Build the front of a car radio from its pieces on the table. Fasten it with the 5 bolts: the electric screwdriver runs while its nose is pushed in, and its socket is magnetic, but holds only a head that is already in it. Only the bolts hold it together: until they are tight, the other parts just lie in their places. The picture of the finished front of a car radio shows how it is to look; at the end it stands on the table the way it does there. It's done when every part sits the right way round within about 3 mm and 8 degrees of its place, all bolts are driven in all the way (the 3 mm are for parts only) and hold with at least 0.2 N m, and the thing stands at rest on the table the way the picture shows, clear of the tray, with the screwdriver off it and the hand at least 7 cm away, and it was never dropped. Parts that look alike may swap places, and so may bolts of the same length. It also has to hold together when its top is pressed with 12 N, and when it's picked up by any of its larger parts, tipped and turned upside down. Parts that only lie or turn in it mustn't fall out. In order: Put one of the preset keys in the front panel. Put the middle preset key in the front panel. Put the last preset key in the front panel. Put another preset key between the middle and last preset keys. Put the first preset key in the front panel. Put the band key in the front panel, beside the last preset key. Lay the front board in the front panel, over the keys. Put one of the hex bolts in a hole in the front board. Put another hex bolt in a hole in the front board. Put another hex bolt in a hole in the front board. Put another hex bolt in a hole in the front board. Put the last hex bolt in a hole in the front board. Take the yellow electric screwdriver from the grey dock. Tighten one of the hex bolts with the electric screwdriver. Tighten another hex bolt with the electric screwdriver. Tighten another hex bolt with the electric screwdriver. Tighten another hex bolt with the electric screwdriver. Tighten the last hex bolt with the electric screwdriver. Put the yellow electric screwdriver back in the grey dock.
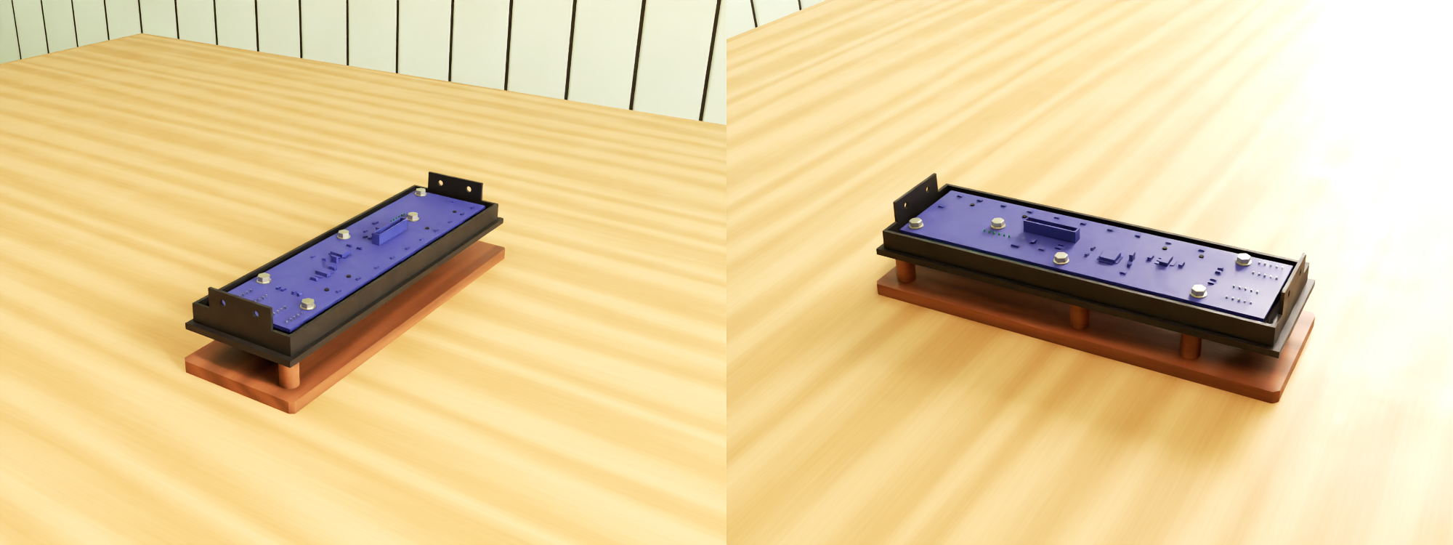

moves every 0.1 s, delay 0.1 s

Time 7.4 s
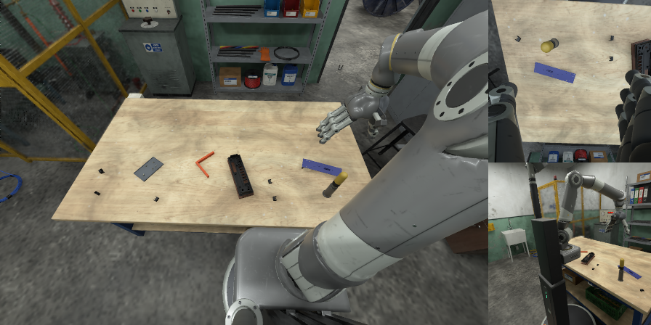C556 R590623365500600501400500505152t500408676i530590678m500590678r470590678e553522278

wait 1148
Ri500506497r500506497
Ri500517492r500517492
Ri500522488r500522488
Ri500523487r500523487
Ri500518488r500518488
Ri500514489r500514489
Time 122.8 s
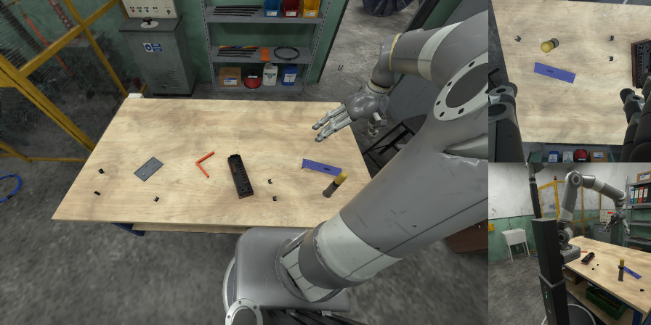C556 R590623365500600501400500505152t500407676i530611668m500590678r470611668e553522278

hold
hold
Ri500505496r500505496
hold
Ri500504496r500504496
Ri500501499r500501499
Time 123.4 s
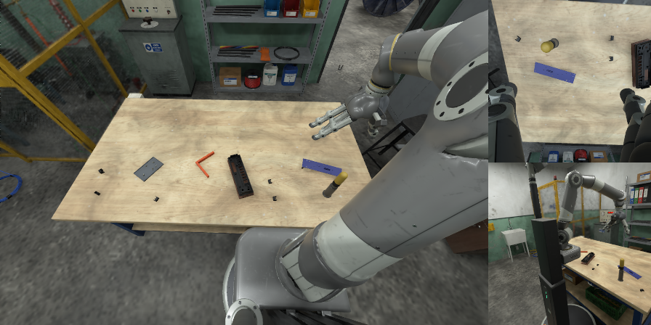C556 R590623365500600501400500505152t500407676i530624658m500590678r470624658e553522278

hold
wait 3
R500499500t500501500m500499500
R499493500500500501500
R496489501500502503500t500504500m500496500
R492497501499505508500t500505500m500496500
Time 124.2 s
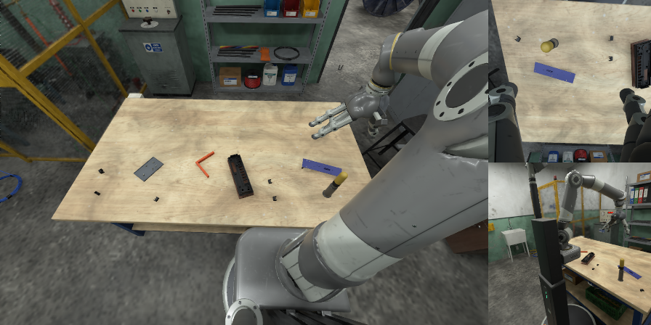C556 R590621365499600501400499505152t500408676i530625657m500589678r470625657e553522278

R487511502498509514500t500508500m500492500
R483528503496513518500t500511500m500489500
R479539504494515521500t500510499m500489499
R477544505493515520500t500509499m500490499
R477545505493516517500t500507499m500489499
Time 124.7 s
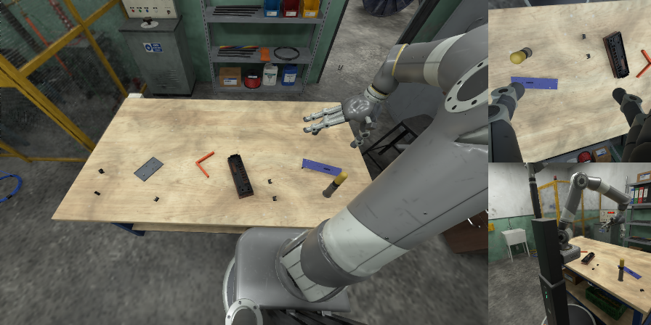C556 R581630366473596497407474524132t500420676i530625657m500576679r470625657e563526284

R477547505491516515500t500506500m500488500
R477548505490516513500t500506500m500487500
R479548505490516511500t500507500m500487500
R479547504490516509500t500508500m500487500
R478547504489515506500t500509500m500487500
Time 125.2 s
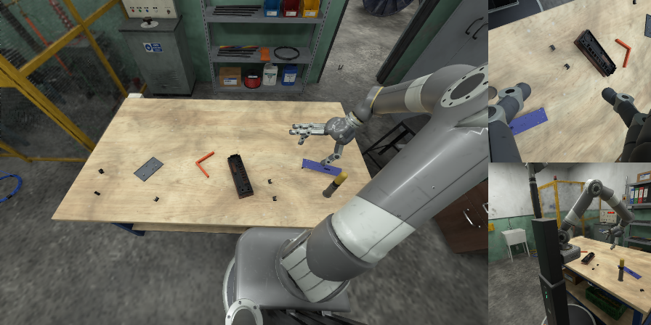C556 R568656369446584494429459556106t500430676i530625657m500559678r470625657e580539298

R477547505489515504500t500509500m500488494
R477545505489515502500t500509500m500488489
R478543504490515500500t500510500m500487483
R479545504490514498500t500510500m500489488
R480547504490514497500t500510500m500489493
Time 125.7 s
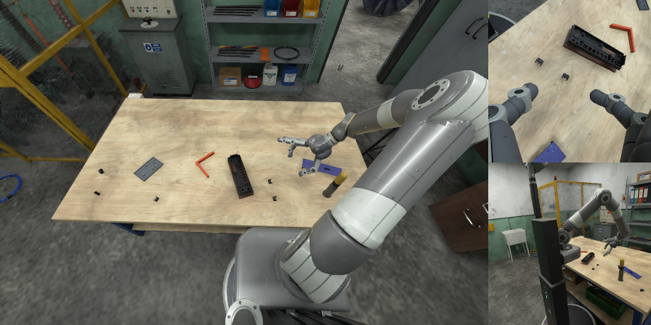C556 R556681371438578492452469582074t500441676i530625657m500538667r470625657e586553313

R481548504491513496500t500511494m500490498
R481547503493512495500t500512489m500494499
R481546504494512493500t500512485m500494499
R482545504494511493500t500513486
R485539503496508494500t500510491m500497500
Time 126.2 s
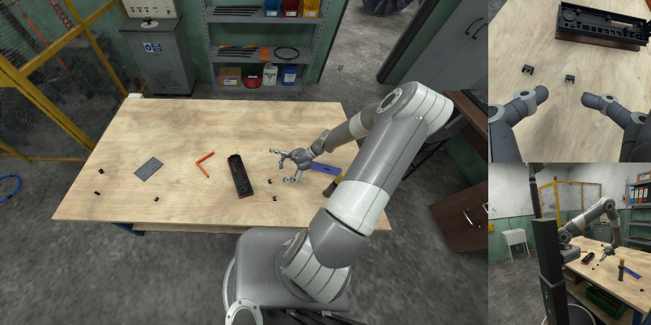C556 R545708373441581493472488595044t500459667i530625657m500526660r470625657e584567328

R489531501498506495500t500508496
R491522499499503497500t500506499
R494514499500501498500t500505500
R497508500
R499504499t500504499i500497502m500495498r500497502
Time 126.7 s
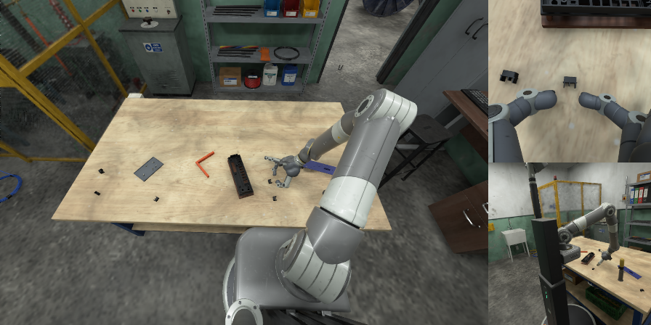C556 R539724374446584493481496598028t500471657i530625657m500523660r470625657e580576336

Rt500507498i500494505m500489495r500494505
Rt500511495i500493506m500483491r500493506
Rt500509496i500492506m500488494r500492506
Rt500498502i500504496m500509504r500504496
Rm500514507
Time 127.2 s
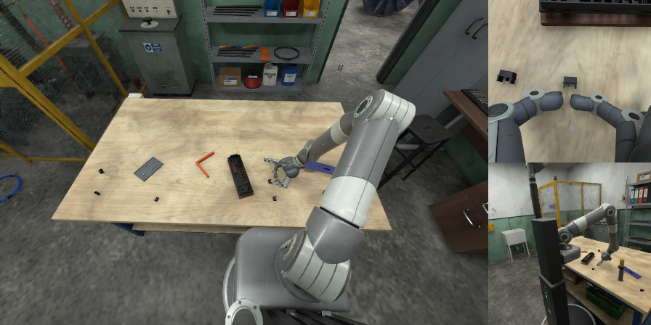C556 R539725374447584494481495598008t500479655i530619661m500510654r470619661e580577336

hold
hold
hold
Ri500501500r500501500
hold
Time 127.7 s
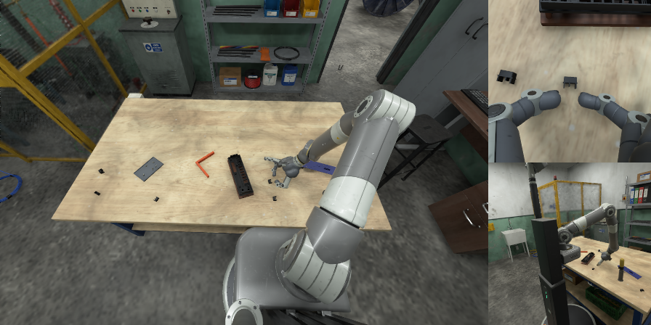C556 R539725374447584494481495598023t500476658i530624657m500522660r470624657e581577336

hold
hold
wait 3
R499502500t500501500
R495506500
R492510500501501500500m500499500
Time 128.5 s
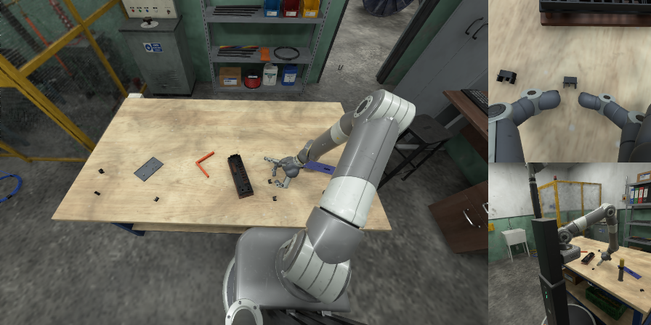C556 R539725374447584494481495598024t500475658i530625657m500522660r470625657e581577336

R493510499
R495508498
R496505499
R497503500
hold
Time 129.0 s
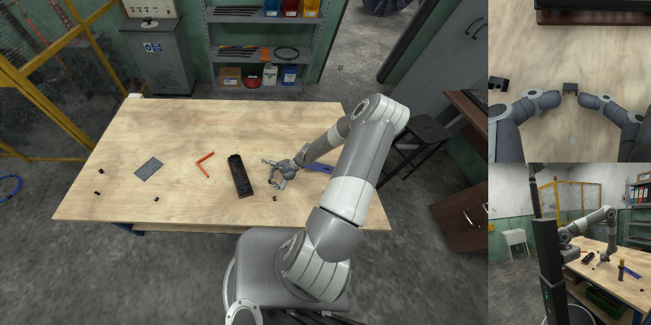C556 R536729373447584495481494598022t500476658i530625657m500521660r470625657e581581338

hold
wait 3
Rt500505500m500496500
hold
Rm500495500
Rt500501500m500495500
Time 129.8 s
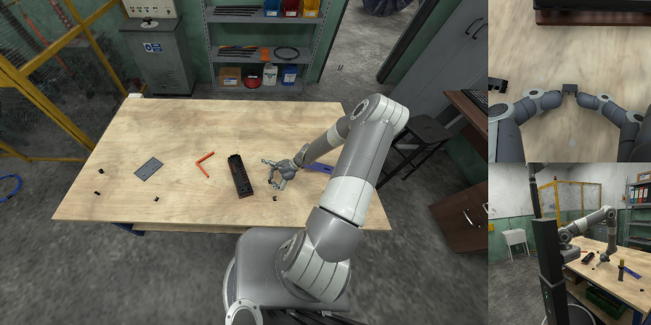C556 R535730373447584495482494598017t500479658i530625657m500519660r470625657e581581338

Rt500500499m500498499
Rt500501498i500497503m500496497r500497503
Ri500494505r500494505
Rt500503499i500493506m500495498r500493506
Rt500504499i500493506r500493506
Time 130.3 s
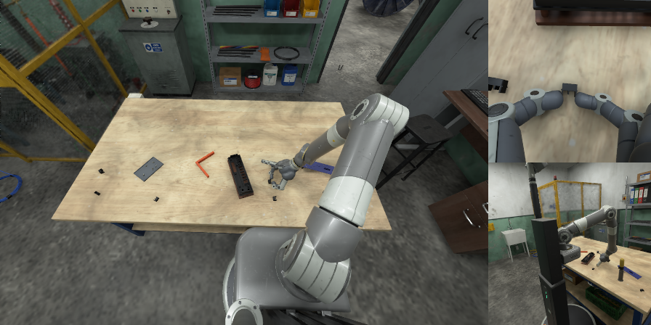C556 R535730373447584495481494598015t500479657i530621660m500517659r470621660e581581338

R500500500i500492506m500494498r500492506
Rt500505498i500492506m500493497
Rr500492506
Ri500493505m500492497r500492506
Ri500494504
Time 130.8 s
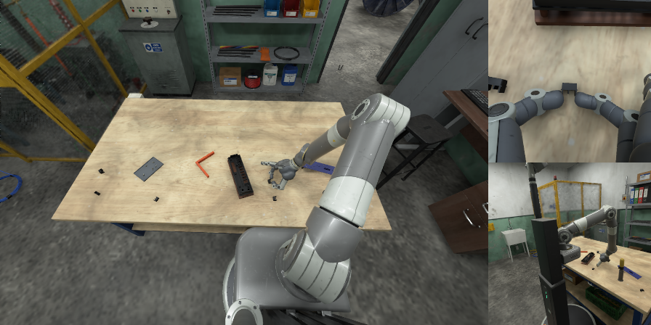C556 R535730374447585496482493598014t500480658i530611668m500517660r470618663e581581338

hold
Ri500499501r500492506
Ri500499500
Rm500492496
hold
Ri500496502r500492506
Ri500494503
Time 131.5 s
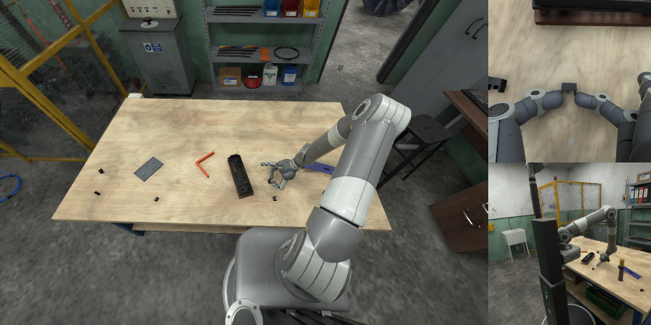C556 R535729374447585496482493598014t500480658i530605672m500517660r470616664e581580337

Rr500491506
Ri500495502
Ri500496502
Ri500496502
Ri500497501
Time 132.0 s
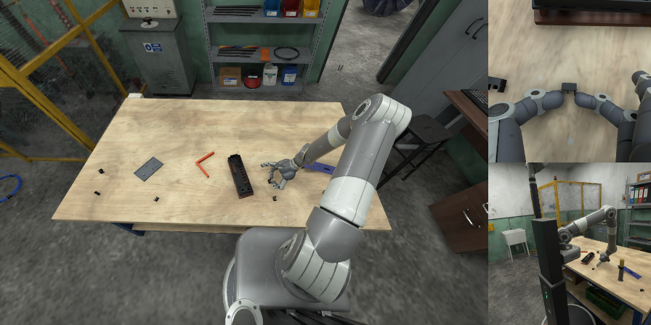C556 R535729374447585496482492598014t500480658i530598675m500517660r470615665e582580337

hold
hold
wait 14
R500498499
R500489500497500499500m500492495
R500479504494501496500r500492505
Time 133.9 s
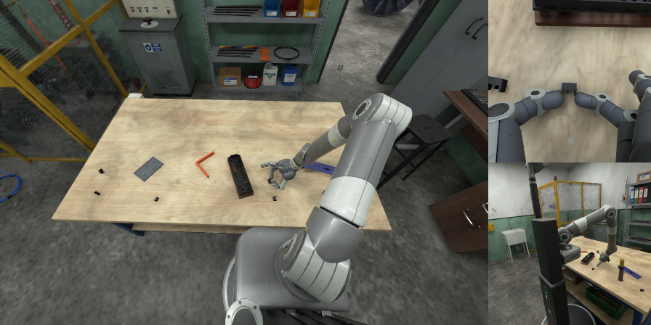C556 R536728374447585496482493598014t500480658i530595676m500517660r470612667e581580337

R500471512488502490500r500492505e456474508
R501470520484503483500r500493504e440476512
R502474526483503477500m500492496r500494503e434485515
R503480529485503472500r500496502e437496515
R504487529490503468500r500496502e441504513
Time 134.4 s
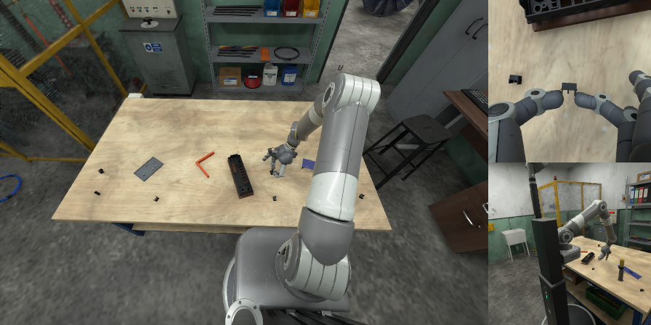C556 R537714382471593477489521597014t500479658i530595676m500517660r470601674e558569341

R504494527496502466500r500496502e444509511
R502498525502501466500e448510508
R501502524508500468500e446510504
R501506522513498471500r500498500
R501510522517496472500
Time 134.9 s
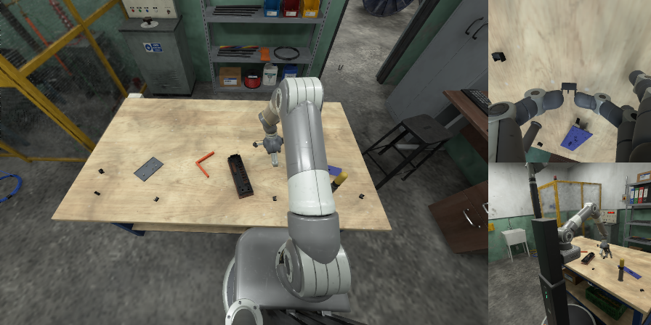C556 R541712396526594478508521598014t500480658i530595676m500516660r470597676e530572346

R501515520521495476500r500498500
R501521518522494481500
R501521513518494486500
R500518509512495491500
R500515505507497495500
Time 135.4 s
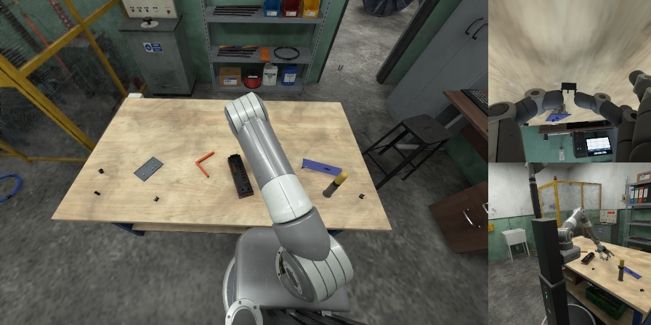C556 R542721406558581510502486599014t500480658i530595676m500516660r470594676e497583343

R501513502504498498500
R501509501
R500506499
R497504500
R495504500
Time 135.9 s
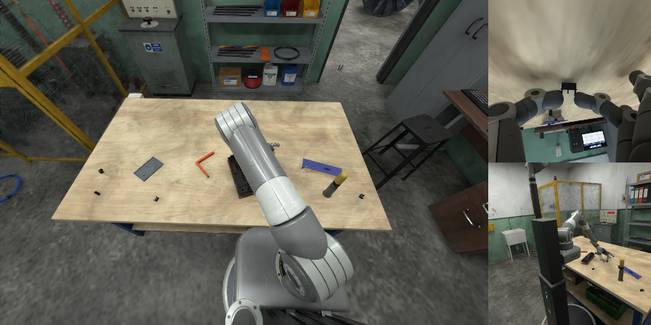C556 R542726407560578516499481598014t500480658i530595676m500516660r470594676e491590342

R496503500
hold
hold
hold
hold
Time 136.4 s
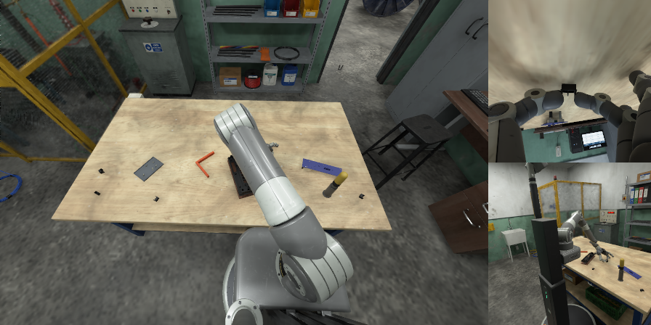C556 R541727407560578516499481598014t500480658i530595676m500516660r470594676e490591342

R500500500
Rt500503499m500496498
Rt500500499m500499500
Rt500498500m500502500
Rt500497500m500503500
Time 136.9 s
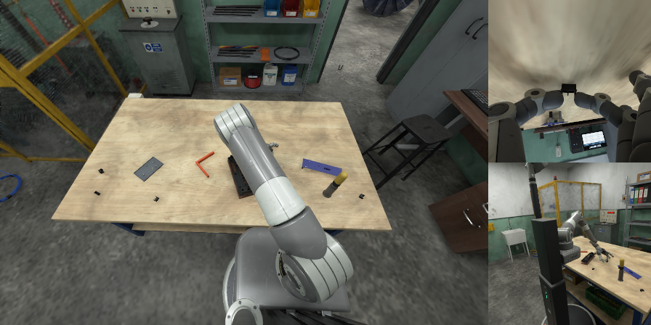C556 R541726407560578516499481598014t500479658i530595676m500516660r470594676e490591342

Rt500495500m500505500
R500500500t500497500i500514493m500505500r500514493
Ri500520489r500520489
Ri500522487
Ri500516489r500518488
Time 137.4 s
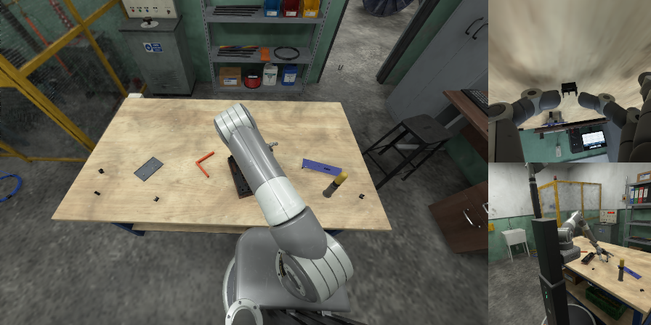C556 R541727407560578516499481598023t500476658i530609669m500522660r470608669e490591342

Ri500511491r500513491
Ri500507494r500509493
Rr500504497
Rr500502498
Ri500501499
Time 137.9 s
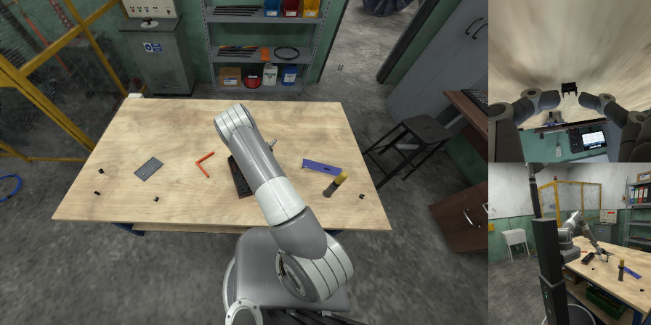C556 R541727407560578516499481598024t500475658i530624658m500522660r470623659e490591342

hold
hold
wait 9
R497495499
R493488498500500501500
R495485498498500507500
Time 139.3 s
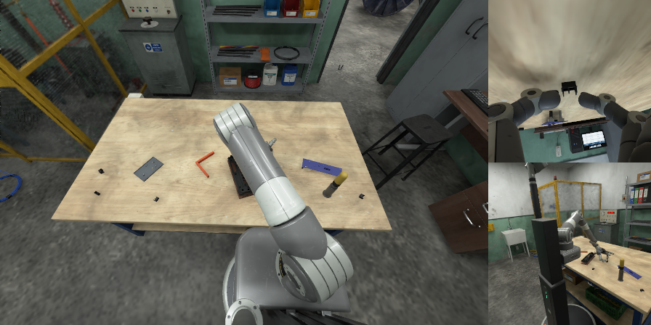C556 R540725407560578516499481598024t500475658i530624657m500522660r470625657e490590341

R500485500495499515500
R506487502493498521500
R508489503492497523500e570468510
R508490503492497524500e570477507
R507491503493498524500e573485505
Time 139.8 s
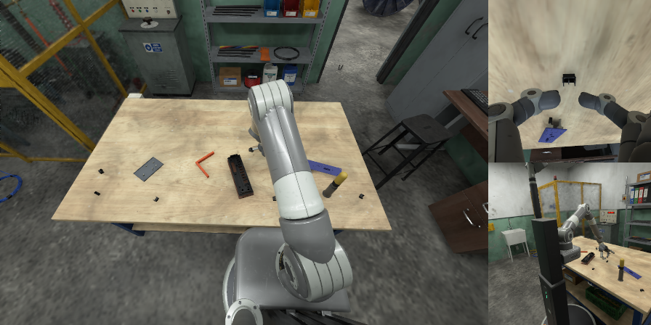C556 R540719407533594508499491600024t500475658i530624657m500522660r470625657e512574344

R508492503494498523500e571493502
R507498502495498518500
R504504502497499513500
R501508501
R501509501500500503500
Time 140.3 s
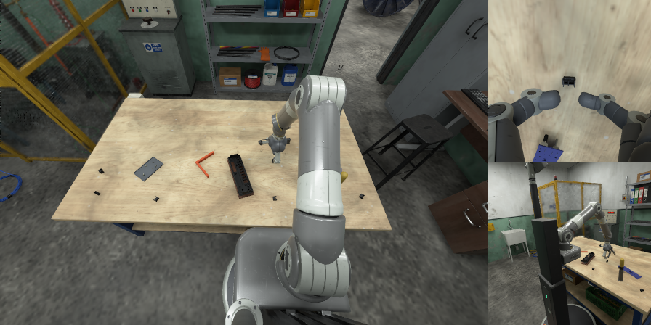C556 R542718408502600501497499600024t500475658i530624657m500522660r470625657e542571346

R500507500
R500503500
R500501499
hold
hold
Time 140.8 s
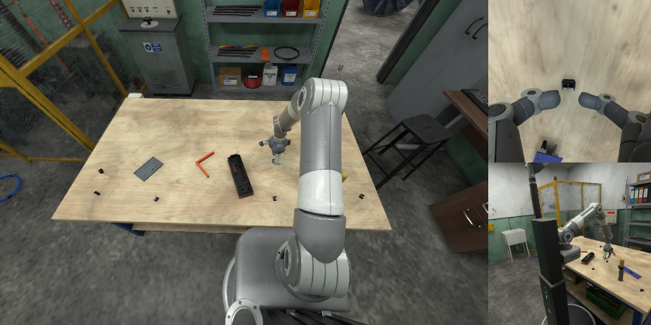C556 R542721408500600501497499600024t500475658i530624657m500522660r470625657e545574347

hold
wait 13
R500505500
R500511500500501499500t500501500m500499500
R500514500i500499501m500498499r500499501
R499512500t500503499i500495504m500494498r500495504
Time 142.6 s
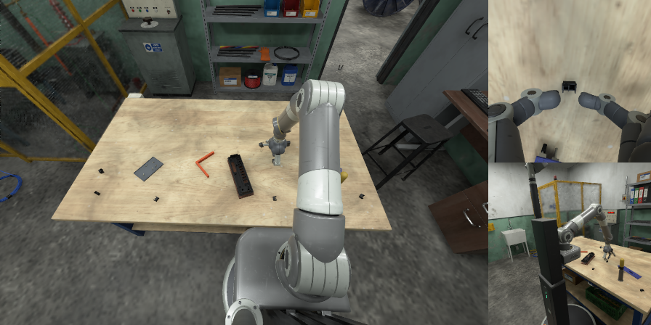C556 R542723408501600501498499600024t500475658i530624657m500522660r470625657e544575348

R500509500t500506498i500493506m500491496r500493506
R500506500t500500501i500501499m500501501r500501499
R500503500t500499501
hold
hold
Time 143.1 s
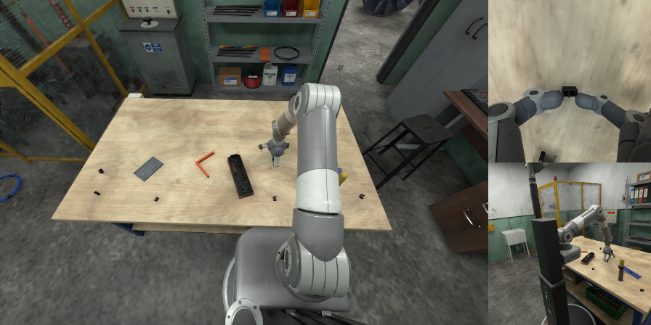C556 R542727408501600501498499600018t500478658i530623658m500519658r470623658e544579349

Rm500503502
Rm500503503
Rt500503500m500501502
Rt500506500m500497501
Rm500495501
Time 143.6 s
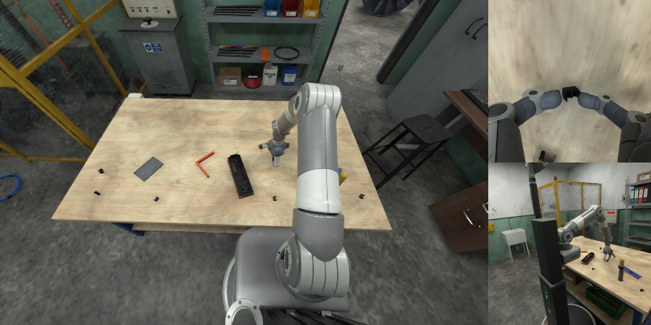C556 R542727408501600501498499600020t500478658i530624657m500521660r470624657e544578349

hold
Rt500500499m500496501
Rt500499499m500496500
Rm500496500
Rm500496501
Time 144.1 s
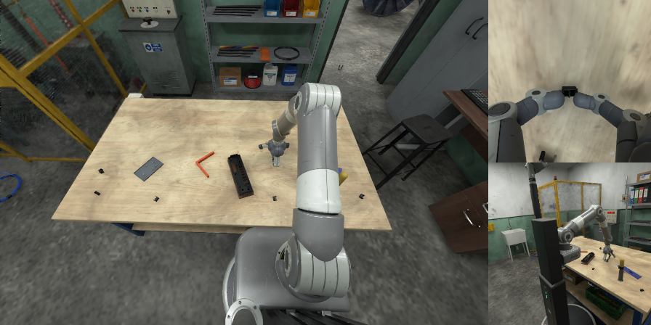C556 R542727408501600501498499600011t500481658i530624657m500515659r470624657e544578349

hold
Rm500497502
Rm500496501
Rm500496501
Rm500508501
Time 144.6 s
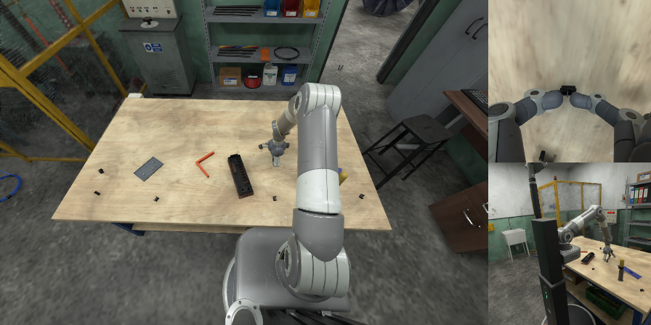C556 R542727408501600501498499600008t500479658i530624657m500510659r470624657e544578349

Rt500497499m500516501
Rm500519501
Rm500516501
Rt500498500m500504500
Rm500497500
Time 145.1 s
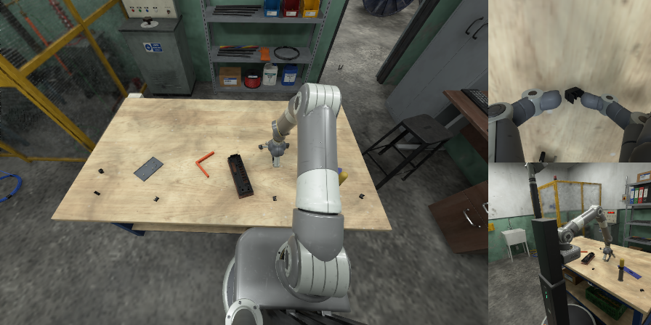C556 R542728408501600501498499600027t500476657i530624657m500527660r470624657e544579349

hold
hold
Rm500498500
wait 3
R500499500
R500493500
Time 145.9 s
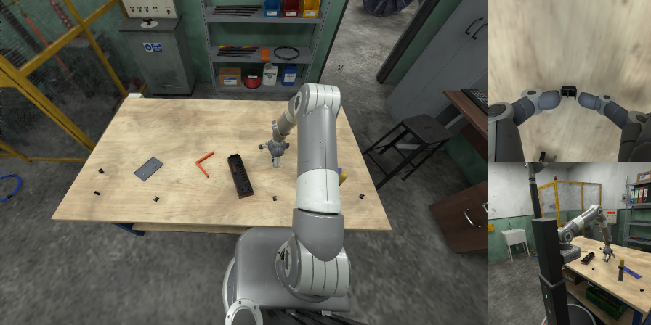C556 R542728408501600501498499600024t500475657i530624657m500522660r470624657e544579349

R499487500
R500486500
R500489499499500500500
R500493500
R500496500
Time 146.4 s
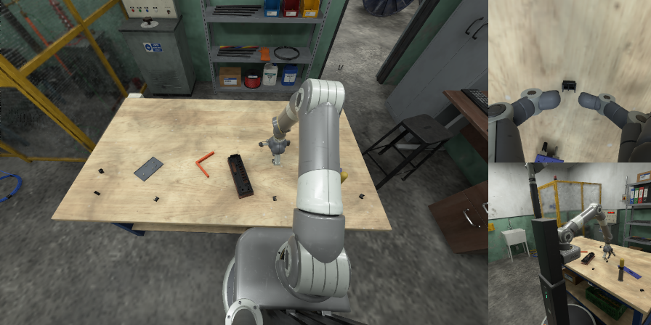C556 R542722408501600501498500600023t500475657i530624657m500522660r470624657e543574347

hold
hold
R500500500
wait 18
R500495500
R500488500
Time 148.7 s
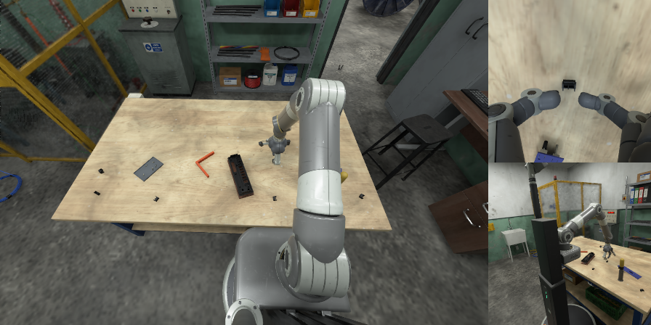C556 R542721407501600500498500600023t500475657i530624657m500522660r470624657e543574347

hold
R500500500
R500506500
R500507500
R500506500
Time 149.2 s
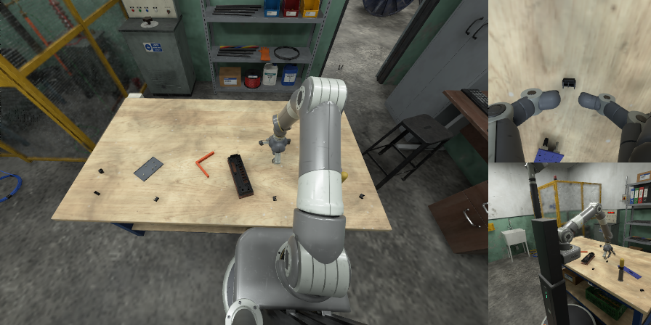C556 R542719407501600500498500600023t500475657i530624657m500522660r470624657e543573346

hold
R501502500
hold
R500500500
hold
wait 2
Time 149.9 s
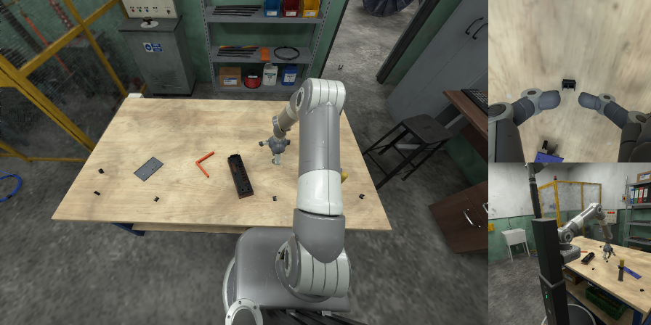C556 R542721408501600500498500600023t500475657i530624657m500522660r470624657e544574347

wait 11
R500501500
R500506500
R501512500
R501513500t500502500i500499501m500497499r500499501
R500510500t500504498i500494505m500492497r500493506
R500507499t500507497i500493506m500488495
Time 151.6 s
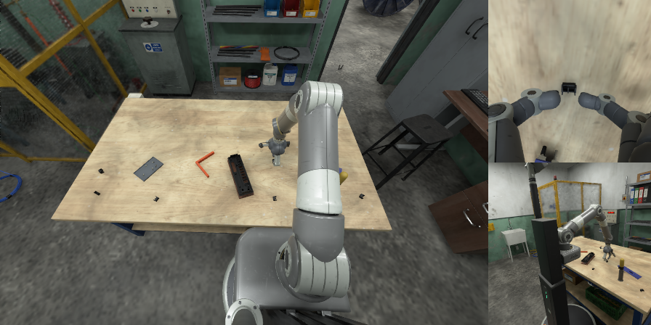C556 R542725408501600500498500600023t500476657i530624657m500522660r470624657e544577348

R500505499t500500501i500502498m500502501r500502498
Ri500505496
hold
R500501499t500497502r500502498
Rt500497502
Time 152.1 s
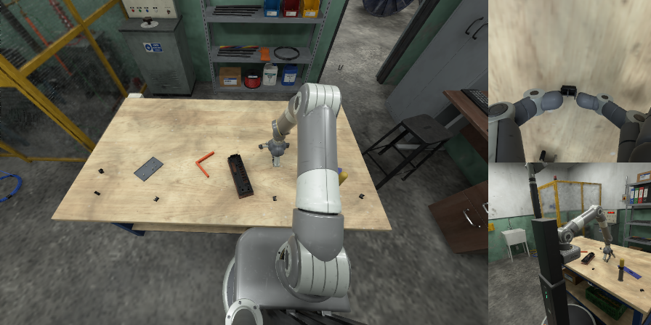C556 R542727408501600500498500600017t500479657i530624657m500519659r470623658e543578349

hold
Rt500497502
R500502500t500497502
R500503500
hold
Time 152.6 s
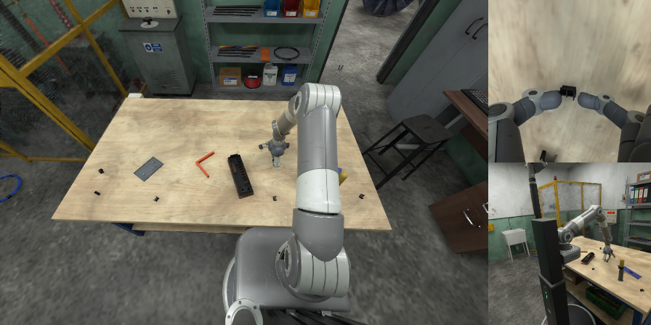C556 R542727408501600500498500600021t500477657i530625657m500521660r470624657e544578349

hold
hold
Rt500498503
hold
hold
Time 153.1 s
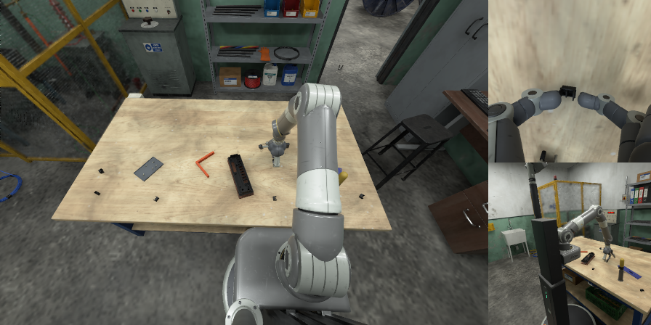C556 R542727408501600500498500600022t500476657i530625657m500521660r470624657e544579349

hold
hold
hold
hold
hold
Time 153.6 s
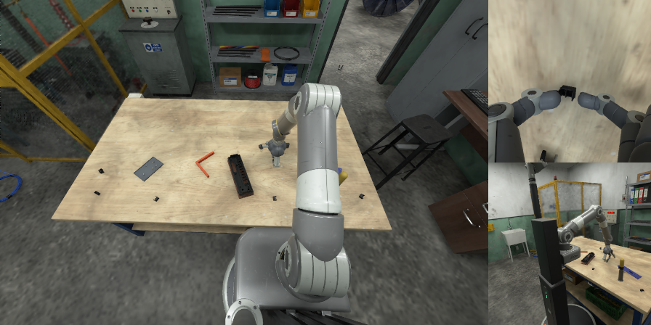C556 R542727408501600500498500600022t500476658i530625657m500521660r470624657e544578349

hold
Rt500500502
Rt500504501m500496500
Rt500505500
Rm500495500
Rt500502501m500495501
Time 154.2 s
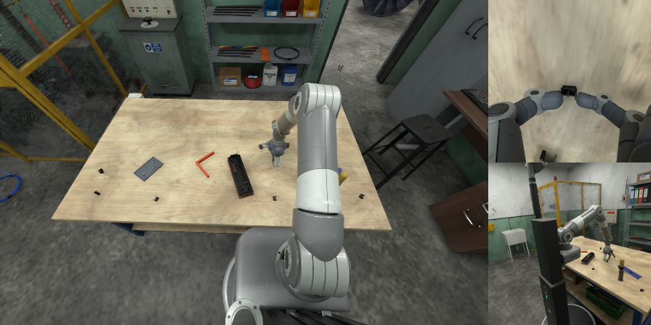C556 R542727408501600500498500600015t500480657i530625657m500518660r470624657e544578349

R499503500t500501501m500496500
Rt500502501m500501500
R500503499t500502501
Rt500502501
Rt500502502
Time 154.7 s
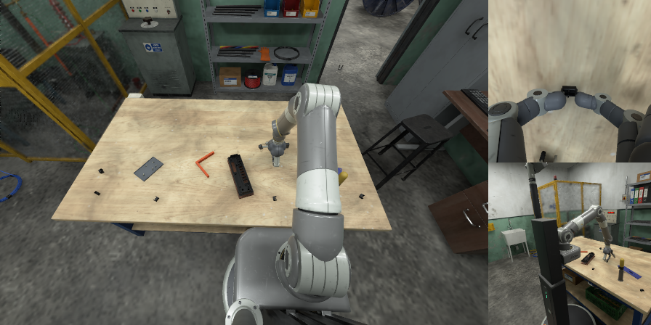C556 R542727408501600500498500600011t500483656i530625657m500518660r470624657e543579349

Rt500502502
Rt500502502
Rt500502502
hold
Rt500502501
Rt500502501
Rt500502501
hold
Rt500502501
R500498500500501500500
R499490500
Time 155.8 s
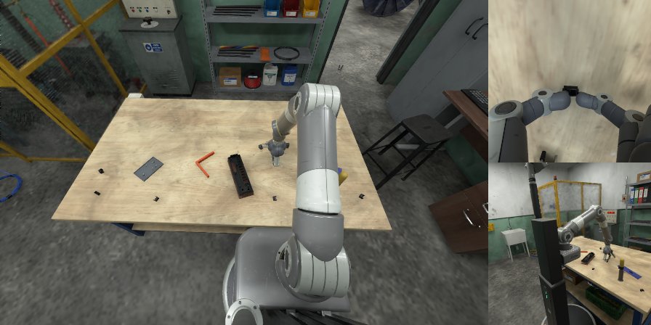C556 R542727408501600500498500600006t500489656i530625657m500519660r470624657e543579349

R492482498500506500500t500498501m500497499
R480477493500514500500t500500499i500498502m500494497r500497503
R470478489500522500500t500502498i500493506m500492496r500493506
R463481487500528500500t500503498i500491508m500493497r500493506
R460485485500531500500i500491507r500492506
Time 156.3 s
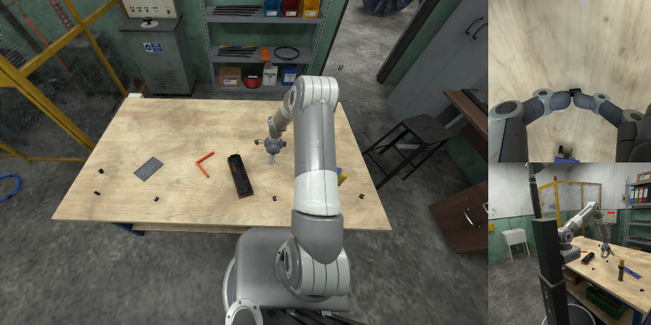C556 R534718405501600500519500598001t500490657i530623659m500514658r470622659e536570345

R458488484500532500500t500503499i500492506m500497499r500492506
R457490483500533501500i500492506m500497499r500492506
R458492483500533501500i500492505r500492505
R458494483499532501500i500492505m500496499r500492505
R456496483499531500500t500503499i500496503r500492505
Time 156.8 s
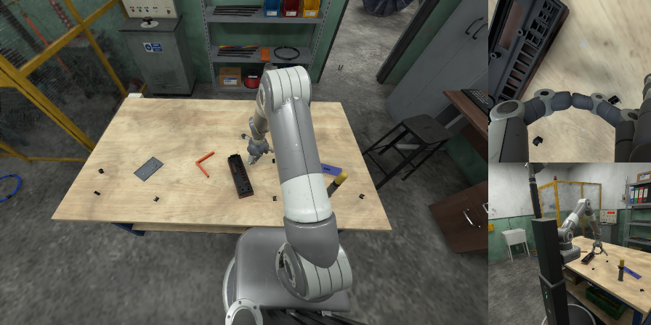C556 R511712396500600500573500569000t500492656i530610669m500511657r470610668e516562338

R461500486500527500500i500494503r500492505
R472505488500521500500i500496502r500492505
R485508492500514501500i500501499r500494503
R495510497500506501500m500496499
R499509499
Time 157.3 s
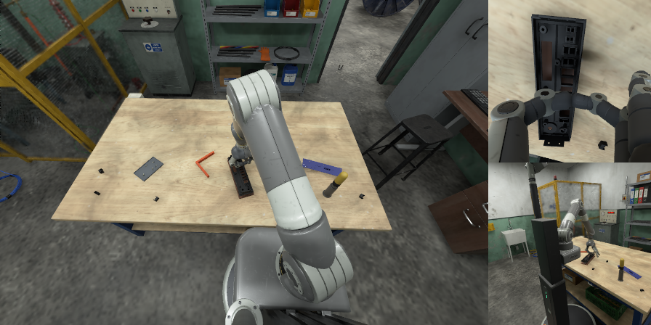C556 R493712389500600500596500530000t500492657i530598676m500511658r470599675e500562333

R500506500500500500500m500495498r500498501
R500503500t500503498r500497501
hold
Rt500504498
hold
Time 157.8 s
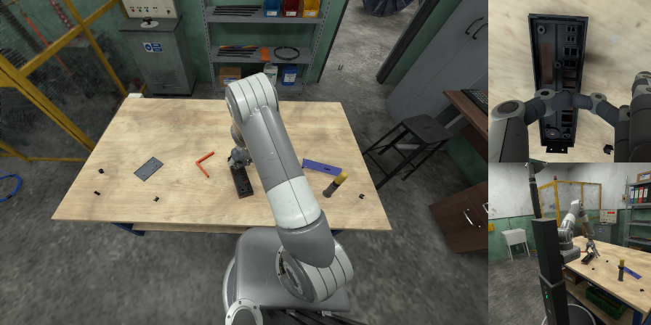C556 R493715388499600500596501528000t500492657i530603674m500511658r470594677e500564334

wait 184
R500499500t500504498i500506496m500493497r500502499
R503495501500498500500t500509494i500508495m500486492r500506497
R507490503500494500500t500512492m500481488
R518489507500486500500t500508494i500509493m500485491r500510495
R529492511500477499500t500499499i500509493m500495498r500516491
R536495515500472499500t500490502i500514488m500505502r500516490
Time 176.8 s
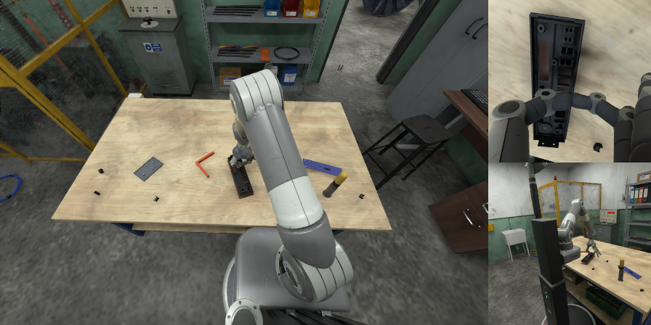C556 R497712390500600500592500539000t500493656i530610669m500510658r470600674e504562334

R539498516500469500500t500492501i500515488m500504502r500516489
R540500516500469500500t500489502m500509502r500514489
R541502516500469500500t500496500m500503501
R540504516500469499500t500492500m500507500
R540505516500469499500t500497500m500502500
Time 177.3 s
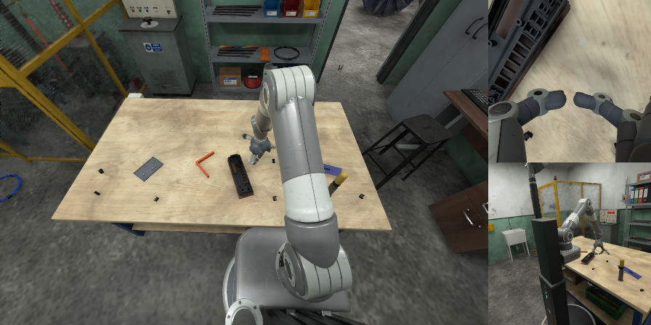C556 R518711399501600500556499583011t500482658i530623658m500516660r470623658e522563340

R540508515499470499500t500494500m500505500
R539510515500472500500
R529513511500479500500
R519514507500486500500
R510513503500492499500m500501500
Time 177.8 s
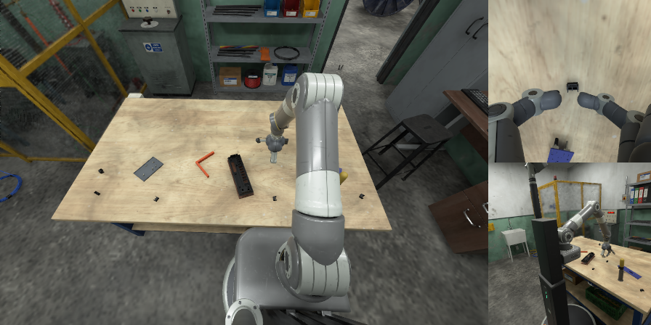C556 R539716407501600500506500600021t500476658i530625657m500521660r470625657e540570345

R505510502
R502507500
R501504500
hold
hold
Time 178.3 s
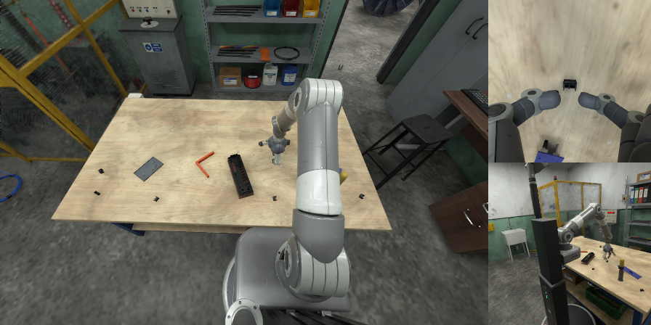C556 R542721408502600500499500600023t500476658i530625657m500522660r470625657e542574347

hold
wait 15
R500506500
R500512501t500501500m500499500
R500513502
R500510502
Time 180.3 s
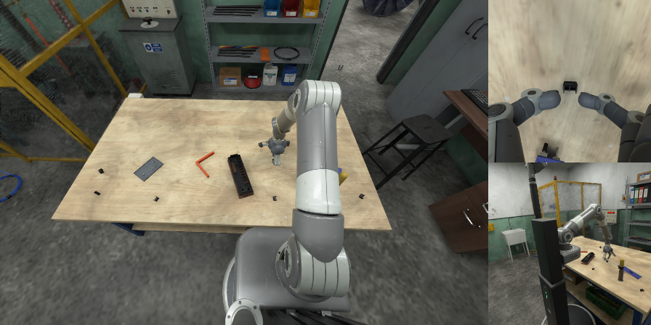C556 R542724408502600500499500600023t500476658i530625657m500522660r470625657e542576348

R500507500
R500504500
R500502500
hold
hold
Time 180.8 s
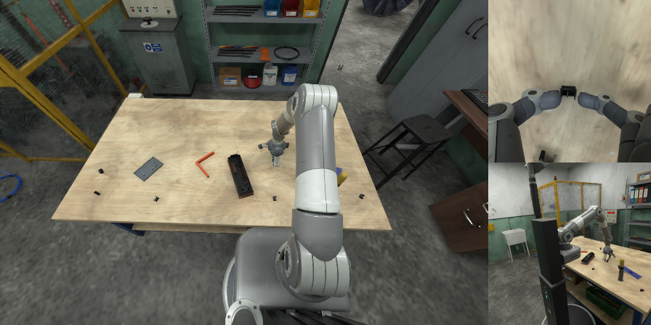C556 R542727408502600500499500600022t500476658i530625657m500521660r470625657e542579349

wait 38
Rt500501500m500498500
Rt500505500m500495500
hold
Rm500495500
Rt500504500m500495500
Rt500500499i500499500m500497499r500499501
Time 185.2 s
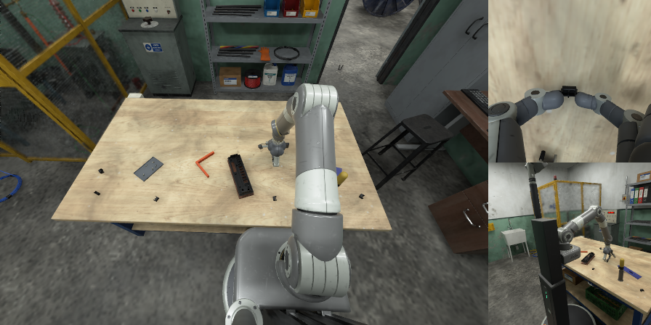C556 R542727408502600500499500600014t500480658i530625657m500517660r470625657e542579349

Rt500502498i500496503m500495497r500494505
Ri500492507r500493506
Rt500505498i500492507m500494497r500493506
Ri500493505r500492506
Ri500494504r500492506
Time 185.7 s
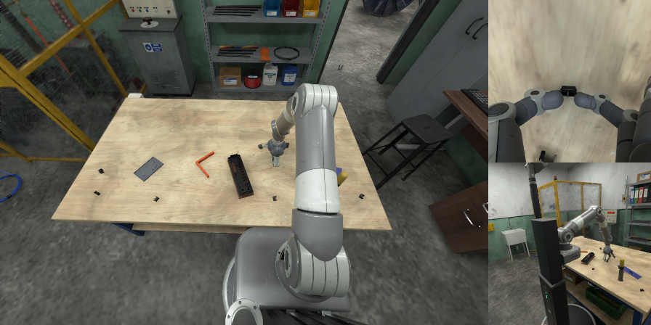C556 R542727408502600500499500600014t500479658i530614666m500516660r470618663e542579349

Rt500504498i500495503r500492506
Ri500494504r500492505
Ri500493504r500492505
Rr500493504
Rr500493504
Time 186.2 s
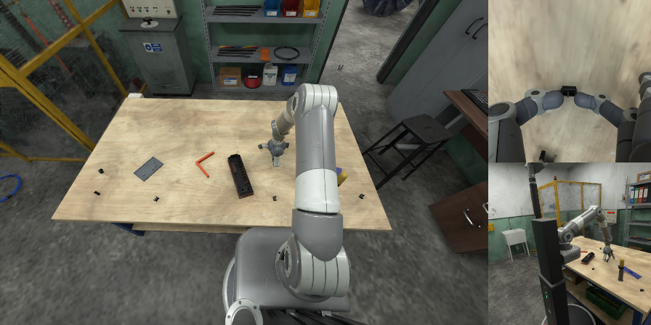C556 R542727408502600500499500600013t500480658i530604672m500516660r470606671e542579349

Ri500496502r500494503
Ri500496502r500495502
Rr500496502
Ri500497501r500496502
Ri500497501r500496502
Rr500497501
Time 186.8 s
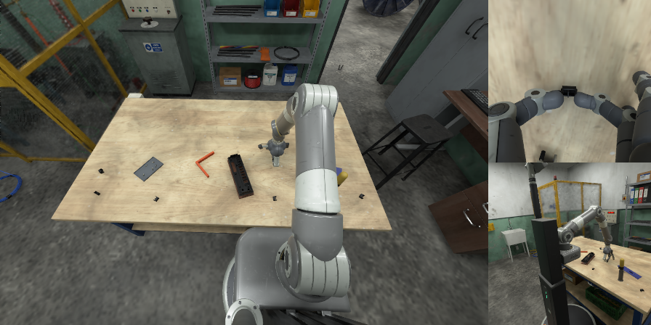C556 R542727408502600500499500600013t500480658i530599675m500516660r470598675e542579349

Ri500497501
hold
hold
hold
Rm500495498
hold
hold
Rt500505498
hold
hold
Rm500494498
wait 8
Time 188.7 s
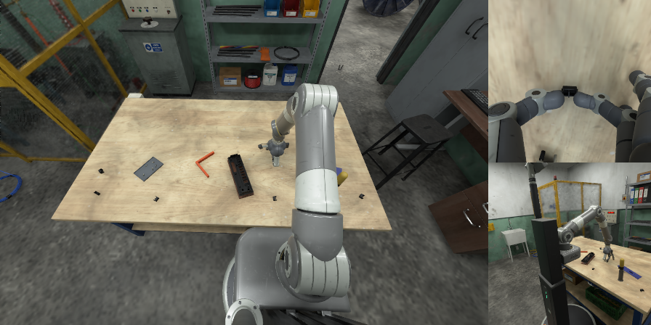C556 R542727408502600500499500600011t500481658i530595676m500515660r470594676e542579349

hold
hold
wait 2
Rm500495498
Rt500503499m500497499
Rm500497499
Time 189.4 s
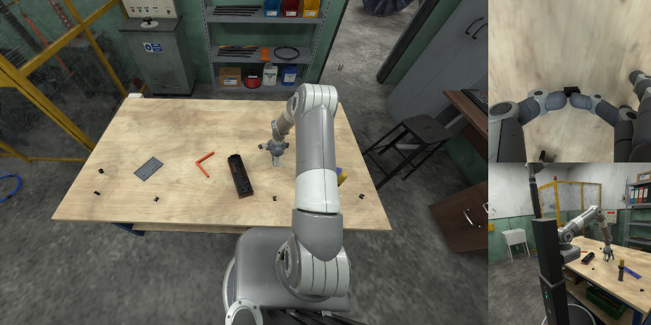C556 R542727408502600500499500600003t500484656i530595676m500510658r470594676e542579349

Rt500502500
Rt500502500m500498500
R499494500t500502500m500498500
R500500500t500502500m500498500
Rt500503499m500497499
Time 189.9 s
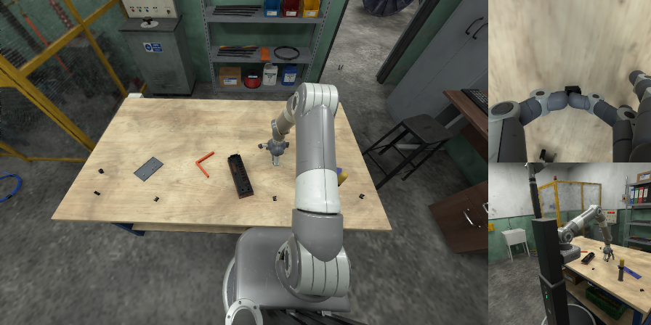C556 R542726408502600501499499600000t500486656i530595676m500507658r470594676e542578349

Rm500497499
Rt500502500
hold
Rt500502500
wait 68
R500500500i500501500r500501500
R500497501t500499500i500509496m500501500r500509496
R500494502500500501500t500497501i500517491m500505501r500520489
R500494503t500489502i500526483m500514502r500522486
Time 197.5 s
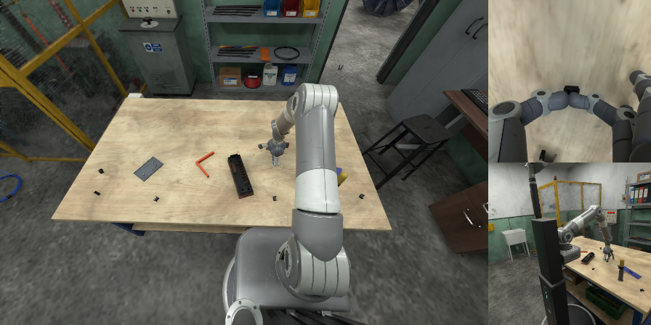C556 R542727408502600500499500600000t500487657i530597676m500507658r470597676e542578349

R500496503500500501500t500489501i500521485m500513501r500517489
Ri500514489m500510501r500513490
Rr500509493
Ri500503497
hold
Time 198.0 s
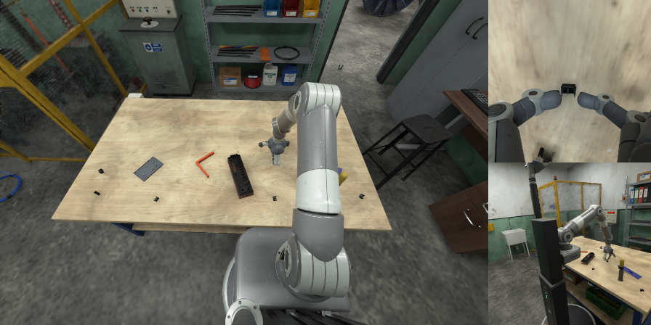C556 R542725409501600500499500600021t500477658i530623658m500521660r470623659e543578349

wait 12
Rt500501500
R501503500
R502506500
R502507500
R501504500
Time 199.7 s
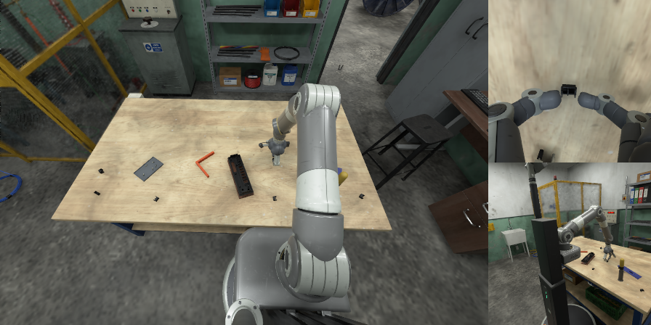C556 R542727409501600500499500600022t500476658i530624657m500522660r470624658e543579349

R500502499
hold
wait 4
R499500500
hold
R499500499
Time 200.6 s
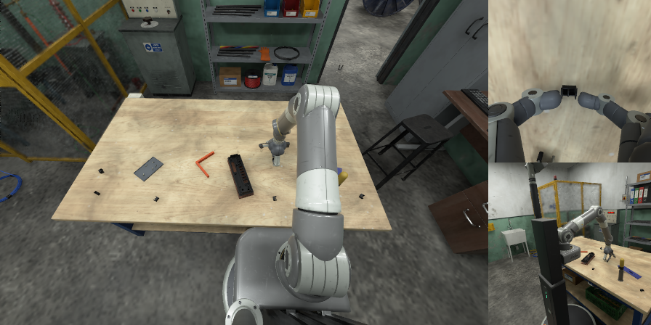C556 R542728409501600500499500600022t500476658i530624657m500522660r470624658e543580350

hold
R500500500
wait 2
Rt500505500m500495500
hold
Rm500495500
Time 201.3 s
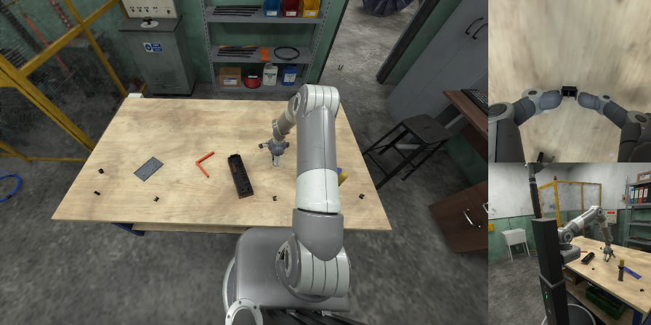C556 R542728409501600500499500600021t500477658i530624657m500521660r470624658e543580350

Rt500504500m500495500
Rt500500499i500499501m500498498r500500499
Ri500497503m500497498r500498502
Ri500495504r500496503
Rt500502499i500494505m500497499r500497502
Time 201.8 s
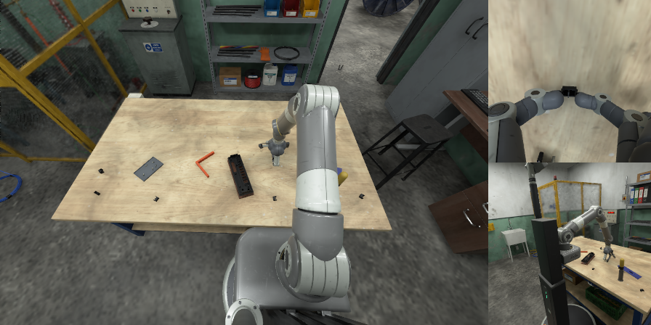C556 R542728409501600500499500600014t500479658i530623658m500517660r470620661e543580349

Ri500493505r500498502
Ri500495504
Ri500495504r500503498
Rr500502498
Ri500496503
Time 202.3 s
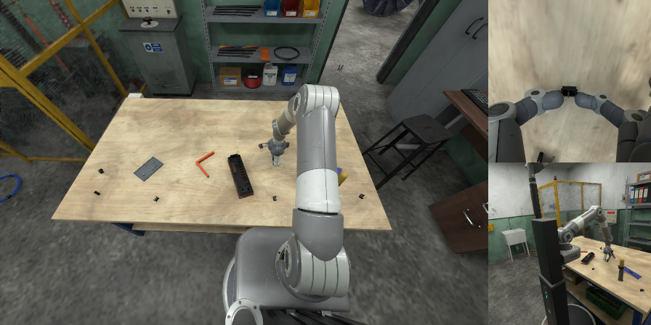C556 R542728409501600500499500600014t500480658i530615664m500517660r470616664e543580350

Ri500496503
Rr500497502
Rr500495503
hold
Rr500496502
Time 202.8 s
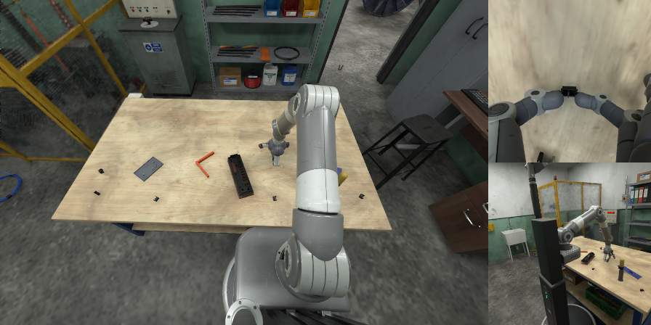C556 R542728409501600500499500600014t500480658i530611668m500517660r470613666e543580350

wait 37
Rm500497500
hold
hold
hold
hold
hold
hold
hold
hold
hold
hold
hold
hold
hold
hold
hold
hold
hold
hold
hold
hold
hold
hold
hold
hold
hold
hold
hold
Rm500497499
hold
hold
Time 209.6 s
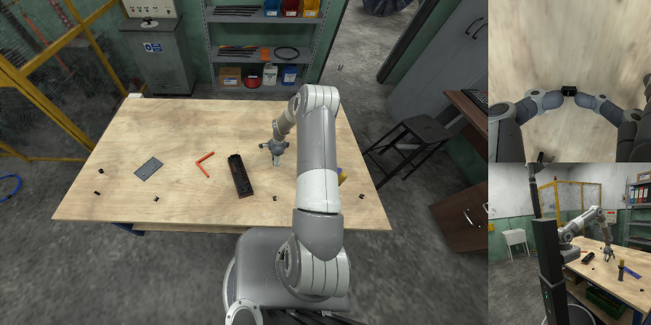C556 R542728409501600500499500600014t500479658i530610668m500517660r470610668e543579350

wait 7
R500500500
R500497500
R500493500
R500492500
R500494500
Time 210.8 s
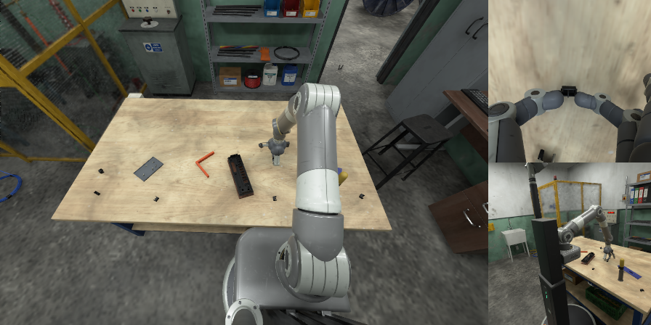C556 R542726409501600500499500600014t500480658i530610668m500517661r470610668e543578349

hold
hold
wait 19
Rm500497498
hold
hold
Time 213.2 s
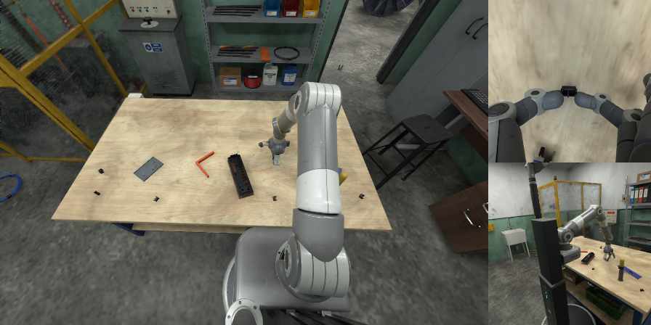C556 R542725409501600500499500600014t500480658i530610668m500517660r470610668e543577349

hold
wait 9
R500498500
R499491499500501500500
R497483498500503500500
R487479494500510500500
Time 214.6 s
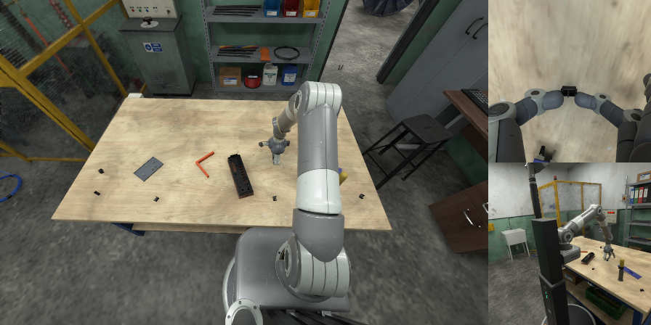C556 R542723409501600500499500600014t500480658i530610668m500517660r470610668e543576348

R476479491500518500500
R464483487501525500500
R457487485501530499500
R455490484500532499500
R456491483500533499500
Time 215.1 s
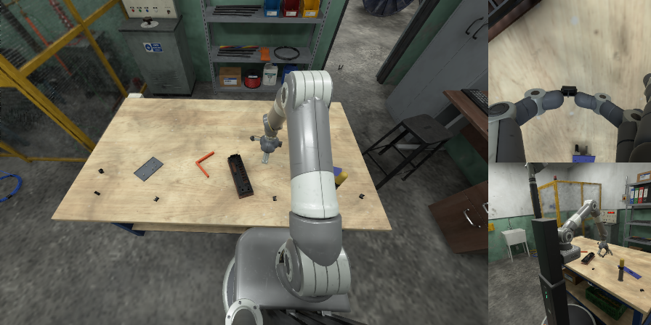C556 R527713403501600502536498593014t500480658i530610668m500517660r470610668e529566343

R457493482501533499500
R458494481501532500500
R459496482501531500500
R462499485501530499500
R470505487501524499500
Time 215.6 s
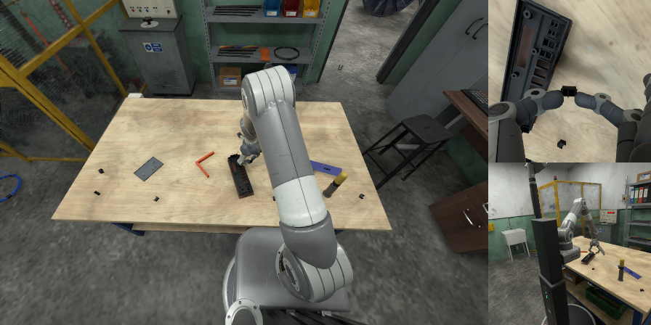C556 R503710393503600502584497554014t500480658i530610668m500517660r470610668e506561334

R480510490501517500500
R490511494501509500500
R497510498500503500500
R499508499
R499505499
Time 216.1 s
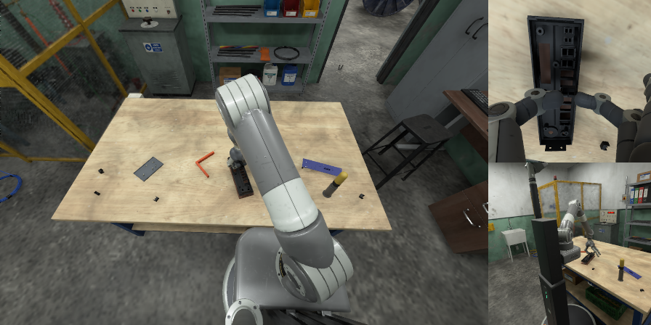C556 R493714389504600502596495528014t500480658i530610668m500517660r470610668e495564331

hold
hold
hold
R501500500
hold
hold
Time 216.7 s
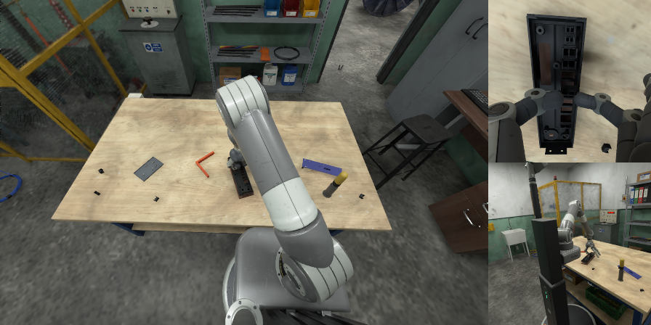C556 R493715389504600502596495528014t500480658i530610668m500517660r470610668e495565332

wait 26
Rm500497499
hold
hold
hold
hold
hold
hold
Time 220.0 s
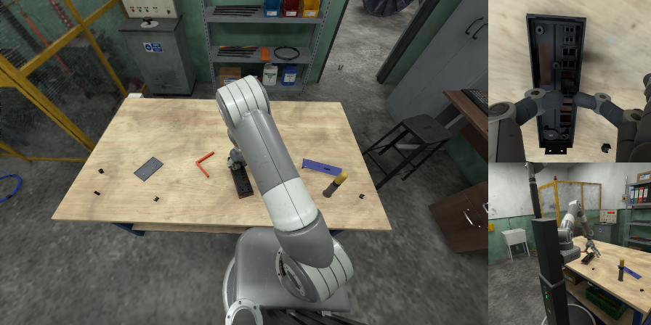C556 R493715389504600502596495528014t500480658i530610668m500517660r470610668e495565332

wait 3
R500504500499500501500
R500509500498500502500
R500509500498500502500
R500506499
R500502499
hold
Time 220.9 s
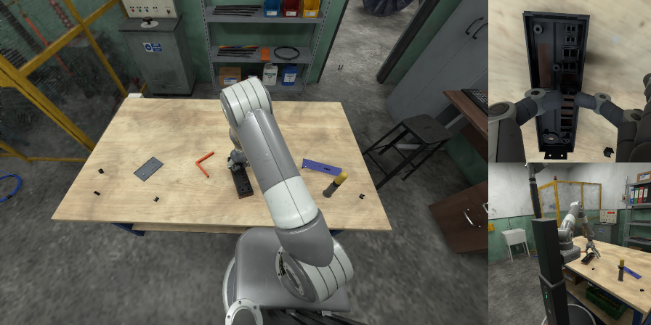C556 R493719388502600499596498528014t500480658i530610668m500517660r470610668e497567334

hold
hold
R500500500
hold
R500502500
R500503500
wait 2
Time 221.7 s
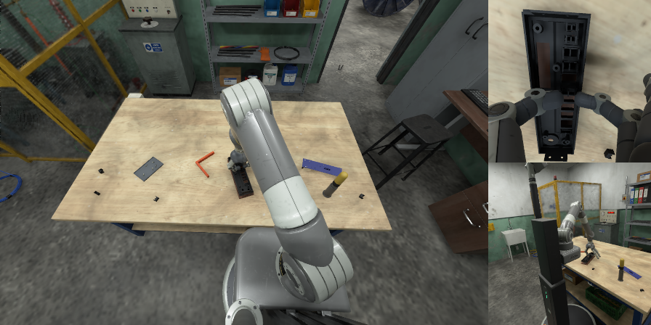C556 R493720388502600500596498528014t500480658i530610668m500517660r470610668e497568335

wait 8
Rt500501499m500499499
Rt500499500m500501500
Rt500498500m500502500
Rt500497500m500503500
Rt500498500i500506496m500503500r500506496
Ri500510493r500509494
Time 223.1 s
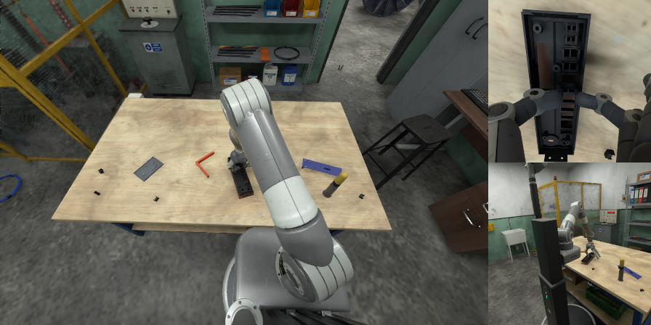C556 R493720388502600500596498528018t500478658i530611668m500519660r470610668e497568335

Ri500511492r500510493
Ri500508493r500508494
Ri500505496r500506495
Ri500503498r500505496
Ri500505496
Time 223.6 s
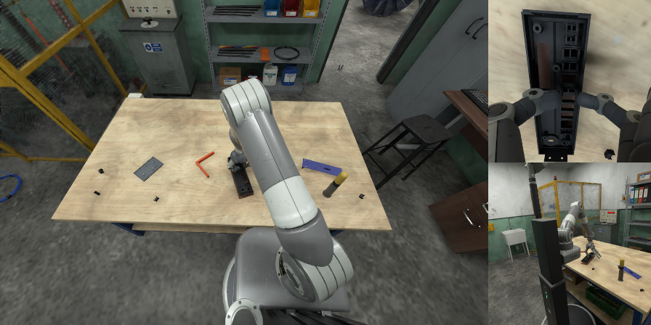C556 R493720388502600500596498528020t500477658i530621661m500520660r470622659e497568335

Ri500503497
hold
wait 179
R501497499
R502488499500501500500
R505478499500502501500
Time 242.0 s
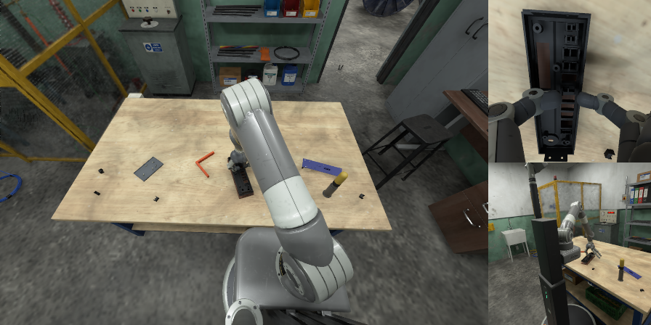C556 R493719388502600500596498528020t500477658i530625657m500520660r470625657e497568335

R511470499501505501500
R519464500501508501500
R525461501501510502500
R529459502501512503500
R529458502501513503500
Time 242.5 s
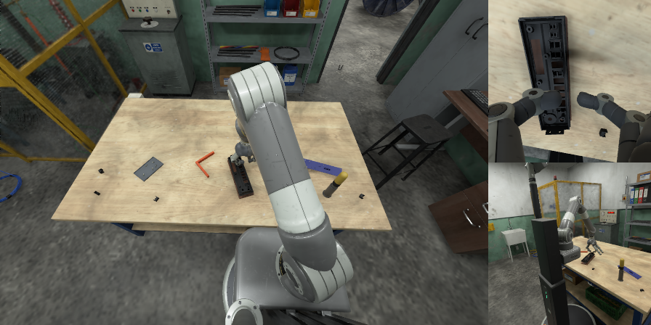C556 R501703388500600502599500517020t500477658i530625657m500520660r470625657e503554328

R528459501501513503500
R531462500500513503500
R535465501500514503500
R538467501500515504500
R540469500500516504500
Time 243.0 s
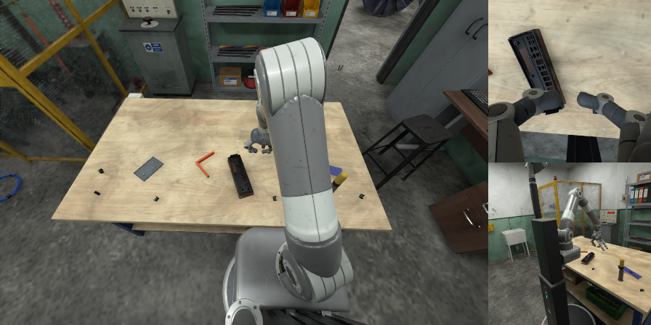C556 R517681389494600505599506491020t500477658i530625657m500520660r470625657e515541317

R543471498500517505500
R545474496500518505500
R545477495500519505500
R545481494500519506500
R546485492499519506500
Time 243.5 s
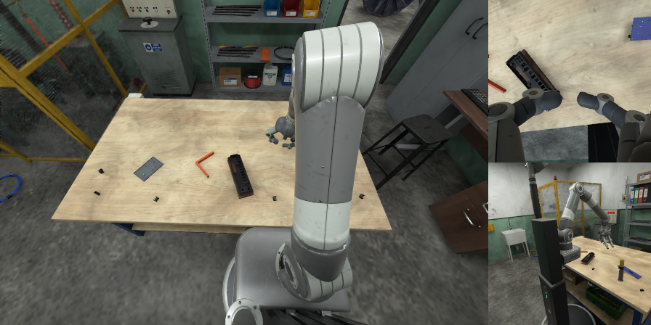C556 R540665387487599509590515459020t500477658i530625657m500520660r470625657e526533310

R547489491499519506500t500499500m500501500
R549493492499520507500
R550496491499520507500
R552499490498520507500
R552500490498520507500
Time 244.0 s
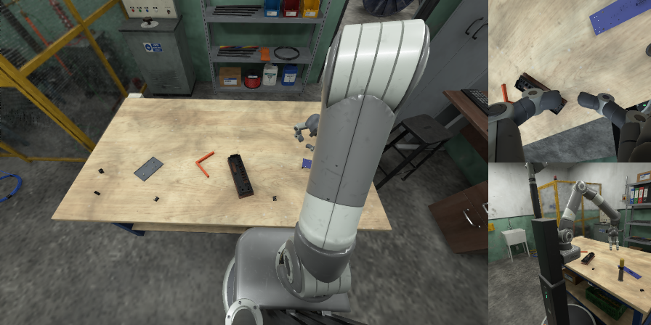C556 R566660383479597514566525429021t500477658i530625657m500521661r470625657e537532308

R552501490498519507500
R551503488497519508500
R550506485497519508500
R549508484497519508500
R547510484497519508500
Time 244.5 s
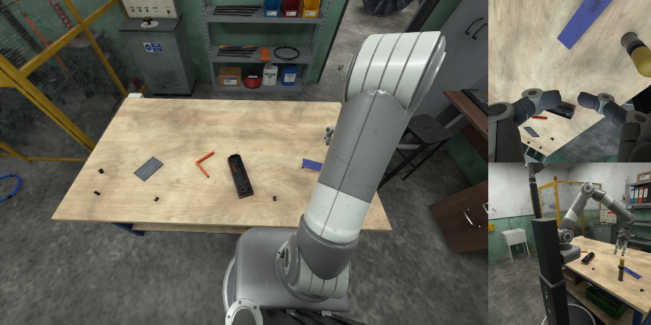C556 R594661376471594519531528409022t500476658i530625657m500521661r470625657e551538315

R546512484497518508500
R545516483496517508500
R543520482496517508500
R542523481496517507500
R541525481496516507500
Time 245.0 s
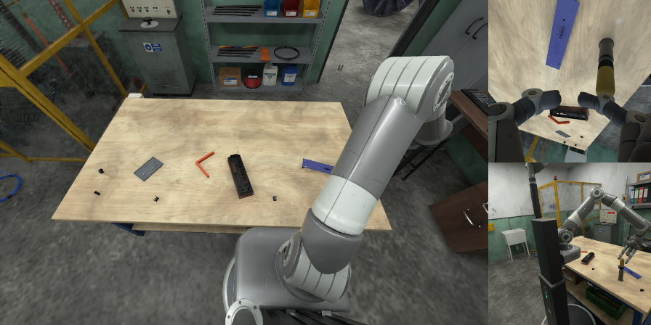C556 R619669367464590523494523403022t500476658i530625657m500521661r470625657e569550322

R540528482497515507500
R538532483497514507500
R534534484496513507500
R531536484496513506500
R528539484497512506500
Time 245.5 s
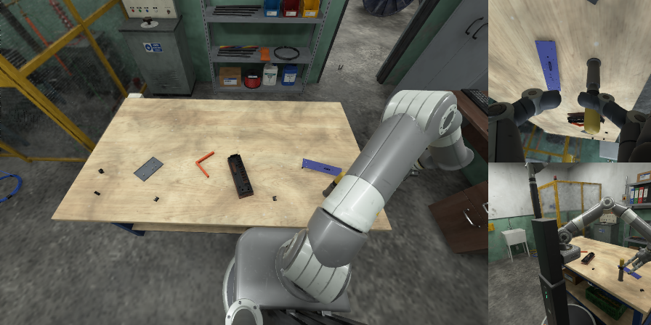C556 R640685358458586527465512407022t500476658i530625657m500521661r470625657e590569325

R526541483497511506500
R526541484496511505500
R525540485496510505500
R524541484497510505500
R521539485497509504500
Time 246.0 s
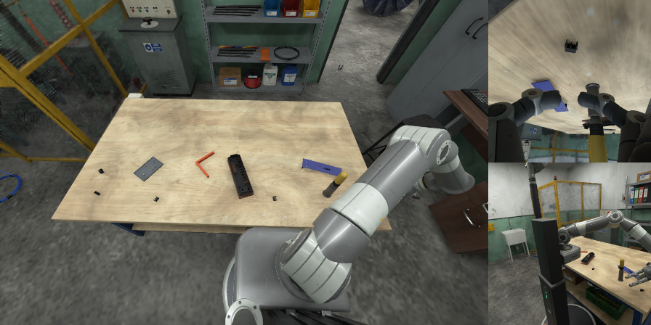C556 R654704350454583530447501415022t500476658i530625657m500521661r470625657e607593321

R514532490498507503500
R506524496499505501500
R500516500499503500500
R497510502
R497506503
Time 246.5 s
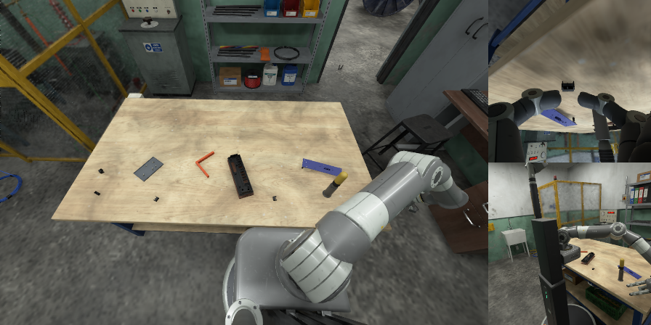C556 R661722344451581532437493423022t500476658i530625657m500521661r470625657e614610316

R498503502
hold
R500500500
hold
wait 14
R497505502
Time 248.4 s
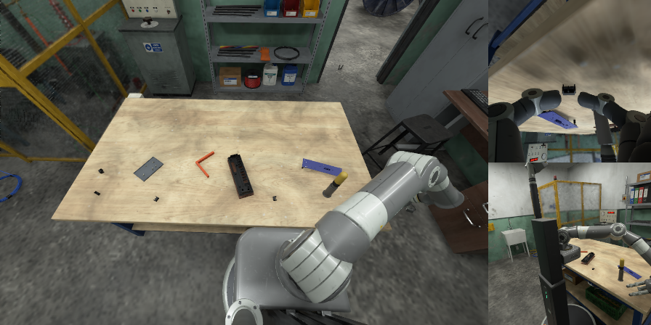C556 R661724345452582532436493423022t500476658i530625657m500521661r470625657e614610316

R493511503
R492512504
R495509504
R497506502
R498504502
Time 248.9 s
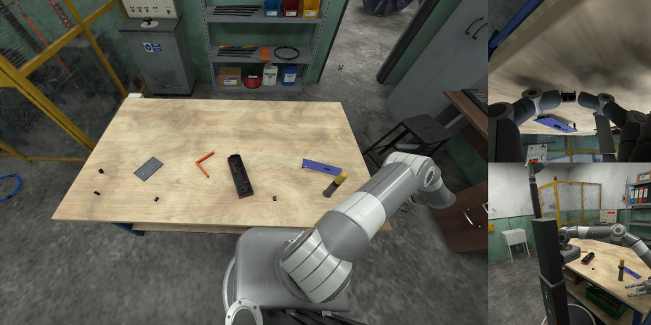C556 R658729347452582532436493423022t500476658i530625657m500521661r470625657e613613318

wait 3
Ri500499501
R499500500
Ri500498502
hold
hold
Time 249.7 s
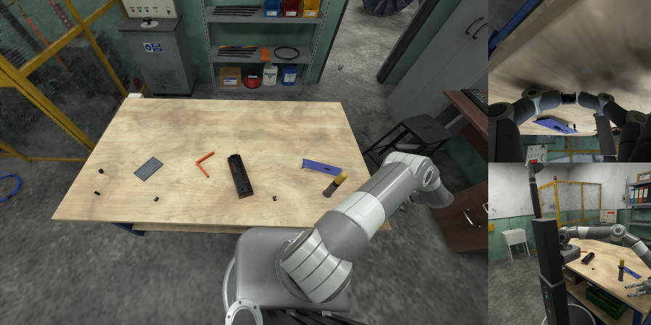C556 R657730347452582532436492423022t500476658i530625656m500521661r470625657e613613318

hold
Ri500498502
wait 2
R499500500i500500499
Rt500503500i500499501m500496499
Rt500505500m500494499
Ri500500499
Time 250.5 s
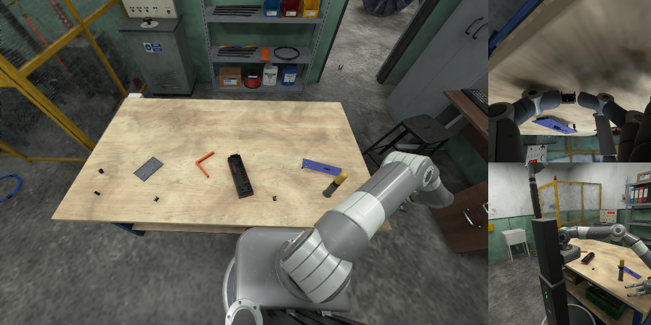C556 R657730347452582532436492423019t500477658i530624658m500520660r470625657e613613318

Rt500504500m500495500
Rt500499500m500499500
Rt500501499i500499501m500496498r500496503
R500501501i500496503r500493506
Rt500503499i500494505m500495498r500493506
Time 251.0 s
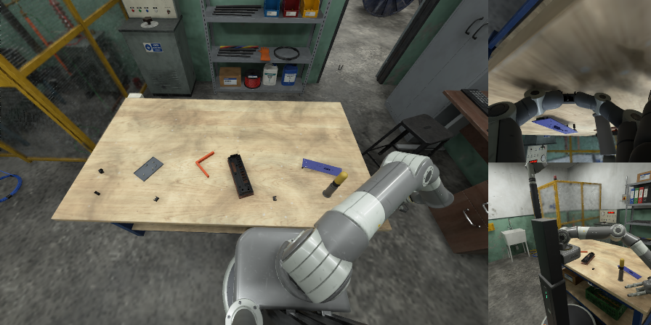C556 R657730347452582531436492423014t500479658i530623659m500517660r470623659e613613318

Ri500493506r500492506
Ri500493506r500492506
R500501501501500499500t500503498r500492506
Rr500492505
Ri500494505
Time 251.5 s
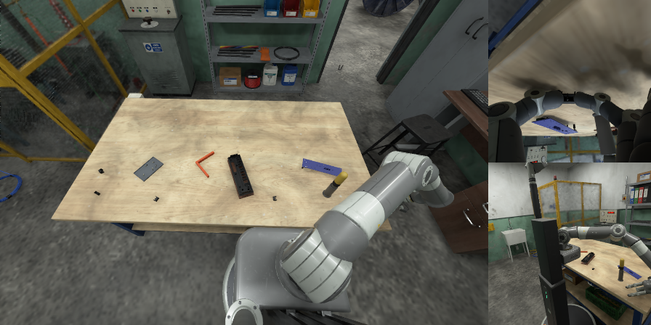C556 R657729347451582531436491423014t500479658i530620661m500516660r470613667e613613318

hold
Rr500498501
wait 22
R500498502
R499489502
R497478503501499498500
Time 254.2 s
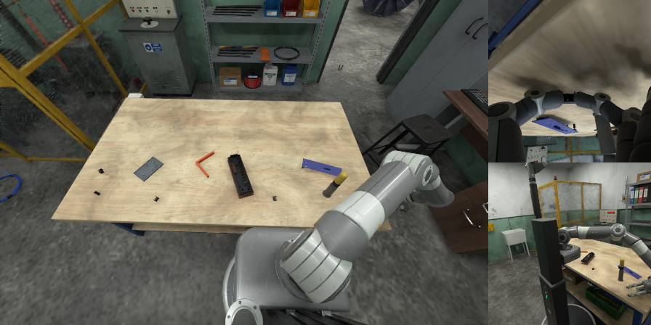C556 R657728347452582531436491423014t500479658i530618663m500517661r470606670e612613319

R493468505500497497500
R489460508500496497500i500499501
R485455510499495496500
R482453511498493495500
R480452514498493495500
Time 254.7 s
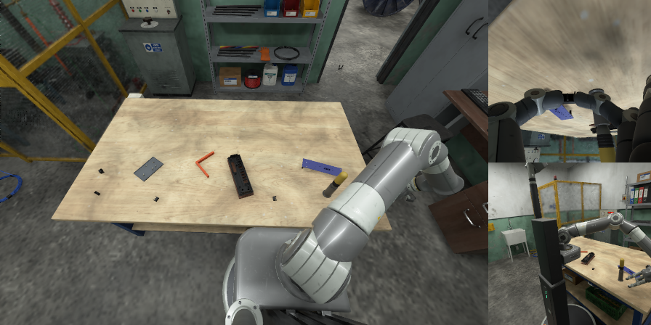C556 R651708351456585528441495420014t500479658i530614666m500517661r470606670e604594324

R480452514497493495500
R481452511497492496500
R480453509498492496500
R478456510498492495500
R475457512497491494500m500495497
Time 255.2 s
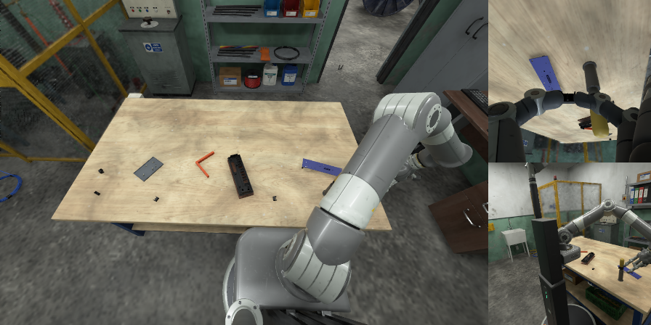C556 R641683357461590519452498412014t500479658i530614666m500517661r470606670e587571329

R472458513498490494500
R470459514498489494500
R468461514498488493500
R467463515498487492500
R466466515499487492500
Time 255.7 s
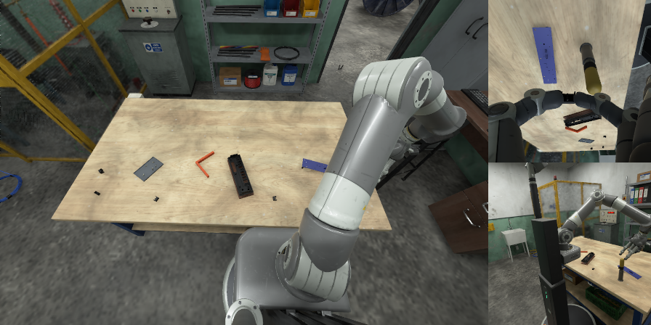C556 R625661364471595510470501405014t500479658i530614666m500516660r470606671e565552326

R464467515499486492500
R461469515499485491500
R459471514499484490500
R456476513500482490500
R454480513501481490500
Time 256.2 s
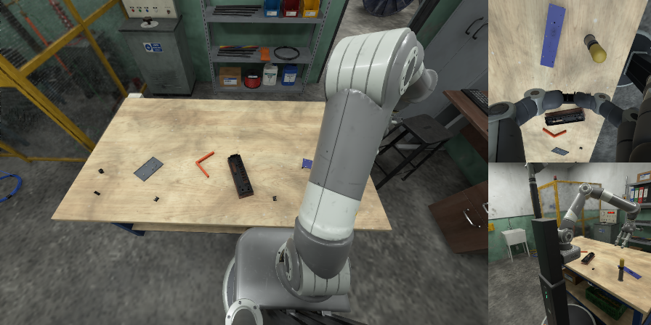C556 R604644372487599503498503400014t500479658i530614666m500516660r470606671e542538317

R450485513502481490500
R448489512503480490500
R449492511503479490500
R450494511504478490500
R451496511506478490500
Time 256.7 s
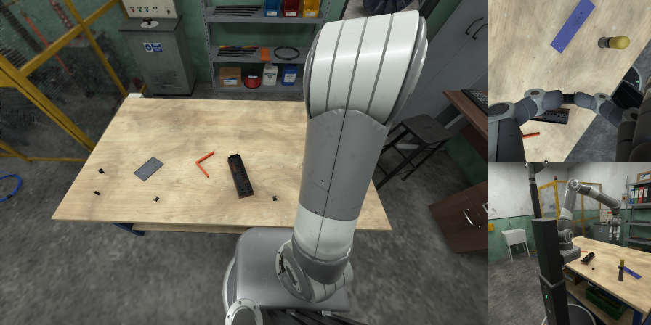C556 R577638378505600507537505407014t500479658i530614666m500516660r470606671e527528299

R450499509507478490500
R448502507507478491500
R448506506508478491500
R452510505509478492500
R455516502510479493500
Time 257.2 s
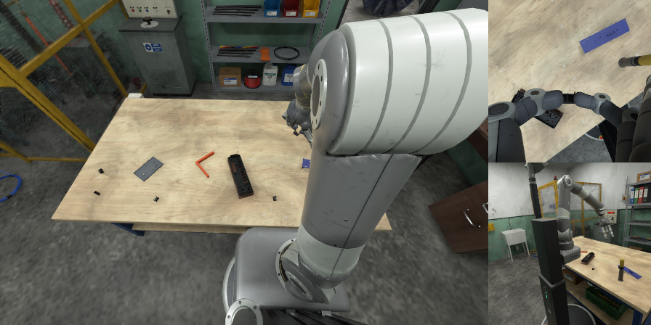C556 R550639383517595526573506432014t500479658i530614666m500516660r470606671e524522283

R457523500511480494500
R458528500511480495500
R461531500511481495500m500496498
R465534500511482496500
R466538500511483496500
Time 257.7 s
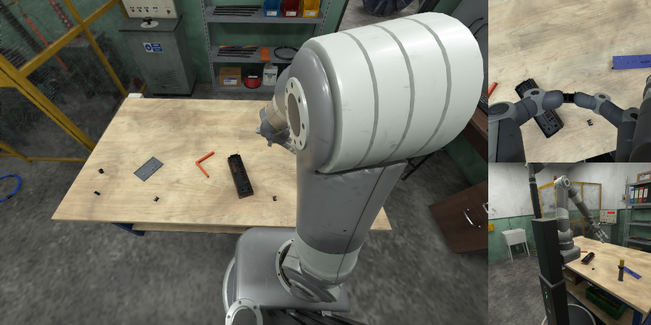C556 R527653384513586550594506466014t500479658i530614666m500516660r470606671e518523280

R469541501511484497500
R472542500510486497500
R476544499509488498500e445537528
R478546498509488499500e457540536
R480549498509489500500e469543543
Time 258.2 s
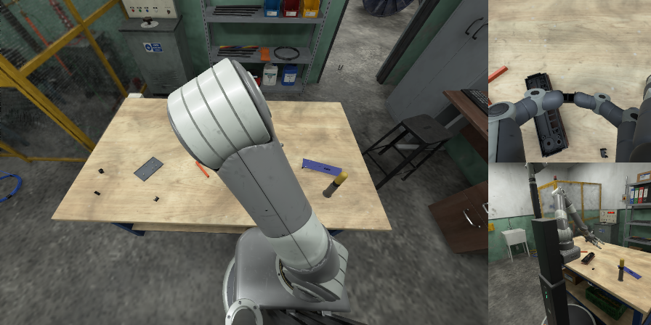C556 R510676385501575566600504494013t500479658i530614666m500516660r470606671e489537292

R482550499509490500500e478546547
R482548498509490499500e486548549
R482547497509490499500m500496498e488551546
R483545497509491499500
R486539498507493499500
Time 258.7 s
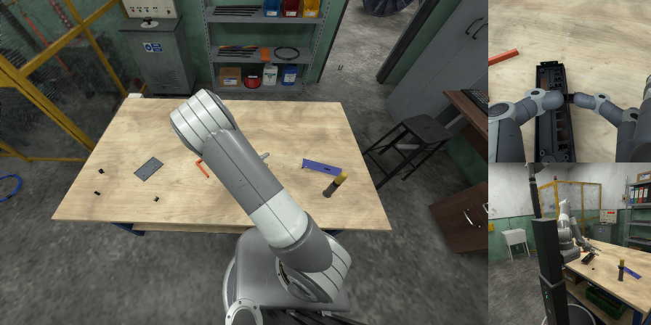C556 R498701384488563577599501515013t500480658i530614666m500516660r470606671e476562315

R491531498505496499500
R498522499503498500500
R501516500
R502510501
R501505501
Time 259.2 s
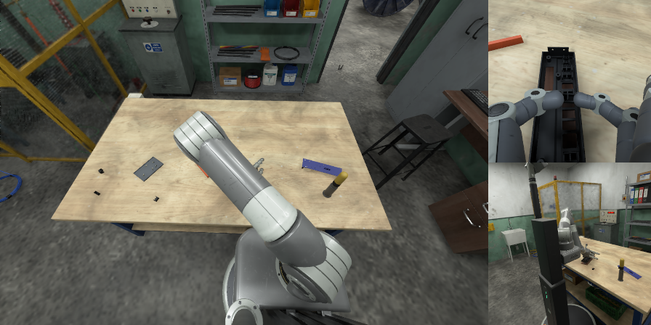C556 R494714383483558580598499521013t500480658i530614666m500516660r470606671e470581323

R500502500
R500501500
hold
hold
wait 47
R500501500500499500500
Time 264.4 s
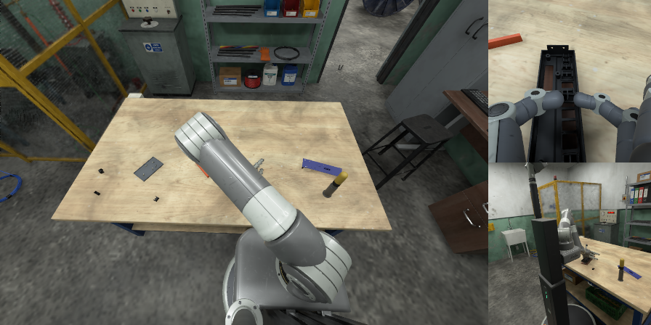C556 R494715383484558580598499521013t500480658i530614666m500516660r470606671e470583324

R501505500497495500500
R502509501495493500500e508502509
R502508501496495500500
R501504500
R500501500
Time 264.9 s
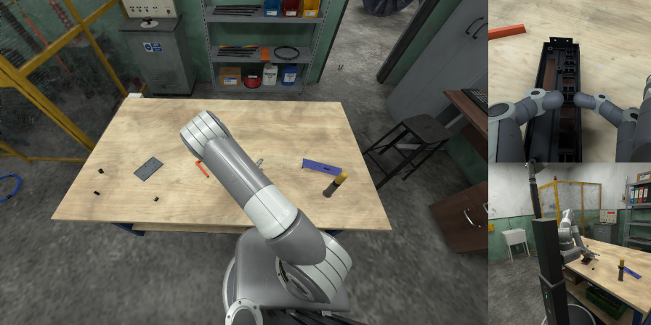C556 R494718383478562575596500528013t500480658i530614666m500516660r470606671e472584326

hold
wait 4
R501500500
R501500501
hold
hold
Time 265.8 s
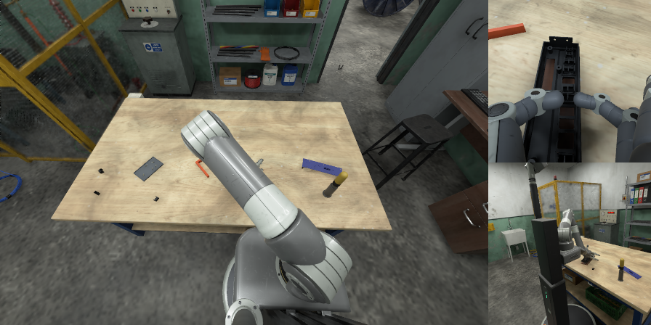C556 R495719384478562575596500528013t500480658i530614666m500516660r470606671e473584327

hold
hold
hold
hold
hold
R500501499
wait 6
R500502500
R500503500
hold
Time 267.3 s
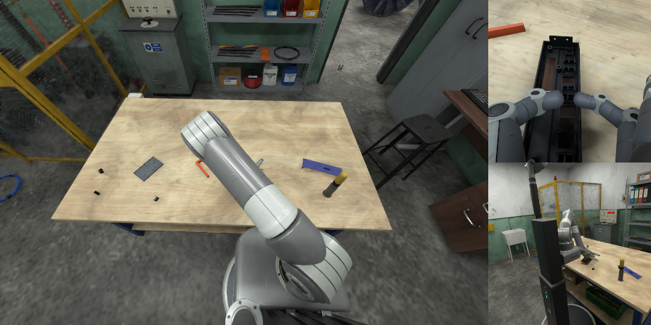C556 R494719384478562575596500528013t500480658i530614666m500516660r470606671e472585327

hold
Rm500496498
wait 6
Rt500502499
Rt500501500m500498500
Rt500499500m500501500
Rt500498500m500502500
Rt500497500m500504500
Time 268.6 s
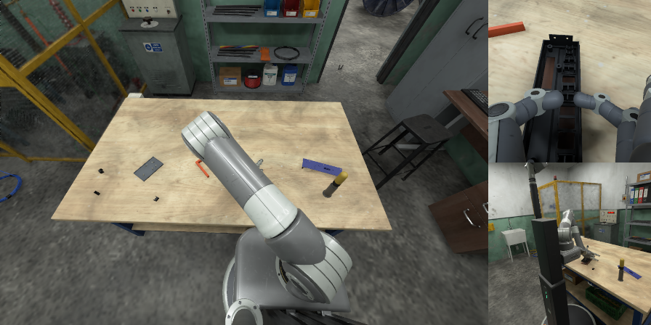C556 R494720384478562575596500528013t500479658i530614666m500516660r470606671e472585327

Rt500498500i500503498m500504500r500505497
Ri500504497r500507496
Rm500503500
hold
Rr500501499
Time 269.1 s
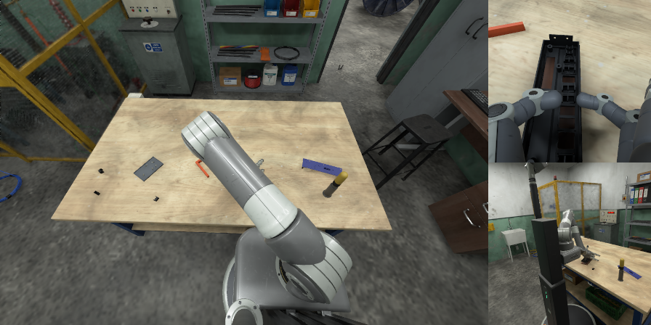C556 R494720384478562575596500528020t500477658i530617663m500520660r470612667e472585327

hold
hold
hold
hold
Rm500500501
hold
hold
hold
hold
hold
hold
hold
hold
hold
hold
hold
hold
hold
hold
hold
hold
hold
hold
hold
hold
hold
hold
Rm500499500
hold
hold
hold
hold
hold
hold
Rm500501500
hold
hold
hold
hold
hold
hold
hold
hold
hold
hold
hold
hold
hold
hold
Rm500500501
hold
hold
hold
hold
Rm500501500
hold
hold
hold
hold
hold
hold
hold
hold
hold
hold
hold
hold
hold
Rm500501501
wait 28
Rm500501500
hold
hold
hold
hold
Rm500500501
hold
hold
hold
hold
hold
hold
hold
Rm500501500
hold
hold
hold
hold
Rm500499500
Rm500499500
Rm500499500
Rm500501500
Rm500501500
hold
hold
hold
hold
hold
Rm500500501
hold
hold
hold
hold
hold
hold
hold
hold
hold
hold
hold
hold
Rm500501500
hold
hold
hold
hold
hold
hold
hold
hold
hold
hold
hold
hold
hold
hold
Rm500500501
hold
hold
hold
hold
hold
R501496500
R502488500499501500500m500501500
R505484500497505500500i500503498r500505497
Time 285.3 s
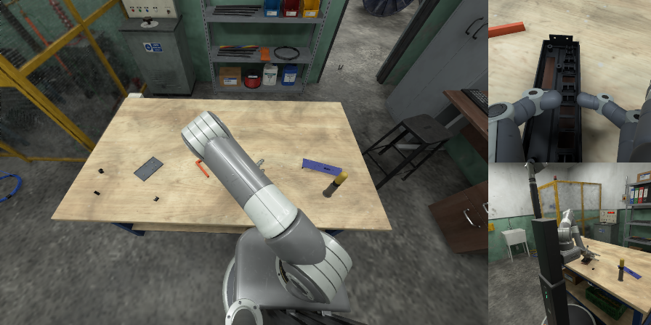C556 R495719383478562575596500528020t500477658i530618663m500520660r470612666e473584327

R508485497495510499500i500505496r500508494e498474484
R513490495492515498500i500505495r500509493
R517494493490520497500i500505496r500507494
R521497492489523497500i500504497
R521497492488524498500e498480480
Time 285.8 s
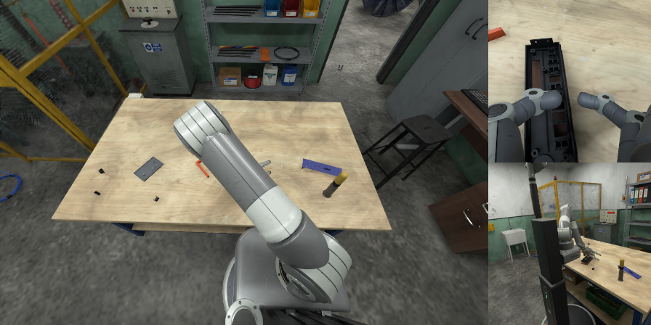C556 R501713381496571570600500506021t500477658i530622659m500521660r470621660e473571320

R521498491487524499500i500501499r500502499
R522500489485524500500
R523500489484524501500i500502498
R522499489484525503500t500499500
R523500489484525505500r500501499
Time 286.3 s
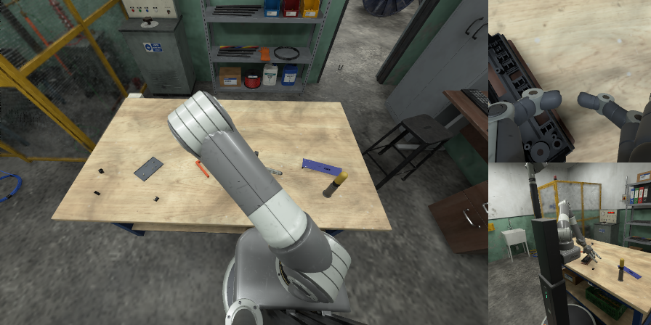C556 R512713376521584549594497466021t500477658i530623659m500521660r470625657e476562314

R524501488484524507500
R526502489483523510500
R525503491483524512500
R526503491484523514500
R526503490486523516500m500501500e553500529
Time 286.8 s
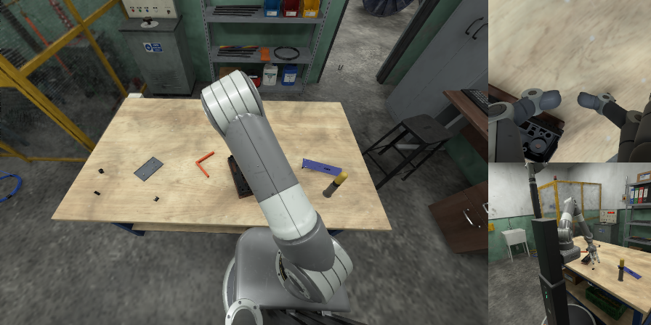C556 R526714368520598508567492426021t500476658i530623659m500521660r470623658e492557324

R525503486487522518500e551504526
R523506480489522521500e550508524
R523508476491521522500e549513523
R524508475492521523500e548519523
R522508478494520523500e548523522
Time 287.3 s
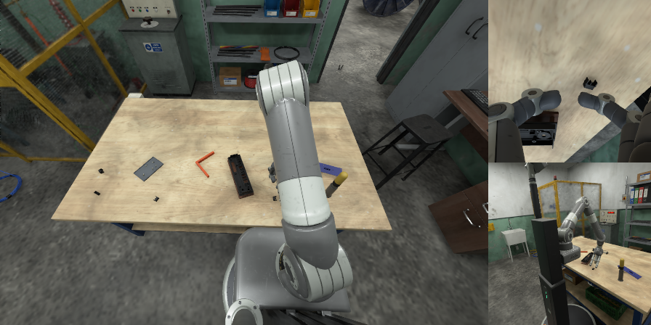C556 R538716358484598484535491407022t500476658i530623659m500522660r470623658e519560337

R520510482497518522500
R516512485499515519500
R510513487499511515500
R502512491499507510500
R497510495
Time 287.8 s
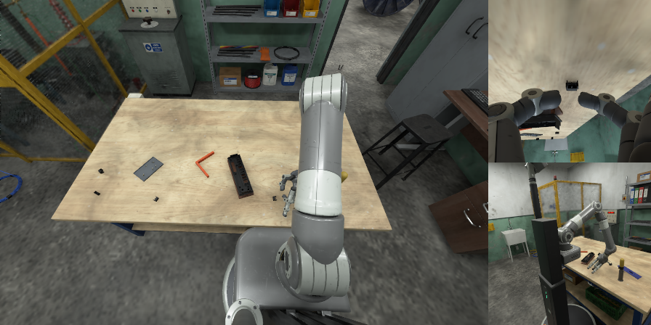C556 R545721349447584489508493401022t500476658i530623659m500522660r470623658e546572346

R496507497500501502500
R497505498
R498503499
hold
hold
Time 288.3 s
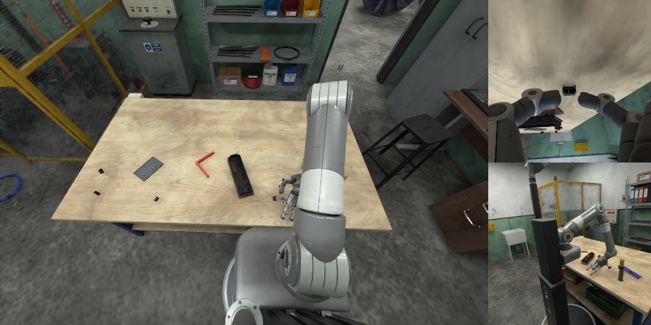C556 R544724348442581491506493400022t500476658i530623659m500522660r470623658e550576347

hold
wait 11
R500501500
R497504499500500499500
R492508498m500499500
R490510498
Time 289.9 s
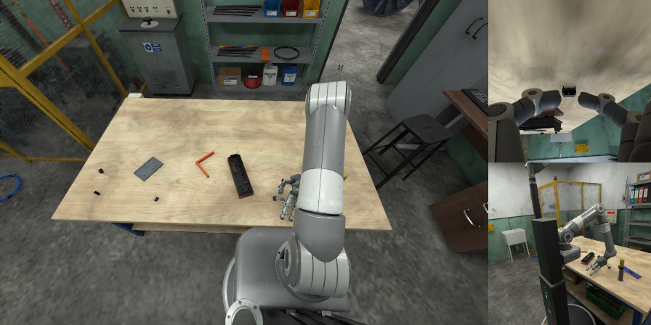C556 R543726347443582491506493400022t500476658i530623659m500522660r470623658e549576347

R492509498
R495506499500500499500
R497504500
R499503501i500502498
Ri500502498
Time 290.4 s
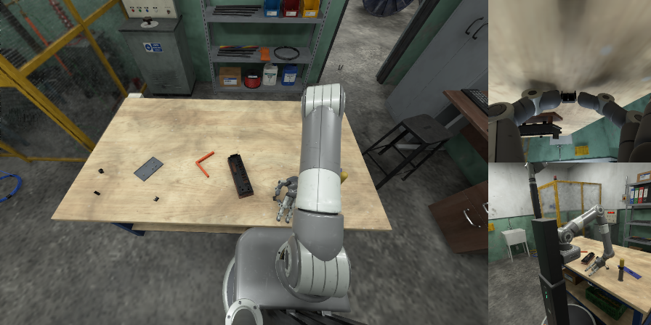C556 R540729347444582490506492400022t500476658i530624658m500521660r470623658e548579349

Ri500502498
Ri500503497
hold
Rt500503500i500501498m500496500
Rt500505500i500501499m500495500
Rm500495500
Rt500504500i500501499m500495500
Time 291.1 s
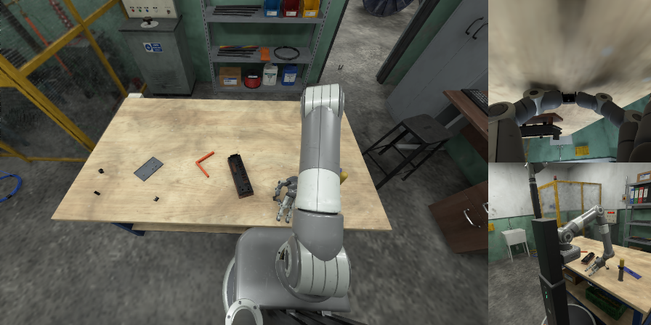C556 R540730347444582490505492400015t500479658i530623658m500518660r470623658e547579349

Rt500499500m500499499
Rt500500499i500499501m500496497r500499500
Ri500496504m500495497r500496503
Rt500503498i500494505r500494505
Ri500492506r500496503
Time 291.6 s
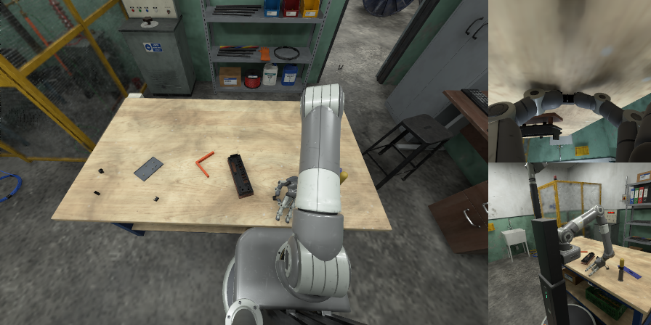C556 R540730347444582490505492400014t500479658i530623658m500516660r470617663e547579349

Ri500492507r500499501
hold
Rr500501499
Ri500492506
Ri500492506
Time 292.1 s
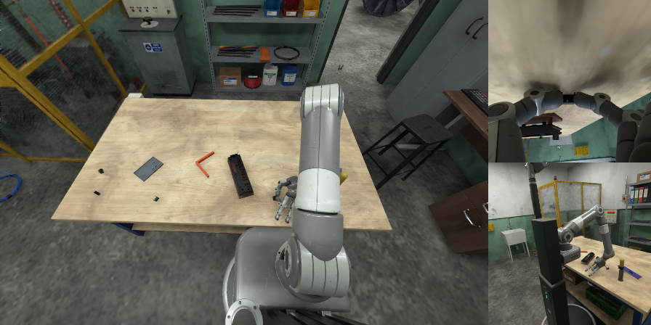C556 R540729347444582490506491401014t500479658i530622660m500516660r470614666e547579349

Ri500492506r500498501
R499501501r500497502
Rr500496503
Rr500496503
Rr500497502
Rr500500499
Rr500501499
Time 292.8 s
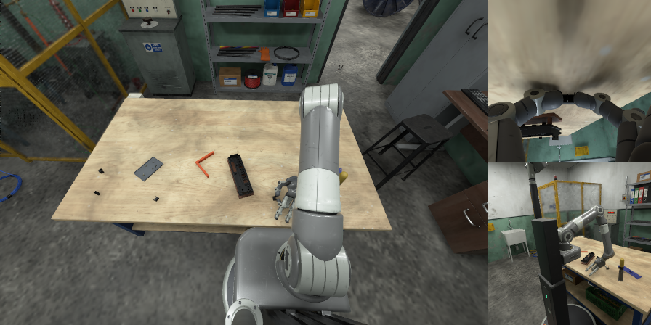C556 R540729347444582489506491401014t500479658i530621660m500516660r470609670e547579349

Rr500499500
Rr500497502
Rr500496502
Rm500496499
R499497501
R499489501502500500500
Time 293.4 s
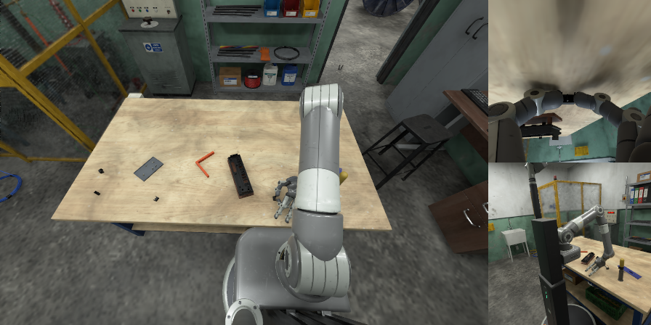C556 R540729347444582489506491401014t500479658i530621660m500516660r470605671e547579349

R496483503502496498500i500492506m500496498
R491481506501490493500i500492505
R485483509500484489500i500493504
R480485513501479486500i500494504
R478487514503475484500i500496502
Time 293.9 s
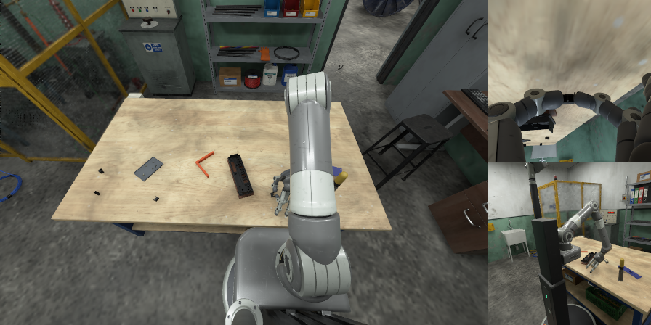C556 R535721349457588482522491403014t500479658i530608669m500516661r470605671e535570345

R477489514504473483500
R476490513506473484500
R476491513508473485500
R477491512511473486500
R477492511513473488500
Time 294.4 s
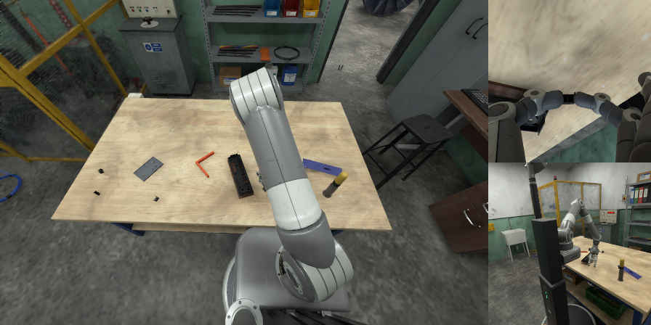C556 R525716356491597479560488421014t500479658i530605671m500516661r470605671e502562333

R478493511515473489500
R479494511517474490500
R480494510518476492500
R482495509518477494500t500502499
R485496509518479495500
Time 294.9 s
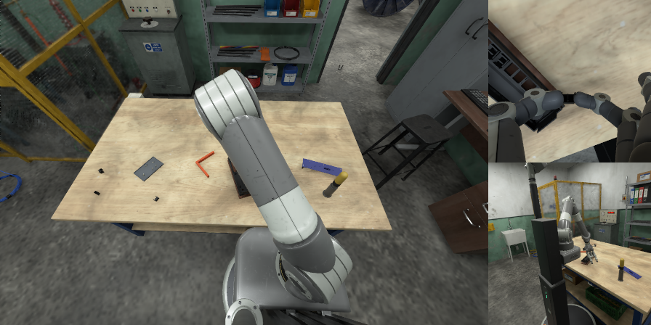C556 R513712363514598513591492459014t500479658i530605671m500516661r470605671e488554318

R487496509518482496500t500503499m500495498e524491509
R486497508518483498500e517498510
R485498508519483500500e503507509
R484498508521482501500e486516507
R484499508522482501500e472526506
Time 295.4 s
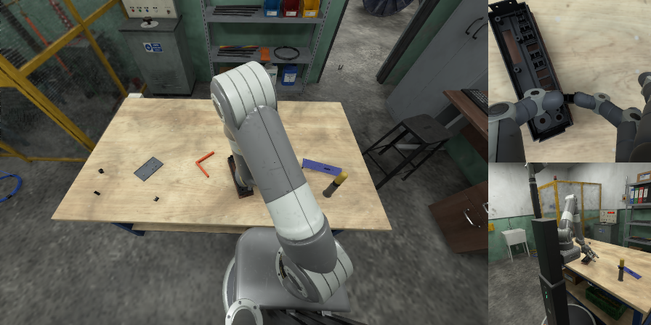C556 R506710369509587549599495490013t500479658i530605671m500516661r470605671e495552321

R485501507522484502500e462536505
R487502508521485503500e457546504
R488505507519487503500
R491508506516490503500
R495510504510494502500
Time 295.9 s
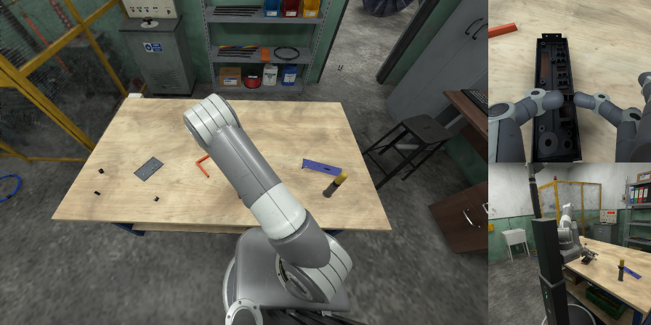C556 R498711374489563577598497517013t500480658i530605671m500516660r470605671e478571324

R499511502505497501500
R500509501
R501506500
hold
R500501500
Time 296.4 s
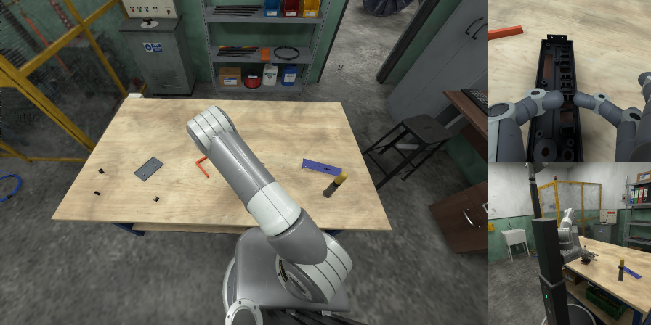C556 R497715375484558580598497521013t500480658i530605671m500516660r470605671e476582329

hold
R500500500
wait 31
Rt500502499
hold
hold
hold
hold
hold
hold
hold
hold
hold
hold
hold
hold
hold
hold
hold
R500502500497499500500
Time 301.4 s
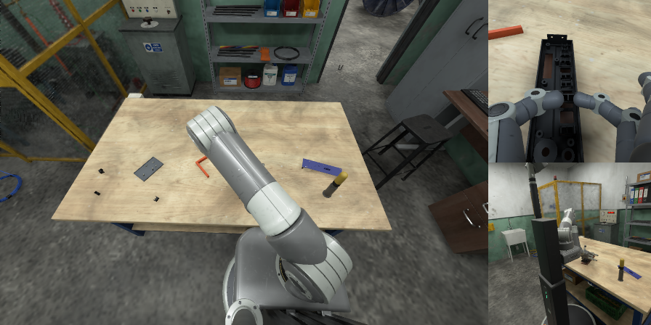C556 R497716375484558580598497521013t500480658i530605671m500515660r470605671e476582329

R500507501492497500500
R501508501491496499500
R501506500
R499503499498500500500
R499501499
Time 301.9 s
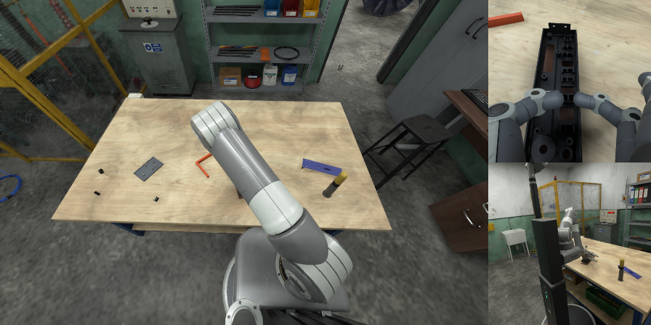C556 R497719375482565574597499525012t500480658i530605671m500515660r470605671e478580330

hold
hold
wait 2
R500501500
R500503500
R500503499
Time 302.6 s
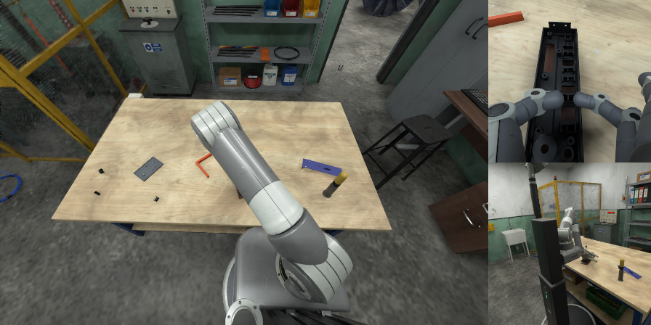C556 R497719375482566573597499525012t500480658i530605671m500515660r470605671e479580330

hold
R500500500
hold
hold
hold
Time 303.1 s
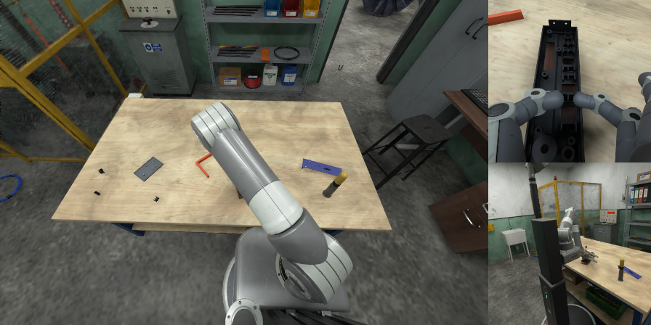C556 R497720375482566573597499525012t500480658i530605671m500515660r470605671e478581330

R500500500
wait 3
Rm500497498
Rt500501500m500499500
Rt500499500m500501500
Rt500497500m500502500
Rt500496500m500504500
Rt500498500i500506496m500505500r500506496
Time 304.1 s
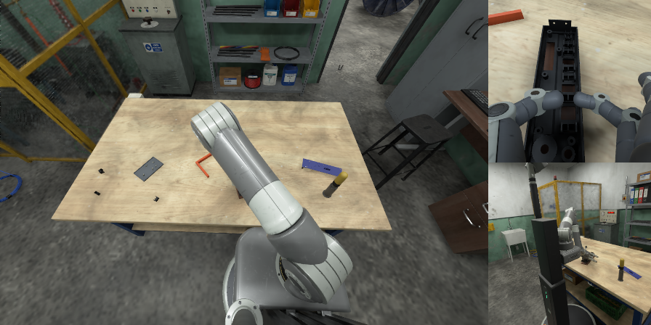C556 R497720375482566573597499525014t500479658i530605671m500516660r470605671e478581330

Ri500512493r500512492
Ri500515490r500515490
Ri500512491r500513491
hold
hold
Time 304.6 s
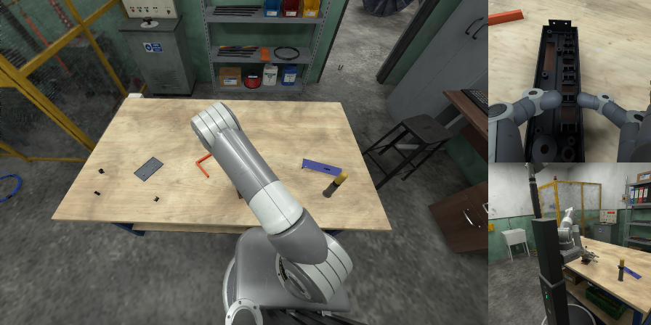C556 R497720375482566573597499525020t500477658i530619662m500521660r470620661e478581330

Ri500502499
hold
hold
hold
hold
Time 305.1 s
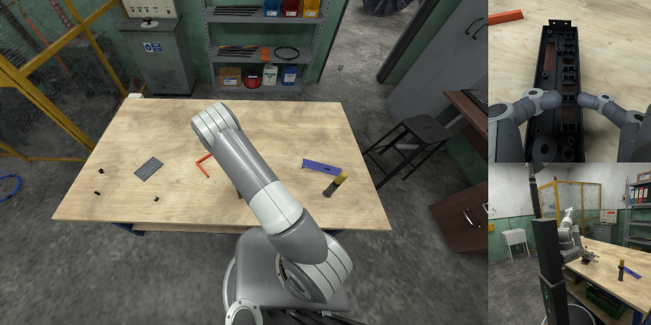C556 R497720375482566573597499525020t500477658i530623659m500521660r470623659e478581330

hold
Ri500500499
hold
Ri500502498
Ri500505496
Ri500505496
hold
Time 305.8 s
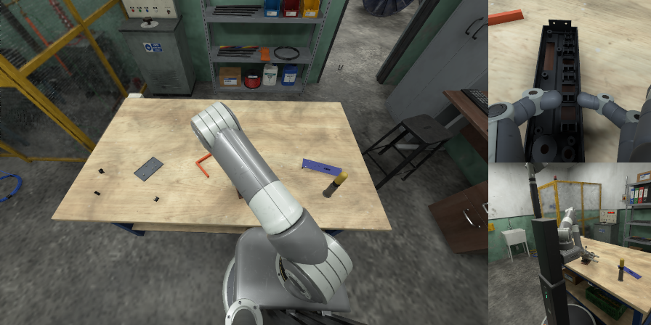C556 R497720375482566573597499525020t500477658i530621661m500521660r470623659e478581330

Ri500499500
Ri500500499
Ri500502498
hold
Ri500505496
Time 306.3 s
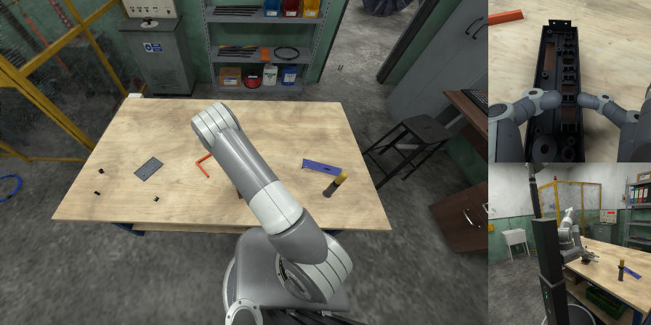C556 R497720375482566573597499525020t500477658i530619662m500521660r470623659e478581330

Ri500505496
Ri500503497
Ri500500499
Ri500499501
Ri500501499
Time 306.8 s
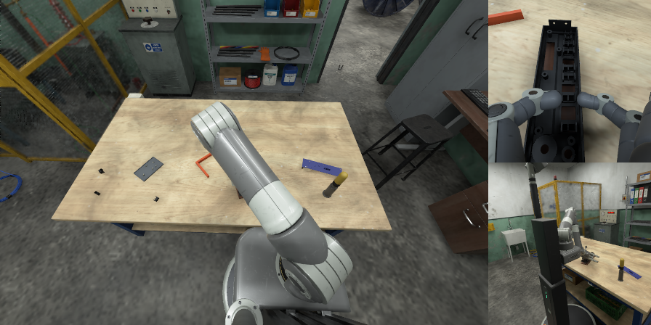C556 R497720375482566573597499525020t500477658i530622660m500521660r470623659e478581330

Ri500502498
Ri500504497
Ri500502498
hold
Ri500501499
hold
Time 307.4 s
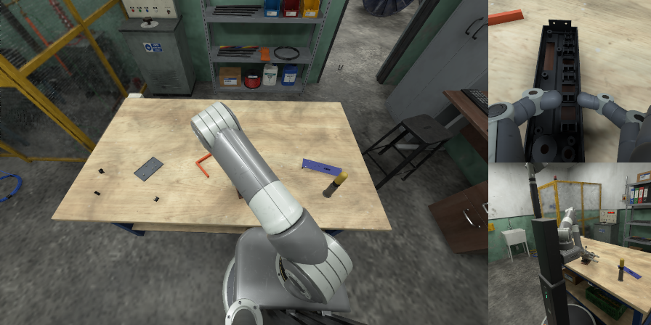C556 R497720375482566573597499525020t500477658i530622659m500521660r470623659e478581330

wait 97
R500499500
R500492500
R500483499i500501499r500500499
R501474499497500499500r500501499
R501466501495499499500i500502499r500502498e511454477
R501461501493499498500e511447467
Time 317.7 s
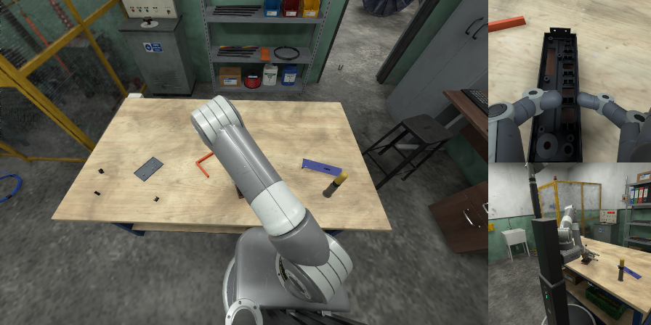C556 R497713374482567572597499525021t500477658i530623658m500521660r470622659e481572327

R500459500492500498500
R500458500491500498500
R501459501490500497500i500501499
R500458503489500497500e539453459
R499456504488500497500
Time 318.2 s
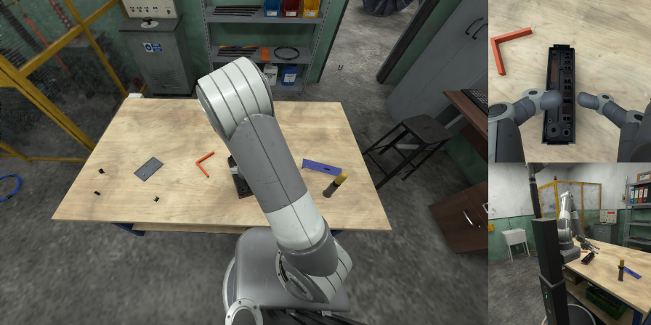C556 R497694374484576563597500525021t500477658i530623658m500521660r470624657e494543309

R499458504489500497500
R501466503491500497500
R501476502493500498500
R500481502495500498500
R500482502495500498500
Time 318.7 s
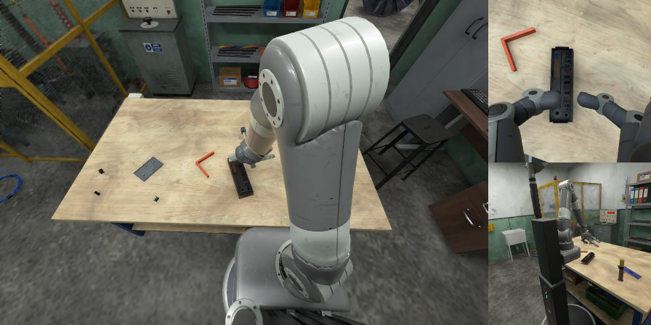C556 R497672375488587547597500525021t500477658i530623658m500521660r470624657e515527293

R500481500494500499500
R500478500493500499500
R499476500492500498500
R498480500493499499500
R497487500495499499500
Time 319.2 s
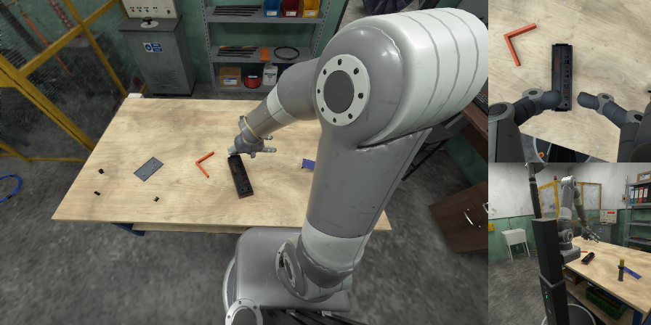C556 R497661375492592537597499525021t500477658i530623658m500521660r470624657e528523288

R499493501
R499496501498500500500
hold
hold
hold
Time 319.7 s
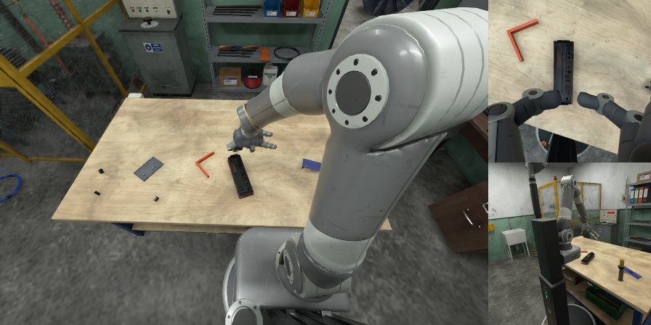C556 R497656375492594532597499525021t500477658i530623658m500521660r470624657e530523287

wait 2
R500500500
R501500500 B500500497
R504500501500501500500 B500500491
R508500502500502500500 B500500484
R512500503500502500500 B500500477
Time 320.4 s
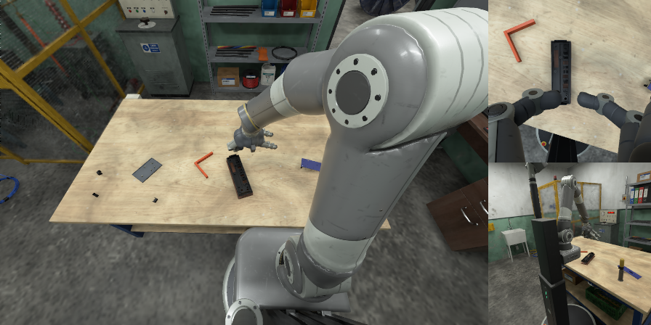C556 R498657375492594532597499524021t500477658i530623658m500521660r470624657e530523287

R514500504500503500500 B500500470
R514500504500503500500 B500500463
R513500503500503500500 B500500458
R513500503500503500500 B500500452
R513499503500503500500 B500500446
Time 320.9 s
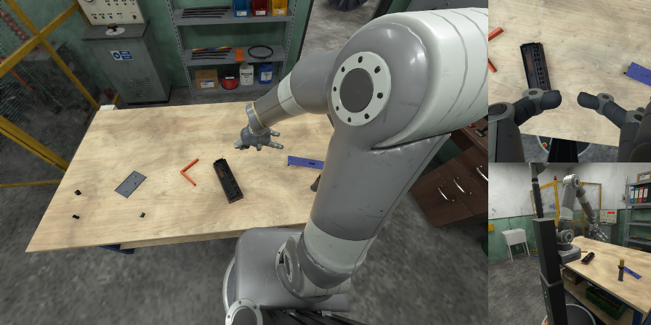C556 R505657377494594532598499519021t500477658i530623658m500521660r470624657e531523287

R513499503500502500500 B500500441
R512500502500502500500 B500500436
R511500502500503500500 B500500432
R510500502 B500500428
R508500501500502500500 B500500425
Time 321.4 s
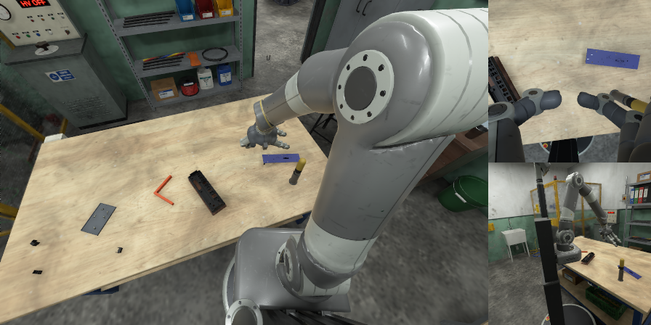C556 R512656379496594533599500514021t500477658i530623658m500521660r470624657e531523287

R507500501 B500500422
R507500501501501500500 B500500420
R506500501501501500500 B500500418
R505499500500501500500 B500500417
R504499500 B500500416
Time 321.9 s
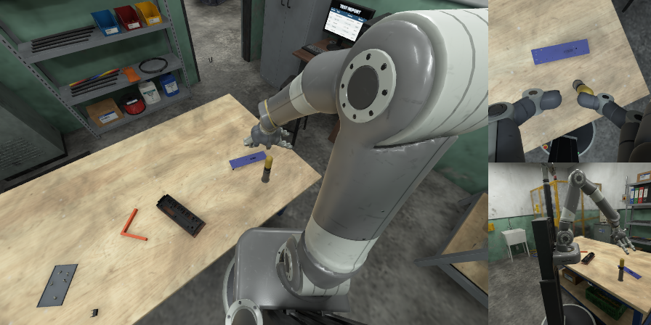C556 R515657379496594533599500512021t500477658i530623658m500521660r470624657e532523287

R502500500500501500500 B500500416
B500500417
B500500418
R499500500 B500500420
R498500499500499500500 B500500422
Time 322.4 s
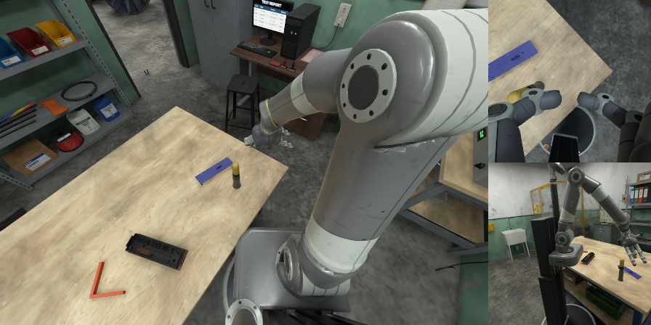C556 R516657379497594533599500511021t500477658i530623658m500521660r470624657e532523287

R496500499 B500500425
R495499499500499500500 B500500428
R493499499500498500500 B500500433
R492500499 B500500437
R491500498500498500500 B500500442
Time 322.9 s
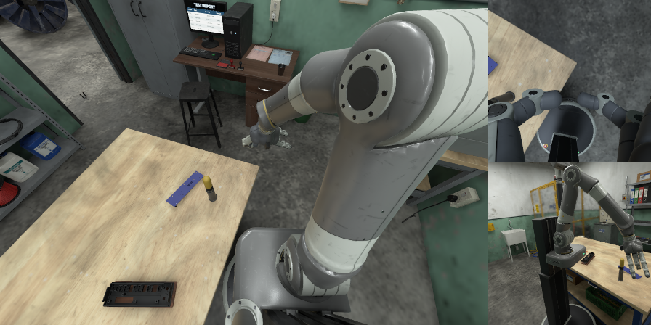C556 R513656379496594533599500514021t500477658i530623658m500521660r470624657e532523287

R491500498 B500500447
R490500498500498500500 B500500453
R488500498500497500500 B500500458
R488500498500497500500 B500500464
R488500497500498500500 B500500471
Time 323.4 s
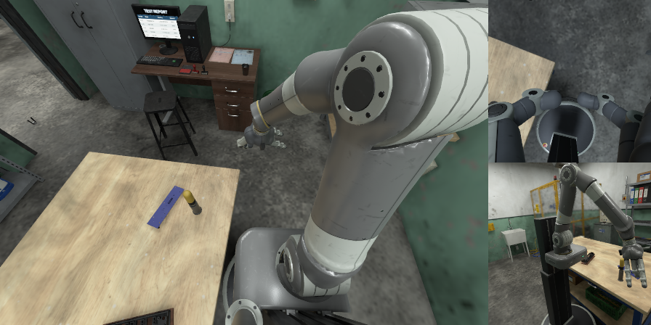C556 R508657378494594532598500518021t500477658i530623658m500521660r470624657e531523287

R487500497500497500500 B500500478
R486500496500497500500 B500500485
R486500496500497500500 B500500492
R486499496500497500500 B499500498
R487499497500497500500 B495500500
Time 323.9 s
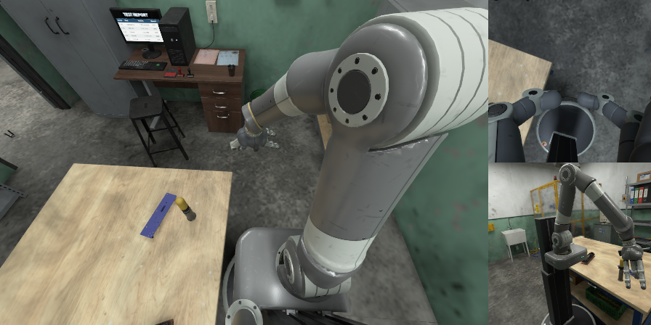C556 R500657376493594532597500523021t500477658i530623658m500521660r470624657e530523287

R491500497 B488500501
R495500497 B481500501
B474500501
B468500501
B462500501
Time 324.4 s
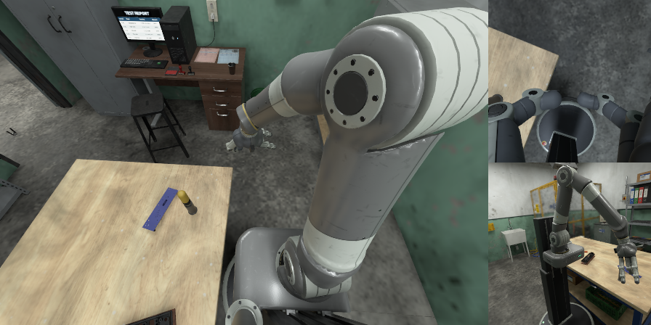C556 R497657375492595532597500525021t500477658i530623658m500521660r470624657e530523289

B457500501
B451500501
B446500501
R500499499501499500500 B442500501
B439500501
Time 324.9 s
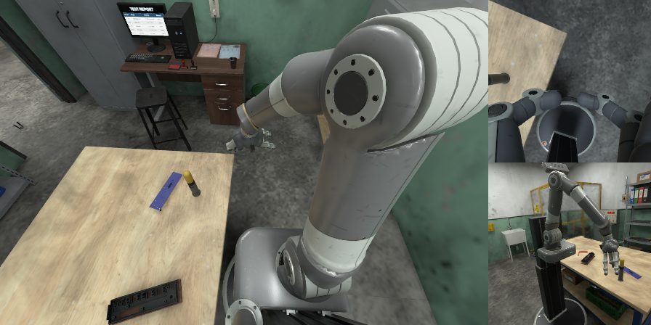C556 R497657375492594532597500525021t500477658i530623658m500521660r470624657e530523290

R500499499500500500500 B436500501
R500500500 B432500501
B430500501
B429500501
B428500501
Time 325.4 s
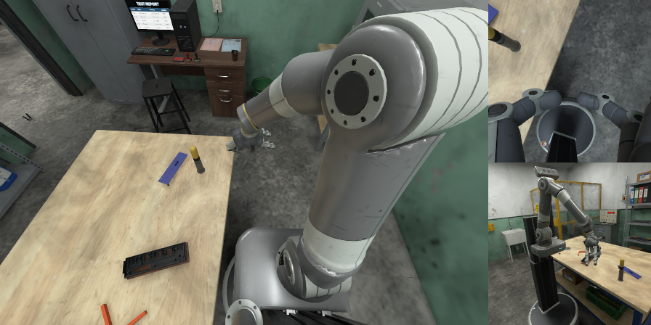C556 R497656375492594532597500526021t500477658i530623658m500521660r470624657e530523291

B428500501
R499500500 B428500501
B429500501
B431500502
B433500502
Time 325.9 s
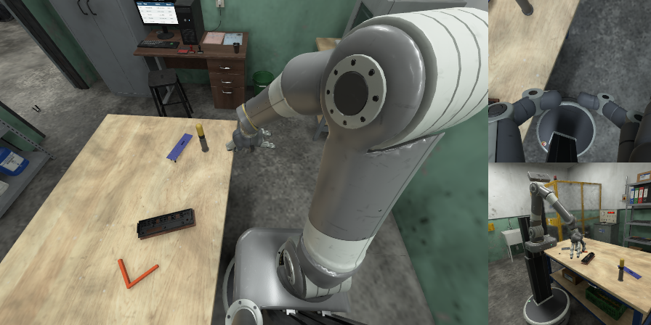C556 R496656375492594532597500526021t500477658i530623658m500521660r470624657e530523291

B437500501
R501500500 B440500501
B444500501
B449500501
B454500500
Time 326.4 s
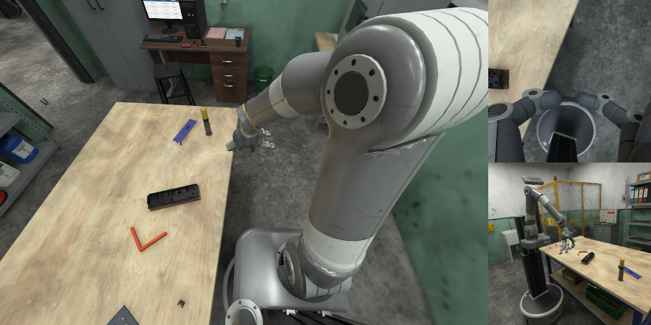C556 R497656375492594532597500526021t500477658i530623658m500521660r470624657e530523290

R501500501 B459500500
R501500501 B465500501
B472500501
B478500500
B485500500
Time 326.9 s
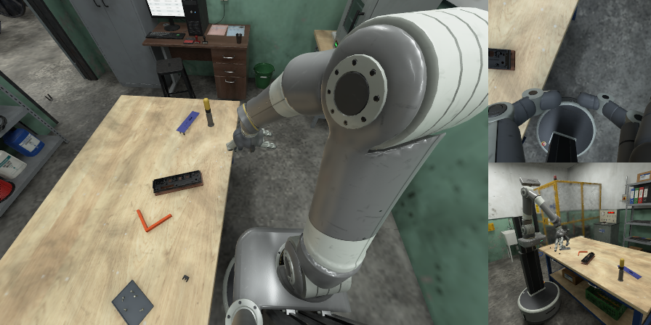C556 R497656375492594532597500526021t500477658i530623658m500521660r470624657e530523288

B491500500
B497500501
R498500500 B500500507
R493500498500499500500 B501500516
R486500496500497500500 B500500526
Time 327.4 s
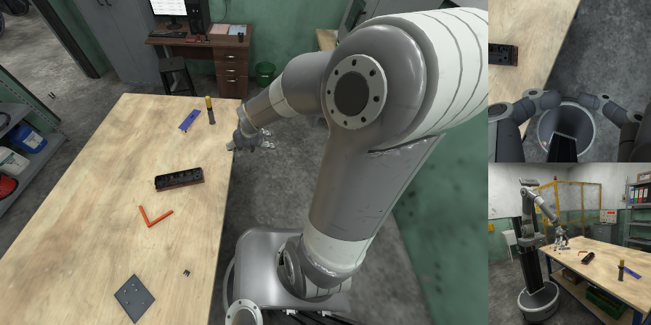C556 R496656375492594532597500526021t500477658i530623658m500521660r470624657e530523287

R482500494500496500500 B500500536
R481500493500496500500 B500500545
R482500493500496500500 B500500552
R484500494500496500500 B500500559
R485500494500496500500 B500500566
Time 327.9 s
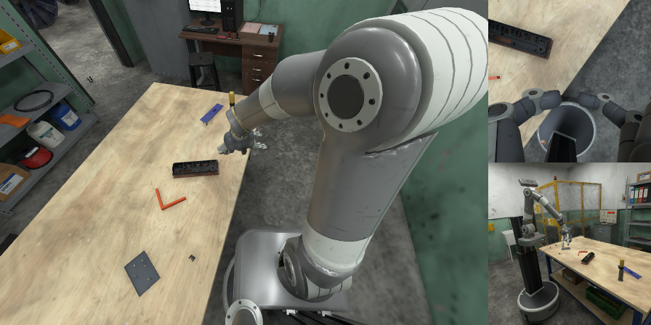C556 R487656372489594531594500533021t500477658i530623658m500521660r470624657e529523287

R487500494500497500500 B500500571
R488500494500497500500 B500500575
R491500495 B500500577
R494500497500499500500 B500500579
R495500498500499500500 B500500580
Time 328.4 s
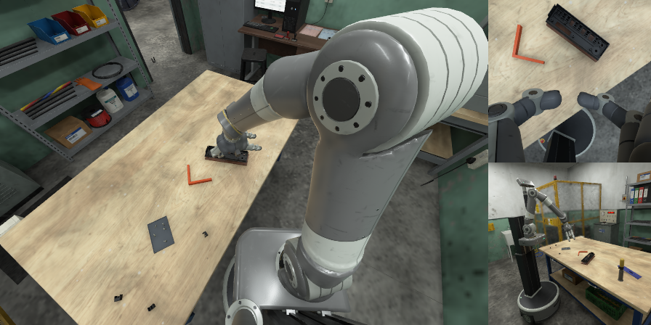C556 R481657369488594531593499537021t500477658i530623658m500521660r470624657e527523287

B500500579
B500500577
R502500501 B500500574
R505500502 B500500570
R507500503500501500500 B500500564
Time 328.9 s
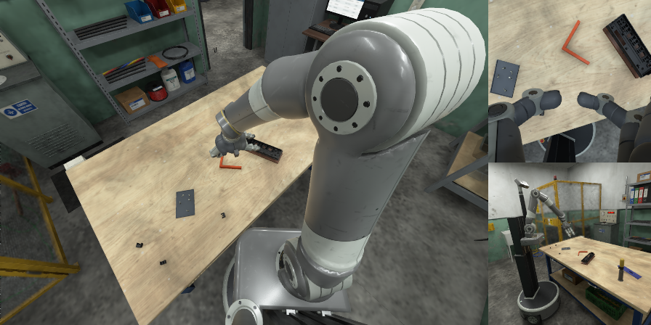C556 R480657369488594531592499538021t500477658i530623658m500521660r470624657e527523287

R509499503500503500500 B500500558
R512499504500503500500 B500500551
R514500505500503501500 B500500542
R516500507500504501500 B500500533
R517500507500504500500 B500500524
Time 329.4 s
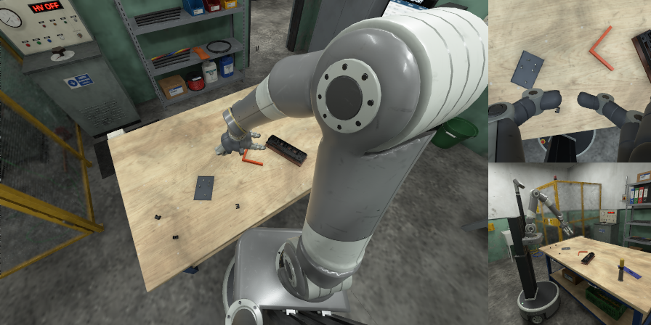C556 R486657371489594531594500533021t500477658i530623658m500521660r470624657e528523287

R517500507500504500500 B500500515
R518500506500504500500
R518500506500504500500
R515500505
R509500503500501500500
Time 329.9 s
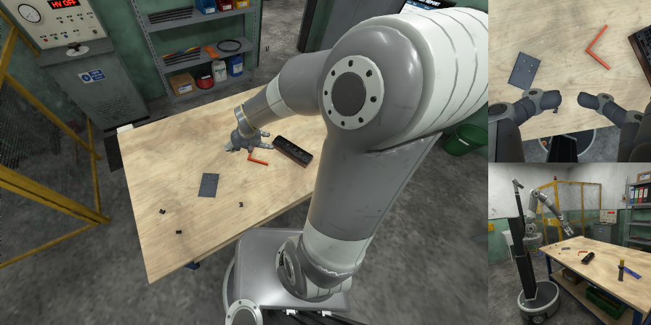C556 R495657375491594532596500526021t500477658i530623658m500521660r470624657e529523287

R504499501500501500500
R501499500
hold
hold
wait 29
R500498500
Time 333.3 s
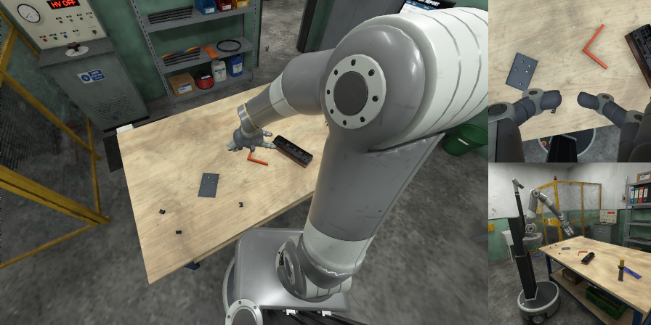C556 R497656375492594532597500526021t500477658i530623658m500521660r470624657e529523287

R499491500500499499500
R497488497500497497500
R493497490499491492500
R489513483498484486500
R486530478496479481500
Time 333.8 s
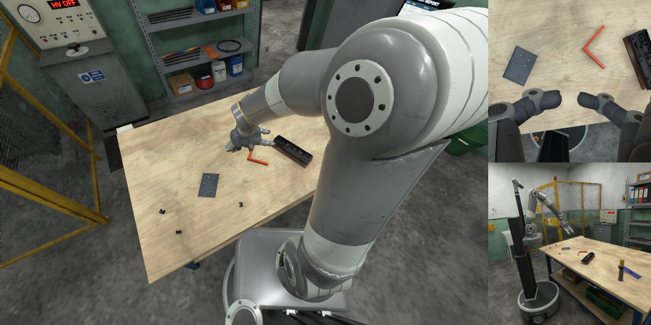C556 R495654372497595531593492535021t500477658i530623658m500521660r470624657e529522285

R485541475495477479500
R486545475494476479500
R487545476493476480500t500499500m500501500
R487545478491477480500
R487545479490478481500
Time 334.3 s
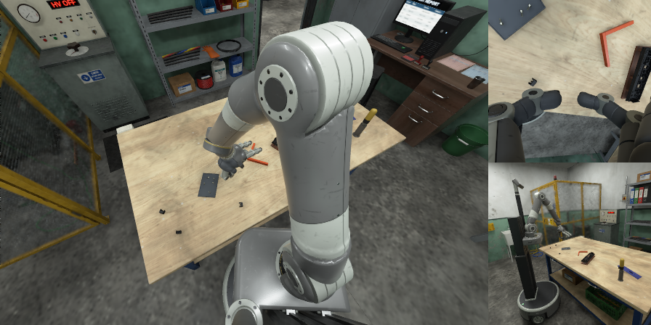C556 R488677359521595523560468573021t500477658i530623658m500521660r470624657e514530299

R489545479489478482500
R492544479489479484500
R494542476489481485500
R495542473488482486500
R496544473488483486500e466543519
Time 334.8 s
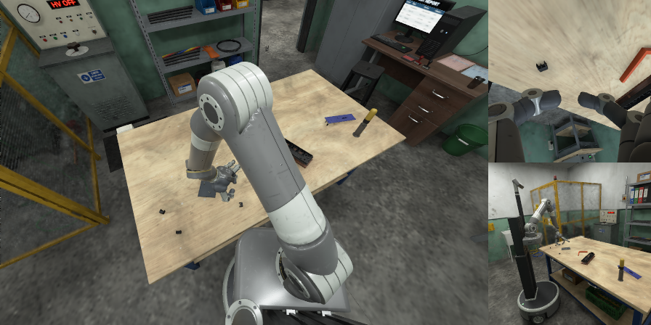C556 R484701347544588516516474595022t500476658i530623658m500522661r470624657e492548314

R497544477488485487500
R499538484490488491500
R502530490493492494500
R505519496497496497500
R505512499499498499500
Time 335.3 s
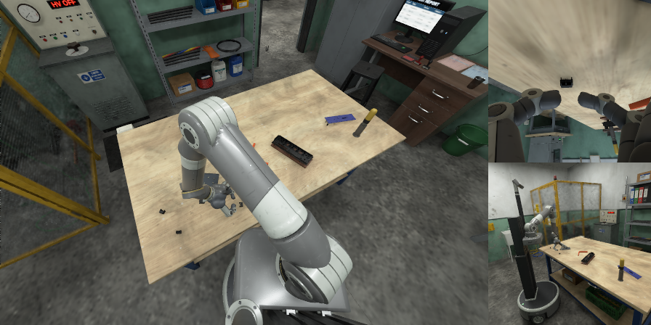C556 R484721338557581512491492599022t500476658i530623658m500522661r470624657e476570322

R503507501
R502504501
R502502500
hold
R500500500
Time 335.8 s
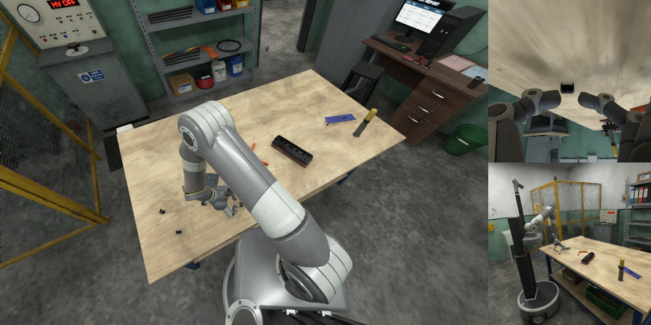C556 R485724338557581513489492599022t500476658i530623658m500522661r470624657e475573323

hold
hold
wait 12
R503504500
R506510499499500501500
R508512500499499501500
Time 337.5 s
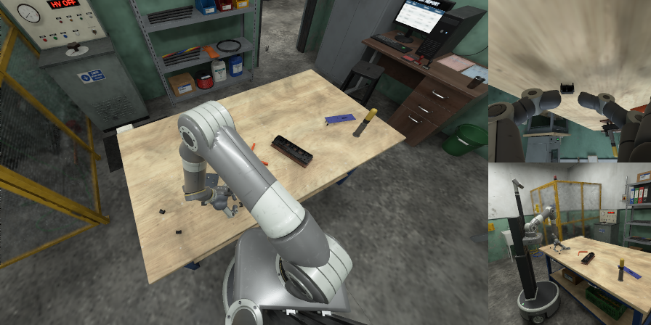C556 R486724338557581513490492599022t500476658i530623658m500522661r470624657e474574323

R507510501t500501500m500499500
R504507500
R503505500
R502503500
hold
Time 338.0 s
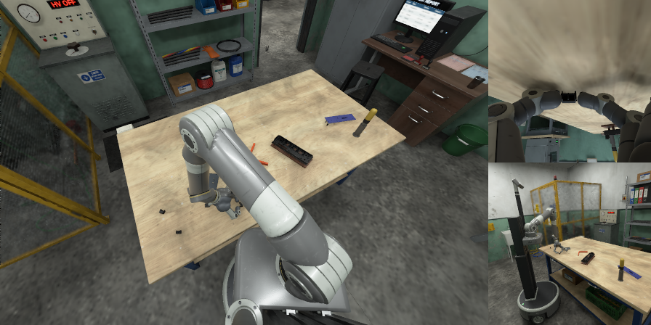C556 R489729338556582512489493599021t500477658i530624658m500521660r470624657e474577324

Ri500499501
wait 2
Rt500501500i500501499m500498500
Rt500505500m500495500
Rm500495500
Rm500494500
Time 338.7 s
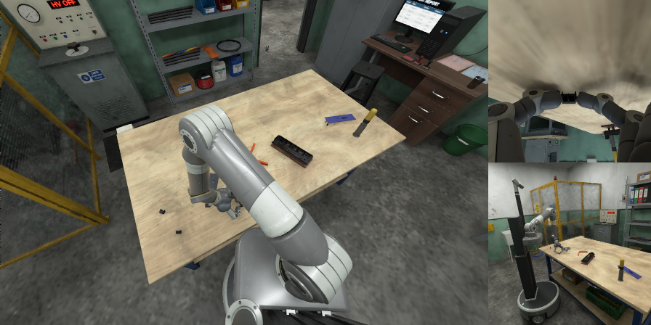C556 R489730338556582513489492599018t500478658i530624657m500519660r470624657e474577324

Rt500499500m500499500
Rt500500499i500499501m500496497r500498502
Rt500501498i500495504m500495496r500493506
Rt500503498i500493506m500495497
Ri500492507r500492506
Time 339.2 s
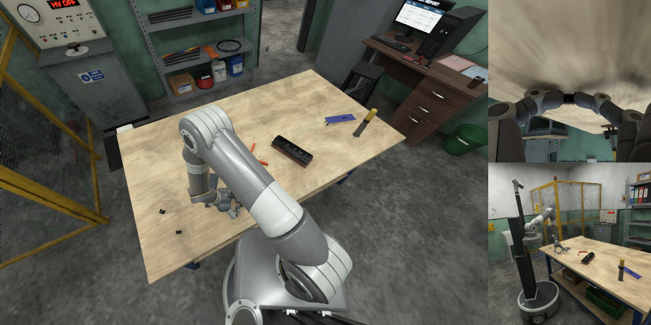C556 R489730338556582513489492599014t500479658i530624658m500517660r470624658e474577324

Rm500496499r500492506
Ri500492507r500492506
Ri500492507r500492505
Rr500495503
Rr500497502
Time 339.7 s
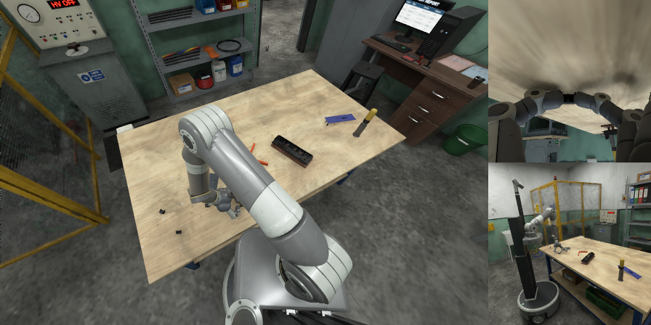C556 R489729338555582513489491599014t500479658i530621660m500517661r470611668e474577324

Rr500497502
hold
Rr500498501
hold
hold
Rt500503499
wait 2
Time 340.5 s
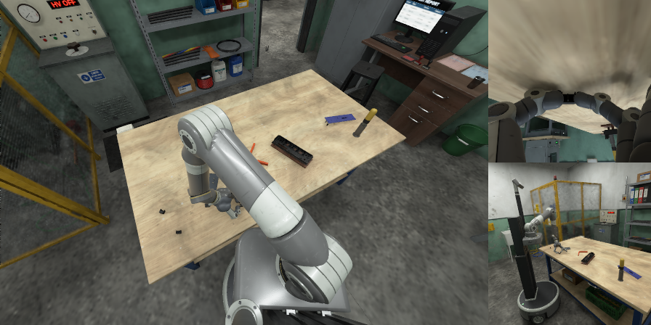C556 R488729339555582514489491599014t500479658i530619662m500517661r470605671e473577324

R502498499
R503488500498501500500
R507479504500503503500i500496503m500495497
R515473512502505508500
R524471520503508512500
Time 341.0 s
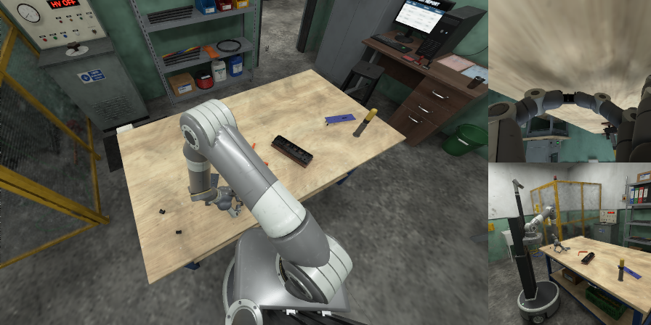C556 R490724339554583513491490599014t500480658i530613667m500517661r470605671e477571323

R531471528505511516500
R534473532506513518500
R536475534506514519500
R537478535507513520500
R537482536508513520500
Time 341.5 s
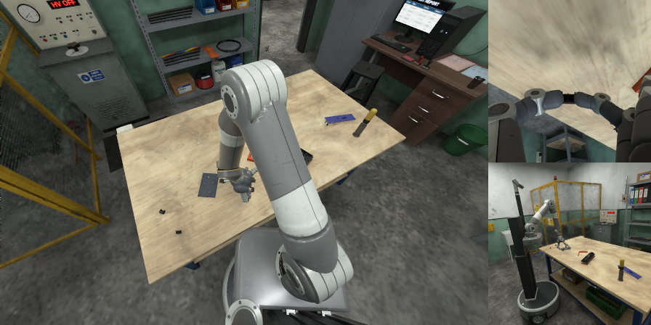C556 R506710354530594513515481597014t500479658i530611668m500516660r470606671e503550323

R536485537508513520500m500496498
R535488537508512520500
R536491536508512520500
R538493536509511519500e539502507
R539494537510510519500
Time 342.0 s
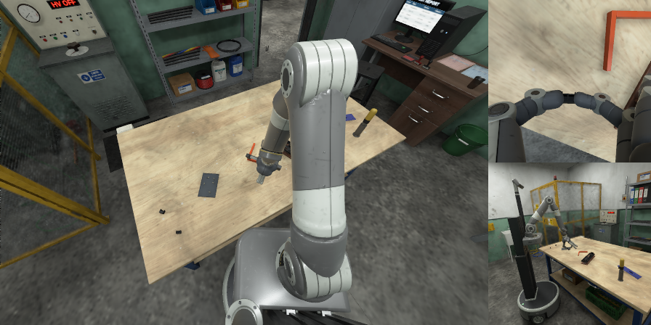C556 R525703373498597525545479587013t500480658i530611668m500516660r470606671e529543323

R538495537509509519500e544511511
R539496537509508518500
R539499537509507517500
R539502539509506517500
R540504541509505516500
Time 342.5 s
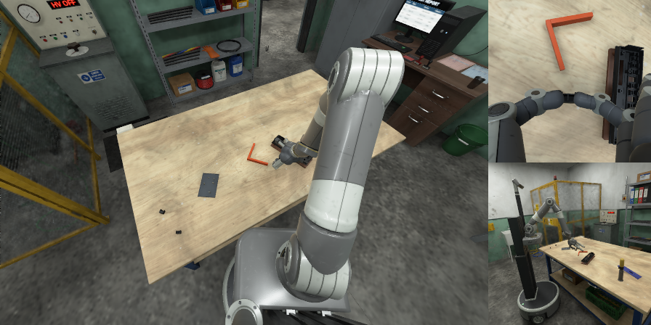C556 R545700394473586543565484574013t500480658i530611668m500516660r470606671e552549328

R540506540509504515500t500503498
R537509536509503514500
R534513534508502513500
R533518534507500512500
R531521531506500511500
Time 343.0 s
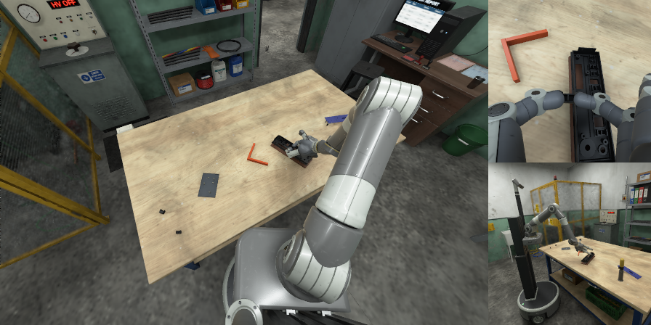C556 R564703412456571555573492568013t500480658i530611668m500516660r470606671e577569334

R524521526505500509500
R515519519503500505500
R507517511502500502500
R502513505
R500508502
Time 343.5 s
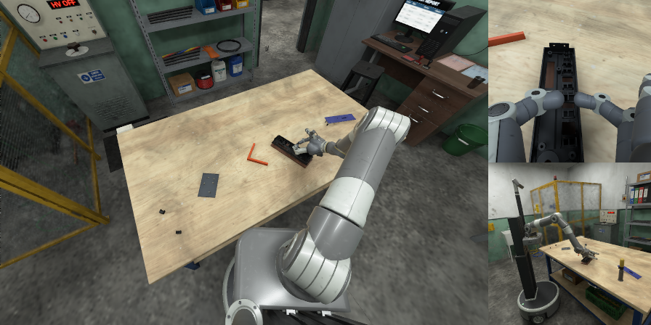C556 R577713426445558560573498569013t500480658i530611668m500516660r470606671e588591337

hold
R499501501500501500500
hold
hold
hold
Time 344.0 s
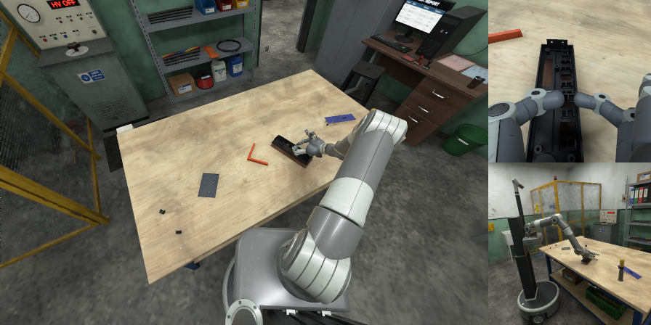C556 R577716427446558561573497568013t500480658i530611668m500516660r470606671e589593337

hold
Rm500496499
hold
hold
hold
hold
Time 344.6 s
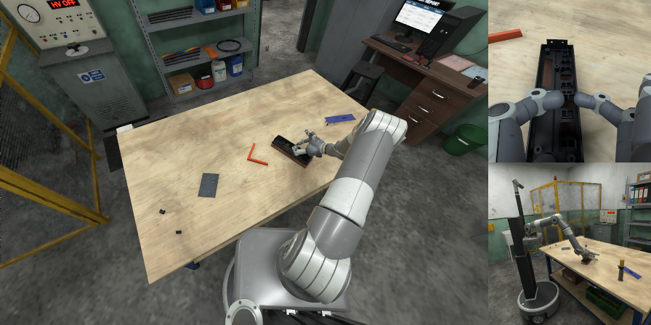C556 R577716427446558561573497568013t500480658i530611668m500516661r470606671e589593337

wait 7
Rm500495498
hold
hold
hold
hold
Rt500502499
Rm500495497
hold
hold
hold
Rm500496498
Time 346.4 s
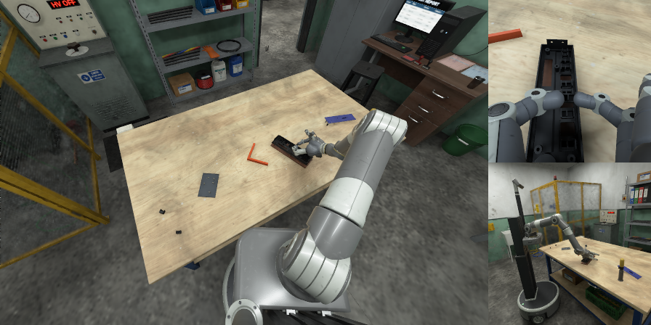C556 R577716427446558561573497568013t500480658i530611668m500516661r470606671e589593337

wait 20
R500502500499499499500
R499506500495496496500
R499509501492494494500
R500507501495496495500
R501505499
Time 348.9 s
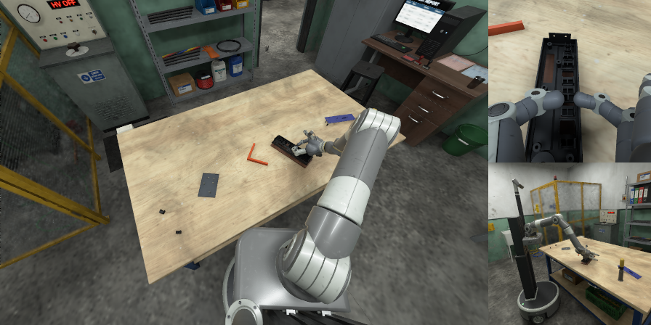C556 R577718427446564554569499572013t500480658i530611668m500516661r470606671e585593340

hold
hold
hold
hold
hold
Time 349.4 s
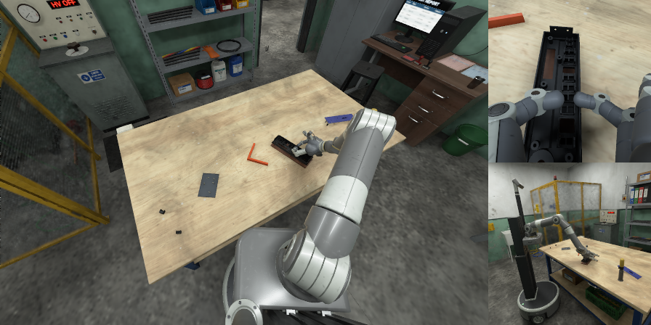C556 R577719426446566553569498573013t500480658i530611668m500516661r470606671e584594341

hold
R499499500
hold
R499499500
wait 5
R500503499
R501504499
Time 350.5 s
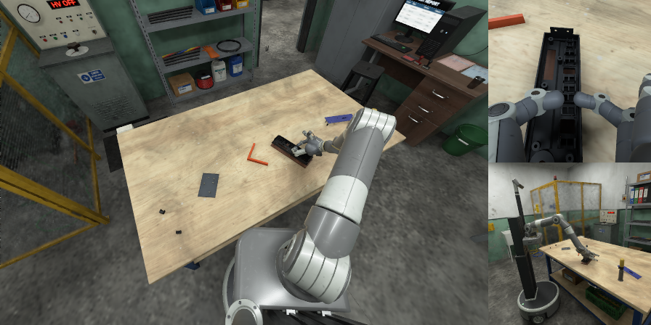C556 R577719426446566553569498573013t500480658i530611668m500516661r470606671e584593341

R501503500
R500501500
hold
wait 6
Rt500501500i500502499m500498499
Rt500501500i500501500m500499500
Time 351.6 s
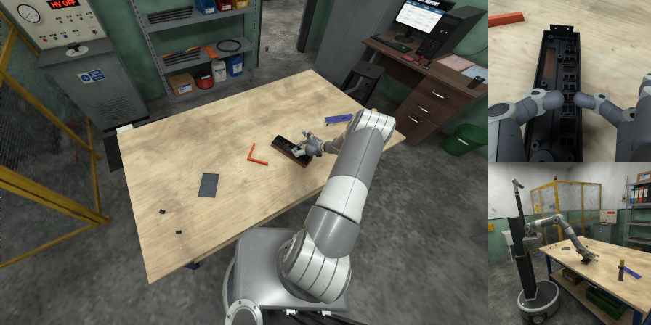C556 R577720426446566553569498573013t500480658i530611668m500516660r470606671e584594341

Rt500499500m500501500
Rt500497500m500503500
Rt500496500m500504500
Rt500497500
Rt500499500m500504501
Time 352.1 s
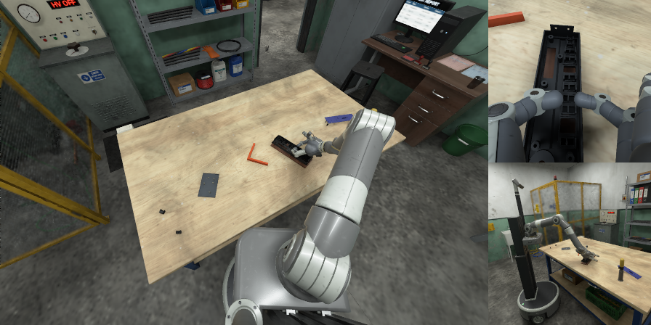C556 R577720426446566553569498573016t500478658i530610669m500517660r470606671e584594341

hold
Rm500503501
Rm500503501
hold
hold
hold
hold
hold
Rm500503502
hold
hold
hold
hold
hold
hold
Rm500502502
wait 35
Rm500503501
hold
hold
hold
hold
hold
hold
Rm500502502
hold
hold
hold
hold
hold
hold
hold
hold
hold
Rm500501502
Rm500501501
hold
hold
hold
hold
hold
hold
hold
hold
hold
hold
hold
hold
hold
hold
hold
hold
hold
hold
hold
hold
hold
hold
hold
hold
hold
hold
Rm500502500
hold
hold
hold
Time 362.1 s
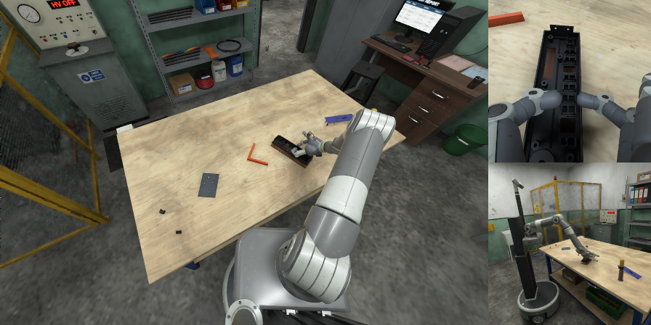C556 R577720426446566553569498573020t500477658i530610669m500521660r470606671e584594341

hold
Rm500501501
hold
hold
hold
Rm500501502
hold
hold
hold
Rm500501501
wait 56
Rm500501500
hold
hold
Rm500500501
hold
hold
hold
R499500500
R498494500
R495486500
R485482500502498497500i500506496m500501500r500507496
R472485499505496493500i500507495m500500499r500513491
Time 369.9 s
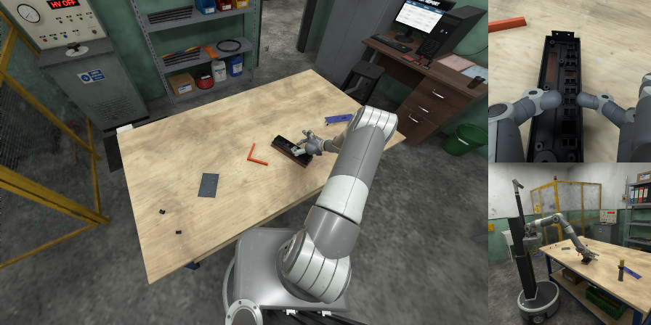C556 R575716426447566553569497573020t500477658i530610669m500520661r470606671e583591340

R459490498507495491500r500515489
R450492497508494489500i500507494r500512491
R448493495508493488500r500508494
R447493495508492487500i500505496
R449494495508492487500i500505496e465481504
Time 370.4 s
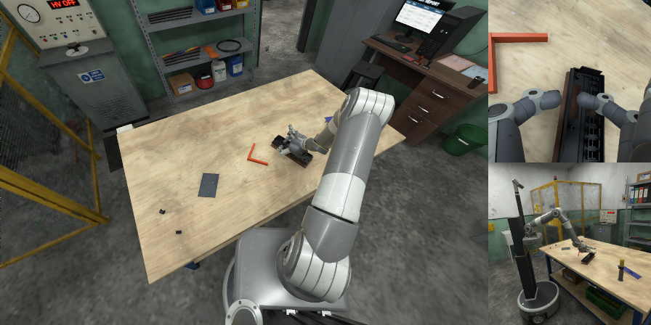C556 R551711425454568557557474578020t500477658i530617664m500520660r470624658e572578341

R448495494507492487500m500501500r500501499
R448496491506492486500i500505495r500502498
R449495489506492486500
R451495485505491486500i500504497e444484499
R451496482505491486500r500503497
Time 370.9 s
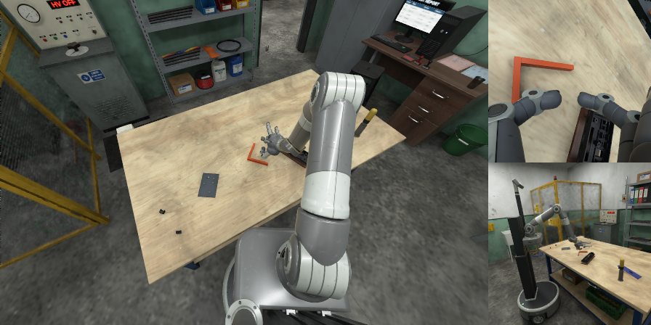C556 R523708420463572559535452580021t500477658i530620661m500521660r470622659e550568343

R451496481505491486500
R453498481504491485500i500502498
R453499479503491485500
R452500477502491486500e446492482
R454500475502492487500e455493481
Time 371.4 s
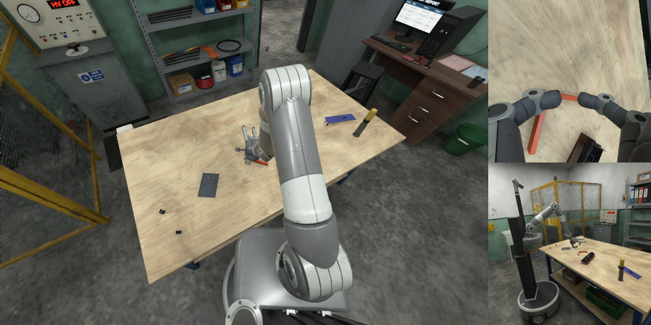C556 R497707409472576559506441580021t500477658i530625657m500521660r470622659e518561338

R457501475501491487500
R458501475500491487500
R458499476500490486500
R458499474500489486500
R459501470499489486500
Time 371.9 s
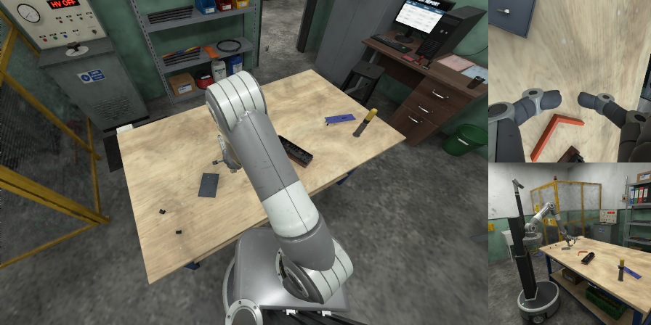C556 R474707396481581555477442578021t500477658i530625657m500521660r470622659e492558325

R460501466498489486500
R461499464498488487500
R462498463497487487500t500499500
R464500462496486487500
R465502461496486488500
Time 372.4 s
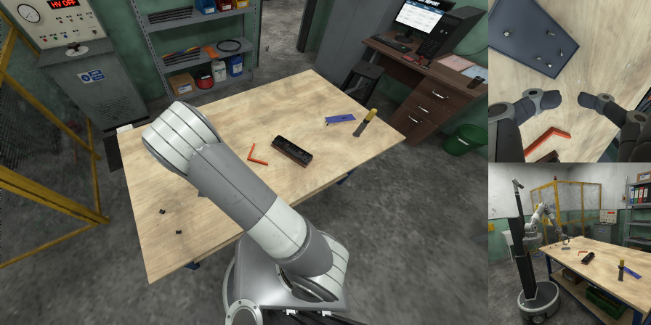C556 R452707377489587547446455571021t500477658i530625657m500521660r470622659e469558302

R467502460495486488500
R470501460494485489500
R471502459494484490500
R473504458493484491500
R475505455492484491500
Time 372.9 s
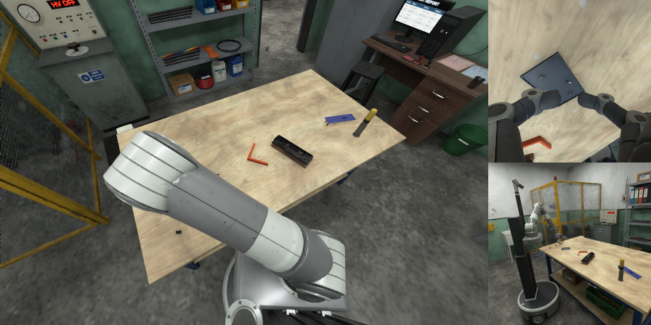C556 R435708354496593536420476554022t500476658i530625657m500521660r470622659e461559286

R477506455492483492500
R478507456491483493500
R481508456490482494500
R484509455489481496500
R487510454489482497500
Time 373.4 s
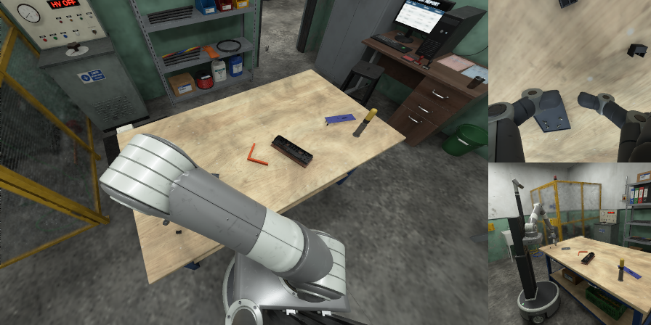C556 R423712329500598520404495526022t500476658i530625657m500521660r470622659e461558284

R489510453489482498500
R490511456489483499500
R492510467491486500500
R494510479494491500500
R497510489497496500500
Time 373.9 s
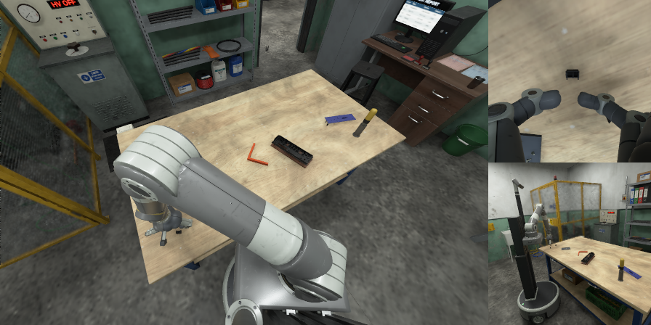C556 R417718307500600503400500496022t500476658i530625657m500521660r470622659e461561291

R499509496498499500500
R500506499
R501504501
hold
hold
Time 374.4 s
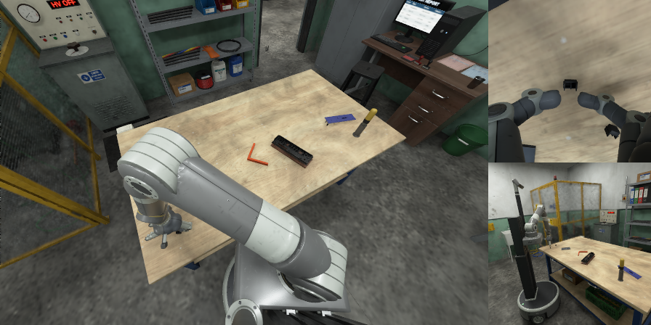C556 R416722305500600501400500494022t500476658i530625657m500521660r470622659e460564293

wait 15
R500501500500499500500
R500506499
R500511498501498500500
R500511499
R500509499
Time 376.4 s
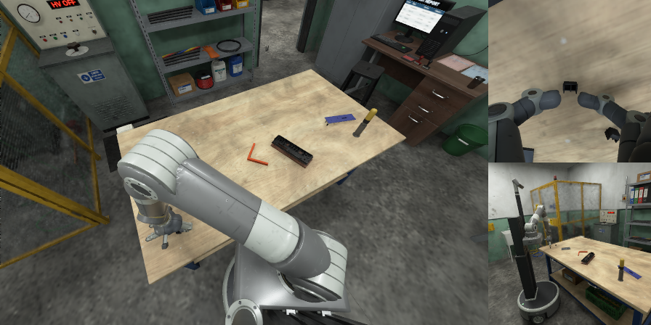C556 R416723305500600501400500493022t500476658i530625657m500521660r470622659e458566293

R500506501
R500504501
R500502500
hold
hold
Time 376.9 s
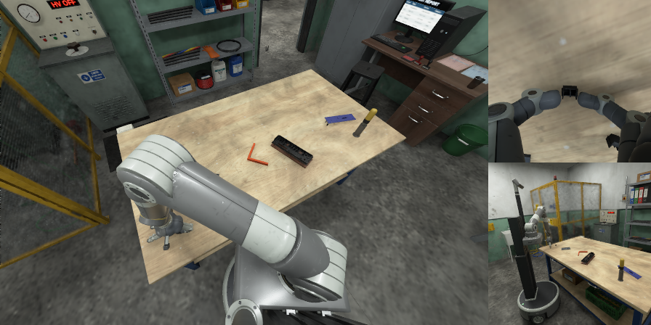C556 R416727305500600501400500492022t500476658i530625657m500521660r470622659e457569293

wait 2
Rt500505500m500495500r500503498
hold
Rt500505500m500495500
Rt500504500m500495500
Rt500500499i500499501m500498499
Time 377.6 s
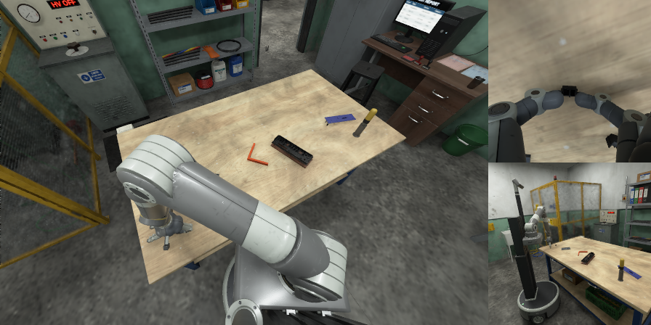C556 R416727305500600501400500492014t500480658i530625657m500517660r470624657e457569293

Rt500500498i500494505m500497498r500495504
Ri500493506r500493506
Rt500503498i500493506m500496498r500493506
Rt500503499i500492506m500497499r500494505
Rr500493505
Rr500494504
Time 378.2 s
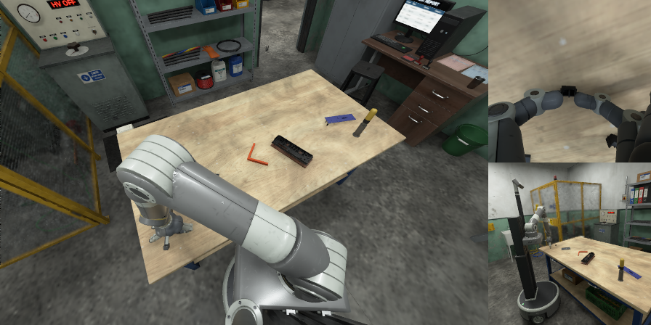C556 R416727305500600501400500492014t500479658i530617663m500516660r470617663e457569293

Ri500497502r500495503
Ri500497502
hold
hold
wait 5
R500498500
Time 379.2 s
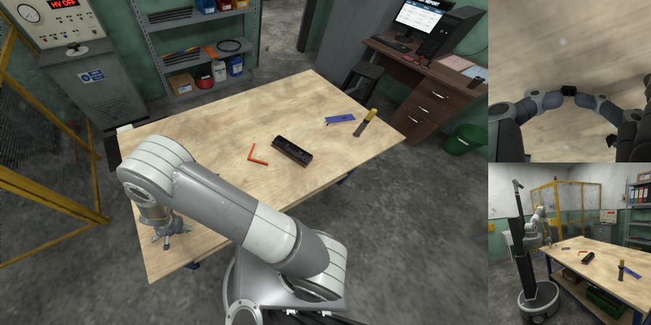C556 R416727305500600501400500492014t500479658i530611668m500517660r470611667e457569293

R501491501e503493497
R504483504500499500500m500496498
R512481511499497500500
R522484520498494500500
R531486528498492499500
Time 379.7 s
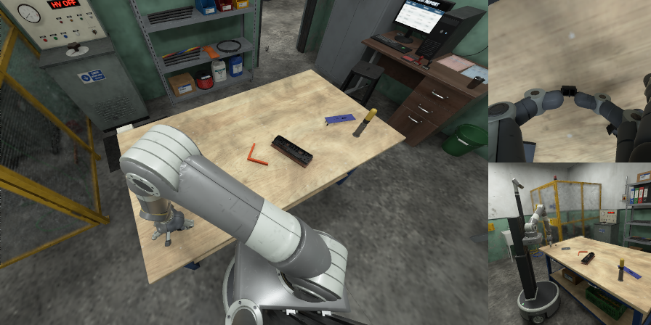C556 R420721308500600501401500488014t500479658i530611668m500517660r470611667e461564294

R538487533498491499500
R541488534498491499500
R541489535498491499500
R539493535498491500500
R537495535498492500500
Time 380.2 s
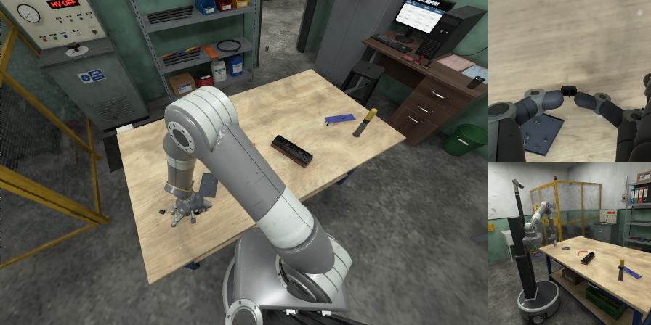C556 R438715324501600498404500473014t500479658i530611668m500517660r470611667e477556309

R538496535498492500500
R540495535499492500500
R539496535499492500500
R536496535499492501500
R536497534499493501500
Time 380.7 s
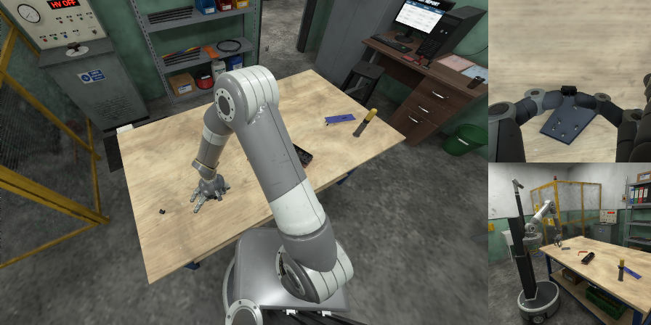C556 R461712345500600495410498456014t500479658i530611668m500517660r470610667e496554324

R539497533500493501500
R539497534500493501500
R540496537500494501500
R539496537501494501500
R539497535501494500500e529503508
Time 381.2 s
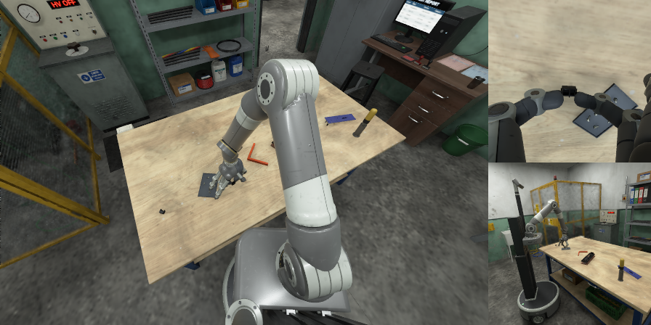C556 R483710364499600494417496444014t500479658i530611668m500517660r470610667e517555333

R539497535501495500500
R539497534501495501500
R540497534502495501500
R539498534502496500500
R537499534502496500500
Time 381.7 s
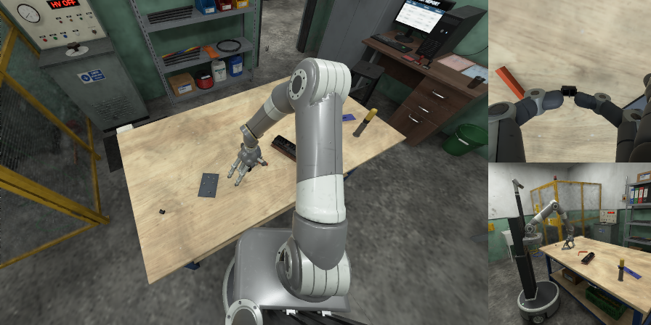C556 R504708383498600496423496436014t500479658i530611668m500517660r470610667e535557337

R538499534502496500500
R539499535502497500500
R540500535502497499500
R540501536502497499500
R539501536502497499500
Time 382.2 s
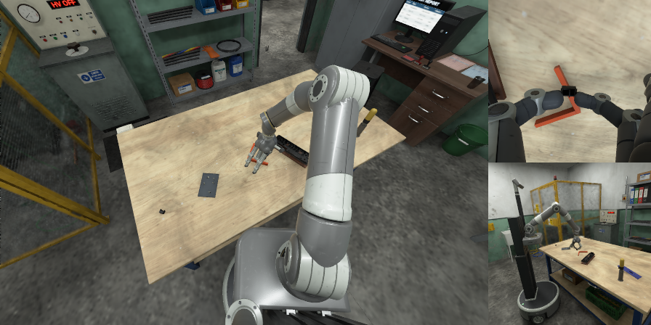C556 R526708402498600499428498430014t500479658i530611668m500517660r470611667e549564341

R539501536502498499500
R539502536502499499500
R538503536502499499500
R538503536502499498500
R538504535501499498500
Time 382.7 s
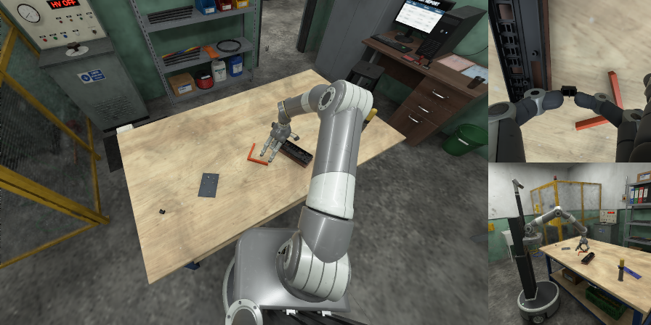C556 R547709422499600501431501428014t500479658i530611668m500517660r470611667e559575345

R537505533501499498500
R532506528
R524507520502500499500
R513509511
R505510503501500499500
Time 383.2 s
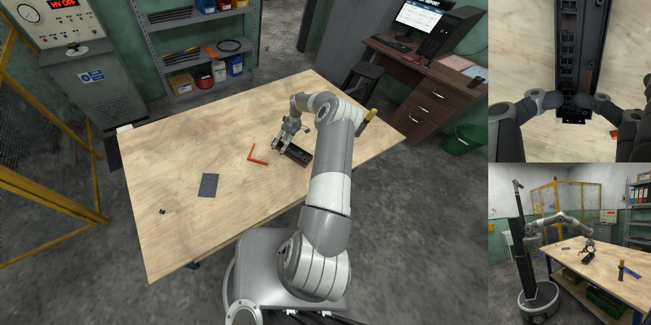C556 R564712436501600502432503427014t500479658i530611668m500517660r470610667e563591349

R501508500
R500505500
hold
hold
hold
hold
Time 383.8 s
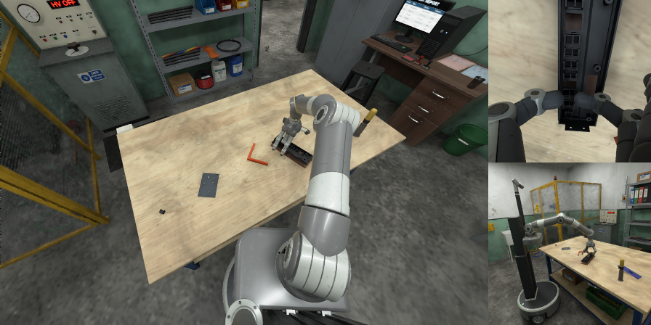C556 R565715437502600503432504427014t500479658i530611668m500517660r470610667e563594350

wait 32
R500501500
R500505499500500501500
R500509499500499501500
R500509500
R500505501
R500502500
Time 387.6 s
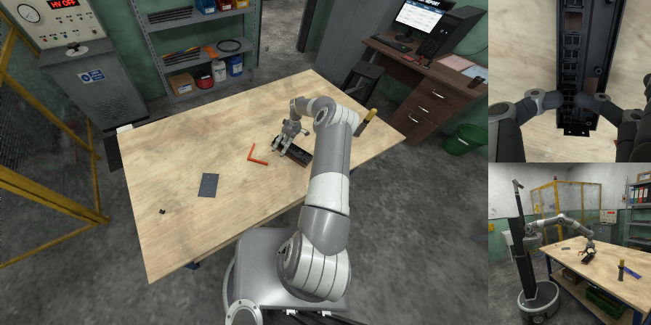C556 R565718436501600503432503426014t500479658i530611668m500517660r470610667e564597351

R500501500
hold
hold
hold
hold
R500500499t500502500
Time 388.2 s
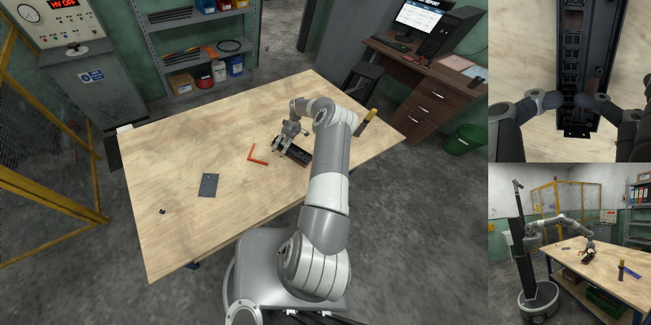C556 R565719437501600503432503427014t500479658i530611668m500517660r470610667e564597351

R500500498
hold
Rt500502499m500496498
hold
hold
hold
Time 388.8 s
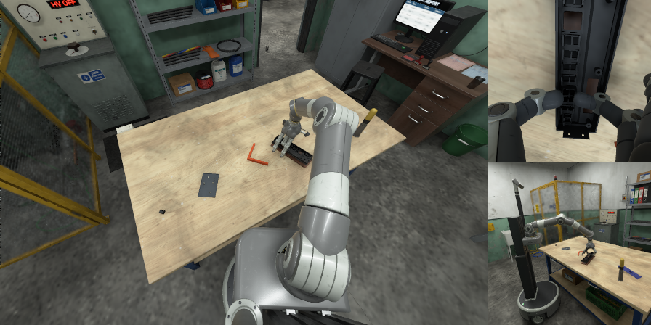C556 R565719436501600503432503427014t500479659i530611668m500516660r470610667e564597351

R500501500
R501503500
R501503499
hold
hold
R500501500
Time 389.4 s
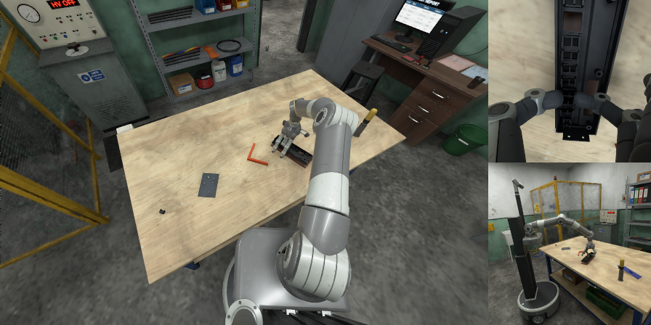C556 R565720436501600503432503427014t500479659i530611668m500516660r470610667e564597351

hold
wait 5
Rm500498499
Rt500501500m500499500
Rt500499500m500501500
Rt500497500m500502500
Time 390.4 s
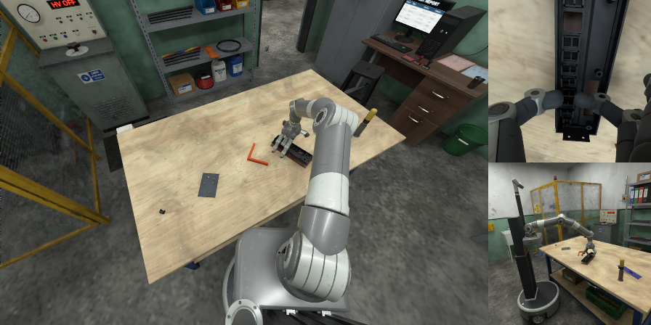C556 R565720436501600503432503427014t500479658i530611668m500516660r470610667e564597351

Rt500496500m500503500
R500500500m500503500
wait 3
Rt500499501
hold
hold
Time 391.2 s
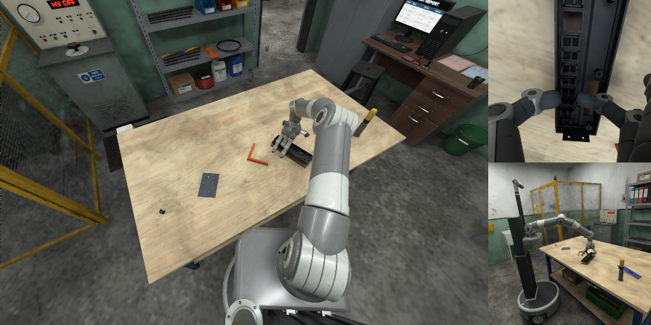C556 R565720436501600503432503427021t500476659i530611668m500520660r470610667e564597351

hold
Rt500499500
hold
hold
hold
hold
hold
hold
hold
hold
hold
hold
hold
Rt500500501
hold
hold
hold
hold
hold
hold
hold
hold
hold
Rt500501500
hold
hold
hold
Rt500499500
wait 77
Rt500499501
hold
hold
hold
hold
Rt500499500
hold
hold
hold
hold
hold
hold
hold
hold
Rt500500501
hold
hold
hold
hold
hold
hold
Rt500501500
hold
hold
hold
hold
Rt500499500
hold
hold
hold
hold
hold
hold
hold
hold
hold
hold
hold
hold
hold
Rt500499500
hold
hold
hold
hold
hold
hold
hold
hold
hold
Rt500501500
hold
hold
hold
hold
hold
hold
hold
hold
hold
hold
R499494499500501500500
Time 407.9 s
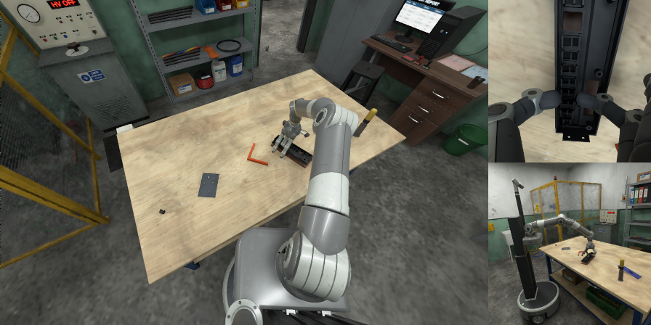C556 R565720436501600503432503427021t500476658i530611668m500520660r470610667e564597351

R497486499500502501500
R488482494499508501500t500501500i500506496m500501500r500506496
R476484486498516501500i500510493r500510493
R465487481497523500500i500511492r500510493
R459489478495529500500i500508493r500508493
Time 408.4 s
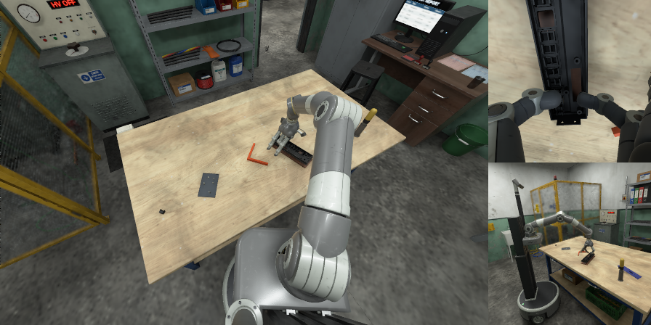C556 R558713432500600501420501440021t500476658i530617663m500520660r470617663e562590349

R455492476495532500500i500505496r500505496
R453494474495532500500i500503497r500504497
R454495474494532499500
R457496476494532499500
R458497476494532498500
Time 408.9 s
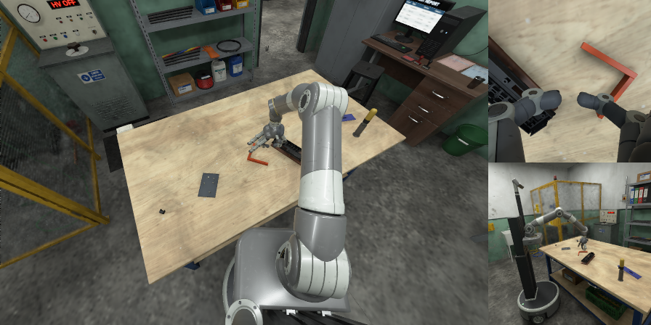C556 R533709419499600492400499496021t500477658i530624657m500521660r470625657e547578349

R457497474494532497500
R455498474495532497500
R454499475495532497500m500501500
R455499476494531496500
R455499476493531495500
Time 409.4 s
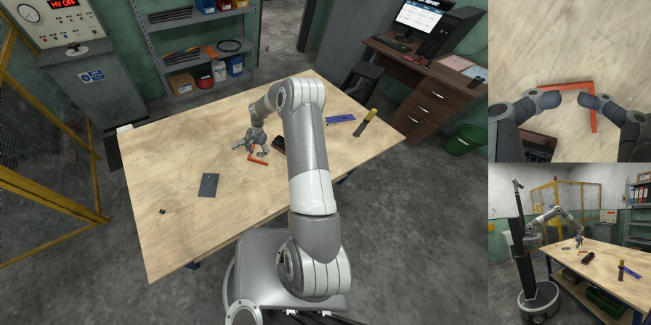C556 R509709405498599484417507555021t500477658i530624657m500521660r470625657e531573347

R454500474494532494500
R454503472494531494500
R454503473494531494500e464502492
R456504475494531493500
R455503475493531492500
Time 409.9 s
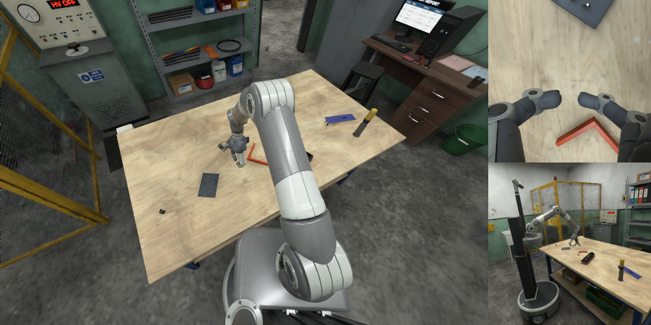C556 R484709390496597474464523591022t500477658i530624657m500522660r470625657e511572343

R453502473493531492500t500499500
R453501473494530491500
R455501474494530491500
R456501475493530490500
R456502474493530490500
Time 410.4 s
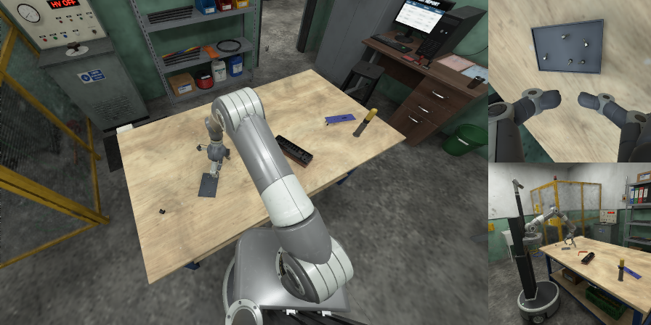C556 R459710375495593465525535590022t500476658i530624657m500522660r470625657e493575337

R455503473493529489500
R455503474493529488500
R456504476493529488500
R456505476493529488500
R456504476493529487500
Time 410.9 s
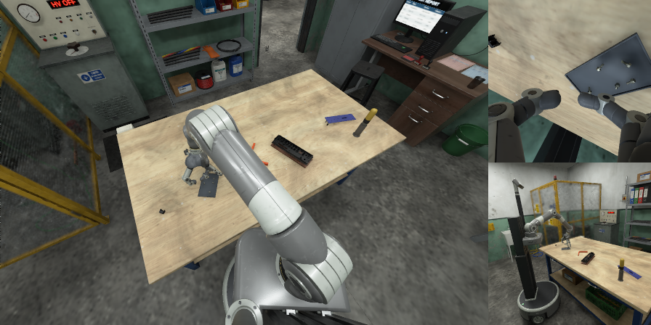C556 R434711361493589455576533555022t500476658i530624657m500522660r470625657e477582330

R456504475493528486500
R455506475493528486500
R453508476493528486500
R455509476493527486500
R457510475493526486500
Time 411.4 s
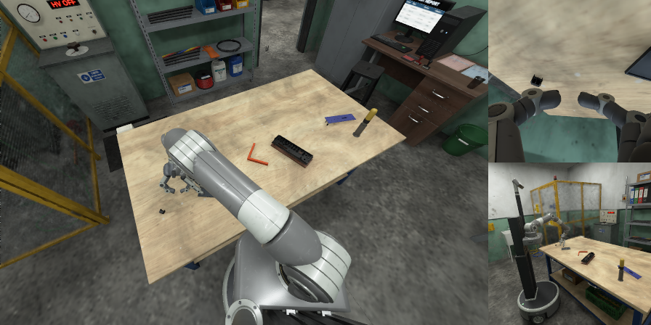C556 R408714347491585448599512503022t500476658i530624657m500522660r470625657e463595321

R465511478494522488500
R474511482495516491500
R484511487497510494500
R491509490499505498500
R496507493
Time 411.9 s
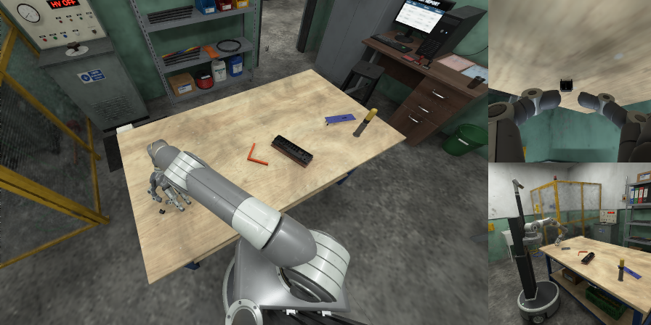C556 R393720337490581443596492472022t500476658i530624657m500522660r470625657e456610316

R499504497
R500502499
hold
hold
hold
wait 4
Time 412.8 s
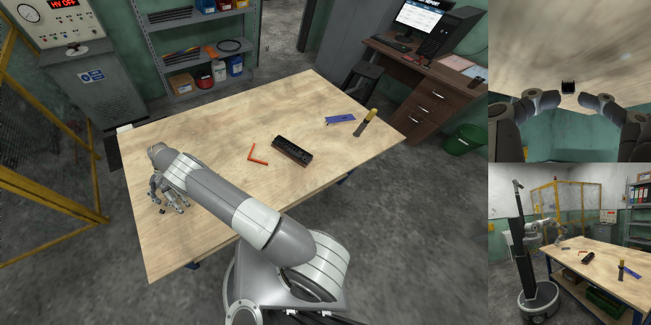C556 R392722336489581443596493472022t500476658i530624657m500522660r470625657e455611315

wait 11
R500503497
R499509492501501499500
R498512490t500501500
R498512491
R499509494
R500506497
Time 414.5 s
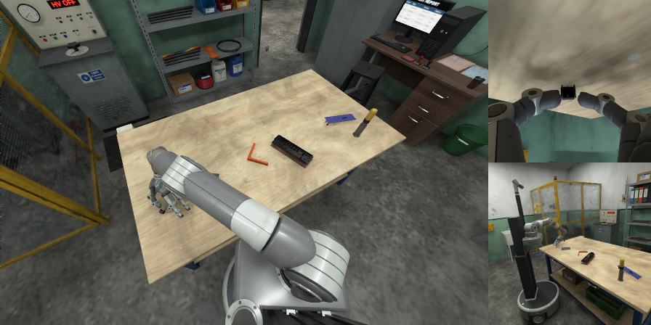C556 R391727332490582444595492471022t500476658i530624657m500522660r470625657e454612313

R500503498
hold
hold
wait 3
R500499501
hold
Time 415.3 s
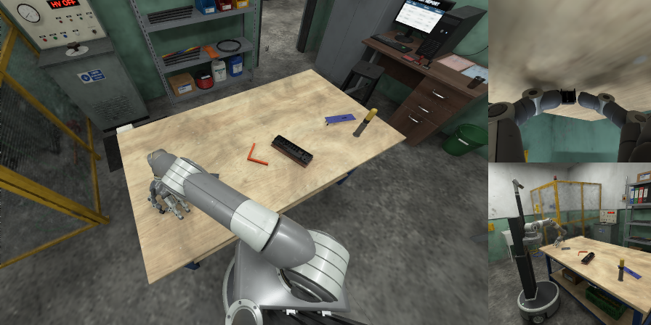C556 R391728331490582444595492471021t500477658i530624657m500522660r470625657e454613313

hold
R500499500
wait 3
Rt500502500m500497500
Rt500505500m500495500
Rm500495500
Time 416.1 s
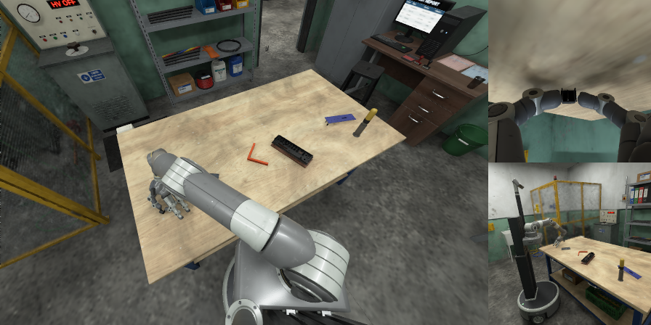C556 R391728332490582444595492471020t500477658i530624657m500520660r470625657e454613313

Rt500504500m500495500
Rt500504500m500495500
Rt500500499i500499501m500497498r500499501
Rt500500498i500494505m500496497r500496503
Ri500493506r500495505
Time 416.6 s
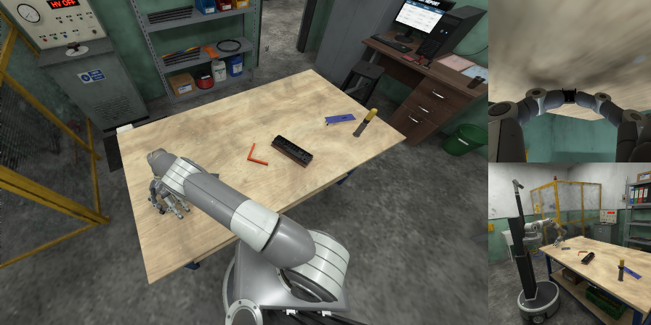C556 R391728332490582444595492471014t500480659i530624657m500517661r470624658e454613313

Ri500492506m500497498r500495504
Ri500492506m500498499r500493505
Ri500493505r500494505
Rr500494505
Rr500495503
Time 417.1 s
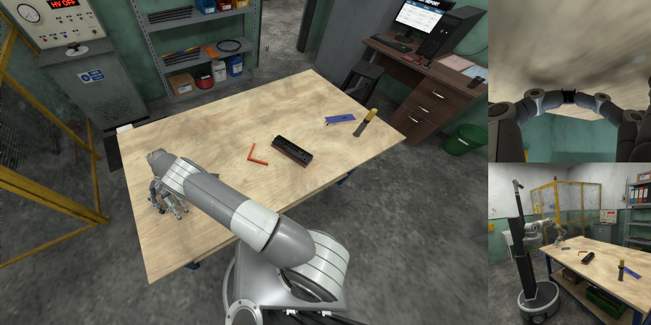C556 R391728332490582444595492471014t500479658i530615665m500517660r470615665e454613313

Rt500503499i500496503m500497499r500499500
Rr500501499
Rr500499500
Rt500502499
hold
hold
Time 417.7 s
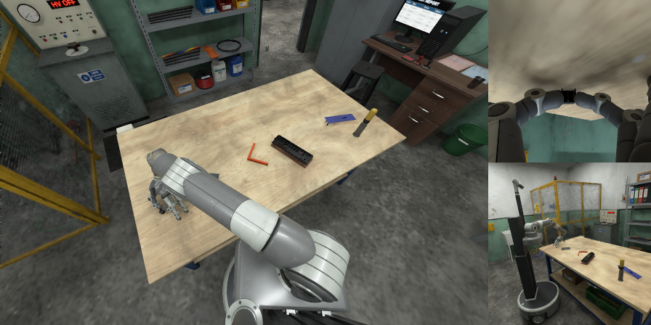C556 R391728332490582444595491471014t500480658i530614665m500517661r470610668e454613313

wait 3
R501496501
R503488502500500502500
R509479505501499504500
R519473509501499506500
R529471513501498509500
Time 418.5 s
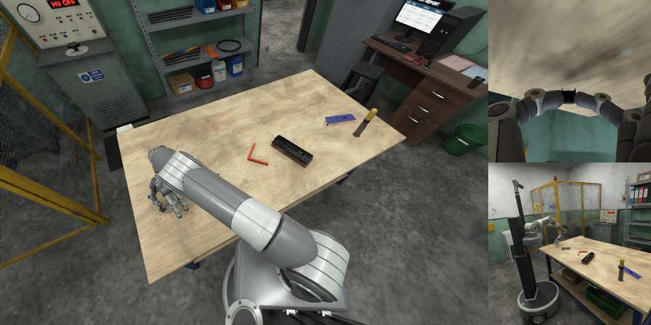C556 R394721333487582445596496472014t500480658i530611668m500517661r470610668e455606313

R538471515501497512500
R543474517502497513500
R545477520502497513500
R545479522503496513500e531469518
R545480522504496513500
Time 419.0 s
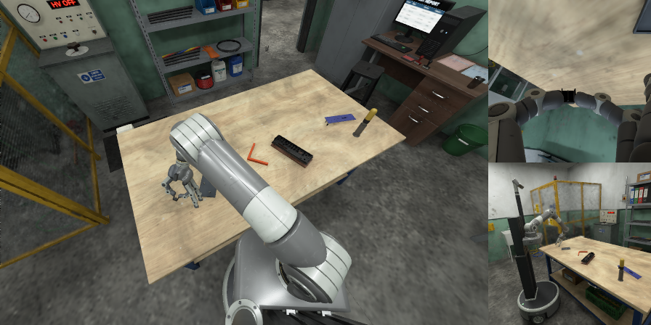C556 R415707343470580447595520476014t500480658i530611668m500517661r470610668e468581321

R545481521505497513500
R544483522506497513500
R544485522507497513500
R544487518508498512500
R546488517509498512500
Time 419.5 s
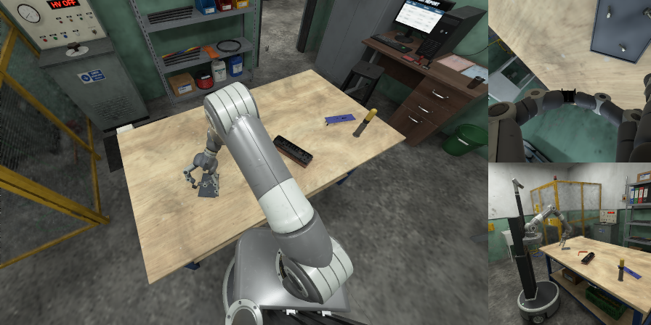C556 R439699354453576455588546486014t500480658i530611668m500517661r470610668e488567329

R547489518510497512500
R548490520510498511500
R548490520511498511500m500496498
R548492520512499510500
R547495522513499509500
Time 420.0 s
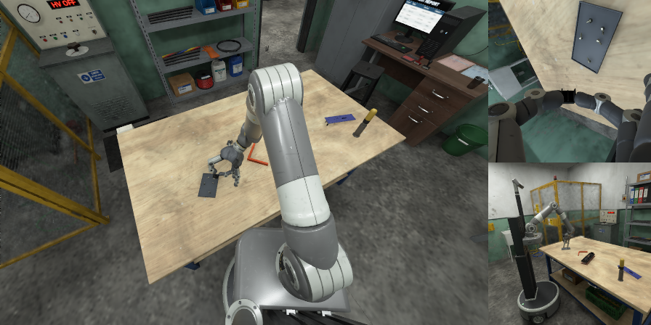C556 R465693365438572469576565501014t500480658i530611668m500517661r470610668e512559335

R548497522514499509500
R549498522515499508500
R550498520515499506500
R550497520515500506500e536501500
R549498520516500505500
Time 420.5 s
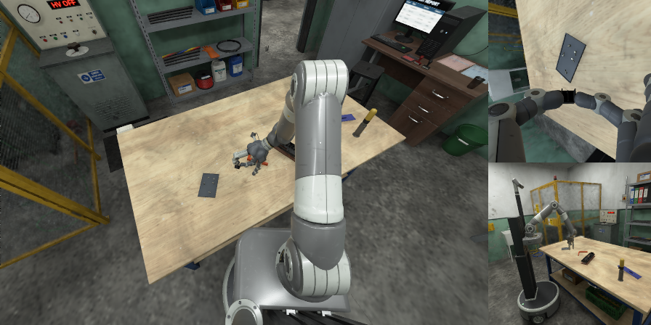C556 R492691377428569488566572522014t500480658i530611668m500517660r470610668e535558337

R548500520517500503500
R547501519517500502500
R547501519517501502500
R547502520517501501500
R547504520517501499500
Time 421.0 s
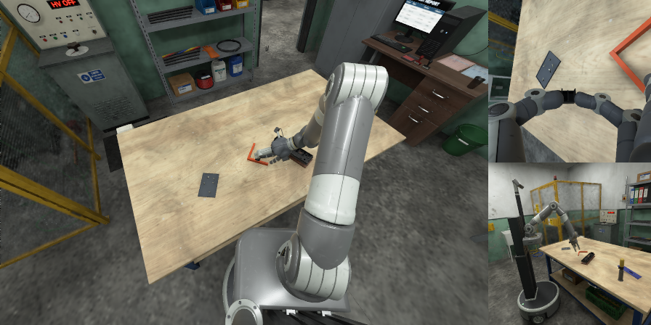C556 R518691388425565510562565545014t500480658i530611668m500517660r470610668e554559336

R547505521517501498500
R547505522516501497500
R547506522516501496500
R545508521517502495500
R543510520516502495500
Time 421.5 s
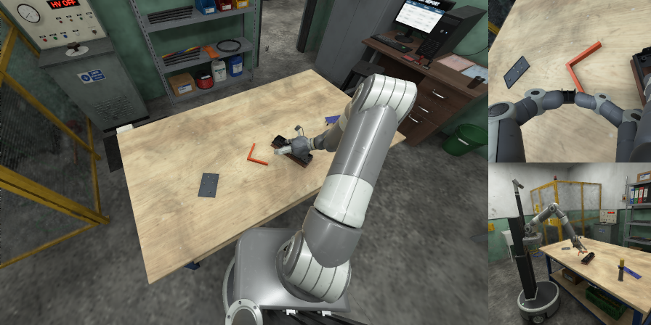C556 R544694400428563531565544562014t500480658i530611668m500517660r470610668e571565334

R544512519515502494500
R544515519515502493500
R543518518514502492500
R541521518513502491500
R540522519513503491500e520525499
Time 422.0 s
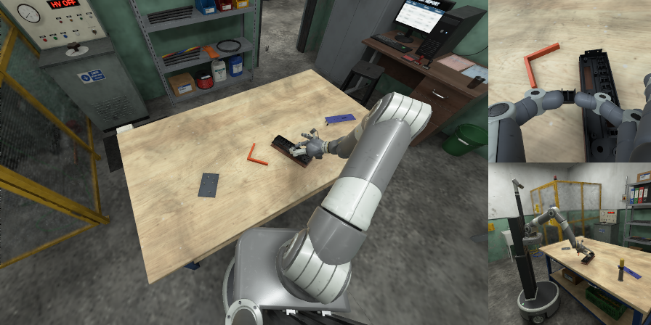C556 R569702411437560550570516569014t500480658i530611668m500517660r470610668e586575332

R535521517512503492500
R528520512509502493500
R518518508506501495500
R508515504
R502510502501501499500
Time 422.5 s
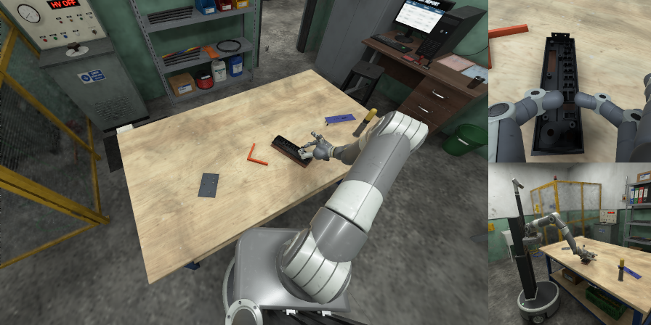C556 R584713419445558561572496569014t500480658i530611668m500517660r470610668e595589331

R501506501
R500503500t500501500
hold
R500500500
R500500500t500502499
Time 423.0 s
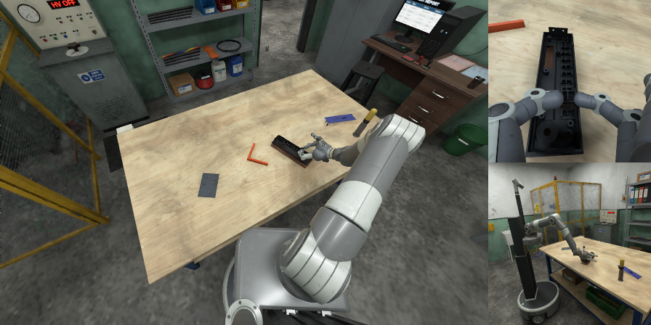C556 R585716419446558561573495568014t500479658i530611668m500516660r470610668e596592332

hold
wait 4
Rm500497498
hold
hold
hold
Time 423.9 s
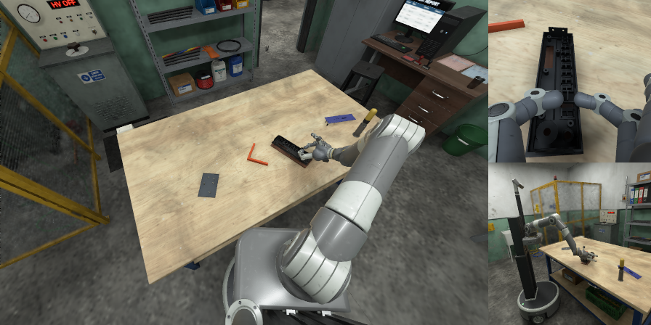C556 R585716419446558561573495568014t500479658i530611668m500516660r470610668e596592332

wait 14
Rm500498499
hold
hold
hold
hold
hold
hold
hold
hold
hold
hold
hold
Rt500503498
hold
hold
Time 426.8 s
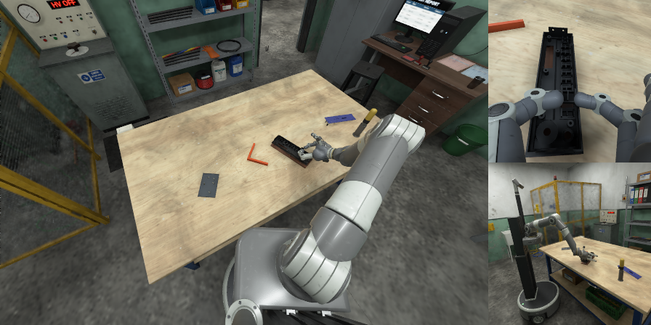C556 R585716419446558561573495568014t500479658i530611668m500517660r470610668e596592332

Rt500502499
hold
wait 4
R500502500500499499500
R501507500498497498500
R502510501497496498500
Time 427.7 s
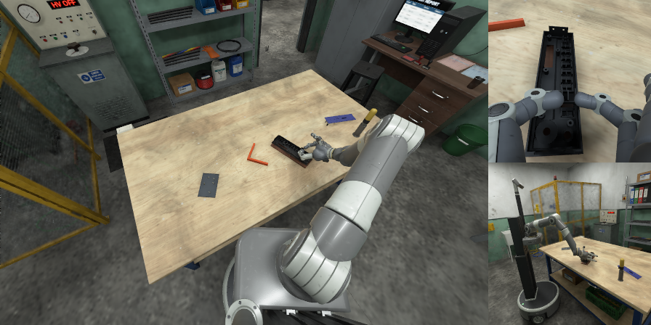C556 R585717419446558561572495569014t500480658i530611668m500517660r470610668e596592332

R501507501m500497499
R500504500
hold
hold
R499500500
hold
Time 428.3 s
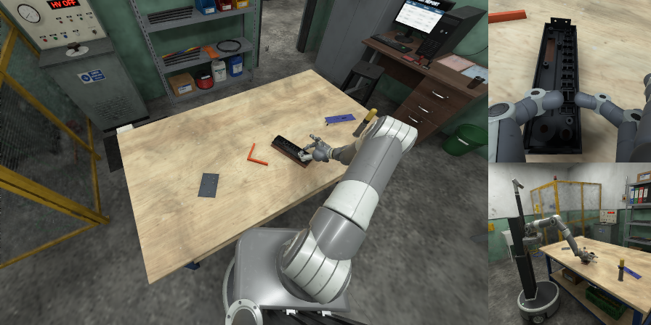C556 R585720419445560558570495571014t500480658i530611668m500517660r470610668e595595334

R500500500
hold
R500500499
R499499499
hold
hold
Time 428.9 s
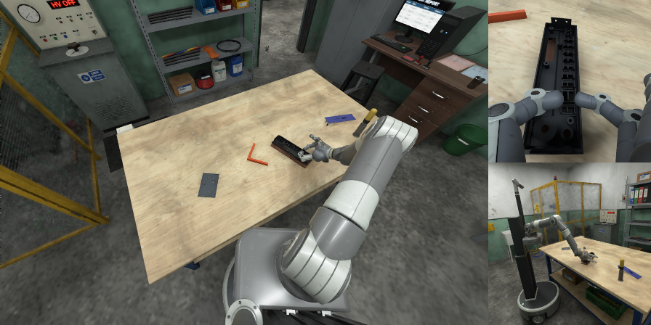C556 R585720419445560558570496571014t500480658i530611668m500517660r470610668e595595333

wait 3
R500501499
R500502499
R500503500
hold
hold
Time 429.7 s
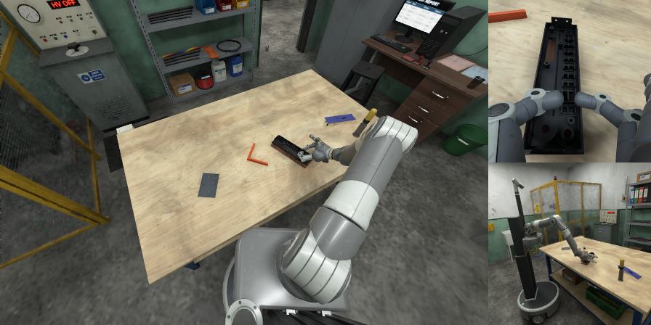C556 R585720419445560558570495571014t500480658i530611668m500517660r470610668e595595334

hold
hold
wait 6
R500500500m500496498
R500497500
R500495500
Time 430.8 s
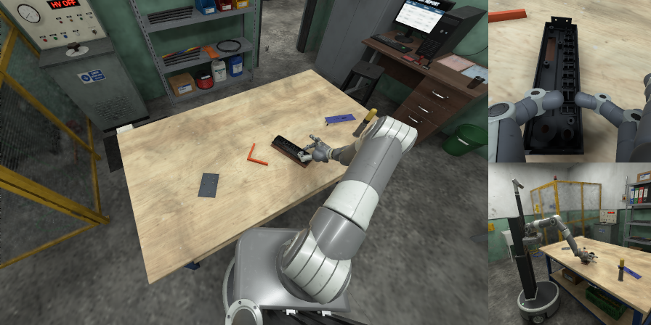C556 R585720419445560558570495571014t500480658i530611668m500517661r470610668e595595334

hold
hold
hold
hold
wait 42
R500500500501501499500
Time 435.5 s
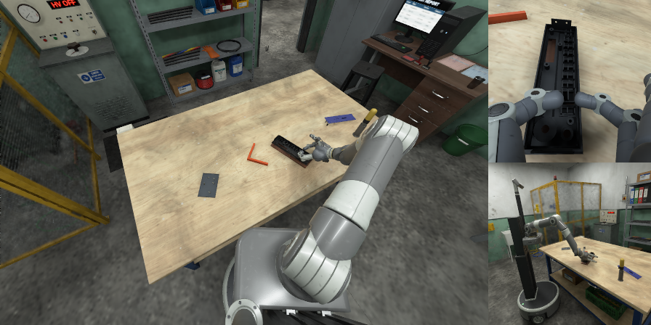C556 R585719419445560558570495571014t500480658i530611668m500517660r470610668e595594333

R499501500503502498500
R499501499503503498500
R499501499
hold
hold
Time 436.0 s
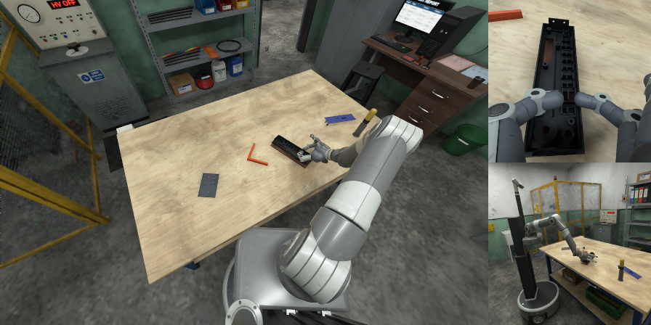C556 R585719419448560561572492569014t500480658i530611668m500517660r470610668e596593332

hold
hold
hold
hold
R500500500
R501500500
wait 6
R500502500
R500504500
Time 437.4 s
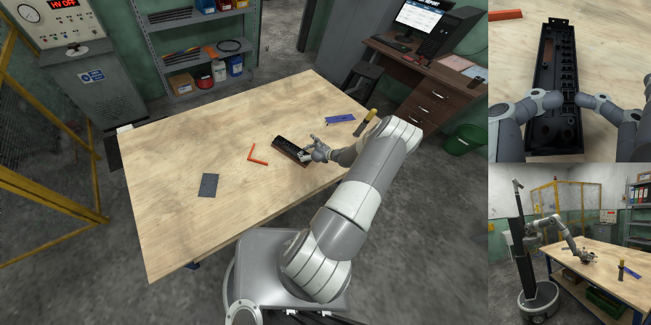C556 R585720419448560561572492569014t500480658i530611668m500517660r470610668e596593332

hold
R501501500t500501500
Rm500496498
hold
R500501500
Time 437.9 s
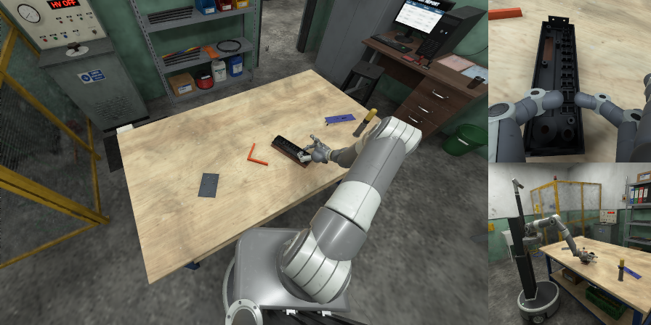C556 R585720419448560561572492569014t500479658i530611668m500517660r470610668e596594332

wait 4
Rt500502499
Rt500501499m500498499
Rt500501500m500499500
Rt500499500m500501500
Rt500497500m500503500
hold
Rt500497500
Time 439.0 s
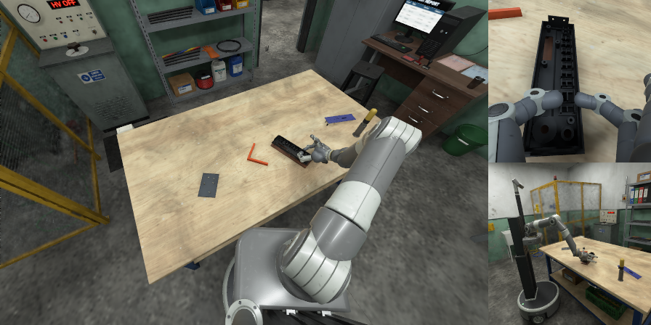C556 R585720419448560561572492569016t500478658i530611668m500517660r470610668e596594332

Rm500503500
Rt500497501m500502501
Rm500502501
Rt500497501m500502501
Rt500496501
hold
hold
hold
Rm500501501
Rt500497501
hold
hold
hold
hold
Rt500496502
Rm500500501
hold
hold
Rt500497501
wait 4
Rm500500499
hold
Rt500498501
Rt500498500
hold
hold
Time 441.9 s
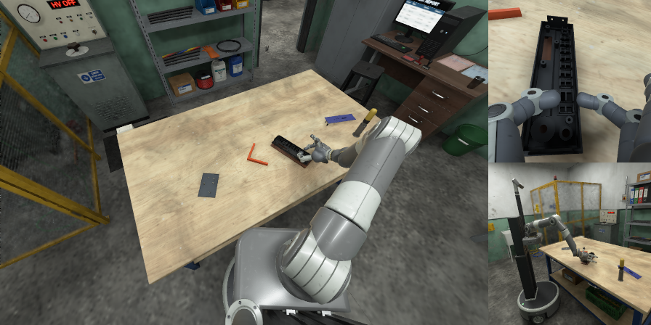C556 R585720419448560561572492569021t500475658i530611668m500520660r470610668e596594332

hold
hold
Rt500498501
hold
hold
hold
hold
hold
hold
hold
hold
hold
hold
hold
hold
hold
hold
hold
Rt500498502
hold
hold
Rt500498501
hold
hold
Rt500498500
hold
hold
hold
hold
hold
hold
hold
hold
hold
hold
hold
hold
hold
hold
hold
hold
hold
hold
hold
hold
hold
hold
hold
Rt500498500
hold
hold
hold
hold
hold
hold
Rt500498501
hold
hold
hold
hold
Rt500497502
hold
hold
Rt500498501
hold
hold
hold
hold
hold
hold
hold
hold
Rt500499500
hold
hold
hold
hold
hold
hold
hold
hold
hold
Rt500498501
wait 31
Rt500498502
hold
hold
hold
Rt500498500
hold
hold
hold
hold
hold
hold
hold
hold
hold
hold
hold
hold
hold
hold
Rt500498500
hold
hold
hold
hold
hold
hold
hold
hold
hold
hold
hold
hold
hold
hold
Rt500498501
hold
hold
hold
hold
hold
hold
Rt500499502
hold
hold
hold
hold
Rt500498500
hold
hold
Rt500498500
hold
hold
hold
hold
hold
hold
hold
hold
hold
Rt500498500
hold
hold
hold
hold
Rt500498501
hold
hold
hold
hold
hold
hold
hold
hold
Rt500498502
hold
hold
hold
hold
hold
Rt500498500
hold
hold
hold
hold
hold
hold
hold
hold
hold
Rt500499500
hold
hold
hold
Rt500498501
hold
hold
hold
hold
hold
hold
hold
hold
hold
hold
hold
hold
hold
hold
Rt500498502
hold
hold
Rt500498501
hold
hold
hold
hold
Rt500498500
hold
hold
hold
hold
hold
hold
hold
hold
hold
hold
hold
hold
hold
hold
hold
Rt500499500
hold
hold
hold
hold
Rt500498501
hold
hold
hold
hold
hold
hold
hold
hold
hold
hold
hold
hold
hold
hold
hold
hold
hold
hold
hold
hold
hold
hold
hold
hold
hold
hold
hold
hold
hold
hold
Rt500497501
hold
hold
hold
Rt500498502
hold
hold
Rt500498501
hold
hold
hold
hold
Rt500499500
hold
hold
hold
hold
hold
hold
hold
hold
hold
Rt500499500
hold
hold
Rt500498500
hold
hold
hold
hold
hold
hold
hold
hold
hold
hold
R499499500
R497491500
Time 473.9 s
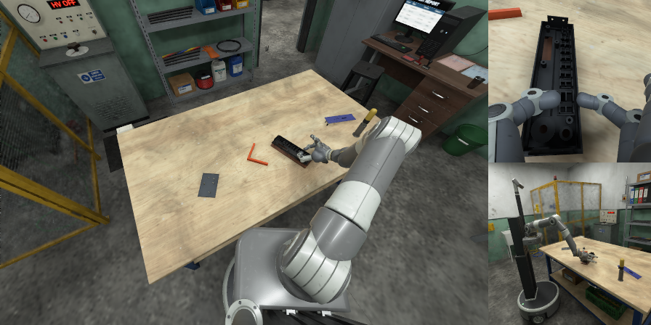C556 R585720419448560561572492569021t500476658i530611668m500520660r470610668e596594332

R493483498500498500500t500499501
R487478493499496500500t500501500i500505496r500505497
R478477488499494501500t500502500i500509493r500509494
R467478485498491501500t500503499i500511492r500510493
R461481482497490501500i500509493r500509493
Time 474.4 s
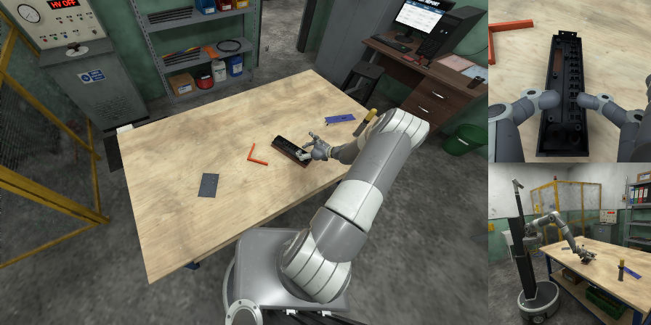C556 R579712416445560558569493572022t500475659i530615665m500520660r470614665e594585331

R460483481498490501500r500506495
R461484481498490501500i500502498r500504496e484480501
R460485480499491501500i500504497r500503498
R459487479499492500500
R458489479500493500500i500503497
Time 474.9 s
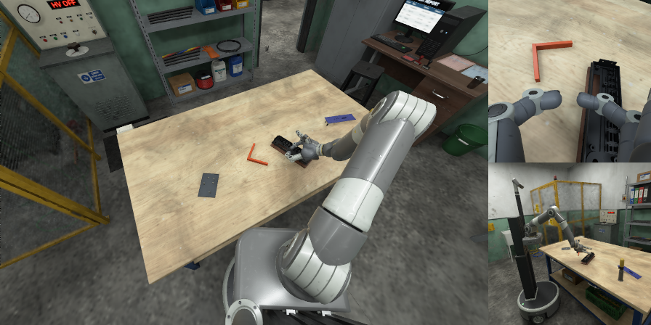C556 R557702405436561546555496583020t500477658i530622660m500520660r470624657e586573330

R457489480501494500500
R459491480501495500500
R461493479502495500500
R467497482502496500500
R475500486502498501500
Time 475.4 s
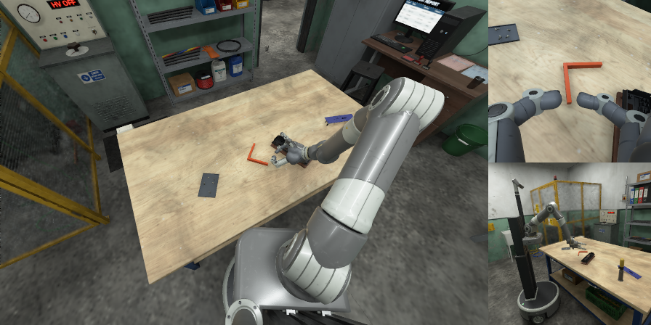C556 R537697395432561541547494588019t500477658i530625657m500520660r470625657e580564328

R482501490501499501500
R490501493
R494500496501499500500
R496500498
R498500499
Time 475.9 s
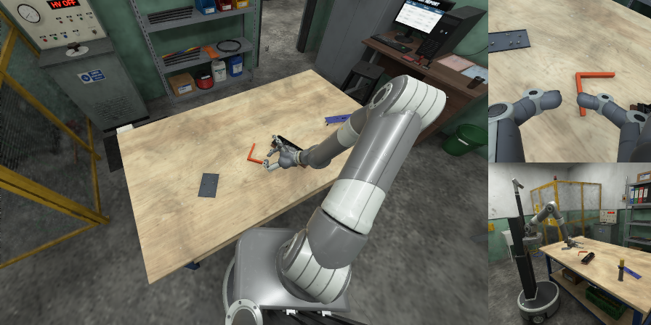C556 R526697389431560540545491589019t500477658i530625657m500520660r470625657e580563328

hold
hold
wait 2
B500500498
R503500500 B500500492
R509500500500502500500 B500500483
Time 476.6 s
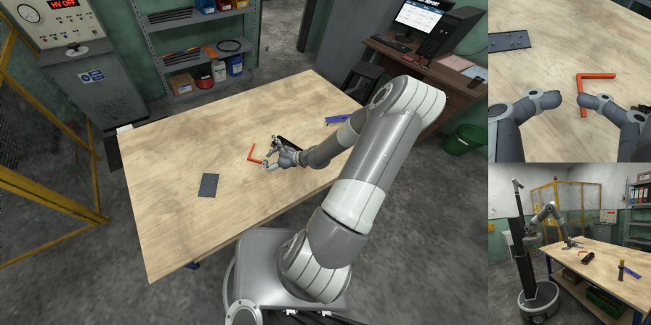C556 R525697389431560540544491589019t500477658i530625657m500520660r470625657e580563328

R516500501500503500500 B500500473
R519500500500504500500 B500500464
R520500500500504500500 B500500456
R519500500500504500500 B500500448
R519500500500504500500 B500500441
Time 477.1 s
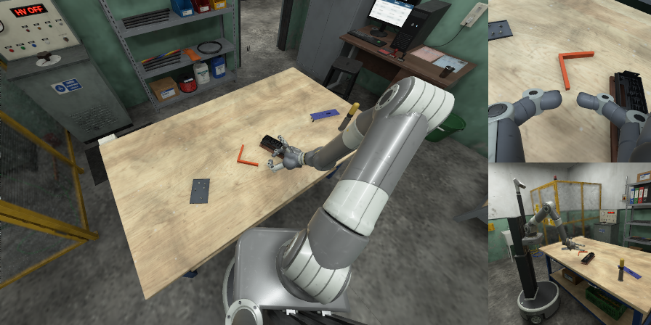C556 R533697389433560544549491587019t500477658i530625657m500520660r470625657e582563326

R518500499500503500500 B500500435
R516500499500503500500 B500500429
R513500500500503500500 B500500425
R510500499500502500500 B500500423
R508499499500502500500 B500500421
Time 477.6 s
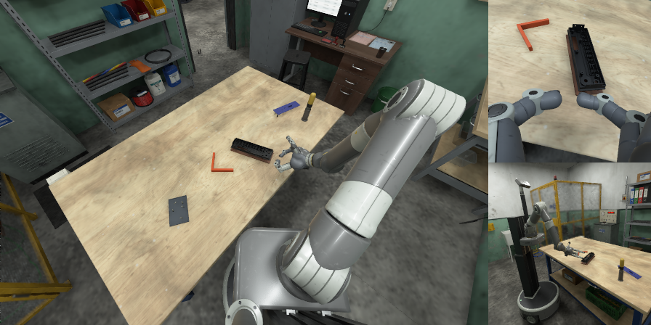C556 R542697389436560548554491584019t500477658i530625657m500520660r470625657e588562322

R506499500 B500500420
R504500500 B500500420
B500500421
R499500500 B500500424
R496500500 B500500428
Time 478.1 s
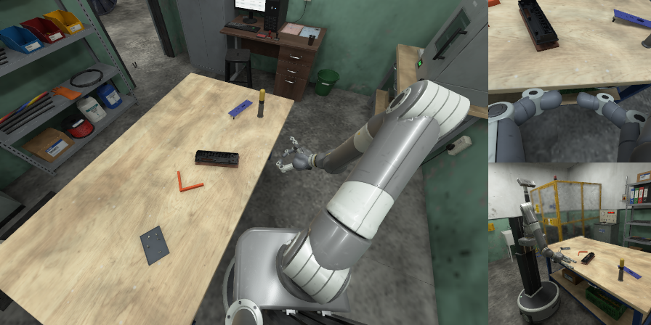C556 R545697389437560549556491582019t500477658i530625657m500520660r470625657e586562322

R493500500500499500500 B500500433
R490500500500498500500 B500500438
R488500501500497500500 B500500445
R486500501500497500500 B500500453
R484500501500497500500 B500500461
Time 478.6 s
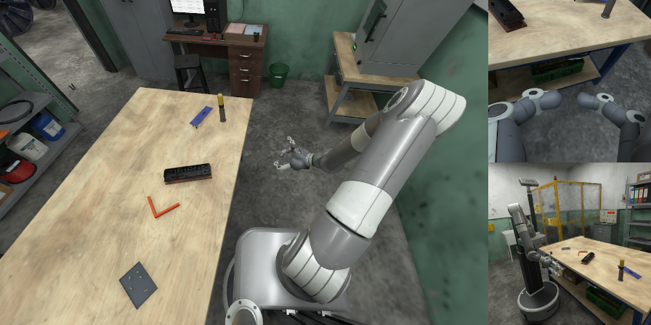C556 R541697389435560547554492584019t500477658i530625657m500520660r470625657e585562324

R482500500500497500500 B500500469
R481499500500497500500 B500500479
R480500499500496500500 B500500489
R479500499500495500500 B502500496
R481500500500496500500 B507500500
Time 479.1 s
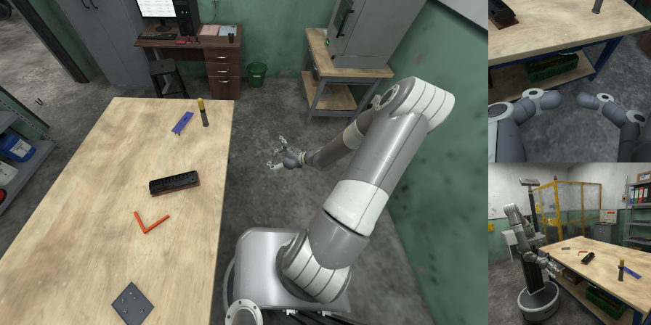C556 R531697389432560543548492587019t500477658i530625657m500520660r470625657e582563326

R487500500500498500500 B515500501
R492501500500499500500 B524500501
R497501501500499500500 B532500500
B539500500
R501500501 B546500500
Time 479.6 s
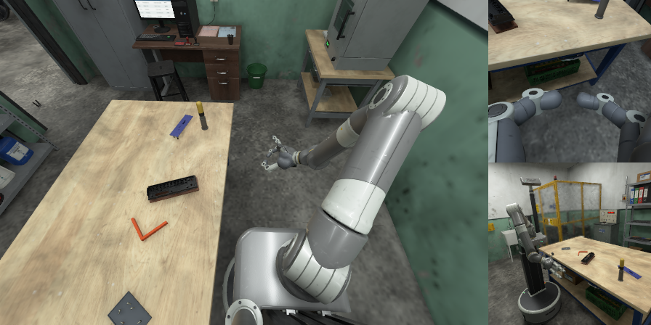C556 R525697389431560540544491589019t500477658i530625657m500520660r470625657e580563328

B553500500
B558500500
B562500500
B565500499
B568500499
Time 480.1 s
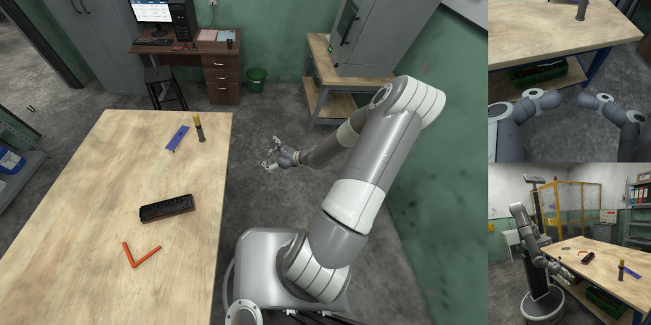C556 R525697389431560540544491589019t500477658i530625657m500520660r470625657e580563328

B569500500
B570500500
B570500499
B567500499
B564500500
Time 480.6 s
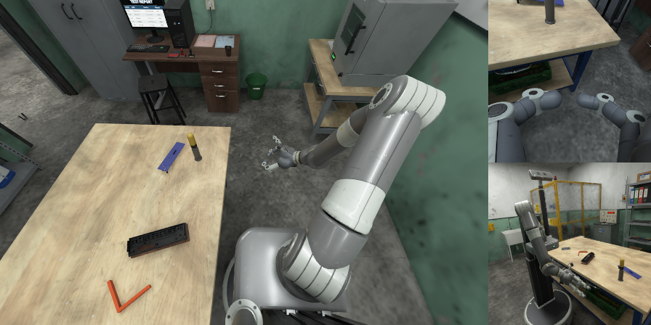C556 R525697389431560540544491589019t500477658i530625657m500520660r470625657e580563328

B561500500
B557500500
B551500500
B544500500
B537500500
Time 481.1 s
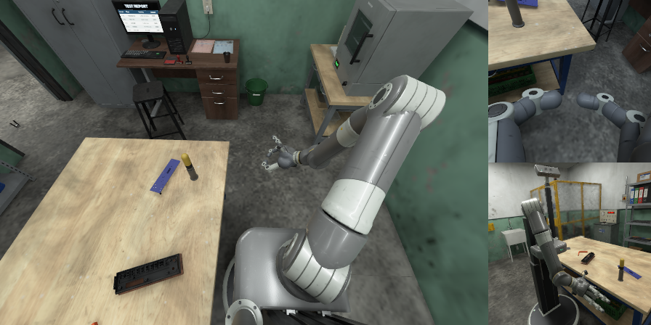C556 R525697389431560540544492589019t500477658i530625657m500520660r470625657e580563327

B529500500
B521500500
B513500500
B505500501
R497499499 B500500509
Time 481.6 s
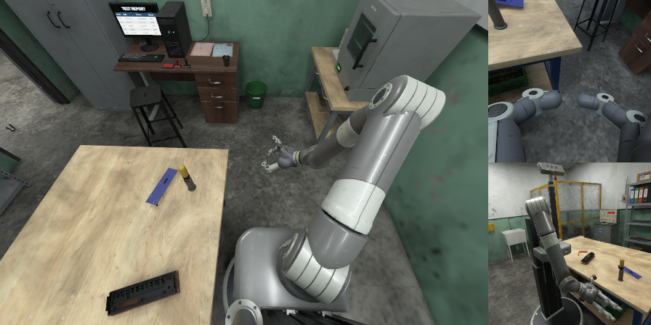C556 R525697389430560540544492589019t500477658i530625657m500520660r470625657e580563328

R489499498500498500500 B499500523
R478500498500495500500 B500500538
R471501498500494500500 B500500550
R471500497500495500500 B500500560
R475499496500495499500 B500500568
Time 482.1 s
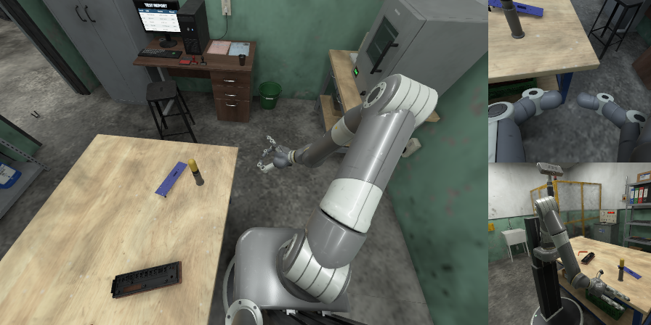C556 R517697388428559536539492592019t500477658i530625657m500520660r470625657e577563330

R480500496500496499500 B500500571
R487500498500498500500 B500500570
B500500565
R504499500 B500500559
R511500502500502500500 B500500549
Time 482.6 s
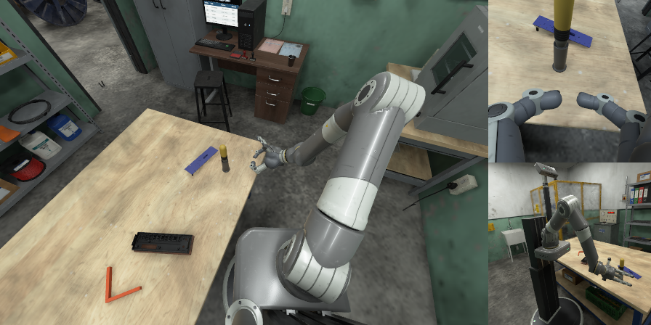C556 R508697387426560532533492594019t500477658i530625657m500520660r470625657e571563333

R518500503500504500500 B500500536
R525500503500505500500 B500500520
R530500504500506500500
R530500504500506501500
R522499502500504501500
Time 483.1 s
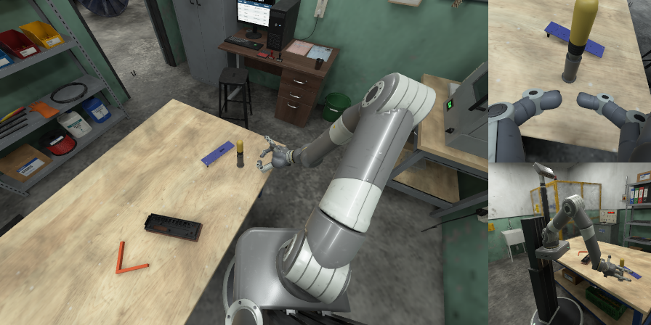C556 R519697388429560537540491591019t500477658i530625657m500520660r470625657e577563330

R512500500500502500500
R504500500
hold
R500500500
hold
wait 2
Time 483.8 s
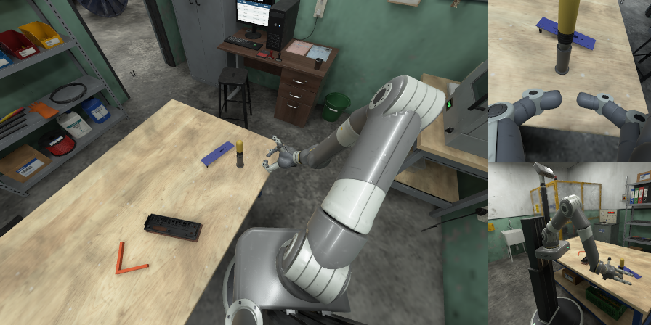C556 R525697389430560540544492589019t500477658i530625657m500520660r470625657e579563328

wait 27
R500498500
R499490502500498500500
R496480504500496499500
R492468506500493499500
R489458507500491499500
R490453509500489499500t500501500
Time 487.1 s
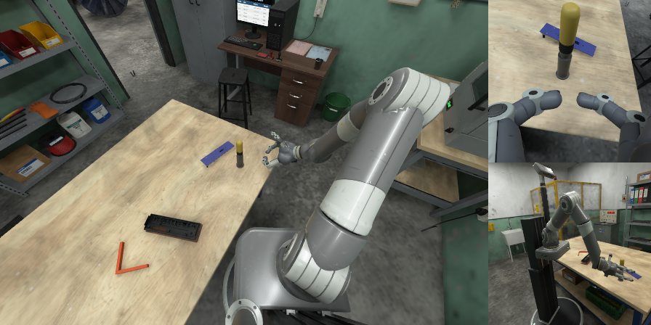C556 R523689390429560536539491592019t500477658i530625657m500520660r470625657e575557326

R489452510500488499500
R486453511500486498500t500502499i500498502m500497499r500499501
R482454513500484497500t500504498i500493506m500494497r500495504
R476458517500482496500t500506497m500490496r500492507
R471463520500479494500t500505498i500492506m500493497r500492506
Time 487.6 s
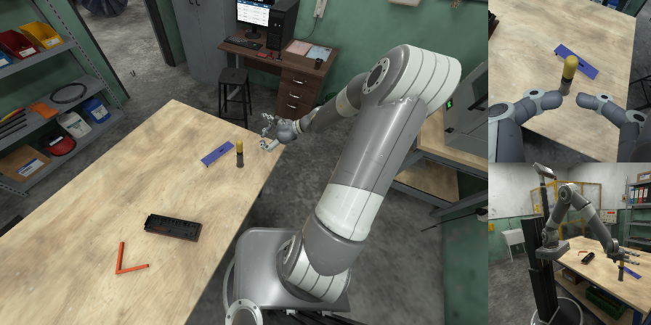C556 R516663396425564518515490598016t500479657i530623658m500518659r470624658e562544319

R467470523500477492500t500505498i500492506m500494498r500492506
R465480524501476490500t500497502i500507494m500505504r500506494
R462492525502476487500t500497502
R459502526504477485500t500498503
R459512526506479483500t500499501
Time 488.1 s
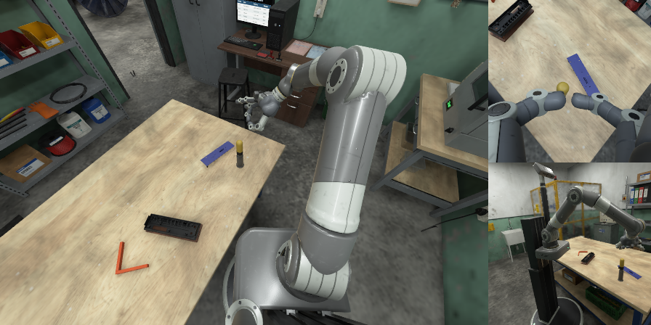C556 R499649408436576488471490595009t500482657i530621660m500514659r470620660e548549329

R461521523508482483500t500501500i500501499r500502499
R464530517509486484500t500501500
R468536512510489486500
R473539511510491487500
R476541511510493489500
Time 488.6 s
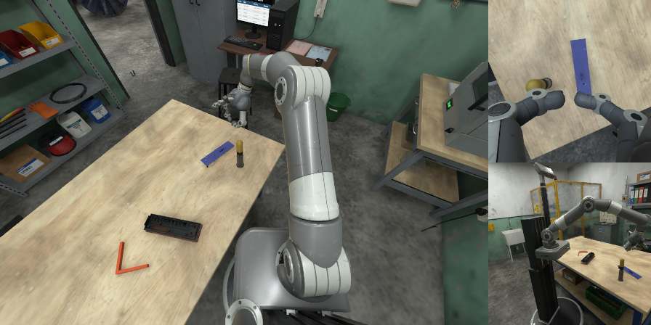C556 R481660418464592482442493581012t500482657i530625657m500517660r470626656e526563341

R479546509509495491500
R483549506508496492500
R485552505508497493500
R485553505508497494500
R486552505508497495500
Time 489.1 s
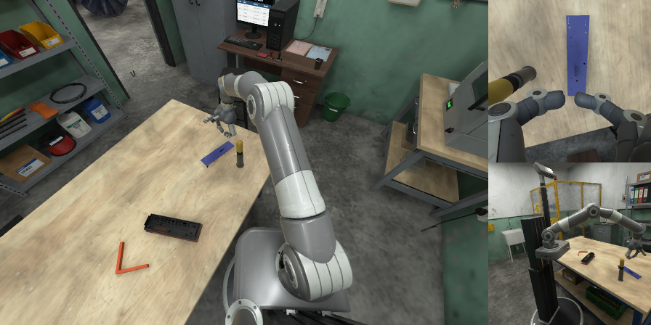C556 R468687424485599494431494573012t500482658i530625657m500517660r470625657e511576345

R487549504508498496500
R490542503506499496500
R493533503505499497500
R497524503
R500516501502499500500
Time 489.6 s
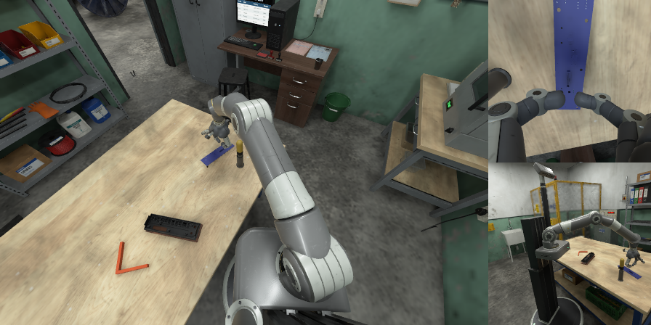C556 R462711426494600504428493569012t500482658i530625657m500517660r470625657e501590347

R501509501
R501504500
hold
R501500500
R500500500
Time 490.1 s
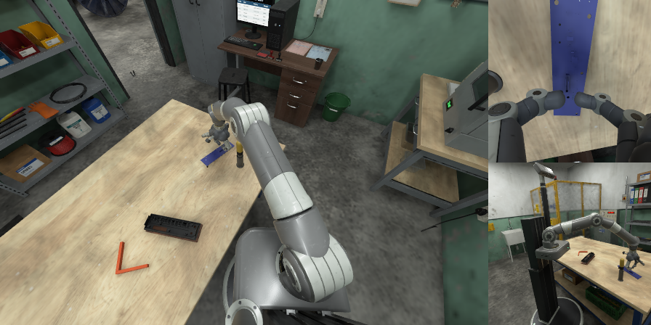C556 R462716427494600506427492568012t500482658i530625657m500517660r470625657e500593347

hold
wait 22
R500505500
R500512501
R500516500
R500516499
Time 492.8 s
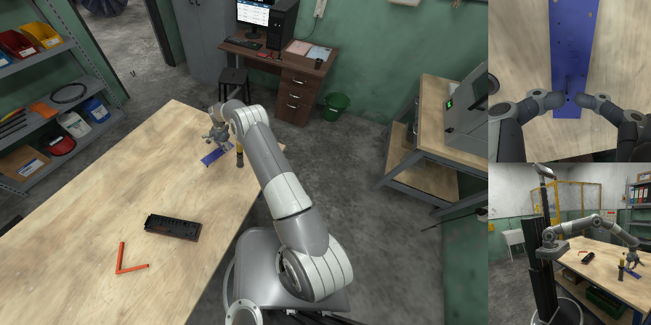C556 R461719427494600506428492568012t500482658i530625657m500517660r470625657e500595348

R500513500
R501510500
R501507500
R500504500
R500502500
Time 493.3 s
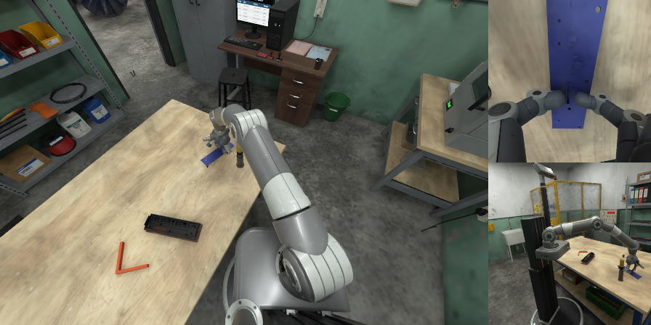C556 R462725427494600506428492568012t500482658i530625657m500517660r470625657e499600349

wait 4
Rt500501500m500498500
Rt500505500m500495500
hold
Rm500495500
Rt500504500m500495500
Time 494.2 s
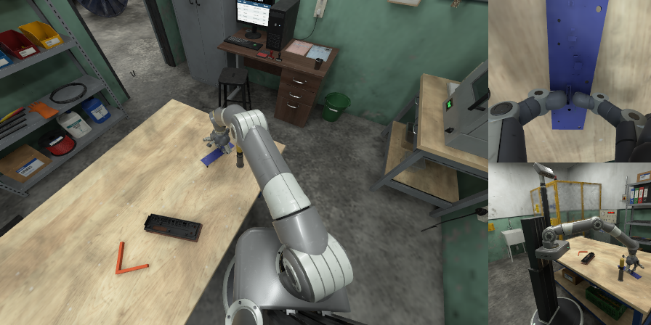C556 R462725427494600506428491568005t500485658i530625657m500513660r470625657e499600349

Rt500501500m500495500
Rt500499499i500500501m500499499r500499500
Rt500501498i500495505m500497497r500497503
Ri500493506r500493506
Rt500504499i500491507m500496498r500493506
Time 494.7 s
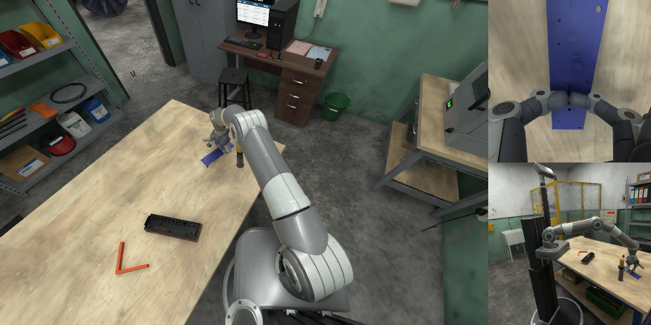C556 R462725427494600506428491568000t500486657i530625657m500509659r470624658e499600349

Rt500503499i500492506r500491507
Ri500496503r500494505
Ri500499500m500495498r500497502
R496500502
R492499505
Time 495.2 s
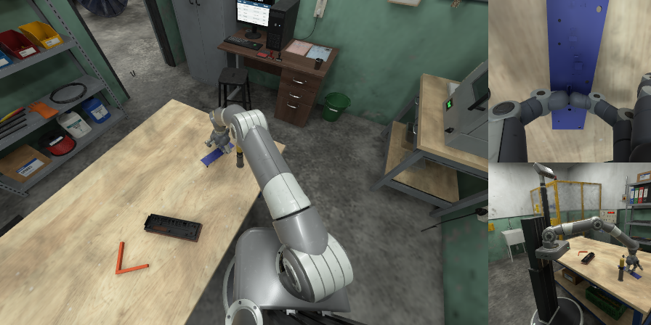C556 R462725427494600506428492568000t500487658i530609670m500509660r470611668e499600349

R491500505i500504497r500497502
R492500504r500496502
R494500502
R496500501r500497502
Rr500495503
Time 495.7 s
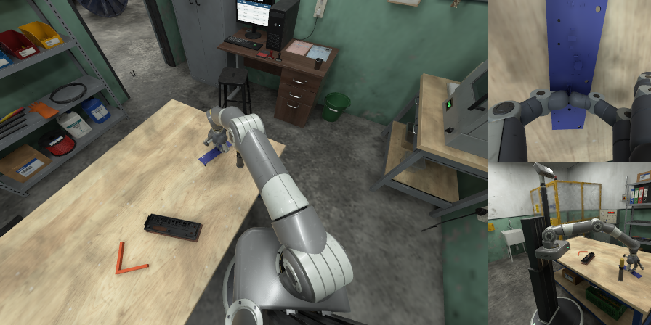C556 R458725429494600506428492568000t500486658i530606672m500509660r470607670e497605349

hold
Rr500498501
Rr500499500
Rr500499500
R499500500m500496498
Rt500501499i500502499m500498499
Rt500499500i500501500m500501500r500501500
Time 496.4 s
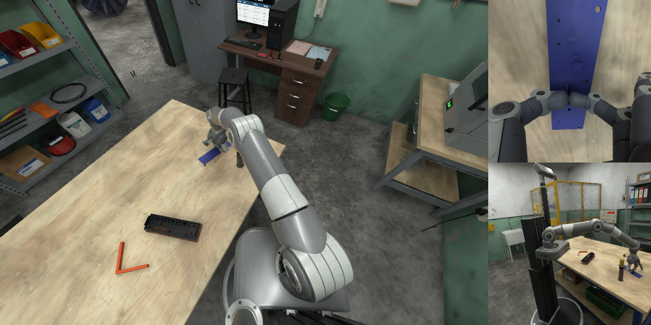C556 R457725429494600506428491568000t500486658i530606672m500509660r470602673e497605349

Rt500498500m500502500
Rt500496500m500504500
Rt500495500i500499501m500505500
Ri500508495m500507500r500509494
Ri500513491m500505500r500514491
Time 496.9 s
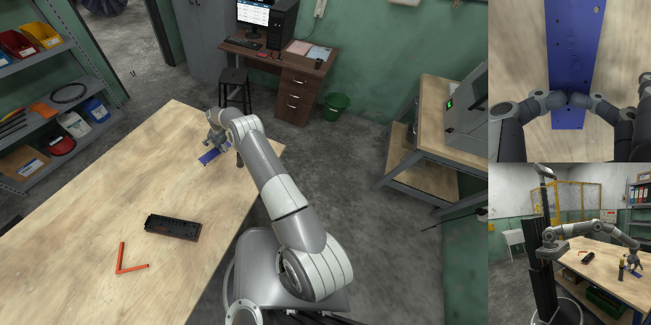C556 R457725429494600506428491568005t500483658i530606671m500512660r470603673e497605349

Ri500510493r500515490
Ri500508494r500513490
Rt500498500i500505496m500502500
R500494499t500495500i500505496m500505500r500505496
R500486499t500498500i500505496m500502500r500505496
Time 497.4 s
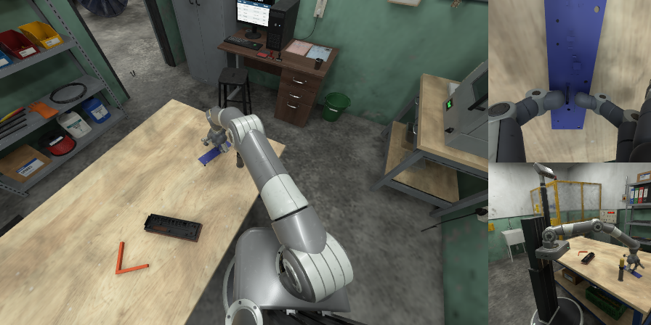C556 R457725429494600506428491568013t500481658i530618663m500517660r470620661e497605349

R500480500t500490501i500505495m500510500
R500479500t500498500m500502500
R500482501t500490500i500504496m500509500r500502498
R500488500t500498500m500501500
R500493499t500491500m500509500
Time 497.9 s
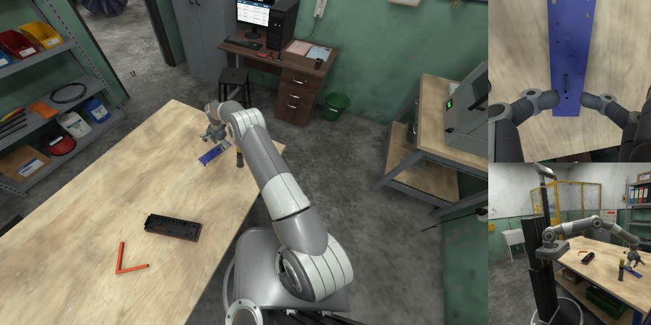C556 R457716429494600506428491568027t500474658i530620661m500524660r470623659e498597348

R500496499
hold
Ri500505496
hold
hold
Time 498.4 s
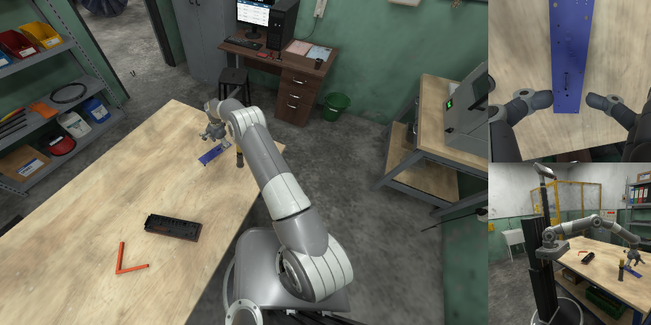C556 R457714429494600506428491568044t500466657i530622660m500533660r470623659e498596347

Ri500501499
hold
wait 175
R500496500500502500500
R500490499499507500500
R500483499498514500500t500499500
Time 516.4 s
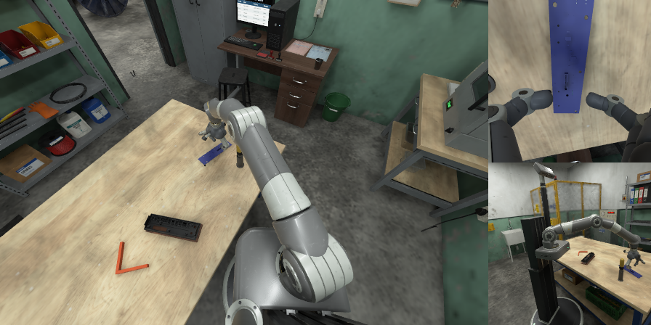C556 R457713429494600506428492569045t500465658i530625656m500533660r470623659e498596347

R499478500497523501500
R499475500497530501500m500501500
R499475499497533501500
R499479498496533501500t500499500
R500485499496534501500m500501500
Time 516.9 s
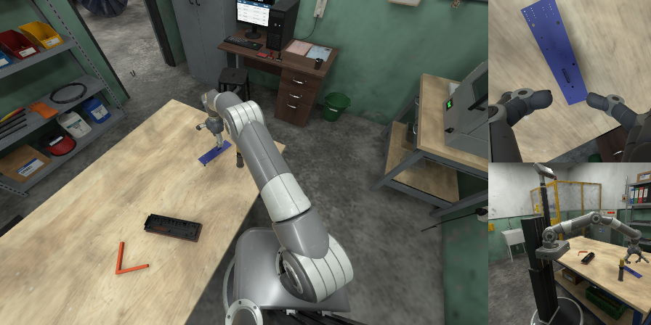C556 R457702428495600504467494594046t500464658i530625656m500534660r470623659e495589344

R500490500496534500500t500498501m500501501
R499492500496533500500t500499501
R498494499496533500500t500499502m500501501
R499496499497534500500m500501501
R500498499497534500500t500499502
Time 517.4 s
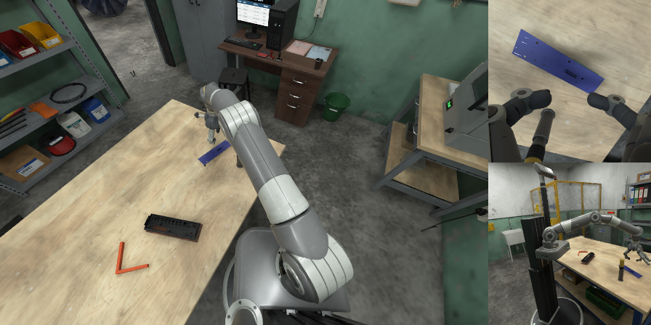C556 R456695428495600500531502595049t500463658i530625656m500535661r470623659e492589343

R500499499497534500500m500501501
R500501499497533500500t500499501m500501502
R500502499497533500500t500499501
R500503499497534500500
R500505499497534500500
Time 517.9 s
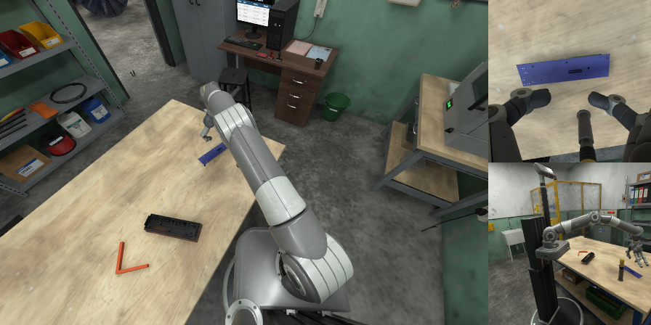C556 R456695427494600497583506556052t500462661i530625656m500537663r470623659e489591342

R500507499497534500500e492507497
R500509499497533500500
R500512498497533500500m500501501
R499517497497534500500
R499521498497534500500
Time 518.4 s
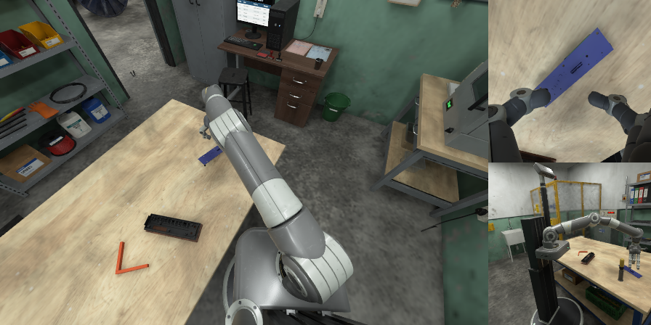C556 R455700426492600495599508494052t500461661i530625656m500537664r470623659e486595341

R500524499497533499500t500499501
R500526499497530499500
R499526499498525500500
R498522500499518500500
R499517500499510500500
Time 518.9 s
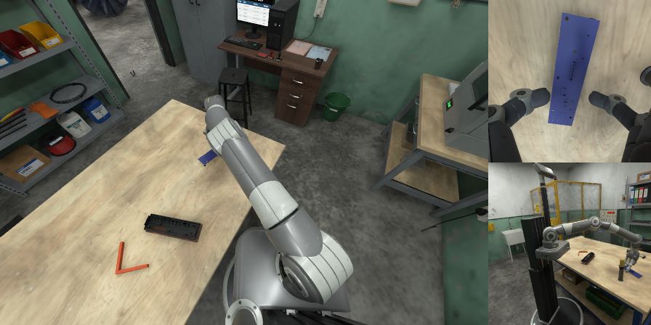C556 R454713425490599495579505439054t500460662i530625656m500538664r470623659e484604341

R499512500
R499507501
R500504500
R500501500
hold
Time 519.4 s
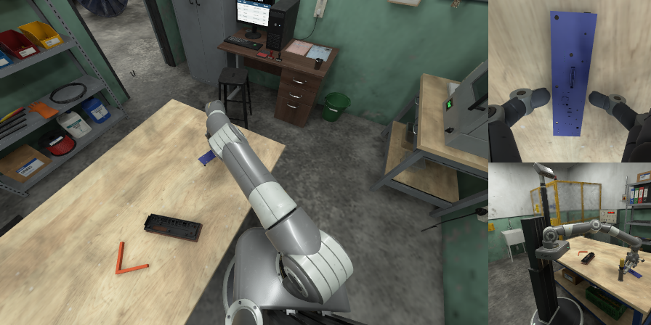C556 R454719425490599495573504432054t500460663i530625656m500538664r470623659e484610342

hold
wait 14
R500504499
R500510499501501500500
R500514500
R499513500
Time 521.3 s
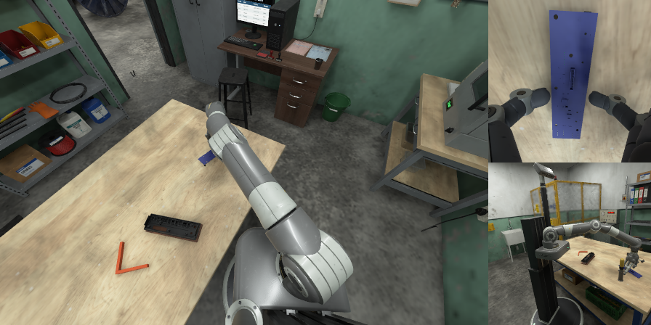C556 R454721425490599495573504431054t500460663i530625656m500538664r470623659e484610342

R499509499
R500504499
R500502499
hold
hold
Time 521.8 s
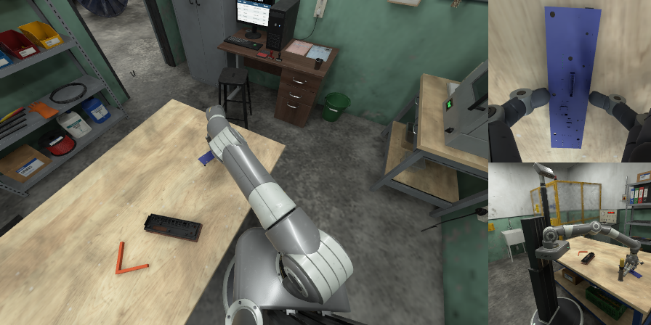C556 R453725425490599496572505431054t500460663i530625656m500538664r470623659e484613342

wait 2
Rt500501498m500497496r500502498
Rt500502498i500499501m500498499
Rt500504498i500497503m500495499r500500499
Rt500506498i500493506m500493499r500496503
Rt500505498i500492507m500492498r500493506
Rt500503499i500492507m500495499r500494505
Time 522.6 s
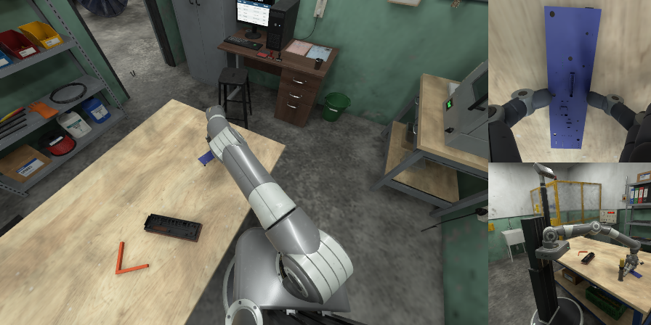C556 R453725425490599496573505431048t500463660i530621660m500534663r470617664e484613342

Ri500492506m500494498r500496503
Rt500505498i500493505m500493497r500497502
Ri500493505r500496503
Ri500493505r500497502
Ri500493504r500496502
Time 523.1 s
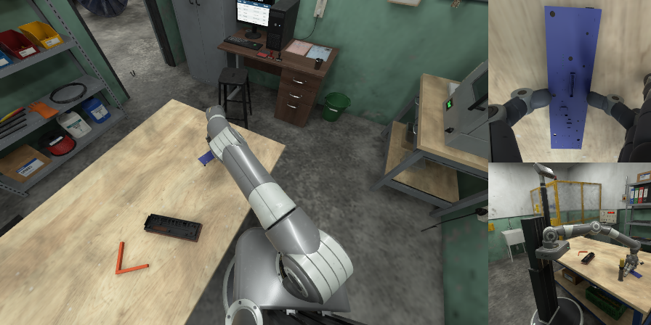C556 R453725425490599496573505431048t500463660i530610669m500534663r470611669e484613342

Ri500497502r500498501
Rr500497502
Ri500497501r500495503
Ri500498501r500495503
Ri500498501r500498501
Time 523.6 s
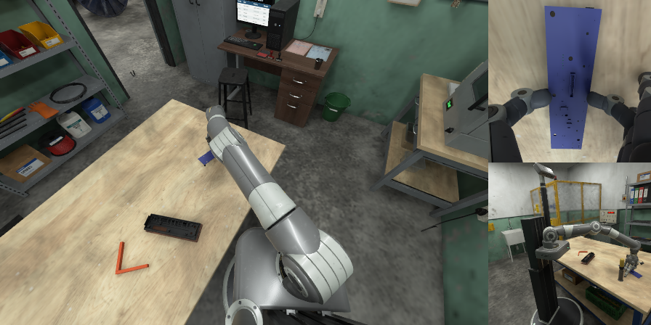C556 R453725425490599496573505431048t500463660i530604672m500534663r470605672e484613342

Ri500496502r500498501
Ri500496502
Rr500498501
Ri500497501r500498501
hold
Ri500497501r500498501
Ri500497501
Ri500497501
Rr500498500
hold
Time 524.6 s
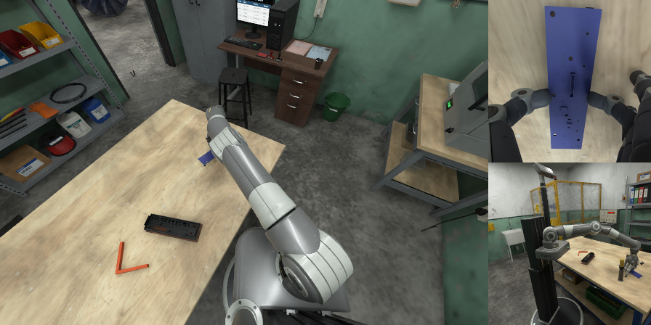C556 R453725425490599496573505431048t500463660i530595676m500534663r470600675e484613342

Rr500498501
Rr500496501
hold
Rr500497501
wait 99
R500493500
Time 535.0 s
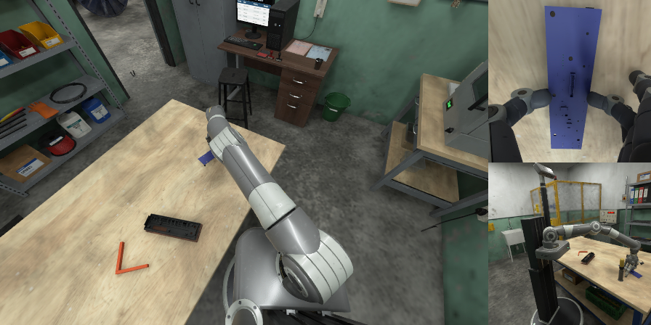C556 R453725425490599496573505431048t500463660i530595676m500534663r470594676e484613342

R499485501
R499478500
R500476499
R501479499
R501485499
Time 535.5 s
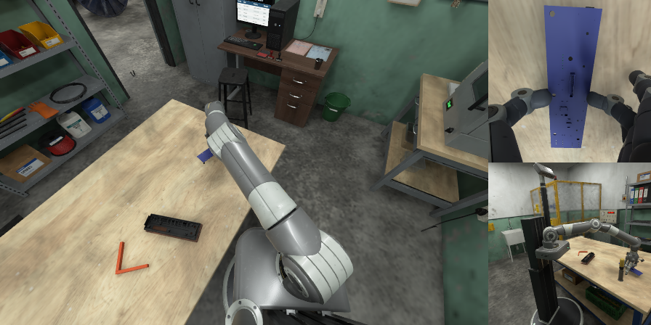C556 R453717425490599496573505431048t500463660i530595676m500534662r470594676e483607341

R500491500
R500495500
R501497500
hold
hold
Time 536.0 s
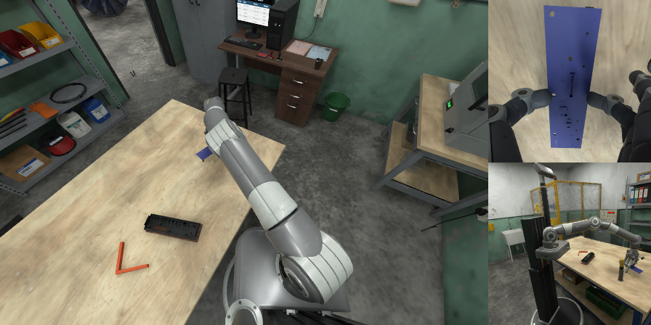C556 R453713425490599496573505431047t500463660i530595676m500534662r470594676e482603340

hold
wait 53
R500498499500499500500
R498493495500497500500
R495488487501493500500
R489485474502486500500
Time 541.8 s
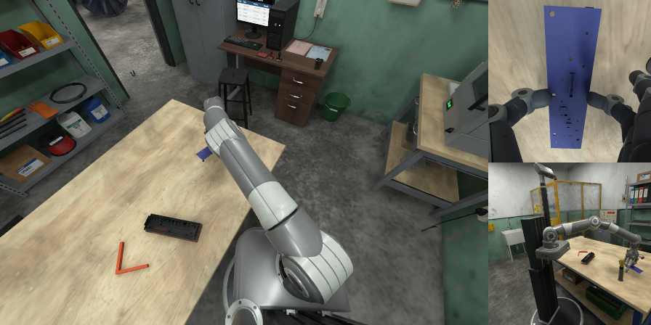C556 R453712424490599495574505433047t500464660i530595676m500534662r470594676e482602340

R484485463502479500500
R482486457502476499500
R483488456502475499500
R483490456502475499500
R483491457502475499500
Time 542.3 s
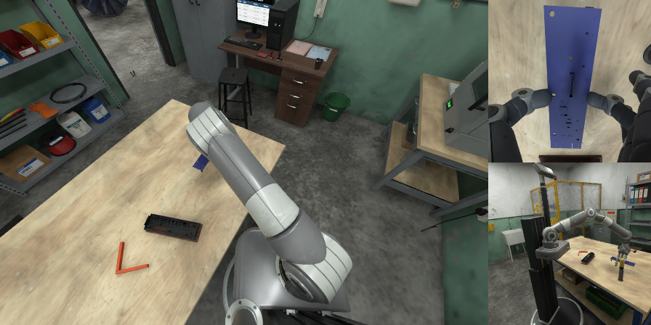C556 R445705405491600497594507465047t500464660i530595676m500534662r470594676e475582328

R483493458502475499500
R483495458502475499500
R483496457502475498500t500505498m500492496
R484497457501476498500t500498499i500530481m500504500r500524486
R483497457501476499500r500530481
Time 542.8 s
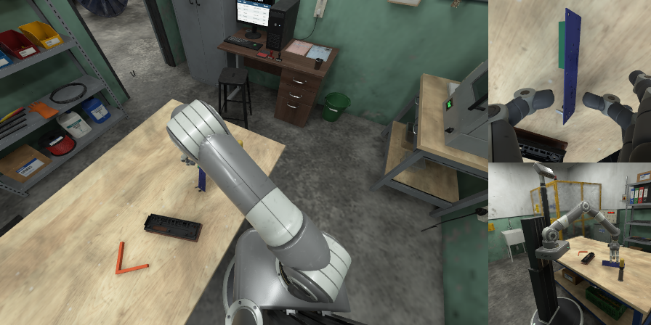C556 R436701381494600498599506514037t500467658i530595676m500527660r470594676e471568315

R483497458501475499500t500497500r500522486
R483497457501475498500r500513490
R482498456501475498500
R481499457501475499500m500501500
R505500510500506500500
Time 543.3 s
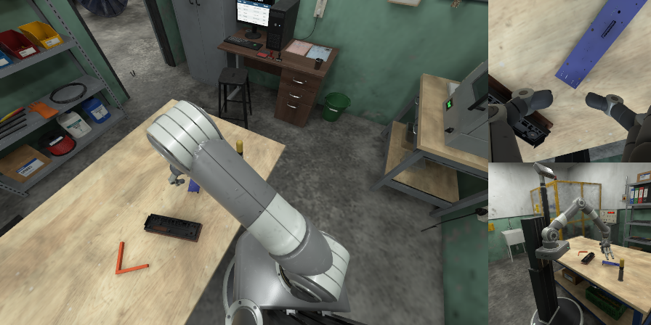C556 R428700360497600499584503554044t500465658i530624658m500532660r470623659e469560304

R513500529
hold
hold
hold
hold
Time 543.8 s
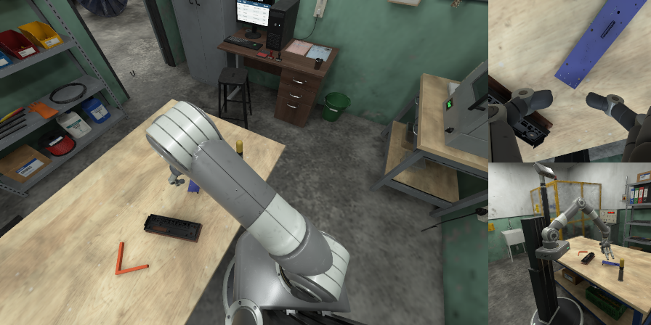C556 R427700360498600499584502554045t500465658i530624657m500533660r470625657e469560304

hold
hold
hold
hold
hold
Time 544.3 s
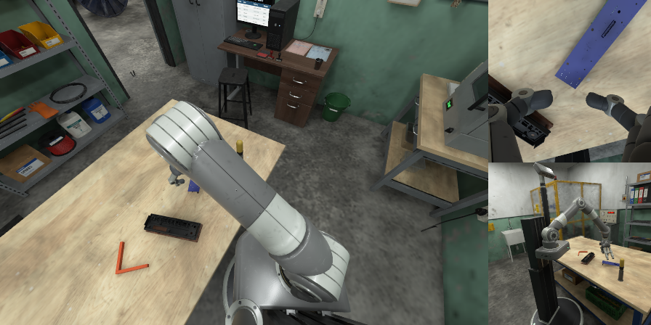C556 R427700360498600499584502554045t500465658i530624657m500533660r470625657e469560305

hold
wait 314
R500500502500501500500t500499500m500501500
R501502510499505501500
R501505519498511501500t500498501m500503502
R501512529496518500500t500497502
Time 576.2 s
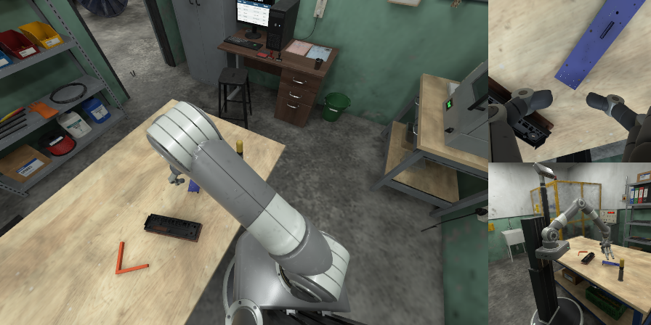C556 R428700362497600499586503551046t500465658i530624657m500533660r470625657e469561306

R501518536495522500500t500497504m500503504
R502523540495524500500m500502503
R502524539496524500500t500499502
R502522531497520499500
R501520521498514500500
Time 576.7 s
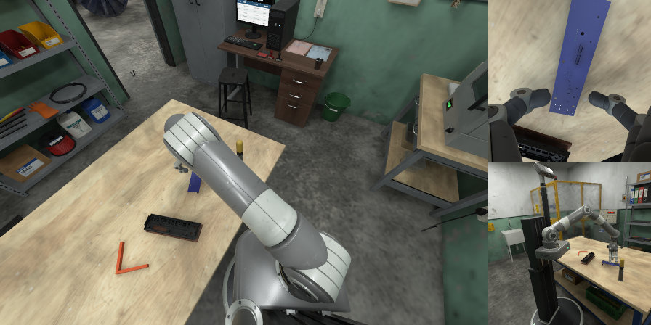C556 R428710381496600492599505512053t500461661i530624657m500537664r470625657e467580318

R501516512499507500500
R501511505500503500500
R499507500
R499504499
R500502498
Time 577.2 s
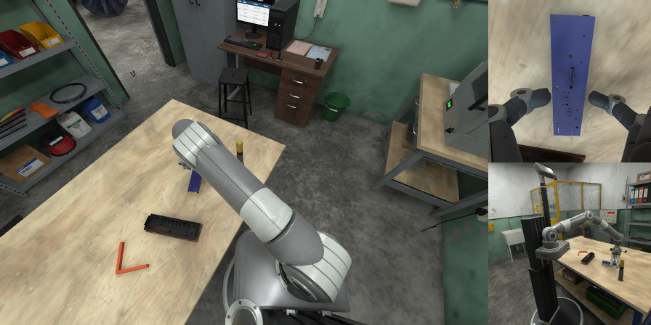C556 R428718387496599490600504498052t500462661i530624657m500537664r470625657e467590323

R500501499
hold
hold
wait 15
R501504500
R502511499
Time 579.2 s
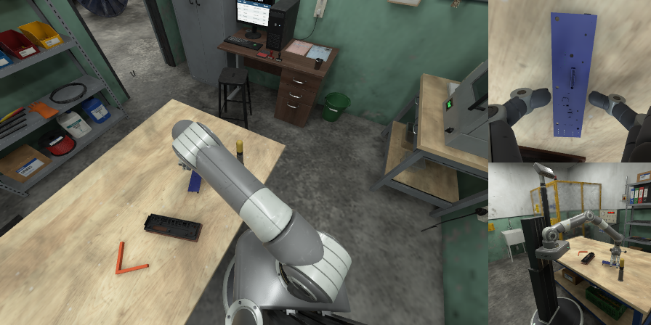C556 R428719386496599490600504498052t500462661i530624657m500537664r470625657e466590323

R502514498
R501512499
R500508500500500501500
R501505499
R501502500
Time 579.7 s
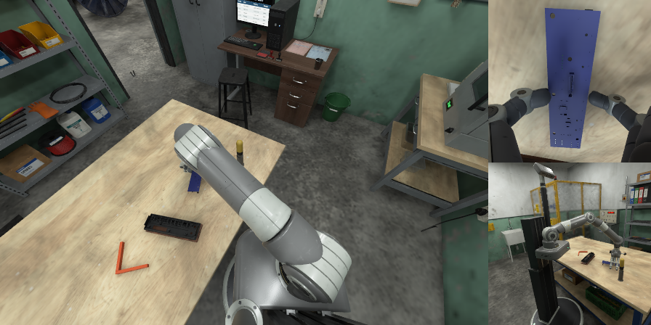C556 R428725386495599490600505498052t500462661i530624657m500537664r470625657e466594325

hold
hold
hold
Rt500499500
hold
R501502499
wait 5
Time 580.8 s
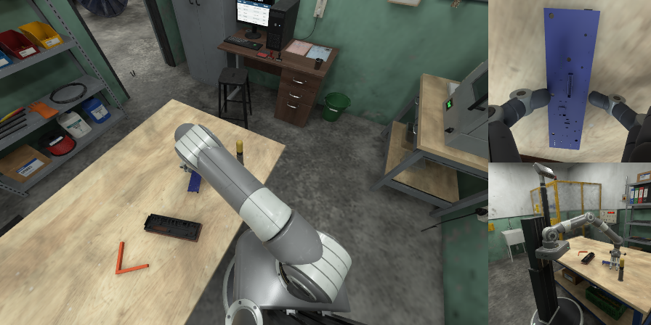C556 R429725386495599490600505498053t500461660i530624657m500537664r470625657e466594325

hold
Rt500501499m500498496
Rt500501500m500498499r500499500
Rt500503500i500498501m500495499r500498502
Rt500505499i500495505m500493499r500494505
Rt500507499i500493506m500490498r500493506
Rt500504500i500492506m500494499r500493506
Rt500504498i500492506m500493495r500492506
Rt500498499i500507494m500505498r500507494
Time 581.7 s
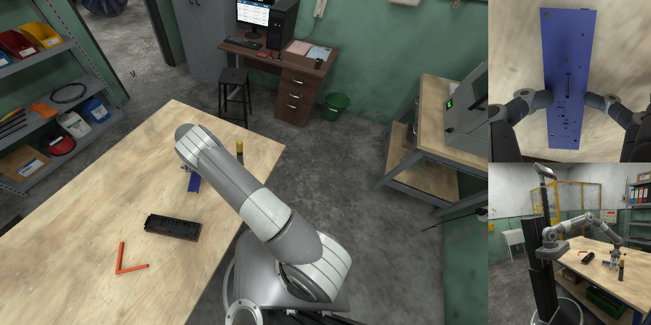C556 R429726386495599490600505498039t500467659i530618663m500529662r470618663e466594325

Rm500506498r500508493
Rm500508500
R501500500m500503500
Rm500500501
hold
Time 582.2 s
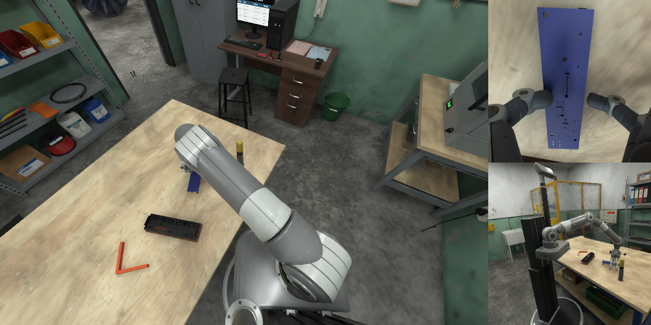C556 R429726386495599490600505498046t500465658i530624657m500534659r470624657e466594325

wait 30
R500499500t500498500m500501500
R499495500
R497491500t500497502m500503503
R496491500t500497504m500503504
R496493500t500497504m500504505
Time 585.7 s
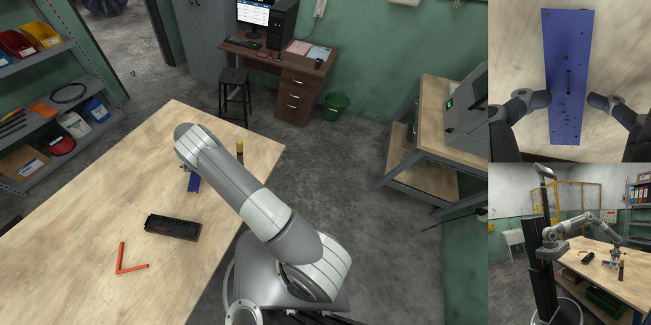C556 R428723386495599490600505498049t500463659i530625657m500535662r470624657e466593324

R497495500t500497504m500502503
R498497500
hold
hold
hold
hold
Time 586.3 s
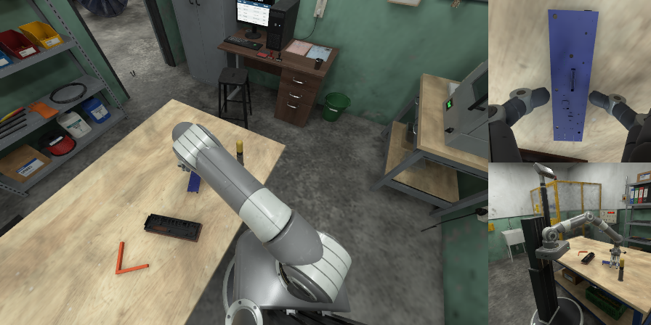C556 R427722386495599490600505498055t500460663i530625657m500538666r470624657e466592324

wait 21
R500500500
R500503500
R501506499500499500500
R502506499
R502504500500499499500
R501502500
hold
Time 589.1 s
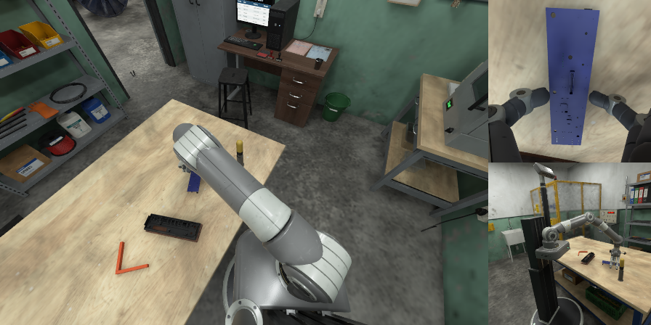C556 R427724386496599490600504499055t500460663i530625657m500538666r470624657e466594324

hold
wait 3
R500500500
R500501500
hold
hold
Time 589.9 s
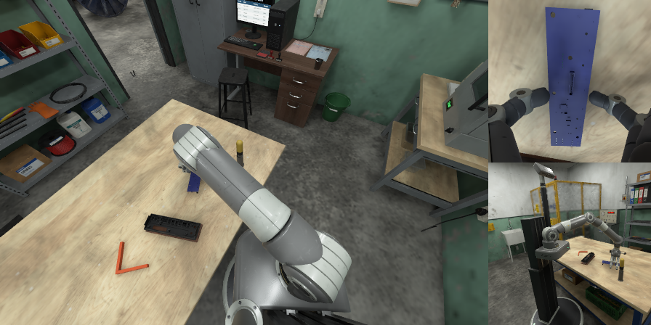C556 R427724386496599490600504499055t500460663i530625657m500538666r470624657e465594324

hold
hold
hold
hold
R500499500
R499499500
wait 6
R501500500
hold
hold
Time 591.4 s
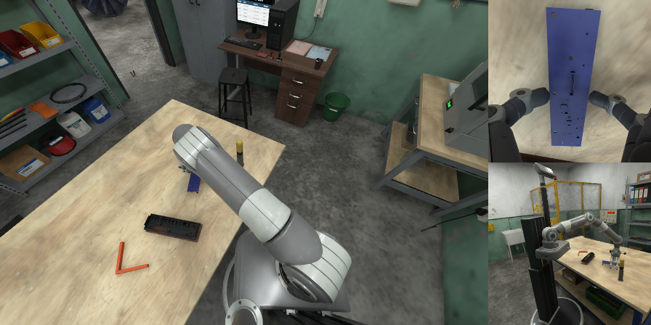C556 R427724386496599490600504499055t500460663i530625657m500538666r470624657e465594324

R500500500
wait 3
R500501500
R500503501
R501504501
hold
hold
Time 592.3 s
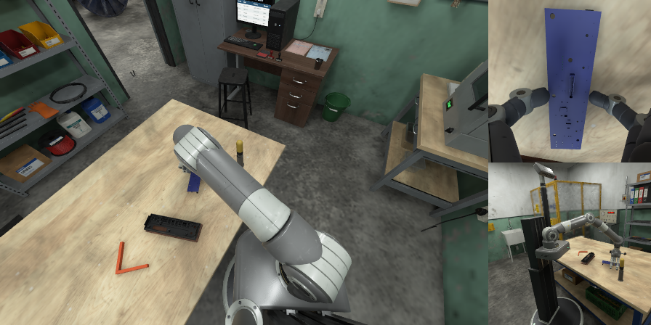C556 R427726386496599490600504499055t500460663i530625657m500538666r470624657e466595324

hold
R500500500
Rt500501499
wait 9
Rt500500501
Rt500499501
hold
hold
hold
hold
hold
hold
Rt500501500
hold
hold
hold
hold
hold
hold
hold
Rt500501499
hold
hold
hold
hold
hold
hold
Rt500500501
hold
Rt500499501
hold
Rt500501500m500499500
Rt500503499i500498502m500496499r500498502
Rt500504498i500495504m500494498r500494505
Ri500494505r500493506
Ri500495504r500493506
Ri500493505r500493505
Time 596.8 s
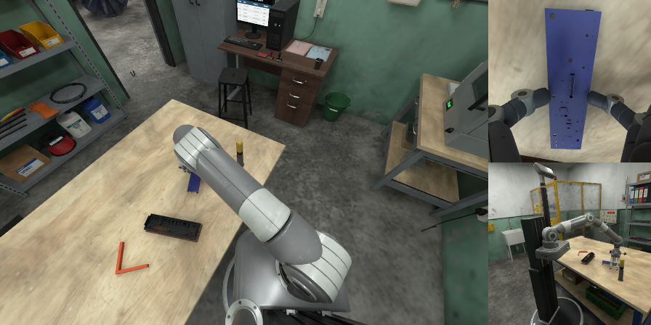C556 R427725386496599490600504499050t500462662i530620661m500535664r470620661e465595324

Ri500493505m500497499r500495503
Rt500502500i500494505r500498502
Rt500503499i500496503r500497502
Rt500504498i500496503m500496498r500496503
Ri500498501m500495498r500499500
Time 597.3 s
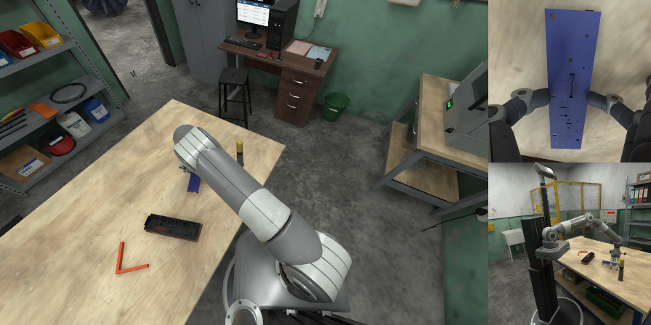C556 R427725386496599490600504499049t500462662i530613667m500534664r470615665e465595324

Rt500505498i500497502m500494497r500504497
R501497500i500496502m500493497r500506496
R501490500t500506498i500494503m500492497r500504497
R500484500t500507497i500494504m500491496r500501499
R500483500i500492504
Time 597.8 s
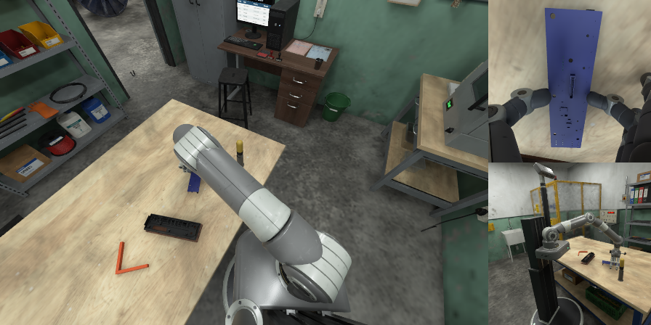C556 R427724386496599490600504499049t500462661i530606670m500534663r470610669e466594324

R500488499i500492504r500500499
R499492500i500495502r500502499
R499495500i500495502
hold
hold
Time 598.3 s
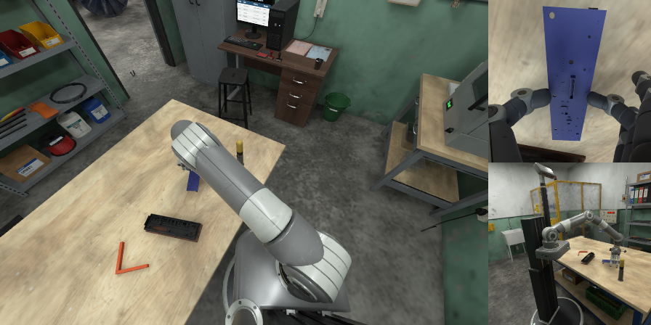C556 R427718386496599490600504499049t500462661i530598675m500535663r470605673e466590323

hold
Rr500501499
hold
hold
hold
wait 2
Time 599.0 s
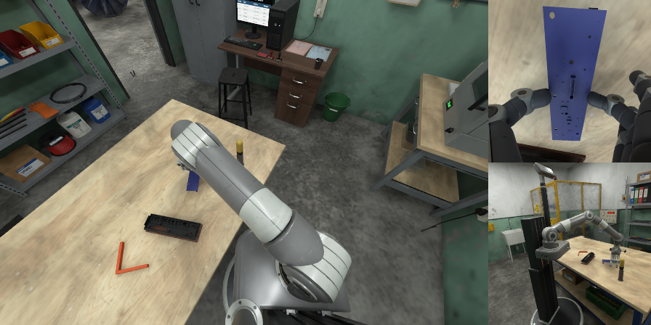C556 R427718386496599490600504499049t500462661i530595676m500535663r470603673e466590323

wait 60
Rm500490497
hold
hold
hold
hold
hold
R500497498500499500500
R498492495500497500500
R496488489500494500500
R495488482501490500500
R494489478501487500500
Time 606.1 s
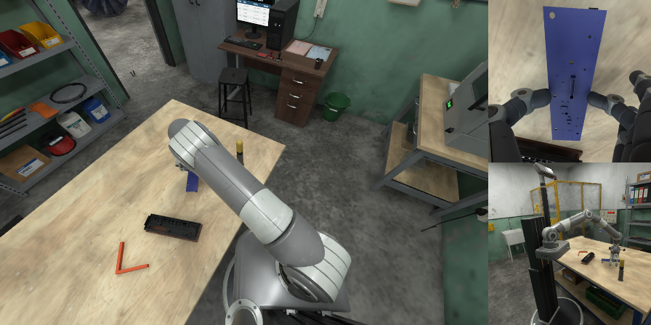C556 R426715382497599490600504506049t500462661i530595676m500535663r470603673e466587321

R493489476501485499500
R494490475501485499500
R494491474501485499500
R495492474500485499500
R495493475500485499500
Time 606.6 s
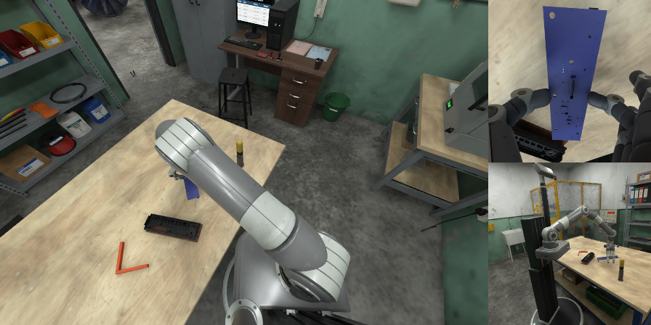C556 R422710369500600492594502534049t500462661i530595676m500535663r470603673e464577313

R495495475500485499500
R493494475500485499500
R493495475500486498500
R492495474500486499500
R492496473500485499500
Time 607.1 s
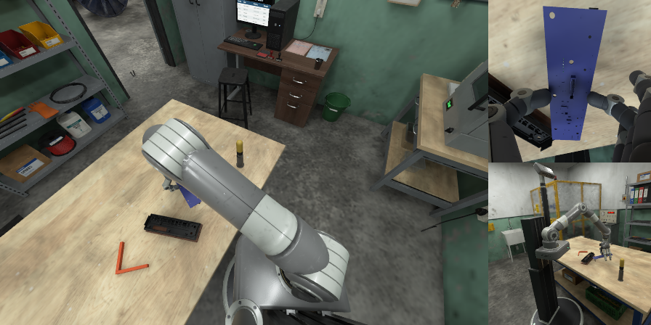C556 R419707355505600493580500559049t500462661i530595676m500535663r470603673e462571305

R492495474500485499500
R492495475500485498500
R493497474499485498500
R494497475499485499500
R494496475499485499500
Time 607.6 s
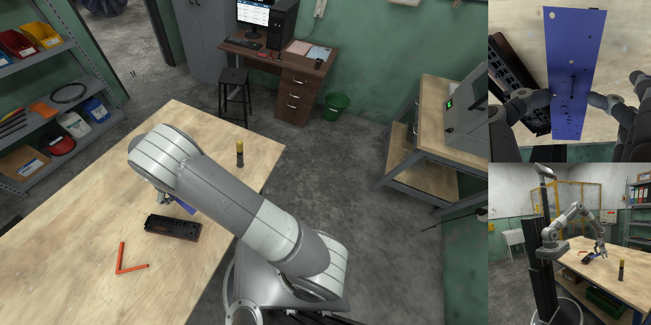C556 R415705341509599495560499580049t500462661i530595676m500535663r470603673e461567298

R494496475499485498500
R492498474500485498500
R492499475499486499500
R493499476499486499500
R494500479499487499500
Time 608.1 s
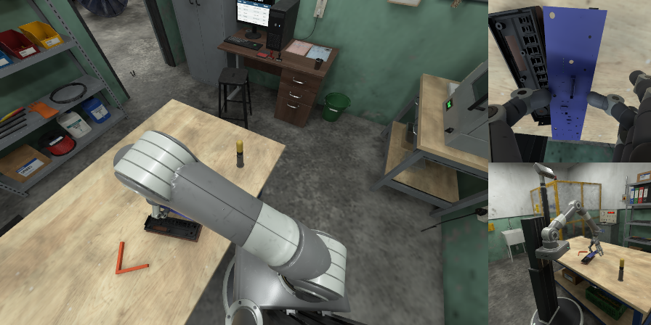C556 R411704328512599497535499594049t500462661i530595676m500535663r470603673e459564291

R494501481499489499500
R497503487499493499500
R499505493500496499500
R500505498
R500504499
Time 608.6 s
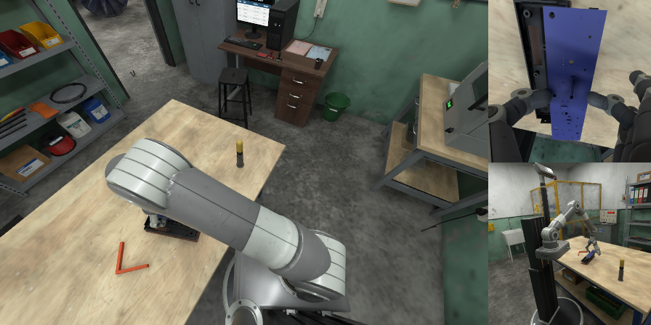C556 R409706320514599498520499598049t500462661i530595676m500535663r470603673e457565288

R500503500
hold
hold
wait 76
R500499499
R499501492
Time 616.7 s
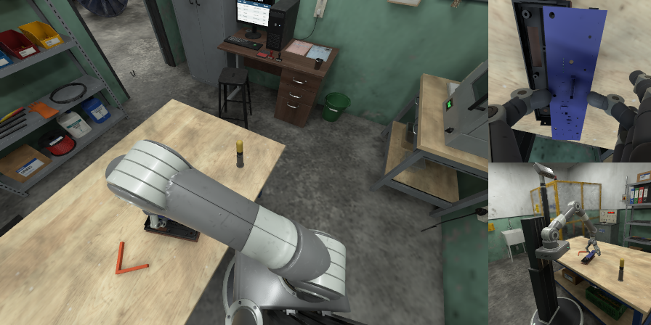C556 R409707321514599498520499598049t500462661i530595676m500535663r470603673e457566288

R497502485500499500500
R496503479
R496504479
R497506484
R499507490
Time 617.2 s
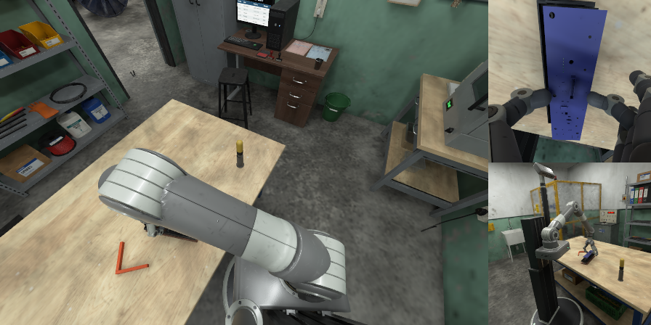C556 R407709312514599498519499598049t500462661i530595676m500535663r470603673e455566284

R500508496
R501508499
R501506500
R500504500
hold
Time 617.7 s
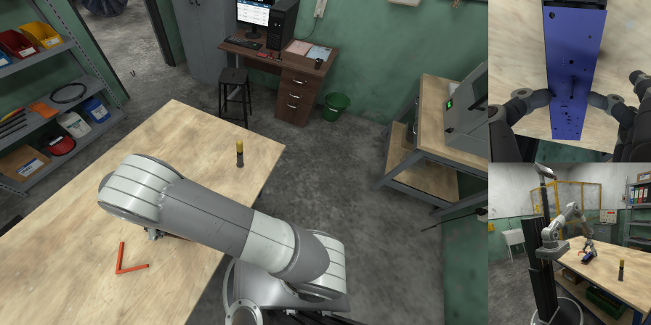C556 R407713310515599498519499598049t500462661i530595676m500535663r470603673e454569283

hold
hold
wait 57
R501501500
R501503500
R500504500
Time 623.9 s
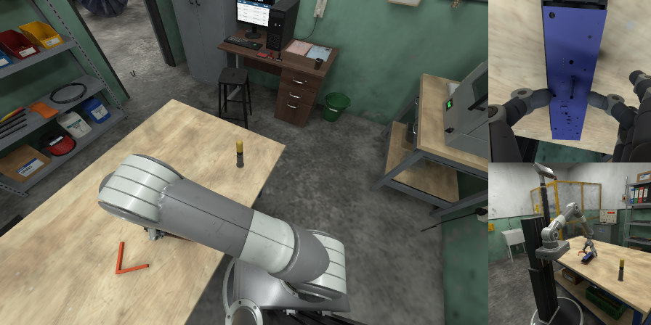C556 R407714310514599498519499598049t500462661i530595676m500535663r470603673e453569283

R499503500
R500501500
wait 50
Rm500490496
hold
hold
hold
hold
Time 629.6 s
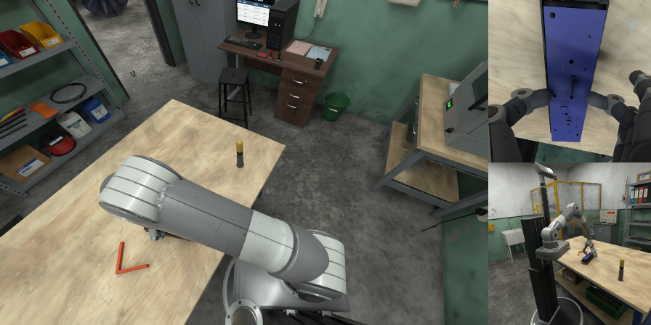C556 R407715310515599498519499598049t500462661i530595676m500535663r470603673e453570283

R499500500
R498500500
hold
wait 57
R501499500
hold
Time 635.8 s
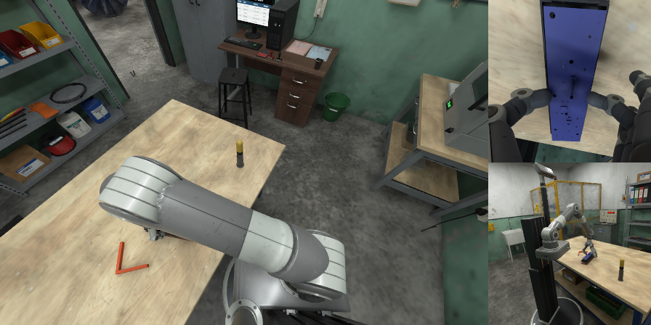C556 R407715310514599498519499598049t500462661i530595676m500535663r470603673e453571283

hold
hold
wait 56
R500501500
R500504500
R500505500
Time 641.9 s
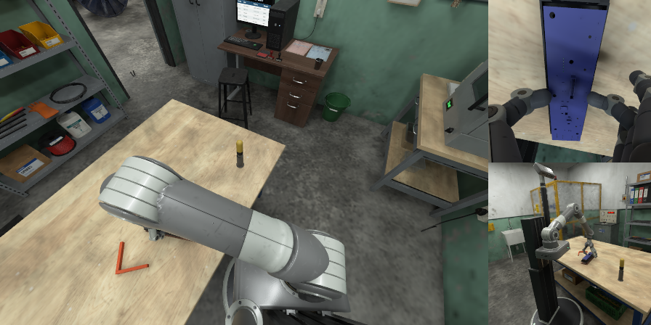C556 R407716310514599498519499598049t500462661i530595676m500535663r470603673e453571283

R500504500
R500504500
R500504499
R500504499
R500503500
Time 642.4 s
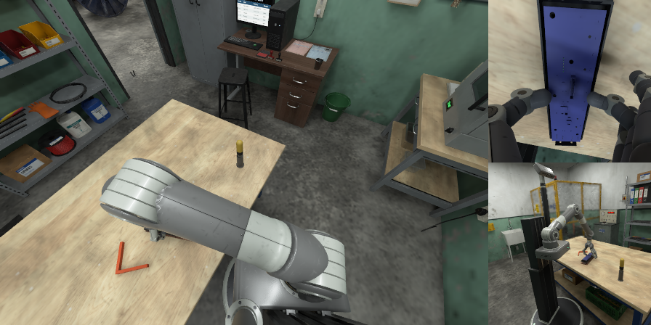C556 R407719310515599498519499598049t500462661i530595676m500535663r470603673e452573284

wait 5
Rt500504498m500493498r500503498
Rt500501500m500498500r500501499
R500498500t500500501m500501502r500501500
R499493500t500499502
R499489500m500502502
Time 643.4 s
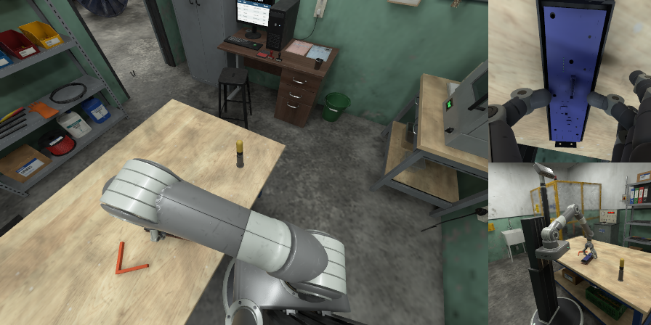C556 R407719310514599498519499598049t500463661i530595676m500534663r470601675e451573284

R500489500i500514493r500512492
R501492500t500499500i500517491m500501500r500513491
R501495500i500517490m500501500r500512492
R501496500t500499500i500516489r500510492
Ri500514490m500501500r500510492
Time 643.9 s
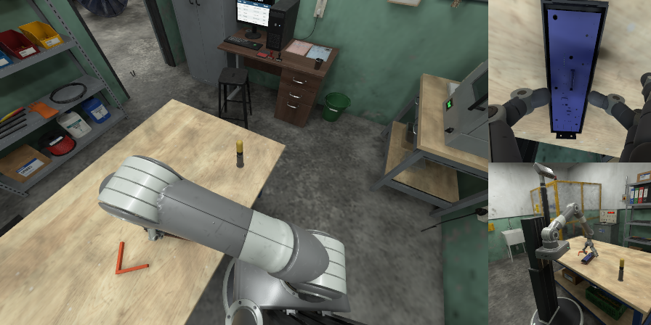C556 R406714310514599498519499598052t500461663i530610668m500537665r470614666e453570283

Rr500508493
Ri500505496
Ri500502498r500502498
Rr500503497
Rr500504496
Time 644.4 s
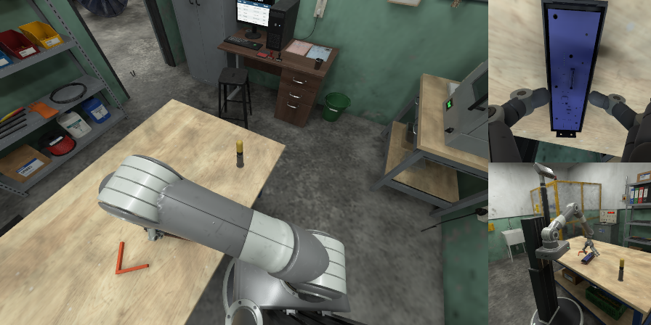C556 R407714310514599498519499598054t500460663i530623658m500537665r470621660e453570283

Rr500504496
hold
Rr500503497
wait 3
Rr500503497
hold
hold
Rr500503497
hold
Rr500503497
Rr500506495
hold
hold
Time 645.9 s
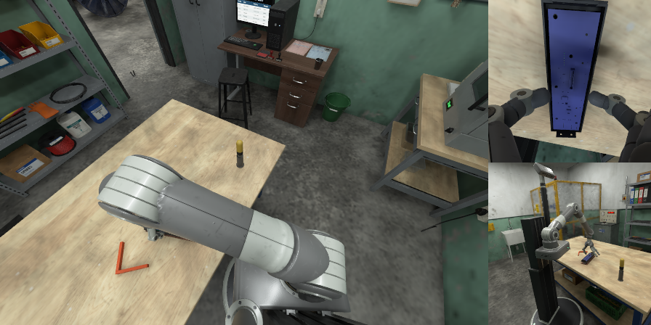C556 R407714310514599498519499598054t500460663i530625657m500537665r470618663e453570283

hold
hold
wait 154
R500498500
R500491500
R502482499
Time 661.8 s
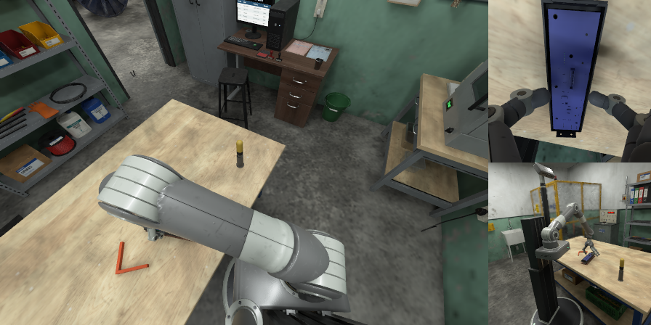C556 R407714310514599498519499598054t500460663i530625657m500537665r470624657e453569283

R511477495498501498500
R521476489497503497500
R531477484498502497500
R537478480499501498500
R535482482500500500500
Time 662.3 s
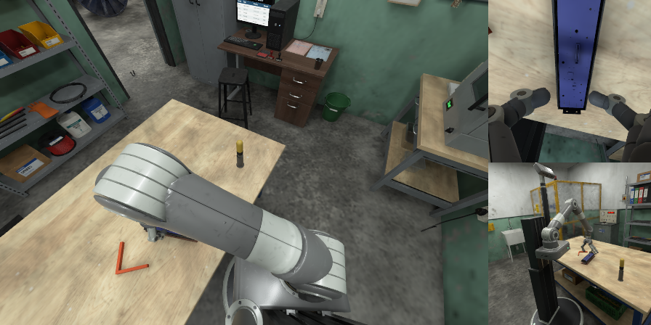C556 R415702305517598495522501598054t500460663i530625657m500537665r470624657e460558280

R529488487501498501500
R520493491501498501500
R513496494501499501500
R508499496501499500500
R506500498
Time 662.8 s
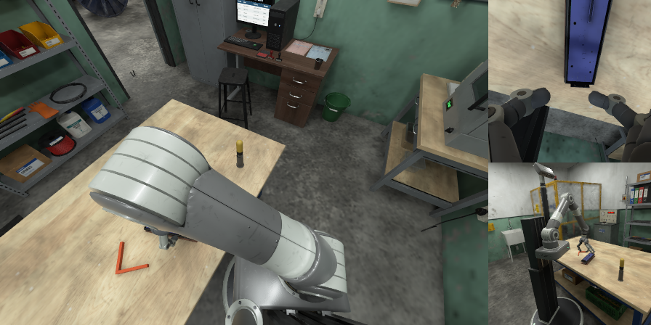C556 R428696299515599497520500598054t500460663i530625657m500537665r470624657e469547276

hold
R501500500500500500500
hold
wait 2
B500500498
R501500502500501500500 B500500491
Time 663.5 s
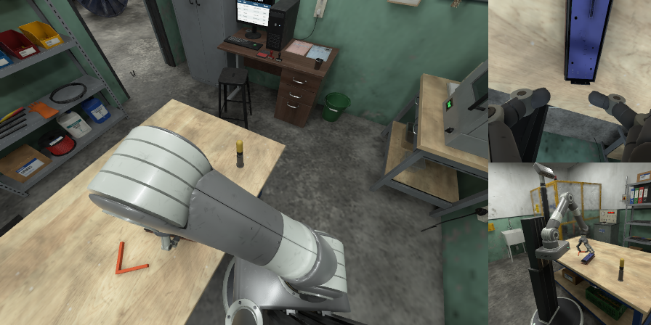C556 R430696298515599498519499598054t500460663i530625657m500537665r470624657e470546275

R504500508500502500500 B500500478
R508500516500504500500 B500500463
R511500520500505500500 B500500451
R512500520500506500500 B500500441
R511499518500505501500 B500500434
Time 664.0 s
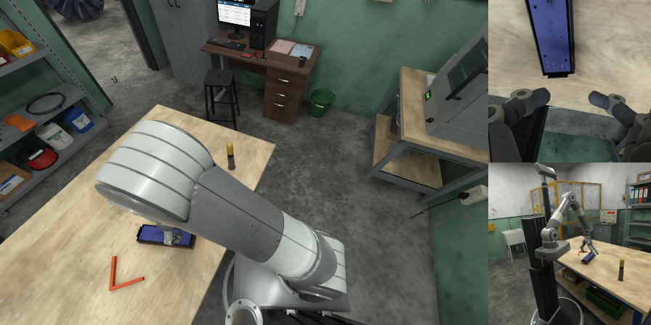C556 R433696304515599497525499597054t500460663i530625657m500537665r470624657e470546278

R509499515500504501500 B500500429
R507500511500503500500 B500500427
R505500506500502500500 B500500427
B500500431
R499499497500499500500 B500500438
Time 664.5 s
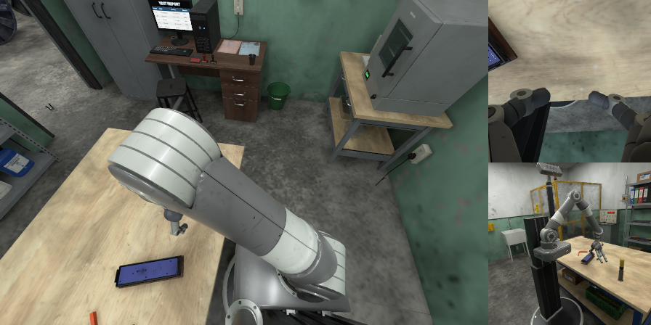C556 R437696311514599496531499595054t500460663i530625657m500537665r470624657e472546282

R496500492500498500500 B500500446
R493500488500497500500 B500500457
R491500485500496500500 B500500471
R489500482500495500500 B500500485
R488500479500494500500 B496500495
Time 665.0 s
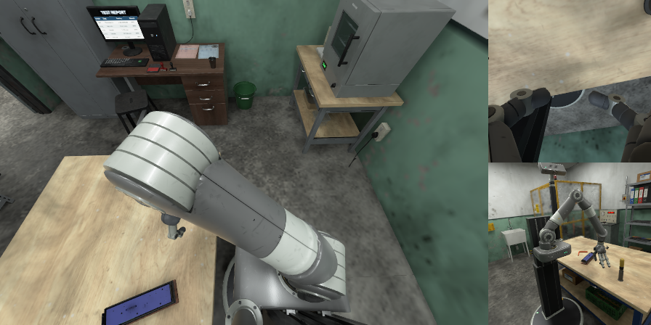C556 R434696306514599496527500596054t500460663i530625657m500537665r470624657e471546280

R489500481501495500500 B485500500
R493499485501496500500 B471500501
R496499489 B458500502
R499499495500499500500 B448500502
R500500499 B444500501
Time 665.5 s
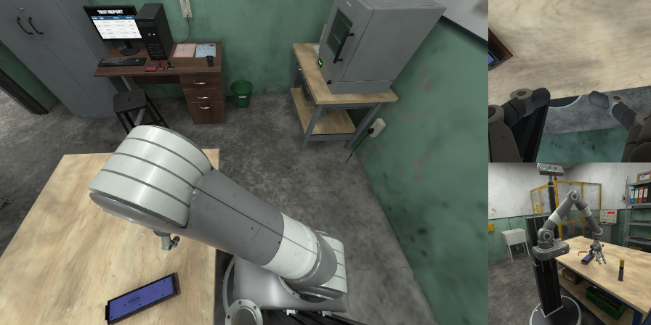C556 R430696298514599498520499598054t500460663i530625657m500537665r470624657e470546275

B446500501
B452500501
B463500501
B477500500
B491500501
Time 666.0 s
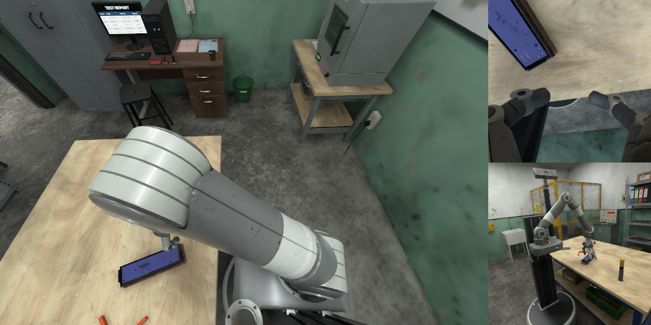C556 R430696298515599498519499598054t500460663i530625657m500537665r470624657e470546276

R500500501 B499500506
R498500497500499500500 B501500514
R496500490500497500500 B500500523
R494500485500496500500 B500500531
R494500486500497500500 B500500539
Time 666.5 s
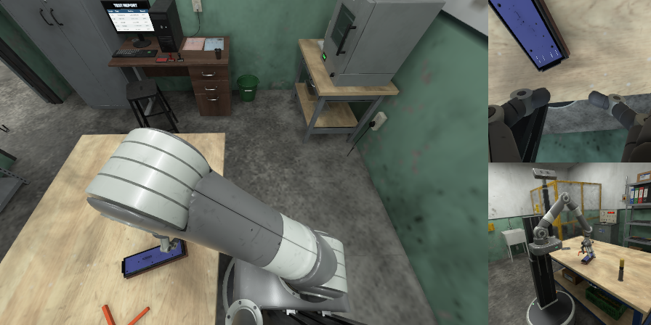C556 R429696296515599498517499598054t500460663i530625657m500537665r470624657e469546274

R495500487500497500500 B500500546
R495500487500496500500 B500500553
R495500487500496500500 B500500560
R495500488500497500500 B500500566
R496499489500498500500 B500500570
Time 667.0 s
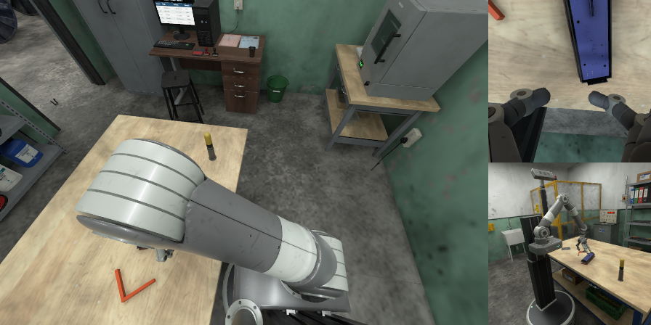C556 R426696289515599499510500599054t500460663i530625657m500537665r470624657e468547271

R497499490500498500500 B500500574
R498500492500498500500 B500500577
R498500493500498500500 B500500579
R498500495 B500500581
R499500496500499500500 B500500582
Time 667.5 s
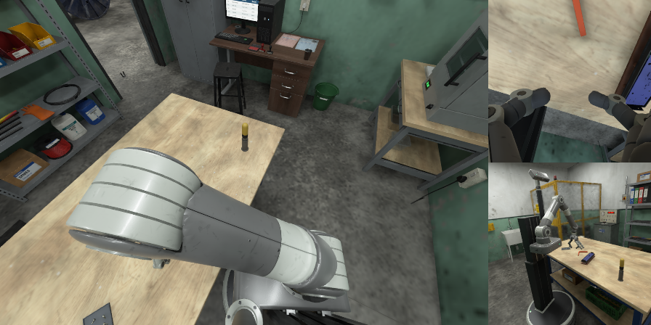C556 R424696284515599499507500600054t500460663i530625657m500537665r470624657e468547268

B500500581
B500500580
R501500501 B500500577
R502500503 B500500574
R502499505500501500500 B500500570
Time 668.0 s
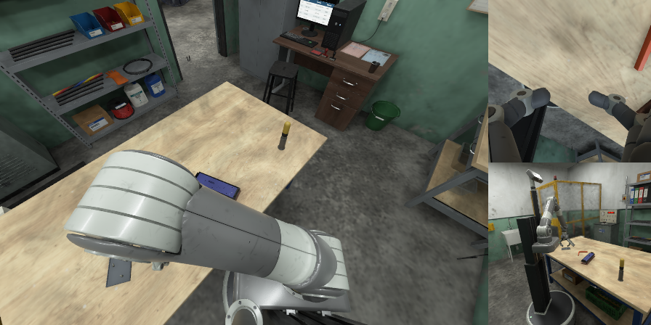C556 R424696283515599500506499600054t500460663i530625657m500537665r470624657e468547268

R502499506500502500500 B500500565
R503500508500502501500 B500500559
R504500510500502501500 B500500552
R504500511500503500500 B500500545
R505500512500503500500 B500500538
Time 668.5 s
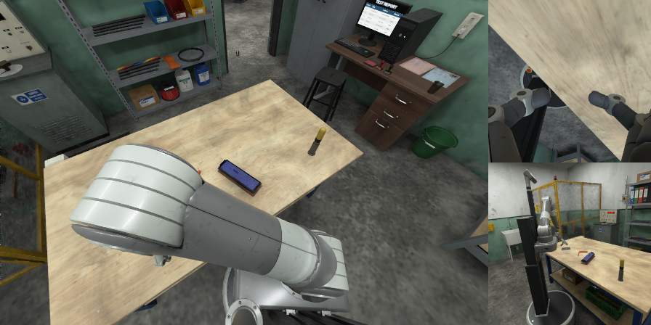C556 R425696287515599499509499600054t500460663i530625657m500537665r470624657e468547270

R505500512500503500500 B500500530
R506499513500504500500 B500500522
R507499514500504500500 B500500513
R507500514500504500500
R506500514500504500500
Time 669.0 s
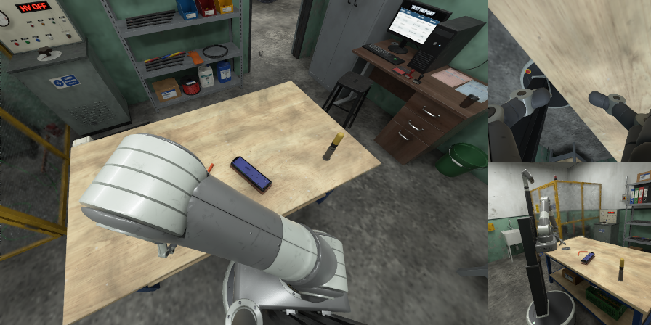C556 R428696293515599499515499599054t500460663i530625657m500537665r470624657e469546273

R505500511
R503500505500501500500
R501500502
hold
hold
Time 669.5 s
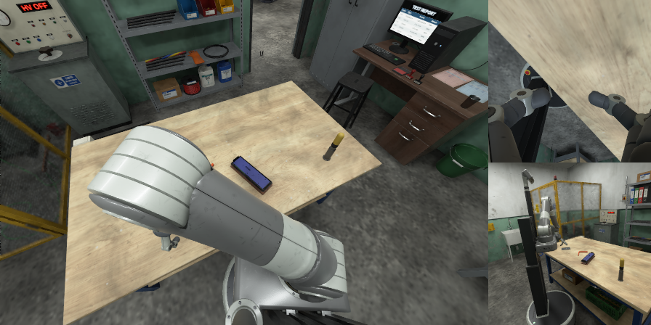C556 R430696298515599498519499598054t500460663i530625657m500537665r470624657e470546275

hold
hold
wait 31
R499498502t500501500m500499500
R495495505500499500500t500503499i500497503m500495499r500498501
R487496512499498501500t500508497i500494505m500487496r500496503
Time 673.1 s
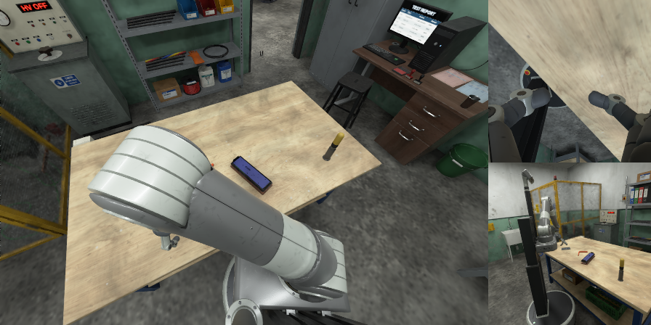C556 R429696299515599498519499598053t500461663i530625657m500537665r470624657e470546276

R475502522499496502500t500515494i500493506m500477491r500494505
R466508529499494503500t500515494i500492506m500479491r500492506
R464513532499493504500t500519489i500492506m500477485r500492506
R465515533500493504500t500512493i500492506m500488492r500492506
R467517532500492504500t500498503i500509492m500511506r500509493
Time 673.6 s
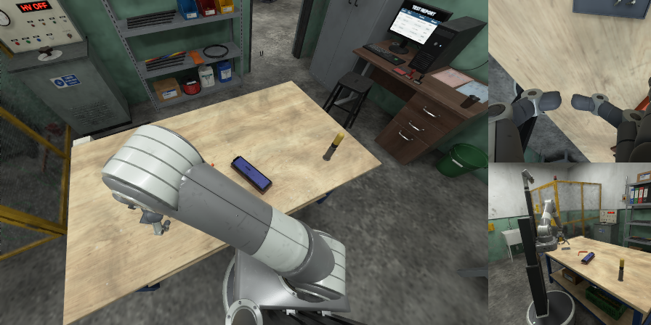C556 R414699312511599498509502600006t500479653i530614665m500509652r470614665e465554284

R467518531500490505500i500511491m500511510
R467518532500490505500t500497505i500511491m500511508
R466518532501489505500t500500501m500502502r500504496
R465520531501488505500t500505499i500499501m500495498r500499500
R465522528501487505500t500509497i500493506m500488495r500495504
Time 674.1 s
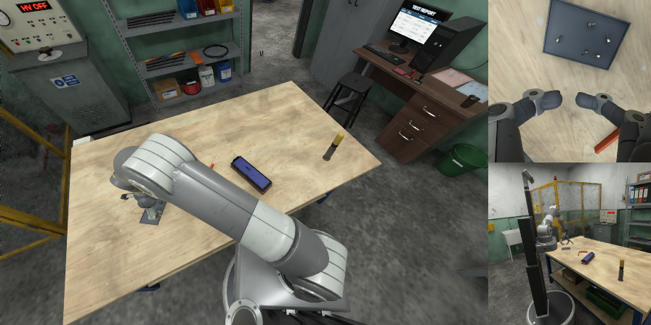C556 R395709330504600499489502599017t500478657i530624657m500518659r470624658e457571296

R468524527501487505500t500513494m500480489r500492506
R472524523501488505500t500515492i500492506m500478487r500492506
R478522520501491504500t500511495i500492506m500486493r500492506
R484518514501493503500t500496504i500507494m500510507r500507495
R491514507i500510492r500508494
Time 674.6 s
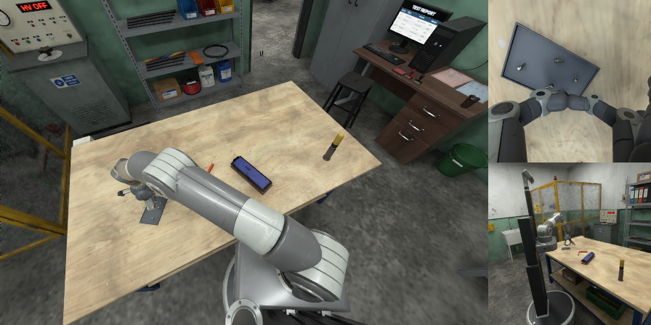C556 R380721343498600500469500595000t500487654i530614665m500505654r470614665e452593305

R496510502r500509493
R499506500500500501500r500504496
R500503500
hold
hold
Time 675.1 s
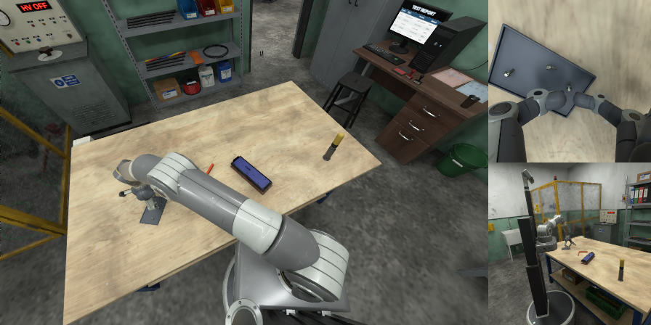C556 R378726345497600500467499594008t500483658i530625657m500515660r470624657e452600307

hold
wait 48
R500503500
R499508499500501500500
R499511498
R500509498500501500500
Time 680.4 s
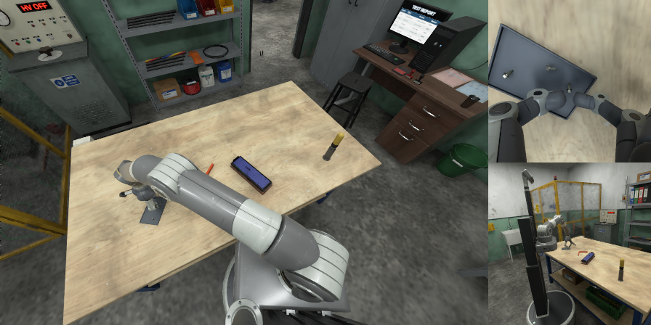C556 R378727344497600500468499595009t500483658i530625657m500515660r470625657e451601307

R500505500
R500503501
hold
hold
hold
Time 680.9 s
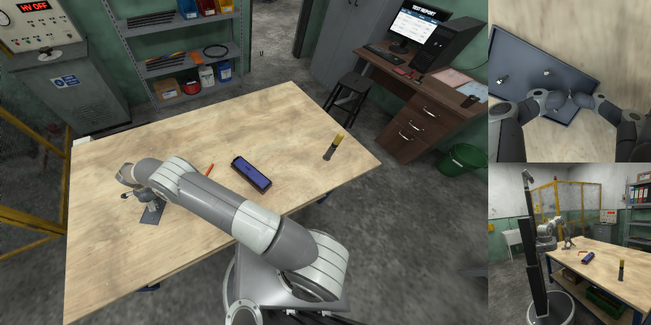C556 R378730344497600500468499595009t500483658i530625657m500515660r470625657e451604307

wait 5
R500500499
hold
hold
hold
hold
Rt500504500m500497500
Rt500506500m500495500
Rm500495500
Rt500505500m500495500
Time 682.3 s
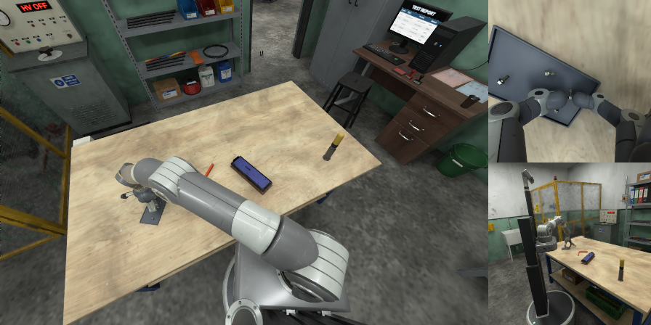C556 R378730344497600500468499595004t500485658i530625657m500513660r470625657e451604307

Rt500500499i500499501m500498498r500499501
Ri500495504m500497498r500496504
Rt500500498i500494505r500495505
Rt500502499i500493506m500497499r500493506
Ri500492506r500493506
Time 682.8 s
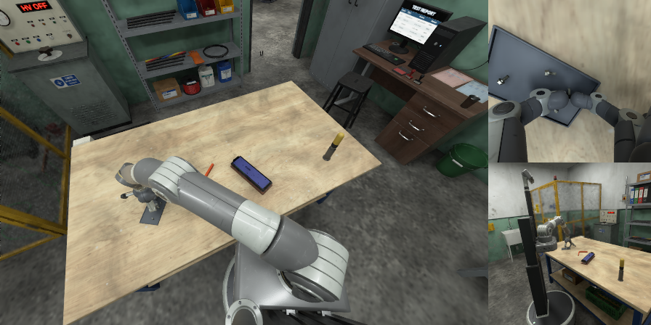C556 R378730344497600500468499595002t500486658i530621660m500511660r470622659e451604306

Rr500496503
Ri500496503r500497502
Ri500497502r500499500
Ri500497502r500497502
R500494500r500496503
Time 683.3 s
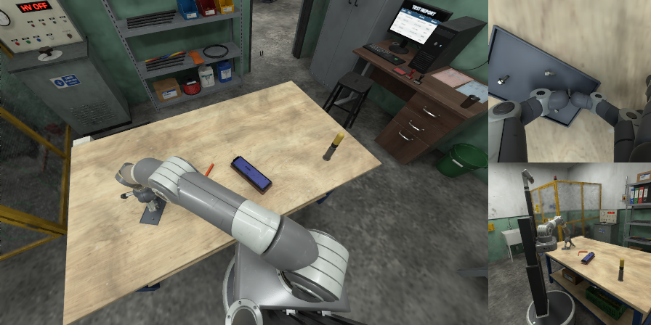C556 R378730344497600500468499595002t500486658i530613667m500511660r470615665e451604307

R500488500
R499486501r500497502
R500489501
R501493500
R501496500
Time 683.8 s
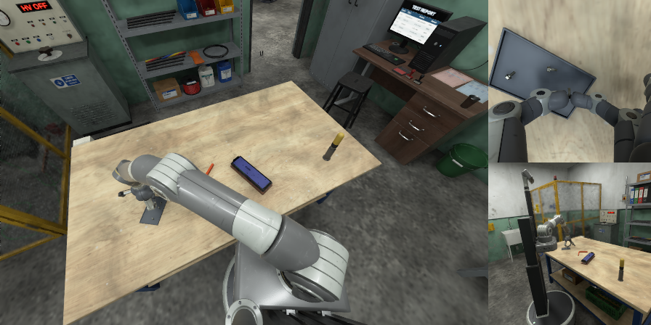C556 R378725344497600500468499595002t500487658i530611668m500511660r470610668e451600306

hold
hold
hold
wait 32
R502497500
R505492502501498501500
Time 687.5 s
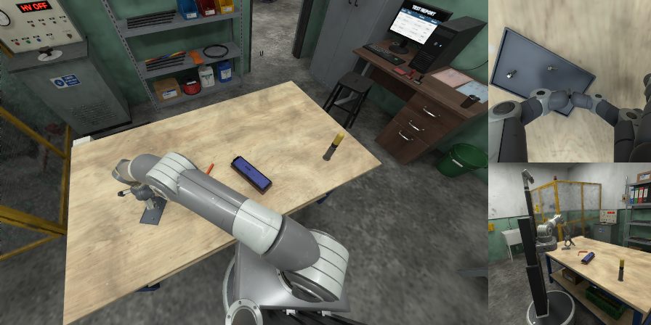C556 R378724344497600500468499595002t500487658i530611668m500511660r470610668e452599306

R511487505502495503500
R525485511502489506500
R537484517503483508500
R543483521505481508500
R544484521507481508500
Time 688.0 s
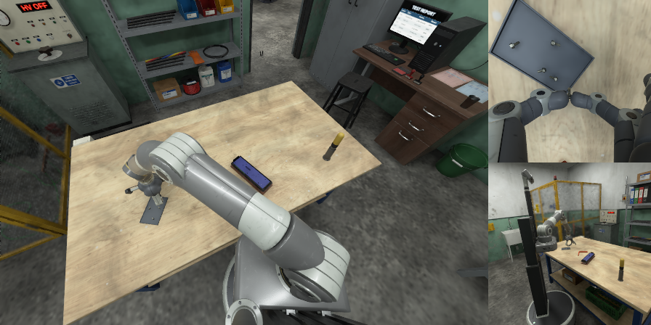C556 R388718349489599503454492588002t500487658i530611668m500511660r470610668e460583312

R543486523509481508500
R543488524511481508500
R544489524512481507500
R544491524514482505500
R545493525515483504500
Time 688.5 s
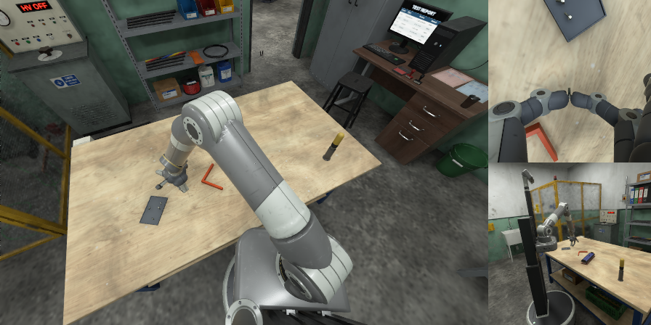C556 R411710362471595514428468562001t500487658i530611668m500511660r470610668e481565322

R546494525516484503500
R545493524518484502500
R544493521520485500500t500502498
R543494521521486498500
R543494524522487496500
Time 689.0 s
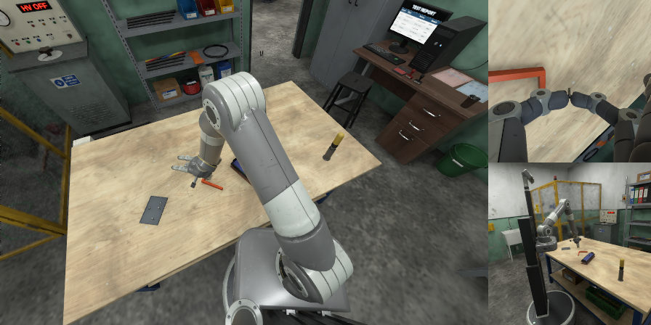C556 R436706375459585533416451522001t500487658i530611668m500511660r470610668e490557322

R545495524522487493500
R545497523523488491500t500502499
R543499523524489490500
R542501523524490488500
R542501523524491486500
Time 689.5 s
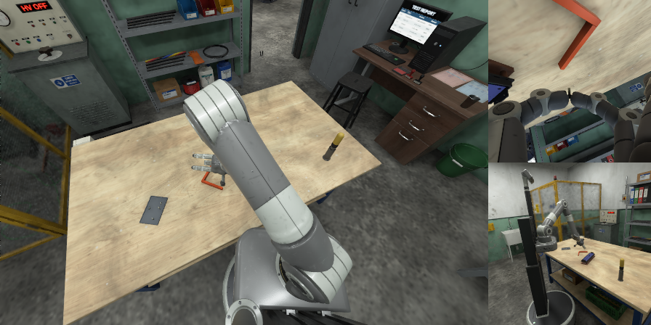C556 R460703388458572555410462481001t500487658i530611668m500511660r470610668e481560318

R541502523523492486500
R536504520519494487500
R528506516515496489500
R516507510510498493500
R507508505505500497500
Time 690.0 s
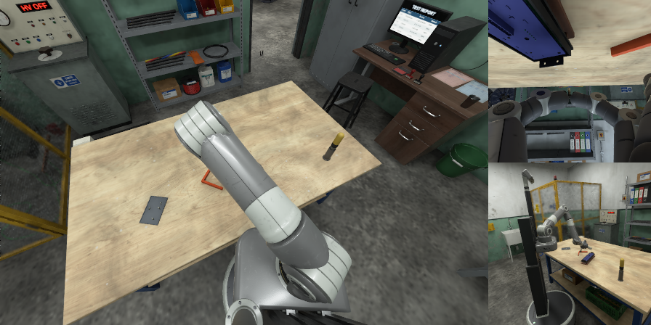C556 R480704399464558573409495459001t500487658i530611668m500511660r470610668e473574322

R503507502
R501504501
R500502500
hold
hold
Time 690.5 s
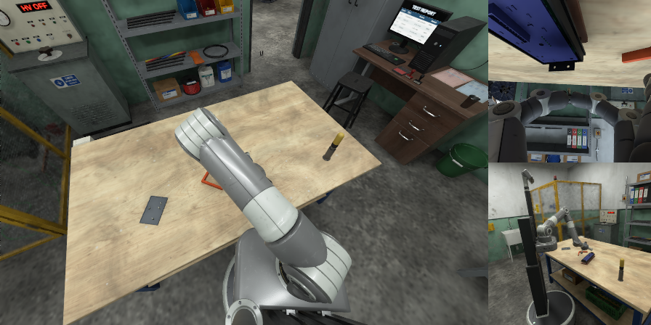C556 R482707400466556576409500459001t500487658i530611668m500511660r470610668e471579323

hold
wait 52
R500505500
R499512500e496514503
R499517500
R499519499
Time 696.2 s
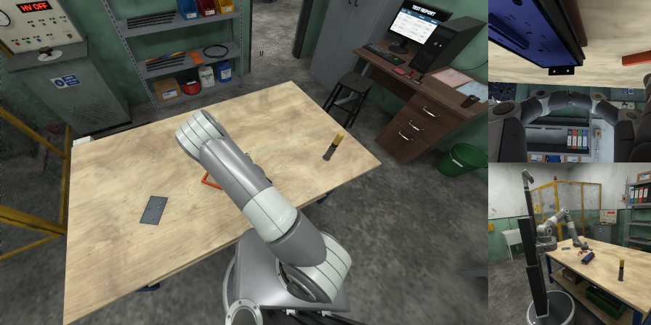C556 R482709400466556576409500459001t500487658i530611668m500511660r470610668e470582324

R501516498
R501511499
R500507499
R500504500
R500501500
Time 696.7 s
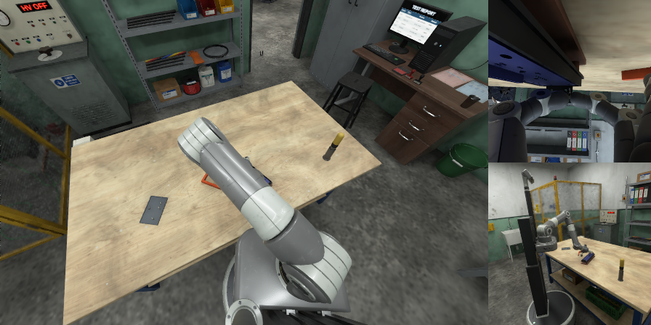C556 R482717400466556576409500459001t500487658i530611668m500511660r470610668e469589326

hold
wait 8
R501501499
R501502499
R500502499500500501500
R500501500
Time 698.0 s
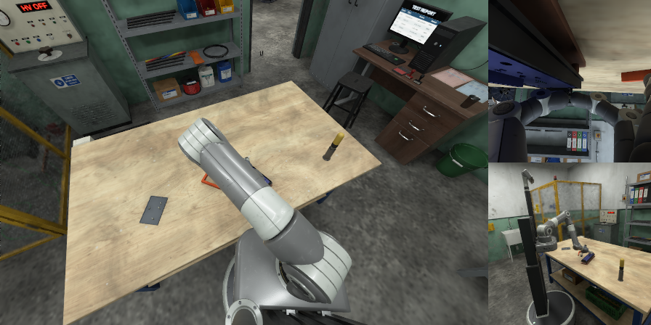C556 R482718399466556576409500459001t500487658i530611668m500511660r470610668e469590326

hold
hold
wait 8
R501501500
R501502500
R501502499
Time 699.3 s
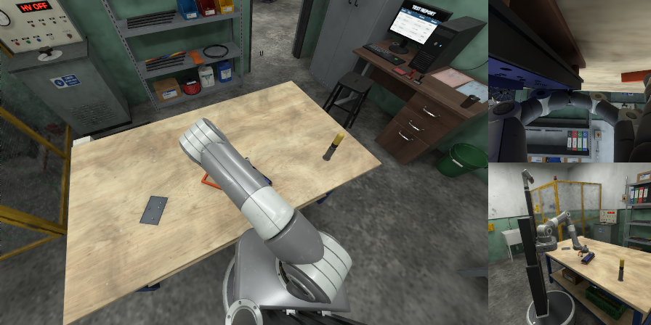C556 R482718399465555576409499459001t500487658i530611668m500511660r470610668e470590327

R501501498
R501500498
hold
hold
hold
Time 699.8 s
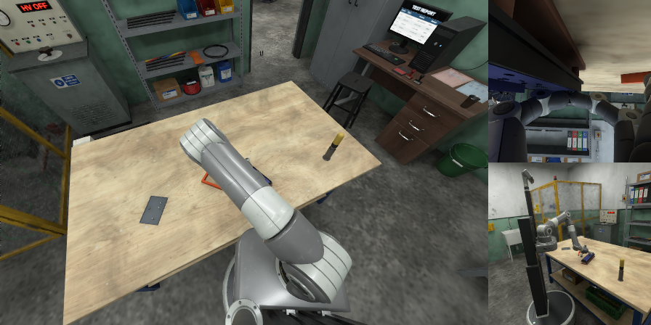C556 R482719399465555576409499459001t500487658i530611668m500511660r470610668e470591327

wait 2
Rt500501499m500498499
Rt500499500m500499500
Rt500498500m500502500
Rt500497500m500503500
Rt500497500i500502499m500504500r500502499
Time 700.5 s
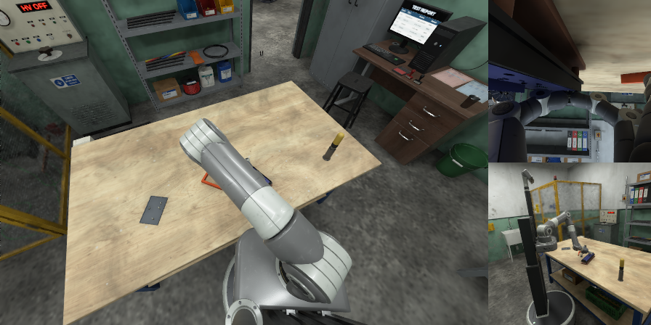C556 R482719399465555576409499459003t500486658i530611668m500512660r470610668e470591327

Ri500508495r500508494
Ri500510492r500510492
Ri500509492r500510492
R501497498i500507494r500507494
R503492495i500505496r500505496
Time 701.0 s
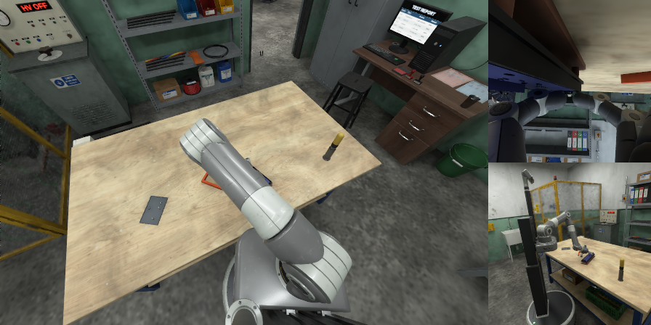C556 R482719399465555576409499459008t500483658i530620660m500515660r470621660e470591327

R503486493t500499500
R502483493i500501499
R501484495
R500488498
R500492499
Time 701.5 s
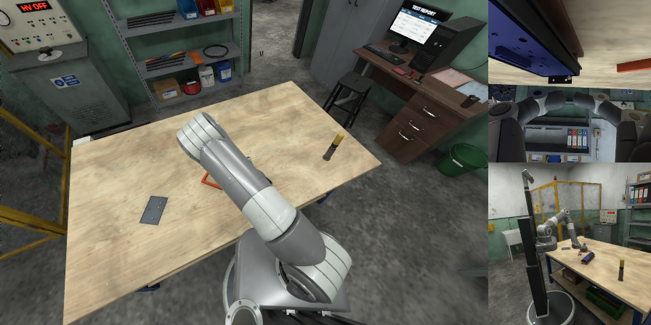C556 R483711396465555576409499459009t500482658i530624657m500515660r470625657e471584325

R500495500
R500497500
hold
hold
hold
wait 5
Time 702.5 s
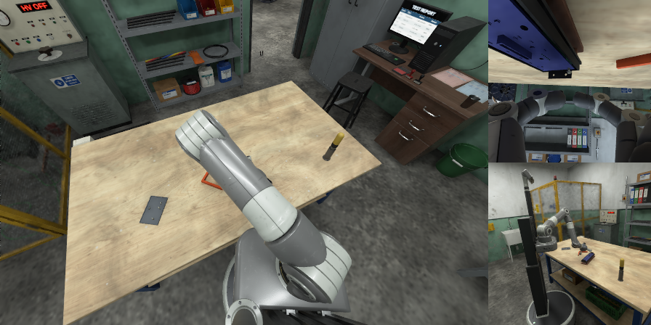C556 R483709396465555576409499459009t500482658i530624657m500515660r470625657e471581324

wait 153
R499498499499500501500
R496494496497502503500
R489491492492505507500
R478491484484509513500
R469492478478513518500
R466494474475516519500
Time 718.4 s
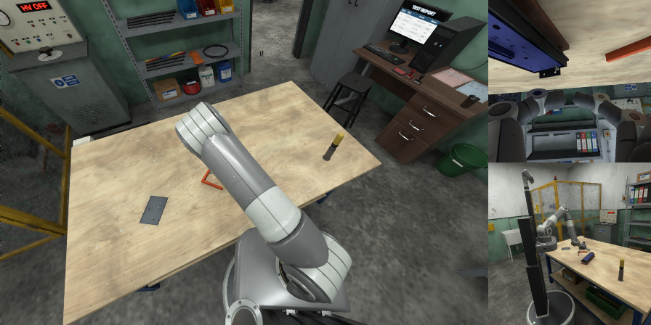C556 R478706392464561571407483467009t500482658i530624657m500515660r470624657e474572322

R465496473474518518500
R463498473473519516500
R462499473473519514500
R461499471473520513500
R459498470473521511500
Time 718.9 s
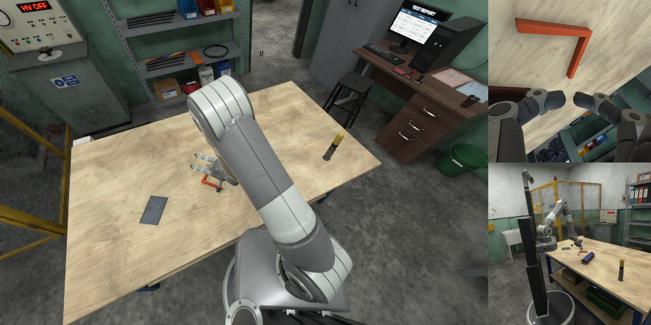C556 R458705377462578551416449516009t500482658i530624657m500515660r470624657e486556318

R459499471474522509500
R459501472476523507500
R458504472477524505500
R458507472478524503500
R458506473479525501500
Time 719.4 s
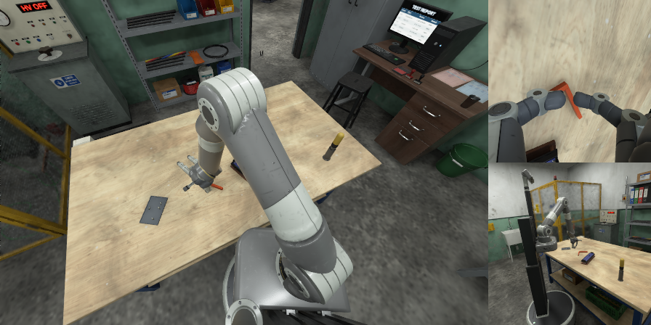C556 R436706360466590528445457571009t500482658i530624657m500515660r470624657e489553318

R457505473481525499500
R457505472483526498500
R457507470486527497500
R457508469488527496500
R458509468489528495500e460522462
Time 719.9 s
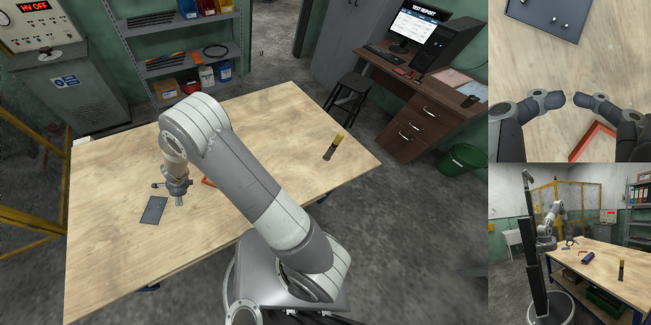C556 R413710344477597510489488599009t500482658i530624657m500515660r470624657e471560306

R460511470491529494500
R461513471492529494500
R460514470494529494500
R464515473496527494500
R472516478497522496500
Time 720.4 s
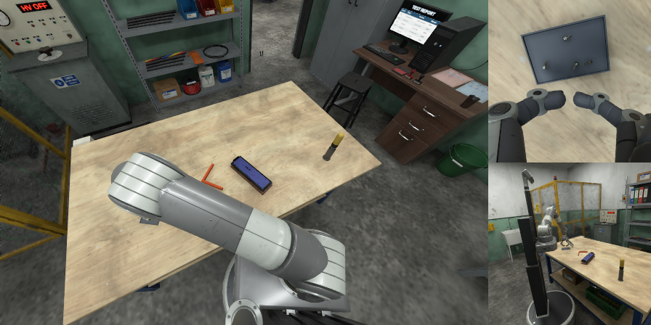C556 R391717327491600501543503590009t500482658i530624657m500515660r470624657e451576285

R481515485499516497500
R490512492500508499500
R496509496500503500500
R500506499
R501504500
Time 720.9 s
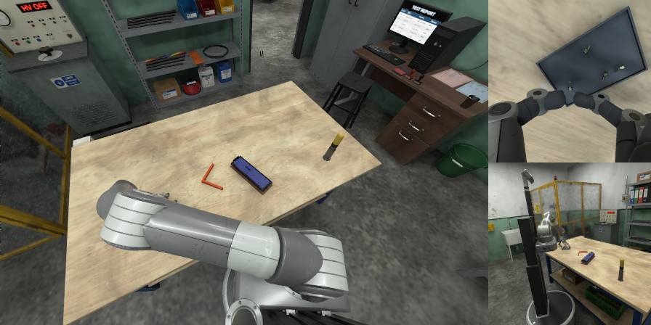C556 R381724320496600500565503576009t500482658i530624657m500515660r470624657e444589277

hold
hold
hold
hold
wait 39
R500502500500499499500
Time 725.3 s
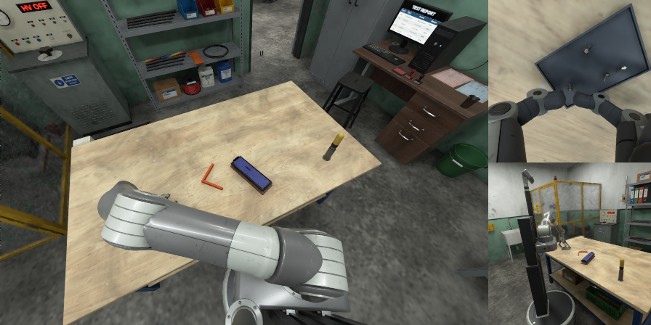C556 R381725320496600500565503576009t500482658i530624657m500515660r470624657e443590277

R500507500501497498500
R500511500502496497500
R500510500501497497500
R500507500
R500504500
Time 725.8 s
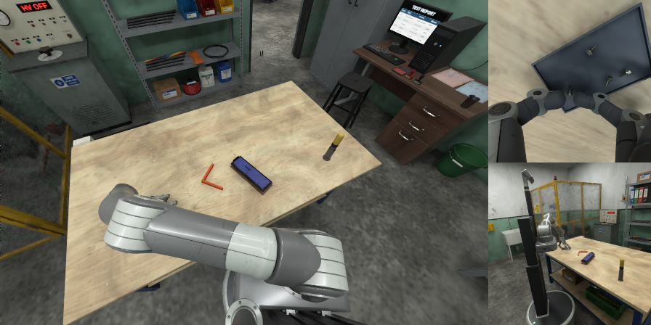C556 R381729320500600501562499578009t500482658i530624657m500515660r470624657e442594277

hold
R500500500
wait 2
R500500500
hold
Rt500505500m500495500
hold
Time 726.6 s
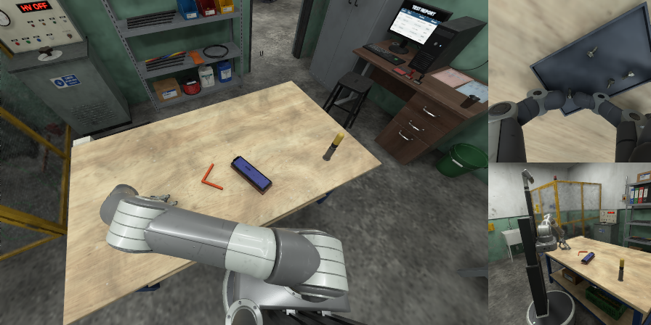C556 R381730320500600501562499579009t500482658i530624657m500515660r470624657e442596277

Rt500505500m500495500
Rt500504500m500494500
Rt500500499m500498498
Ri500495505m500497498r500495504
Rt500501498i500493506m500497497r500493506
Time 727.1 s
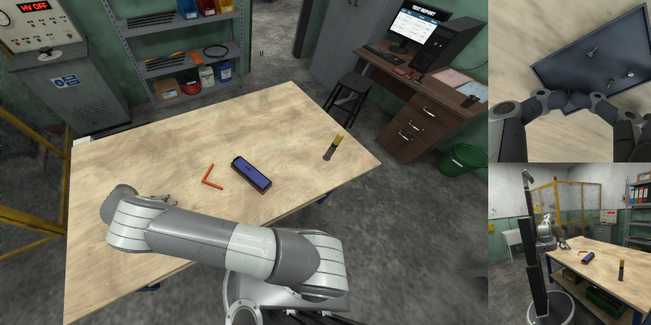C556 R381730320500600501562499579001t500486659i530624657m500511661r470624657e442596277

Rt500503498i500493506m500496498r500493506
Rt500503499i500495504r500492506
Ri500494504m500497499
R500497500i500494504r500495503
R500491500i500494504r500496502
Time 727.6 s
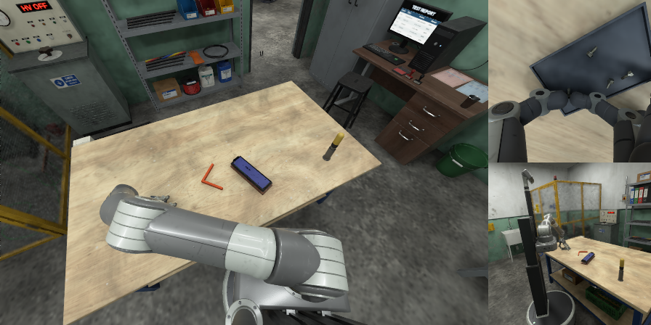C556 R381730320500600501562499578002t500486658i530619662m500510660r470614665e442596277

R500488499i500494504m500496498
R501489500r500499501
R501492500
R499494500
R499497499
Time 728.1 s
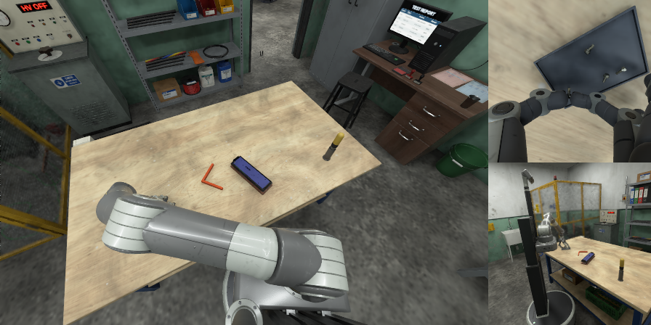C556 R381725320500600501562499578002t500486658i530611667m500511660r470611667e443592276

R500499499
hold
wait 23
Rm500497499
hold
hold
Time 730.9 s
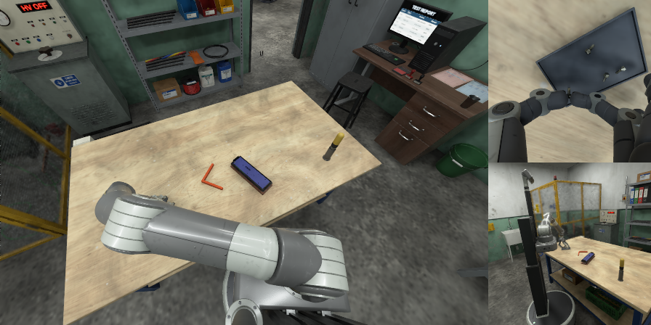C556 R381724319500600501562499579002t500486658i530611667m500511661r470611667e443591276

hold
hold
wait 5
R503495502501498501500
R508488504502496501500
R519483509503490501500
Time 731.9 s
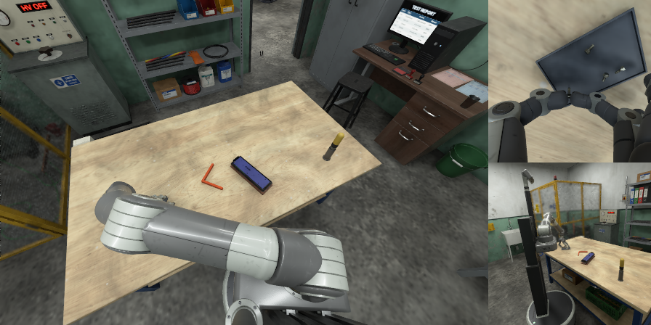C556 R381724320500600502561499579002t500486658i530611667m500511661r470611667e443590276

R531482516506483502500
R540482522508479503500
R543481522508477502500
R544482523510476501500
R545485523511475500500
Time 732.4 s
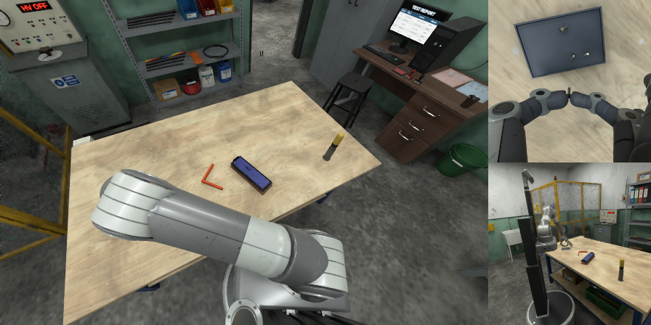C556 R398714329493599512533491594001t500486658i530611667m500511661r470611667e452570279

R546487523511475499500
R546488524512475497500
R546490524513476496500
R546491523514476495500
R547492523515476494500
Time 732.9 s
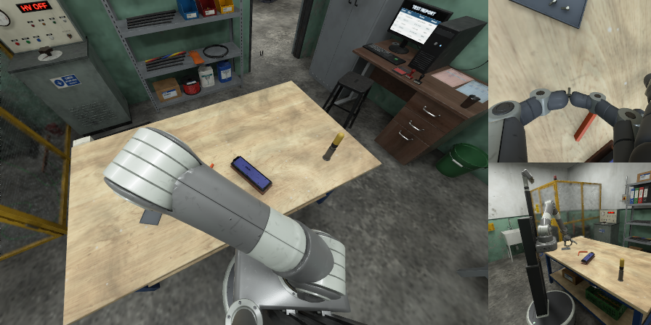C556 R421707341486595527490471595001t500486658i530611667m500511661r470611667e464555285

R548493524515476493500
R548494523516476492500
R546493522517477491500
R546494523518478489500
R547495525519478488500
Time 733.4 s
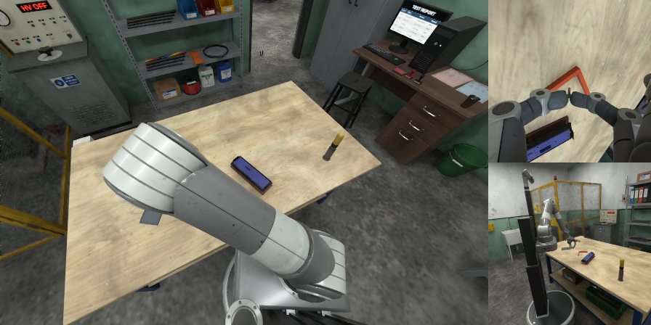C556 R449703356479586547441450564001t500486658i530611667m500510661r470611667e465553283

R546497525520479487500
R546498523521480486500
R544497521522481484500
R543497521523482483500
R544499522523484482500e474567506
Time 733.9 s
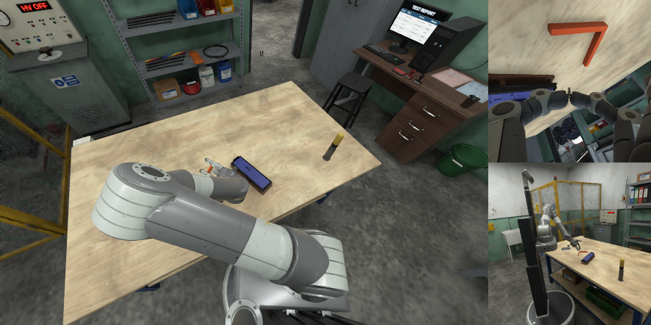C556 R474700369476570567411456515001t500486658i530611667m500510661r470611668e451572278

R546502523524485480500e485563526
R543504522522488481500e493560531
R536505520519491483500
R524506514514494488500
R514507508509497494500
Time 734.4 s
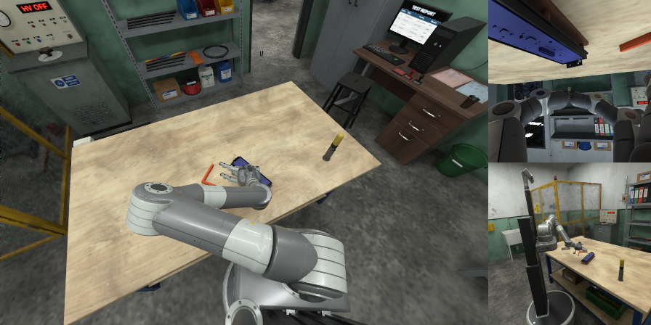C556 R496701380477549584403492478001t500486658i530611667m500510661r470611668e443605288

R507507504504499497500
R502505501
R499503500
hold
hold
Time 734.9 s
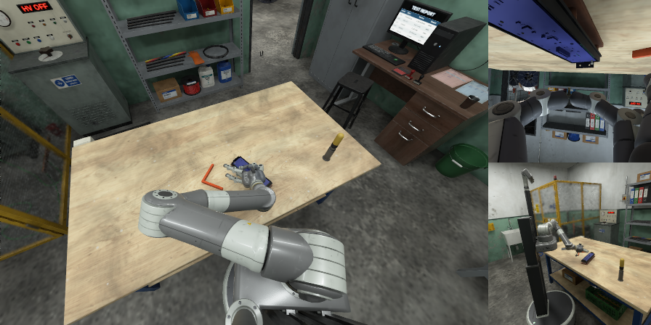C556 R500703382477544587403500475001t500486658i530611667m500510661r470611668e443615289

R501500499
hold
hold
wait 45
R500506500
R500515500
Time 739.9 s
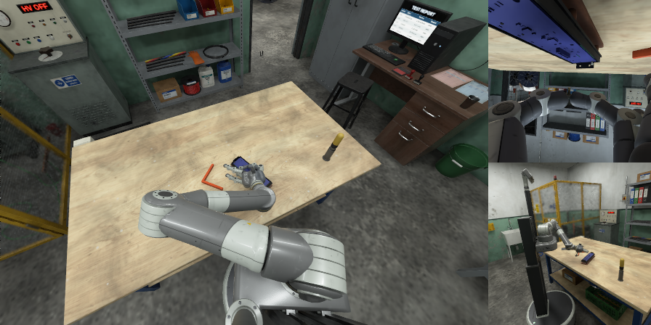C556 R500703382477544587403500475001t500486658i530611667m500510661r470611668e442615289

R500521499501500501500
R500524498
R501522498500500500500
R501517499
R500512499
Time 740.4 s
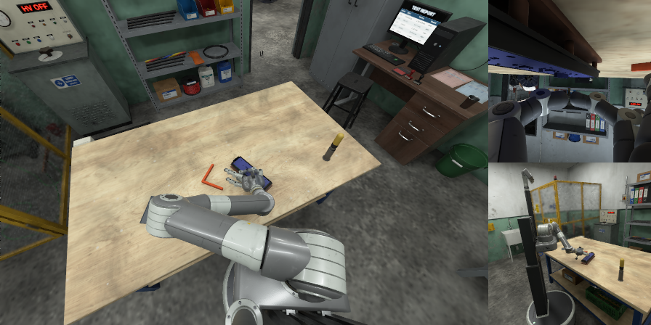C556 R500714382477543587403499475001t500486658i530611667m500510661r470611668e443624291

R500508499
R500504500
hold
hold
hold
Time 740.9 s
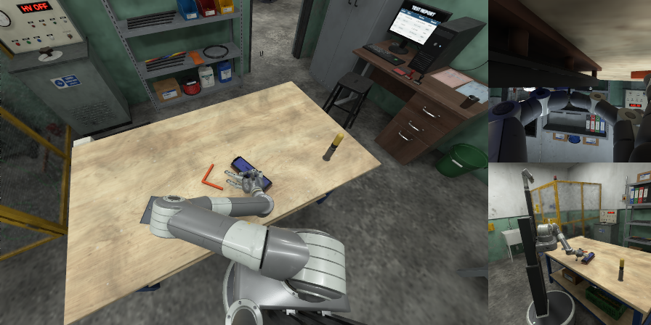C556 R500718381477543587403499475001t500486658i530611667m500510661r470611668e444628291

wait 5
R500501499
hold
R499502500
R499502500
hold
R501501500
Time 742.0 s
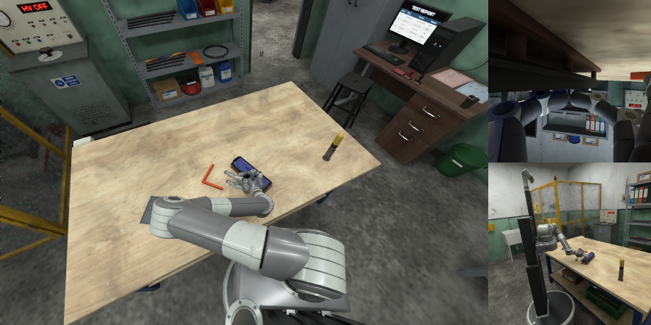C556 R499719381477543587403499475001t500486658i530611667m500510661r470611668e444628291

hold
hold
hold
hold
hold
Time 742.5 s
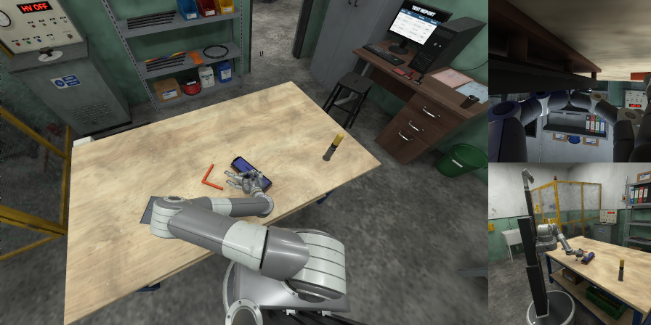C556 R500719381477543587403499475001t500486658i530611667m500510661r470611668e444628291

hold
hold
hold
hold
hold
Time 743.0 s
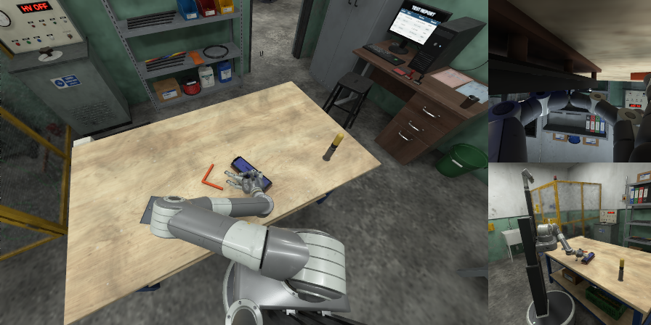C556 R500719381477543587403499475001t500486658i530611667m500510661r470611668e444628291

hold
hold
hold
hold
hold
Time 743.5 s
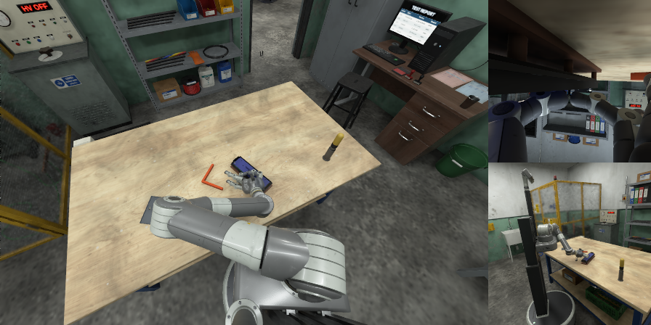C556 R500719381477543587403499475001t500486658i530611667m500510661r470611668e444628291

hold
hold
hold
hold
hold
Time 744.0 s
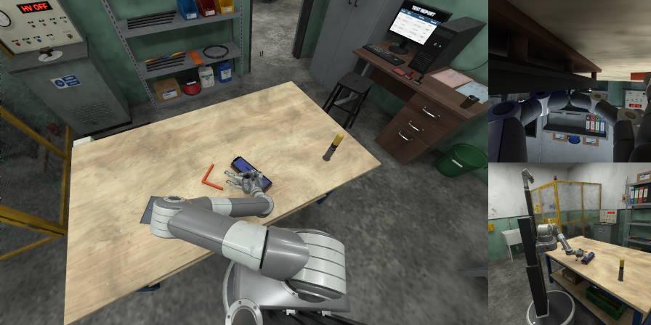C556 R500719381477543587403499475001t500486658i530611667m500510661r470611668e444628291

hold
R500499500
hold
R500499500
Rt500503498
hold
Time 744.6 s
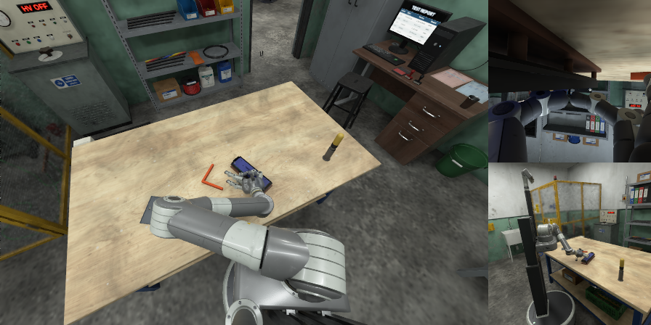C556 R500719381477543587403499475001t500486658i530611667m500510661r470611668e444628291

hold
hold
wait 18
R500499500
hold
R500501499
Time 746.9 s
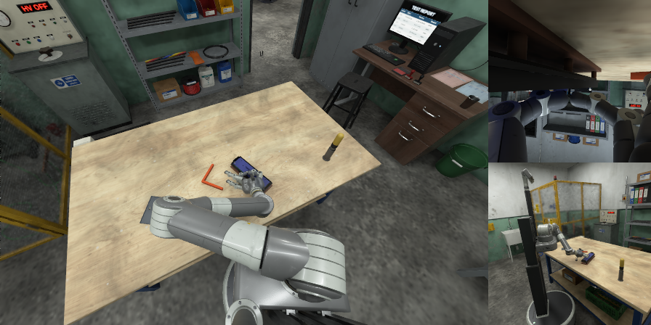C556 R500718381477543587403499475001t500486658i530611667m500511661r470611668e444628291

hold
R500502500
hold
hold
hold
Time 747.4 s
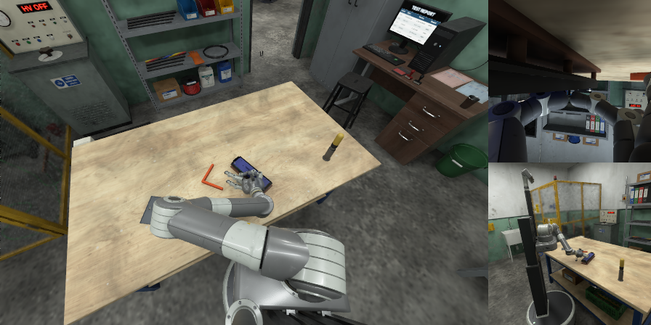C556 R499719381477543587403499475001t500486658i530611667m500511661r470611668e444628291

hold
hold
hold
hold
hold
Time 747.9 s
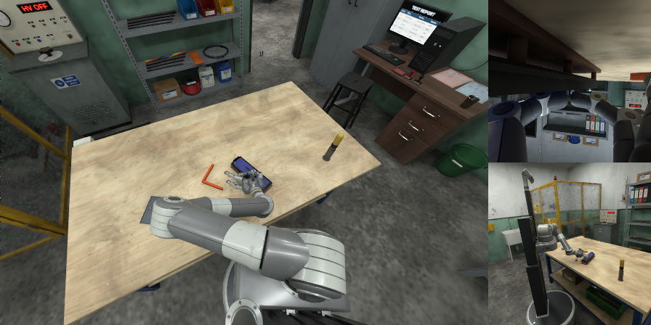C556 R500719381477543587403499475001t500486658i530611667m500511661r470611668e444628291

hold
hold
hold
hold
hold
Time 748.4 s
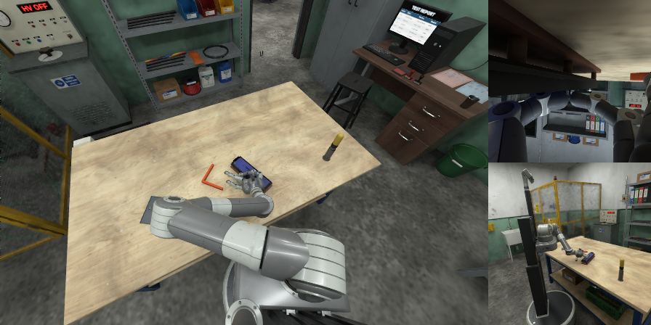C556 R500719381477543587403499475001t500486658i530611667m500511661r470611668e444628291

hold
hold
hold
hold
hold
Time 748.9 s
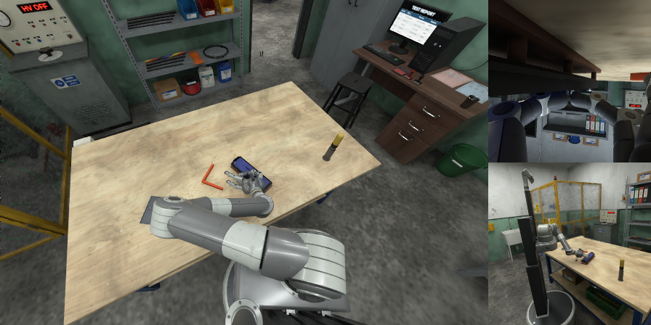C556 R500719381477543587403499475001t500486658i530611667m500511661r470611668e444628291

hold
hold
hold
hold
hold
R500498500
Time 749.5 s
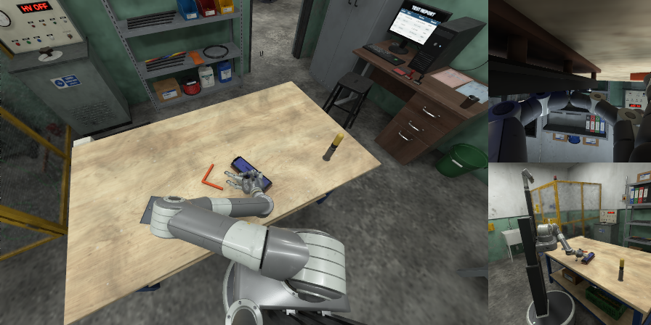C556 R500719381477543587403499475001t500486658i530611667m500511661r470611668e444628291

hold
hold
hold
hold
hold
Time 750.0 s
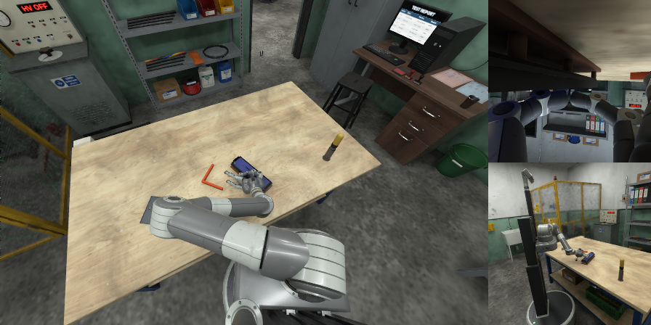C556 R500719381477543587403499475001t500486658i530611667m500511661r470611668e444628291

Rt500502498
hold
hold
hold
hold
hold
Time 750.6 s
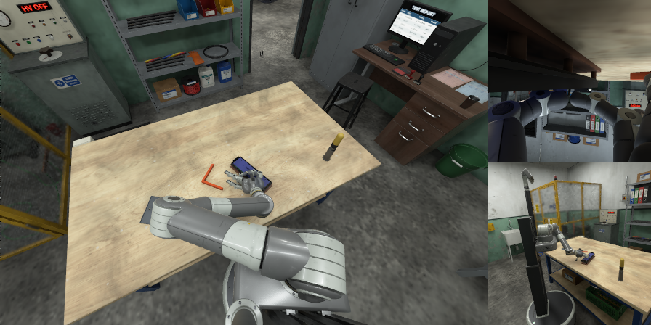C556 R499719381477543587403499475001t500486658i530611667m500511661r470611668e444628291

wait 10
R501500500
hold
R501500500
R501501500
hold
R501502500
hold
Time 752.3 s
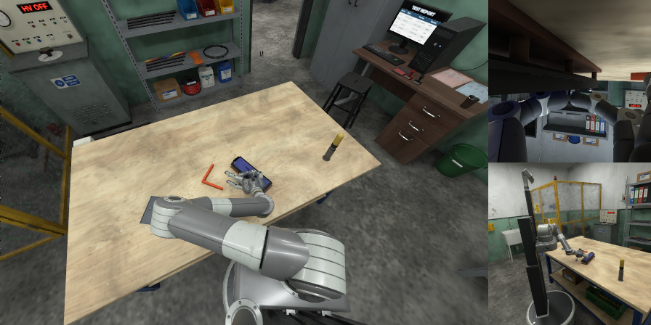C556 R500719381477543587403499475001t500486658i530611667m500511661r470611668e444628291

hold
R500500500t500502499
hold
hold
hold
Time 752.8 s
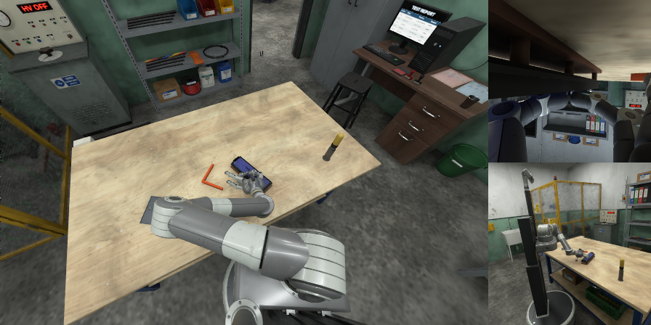C556 R500719381477543587403499475001t500486658i530611667m500510661r470611668e444629291

hold
hold
hold
hold
R501501500
R501501499
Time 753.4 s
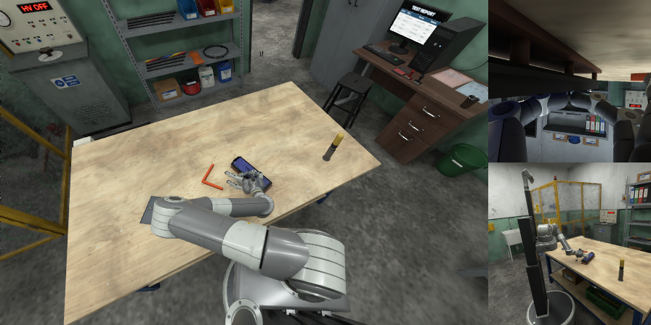C556 R500719381477543587403499475001t500486658i530611667m500510661r470611668e444629291

R501501498
hold
R501500499m500496498
hold
hold
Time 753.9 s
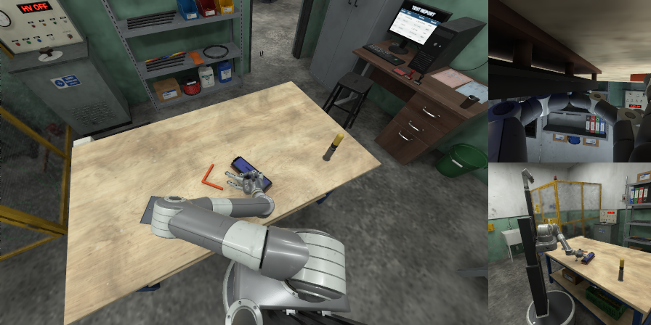C556 R500719380477543587403499475000t500487657i530611667m500509660r470611668e444629291

hold
Rt500501500m500498499
hold
Ri500501499m500499499r500501499
Rt500498500i500507495m500503500r500507495
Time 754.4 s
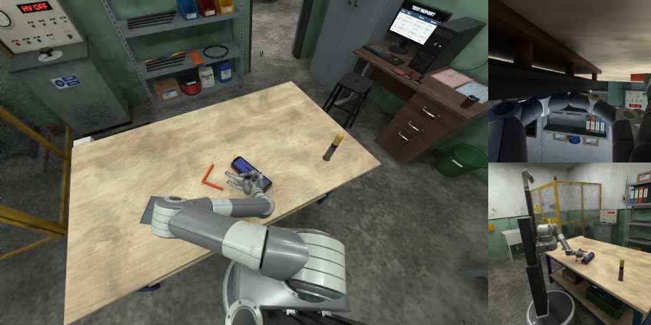C556 R500719380477543587403499475000t500487657i530611667m500508660r470611668e444629291

Rt500496500i500511492m500506500r500512491
Rt500496501i500510492m500507501r500512491
Rt500496501i500508494r500508493
Rt500496501i500505496
Rm500501500
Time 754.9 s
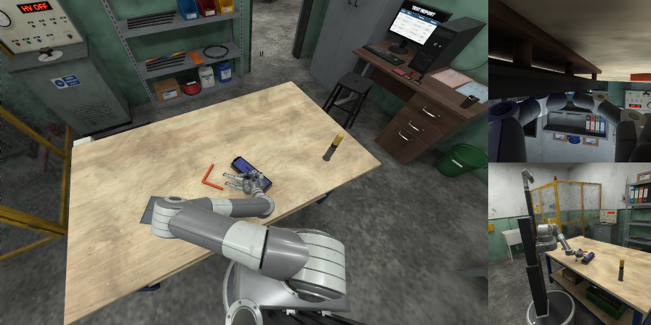C556 R500719381477543587403499475007t500484657i530623658m500514660r470623658e444629291

hold
R501498497
R502494494t500498501
R502488493t500499501
R501484495t500501500
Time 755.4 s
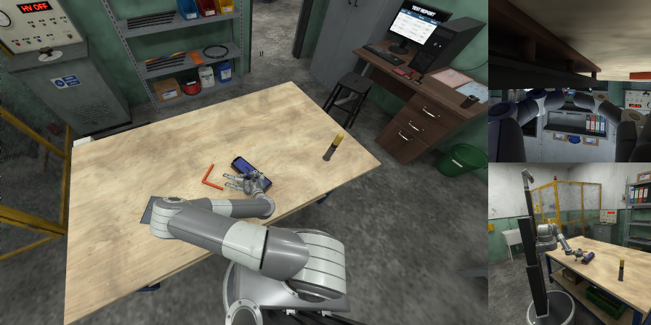C556 R501718379477543587403499475010t500481658i530624657m500515660r470624657e444628290

R500485497t500501500
R501489498
R500493499
R500496499
R500498499
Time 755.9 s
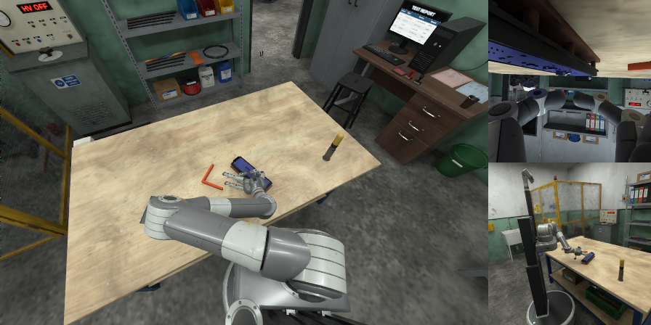C556 R501711377477543587403499475010t500482658i530625657m500515660r470624657e443623289

R500499500
hold
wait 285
R500499500
R500496500498502501500
R499493501496505502500
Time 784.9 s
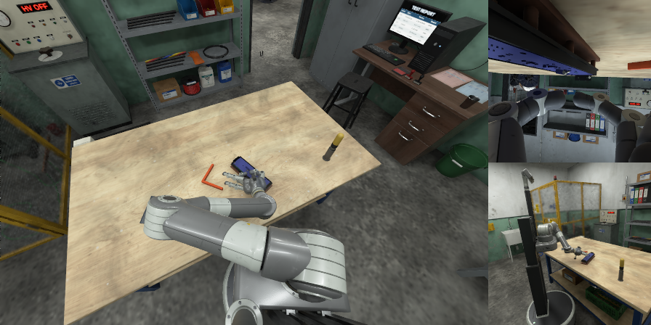C556 R501711377477543587403499475010t500482658i530625657m500515660r470624657e443622289

R499495502492511504500
R498498503488516505500m500501500
R498499503486519506500
R499499503484521507500
R499499503482522507500
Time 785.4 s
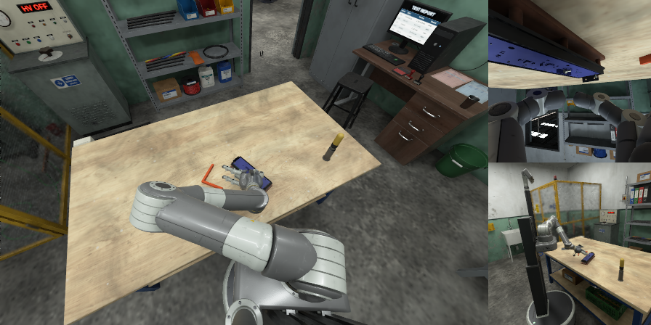C556 R501710378492555583401489498010t500482658i530625657m500516660r470625657e444601290

R498499504481521507500t500499500
R498499505479521508500
R498499507478520508500
R499499508481516507500e552456535
R500499506484512506500
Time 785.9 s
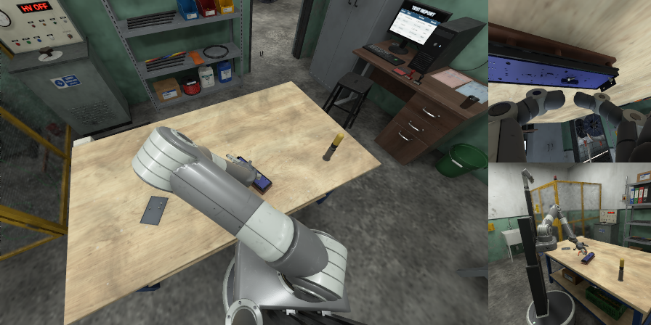C556 R500710380510581558411482541011t500481658i530625657m500516660r470625657e462569303

R500499505485510506500
R500500506486509506500m500501500
R500501506486508506500
R499500505487507506500
R500500506487507506500e549496528
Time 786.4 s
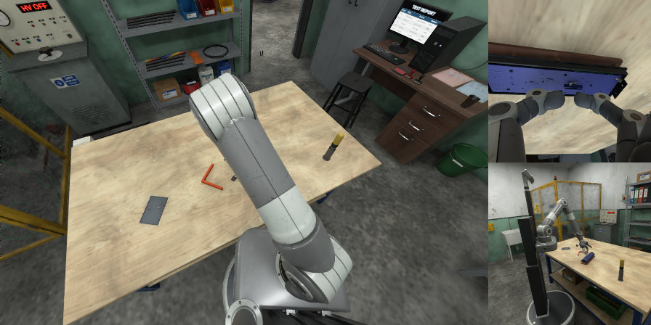C556 R500710382511593535421487560012t500481658i530625657m500516660r470625657e489555320

R500501506487507506500
R498503507485507507500
R499505508484507507500
R500506506488505505500
R500507503494502503500
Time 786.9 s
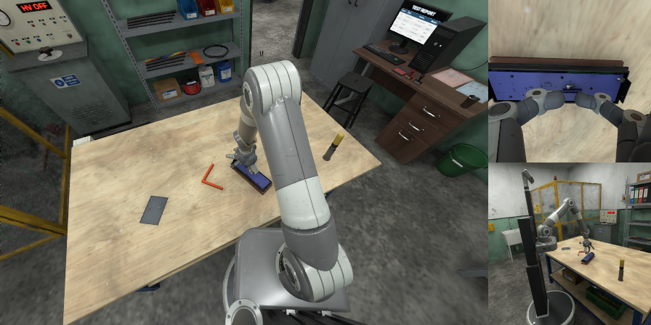C556 R500711385504599509431496572012t500481658i530625657m500517660r470625656e511557333

R499507501498501502500
R500505500
hold
R500501500
hold
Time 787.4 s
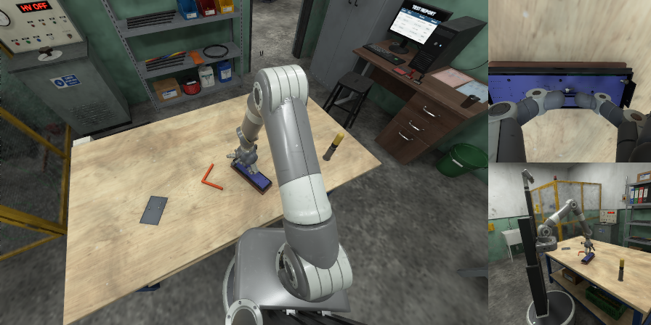C556 R500714386500600501434500575012t500481658i530625657m500517660r470625657e515560337

hold
hold
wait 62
R500503500500499500500
R500505501500498500500
R501506501499498500500
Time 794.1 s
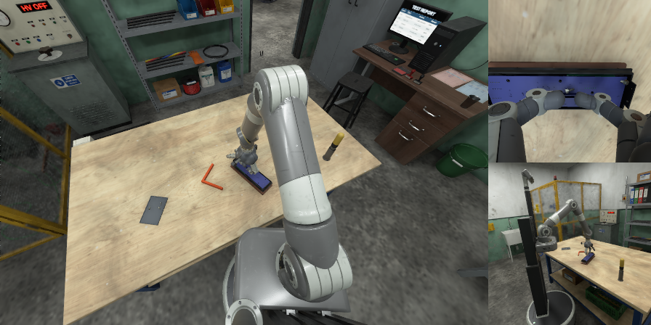C556 R500715386500600501433499574012t500481658i530625657m500517660r470625657e515561337

R501506500
R500504500
R499502500
R499501500
hold
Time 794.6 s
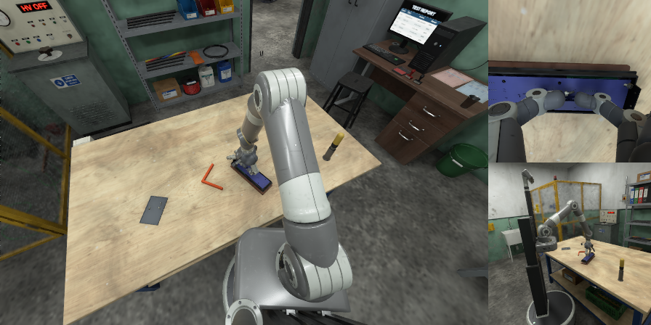C556 R500718386500600500432500573012t500481658i530625657m500517660r470625657e515563339

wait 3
R500501500
R500503499
R499505499
R499506499
R500505500
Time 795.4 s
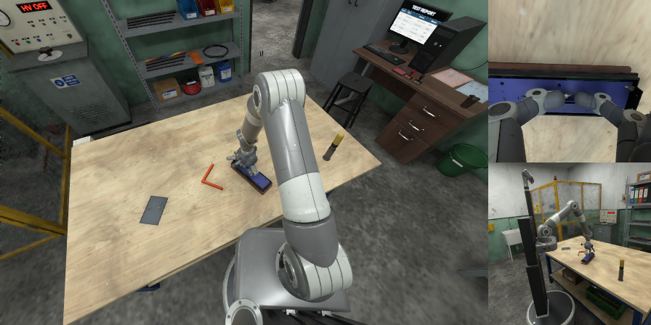C556 R500719386500600500432500573012t500481658i530625657m500517660r470625657e515564339

R500503500
hold
hold
hold
hold
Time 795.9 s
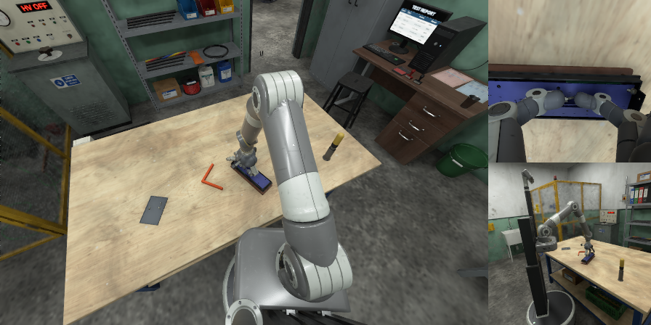C556 R500720386500600500432500573012t500481658i530625657m500517660r470625657e514565340

hold
Rt500501499m500499499r500500501
Ri500496503m500498499r500498502
Ri500494505r500496504
Rt500501500i500493505r500493506
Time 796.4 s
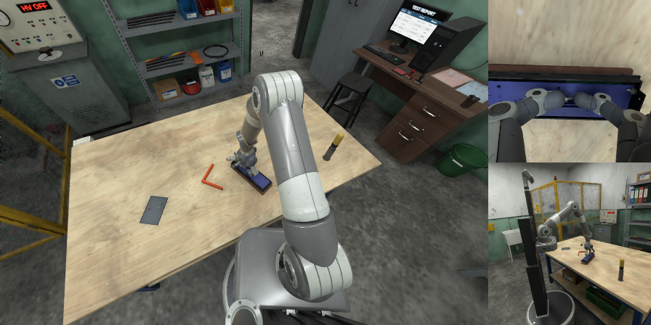C556 R500720386500600500432500573012t500482658i530624658m500517660r470625657e514565340

Ri500495504r500493505
Rr500495504
Ri500498502r500497502
Rm500499500
R499500501t500501500
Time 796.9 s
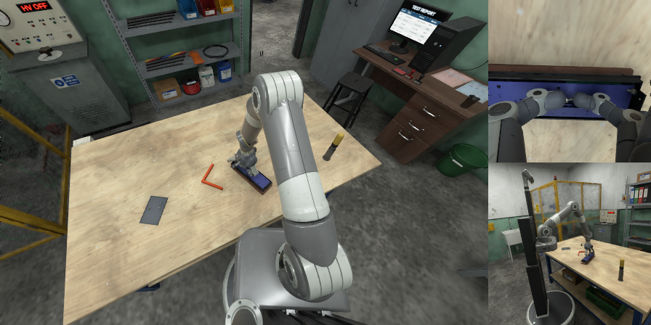C556 R500721386500600500432500573009t500482657i530617663m500515659r470617663e514565340

R495500503r500499501
R491500505
R490501506i500509493m500500501r500509493
R491501506
R502499499
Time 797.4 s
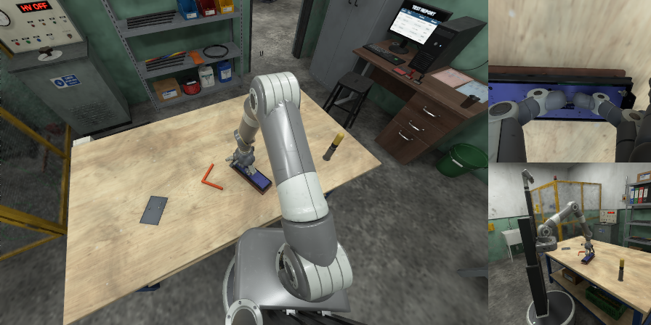C556 R497721388500600500432500573008t500483657i530617663m500514659r470617663e513566340

hold
R503500498
hold
hold
hold
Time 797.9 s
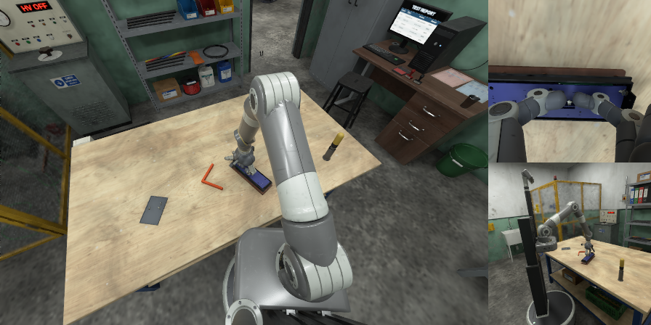C556 R497721388500600500432500573008t500483657i530624657m500514660r470625657e513566340

R499500501
R496501503
R493501506
R491500507
R490500507t500500501
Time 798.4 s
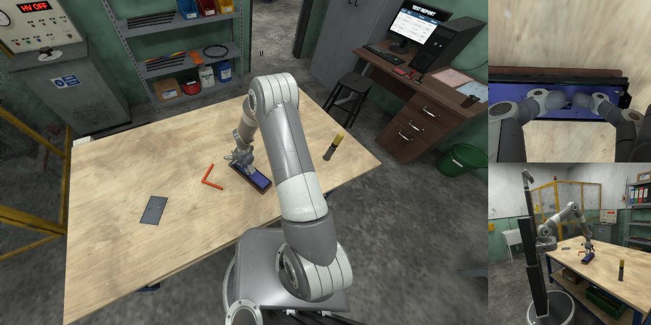C556 R495721389500600500432500573007t500483657i530624657m500514660r470625657e512567341

R492500507m500501501
R494500506
R496501503
R498501501
R499500500
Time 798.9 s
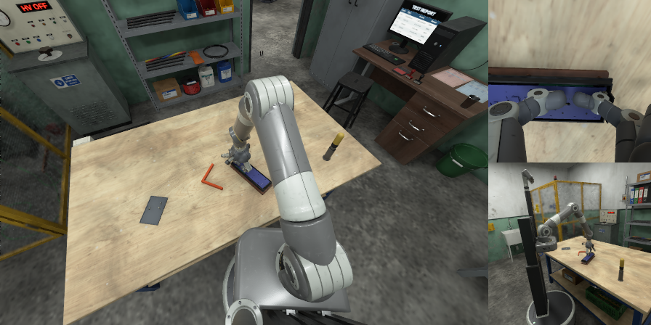C556 R491721392500600500432500573008t500483658i530624657m500514660r470625657e510569341

hold
hold
hold
hold
R500499500t500497500m500503500
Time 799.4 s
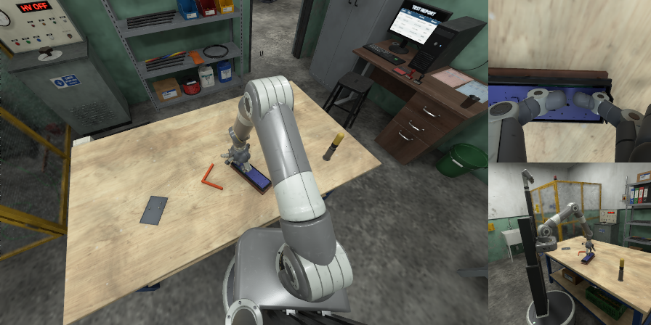C556 R491721392500600500432500573008t500483658i530624657m500514660r470625657e510569341

R500497500
R500493499
R500489499
R499488500
R500491501
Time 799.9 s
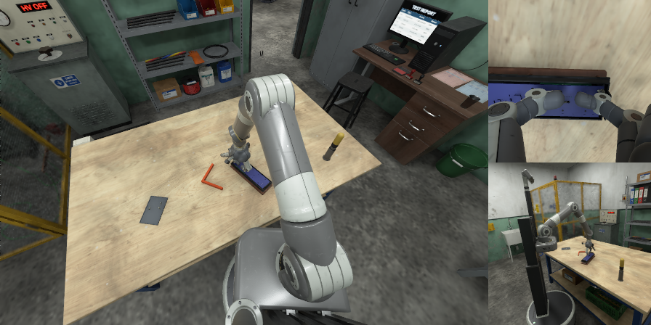C556 R491718392500600500432500573013t500481658i530624657m500517660r470625657e510567340

R501495500
R501497500
hold
hold
hold
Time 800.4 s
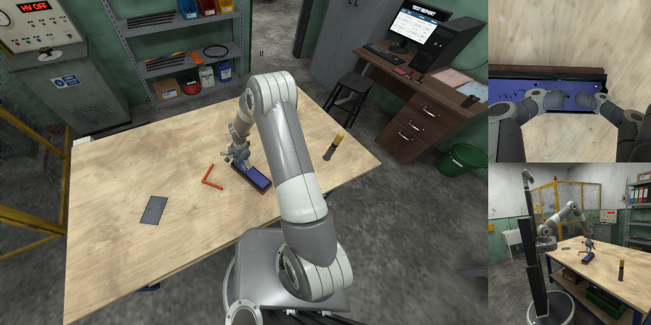C556 R491715392500600500432500573014t500480658i530624657m500517660r470625657e511565339

hold
hold
hold
hold
hold
hold
hold
hold
R500500500
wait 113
R500499500500501500500
R501497500501506500500
R501496500501512500500t500501500m500499500
R503496499502521500500
R505497499502528500500
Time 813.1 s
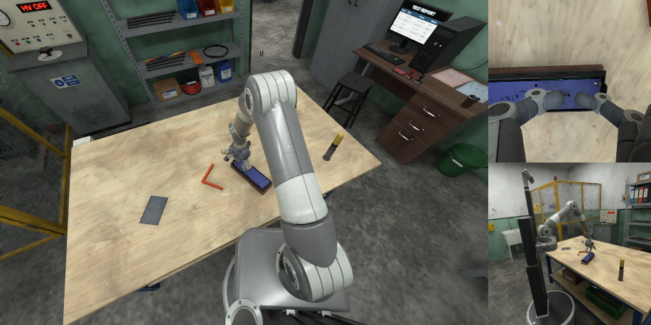C556 R491714392500600501437499578014t500480658i530624657m500517660r470625657e510564338

R505497499503531500500
R505497500503533500500t500501499m500499499
R505497500503533501500t500501500m500499500
R506497500503533501500
R506497500503533501500t500501500
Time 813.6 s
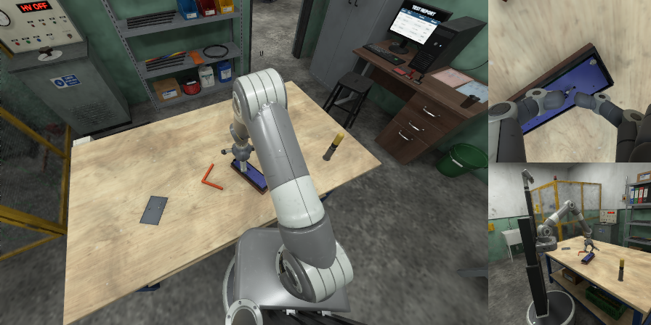C556 R494712392501600506494495600011t500481658i530624657m500516660r470625657e503561334

R505498499503531502500
R504500500503526502500
R503502500503519501500
R502506499501511500500
R501508499500505500500
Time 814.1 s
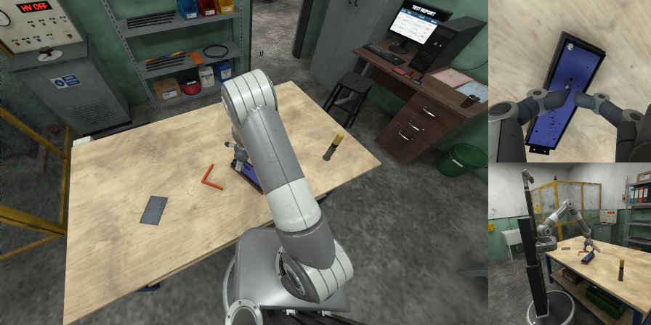C556 R497712392503599510546490588010t500482658i530624657m500516660r470625657e497561330

R500506501
R500503501
R500502500
hold
hold
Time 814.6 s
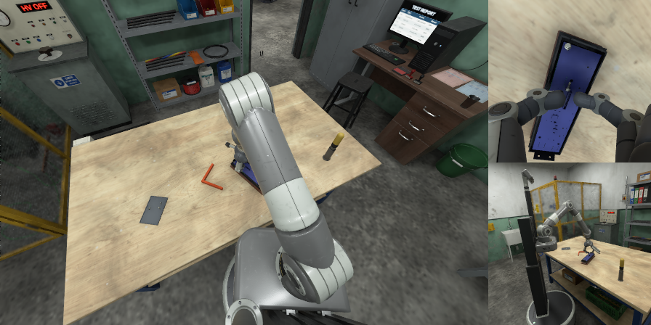C556 R497715392503599510550490586010t500482658i530624657m500516660r470625657e497563331

hold
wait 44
R500504500
R501510500
R501512499
R501509500501501500500
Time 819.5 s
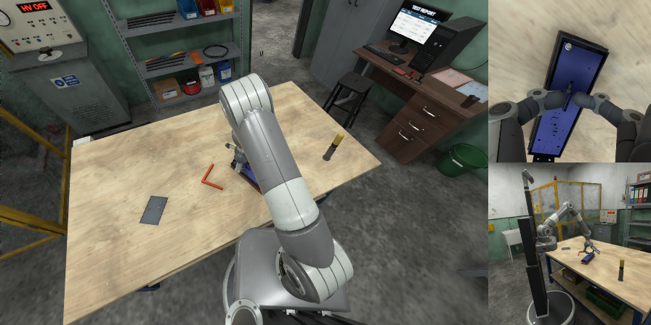C556 R497717392503599510550490586010t500482658i530624657m500516660r470625657e497564333

R500506500
R500504499
R500502500
R500501500
hold
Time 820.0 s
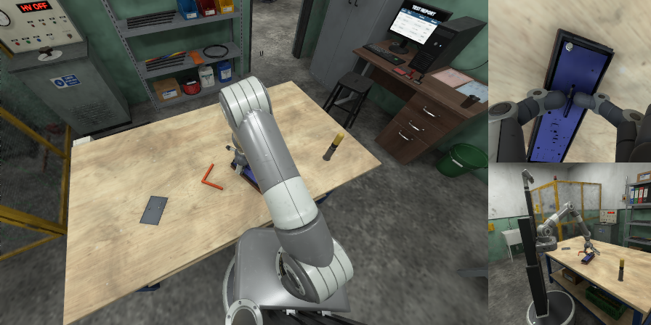C556 R497720391503599510551489586010t500482658i530624657m500516660r470625657e496566334

hold
hold
hold
R500501501
R500502501
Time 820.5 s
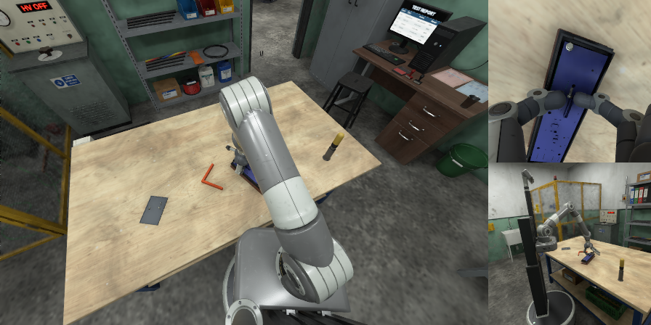C556 R497720391503599510550489586010t500483657i530624657m500516660r470625657e496566334

hold
Rt500499501
hold
Rt500499502
hold
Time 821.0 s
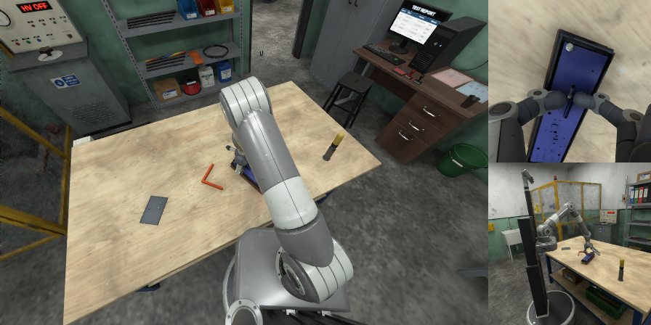C556 R497720392503599510550489586009t500483657i530624657m500516660r470625657e496567334

hold
R500501501
R500502502
hold
hold
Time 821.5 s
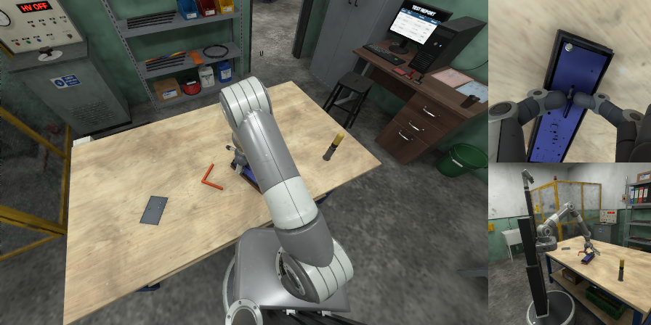C556 R497720392503599510550489586009t500483658i530624657m500516660r470625657e496567334

Rt500498502
hold
hold
Rt500503501m500495500
Rt500504501
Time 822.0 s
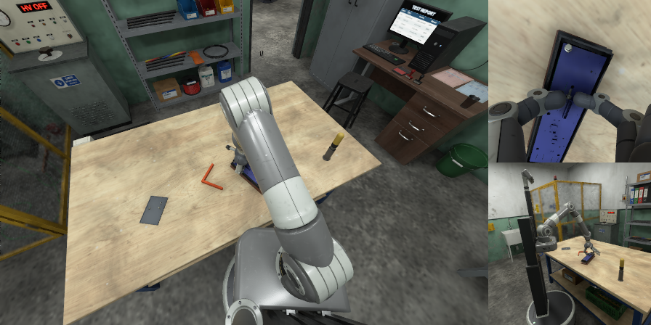C556 R497720392503599510550490586010t500483658i530624657m500516660r470625657e496567334

Rt500504500m500495499
Rt500504500m500495499
Rt500499500m500498499
Rt500500499i500497502m500497498r500497503
Ri500495504r500495504
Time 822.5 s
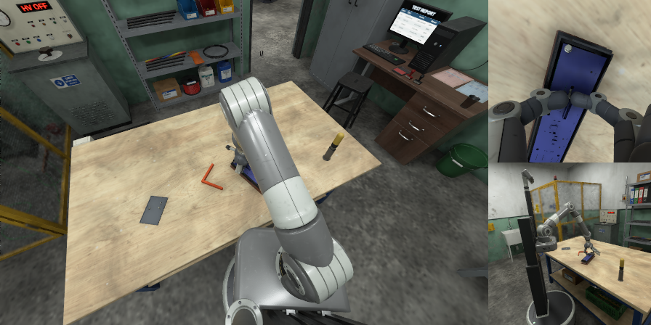C556 R497720392503599511551489586002t500486658i530624657m500511660r470625657e496567334

Ri500495504r500494505
Ri500492506m500498499r500495504
Ri500492506r500494505
Ri500493505r500494504
Ri500495503
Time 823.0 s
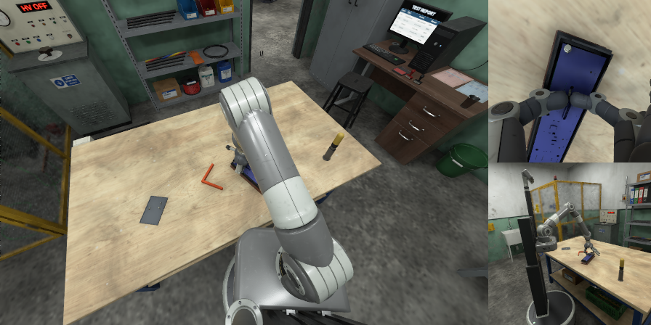C556 R497720392503599511551489586002t500486657i530615664m500511659r470618663e496567334

R500499499
R501493500r500497502
R501487501
R500487501m500498499
R500491500
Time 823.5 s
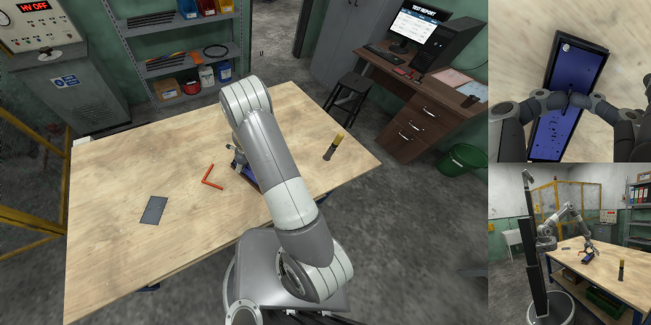C556 R497717392503599511551489586001t500486657i530610668m500510659r470611667e497565333

R500494500
hold
hold
R500500500
hold
Rt500501500
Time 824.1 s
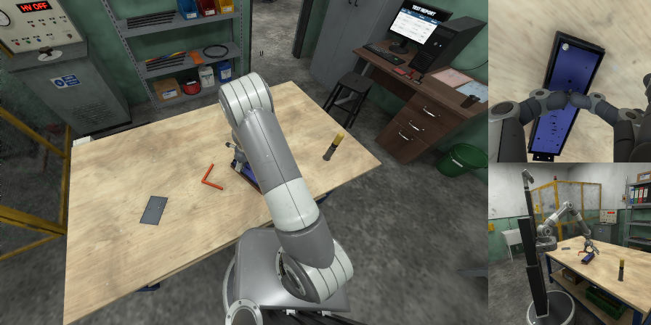C556 R497715392503599511550489586001t500486657i530610668m500510659r470610668e497563331

hold
hold
hold
Rm500498500
hold
hold
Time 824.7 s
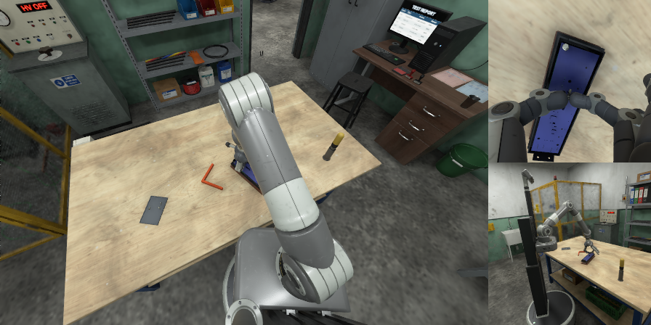C556 R497715392503599511550489586001t500486657i530610668m500510659r470610668e496563331

Rt500502499
Rm500498499
hold
hold
hold
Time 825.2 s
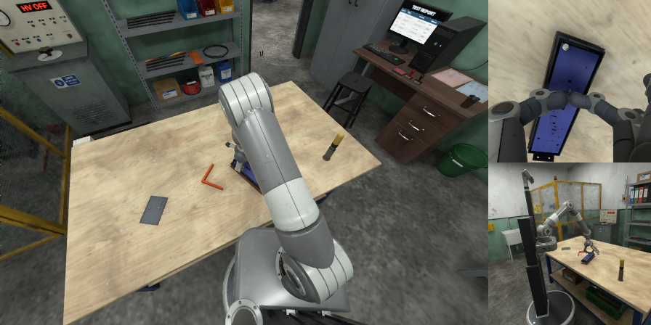C556 R497715392503599511550489586000t500486658i530610668m500509660r470610668e496563331

hold
hold
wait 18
R502497501500499500500
R505490503499498500500
R512484507498496501500
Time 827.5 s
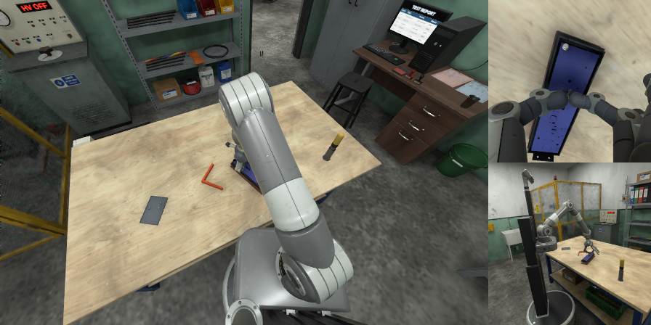C556 R497714392503599511550489586000t500486658i530610668m500509660r470610668e497563331

R524482513497491501500
R534488518496487502500
R540500522496484503500
R542513523497483504500
R540524520499484506500
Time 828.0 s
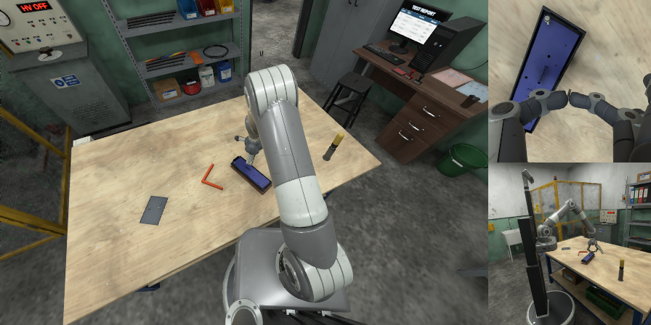C556 R511708400499600505532495595000t500486658i530610667m500509660r470610668e512561337

R535530517501485506500
R528533514502488505500
R519531511502491504500
R512525506502494503500
R507518503502497501500
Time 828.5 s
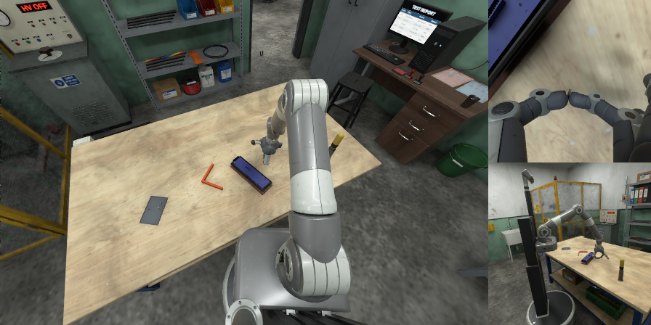C556 R528724409489599504507497600000t500486658i530610667m500509659r470610668e535576348

R503513501501499501500
R501509500
R501506499
R500503499
R500503500
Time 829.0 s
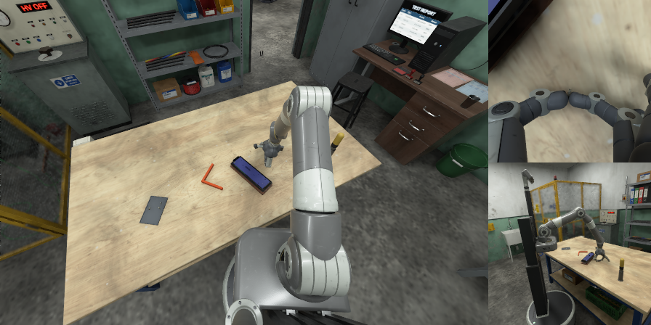C556 R530731410487599505504496600000t500486658i530610667m500509659r470611667e539581350

hold
R500501500499500500500
hold
hold
Rm500499500
Rt500501500r500499500
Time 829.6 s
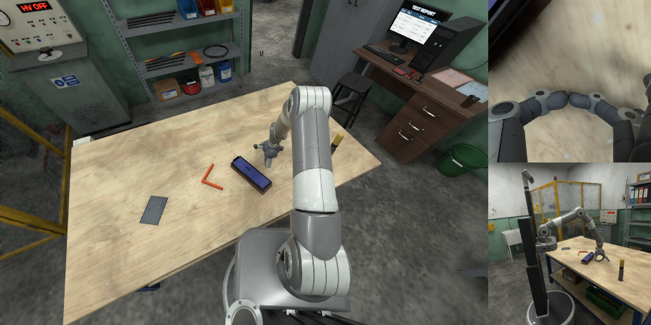C556 R530731410488599506504494600000t500486658i530610667m500509659r470611667e539581350

Rt500499500m500501500r500501500
Rt500497500m500503500r500501500
Rt500496500m500504500r500500501
Rt500497500r500498501
Rt500499500
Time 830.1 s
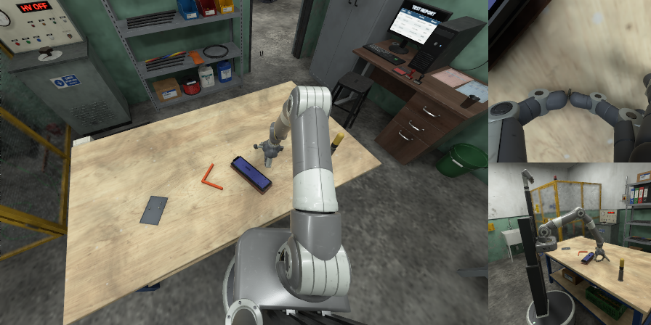C556 R530731410488599506504495600004t500484658i530610667m500511660r470613667e539581350

Rr500496502
R500501499r500498500
Rr500498501
R500501499
Rr500497502
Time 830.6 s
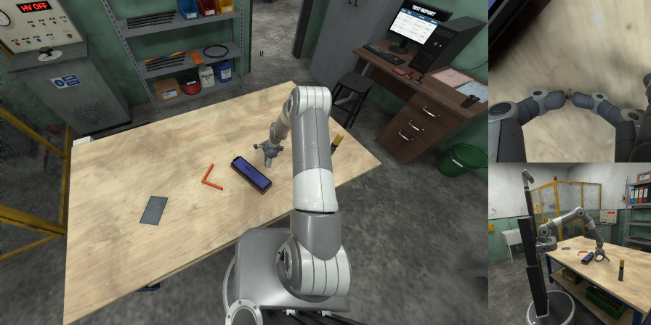C556 R530731410488599505504495600007t500483658i530610667m500513660r470613666e539581350

hold
Rr500496503
R500499500r500496503
R500494499
R501490499r500495503
R501489500i500502499m500501500r500501500
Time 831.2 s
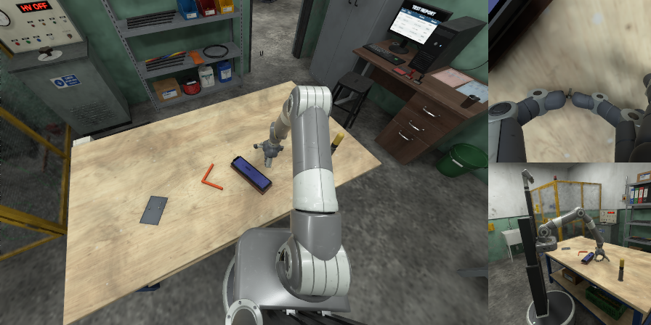C556 R530730409488599505504495600007t500483658i530610667m500513660r470611667e539580350

R501490501i500508495r500509494
R500493502i500510493m500502500r500512491
R500496501i500510493r500511492
Ri500507494r500507494
Rr500505496
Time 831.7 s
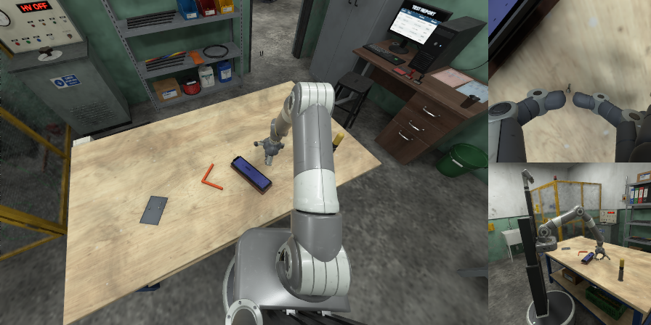C556 R531726410487599505504496600009t500483658i530620661m500515660r470619661e539577349

Ri500503498
hold
hold
hold
Ri500501499
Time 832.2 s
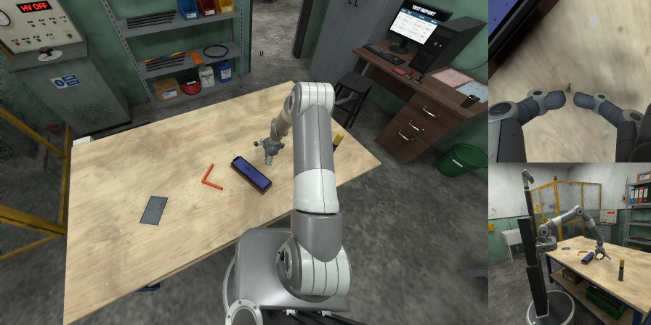C556 R531726410487599505504496600009t500483658i530624658m500515660r470625657e539577349

hold
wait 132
R500497500500502499500
R500493499499506499500
R499492498498513497500
R500494497496521495500
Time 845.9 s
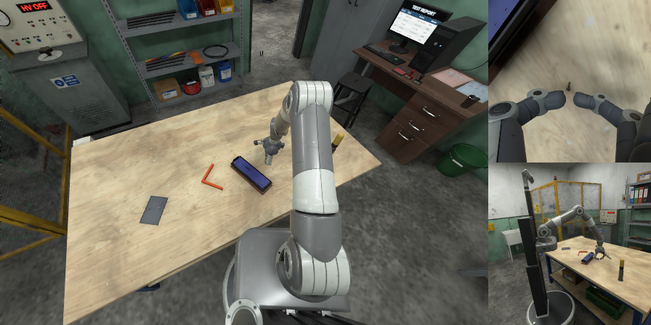C556 R531724409489599505511497599009t500483658i530623658m500515660r470625657e538576348

R500497498496523495500
R500499499498520495500
R501503499499512497500
R500507499499505499500
R501508500
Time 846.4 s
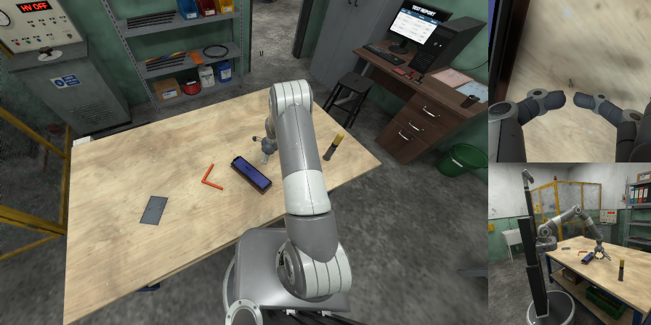C556 R531724408497600502542499591009t500483658i530623658m500515660r470625657e525575348

R501506501
R501503500
hold
hold
R500500500
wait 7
R500501500500498500500
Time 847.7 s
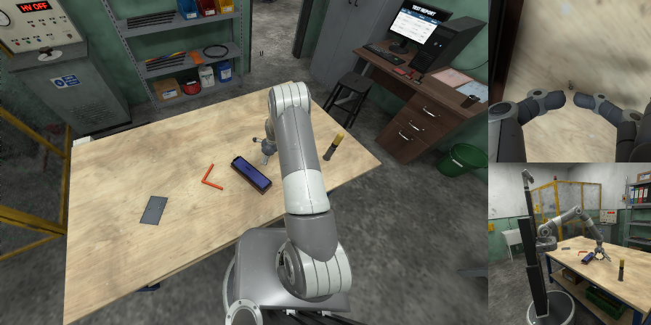C556 R531726408497600502543500591009t500483658i530623658m500515660r470625657e525578349

R499506501500492500500
R498511502500488500500
R498512502500490500500
R499509500500495500500
R499505499
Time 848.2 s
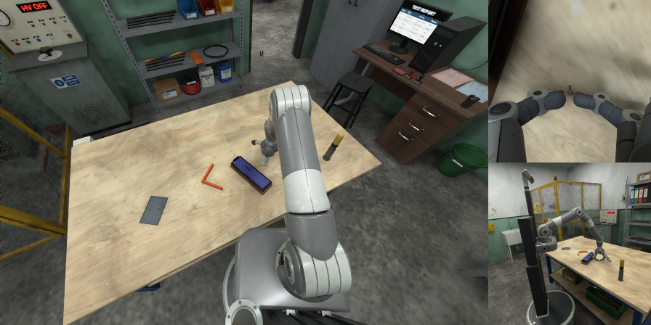C556 R531730409497600501530500595009t500483658i530623658m500515660r470625657e526581350

R499503499
hold
hold
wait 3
R501500500
hold
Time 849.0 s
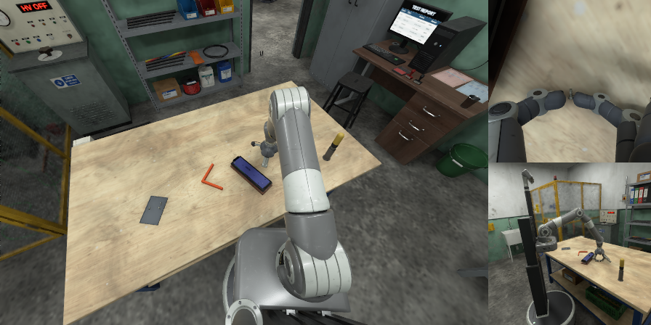C556 R530731409497600501529500596009t500483658i530623658m500515660r470625657e527582350

hold
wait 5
Rt500505500m500495500
hold
hold
Rt500504500m500495500
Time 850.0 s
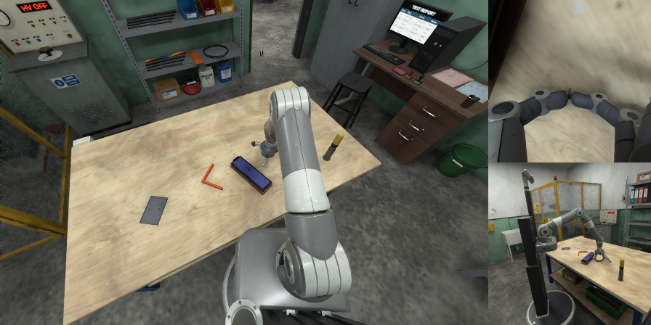C556 R531731409497600501529500596003t500486658i530623658m500512660r470625657e527582351

Rt500500499i500500499m500498498r500499501
Ri500498502m500497498r500496503
Ri500496503r500495505
Rt500502499i500497502r500495504
Ri500498502r500493505
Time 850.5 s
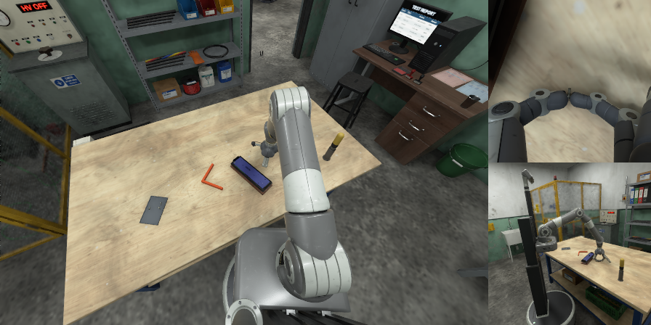C556 R531731409497600501529500596002t500486657i530618663m500511660r470620661e527582350

Rr500494505
R500501500500499500500i500501499r500493505
hold
Rr500496503
Rr500495503
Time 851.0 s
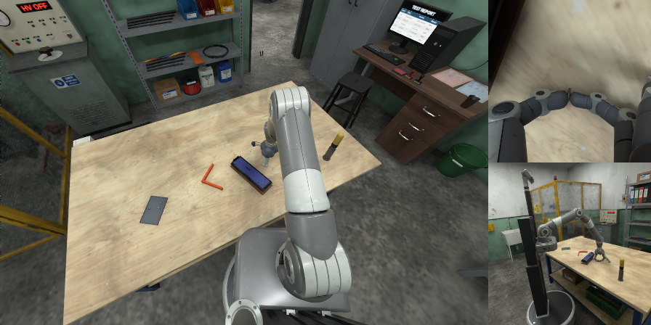C556 R531731409498600502528498596002t500486658i530614666m500511660r470616664e527582350

R500499499
R500492499
R499488499r500496503
R500488501
R500491501
R501494501
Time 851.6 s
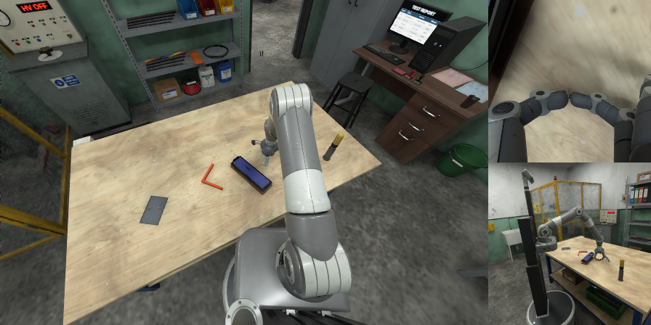C556 R531727409497600502528499596002t500486658i530612667m500511660r470611667e527579349

R501496500
hold
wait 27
Rm500498499
hold
hold
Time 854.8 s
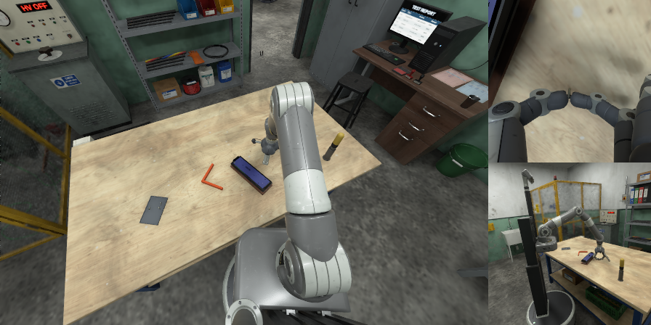C556 R531725409497600501528499596002t500486658i530612667m500511660r470610668e527578349

hold
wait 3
R498496499500500498500
R494490498500499496500
R486485495500496490500
R477482491500494483500e443490482
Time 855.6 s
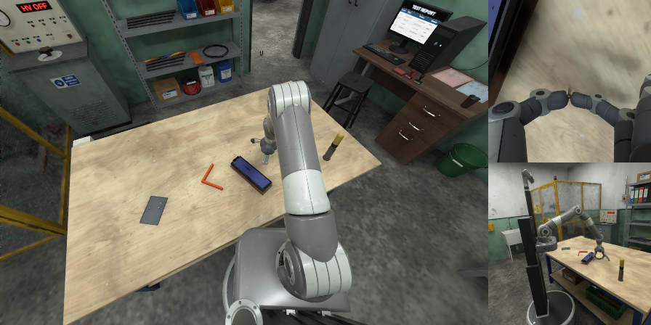C556 R530723409500600502527499596002t500486658i530612667m500511660r470610668e523576348

R469481489500492479500e435493477
R467482486500491476500e433501474
R467483485499491475500e435508472
R465485484498491473500e439517473
R462486485496491469500
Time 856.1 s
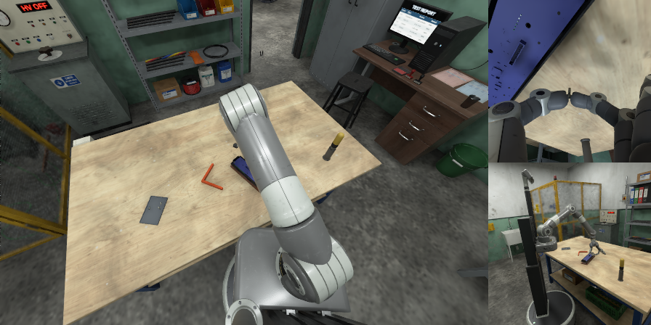C556 R515713402536593504511492599002t500486658i530612667m500511660r470610668e492574336

R462489487496491469500
R465493488496492473500
R475497489496494479500
R486503493497497487500
R494506497499499493500
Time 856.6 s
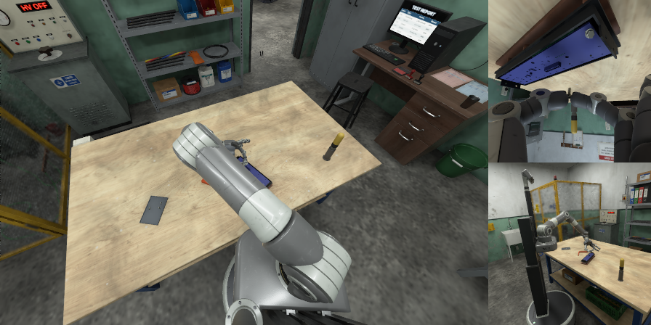C556 R498707396574567506494498600002t500486658i530612667m500511660r470610668e465592323

R498506499
hold
R500501500
hold
hold
hold
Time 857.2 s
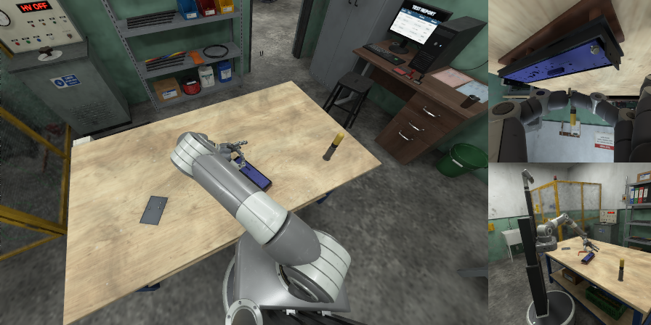C556 R496709395578562506493499600002t500486658i530612667m500511660r470610668e463598322

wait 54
R500501500
R500508500
R500515499
R500517499
R499514500500499500500
R499510500
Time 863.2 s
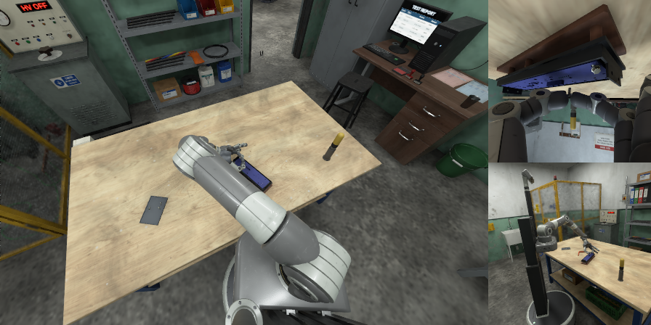C556 R496715395578562506493499600002t500486658i530612667m500511660r470610668e463603323

R499505500
R500502500
hold
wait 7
R500501499
hold
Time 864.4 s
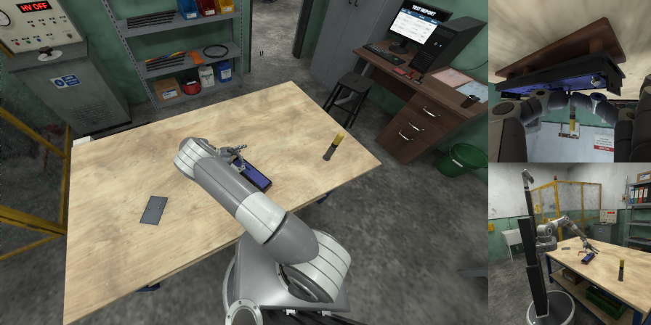C556 R496717395578562507492499600002t500486658i530612667m500511660r470610668e463605323

R501501500
R501500500
hold
hold
R500500500
hold
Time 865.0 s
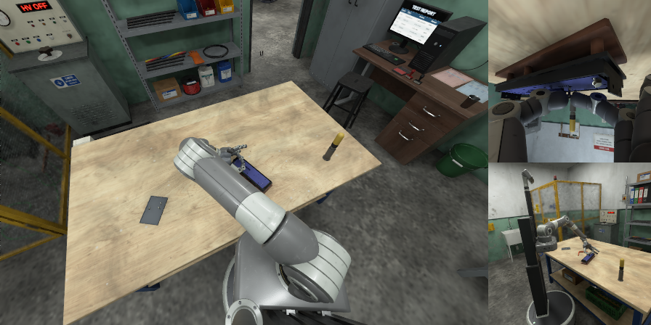C556 R496718395578562507492499600002t500486658i530612667m500511660r470610668e462605323

R500499501
hold
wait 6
R500501501
R500502501
R500502500
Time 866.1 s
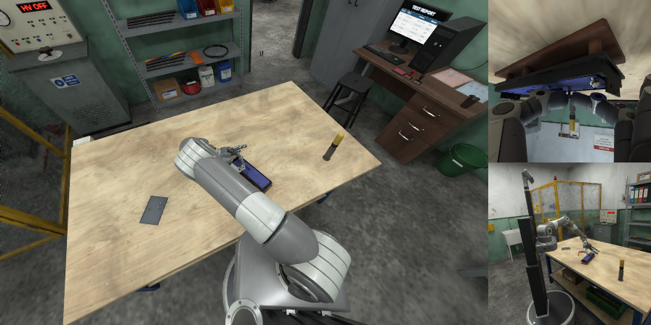C556 R496718395578562507492499600002t500486658i530612667m500511660r470610668e463605324

hold
R499501500
hold
hold
hold
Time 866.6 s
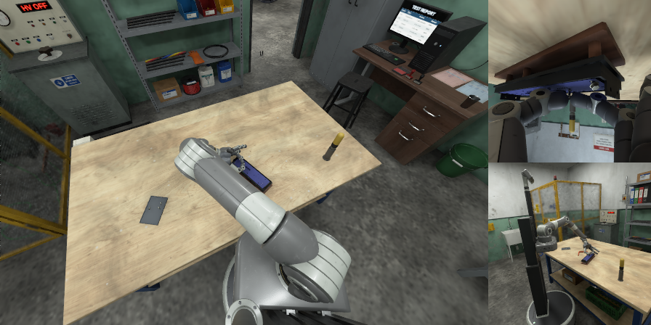C556 R496718395578562507492499600002t500486658i530612667m500511660r470610668e463606324

hold
hold
hold
hold
hold
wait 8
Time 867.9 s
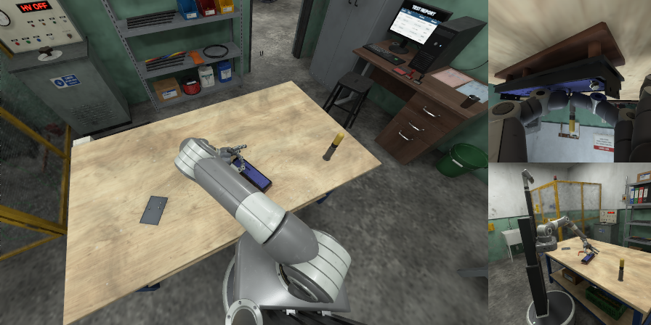C556 R496718395578562507492499600002t500486658i530612667m500511660r470610668e463606324

hold
R501500500
R501499500
R501498500
hold
hold
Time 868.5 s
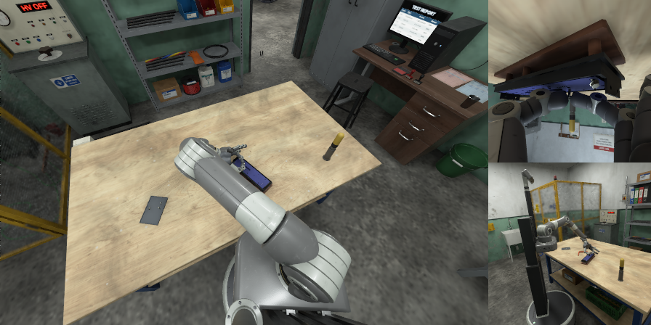C556 R496718395578562507492499600002t500486658i530612667m500511660r470610668e463606324

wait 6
R500501499
hold
hold
R500500499
hold
hold
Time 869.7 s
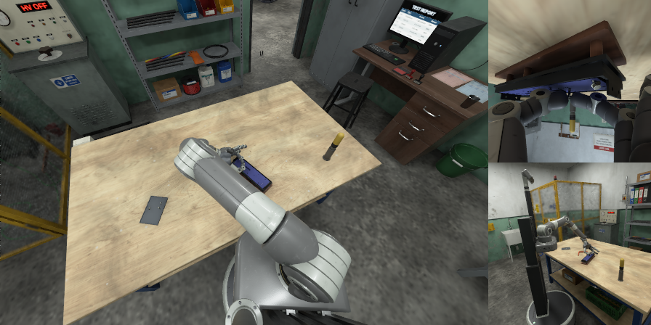C556 R496718395578562507492499600002t500486658i530612667m500511660r470610668e462606324

hold
hold
R500499501
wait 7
R500501500
hold
R500501499
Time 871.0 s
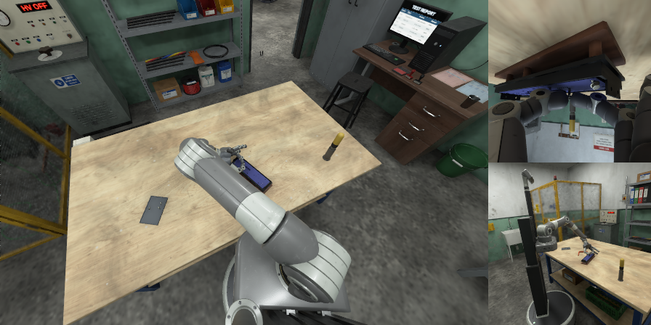C556 R496718395578562507492499600002t500486658i530612667m500511660r470610668e463606324

hold
hold
hold
hold
hold
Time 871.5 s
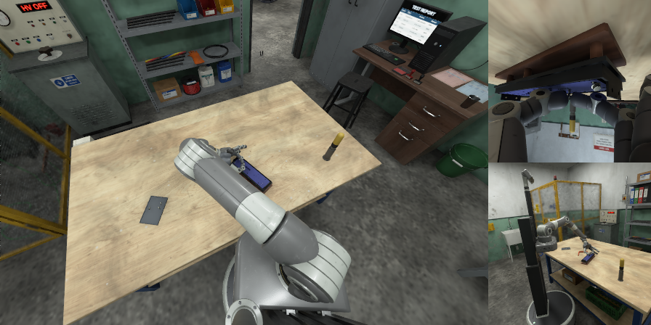C556 R496719395578562507492499600002t500486658i530612667m500511660r470610668e462606324

hold
hold
hold
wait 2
R500501500
hold
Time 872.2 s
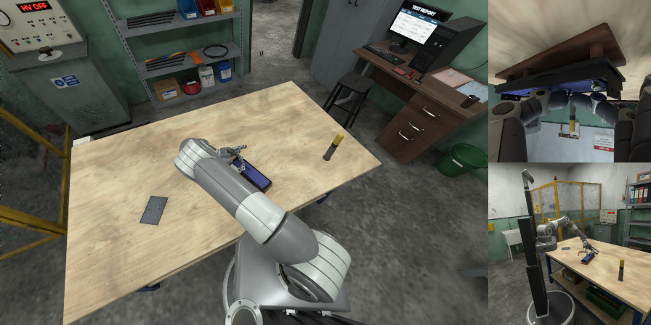C556 R496718395578562507492499600002t500486658i530612667m500511660r470610668e462606324

hold
hold
hold
hold
hold
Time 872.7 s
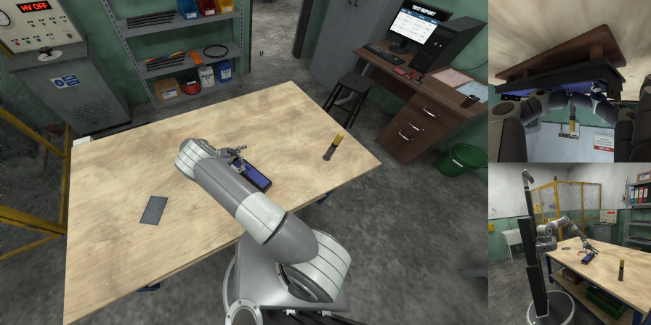C556 R496719395578562507492499600002t500486658i530612667m500511660r470610668e462606324

Rm500498500
hold
hold
Rm500497499
hold
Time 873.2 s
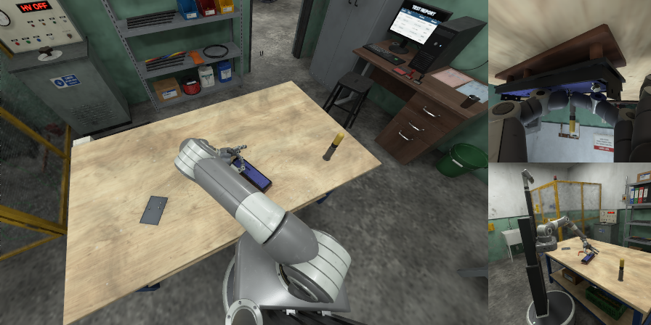C556 R496719395578562507492499600002t500486658i530612667m500511660r470610668e462606324

Rt500502499
hold
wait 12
Rm500497498
hold
hold
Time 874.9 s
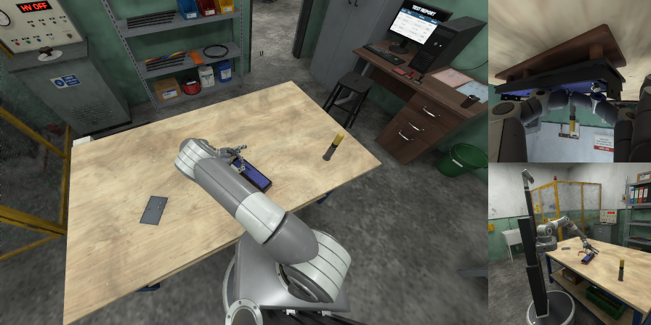C556 R496719395578562507492499600002t500486658i530612667m500511660r470610668e462606324

hold
hold
hold
hold
hold
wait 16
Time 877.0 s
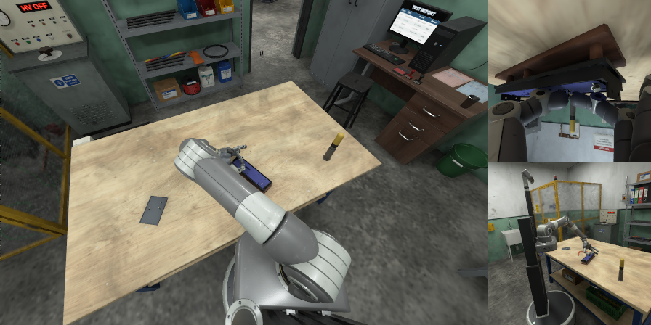C556 R496719395578562507492499600002t500486658i530612667m500511660r470610668e462606324

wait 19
Rm500496498
hold
hold
hold
hold
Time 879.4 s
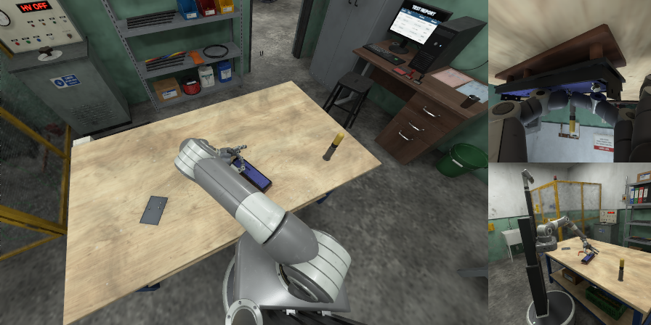C556 R496719395578562507492499600002t500486658i530612667m500511660r470610668e462606324

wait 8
R499500500
R498501500
hold
R498501500
R498500500
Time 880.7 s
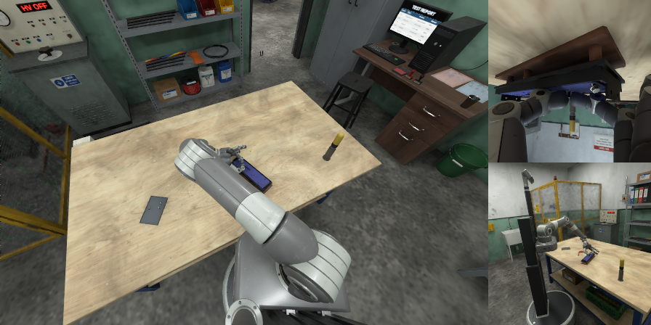C556 R495719395578562507492499600001t500486658i530612667m500511660r470610668e462607324

R498500500m500497499
hold
hold
hold
hold
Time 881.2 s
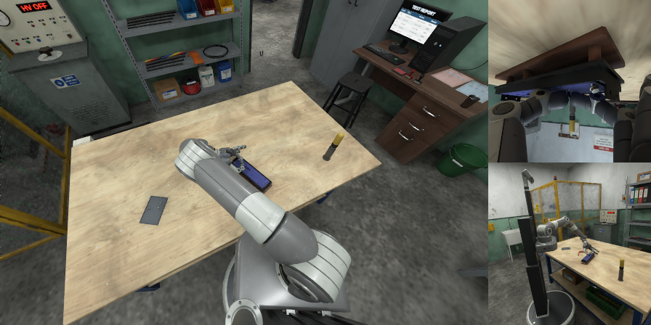C556 R495719395578562507492499600001t500486658i530612667m500510660r470610668e462607324

hold
hold
hold
hold
hold
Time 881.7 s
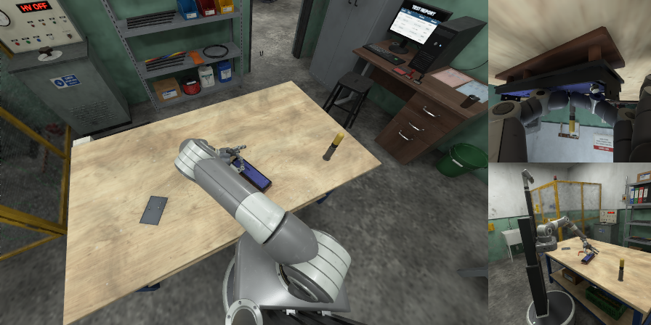C556 R495719395578562507492499600001t500486658i530612667m500510660r470610668e462607324

hold
hold
R498500499
hold
hold
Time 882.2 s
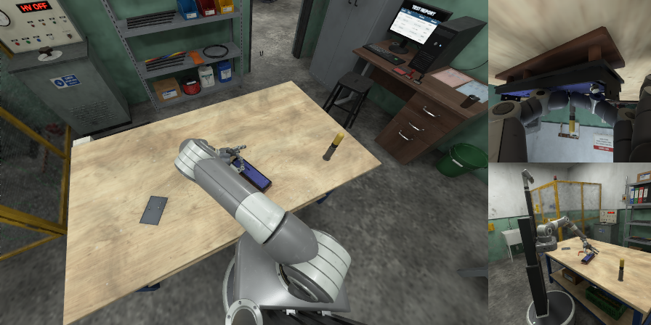C556 R495719395578562507492499600001t500486658i530612667m500510660r470610668e462607324

hold
hold
hold
hold
hold
hold
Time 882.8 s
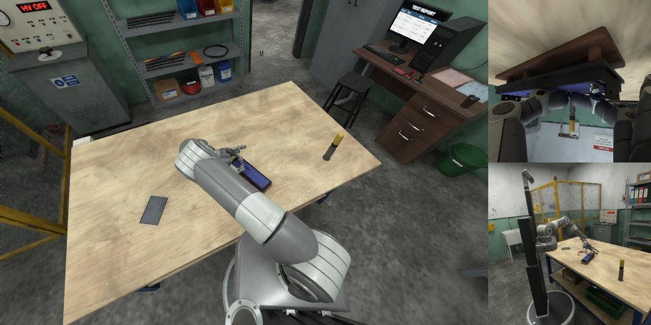C556 R495719395578562507492499600001t500486658i530612667m500510660r470610668e462607323

hold
hold
hold
hold
hold
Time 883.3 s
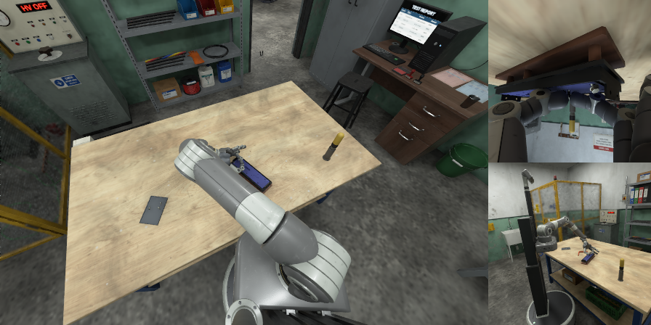C556 R495719395578562507492499600001t500486658i530612667m500510660r470610668e462607323

hold
hold
hold
hold
hold
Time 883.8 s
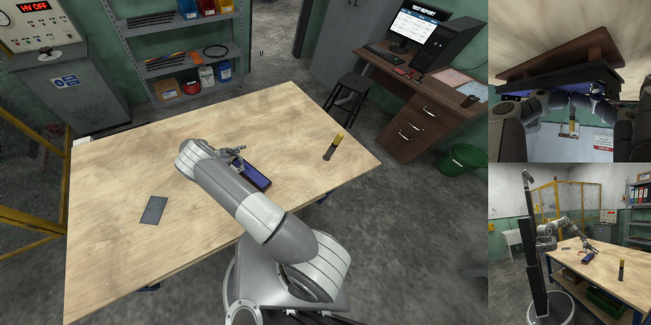C556 R495719395578562507492499600001t500486658i530612667m500510660r470610668e462607323

hold
hold
hold
hold
hold
hold
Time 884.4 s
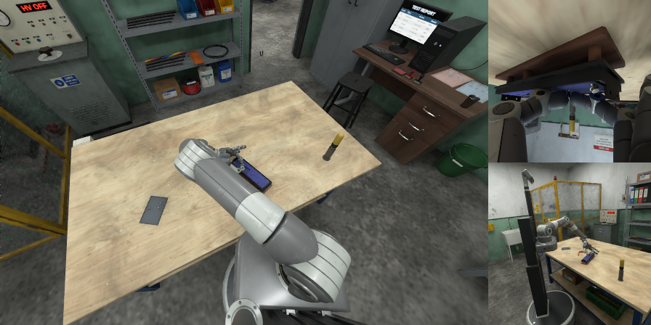C556 R495719395578562507492499600001t500486658i530612667m500510660r470610668e462607323

hold
hold
hold
hold
hold
hold
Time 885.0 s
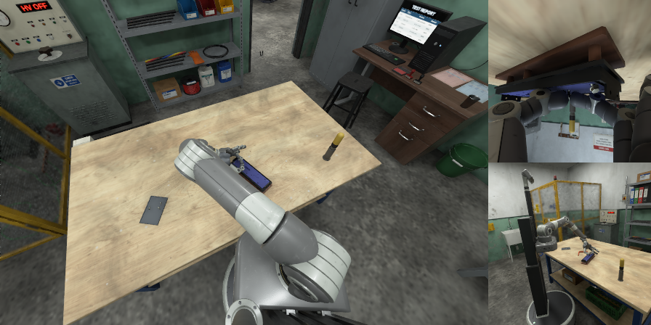C556 R495719395578562507492499600001t500486658i530612667m500510660r470610668e462607323

hold
hold
hold
hold
hold
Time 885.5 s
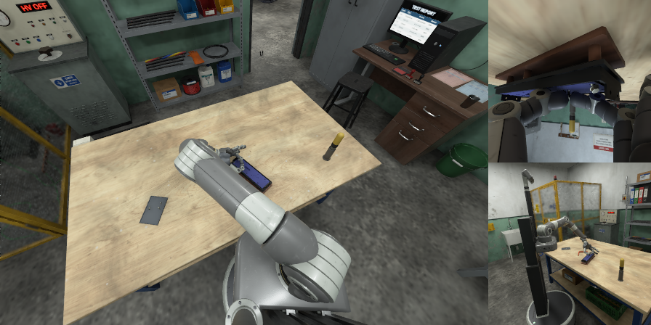C556 R495719395578562507492499600001t500486658i530612667m500510660r470610668e462607323

hold
hold
hold
hold
hold
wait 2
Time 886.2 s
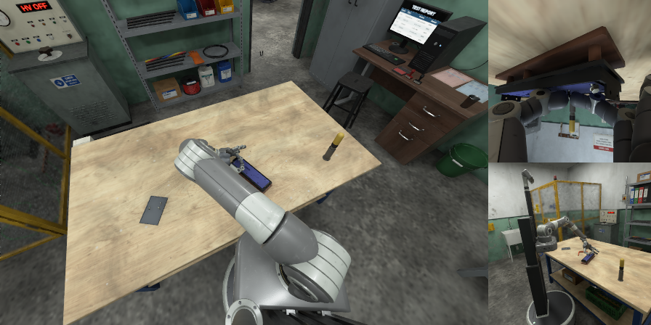C556 R495719395578562507492499600001t500486658i530612667m500510660r470610668e462607323

hold
hold
hold
hold
hold
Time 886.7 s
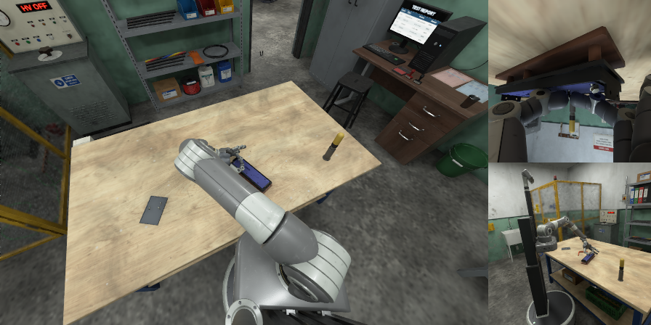C556 R495719395578562507492499600001t500486658i530612667m500510660r470610668e462607323

hold
hold
hold
hold
hold
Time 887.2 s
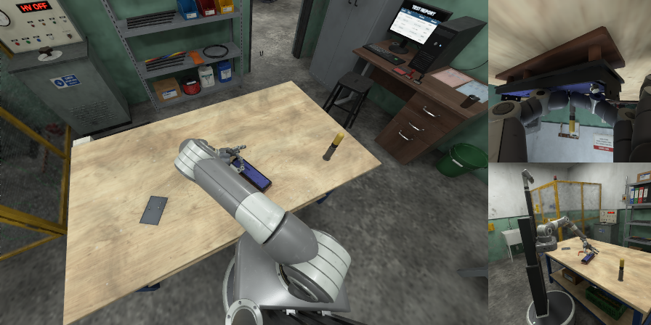C556 R495719395578562507492499600001t500486658i530612667m500510660r470610668e462607323

hold
hold
R499500500t500501499i500503498m500498499
Ri500501499m500499500
R499499500t500499500i500501500m500501500
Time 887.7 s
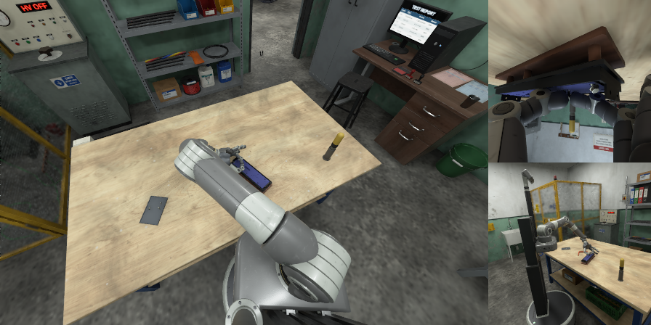C556 R495719395578562507492499600001t500486658i530613667m500510660r470610668e462607324

R496495500t500498500m500502500
R493489499t500499500i500499501m500501500
R493484499t500497500i500501499m500504500r500503498
R495483499i500507495m500504500r500508494
R497486501i500508494r500511492
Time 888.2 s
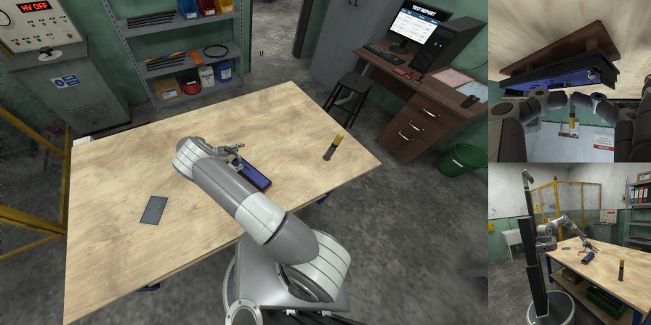C556 R492714395578562507492499600005t500484658i530613667m500513660r470612667e462604322

R500489501i500509493r500510492
R501493500t500499500i500506495r500507494
R501496500i500505496
hold
Rr500503497
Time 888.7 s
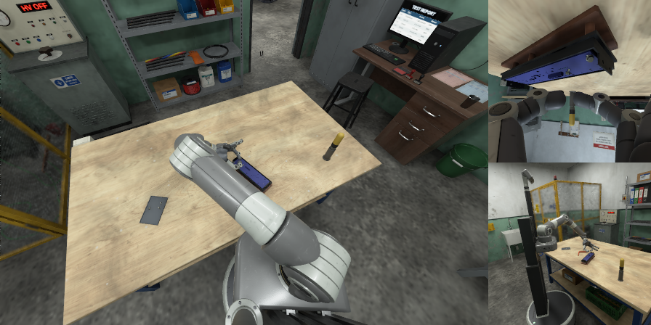C556 R492710395578562507492499600009t500483658i530623659m500515660r470620661e462600321

Ri500502498
hold
Ri500503497r500503497
Rr500503497
Rr500506494
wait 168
R497497498499499500500
R492492495496497501500
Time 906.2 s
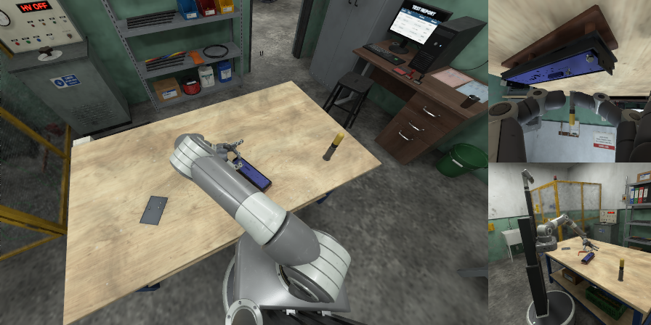C556 R492710395578562507492499600009t500482658i530622659m500515660r470619662e462600321

R482490490492493504500
R470492483486489506500
R461494477482484507500
R458495475481482508500
R457496475481481509500
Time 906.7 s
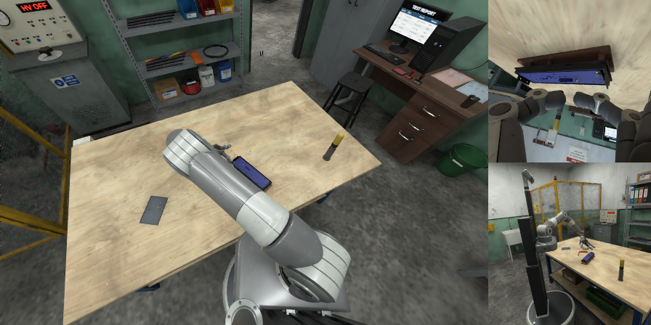C556 R477706386570571507470520593010t500482658i530622659m500515660r470619662e462591318

R456498475481480509500
R455500474482479509500
R456502475484479509500
R456503475484479509500
R457504475485478509500
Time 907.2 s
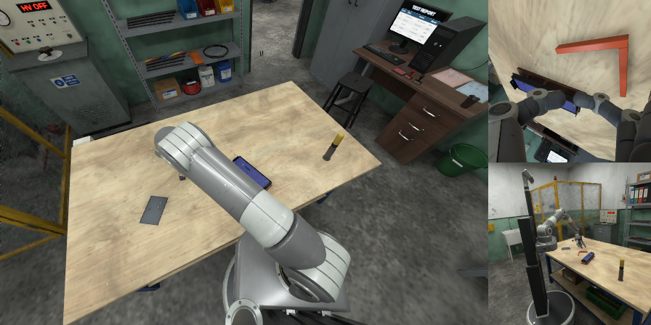C556 R452706373555584506433539563010t500482658i530622659m500515660r470619662e463582315

R457503475486477510500
R456502473487477510500
R456504474488476510500
R454508475489476510500
R454510475490476510500
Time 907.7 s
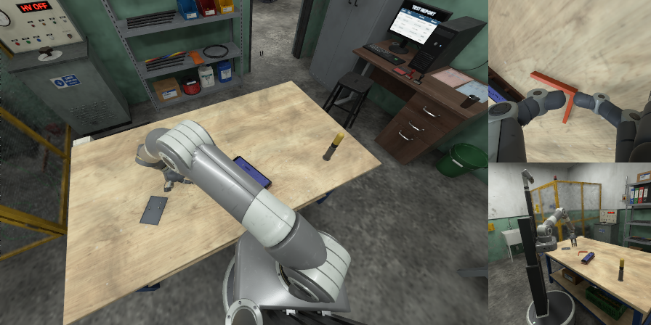C556 R426709359537593504408536516010t500482658i530622659m500515660r470619662e463580314

R456510475491475510500
R457509476492475510500
R458510477493475510500
R458513477495475510500
R459516476496475511500
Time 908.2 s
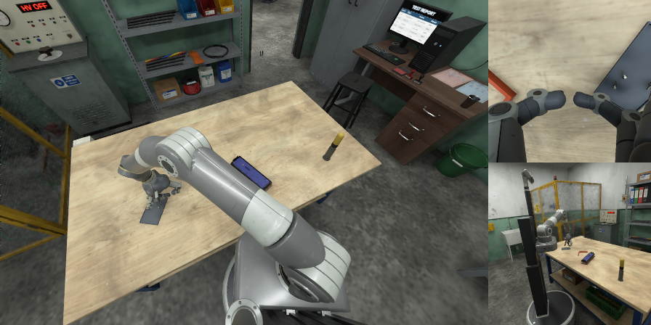C556 R401714346518598503408518466010t500482658i530622659m500515660r470619662e461585314

R464517478496478510500
R472515484497482508500r500503497
R481513490499488506500
R490511495500494503500r500503497
R496508498r500503497
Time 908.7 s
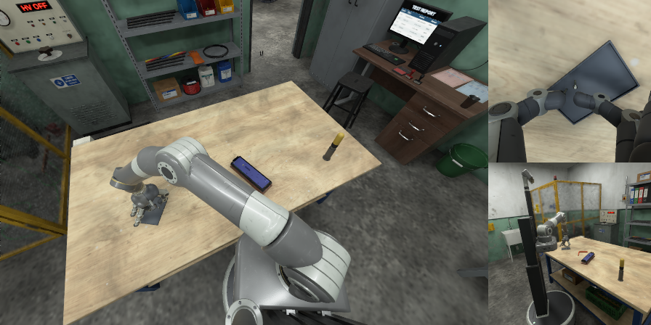C556 R385722336504600502423504436010t500482658i530622659m500515660r470617663e458593313

R500507499500500501500
Rr500505496
R501501500
hold
Rr500505496
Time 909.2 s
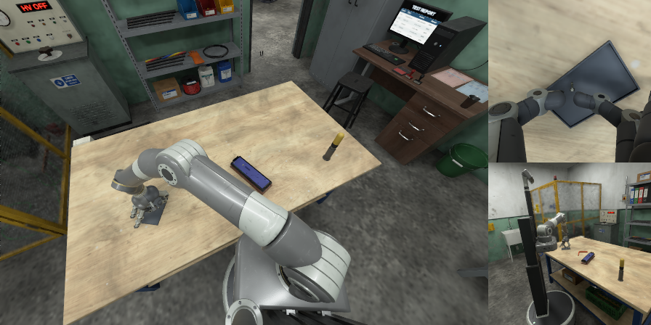C556 R384725336503600502424504436010t500482658i530622659m500515660r470620662e457595314

R500500500r500504496
hold
Rr500504496
Rr500503497
hold
hold
Rr500503497
hold
Rr500503497
Rr500503497
Rr500503497
Rr500506494
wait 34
R501505498499500500500
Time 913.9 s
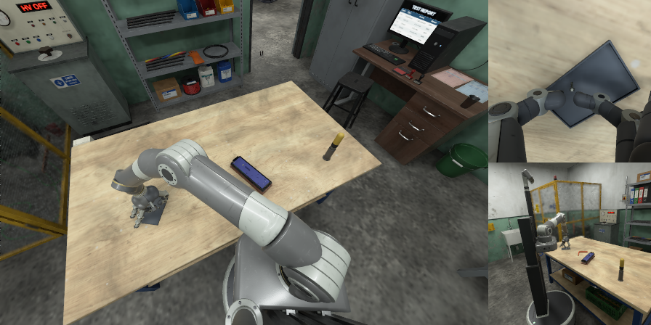C556 R384725336503600502423504436010t500482658i530622659m500515660r470619662e457595313

R501511496499500499500
R501513498499500499500
R500511499
R499507502
R498503502
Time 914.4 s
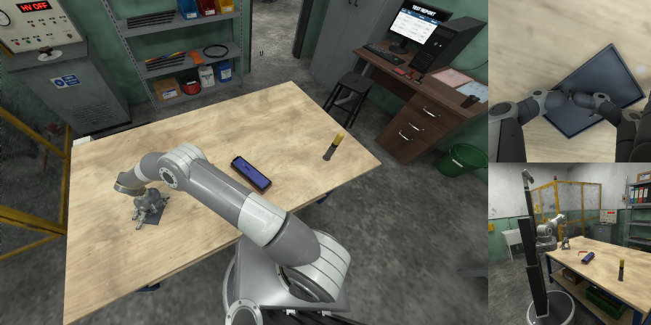C556 R384730335504600500423503436010t500482658i530622659m500515660r470619662e456599314

Rr500506494
Rr500506494
Rr500507493
Rr500507493
Rr500507493
R500500500t500503500i500502498m500497500r500506494
Rt500505500m500495500r500504496
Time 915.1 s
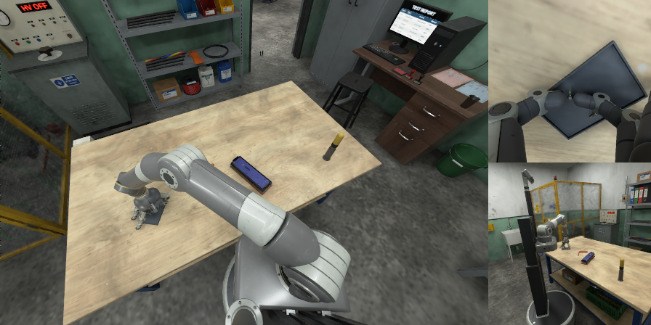C556 R384731336504600500423503436010t500482658i530622659m500515660r470621660e456600314

Rm500495500r500503497
Rt500504500i500503497m500494500
Rt500500499m500498499
Rt500500499i500501499m500497498r500501499
Ri500499501m500497497r500499501
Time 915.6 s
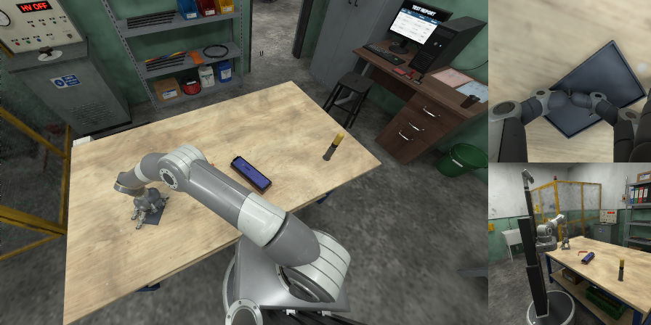C556 R384730336504600500423503436002t500486658i530621660m500511661r470621660e456600314

Rt500502499i500498502m500496498r500498502
Ri500498502m500497499r500498502
Rr500497502
Ri500498501
Ri500499501
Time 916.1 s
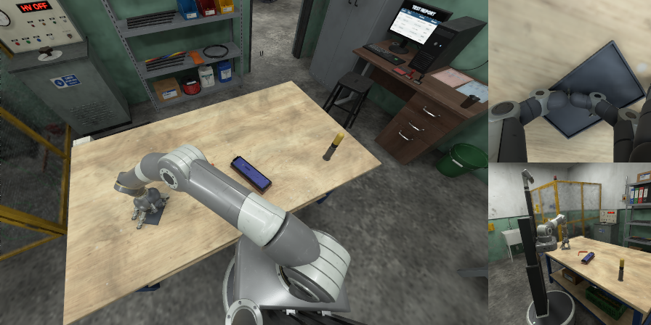C556 R384730336504600500423503436002t500485658i530618663m500510660r470619662e456600314

Rr500499501
R501496501
R501490501
R500488500
R500490500
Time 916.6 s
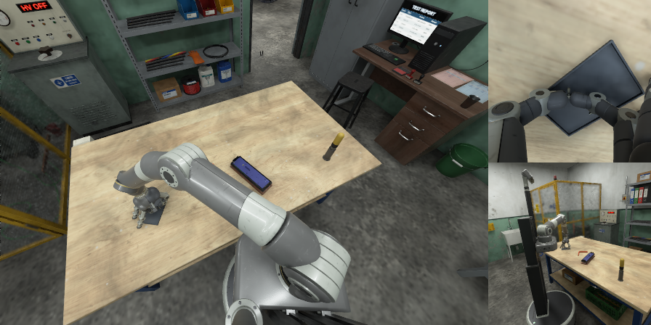C556 R384728336504600500423503436002t500486658i530616664m500510660r470616664e457598314

R500494500
R500496499
hold
hold
hold
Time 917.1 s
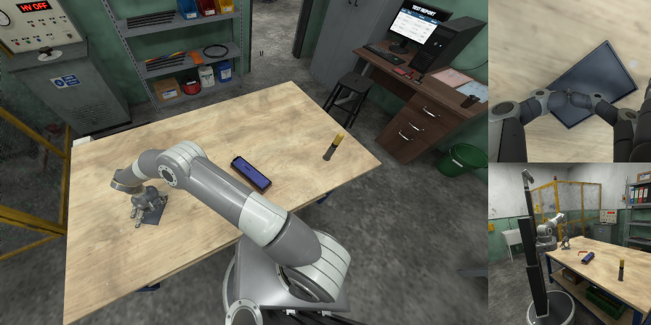C556 R384725335504600500423503436002t500486658i530617664m500510660r470616664e457596313

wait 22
Rt500503499
hold
hold
hold
hold
hold
hold
hold
hold
hold
R502497501
R505491502499500502500
R513485506498502505500
R526484511496504510500
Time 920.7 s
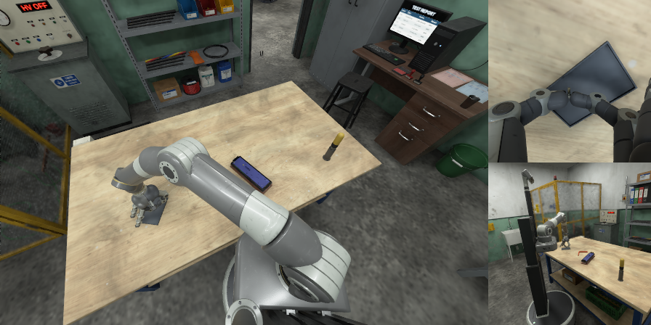C556 R385723336502600499423501436001t500486658i530617664m500511661r470616664e458594314

R536484515495505514500
R542483517495507516500
R544483517496509516500
R548485518498510516500
R550487520499512516500
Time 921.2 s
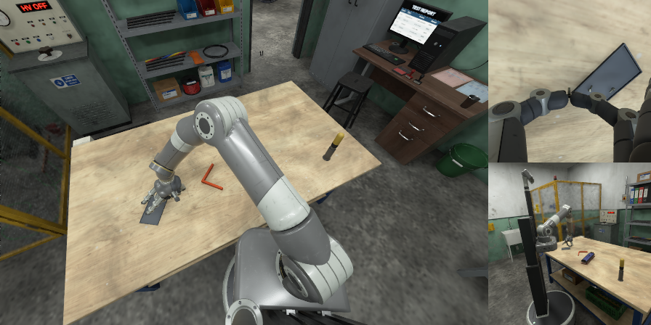C556 R405714344475597495419476447001t500486658i530617664m500511661r470617664e482574329

R547488519500513515500
R544489517502514514500
R546491517505516512500m500497499
R548493517506517509500
R547494517507518507500
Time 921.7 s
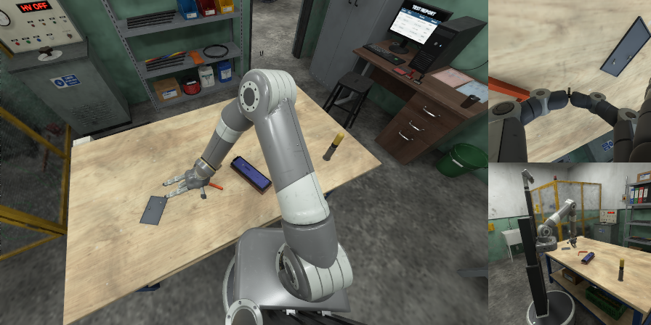C556 R431707355451587511416457468001t500486658i530617664m500511661r470617664e508561335

R546495517509519505500
R544495516511519503500
R544495517513519500500
R543495518513518497500
R542495517513518494500
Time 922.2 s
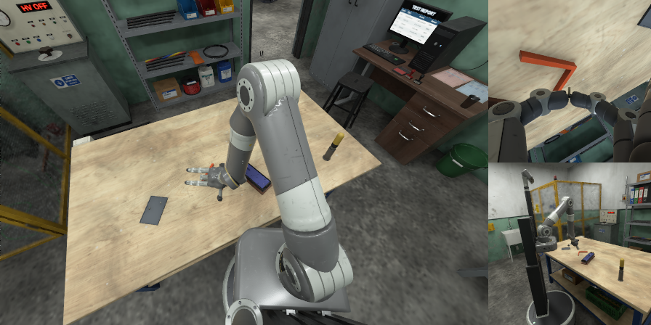C556 R456704364455578543411455490001t500486658i530617664m500511661r470617664e507553328

R542496515514518490500e470501485
R542497513515518488500
R542501515514517486500
R540504518514515483500
R540505520513514481500
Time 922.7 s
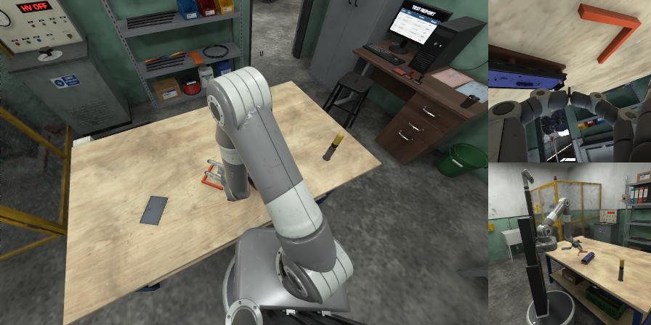C556 R481702373488570571404472511001t500486658i530617664m500511661r470617664e493555322

R537505519511512481500
R531506515508510483500
R523507511506507486500
R513507507504504491500
R505506504502502496500
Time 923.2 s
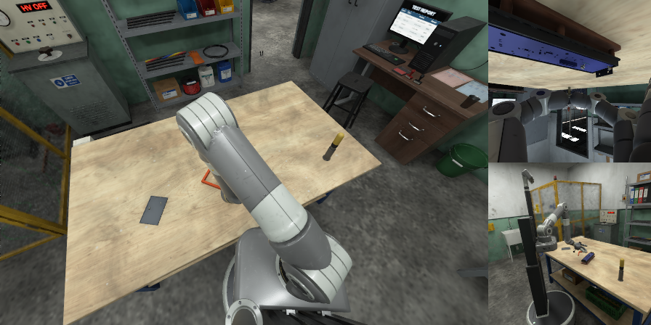C556 R499705381520557580403498525001t500486658i530617664m500511661r470617664e477567319

R500506502501501499500
R499505500
hold
hold
hold
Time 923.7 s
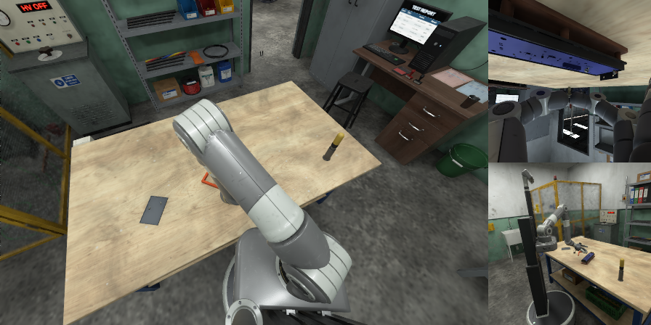C556 R500707382522555581404499526001t500486658i530617664m500511661r470617664e473571320

hold
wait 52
R500504500
R500510500e499510506
R500516500
R501518501
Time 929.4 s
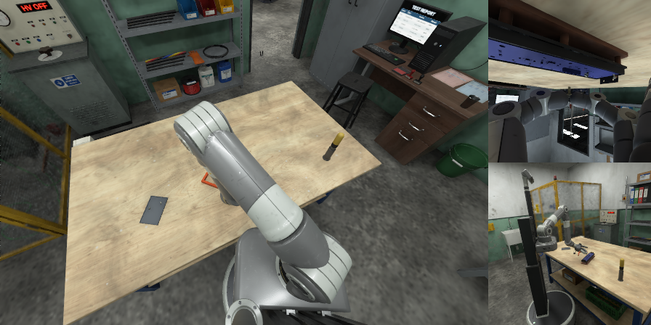C556 R500710382522555580404500526001t500486658i530617664m500511661r470617664e473573321

R500516499
R500511499
R500507499
R500505500
R499503500
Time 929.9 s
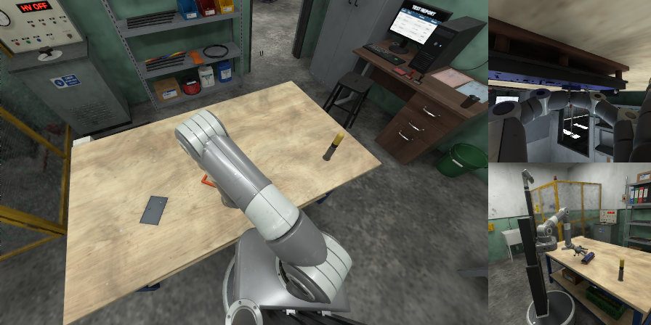C556 R500717382522555580404500526001t500486658i530617664m500511661r470617664e471580323

hold
hold
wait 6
R500501500
hold
R500501499
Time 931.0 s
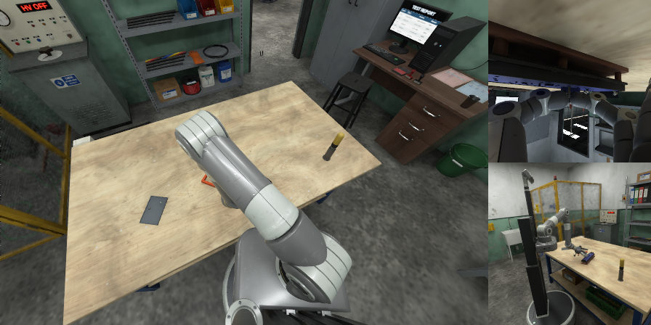C556 R500717382522555580404499526001t500486658i530617664m500511661r470617664e470581323

hold
hold
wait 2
Rm500497498
R500501500
R500502500
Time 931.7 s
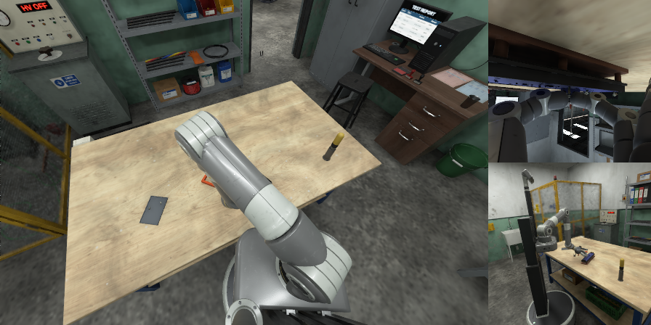C556 R500717382522555580404499526001t500486658i530617664m500511661r470617664e470582323

hold
hold
hold
hold
hold
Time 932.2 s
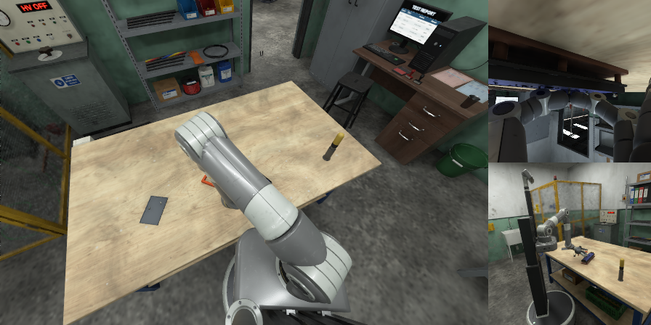C556 R499718382522555580404499526001t500486658i530617664m500511660r470617664e470582323

hold
hold
hold
hold
hold
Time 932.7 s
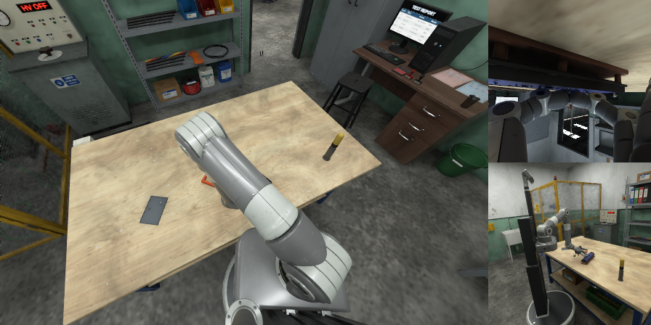C556 R500718382522555580404499526001t500486658i530617664m500511660r470617664e470582323

hold
hold
hold
hold
hold
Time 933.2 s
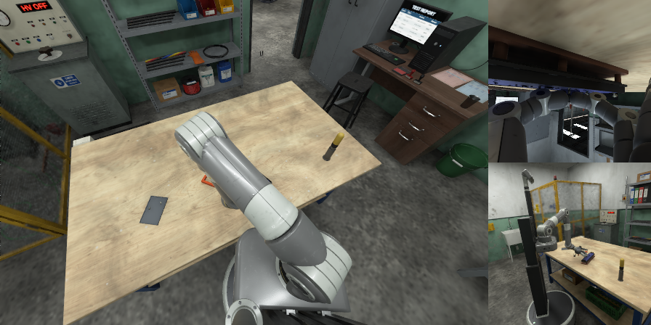C556 R500718382522555580404499526001t500486658i530617664m500511660r470617664e470582323

hold
hold
hold
hold
hold
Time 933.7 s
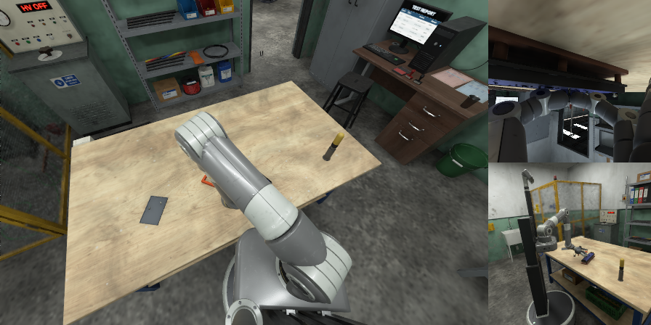C556 R500718382522555580404499526001t500486658i530617664m500511660r470617664e470582323

Rt500502498
R500501500
R501502500
R501502499
hold
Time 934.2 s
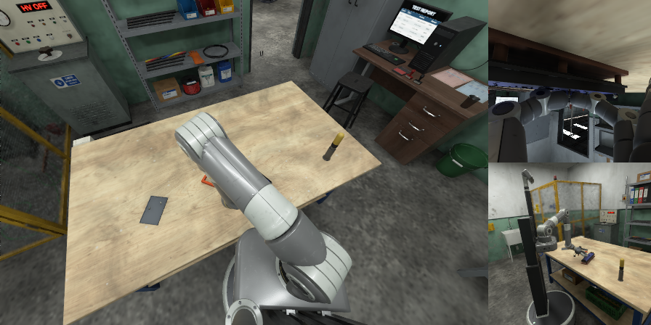C556 R500719382522555580404500526001t500486658i530617664m500511660r470617664e470583324

hold
hold
hold
hold
hold
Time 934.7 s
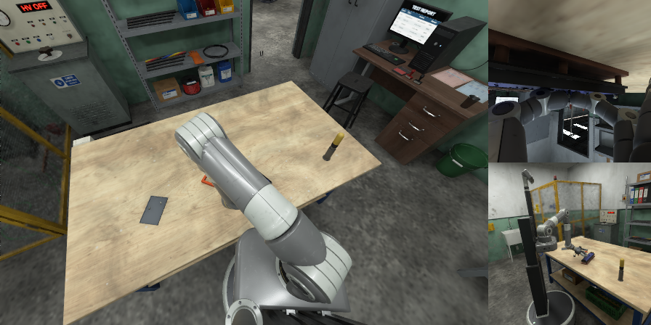C556 R500719382522555580404500526001t500486658i530617664m500511660r470617664e470583324

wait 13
R500500499
R500500498
hold
R500500499
hold
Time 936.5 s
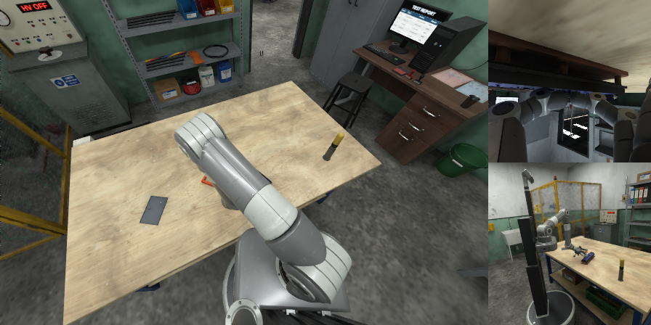C556 R500719381522555580404499526001t500486658i530617664m500511660r470617664e470583323

hold
R500500500
Rt500502499m500498499
Rt500501500m500499500
Rt500499500m500501500
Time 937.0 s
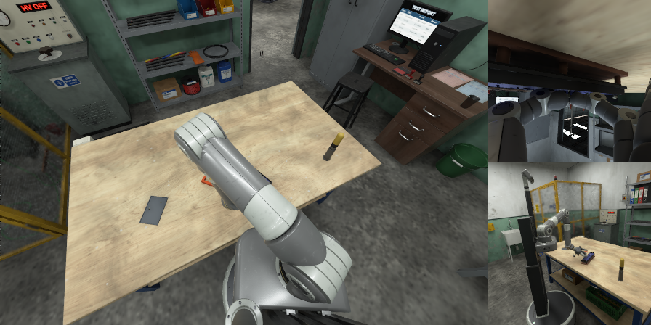C556 R500719381522555580404500526001t500486658i530617664m500511660r470617664e469583323

Rt500498500m500502500
Rt500496500m500504500
Rt500497500i500503498m500504500r500503498
Ri500505496r500505496
Ri500506495r500506495
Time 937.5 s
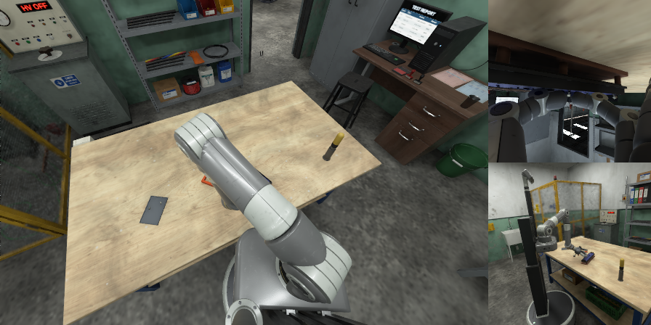C556 R500719381522555580404500526007t500483658i530617664m500514661r470617664e469583323

Ri500505495
R499496497i500504496r500505496
R497491493
R497487492i500503497
R498484495r500502498
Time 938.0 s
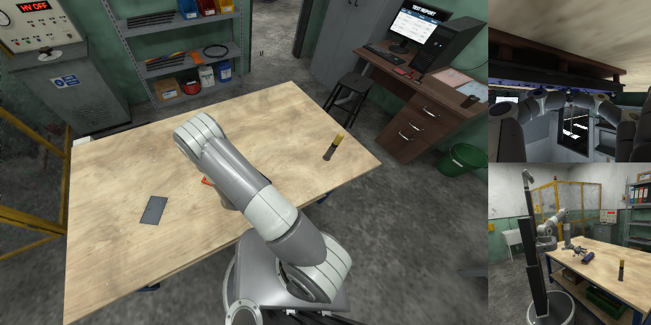C556 R499717380521555580403499526009t500483658i530620661m500515661r470623659e469581322

R499485498i500503497
R500488499i500503497r500503497
R500493500i500503497
R500496501i500503497
R501498500i500503497
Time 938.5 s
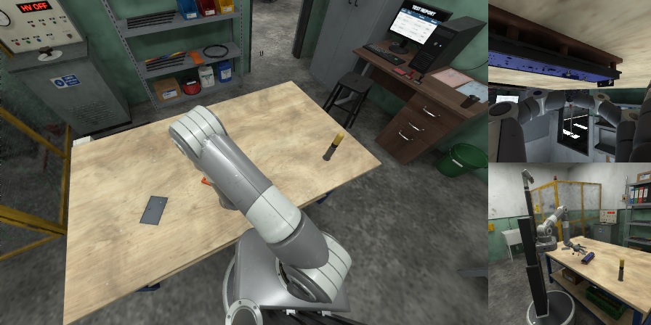C556 R498710378521555580403499526009t500483658i530618663m500515661r470622659e470574319

Ri500503497
Ri500504496
hold
Ri500506495
hold
hold
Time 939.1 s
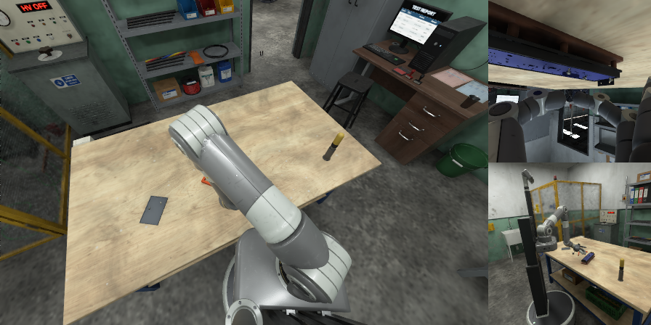C556 R498710378522555580404499526009t500483658i530616664m500515661r470622659e471574319

Ri500505496
Ri500505496
Ri500505496
Ri500505496
hold
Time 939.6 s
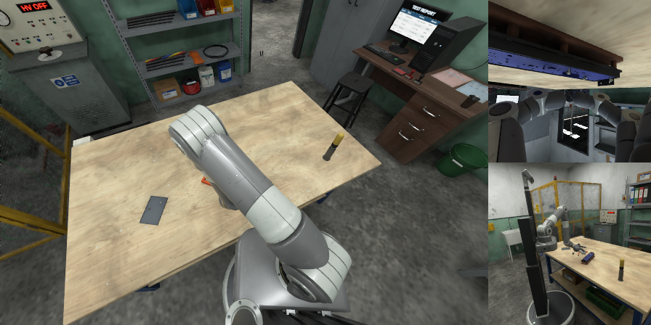C556 R498710378522555580404499526009t500483658i530622659m500515661r470622659e471574319

hold
Ri500502498
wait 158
R499500500
R496496498498499502500e508491502
R490491496496498505500
R480490492490496510500
R467491489485494516500
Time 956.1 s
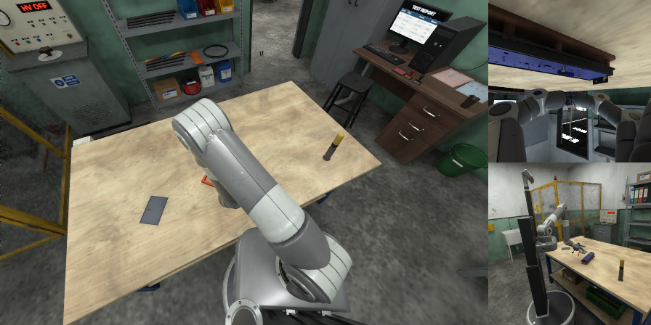C556 R495708377517560578403495524009t500483658i530623659m500515661r470622659e474570319

R460492487481492518500
R457494486479490518500
R455497487478490516500
R453499489478490514500
R452500489478489511500
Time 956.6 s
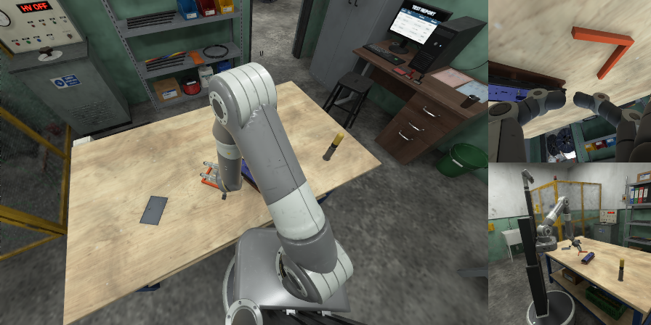C556 R471706369485584552405473515009t500483658i530623659m500515661r470622659e494552320

R453500488479488508500
R453500487481489505500
R452502486482489503500
R450504485484489501500
R450505485486490499500
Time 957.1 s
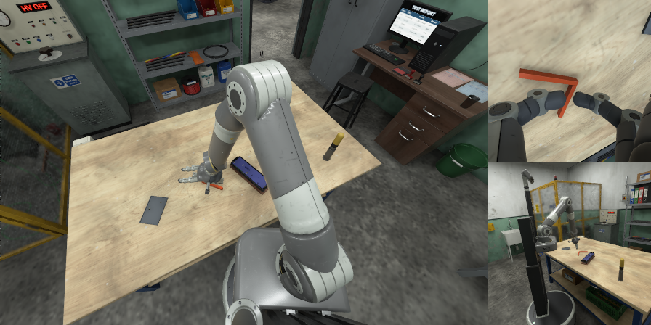C556 R445707362469594516405468507009t500483658i530623659m500515661r470622659e502552325

R450505484488491496500
R450505485491492494500e457519487
R450507485493494493500
R450510485496495492500
R451513486498496491500e449530474
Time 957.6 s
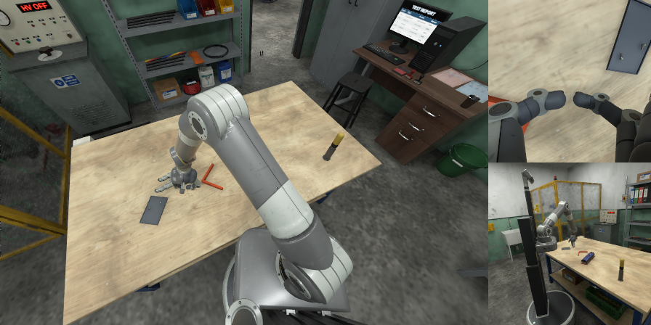C556 R418710353479598494402478498009t500483658i530623659m500515661r470622659e482563321

R451514485500498490500
R452515484502500490500
R454516484504501490500
R462515487505502491500
R471514490504502493500
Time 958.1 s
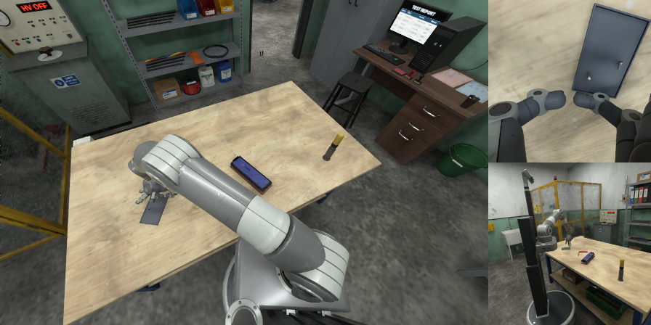C556 R392719345498600496400498496009t500483658i530623659m500515661r470622659e457583306

R484512495503501497500
R493511498502501499500
R498508499
R500506499
hold
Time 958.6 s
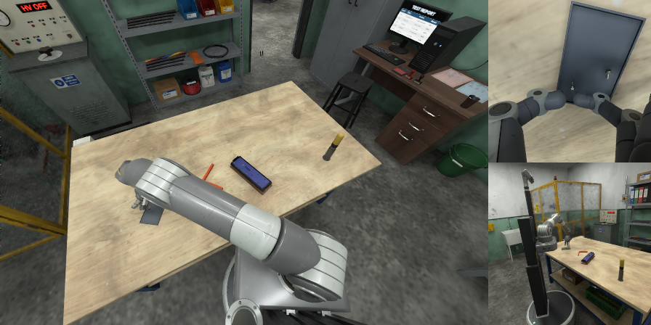C556 R386725343504600499400504498009t500483658i530623659m500515661r470622659e449596300

hold
hold
R500500500
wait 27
R500500500
R499505499500499500500
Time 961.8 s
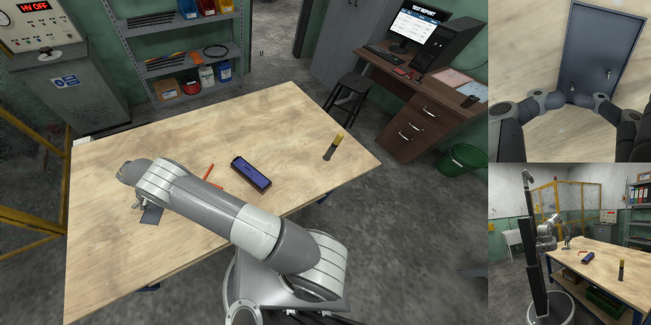C556 R386725343503600499400503498009t500483658i530623659m500515661r470622659e449596300

R499510498500498500500
R499511498
R499508499
R499504500
R500503500
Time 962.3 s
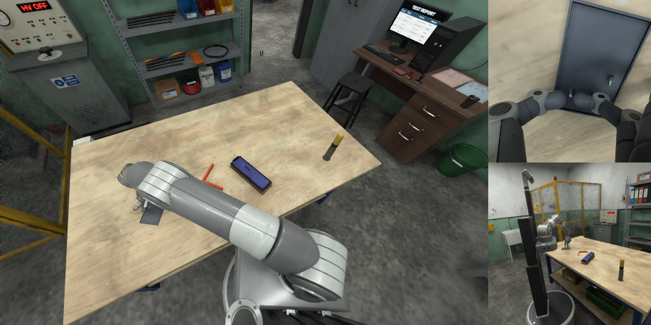C556 R385729342504600499400504497009t500483658i530623659m500515661r470622659e449600301

hold
hold
hold
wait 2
Rt500504500i500502498m500495499r500502498
Rt500505500
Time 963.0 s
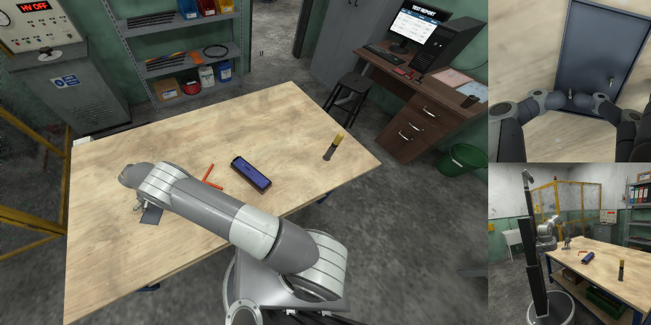C556 R385730342503600499400503497009t500483658i530623659m500515661r470622659e448600301

Rm500495500
Rt500504500m500495500r500503497
Rt500500499m500499499
Ri500499500m500497498r500501499
Rt500501498i500498502r500499501
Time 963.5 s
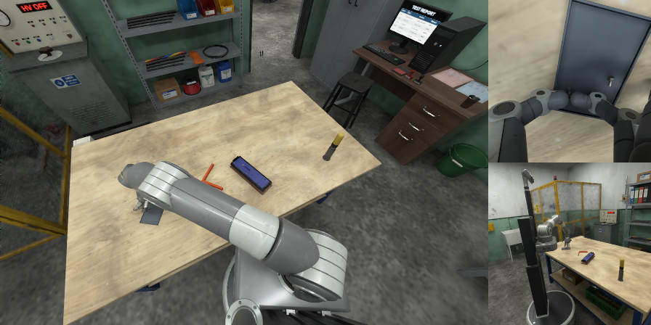C556 R385730342503600499400503497002t500486658i530622660m500511661r470621660e448600301

Rt500503499i500497502m500496499r500498502
Ri500499501r500498502
hold
R501499500m500496498r500498502
R500494501
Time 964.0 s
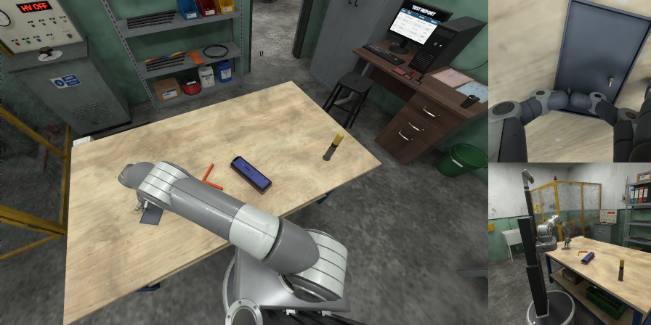C556 R385730342503600499400503497002t500486658i530617664m500511661r470618663e448600301

R500488502i500499500
R499487501
R499489500
R500493499i500496503
R501495499i500495504
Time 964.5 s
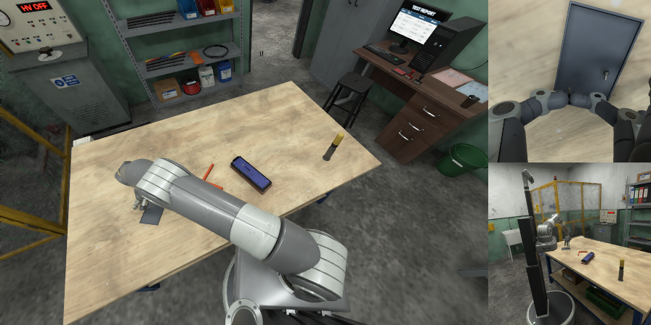C556 R385725343503600499400503497002t500486659i530616664m500511661r470617664e449597300

Rr500499500
R500499500
Ri500499500r500498501
Rr500495503
hold
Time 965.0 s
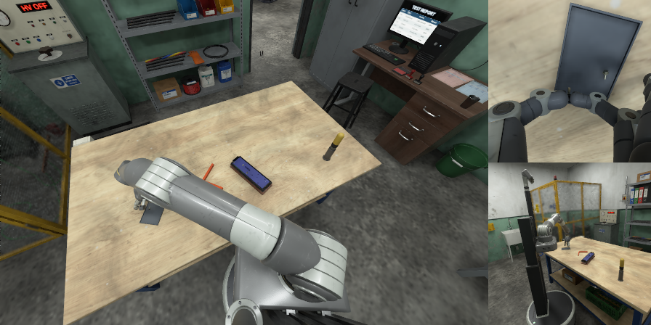C556 R385724342503600499400503497002t500486659i530610668m500511661r470615665e449596300

hold
hold
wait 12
Rm500496497
hold
hold
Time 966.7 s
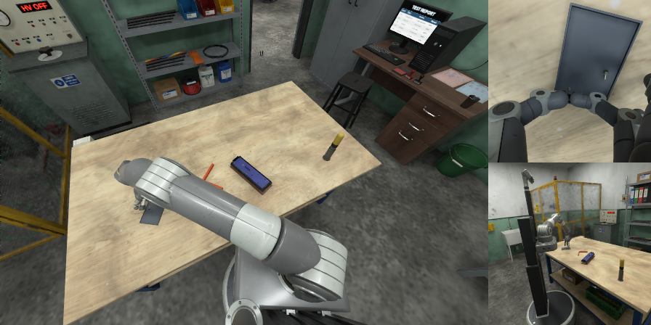C556 R385724342503600499400503497002t500486659i530611667m500511660r470611667e449596300

hold
Rm500496498
hold
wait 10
R501497500
R504490501499503501500
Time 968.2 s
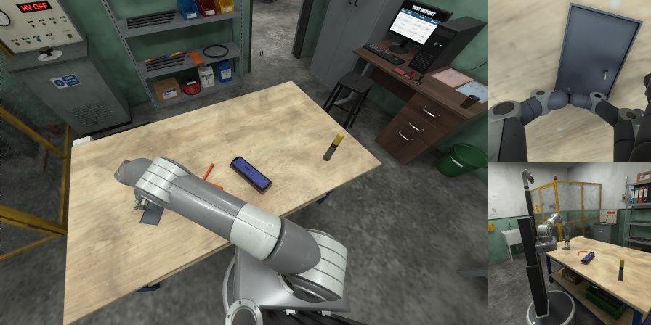C556 R385724342503600499400503497002t500486659i530611667m500511660r470611667e449596300

R511481502498508501500
R522474504497517502500
R530470506495524502500
R535467508494527502500
R537467510493528502500e523462506
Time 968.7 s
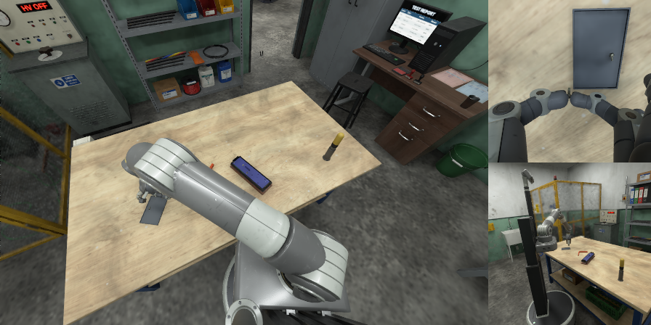C556 R396712344499600493403500525002t500486659i530611667m500511660r470611667e455581302

R538470510492530501500
R539474511491530500500
R540477511490530499500
R542480511489531499500
R542484509489531498500
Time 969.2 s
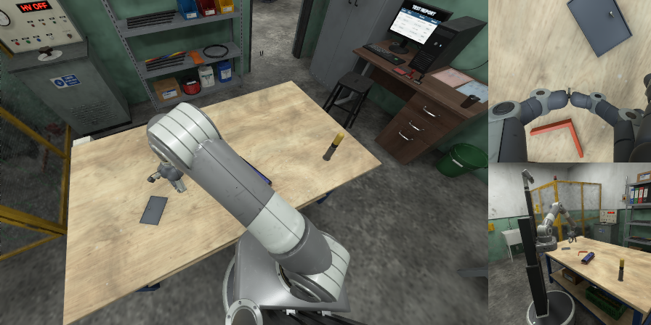C556 R417697349490598482432506573002t500486659i530611667m500511660r470611667e469562306

R542487507489531497500
R541488508488530496500
R541489510487530496500
R540492510487529495500
R540494510486529494500e511500512
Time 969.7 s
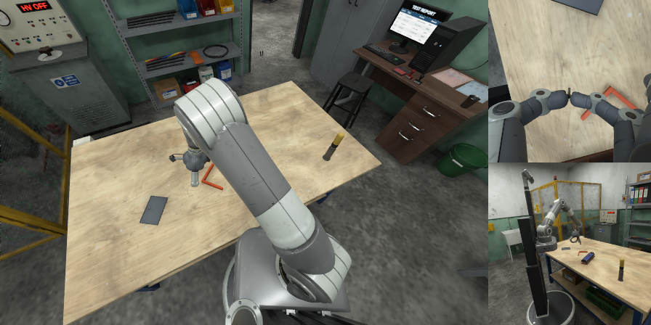C556 R440690353480593470485528595002t500486659i530611667m500511660r470611667e481554311

R541494508485529493500
R542495508485528493500
R543495509485528492500
R543495509485527492500
R542497510484526491500
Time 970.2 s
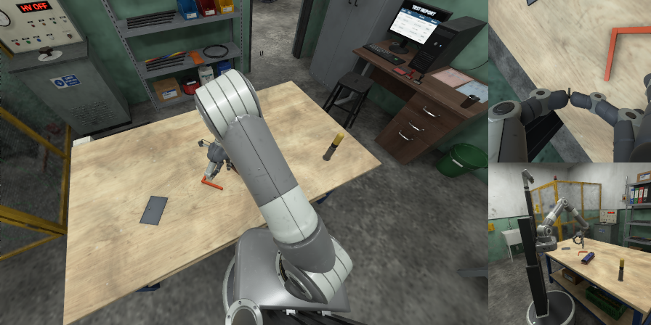C556 R460687357473587459535549580002t500486659i530611667m500511660r470611667e488555319

R541500510483526490500
R542502510483526489500e509518521
R542504509483525489500
R540506509482524489500
R540508509481524488500
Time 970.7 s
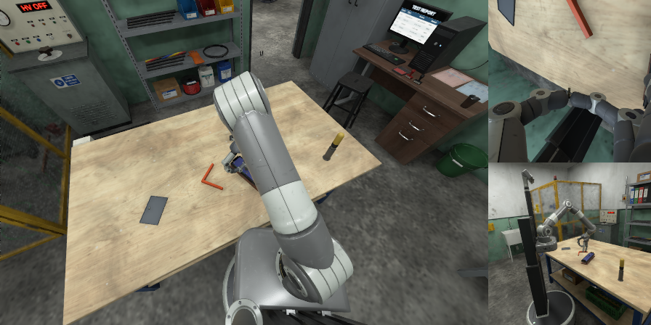C556 R483686362465578448575556534002t500486659i530611667m500511660r470611667e495562329

R541510509481523487500
R543513509481522487500
R543517508481521486500
R543521508480521485500e519542526
R540524507480520486500
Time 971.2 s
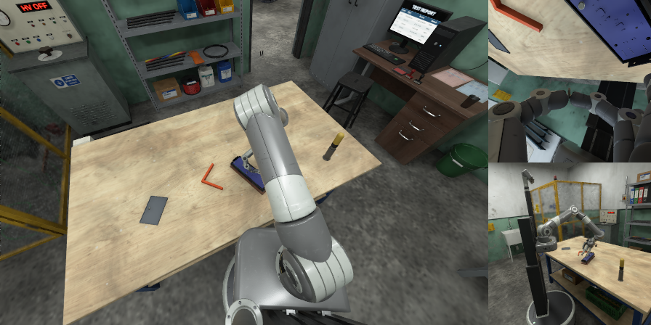C556 R507693367458566438591533473001t500486659i530611667m500511660r470611667e504578344

R536525506481518487500
R530522506484515488500
R522518504489510491500
R513514502494506495500
R506510501497503497500
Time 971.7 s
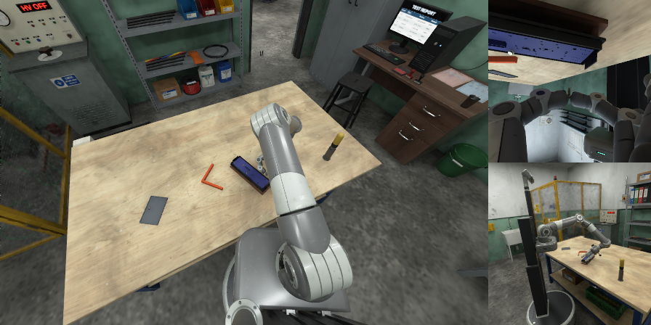C556 R524704370453556432583501444001t500486659i530611667m500511660r470611667e516600354

R502506502
R500504502
hold
hold
Rm500497499
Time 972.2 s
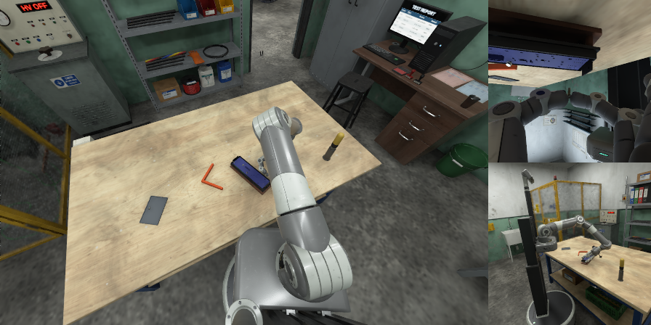C556 R524707370452556432582499442001t500486659i530611667m500511660r470611667e517604355

hold
hold
hold
Rt500502498m500496498
hold
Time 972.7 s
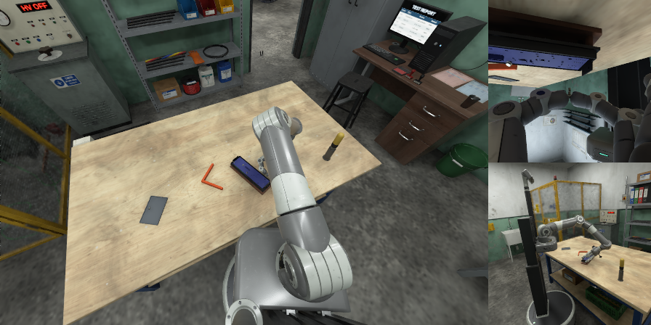C556 R524707370452556432582499442001t500486658i530611667m500511661r470611667e517604355

hold
hold
hold
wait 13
Rt500502499
hold
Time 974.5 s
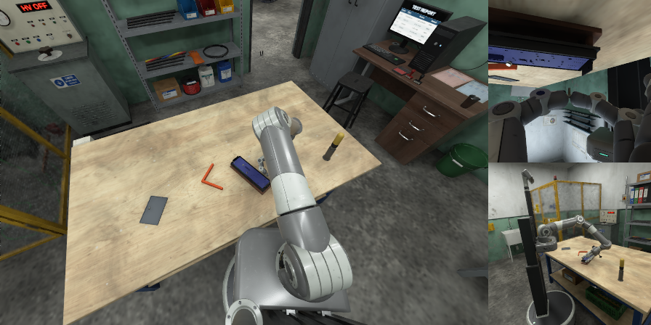C556 R524707370452556432582499442002t500486658i530611667m500511661r470611667e517604355

hold
hold
hold
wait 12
Rm500496497
hold
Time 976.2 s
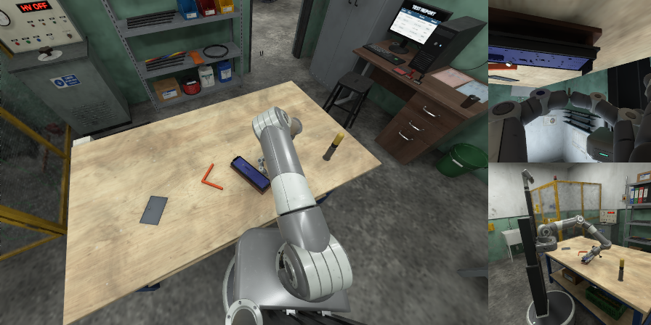C556 R524707370452556432582499442002t500486658i530611667m500511661r470611667e517604355

hold
Rm500496498
hold
R500504500
R500511499
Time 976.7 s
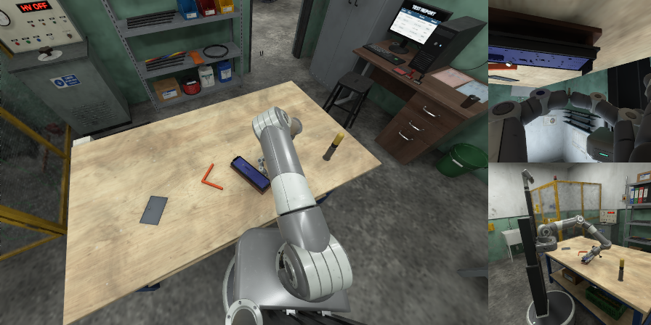C556 R524707370452556432582499442002t500486658i530611667m500511660r470611667e517604355

R500516499
R500518501
R500516501
R499512500
R499507500
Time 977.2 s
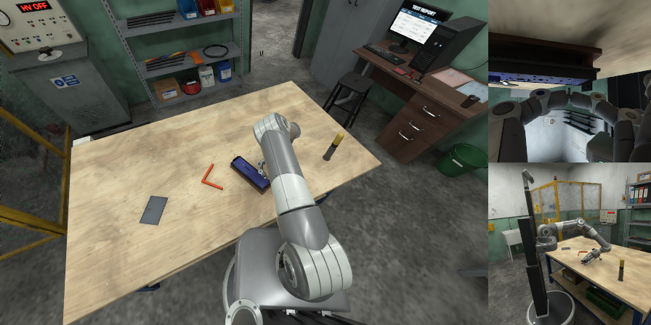C556 R524715370452555432582499442002t500486658i530611667m500511660r470611667e518611355

R499504500
R500503500
hold
hold
hold
hold
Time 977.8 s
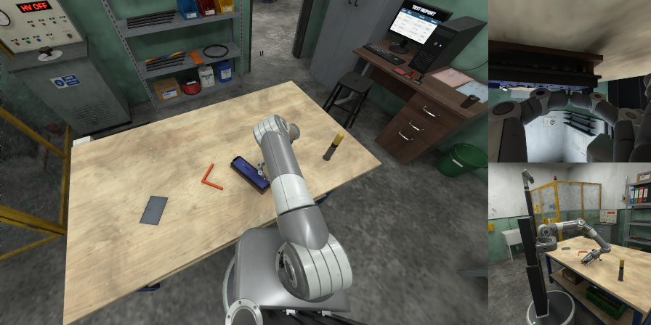C556 R524717370452556432582499442002t500486658i530611667m500511660r470611667e519613356

hold
hold
hold
hold
R501500501
R502500502500499500500
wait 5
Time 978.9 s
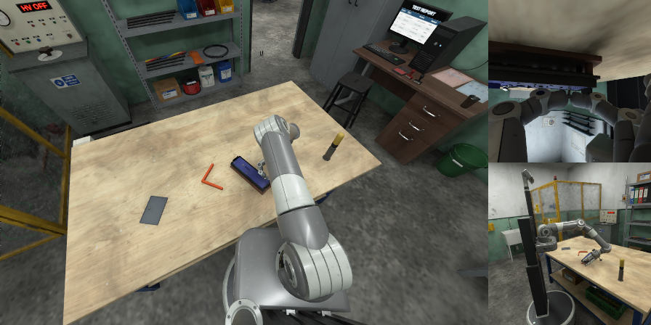C556 R525717371453556432582499443002t500486658i530611667m500511660r470611667e519613356

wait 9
R500502501
hold
R501502500
hold
hold
hold
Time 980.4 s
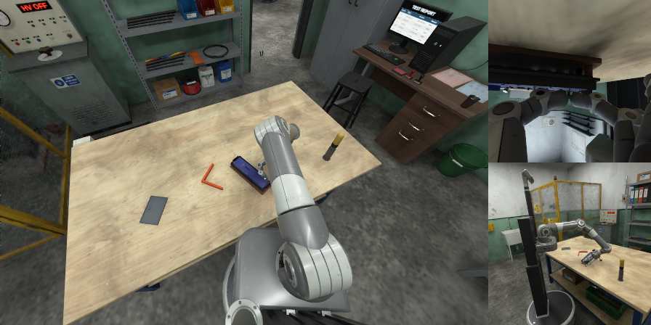C556 R525718371453556432582499443001t500486658i530611667m500510660r470611667e520614356

Rm500497499
hold
hold
hold
hold
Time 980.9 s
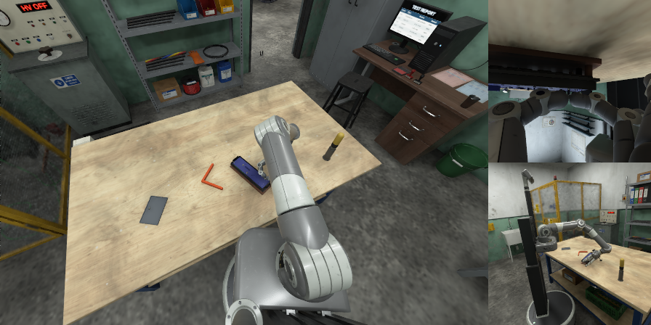C556 R525718371453556432582499443001t500486658i530611667m500510660r470611667e519614356

hold
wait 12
R500501499
hold
R500501500
hold
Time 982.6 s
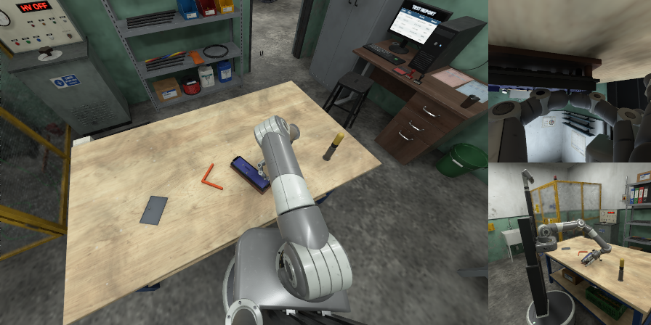C556 R525718371453556432582499443001t500486658i530611667m500510660r470611667e519614356

hold
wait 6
R501500501
R501500502
Rt500503498
Rt500502499m500498499
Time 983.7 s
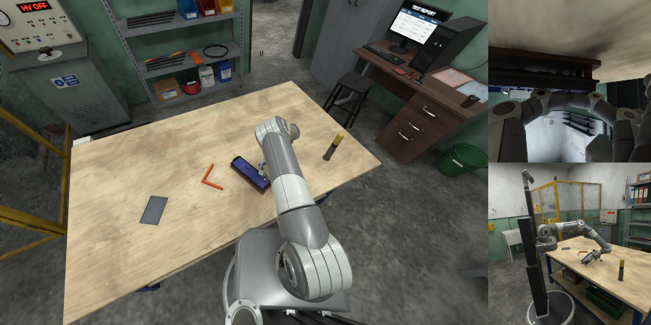C556 R525719372453556432582499443000t500487658i530611667m500508660r470611667e520614356

hold
hold
hold
hold
hold
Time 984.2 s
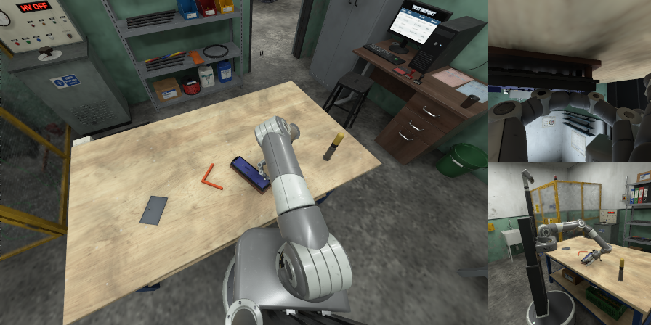C556 R525719372453556432582499443000t500488657i530611667m500508659r470611667e520614356

hold
hold
Ri500501499m500499499r500502499
Rt500498500i500507495m500502500r500507495
R502497502500501500500t500496500i500512491m500506500r500511492
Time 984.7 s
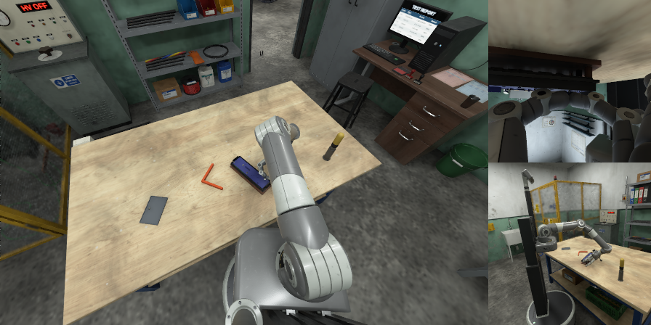C556 R525719372453556432582499443000t500488657i530611667m500508659r470612667e520614356

R504492505t500498501i500513491m500503501r500511491
R505486506t500496501i500508494m500505501r500509493
R503483505t500497500i500504497r500505496
R502485503m500503500
R501489502
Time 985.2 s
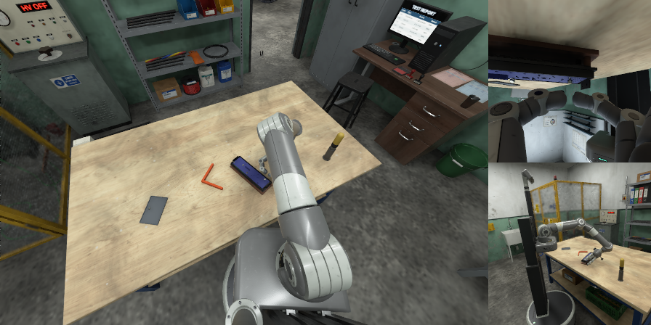C556 R527712374452556432582499442008t500483658i530625657m500514660r470625657e522611356

R501493501
R500495501
hold
hold
hold
hold
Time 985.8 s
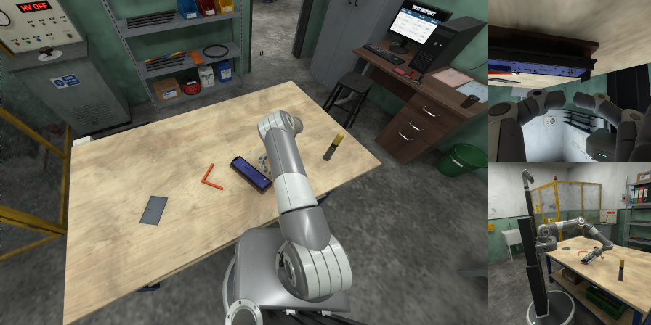C556 R527710374452556432582499442010t500482658i530625657m500515660r470625657e522608356

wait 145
R497496499500499499500
R491491498500497498500
R478490495500493496500
R464493493499489494500
R453495491499486492500
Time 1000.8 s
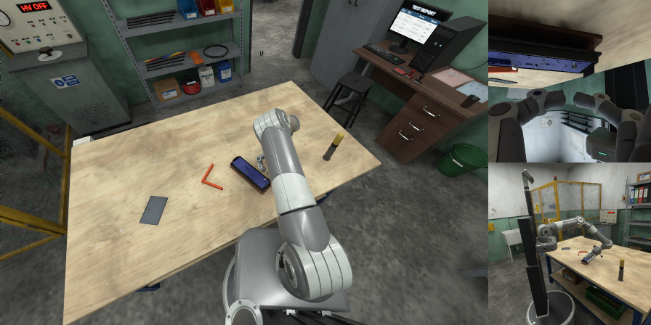C556 R522707373458557430584497446010t500482658i530625657m500515660r470625657e516605355

R450496488500485492500
R449496487501485492500e448495478
R449497488502485493500
R450499488504485493500
R451500488505486493500
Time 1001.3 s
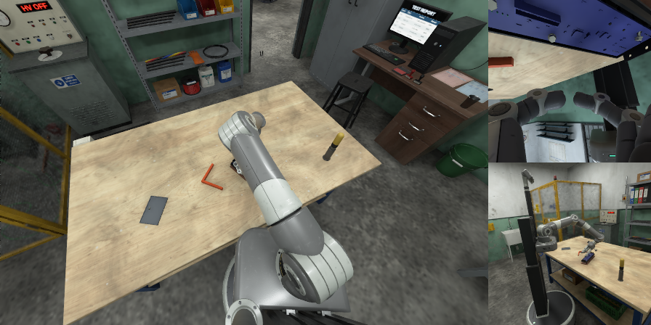C556 R496705367487562423594484471010t500482658i530625657m500515660r470625657e489602344

R451500488505486494500
R451501488506486495500
R452501487507487496500e464501467
R453499486508488497500
R452500486509488497500
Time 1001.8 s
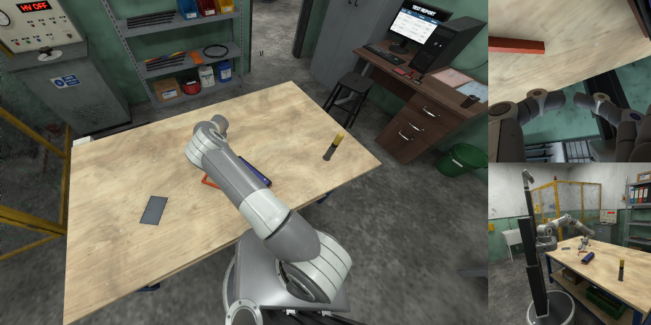C556 R470705361514570430597475494010t500482658i530625657m500515660r470625657e468601328

R450501487510488498500
R450503485510489500500
R453503483510489501500
R455505483511490502500
R454506485511490503500
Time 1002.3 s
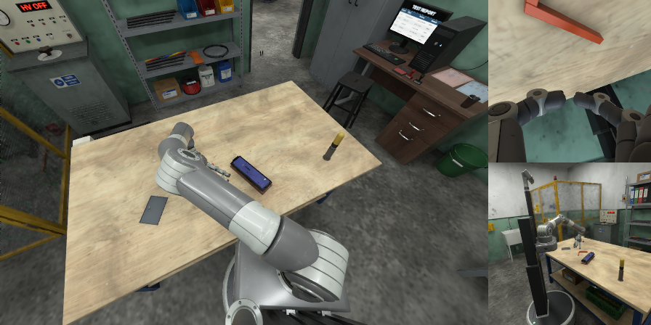C556 R444706353530580449595472511010t500482658i530625657m500515660r470625657e453600309

R452506486511490505500e483502465
R452505486511491506500
R453506485511492507500
R453507486511493508500
R453507486510493509500
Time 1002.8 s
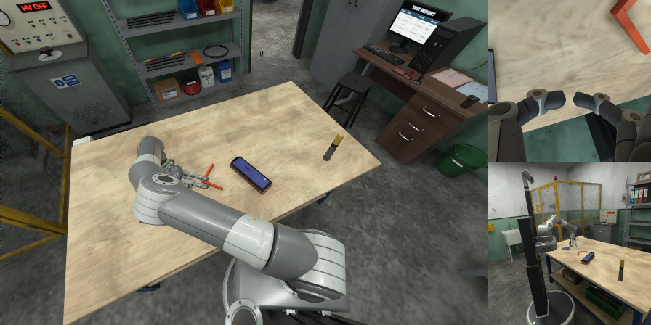C556 R418711346530591472594476523010t500482658i530625657m500515660r470625657e445602292

R453507485510493510500
R455509485510494511500
R455510486509494512500
R456511487507495513500
R458512487506495513500e496505482
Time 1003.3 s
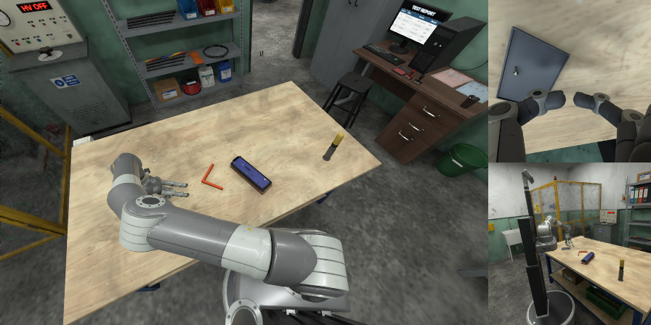C556 R392716338515598492594488532010t500482658i530625657m500515660r470625657e441603279

R465512489506496512500
R472512491505497510500
R483512495503498506500
R492510499501499503500
R498507501
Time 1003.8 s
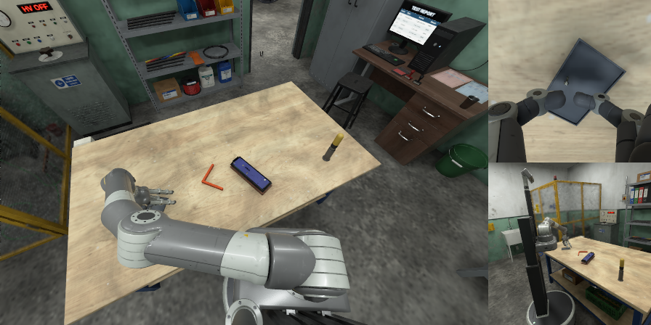C556 R374724333498600501593501538010t500482658i530625657m500515660r470625657e439609273

R500505502
R500503501500500501500
hold
hold
hold
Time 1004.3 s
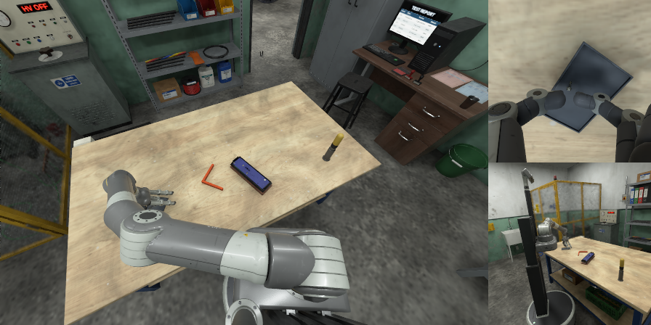C556 R373726333497600501592503538010t500482658i530625657m500515660r470625657e439610274

hold
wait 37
R501501500500504500500
R500503500500509500500
R500505501500513500500
R500505501499514500500
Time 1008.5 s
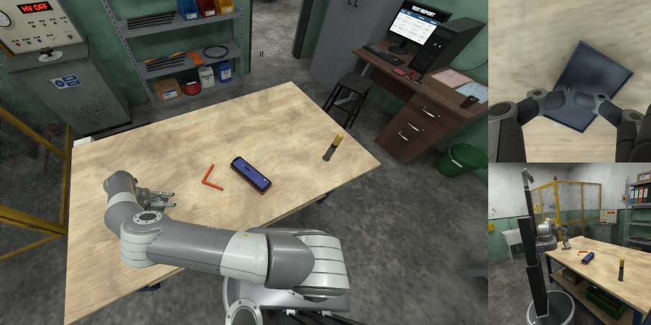C556 R373727333497600501596503529010t500482658i530625657m500515660r470625657e439611273

R500505501499512500500
R500506501500509500500
R499506500500507500500
R499506499500506500500
R500505500500504500500
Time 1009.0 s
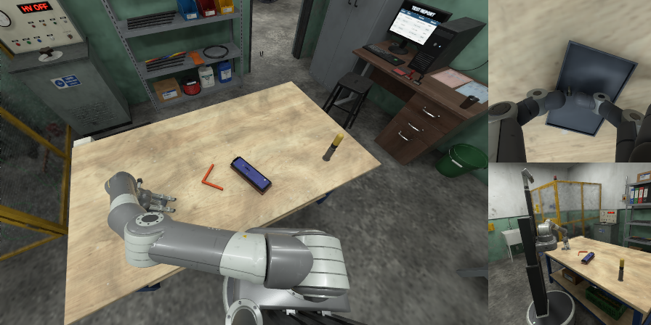C556 R372730333497600501599503510010t500482658i530625657m500515660r470625657e439615274

R501504500
R501502500
hold
Rt500500501
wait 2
Rt500500501
R499501500
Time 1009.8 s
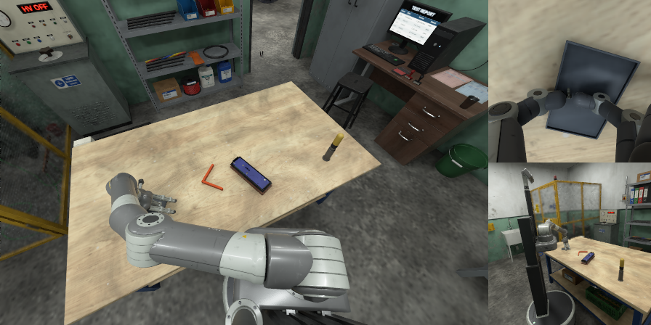C556 R372732333497600501600503508009t500483658i530625657m500515660r470625657e439616274

hold
R499500500
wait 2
Rt500498502
hold
Rt500503501m500496500
Rt500504500m500495500
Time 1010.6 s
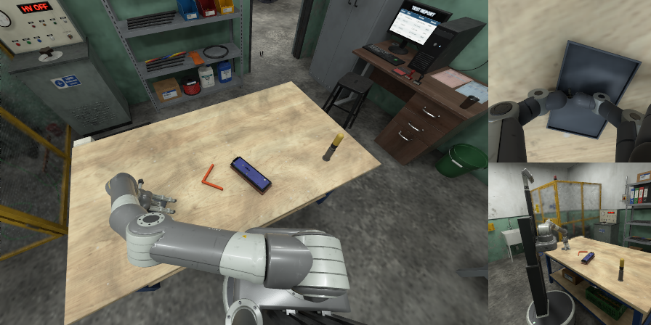C556 R372732333497600501600503508008t500484658i530625657m500515660r470625657e439617274

Rt500504500m500495500
Rt500504500m500495500
Rt500500499m500498499r500499501
Ri500497503m500497498r500495504
Ri500495505r500493506
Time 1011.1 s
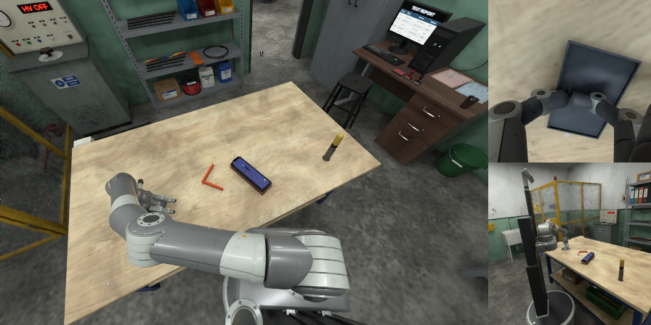C556 R372731333497600501600503508002t500487658i530625657m500511661r470625657e439617274

Rt500501499i500494505r500493506
Ri500495504m500498499r500492506
Ri500497502
R500499500
R500494500t500502499r500494504
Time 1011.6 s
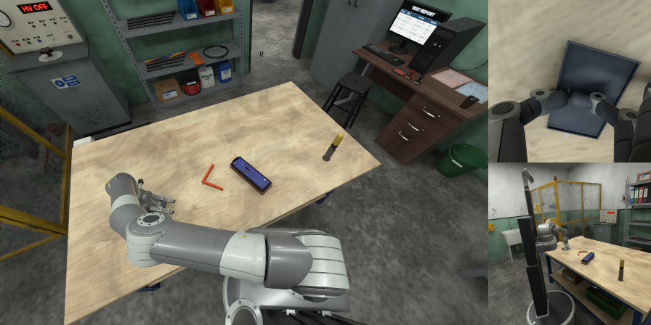C556 R372732333498600501600502508002t500486658i530616664m500511660r470617664e439617274

R500488500
R500488500
R501491500
R500493500
R500495500
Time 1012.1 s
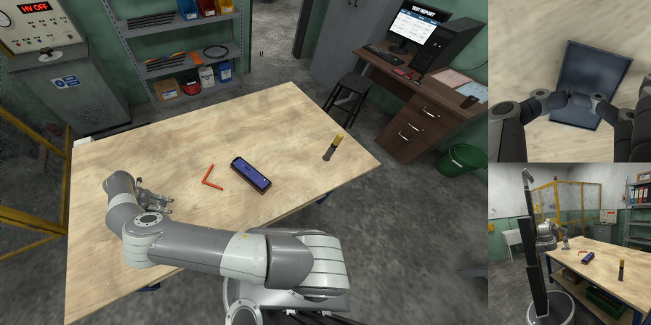C556 R372727333497600501600503508002t500486658i530612668m500511660r470611667e439613273

hold
R500500501
hold
hold
Ri500505496
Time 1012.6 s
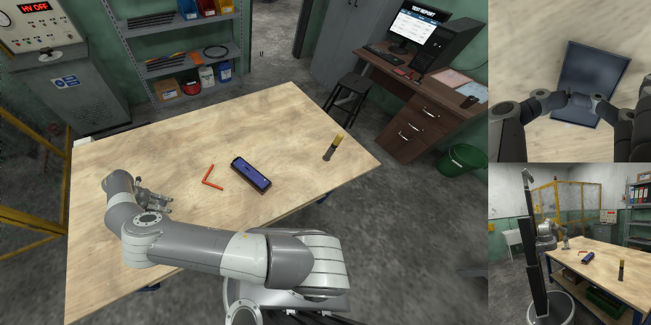C556 R372726333497600501600503508002t500486658i530612667m500511660r470611667e439612273

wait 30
R503496500500501501500
R507490501500502502500
R517486504499505503500
R530485508498510505500e503466491
R541486512497513507500
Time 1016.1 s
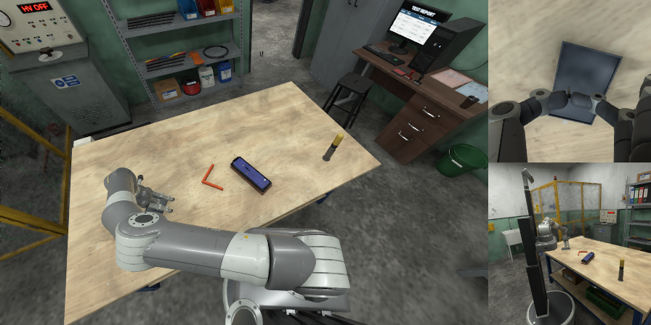C556 R376722334494600501600506504002t500486658i530612667m500511660r470611667e439606271

R547484513497514508500
R551483513496515509500
R552484511496516509500e516458511
R552487509495516508500
R550490508494515508500
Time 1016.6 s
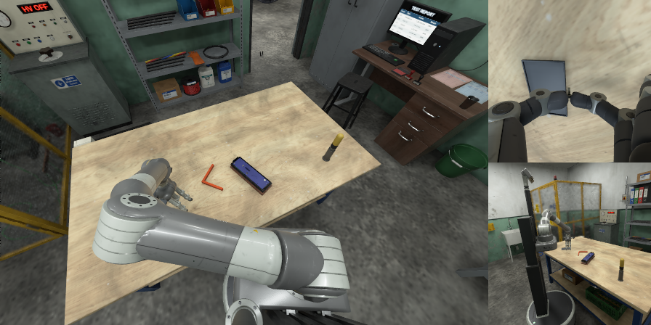C556 R400714341477597499595522476002t500486658i530612667m500511660r470611667e445582273

R549492510493515508500e517474526
R549493511493515508500
R549492511493514508500
R549491512492514509500e520486534
R551492512491514509500
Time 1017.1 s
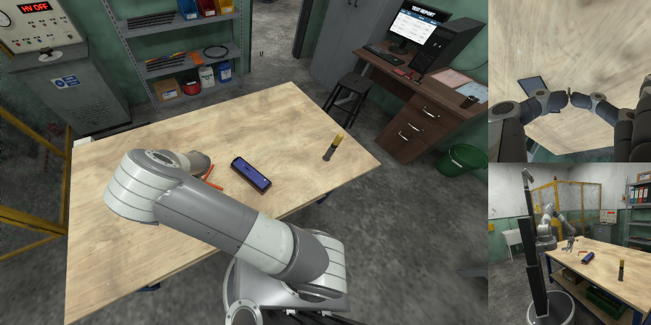C556 R427709346461592497579532447002t500486658i530612667m500511660r470611667e456567287

R552494512490514508500
R552494511490514508500
R553495510490513509500e528501542
R551496510489513509500
R550497511488513509500
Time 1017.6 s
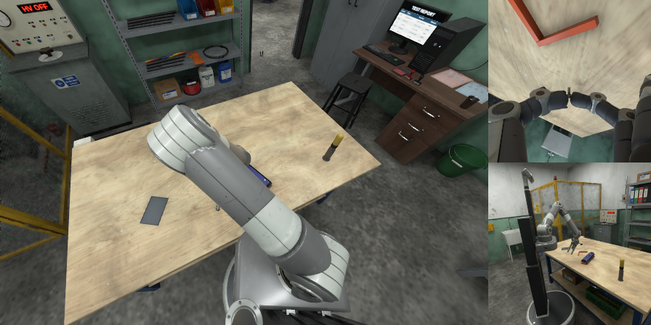C556 R455704352445583495555532423002t500486658i530612667m500511660r470611667e469564308

R551498512488512509500
R552500512488511508500
R553501512487511508500e543517544
R554503512487511509500
R553504513487511509500
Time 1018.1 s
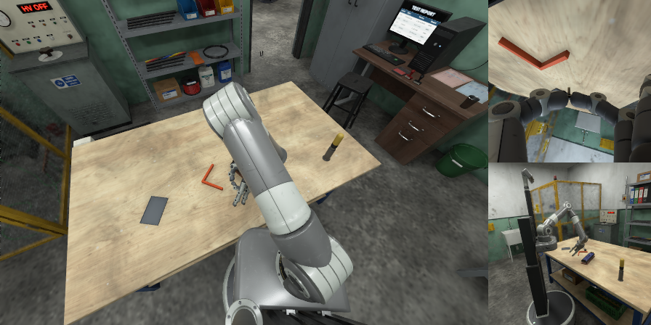C556 R483703358431572492531520407002t500486658i530612667m500511660r470611667e491569332

R552504513486510508500
R547504512487509507500e546525527
R540504509489507506500
R529505506492505505500
R517507504496503503500
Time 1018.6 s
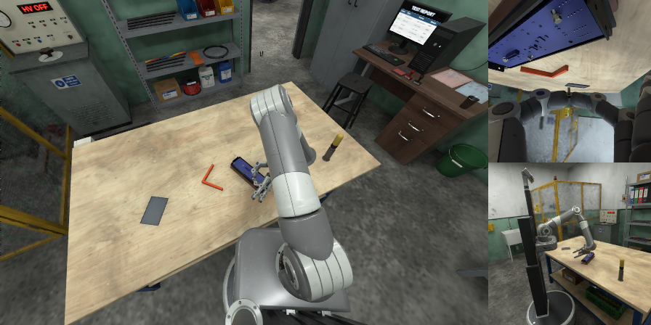C556 R509705364419559490511499401002t500486657i530612667m500511660r470611667e516582349

R507507502498502501500
R501506500
R500504500
hold
hold
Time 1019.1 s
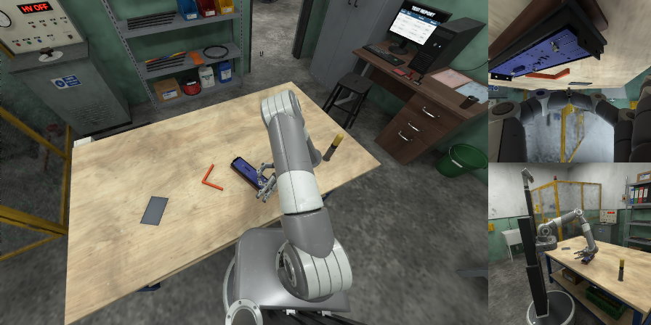C556 R514709365417556491508495400002t500486657i530612667m500511660r470611667e522587352

hold
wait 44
R500503500
R501510500
R500516500
R499518499501500501500
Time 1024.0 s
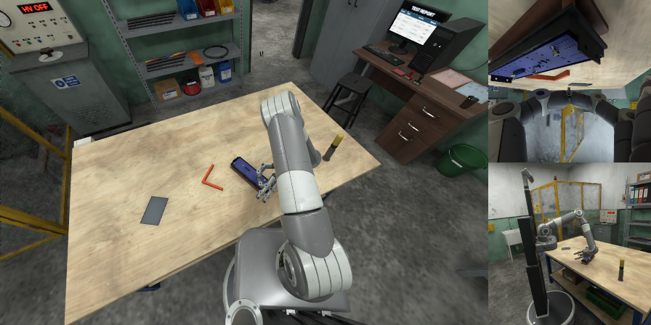C556 R514711366418556491508495400002t500486657i530612667m500511660r470611667e522588352

R499516499
R499512499500500500500
R499508499
R500505500
hold
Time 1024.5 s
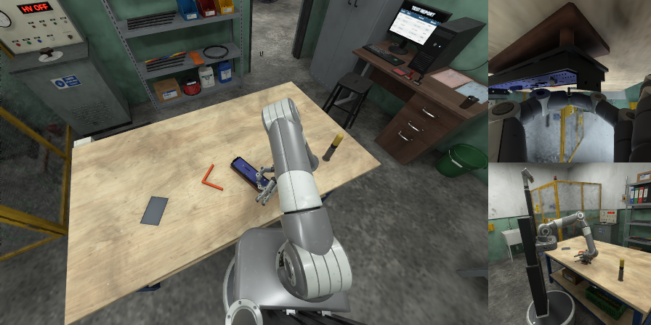C556 R513718365417555491508496400002t500486657i530612667m500511660r470611667e524595354

hold
R500500499
hold
R500500500
hold
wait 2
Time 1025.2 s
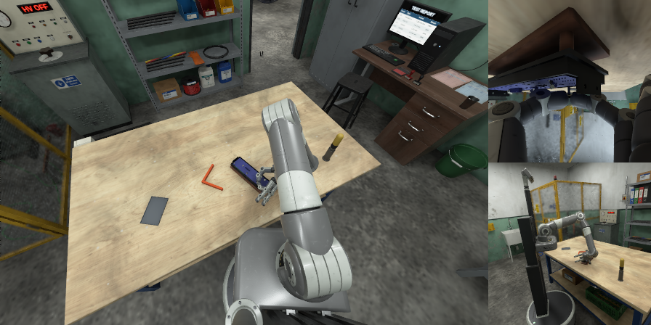C556 R513719365417555491508496400002t500486657i530612667m500511660r470611667e524596354

hold
R500501501
hold
R500501501
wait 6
R501500500
hold
hold
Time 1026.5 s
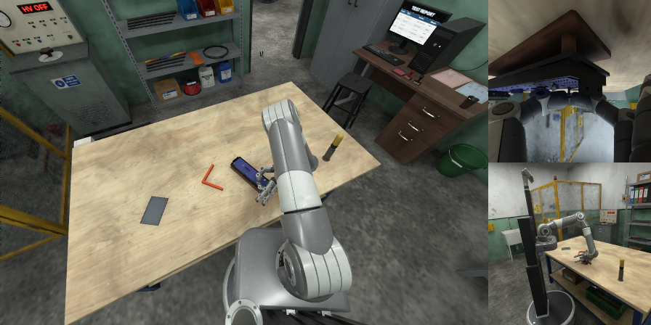C556 R514719365417555491508496400002t500486657i530612667m500511660r470611667e524596354

hold
hold
hold
hold
R500501500
R500502500
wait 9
R501500500
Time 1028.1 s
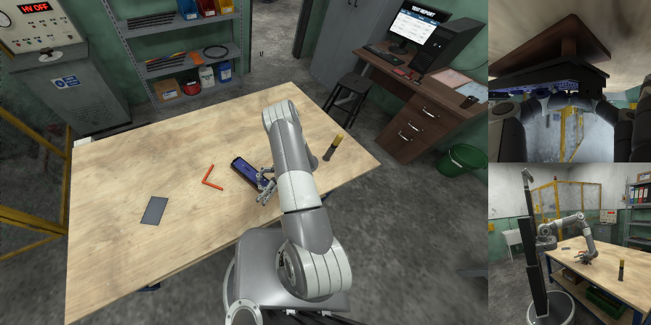C556 R514720365417555491508496400002t500486657i530612667m500511660r470611667e524597354

R501501500
hold
hold
hold
hold
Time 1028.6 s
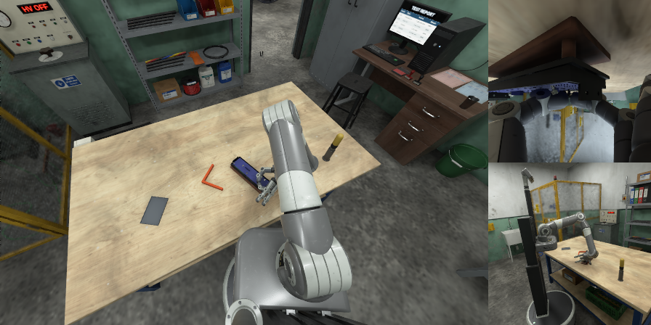C556 R514720365417555491508496400001t500486657i530612667m500511660r470611667e524597355

hold
hold
hold
hold
hold
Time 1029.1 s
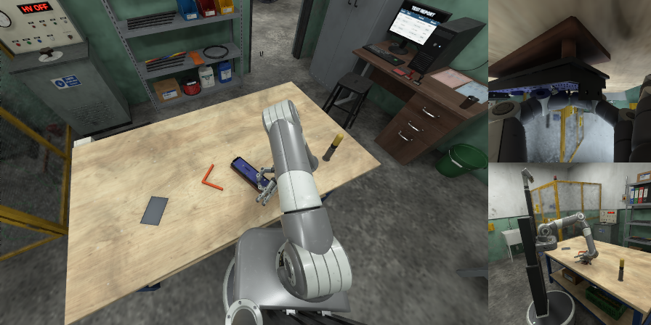C556 R514720365417555491508496400001t500486657i530612667m500511660r470611667e524597355

hold
Rm500497499
hold
hold
hold
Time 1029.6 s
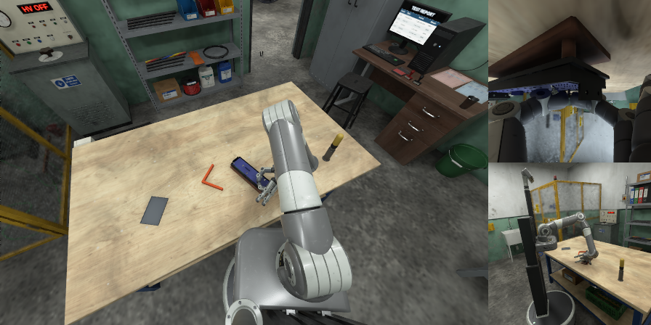C556 R514720365417555491508496400001t500486657i530612667m500510660r470611667e524597355

hold
hold
hold
hold
hold
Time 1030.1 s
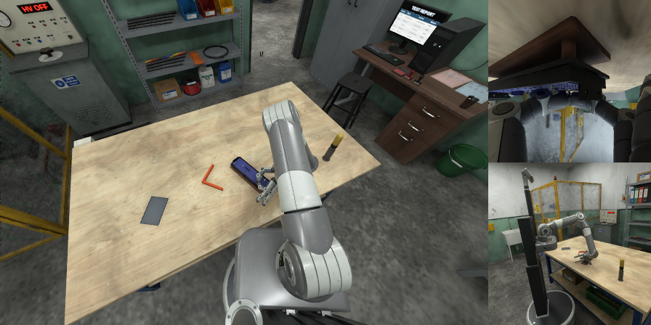C556 R514720365417555491508496400001t500486657i530612667m500510660r470611667e524597355

hold
hold
R501500500
R502500501
R502500501
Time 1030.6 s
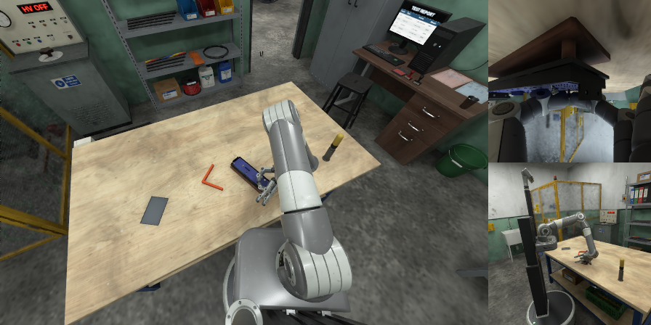C556 R514720366417555491508496400001t500486657i530612667m500510660r470611667e524597355

R502500500
hold
R500500500
hold
hold
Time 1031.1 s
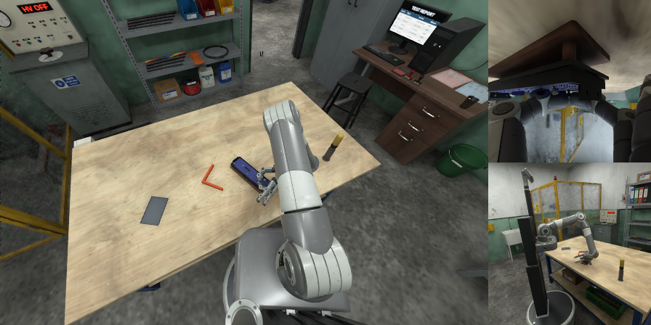C556 R515720366417555491508496400000t500486657i530612667m500510660r470611667e525597355

Rt500501500i500503498m500499499
Ri500501499m500499500
Rt500499500i500501500m500501500
Rt500497500m500503500
Rt500496500i500499501m500504500
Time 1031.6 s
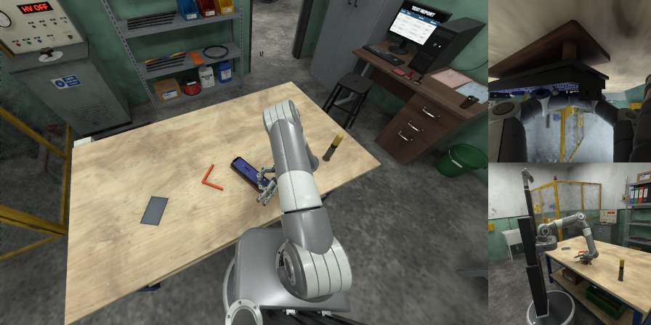C556 R515720366417555491508496400001t500486658i530614666m500510660r470611667e525597355

Rt500497500i500504497m500504500r500506496
Ri500507494r500509493
Rr500511492
R501499500i500505496r500508494
R505494500i500506495r500505496
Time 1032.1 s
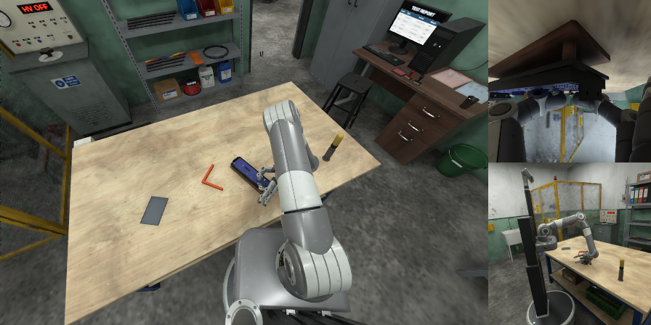C556 R515720366417555491508496400008t500483658i530615665m500515660r470621660e525597355

R507489500i500505496m500501500r500502498
R507485500i500505496
R504484500i500505496r500503497
R502486501i500505496r500504496e497490497
R501491499
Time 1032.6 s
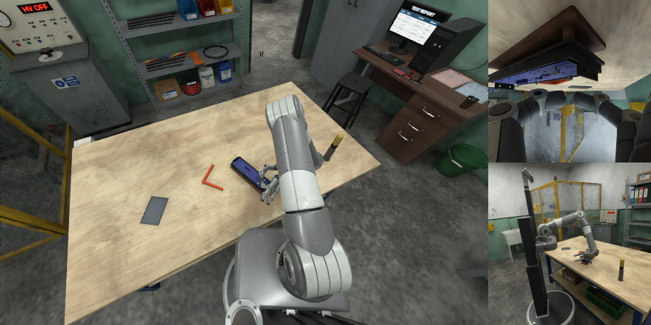C556 R518713366417556491508496400009t500483657i530622660m500515660r470621660e526592354

R501495500i500502498
R502497501i500502498r500505496
hold
Rr500503497
hold
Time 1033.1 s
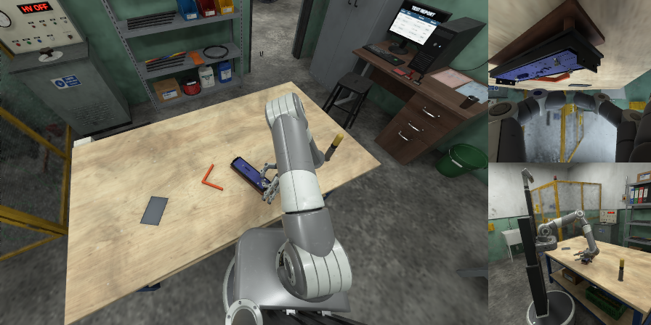C556 R518711366417555491508496400009t500483658i530623659m500515660r470625657e526590353

hold
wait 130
R500495500
R501489500
R501487500
R501489500
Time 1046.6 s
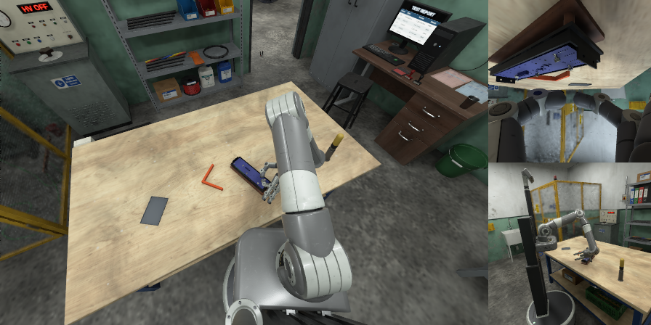C556 R518709366417555491508496400009t500483658i530623659m500515660r470625657e526588352

R500492500
R500495500
R500497500
hold
hold
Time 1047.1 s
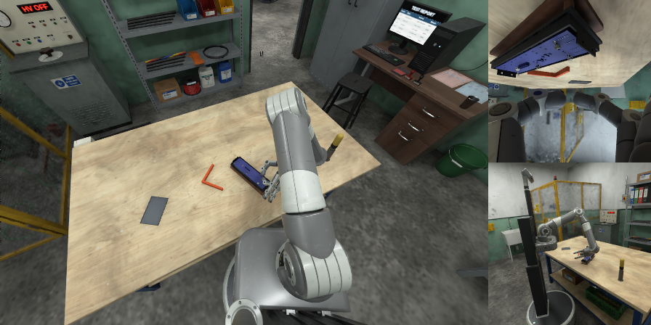C556 R519705366417555491508496400009t500483658i530623659m500515660r470625657e525584351

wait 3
Rt500494506i500499500m500506505
Rt500474518i500490508m500526517
Rt500450522i500483512m500554521
Rt500434513i500478513m500564512
Rt500448504i500484509m500546503
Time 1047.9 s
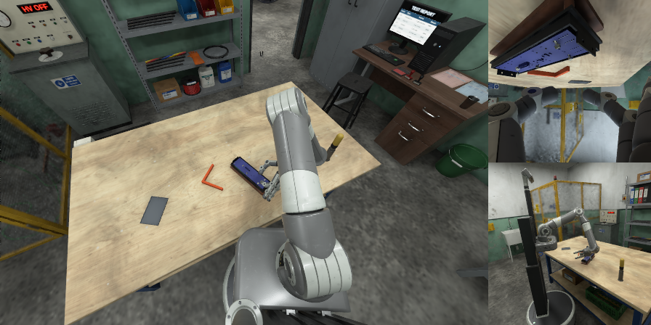C556 R518705366417555491508496400053t500463673i530611668m500539677r470625657e526584351

Rt500468497m500523497
Rt500484496m500511498
Ri500504497m500507498
Ri500506496
Ri500506496
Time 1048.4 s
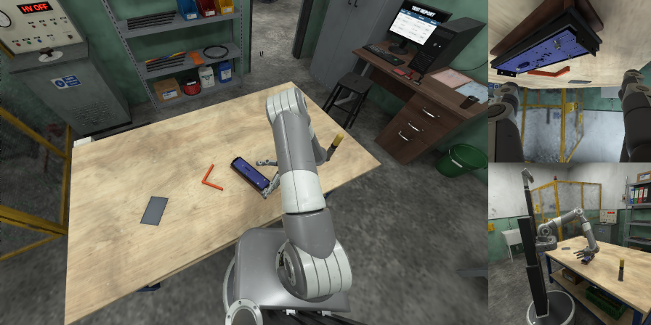C556 R519705366417555491508496400152t500409677i530589681m500589679r470625657e526584351

Ri500506496
Ri500506496
Ri500506496
Ri500506496
Ri500506496
Ri500506496
Ri500506496
Ri500506496
Ri500506496
Ri500507496
hold
hold
hold
Ri500506496
Ri500506496
Ri500506496
Ri500506496
Ri500507496
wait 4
Ri500506496
Ri500506496
Ri500506496
Ri500506496
Ri500507496
R500498500
R499490500501499500500
R501481501502498500500t500501500i500501497m500499500
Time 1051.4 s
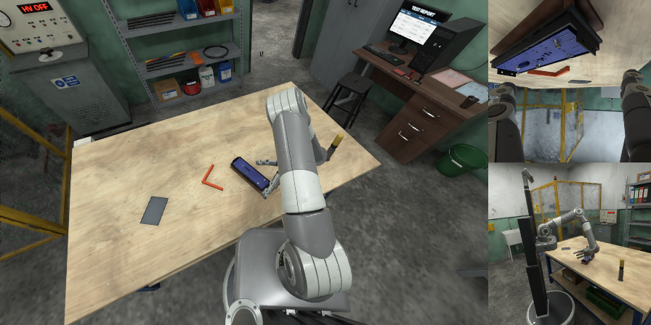C556 R518704366417555491508496400152t500407676i530589681m500591678r470625657e526584351

R510474505504495500500t500507503i500497499m500495502r500497503
R520470510507490500500t500514505i500490501m500489504r500493506
R530468515512485500500t500524507i500483504m500481506r500493506
R536468518515481501500t500523506i500483504m500482505r500492506
R540468519516478501500t500524504i500483503m500482503r500492506
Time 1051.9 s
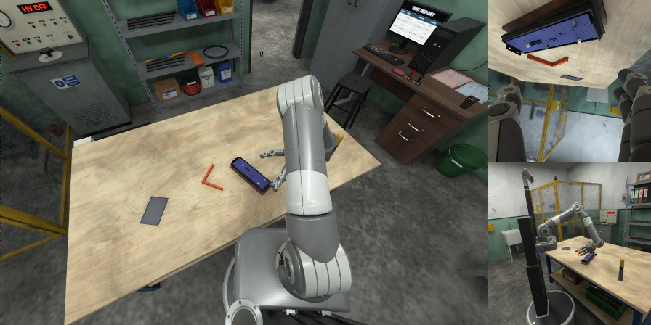C556 R528689370420558485526511404131t500423681i530577682m500577683r470619662e531573347

R542470519517477501500r500492506
R542472519518477501500t500513500i500491500m500491500r500492505
R543474519519477500500t500508498i500494499m500494499r500492505
R543478519520477500500t500509497i500492499m500493499r500492505
R542482519520476500500t500508496i500493498m500493498r500492505
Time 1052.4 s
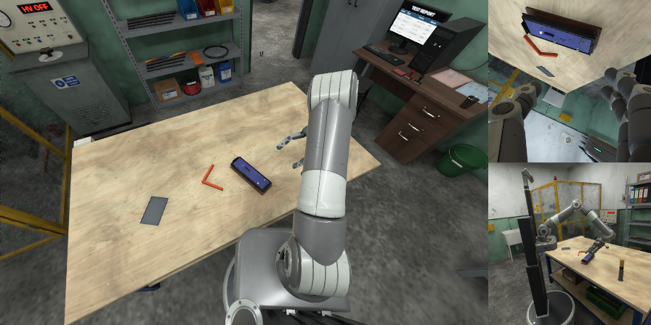C556 R552673380430565472563540433092t500444683i530560684m500560684r470607670e548567343

R544485520520475499500t500511495i500490497m500490497r500492505
R546486521520475498500t500511495i500490496m500489496r500491504
R546488522520476497500t500514494i500486496m500486496r500495503
R546489522520476496500t500515494i500486496m500486496r500498501e515507498
R545491522520475495500t500505497i500494498m500495498r500509495
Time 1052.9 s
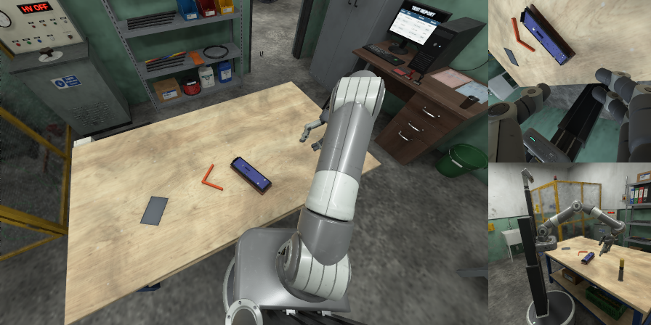C556 R575666390444577470583553482064t500458677i530546680m500546680r470596676e562568340

R544492522520474493500t500496500i500500499m500500499r500516491
R543493521519475492500t500482501i500512500m500512500r500523484
R542495520518475491500t500491501i500503500m500503500r500520486
R544499521517475489500t500489501i500507501m500507501
R545502521517476488500i500503500m500503500r500509492
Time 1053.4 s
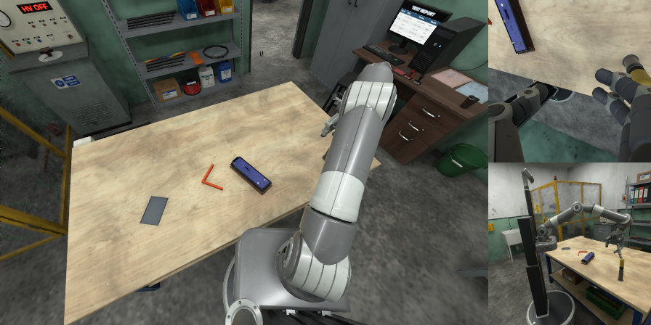C556 R603662403471594481581535546068t500454675i530545678m500545678r470618663e569571339

R544509518515477487500t500496500m500503500r500505496
R540514516513478487500t500498500r500505496
R532517513511483488500
R523517510508488491500r500501499
R512515505505493494500r500501499
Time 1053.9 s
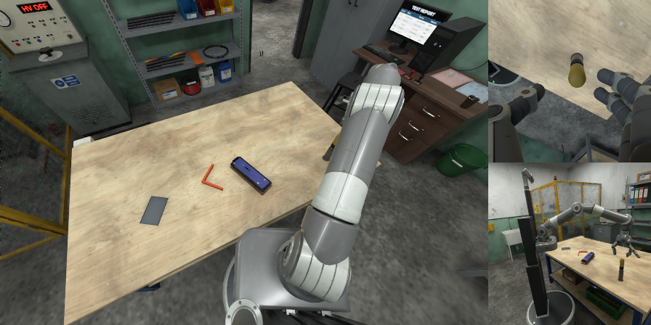C556 R626668412497600497560504580075t500450676i530548678m500548678r470624658e572571337

R503513502
R498508501
R498505500
hold
hold
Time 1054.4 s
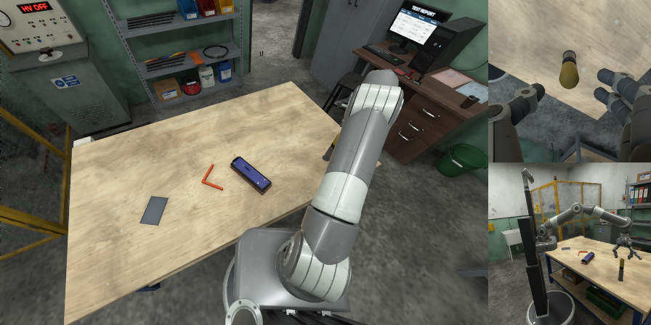C556 R628673413500600500557500582075t500450676i530548678m500548678r470623658e573572338

hold
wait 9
Rt500501500i500499500m500499500
R500505500
R500512500t500510499i500493500m500493500r500499500
R499520500t500518498i500487499m500486499r500496503
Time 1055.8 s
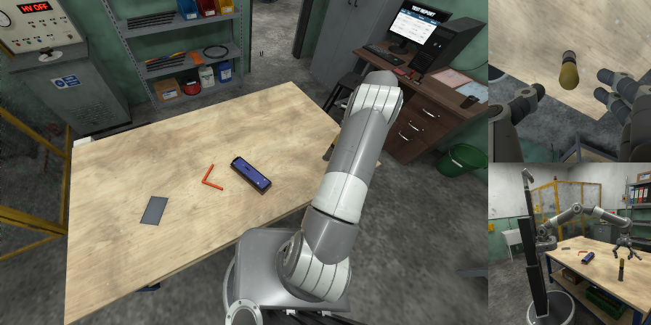C556 R628674413500600500557500582074t500451676i530548678m500548678r470623658e573572338

R499524500t500528494i500478496m500478496r500493505
R499526500t500525494i500480496m500480496r500493506
R499525501t500526492i500478495m500478495r500495504
R498520501t500490504i500505503m500506503r500509493
R498515500t500485506i500508504m500507504r500509493
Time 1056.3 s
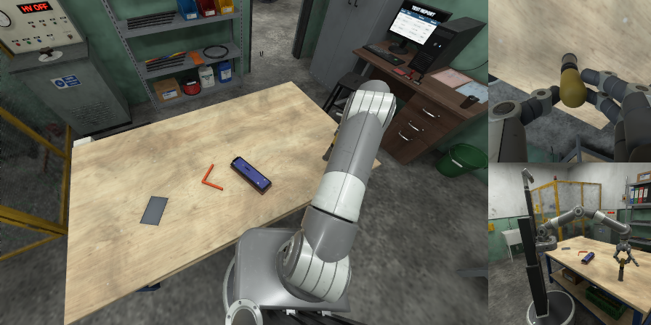C556 R627687414500600500557500582024t500478670i530522674m500526675r470611668e574578341

R498514500t500480507i500513505m500510504
R501507502t500490503i500506502m500505502r500505495
R501501500t500498500i500502500m500501500r500505495
Rt500502499
Rt500503499r500505496
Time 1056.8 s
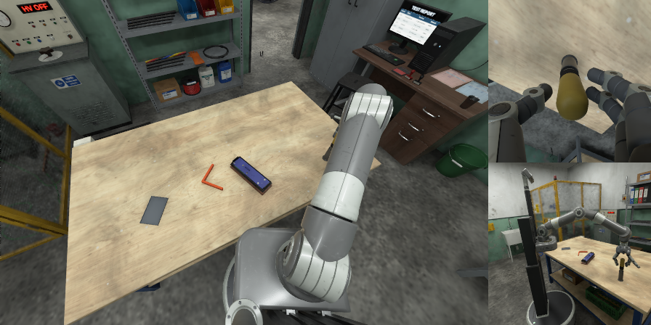C556 R627691414500600500557500582049t500462677i530534678m500535679r470619662e574580341

hold
hold
Rt500502500i500499500m500497500r500504496
Rt500505500i500495500m500494500
Rt500505500
Rt500505500i500495500m500494500
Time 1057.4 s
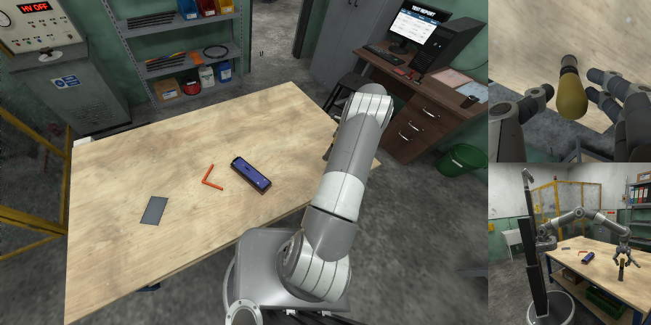C556 R627691414500600500557500582043t500465676i530532678m500532678r470622660e574580341

Rt500505500i500495500m500494500
Rt500505500i500495500m500494500
Rt500505500i500495500m500494500
Rt500505500i500495500m500499499
Rt500500499i500495500m500499499
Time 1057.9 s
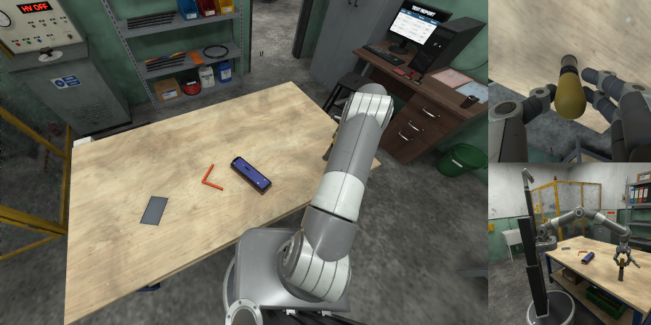C556 R627691414500600500557500582030t500471676i530525678m500525679r470621660e574580341

Rt500499500i500495500
Ri500495500
Ri500495500m500499500
Ri500495500
Rt500508497i500495498m500494498r500503497
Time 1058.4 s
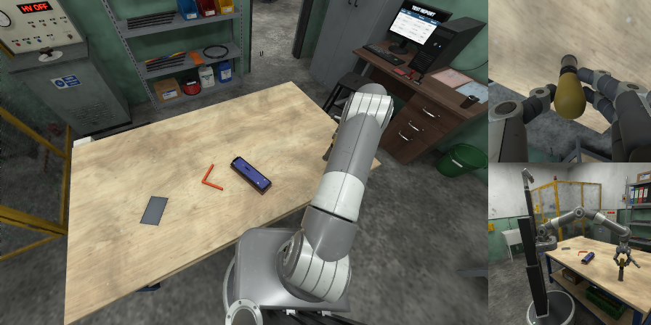C556 R627691414500600500557500582030t500471676i530518678m500525678r470621660e574580341

Rt500520493i500488495m500485495r500499500
Rt500530487i500480490m500478491r500496503
Rt500530487i500479490m500477491r500494505
Ri500478490m500476491r500495504
Rr500496503
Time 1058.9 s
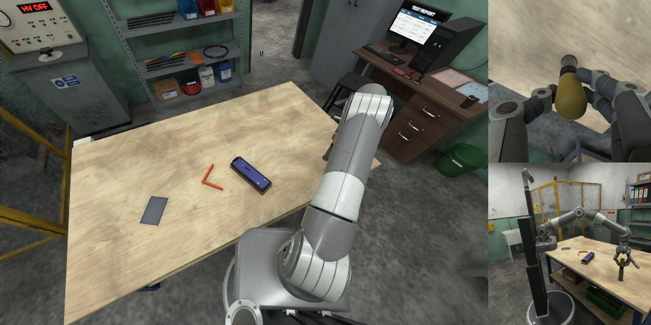C556 R627691414500600500557500582025t500475675i530516677m500523678r470613667e574580341

hold
Rr500497502
R499499500
Rr500498501
R500495500
R500489500r500498501e499490501
R500481500r500496502e499481501
R499474500r500496502e500475501
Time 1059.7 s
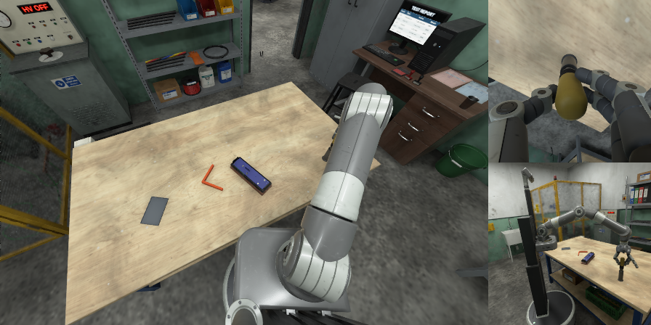C556 R627691414501600500557500582025t500475675i530516677m500523678r470607671e574581341

R499471500r500496502e500472500
R500468500r500495502e500469500
R500467500r500495502e501467501
R500468500r500495502e501466502
R500472500r500495502e501468503
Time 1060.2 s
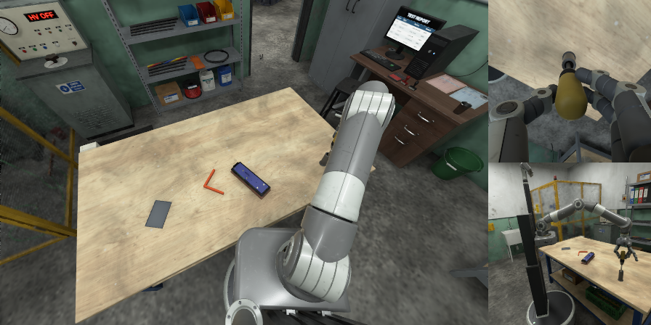C556 R627687414501600500557499582025t500475675i530516677m500523678r470599674e574580341

R500477500e501472504
R500483500e502478505
R501491500e502486504
hold
hold
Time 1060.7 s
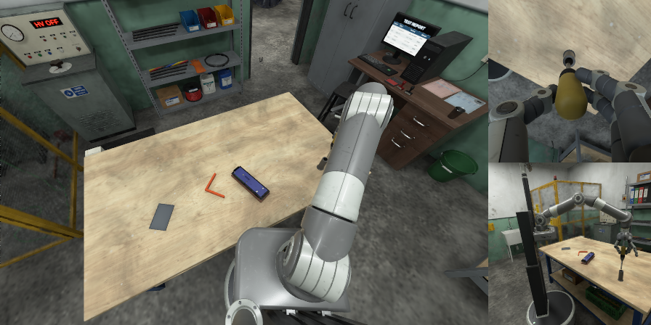C556 R627690414501600500557500582025t500475675i530516677m500523678r470595676e574581341

hold
R499496500
hold
hold
hold
hold
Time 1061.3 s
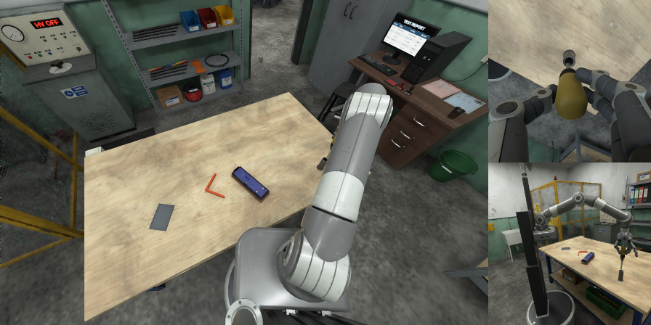C556 R627690414500600500557500582025t500475675i530516677m500523678r470595676e574580341

hold
hold
hold
hold
hold
hold
hold
hold
hold
hold
hold
hold
hold
Rt500527488
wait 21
Rm500476490
hold
hold
hold
hold
hold
Ri500478490
hold
hold
hold
hold
hold
hold
hold
hold
hold
R499498500
R495494499
R488490498t500527489
R474489495499499500500
R462490492498499500500
R454492492498499500500
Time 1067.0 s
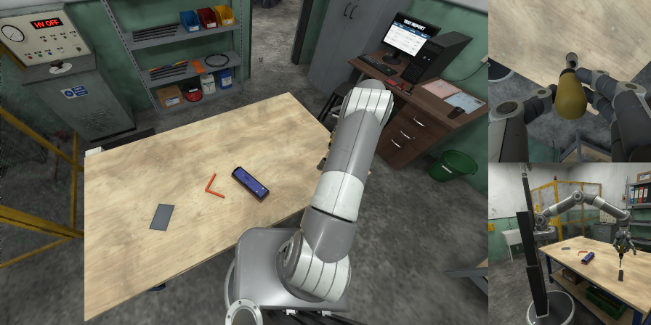C556 R621688413500600500557500582025t500475675i530516677m500523678r470595676e570575340

R452493492498498500500
R452495492498497500500
R452496492498497500500
R451498492498497500500
R450499491499497500500
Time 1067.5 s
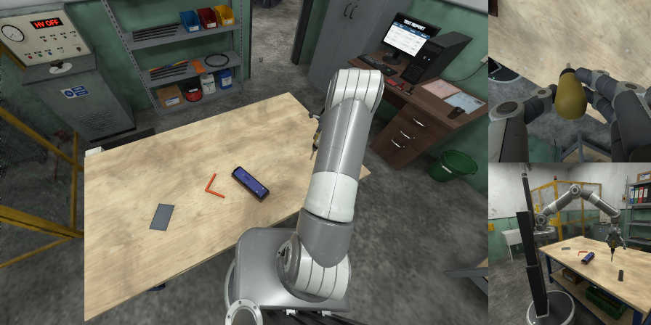C556 R595685409501600497553502585025t500475675i530516677m500523678r470595676e555562338

R451502491499496500500
R451503492499496500500
R452503492500496500500
R452502491501495500500
R450501490500495501500
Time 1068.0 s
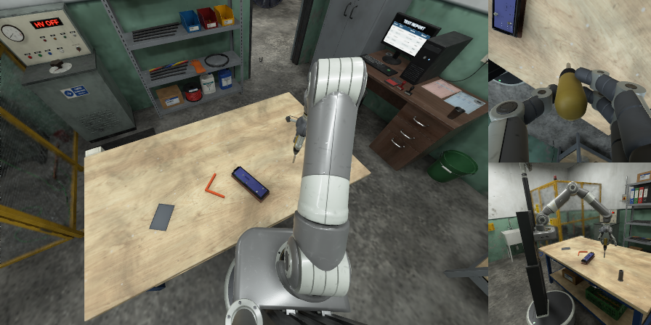C556 R568687404502600496547502588025t500475675i530516677m500523678r470595676e541555335

R450501490500494501500
R450503491501494501500
R451505491501494502500
R451506491501494502500
R451508493502493502500
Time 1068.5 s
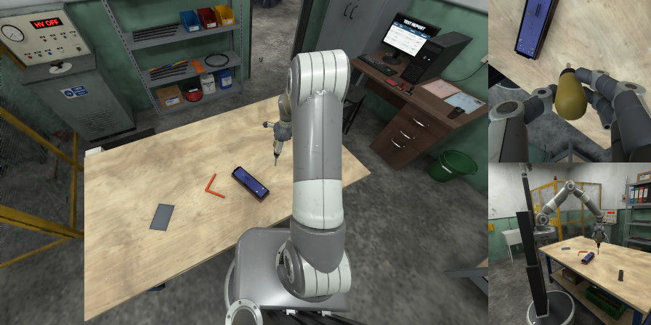C556 R541689400501600498537501593025t500475675i530516677m500523678r470595676e530551331

R452509493502493502500
R454510493502493502500
R454512492502493502500
R454514491502494503500
R460513491502494503500
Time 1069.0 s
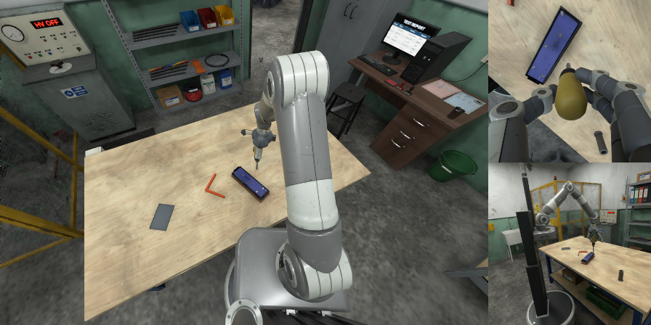C556 R515695396498600501525499597024t500475675i530516677m500523677r470595676e520551330

R471510493502495502500
R481507496501497502500
R489504498
R495503500501499501500
R498502500
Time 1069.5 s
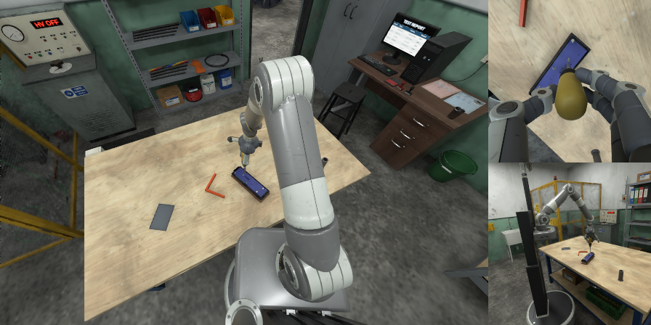C556 R500701393495600503518498598024t500475675i530516677m500523677r470595676e515554331

R500501499
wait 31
Ri500477489
hold
hold
hold
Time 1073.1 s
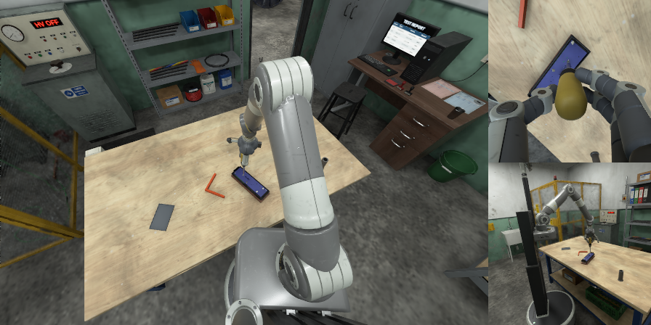C556 R499702393495600504517497598024t500475675i530516677m500523677r470595676e515554332

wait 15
R506501498501500503500
R514504496502500509500e532496507
R520507494503500513500m500476490
R521508494504500514500e554502508
R519509494504500513500
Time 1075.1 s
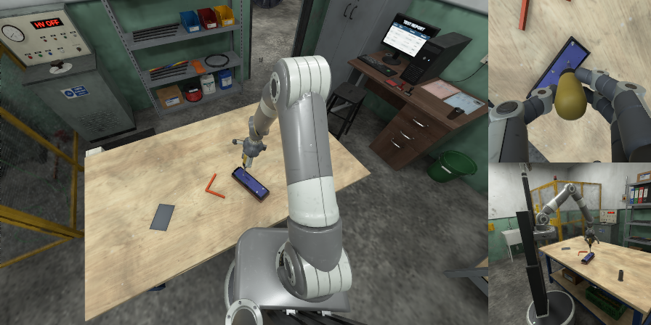C556 R504705392484598507517496598024t500475675i530516677m500523677r470595676e526554334

R517508494504500513500e561510505
R519507494503500513500
R520507494503500513500e566517499
R516507495503500511500
R509505497503500508500
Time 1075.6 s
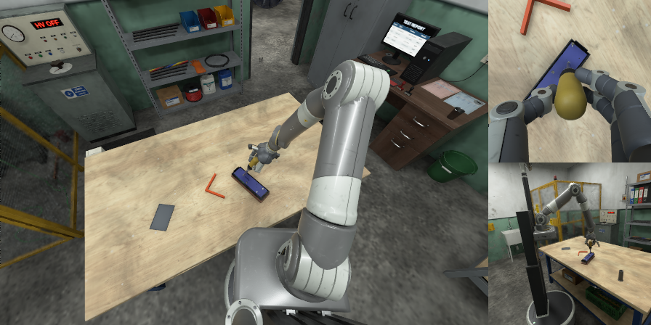C556 R513710389462592513518494598024t500475675i530516677m500523677r470595676e557560336

R503504499
hold
R500501500500500501500
hold
hold
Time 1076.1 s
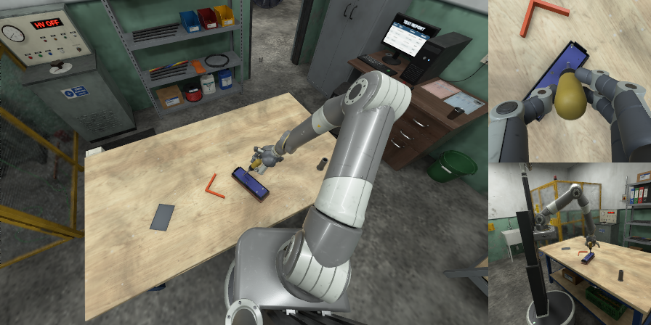C556 R515712388456588515519492598024t500475675i530516677m500523677r470595676e569565335

hold
hold
hold
hold
hold
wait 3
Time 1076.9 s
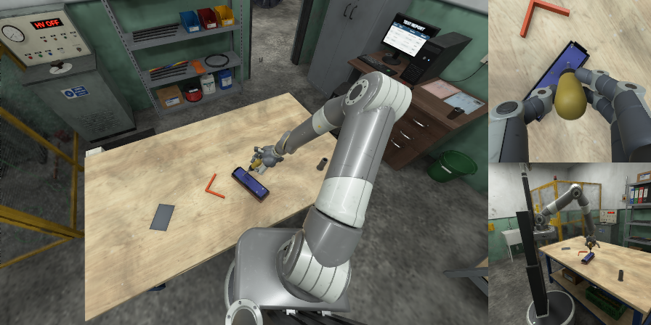C556 R515713388456588515519492598024t500475675i530516677m500523677r470595676e569565335

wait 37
R498498499
hold
R498499500
hold
hold
hold
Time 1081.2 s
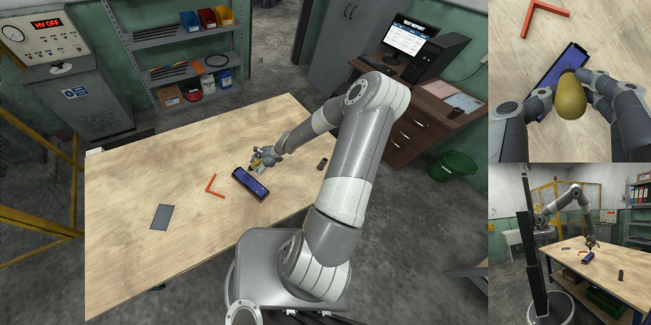C556 R514712388456588515519492598024t500475675i530516677m500523677r470595676e569565335

hold
hold
hold
hold
hold
R501499499
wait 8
R500499500
R499500500
R498501500
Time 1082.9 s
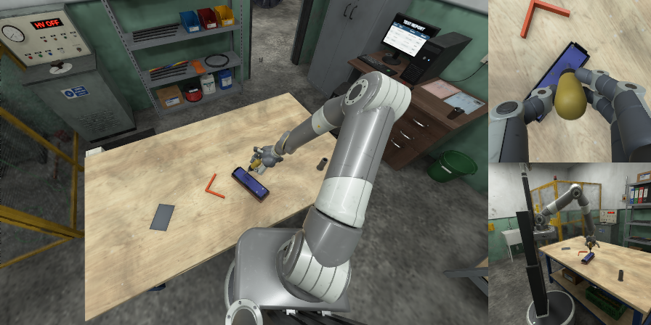C556 R515713388456588515519492598024t500475675i530516677m500523677r470595676e569565335

R499501500
R500501501
R500501501
R499502500
R499502500
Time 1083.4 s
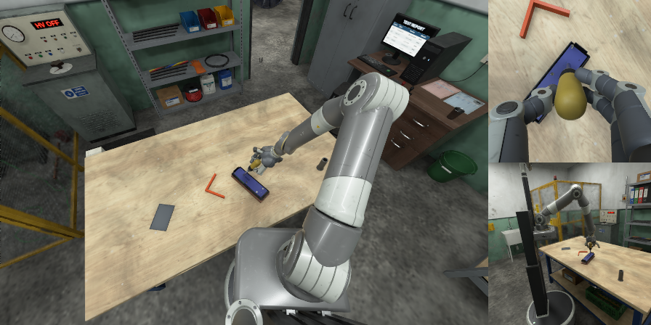C556 R514714389456588515519492598024t500475675i530516677m500523677r470595676e569566336

hold
R499502500
hold
R498502500
hold
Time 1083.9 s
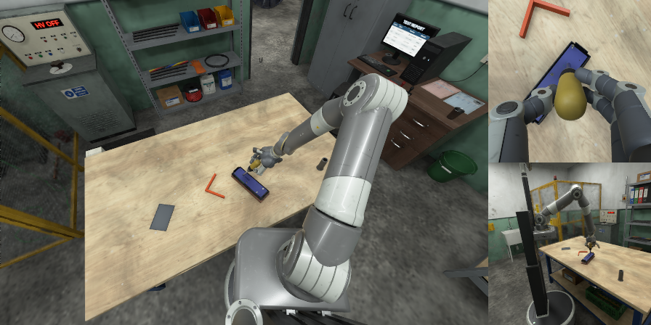C556 R514714389455588515519492598024t500475675i530515677m500523677r470595676e569567337

hold
R498500500500500499500
R497498500499500498500
R492495502498500495500
R486494504497500491500
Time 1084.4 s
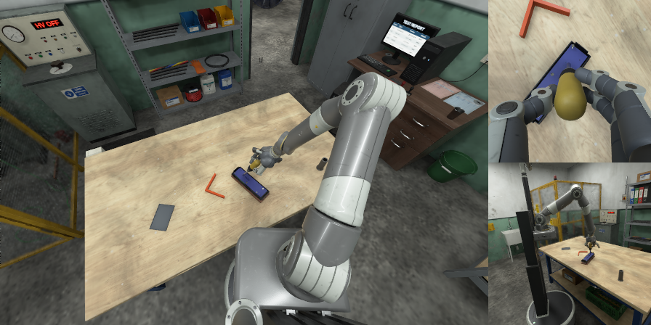C556 R513714389457589515519493598024t500475675i530515677m500523677r470595676e567566337

R481493505497500488500e437483503
R480493506497500488500
R482495506497500488500e436491499
R481496506496500488500
R480497505496500487500e437500495
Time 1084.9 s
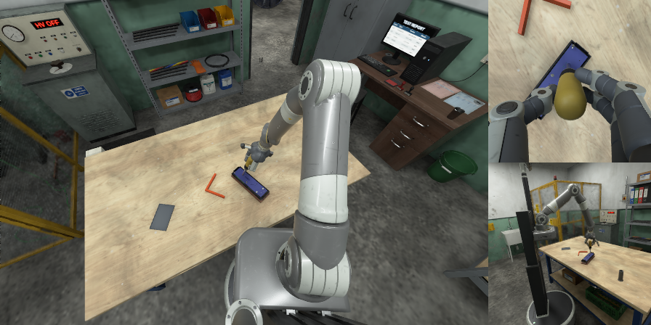C556 R506710391474596510518495598024t500475675i530515677m500523677r470595676e537558338

R480497505497500487500
R484498504498500488500e452506493
R488498504498500491500
R494499502
hold
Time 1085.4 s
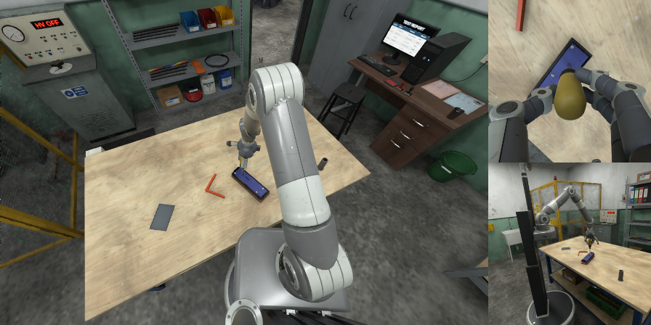C556 R497708394494600504517498598024t500475675i530515677m500523677r470595676e511559335

R501500500
hold
hold
hold
hold
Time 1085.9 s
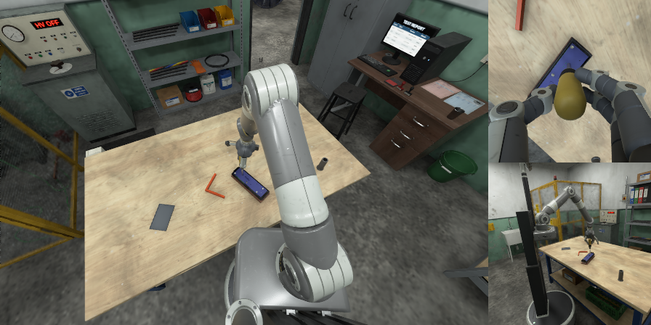C556 R497708394495600503517498598024t500475675i530515677m500523677r470595676e510559334

hold
hold
hold
hold
hold
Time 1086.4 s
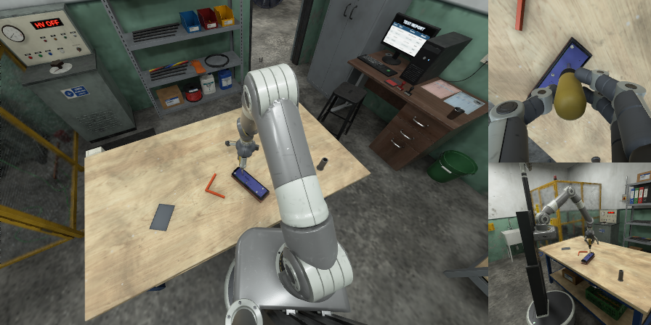C556 R497708394495600503517498598024t500475675i530515677m500523677r470595676e510559334

hold
hold
hold
hold
hold
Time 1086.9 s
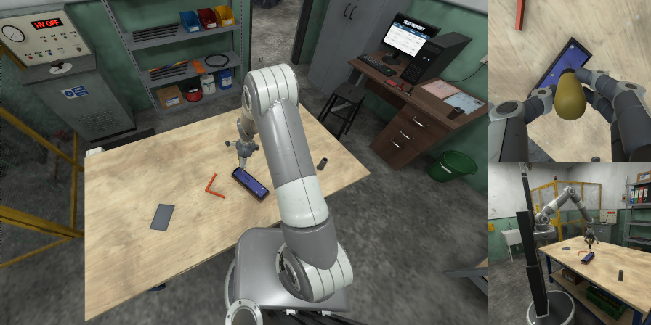C556 R497708394495600503517498598024t500475675i530515677m500523677r470595676e509559334

hold
hold
hold
hold
hold
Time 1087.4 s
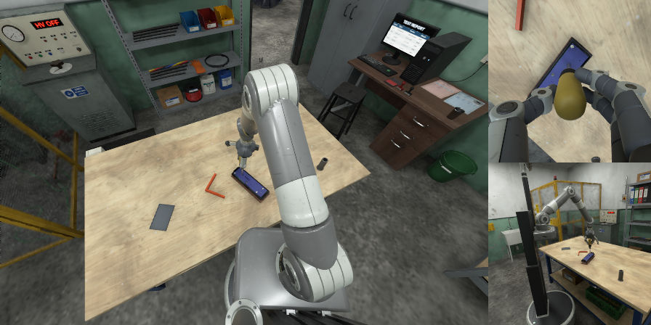C556 R497708394495600503517498598024t500475675i530515677m500523677r470595676e509559334

hold
hold
hold
hold
hold
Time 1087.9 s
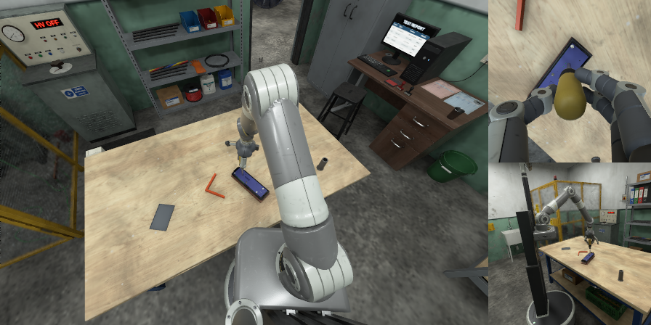C556 R497708394495600503517498598024t500475675i530515677m500523677r470595676e509559334

hold
hold
hold
hold
Rm500476491
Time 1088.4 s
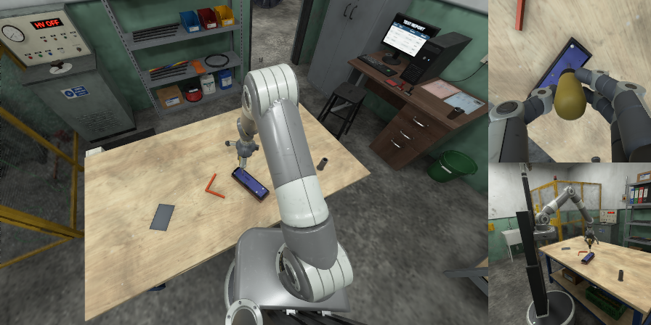C556 R497708394495600503517498598024t500475675i530515677m500523677r470595676e509559334

hold
hold
hold
hold
hold
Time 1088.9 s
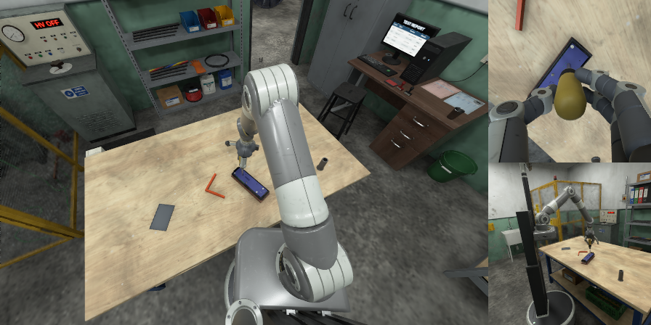C556 R497708394495600503517498598024t500475675i530515677m500523677r470595676e509559334

hold
hold
hold
hold
hold
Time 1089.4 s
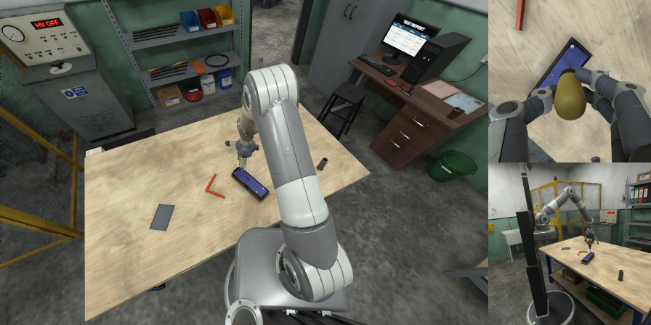C556 R497708394495600503517498598024t500475675i530515677m500523677r470595676e509559334

hold
hold
hold
hold
hold
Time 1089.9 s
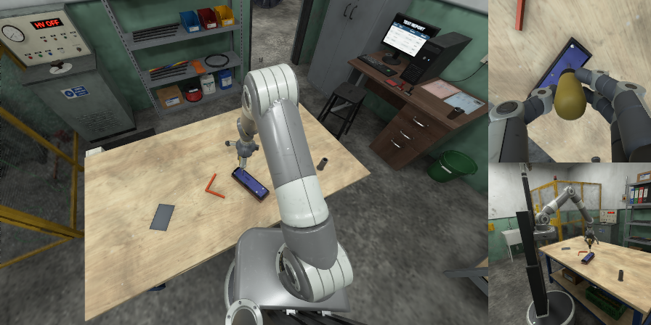C556 R497708394495600503517498598024t500475675i530515677m500523677r470595676e509559334

hold
hold
hold
hold
hold
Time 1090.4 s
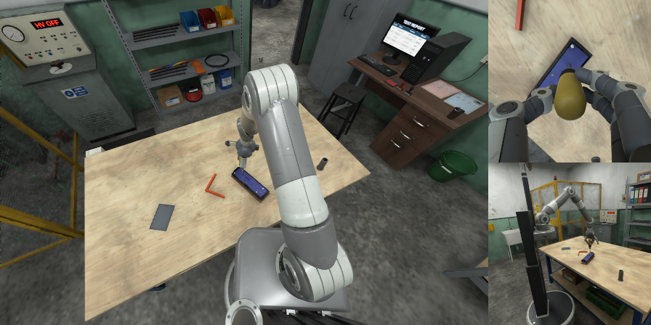C556 R497708394495600503517498598024t500475675i530515677m500523677r470595676e509559334

hold
hold
hold
hold
hold
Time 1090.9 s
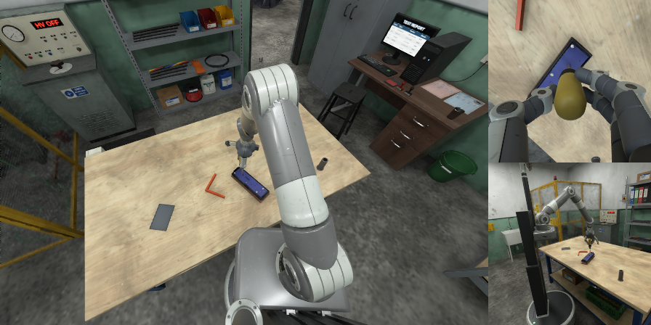C556 R497708394495600503517498598024t500475675i530515677m500523677r470595676e509559334

Ri500478490
hold
hold
hold
R500501501
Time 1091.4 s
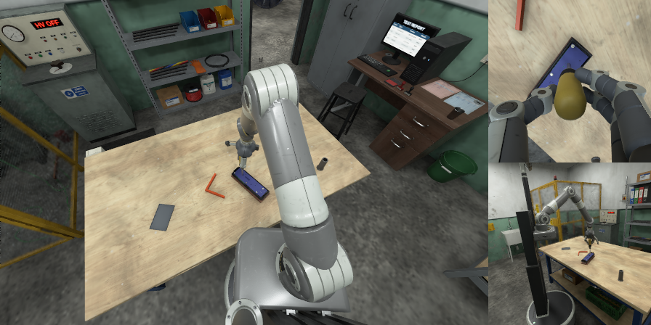C556 R497708394495600503517497598024t500475675i530515677m500523677r470595676e509559334

R501502501499500500500
R502503501
R501505501
R500505500
R500504500
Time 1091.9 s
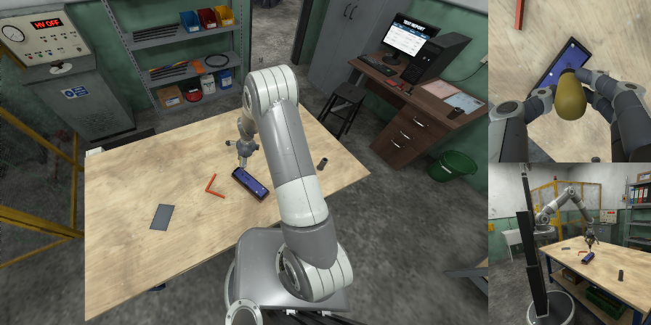C556 R497709394495600503517498599024t500475675i530515677m500523677r470595676e510560335

R500505500
hold
hold
R501505499
hold
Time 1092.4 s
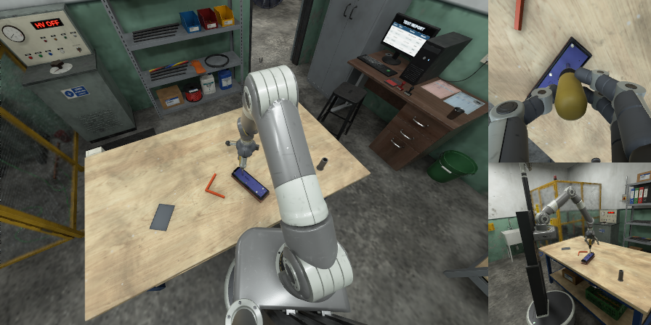C556 R497709395495600502517498599024t500475675i530515677m500523677r470595676e510561336

hold
hold
R500506499
hold
R500506499
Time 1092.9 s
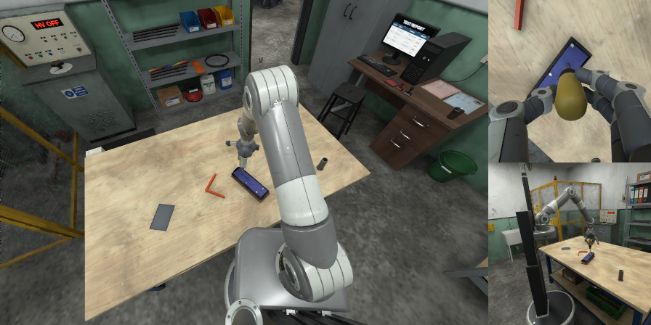C556 R497710395495600503517498599024t500475675i530515677m500523677r470595676e510561336

R500507499
hold
R500508499
hold
Rt500528488i500479491m500477492
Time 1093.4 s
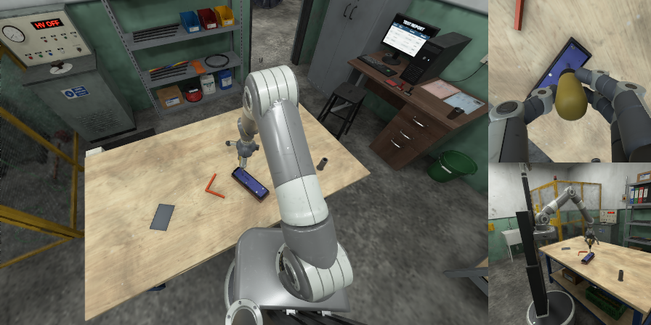C556 R497710395495600503517498599024t500475675i530516677m500523677r470595676e510561336

R500509499
hold
hold
hold
hold
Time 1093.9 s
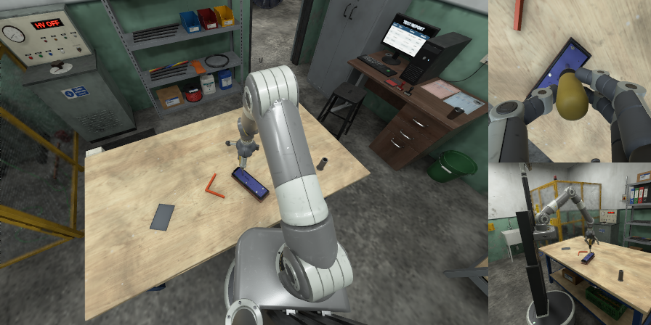C556 R497710395495600503517498599024t500476675i530516677m500523677r470595676e510561336

hold
hold
hold
hold
hold
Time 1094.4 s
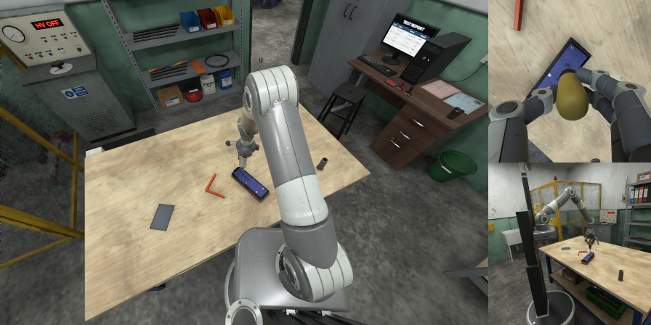C556 R497710395495600503517498599024t500476674i530516677m500523677r470595676e510561336

hold
hold
hold
hold
hold
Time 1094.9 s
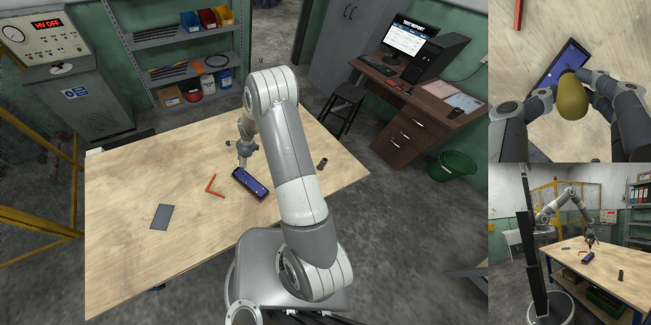C556 R497710395495600503517498599024t500476675i530516677m500523677r470595676e510561336

hold
hold
hold
hold
R501510499
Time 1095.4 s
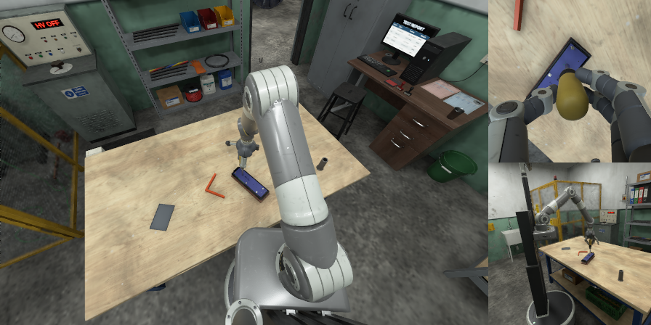C556 R497710395495600503517498599024t500476675i530516677m500523677r470595676e510561336

hold
hold
R500511498m500476491
hold
R500511498
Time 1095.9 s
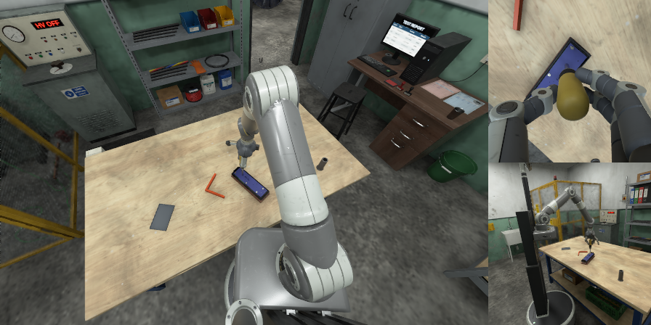C556 R497710395494600503517498599024t500476674i530516677m500523678r470595676e510561336

hold
hold
hold
hold
hold
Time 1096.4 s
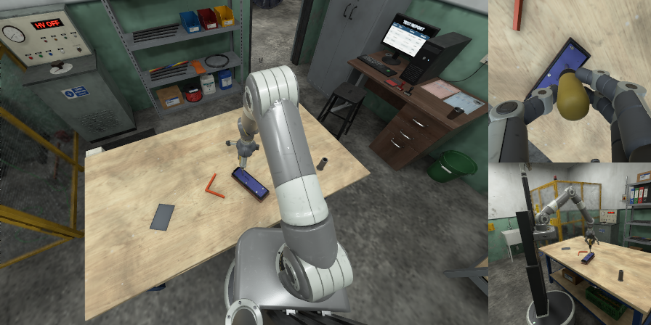C556 R497710396494600503517498599024t500476674i530516677m500523678r470595676e510561337

hold
hold
hold
hold
R500512497
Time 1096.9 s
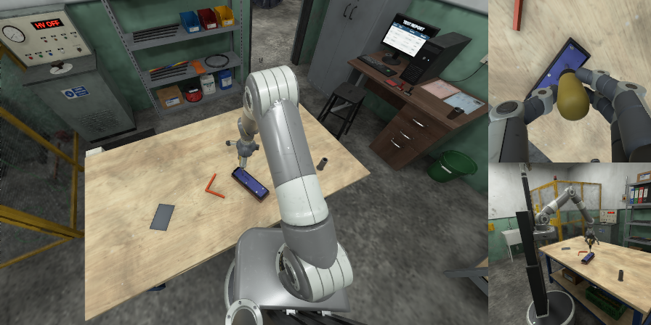C556 R497710396494600503517498599024t500476674i530516677m500523677r470595676e510561337

hold
R501512497
hold
R500513498
R500513498
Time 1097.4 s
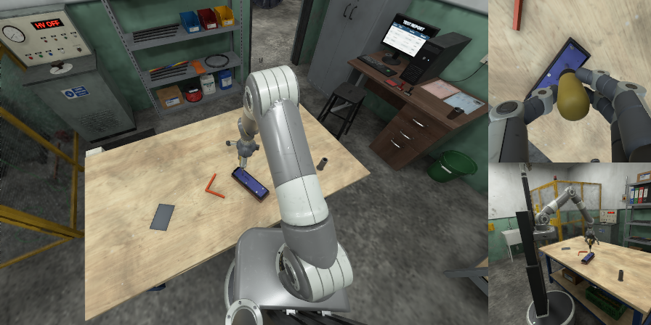C556 R497710395494600503517498599024t500476674i530516677m500523678r470595676e510561337

hold
hold
hold
hold
hold
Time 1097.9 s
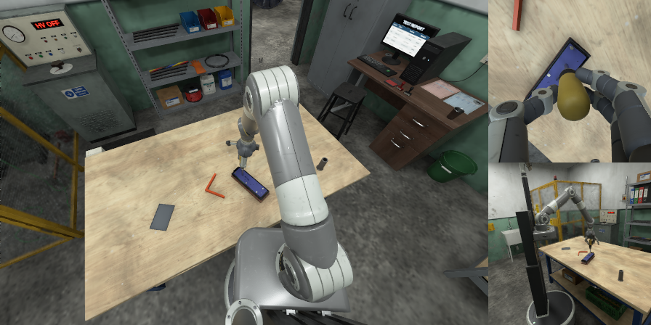C556 R497710396494600503517498599024t500476674i530516677m500524678r470595676e510561337

hold
hold
hold
hold
hold
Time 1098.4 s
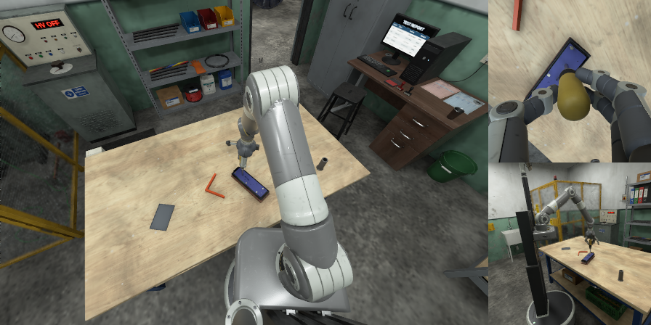C556 R497710396494600503517498599024t500476674i530516677m500524678r470595676e510561337

hold
hold
hold
hold
hold
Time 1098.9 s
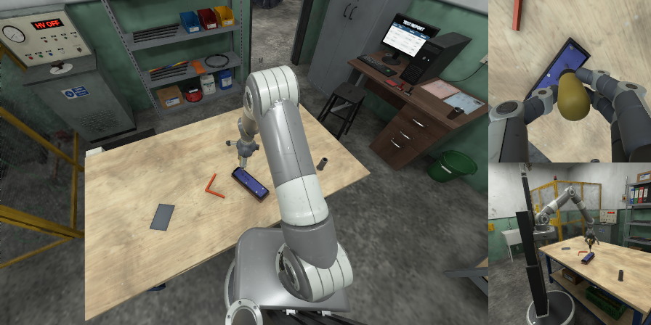C556 R497710396494600503517498599024t500476674i530516677m500524678r470595676e510561337

hold
hold
hold
hold
hold
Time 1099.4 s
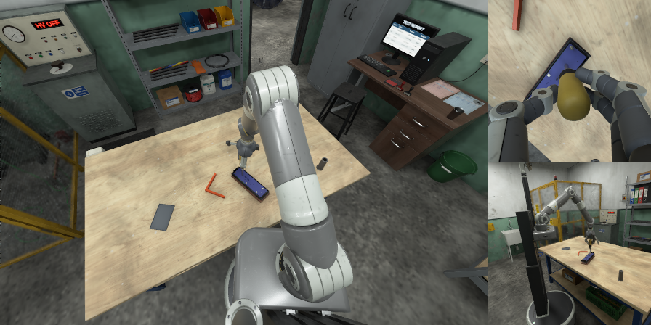C556 R497710396494600504517498599024t500476674i530517677m500524678r470595676e510561337

hold
hold
hold
hold
hold
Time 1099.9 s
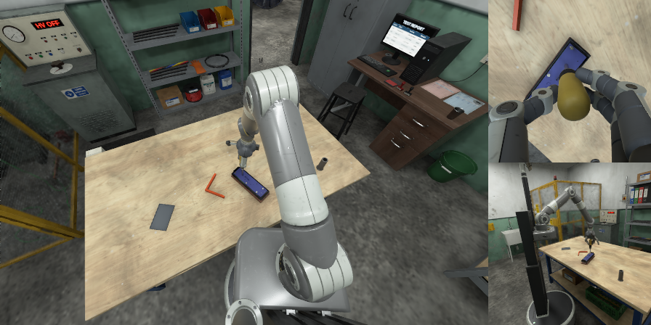C556 R497710396494600504517498599024t500476674i530517677m500524678r470595676e510561337

hold
hold
hold
hold
hold
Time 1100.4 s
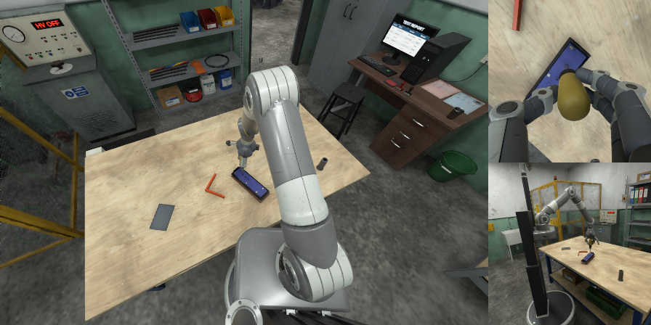C556 R497710396494600504517498599024t500476674i530517677m500524678r470595676e510561337

hold
hold
hold
hold
hold
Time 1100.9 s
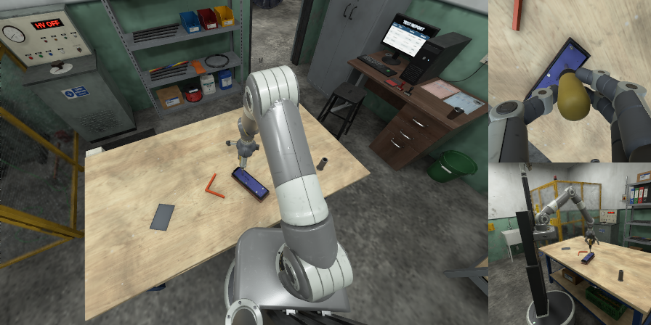C556 R497710396494600504517498599024t500476674i530517677m500524678r470595676e510561337

hold
hold
hold
hold
hold
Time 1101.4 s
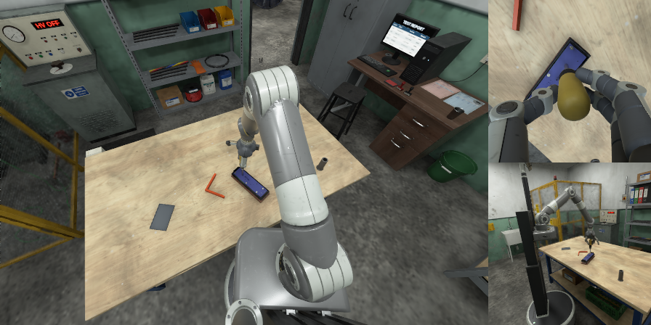C556 R497710396494600504517498599024t500476674i530517677m500524678r470595676e510561337

hold
hold
hold
hold
hold
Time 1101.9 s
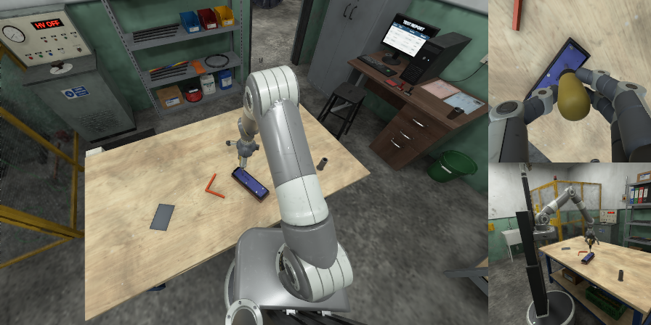C556 R497710396494600504517497599024t500476674i530517677m500524678r470595676e510561337

hold
hold
hold
hold
hold
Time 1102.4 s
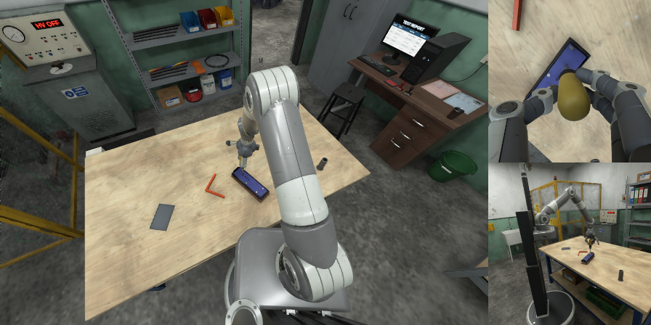C556 R497710396494600504517497599024t500476674i530517677m500524678r470595676e510561337

hold
hold
hold
hold
hold
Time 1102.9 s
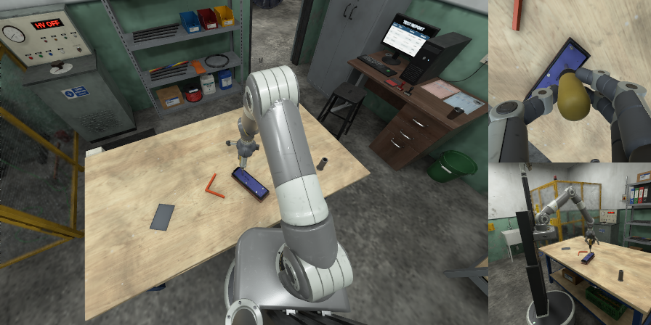C556 R497710396494600504517497599024t500476674i530517677m500524678r470595676e510561337

hold
hold
hold
hold
hold
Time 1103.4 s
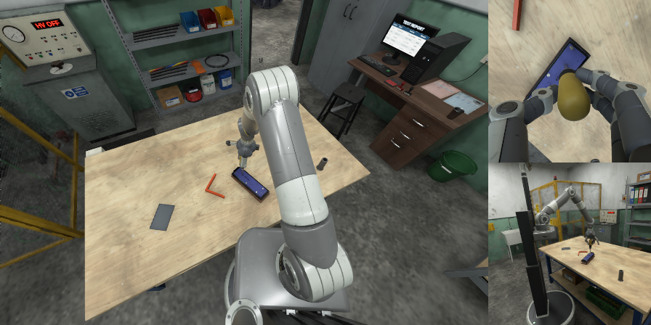C556 R497710396494600504517497599024t500476674i530517677m500524678r470595676e510561337

hold
hold
hold
hold
hold
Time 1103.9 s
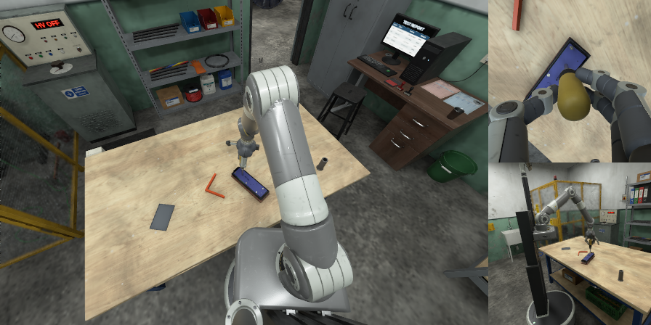C556 R497710396494600504517497599024t500476674i530517677m500524678r470595676e510561337

hold
hold
hold
hold
hold
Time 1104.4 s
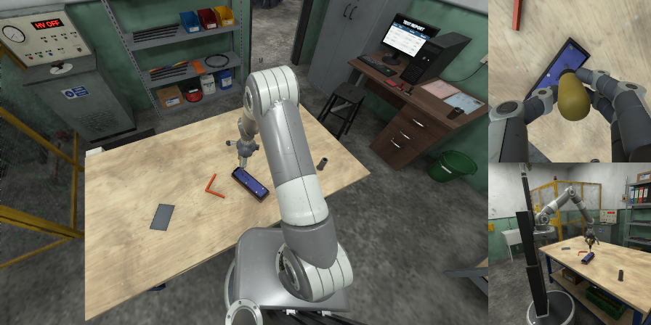C556 R497710396494600504517497599024t500476674i530517677m500524678r470595676e510561337

hold
hold
hold
hold
hold
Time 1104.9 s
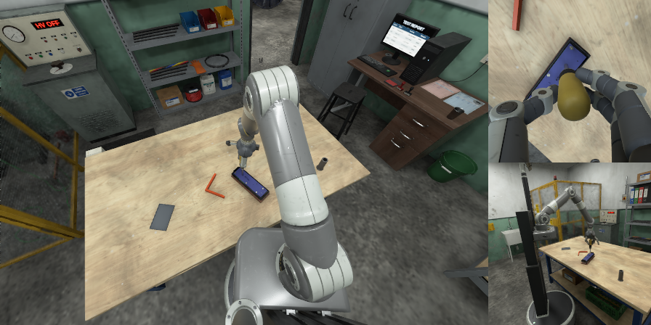C556 R497710396494600504517497599024t500476674i530517677m500524678r470595676e510561337

hold
hold
hold
hold
hold
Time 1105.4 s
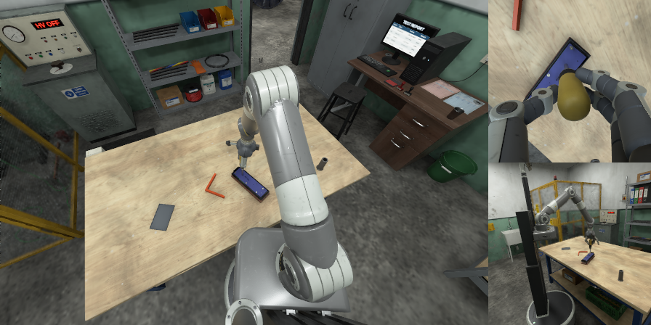C556 R497710396494600504517497599024t500476674i530517677m500524678r470595676e510561337

hold
hold
hold
hold
hold
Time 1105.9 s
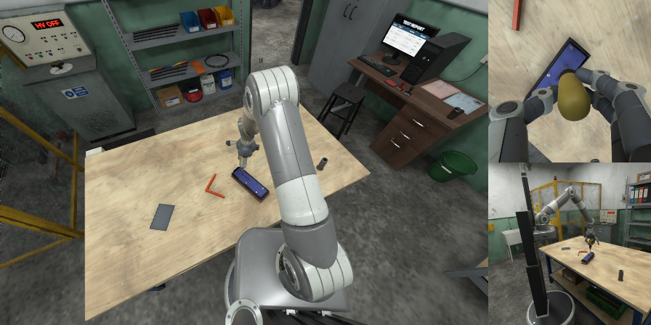C556 R497710396494600504517497599024t500476674i530517677m500524678r470595676e510561337

hold
hold
hold
hold
hold
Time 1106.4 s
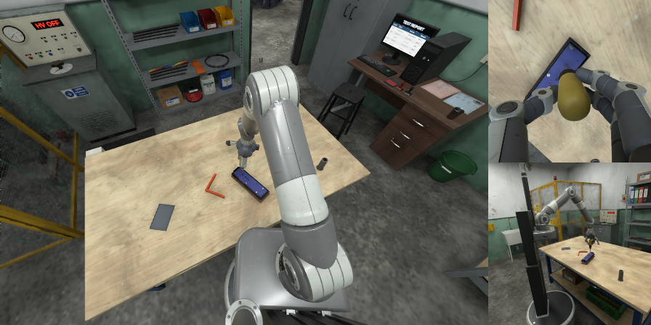C556 R497710396494600504517497599024t500476674i530517677m500524678r470595676e510561337

hold
hold
hold
hold
hold
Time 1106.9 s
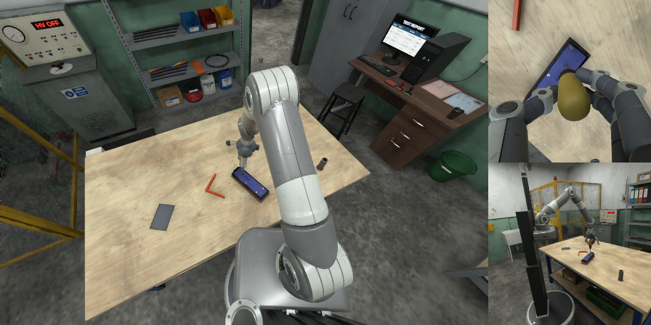C556 R497710396494600504517497599024t500476674i530517677m500524678r470595676e510561337

hold
hold
hold
hold
hold
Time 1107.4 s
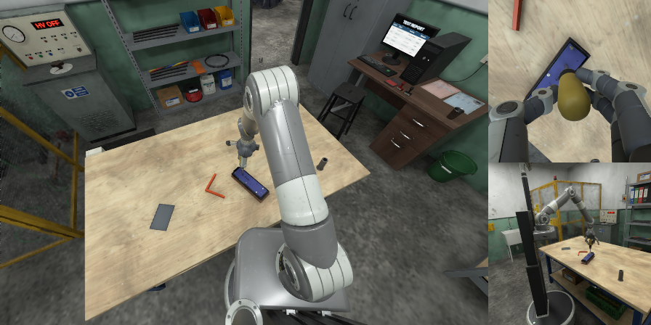C556 R497710396494600504517497599024t500476674i530517677m500524678r470595676e510561337

hold
hold
hold
hold
hold
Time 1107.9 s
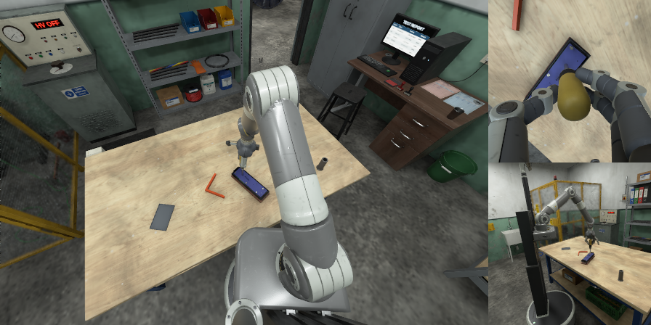C556 R497710396494600504517497599024t500476674i530517677m500524678r470595676e510561337

hold
hold
hold
hold
hold
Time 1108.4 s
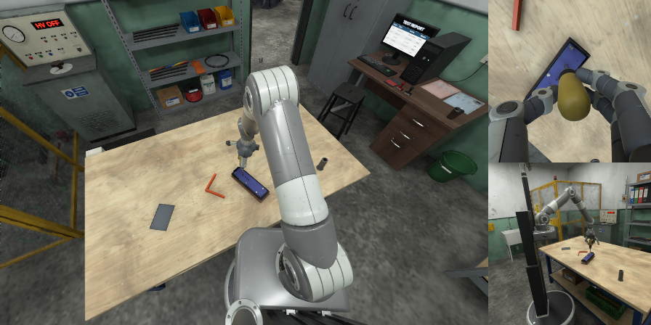C556 R497710396494600504517497599024t500476674i530517677m500524678r470595676e510561337

hold
hold
hold
hold
hold
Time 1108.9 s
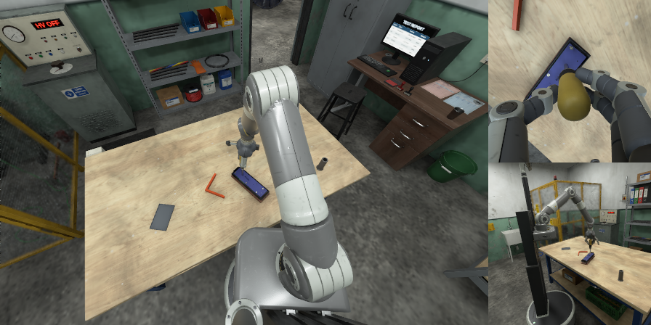C556 R497710396494600504517497599024t500476674i530517677m500524678r470595676e510561337

hold
hold
hold
hold
hold
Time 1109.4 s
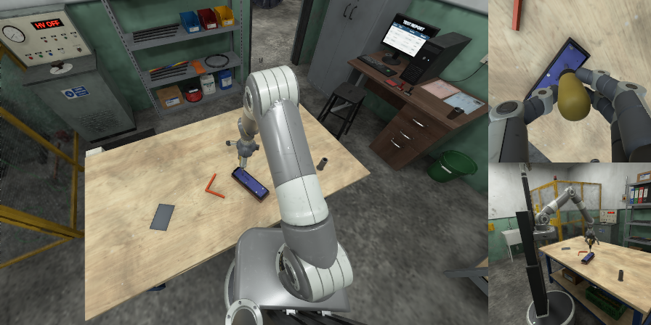C556 R497710396494600504517497599024t500476674i530517677m500524678r470595676e510561337

hold
hold
hold
hold
hold
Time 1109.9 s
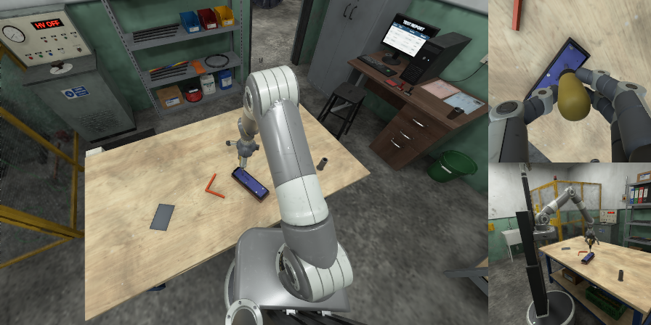C556 R497710396494600504517497599024t500476674i530517677m500524678r470595676e510561337

hold
hold
hold
hold
hold
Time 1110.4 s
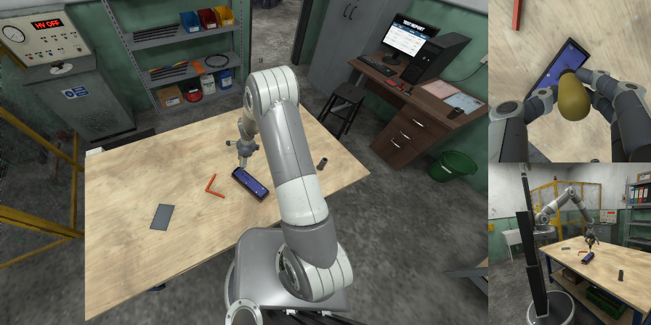C556 R497710396494600504517497599024t500476674i530517677m500524678r470595676e510561337

hold
hold
hold
hold
hold
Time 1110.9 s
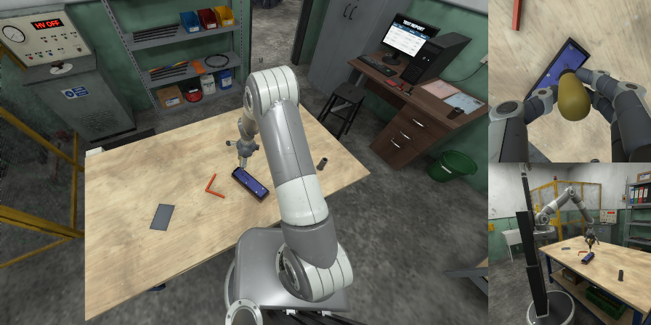C556 R497710396494600504517497599024t500476674i530517677m500524678r470595676e510561337

hold
hold
hold
hold
hold
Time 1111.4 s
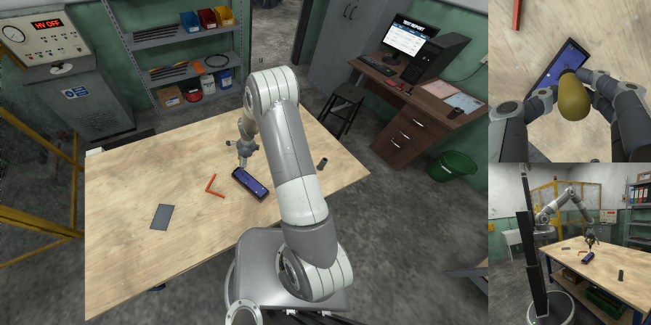C556 R497710396494600504517497599024t500476674i530517677m500524678r470595676e510561337

hold
hold
hold
hold
hold
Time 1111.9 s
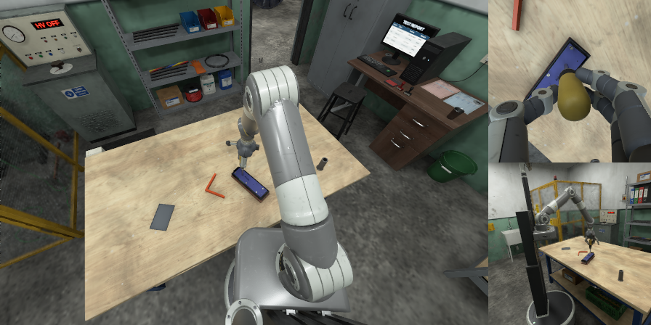C556 R497710396494600504517497599024t500476674i530517677m500524678r470595676e510561337

hold
hold
hold
hold
hold
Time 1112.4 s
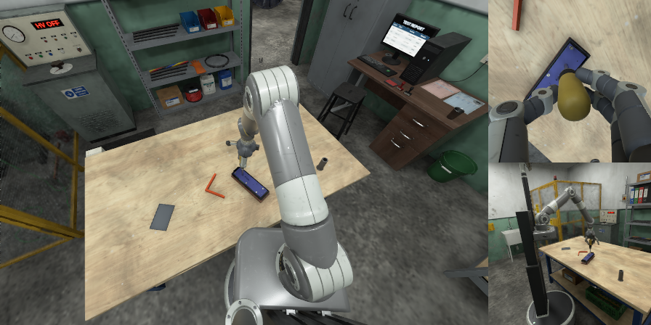C556 R497710396494600504517497599024t500476674i530517677m500524678r470595676e510561337

hold
hold
hold
hold
hold
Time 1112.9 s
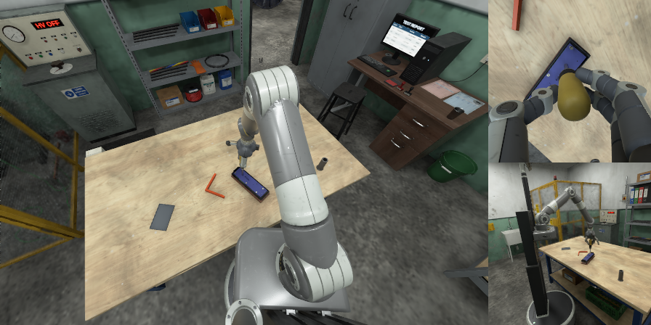C556 R497710396494600504517497599024t500476674i530517677m500524678r470595676e510561337

hold
hold
hold
hold
R500511496500500499500
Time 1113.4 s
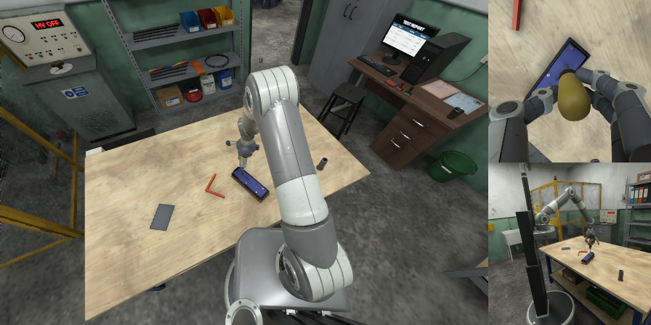C556 R497710396494600504517497599024t500476674i530517677m500524678r470595676e510561337

R499508495504500499500
R499505495504500499500
R499502496502500499500
R499500499
R500498499
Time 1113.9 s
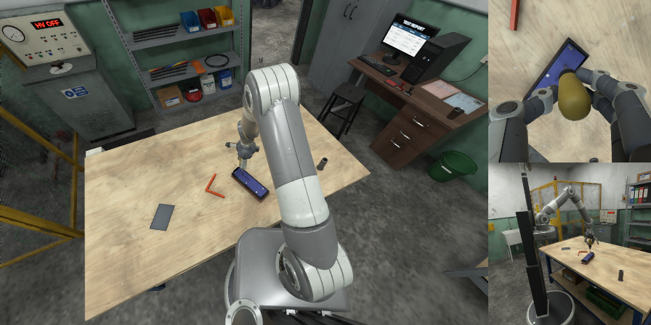C556 R497710394495600508517493598024t500476674i530517677m500524678r470595676e510559334

R500498499
R500499500
R500499501
hold
hold
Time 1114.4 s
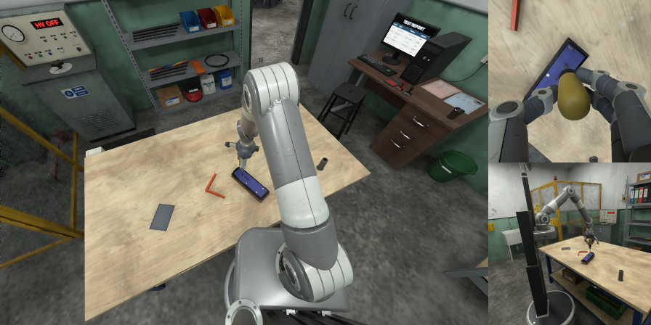C556 R497709394495600508517493598024t500476674i530517677m500524678r470595676e509558333

hold
hold
hold
hold
hold
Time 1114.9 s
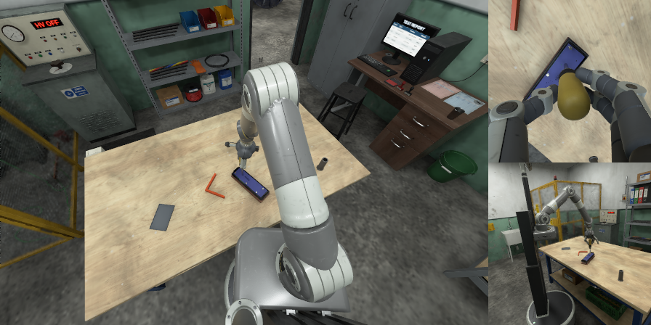C556 R497709394495600508517493598024t500476675i530517677m500524678r470595676e509558333

hold
hold
hold
hold
hold
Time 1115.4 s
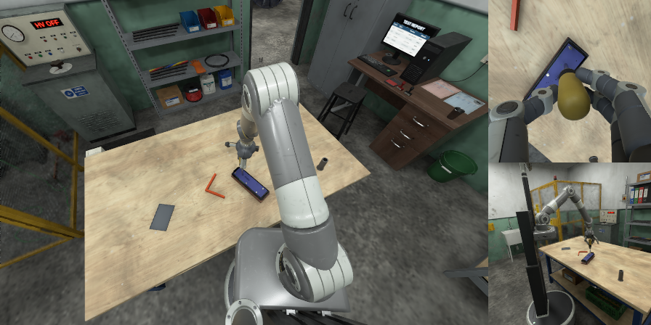C556 R497709394495600508517493598024t500476675i530517677m500524678r470595676e509558333

hold
hold
hold
hold
hold
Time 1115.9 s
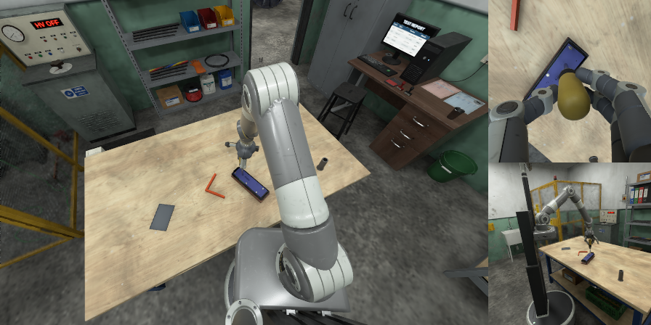C556 R497709394495600508517493598024t500476675i530517677m500524678r470595676e509558333

hold
hold
hold
hold
hold
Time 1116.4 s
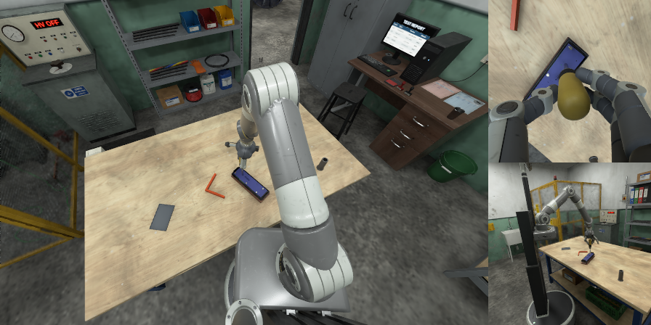C556 R497709394495600508517493598024t500476675i530517677m500524678r470595676e509558333

hold
hold
hold
hold
hold
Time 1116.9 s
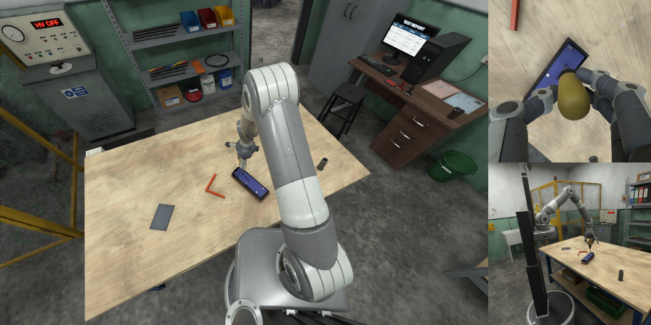C556 R497709394495600508517493598024t500476675i530517677m500524678r470595676e509558333

hold
hold
hold
hold
hold
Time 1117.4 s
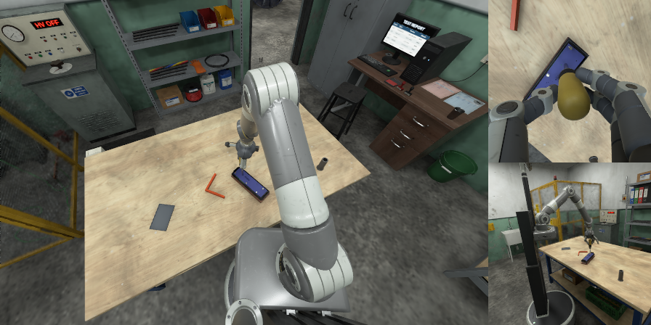C556 R497709394495600508517493598024t500476675i530517677m500524678r470595676e509558333

hold
hold
hold
hold
hold
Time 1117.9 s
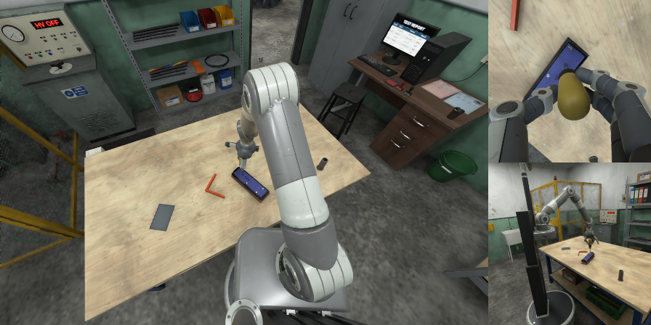C556 R497709394495600508517493598024t500476674i530517677m500524678r470595676e509558333

hold
hold
hold
hold
hold
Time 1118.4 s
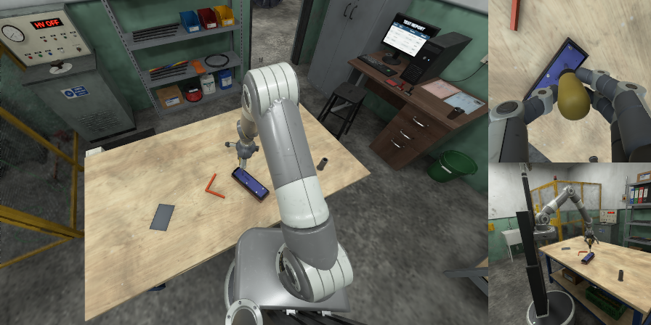C556 R497709394495600508517493598024t500476674i530517677m500524678r470595676e509558333

hold
hold
Rm500477491
hold
hold
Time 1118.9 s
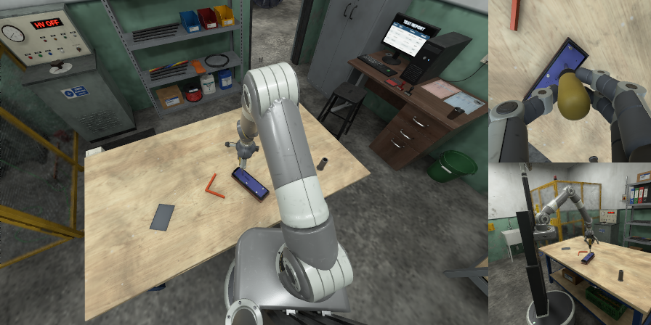C556 R497709394495600508517493598024t500476674i530517677m500524678r470595676e509558333

hold
hold
hold
hold
hold
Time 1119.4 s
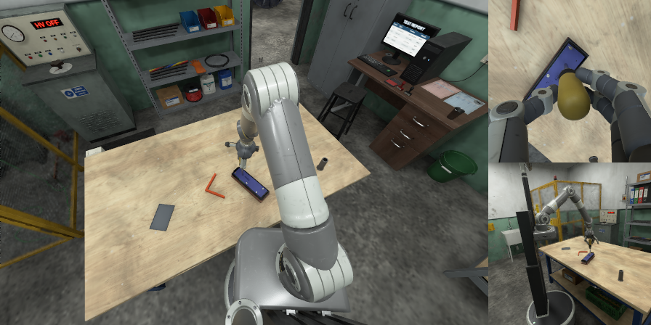C556 R497709394495600508517493598024t500476674i530517677m500524678r470595676e509558333

hold
hold
hold
hold
hold
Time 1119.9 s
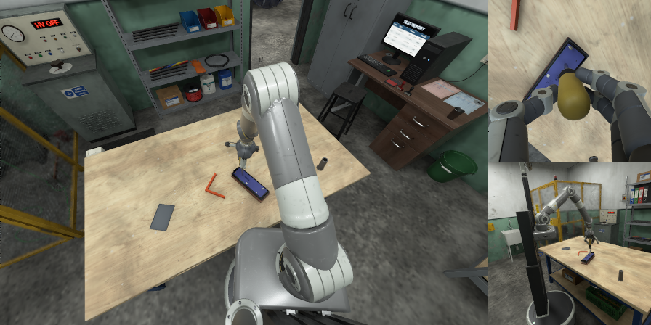C556 R497709394495600508517493598024t500476674i530517677m500524678r470595676e509558333

hold
hold
hold
hold
hold
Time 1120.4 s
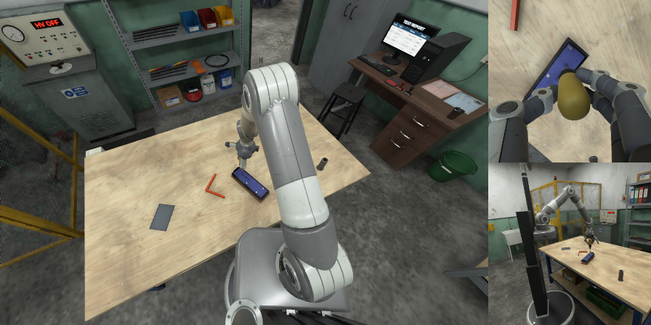C556 R497709394495600508517493598024t500476674i530517677m500524678r470595676e509558333

hold
hold
hold
hold
hold
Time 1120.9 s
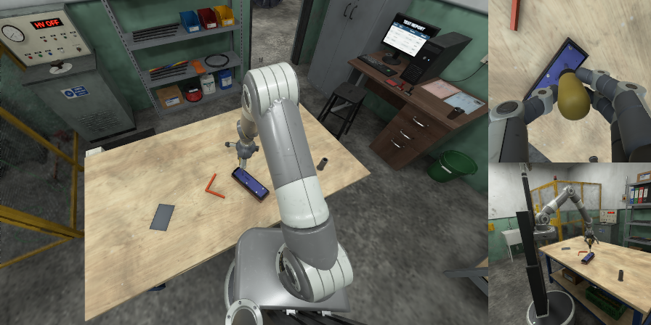C556 R497709394495600508517493598024t500476674i530517677m500524678r470595676e509558333

hold
hold
hold
hold
hold
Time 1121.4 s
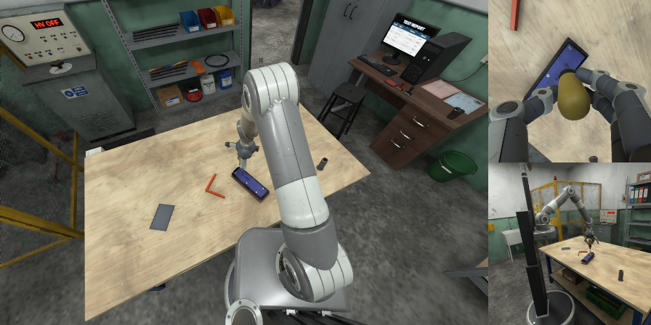C556 R497709394495600508517493598024t500476674i530517677m500524678r470595676e509558333

hold
hold
hold
hold
hold
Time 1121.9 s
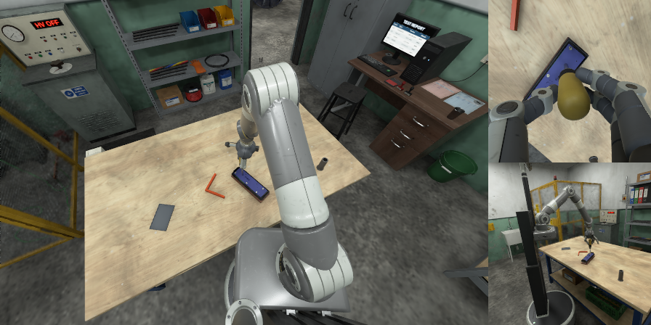C556 R497709394495600508517493598024t500476675i530517677m500524678r470595676e509558333

hold
hold
hold
hold
hold
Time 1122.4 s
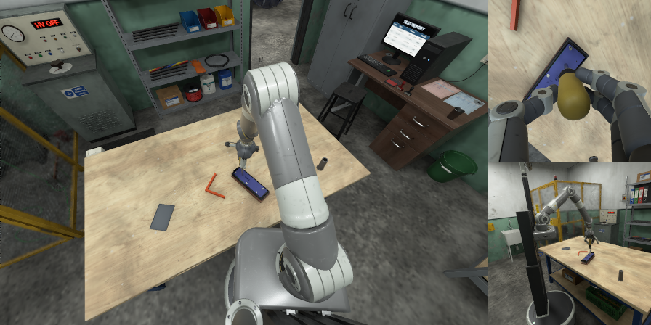C556 R497709394495600508517493598024t500476675i530517677m500524678r470595676e509558333

hold
hold
hold
hold
hold
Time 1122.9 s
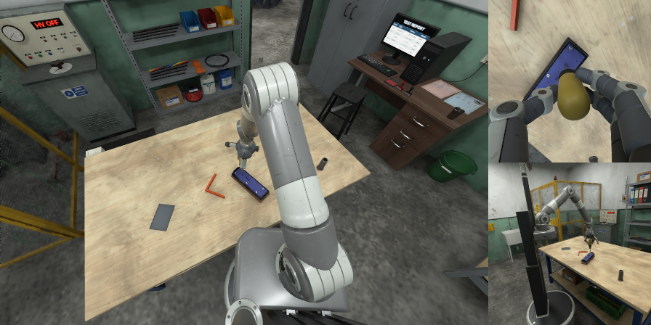C556 R497709394495600508517493598024t500476675i530517677m500524678r470595676e509558333

hold
Rt500528487
hold
hold
hold
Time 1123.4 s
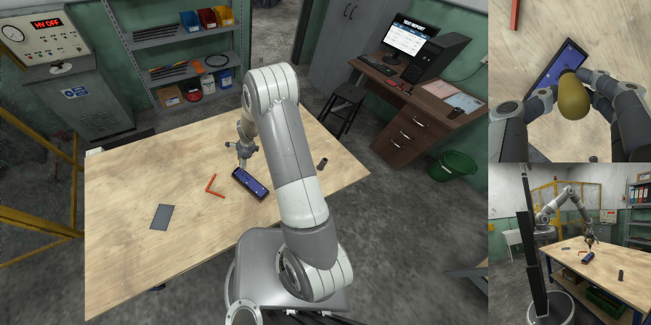C556 R497709394495600508517493598024t500476674i530517677m500524678r470595676e509558333

hold
hold
hold
hold
hold
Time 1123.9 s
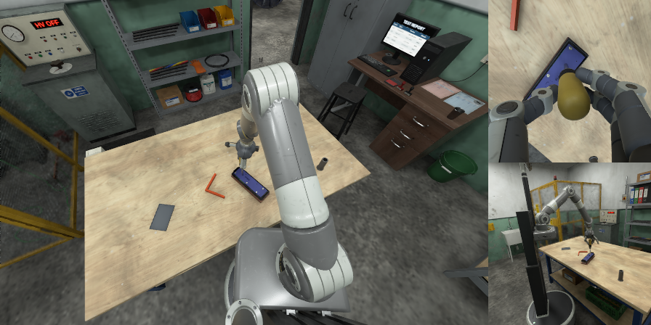C556 R497709394495600508517493598024t500476674i530517677m500524678r470595676e509558333

hold
hold
hold
hold
hold
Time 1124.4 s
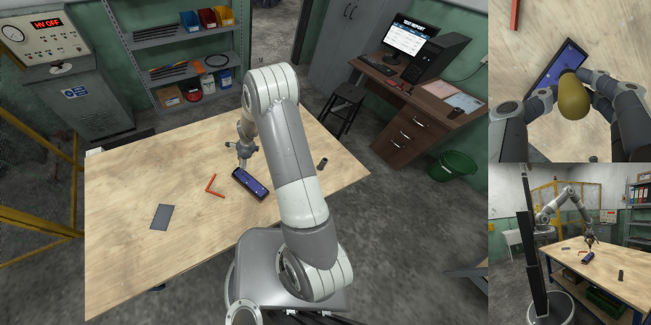C556 R497709394495600508517493598024t500476674i530517677m500524678r470595676e509558333

hold
hold
hold
hold
hold
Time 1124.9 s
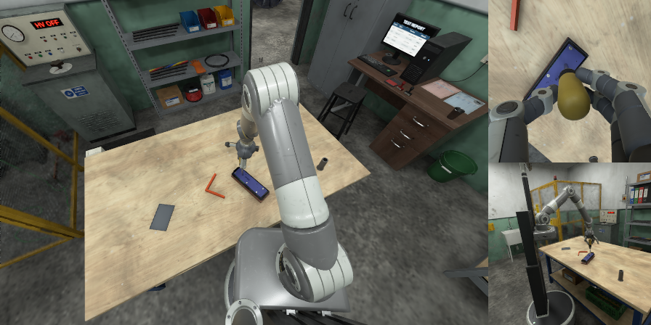C556 R497709394495600508517493598024t500476674i530517677m500524678r470595676e509558333

hold
hold
hold
hold
hold
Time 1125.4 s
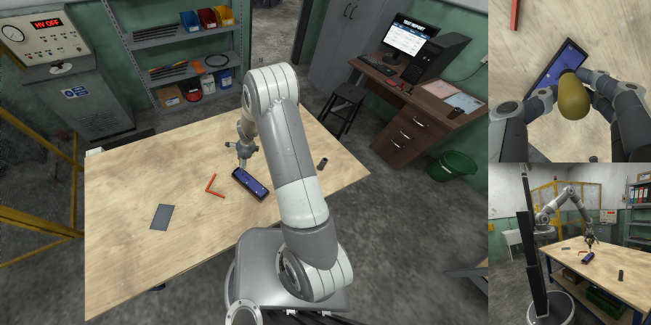C556 R497709394495600508517493598024t500476674i530517677m500524678r470595676e509558333

hold
hold
hold
hold
hold
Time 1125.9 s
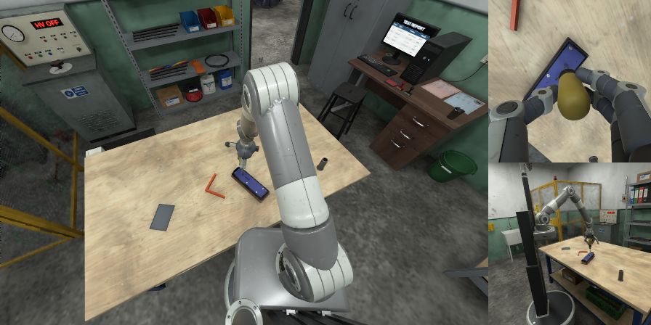C556 R497709394495600508517493598024t500476674i530517677m500524678r470595676e509558333

hold
hold
hold
hold
hold
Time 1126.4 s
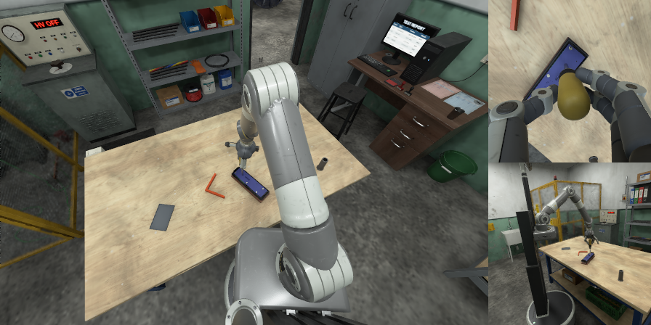C556 R497709394495600508517493598024t500476674i530517677m500524678r470595676e509558333

hold
hold
hold
hold
hold
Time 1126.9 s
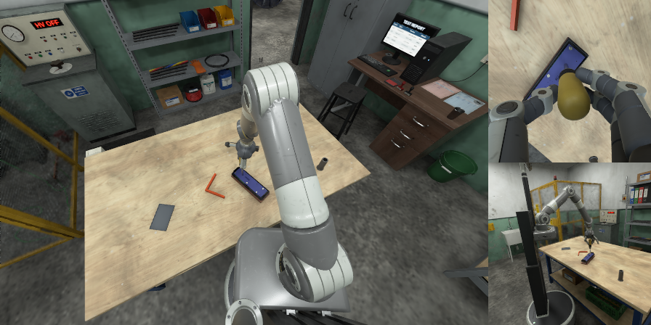C556 R497709394495600508517493598024t500476674i530517677m500524678r470595676e509558333

hold
hold
hold
hold
hold
hold
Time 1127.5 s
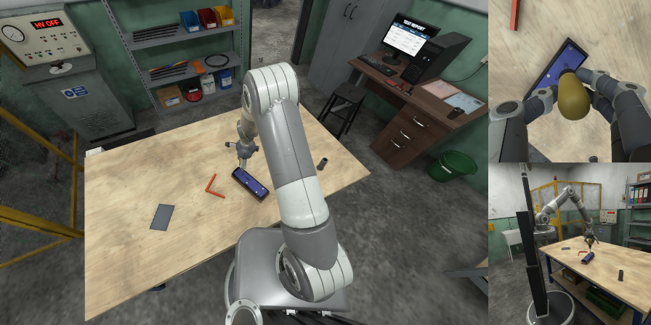C556 R497709394495600508517493598024t500476674i530517677m500524678r470595676e509558333

hold
hold
hold
hold
hold
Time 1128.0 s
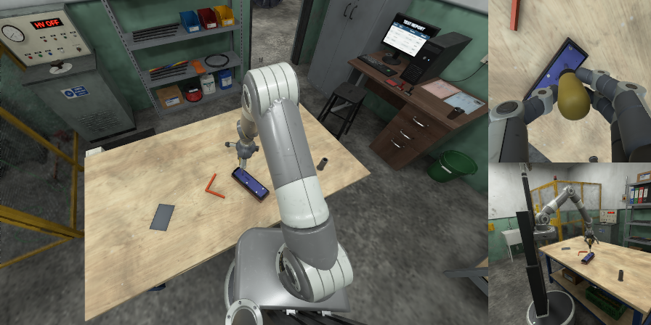C556 R497709394495600508517493598024t500476674i530517677m500524678r470595676e509558333

hold
hold
hold
hold
hold
hold
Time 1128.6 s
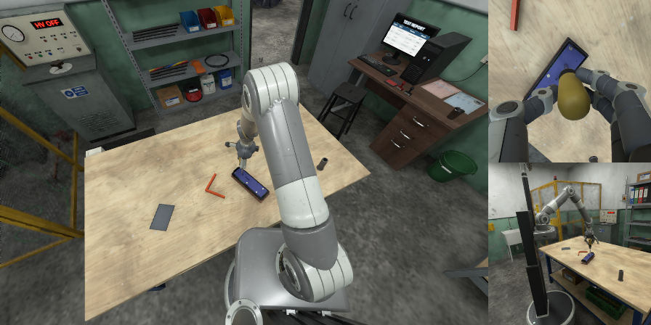C556 R497709394495600508517493598024t500476674i530517677m500524678r470595676e509558333

hold
hold
hold
hold
hold
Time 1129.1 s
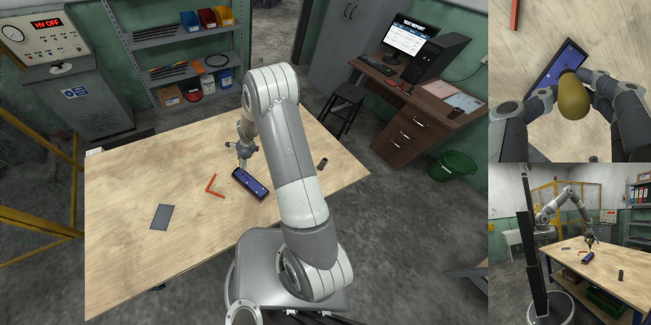C556 R497709394495600508517493598024t500476674i530517677m500524678r470595676e509558333

hold
hold
hold
hold
hold
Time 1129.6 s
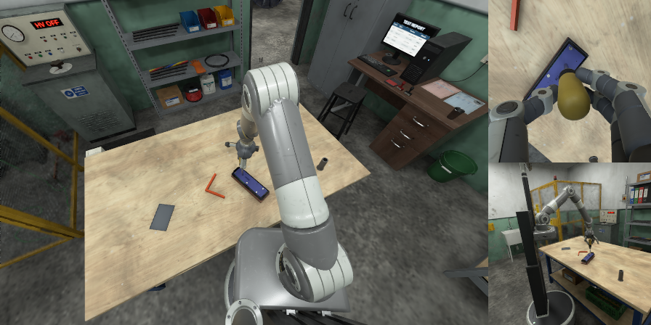C556 R497709394495600508517493598024t500476674i530517677m500524678r470595676e509558333

hold
hold
hold
hold
hold
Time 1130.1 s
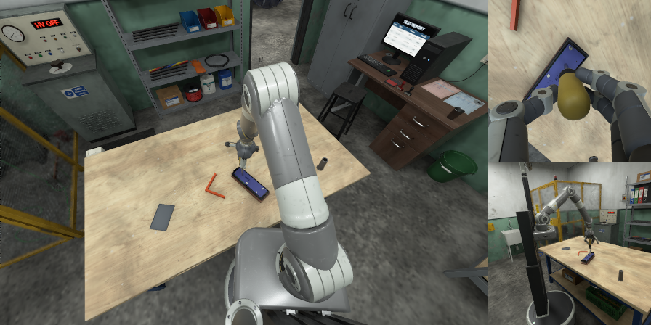C556 R497709394495600508517493598024t500476674i530517677m500524678r470595676e509558333

hold
hold
hold
hold
hold
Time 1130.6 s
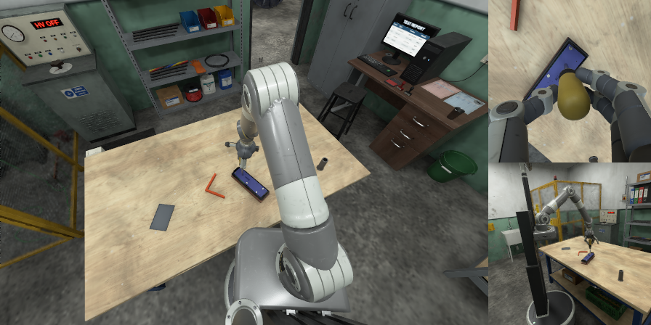C556 R497709394495600508517493598024t500476674i530517677m500524678r470595676e509558333

hold
hold
Rm500477492
hold
hold
hold
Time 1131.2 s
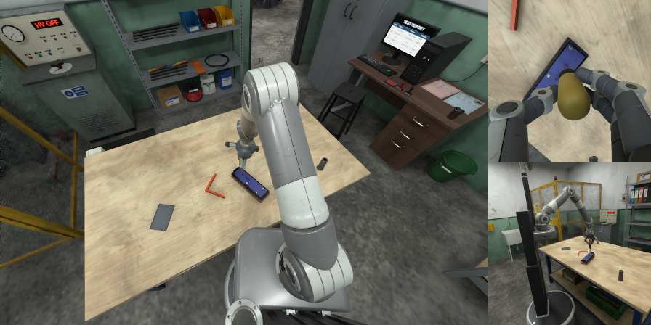C556 R497709394495600508517493598024t500476674i530517678m500524678r470595676e509558333

hold
hold
hold
hold
hold
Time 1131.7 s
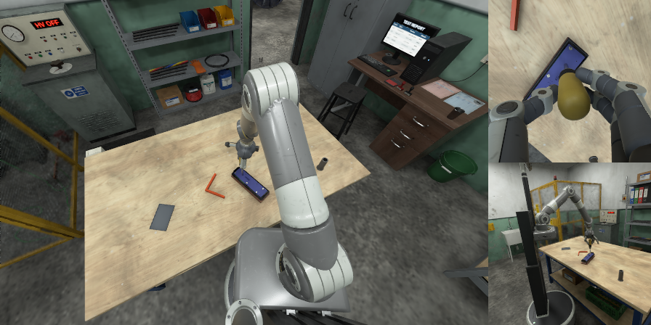C556 R497709394495600508517493598024t500476674i530517678m500524678r470595676e509558333

hold
hold
hold
hold
hold
hold
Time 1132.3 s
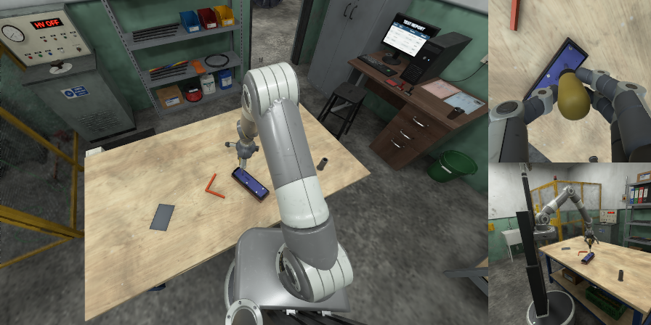C556 R497709394495600508517493598024t500476674i530517678m500524678r470595676e509558333

hold
hold
hold
hold
hold
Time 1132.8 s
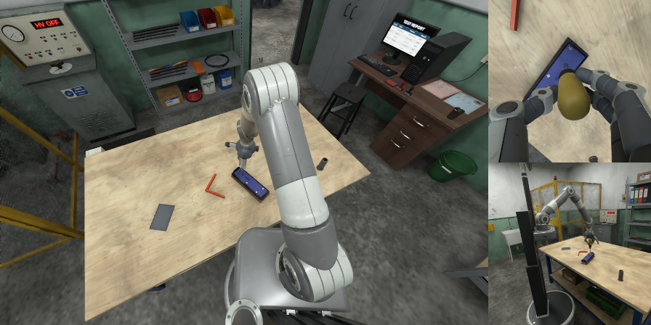C556 R497709394495600508517493598024t500476674i530517678m500524678r470595676e509558333

hold
hold
hold
hold
hold
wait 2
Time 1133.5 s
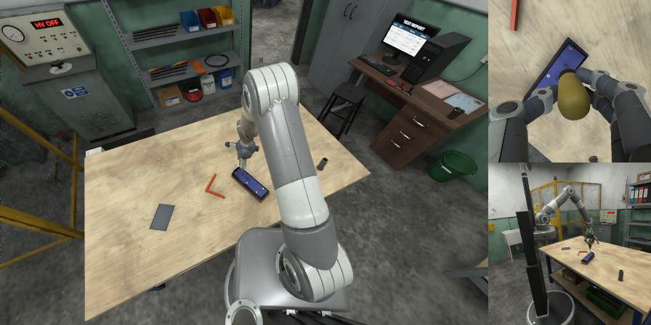C556 R497709394495600508517493598024t500476674i530517678m500524678r470595676e509558333

R500500500
R501501500501500500500
R501502500
R501503499
R500504499
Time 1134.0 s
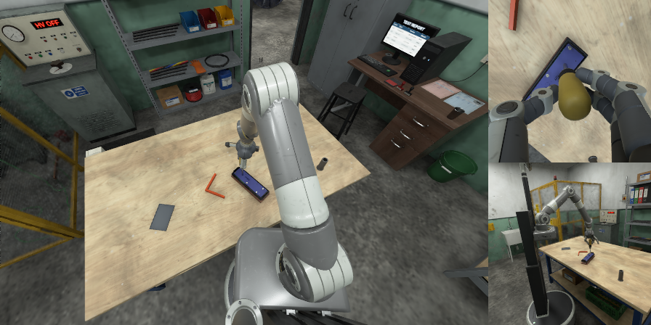C556 R497709394495599509517492598024t500476674i530517678m500524678r470595676e509558333

R500505499
hold
R501504500
hold
hold
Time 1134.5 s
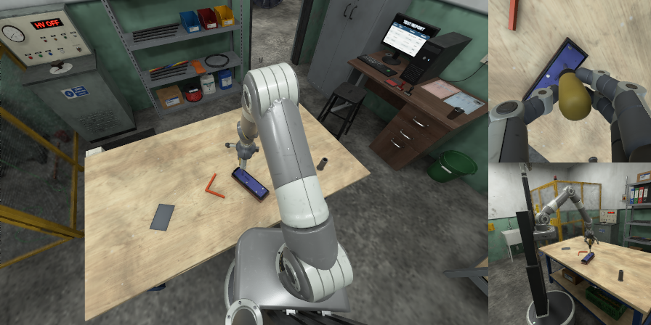C556 R497710394495599509517492598024t500476674i530517678m500524678r470595676e509559334

Rt500527488
R499504499
hold
hold
hold
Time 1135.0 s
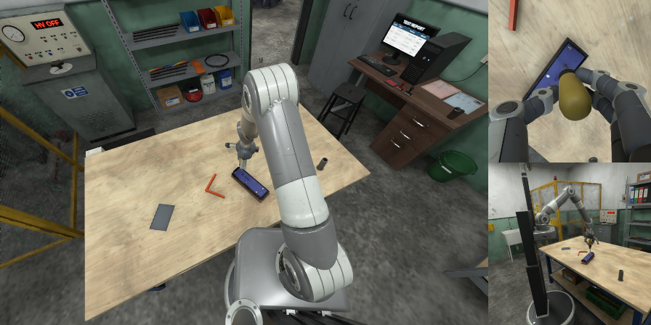C556 R497710394495599509517492598024t500477674i530517678m500524678r470595676e509559334

hold
hold
hold
Rm500476491
hold
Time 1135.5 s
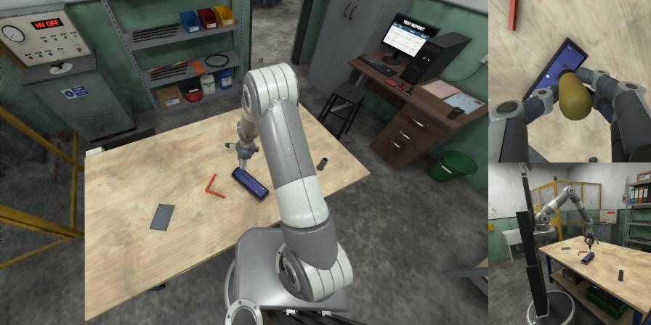C556 R497710394495599509517492598024t500477674i530517678m500524678r470595676e509559334

hold
hold
hold
hold
hold
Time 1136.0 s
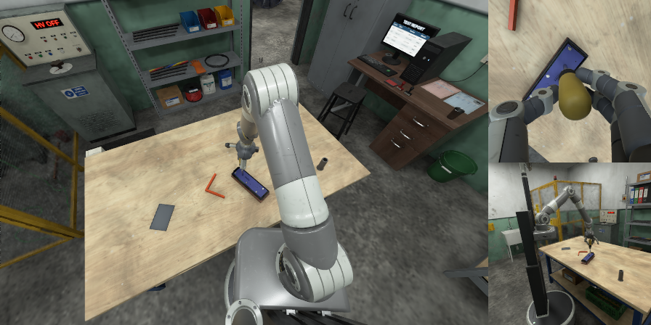C556 R497710394495599509517492598024t500477674i530517678m500524678r470595676e509559334

hold
hold
hold
hold
hold
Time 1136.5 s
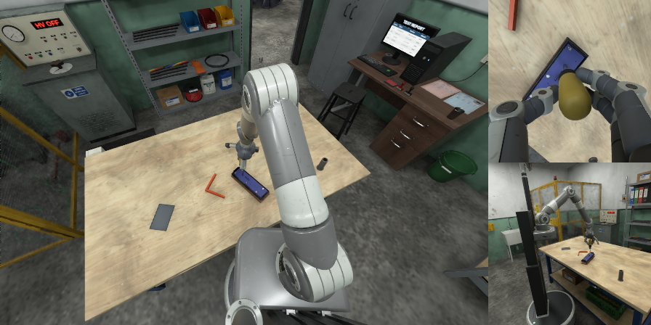C556 R497710394495599509517492598024t500477674i530517678m500524678r470595676e509559334

hold
hold
hold
hold
hold
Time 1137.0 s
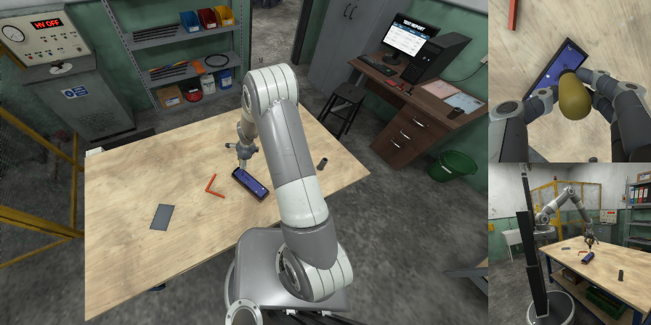C556 R497710394495599509517492598024t500477674i530517678m500524678r470595676e509559334

hold
hold
hold
hold
hold
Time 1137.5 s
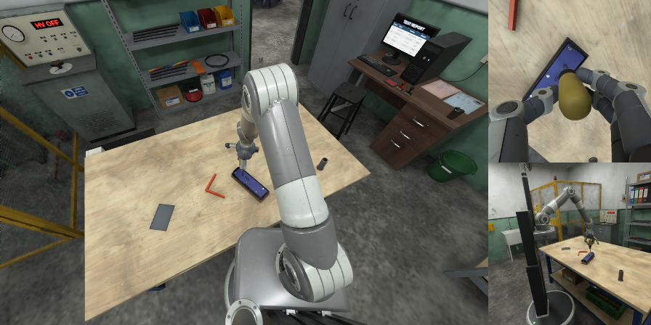C556 R497710394495599509517492598024t500477674i530517678m500524678r470595676e509559334

hold
hold
hold
hold
hold
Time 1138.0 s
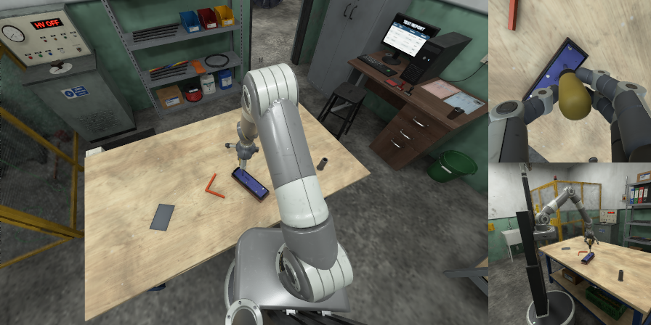C556 R497710394495599509517492598024t500477674i530517678m500524678r470595676e509559334

hold
Ri500477490
hold
hold
hold
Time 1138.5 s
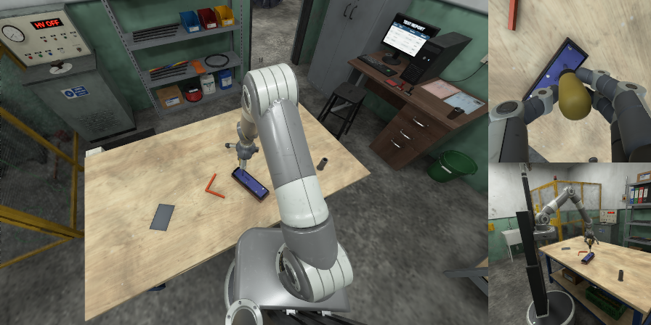C556 R497710394495599509517492598024t500477674i530517678m500524678r470595676e509559334

hold
hold
hold
hold
hold
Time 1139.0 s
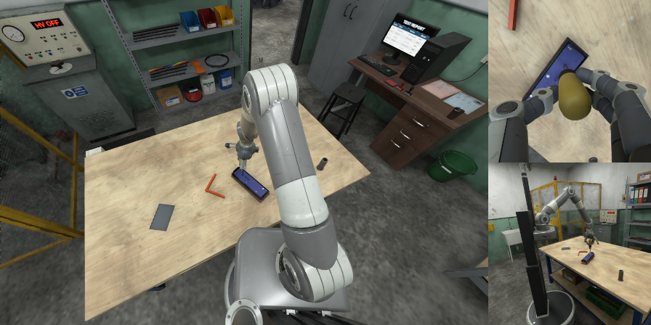C556 R497710394495599509517492598024t500477674i530517678m500524678r470595676e509559334

hold
hold
hold
hold
hold
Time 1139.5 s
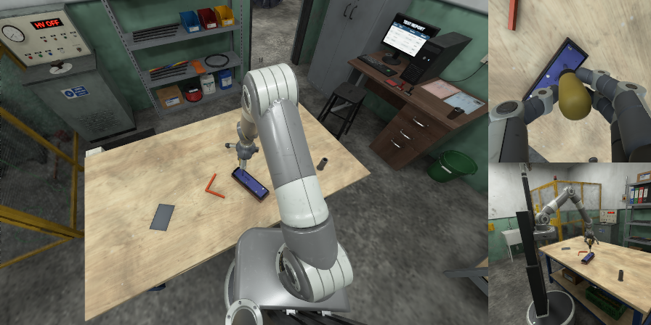C556 R497710394495599509517492598024t500477674i530517678m500524678r470595676e509559334

hold
hold
hold
hold
hold
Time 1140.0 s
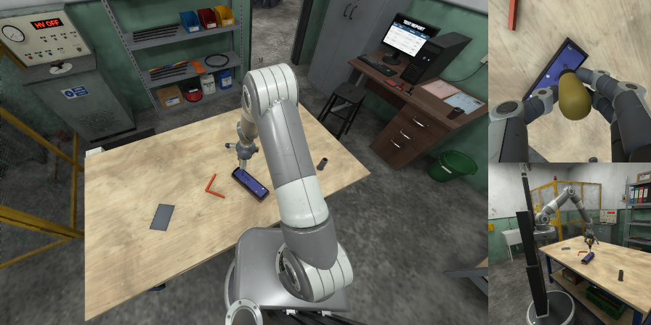C556 R497710394495599509517492598024t500477674i530517678m500524678r470595676e509559334

hold
hold
hold
hold
hold
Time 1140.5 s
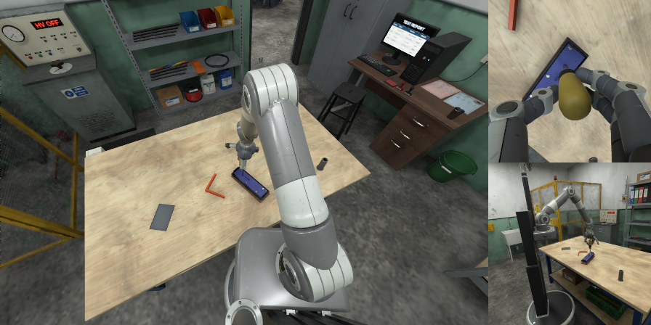C556 R497710394495599509517492598024t500477674i530517678m500524678r470595676e509559334

hold
hold
hold
hold
hold
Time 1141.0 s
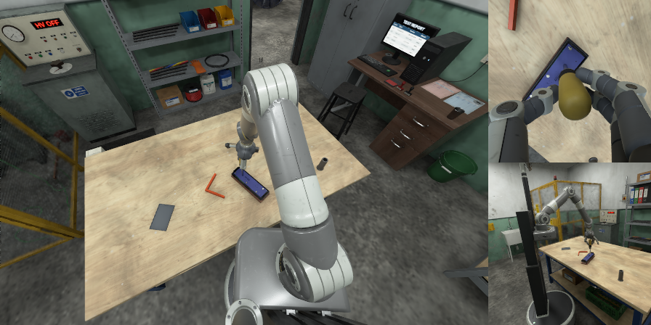C556 R497710394495599509517492598024t500477674i530517678m500524678r470595676e509559334

hold
hold
hold
hold
hold
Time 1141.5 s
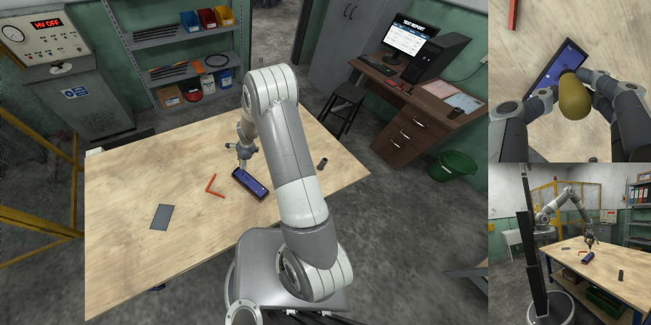C556 R497710394495599509517492598024t500477674i530517678m500524678r470595676e509559334

hold
hold
hold
hold
hold
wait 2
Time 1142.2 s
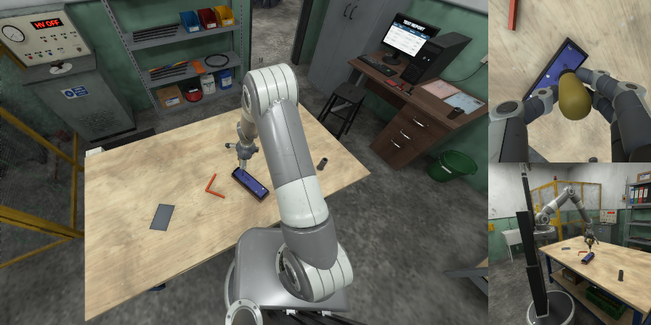C556 R497710394495599509517492598024t500477674i530517678m500524678r470595676e509559334

hold
hold
R500503499
R500504500
R500504500t500526489
R500504500
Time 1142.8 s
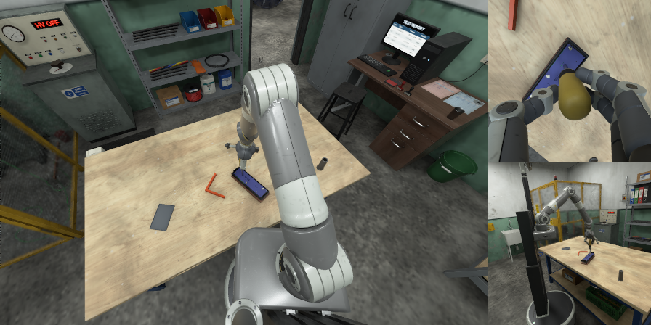C556 R497711394495599509517492598024t500477674i530517678m500524678r470595676e509559334

R501504499
hold
hold
hold
hold
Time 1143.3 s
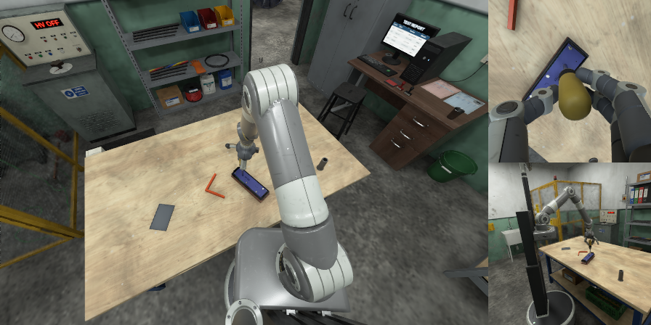C556 R497711394495599509517492598024t500477674i530517678m500524678r470595676e509559335

R501504500
hold
hold
hold
hold
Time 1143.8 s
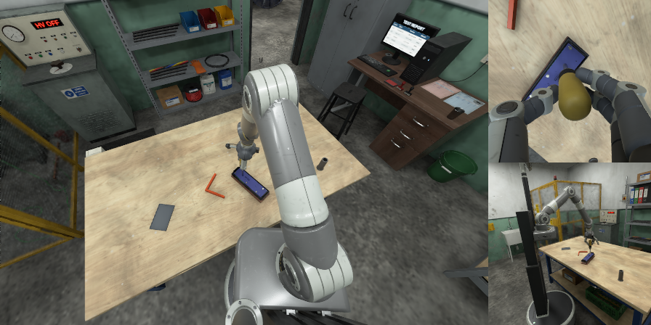C556 R497711394495599509517492598024t500476674i530517678m500524678r470595676e509560335

hold
hold
hold
hold
hold
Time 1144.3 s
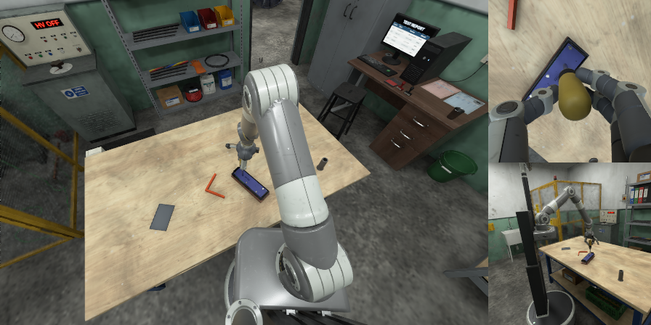C556 R497711394495599509517492598024t500476674i530517678m500524678r470595676e510559335

hold
hold
hold
hold
hold
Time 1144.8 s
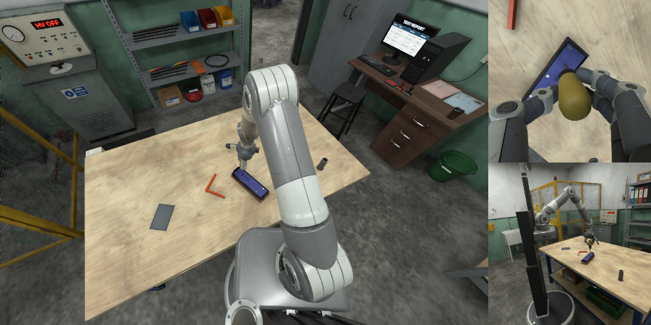C556 R497711394495599509517492598024t500476674i530517678m500524678r470595676e510559335

hold
hold
hold
hold
hold
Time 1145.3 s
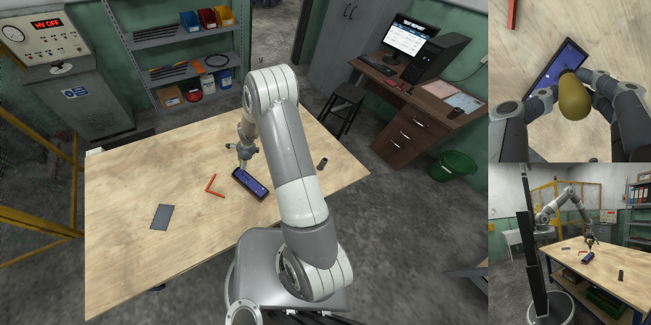C556 R497711394495599509517492598024t500476674i530517678m500524678r470595676e510559335

hold
hold
hold
hold
hold
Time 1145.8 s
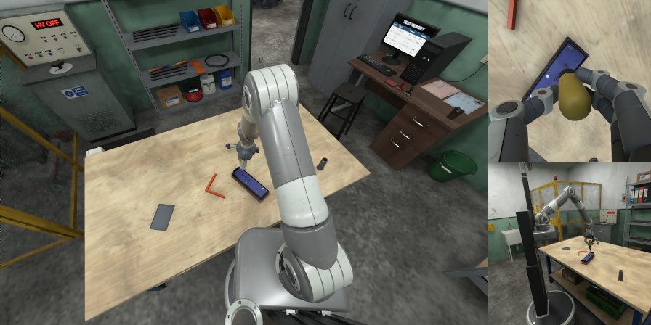C556 R497711394495599509517492598024t500476674i530517678m500524678r470595676e510559335

hold
hold
hold
hold
hold
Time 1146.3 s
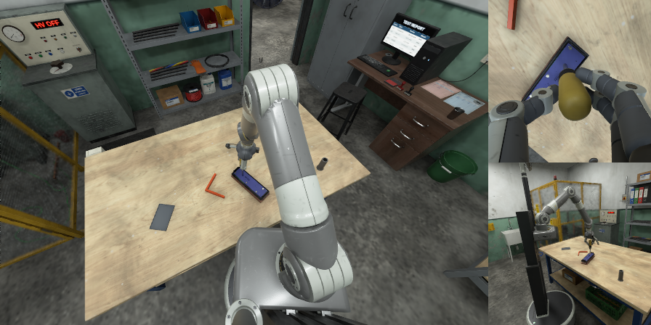C556 R497711394495599509517492598024t500476674i530517678m500524678r470595676e510559335

hold
hold
hold
hold
hold
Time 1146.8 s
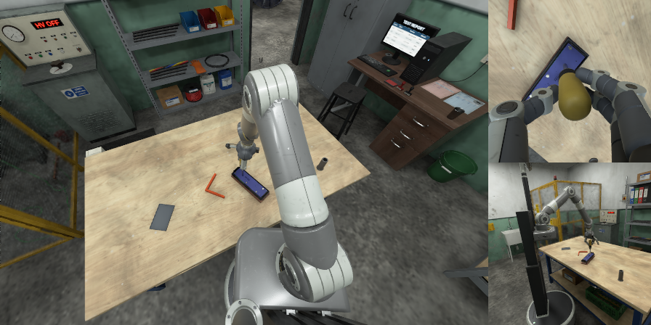C556 R497711394495599509517492598024t500476674i530517678m500524678r470595676e510559335

hold
hold
hold
hold
hold
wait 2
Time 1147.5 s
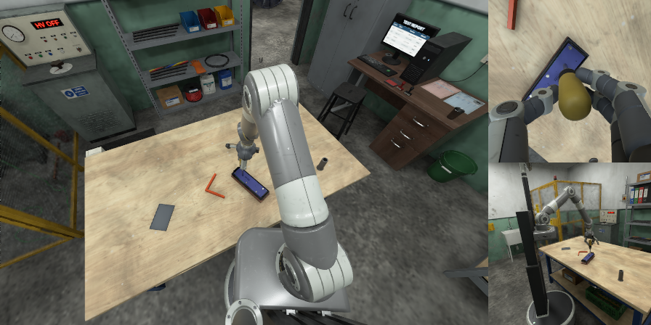C556 R497711394495599509517492598024t500476674i530517678m500524678r470595676e510559335

hold
hold
hold
hold
hold
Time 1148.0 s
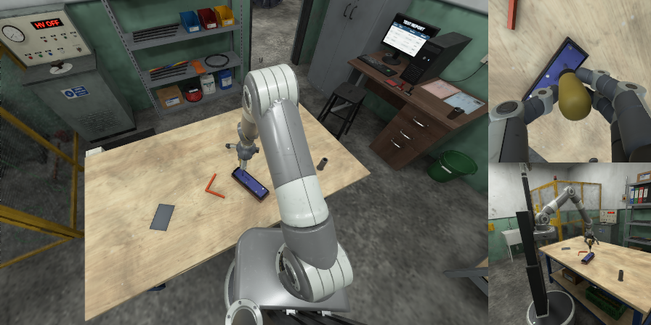C556 R497711394495599509517492598024t500476674i530517678m500524678r470595676e510559335

hold
hold
hold
hold
hold
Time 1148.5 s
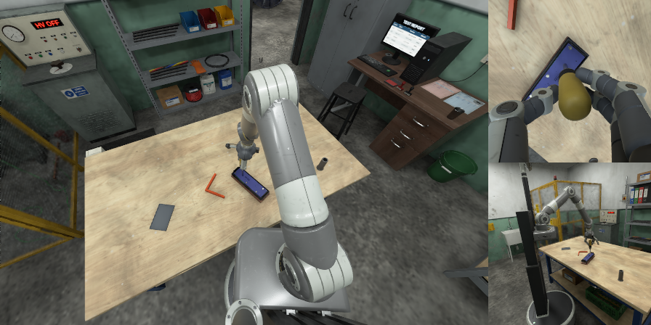C556 R497711394495599509517492598024t500476674i530517678m500524678r470595676e510559335

hold
hold
hold
hold
hold
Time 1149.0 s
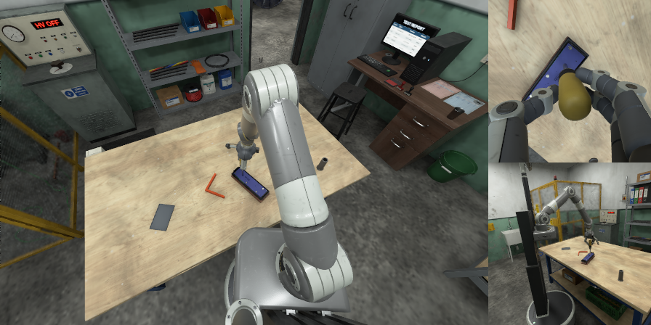C556 R497711394495599509517492598024t500476674i530517678m500524678r470595676e510559335

hold
hold
hold
hold
hold
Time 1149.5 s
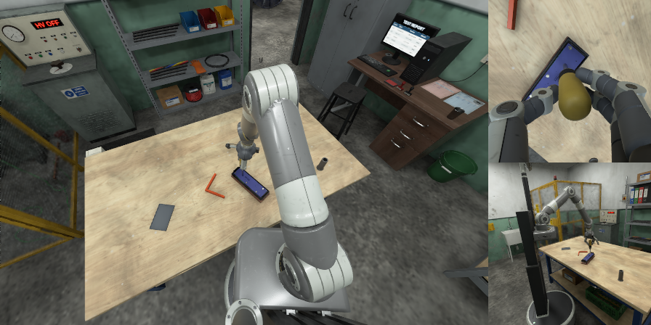C556 R497711394495599509517492598024t500476674i530517678m500524678r470595676e510559335

hold
hold
hold
hold
hold
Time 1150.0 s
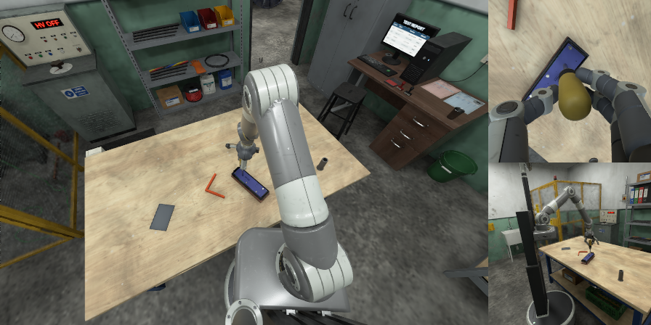C556 R497711394495599509517492598024t500476674i530517678m500524678r470595676e510559335

hold
hold
hold
hold
Ri500477489
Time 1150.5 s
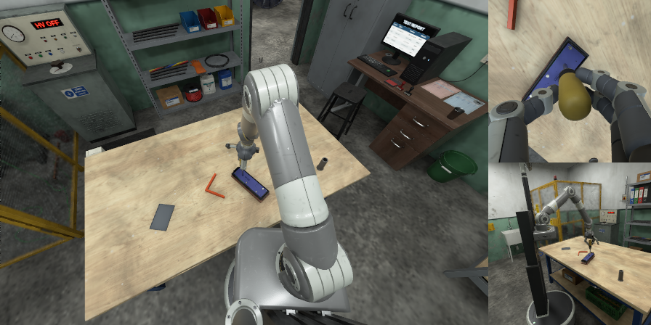C556 R497711394495599509517492598024t500476674i530517678m500524678r470595676e510559335

hold
hold
hold
hold
hold
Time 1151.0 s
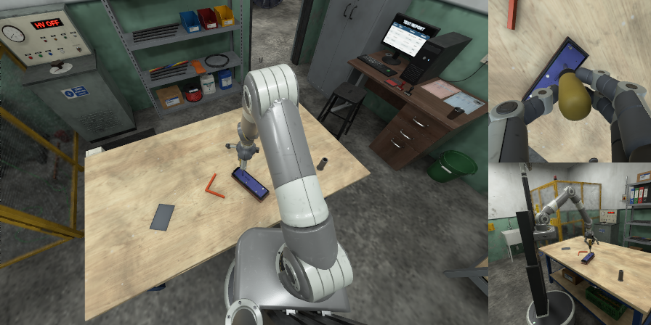C556 R497711394495599509517492598024t500476674i530517677m500524678r470595676e509559335

hold
hold
hold
hold
hold
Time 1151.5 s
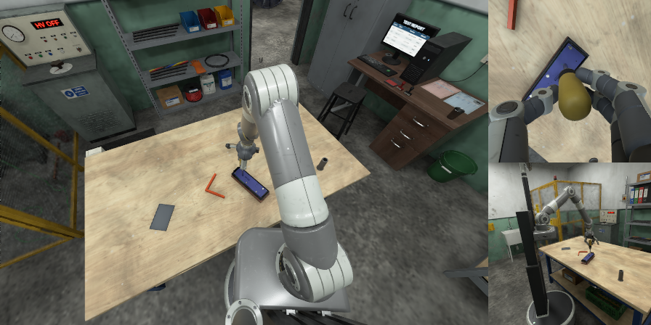C556 R497711394495599509517492598024t500476674i530517677m500524678r470595676e509559335

Rm500475490
hold
hold
hold
hold
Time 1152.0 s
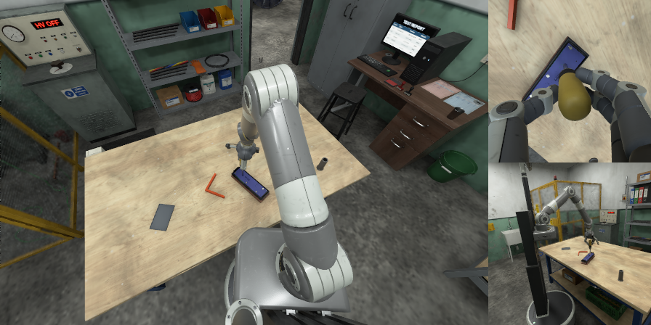C556 R497711394495599509517492598024t500476674i530517677m500524678r470595676e509559335

hold
hold
hold
hold
hold
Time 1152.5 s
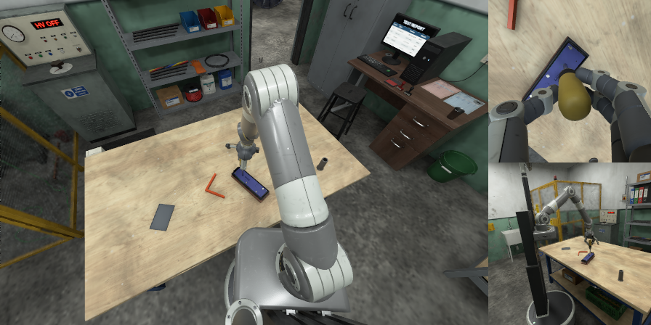C556 R497711394495599509517492598024t500476674i530517677m500524678r470595676e509559335

hold
hold
R500501499
R499499499501500500500i500477490
R500498498502500500500
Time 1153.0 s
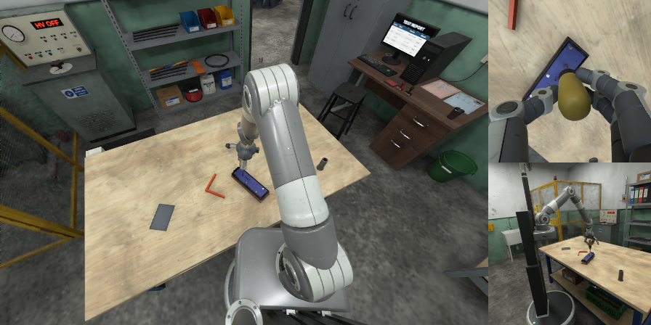C556 R497711394495599509517491598024t500476674i530517677m500524678r470595676e510559334

R502498497502500501500
R506500494504500504500
R511501490507500507500
R513502488508500508500
R512503489507500508500
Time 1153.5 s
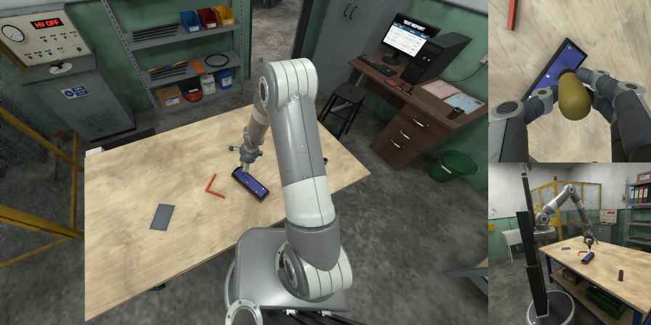C556 R500710390488598518518485597024t500476674i530517678m500524678r470595676e518556334

R511503489507500508500
R511504488507500507500
R511504488507500508500
R510504489508500508500
R511504489508500508500
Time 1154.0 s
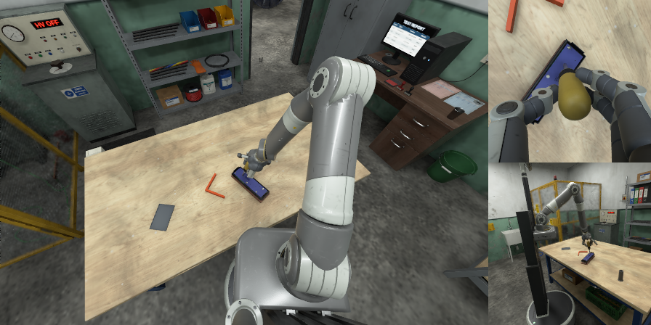C556 R506712385476592531521474594024t500476674i530517678m500524678r470595676e546557336

R512505489508500509500e561524498
R510504490507500508500
R507501492505500506500
R503497496
R500492500m500476491
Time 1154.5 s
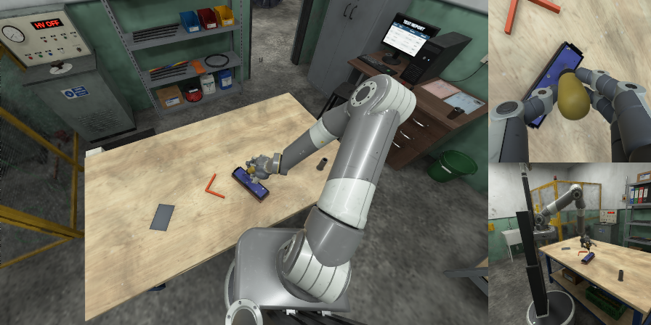C556 R510714381466585541524466591024t500476675i530516678m500523678r470595676e572567335

R501488500498500499500
R506484497496500497500
R516483492493500493500
R528484487488500488500
R532485486486500486500
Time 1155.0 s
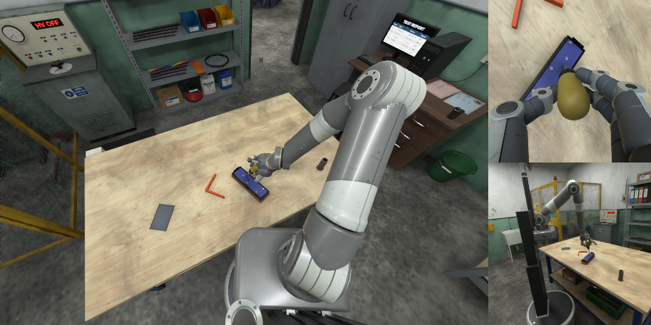C556 R515707378472590534522472593024t500476675i530516677m500523678r470595676e567557330

R530486486486500486500
R527488486487501487500
R520493490490501490500
R513498494493500493500
R507501497
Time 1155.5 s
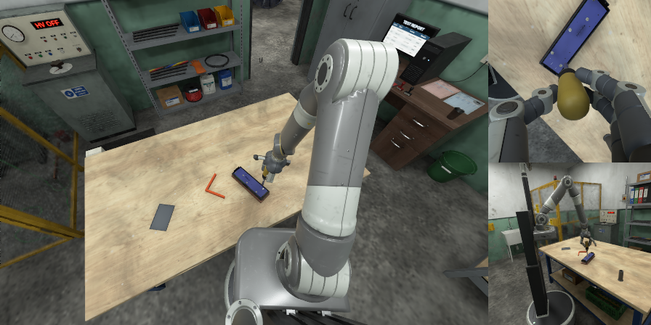C556 R529702371492599513518489598024t500476675i530516677m500523678r470595676e542543324

R503502499499500498500
hold
hold
hold
hold
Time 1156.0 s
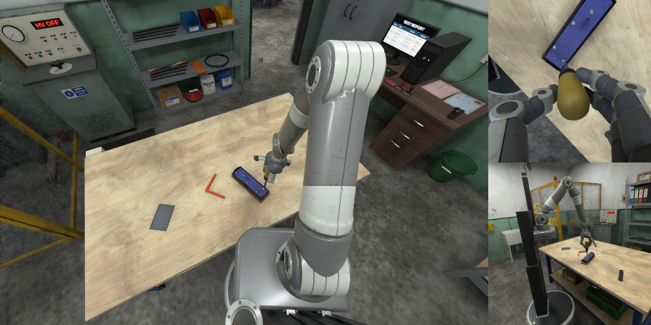C556 R531703370495599511518491598024t500476675i530516677m500523678r470595676e538544324

hold
R500499500
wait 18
Ri500478490
hold
hold
hold
hold
hold
hold
hold
hold
hold
hold
hold
hold
hold
hold
hold
R500499499
R497501493504500498500
R492503484509500497500
R487505476512500496500
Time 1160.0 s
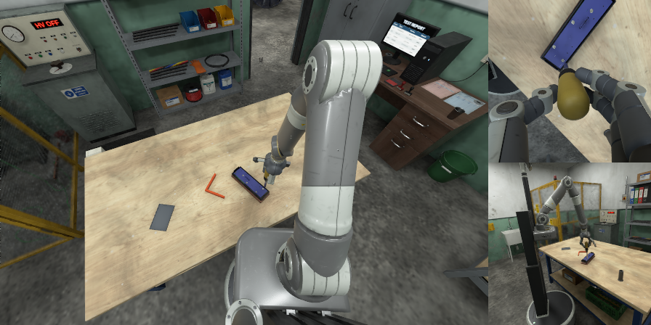C556 R530704368497599515518486597024t500476675i530516677m500523678r470595676e536543324

R486506474514501495500t500527488
R489506479512501496500e463504498
R493505486507500497500
R497504492504500498500
R500503497
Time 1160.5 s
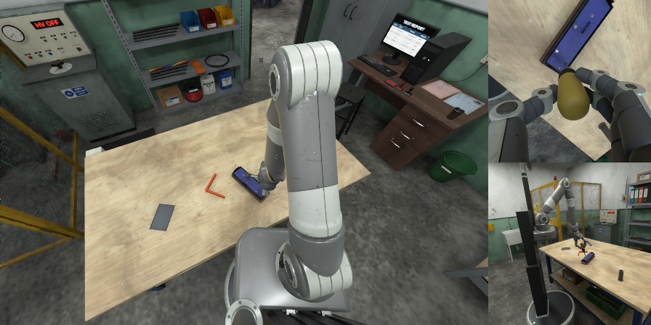C556 R525707359503594533517467593024t500476675i530516677m500523678r470595676e521544323

R500502499
hold
hold
R500499500
hold
hold
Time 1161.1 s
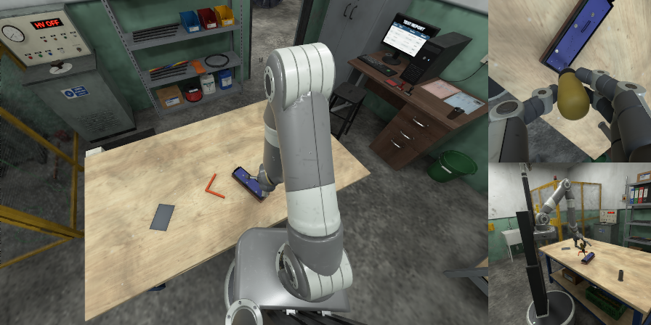C556 R524708359504594534517466592024t500476675i530516677m500523678r470595676e519545324

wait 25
R501499499
R502500499
hold
R500500500
hold
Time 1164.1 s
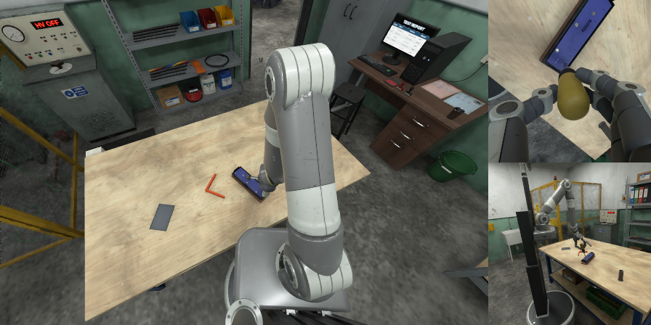C556 R525709358504594534517466592024t500476675i530516677m500523678r470595676e519545324

hold
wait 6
R500499500
R500500500
R501501500
R501501500
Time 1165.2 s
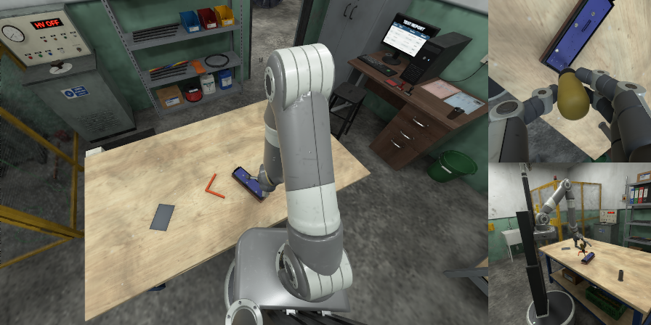C556 R525709358504594534517466592024t500476675i530516677m500523678r470595676e519546325

R501501500
hold
R500501500
R500502500
R500503501
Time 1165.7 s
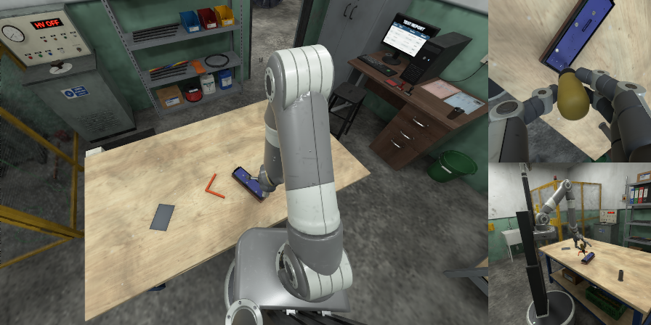C556 R525710359504594534517466592024t500476675i530516677m500523678r470595676e519546326

R501504501
R501504501
R500503501
hold
hold
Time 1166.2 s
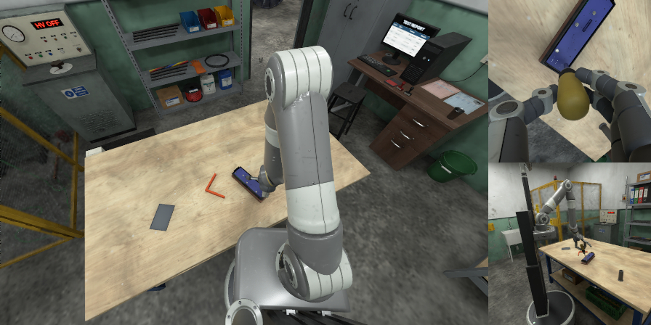C556 R525711359504594534517465592024t500476675i530516677m500523678r470595676e519547327

R501501502499500500500
R501499504498500500500
R501498508496500501500
R502498511494500502500
R504498514492500502500
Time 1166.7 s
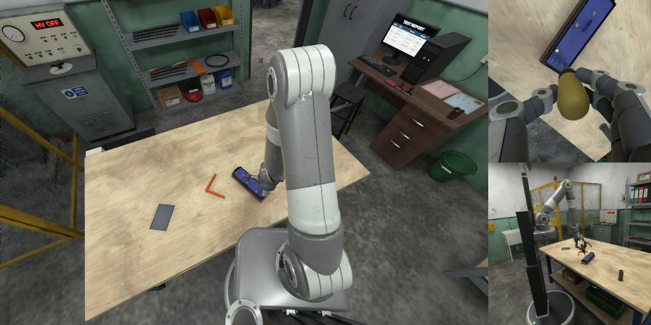C556 R525710360503595531517469593024t500476675i530516677m500523678r470595676e521546326

R505498517491500503500
R504499517490500503500
R504499517490500503500
R503500514492500503500
R503500510494500502500
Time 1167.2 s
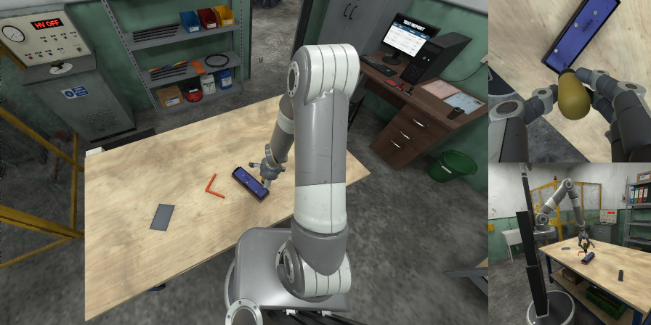C556 R527709367499599516518484597024t500476674i530516677m500523678r470595676e531546327

R502501506
hold
hold
hold
R500501500500500500500
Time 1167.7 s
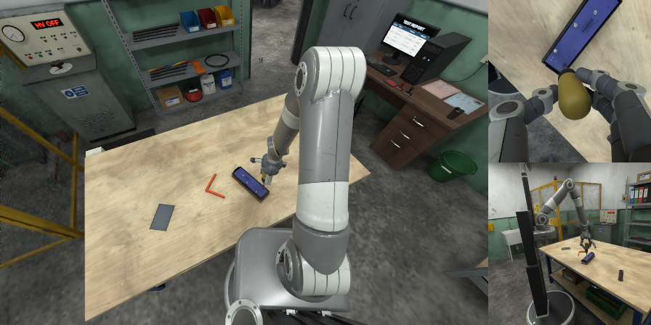C556 R528708370497600509518492598024t500476674i530516678m500523678r470595676e534548329

hold
hold
hold
hold
hold
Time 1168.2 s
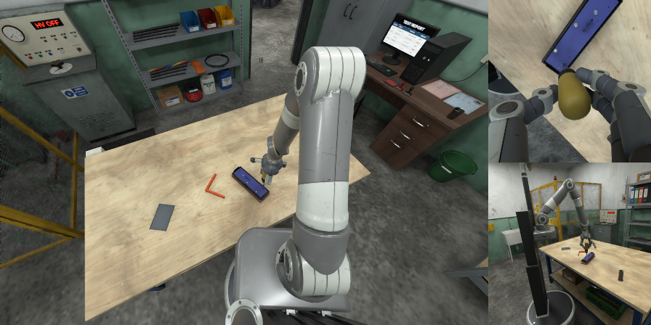C556 R528708370497600509518492598024t500476674i530516678m500523678r470595676e534548329

hold
hold
hold
hold
hold
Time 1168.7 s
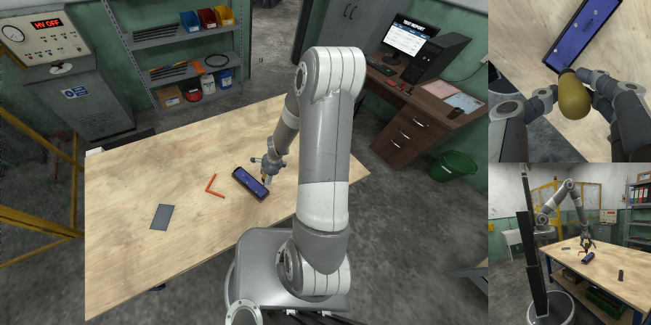C556 R528708370497600509518492598024t500476674i530516678m500523678r470595676e534548329

hold
hold
hold
hold
hold
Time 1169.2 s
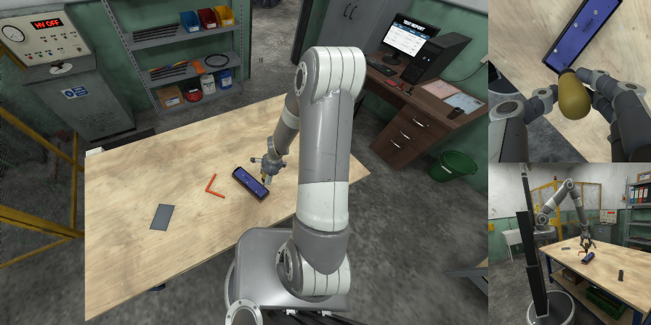C556 R528708370497600509518492598024t500476674i530516678m500523678r470595676e534548329

hold
hold
hold
hold
hold
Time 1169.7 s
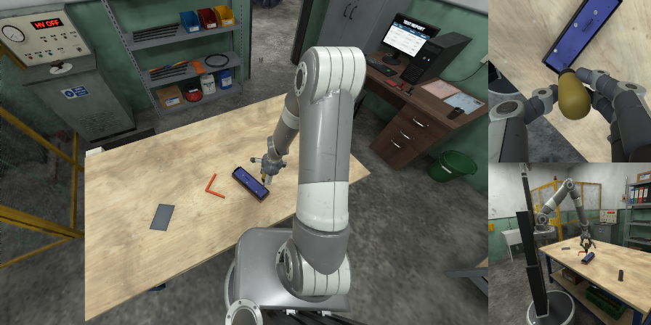C556 R528708370497600509518492598024t500476674i530516678m500523678r470595676e534548329

hold
hold
hold
hold
hold
hold
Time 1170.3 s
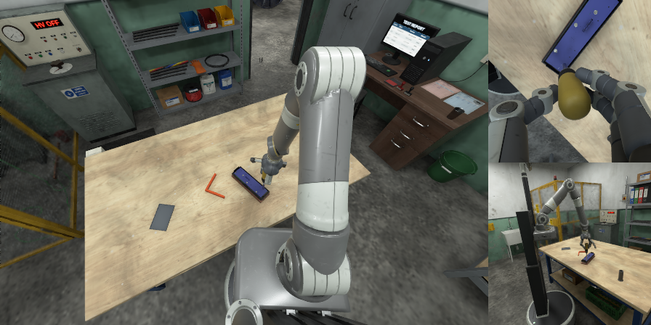C556 R528708370497600509518492598024t500476674i530516678m500523678r470595676e534548329

hold
hold
hold
hold
hold
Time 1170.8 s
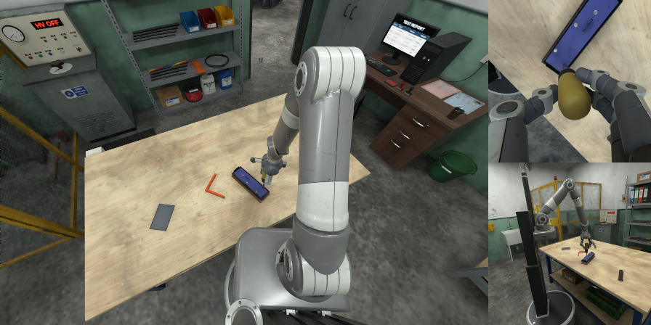C556 R528708370497600509518492598024t500476674i530516678m500523678r470595676e534548329

hold
hold
hold
hold
hold
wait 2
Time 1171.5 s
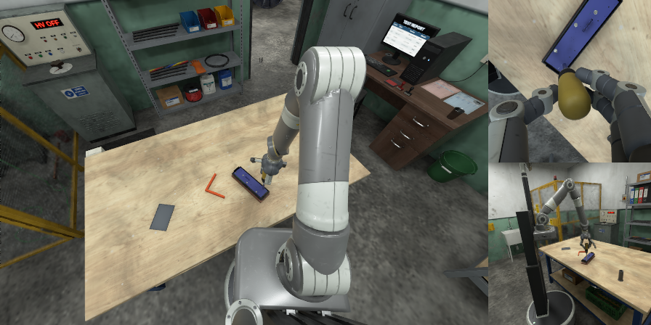C556 R528708370497600509518492598024t500476674i530516678m500523678r470595676e534548329

hold
hold
hold
hold
hold
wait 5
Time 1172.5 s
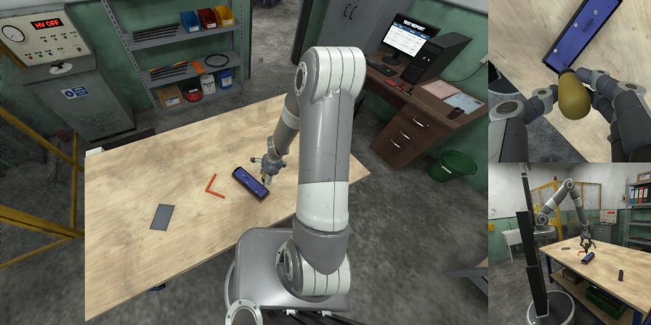C556 R528708370497600509518492598024t500476674i530516678m500523678r470595676e534548329

hold
hold
hold
hold
hold
hold
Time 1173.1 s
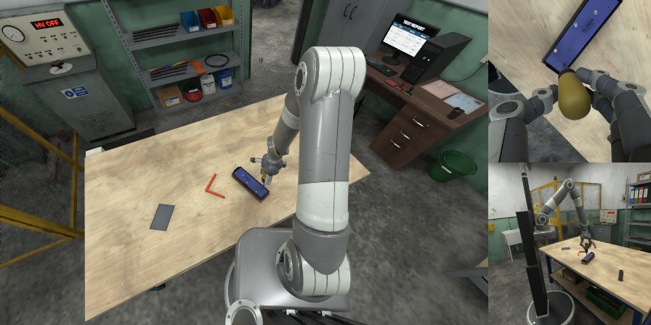C556 R528708370497600509518492598024t500476674i530516678m500523678r470595676e534548329

hold
hold
hold
hold
hold
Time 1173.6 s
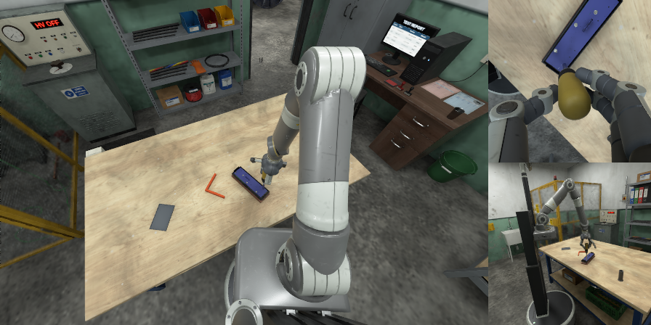C556 R528708370497600509518492598024t500476674i530516678m500523678r470595676e534548329

hold
hold
hold
hold
hold
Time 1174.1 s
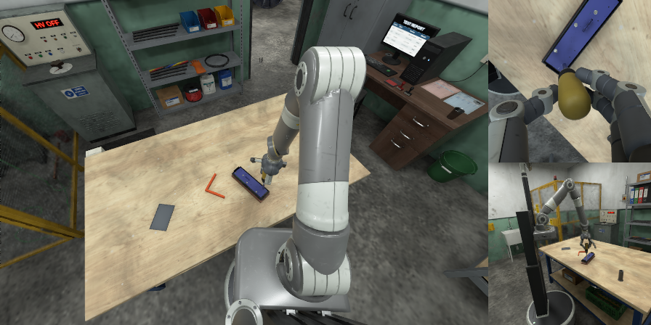C556 R528708370497600509518492598024t500476674i530516678m500523678r470595676e534548329

hold
hold
hold
hold
hold
hold
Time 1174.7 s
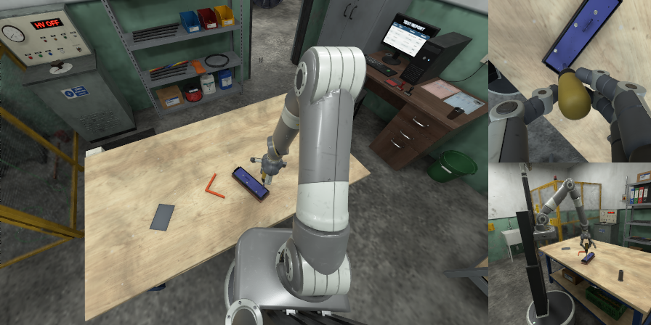C556 R528708370497600509518492598024t500476674i530516678m500523678r470595676e534548329

hold
hold
hold
hold
hold
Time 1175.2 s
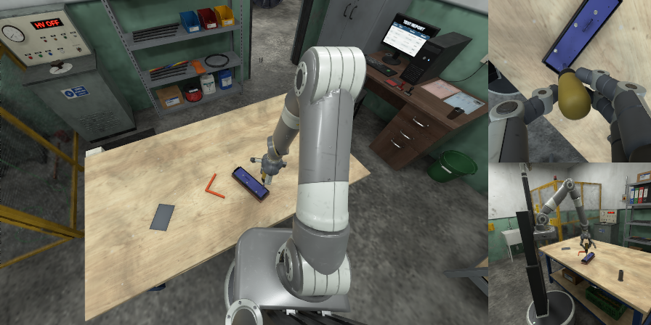C556 R528708370497600509518492598024t500476674i530516678m500523678r470595676e534548329

hold
hold
hold
hold
hold
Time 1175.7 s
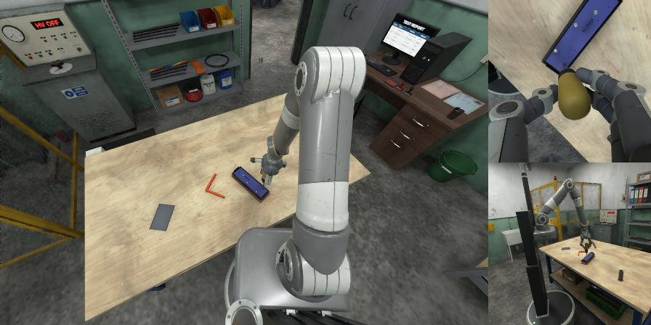C556 R528708370497600509518492598024t500476674i530516678m500523678r470595676e534548329

hold
hold
hold
hold
hold
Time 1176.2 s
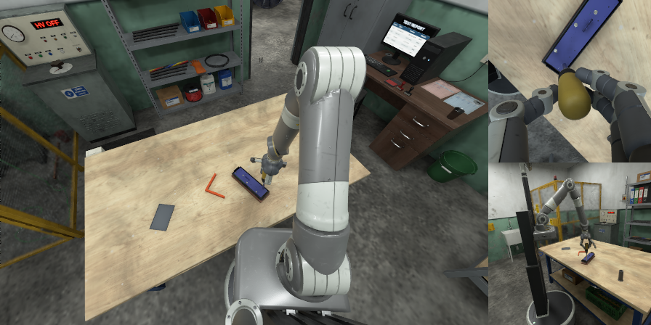C556 R528708370497600509518492598024t500476674i530516678m500523678r470595676e534548329

hold
hold
hold
hold
hold
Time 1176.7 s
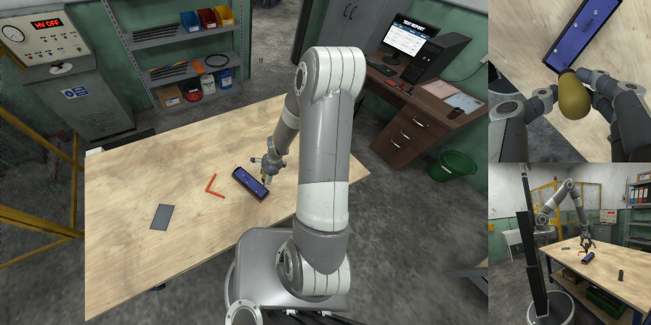C556 R528708370497600509518492598024t500476674i530516678m500523678r470595676e534548329

hold
hold
hold
hold
hold
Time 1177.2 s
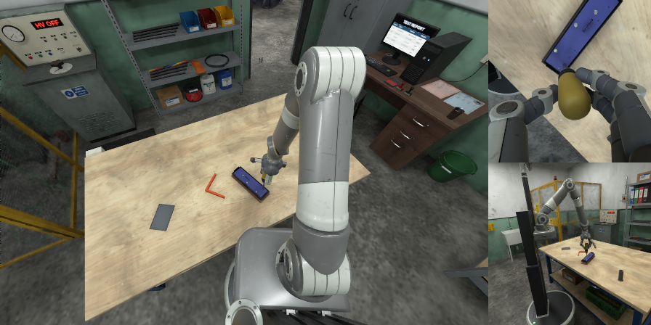C556 R528708370497600509518492598024t500476674i530516678m500523678r470595676e534548329

hold
hold
hold
hold
hold
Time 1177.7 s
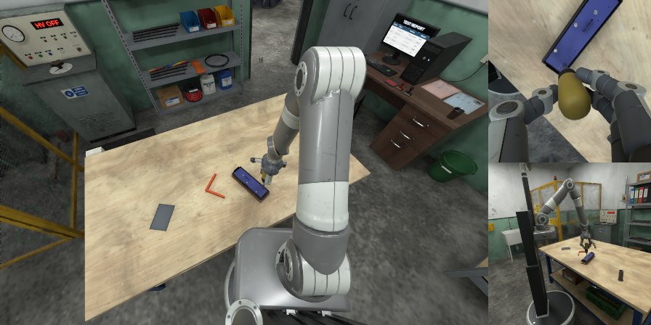C556 R528708370497600509518492598024t500476674i530516678m500523678r470595676e534548329

hold
hold
hold
hold
hold
hold
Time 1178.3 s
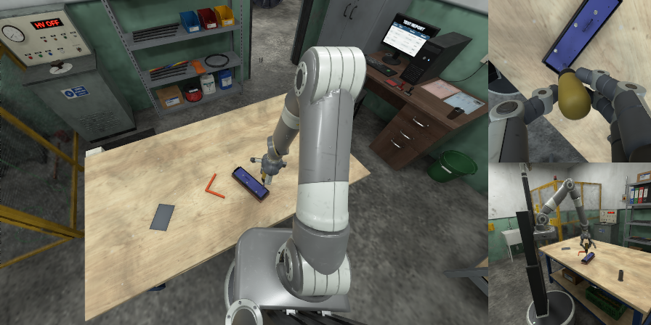C556 R528708370497600509518492598024t500476674i530516678m500523678r470595676e534548329

hold
hold
hold
hold
hold
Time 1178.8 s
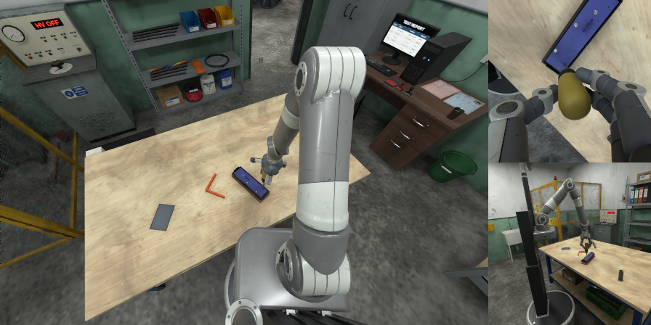C556 R528708370497600509518492598024t500476674i530516678m500523678r470595676e534548329

hold
hold
hold
hold
hold
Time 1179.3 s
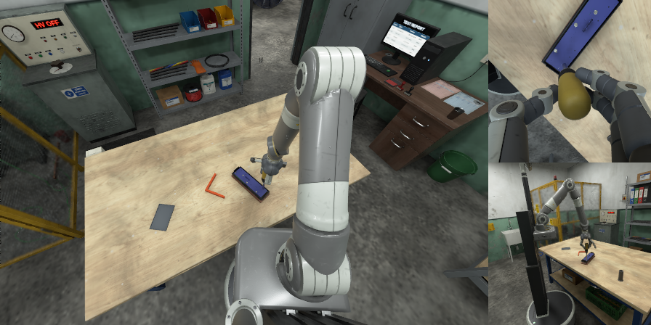C556 R528708370497600509518492598024t500476674i530516678m500523678r470595676e534548329

hold
hold
hold
hold
hold
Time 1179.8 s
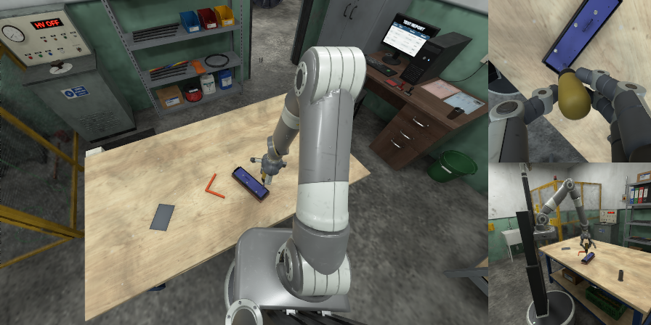C556 R528708370497600509518492598024t500476674i530516678m500523678r470595676e534548329

hold
hold
hold
hold
hold
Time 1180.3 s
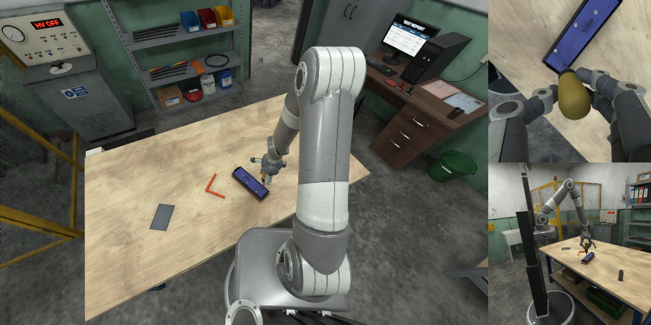C556 R528708370497600509518492598024t500476674i530516678m500523678r470595676e534548329

hold
hold
hold
hold
hold
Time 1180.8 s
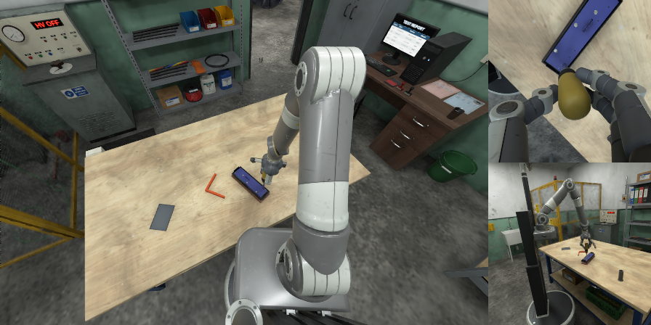C556 R528708370497600509518492598024t500476674i530516678m500523678r470595676e534548329

hold
hold
hold
hold
hold
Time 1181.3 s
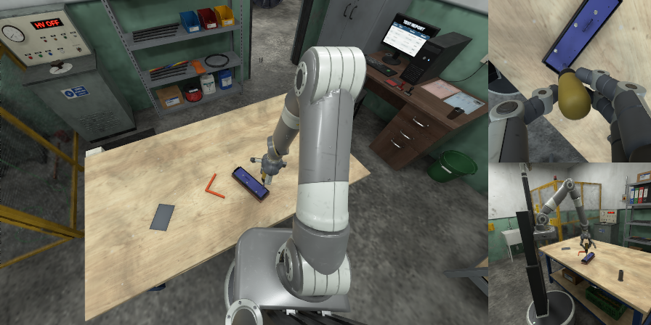C556 R528708370497600509518492598024t500476674i530516678m500523678r470595676e534548329

hold
hold
hold
hold
hold
hold
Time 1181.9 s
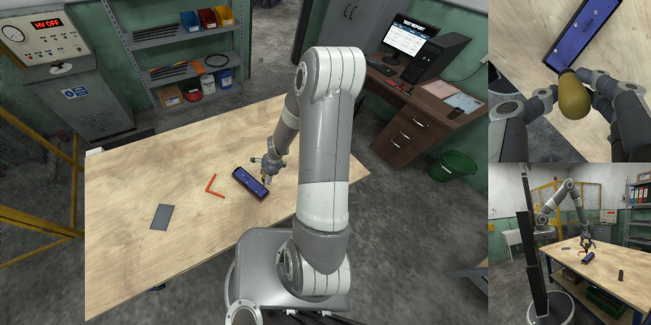C556 R528708370497600509518492598024t500476674i530516678m500523678r470595676e534548329

hold
hold
hold
hold
hold
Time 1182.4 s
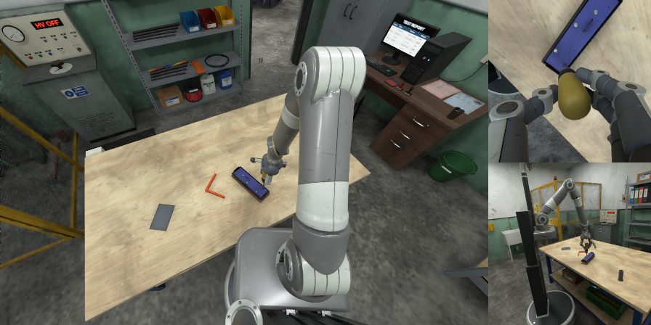C556 R528708370497600509518492598024t500476674i530516678m500523678r470595676e534548329

hold
hold
hold
hold
hold
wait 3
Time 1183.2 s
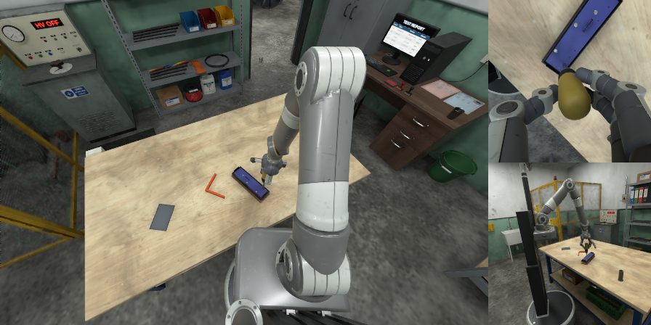C556 R528708370497600509518492598024t500476674i530516678m500523678r470595676e534548329

hold
hold
hold
hold
hold
hold
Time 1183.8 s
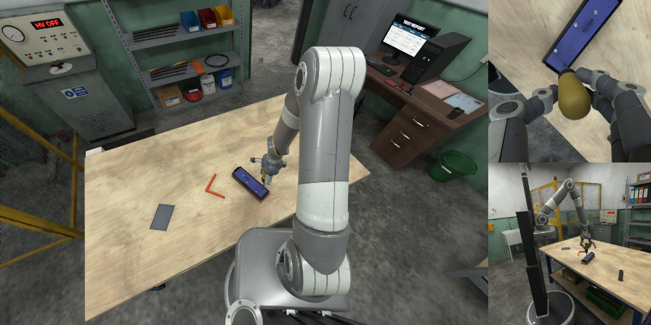C556 R528708370497600509518492598024t500476674i530516678m500523678r470595676e534548329

hold
Rt500526489
hold
hold
hold
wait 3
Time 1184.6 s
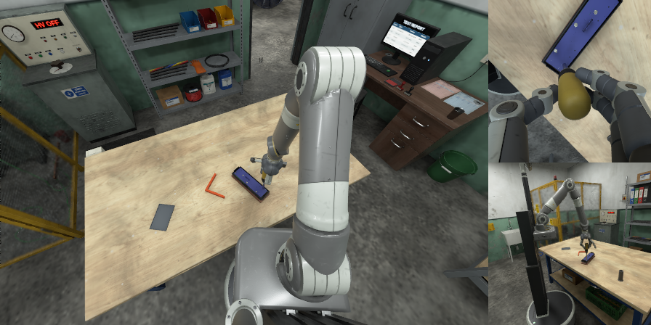C556 R528708370497600509518492598024t500476674i530516678m500523678r470595676e534548329

hold
hold
hold
hold
hold
hold
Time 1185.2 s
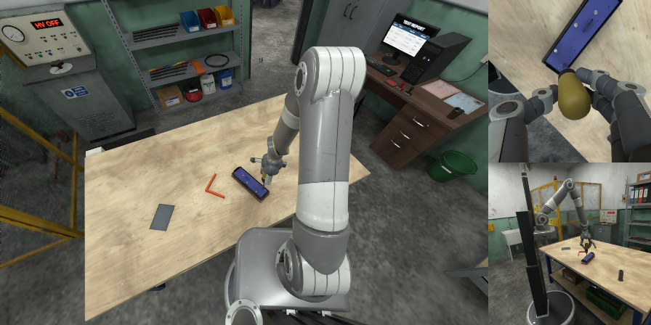C556 R528708370497600509518492598024t500476674i530516678m500523678r470595676e534548329

hold
hold
hold
hold
hold
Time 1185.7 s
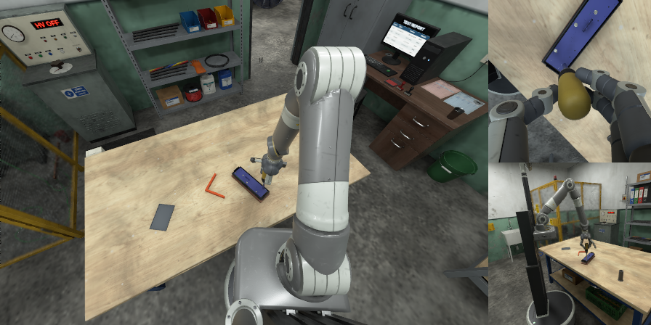C556 R528708370497600509518492598024t500476674i530516678m500523678r470595676e534548329

hold
hold
hold
hold
hold
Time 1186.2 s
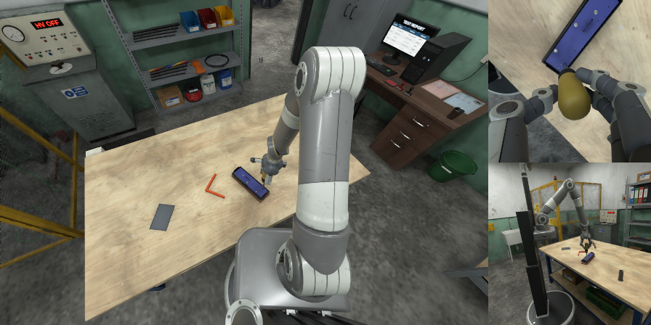C556 R528708370497600509518492598024t500476674i530516678m500523678r470595676e534548329

hold
hold
hold
hold
hold
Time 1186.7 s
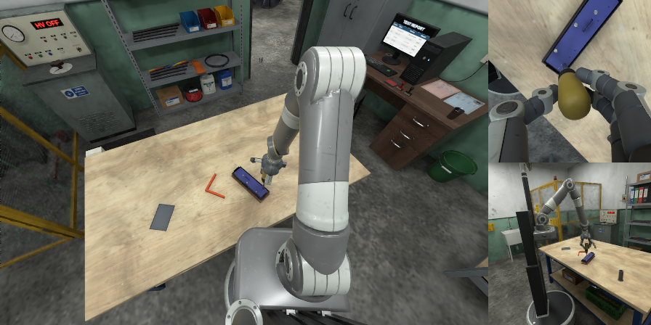C556 R528708370497600509518492598024t500476674i530516678m500523678r470595676e534548329

hold
hold
hold
hold
hold
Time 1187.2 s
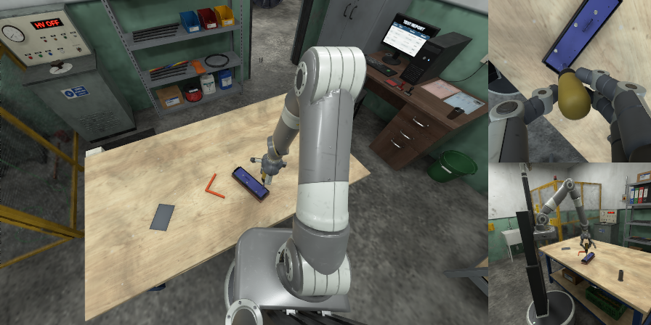C556 R528708370497600509518492598024t500476674i530516678m500523678r470595676e534548329

hold
hold
hold
hold
hold
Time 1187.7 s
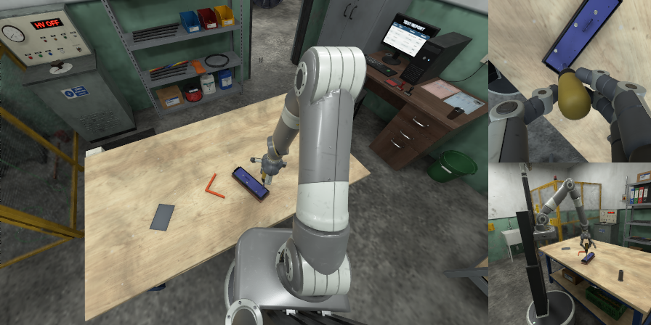C556 R528708370497600509518492598024t500476674i530516678m500523678r470595676e534548329

hold
hold
hold
hold
hold
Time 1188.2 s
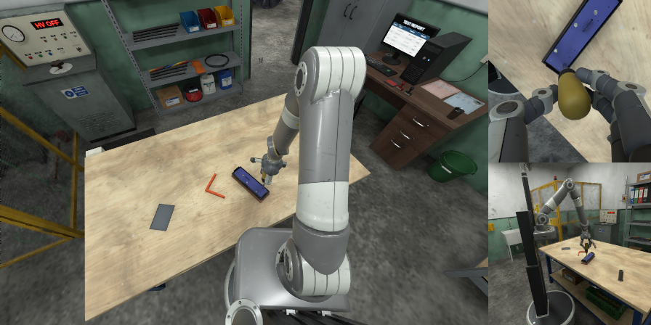C556 R528708370497600509518492598024t500476674i530516678m500523678r470595676e534548329

hold
hold
hold
hold
hold
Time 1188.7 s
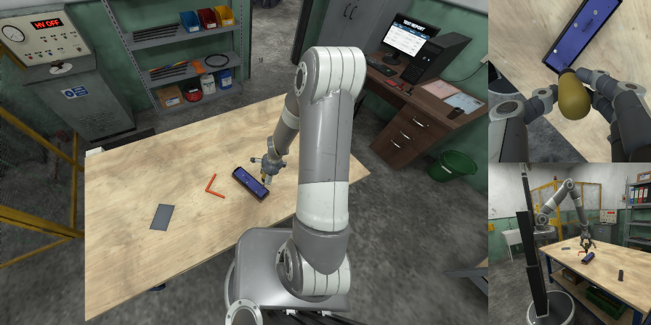C556 R528708370497600509518492598024t500476674i530516678m500523678r470595676e534548329

hold
hold
hold
hold
hold
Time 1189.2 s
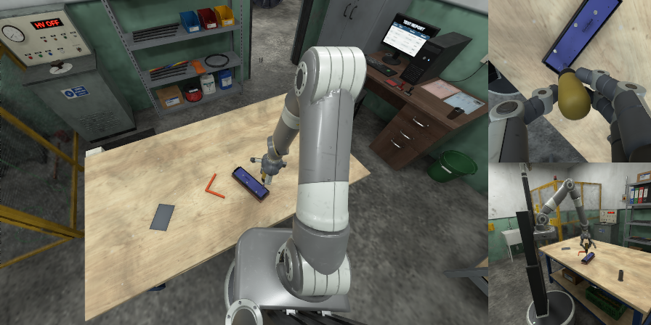C556 R528708370497600509518492598024t500476674i530516678m500523678r470595676e534548329

hold
hold
hold
hold
hold
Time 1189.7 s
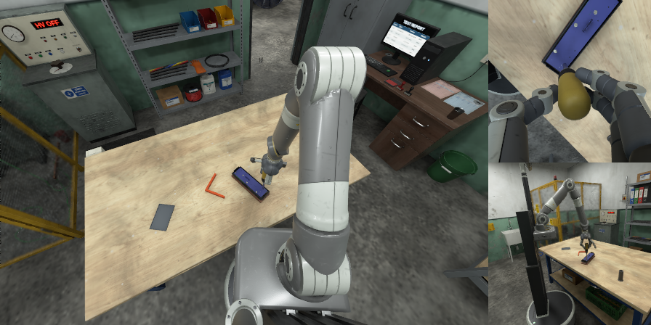C556 R528708370497600509518492598024t500476674i530516678m500523678r470595676e534548329

hold
hold
hold
hold
hold
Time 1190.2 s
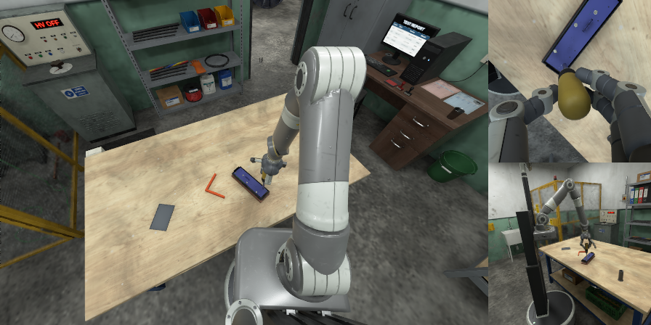C556 R528708370497600509518492598024t500476674i530516678m500523678r470595676e534548329

hold
hold
hold
hold
hold
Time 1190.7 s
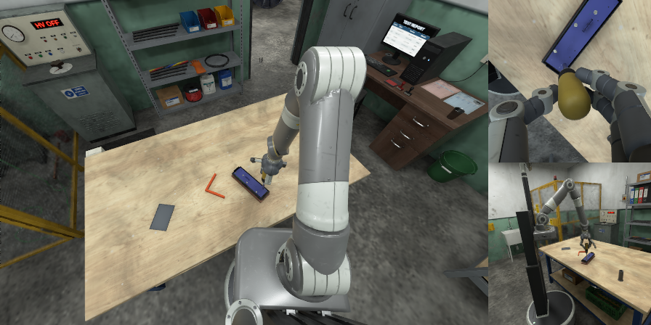C556 R528708370497600509518492598024t500476674i530516678m500523678r470595676e534548329

hold
hold
hold
hold
hold
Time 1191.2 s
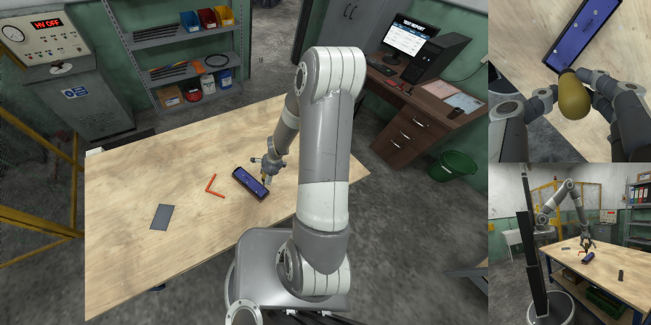C556 R528708370497600509518492598024t500476674i530516678m500523678r470595676e534548329

hold
hold
hold
hold
hold
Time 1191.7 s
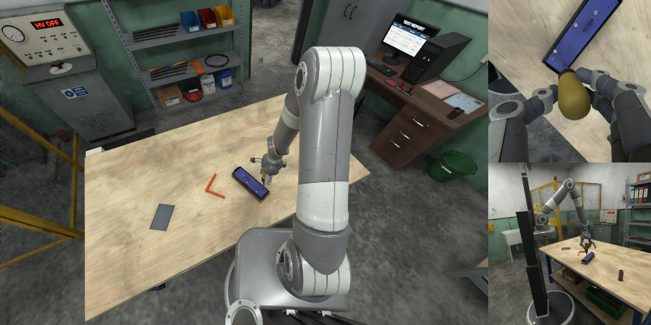C556 R528709370497600509518492598024t500476674i530516678m500523678r470595676e534548329

hold
hold
hold
hold
hold
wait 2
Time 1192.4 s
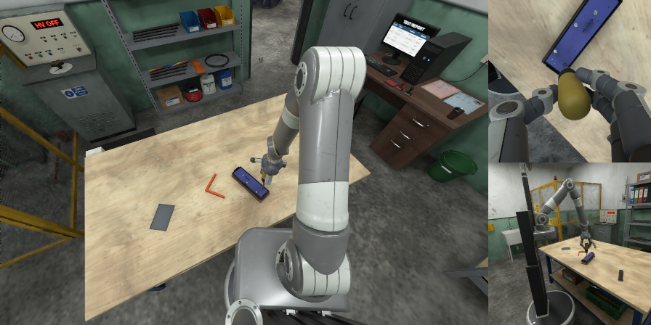C556 R528709370497600509518492598024t500476674i530516678m500523678r470595676e534548329

hold
hold
hold
hold
hold
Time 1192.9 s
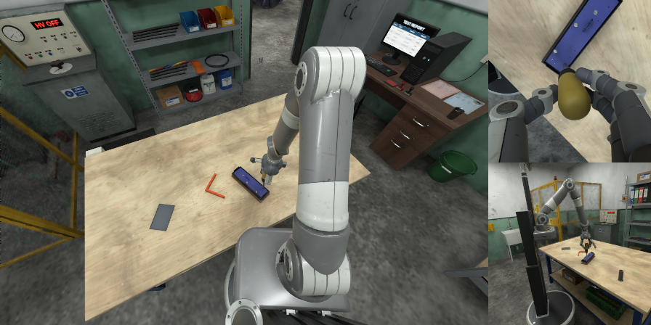C556 R528709370497600509518492598024t500476674i530516678m500523678r470595676e534548329

hold
hold
hold
hold
hold
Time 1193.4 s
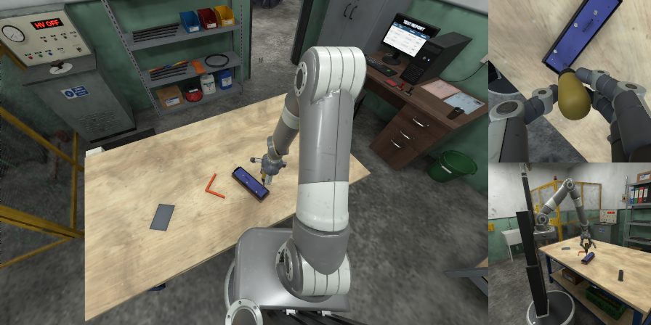C556 R528709370497600509518492598024t500476674i530516678m500523678r470595676e534548329

hold
hold
hold
hold
hold
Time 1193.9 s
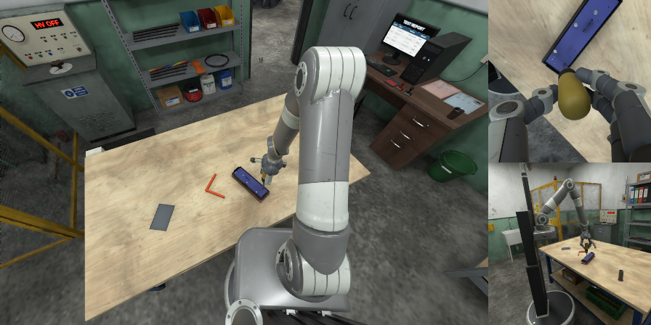C556 R528709370497600509518492598024t500476674i530516678m500523678r470595676e534548329

hold
hold
hold
hold
hold
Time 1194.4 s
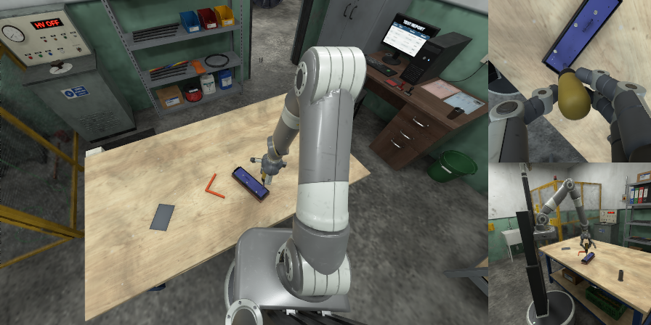C556 R528709370497600509518492598024t500476674i530516678m500523678r470595676e534548329

hold
hold
hold
hold
hold
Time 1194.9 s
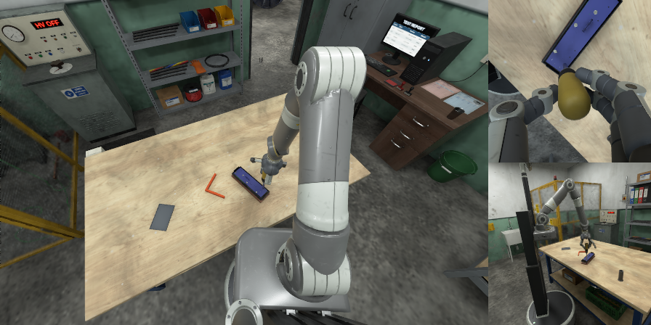C556 R528708370497600509518492598024t500476674i530516678m500523678r470595676e534548329

hold
hold
hold
hold
hold
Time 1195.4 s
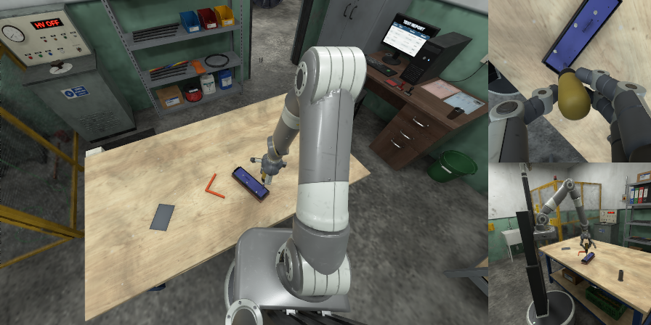C556 R528708370497600509518492598024t500476674i530516678m500523678r470595676e534548329

hold
hold
hold
hold
hold
hold
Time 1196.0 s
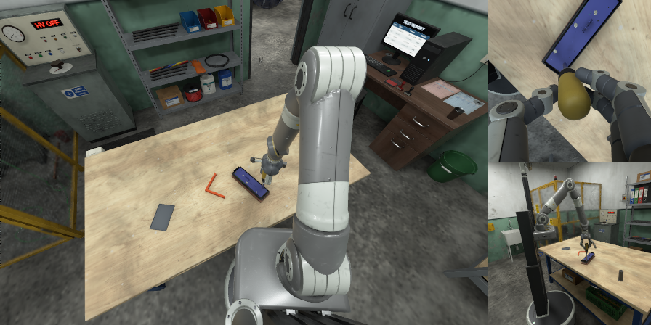C556 R528708370497600509518492598024t500476674i530516678m500523678r470595676e534548329

hold
R500500500
hold
hold
hold
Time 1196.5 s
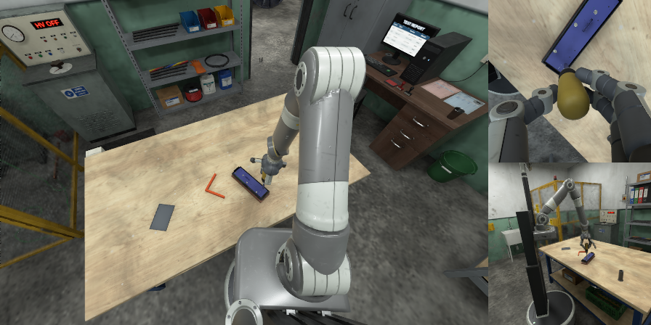C556 R528709370497600509518492598024t500476675i530516678m500523678r470595676e534548329

hold
hold
hold
hold
hold
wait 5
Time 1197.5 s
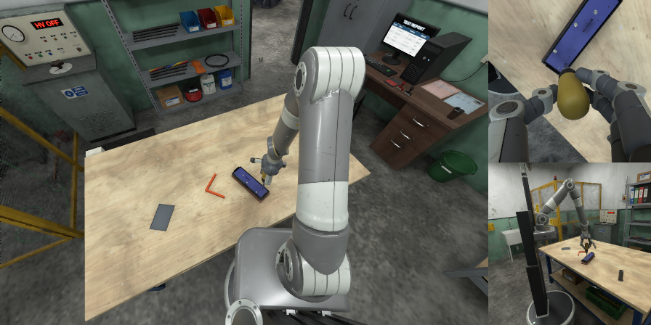C556 R528709370497600509518492598024t500476675i530516678m500523678r470595676e534548329

hold
hold
hold
hold
hold
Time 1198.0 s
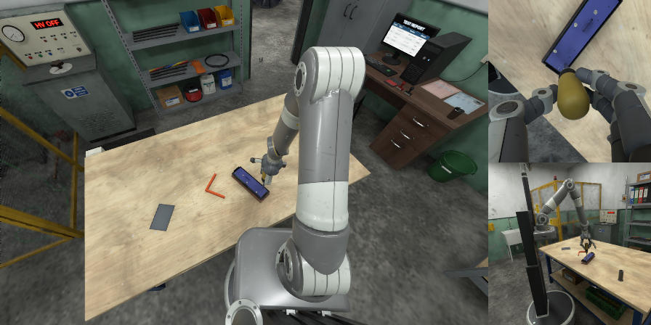C556 R528709370497600509518492598024t500476675i530516678m500523678r470595676e534548329

hold
hold
hold
hold
hold
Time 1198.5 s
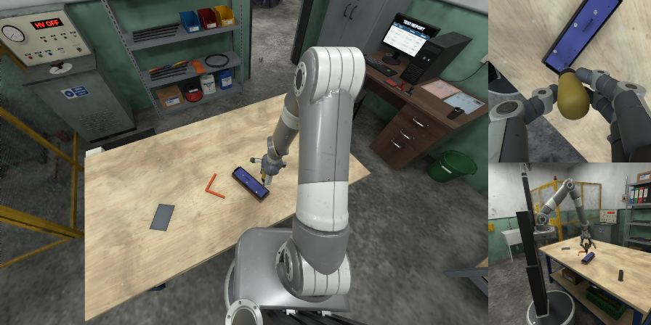C556 R528709370497600509518492598024t500476675i530516678m500523678r470595676e534548329

hold
hold
hold
hold
hold
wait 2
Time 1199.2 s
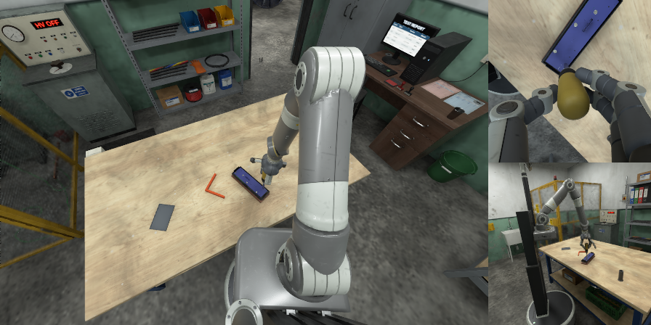C556 R528709370497600509518492598024t500476675i530516678m500523678r470595676e534548329

hold
hold
hold
hold
hold
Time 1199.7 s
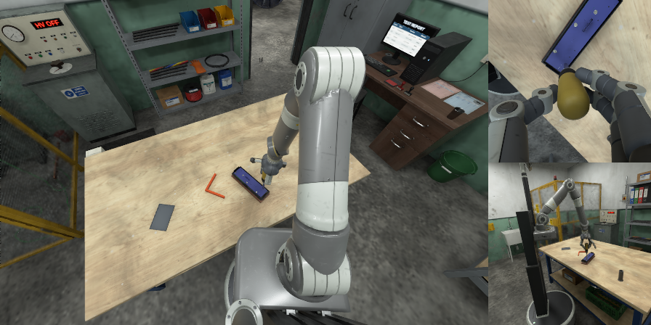C556 R528709370497600509518492598024t500476675i530516678m500523678r470595676e534548329

hold
hold
hold
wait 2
R500499500
R502494499
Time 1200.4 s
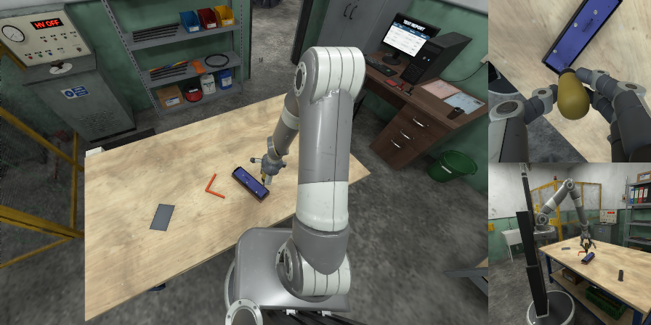C556 R528709370497600509518492598024t500476675i530516678m500523678r470595676e534548329

R503488499
R505487499501500501500t500527488
R506490499502500501500
R505493500501500501500
R503495500500500501500
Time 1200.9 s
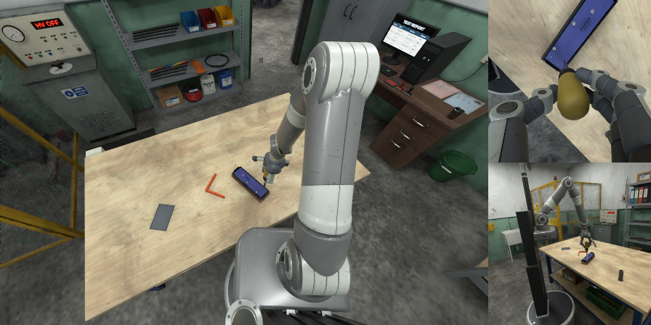C556 R530704370496599511518490598024t500476675i530516678m500523678r470595676e536544325

hold
hold
hold
hold
hold
hold
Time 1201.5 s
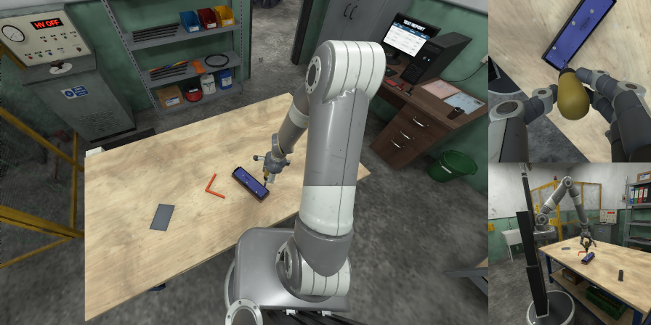C556 R530703370495599510518491598024t500476675i530516678m500523678r470595676e538544324

hold
R500499502 B498500500
R500499504 B496500500
R501498506 B494500500
R501498508 B491500500
R500499510 B489500500
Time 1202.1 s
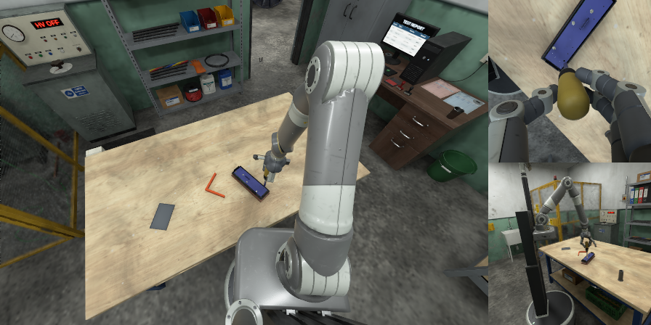C556 R530703372495599510518491598024t500476675i530516678m500523678r470595676e538544325

R500499511501500500500 B488500500
R500499513 B486500500
R501499514 B485500500
R501498513 B485500500
R501498514 B485500500
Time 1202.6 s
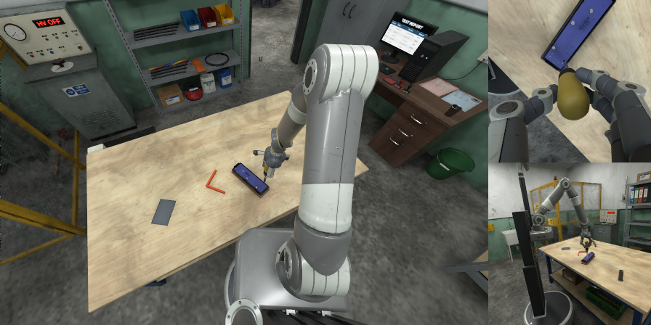C556 R531704378495599511518490598024t500476675i530516678m500523678r470595676e538546327

R500499514 B485500500
R500499513 B486500500
R501499512 B488500500
R501499510 B490500500
R500499509 B491500500
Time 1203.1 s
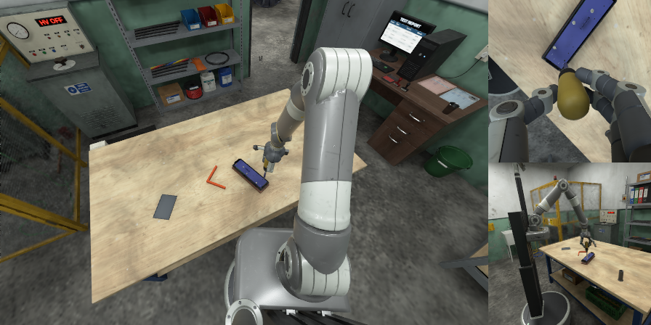C556 R531703386495599511518490598024t500476675i530516678m500523678r470595676e538549330

R500499506 B493500500
R500498503 B496500500
hold
hold
hold
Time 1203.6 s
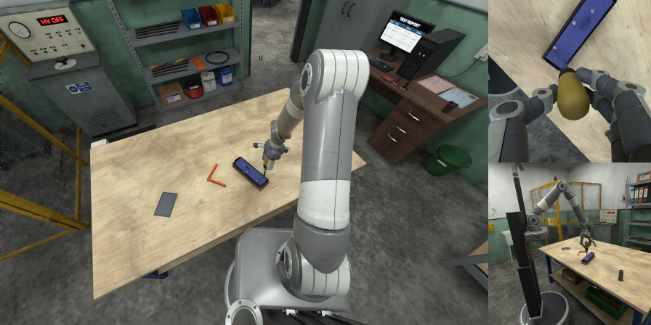C556 R531703389496599511518490598024t500476675i530516678m500523678r470595676e537550331

hold
hold
hold
hold
hold
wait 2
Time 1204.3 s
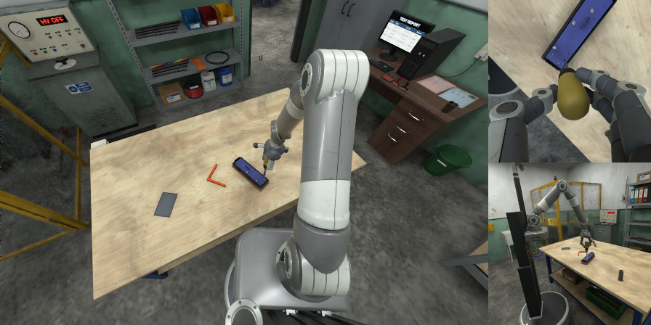C556 R531703389495599511518490598024t500476675i530516678m500523678r470595676e537550331

hold
hold
hold
hold
hold
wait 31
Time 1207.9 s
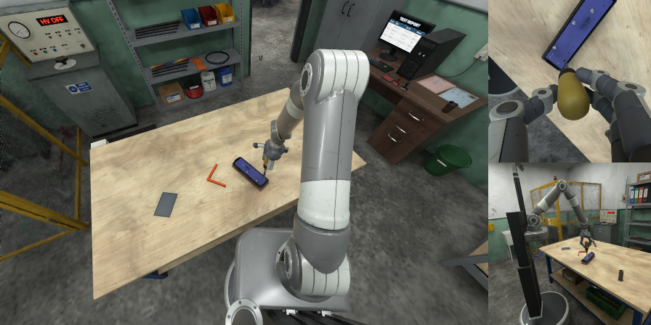C556 R531703389496599511518490598024t500476675i530516678m500523678r470595676e537550331

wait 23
Rm500477491
hold
hold
hold
hold
hold
hold
hold
hold
hold
hold
hold
hold
hold
hold
hold
hold
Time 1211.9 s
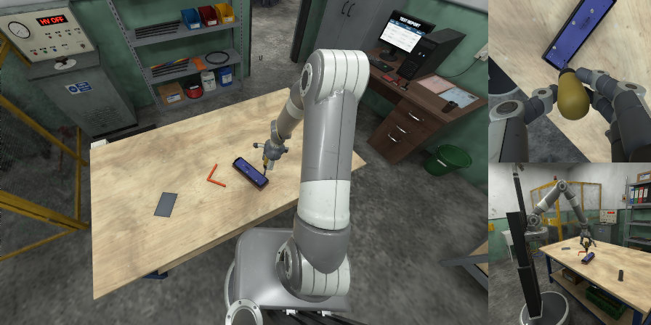C556 R531703389495599511518490598024t500476675i530516678m500523678r470595676e537550331

hold
hold
hold
hold
hold
hold
hold
hold
hold
Rt500528488
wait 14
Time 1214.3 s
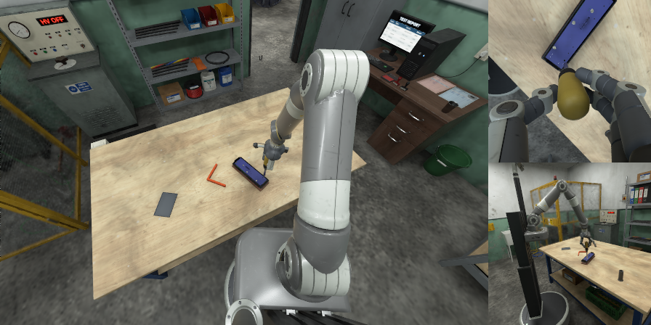C556 R531703389495599511518490598024t500476675i530516678m500523678r470595676e537550331

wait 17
R499500500
R497504502499500500500
R496506503498500500500
R497505502
R498503501
R499500500500500500500
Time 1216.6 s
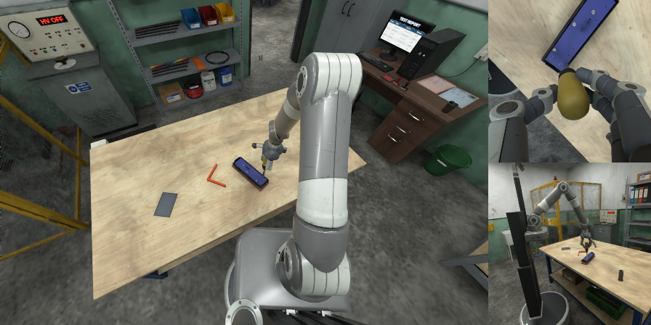C556 R529706389496599509518492598024t500476675i530516678m500523678r470595676e536552333

hold
hold
hold
hold
hold
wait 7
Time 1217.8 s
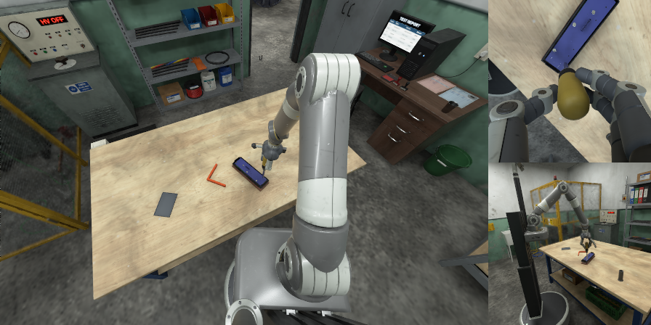C556 R529706390496599509518492598024t500476675i530516678m500523678r470595676e536552333

hold
R500499499
R499498499
R499498499
hold
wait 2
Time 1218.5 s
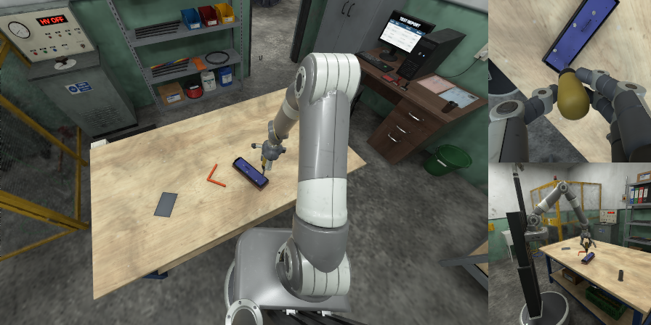C556 R529706390496599509518492598024t500476675i530516678m500523678r470595676e536552333

Rt500528487
hold
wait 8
R500500499
R499502499
R499504500
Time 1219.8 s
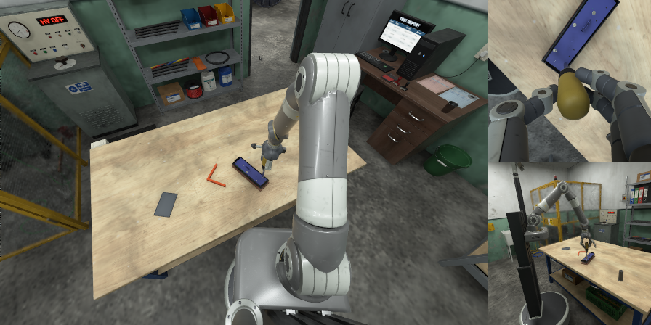C556 R529706389496599509518492598024t500476675i530516678m500523678r470595676e536552333

R500504501
R500503500i500479491
hold
hold
Rt500527488
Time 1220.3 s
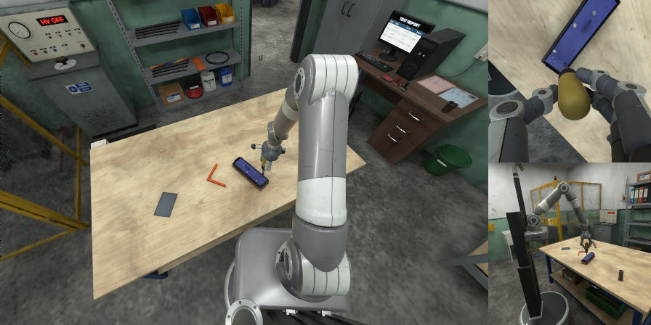C556 R529708390496599509518492598024t500476674i530517678m500523678r470595676e536553334

hold
hold
hold
hold
hold
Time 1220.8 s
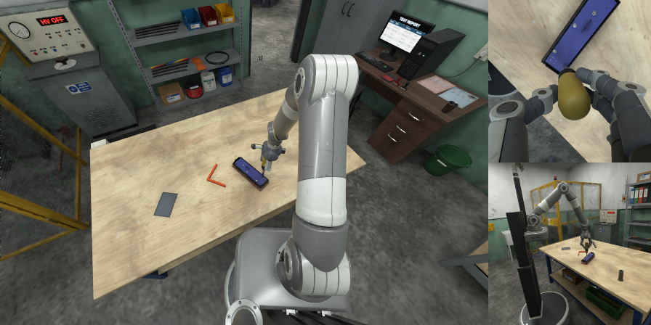C556 R529707390496599509518492598024t500476674i530517678m500523678r470595676e536553334

hold
hold
hold
hold
hold
hold
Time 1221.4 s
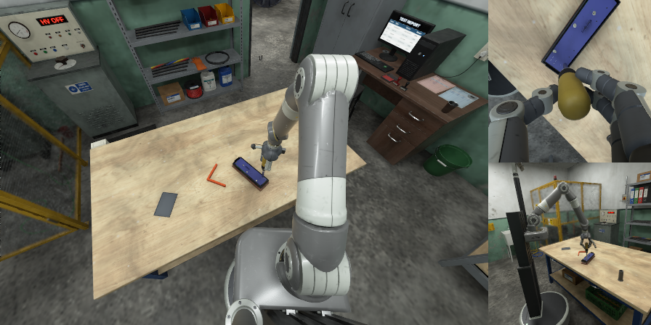C556 R529707390496599509518492598024t500476674i530517678m500523678r470595676e536553334

hold
hold
hold
hold
hold
hold
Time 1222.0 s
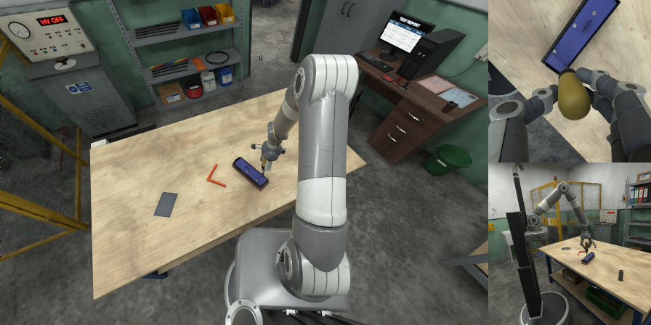C556 R529707390496599509518492598024t500476674i530517678m500523678r470595676e536553334

hold
hold
hold
hold
hold
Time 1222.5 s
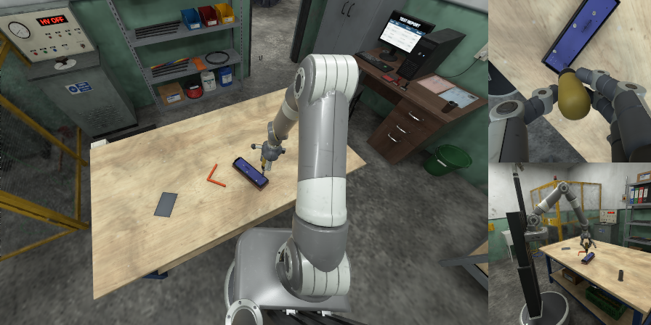C556 R529707390496599509518492598024t500476674i530517678m500523678r470595676e536553334

hold
hold
hold
hold
hold
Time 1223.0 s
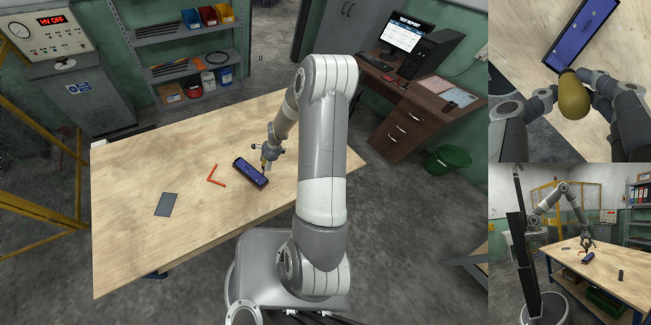C556 R529707390496599509518492598024t500476674i530517678m500523678r470595676e536553334

hold
hold
hold
hold
hold
hold
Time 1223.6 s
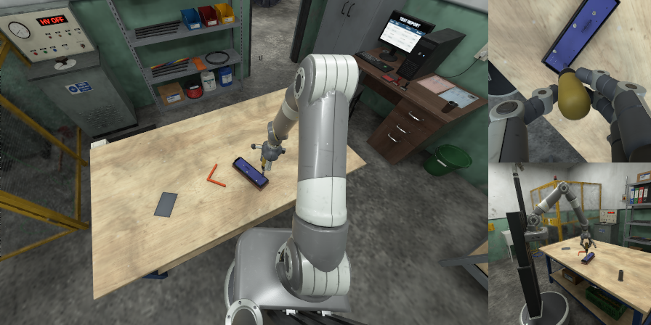C556 R529707390496599509518492598024t500476674i530517678m500523678r470595676e536553334

hold
hold
Ri500478490
hold
hold
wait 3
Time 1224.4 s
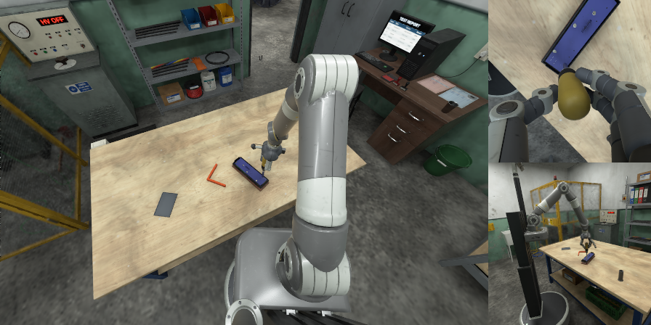C556 R529707390496599509518492598024t500476674i530517678m500523678r470595676e536553334

hold
hold
hold
hold
hold
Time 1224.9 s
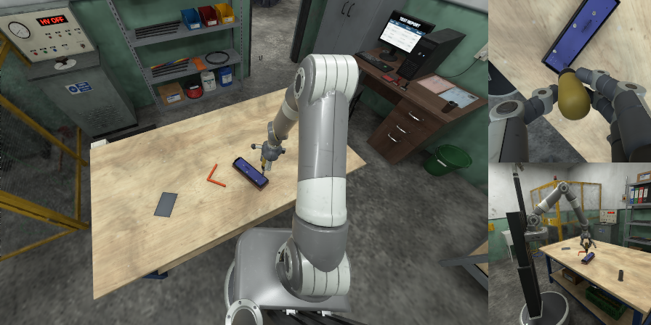C556 R529707390496599509518492598024t500476674i530517678m500523678r470595676e536553334

hold
hold
R500505499
R500507499501500499500
R500507499
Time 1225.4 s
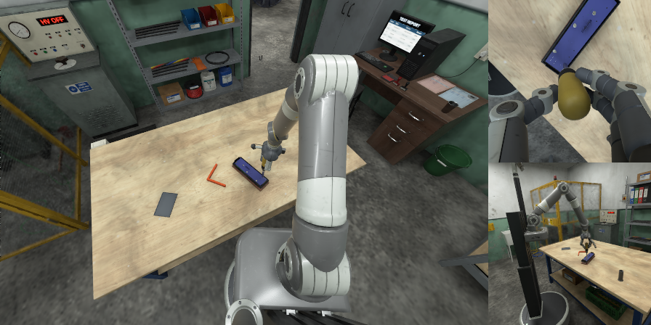C556 R529708390496599509518492598024t500476674i530517678m500523678r470595676e536554334

R500507499
R500508499
R500509498
R500509498
R500510498m500476491
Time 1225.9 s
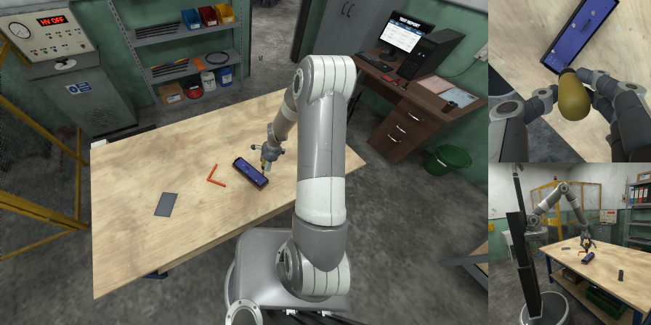C556 R528709390496599511518490598024t500476674i530517677m500523678r470595676e535554335

R501511498
hold
R501511498
R500512498
hold
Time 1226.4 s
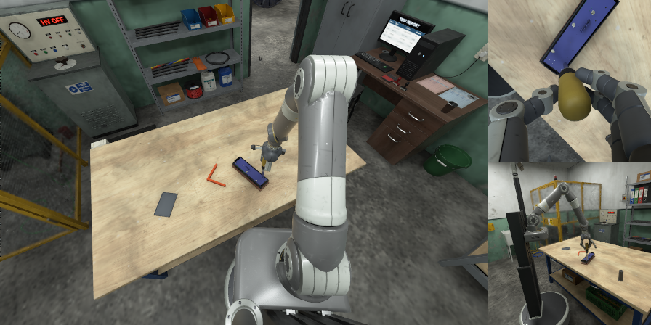C556 R529709391496599511518490598024t500477674i530517677m500524678r470595676e536554335

R500500501500500500500
hold
hold
hold
hold
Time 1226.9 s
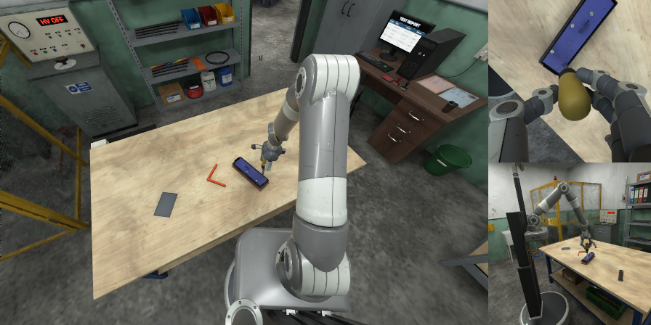C556 R529708391495599512518489598024t500477674i530517677m500524678r470595676e536553334

hold
hold
hold
hold
hold
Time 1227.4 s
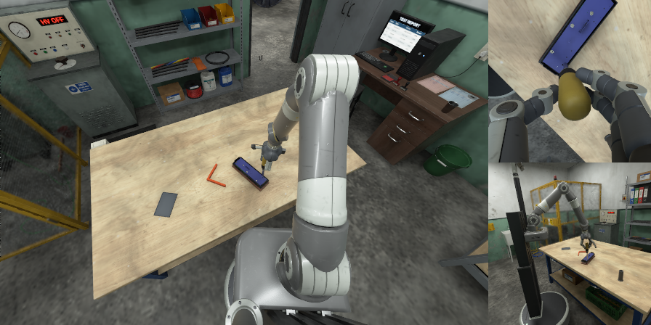C556 R529708391495599512518489598024t500477674i530517677m500524678r470595676e536553334

hold
hold
hold
hold
hold
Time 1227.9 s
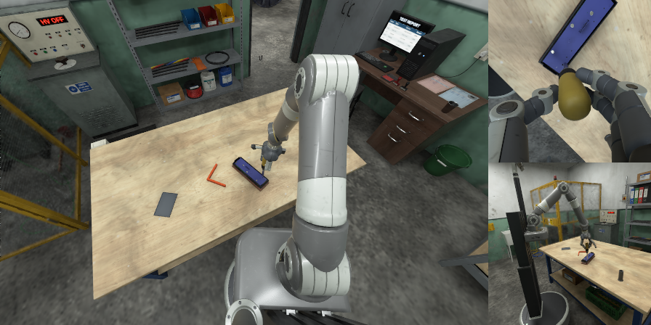C556 R529708391496599512518489598024t500477674i530517677m500524678r470595676e536553334

hold
hold
hold
hold
hold
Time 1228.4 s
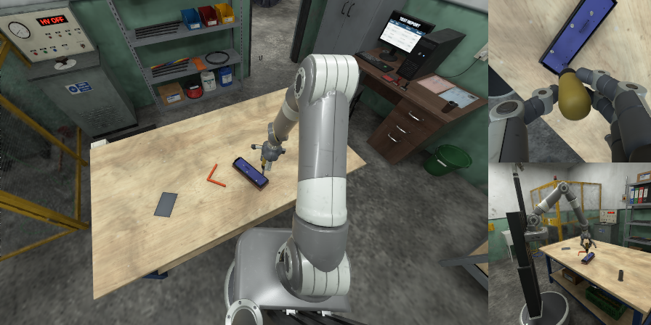C556 R529708391496599512518489598024t500477674i530517677m500524678r470595676e536553334

hold
hold
hold
hold
hold
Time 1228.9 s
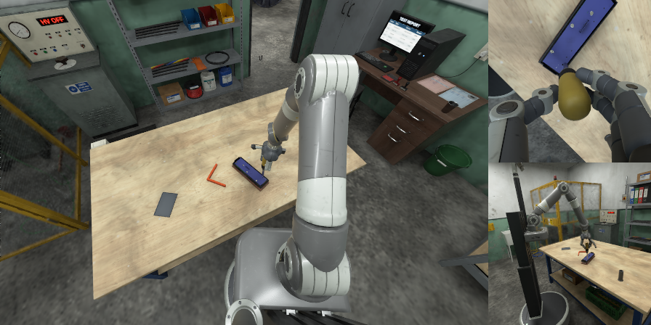C556 R529708391496599512518489598024t500477674i530517677m500524678r470595676e536553334

hold
hold
Rm500476491
hold
hold
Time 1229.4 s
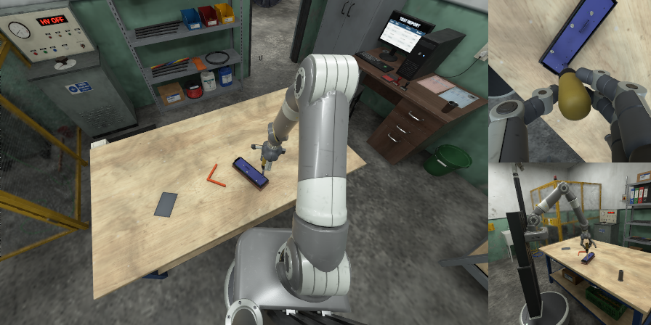C556 R529708391496599512518489598024t500477674i530517677m500524678r470595676e536553334

hold
hold
hold
hold
hold
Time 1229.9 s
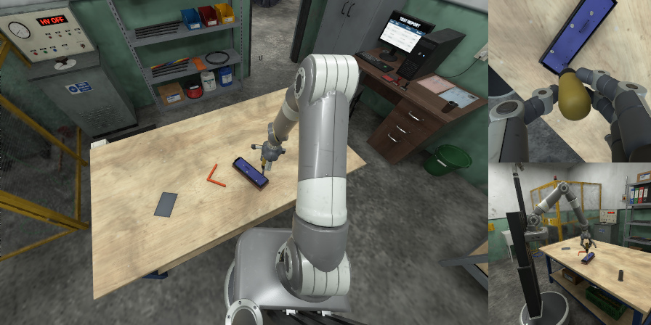C556 R529708391496599512518489598024t500477674i530517677m500524678r470595676e536553334

R500503500499500500500
R499503505496500499500
R497503511492500497500
R496504518488501497500
R496505523485501497500
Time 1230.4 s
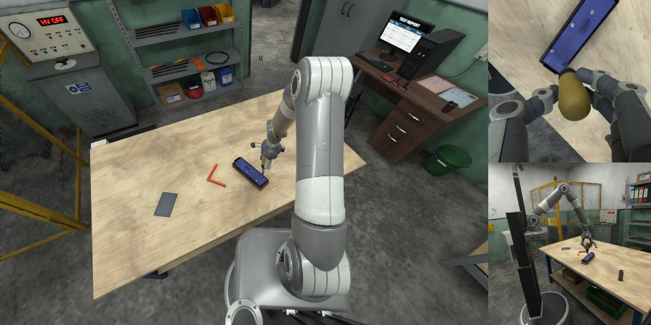C556 R528708393497600506518495598024t500477674i530517677m500524678r470595676e533556336

R497507525484500496500
R497509525483500496500
R496510523484500497500
R496510521485500497500i500477490
R498508514490500497500t500526489
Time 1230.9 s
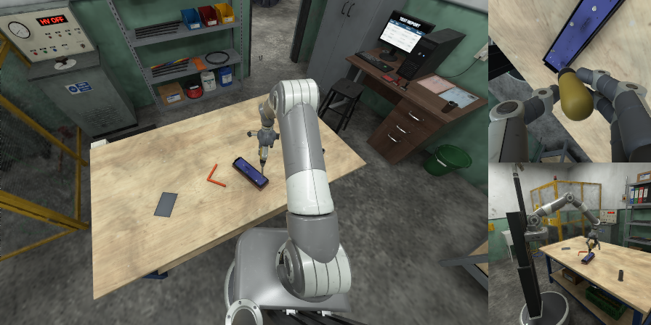C556 R526710405502597476519523595024t500477674i530517678m500524678r470595676e528577348

R499506505496500498500
R500504500
R501506498
R502507498
R501506498i500476489m500475490
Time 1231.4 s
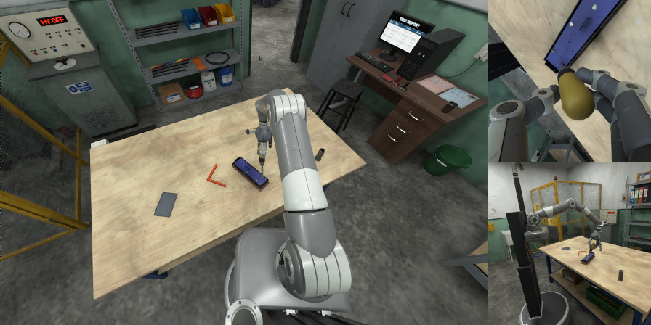C556 R525712409504594467519532593024t500477674i530518678m500524678r470595676e526589353

R501504497t500525490i500475489
R501504496
hold
hold
R501503497501500500500t500524490
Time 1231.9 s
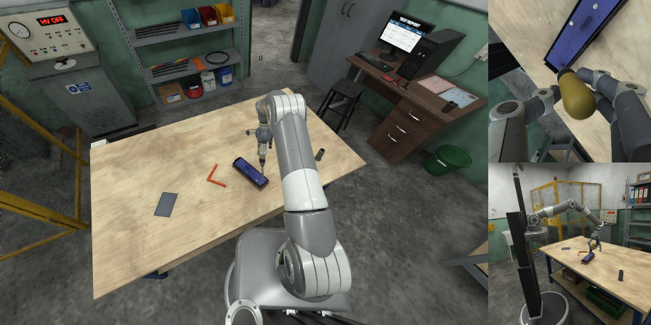C556 R526713408504594467519532593024t500478673i530518678m500525679r470595676e526589353

R501501495502500500500m500474489
R502499490506500501500
R503497483511499502500
R504495477514500502500
R505496474515500503500i500475488
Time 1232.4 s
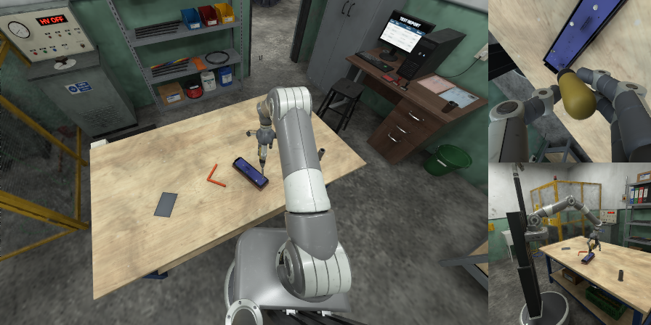C556 R526712405503597475518525595024t500478673i530518678m500525679r470595676e527579349

R505498472516500503500
R505500470517500503500
R505502472515500502500
R504504479511500502500
R503505489506501501500
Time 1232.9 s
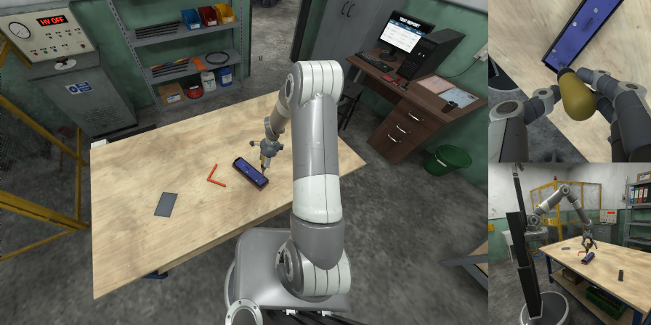C556 R528709393498600504518497598024t500478673i530518678m500525678r470595676e533557337

R502505495
hold
Ri500476490
hold
Rm500475490
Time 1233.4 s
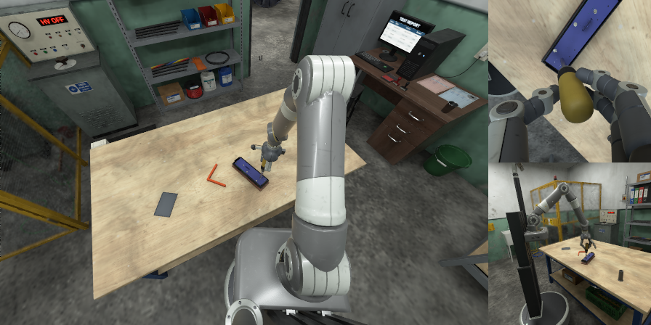C556 R529709390496600509518492598024t500477674i530517677m500524678r470595676e535554335

R500505499500500499500
hold
hold
R500505499500500499500
hold
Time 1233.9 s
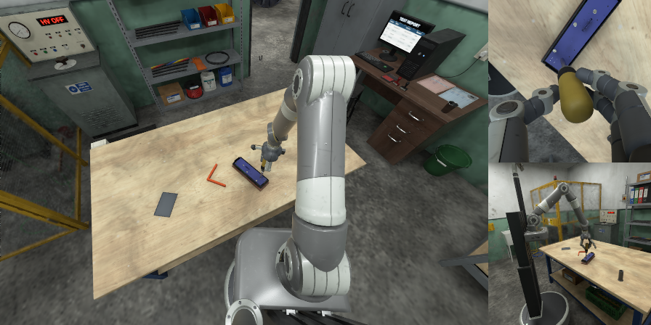C556 R529709390496599509518491598024t500477674i530517677m500524678r470595676e535554335

hold
hold
hold
hold
Ri500477491
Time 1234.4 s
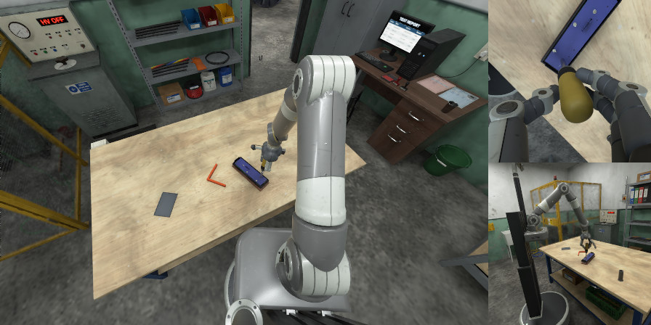C556 R529709390496599510518491598024t500477674i530517677m500524678r470595676e535554335

hold
hold
hold
hold
hold
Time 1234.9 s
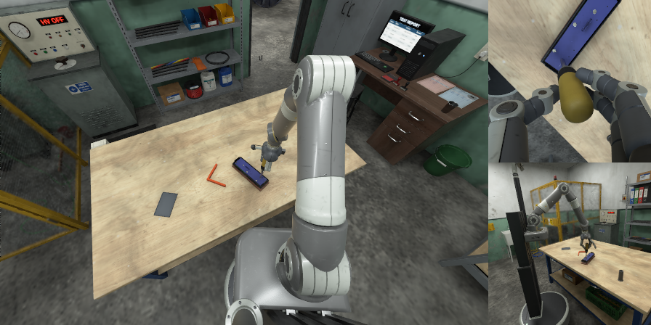C556 R529709390496599510518491598024t500477674i530517677m500524678r470595676e535554335

hold
hold
hold
hold
hold
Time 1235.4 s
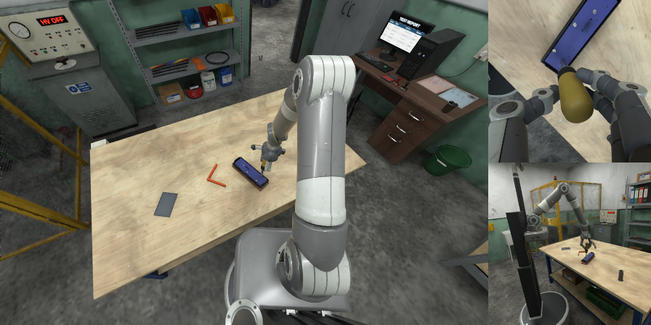C556 R529709390496599510518491598024t500477674i530517677m500524678r470595676e535554335

hold
hold
hold
hold
hold
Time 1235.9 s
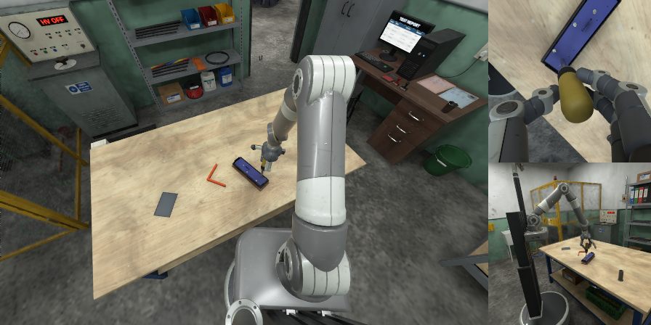C556 R529709390496599510518491598024t500477674i530517677m500524678r470595676e535554335

hold
hold
hold
hold
hold
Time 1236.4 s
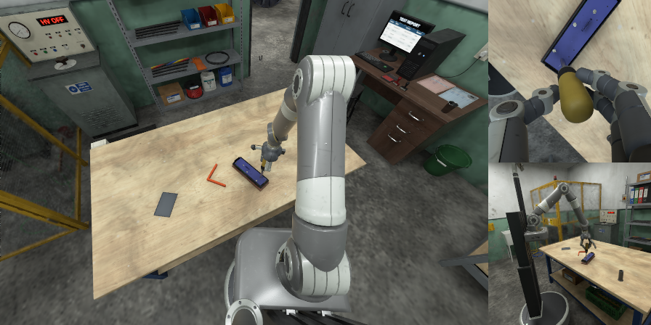C556 R529709390496599510518491598024t500477674i530517677m500524678r470595676e535554335

hold
hold
hold
Rm500474489
hold
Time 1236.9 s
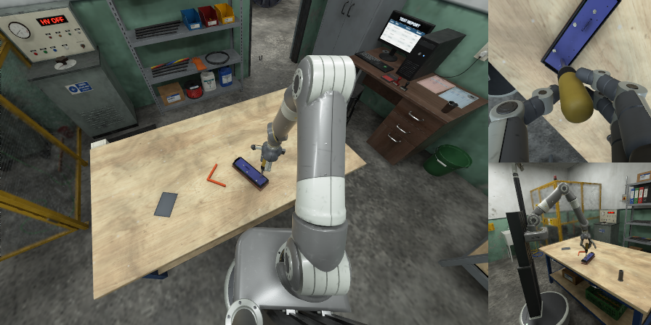C556 R529709390496599510518491598024t500477674i530517677m500524678r470595676e535554335

hold
hold
hold
hold
hold
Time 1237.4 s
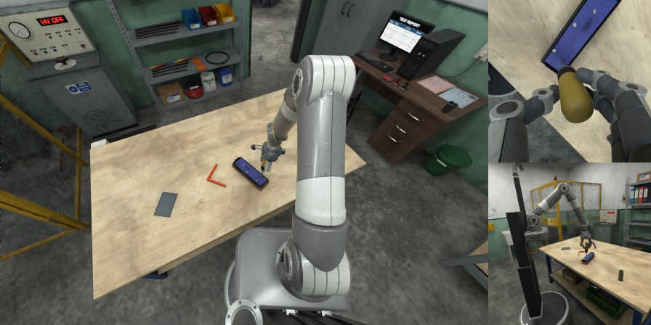C556 R529709390496599510518491598024t500477674i530517677m500524678r470595676e535554335

hold
hold
hold
hold
Ri500478491
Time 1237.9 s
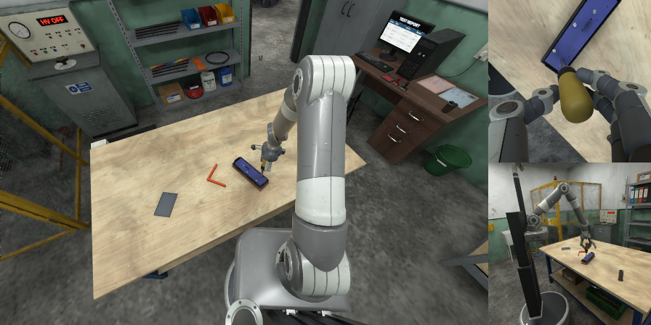C556 R529709390496599510518491598024t500477674i530517677m500524678r470595676e535554335

hold
hold
hold
hold
hold
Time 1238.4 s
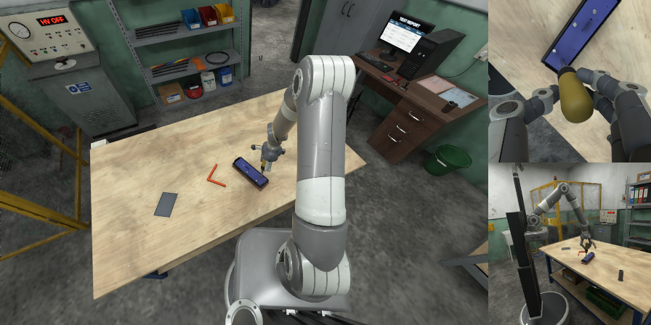C556 R529709390496599510518491598024t500477674i530517677m500524678r470595676e535554335

hold
hold
hold
hold
hold
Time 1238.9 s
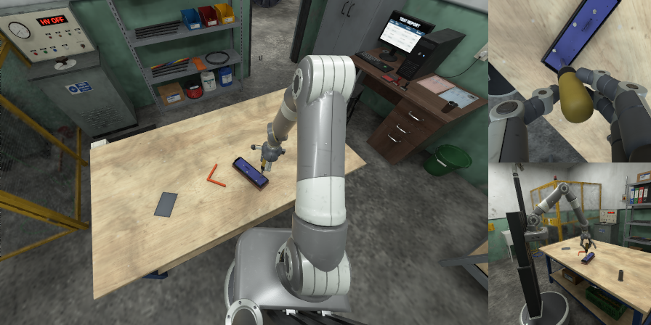C556 R529709390496599510518491598024t500477674i530517677m500524678r470595676e535554335

hold
hold
hold
hold
hold
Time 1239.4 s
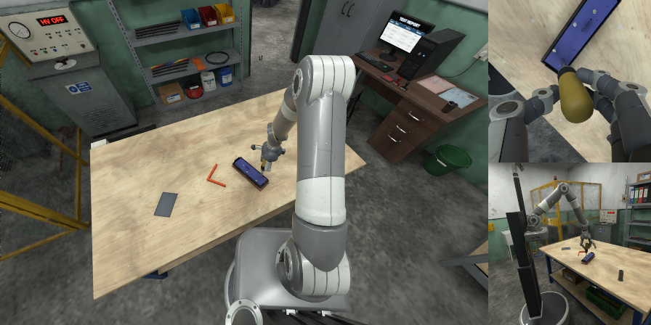C556 R529709390496599510518491598024t500477674i530517677m500524678r470595676e535554335

hold
hold
hold
hold
hold
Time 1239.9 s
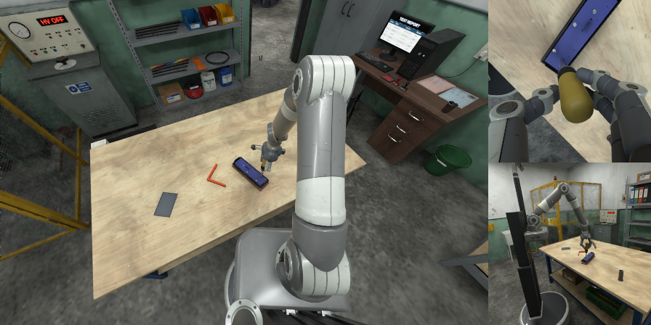C556 R529709390496599510518491598024t500477674i530517677m500524678r470595676e535554335

hold
hold
hold
hold
hold
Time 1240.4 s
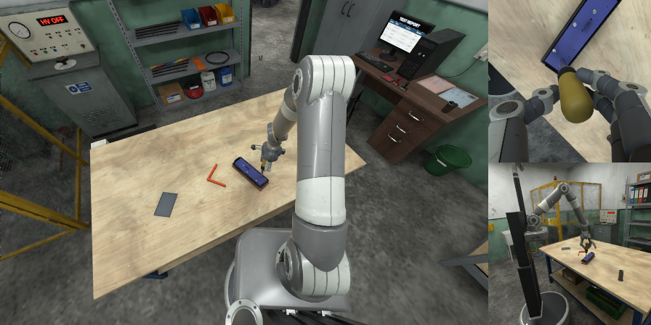C556 R529709390496599510518491598024t500477674i530517677m500524678r470595676e535554335

hold
hold
hold
hold
hold
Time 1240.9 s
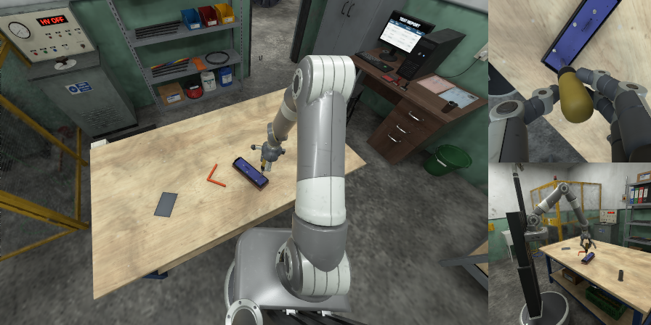C556 R529709390496599510518491598024t500477674i530517677m500524678r470595676e535554335

hold
hold
hold
hold
hold
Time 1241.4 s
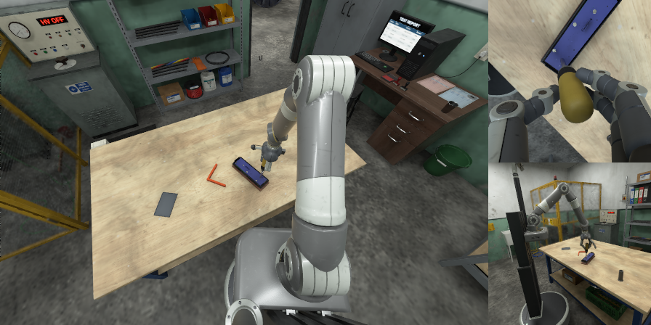C556 R529709390496599510518491598024t500477674i530517677m500524678r470595676e535554335

hold
hold
hold
hold
hold
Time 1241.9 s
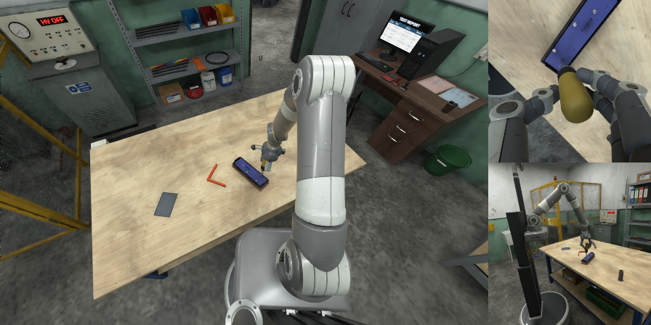C556 R529709390496599510518491598024t500477674i530517677m500524678r470595676e535554335

hold
hold
Ri500478492
hold
hold
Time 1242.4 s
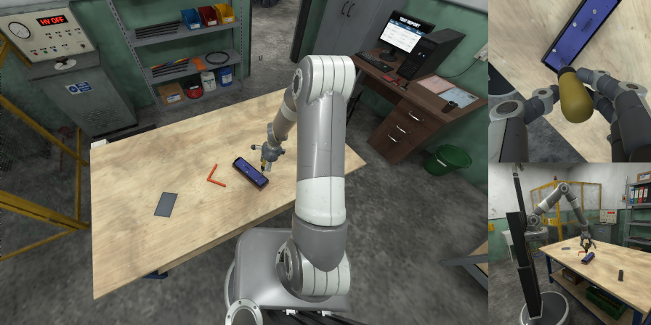C556 R529709390496599510518491598024t500477674i530517677m500524678r470595676e535554335

Rm500473488
hold
Rt500525490
hold
hold
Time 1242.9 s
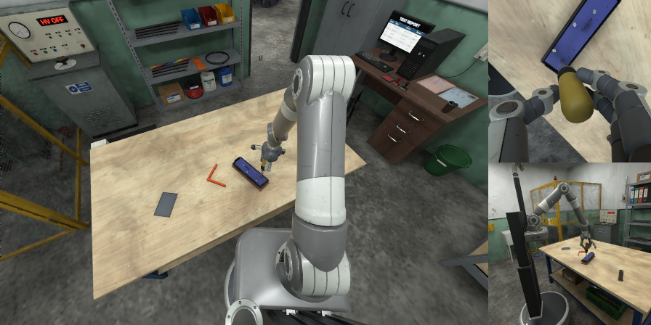C556 R529709390496599510518491598024t500477674i530517677m500524678r470595676e535554335

hold
hold
hold
hold
hold
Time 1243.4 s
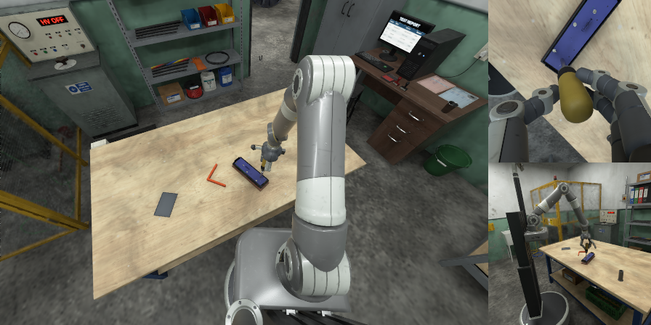C556 R529709390496599510518491598024t500477674i530517677m500524678r470595676e535554335

hold
hold
hold
hold
hold
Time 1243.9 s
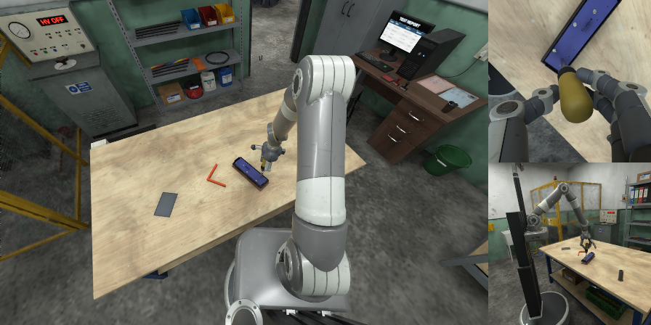C556 R529709390496599510518491598024t500477674i530517677m500524678r470595676e535554335

hold
hold
hold
hold
hold
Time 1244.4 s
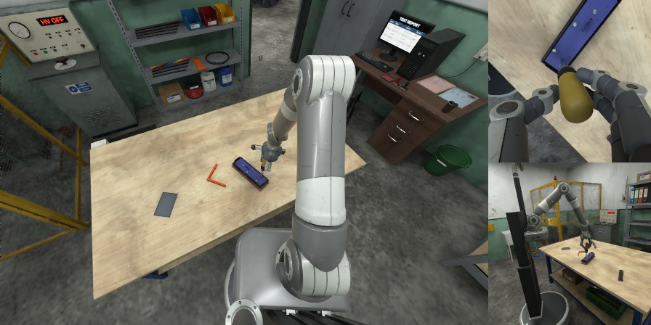C556 R529709390496599510518491598024t500477674i530517677m500524678r470595676e535554335

hold
hold
hold
Ri500479492
hold
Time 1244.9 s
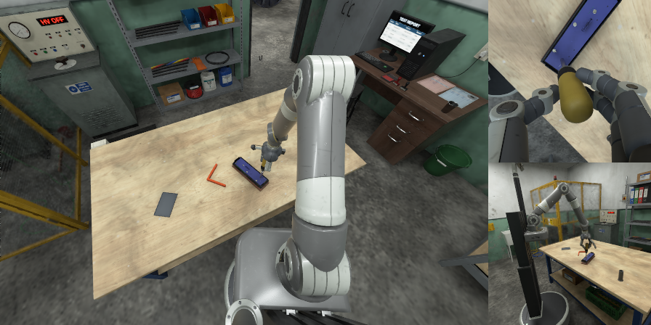C556 R529709390496599510518491598024t500477674i530517677m500524678r470595676e535554335

hold
hold
hold
hold
hold
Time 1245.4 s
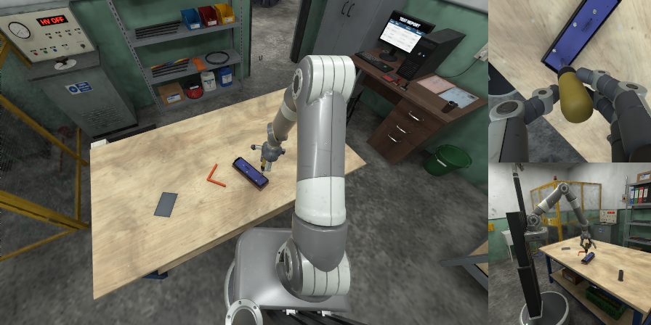C556 R529709390496599510518491598024t500477674i530517677m500524678r470595676e535554335

hold
hold
hold
hold
hold
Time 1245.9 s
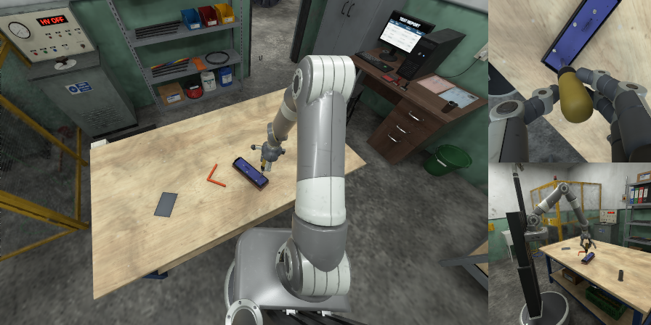C556 R529709390496599510518491598024t500477674i530517677m500524678r470595676e535554335

hold
hold
hold
hold
hold
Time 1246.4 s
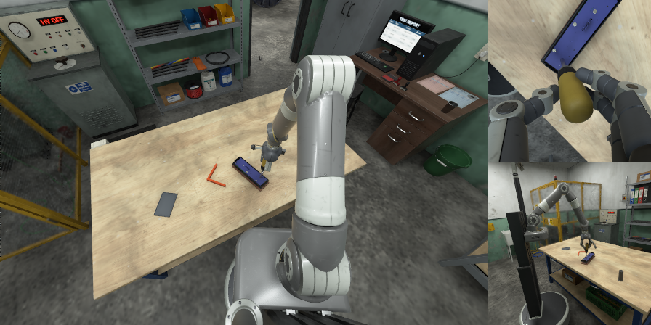C556 R529709390496599510518491598024t500477674i530517677m500524678r470595676e535554335

hold
hold
hold
hold
hold
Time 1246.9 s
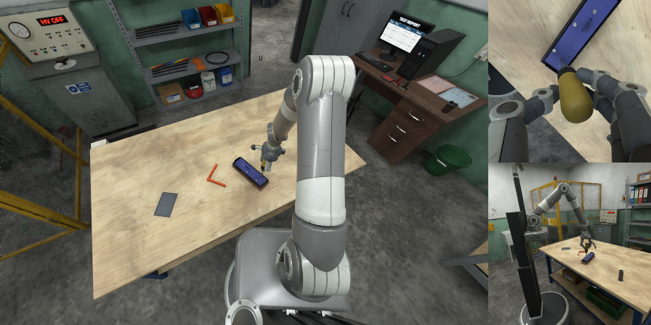C556 R529709390496599510518491598024t500477674i530517677m500524678r470595676e535554335

hold
hold
hold
hold
hold
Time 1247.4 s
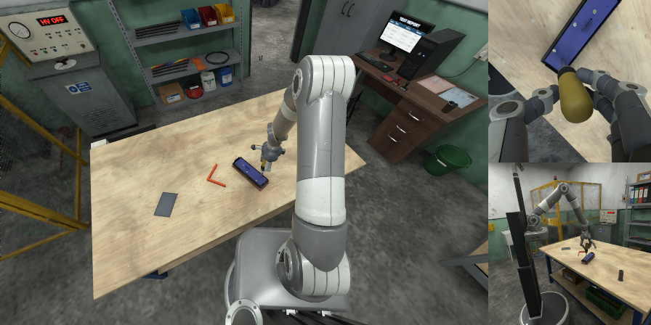C556 R529709390496599510518491598024t500477674i530517677m500524678r470595676e535554335

hold
hold
hold
hold
hold
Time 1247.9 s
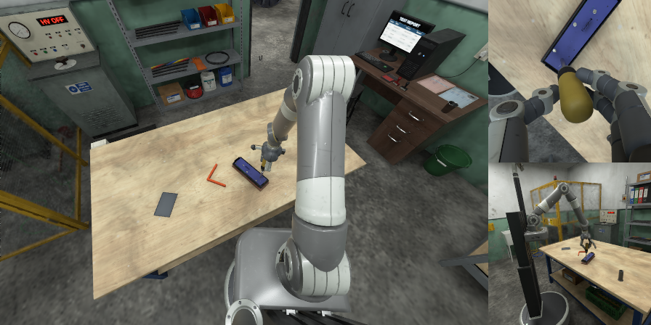C556 R529709390496599510518491598024t500477674i530517677m500524678r470595676e535554335

hold
hold
hold
hold
hold
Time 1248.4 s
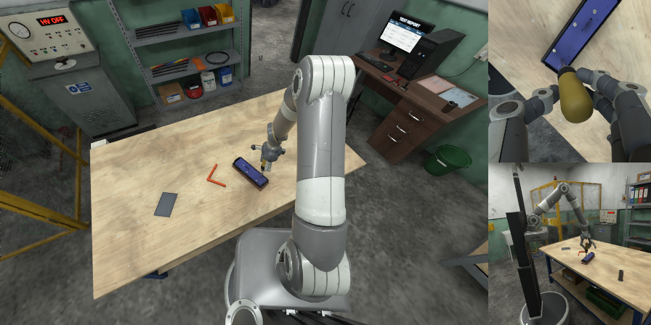C556 R529709390496599510518491598024t500477674i530517677m500524678r470595676e535554335

hold
hold
R500503498
R500499498
R500497499
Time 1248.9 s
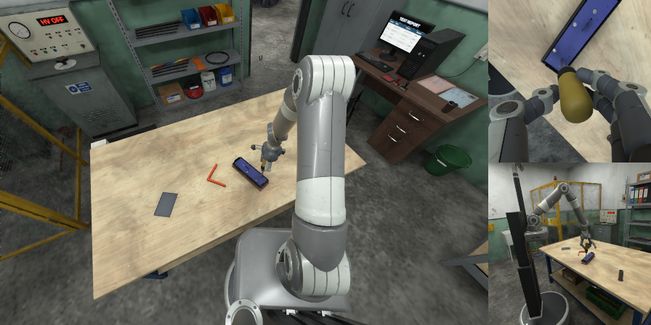C556 R529708390496599510518491598024t500477674i530517677m500524678r470595676e535554335

R500497499
R501498500t500526489
hold
R500499500i500480492
hold
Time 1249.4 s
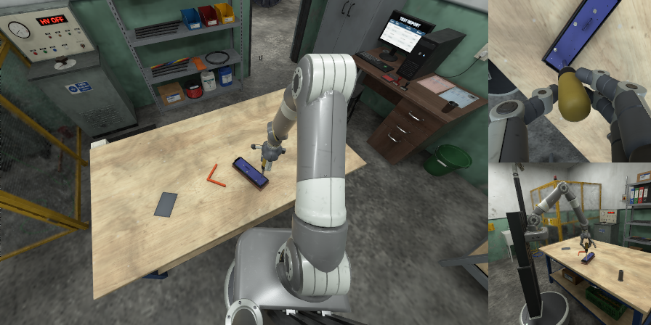C556 R529707389497600509518492598024t500476675i530517677m500523678r470595676e534553333

hold
hold
hold
hold
hold
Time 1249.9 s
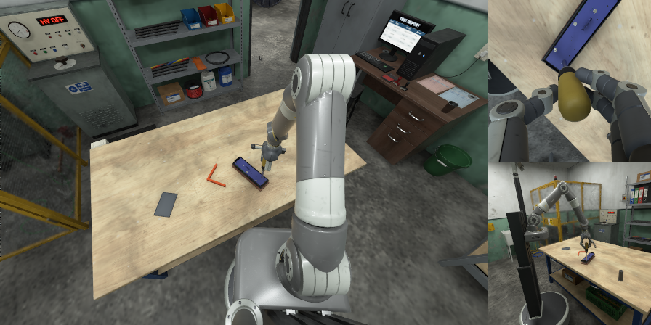C556 R529707389497600509518491598024t500476675i530517677m500523678r470595676e534553333

hold
hold
hold
hold
hold
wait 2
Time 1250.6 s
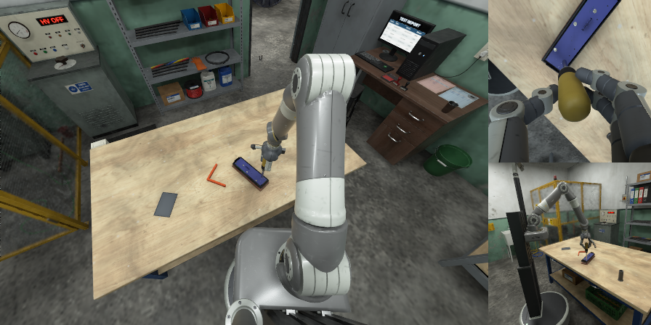C556 R529707389497600509518491598024t500476675i530517677m500523678r470595676e534553333

hold
hold
hold
hold
Rt500527488
hold
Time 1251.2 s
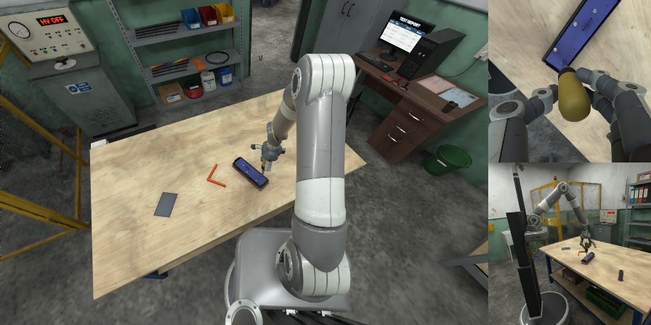C556 R529707389497600509518491598024t500476675i530517677m500523678r470595676e534553333

hold
hold
Rm500475489
hold
hold
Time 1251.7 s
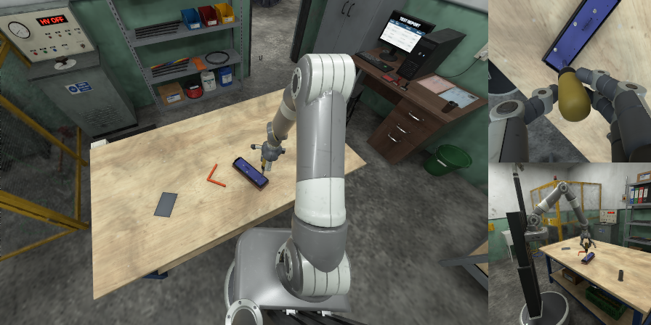C556 R529707389497600509518491598024t500476675i530517677m500523678r470595676e534553333

hold
hold
hold
hold
hold
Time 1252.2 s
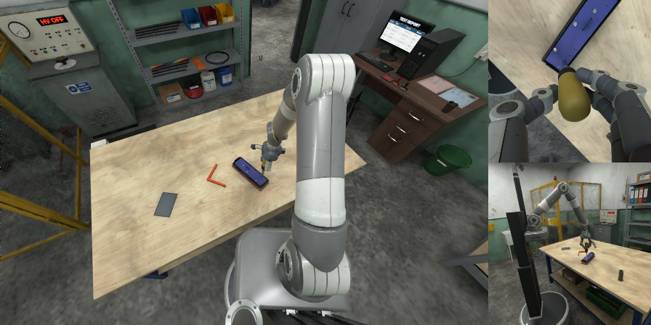C556 R529707389497600509518491598024t500476675i530517677m500523678r470595676e534553333

hold
hold
hold
hold
hold
R500498500500500499500
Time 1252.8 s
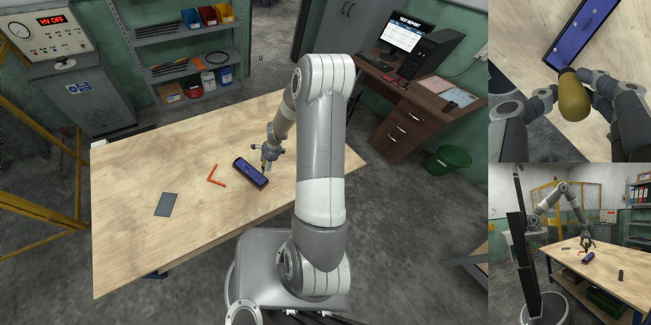C556 R529707389497600509518491598024t500476675i530517677m500523678r470595676e534553333

R500496501501500497500
R499495501501500497500
R498495501501500497500
hold
hold
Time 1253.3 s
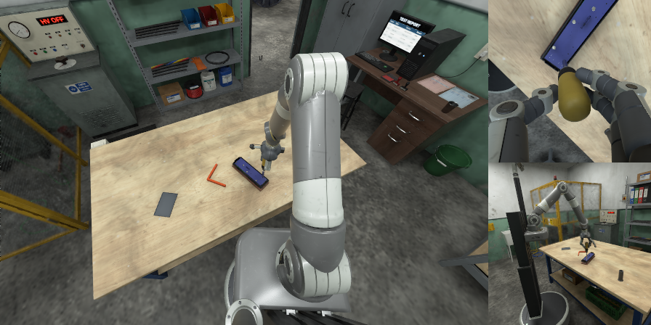C556 R529706390501599510518490598024t500476675i530517677m500523678r470595676e529552332

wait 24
Rm500475490
hold
hold
hold
hold
hold
hold
hold
hold
hold
hold
hold
Rt500528488
hold
hold
hold
hold
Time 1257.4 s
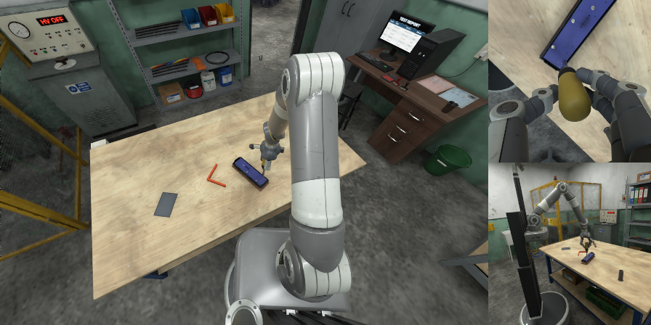C556 R529706390502599511518489598024t500476675i530517677m500523678r470595676e529552332

hold
hold
hold
hold
hold
hold
hold
hold
hold
hold
Rt500528487
hold
hold
hold
hold
hold
hold
hold
hold
hold
hold
hold
hold
Rm500476490
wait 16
R500500499
hold
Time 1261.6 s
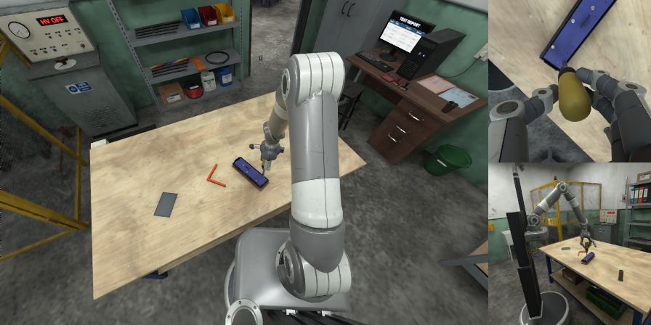C556 R529706390502599511518489598024t500476675i530517677m500523678r470595676e529552332

hold
hold
hold
hold
hold
R500499500
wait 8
R501499500
hold
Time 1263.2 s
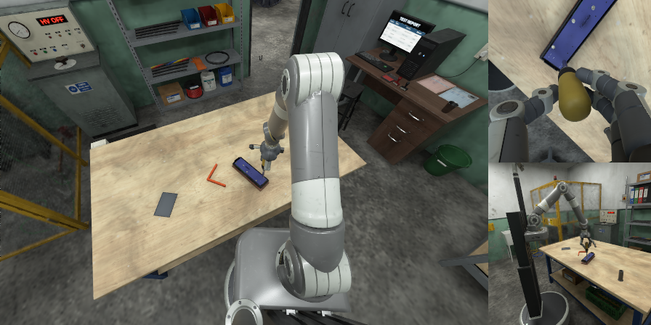C556 R529706390502599511518489598024t500476675i530517677m500523678r470595676e528552333

R500499500
hold
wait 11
Rm500476491
hold
hold
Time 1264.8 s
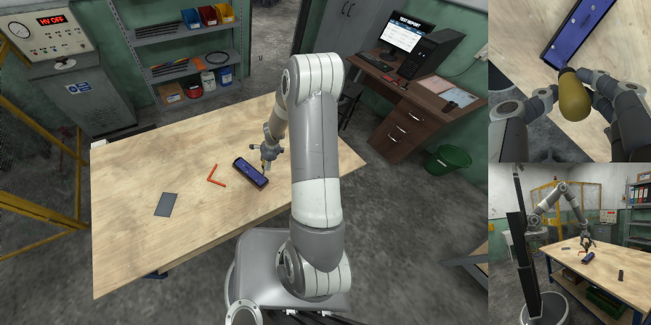C556 R529706390502599511518489598024t500476675i530517677m500523678r470595676e529552333

hold
hold
hold
hold
hold
hold
hold
hold
hold
hold
hold
hold
hold
hold
hold
hold
R500499500
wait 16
R500499501
hold
hold
hold
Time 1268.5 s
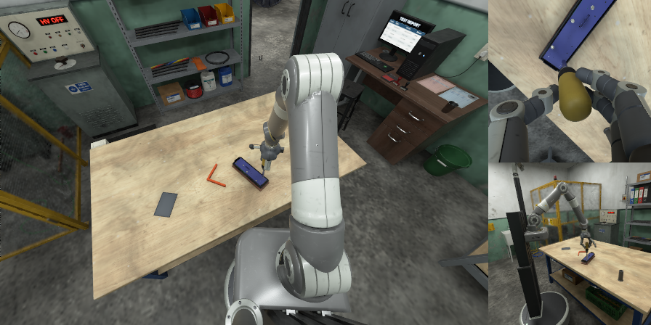C556 R529707390502599511518489598024t500476675i530517678m500524678r470595676e528553333

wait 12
R500500499
hold
R500500500
hold
hold
hold
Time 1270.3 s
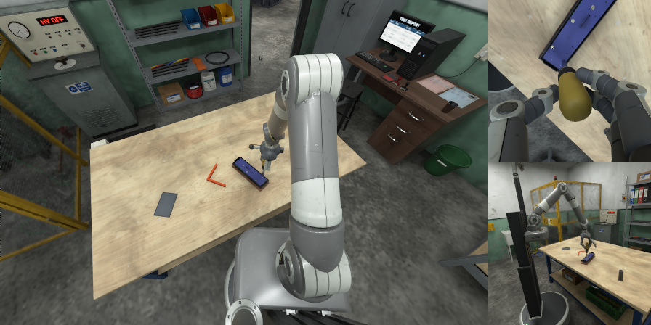C556 R529707390502599511518489598024t500476675i530517678m500524678r470595676e528553333

hold
hold
hold
hold
hold
hold
hold
hold
hold
hold
hold
hold
hold
hold
hold
hold
hold
hold
hold
hold
hold
Rm500476491
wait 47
R500500499
hold
R500501500
R500501500
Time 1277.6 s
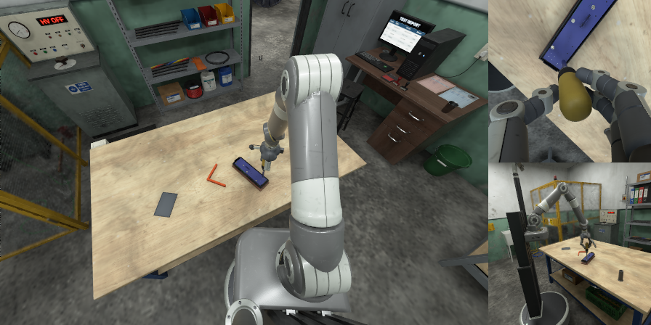C556 R529707390502599511518489598024t500476675i530517678m500524678r470595676e528553333

R500501500
R500501500
hold
hold
hold
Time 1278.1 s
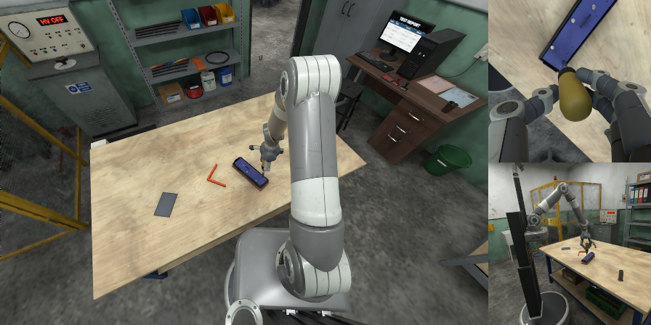C556 R529709390502599510518489598024t500476674i530517678m500524678r470595676e528554334

hold
hold
hold
hold
hold
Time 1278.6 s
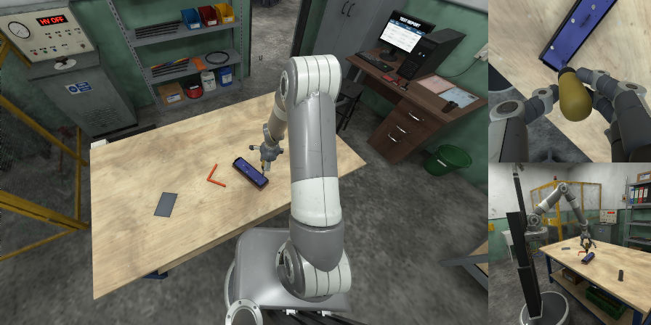C556 R529708390502599511518489598024t500476674i530517678m500524678r470595676e528554334

hold
hold
hold
hold
hold
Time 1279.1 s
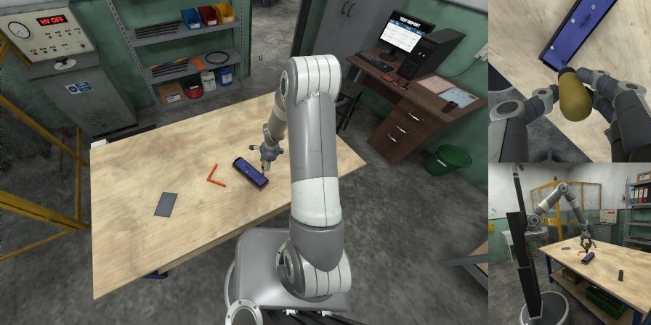C556 R529708390502599511518489598024t500476674i530517678m500524678r470595676e528554334

hold
hold
hold
hold
hold
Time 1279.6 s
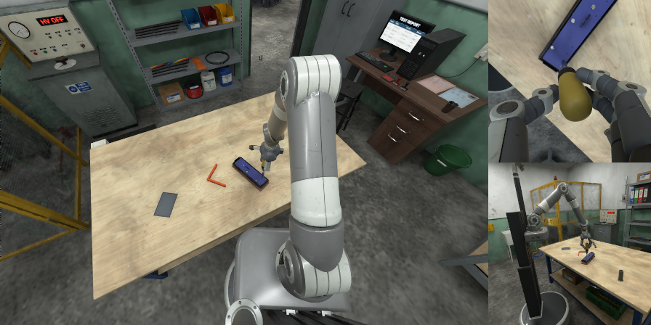C556 R529708390502599511518489598024t500476674i530517678m500524678r470595676e528554334

hold
hold
hold
hold
hold
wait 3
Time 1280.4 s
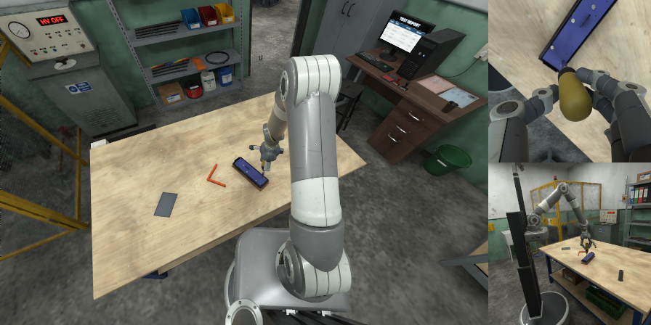C556 R529708390502599511518489598024t500476674i530517678m500524678r470595676e528554334

hold
hold
hold
hold
hold
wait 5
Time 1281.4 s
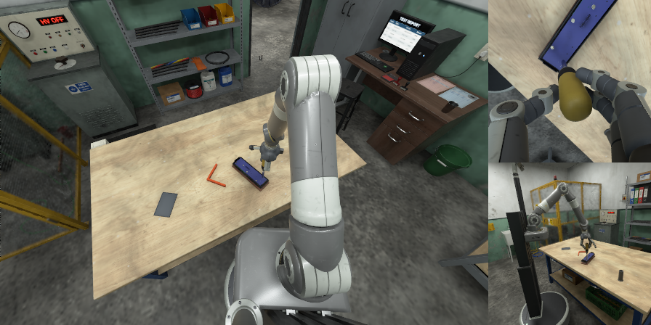C556 R529708390502599511518489598024t500476674i530517678m500524678r470595676e528554334

hold
hold
hold
hold
hold
hold
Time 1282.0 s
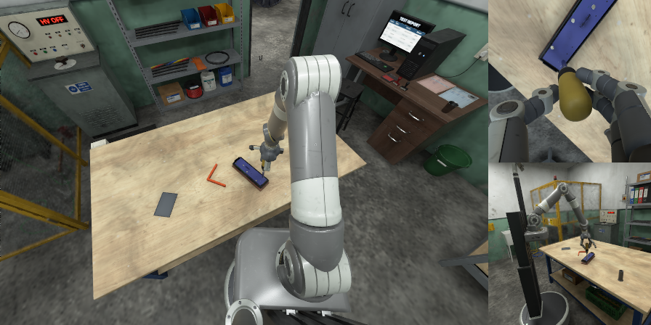C556 R529708390502599511518489598024t500476674i530517678m500524678r470595676e528554334

hold
hold
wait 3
R500500498501500500500
R500500497502500500500
R500501498502500500500t500528487
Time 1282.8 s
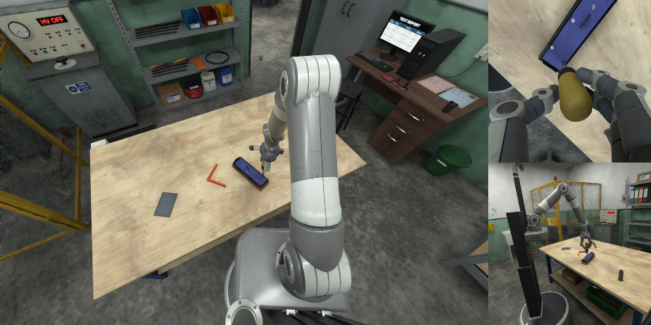C556 R528709390502599512518488598024t500476674i530517678m500524678r470595676e528554334

R500502499
R500503500
R500504500
R500504499
Ri500479491
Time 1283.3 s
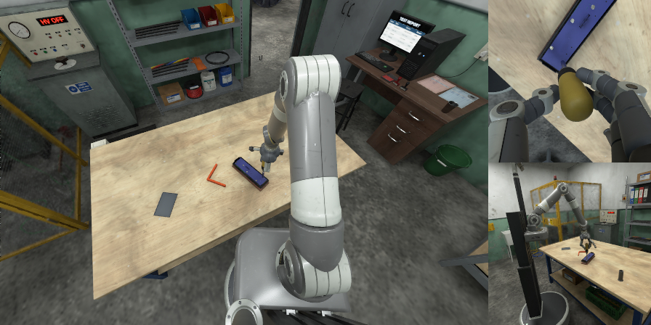C556 R528709390502599513518487598024t500477674i530517678m500524678r470595676e528554334

hold
R500503499
hold
hold
hold
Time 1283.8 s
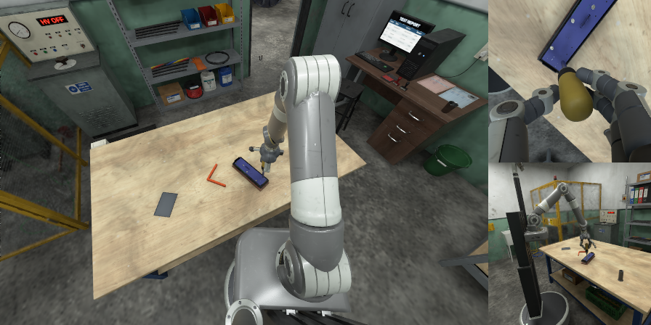C556 R528709390502599513518487598024t500477674i530517678m500524678r470595676e528554334

hold
R501503500
hold
hold
hold
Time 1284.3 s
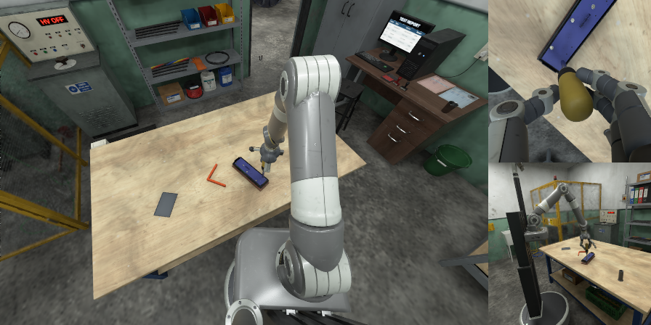C556 R529710390502599513518487598024t500477674i530517678m500524678r470595676e528554334

R500502499
hold
hold
hold
hold
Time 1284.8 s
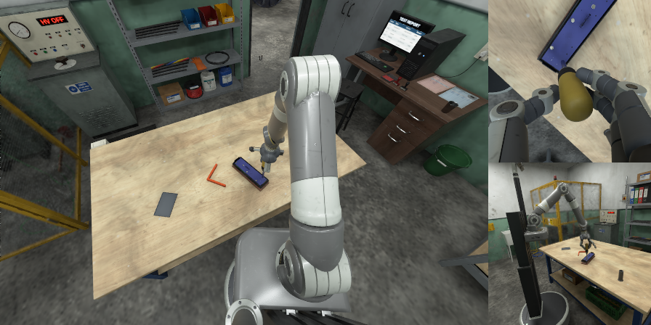C556 R529710390502599513518487598024t500477674i530517678m500524678r470595676e528554334

R500503500
hold
R499503499
R499503499
R500503499
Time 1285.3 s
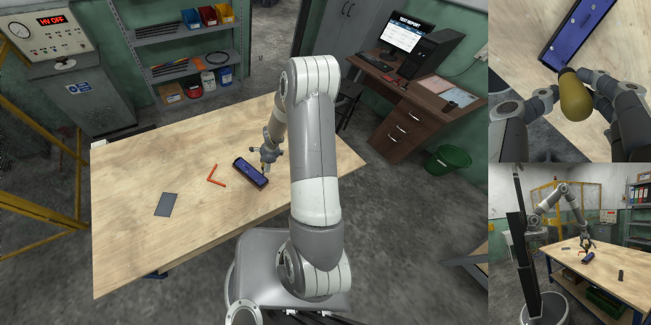C556 R528710390502599513518487598024t500477674i530517678m500524678r470595676e528554335

hold
R501503499
hold
hold
R500503500
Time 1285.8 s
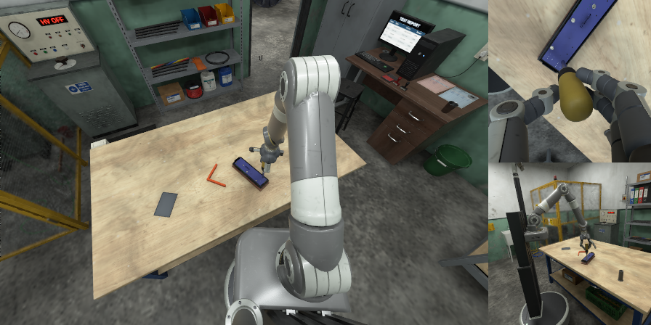C556 R529710390502599513518487598024t500477674i530517678m500524678r470595676e528554335

R500504500
Ri500478491
hold
hold
Ri500479491
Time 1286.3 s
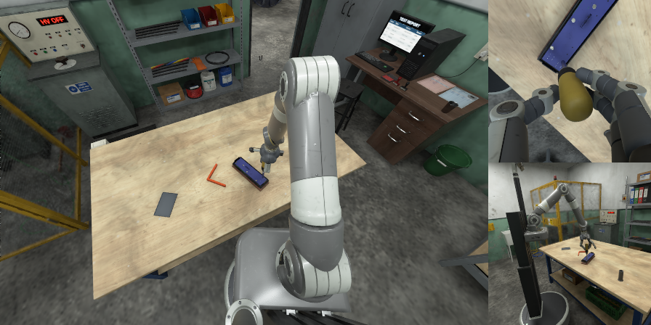C556 R529711390502599513517487598024t500477674i530517678m500524678r470595676e528555335

hold
hold
hold
hold
hold
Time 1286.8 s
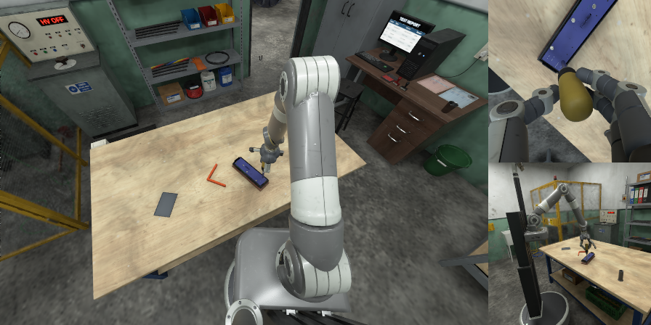C556 R529711390502599513518487598024t500477674i530517678m500524678r470595676e528555335

hold
hold
hold
hold
hold
hold
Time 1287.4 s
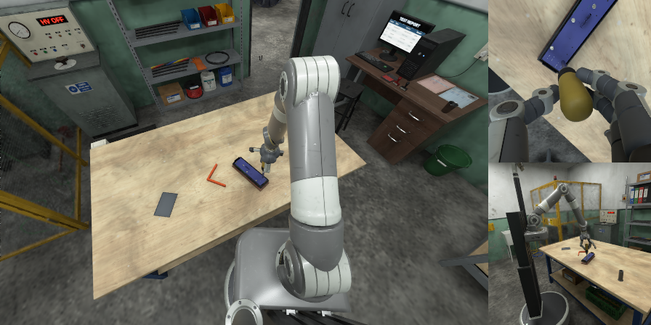C556 R529711390502599513518487598024t500477674i530517678m500524678r470595676e528555335

hold
hold
hold
hold
hold
hold
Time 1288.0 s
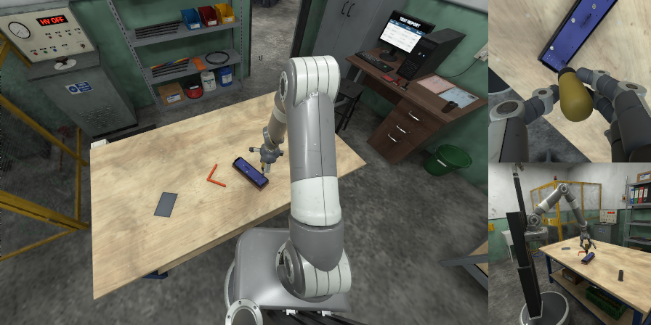C556 R529711390502599513518487598024t500477674i530517678m500524678r470595676e528555335

hold
hold
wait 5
Rt500527488i500478491
hold
hold
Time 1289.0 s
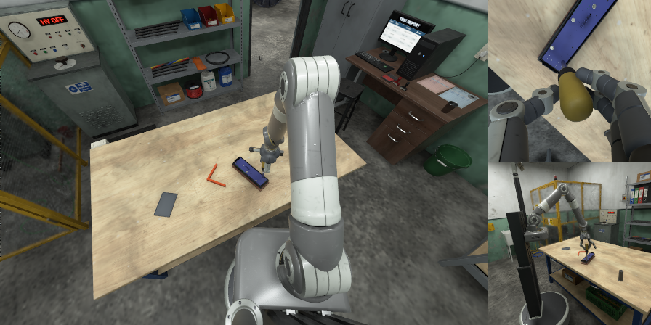C556 R529711390502599513518487598024t500477674i530517678m500524678r470595676e528555335

hold
hold
hold
hold
hold
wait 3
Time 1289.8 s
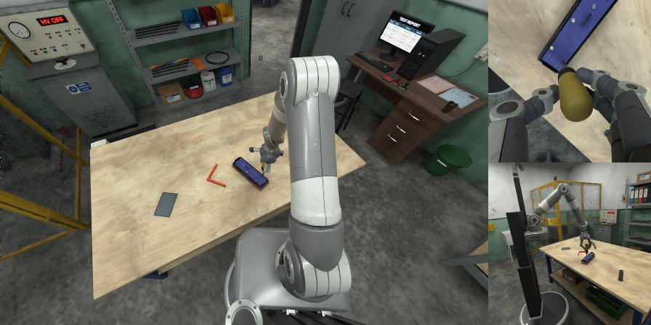C556 R529711390502599513518487598024t500477674i530517678m500524678r470595676e528555335

hold
hold
hold
hold
hold
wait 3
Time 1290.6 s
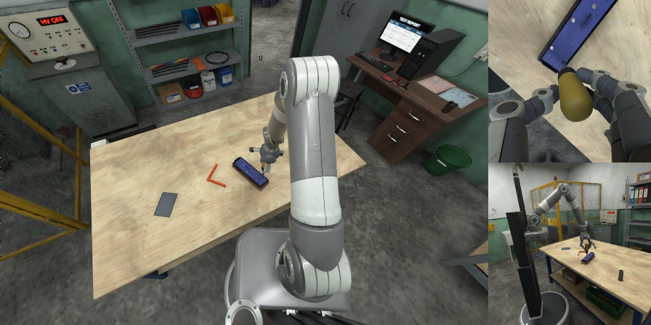C556 R529711390502599513518487598024t500477674i530517678m500524678r470595676e528555335

hold
hold
hold
hold
hold
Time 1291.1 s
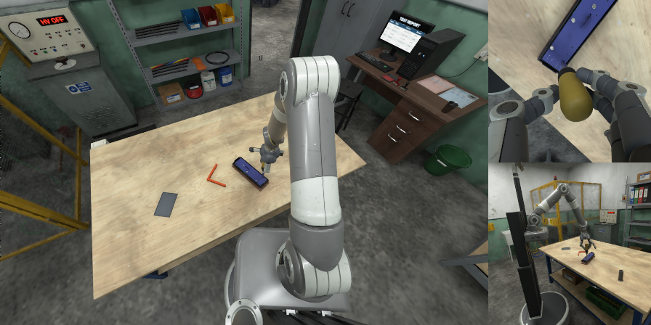C556 R529711390502599513518487598024t500477674i530517678m500524678r470595676e528555335

hold
hold
hold
hold
hold
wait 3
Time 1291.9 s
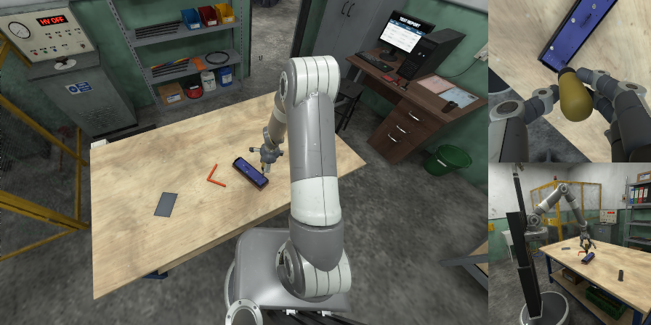C556 R529711390502599513518487598024t500477674i530517678m500524678r470595676e528555335

hold
hold
hold
hold
hold
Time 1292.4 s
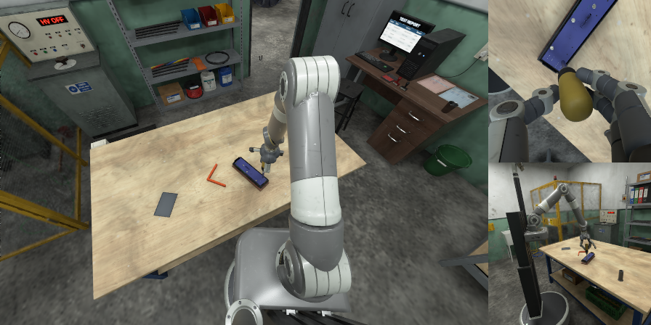C556 R529711390502599513518487598024t500477674i530517678m500524678r470595676e528555335

hold
hold
hold
hold
hold
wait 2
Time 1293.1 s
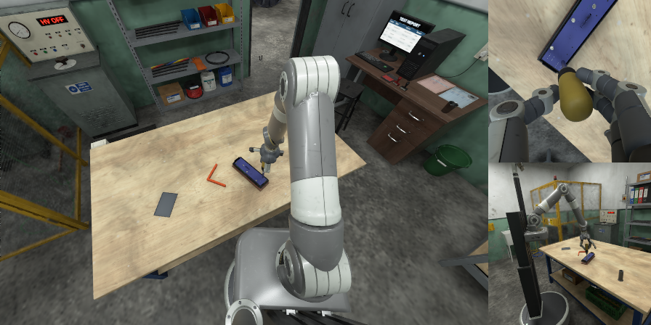C556 R529711390502599513518487598024t500477674i530517678m500524678r470595676e528555335

hold
hold
hold
hold
hold
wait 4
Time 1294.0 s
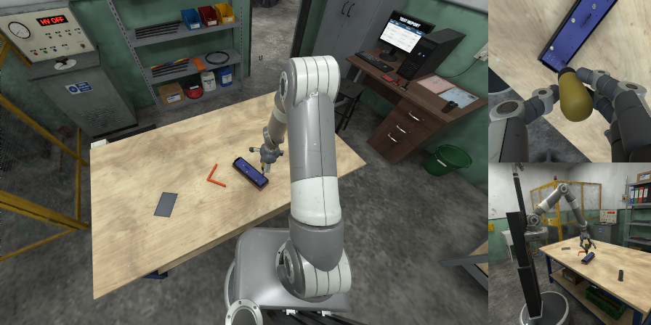C556 R529711390502599513518487598024t500477674i530517678m500524678r470595676e528555335

hold
hold
hold
hold
hold
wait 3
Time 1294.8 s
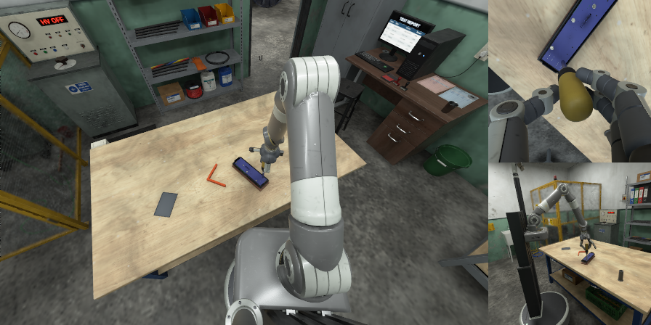C556 R529711390502599513518487598024t500477674i530517678m500524678r470595676e528555335

hold
hold
hold
hold
hold
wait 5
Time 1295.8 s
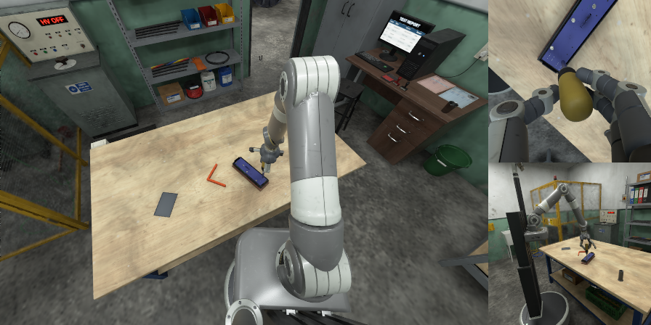C556 R529711390502599513518487598024t500477674i530517678m500524678r470595676e528555335

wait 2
R500502500
R501500500501500500500
R500498501
R499498501499500499500m500475490
R495499504497500497500i500477490
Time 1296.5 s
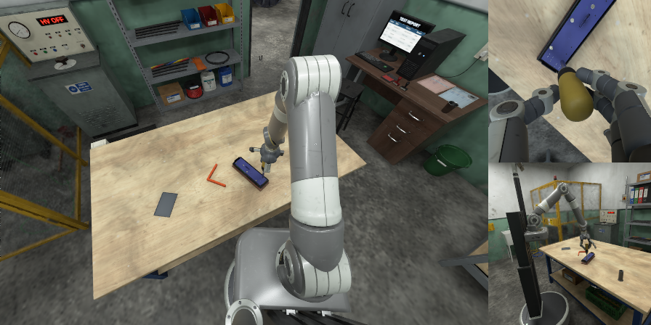C556 R529710390502599514518486597024t500477674i530517678m500524678r470595676e528554334

R490499509494500494500
R486500513492500492500
R484501517490500490500
R483502518489500488500
R482503518489500488500
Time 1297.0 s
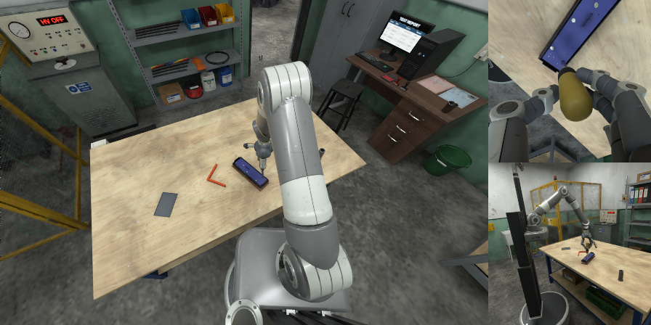C556 R524710395513599501517497598024t500477674i530517678m500524678r470595676e515560337

R482504517490499489500t500527488m500476490
R485505515491499490500
R489504512493500492500
R492501508495500495500
R496496504
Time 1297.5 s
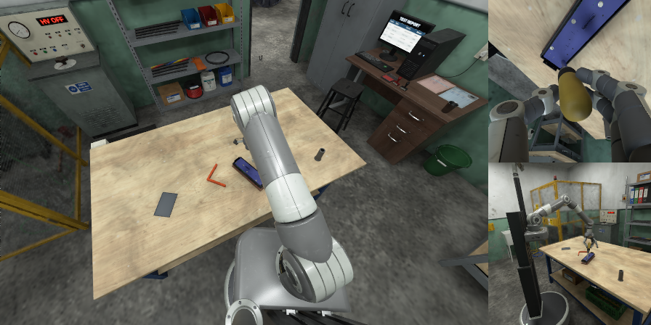C556 R517712402531593483517512598024t500477674i530517678m500524678r470595676e501579343

R500490501
R503486497503500502500
R503485492504500504500
R504486485507500507500
R507487478510499511500
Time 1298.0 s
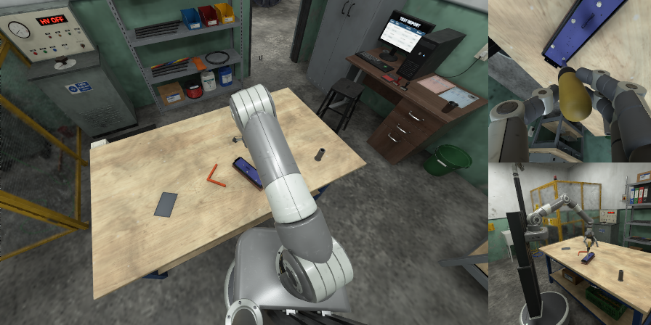C556 R516707401530594484517511598024t500476674i530517678m500524678r470595676e501574341

R509488473513499514500
R511489471514499515500
R510491470513499514500
R507494477509500511500
R505498485506500507500
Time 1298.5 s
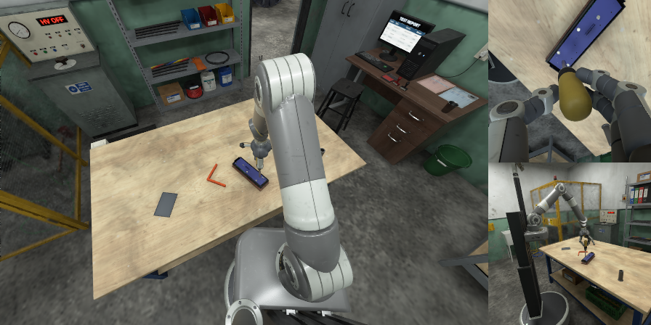C556 R520702388507599508515491598024t500476674i530517678m500524678r470595676e517550329

R502501493503500504500
R500502498
hold
hold
hold
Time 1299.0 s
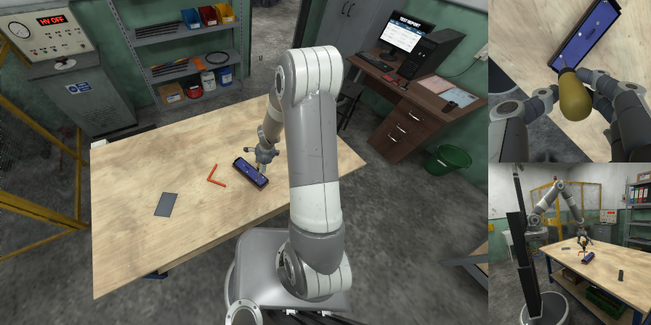C556 R521703384501599514516486598024t500476674i530517678m500524678r470595676e524547327

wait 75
Rm500476491
hold
hold
hold
hold
hold
hold
hold
hold
hold
hold
hold
R497500497501500498500
R490502493503500495500
R483504491505500492500
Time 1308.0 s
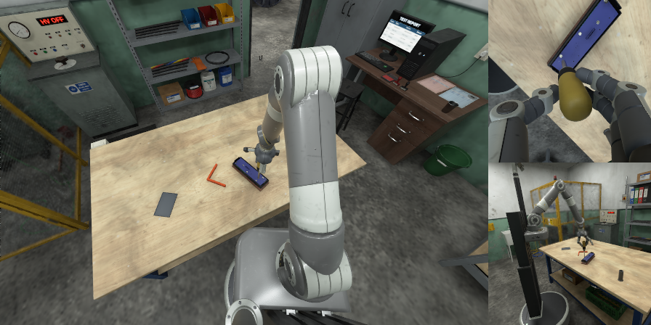C556 R521703384501599514516486598024t500476674i530517678m500524678r470595676e522547327

R482504490506500491500e446505486
R483503490506500491500
R485503490505500491500
R483503491505500491500e445514476
R482503491505500491500
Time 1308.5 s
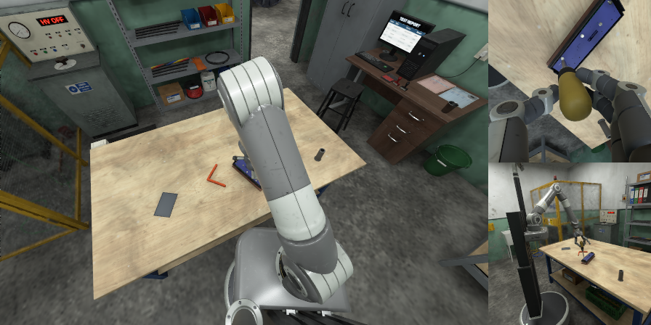C556 R512706379517596523513475596024t500476674i530517678m500524678r470595676e495551320

R482503490506500490500e445520468
R482504489506500490500
R482504490506500490500
R487504494505500492500
R494504497503500496500
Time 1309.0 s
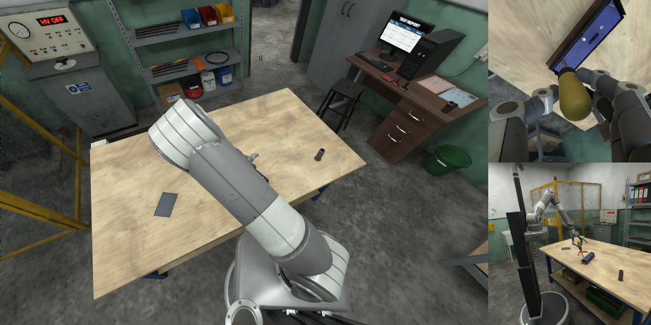C556 R503708374533589532507464593024t500476674i530517678m500524678r470595676e468561303

R500504499
R502503500501500499500
hold
Ri500477489
hold
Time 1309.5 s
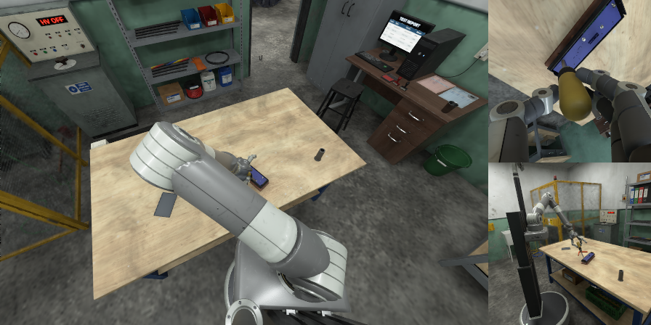C556 R502710374536586535506461592024t500476674i530517678m500524678r470595676e461567299

hold
Ri500477490
hold
hold
hold
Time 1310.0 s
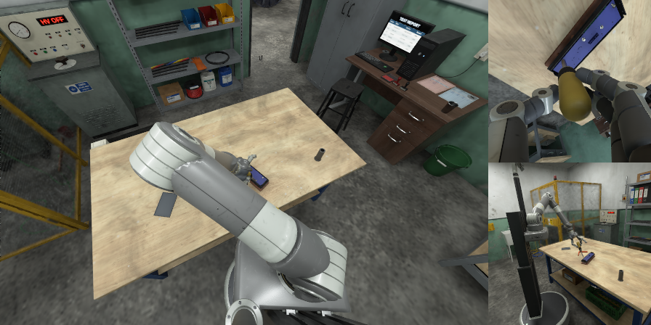C556 R502710374536586535506461592024t500476674i530517677m500524678r470595676e461567299

hold
hold
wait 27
R502499500
R505500501
hold
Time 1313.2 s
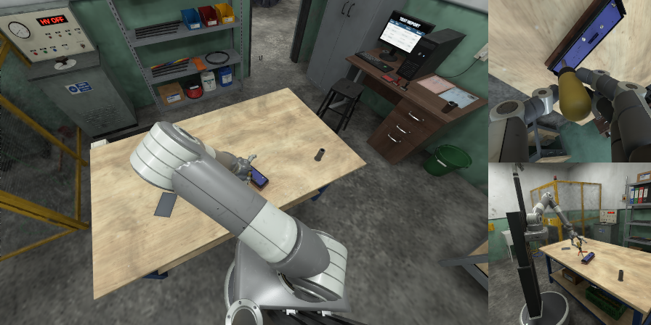C556 R502710374536586535506461592024t500476674i530517677m500524678r470595676e461567299

hold
hold
hold
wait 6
R499499499
hold
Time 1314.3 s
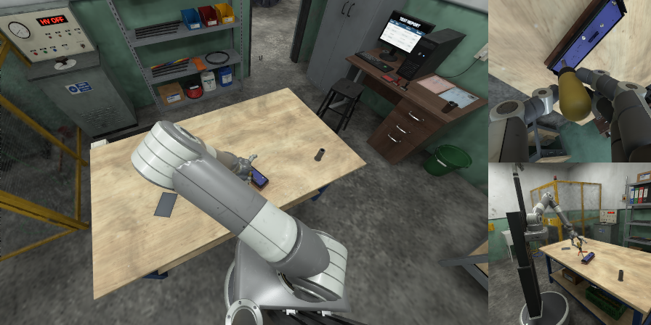C556 R503710374536586535506461592024t500476674i530517677m500524678r470595676e462567300

hold
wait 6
R500500499
R501502499
hold
R501501500
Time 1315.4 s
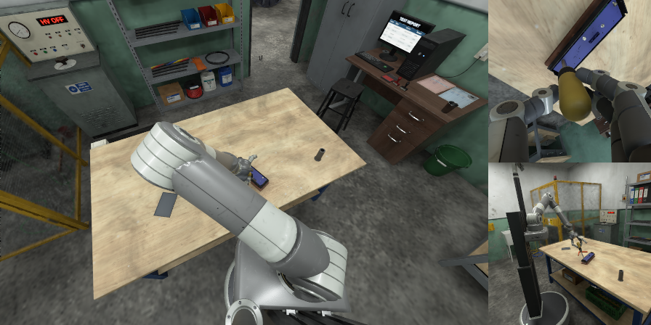C556 R503711374536586535506461592024t500476674i530517677m500524678r470595676e461567300

R500501501
R500501501
R501501500
hold
R502501500
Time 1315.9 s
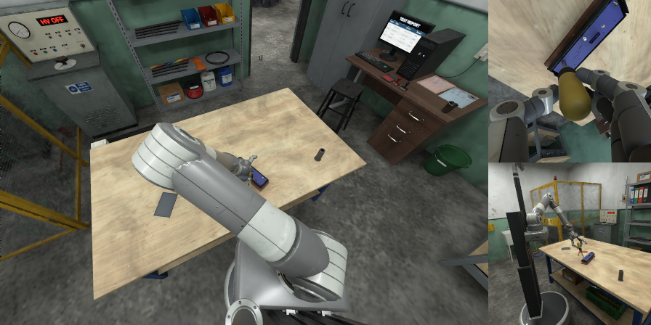C556 R503712374537586535506461592024t500476674i530517678m500524678r470595676e461568300

R501502501
R501503500
R502503500
hold
R502501501499500500500
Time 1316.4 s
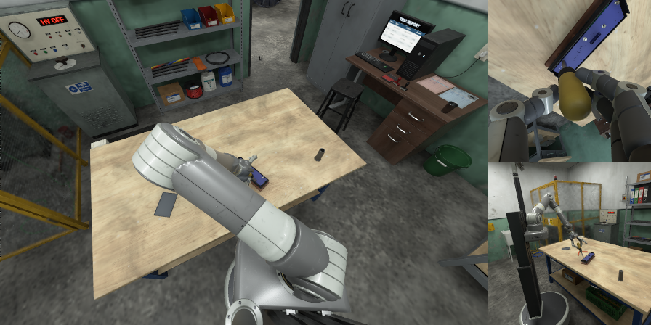C556 R503712374536586535506461592024t500477674i530517678m500524678r470595676e461569301

R503499502499500501500
R506497503498500503500
R511495506495500506500
R516494510494501509500
R517494511493501510500
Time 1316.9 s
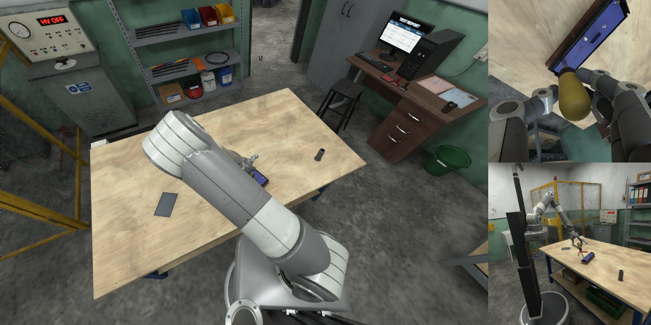C556 R506711375532589532507464593024t500476674i530517677m500523678r470595676e468564307

R515496510493500510500
R514497510494500510500e557484531
R514498510494500510500
R514498510494500510500
R515499510494500509500
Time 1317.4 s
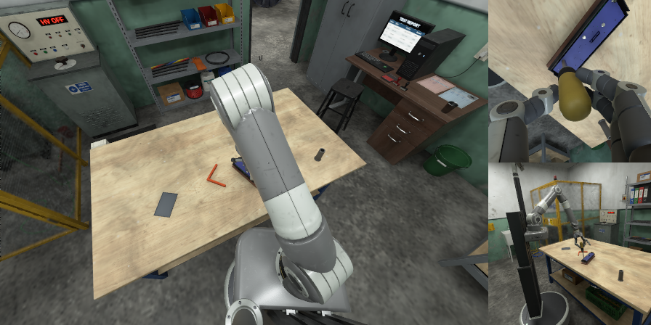C556 R513709380516596521513477596024t500477674i530517678m500523678r470595676e498553324

R513499509495500509500e550499517
R511500508495500508500
R507501505497500506500
R503501502
hold
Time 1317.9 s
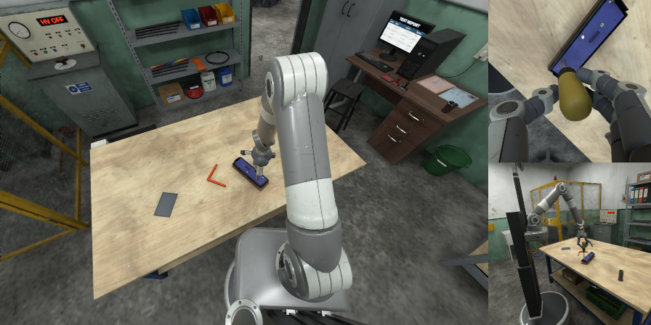C556 R518709384503599513515487598024t500477674i530517678m500523678r470595676e521552331

hold
hold
hold
hold
hold
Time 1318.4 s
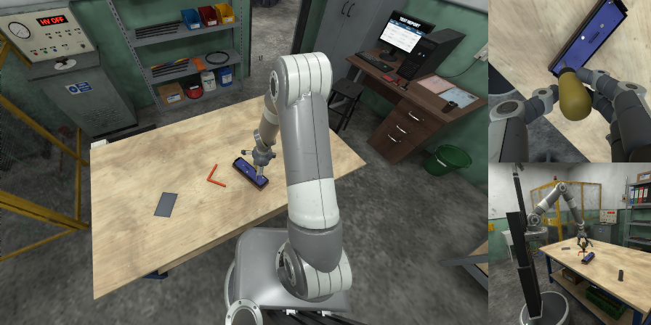C556 R519709384501599512516487598024t500477674i530517678m500523678r470595676e522552332

hold
hold
hold
hold
hold
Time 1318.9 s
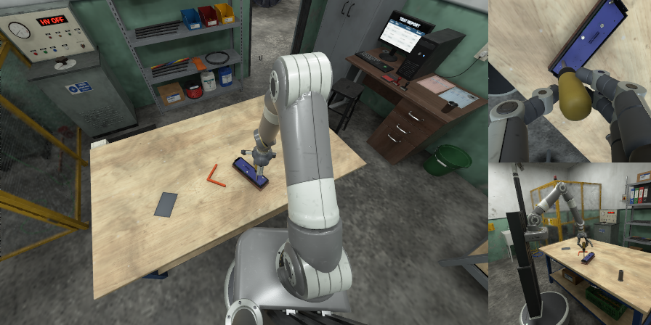C556 R519709384501599512516487598024t500477674i530517678m500523678r470595676e522552332

hold
hold
hold
hold
hold
hold
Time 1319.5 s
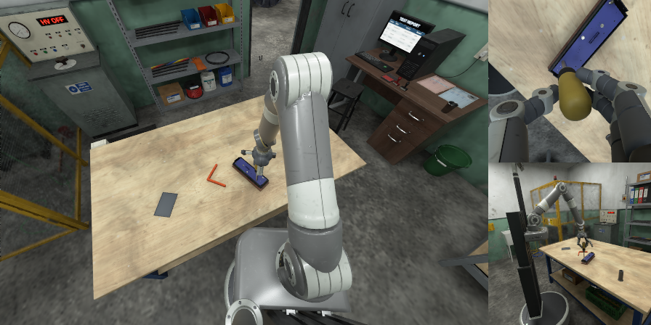C556 R519709384501599512516487598024t500477674i530517678m500523678r470595676e522552332

hold
hold
hold
hold
hold
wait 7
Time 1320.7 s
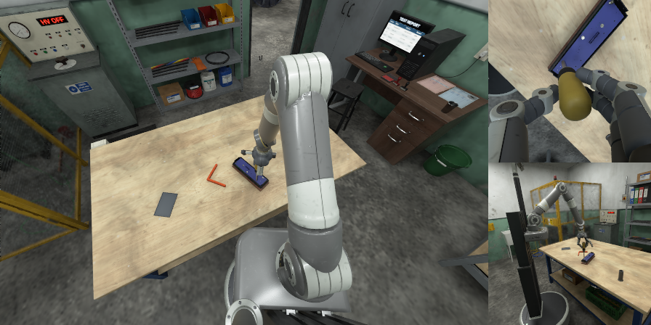C556 R519709384501599512516487598024t500477674i530517678m500523678r470595676e522552332

hold
hold
hold
hold
hold
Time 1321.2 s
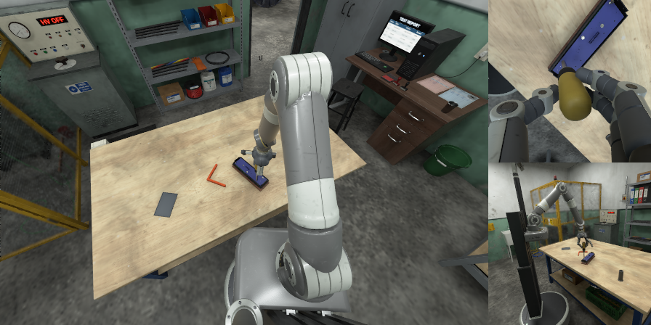C556 R519709384501599512516487598024t500477674i530517678m500523678r470595676e522552332

hold
hold
hold
hold
hold
Rt500526489
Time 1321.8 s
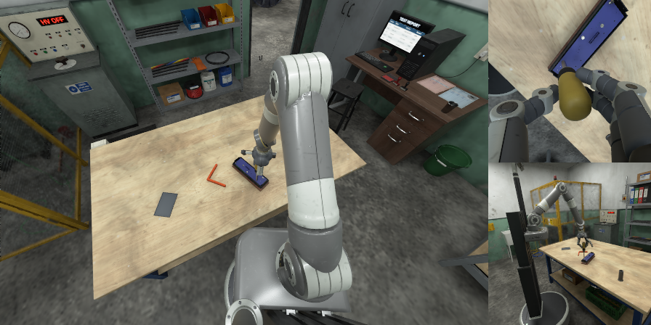C556 R519709384501599512516487598024t500477674i530517678m500523678r470595676e522552332

hold
hold
hold
hold
hold
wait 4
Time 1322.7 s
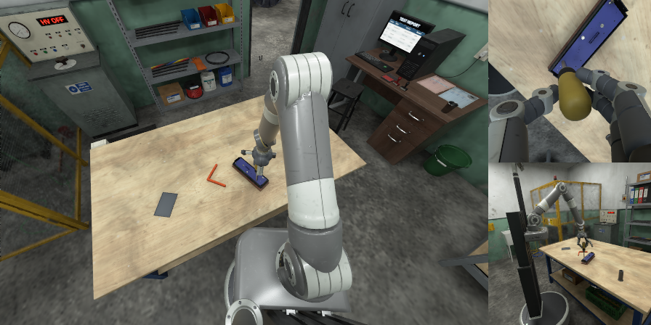C556 R519709384501599512516488598024t500477674i530517678m500523678r470595676e522552332

Ri500477489
hold
hold
hold
hold
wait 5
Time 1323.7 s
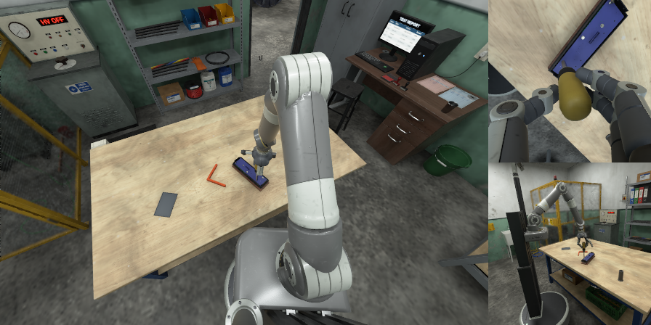C556 R519709384501599512516488598024t500477674i530517678m500523678r470595676e522552332

hold
hold
hold
hold
hold
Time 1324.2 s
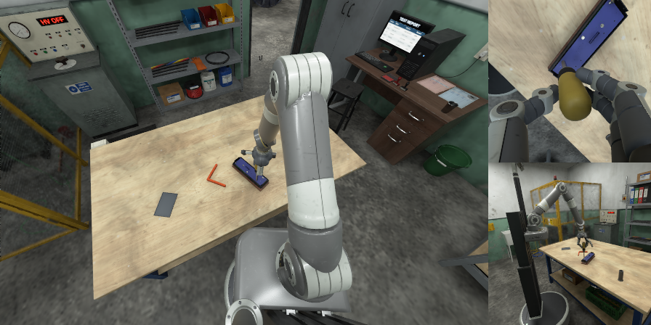C556 R519709384501599512516488598024t500477674i530517678m500523678r470595676e522552332

hold
hold
hold
hold
hold
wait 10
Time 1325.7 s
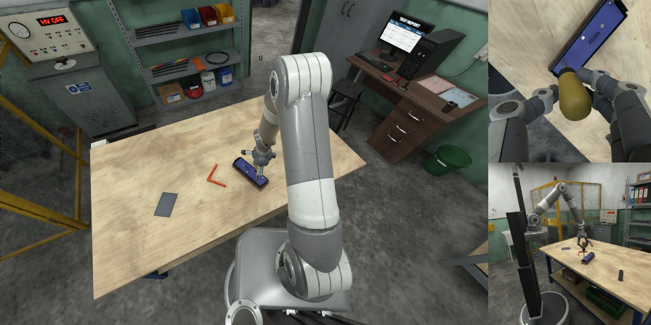C556 R519709384501599512516488598024t500477674i530517678m500523678r470595676e522552332

hold
hold
hold
hold
hold
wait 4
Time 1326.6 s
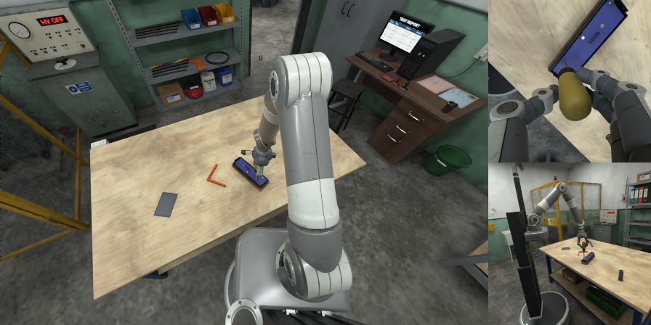C556 R519709384501599512516488598024t500477674i530517678m500523678r470595676e522552332

hold
hold
hold
hold
hold
hold
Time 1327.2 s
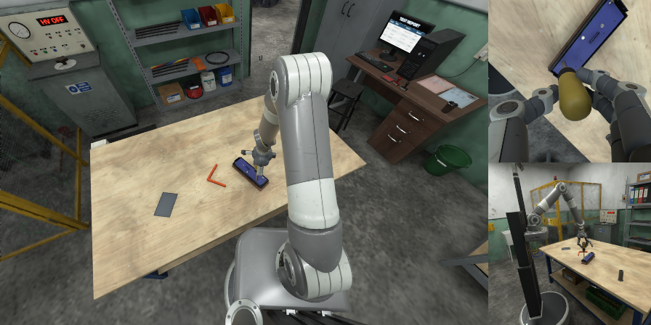C556 R519709384501599512516488598024t500477674i530517678m500523678r470595676e522552332

hold
hold
hold
hold
hold
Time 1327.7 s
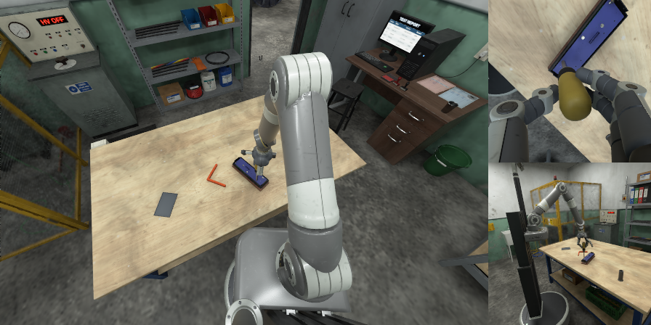C556 R519709384501599512516488598024t500477674i530517678m500523678r470595676e522552332

R499500500
hold
hold
hold
hold
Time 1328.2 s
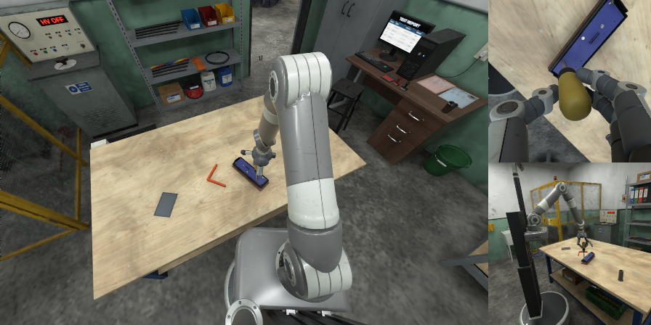C556 R518709384501599512516488598024t500477674i530517678m500523678r470595676e522552332

hold
hold
hold
hold
hold
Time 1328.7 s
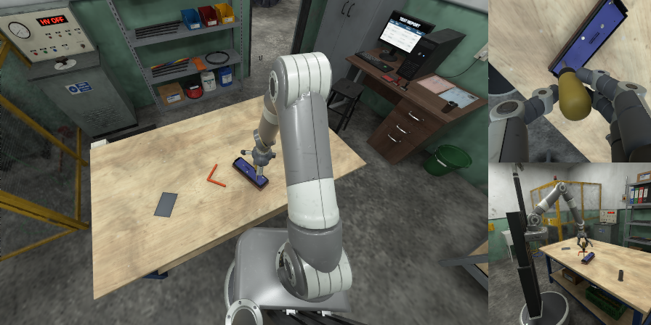C556 R518709384501599512516487598024t500477674i530517678m500523678r470595676e522552331

Ri500476489
hold
hold
hold
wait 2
Rm500477491
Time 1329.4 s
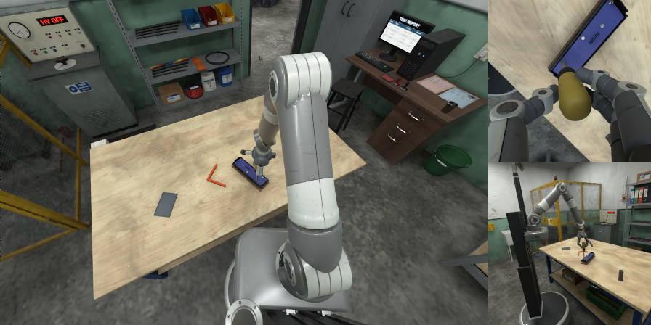C556 R518709384501599512516487598024t500477674i530517678m500523678r470595676e522552332

hold
hold
hold
hold
hold
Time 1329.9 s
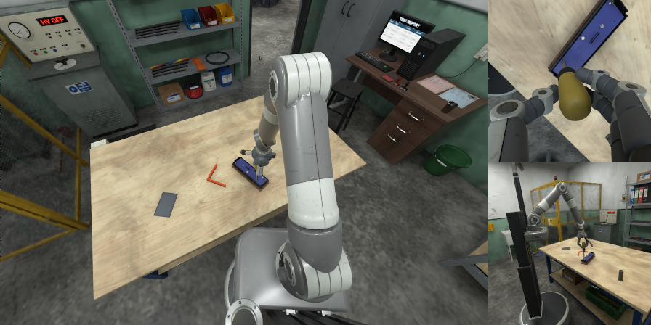C556 R518709384501599512516487598024t500477674i530517678m500523678r470595676e522552332

hold
hold
hold
hold
hold
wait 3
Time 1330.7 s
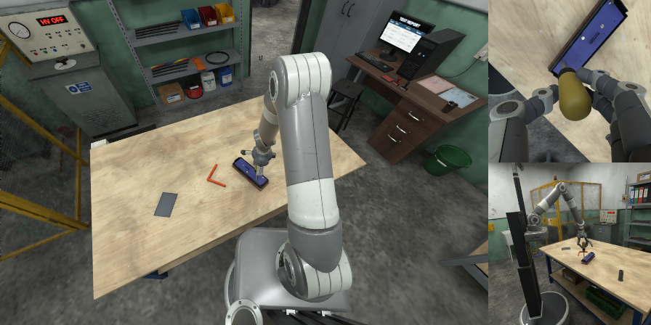C556 R518709384501599512516487598024t500477674i530517678m500523678r470595676e522552332

hold
hold
hold
hold
hold
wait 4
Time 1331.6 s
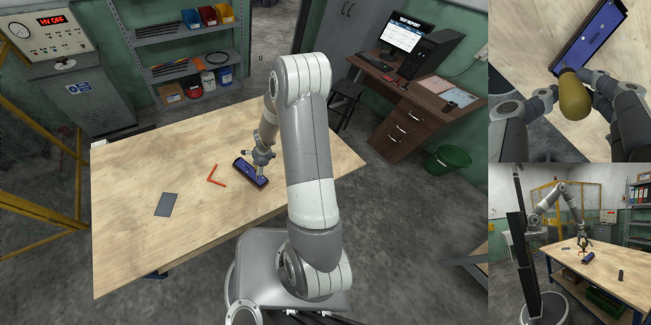C556 R518709384501599512516487598024t500477674i530517678m500523678r470595676e522552332

hold
hold
hold
hold
hold
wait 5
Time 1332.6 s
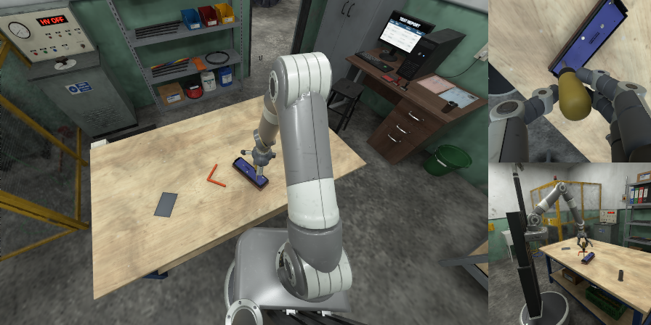C556 R518709384501599512516487598024t500477674i530517678m500523678r470595676e522552332

hold
hold
hold
hold
hold
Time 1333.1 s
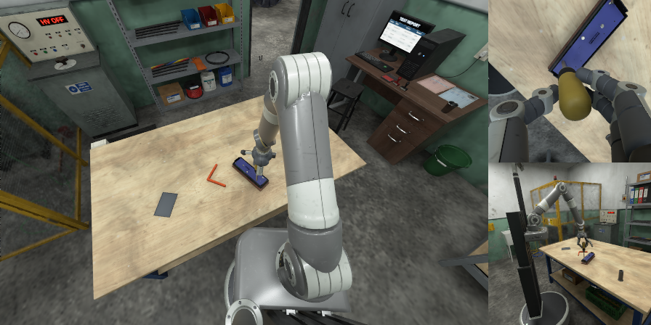C556 R518709384501599512516487598024t500477674i530517678m500523678r470595676e522552332

hold
hold
hold
hold
hold
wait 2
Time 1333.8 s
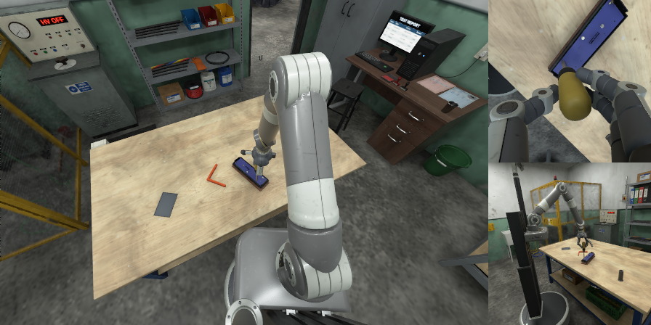C556 R518709384501599512516487598024t500477674i530517678m500523678r470595676e522552332

hold
hold
hold
hold
hold
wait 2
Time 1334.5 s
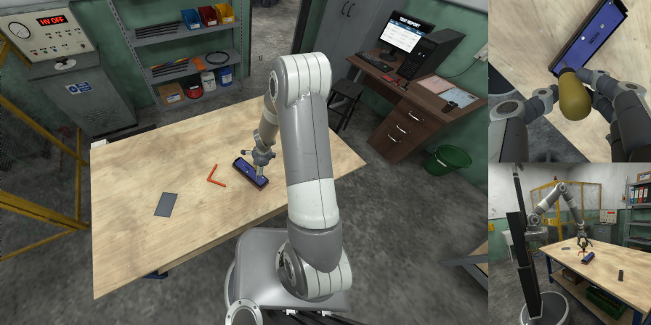C556 R518709384501599512516487598024t500477674i530517678m500523678r470595676e522552332

hold
hold
hold
hold
hold
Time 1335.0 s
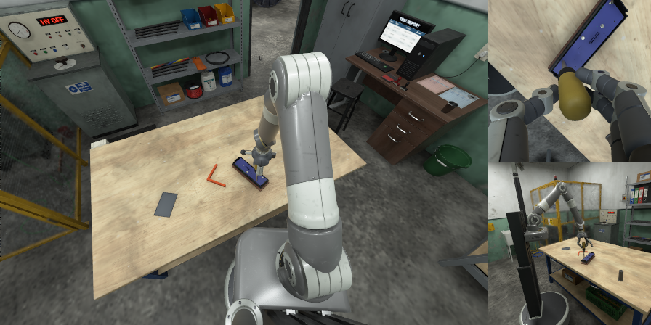C556 R518709384501599512516487598024t500477674i530517678m500523678r470595676e522552332

hold
hold
hold
hold
hold
hold
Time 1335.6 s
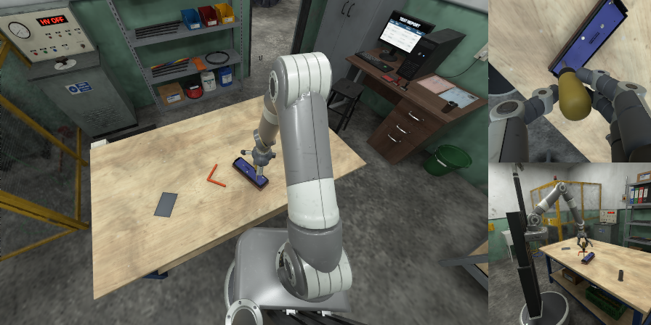C556 R518709384501599512516487598024t500477674i530517678m500523678r470595676e522552332

hold
hold
hold
hold
hold
hold
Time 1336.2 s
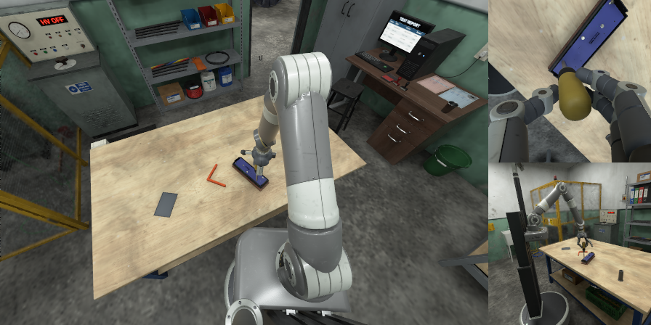C556 R518709384501599512516487598024t500477674i530517678m500523678r470595676e522552332

hold
hold
hold
hold
hold
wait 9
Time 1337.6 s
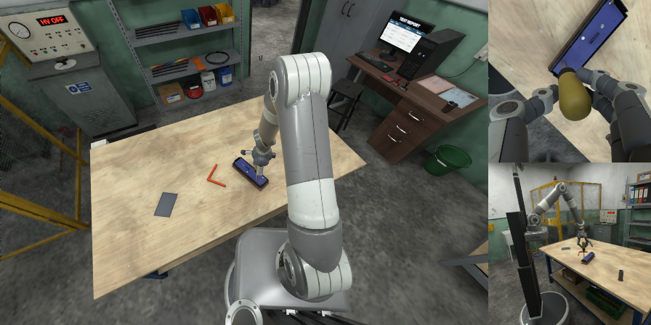C556 R518709384501599512516487598024t500477674i530517678m500523678r470595676e522552332

hold
hold
hold
hold
hold
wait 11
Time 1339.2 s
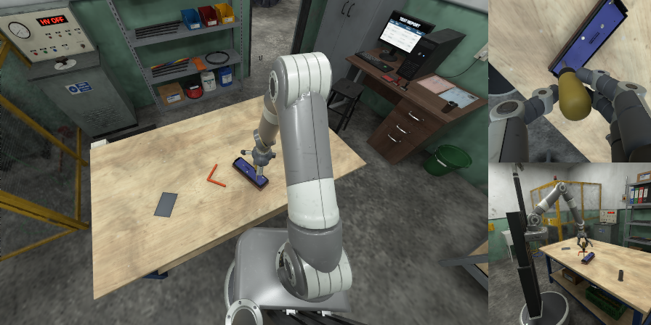C556 R518709384501599512516487598024t500477674i530517678m500523678r470595676e522552332

hold
hold
hold
hold
hold
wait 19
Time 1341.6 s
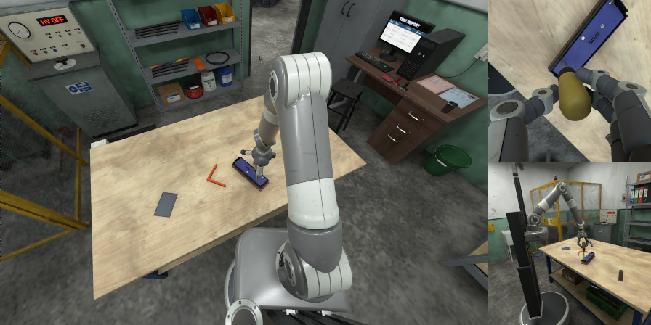C556 R518709384501599512516487598024t500477674i530517678m500523678r470595676e522552332

hold
hold
hold
hold
hold
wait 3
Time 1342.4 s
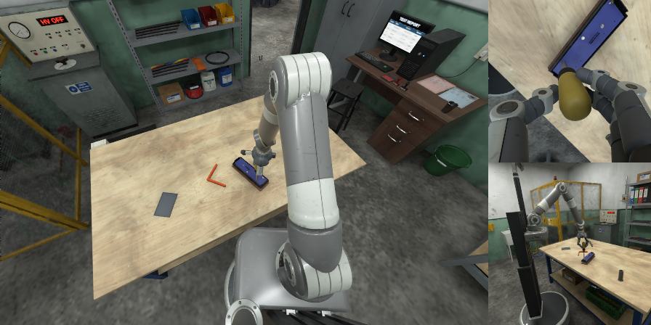C556 R518709384501599512516487598024t500477674i530517678m500523678r470595676e522552332

hold
hold
hold
hold
hold
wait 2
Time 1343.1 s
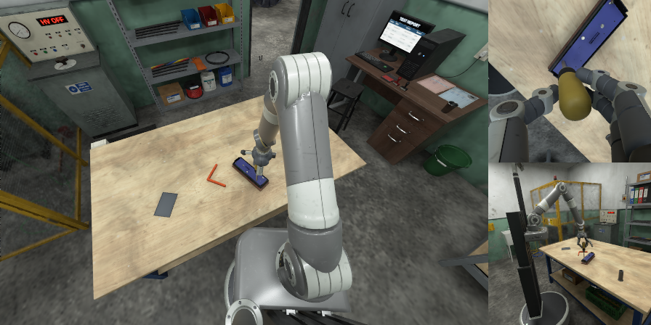C556 R518709384501599512516487598024t500477674i530517678m500523678r470595676e522552332

hold
hold
hold
hold
hold
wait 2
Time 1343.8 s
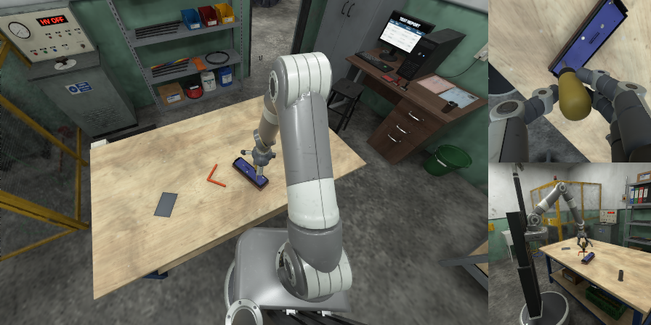C556 R518709384501599512516487598024t500477674i530517678m500523678r470595676e522552332

hold
hold
hold
hold
hold
hold
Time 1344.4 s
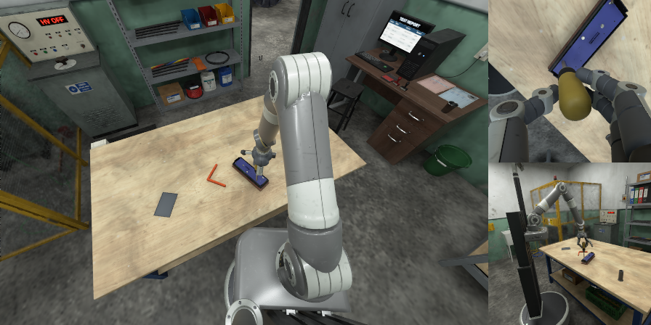C556 R518709384501599512516487598024t500477674i530517678m500523678r470595676e522552332

hold
hold
hold
Ri500476488
hold
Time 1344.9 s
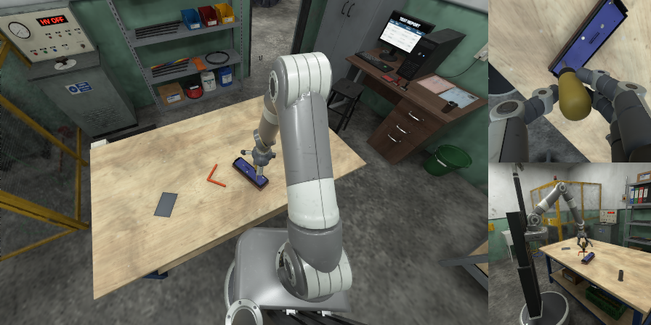C556 R518709384501599512516487598024t500477674i530517678m500523678r470595676e522552332

hold
hold
hold
hold
hold
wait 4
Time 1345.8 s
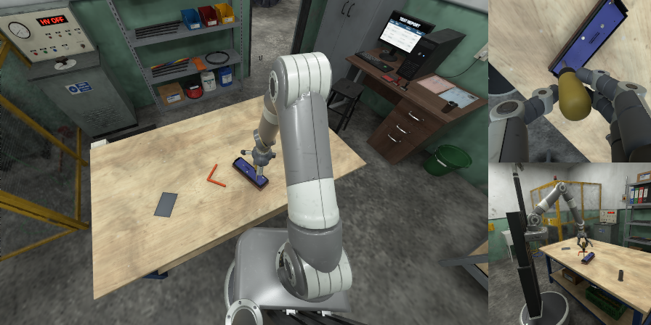C556 R518709384501599512516488598024t500476674i530517677m500523678r470595676e522552332

hold
hold
hold
hold
hold
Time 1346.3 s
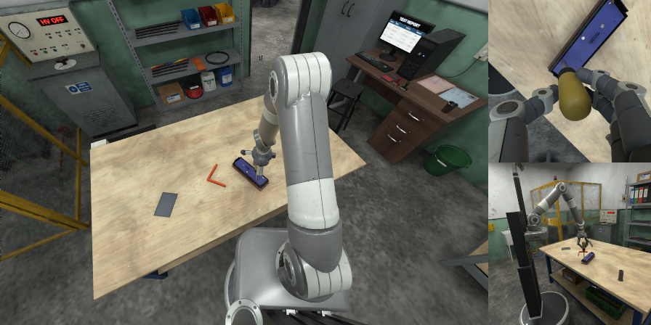C556 R518709384501599512516488598024t500476674i530517677m500523678r470595676e522552332

hold
hold
hold
hold
hold
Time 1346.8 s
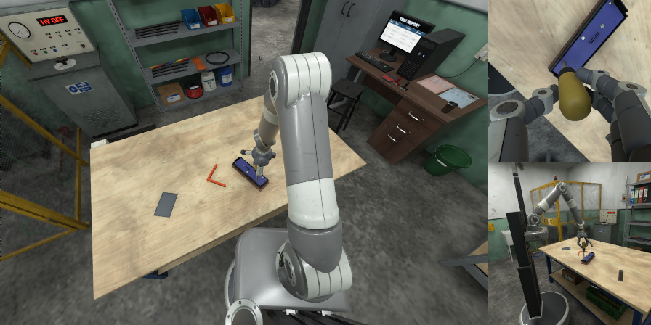C556 R518709384501599512516488598024t500476674i530517677m500523678r470595676e522552332

hold
hold
hold
hold
hold
hold
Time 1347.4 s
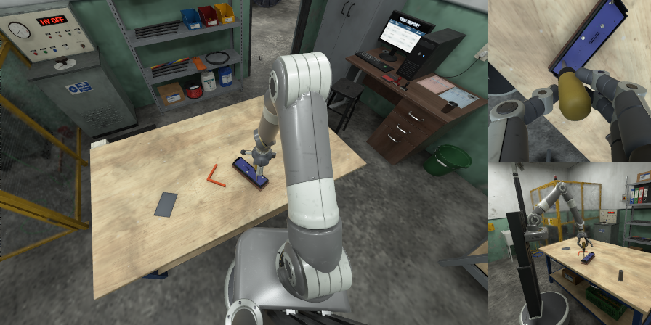C556 R518709384501599512516488598024t500476674i530517677m500523678r470595676e522552332

hold
hold
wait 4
R501501500
R501502500500500501500
R500503500
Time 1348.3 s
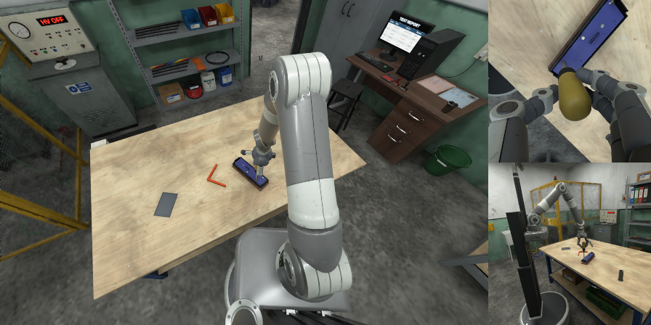C556 R518709384501599512516487598024t500476674i530517677m500523678r470595676e522552332

R500503500
R499503500
R499503500
hold
R500503500
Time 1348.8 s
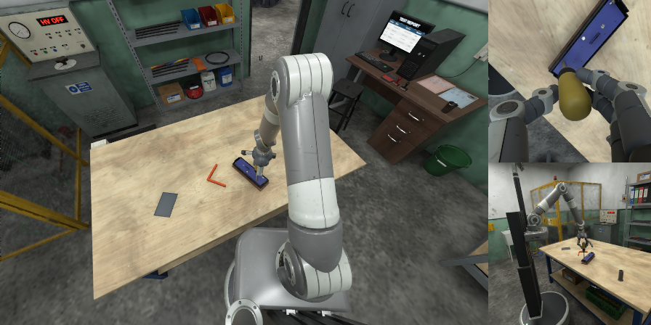C556 R518709384501599512516488598024t500477674i530517677m500523678r470595676e523552332

hold
R500503500
R500503500
hold
R500503500
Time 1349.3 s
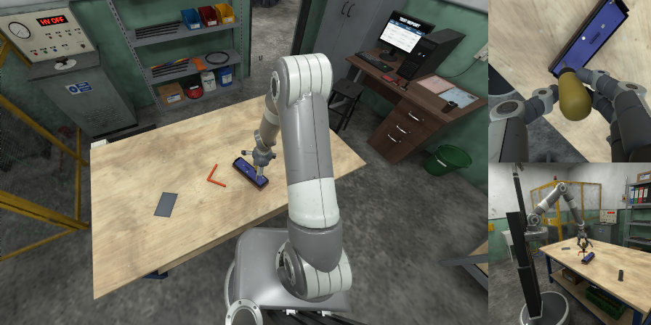C556 R519710384501599512516488598024t500477674i530517677m500523678r470595676e523553333

hold
R500503500i500476489
hold
hold
hold
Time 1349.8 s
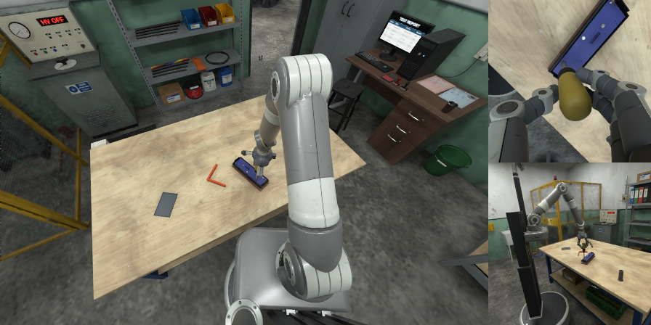C556 R519710385501599512516488598024t500477674i530517677m500523678r470595676e523553333

hold
hold
hold
hold
R500503500
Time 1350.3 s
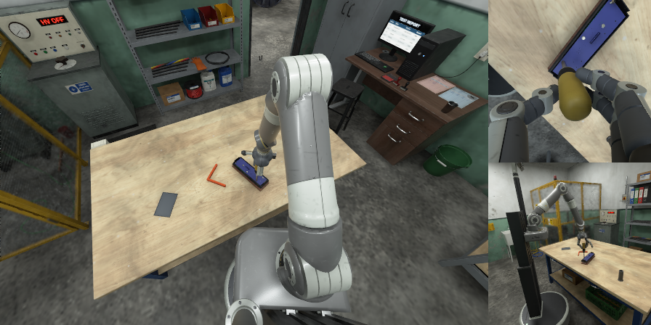C556 R519710385501599512516488598024t500477674i530517677m500523678r470595676e523553333

hold
R500503500
hold
hold
R500503500
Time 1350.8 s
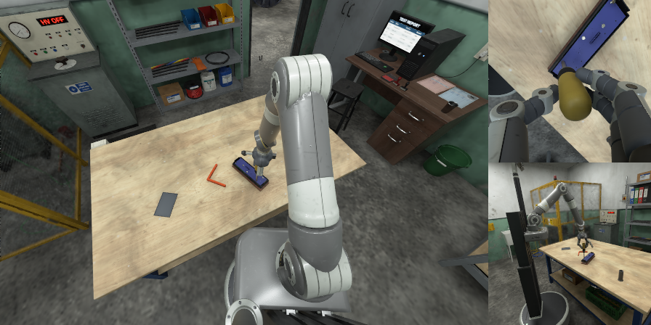C556 R519710385501599512516488598024t500477674i530517677m500523678r470595676e523553333

hold
R500504499
hold
hold
R500504500
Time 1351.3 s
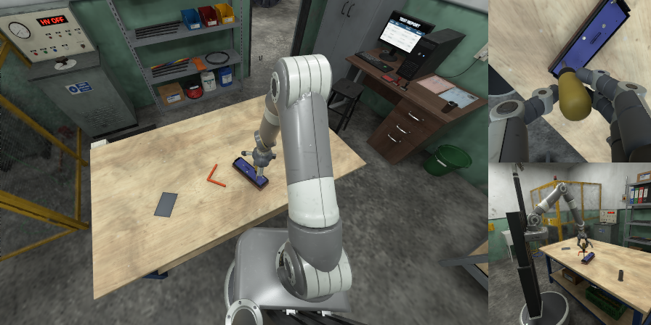C556 R519711384501599512515488598024t500476674i530517677m500523678r470595676e523553333

hold
hold
hold
hold
hold
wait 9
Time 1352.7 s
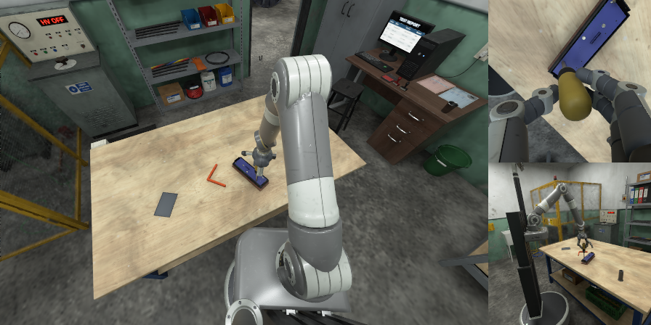C556 R519711385501599512516488598024t500476674i530517677m500523678r470595676e523554333

hold
hold
hold
hold
hold
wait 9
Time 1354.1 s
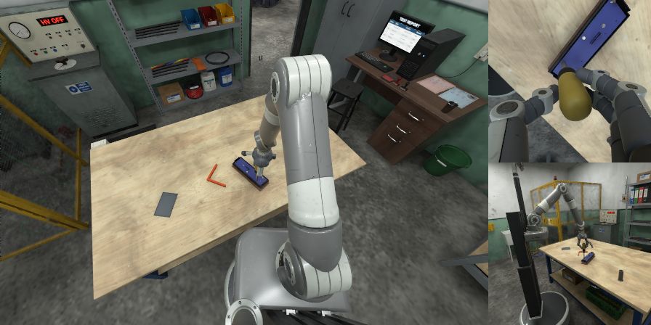C556 R519711385501599512516488598024t500476674i530517677m500523678r470595676e523554333

hold
hold
hold
hold
hold
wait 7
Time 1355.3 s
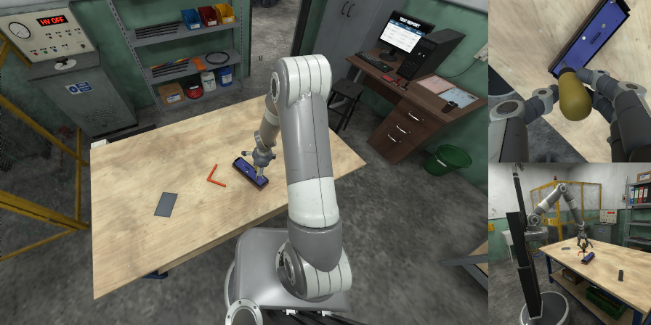C556 R519711385501599512516488598024t500476674i530517677m500523678r470595676e523554333

hold
hold
hold
hold
hold
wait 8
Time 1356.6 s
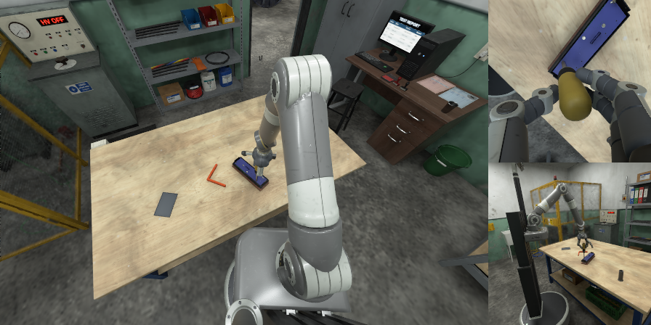C556 R519711385501599512516488598024t500476674i530517677m500523678r470595676e523554333

hold
hold
hold
hold
hold
hold
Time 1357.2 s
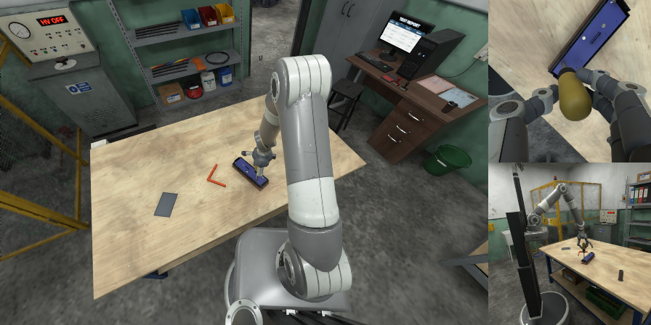C556 R519711385501599512516488598024t500476674i530517677m500523678r470595676e523554333

hold
hold
hold
hold
hold
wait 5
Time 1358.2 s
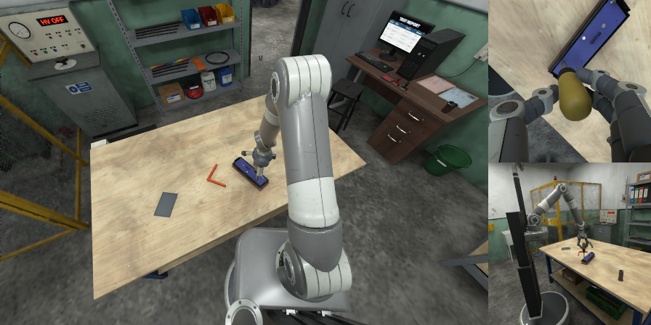C556 R519711385501599512516488598024t500476674i530517677m500523678r470595676e523554333

hold
hold
hold
hold
hold
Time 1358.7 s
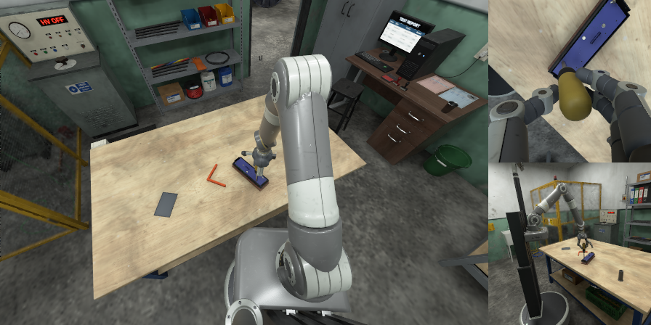C556 R519711385501599512516488598024t500476674i530517677m500523678r470595676e523554333

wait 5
R500501500
R500499500
R499499501
R496499503498500498500
R492500507495500495500
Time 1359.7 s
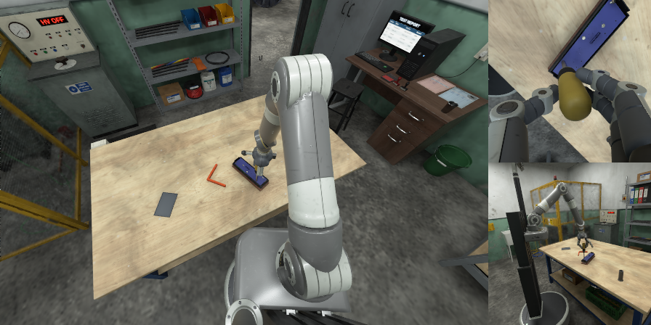C556 R519710385501599512516488598024t500476674i530517677m500523678r470595676e523553333

R488501512493500492500
R485501515491500490500
R482501517489500489500
R482503518489500488500
R482505518490500489500t500527488m500478492
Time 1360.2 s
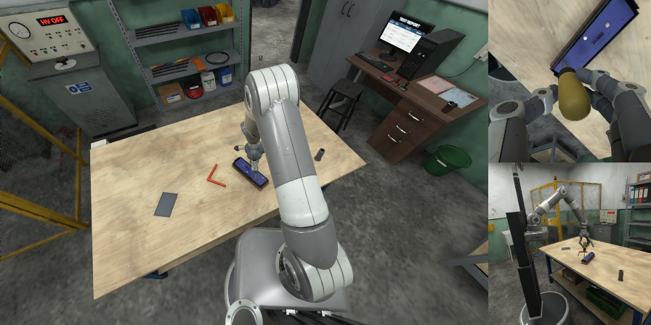C556 R513710390515599497515501599024t500476675i530517677m500523678r470595676e508561336

R484505516491500490500
R487504513492500491500
R491502510495500494500
R494498505498500497500
R499493500
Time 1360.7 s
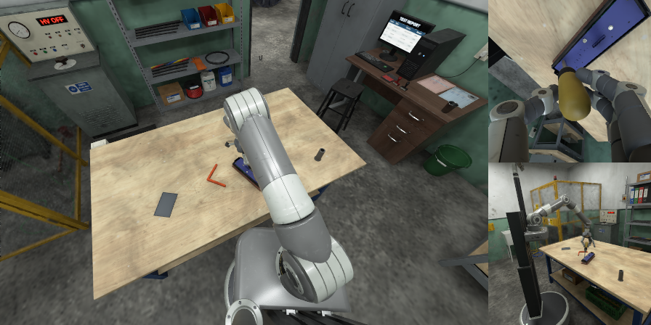C556 R506712397531593480517515597024t500476675i530517677m500523678r470595676e497579341

R502489498502500502500
R502486500504500504500
R502485501506500507500
R502486502511499512500
R502487502516499516500
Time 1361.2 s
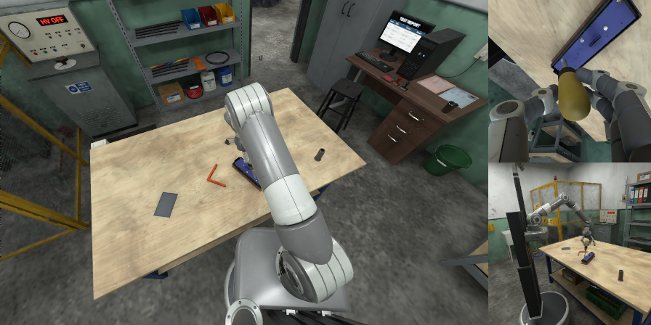C556 R506707398527595485516511598024t500476675i530517677m500523678r470595676e500572338

R503488502516499517500
R502491501513499514500
R501495501509500510500
R500498501505500506500
R501500500502500503500
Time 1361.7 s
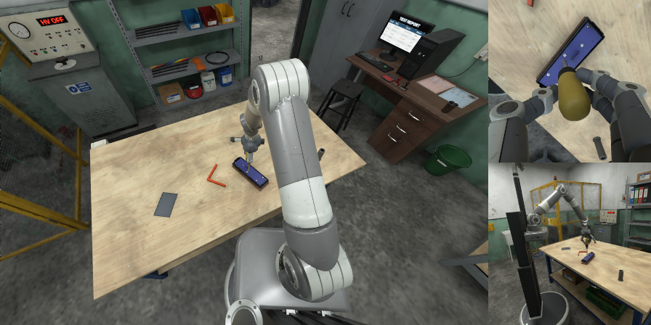C556 R506702399502599511514489598024t500476675i530517677m500523678r470595676e515555333

R501501500
hold
R500500500
R500499499
hold
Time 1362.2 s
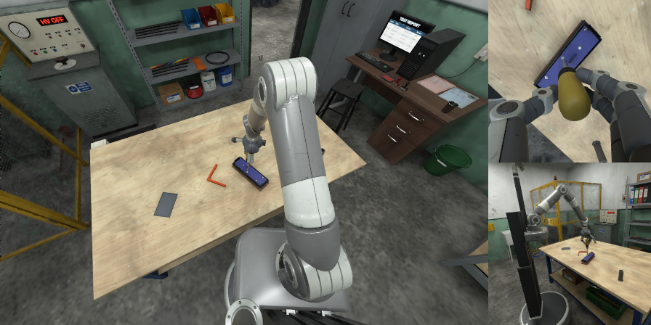C556 R506703399500599512514488598024t500476675i530517677m500523678r470595676e517555333

hold
hold
hold
hold
hold
hold
hold
hold
hold
hold
hold
hold
hold
hold
hold
hold
hold
hold
hold
hold
hold
hold
hold
hold
hold
hold
hold
hold
hold
hold
hold
hold
hold
hold
hold
hold
hold
hold
hold
hold
hold
Ri500477489
hold
hold
hold
hold
hold
hold
hold
hold
hold
hold
hold
hold
hold
Rt500528487
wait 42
Ri500477490
hold
R498500500
R494504501499500498500
R493506502
R494506501499500499500
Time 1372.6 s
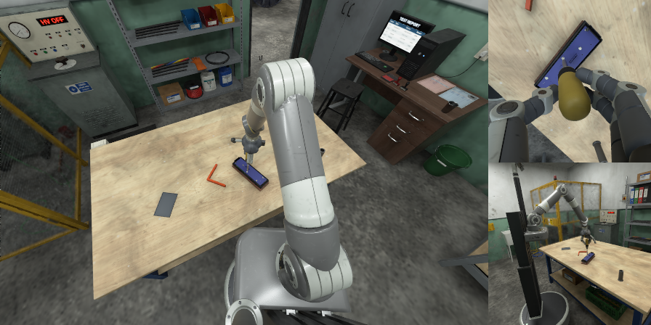C556 R505704400501599512514488598024t500476675i530517678m500523678r470595676e515556334

R498505500
R500503500
R500501500500500500500
hold
hold
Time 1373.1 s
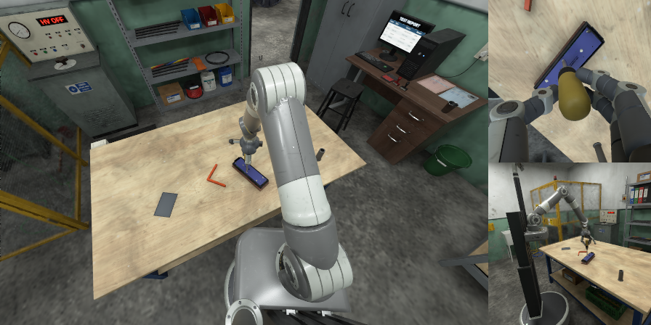C556 R504707400502599511514489598024t500476675i530517678m500523678r470595676e513559335

hold
hold
hold
hold
hold
hold
hold
hold
hold
hold
hold
hold
hold
R500498499
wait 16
R501500499
R501502499
R501503499
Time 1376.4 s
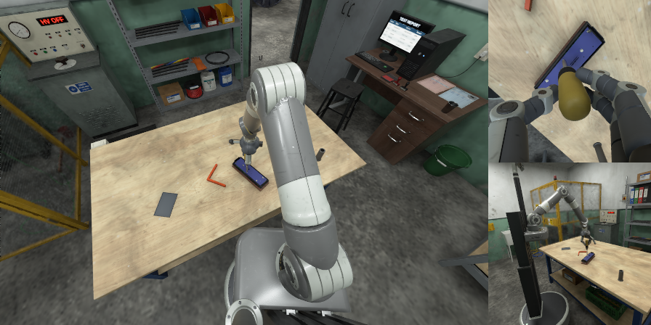C556 R504707400502599511514489598024t500476675i530517678m500523678r470595676e513559335

R501503500
R501504500m500478492
R500505500
R500505499
R500504499
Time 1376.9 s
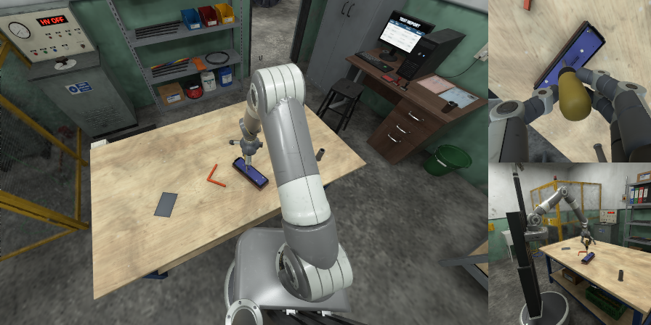C556 R504709400502599511514489598024t500477674i530517677m500524678r470595676e513560336

R500504499
hold
R500502499
hold
R500501499
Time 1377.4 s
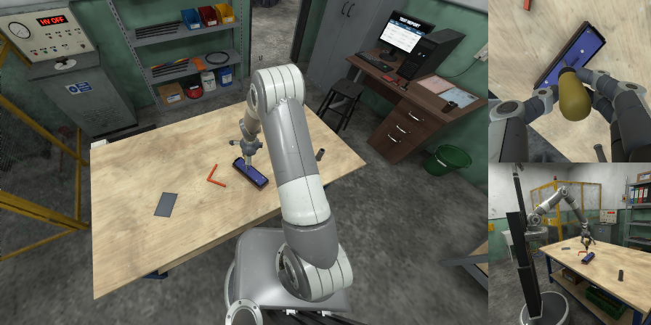C556 R504709400502599511514489598024t500476674i530517677m500524678r470595676e513560336

R500500500
R499500500
R499500500
hold
hold
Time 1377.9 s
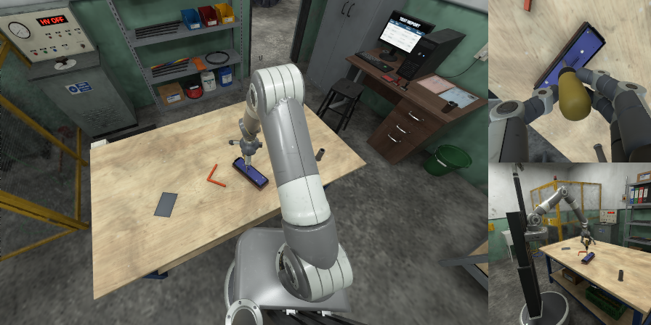C556 R504709400502599511514489598024t500476674i530517678m500524678r470595676e513560336

hold
hold
hold
hold
hold
hold
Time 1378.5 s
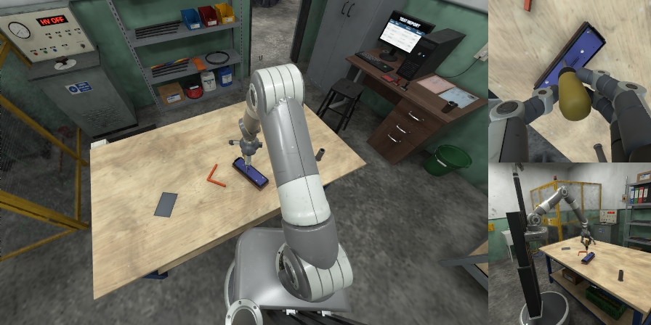C556 R504709400502599511514489598024t500476674i530517678m500524678r470595676e513560336

hold
hold
hold
hold
hold
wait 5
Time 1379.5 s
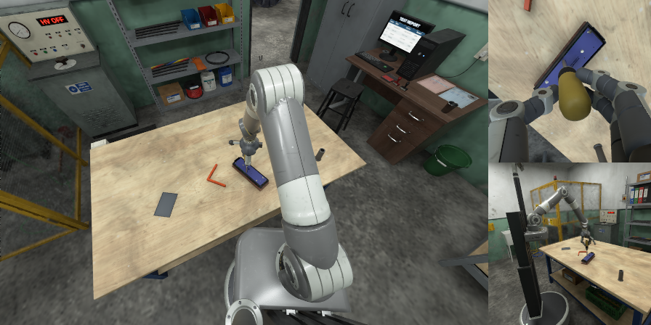C556 R504709400502599511514489598024t500476674i530517678m500524678r470595676e513560336

hold
hold
hold
hold
hold
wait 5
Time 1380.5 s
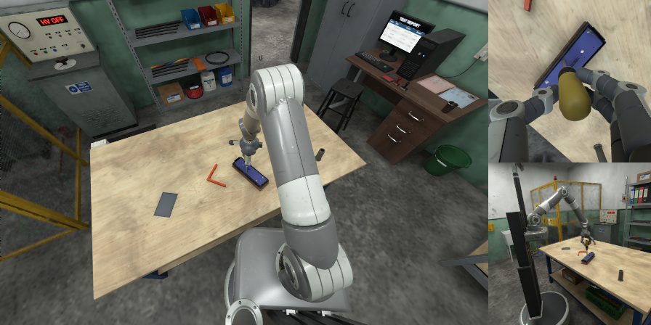C556 R504709400502599511514489598024t500476674i530517678m500524678r470595676e513560336

hold
hold
hold
hold
hold
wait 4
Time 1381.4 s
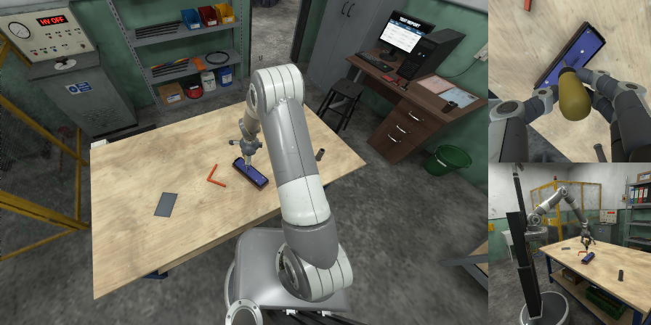C556 R504709400502599511514489598024t500476674i530517678m500524678r470595676e513560336

hold
hold
hold
hold
hold
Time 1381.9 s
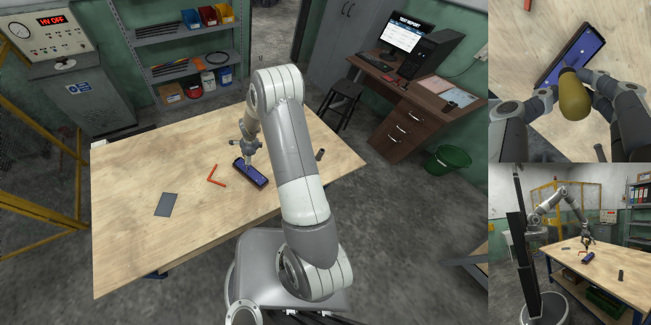C556 R504709400502599511514489598024t500476674i530517678m500524678r470595676e513560336

hold
hold
hold
hold
hold
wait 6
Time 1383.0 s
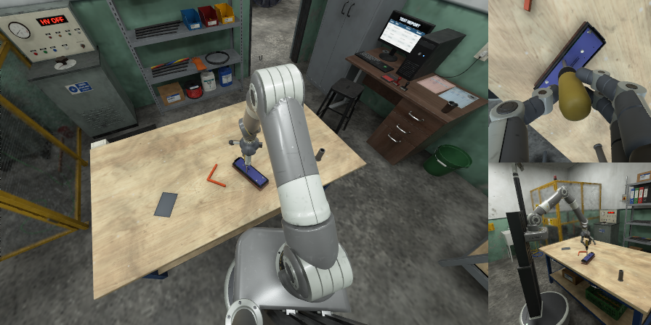C556 R504709400502599511514489598024t500476674i530517678m500524678r470595676e513560336

hold
hold
hold
hold
hold
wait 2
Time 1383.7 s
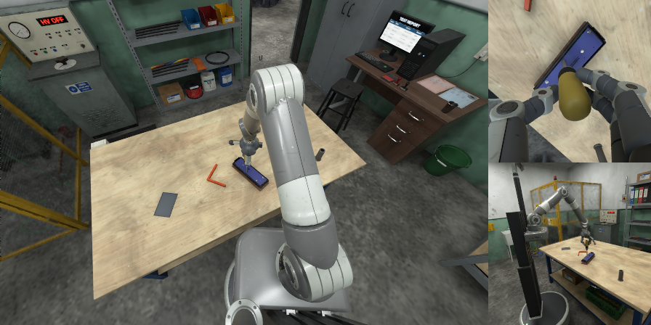C556 R504709400502599511514489598024t500476674i530517678m500524678r470595676e513560336

hold
hold
hold
hold
hold
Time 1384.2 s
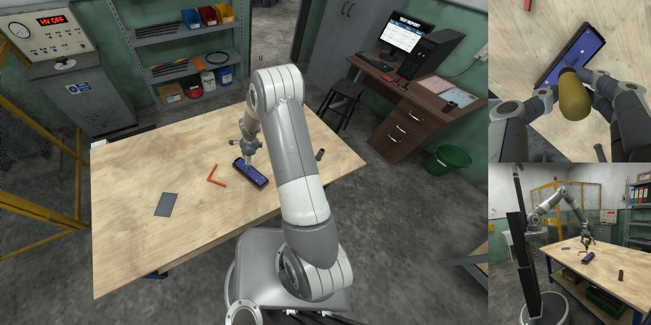C556 R504709400502599511514489598024t500476674i530517678m500524678r470595676e513560336

hold
hold
hold
hold
hold
hold
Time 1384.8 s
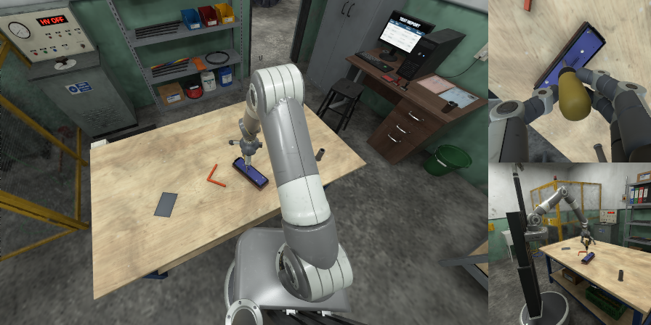C556 R504709400502599511514489598024t500476674i530517678m500524678r470595676e513560336

hold
hold
hold
hold
hold
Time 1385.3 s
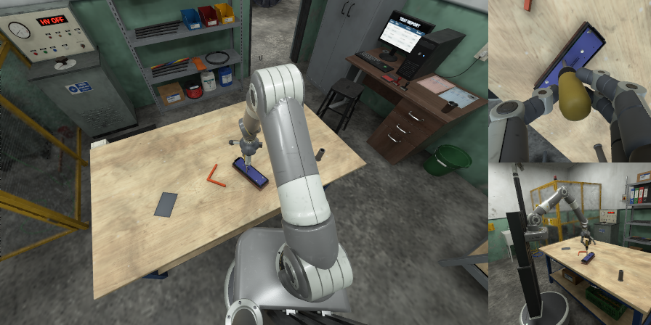C556 R504709400502599511514489598024t500476674i530517678m500524678r470595676e513560336

hold
hold
hold
hold
hold
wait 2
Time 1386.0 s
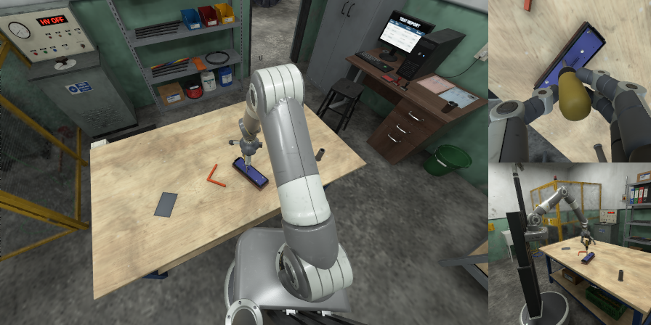C556 R504709400502599511514489598024t500476674i530517678m500524678r470595676e513560336

hold
hold
hold
hold
hold
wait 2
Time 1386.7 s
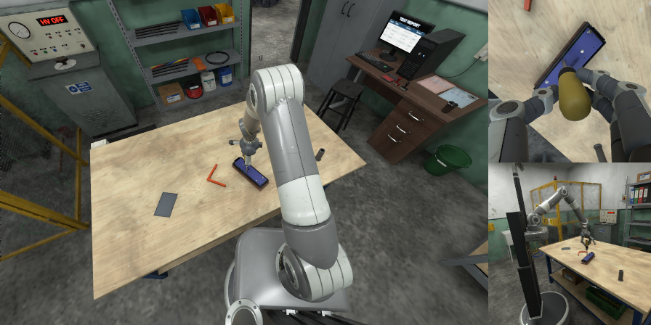C556 R504709400502599511514489598024t500476674i530517678m500524678r470595676e513560336

hold
hold
hold
hold
hold
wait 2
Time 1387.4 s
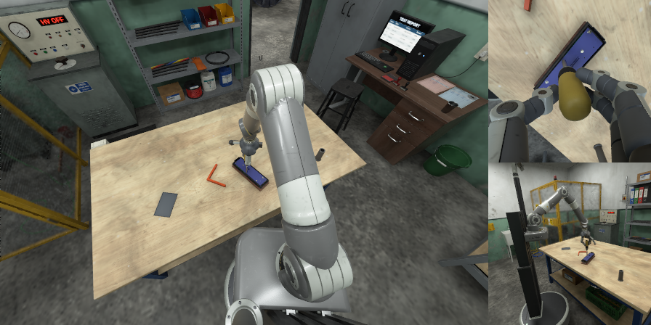C556 R504709400502599511514489598024t500476674i530517678m500524678r470595676e513560336

hold
hold
hold
hold
hold
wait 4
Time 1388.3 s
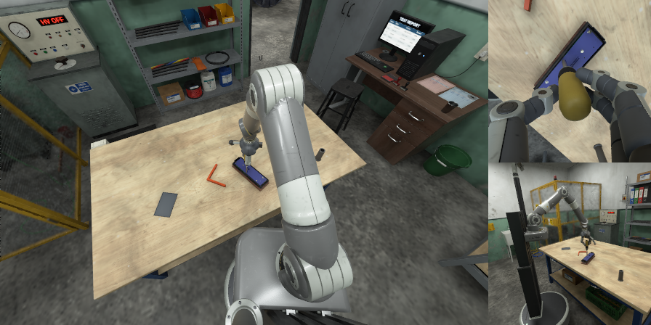C556 R504709400502599511514489598024t500476674i530517678m500524678r470595676e513560336

hold
hold
hold
hold
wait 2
R500501500
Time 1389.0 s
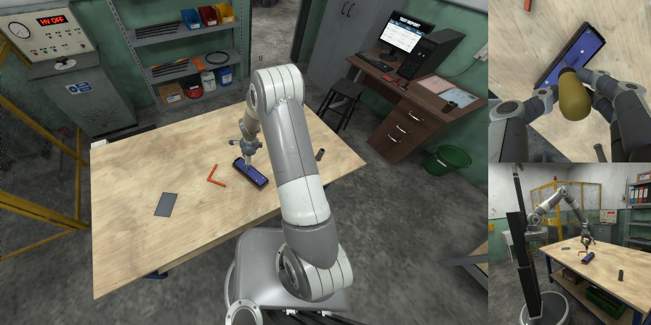C556 R504709400502599511514489598024t500476674i530517678m500524678r470595676e513560336

R500502499
R500503499
R500503500
R500503500
R500503499500500500500
R500503499
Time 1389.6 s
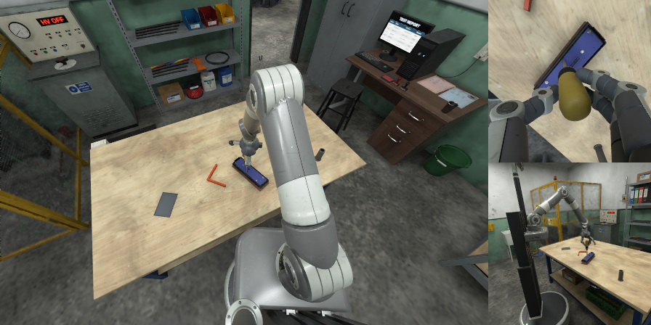C556 R503709400502599511514489598024t500476674i530517677m500524678r470595676e513560336

hold
R501503500
hold
R500503500
R500504500
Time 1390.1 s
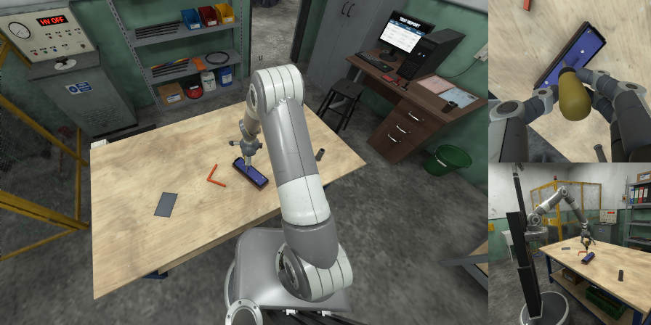C556 R504710400502599511514489598024t500476674i530517677m500524678r470595676e513560336

hold
hold
hold
hold
hold
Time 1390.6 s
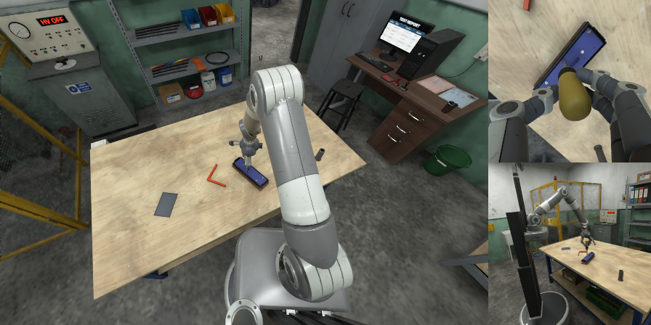C556 R504710400501599511514489598024t500477674i530517677m500524678r470595676e513560336

hold
hold
hold
hold
R500503500
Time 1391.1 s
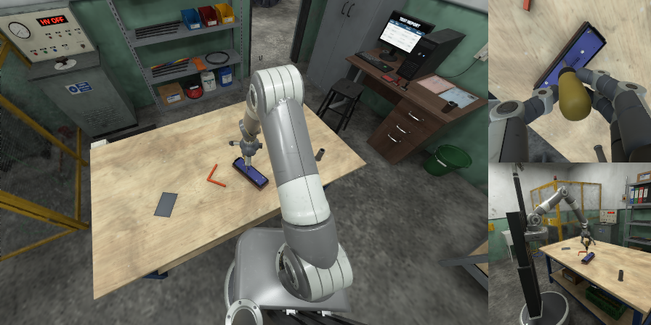C556 R504710400501599511514489598024t500476674i530517677m500524678r470595676e513561336

R500504500
hold
hold
R501504499
hold
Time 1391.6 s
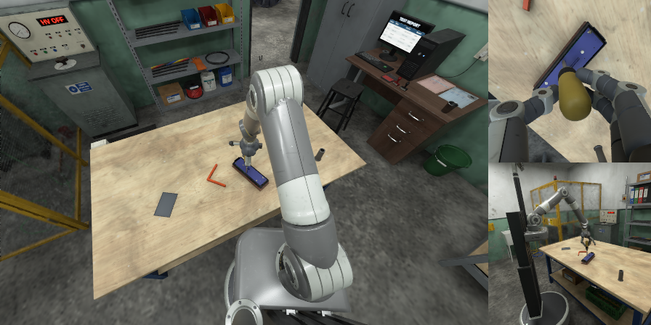C556 R504710400501599511514489598024t500477674i530517678m500524678r470595676e513561337

hold
hold
R499504500
hold
R500504500
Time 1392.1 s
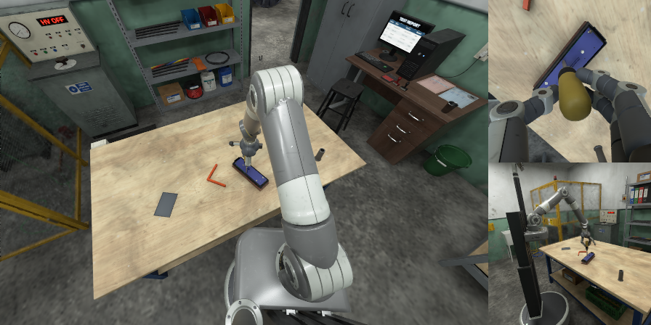C556 R504711400501599511514489598024t500477674i530517678m500524678r470595676e513561337

hold
hold
hold
hold
Ri500476489
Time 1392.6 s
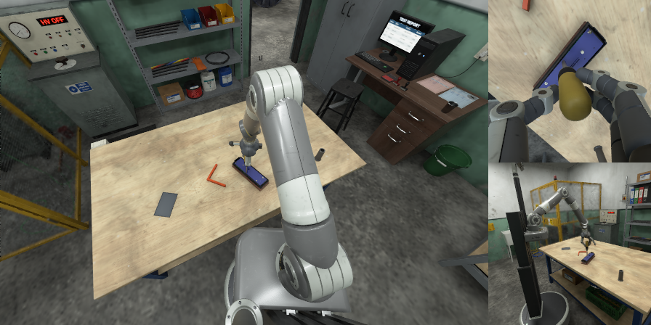C556 R503711400501599511514489598024t500477674i530517678m500524678r470595676e513561337

hold
hold
hold
hold
hold
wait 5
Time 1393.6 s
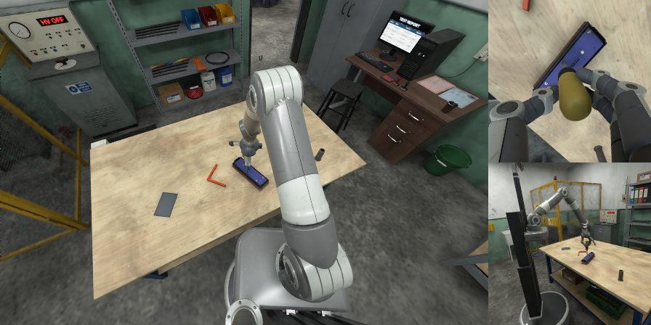C556 R503711400501599511514489598024t500477674i530517677m500524678r470595676e513561337

hold
hold
hold
hold
hold
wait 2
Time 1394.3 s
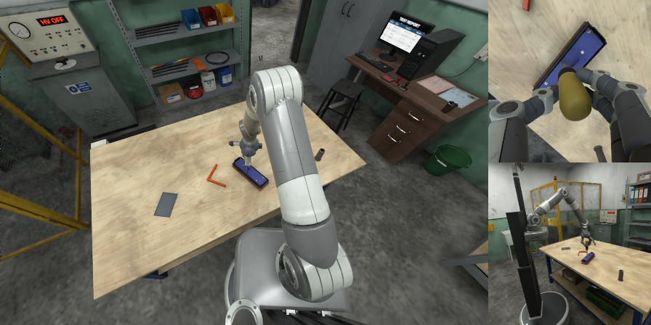C556 R503711400501599511514489598024t500477674i530517677m500524678r470595676e513561337

hold
hold
hold
hold
hold
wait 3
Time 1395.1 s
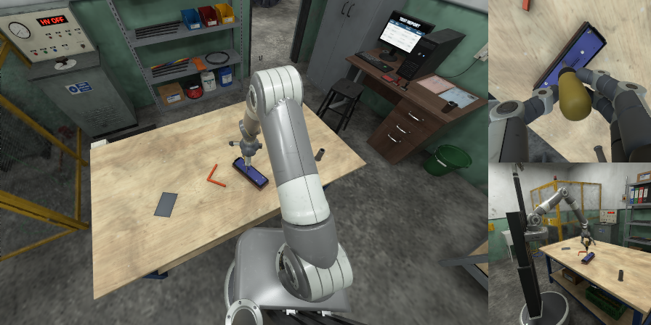C556 R503711400501599511514489598024t500477674i530517677m500524678r470595676e513561337

hold
hold
hold
hold
hold
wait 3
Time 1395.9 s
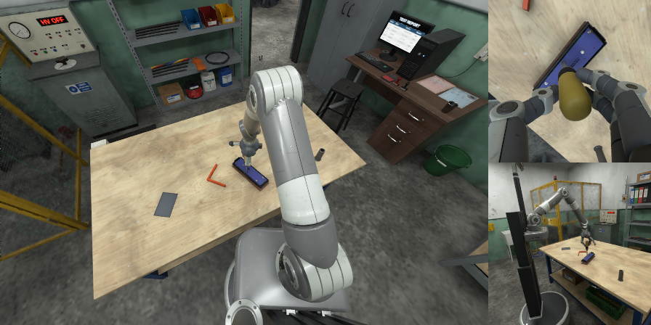C556 R503711400501599511514489598024t500477674i530517677m500524678r470595676e513561337

hold
hold
hold
hold
hold
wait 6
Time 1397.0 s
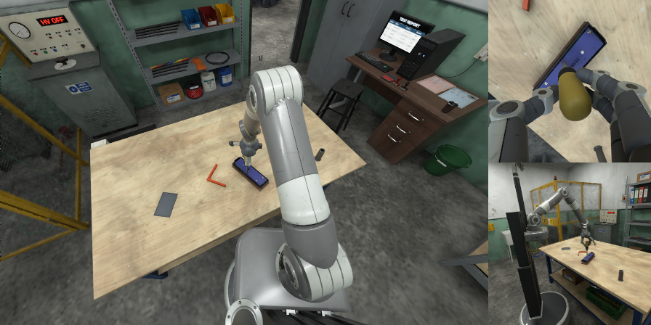C556 R503711400501599511514489598024t500477674i530517677m500524678r470595676e513561337

hold
hold
hold
hold
hold
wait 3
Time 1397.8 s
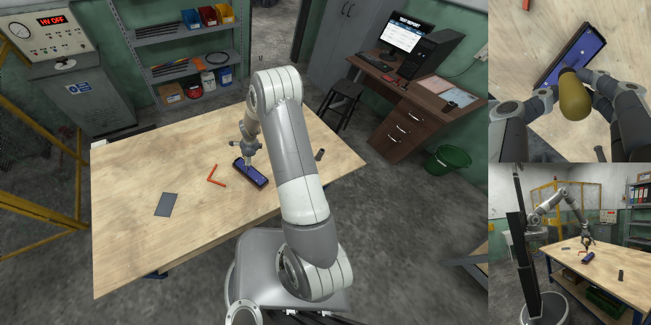C556 R503711400501599511514489598024t500477674i530517677m500524678r470595676e513561337

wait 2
R500501499501500500500
R501498498
R500498500
R498498503498500499500
R493498508495500496500
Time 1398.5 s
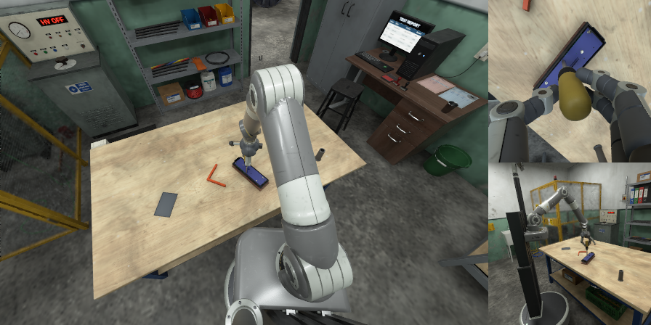C556 R504710400501599512514488598024t500477674i530517678m500524678r470595676e513560336

R488498512493500493500
R484499515491500490500
R483500518490500489500
R482502519489500489500
R481505519489499489500
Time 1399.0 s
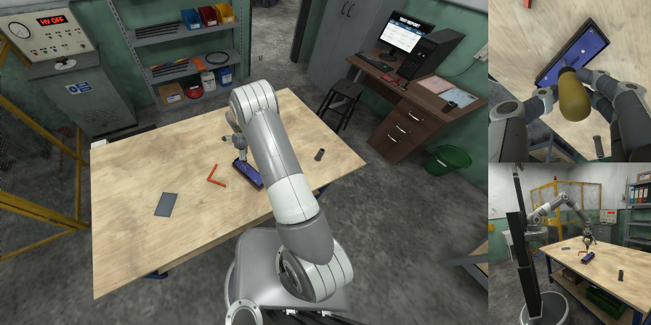C556 R497710406517598495514503599024t500476674i530517677m500523678r470595676e502571339

R484507518490499489500
R487506515492500491500
R492503510495500493500
R495499506497500496500
R499494501
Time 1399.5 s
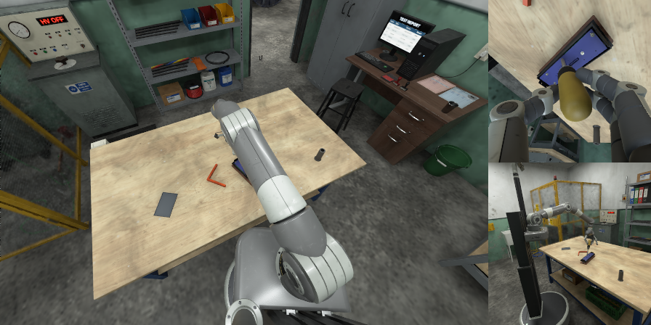C556 R491712413532592480515516598024t500477674i530517677m500524678r470595676e493597345

R501489499502500501500
R501486499504500503500
R499485501506499506500
R499486504510499511500
R498486506514499515500
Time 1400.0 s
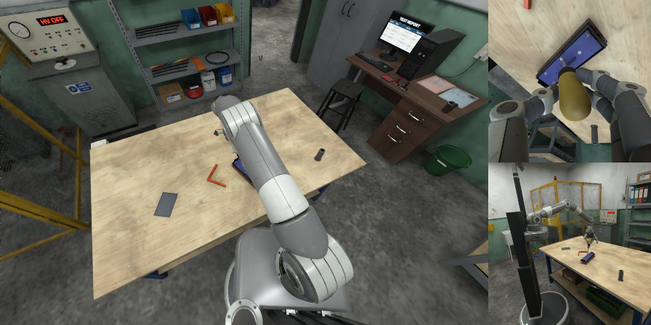C556 R490706414526595486513511599024t500476674i530517677m500524678r470595676e494590344

R498487506515499516500
R497490505514499515500
R499494505511500511500
R500497504507500507500
R500499501503500504500
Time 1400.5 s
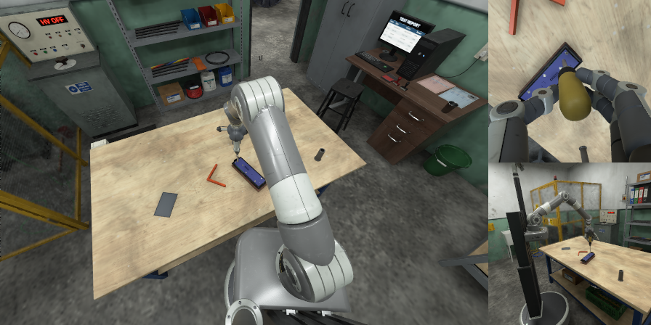C556 R489702417503599510512490599024t500476674i530517677m500524678r470595676e504569339

R499501499501500502500
hold
hold
hold
hold
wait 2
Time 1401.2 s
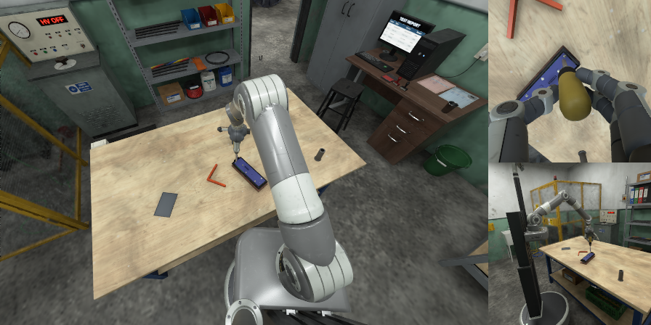C556 R488703417500599512512488599024t500476674i530517677m500524678r470595676e506567339

hold
hold
hold
hold
hold
hold
hold
hold
Rt500527488
hold
hold
hold
hold
hold
hold
hold
hold
hold
hold
hold
hold
hold
hold
hold
Ri500477490
hold
hold
hold
hold
hold
hold
hold
hold
hold
hold
hold
hold
hold
hold
hold
hold
hold
Rm500477491
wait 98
Ri500476489
hold
hold
hold
R500499498 B501500500
R500499496 B504500500
R500499493 B507500500
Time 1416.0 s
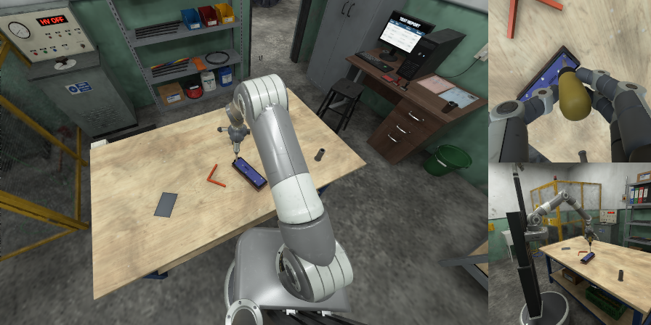C556 R488703417500599512512488599024t500476674i530517678m500524678r470595676e506567339

R500499492 B509500500
R500499490 B510500500
R500498487 B512500500
R500498486 B514500499
R500499487 B515500499
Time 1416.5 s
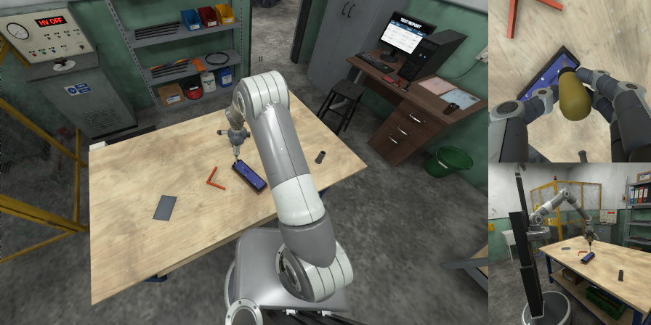C556 R488703412500599512512488599024t500476674i530517678m500524678r470595676e506564336

R501500486 B515500500
R499499485 B515500500
R499498485 B514500500
R500498487 B513500500
R500499488 B513500500
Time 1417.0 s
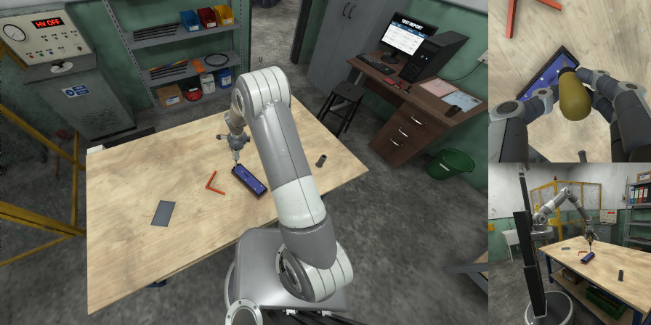C556 R488703404500599512512488599024t500476674i530517678m500524678r470595676e505560333

R499498489 B512500499
R500499491 B509500499
R500499493 B506500500
R500498495 B504500500
R500498497
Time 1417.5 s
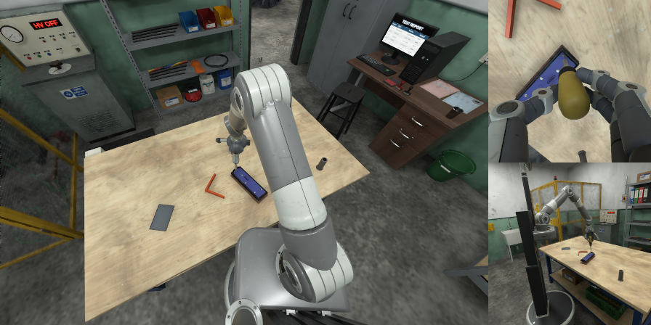C556 R488703399500599512512488599023t500476674i530517678m500523678r470595676e505558331

hold
hold
hold
hold
hold
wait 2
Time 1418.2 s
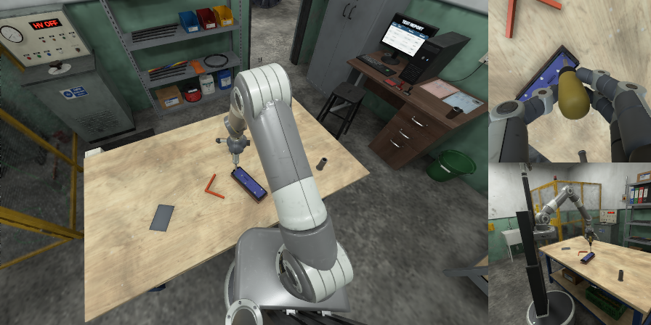C556 R488703399500599512512488599023t500476674i530517678m500523678r470595676e505557331

hold
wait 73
R500500503498500500500
R499502512493500500500
R499505520488500501500
R499505525485500501500
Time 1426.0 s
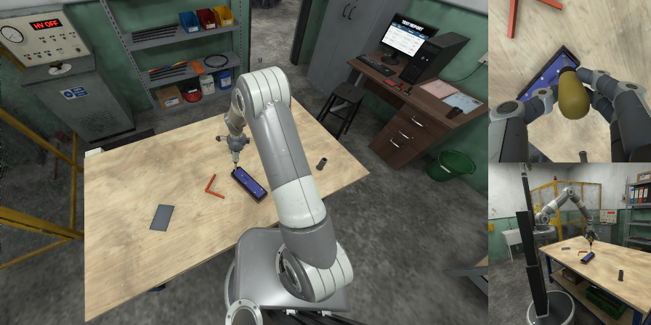C556 R487704402500600505512495599023t500476674i530517678m500523678r470595676e505560334

R499504526484500502500
R498504524486499502500
R499504521488500501500t500526489
R499504519489500501500
R499504514491500501500
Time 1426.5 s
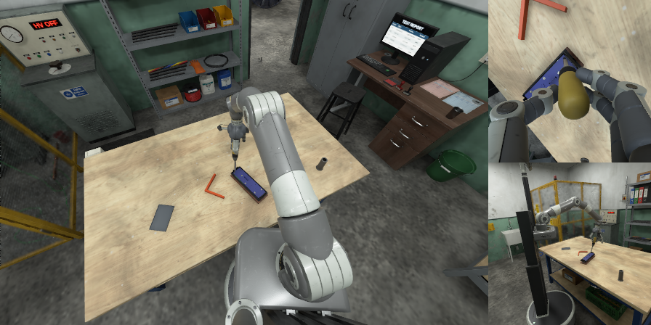C556 R487707414498597478511522597023t500476674i530517678m500523678r470595676e509584348

R499505507494500501500
R499504502t500527488
R499503499
hold
hold
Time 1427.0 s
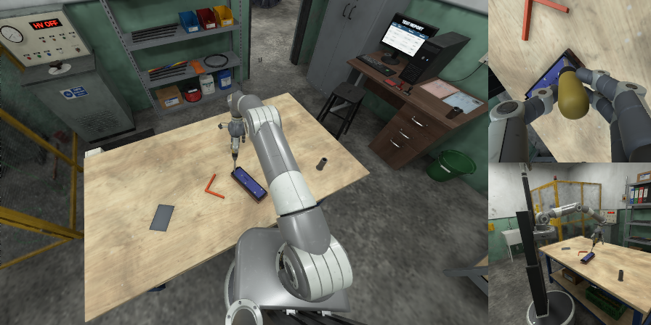C556 R486710417498596470511530595023t500476674i530517678m500523678r470595676e510599352

hold
hold
hold
hold
hold
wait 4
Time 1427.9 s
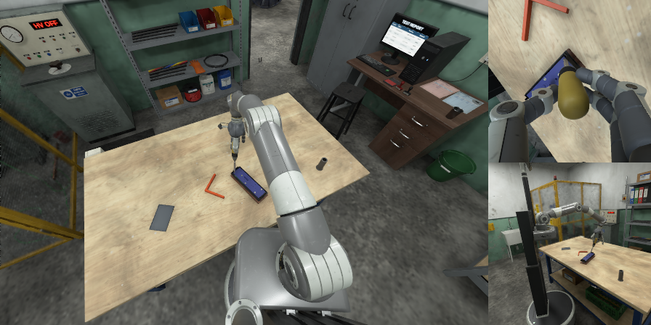C556 R486710417497596471511529595023t500476674i530517678m500523678r470595676e510598352

hold
hold
hold
hold
hold
hold
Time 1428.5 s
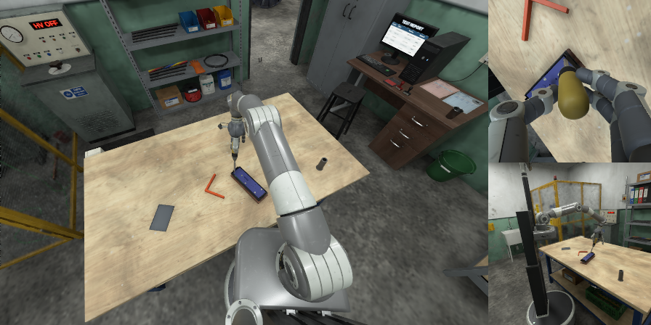C556 R486710417497596471511529595023t500476674i530517678m500523678r470595676e510598352

hold
hold
hold
hold
hold
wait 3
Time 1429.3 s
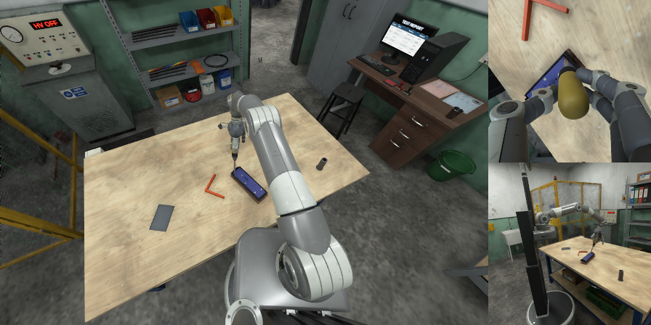C556 R486710417497596471511529595023t500476674i530517678m500523678r470595676e510598352

hold
hold
hold
hold
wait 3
R500499499499500500500
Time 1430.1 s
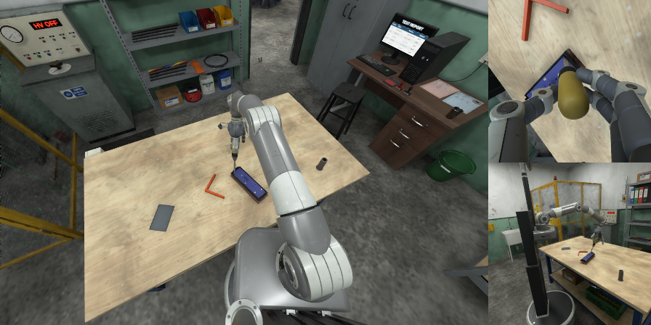C556 R486710417497596471511529595023t500476674i530517678m500523678r470595676e510598352

R500499498
R500500498
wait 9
R500499500
hold
hold
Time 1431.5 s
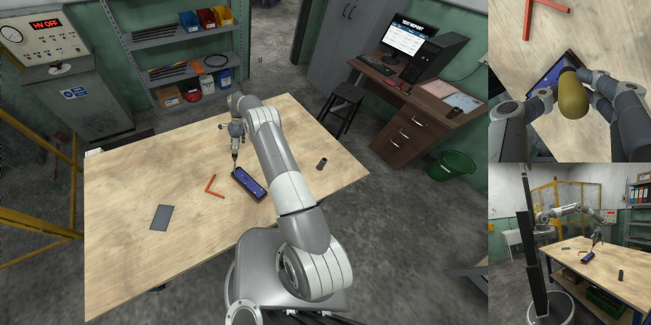C556 R486710416498595470511530595023t500476674i530517678m500523678r470595676e510599352

hold
hold
hold
hold
R500498500
hold
hold
R500498500
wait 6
R500499500
R500500499
R499501499
R499501499
hold
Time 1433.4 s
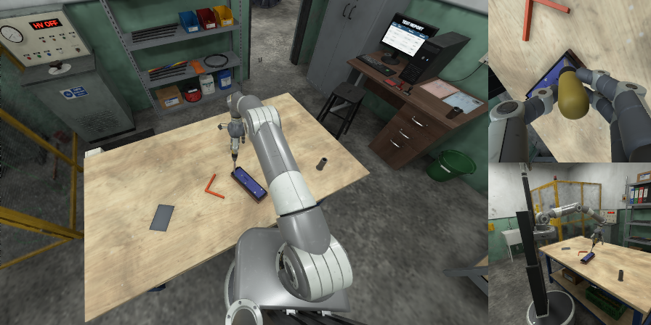C556 R486710416498595470511530595023t500476674i530517678m500523678r470595676e509599352

R501501500
R501502500
R500502499
R499501499
R500503499
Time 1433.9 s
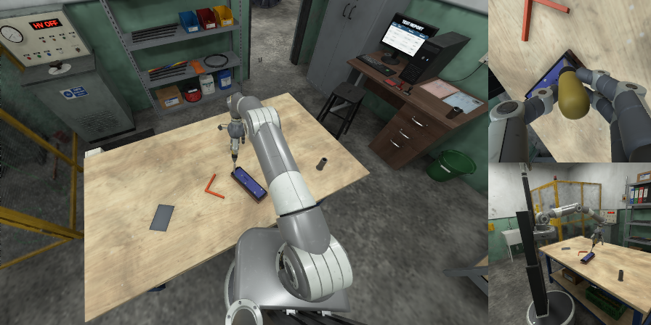C556 R486711416498595470511530595023t500476674i530517678m500523678r470595676e509600352

R500504498
hold
hold
hold
R500502498
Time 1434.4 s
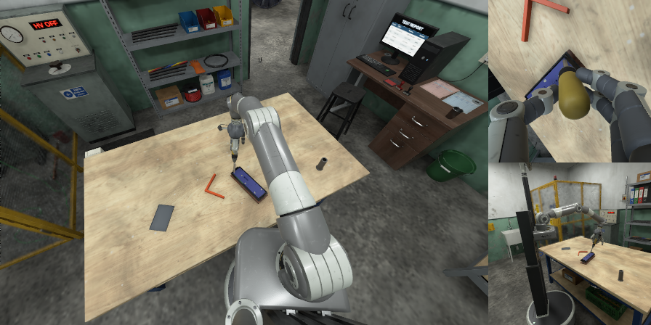C556 R485712416497595470511530595023t500477674i530517678m500523678r470595676e509600352

R500500496502500500500
R499497493504500500500
R498495487508500499500
R498495481511500498500
R498494477513500498500
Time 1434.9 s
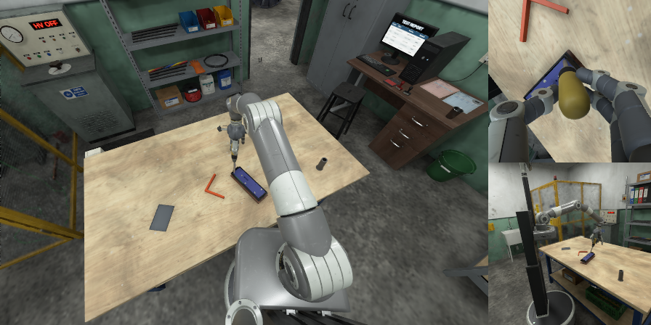C556 R485711413498597476511524596023t500477674i530517678m500523678r470595676e508590349

R498495475515500499500
R498498474516500498500
R497499475514500498500
R497500481511500499500
R499501489507500499500m500478492
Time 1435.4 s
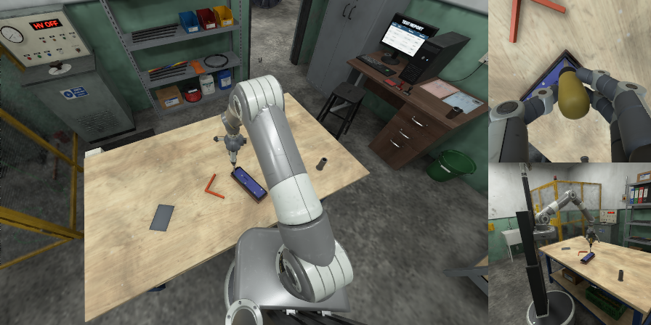C556 R484708401501600503512497599023t500477674i530517678m500523678r470595676e503566337

hold
hold
hold
hold
hold
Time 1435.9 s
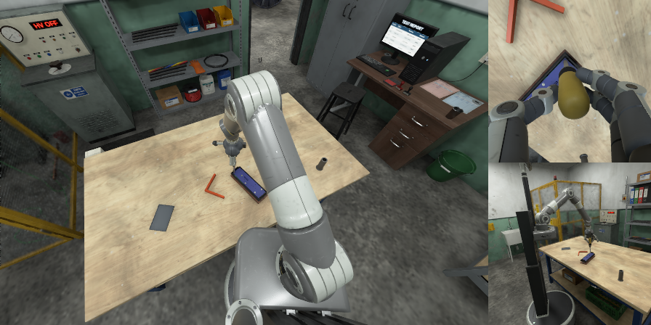C556 R483708399502600510512490599023t500477674i530517678m500523678r470595676e501562333

hold
hold
hold
hold
hold
hold
hold
hold
hold
hold
hold
hold
hold
hold
hold
hold
hold
hold
hold
Ri500475488
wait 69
R501502501
R502503502499499502500
R503503503
R503503502499500501500
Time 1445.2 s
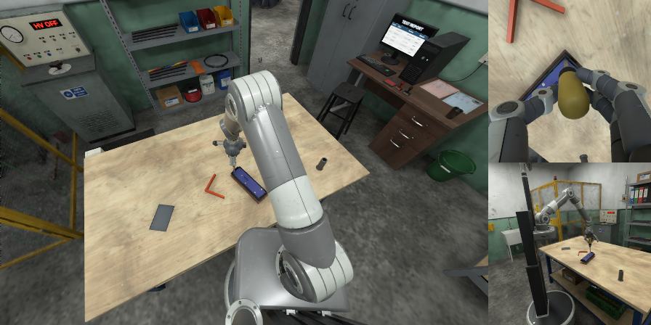C556 R484708399501600509512491599023t500477674i530517678m500523678r470595676e502563334

R501504501
R500504501
hold
R501504500
hold
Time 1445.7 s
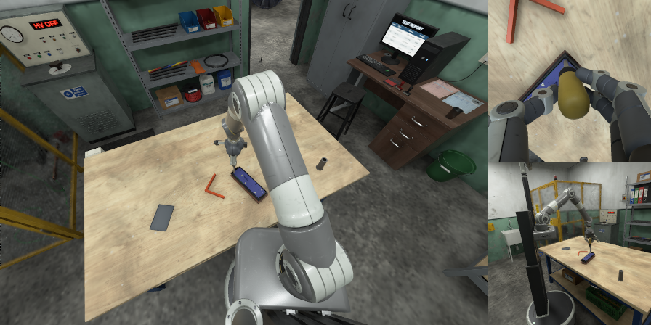C556 R484709399500600509512492599023t500477674i530517677m500523678r470595676e503563335

R501504500
R501504501
R501504501
hold
hold
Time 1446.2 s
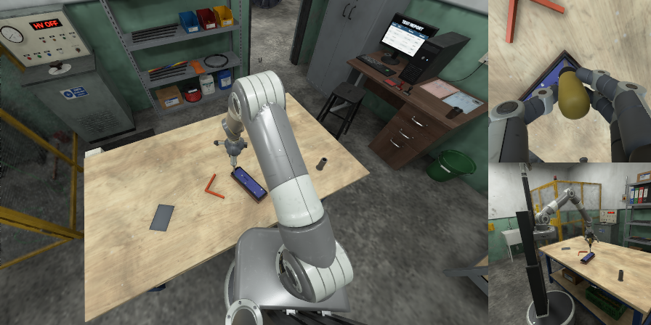C556 R484709399500600509512492599023t500477674i530517677m500523678r470595676e503563335

R501504500
hold
hold
hold
hold
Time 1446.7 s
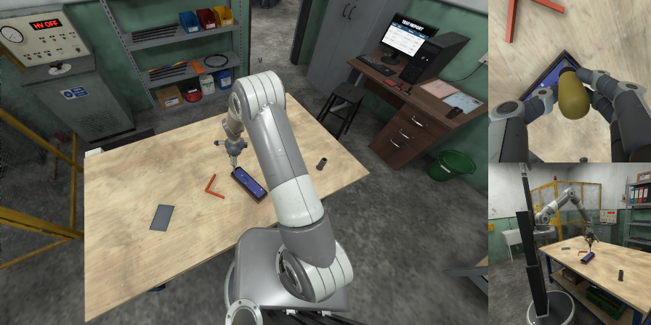C556 R484710399500600509512492599023t500477674i530517677m500523678r470595676e503563335

hold
hold
hold
hold
hold
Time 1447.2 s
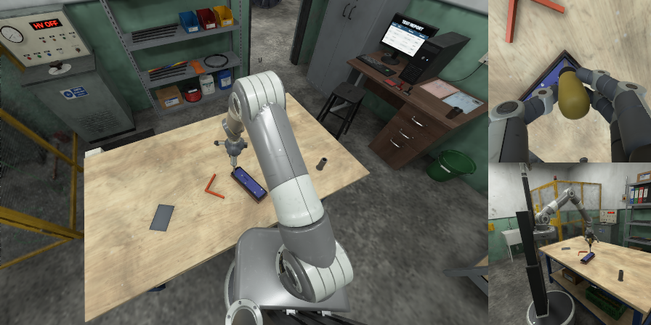C556 R484710399500600509512492599023t500477674i530517677m500523678r470595676e503564335

R500504500
R500504501
hold
R501504500
R501504500
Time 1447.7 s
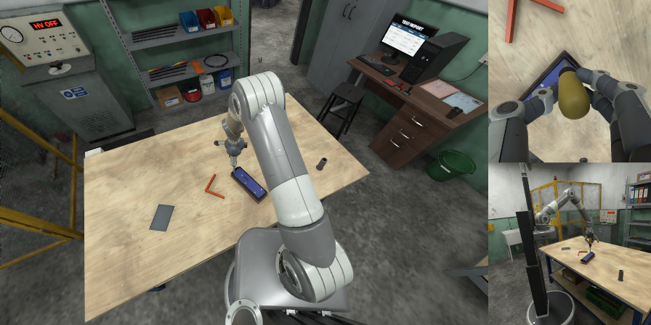C556 R484710400500600509512492599023t500477674i530517677m500523678r470595676e503564336

hold
R501504501
hold
hold
hold
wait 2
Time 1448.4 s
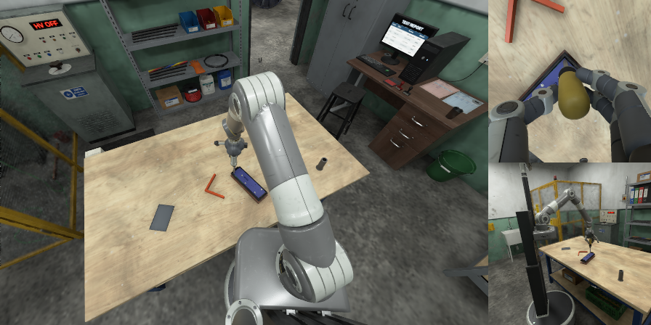C556 R484710400500600508512492599023t500477674i530517677m500523678r470595676e503564336

hold
hold
hold
hold
hold
hold
hold
hold
hold
hold
hold
hold
hold
hold
hold
hold
hold
hold
hold
Rm500479492
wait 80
R500502499
R500500498501500500500
R500498498
R502498498502500500500
R505500496503500502500
R509501491505500505500
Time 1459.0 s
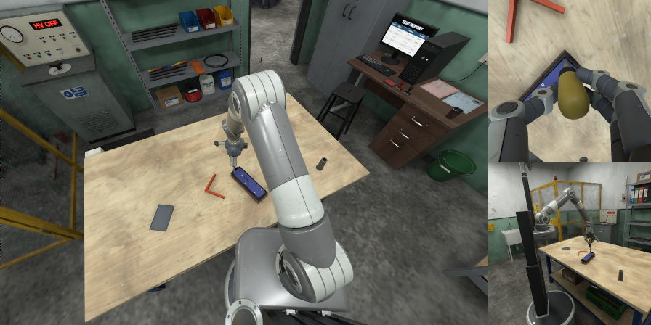C556 R485709398500599510512490599023t500477674i530517677m500523678r470595676e503562334

R513503487508500508500
R514505484511500510500
R515507482512500511500
R517508482511500511500
R517508484511500510500
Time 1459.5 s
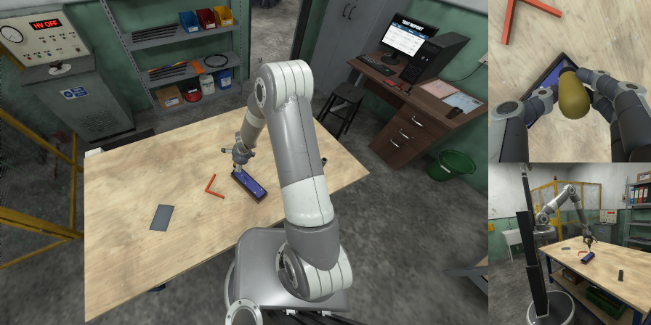C556 R490711392485595527514475596023t500477674i530517677m500523678r470595676e518556335

R514508486510500509500
R510506489507500508500
R507502493505500506500
R504497497503500503500
R500492499
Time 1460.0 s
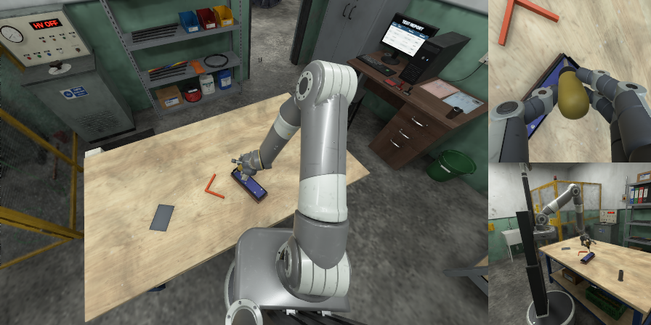C556 R496714385472587542519463591023t500476674i530517677m500523678r470595676e540560339

R498491501499500500500
R499494501
hold
hold
hold
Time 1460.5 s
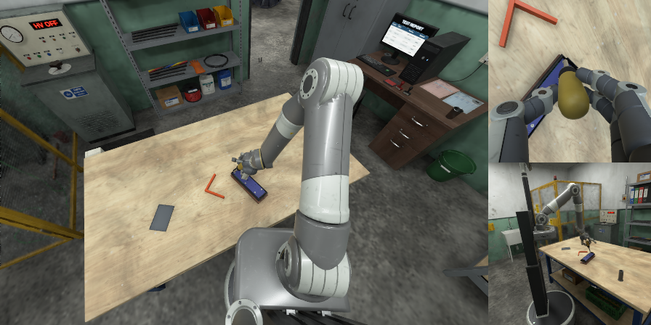C556 R496711385472587541519463591024t500476674i530517677m500523678r470595676e541558337

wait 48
Rm500479493
hold
hold
Rm500479492
hold
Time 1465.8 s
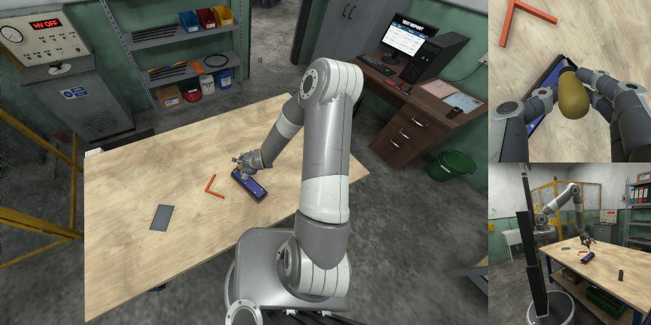C556 R496711385472587541519463591024t500476674i530517677m500523678r470595676e541558337

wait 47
Rm500478492
hold
hold
hold
hold
hold
hold
hold
hold
hold
hold
hold
Ri500476489
hold
hold
hold
hold
hold
hold
hold
hold
hold
hold
hold
hold
hold
hold
hold
hold
hold
hold
hold
hold
hold
hold
hold
hold
hold
hold
hold
hold
hold
hold
hold
hold
hold
hold
hold
hold
hold
hold
hold
hold
hold
R502494500
R505487500
R515482503499502498500
R528481507497505496500
R537482509495507495500
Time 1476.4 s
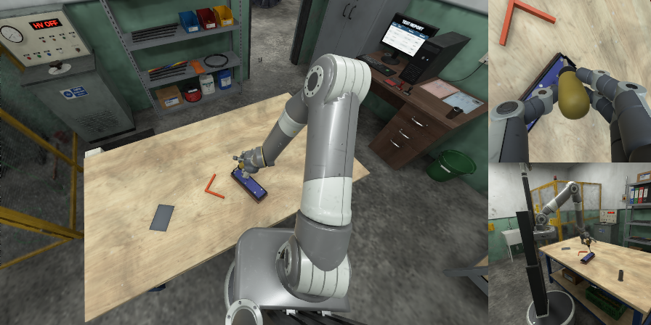C556 R500707386474587541520463591024t500476674i530517677m500523678r470595676e542554334

R543483508494508494500
R546483508494508494500
R546484509495507494500
R545486510495507494500
R544487510494508495500
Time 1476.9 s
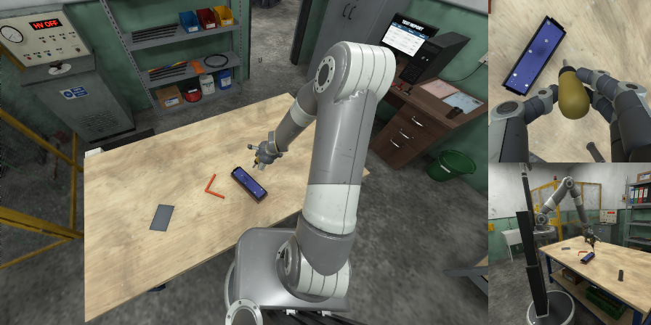C556 R523698390488593535529470591024t500476674i530517677m500523678r470595676e543545325

R545489511494508496500
R547490512495507496500
R548491513495507496500
R546490513495507497500
R544490513496507497500
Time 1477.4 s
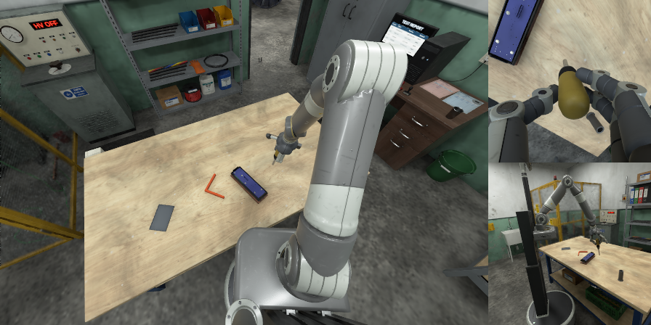C556 R548693396500597525539477589024t500476674i530517677m500523678r470595676e545544324

R546490512496507498500
R548491511496506498500
R551492510497505499500
R550492510497505499500
R550493509497505499500
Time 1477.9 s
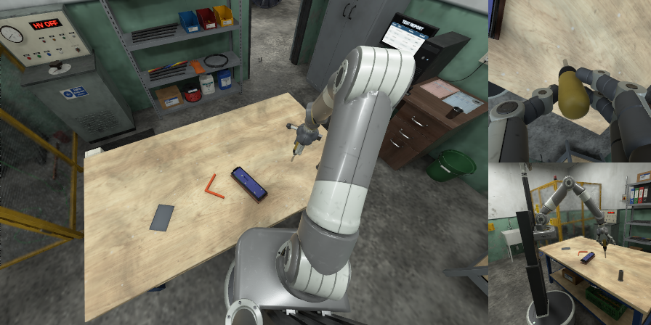C556 R574688402505598517549483586023t500476674i530517677m500523678r470595676e554547326

R548494510498505500500
R549496510498505500500
R548497511498504500500
R547498513499503500500
R546500512499503501500
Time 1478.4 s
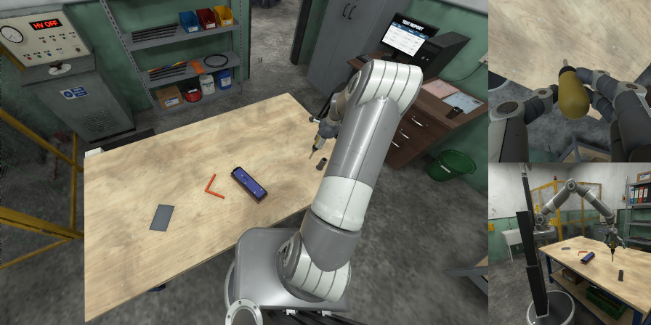C556 R601686407506599511556488582023t500476674i530517677m500523678r470595676e565556330

R547502510499503501500
R542504508500502501500
R532504506
R520505504500501500500
R509505503
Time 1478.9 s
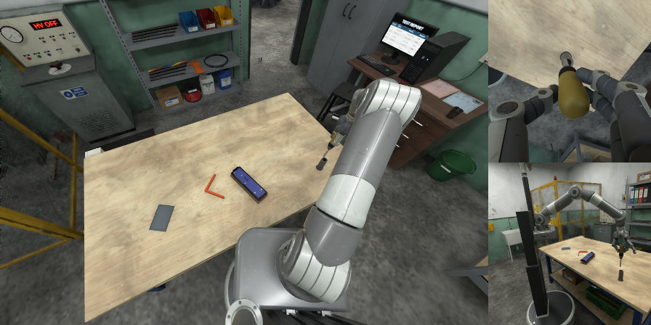C556 R624688412505600508560491579023t500476674i530517677m500523678r470595676e577569334

R503505501
R501504499
hold
hold
hold
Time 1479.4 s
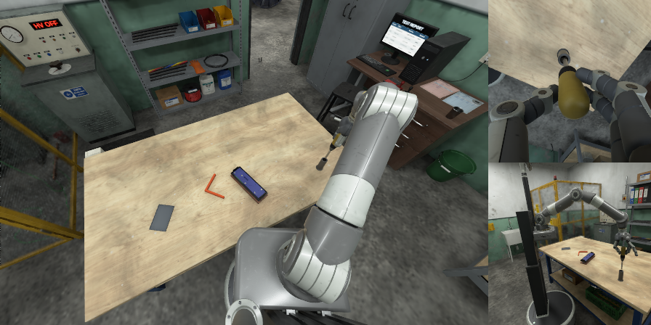C556 R627691413505600508561491579023t500476674i530517677m500523678r470595676e579573335

R500499500
R500499500
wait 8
Rm500478491
hold
hold
hold
hold
R500503500
R499512500
R499522501499500499500
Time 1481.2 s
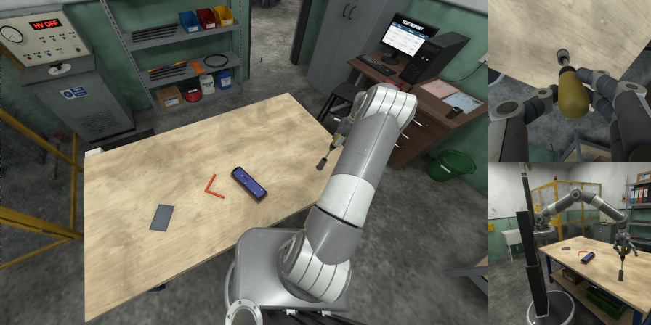C556 R627693413505600508561491579023t500476674i530517677m500523678r470595676e579573335

R499529501
R499531500
R499530499
R499525499
R500516500
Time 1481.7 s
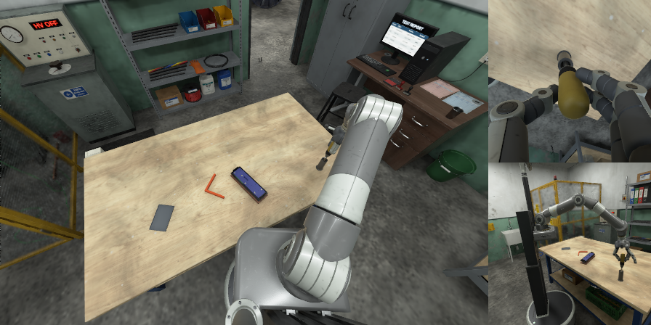C556 R627709413506600507561491579023t500476674i530517677m500523678r470595676e580583339

R500509500
R500504498
R500501498
hold
hold
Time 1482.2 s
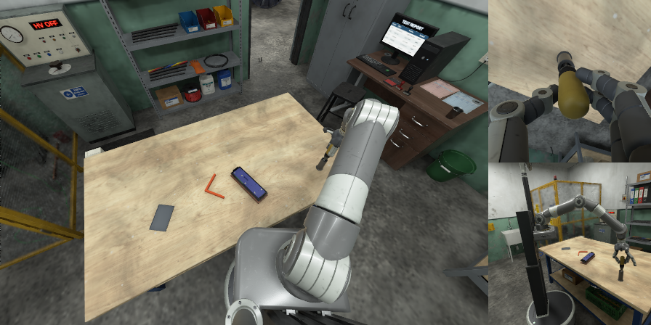C556 R627713413506600507560491579023t500476674i530517677m500523678r470595676e581586340

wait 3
R500502500
R500507499
R501510499
R501509500
R500507500
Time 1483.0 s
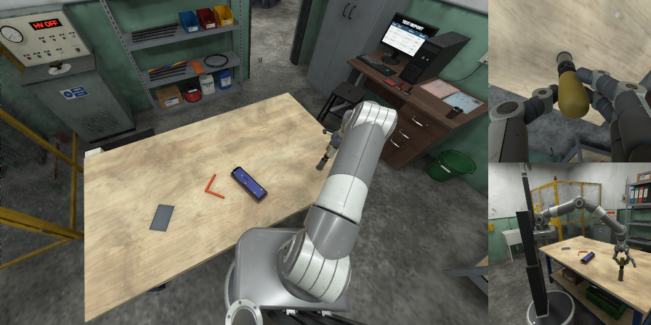C556 R627717413506600507560491579023t500476674i530517677m500523678r470595676e581588341

R499504500
R500501500
hold
R500499500
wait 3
R500500500t500515495i500486495m500487496
Rt500501500i500499500m500499500
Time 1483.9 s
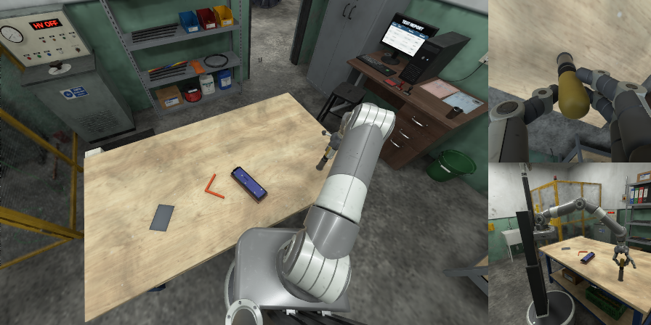C556 R627719413506600507560491579023t500476674i530517677m500523678r470595676e581590341

Rt500499500i500501500m500501500
Rt500498500i500502500m500503500
Rt500497499i500503499m500503499
Rt500493500i500511500m500507500r500507497
Rt500481500i500523499m500515499r500518490
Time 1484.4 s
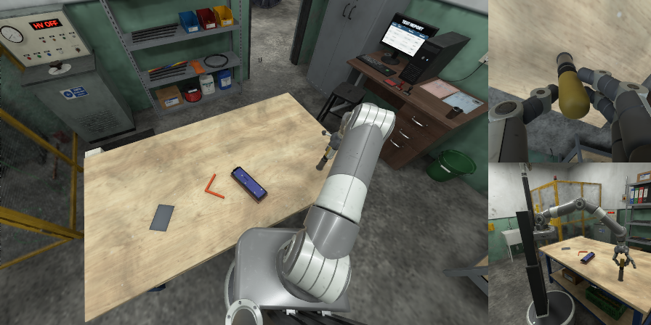C556 R627719413506600507560491579030t500473675i530520678m500526679r470595676e582590341

Rt500482501i500521500m500512500r500520489
Rt500490501i500512500r500518488
Rr500514490
Rr500509492
Ri500499500r500506495
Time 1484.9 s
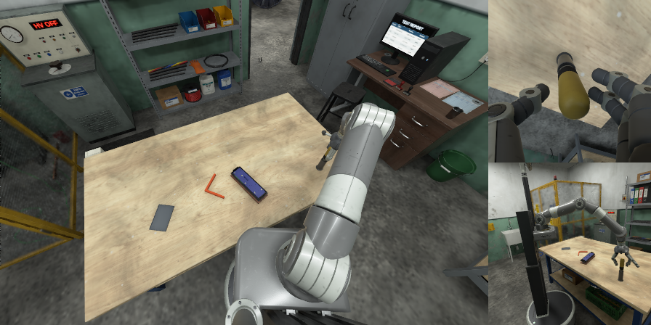C556 R627719413506600507560491579058t500457676i530540678m500539678r470618663e582590341

Rr500503497
hold
Rr500501499
hold
R500495500t500499500i500501500m500502500
R501486500
R501474499t500497500i500503500m500504500
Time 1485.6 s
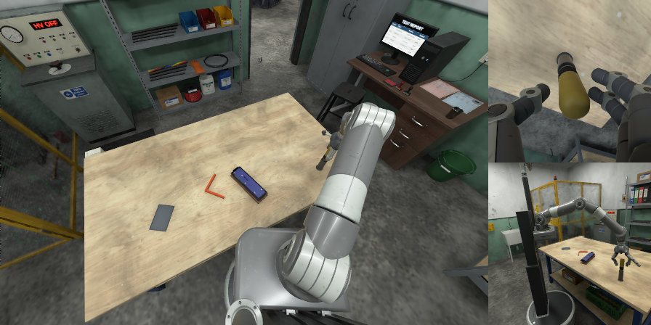C556 R627718413506600507560491579058t500458676i530540678m500539678r470624657e581590341

R499463498m500503500
R498460498t500496500i500504500m500504500
R498464499e497477491
R500473499t500497500i500503500
R502481499
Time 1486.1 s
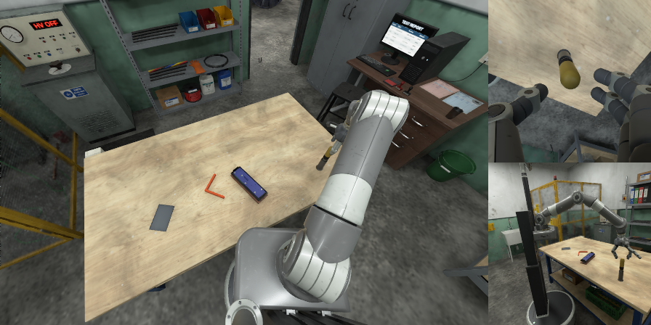C556 R627700412506600508560490579066t500454676i530544678m500544678r470624657e580577337

R501488500m500501500
R501493501
R500497501
R500499500
hold
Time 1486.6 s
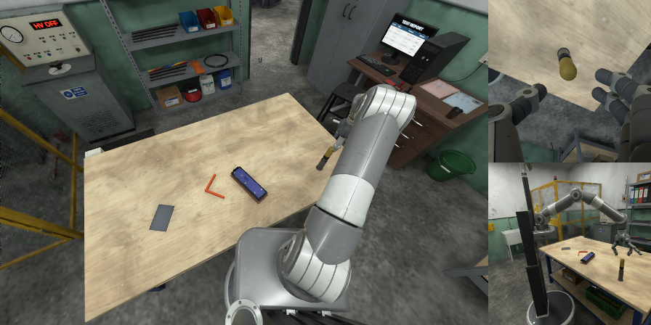C556 R627694412506600507560491579069t500453676i530545678m500545678r470624657e579574335

hold
hold
hold
hold
hold
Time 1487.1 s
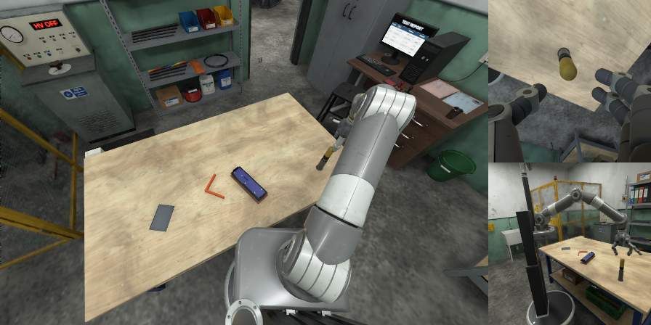C556 R627694412506600507560491579069t500453676i530545678m500545678r470624657e579574335

hold
hold
hold
hold
hold
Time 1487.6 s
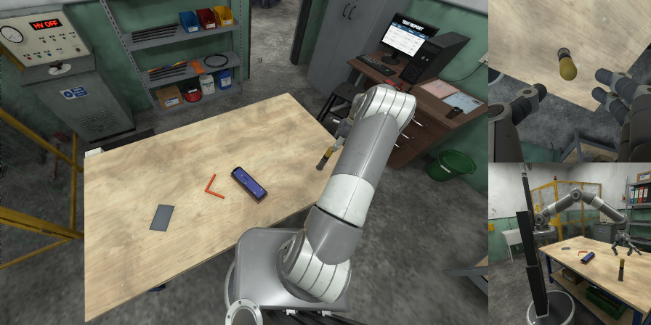C556 R627694412506600507560491579069t500453676i530545678m500545678r470624657e579574336

done
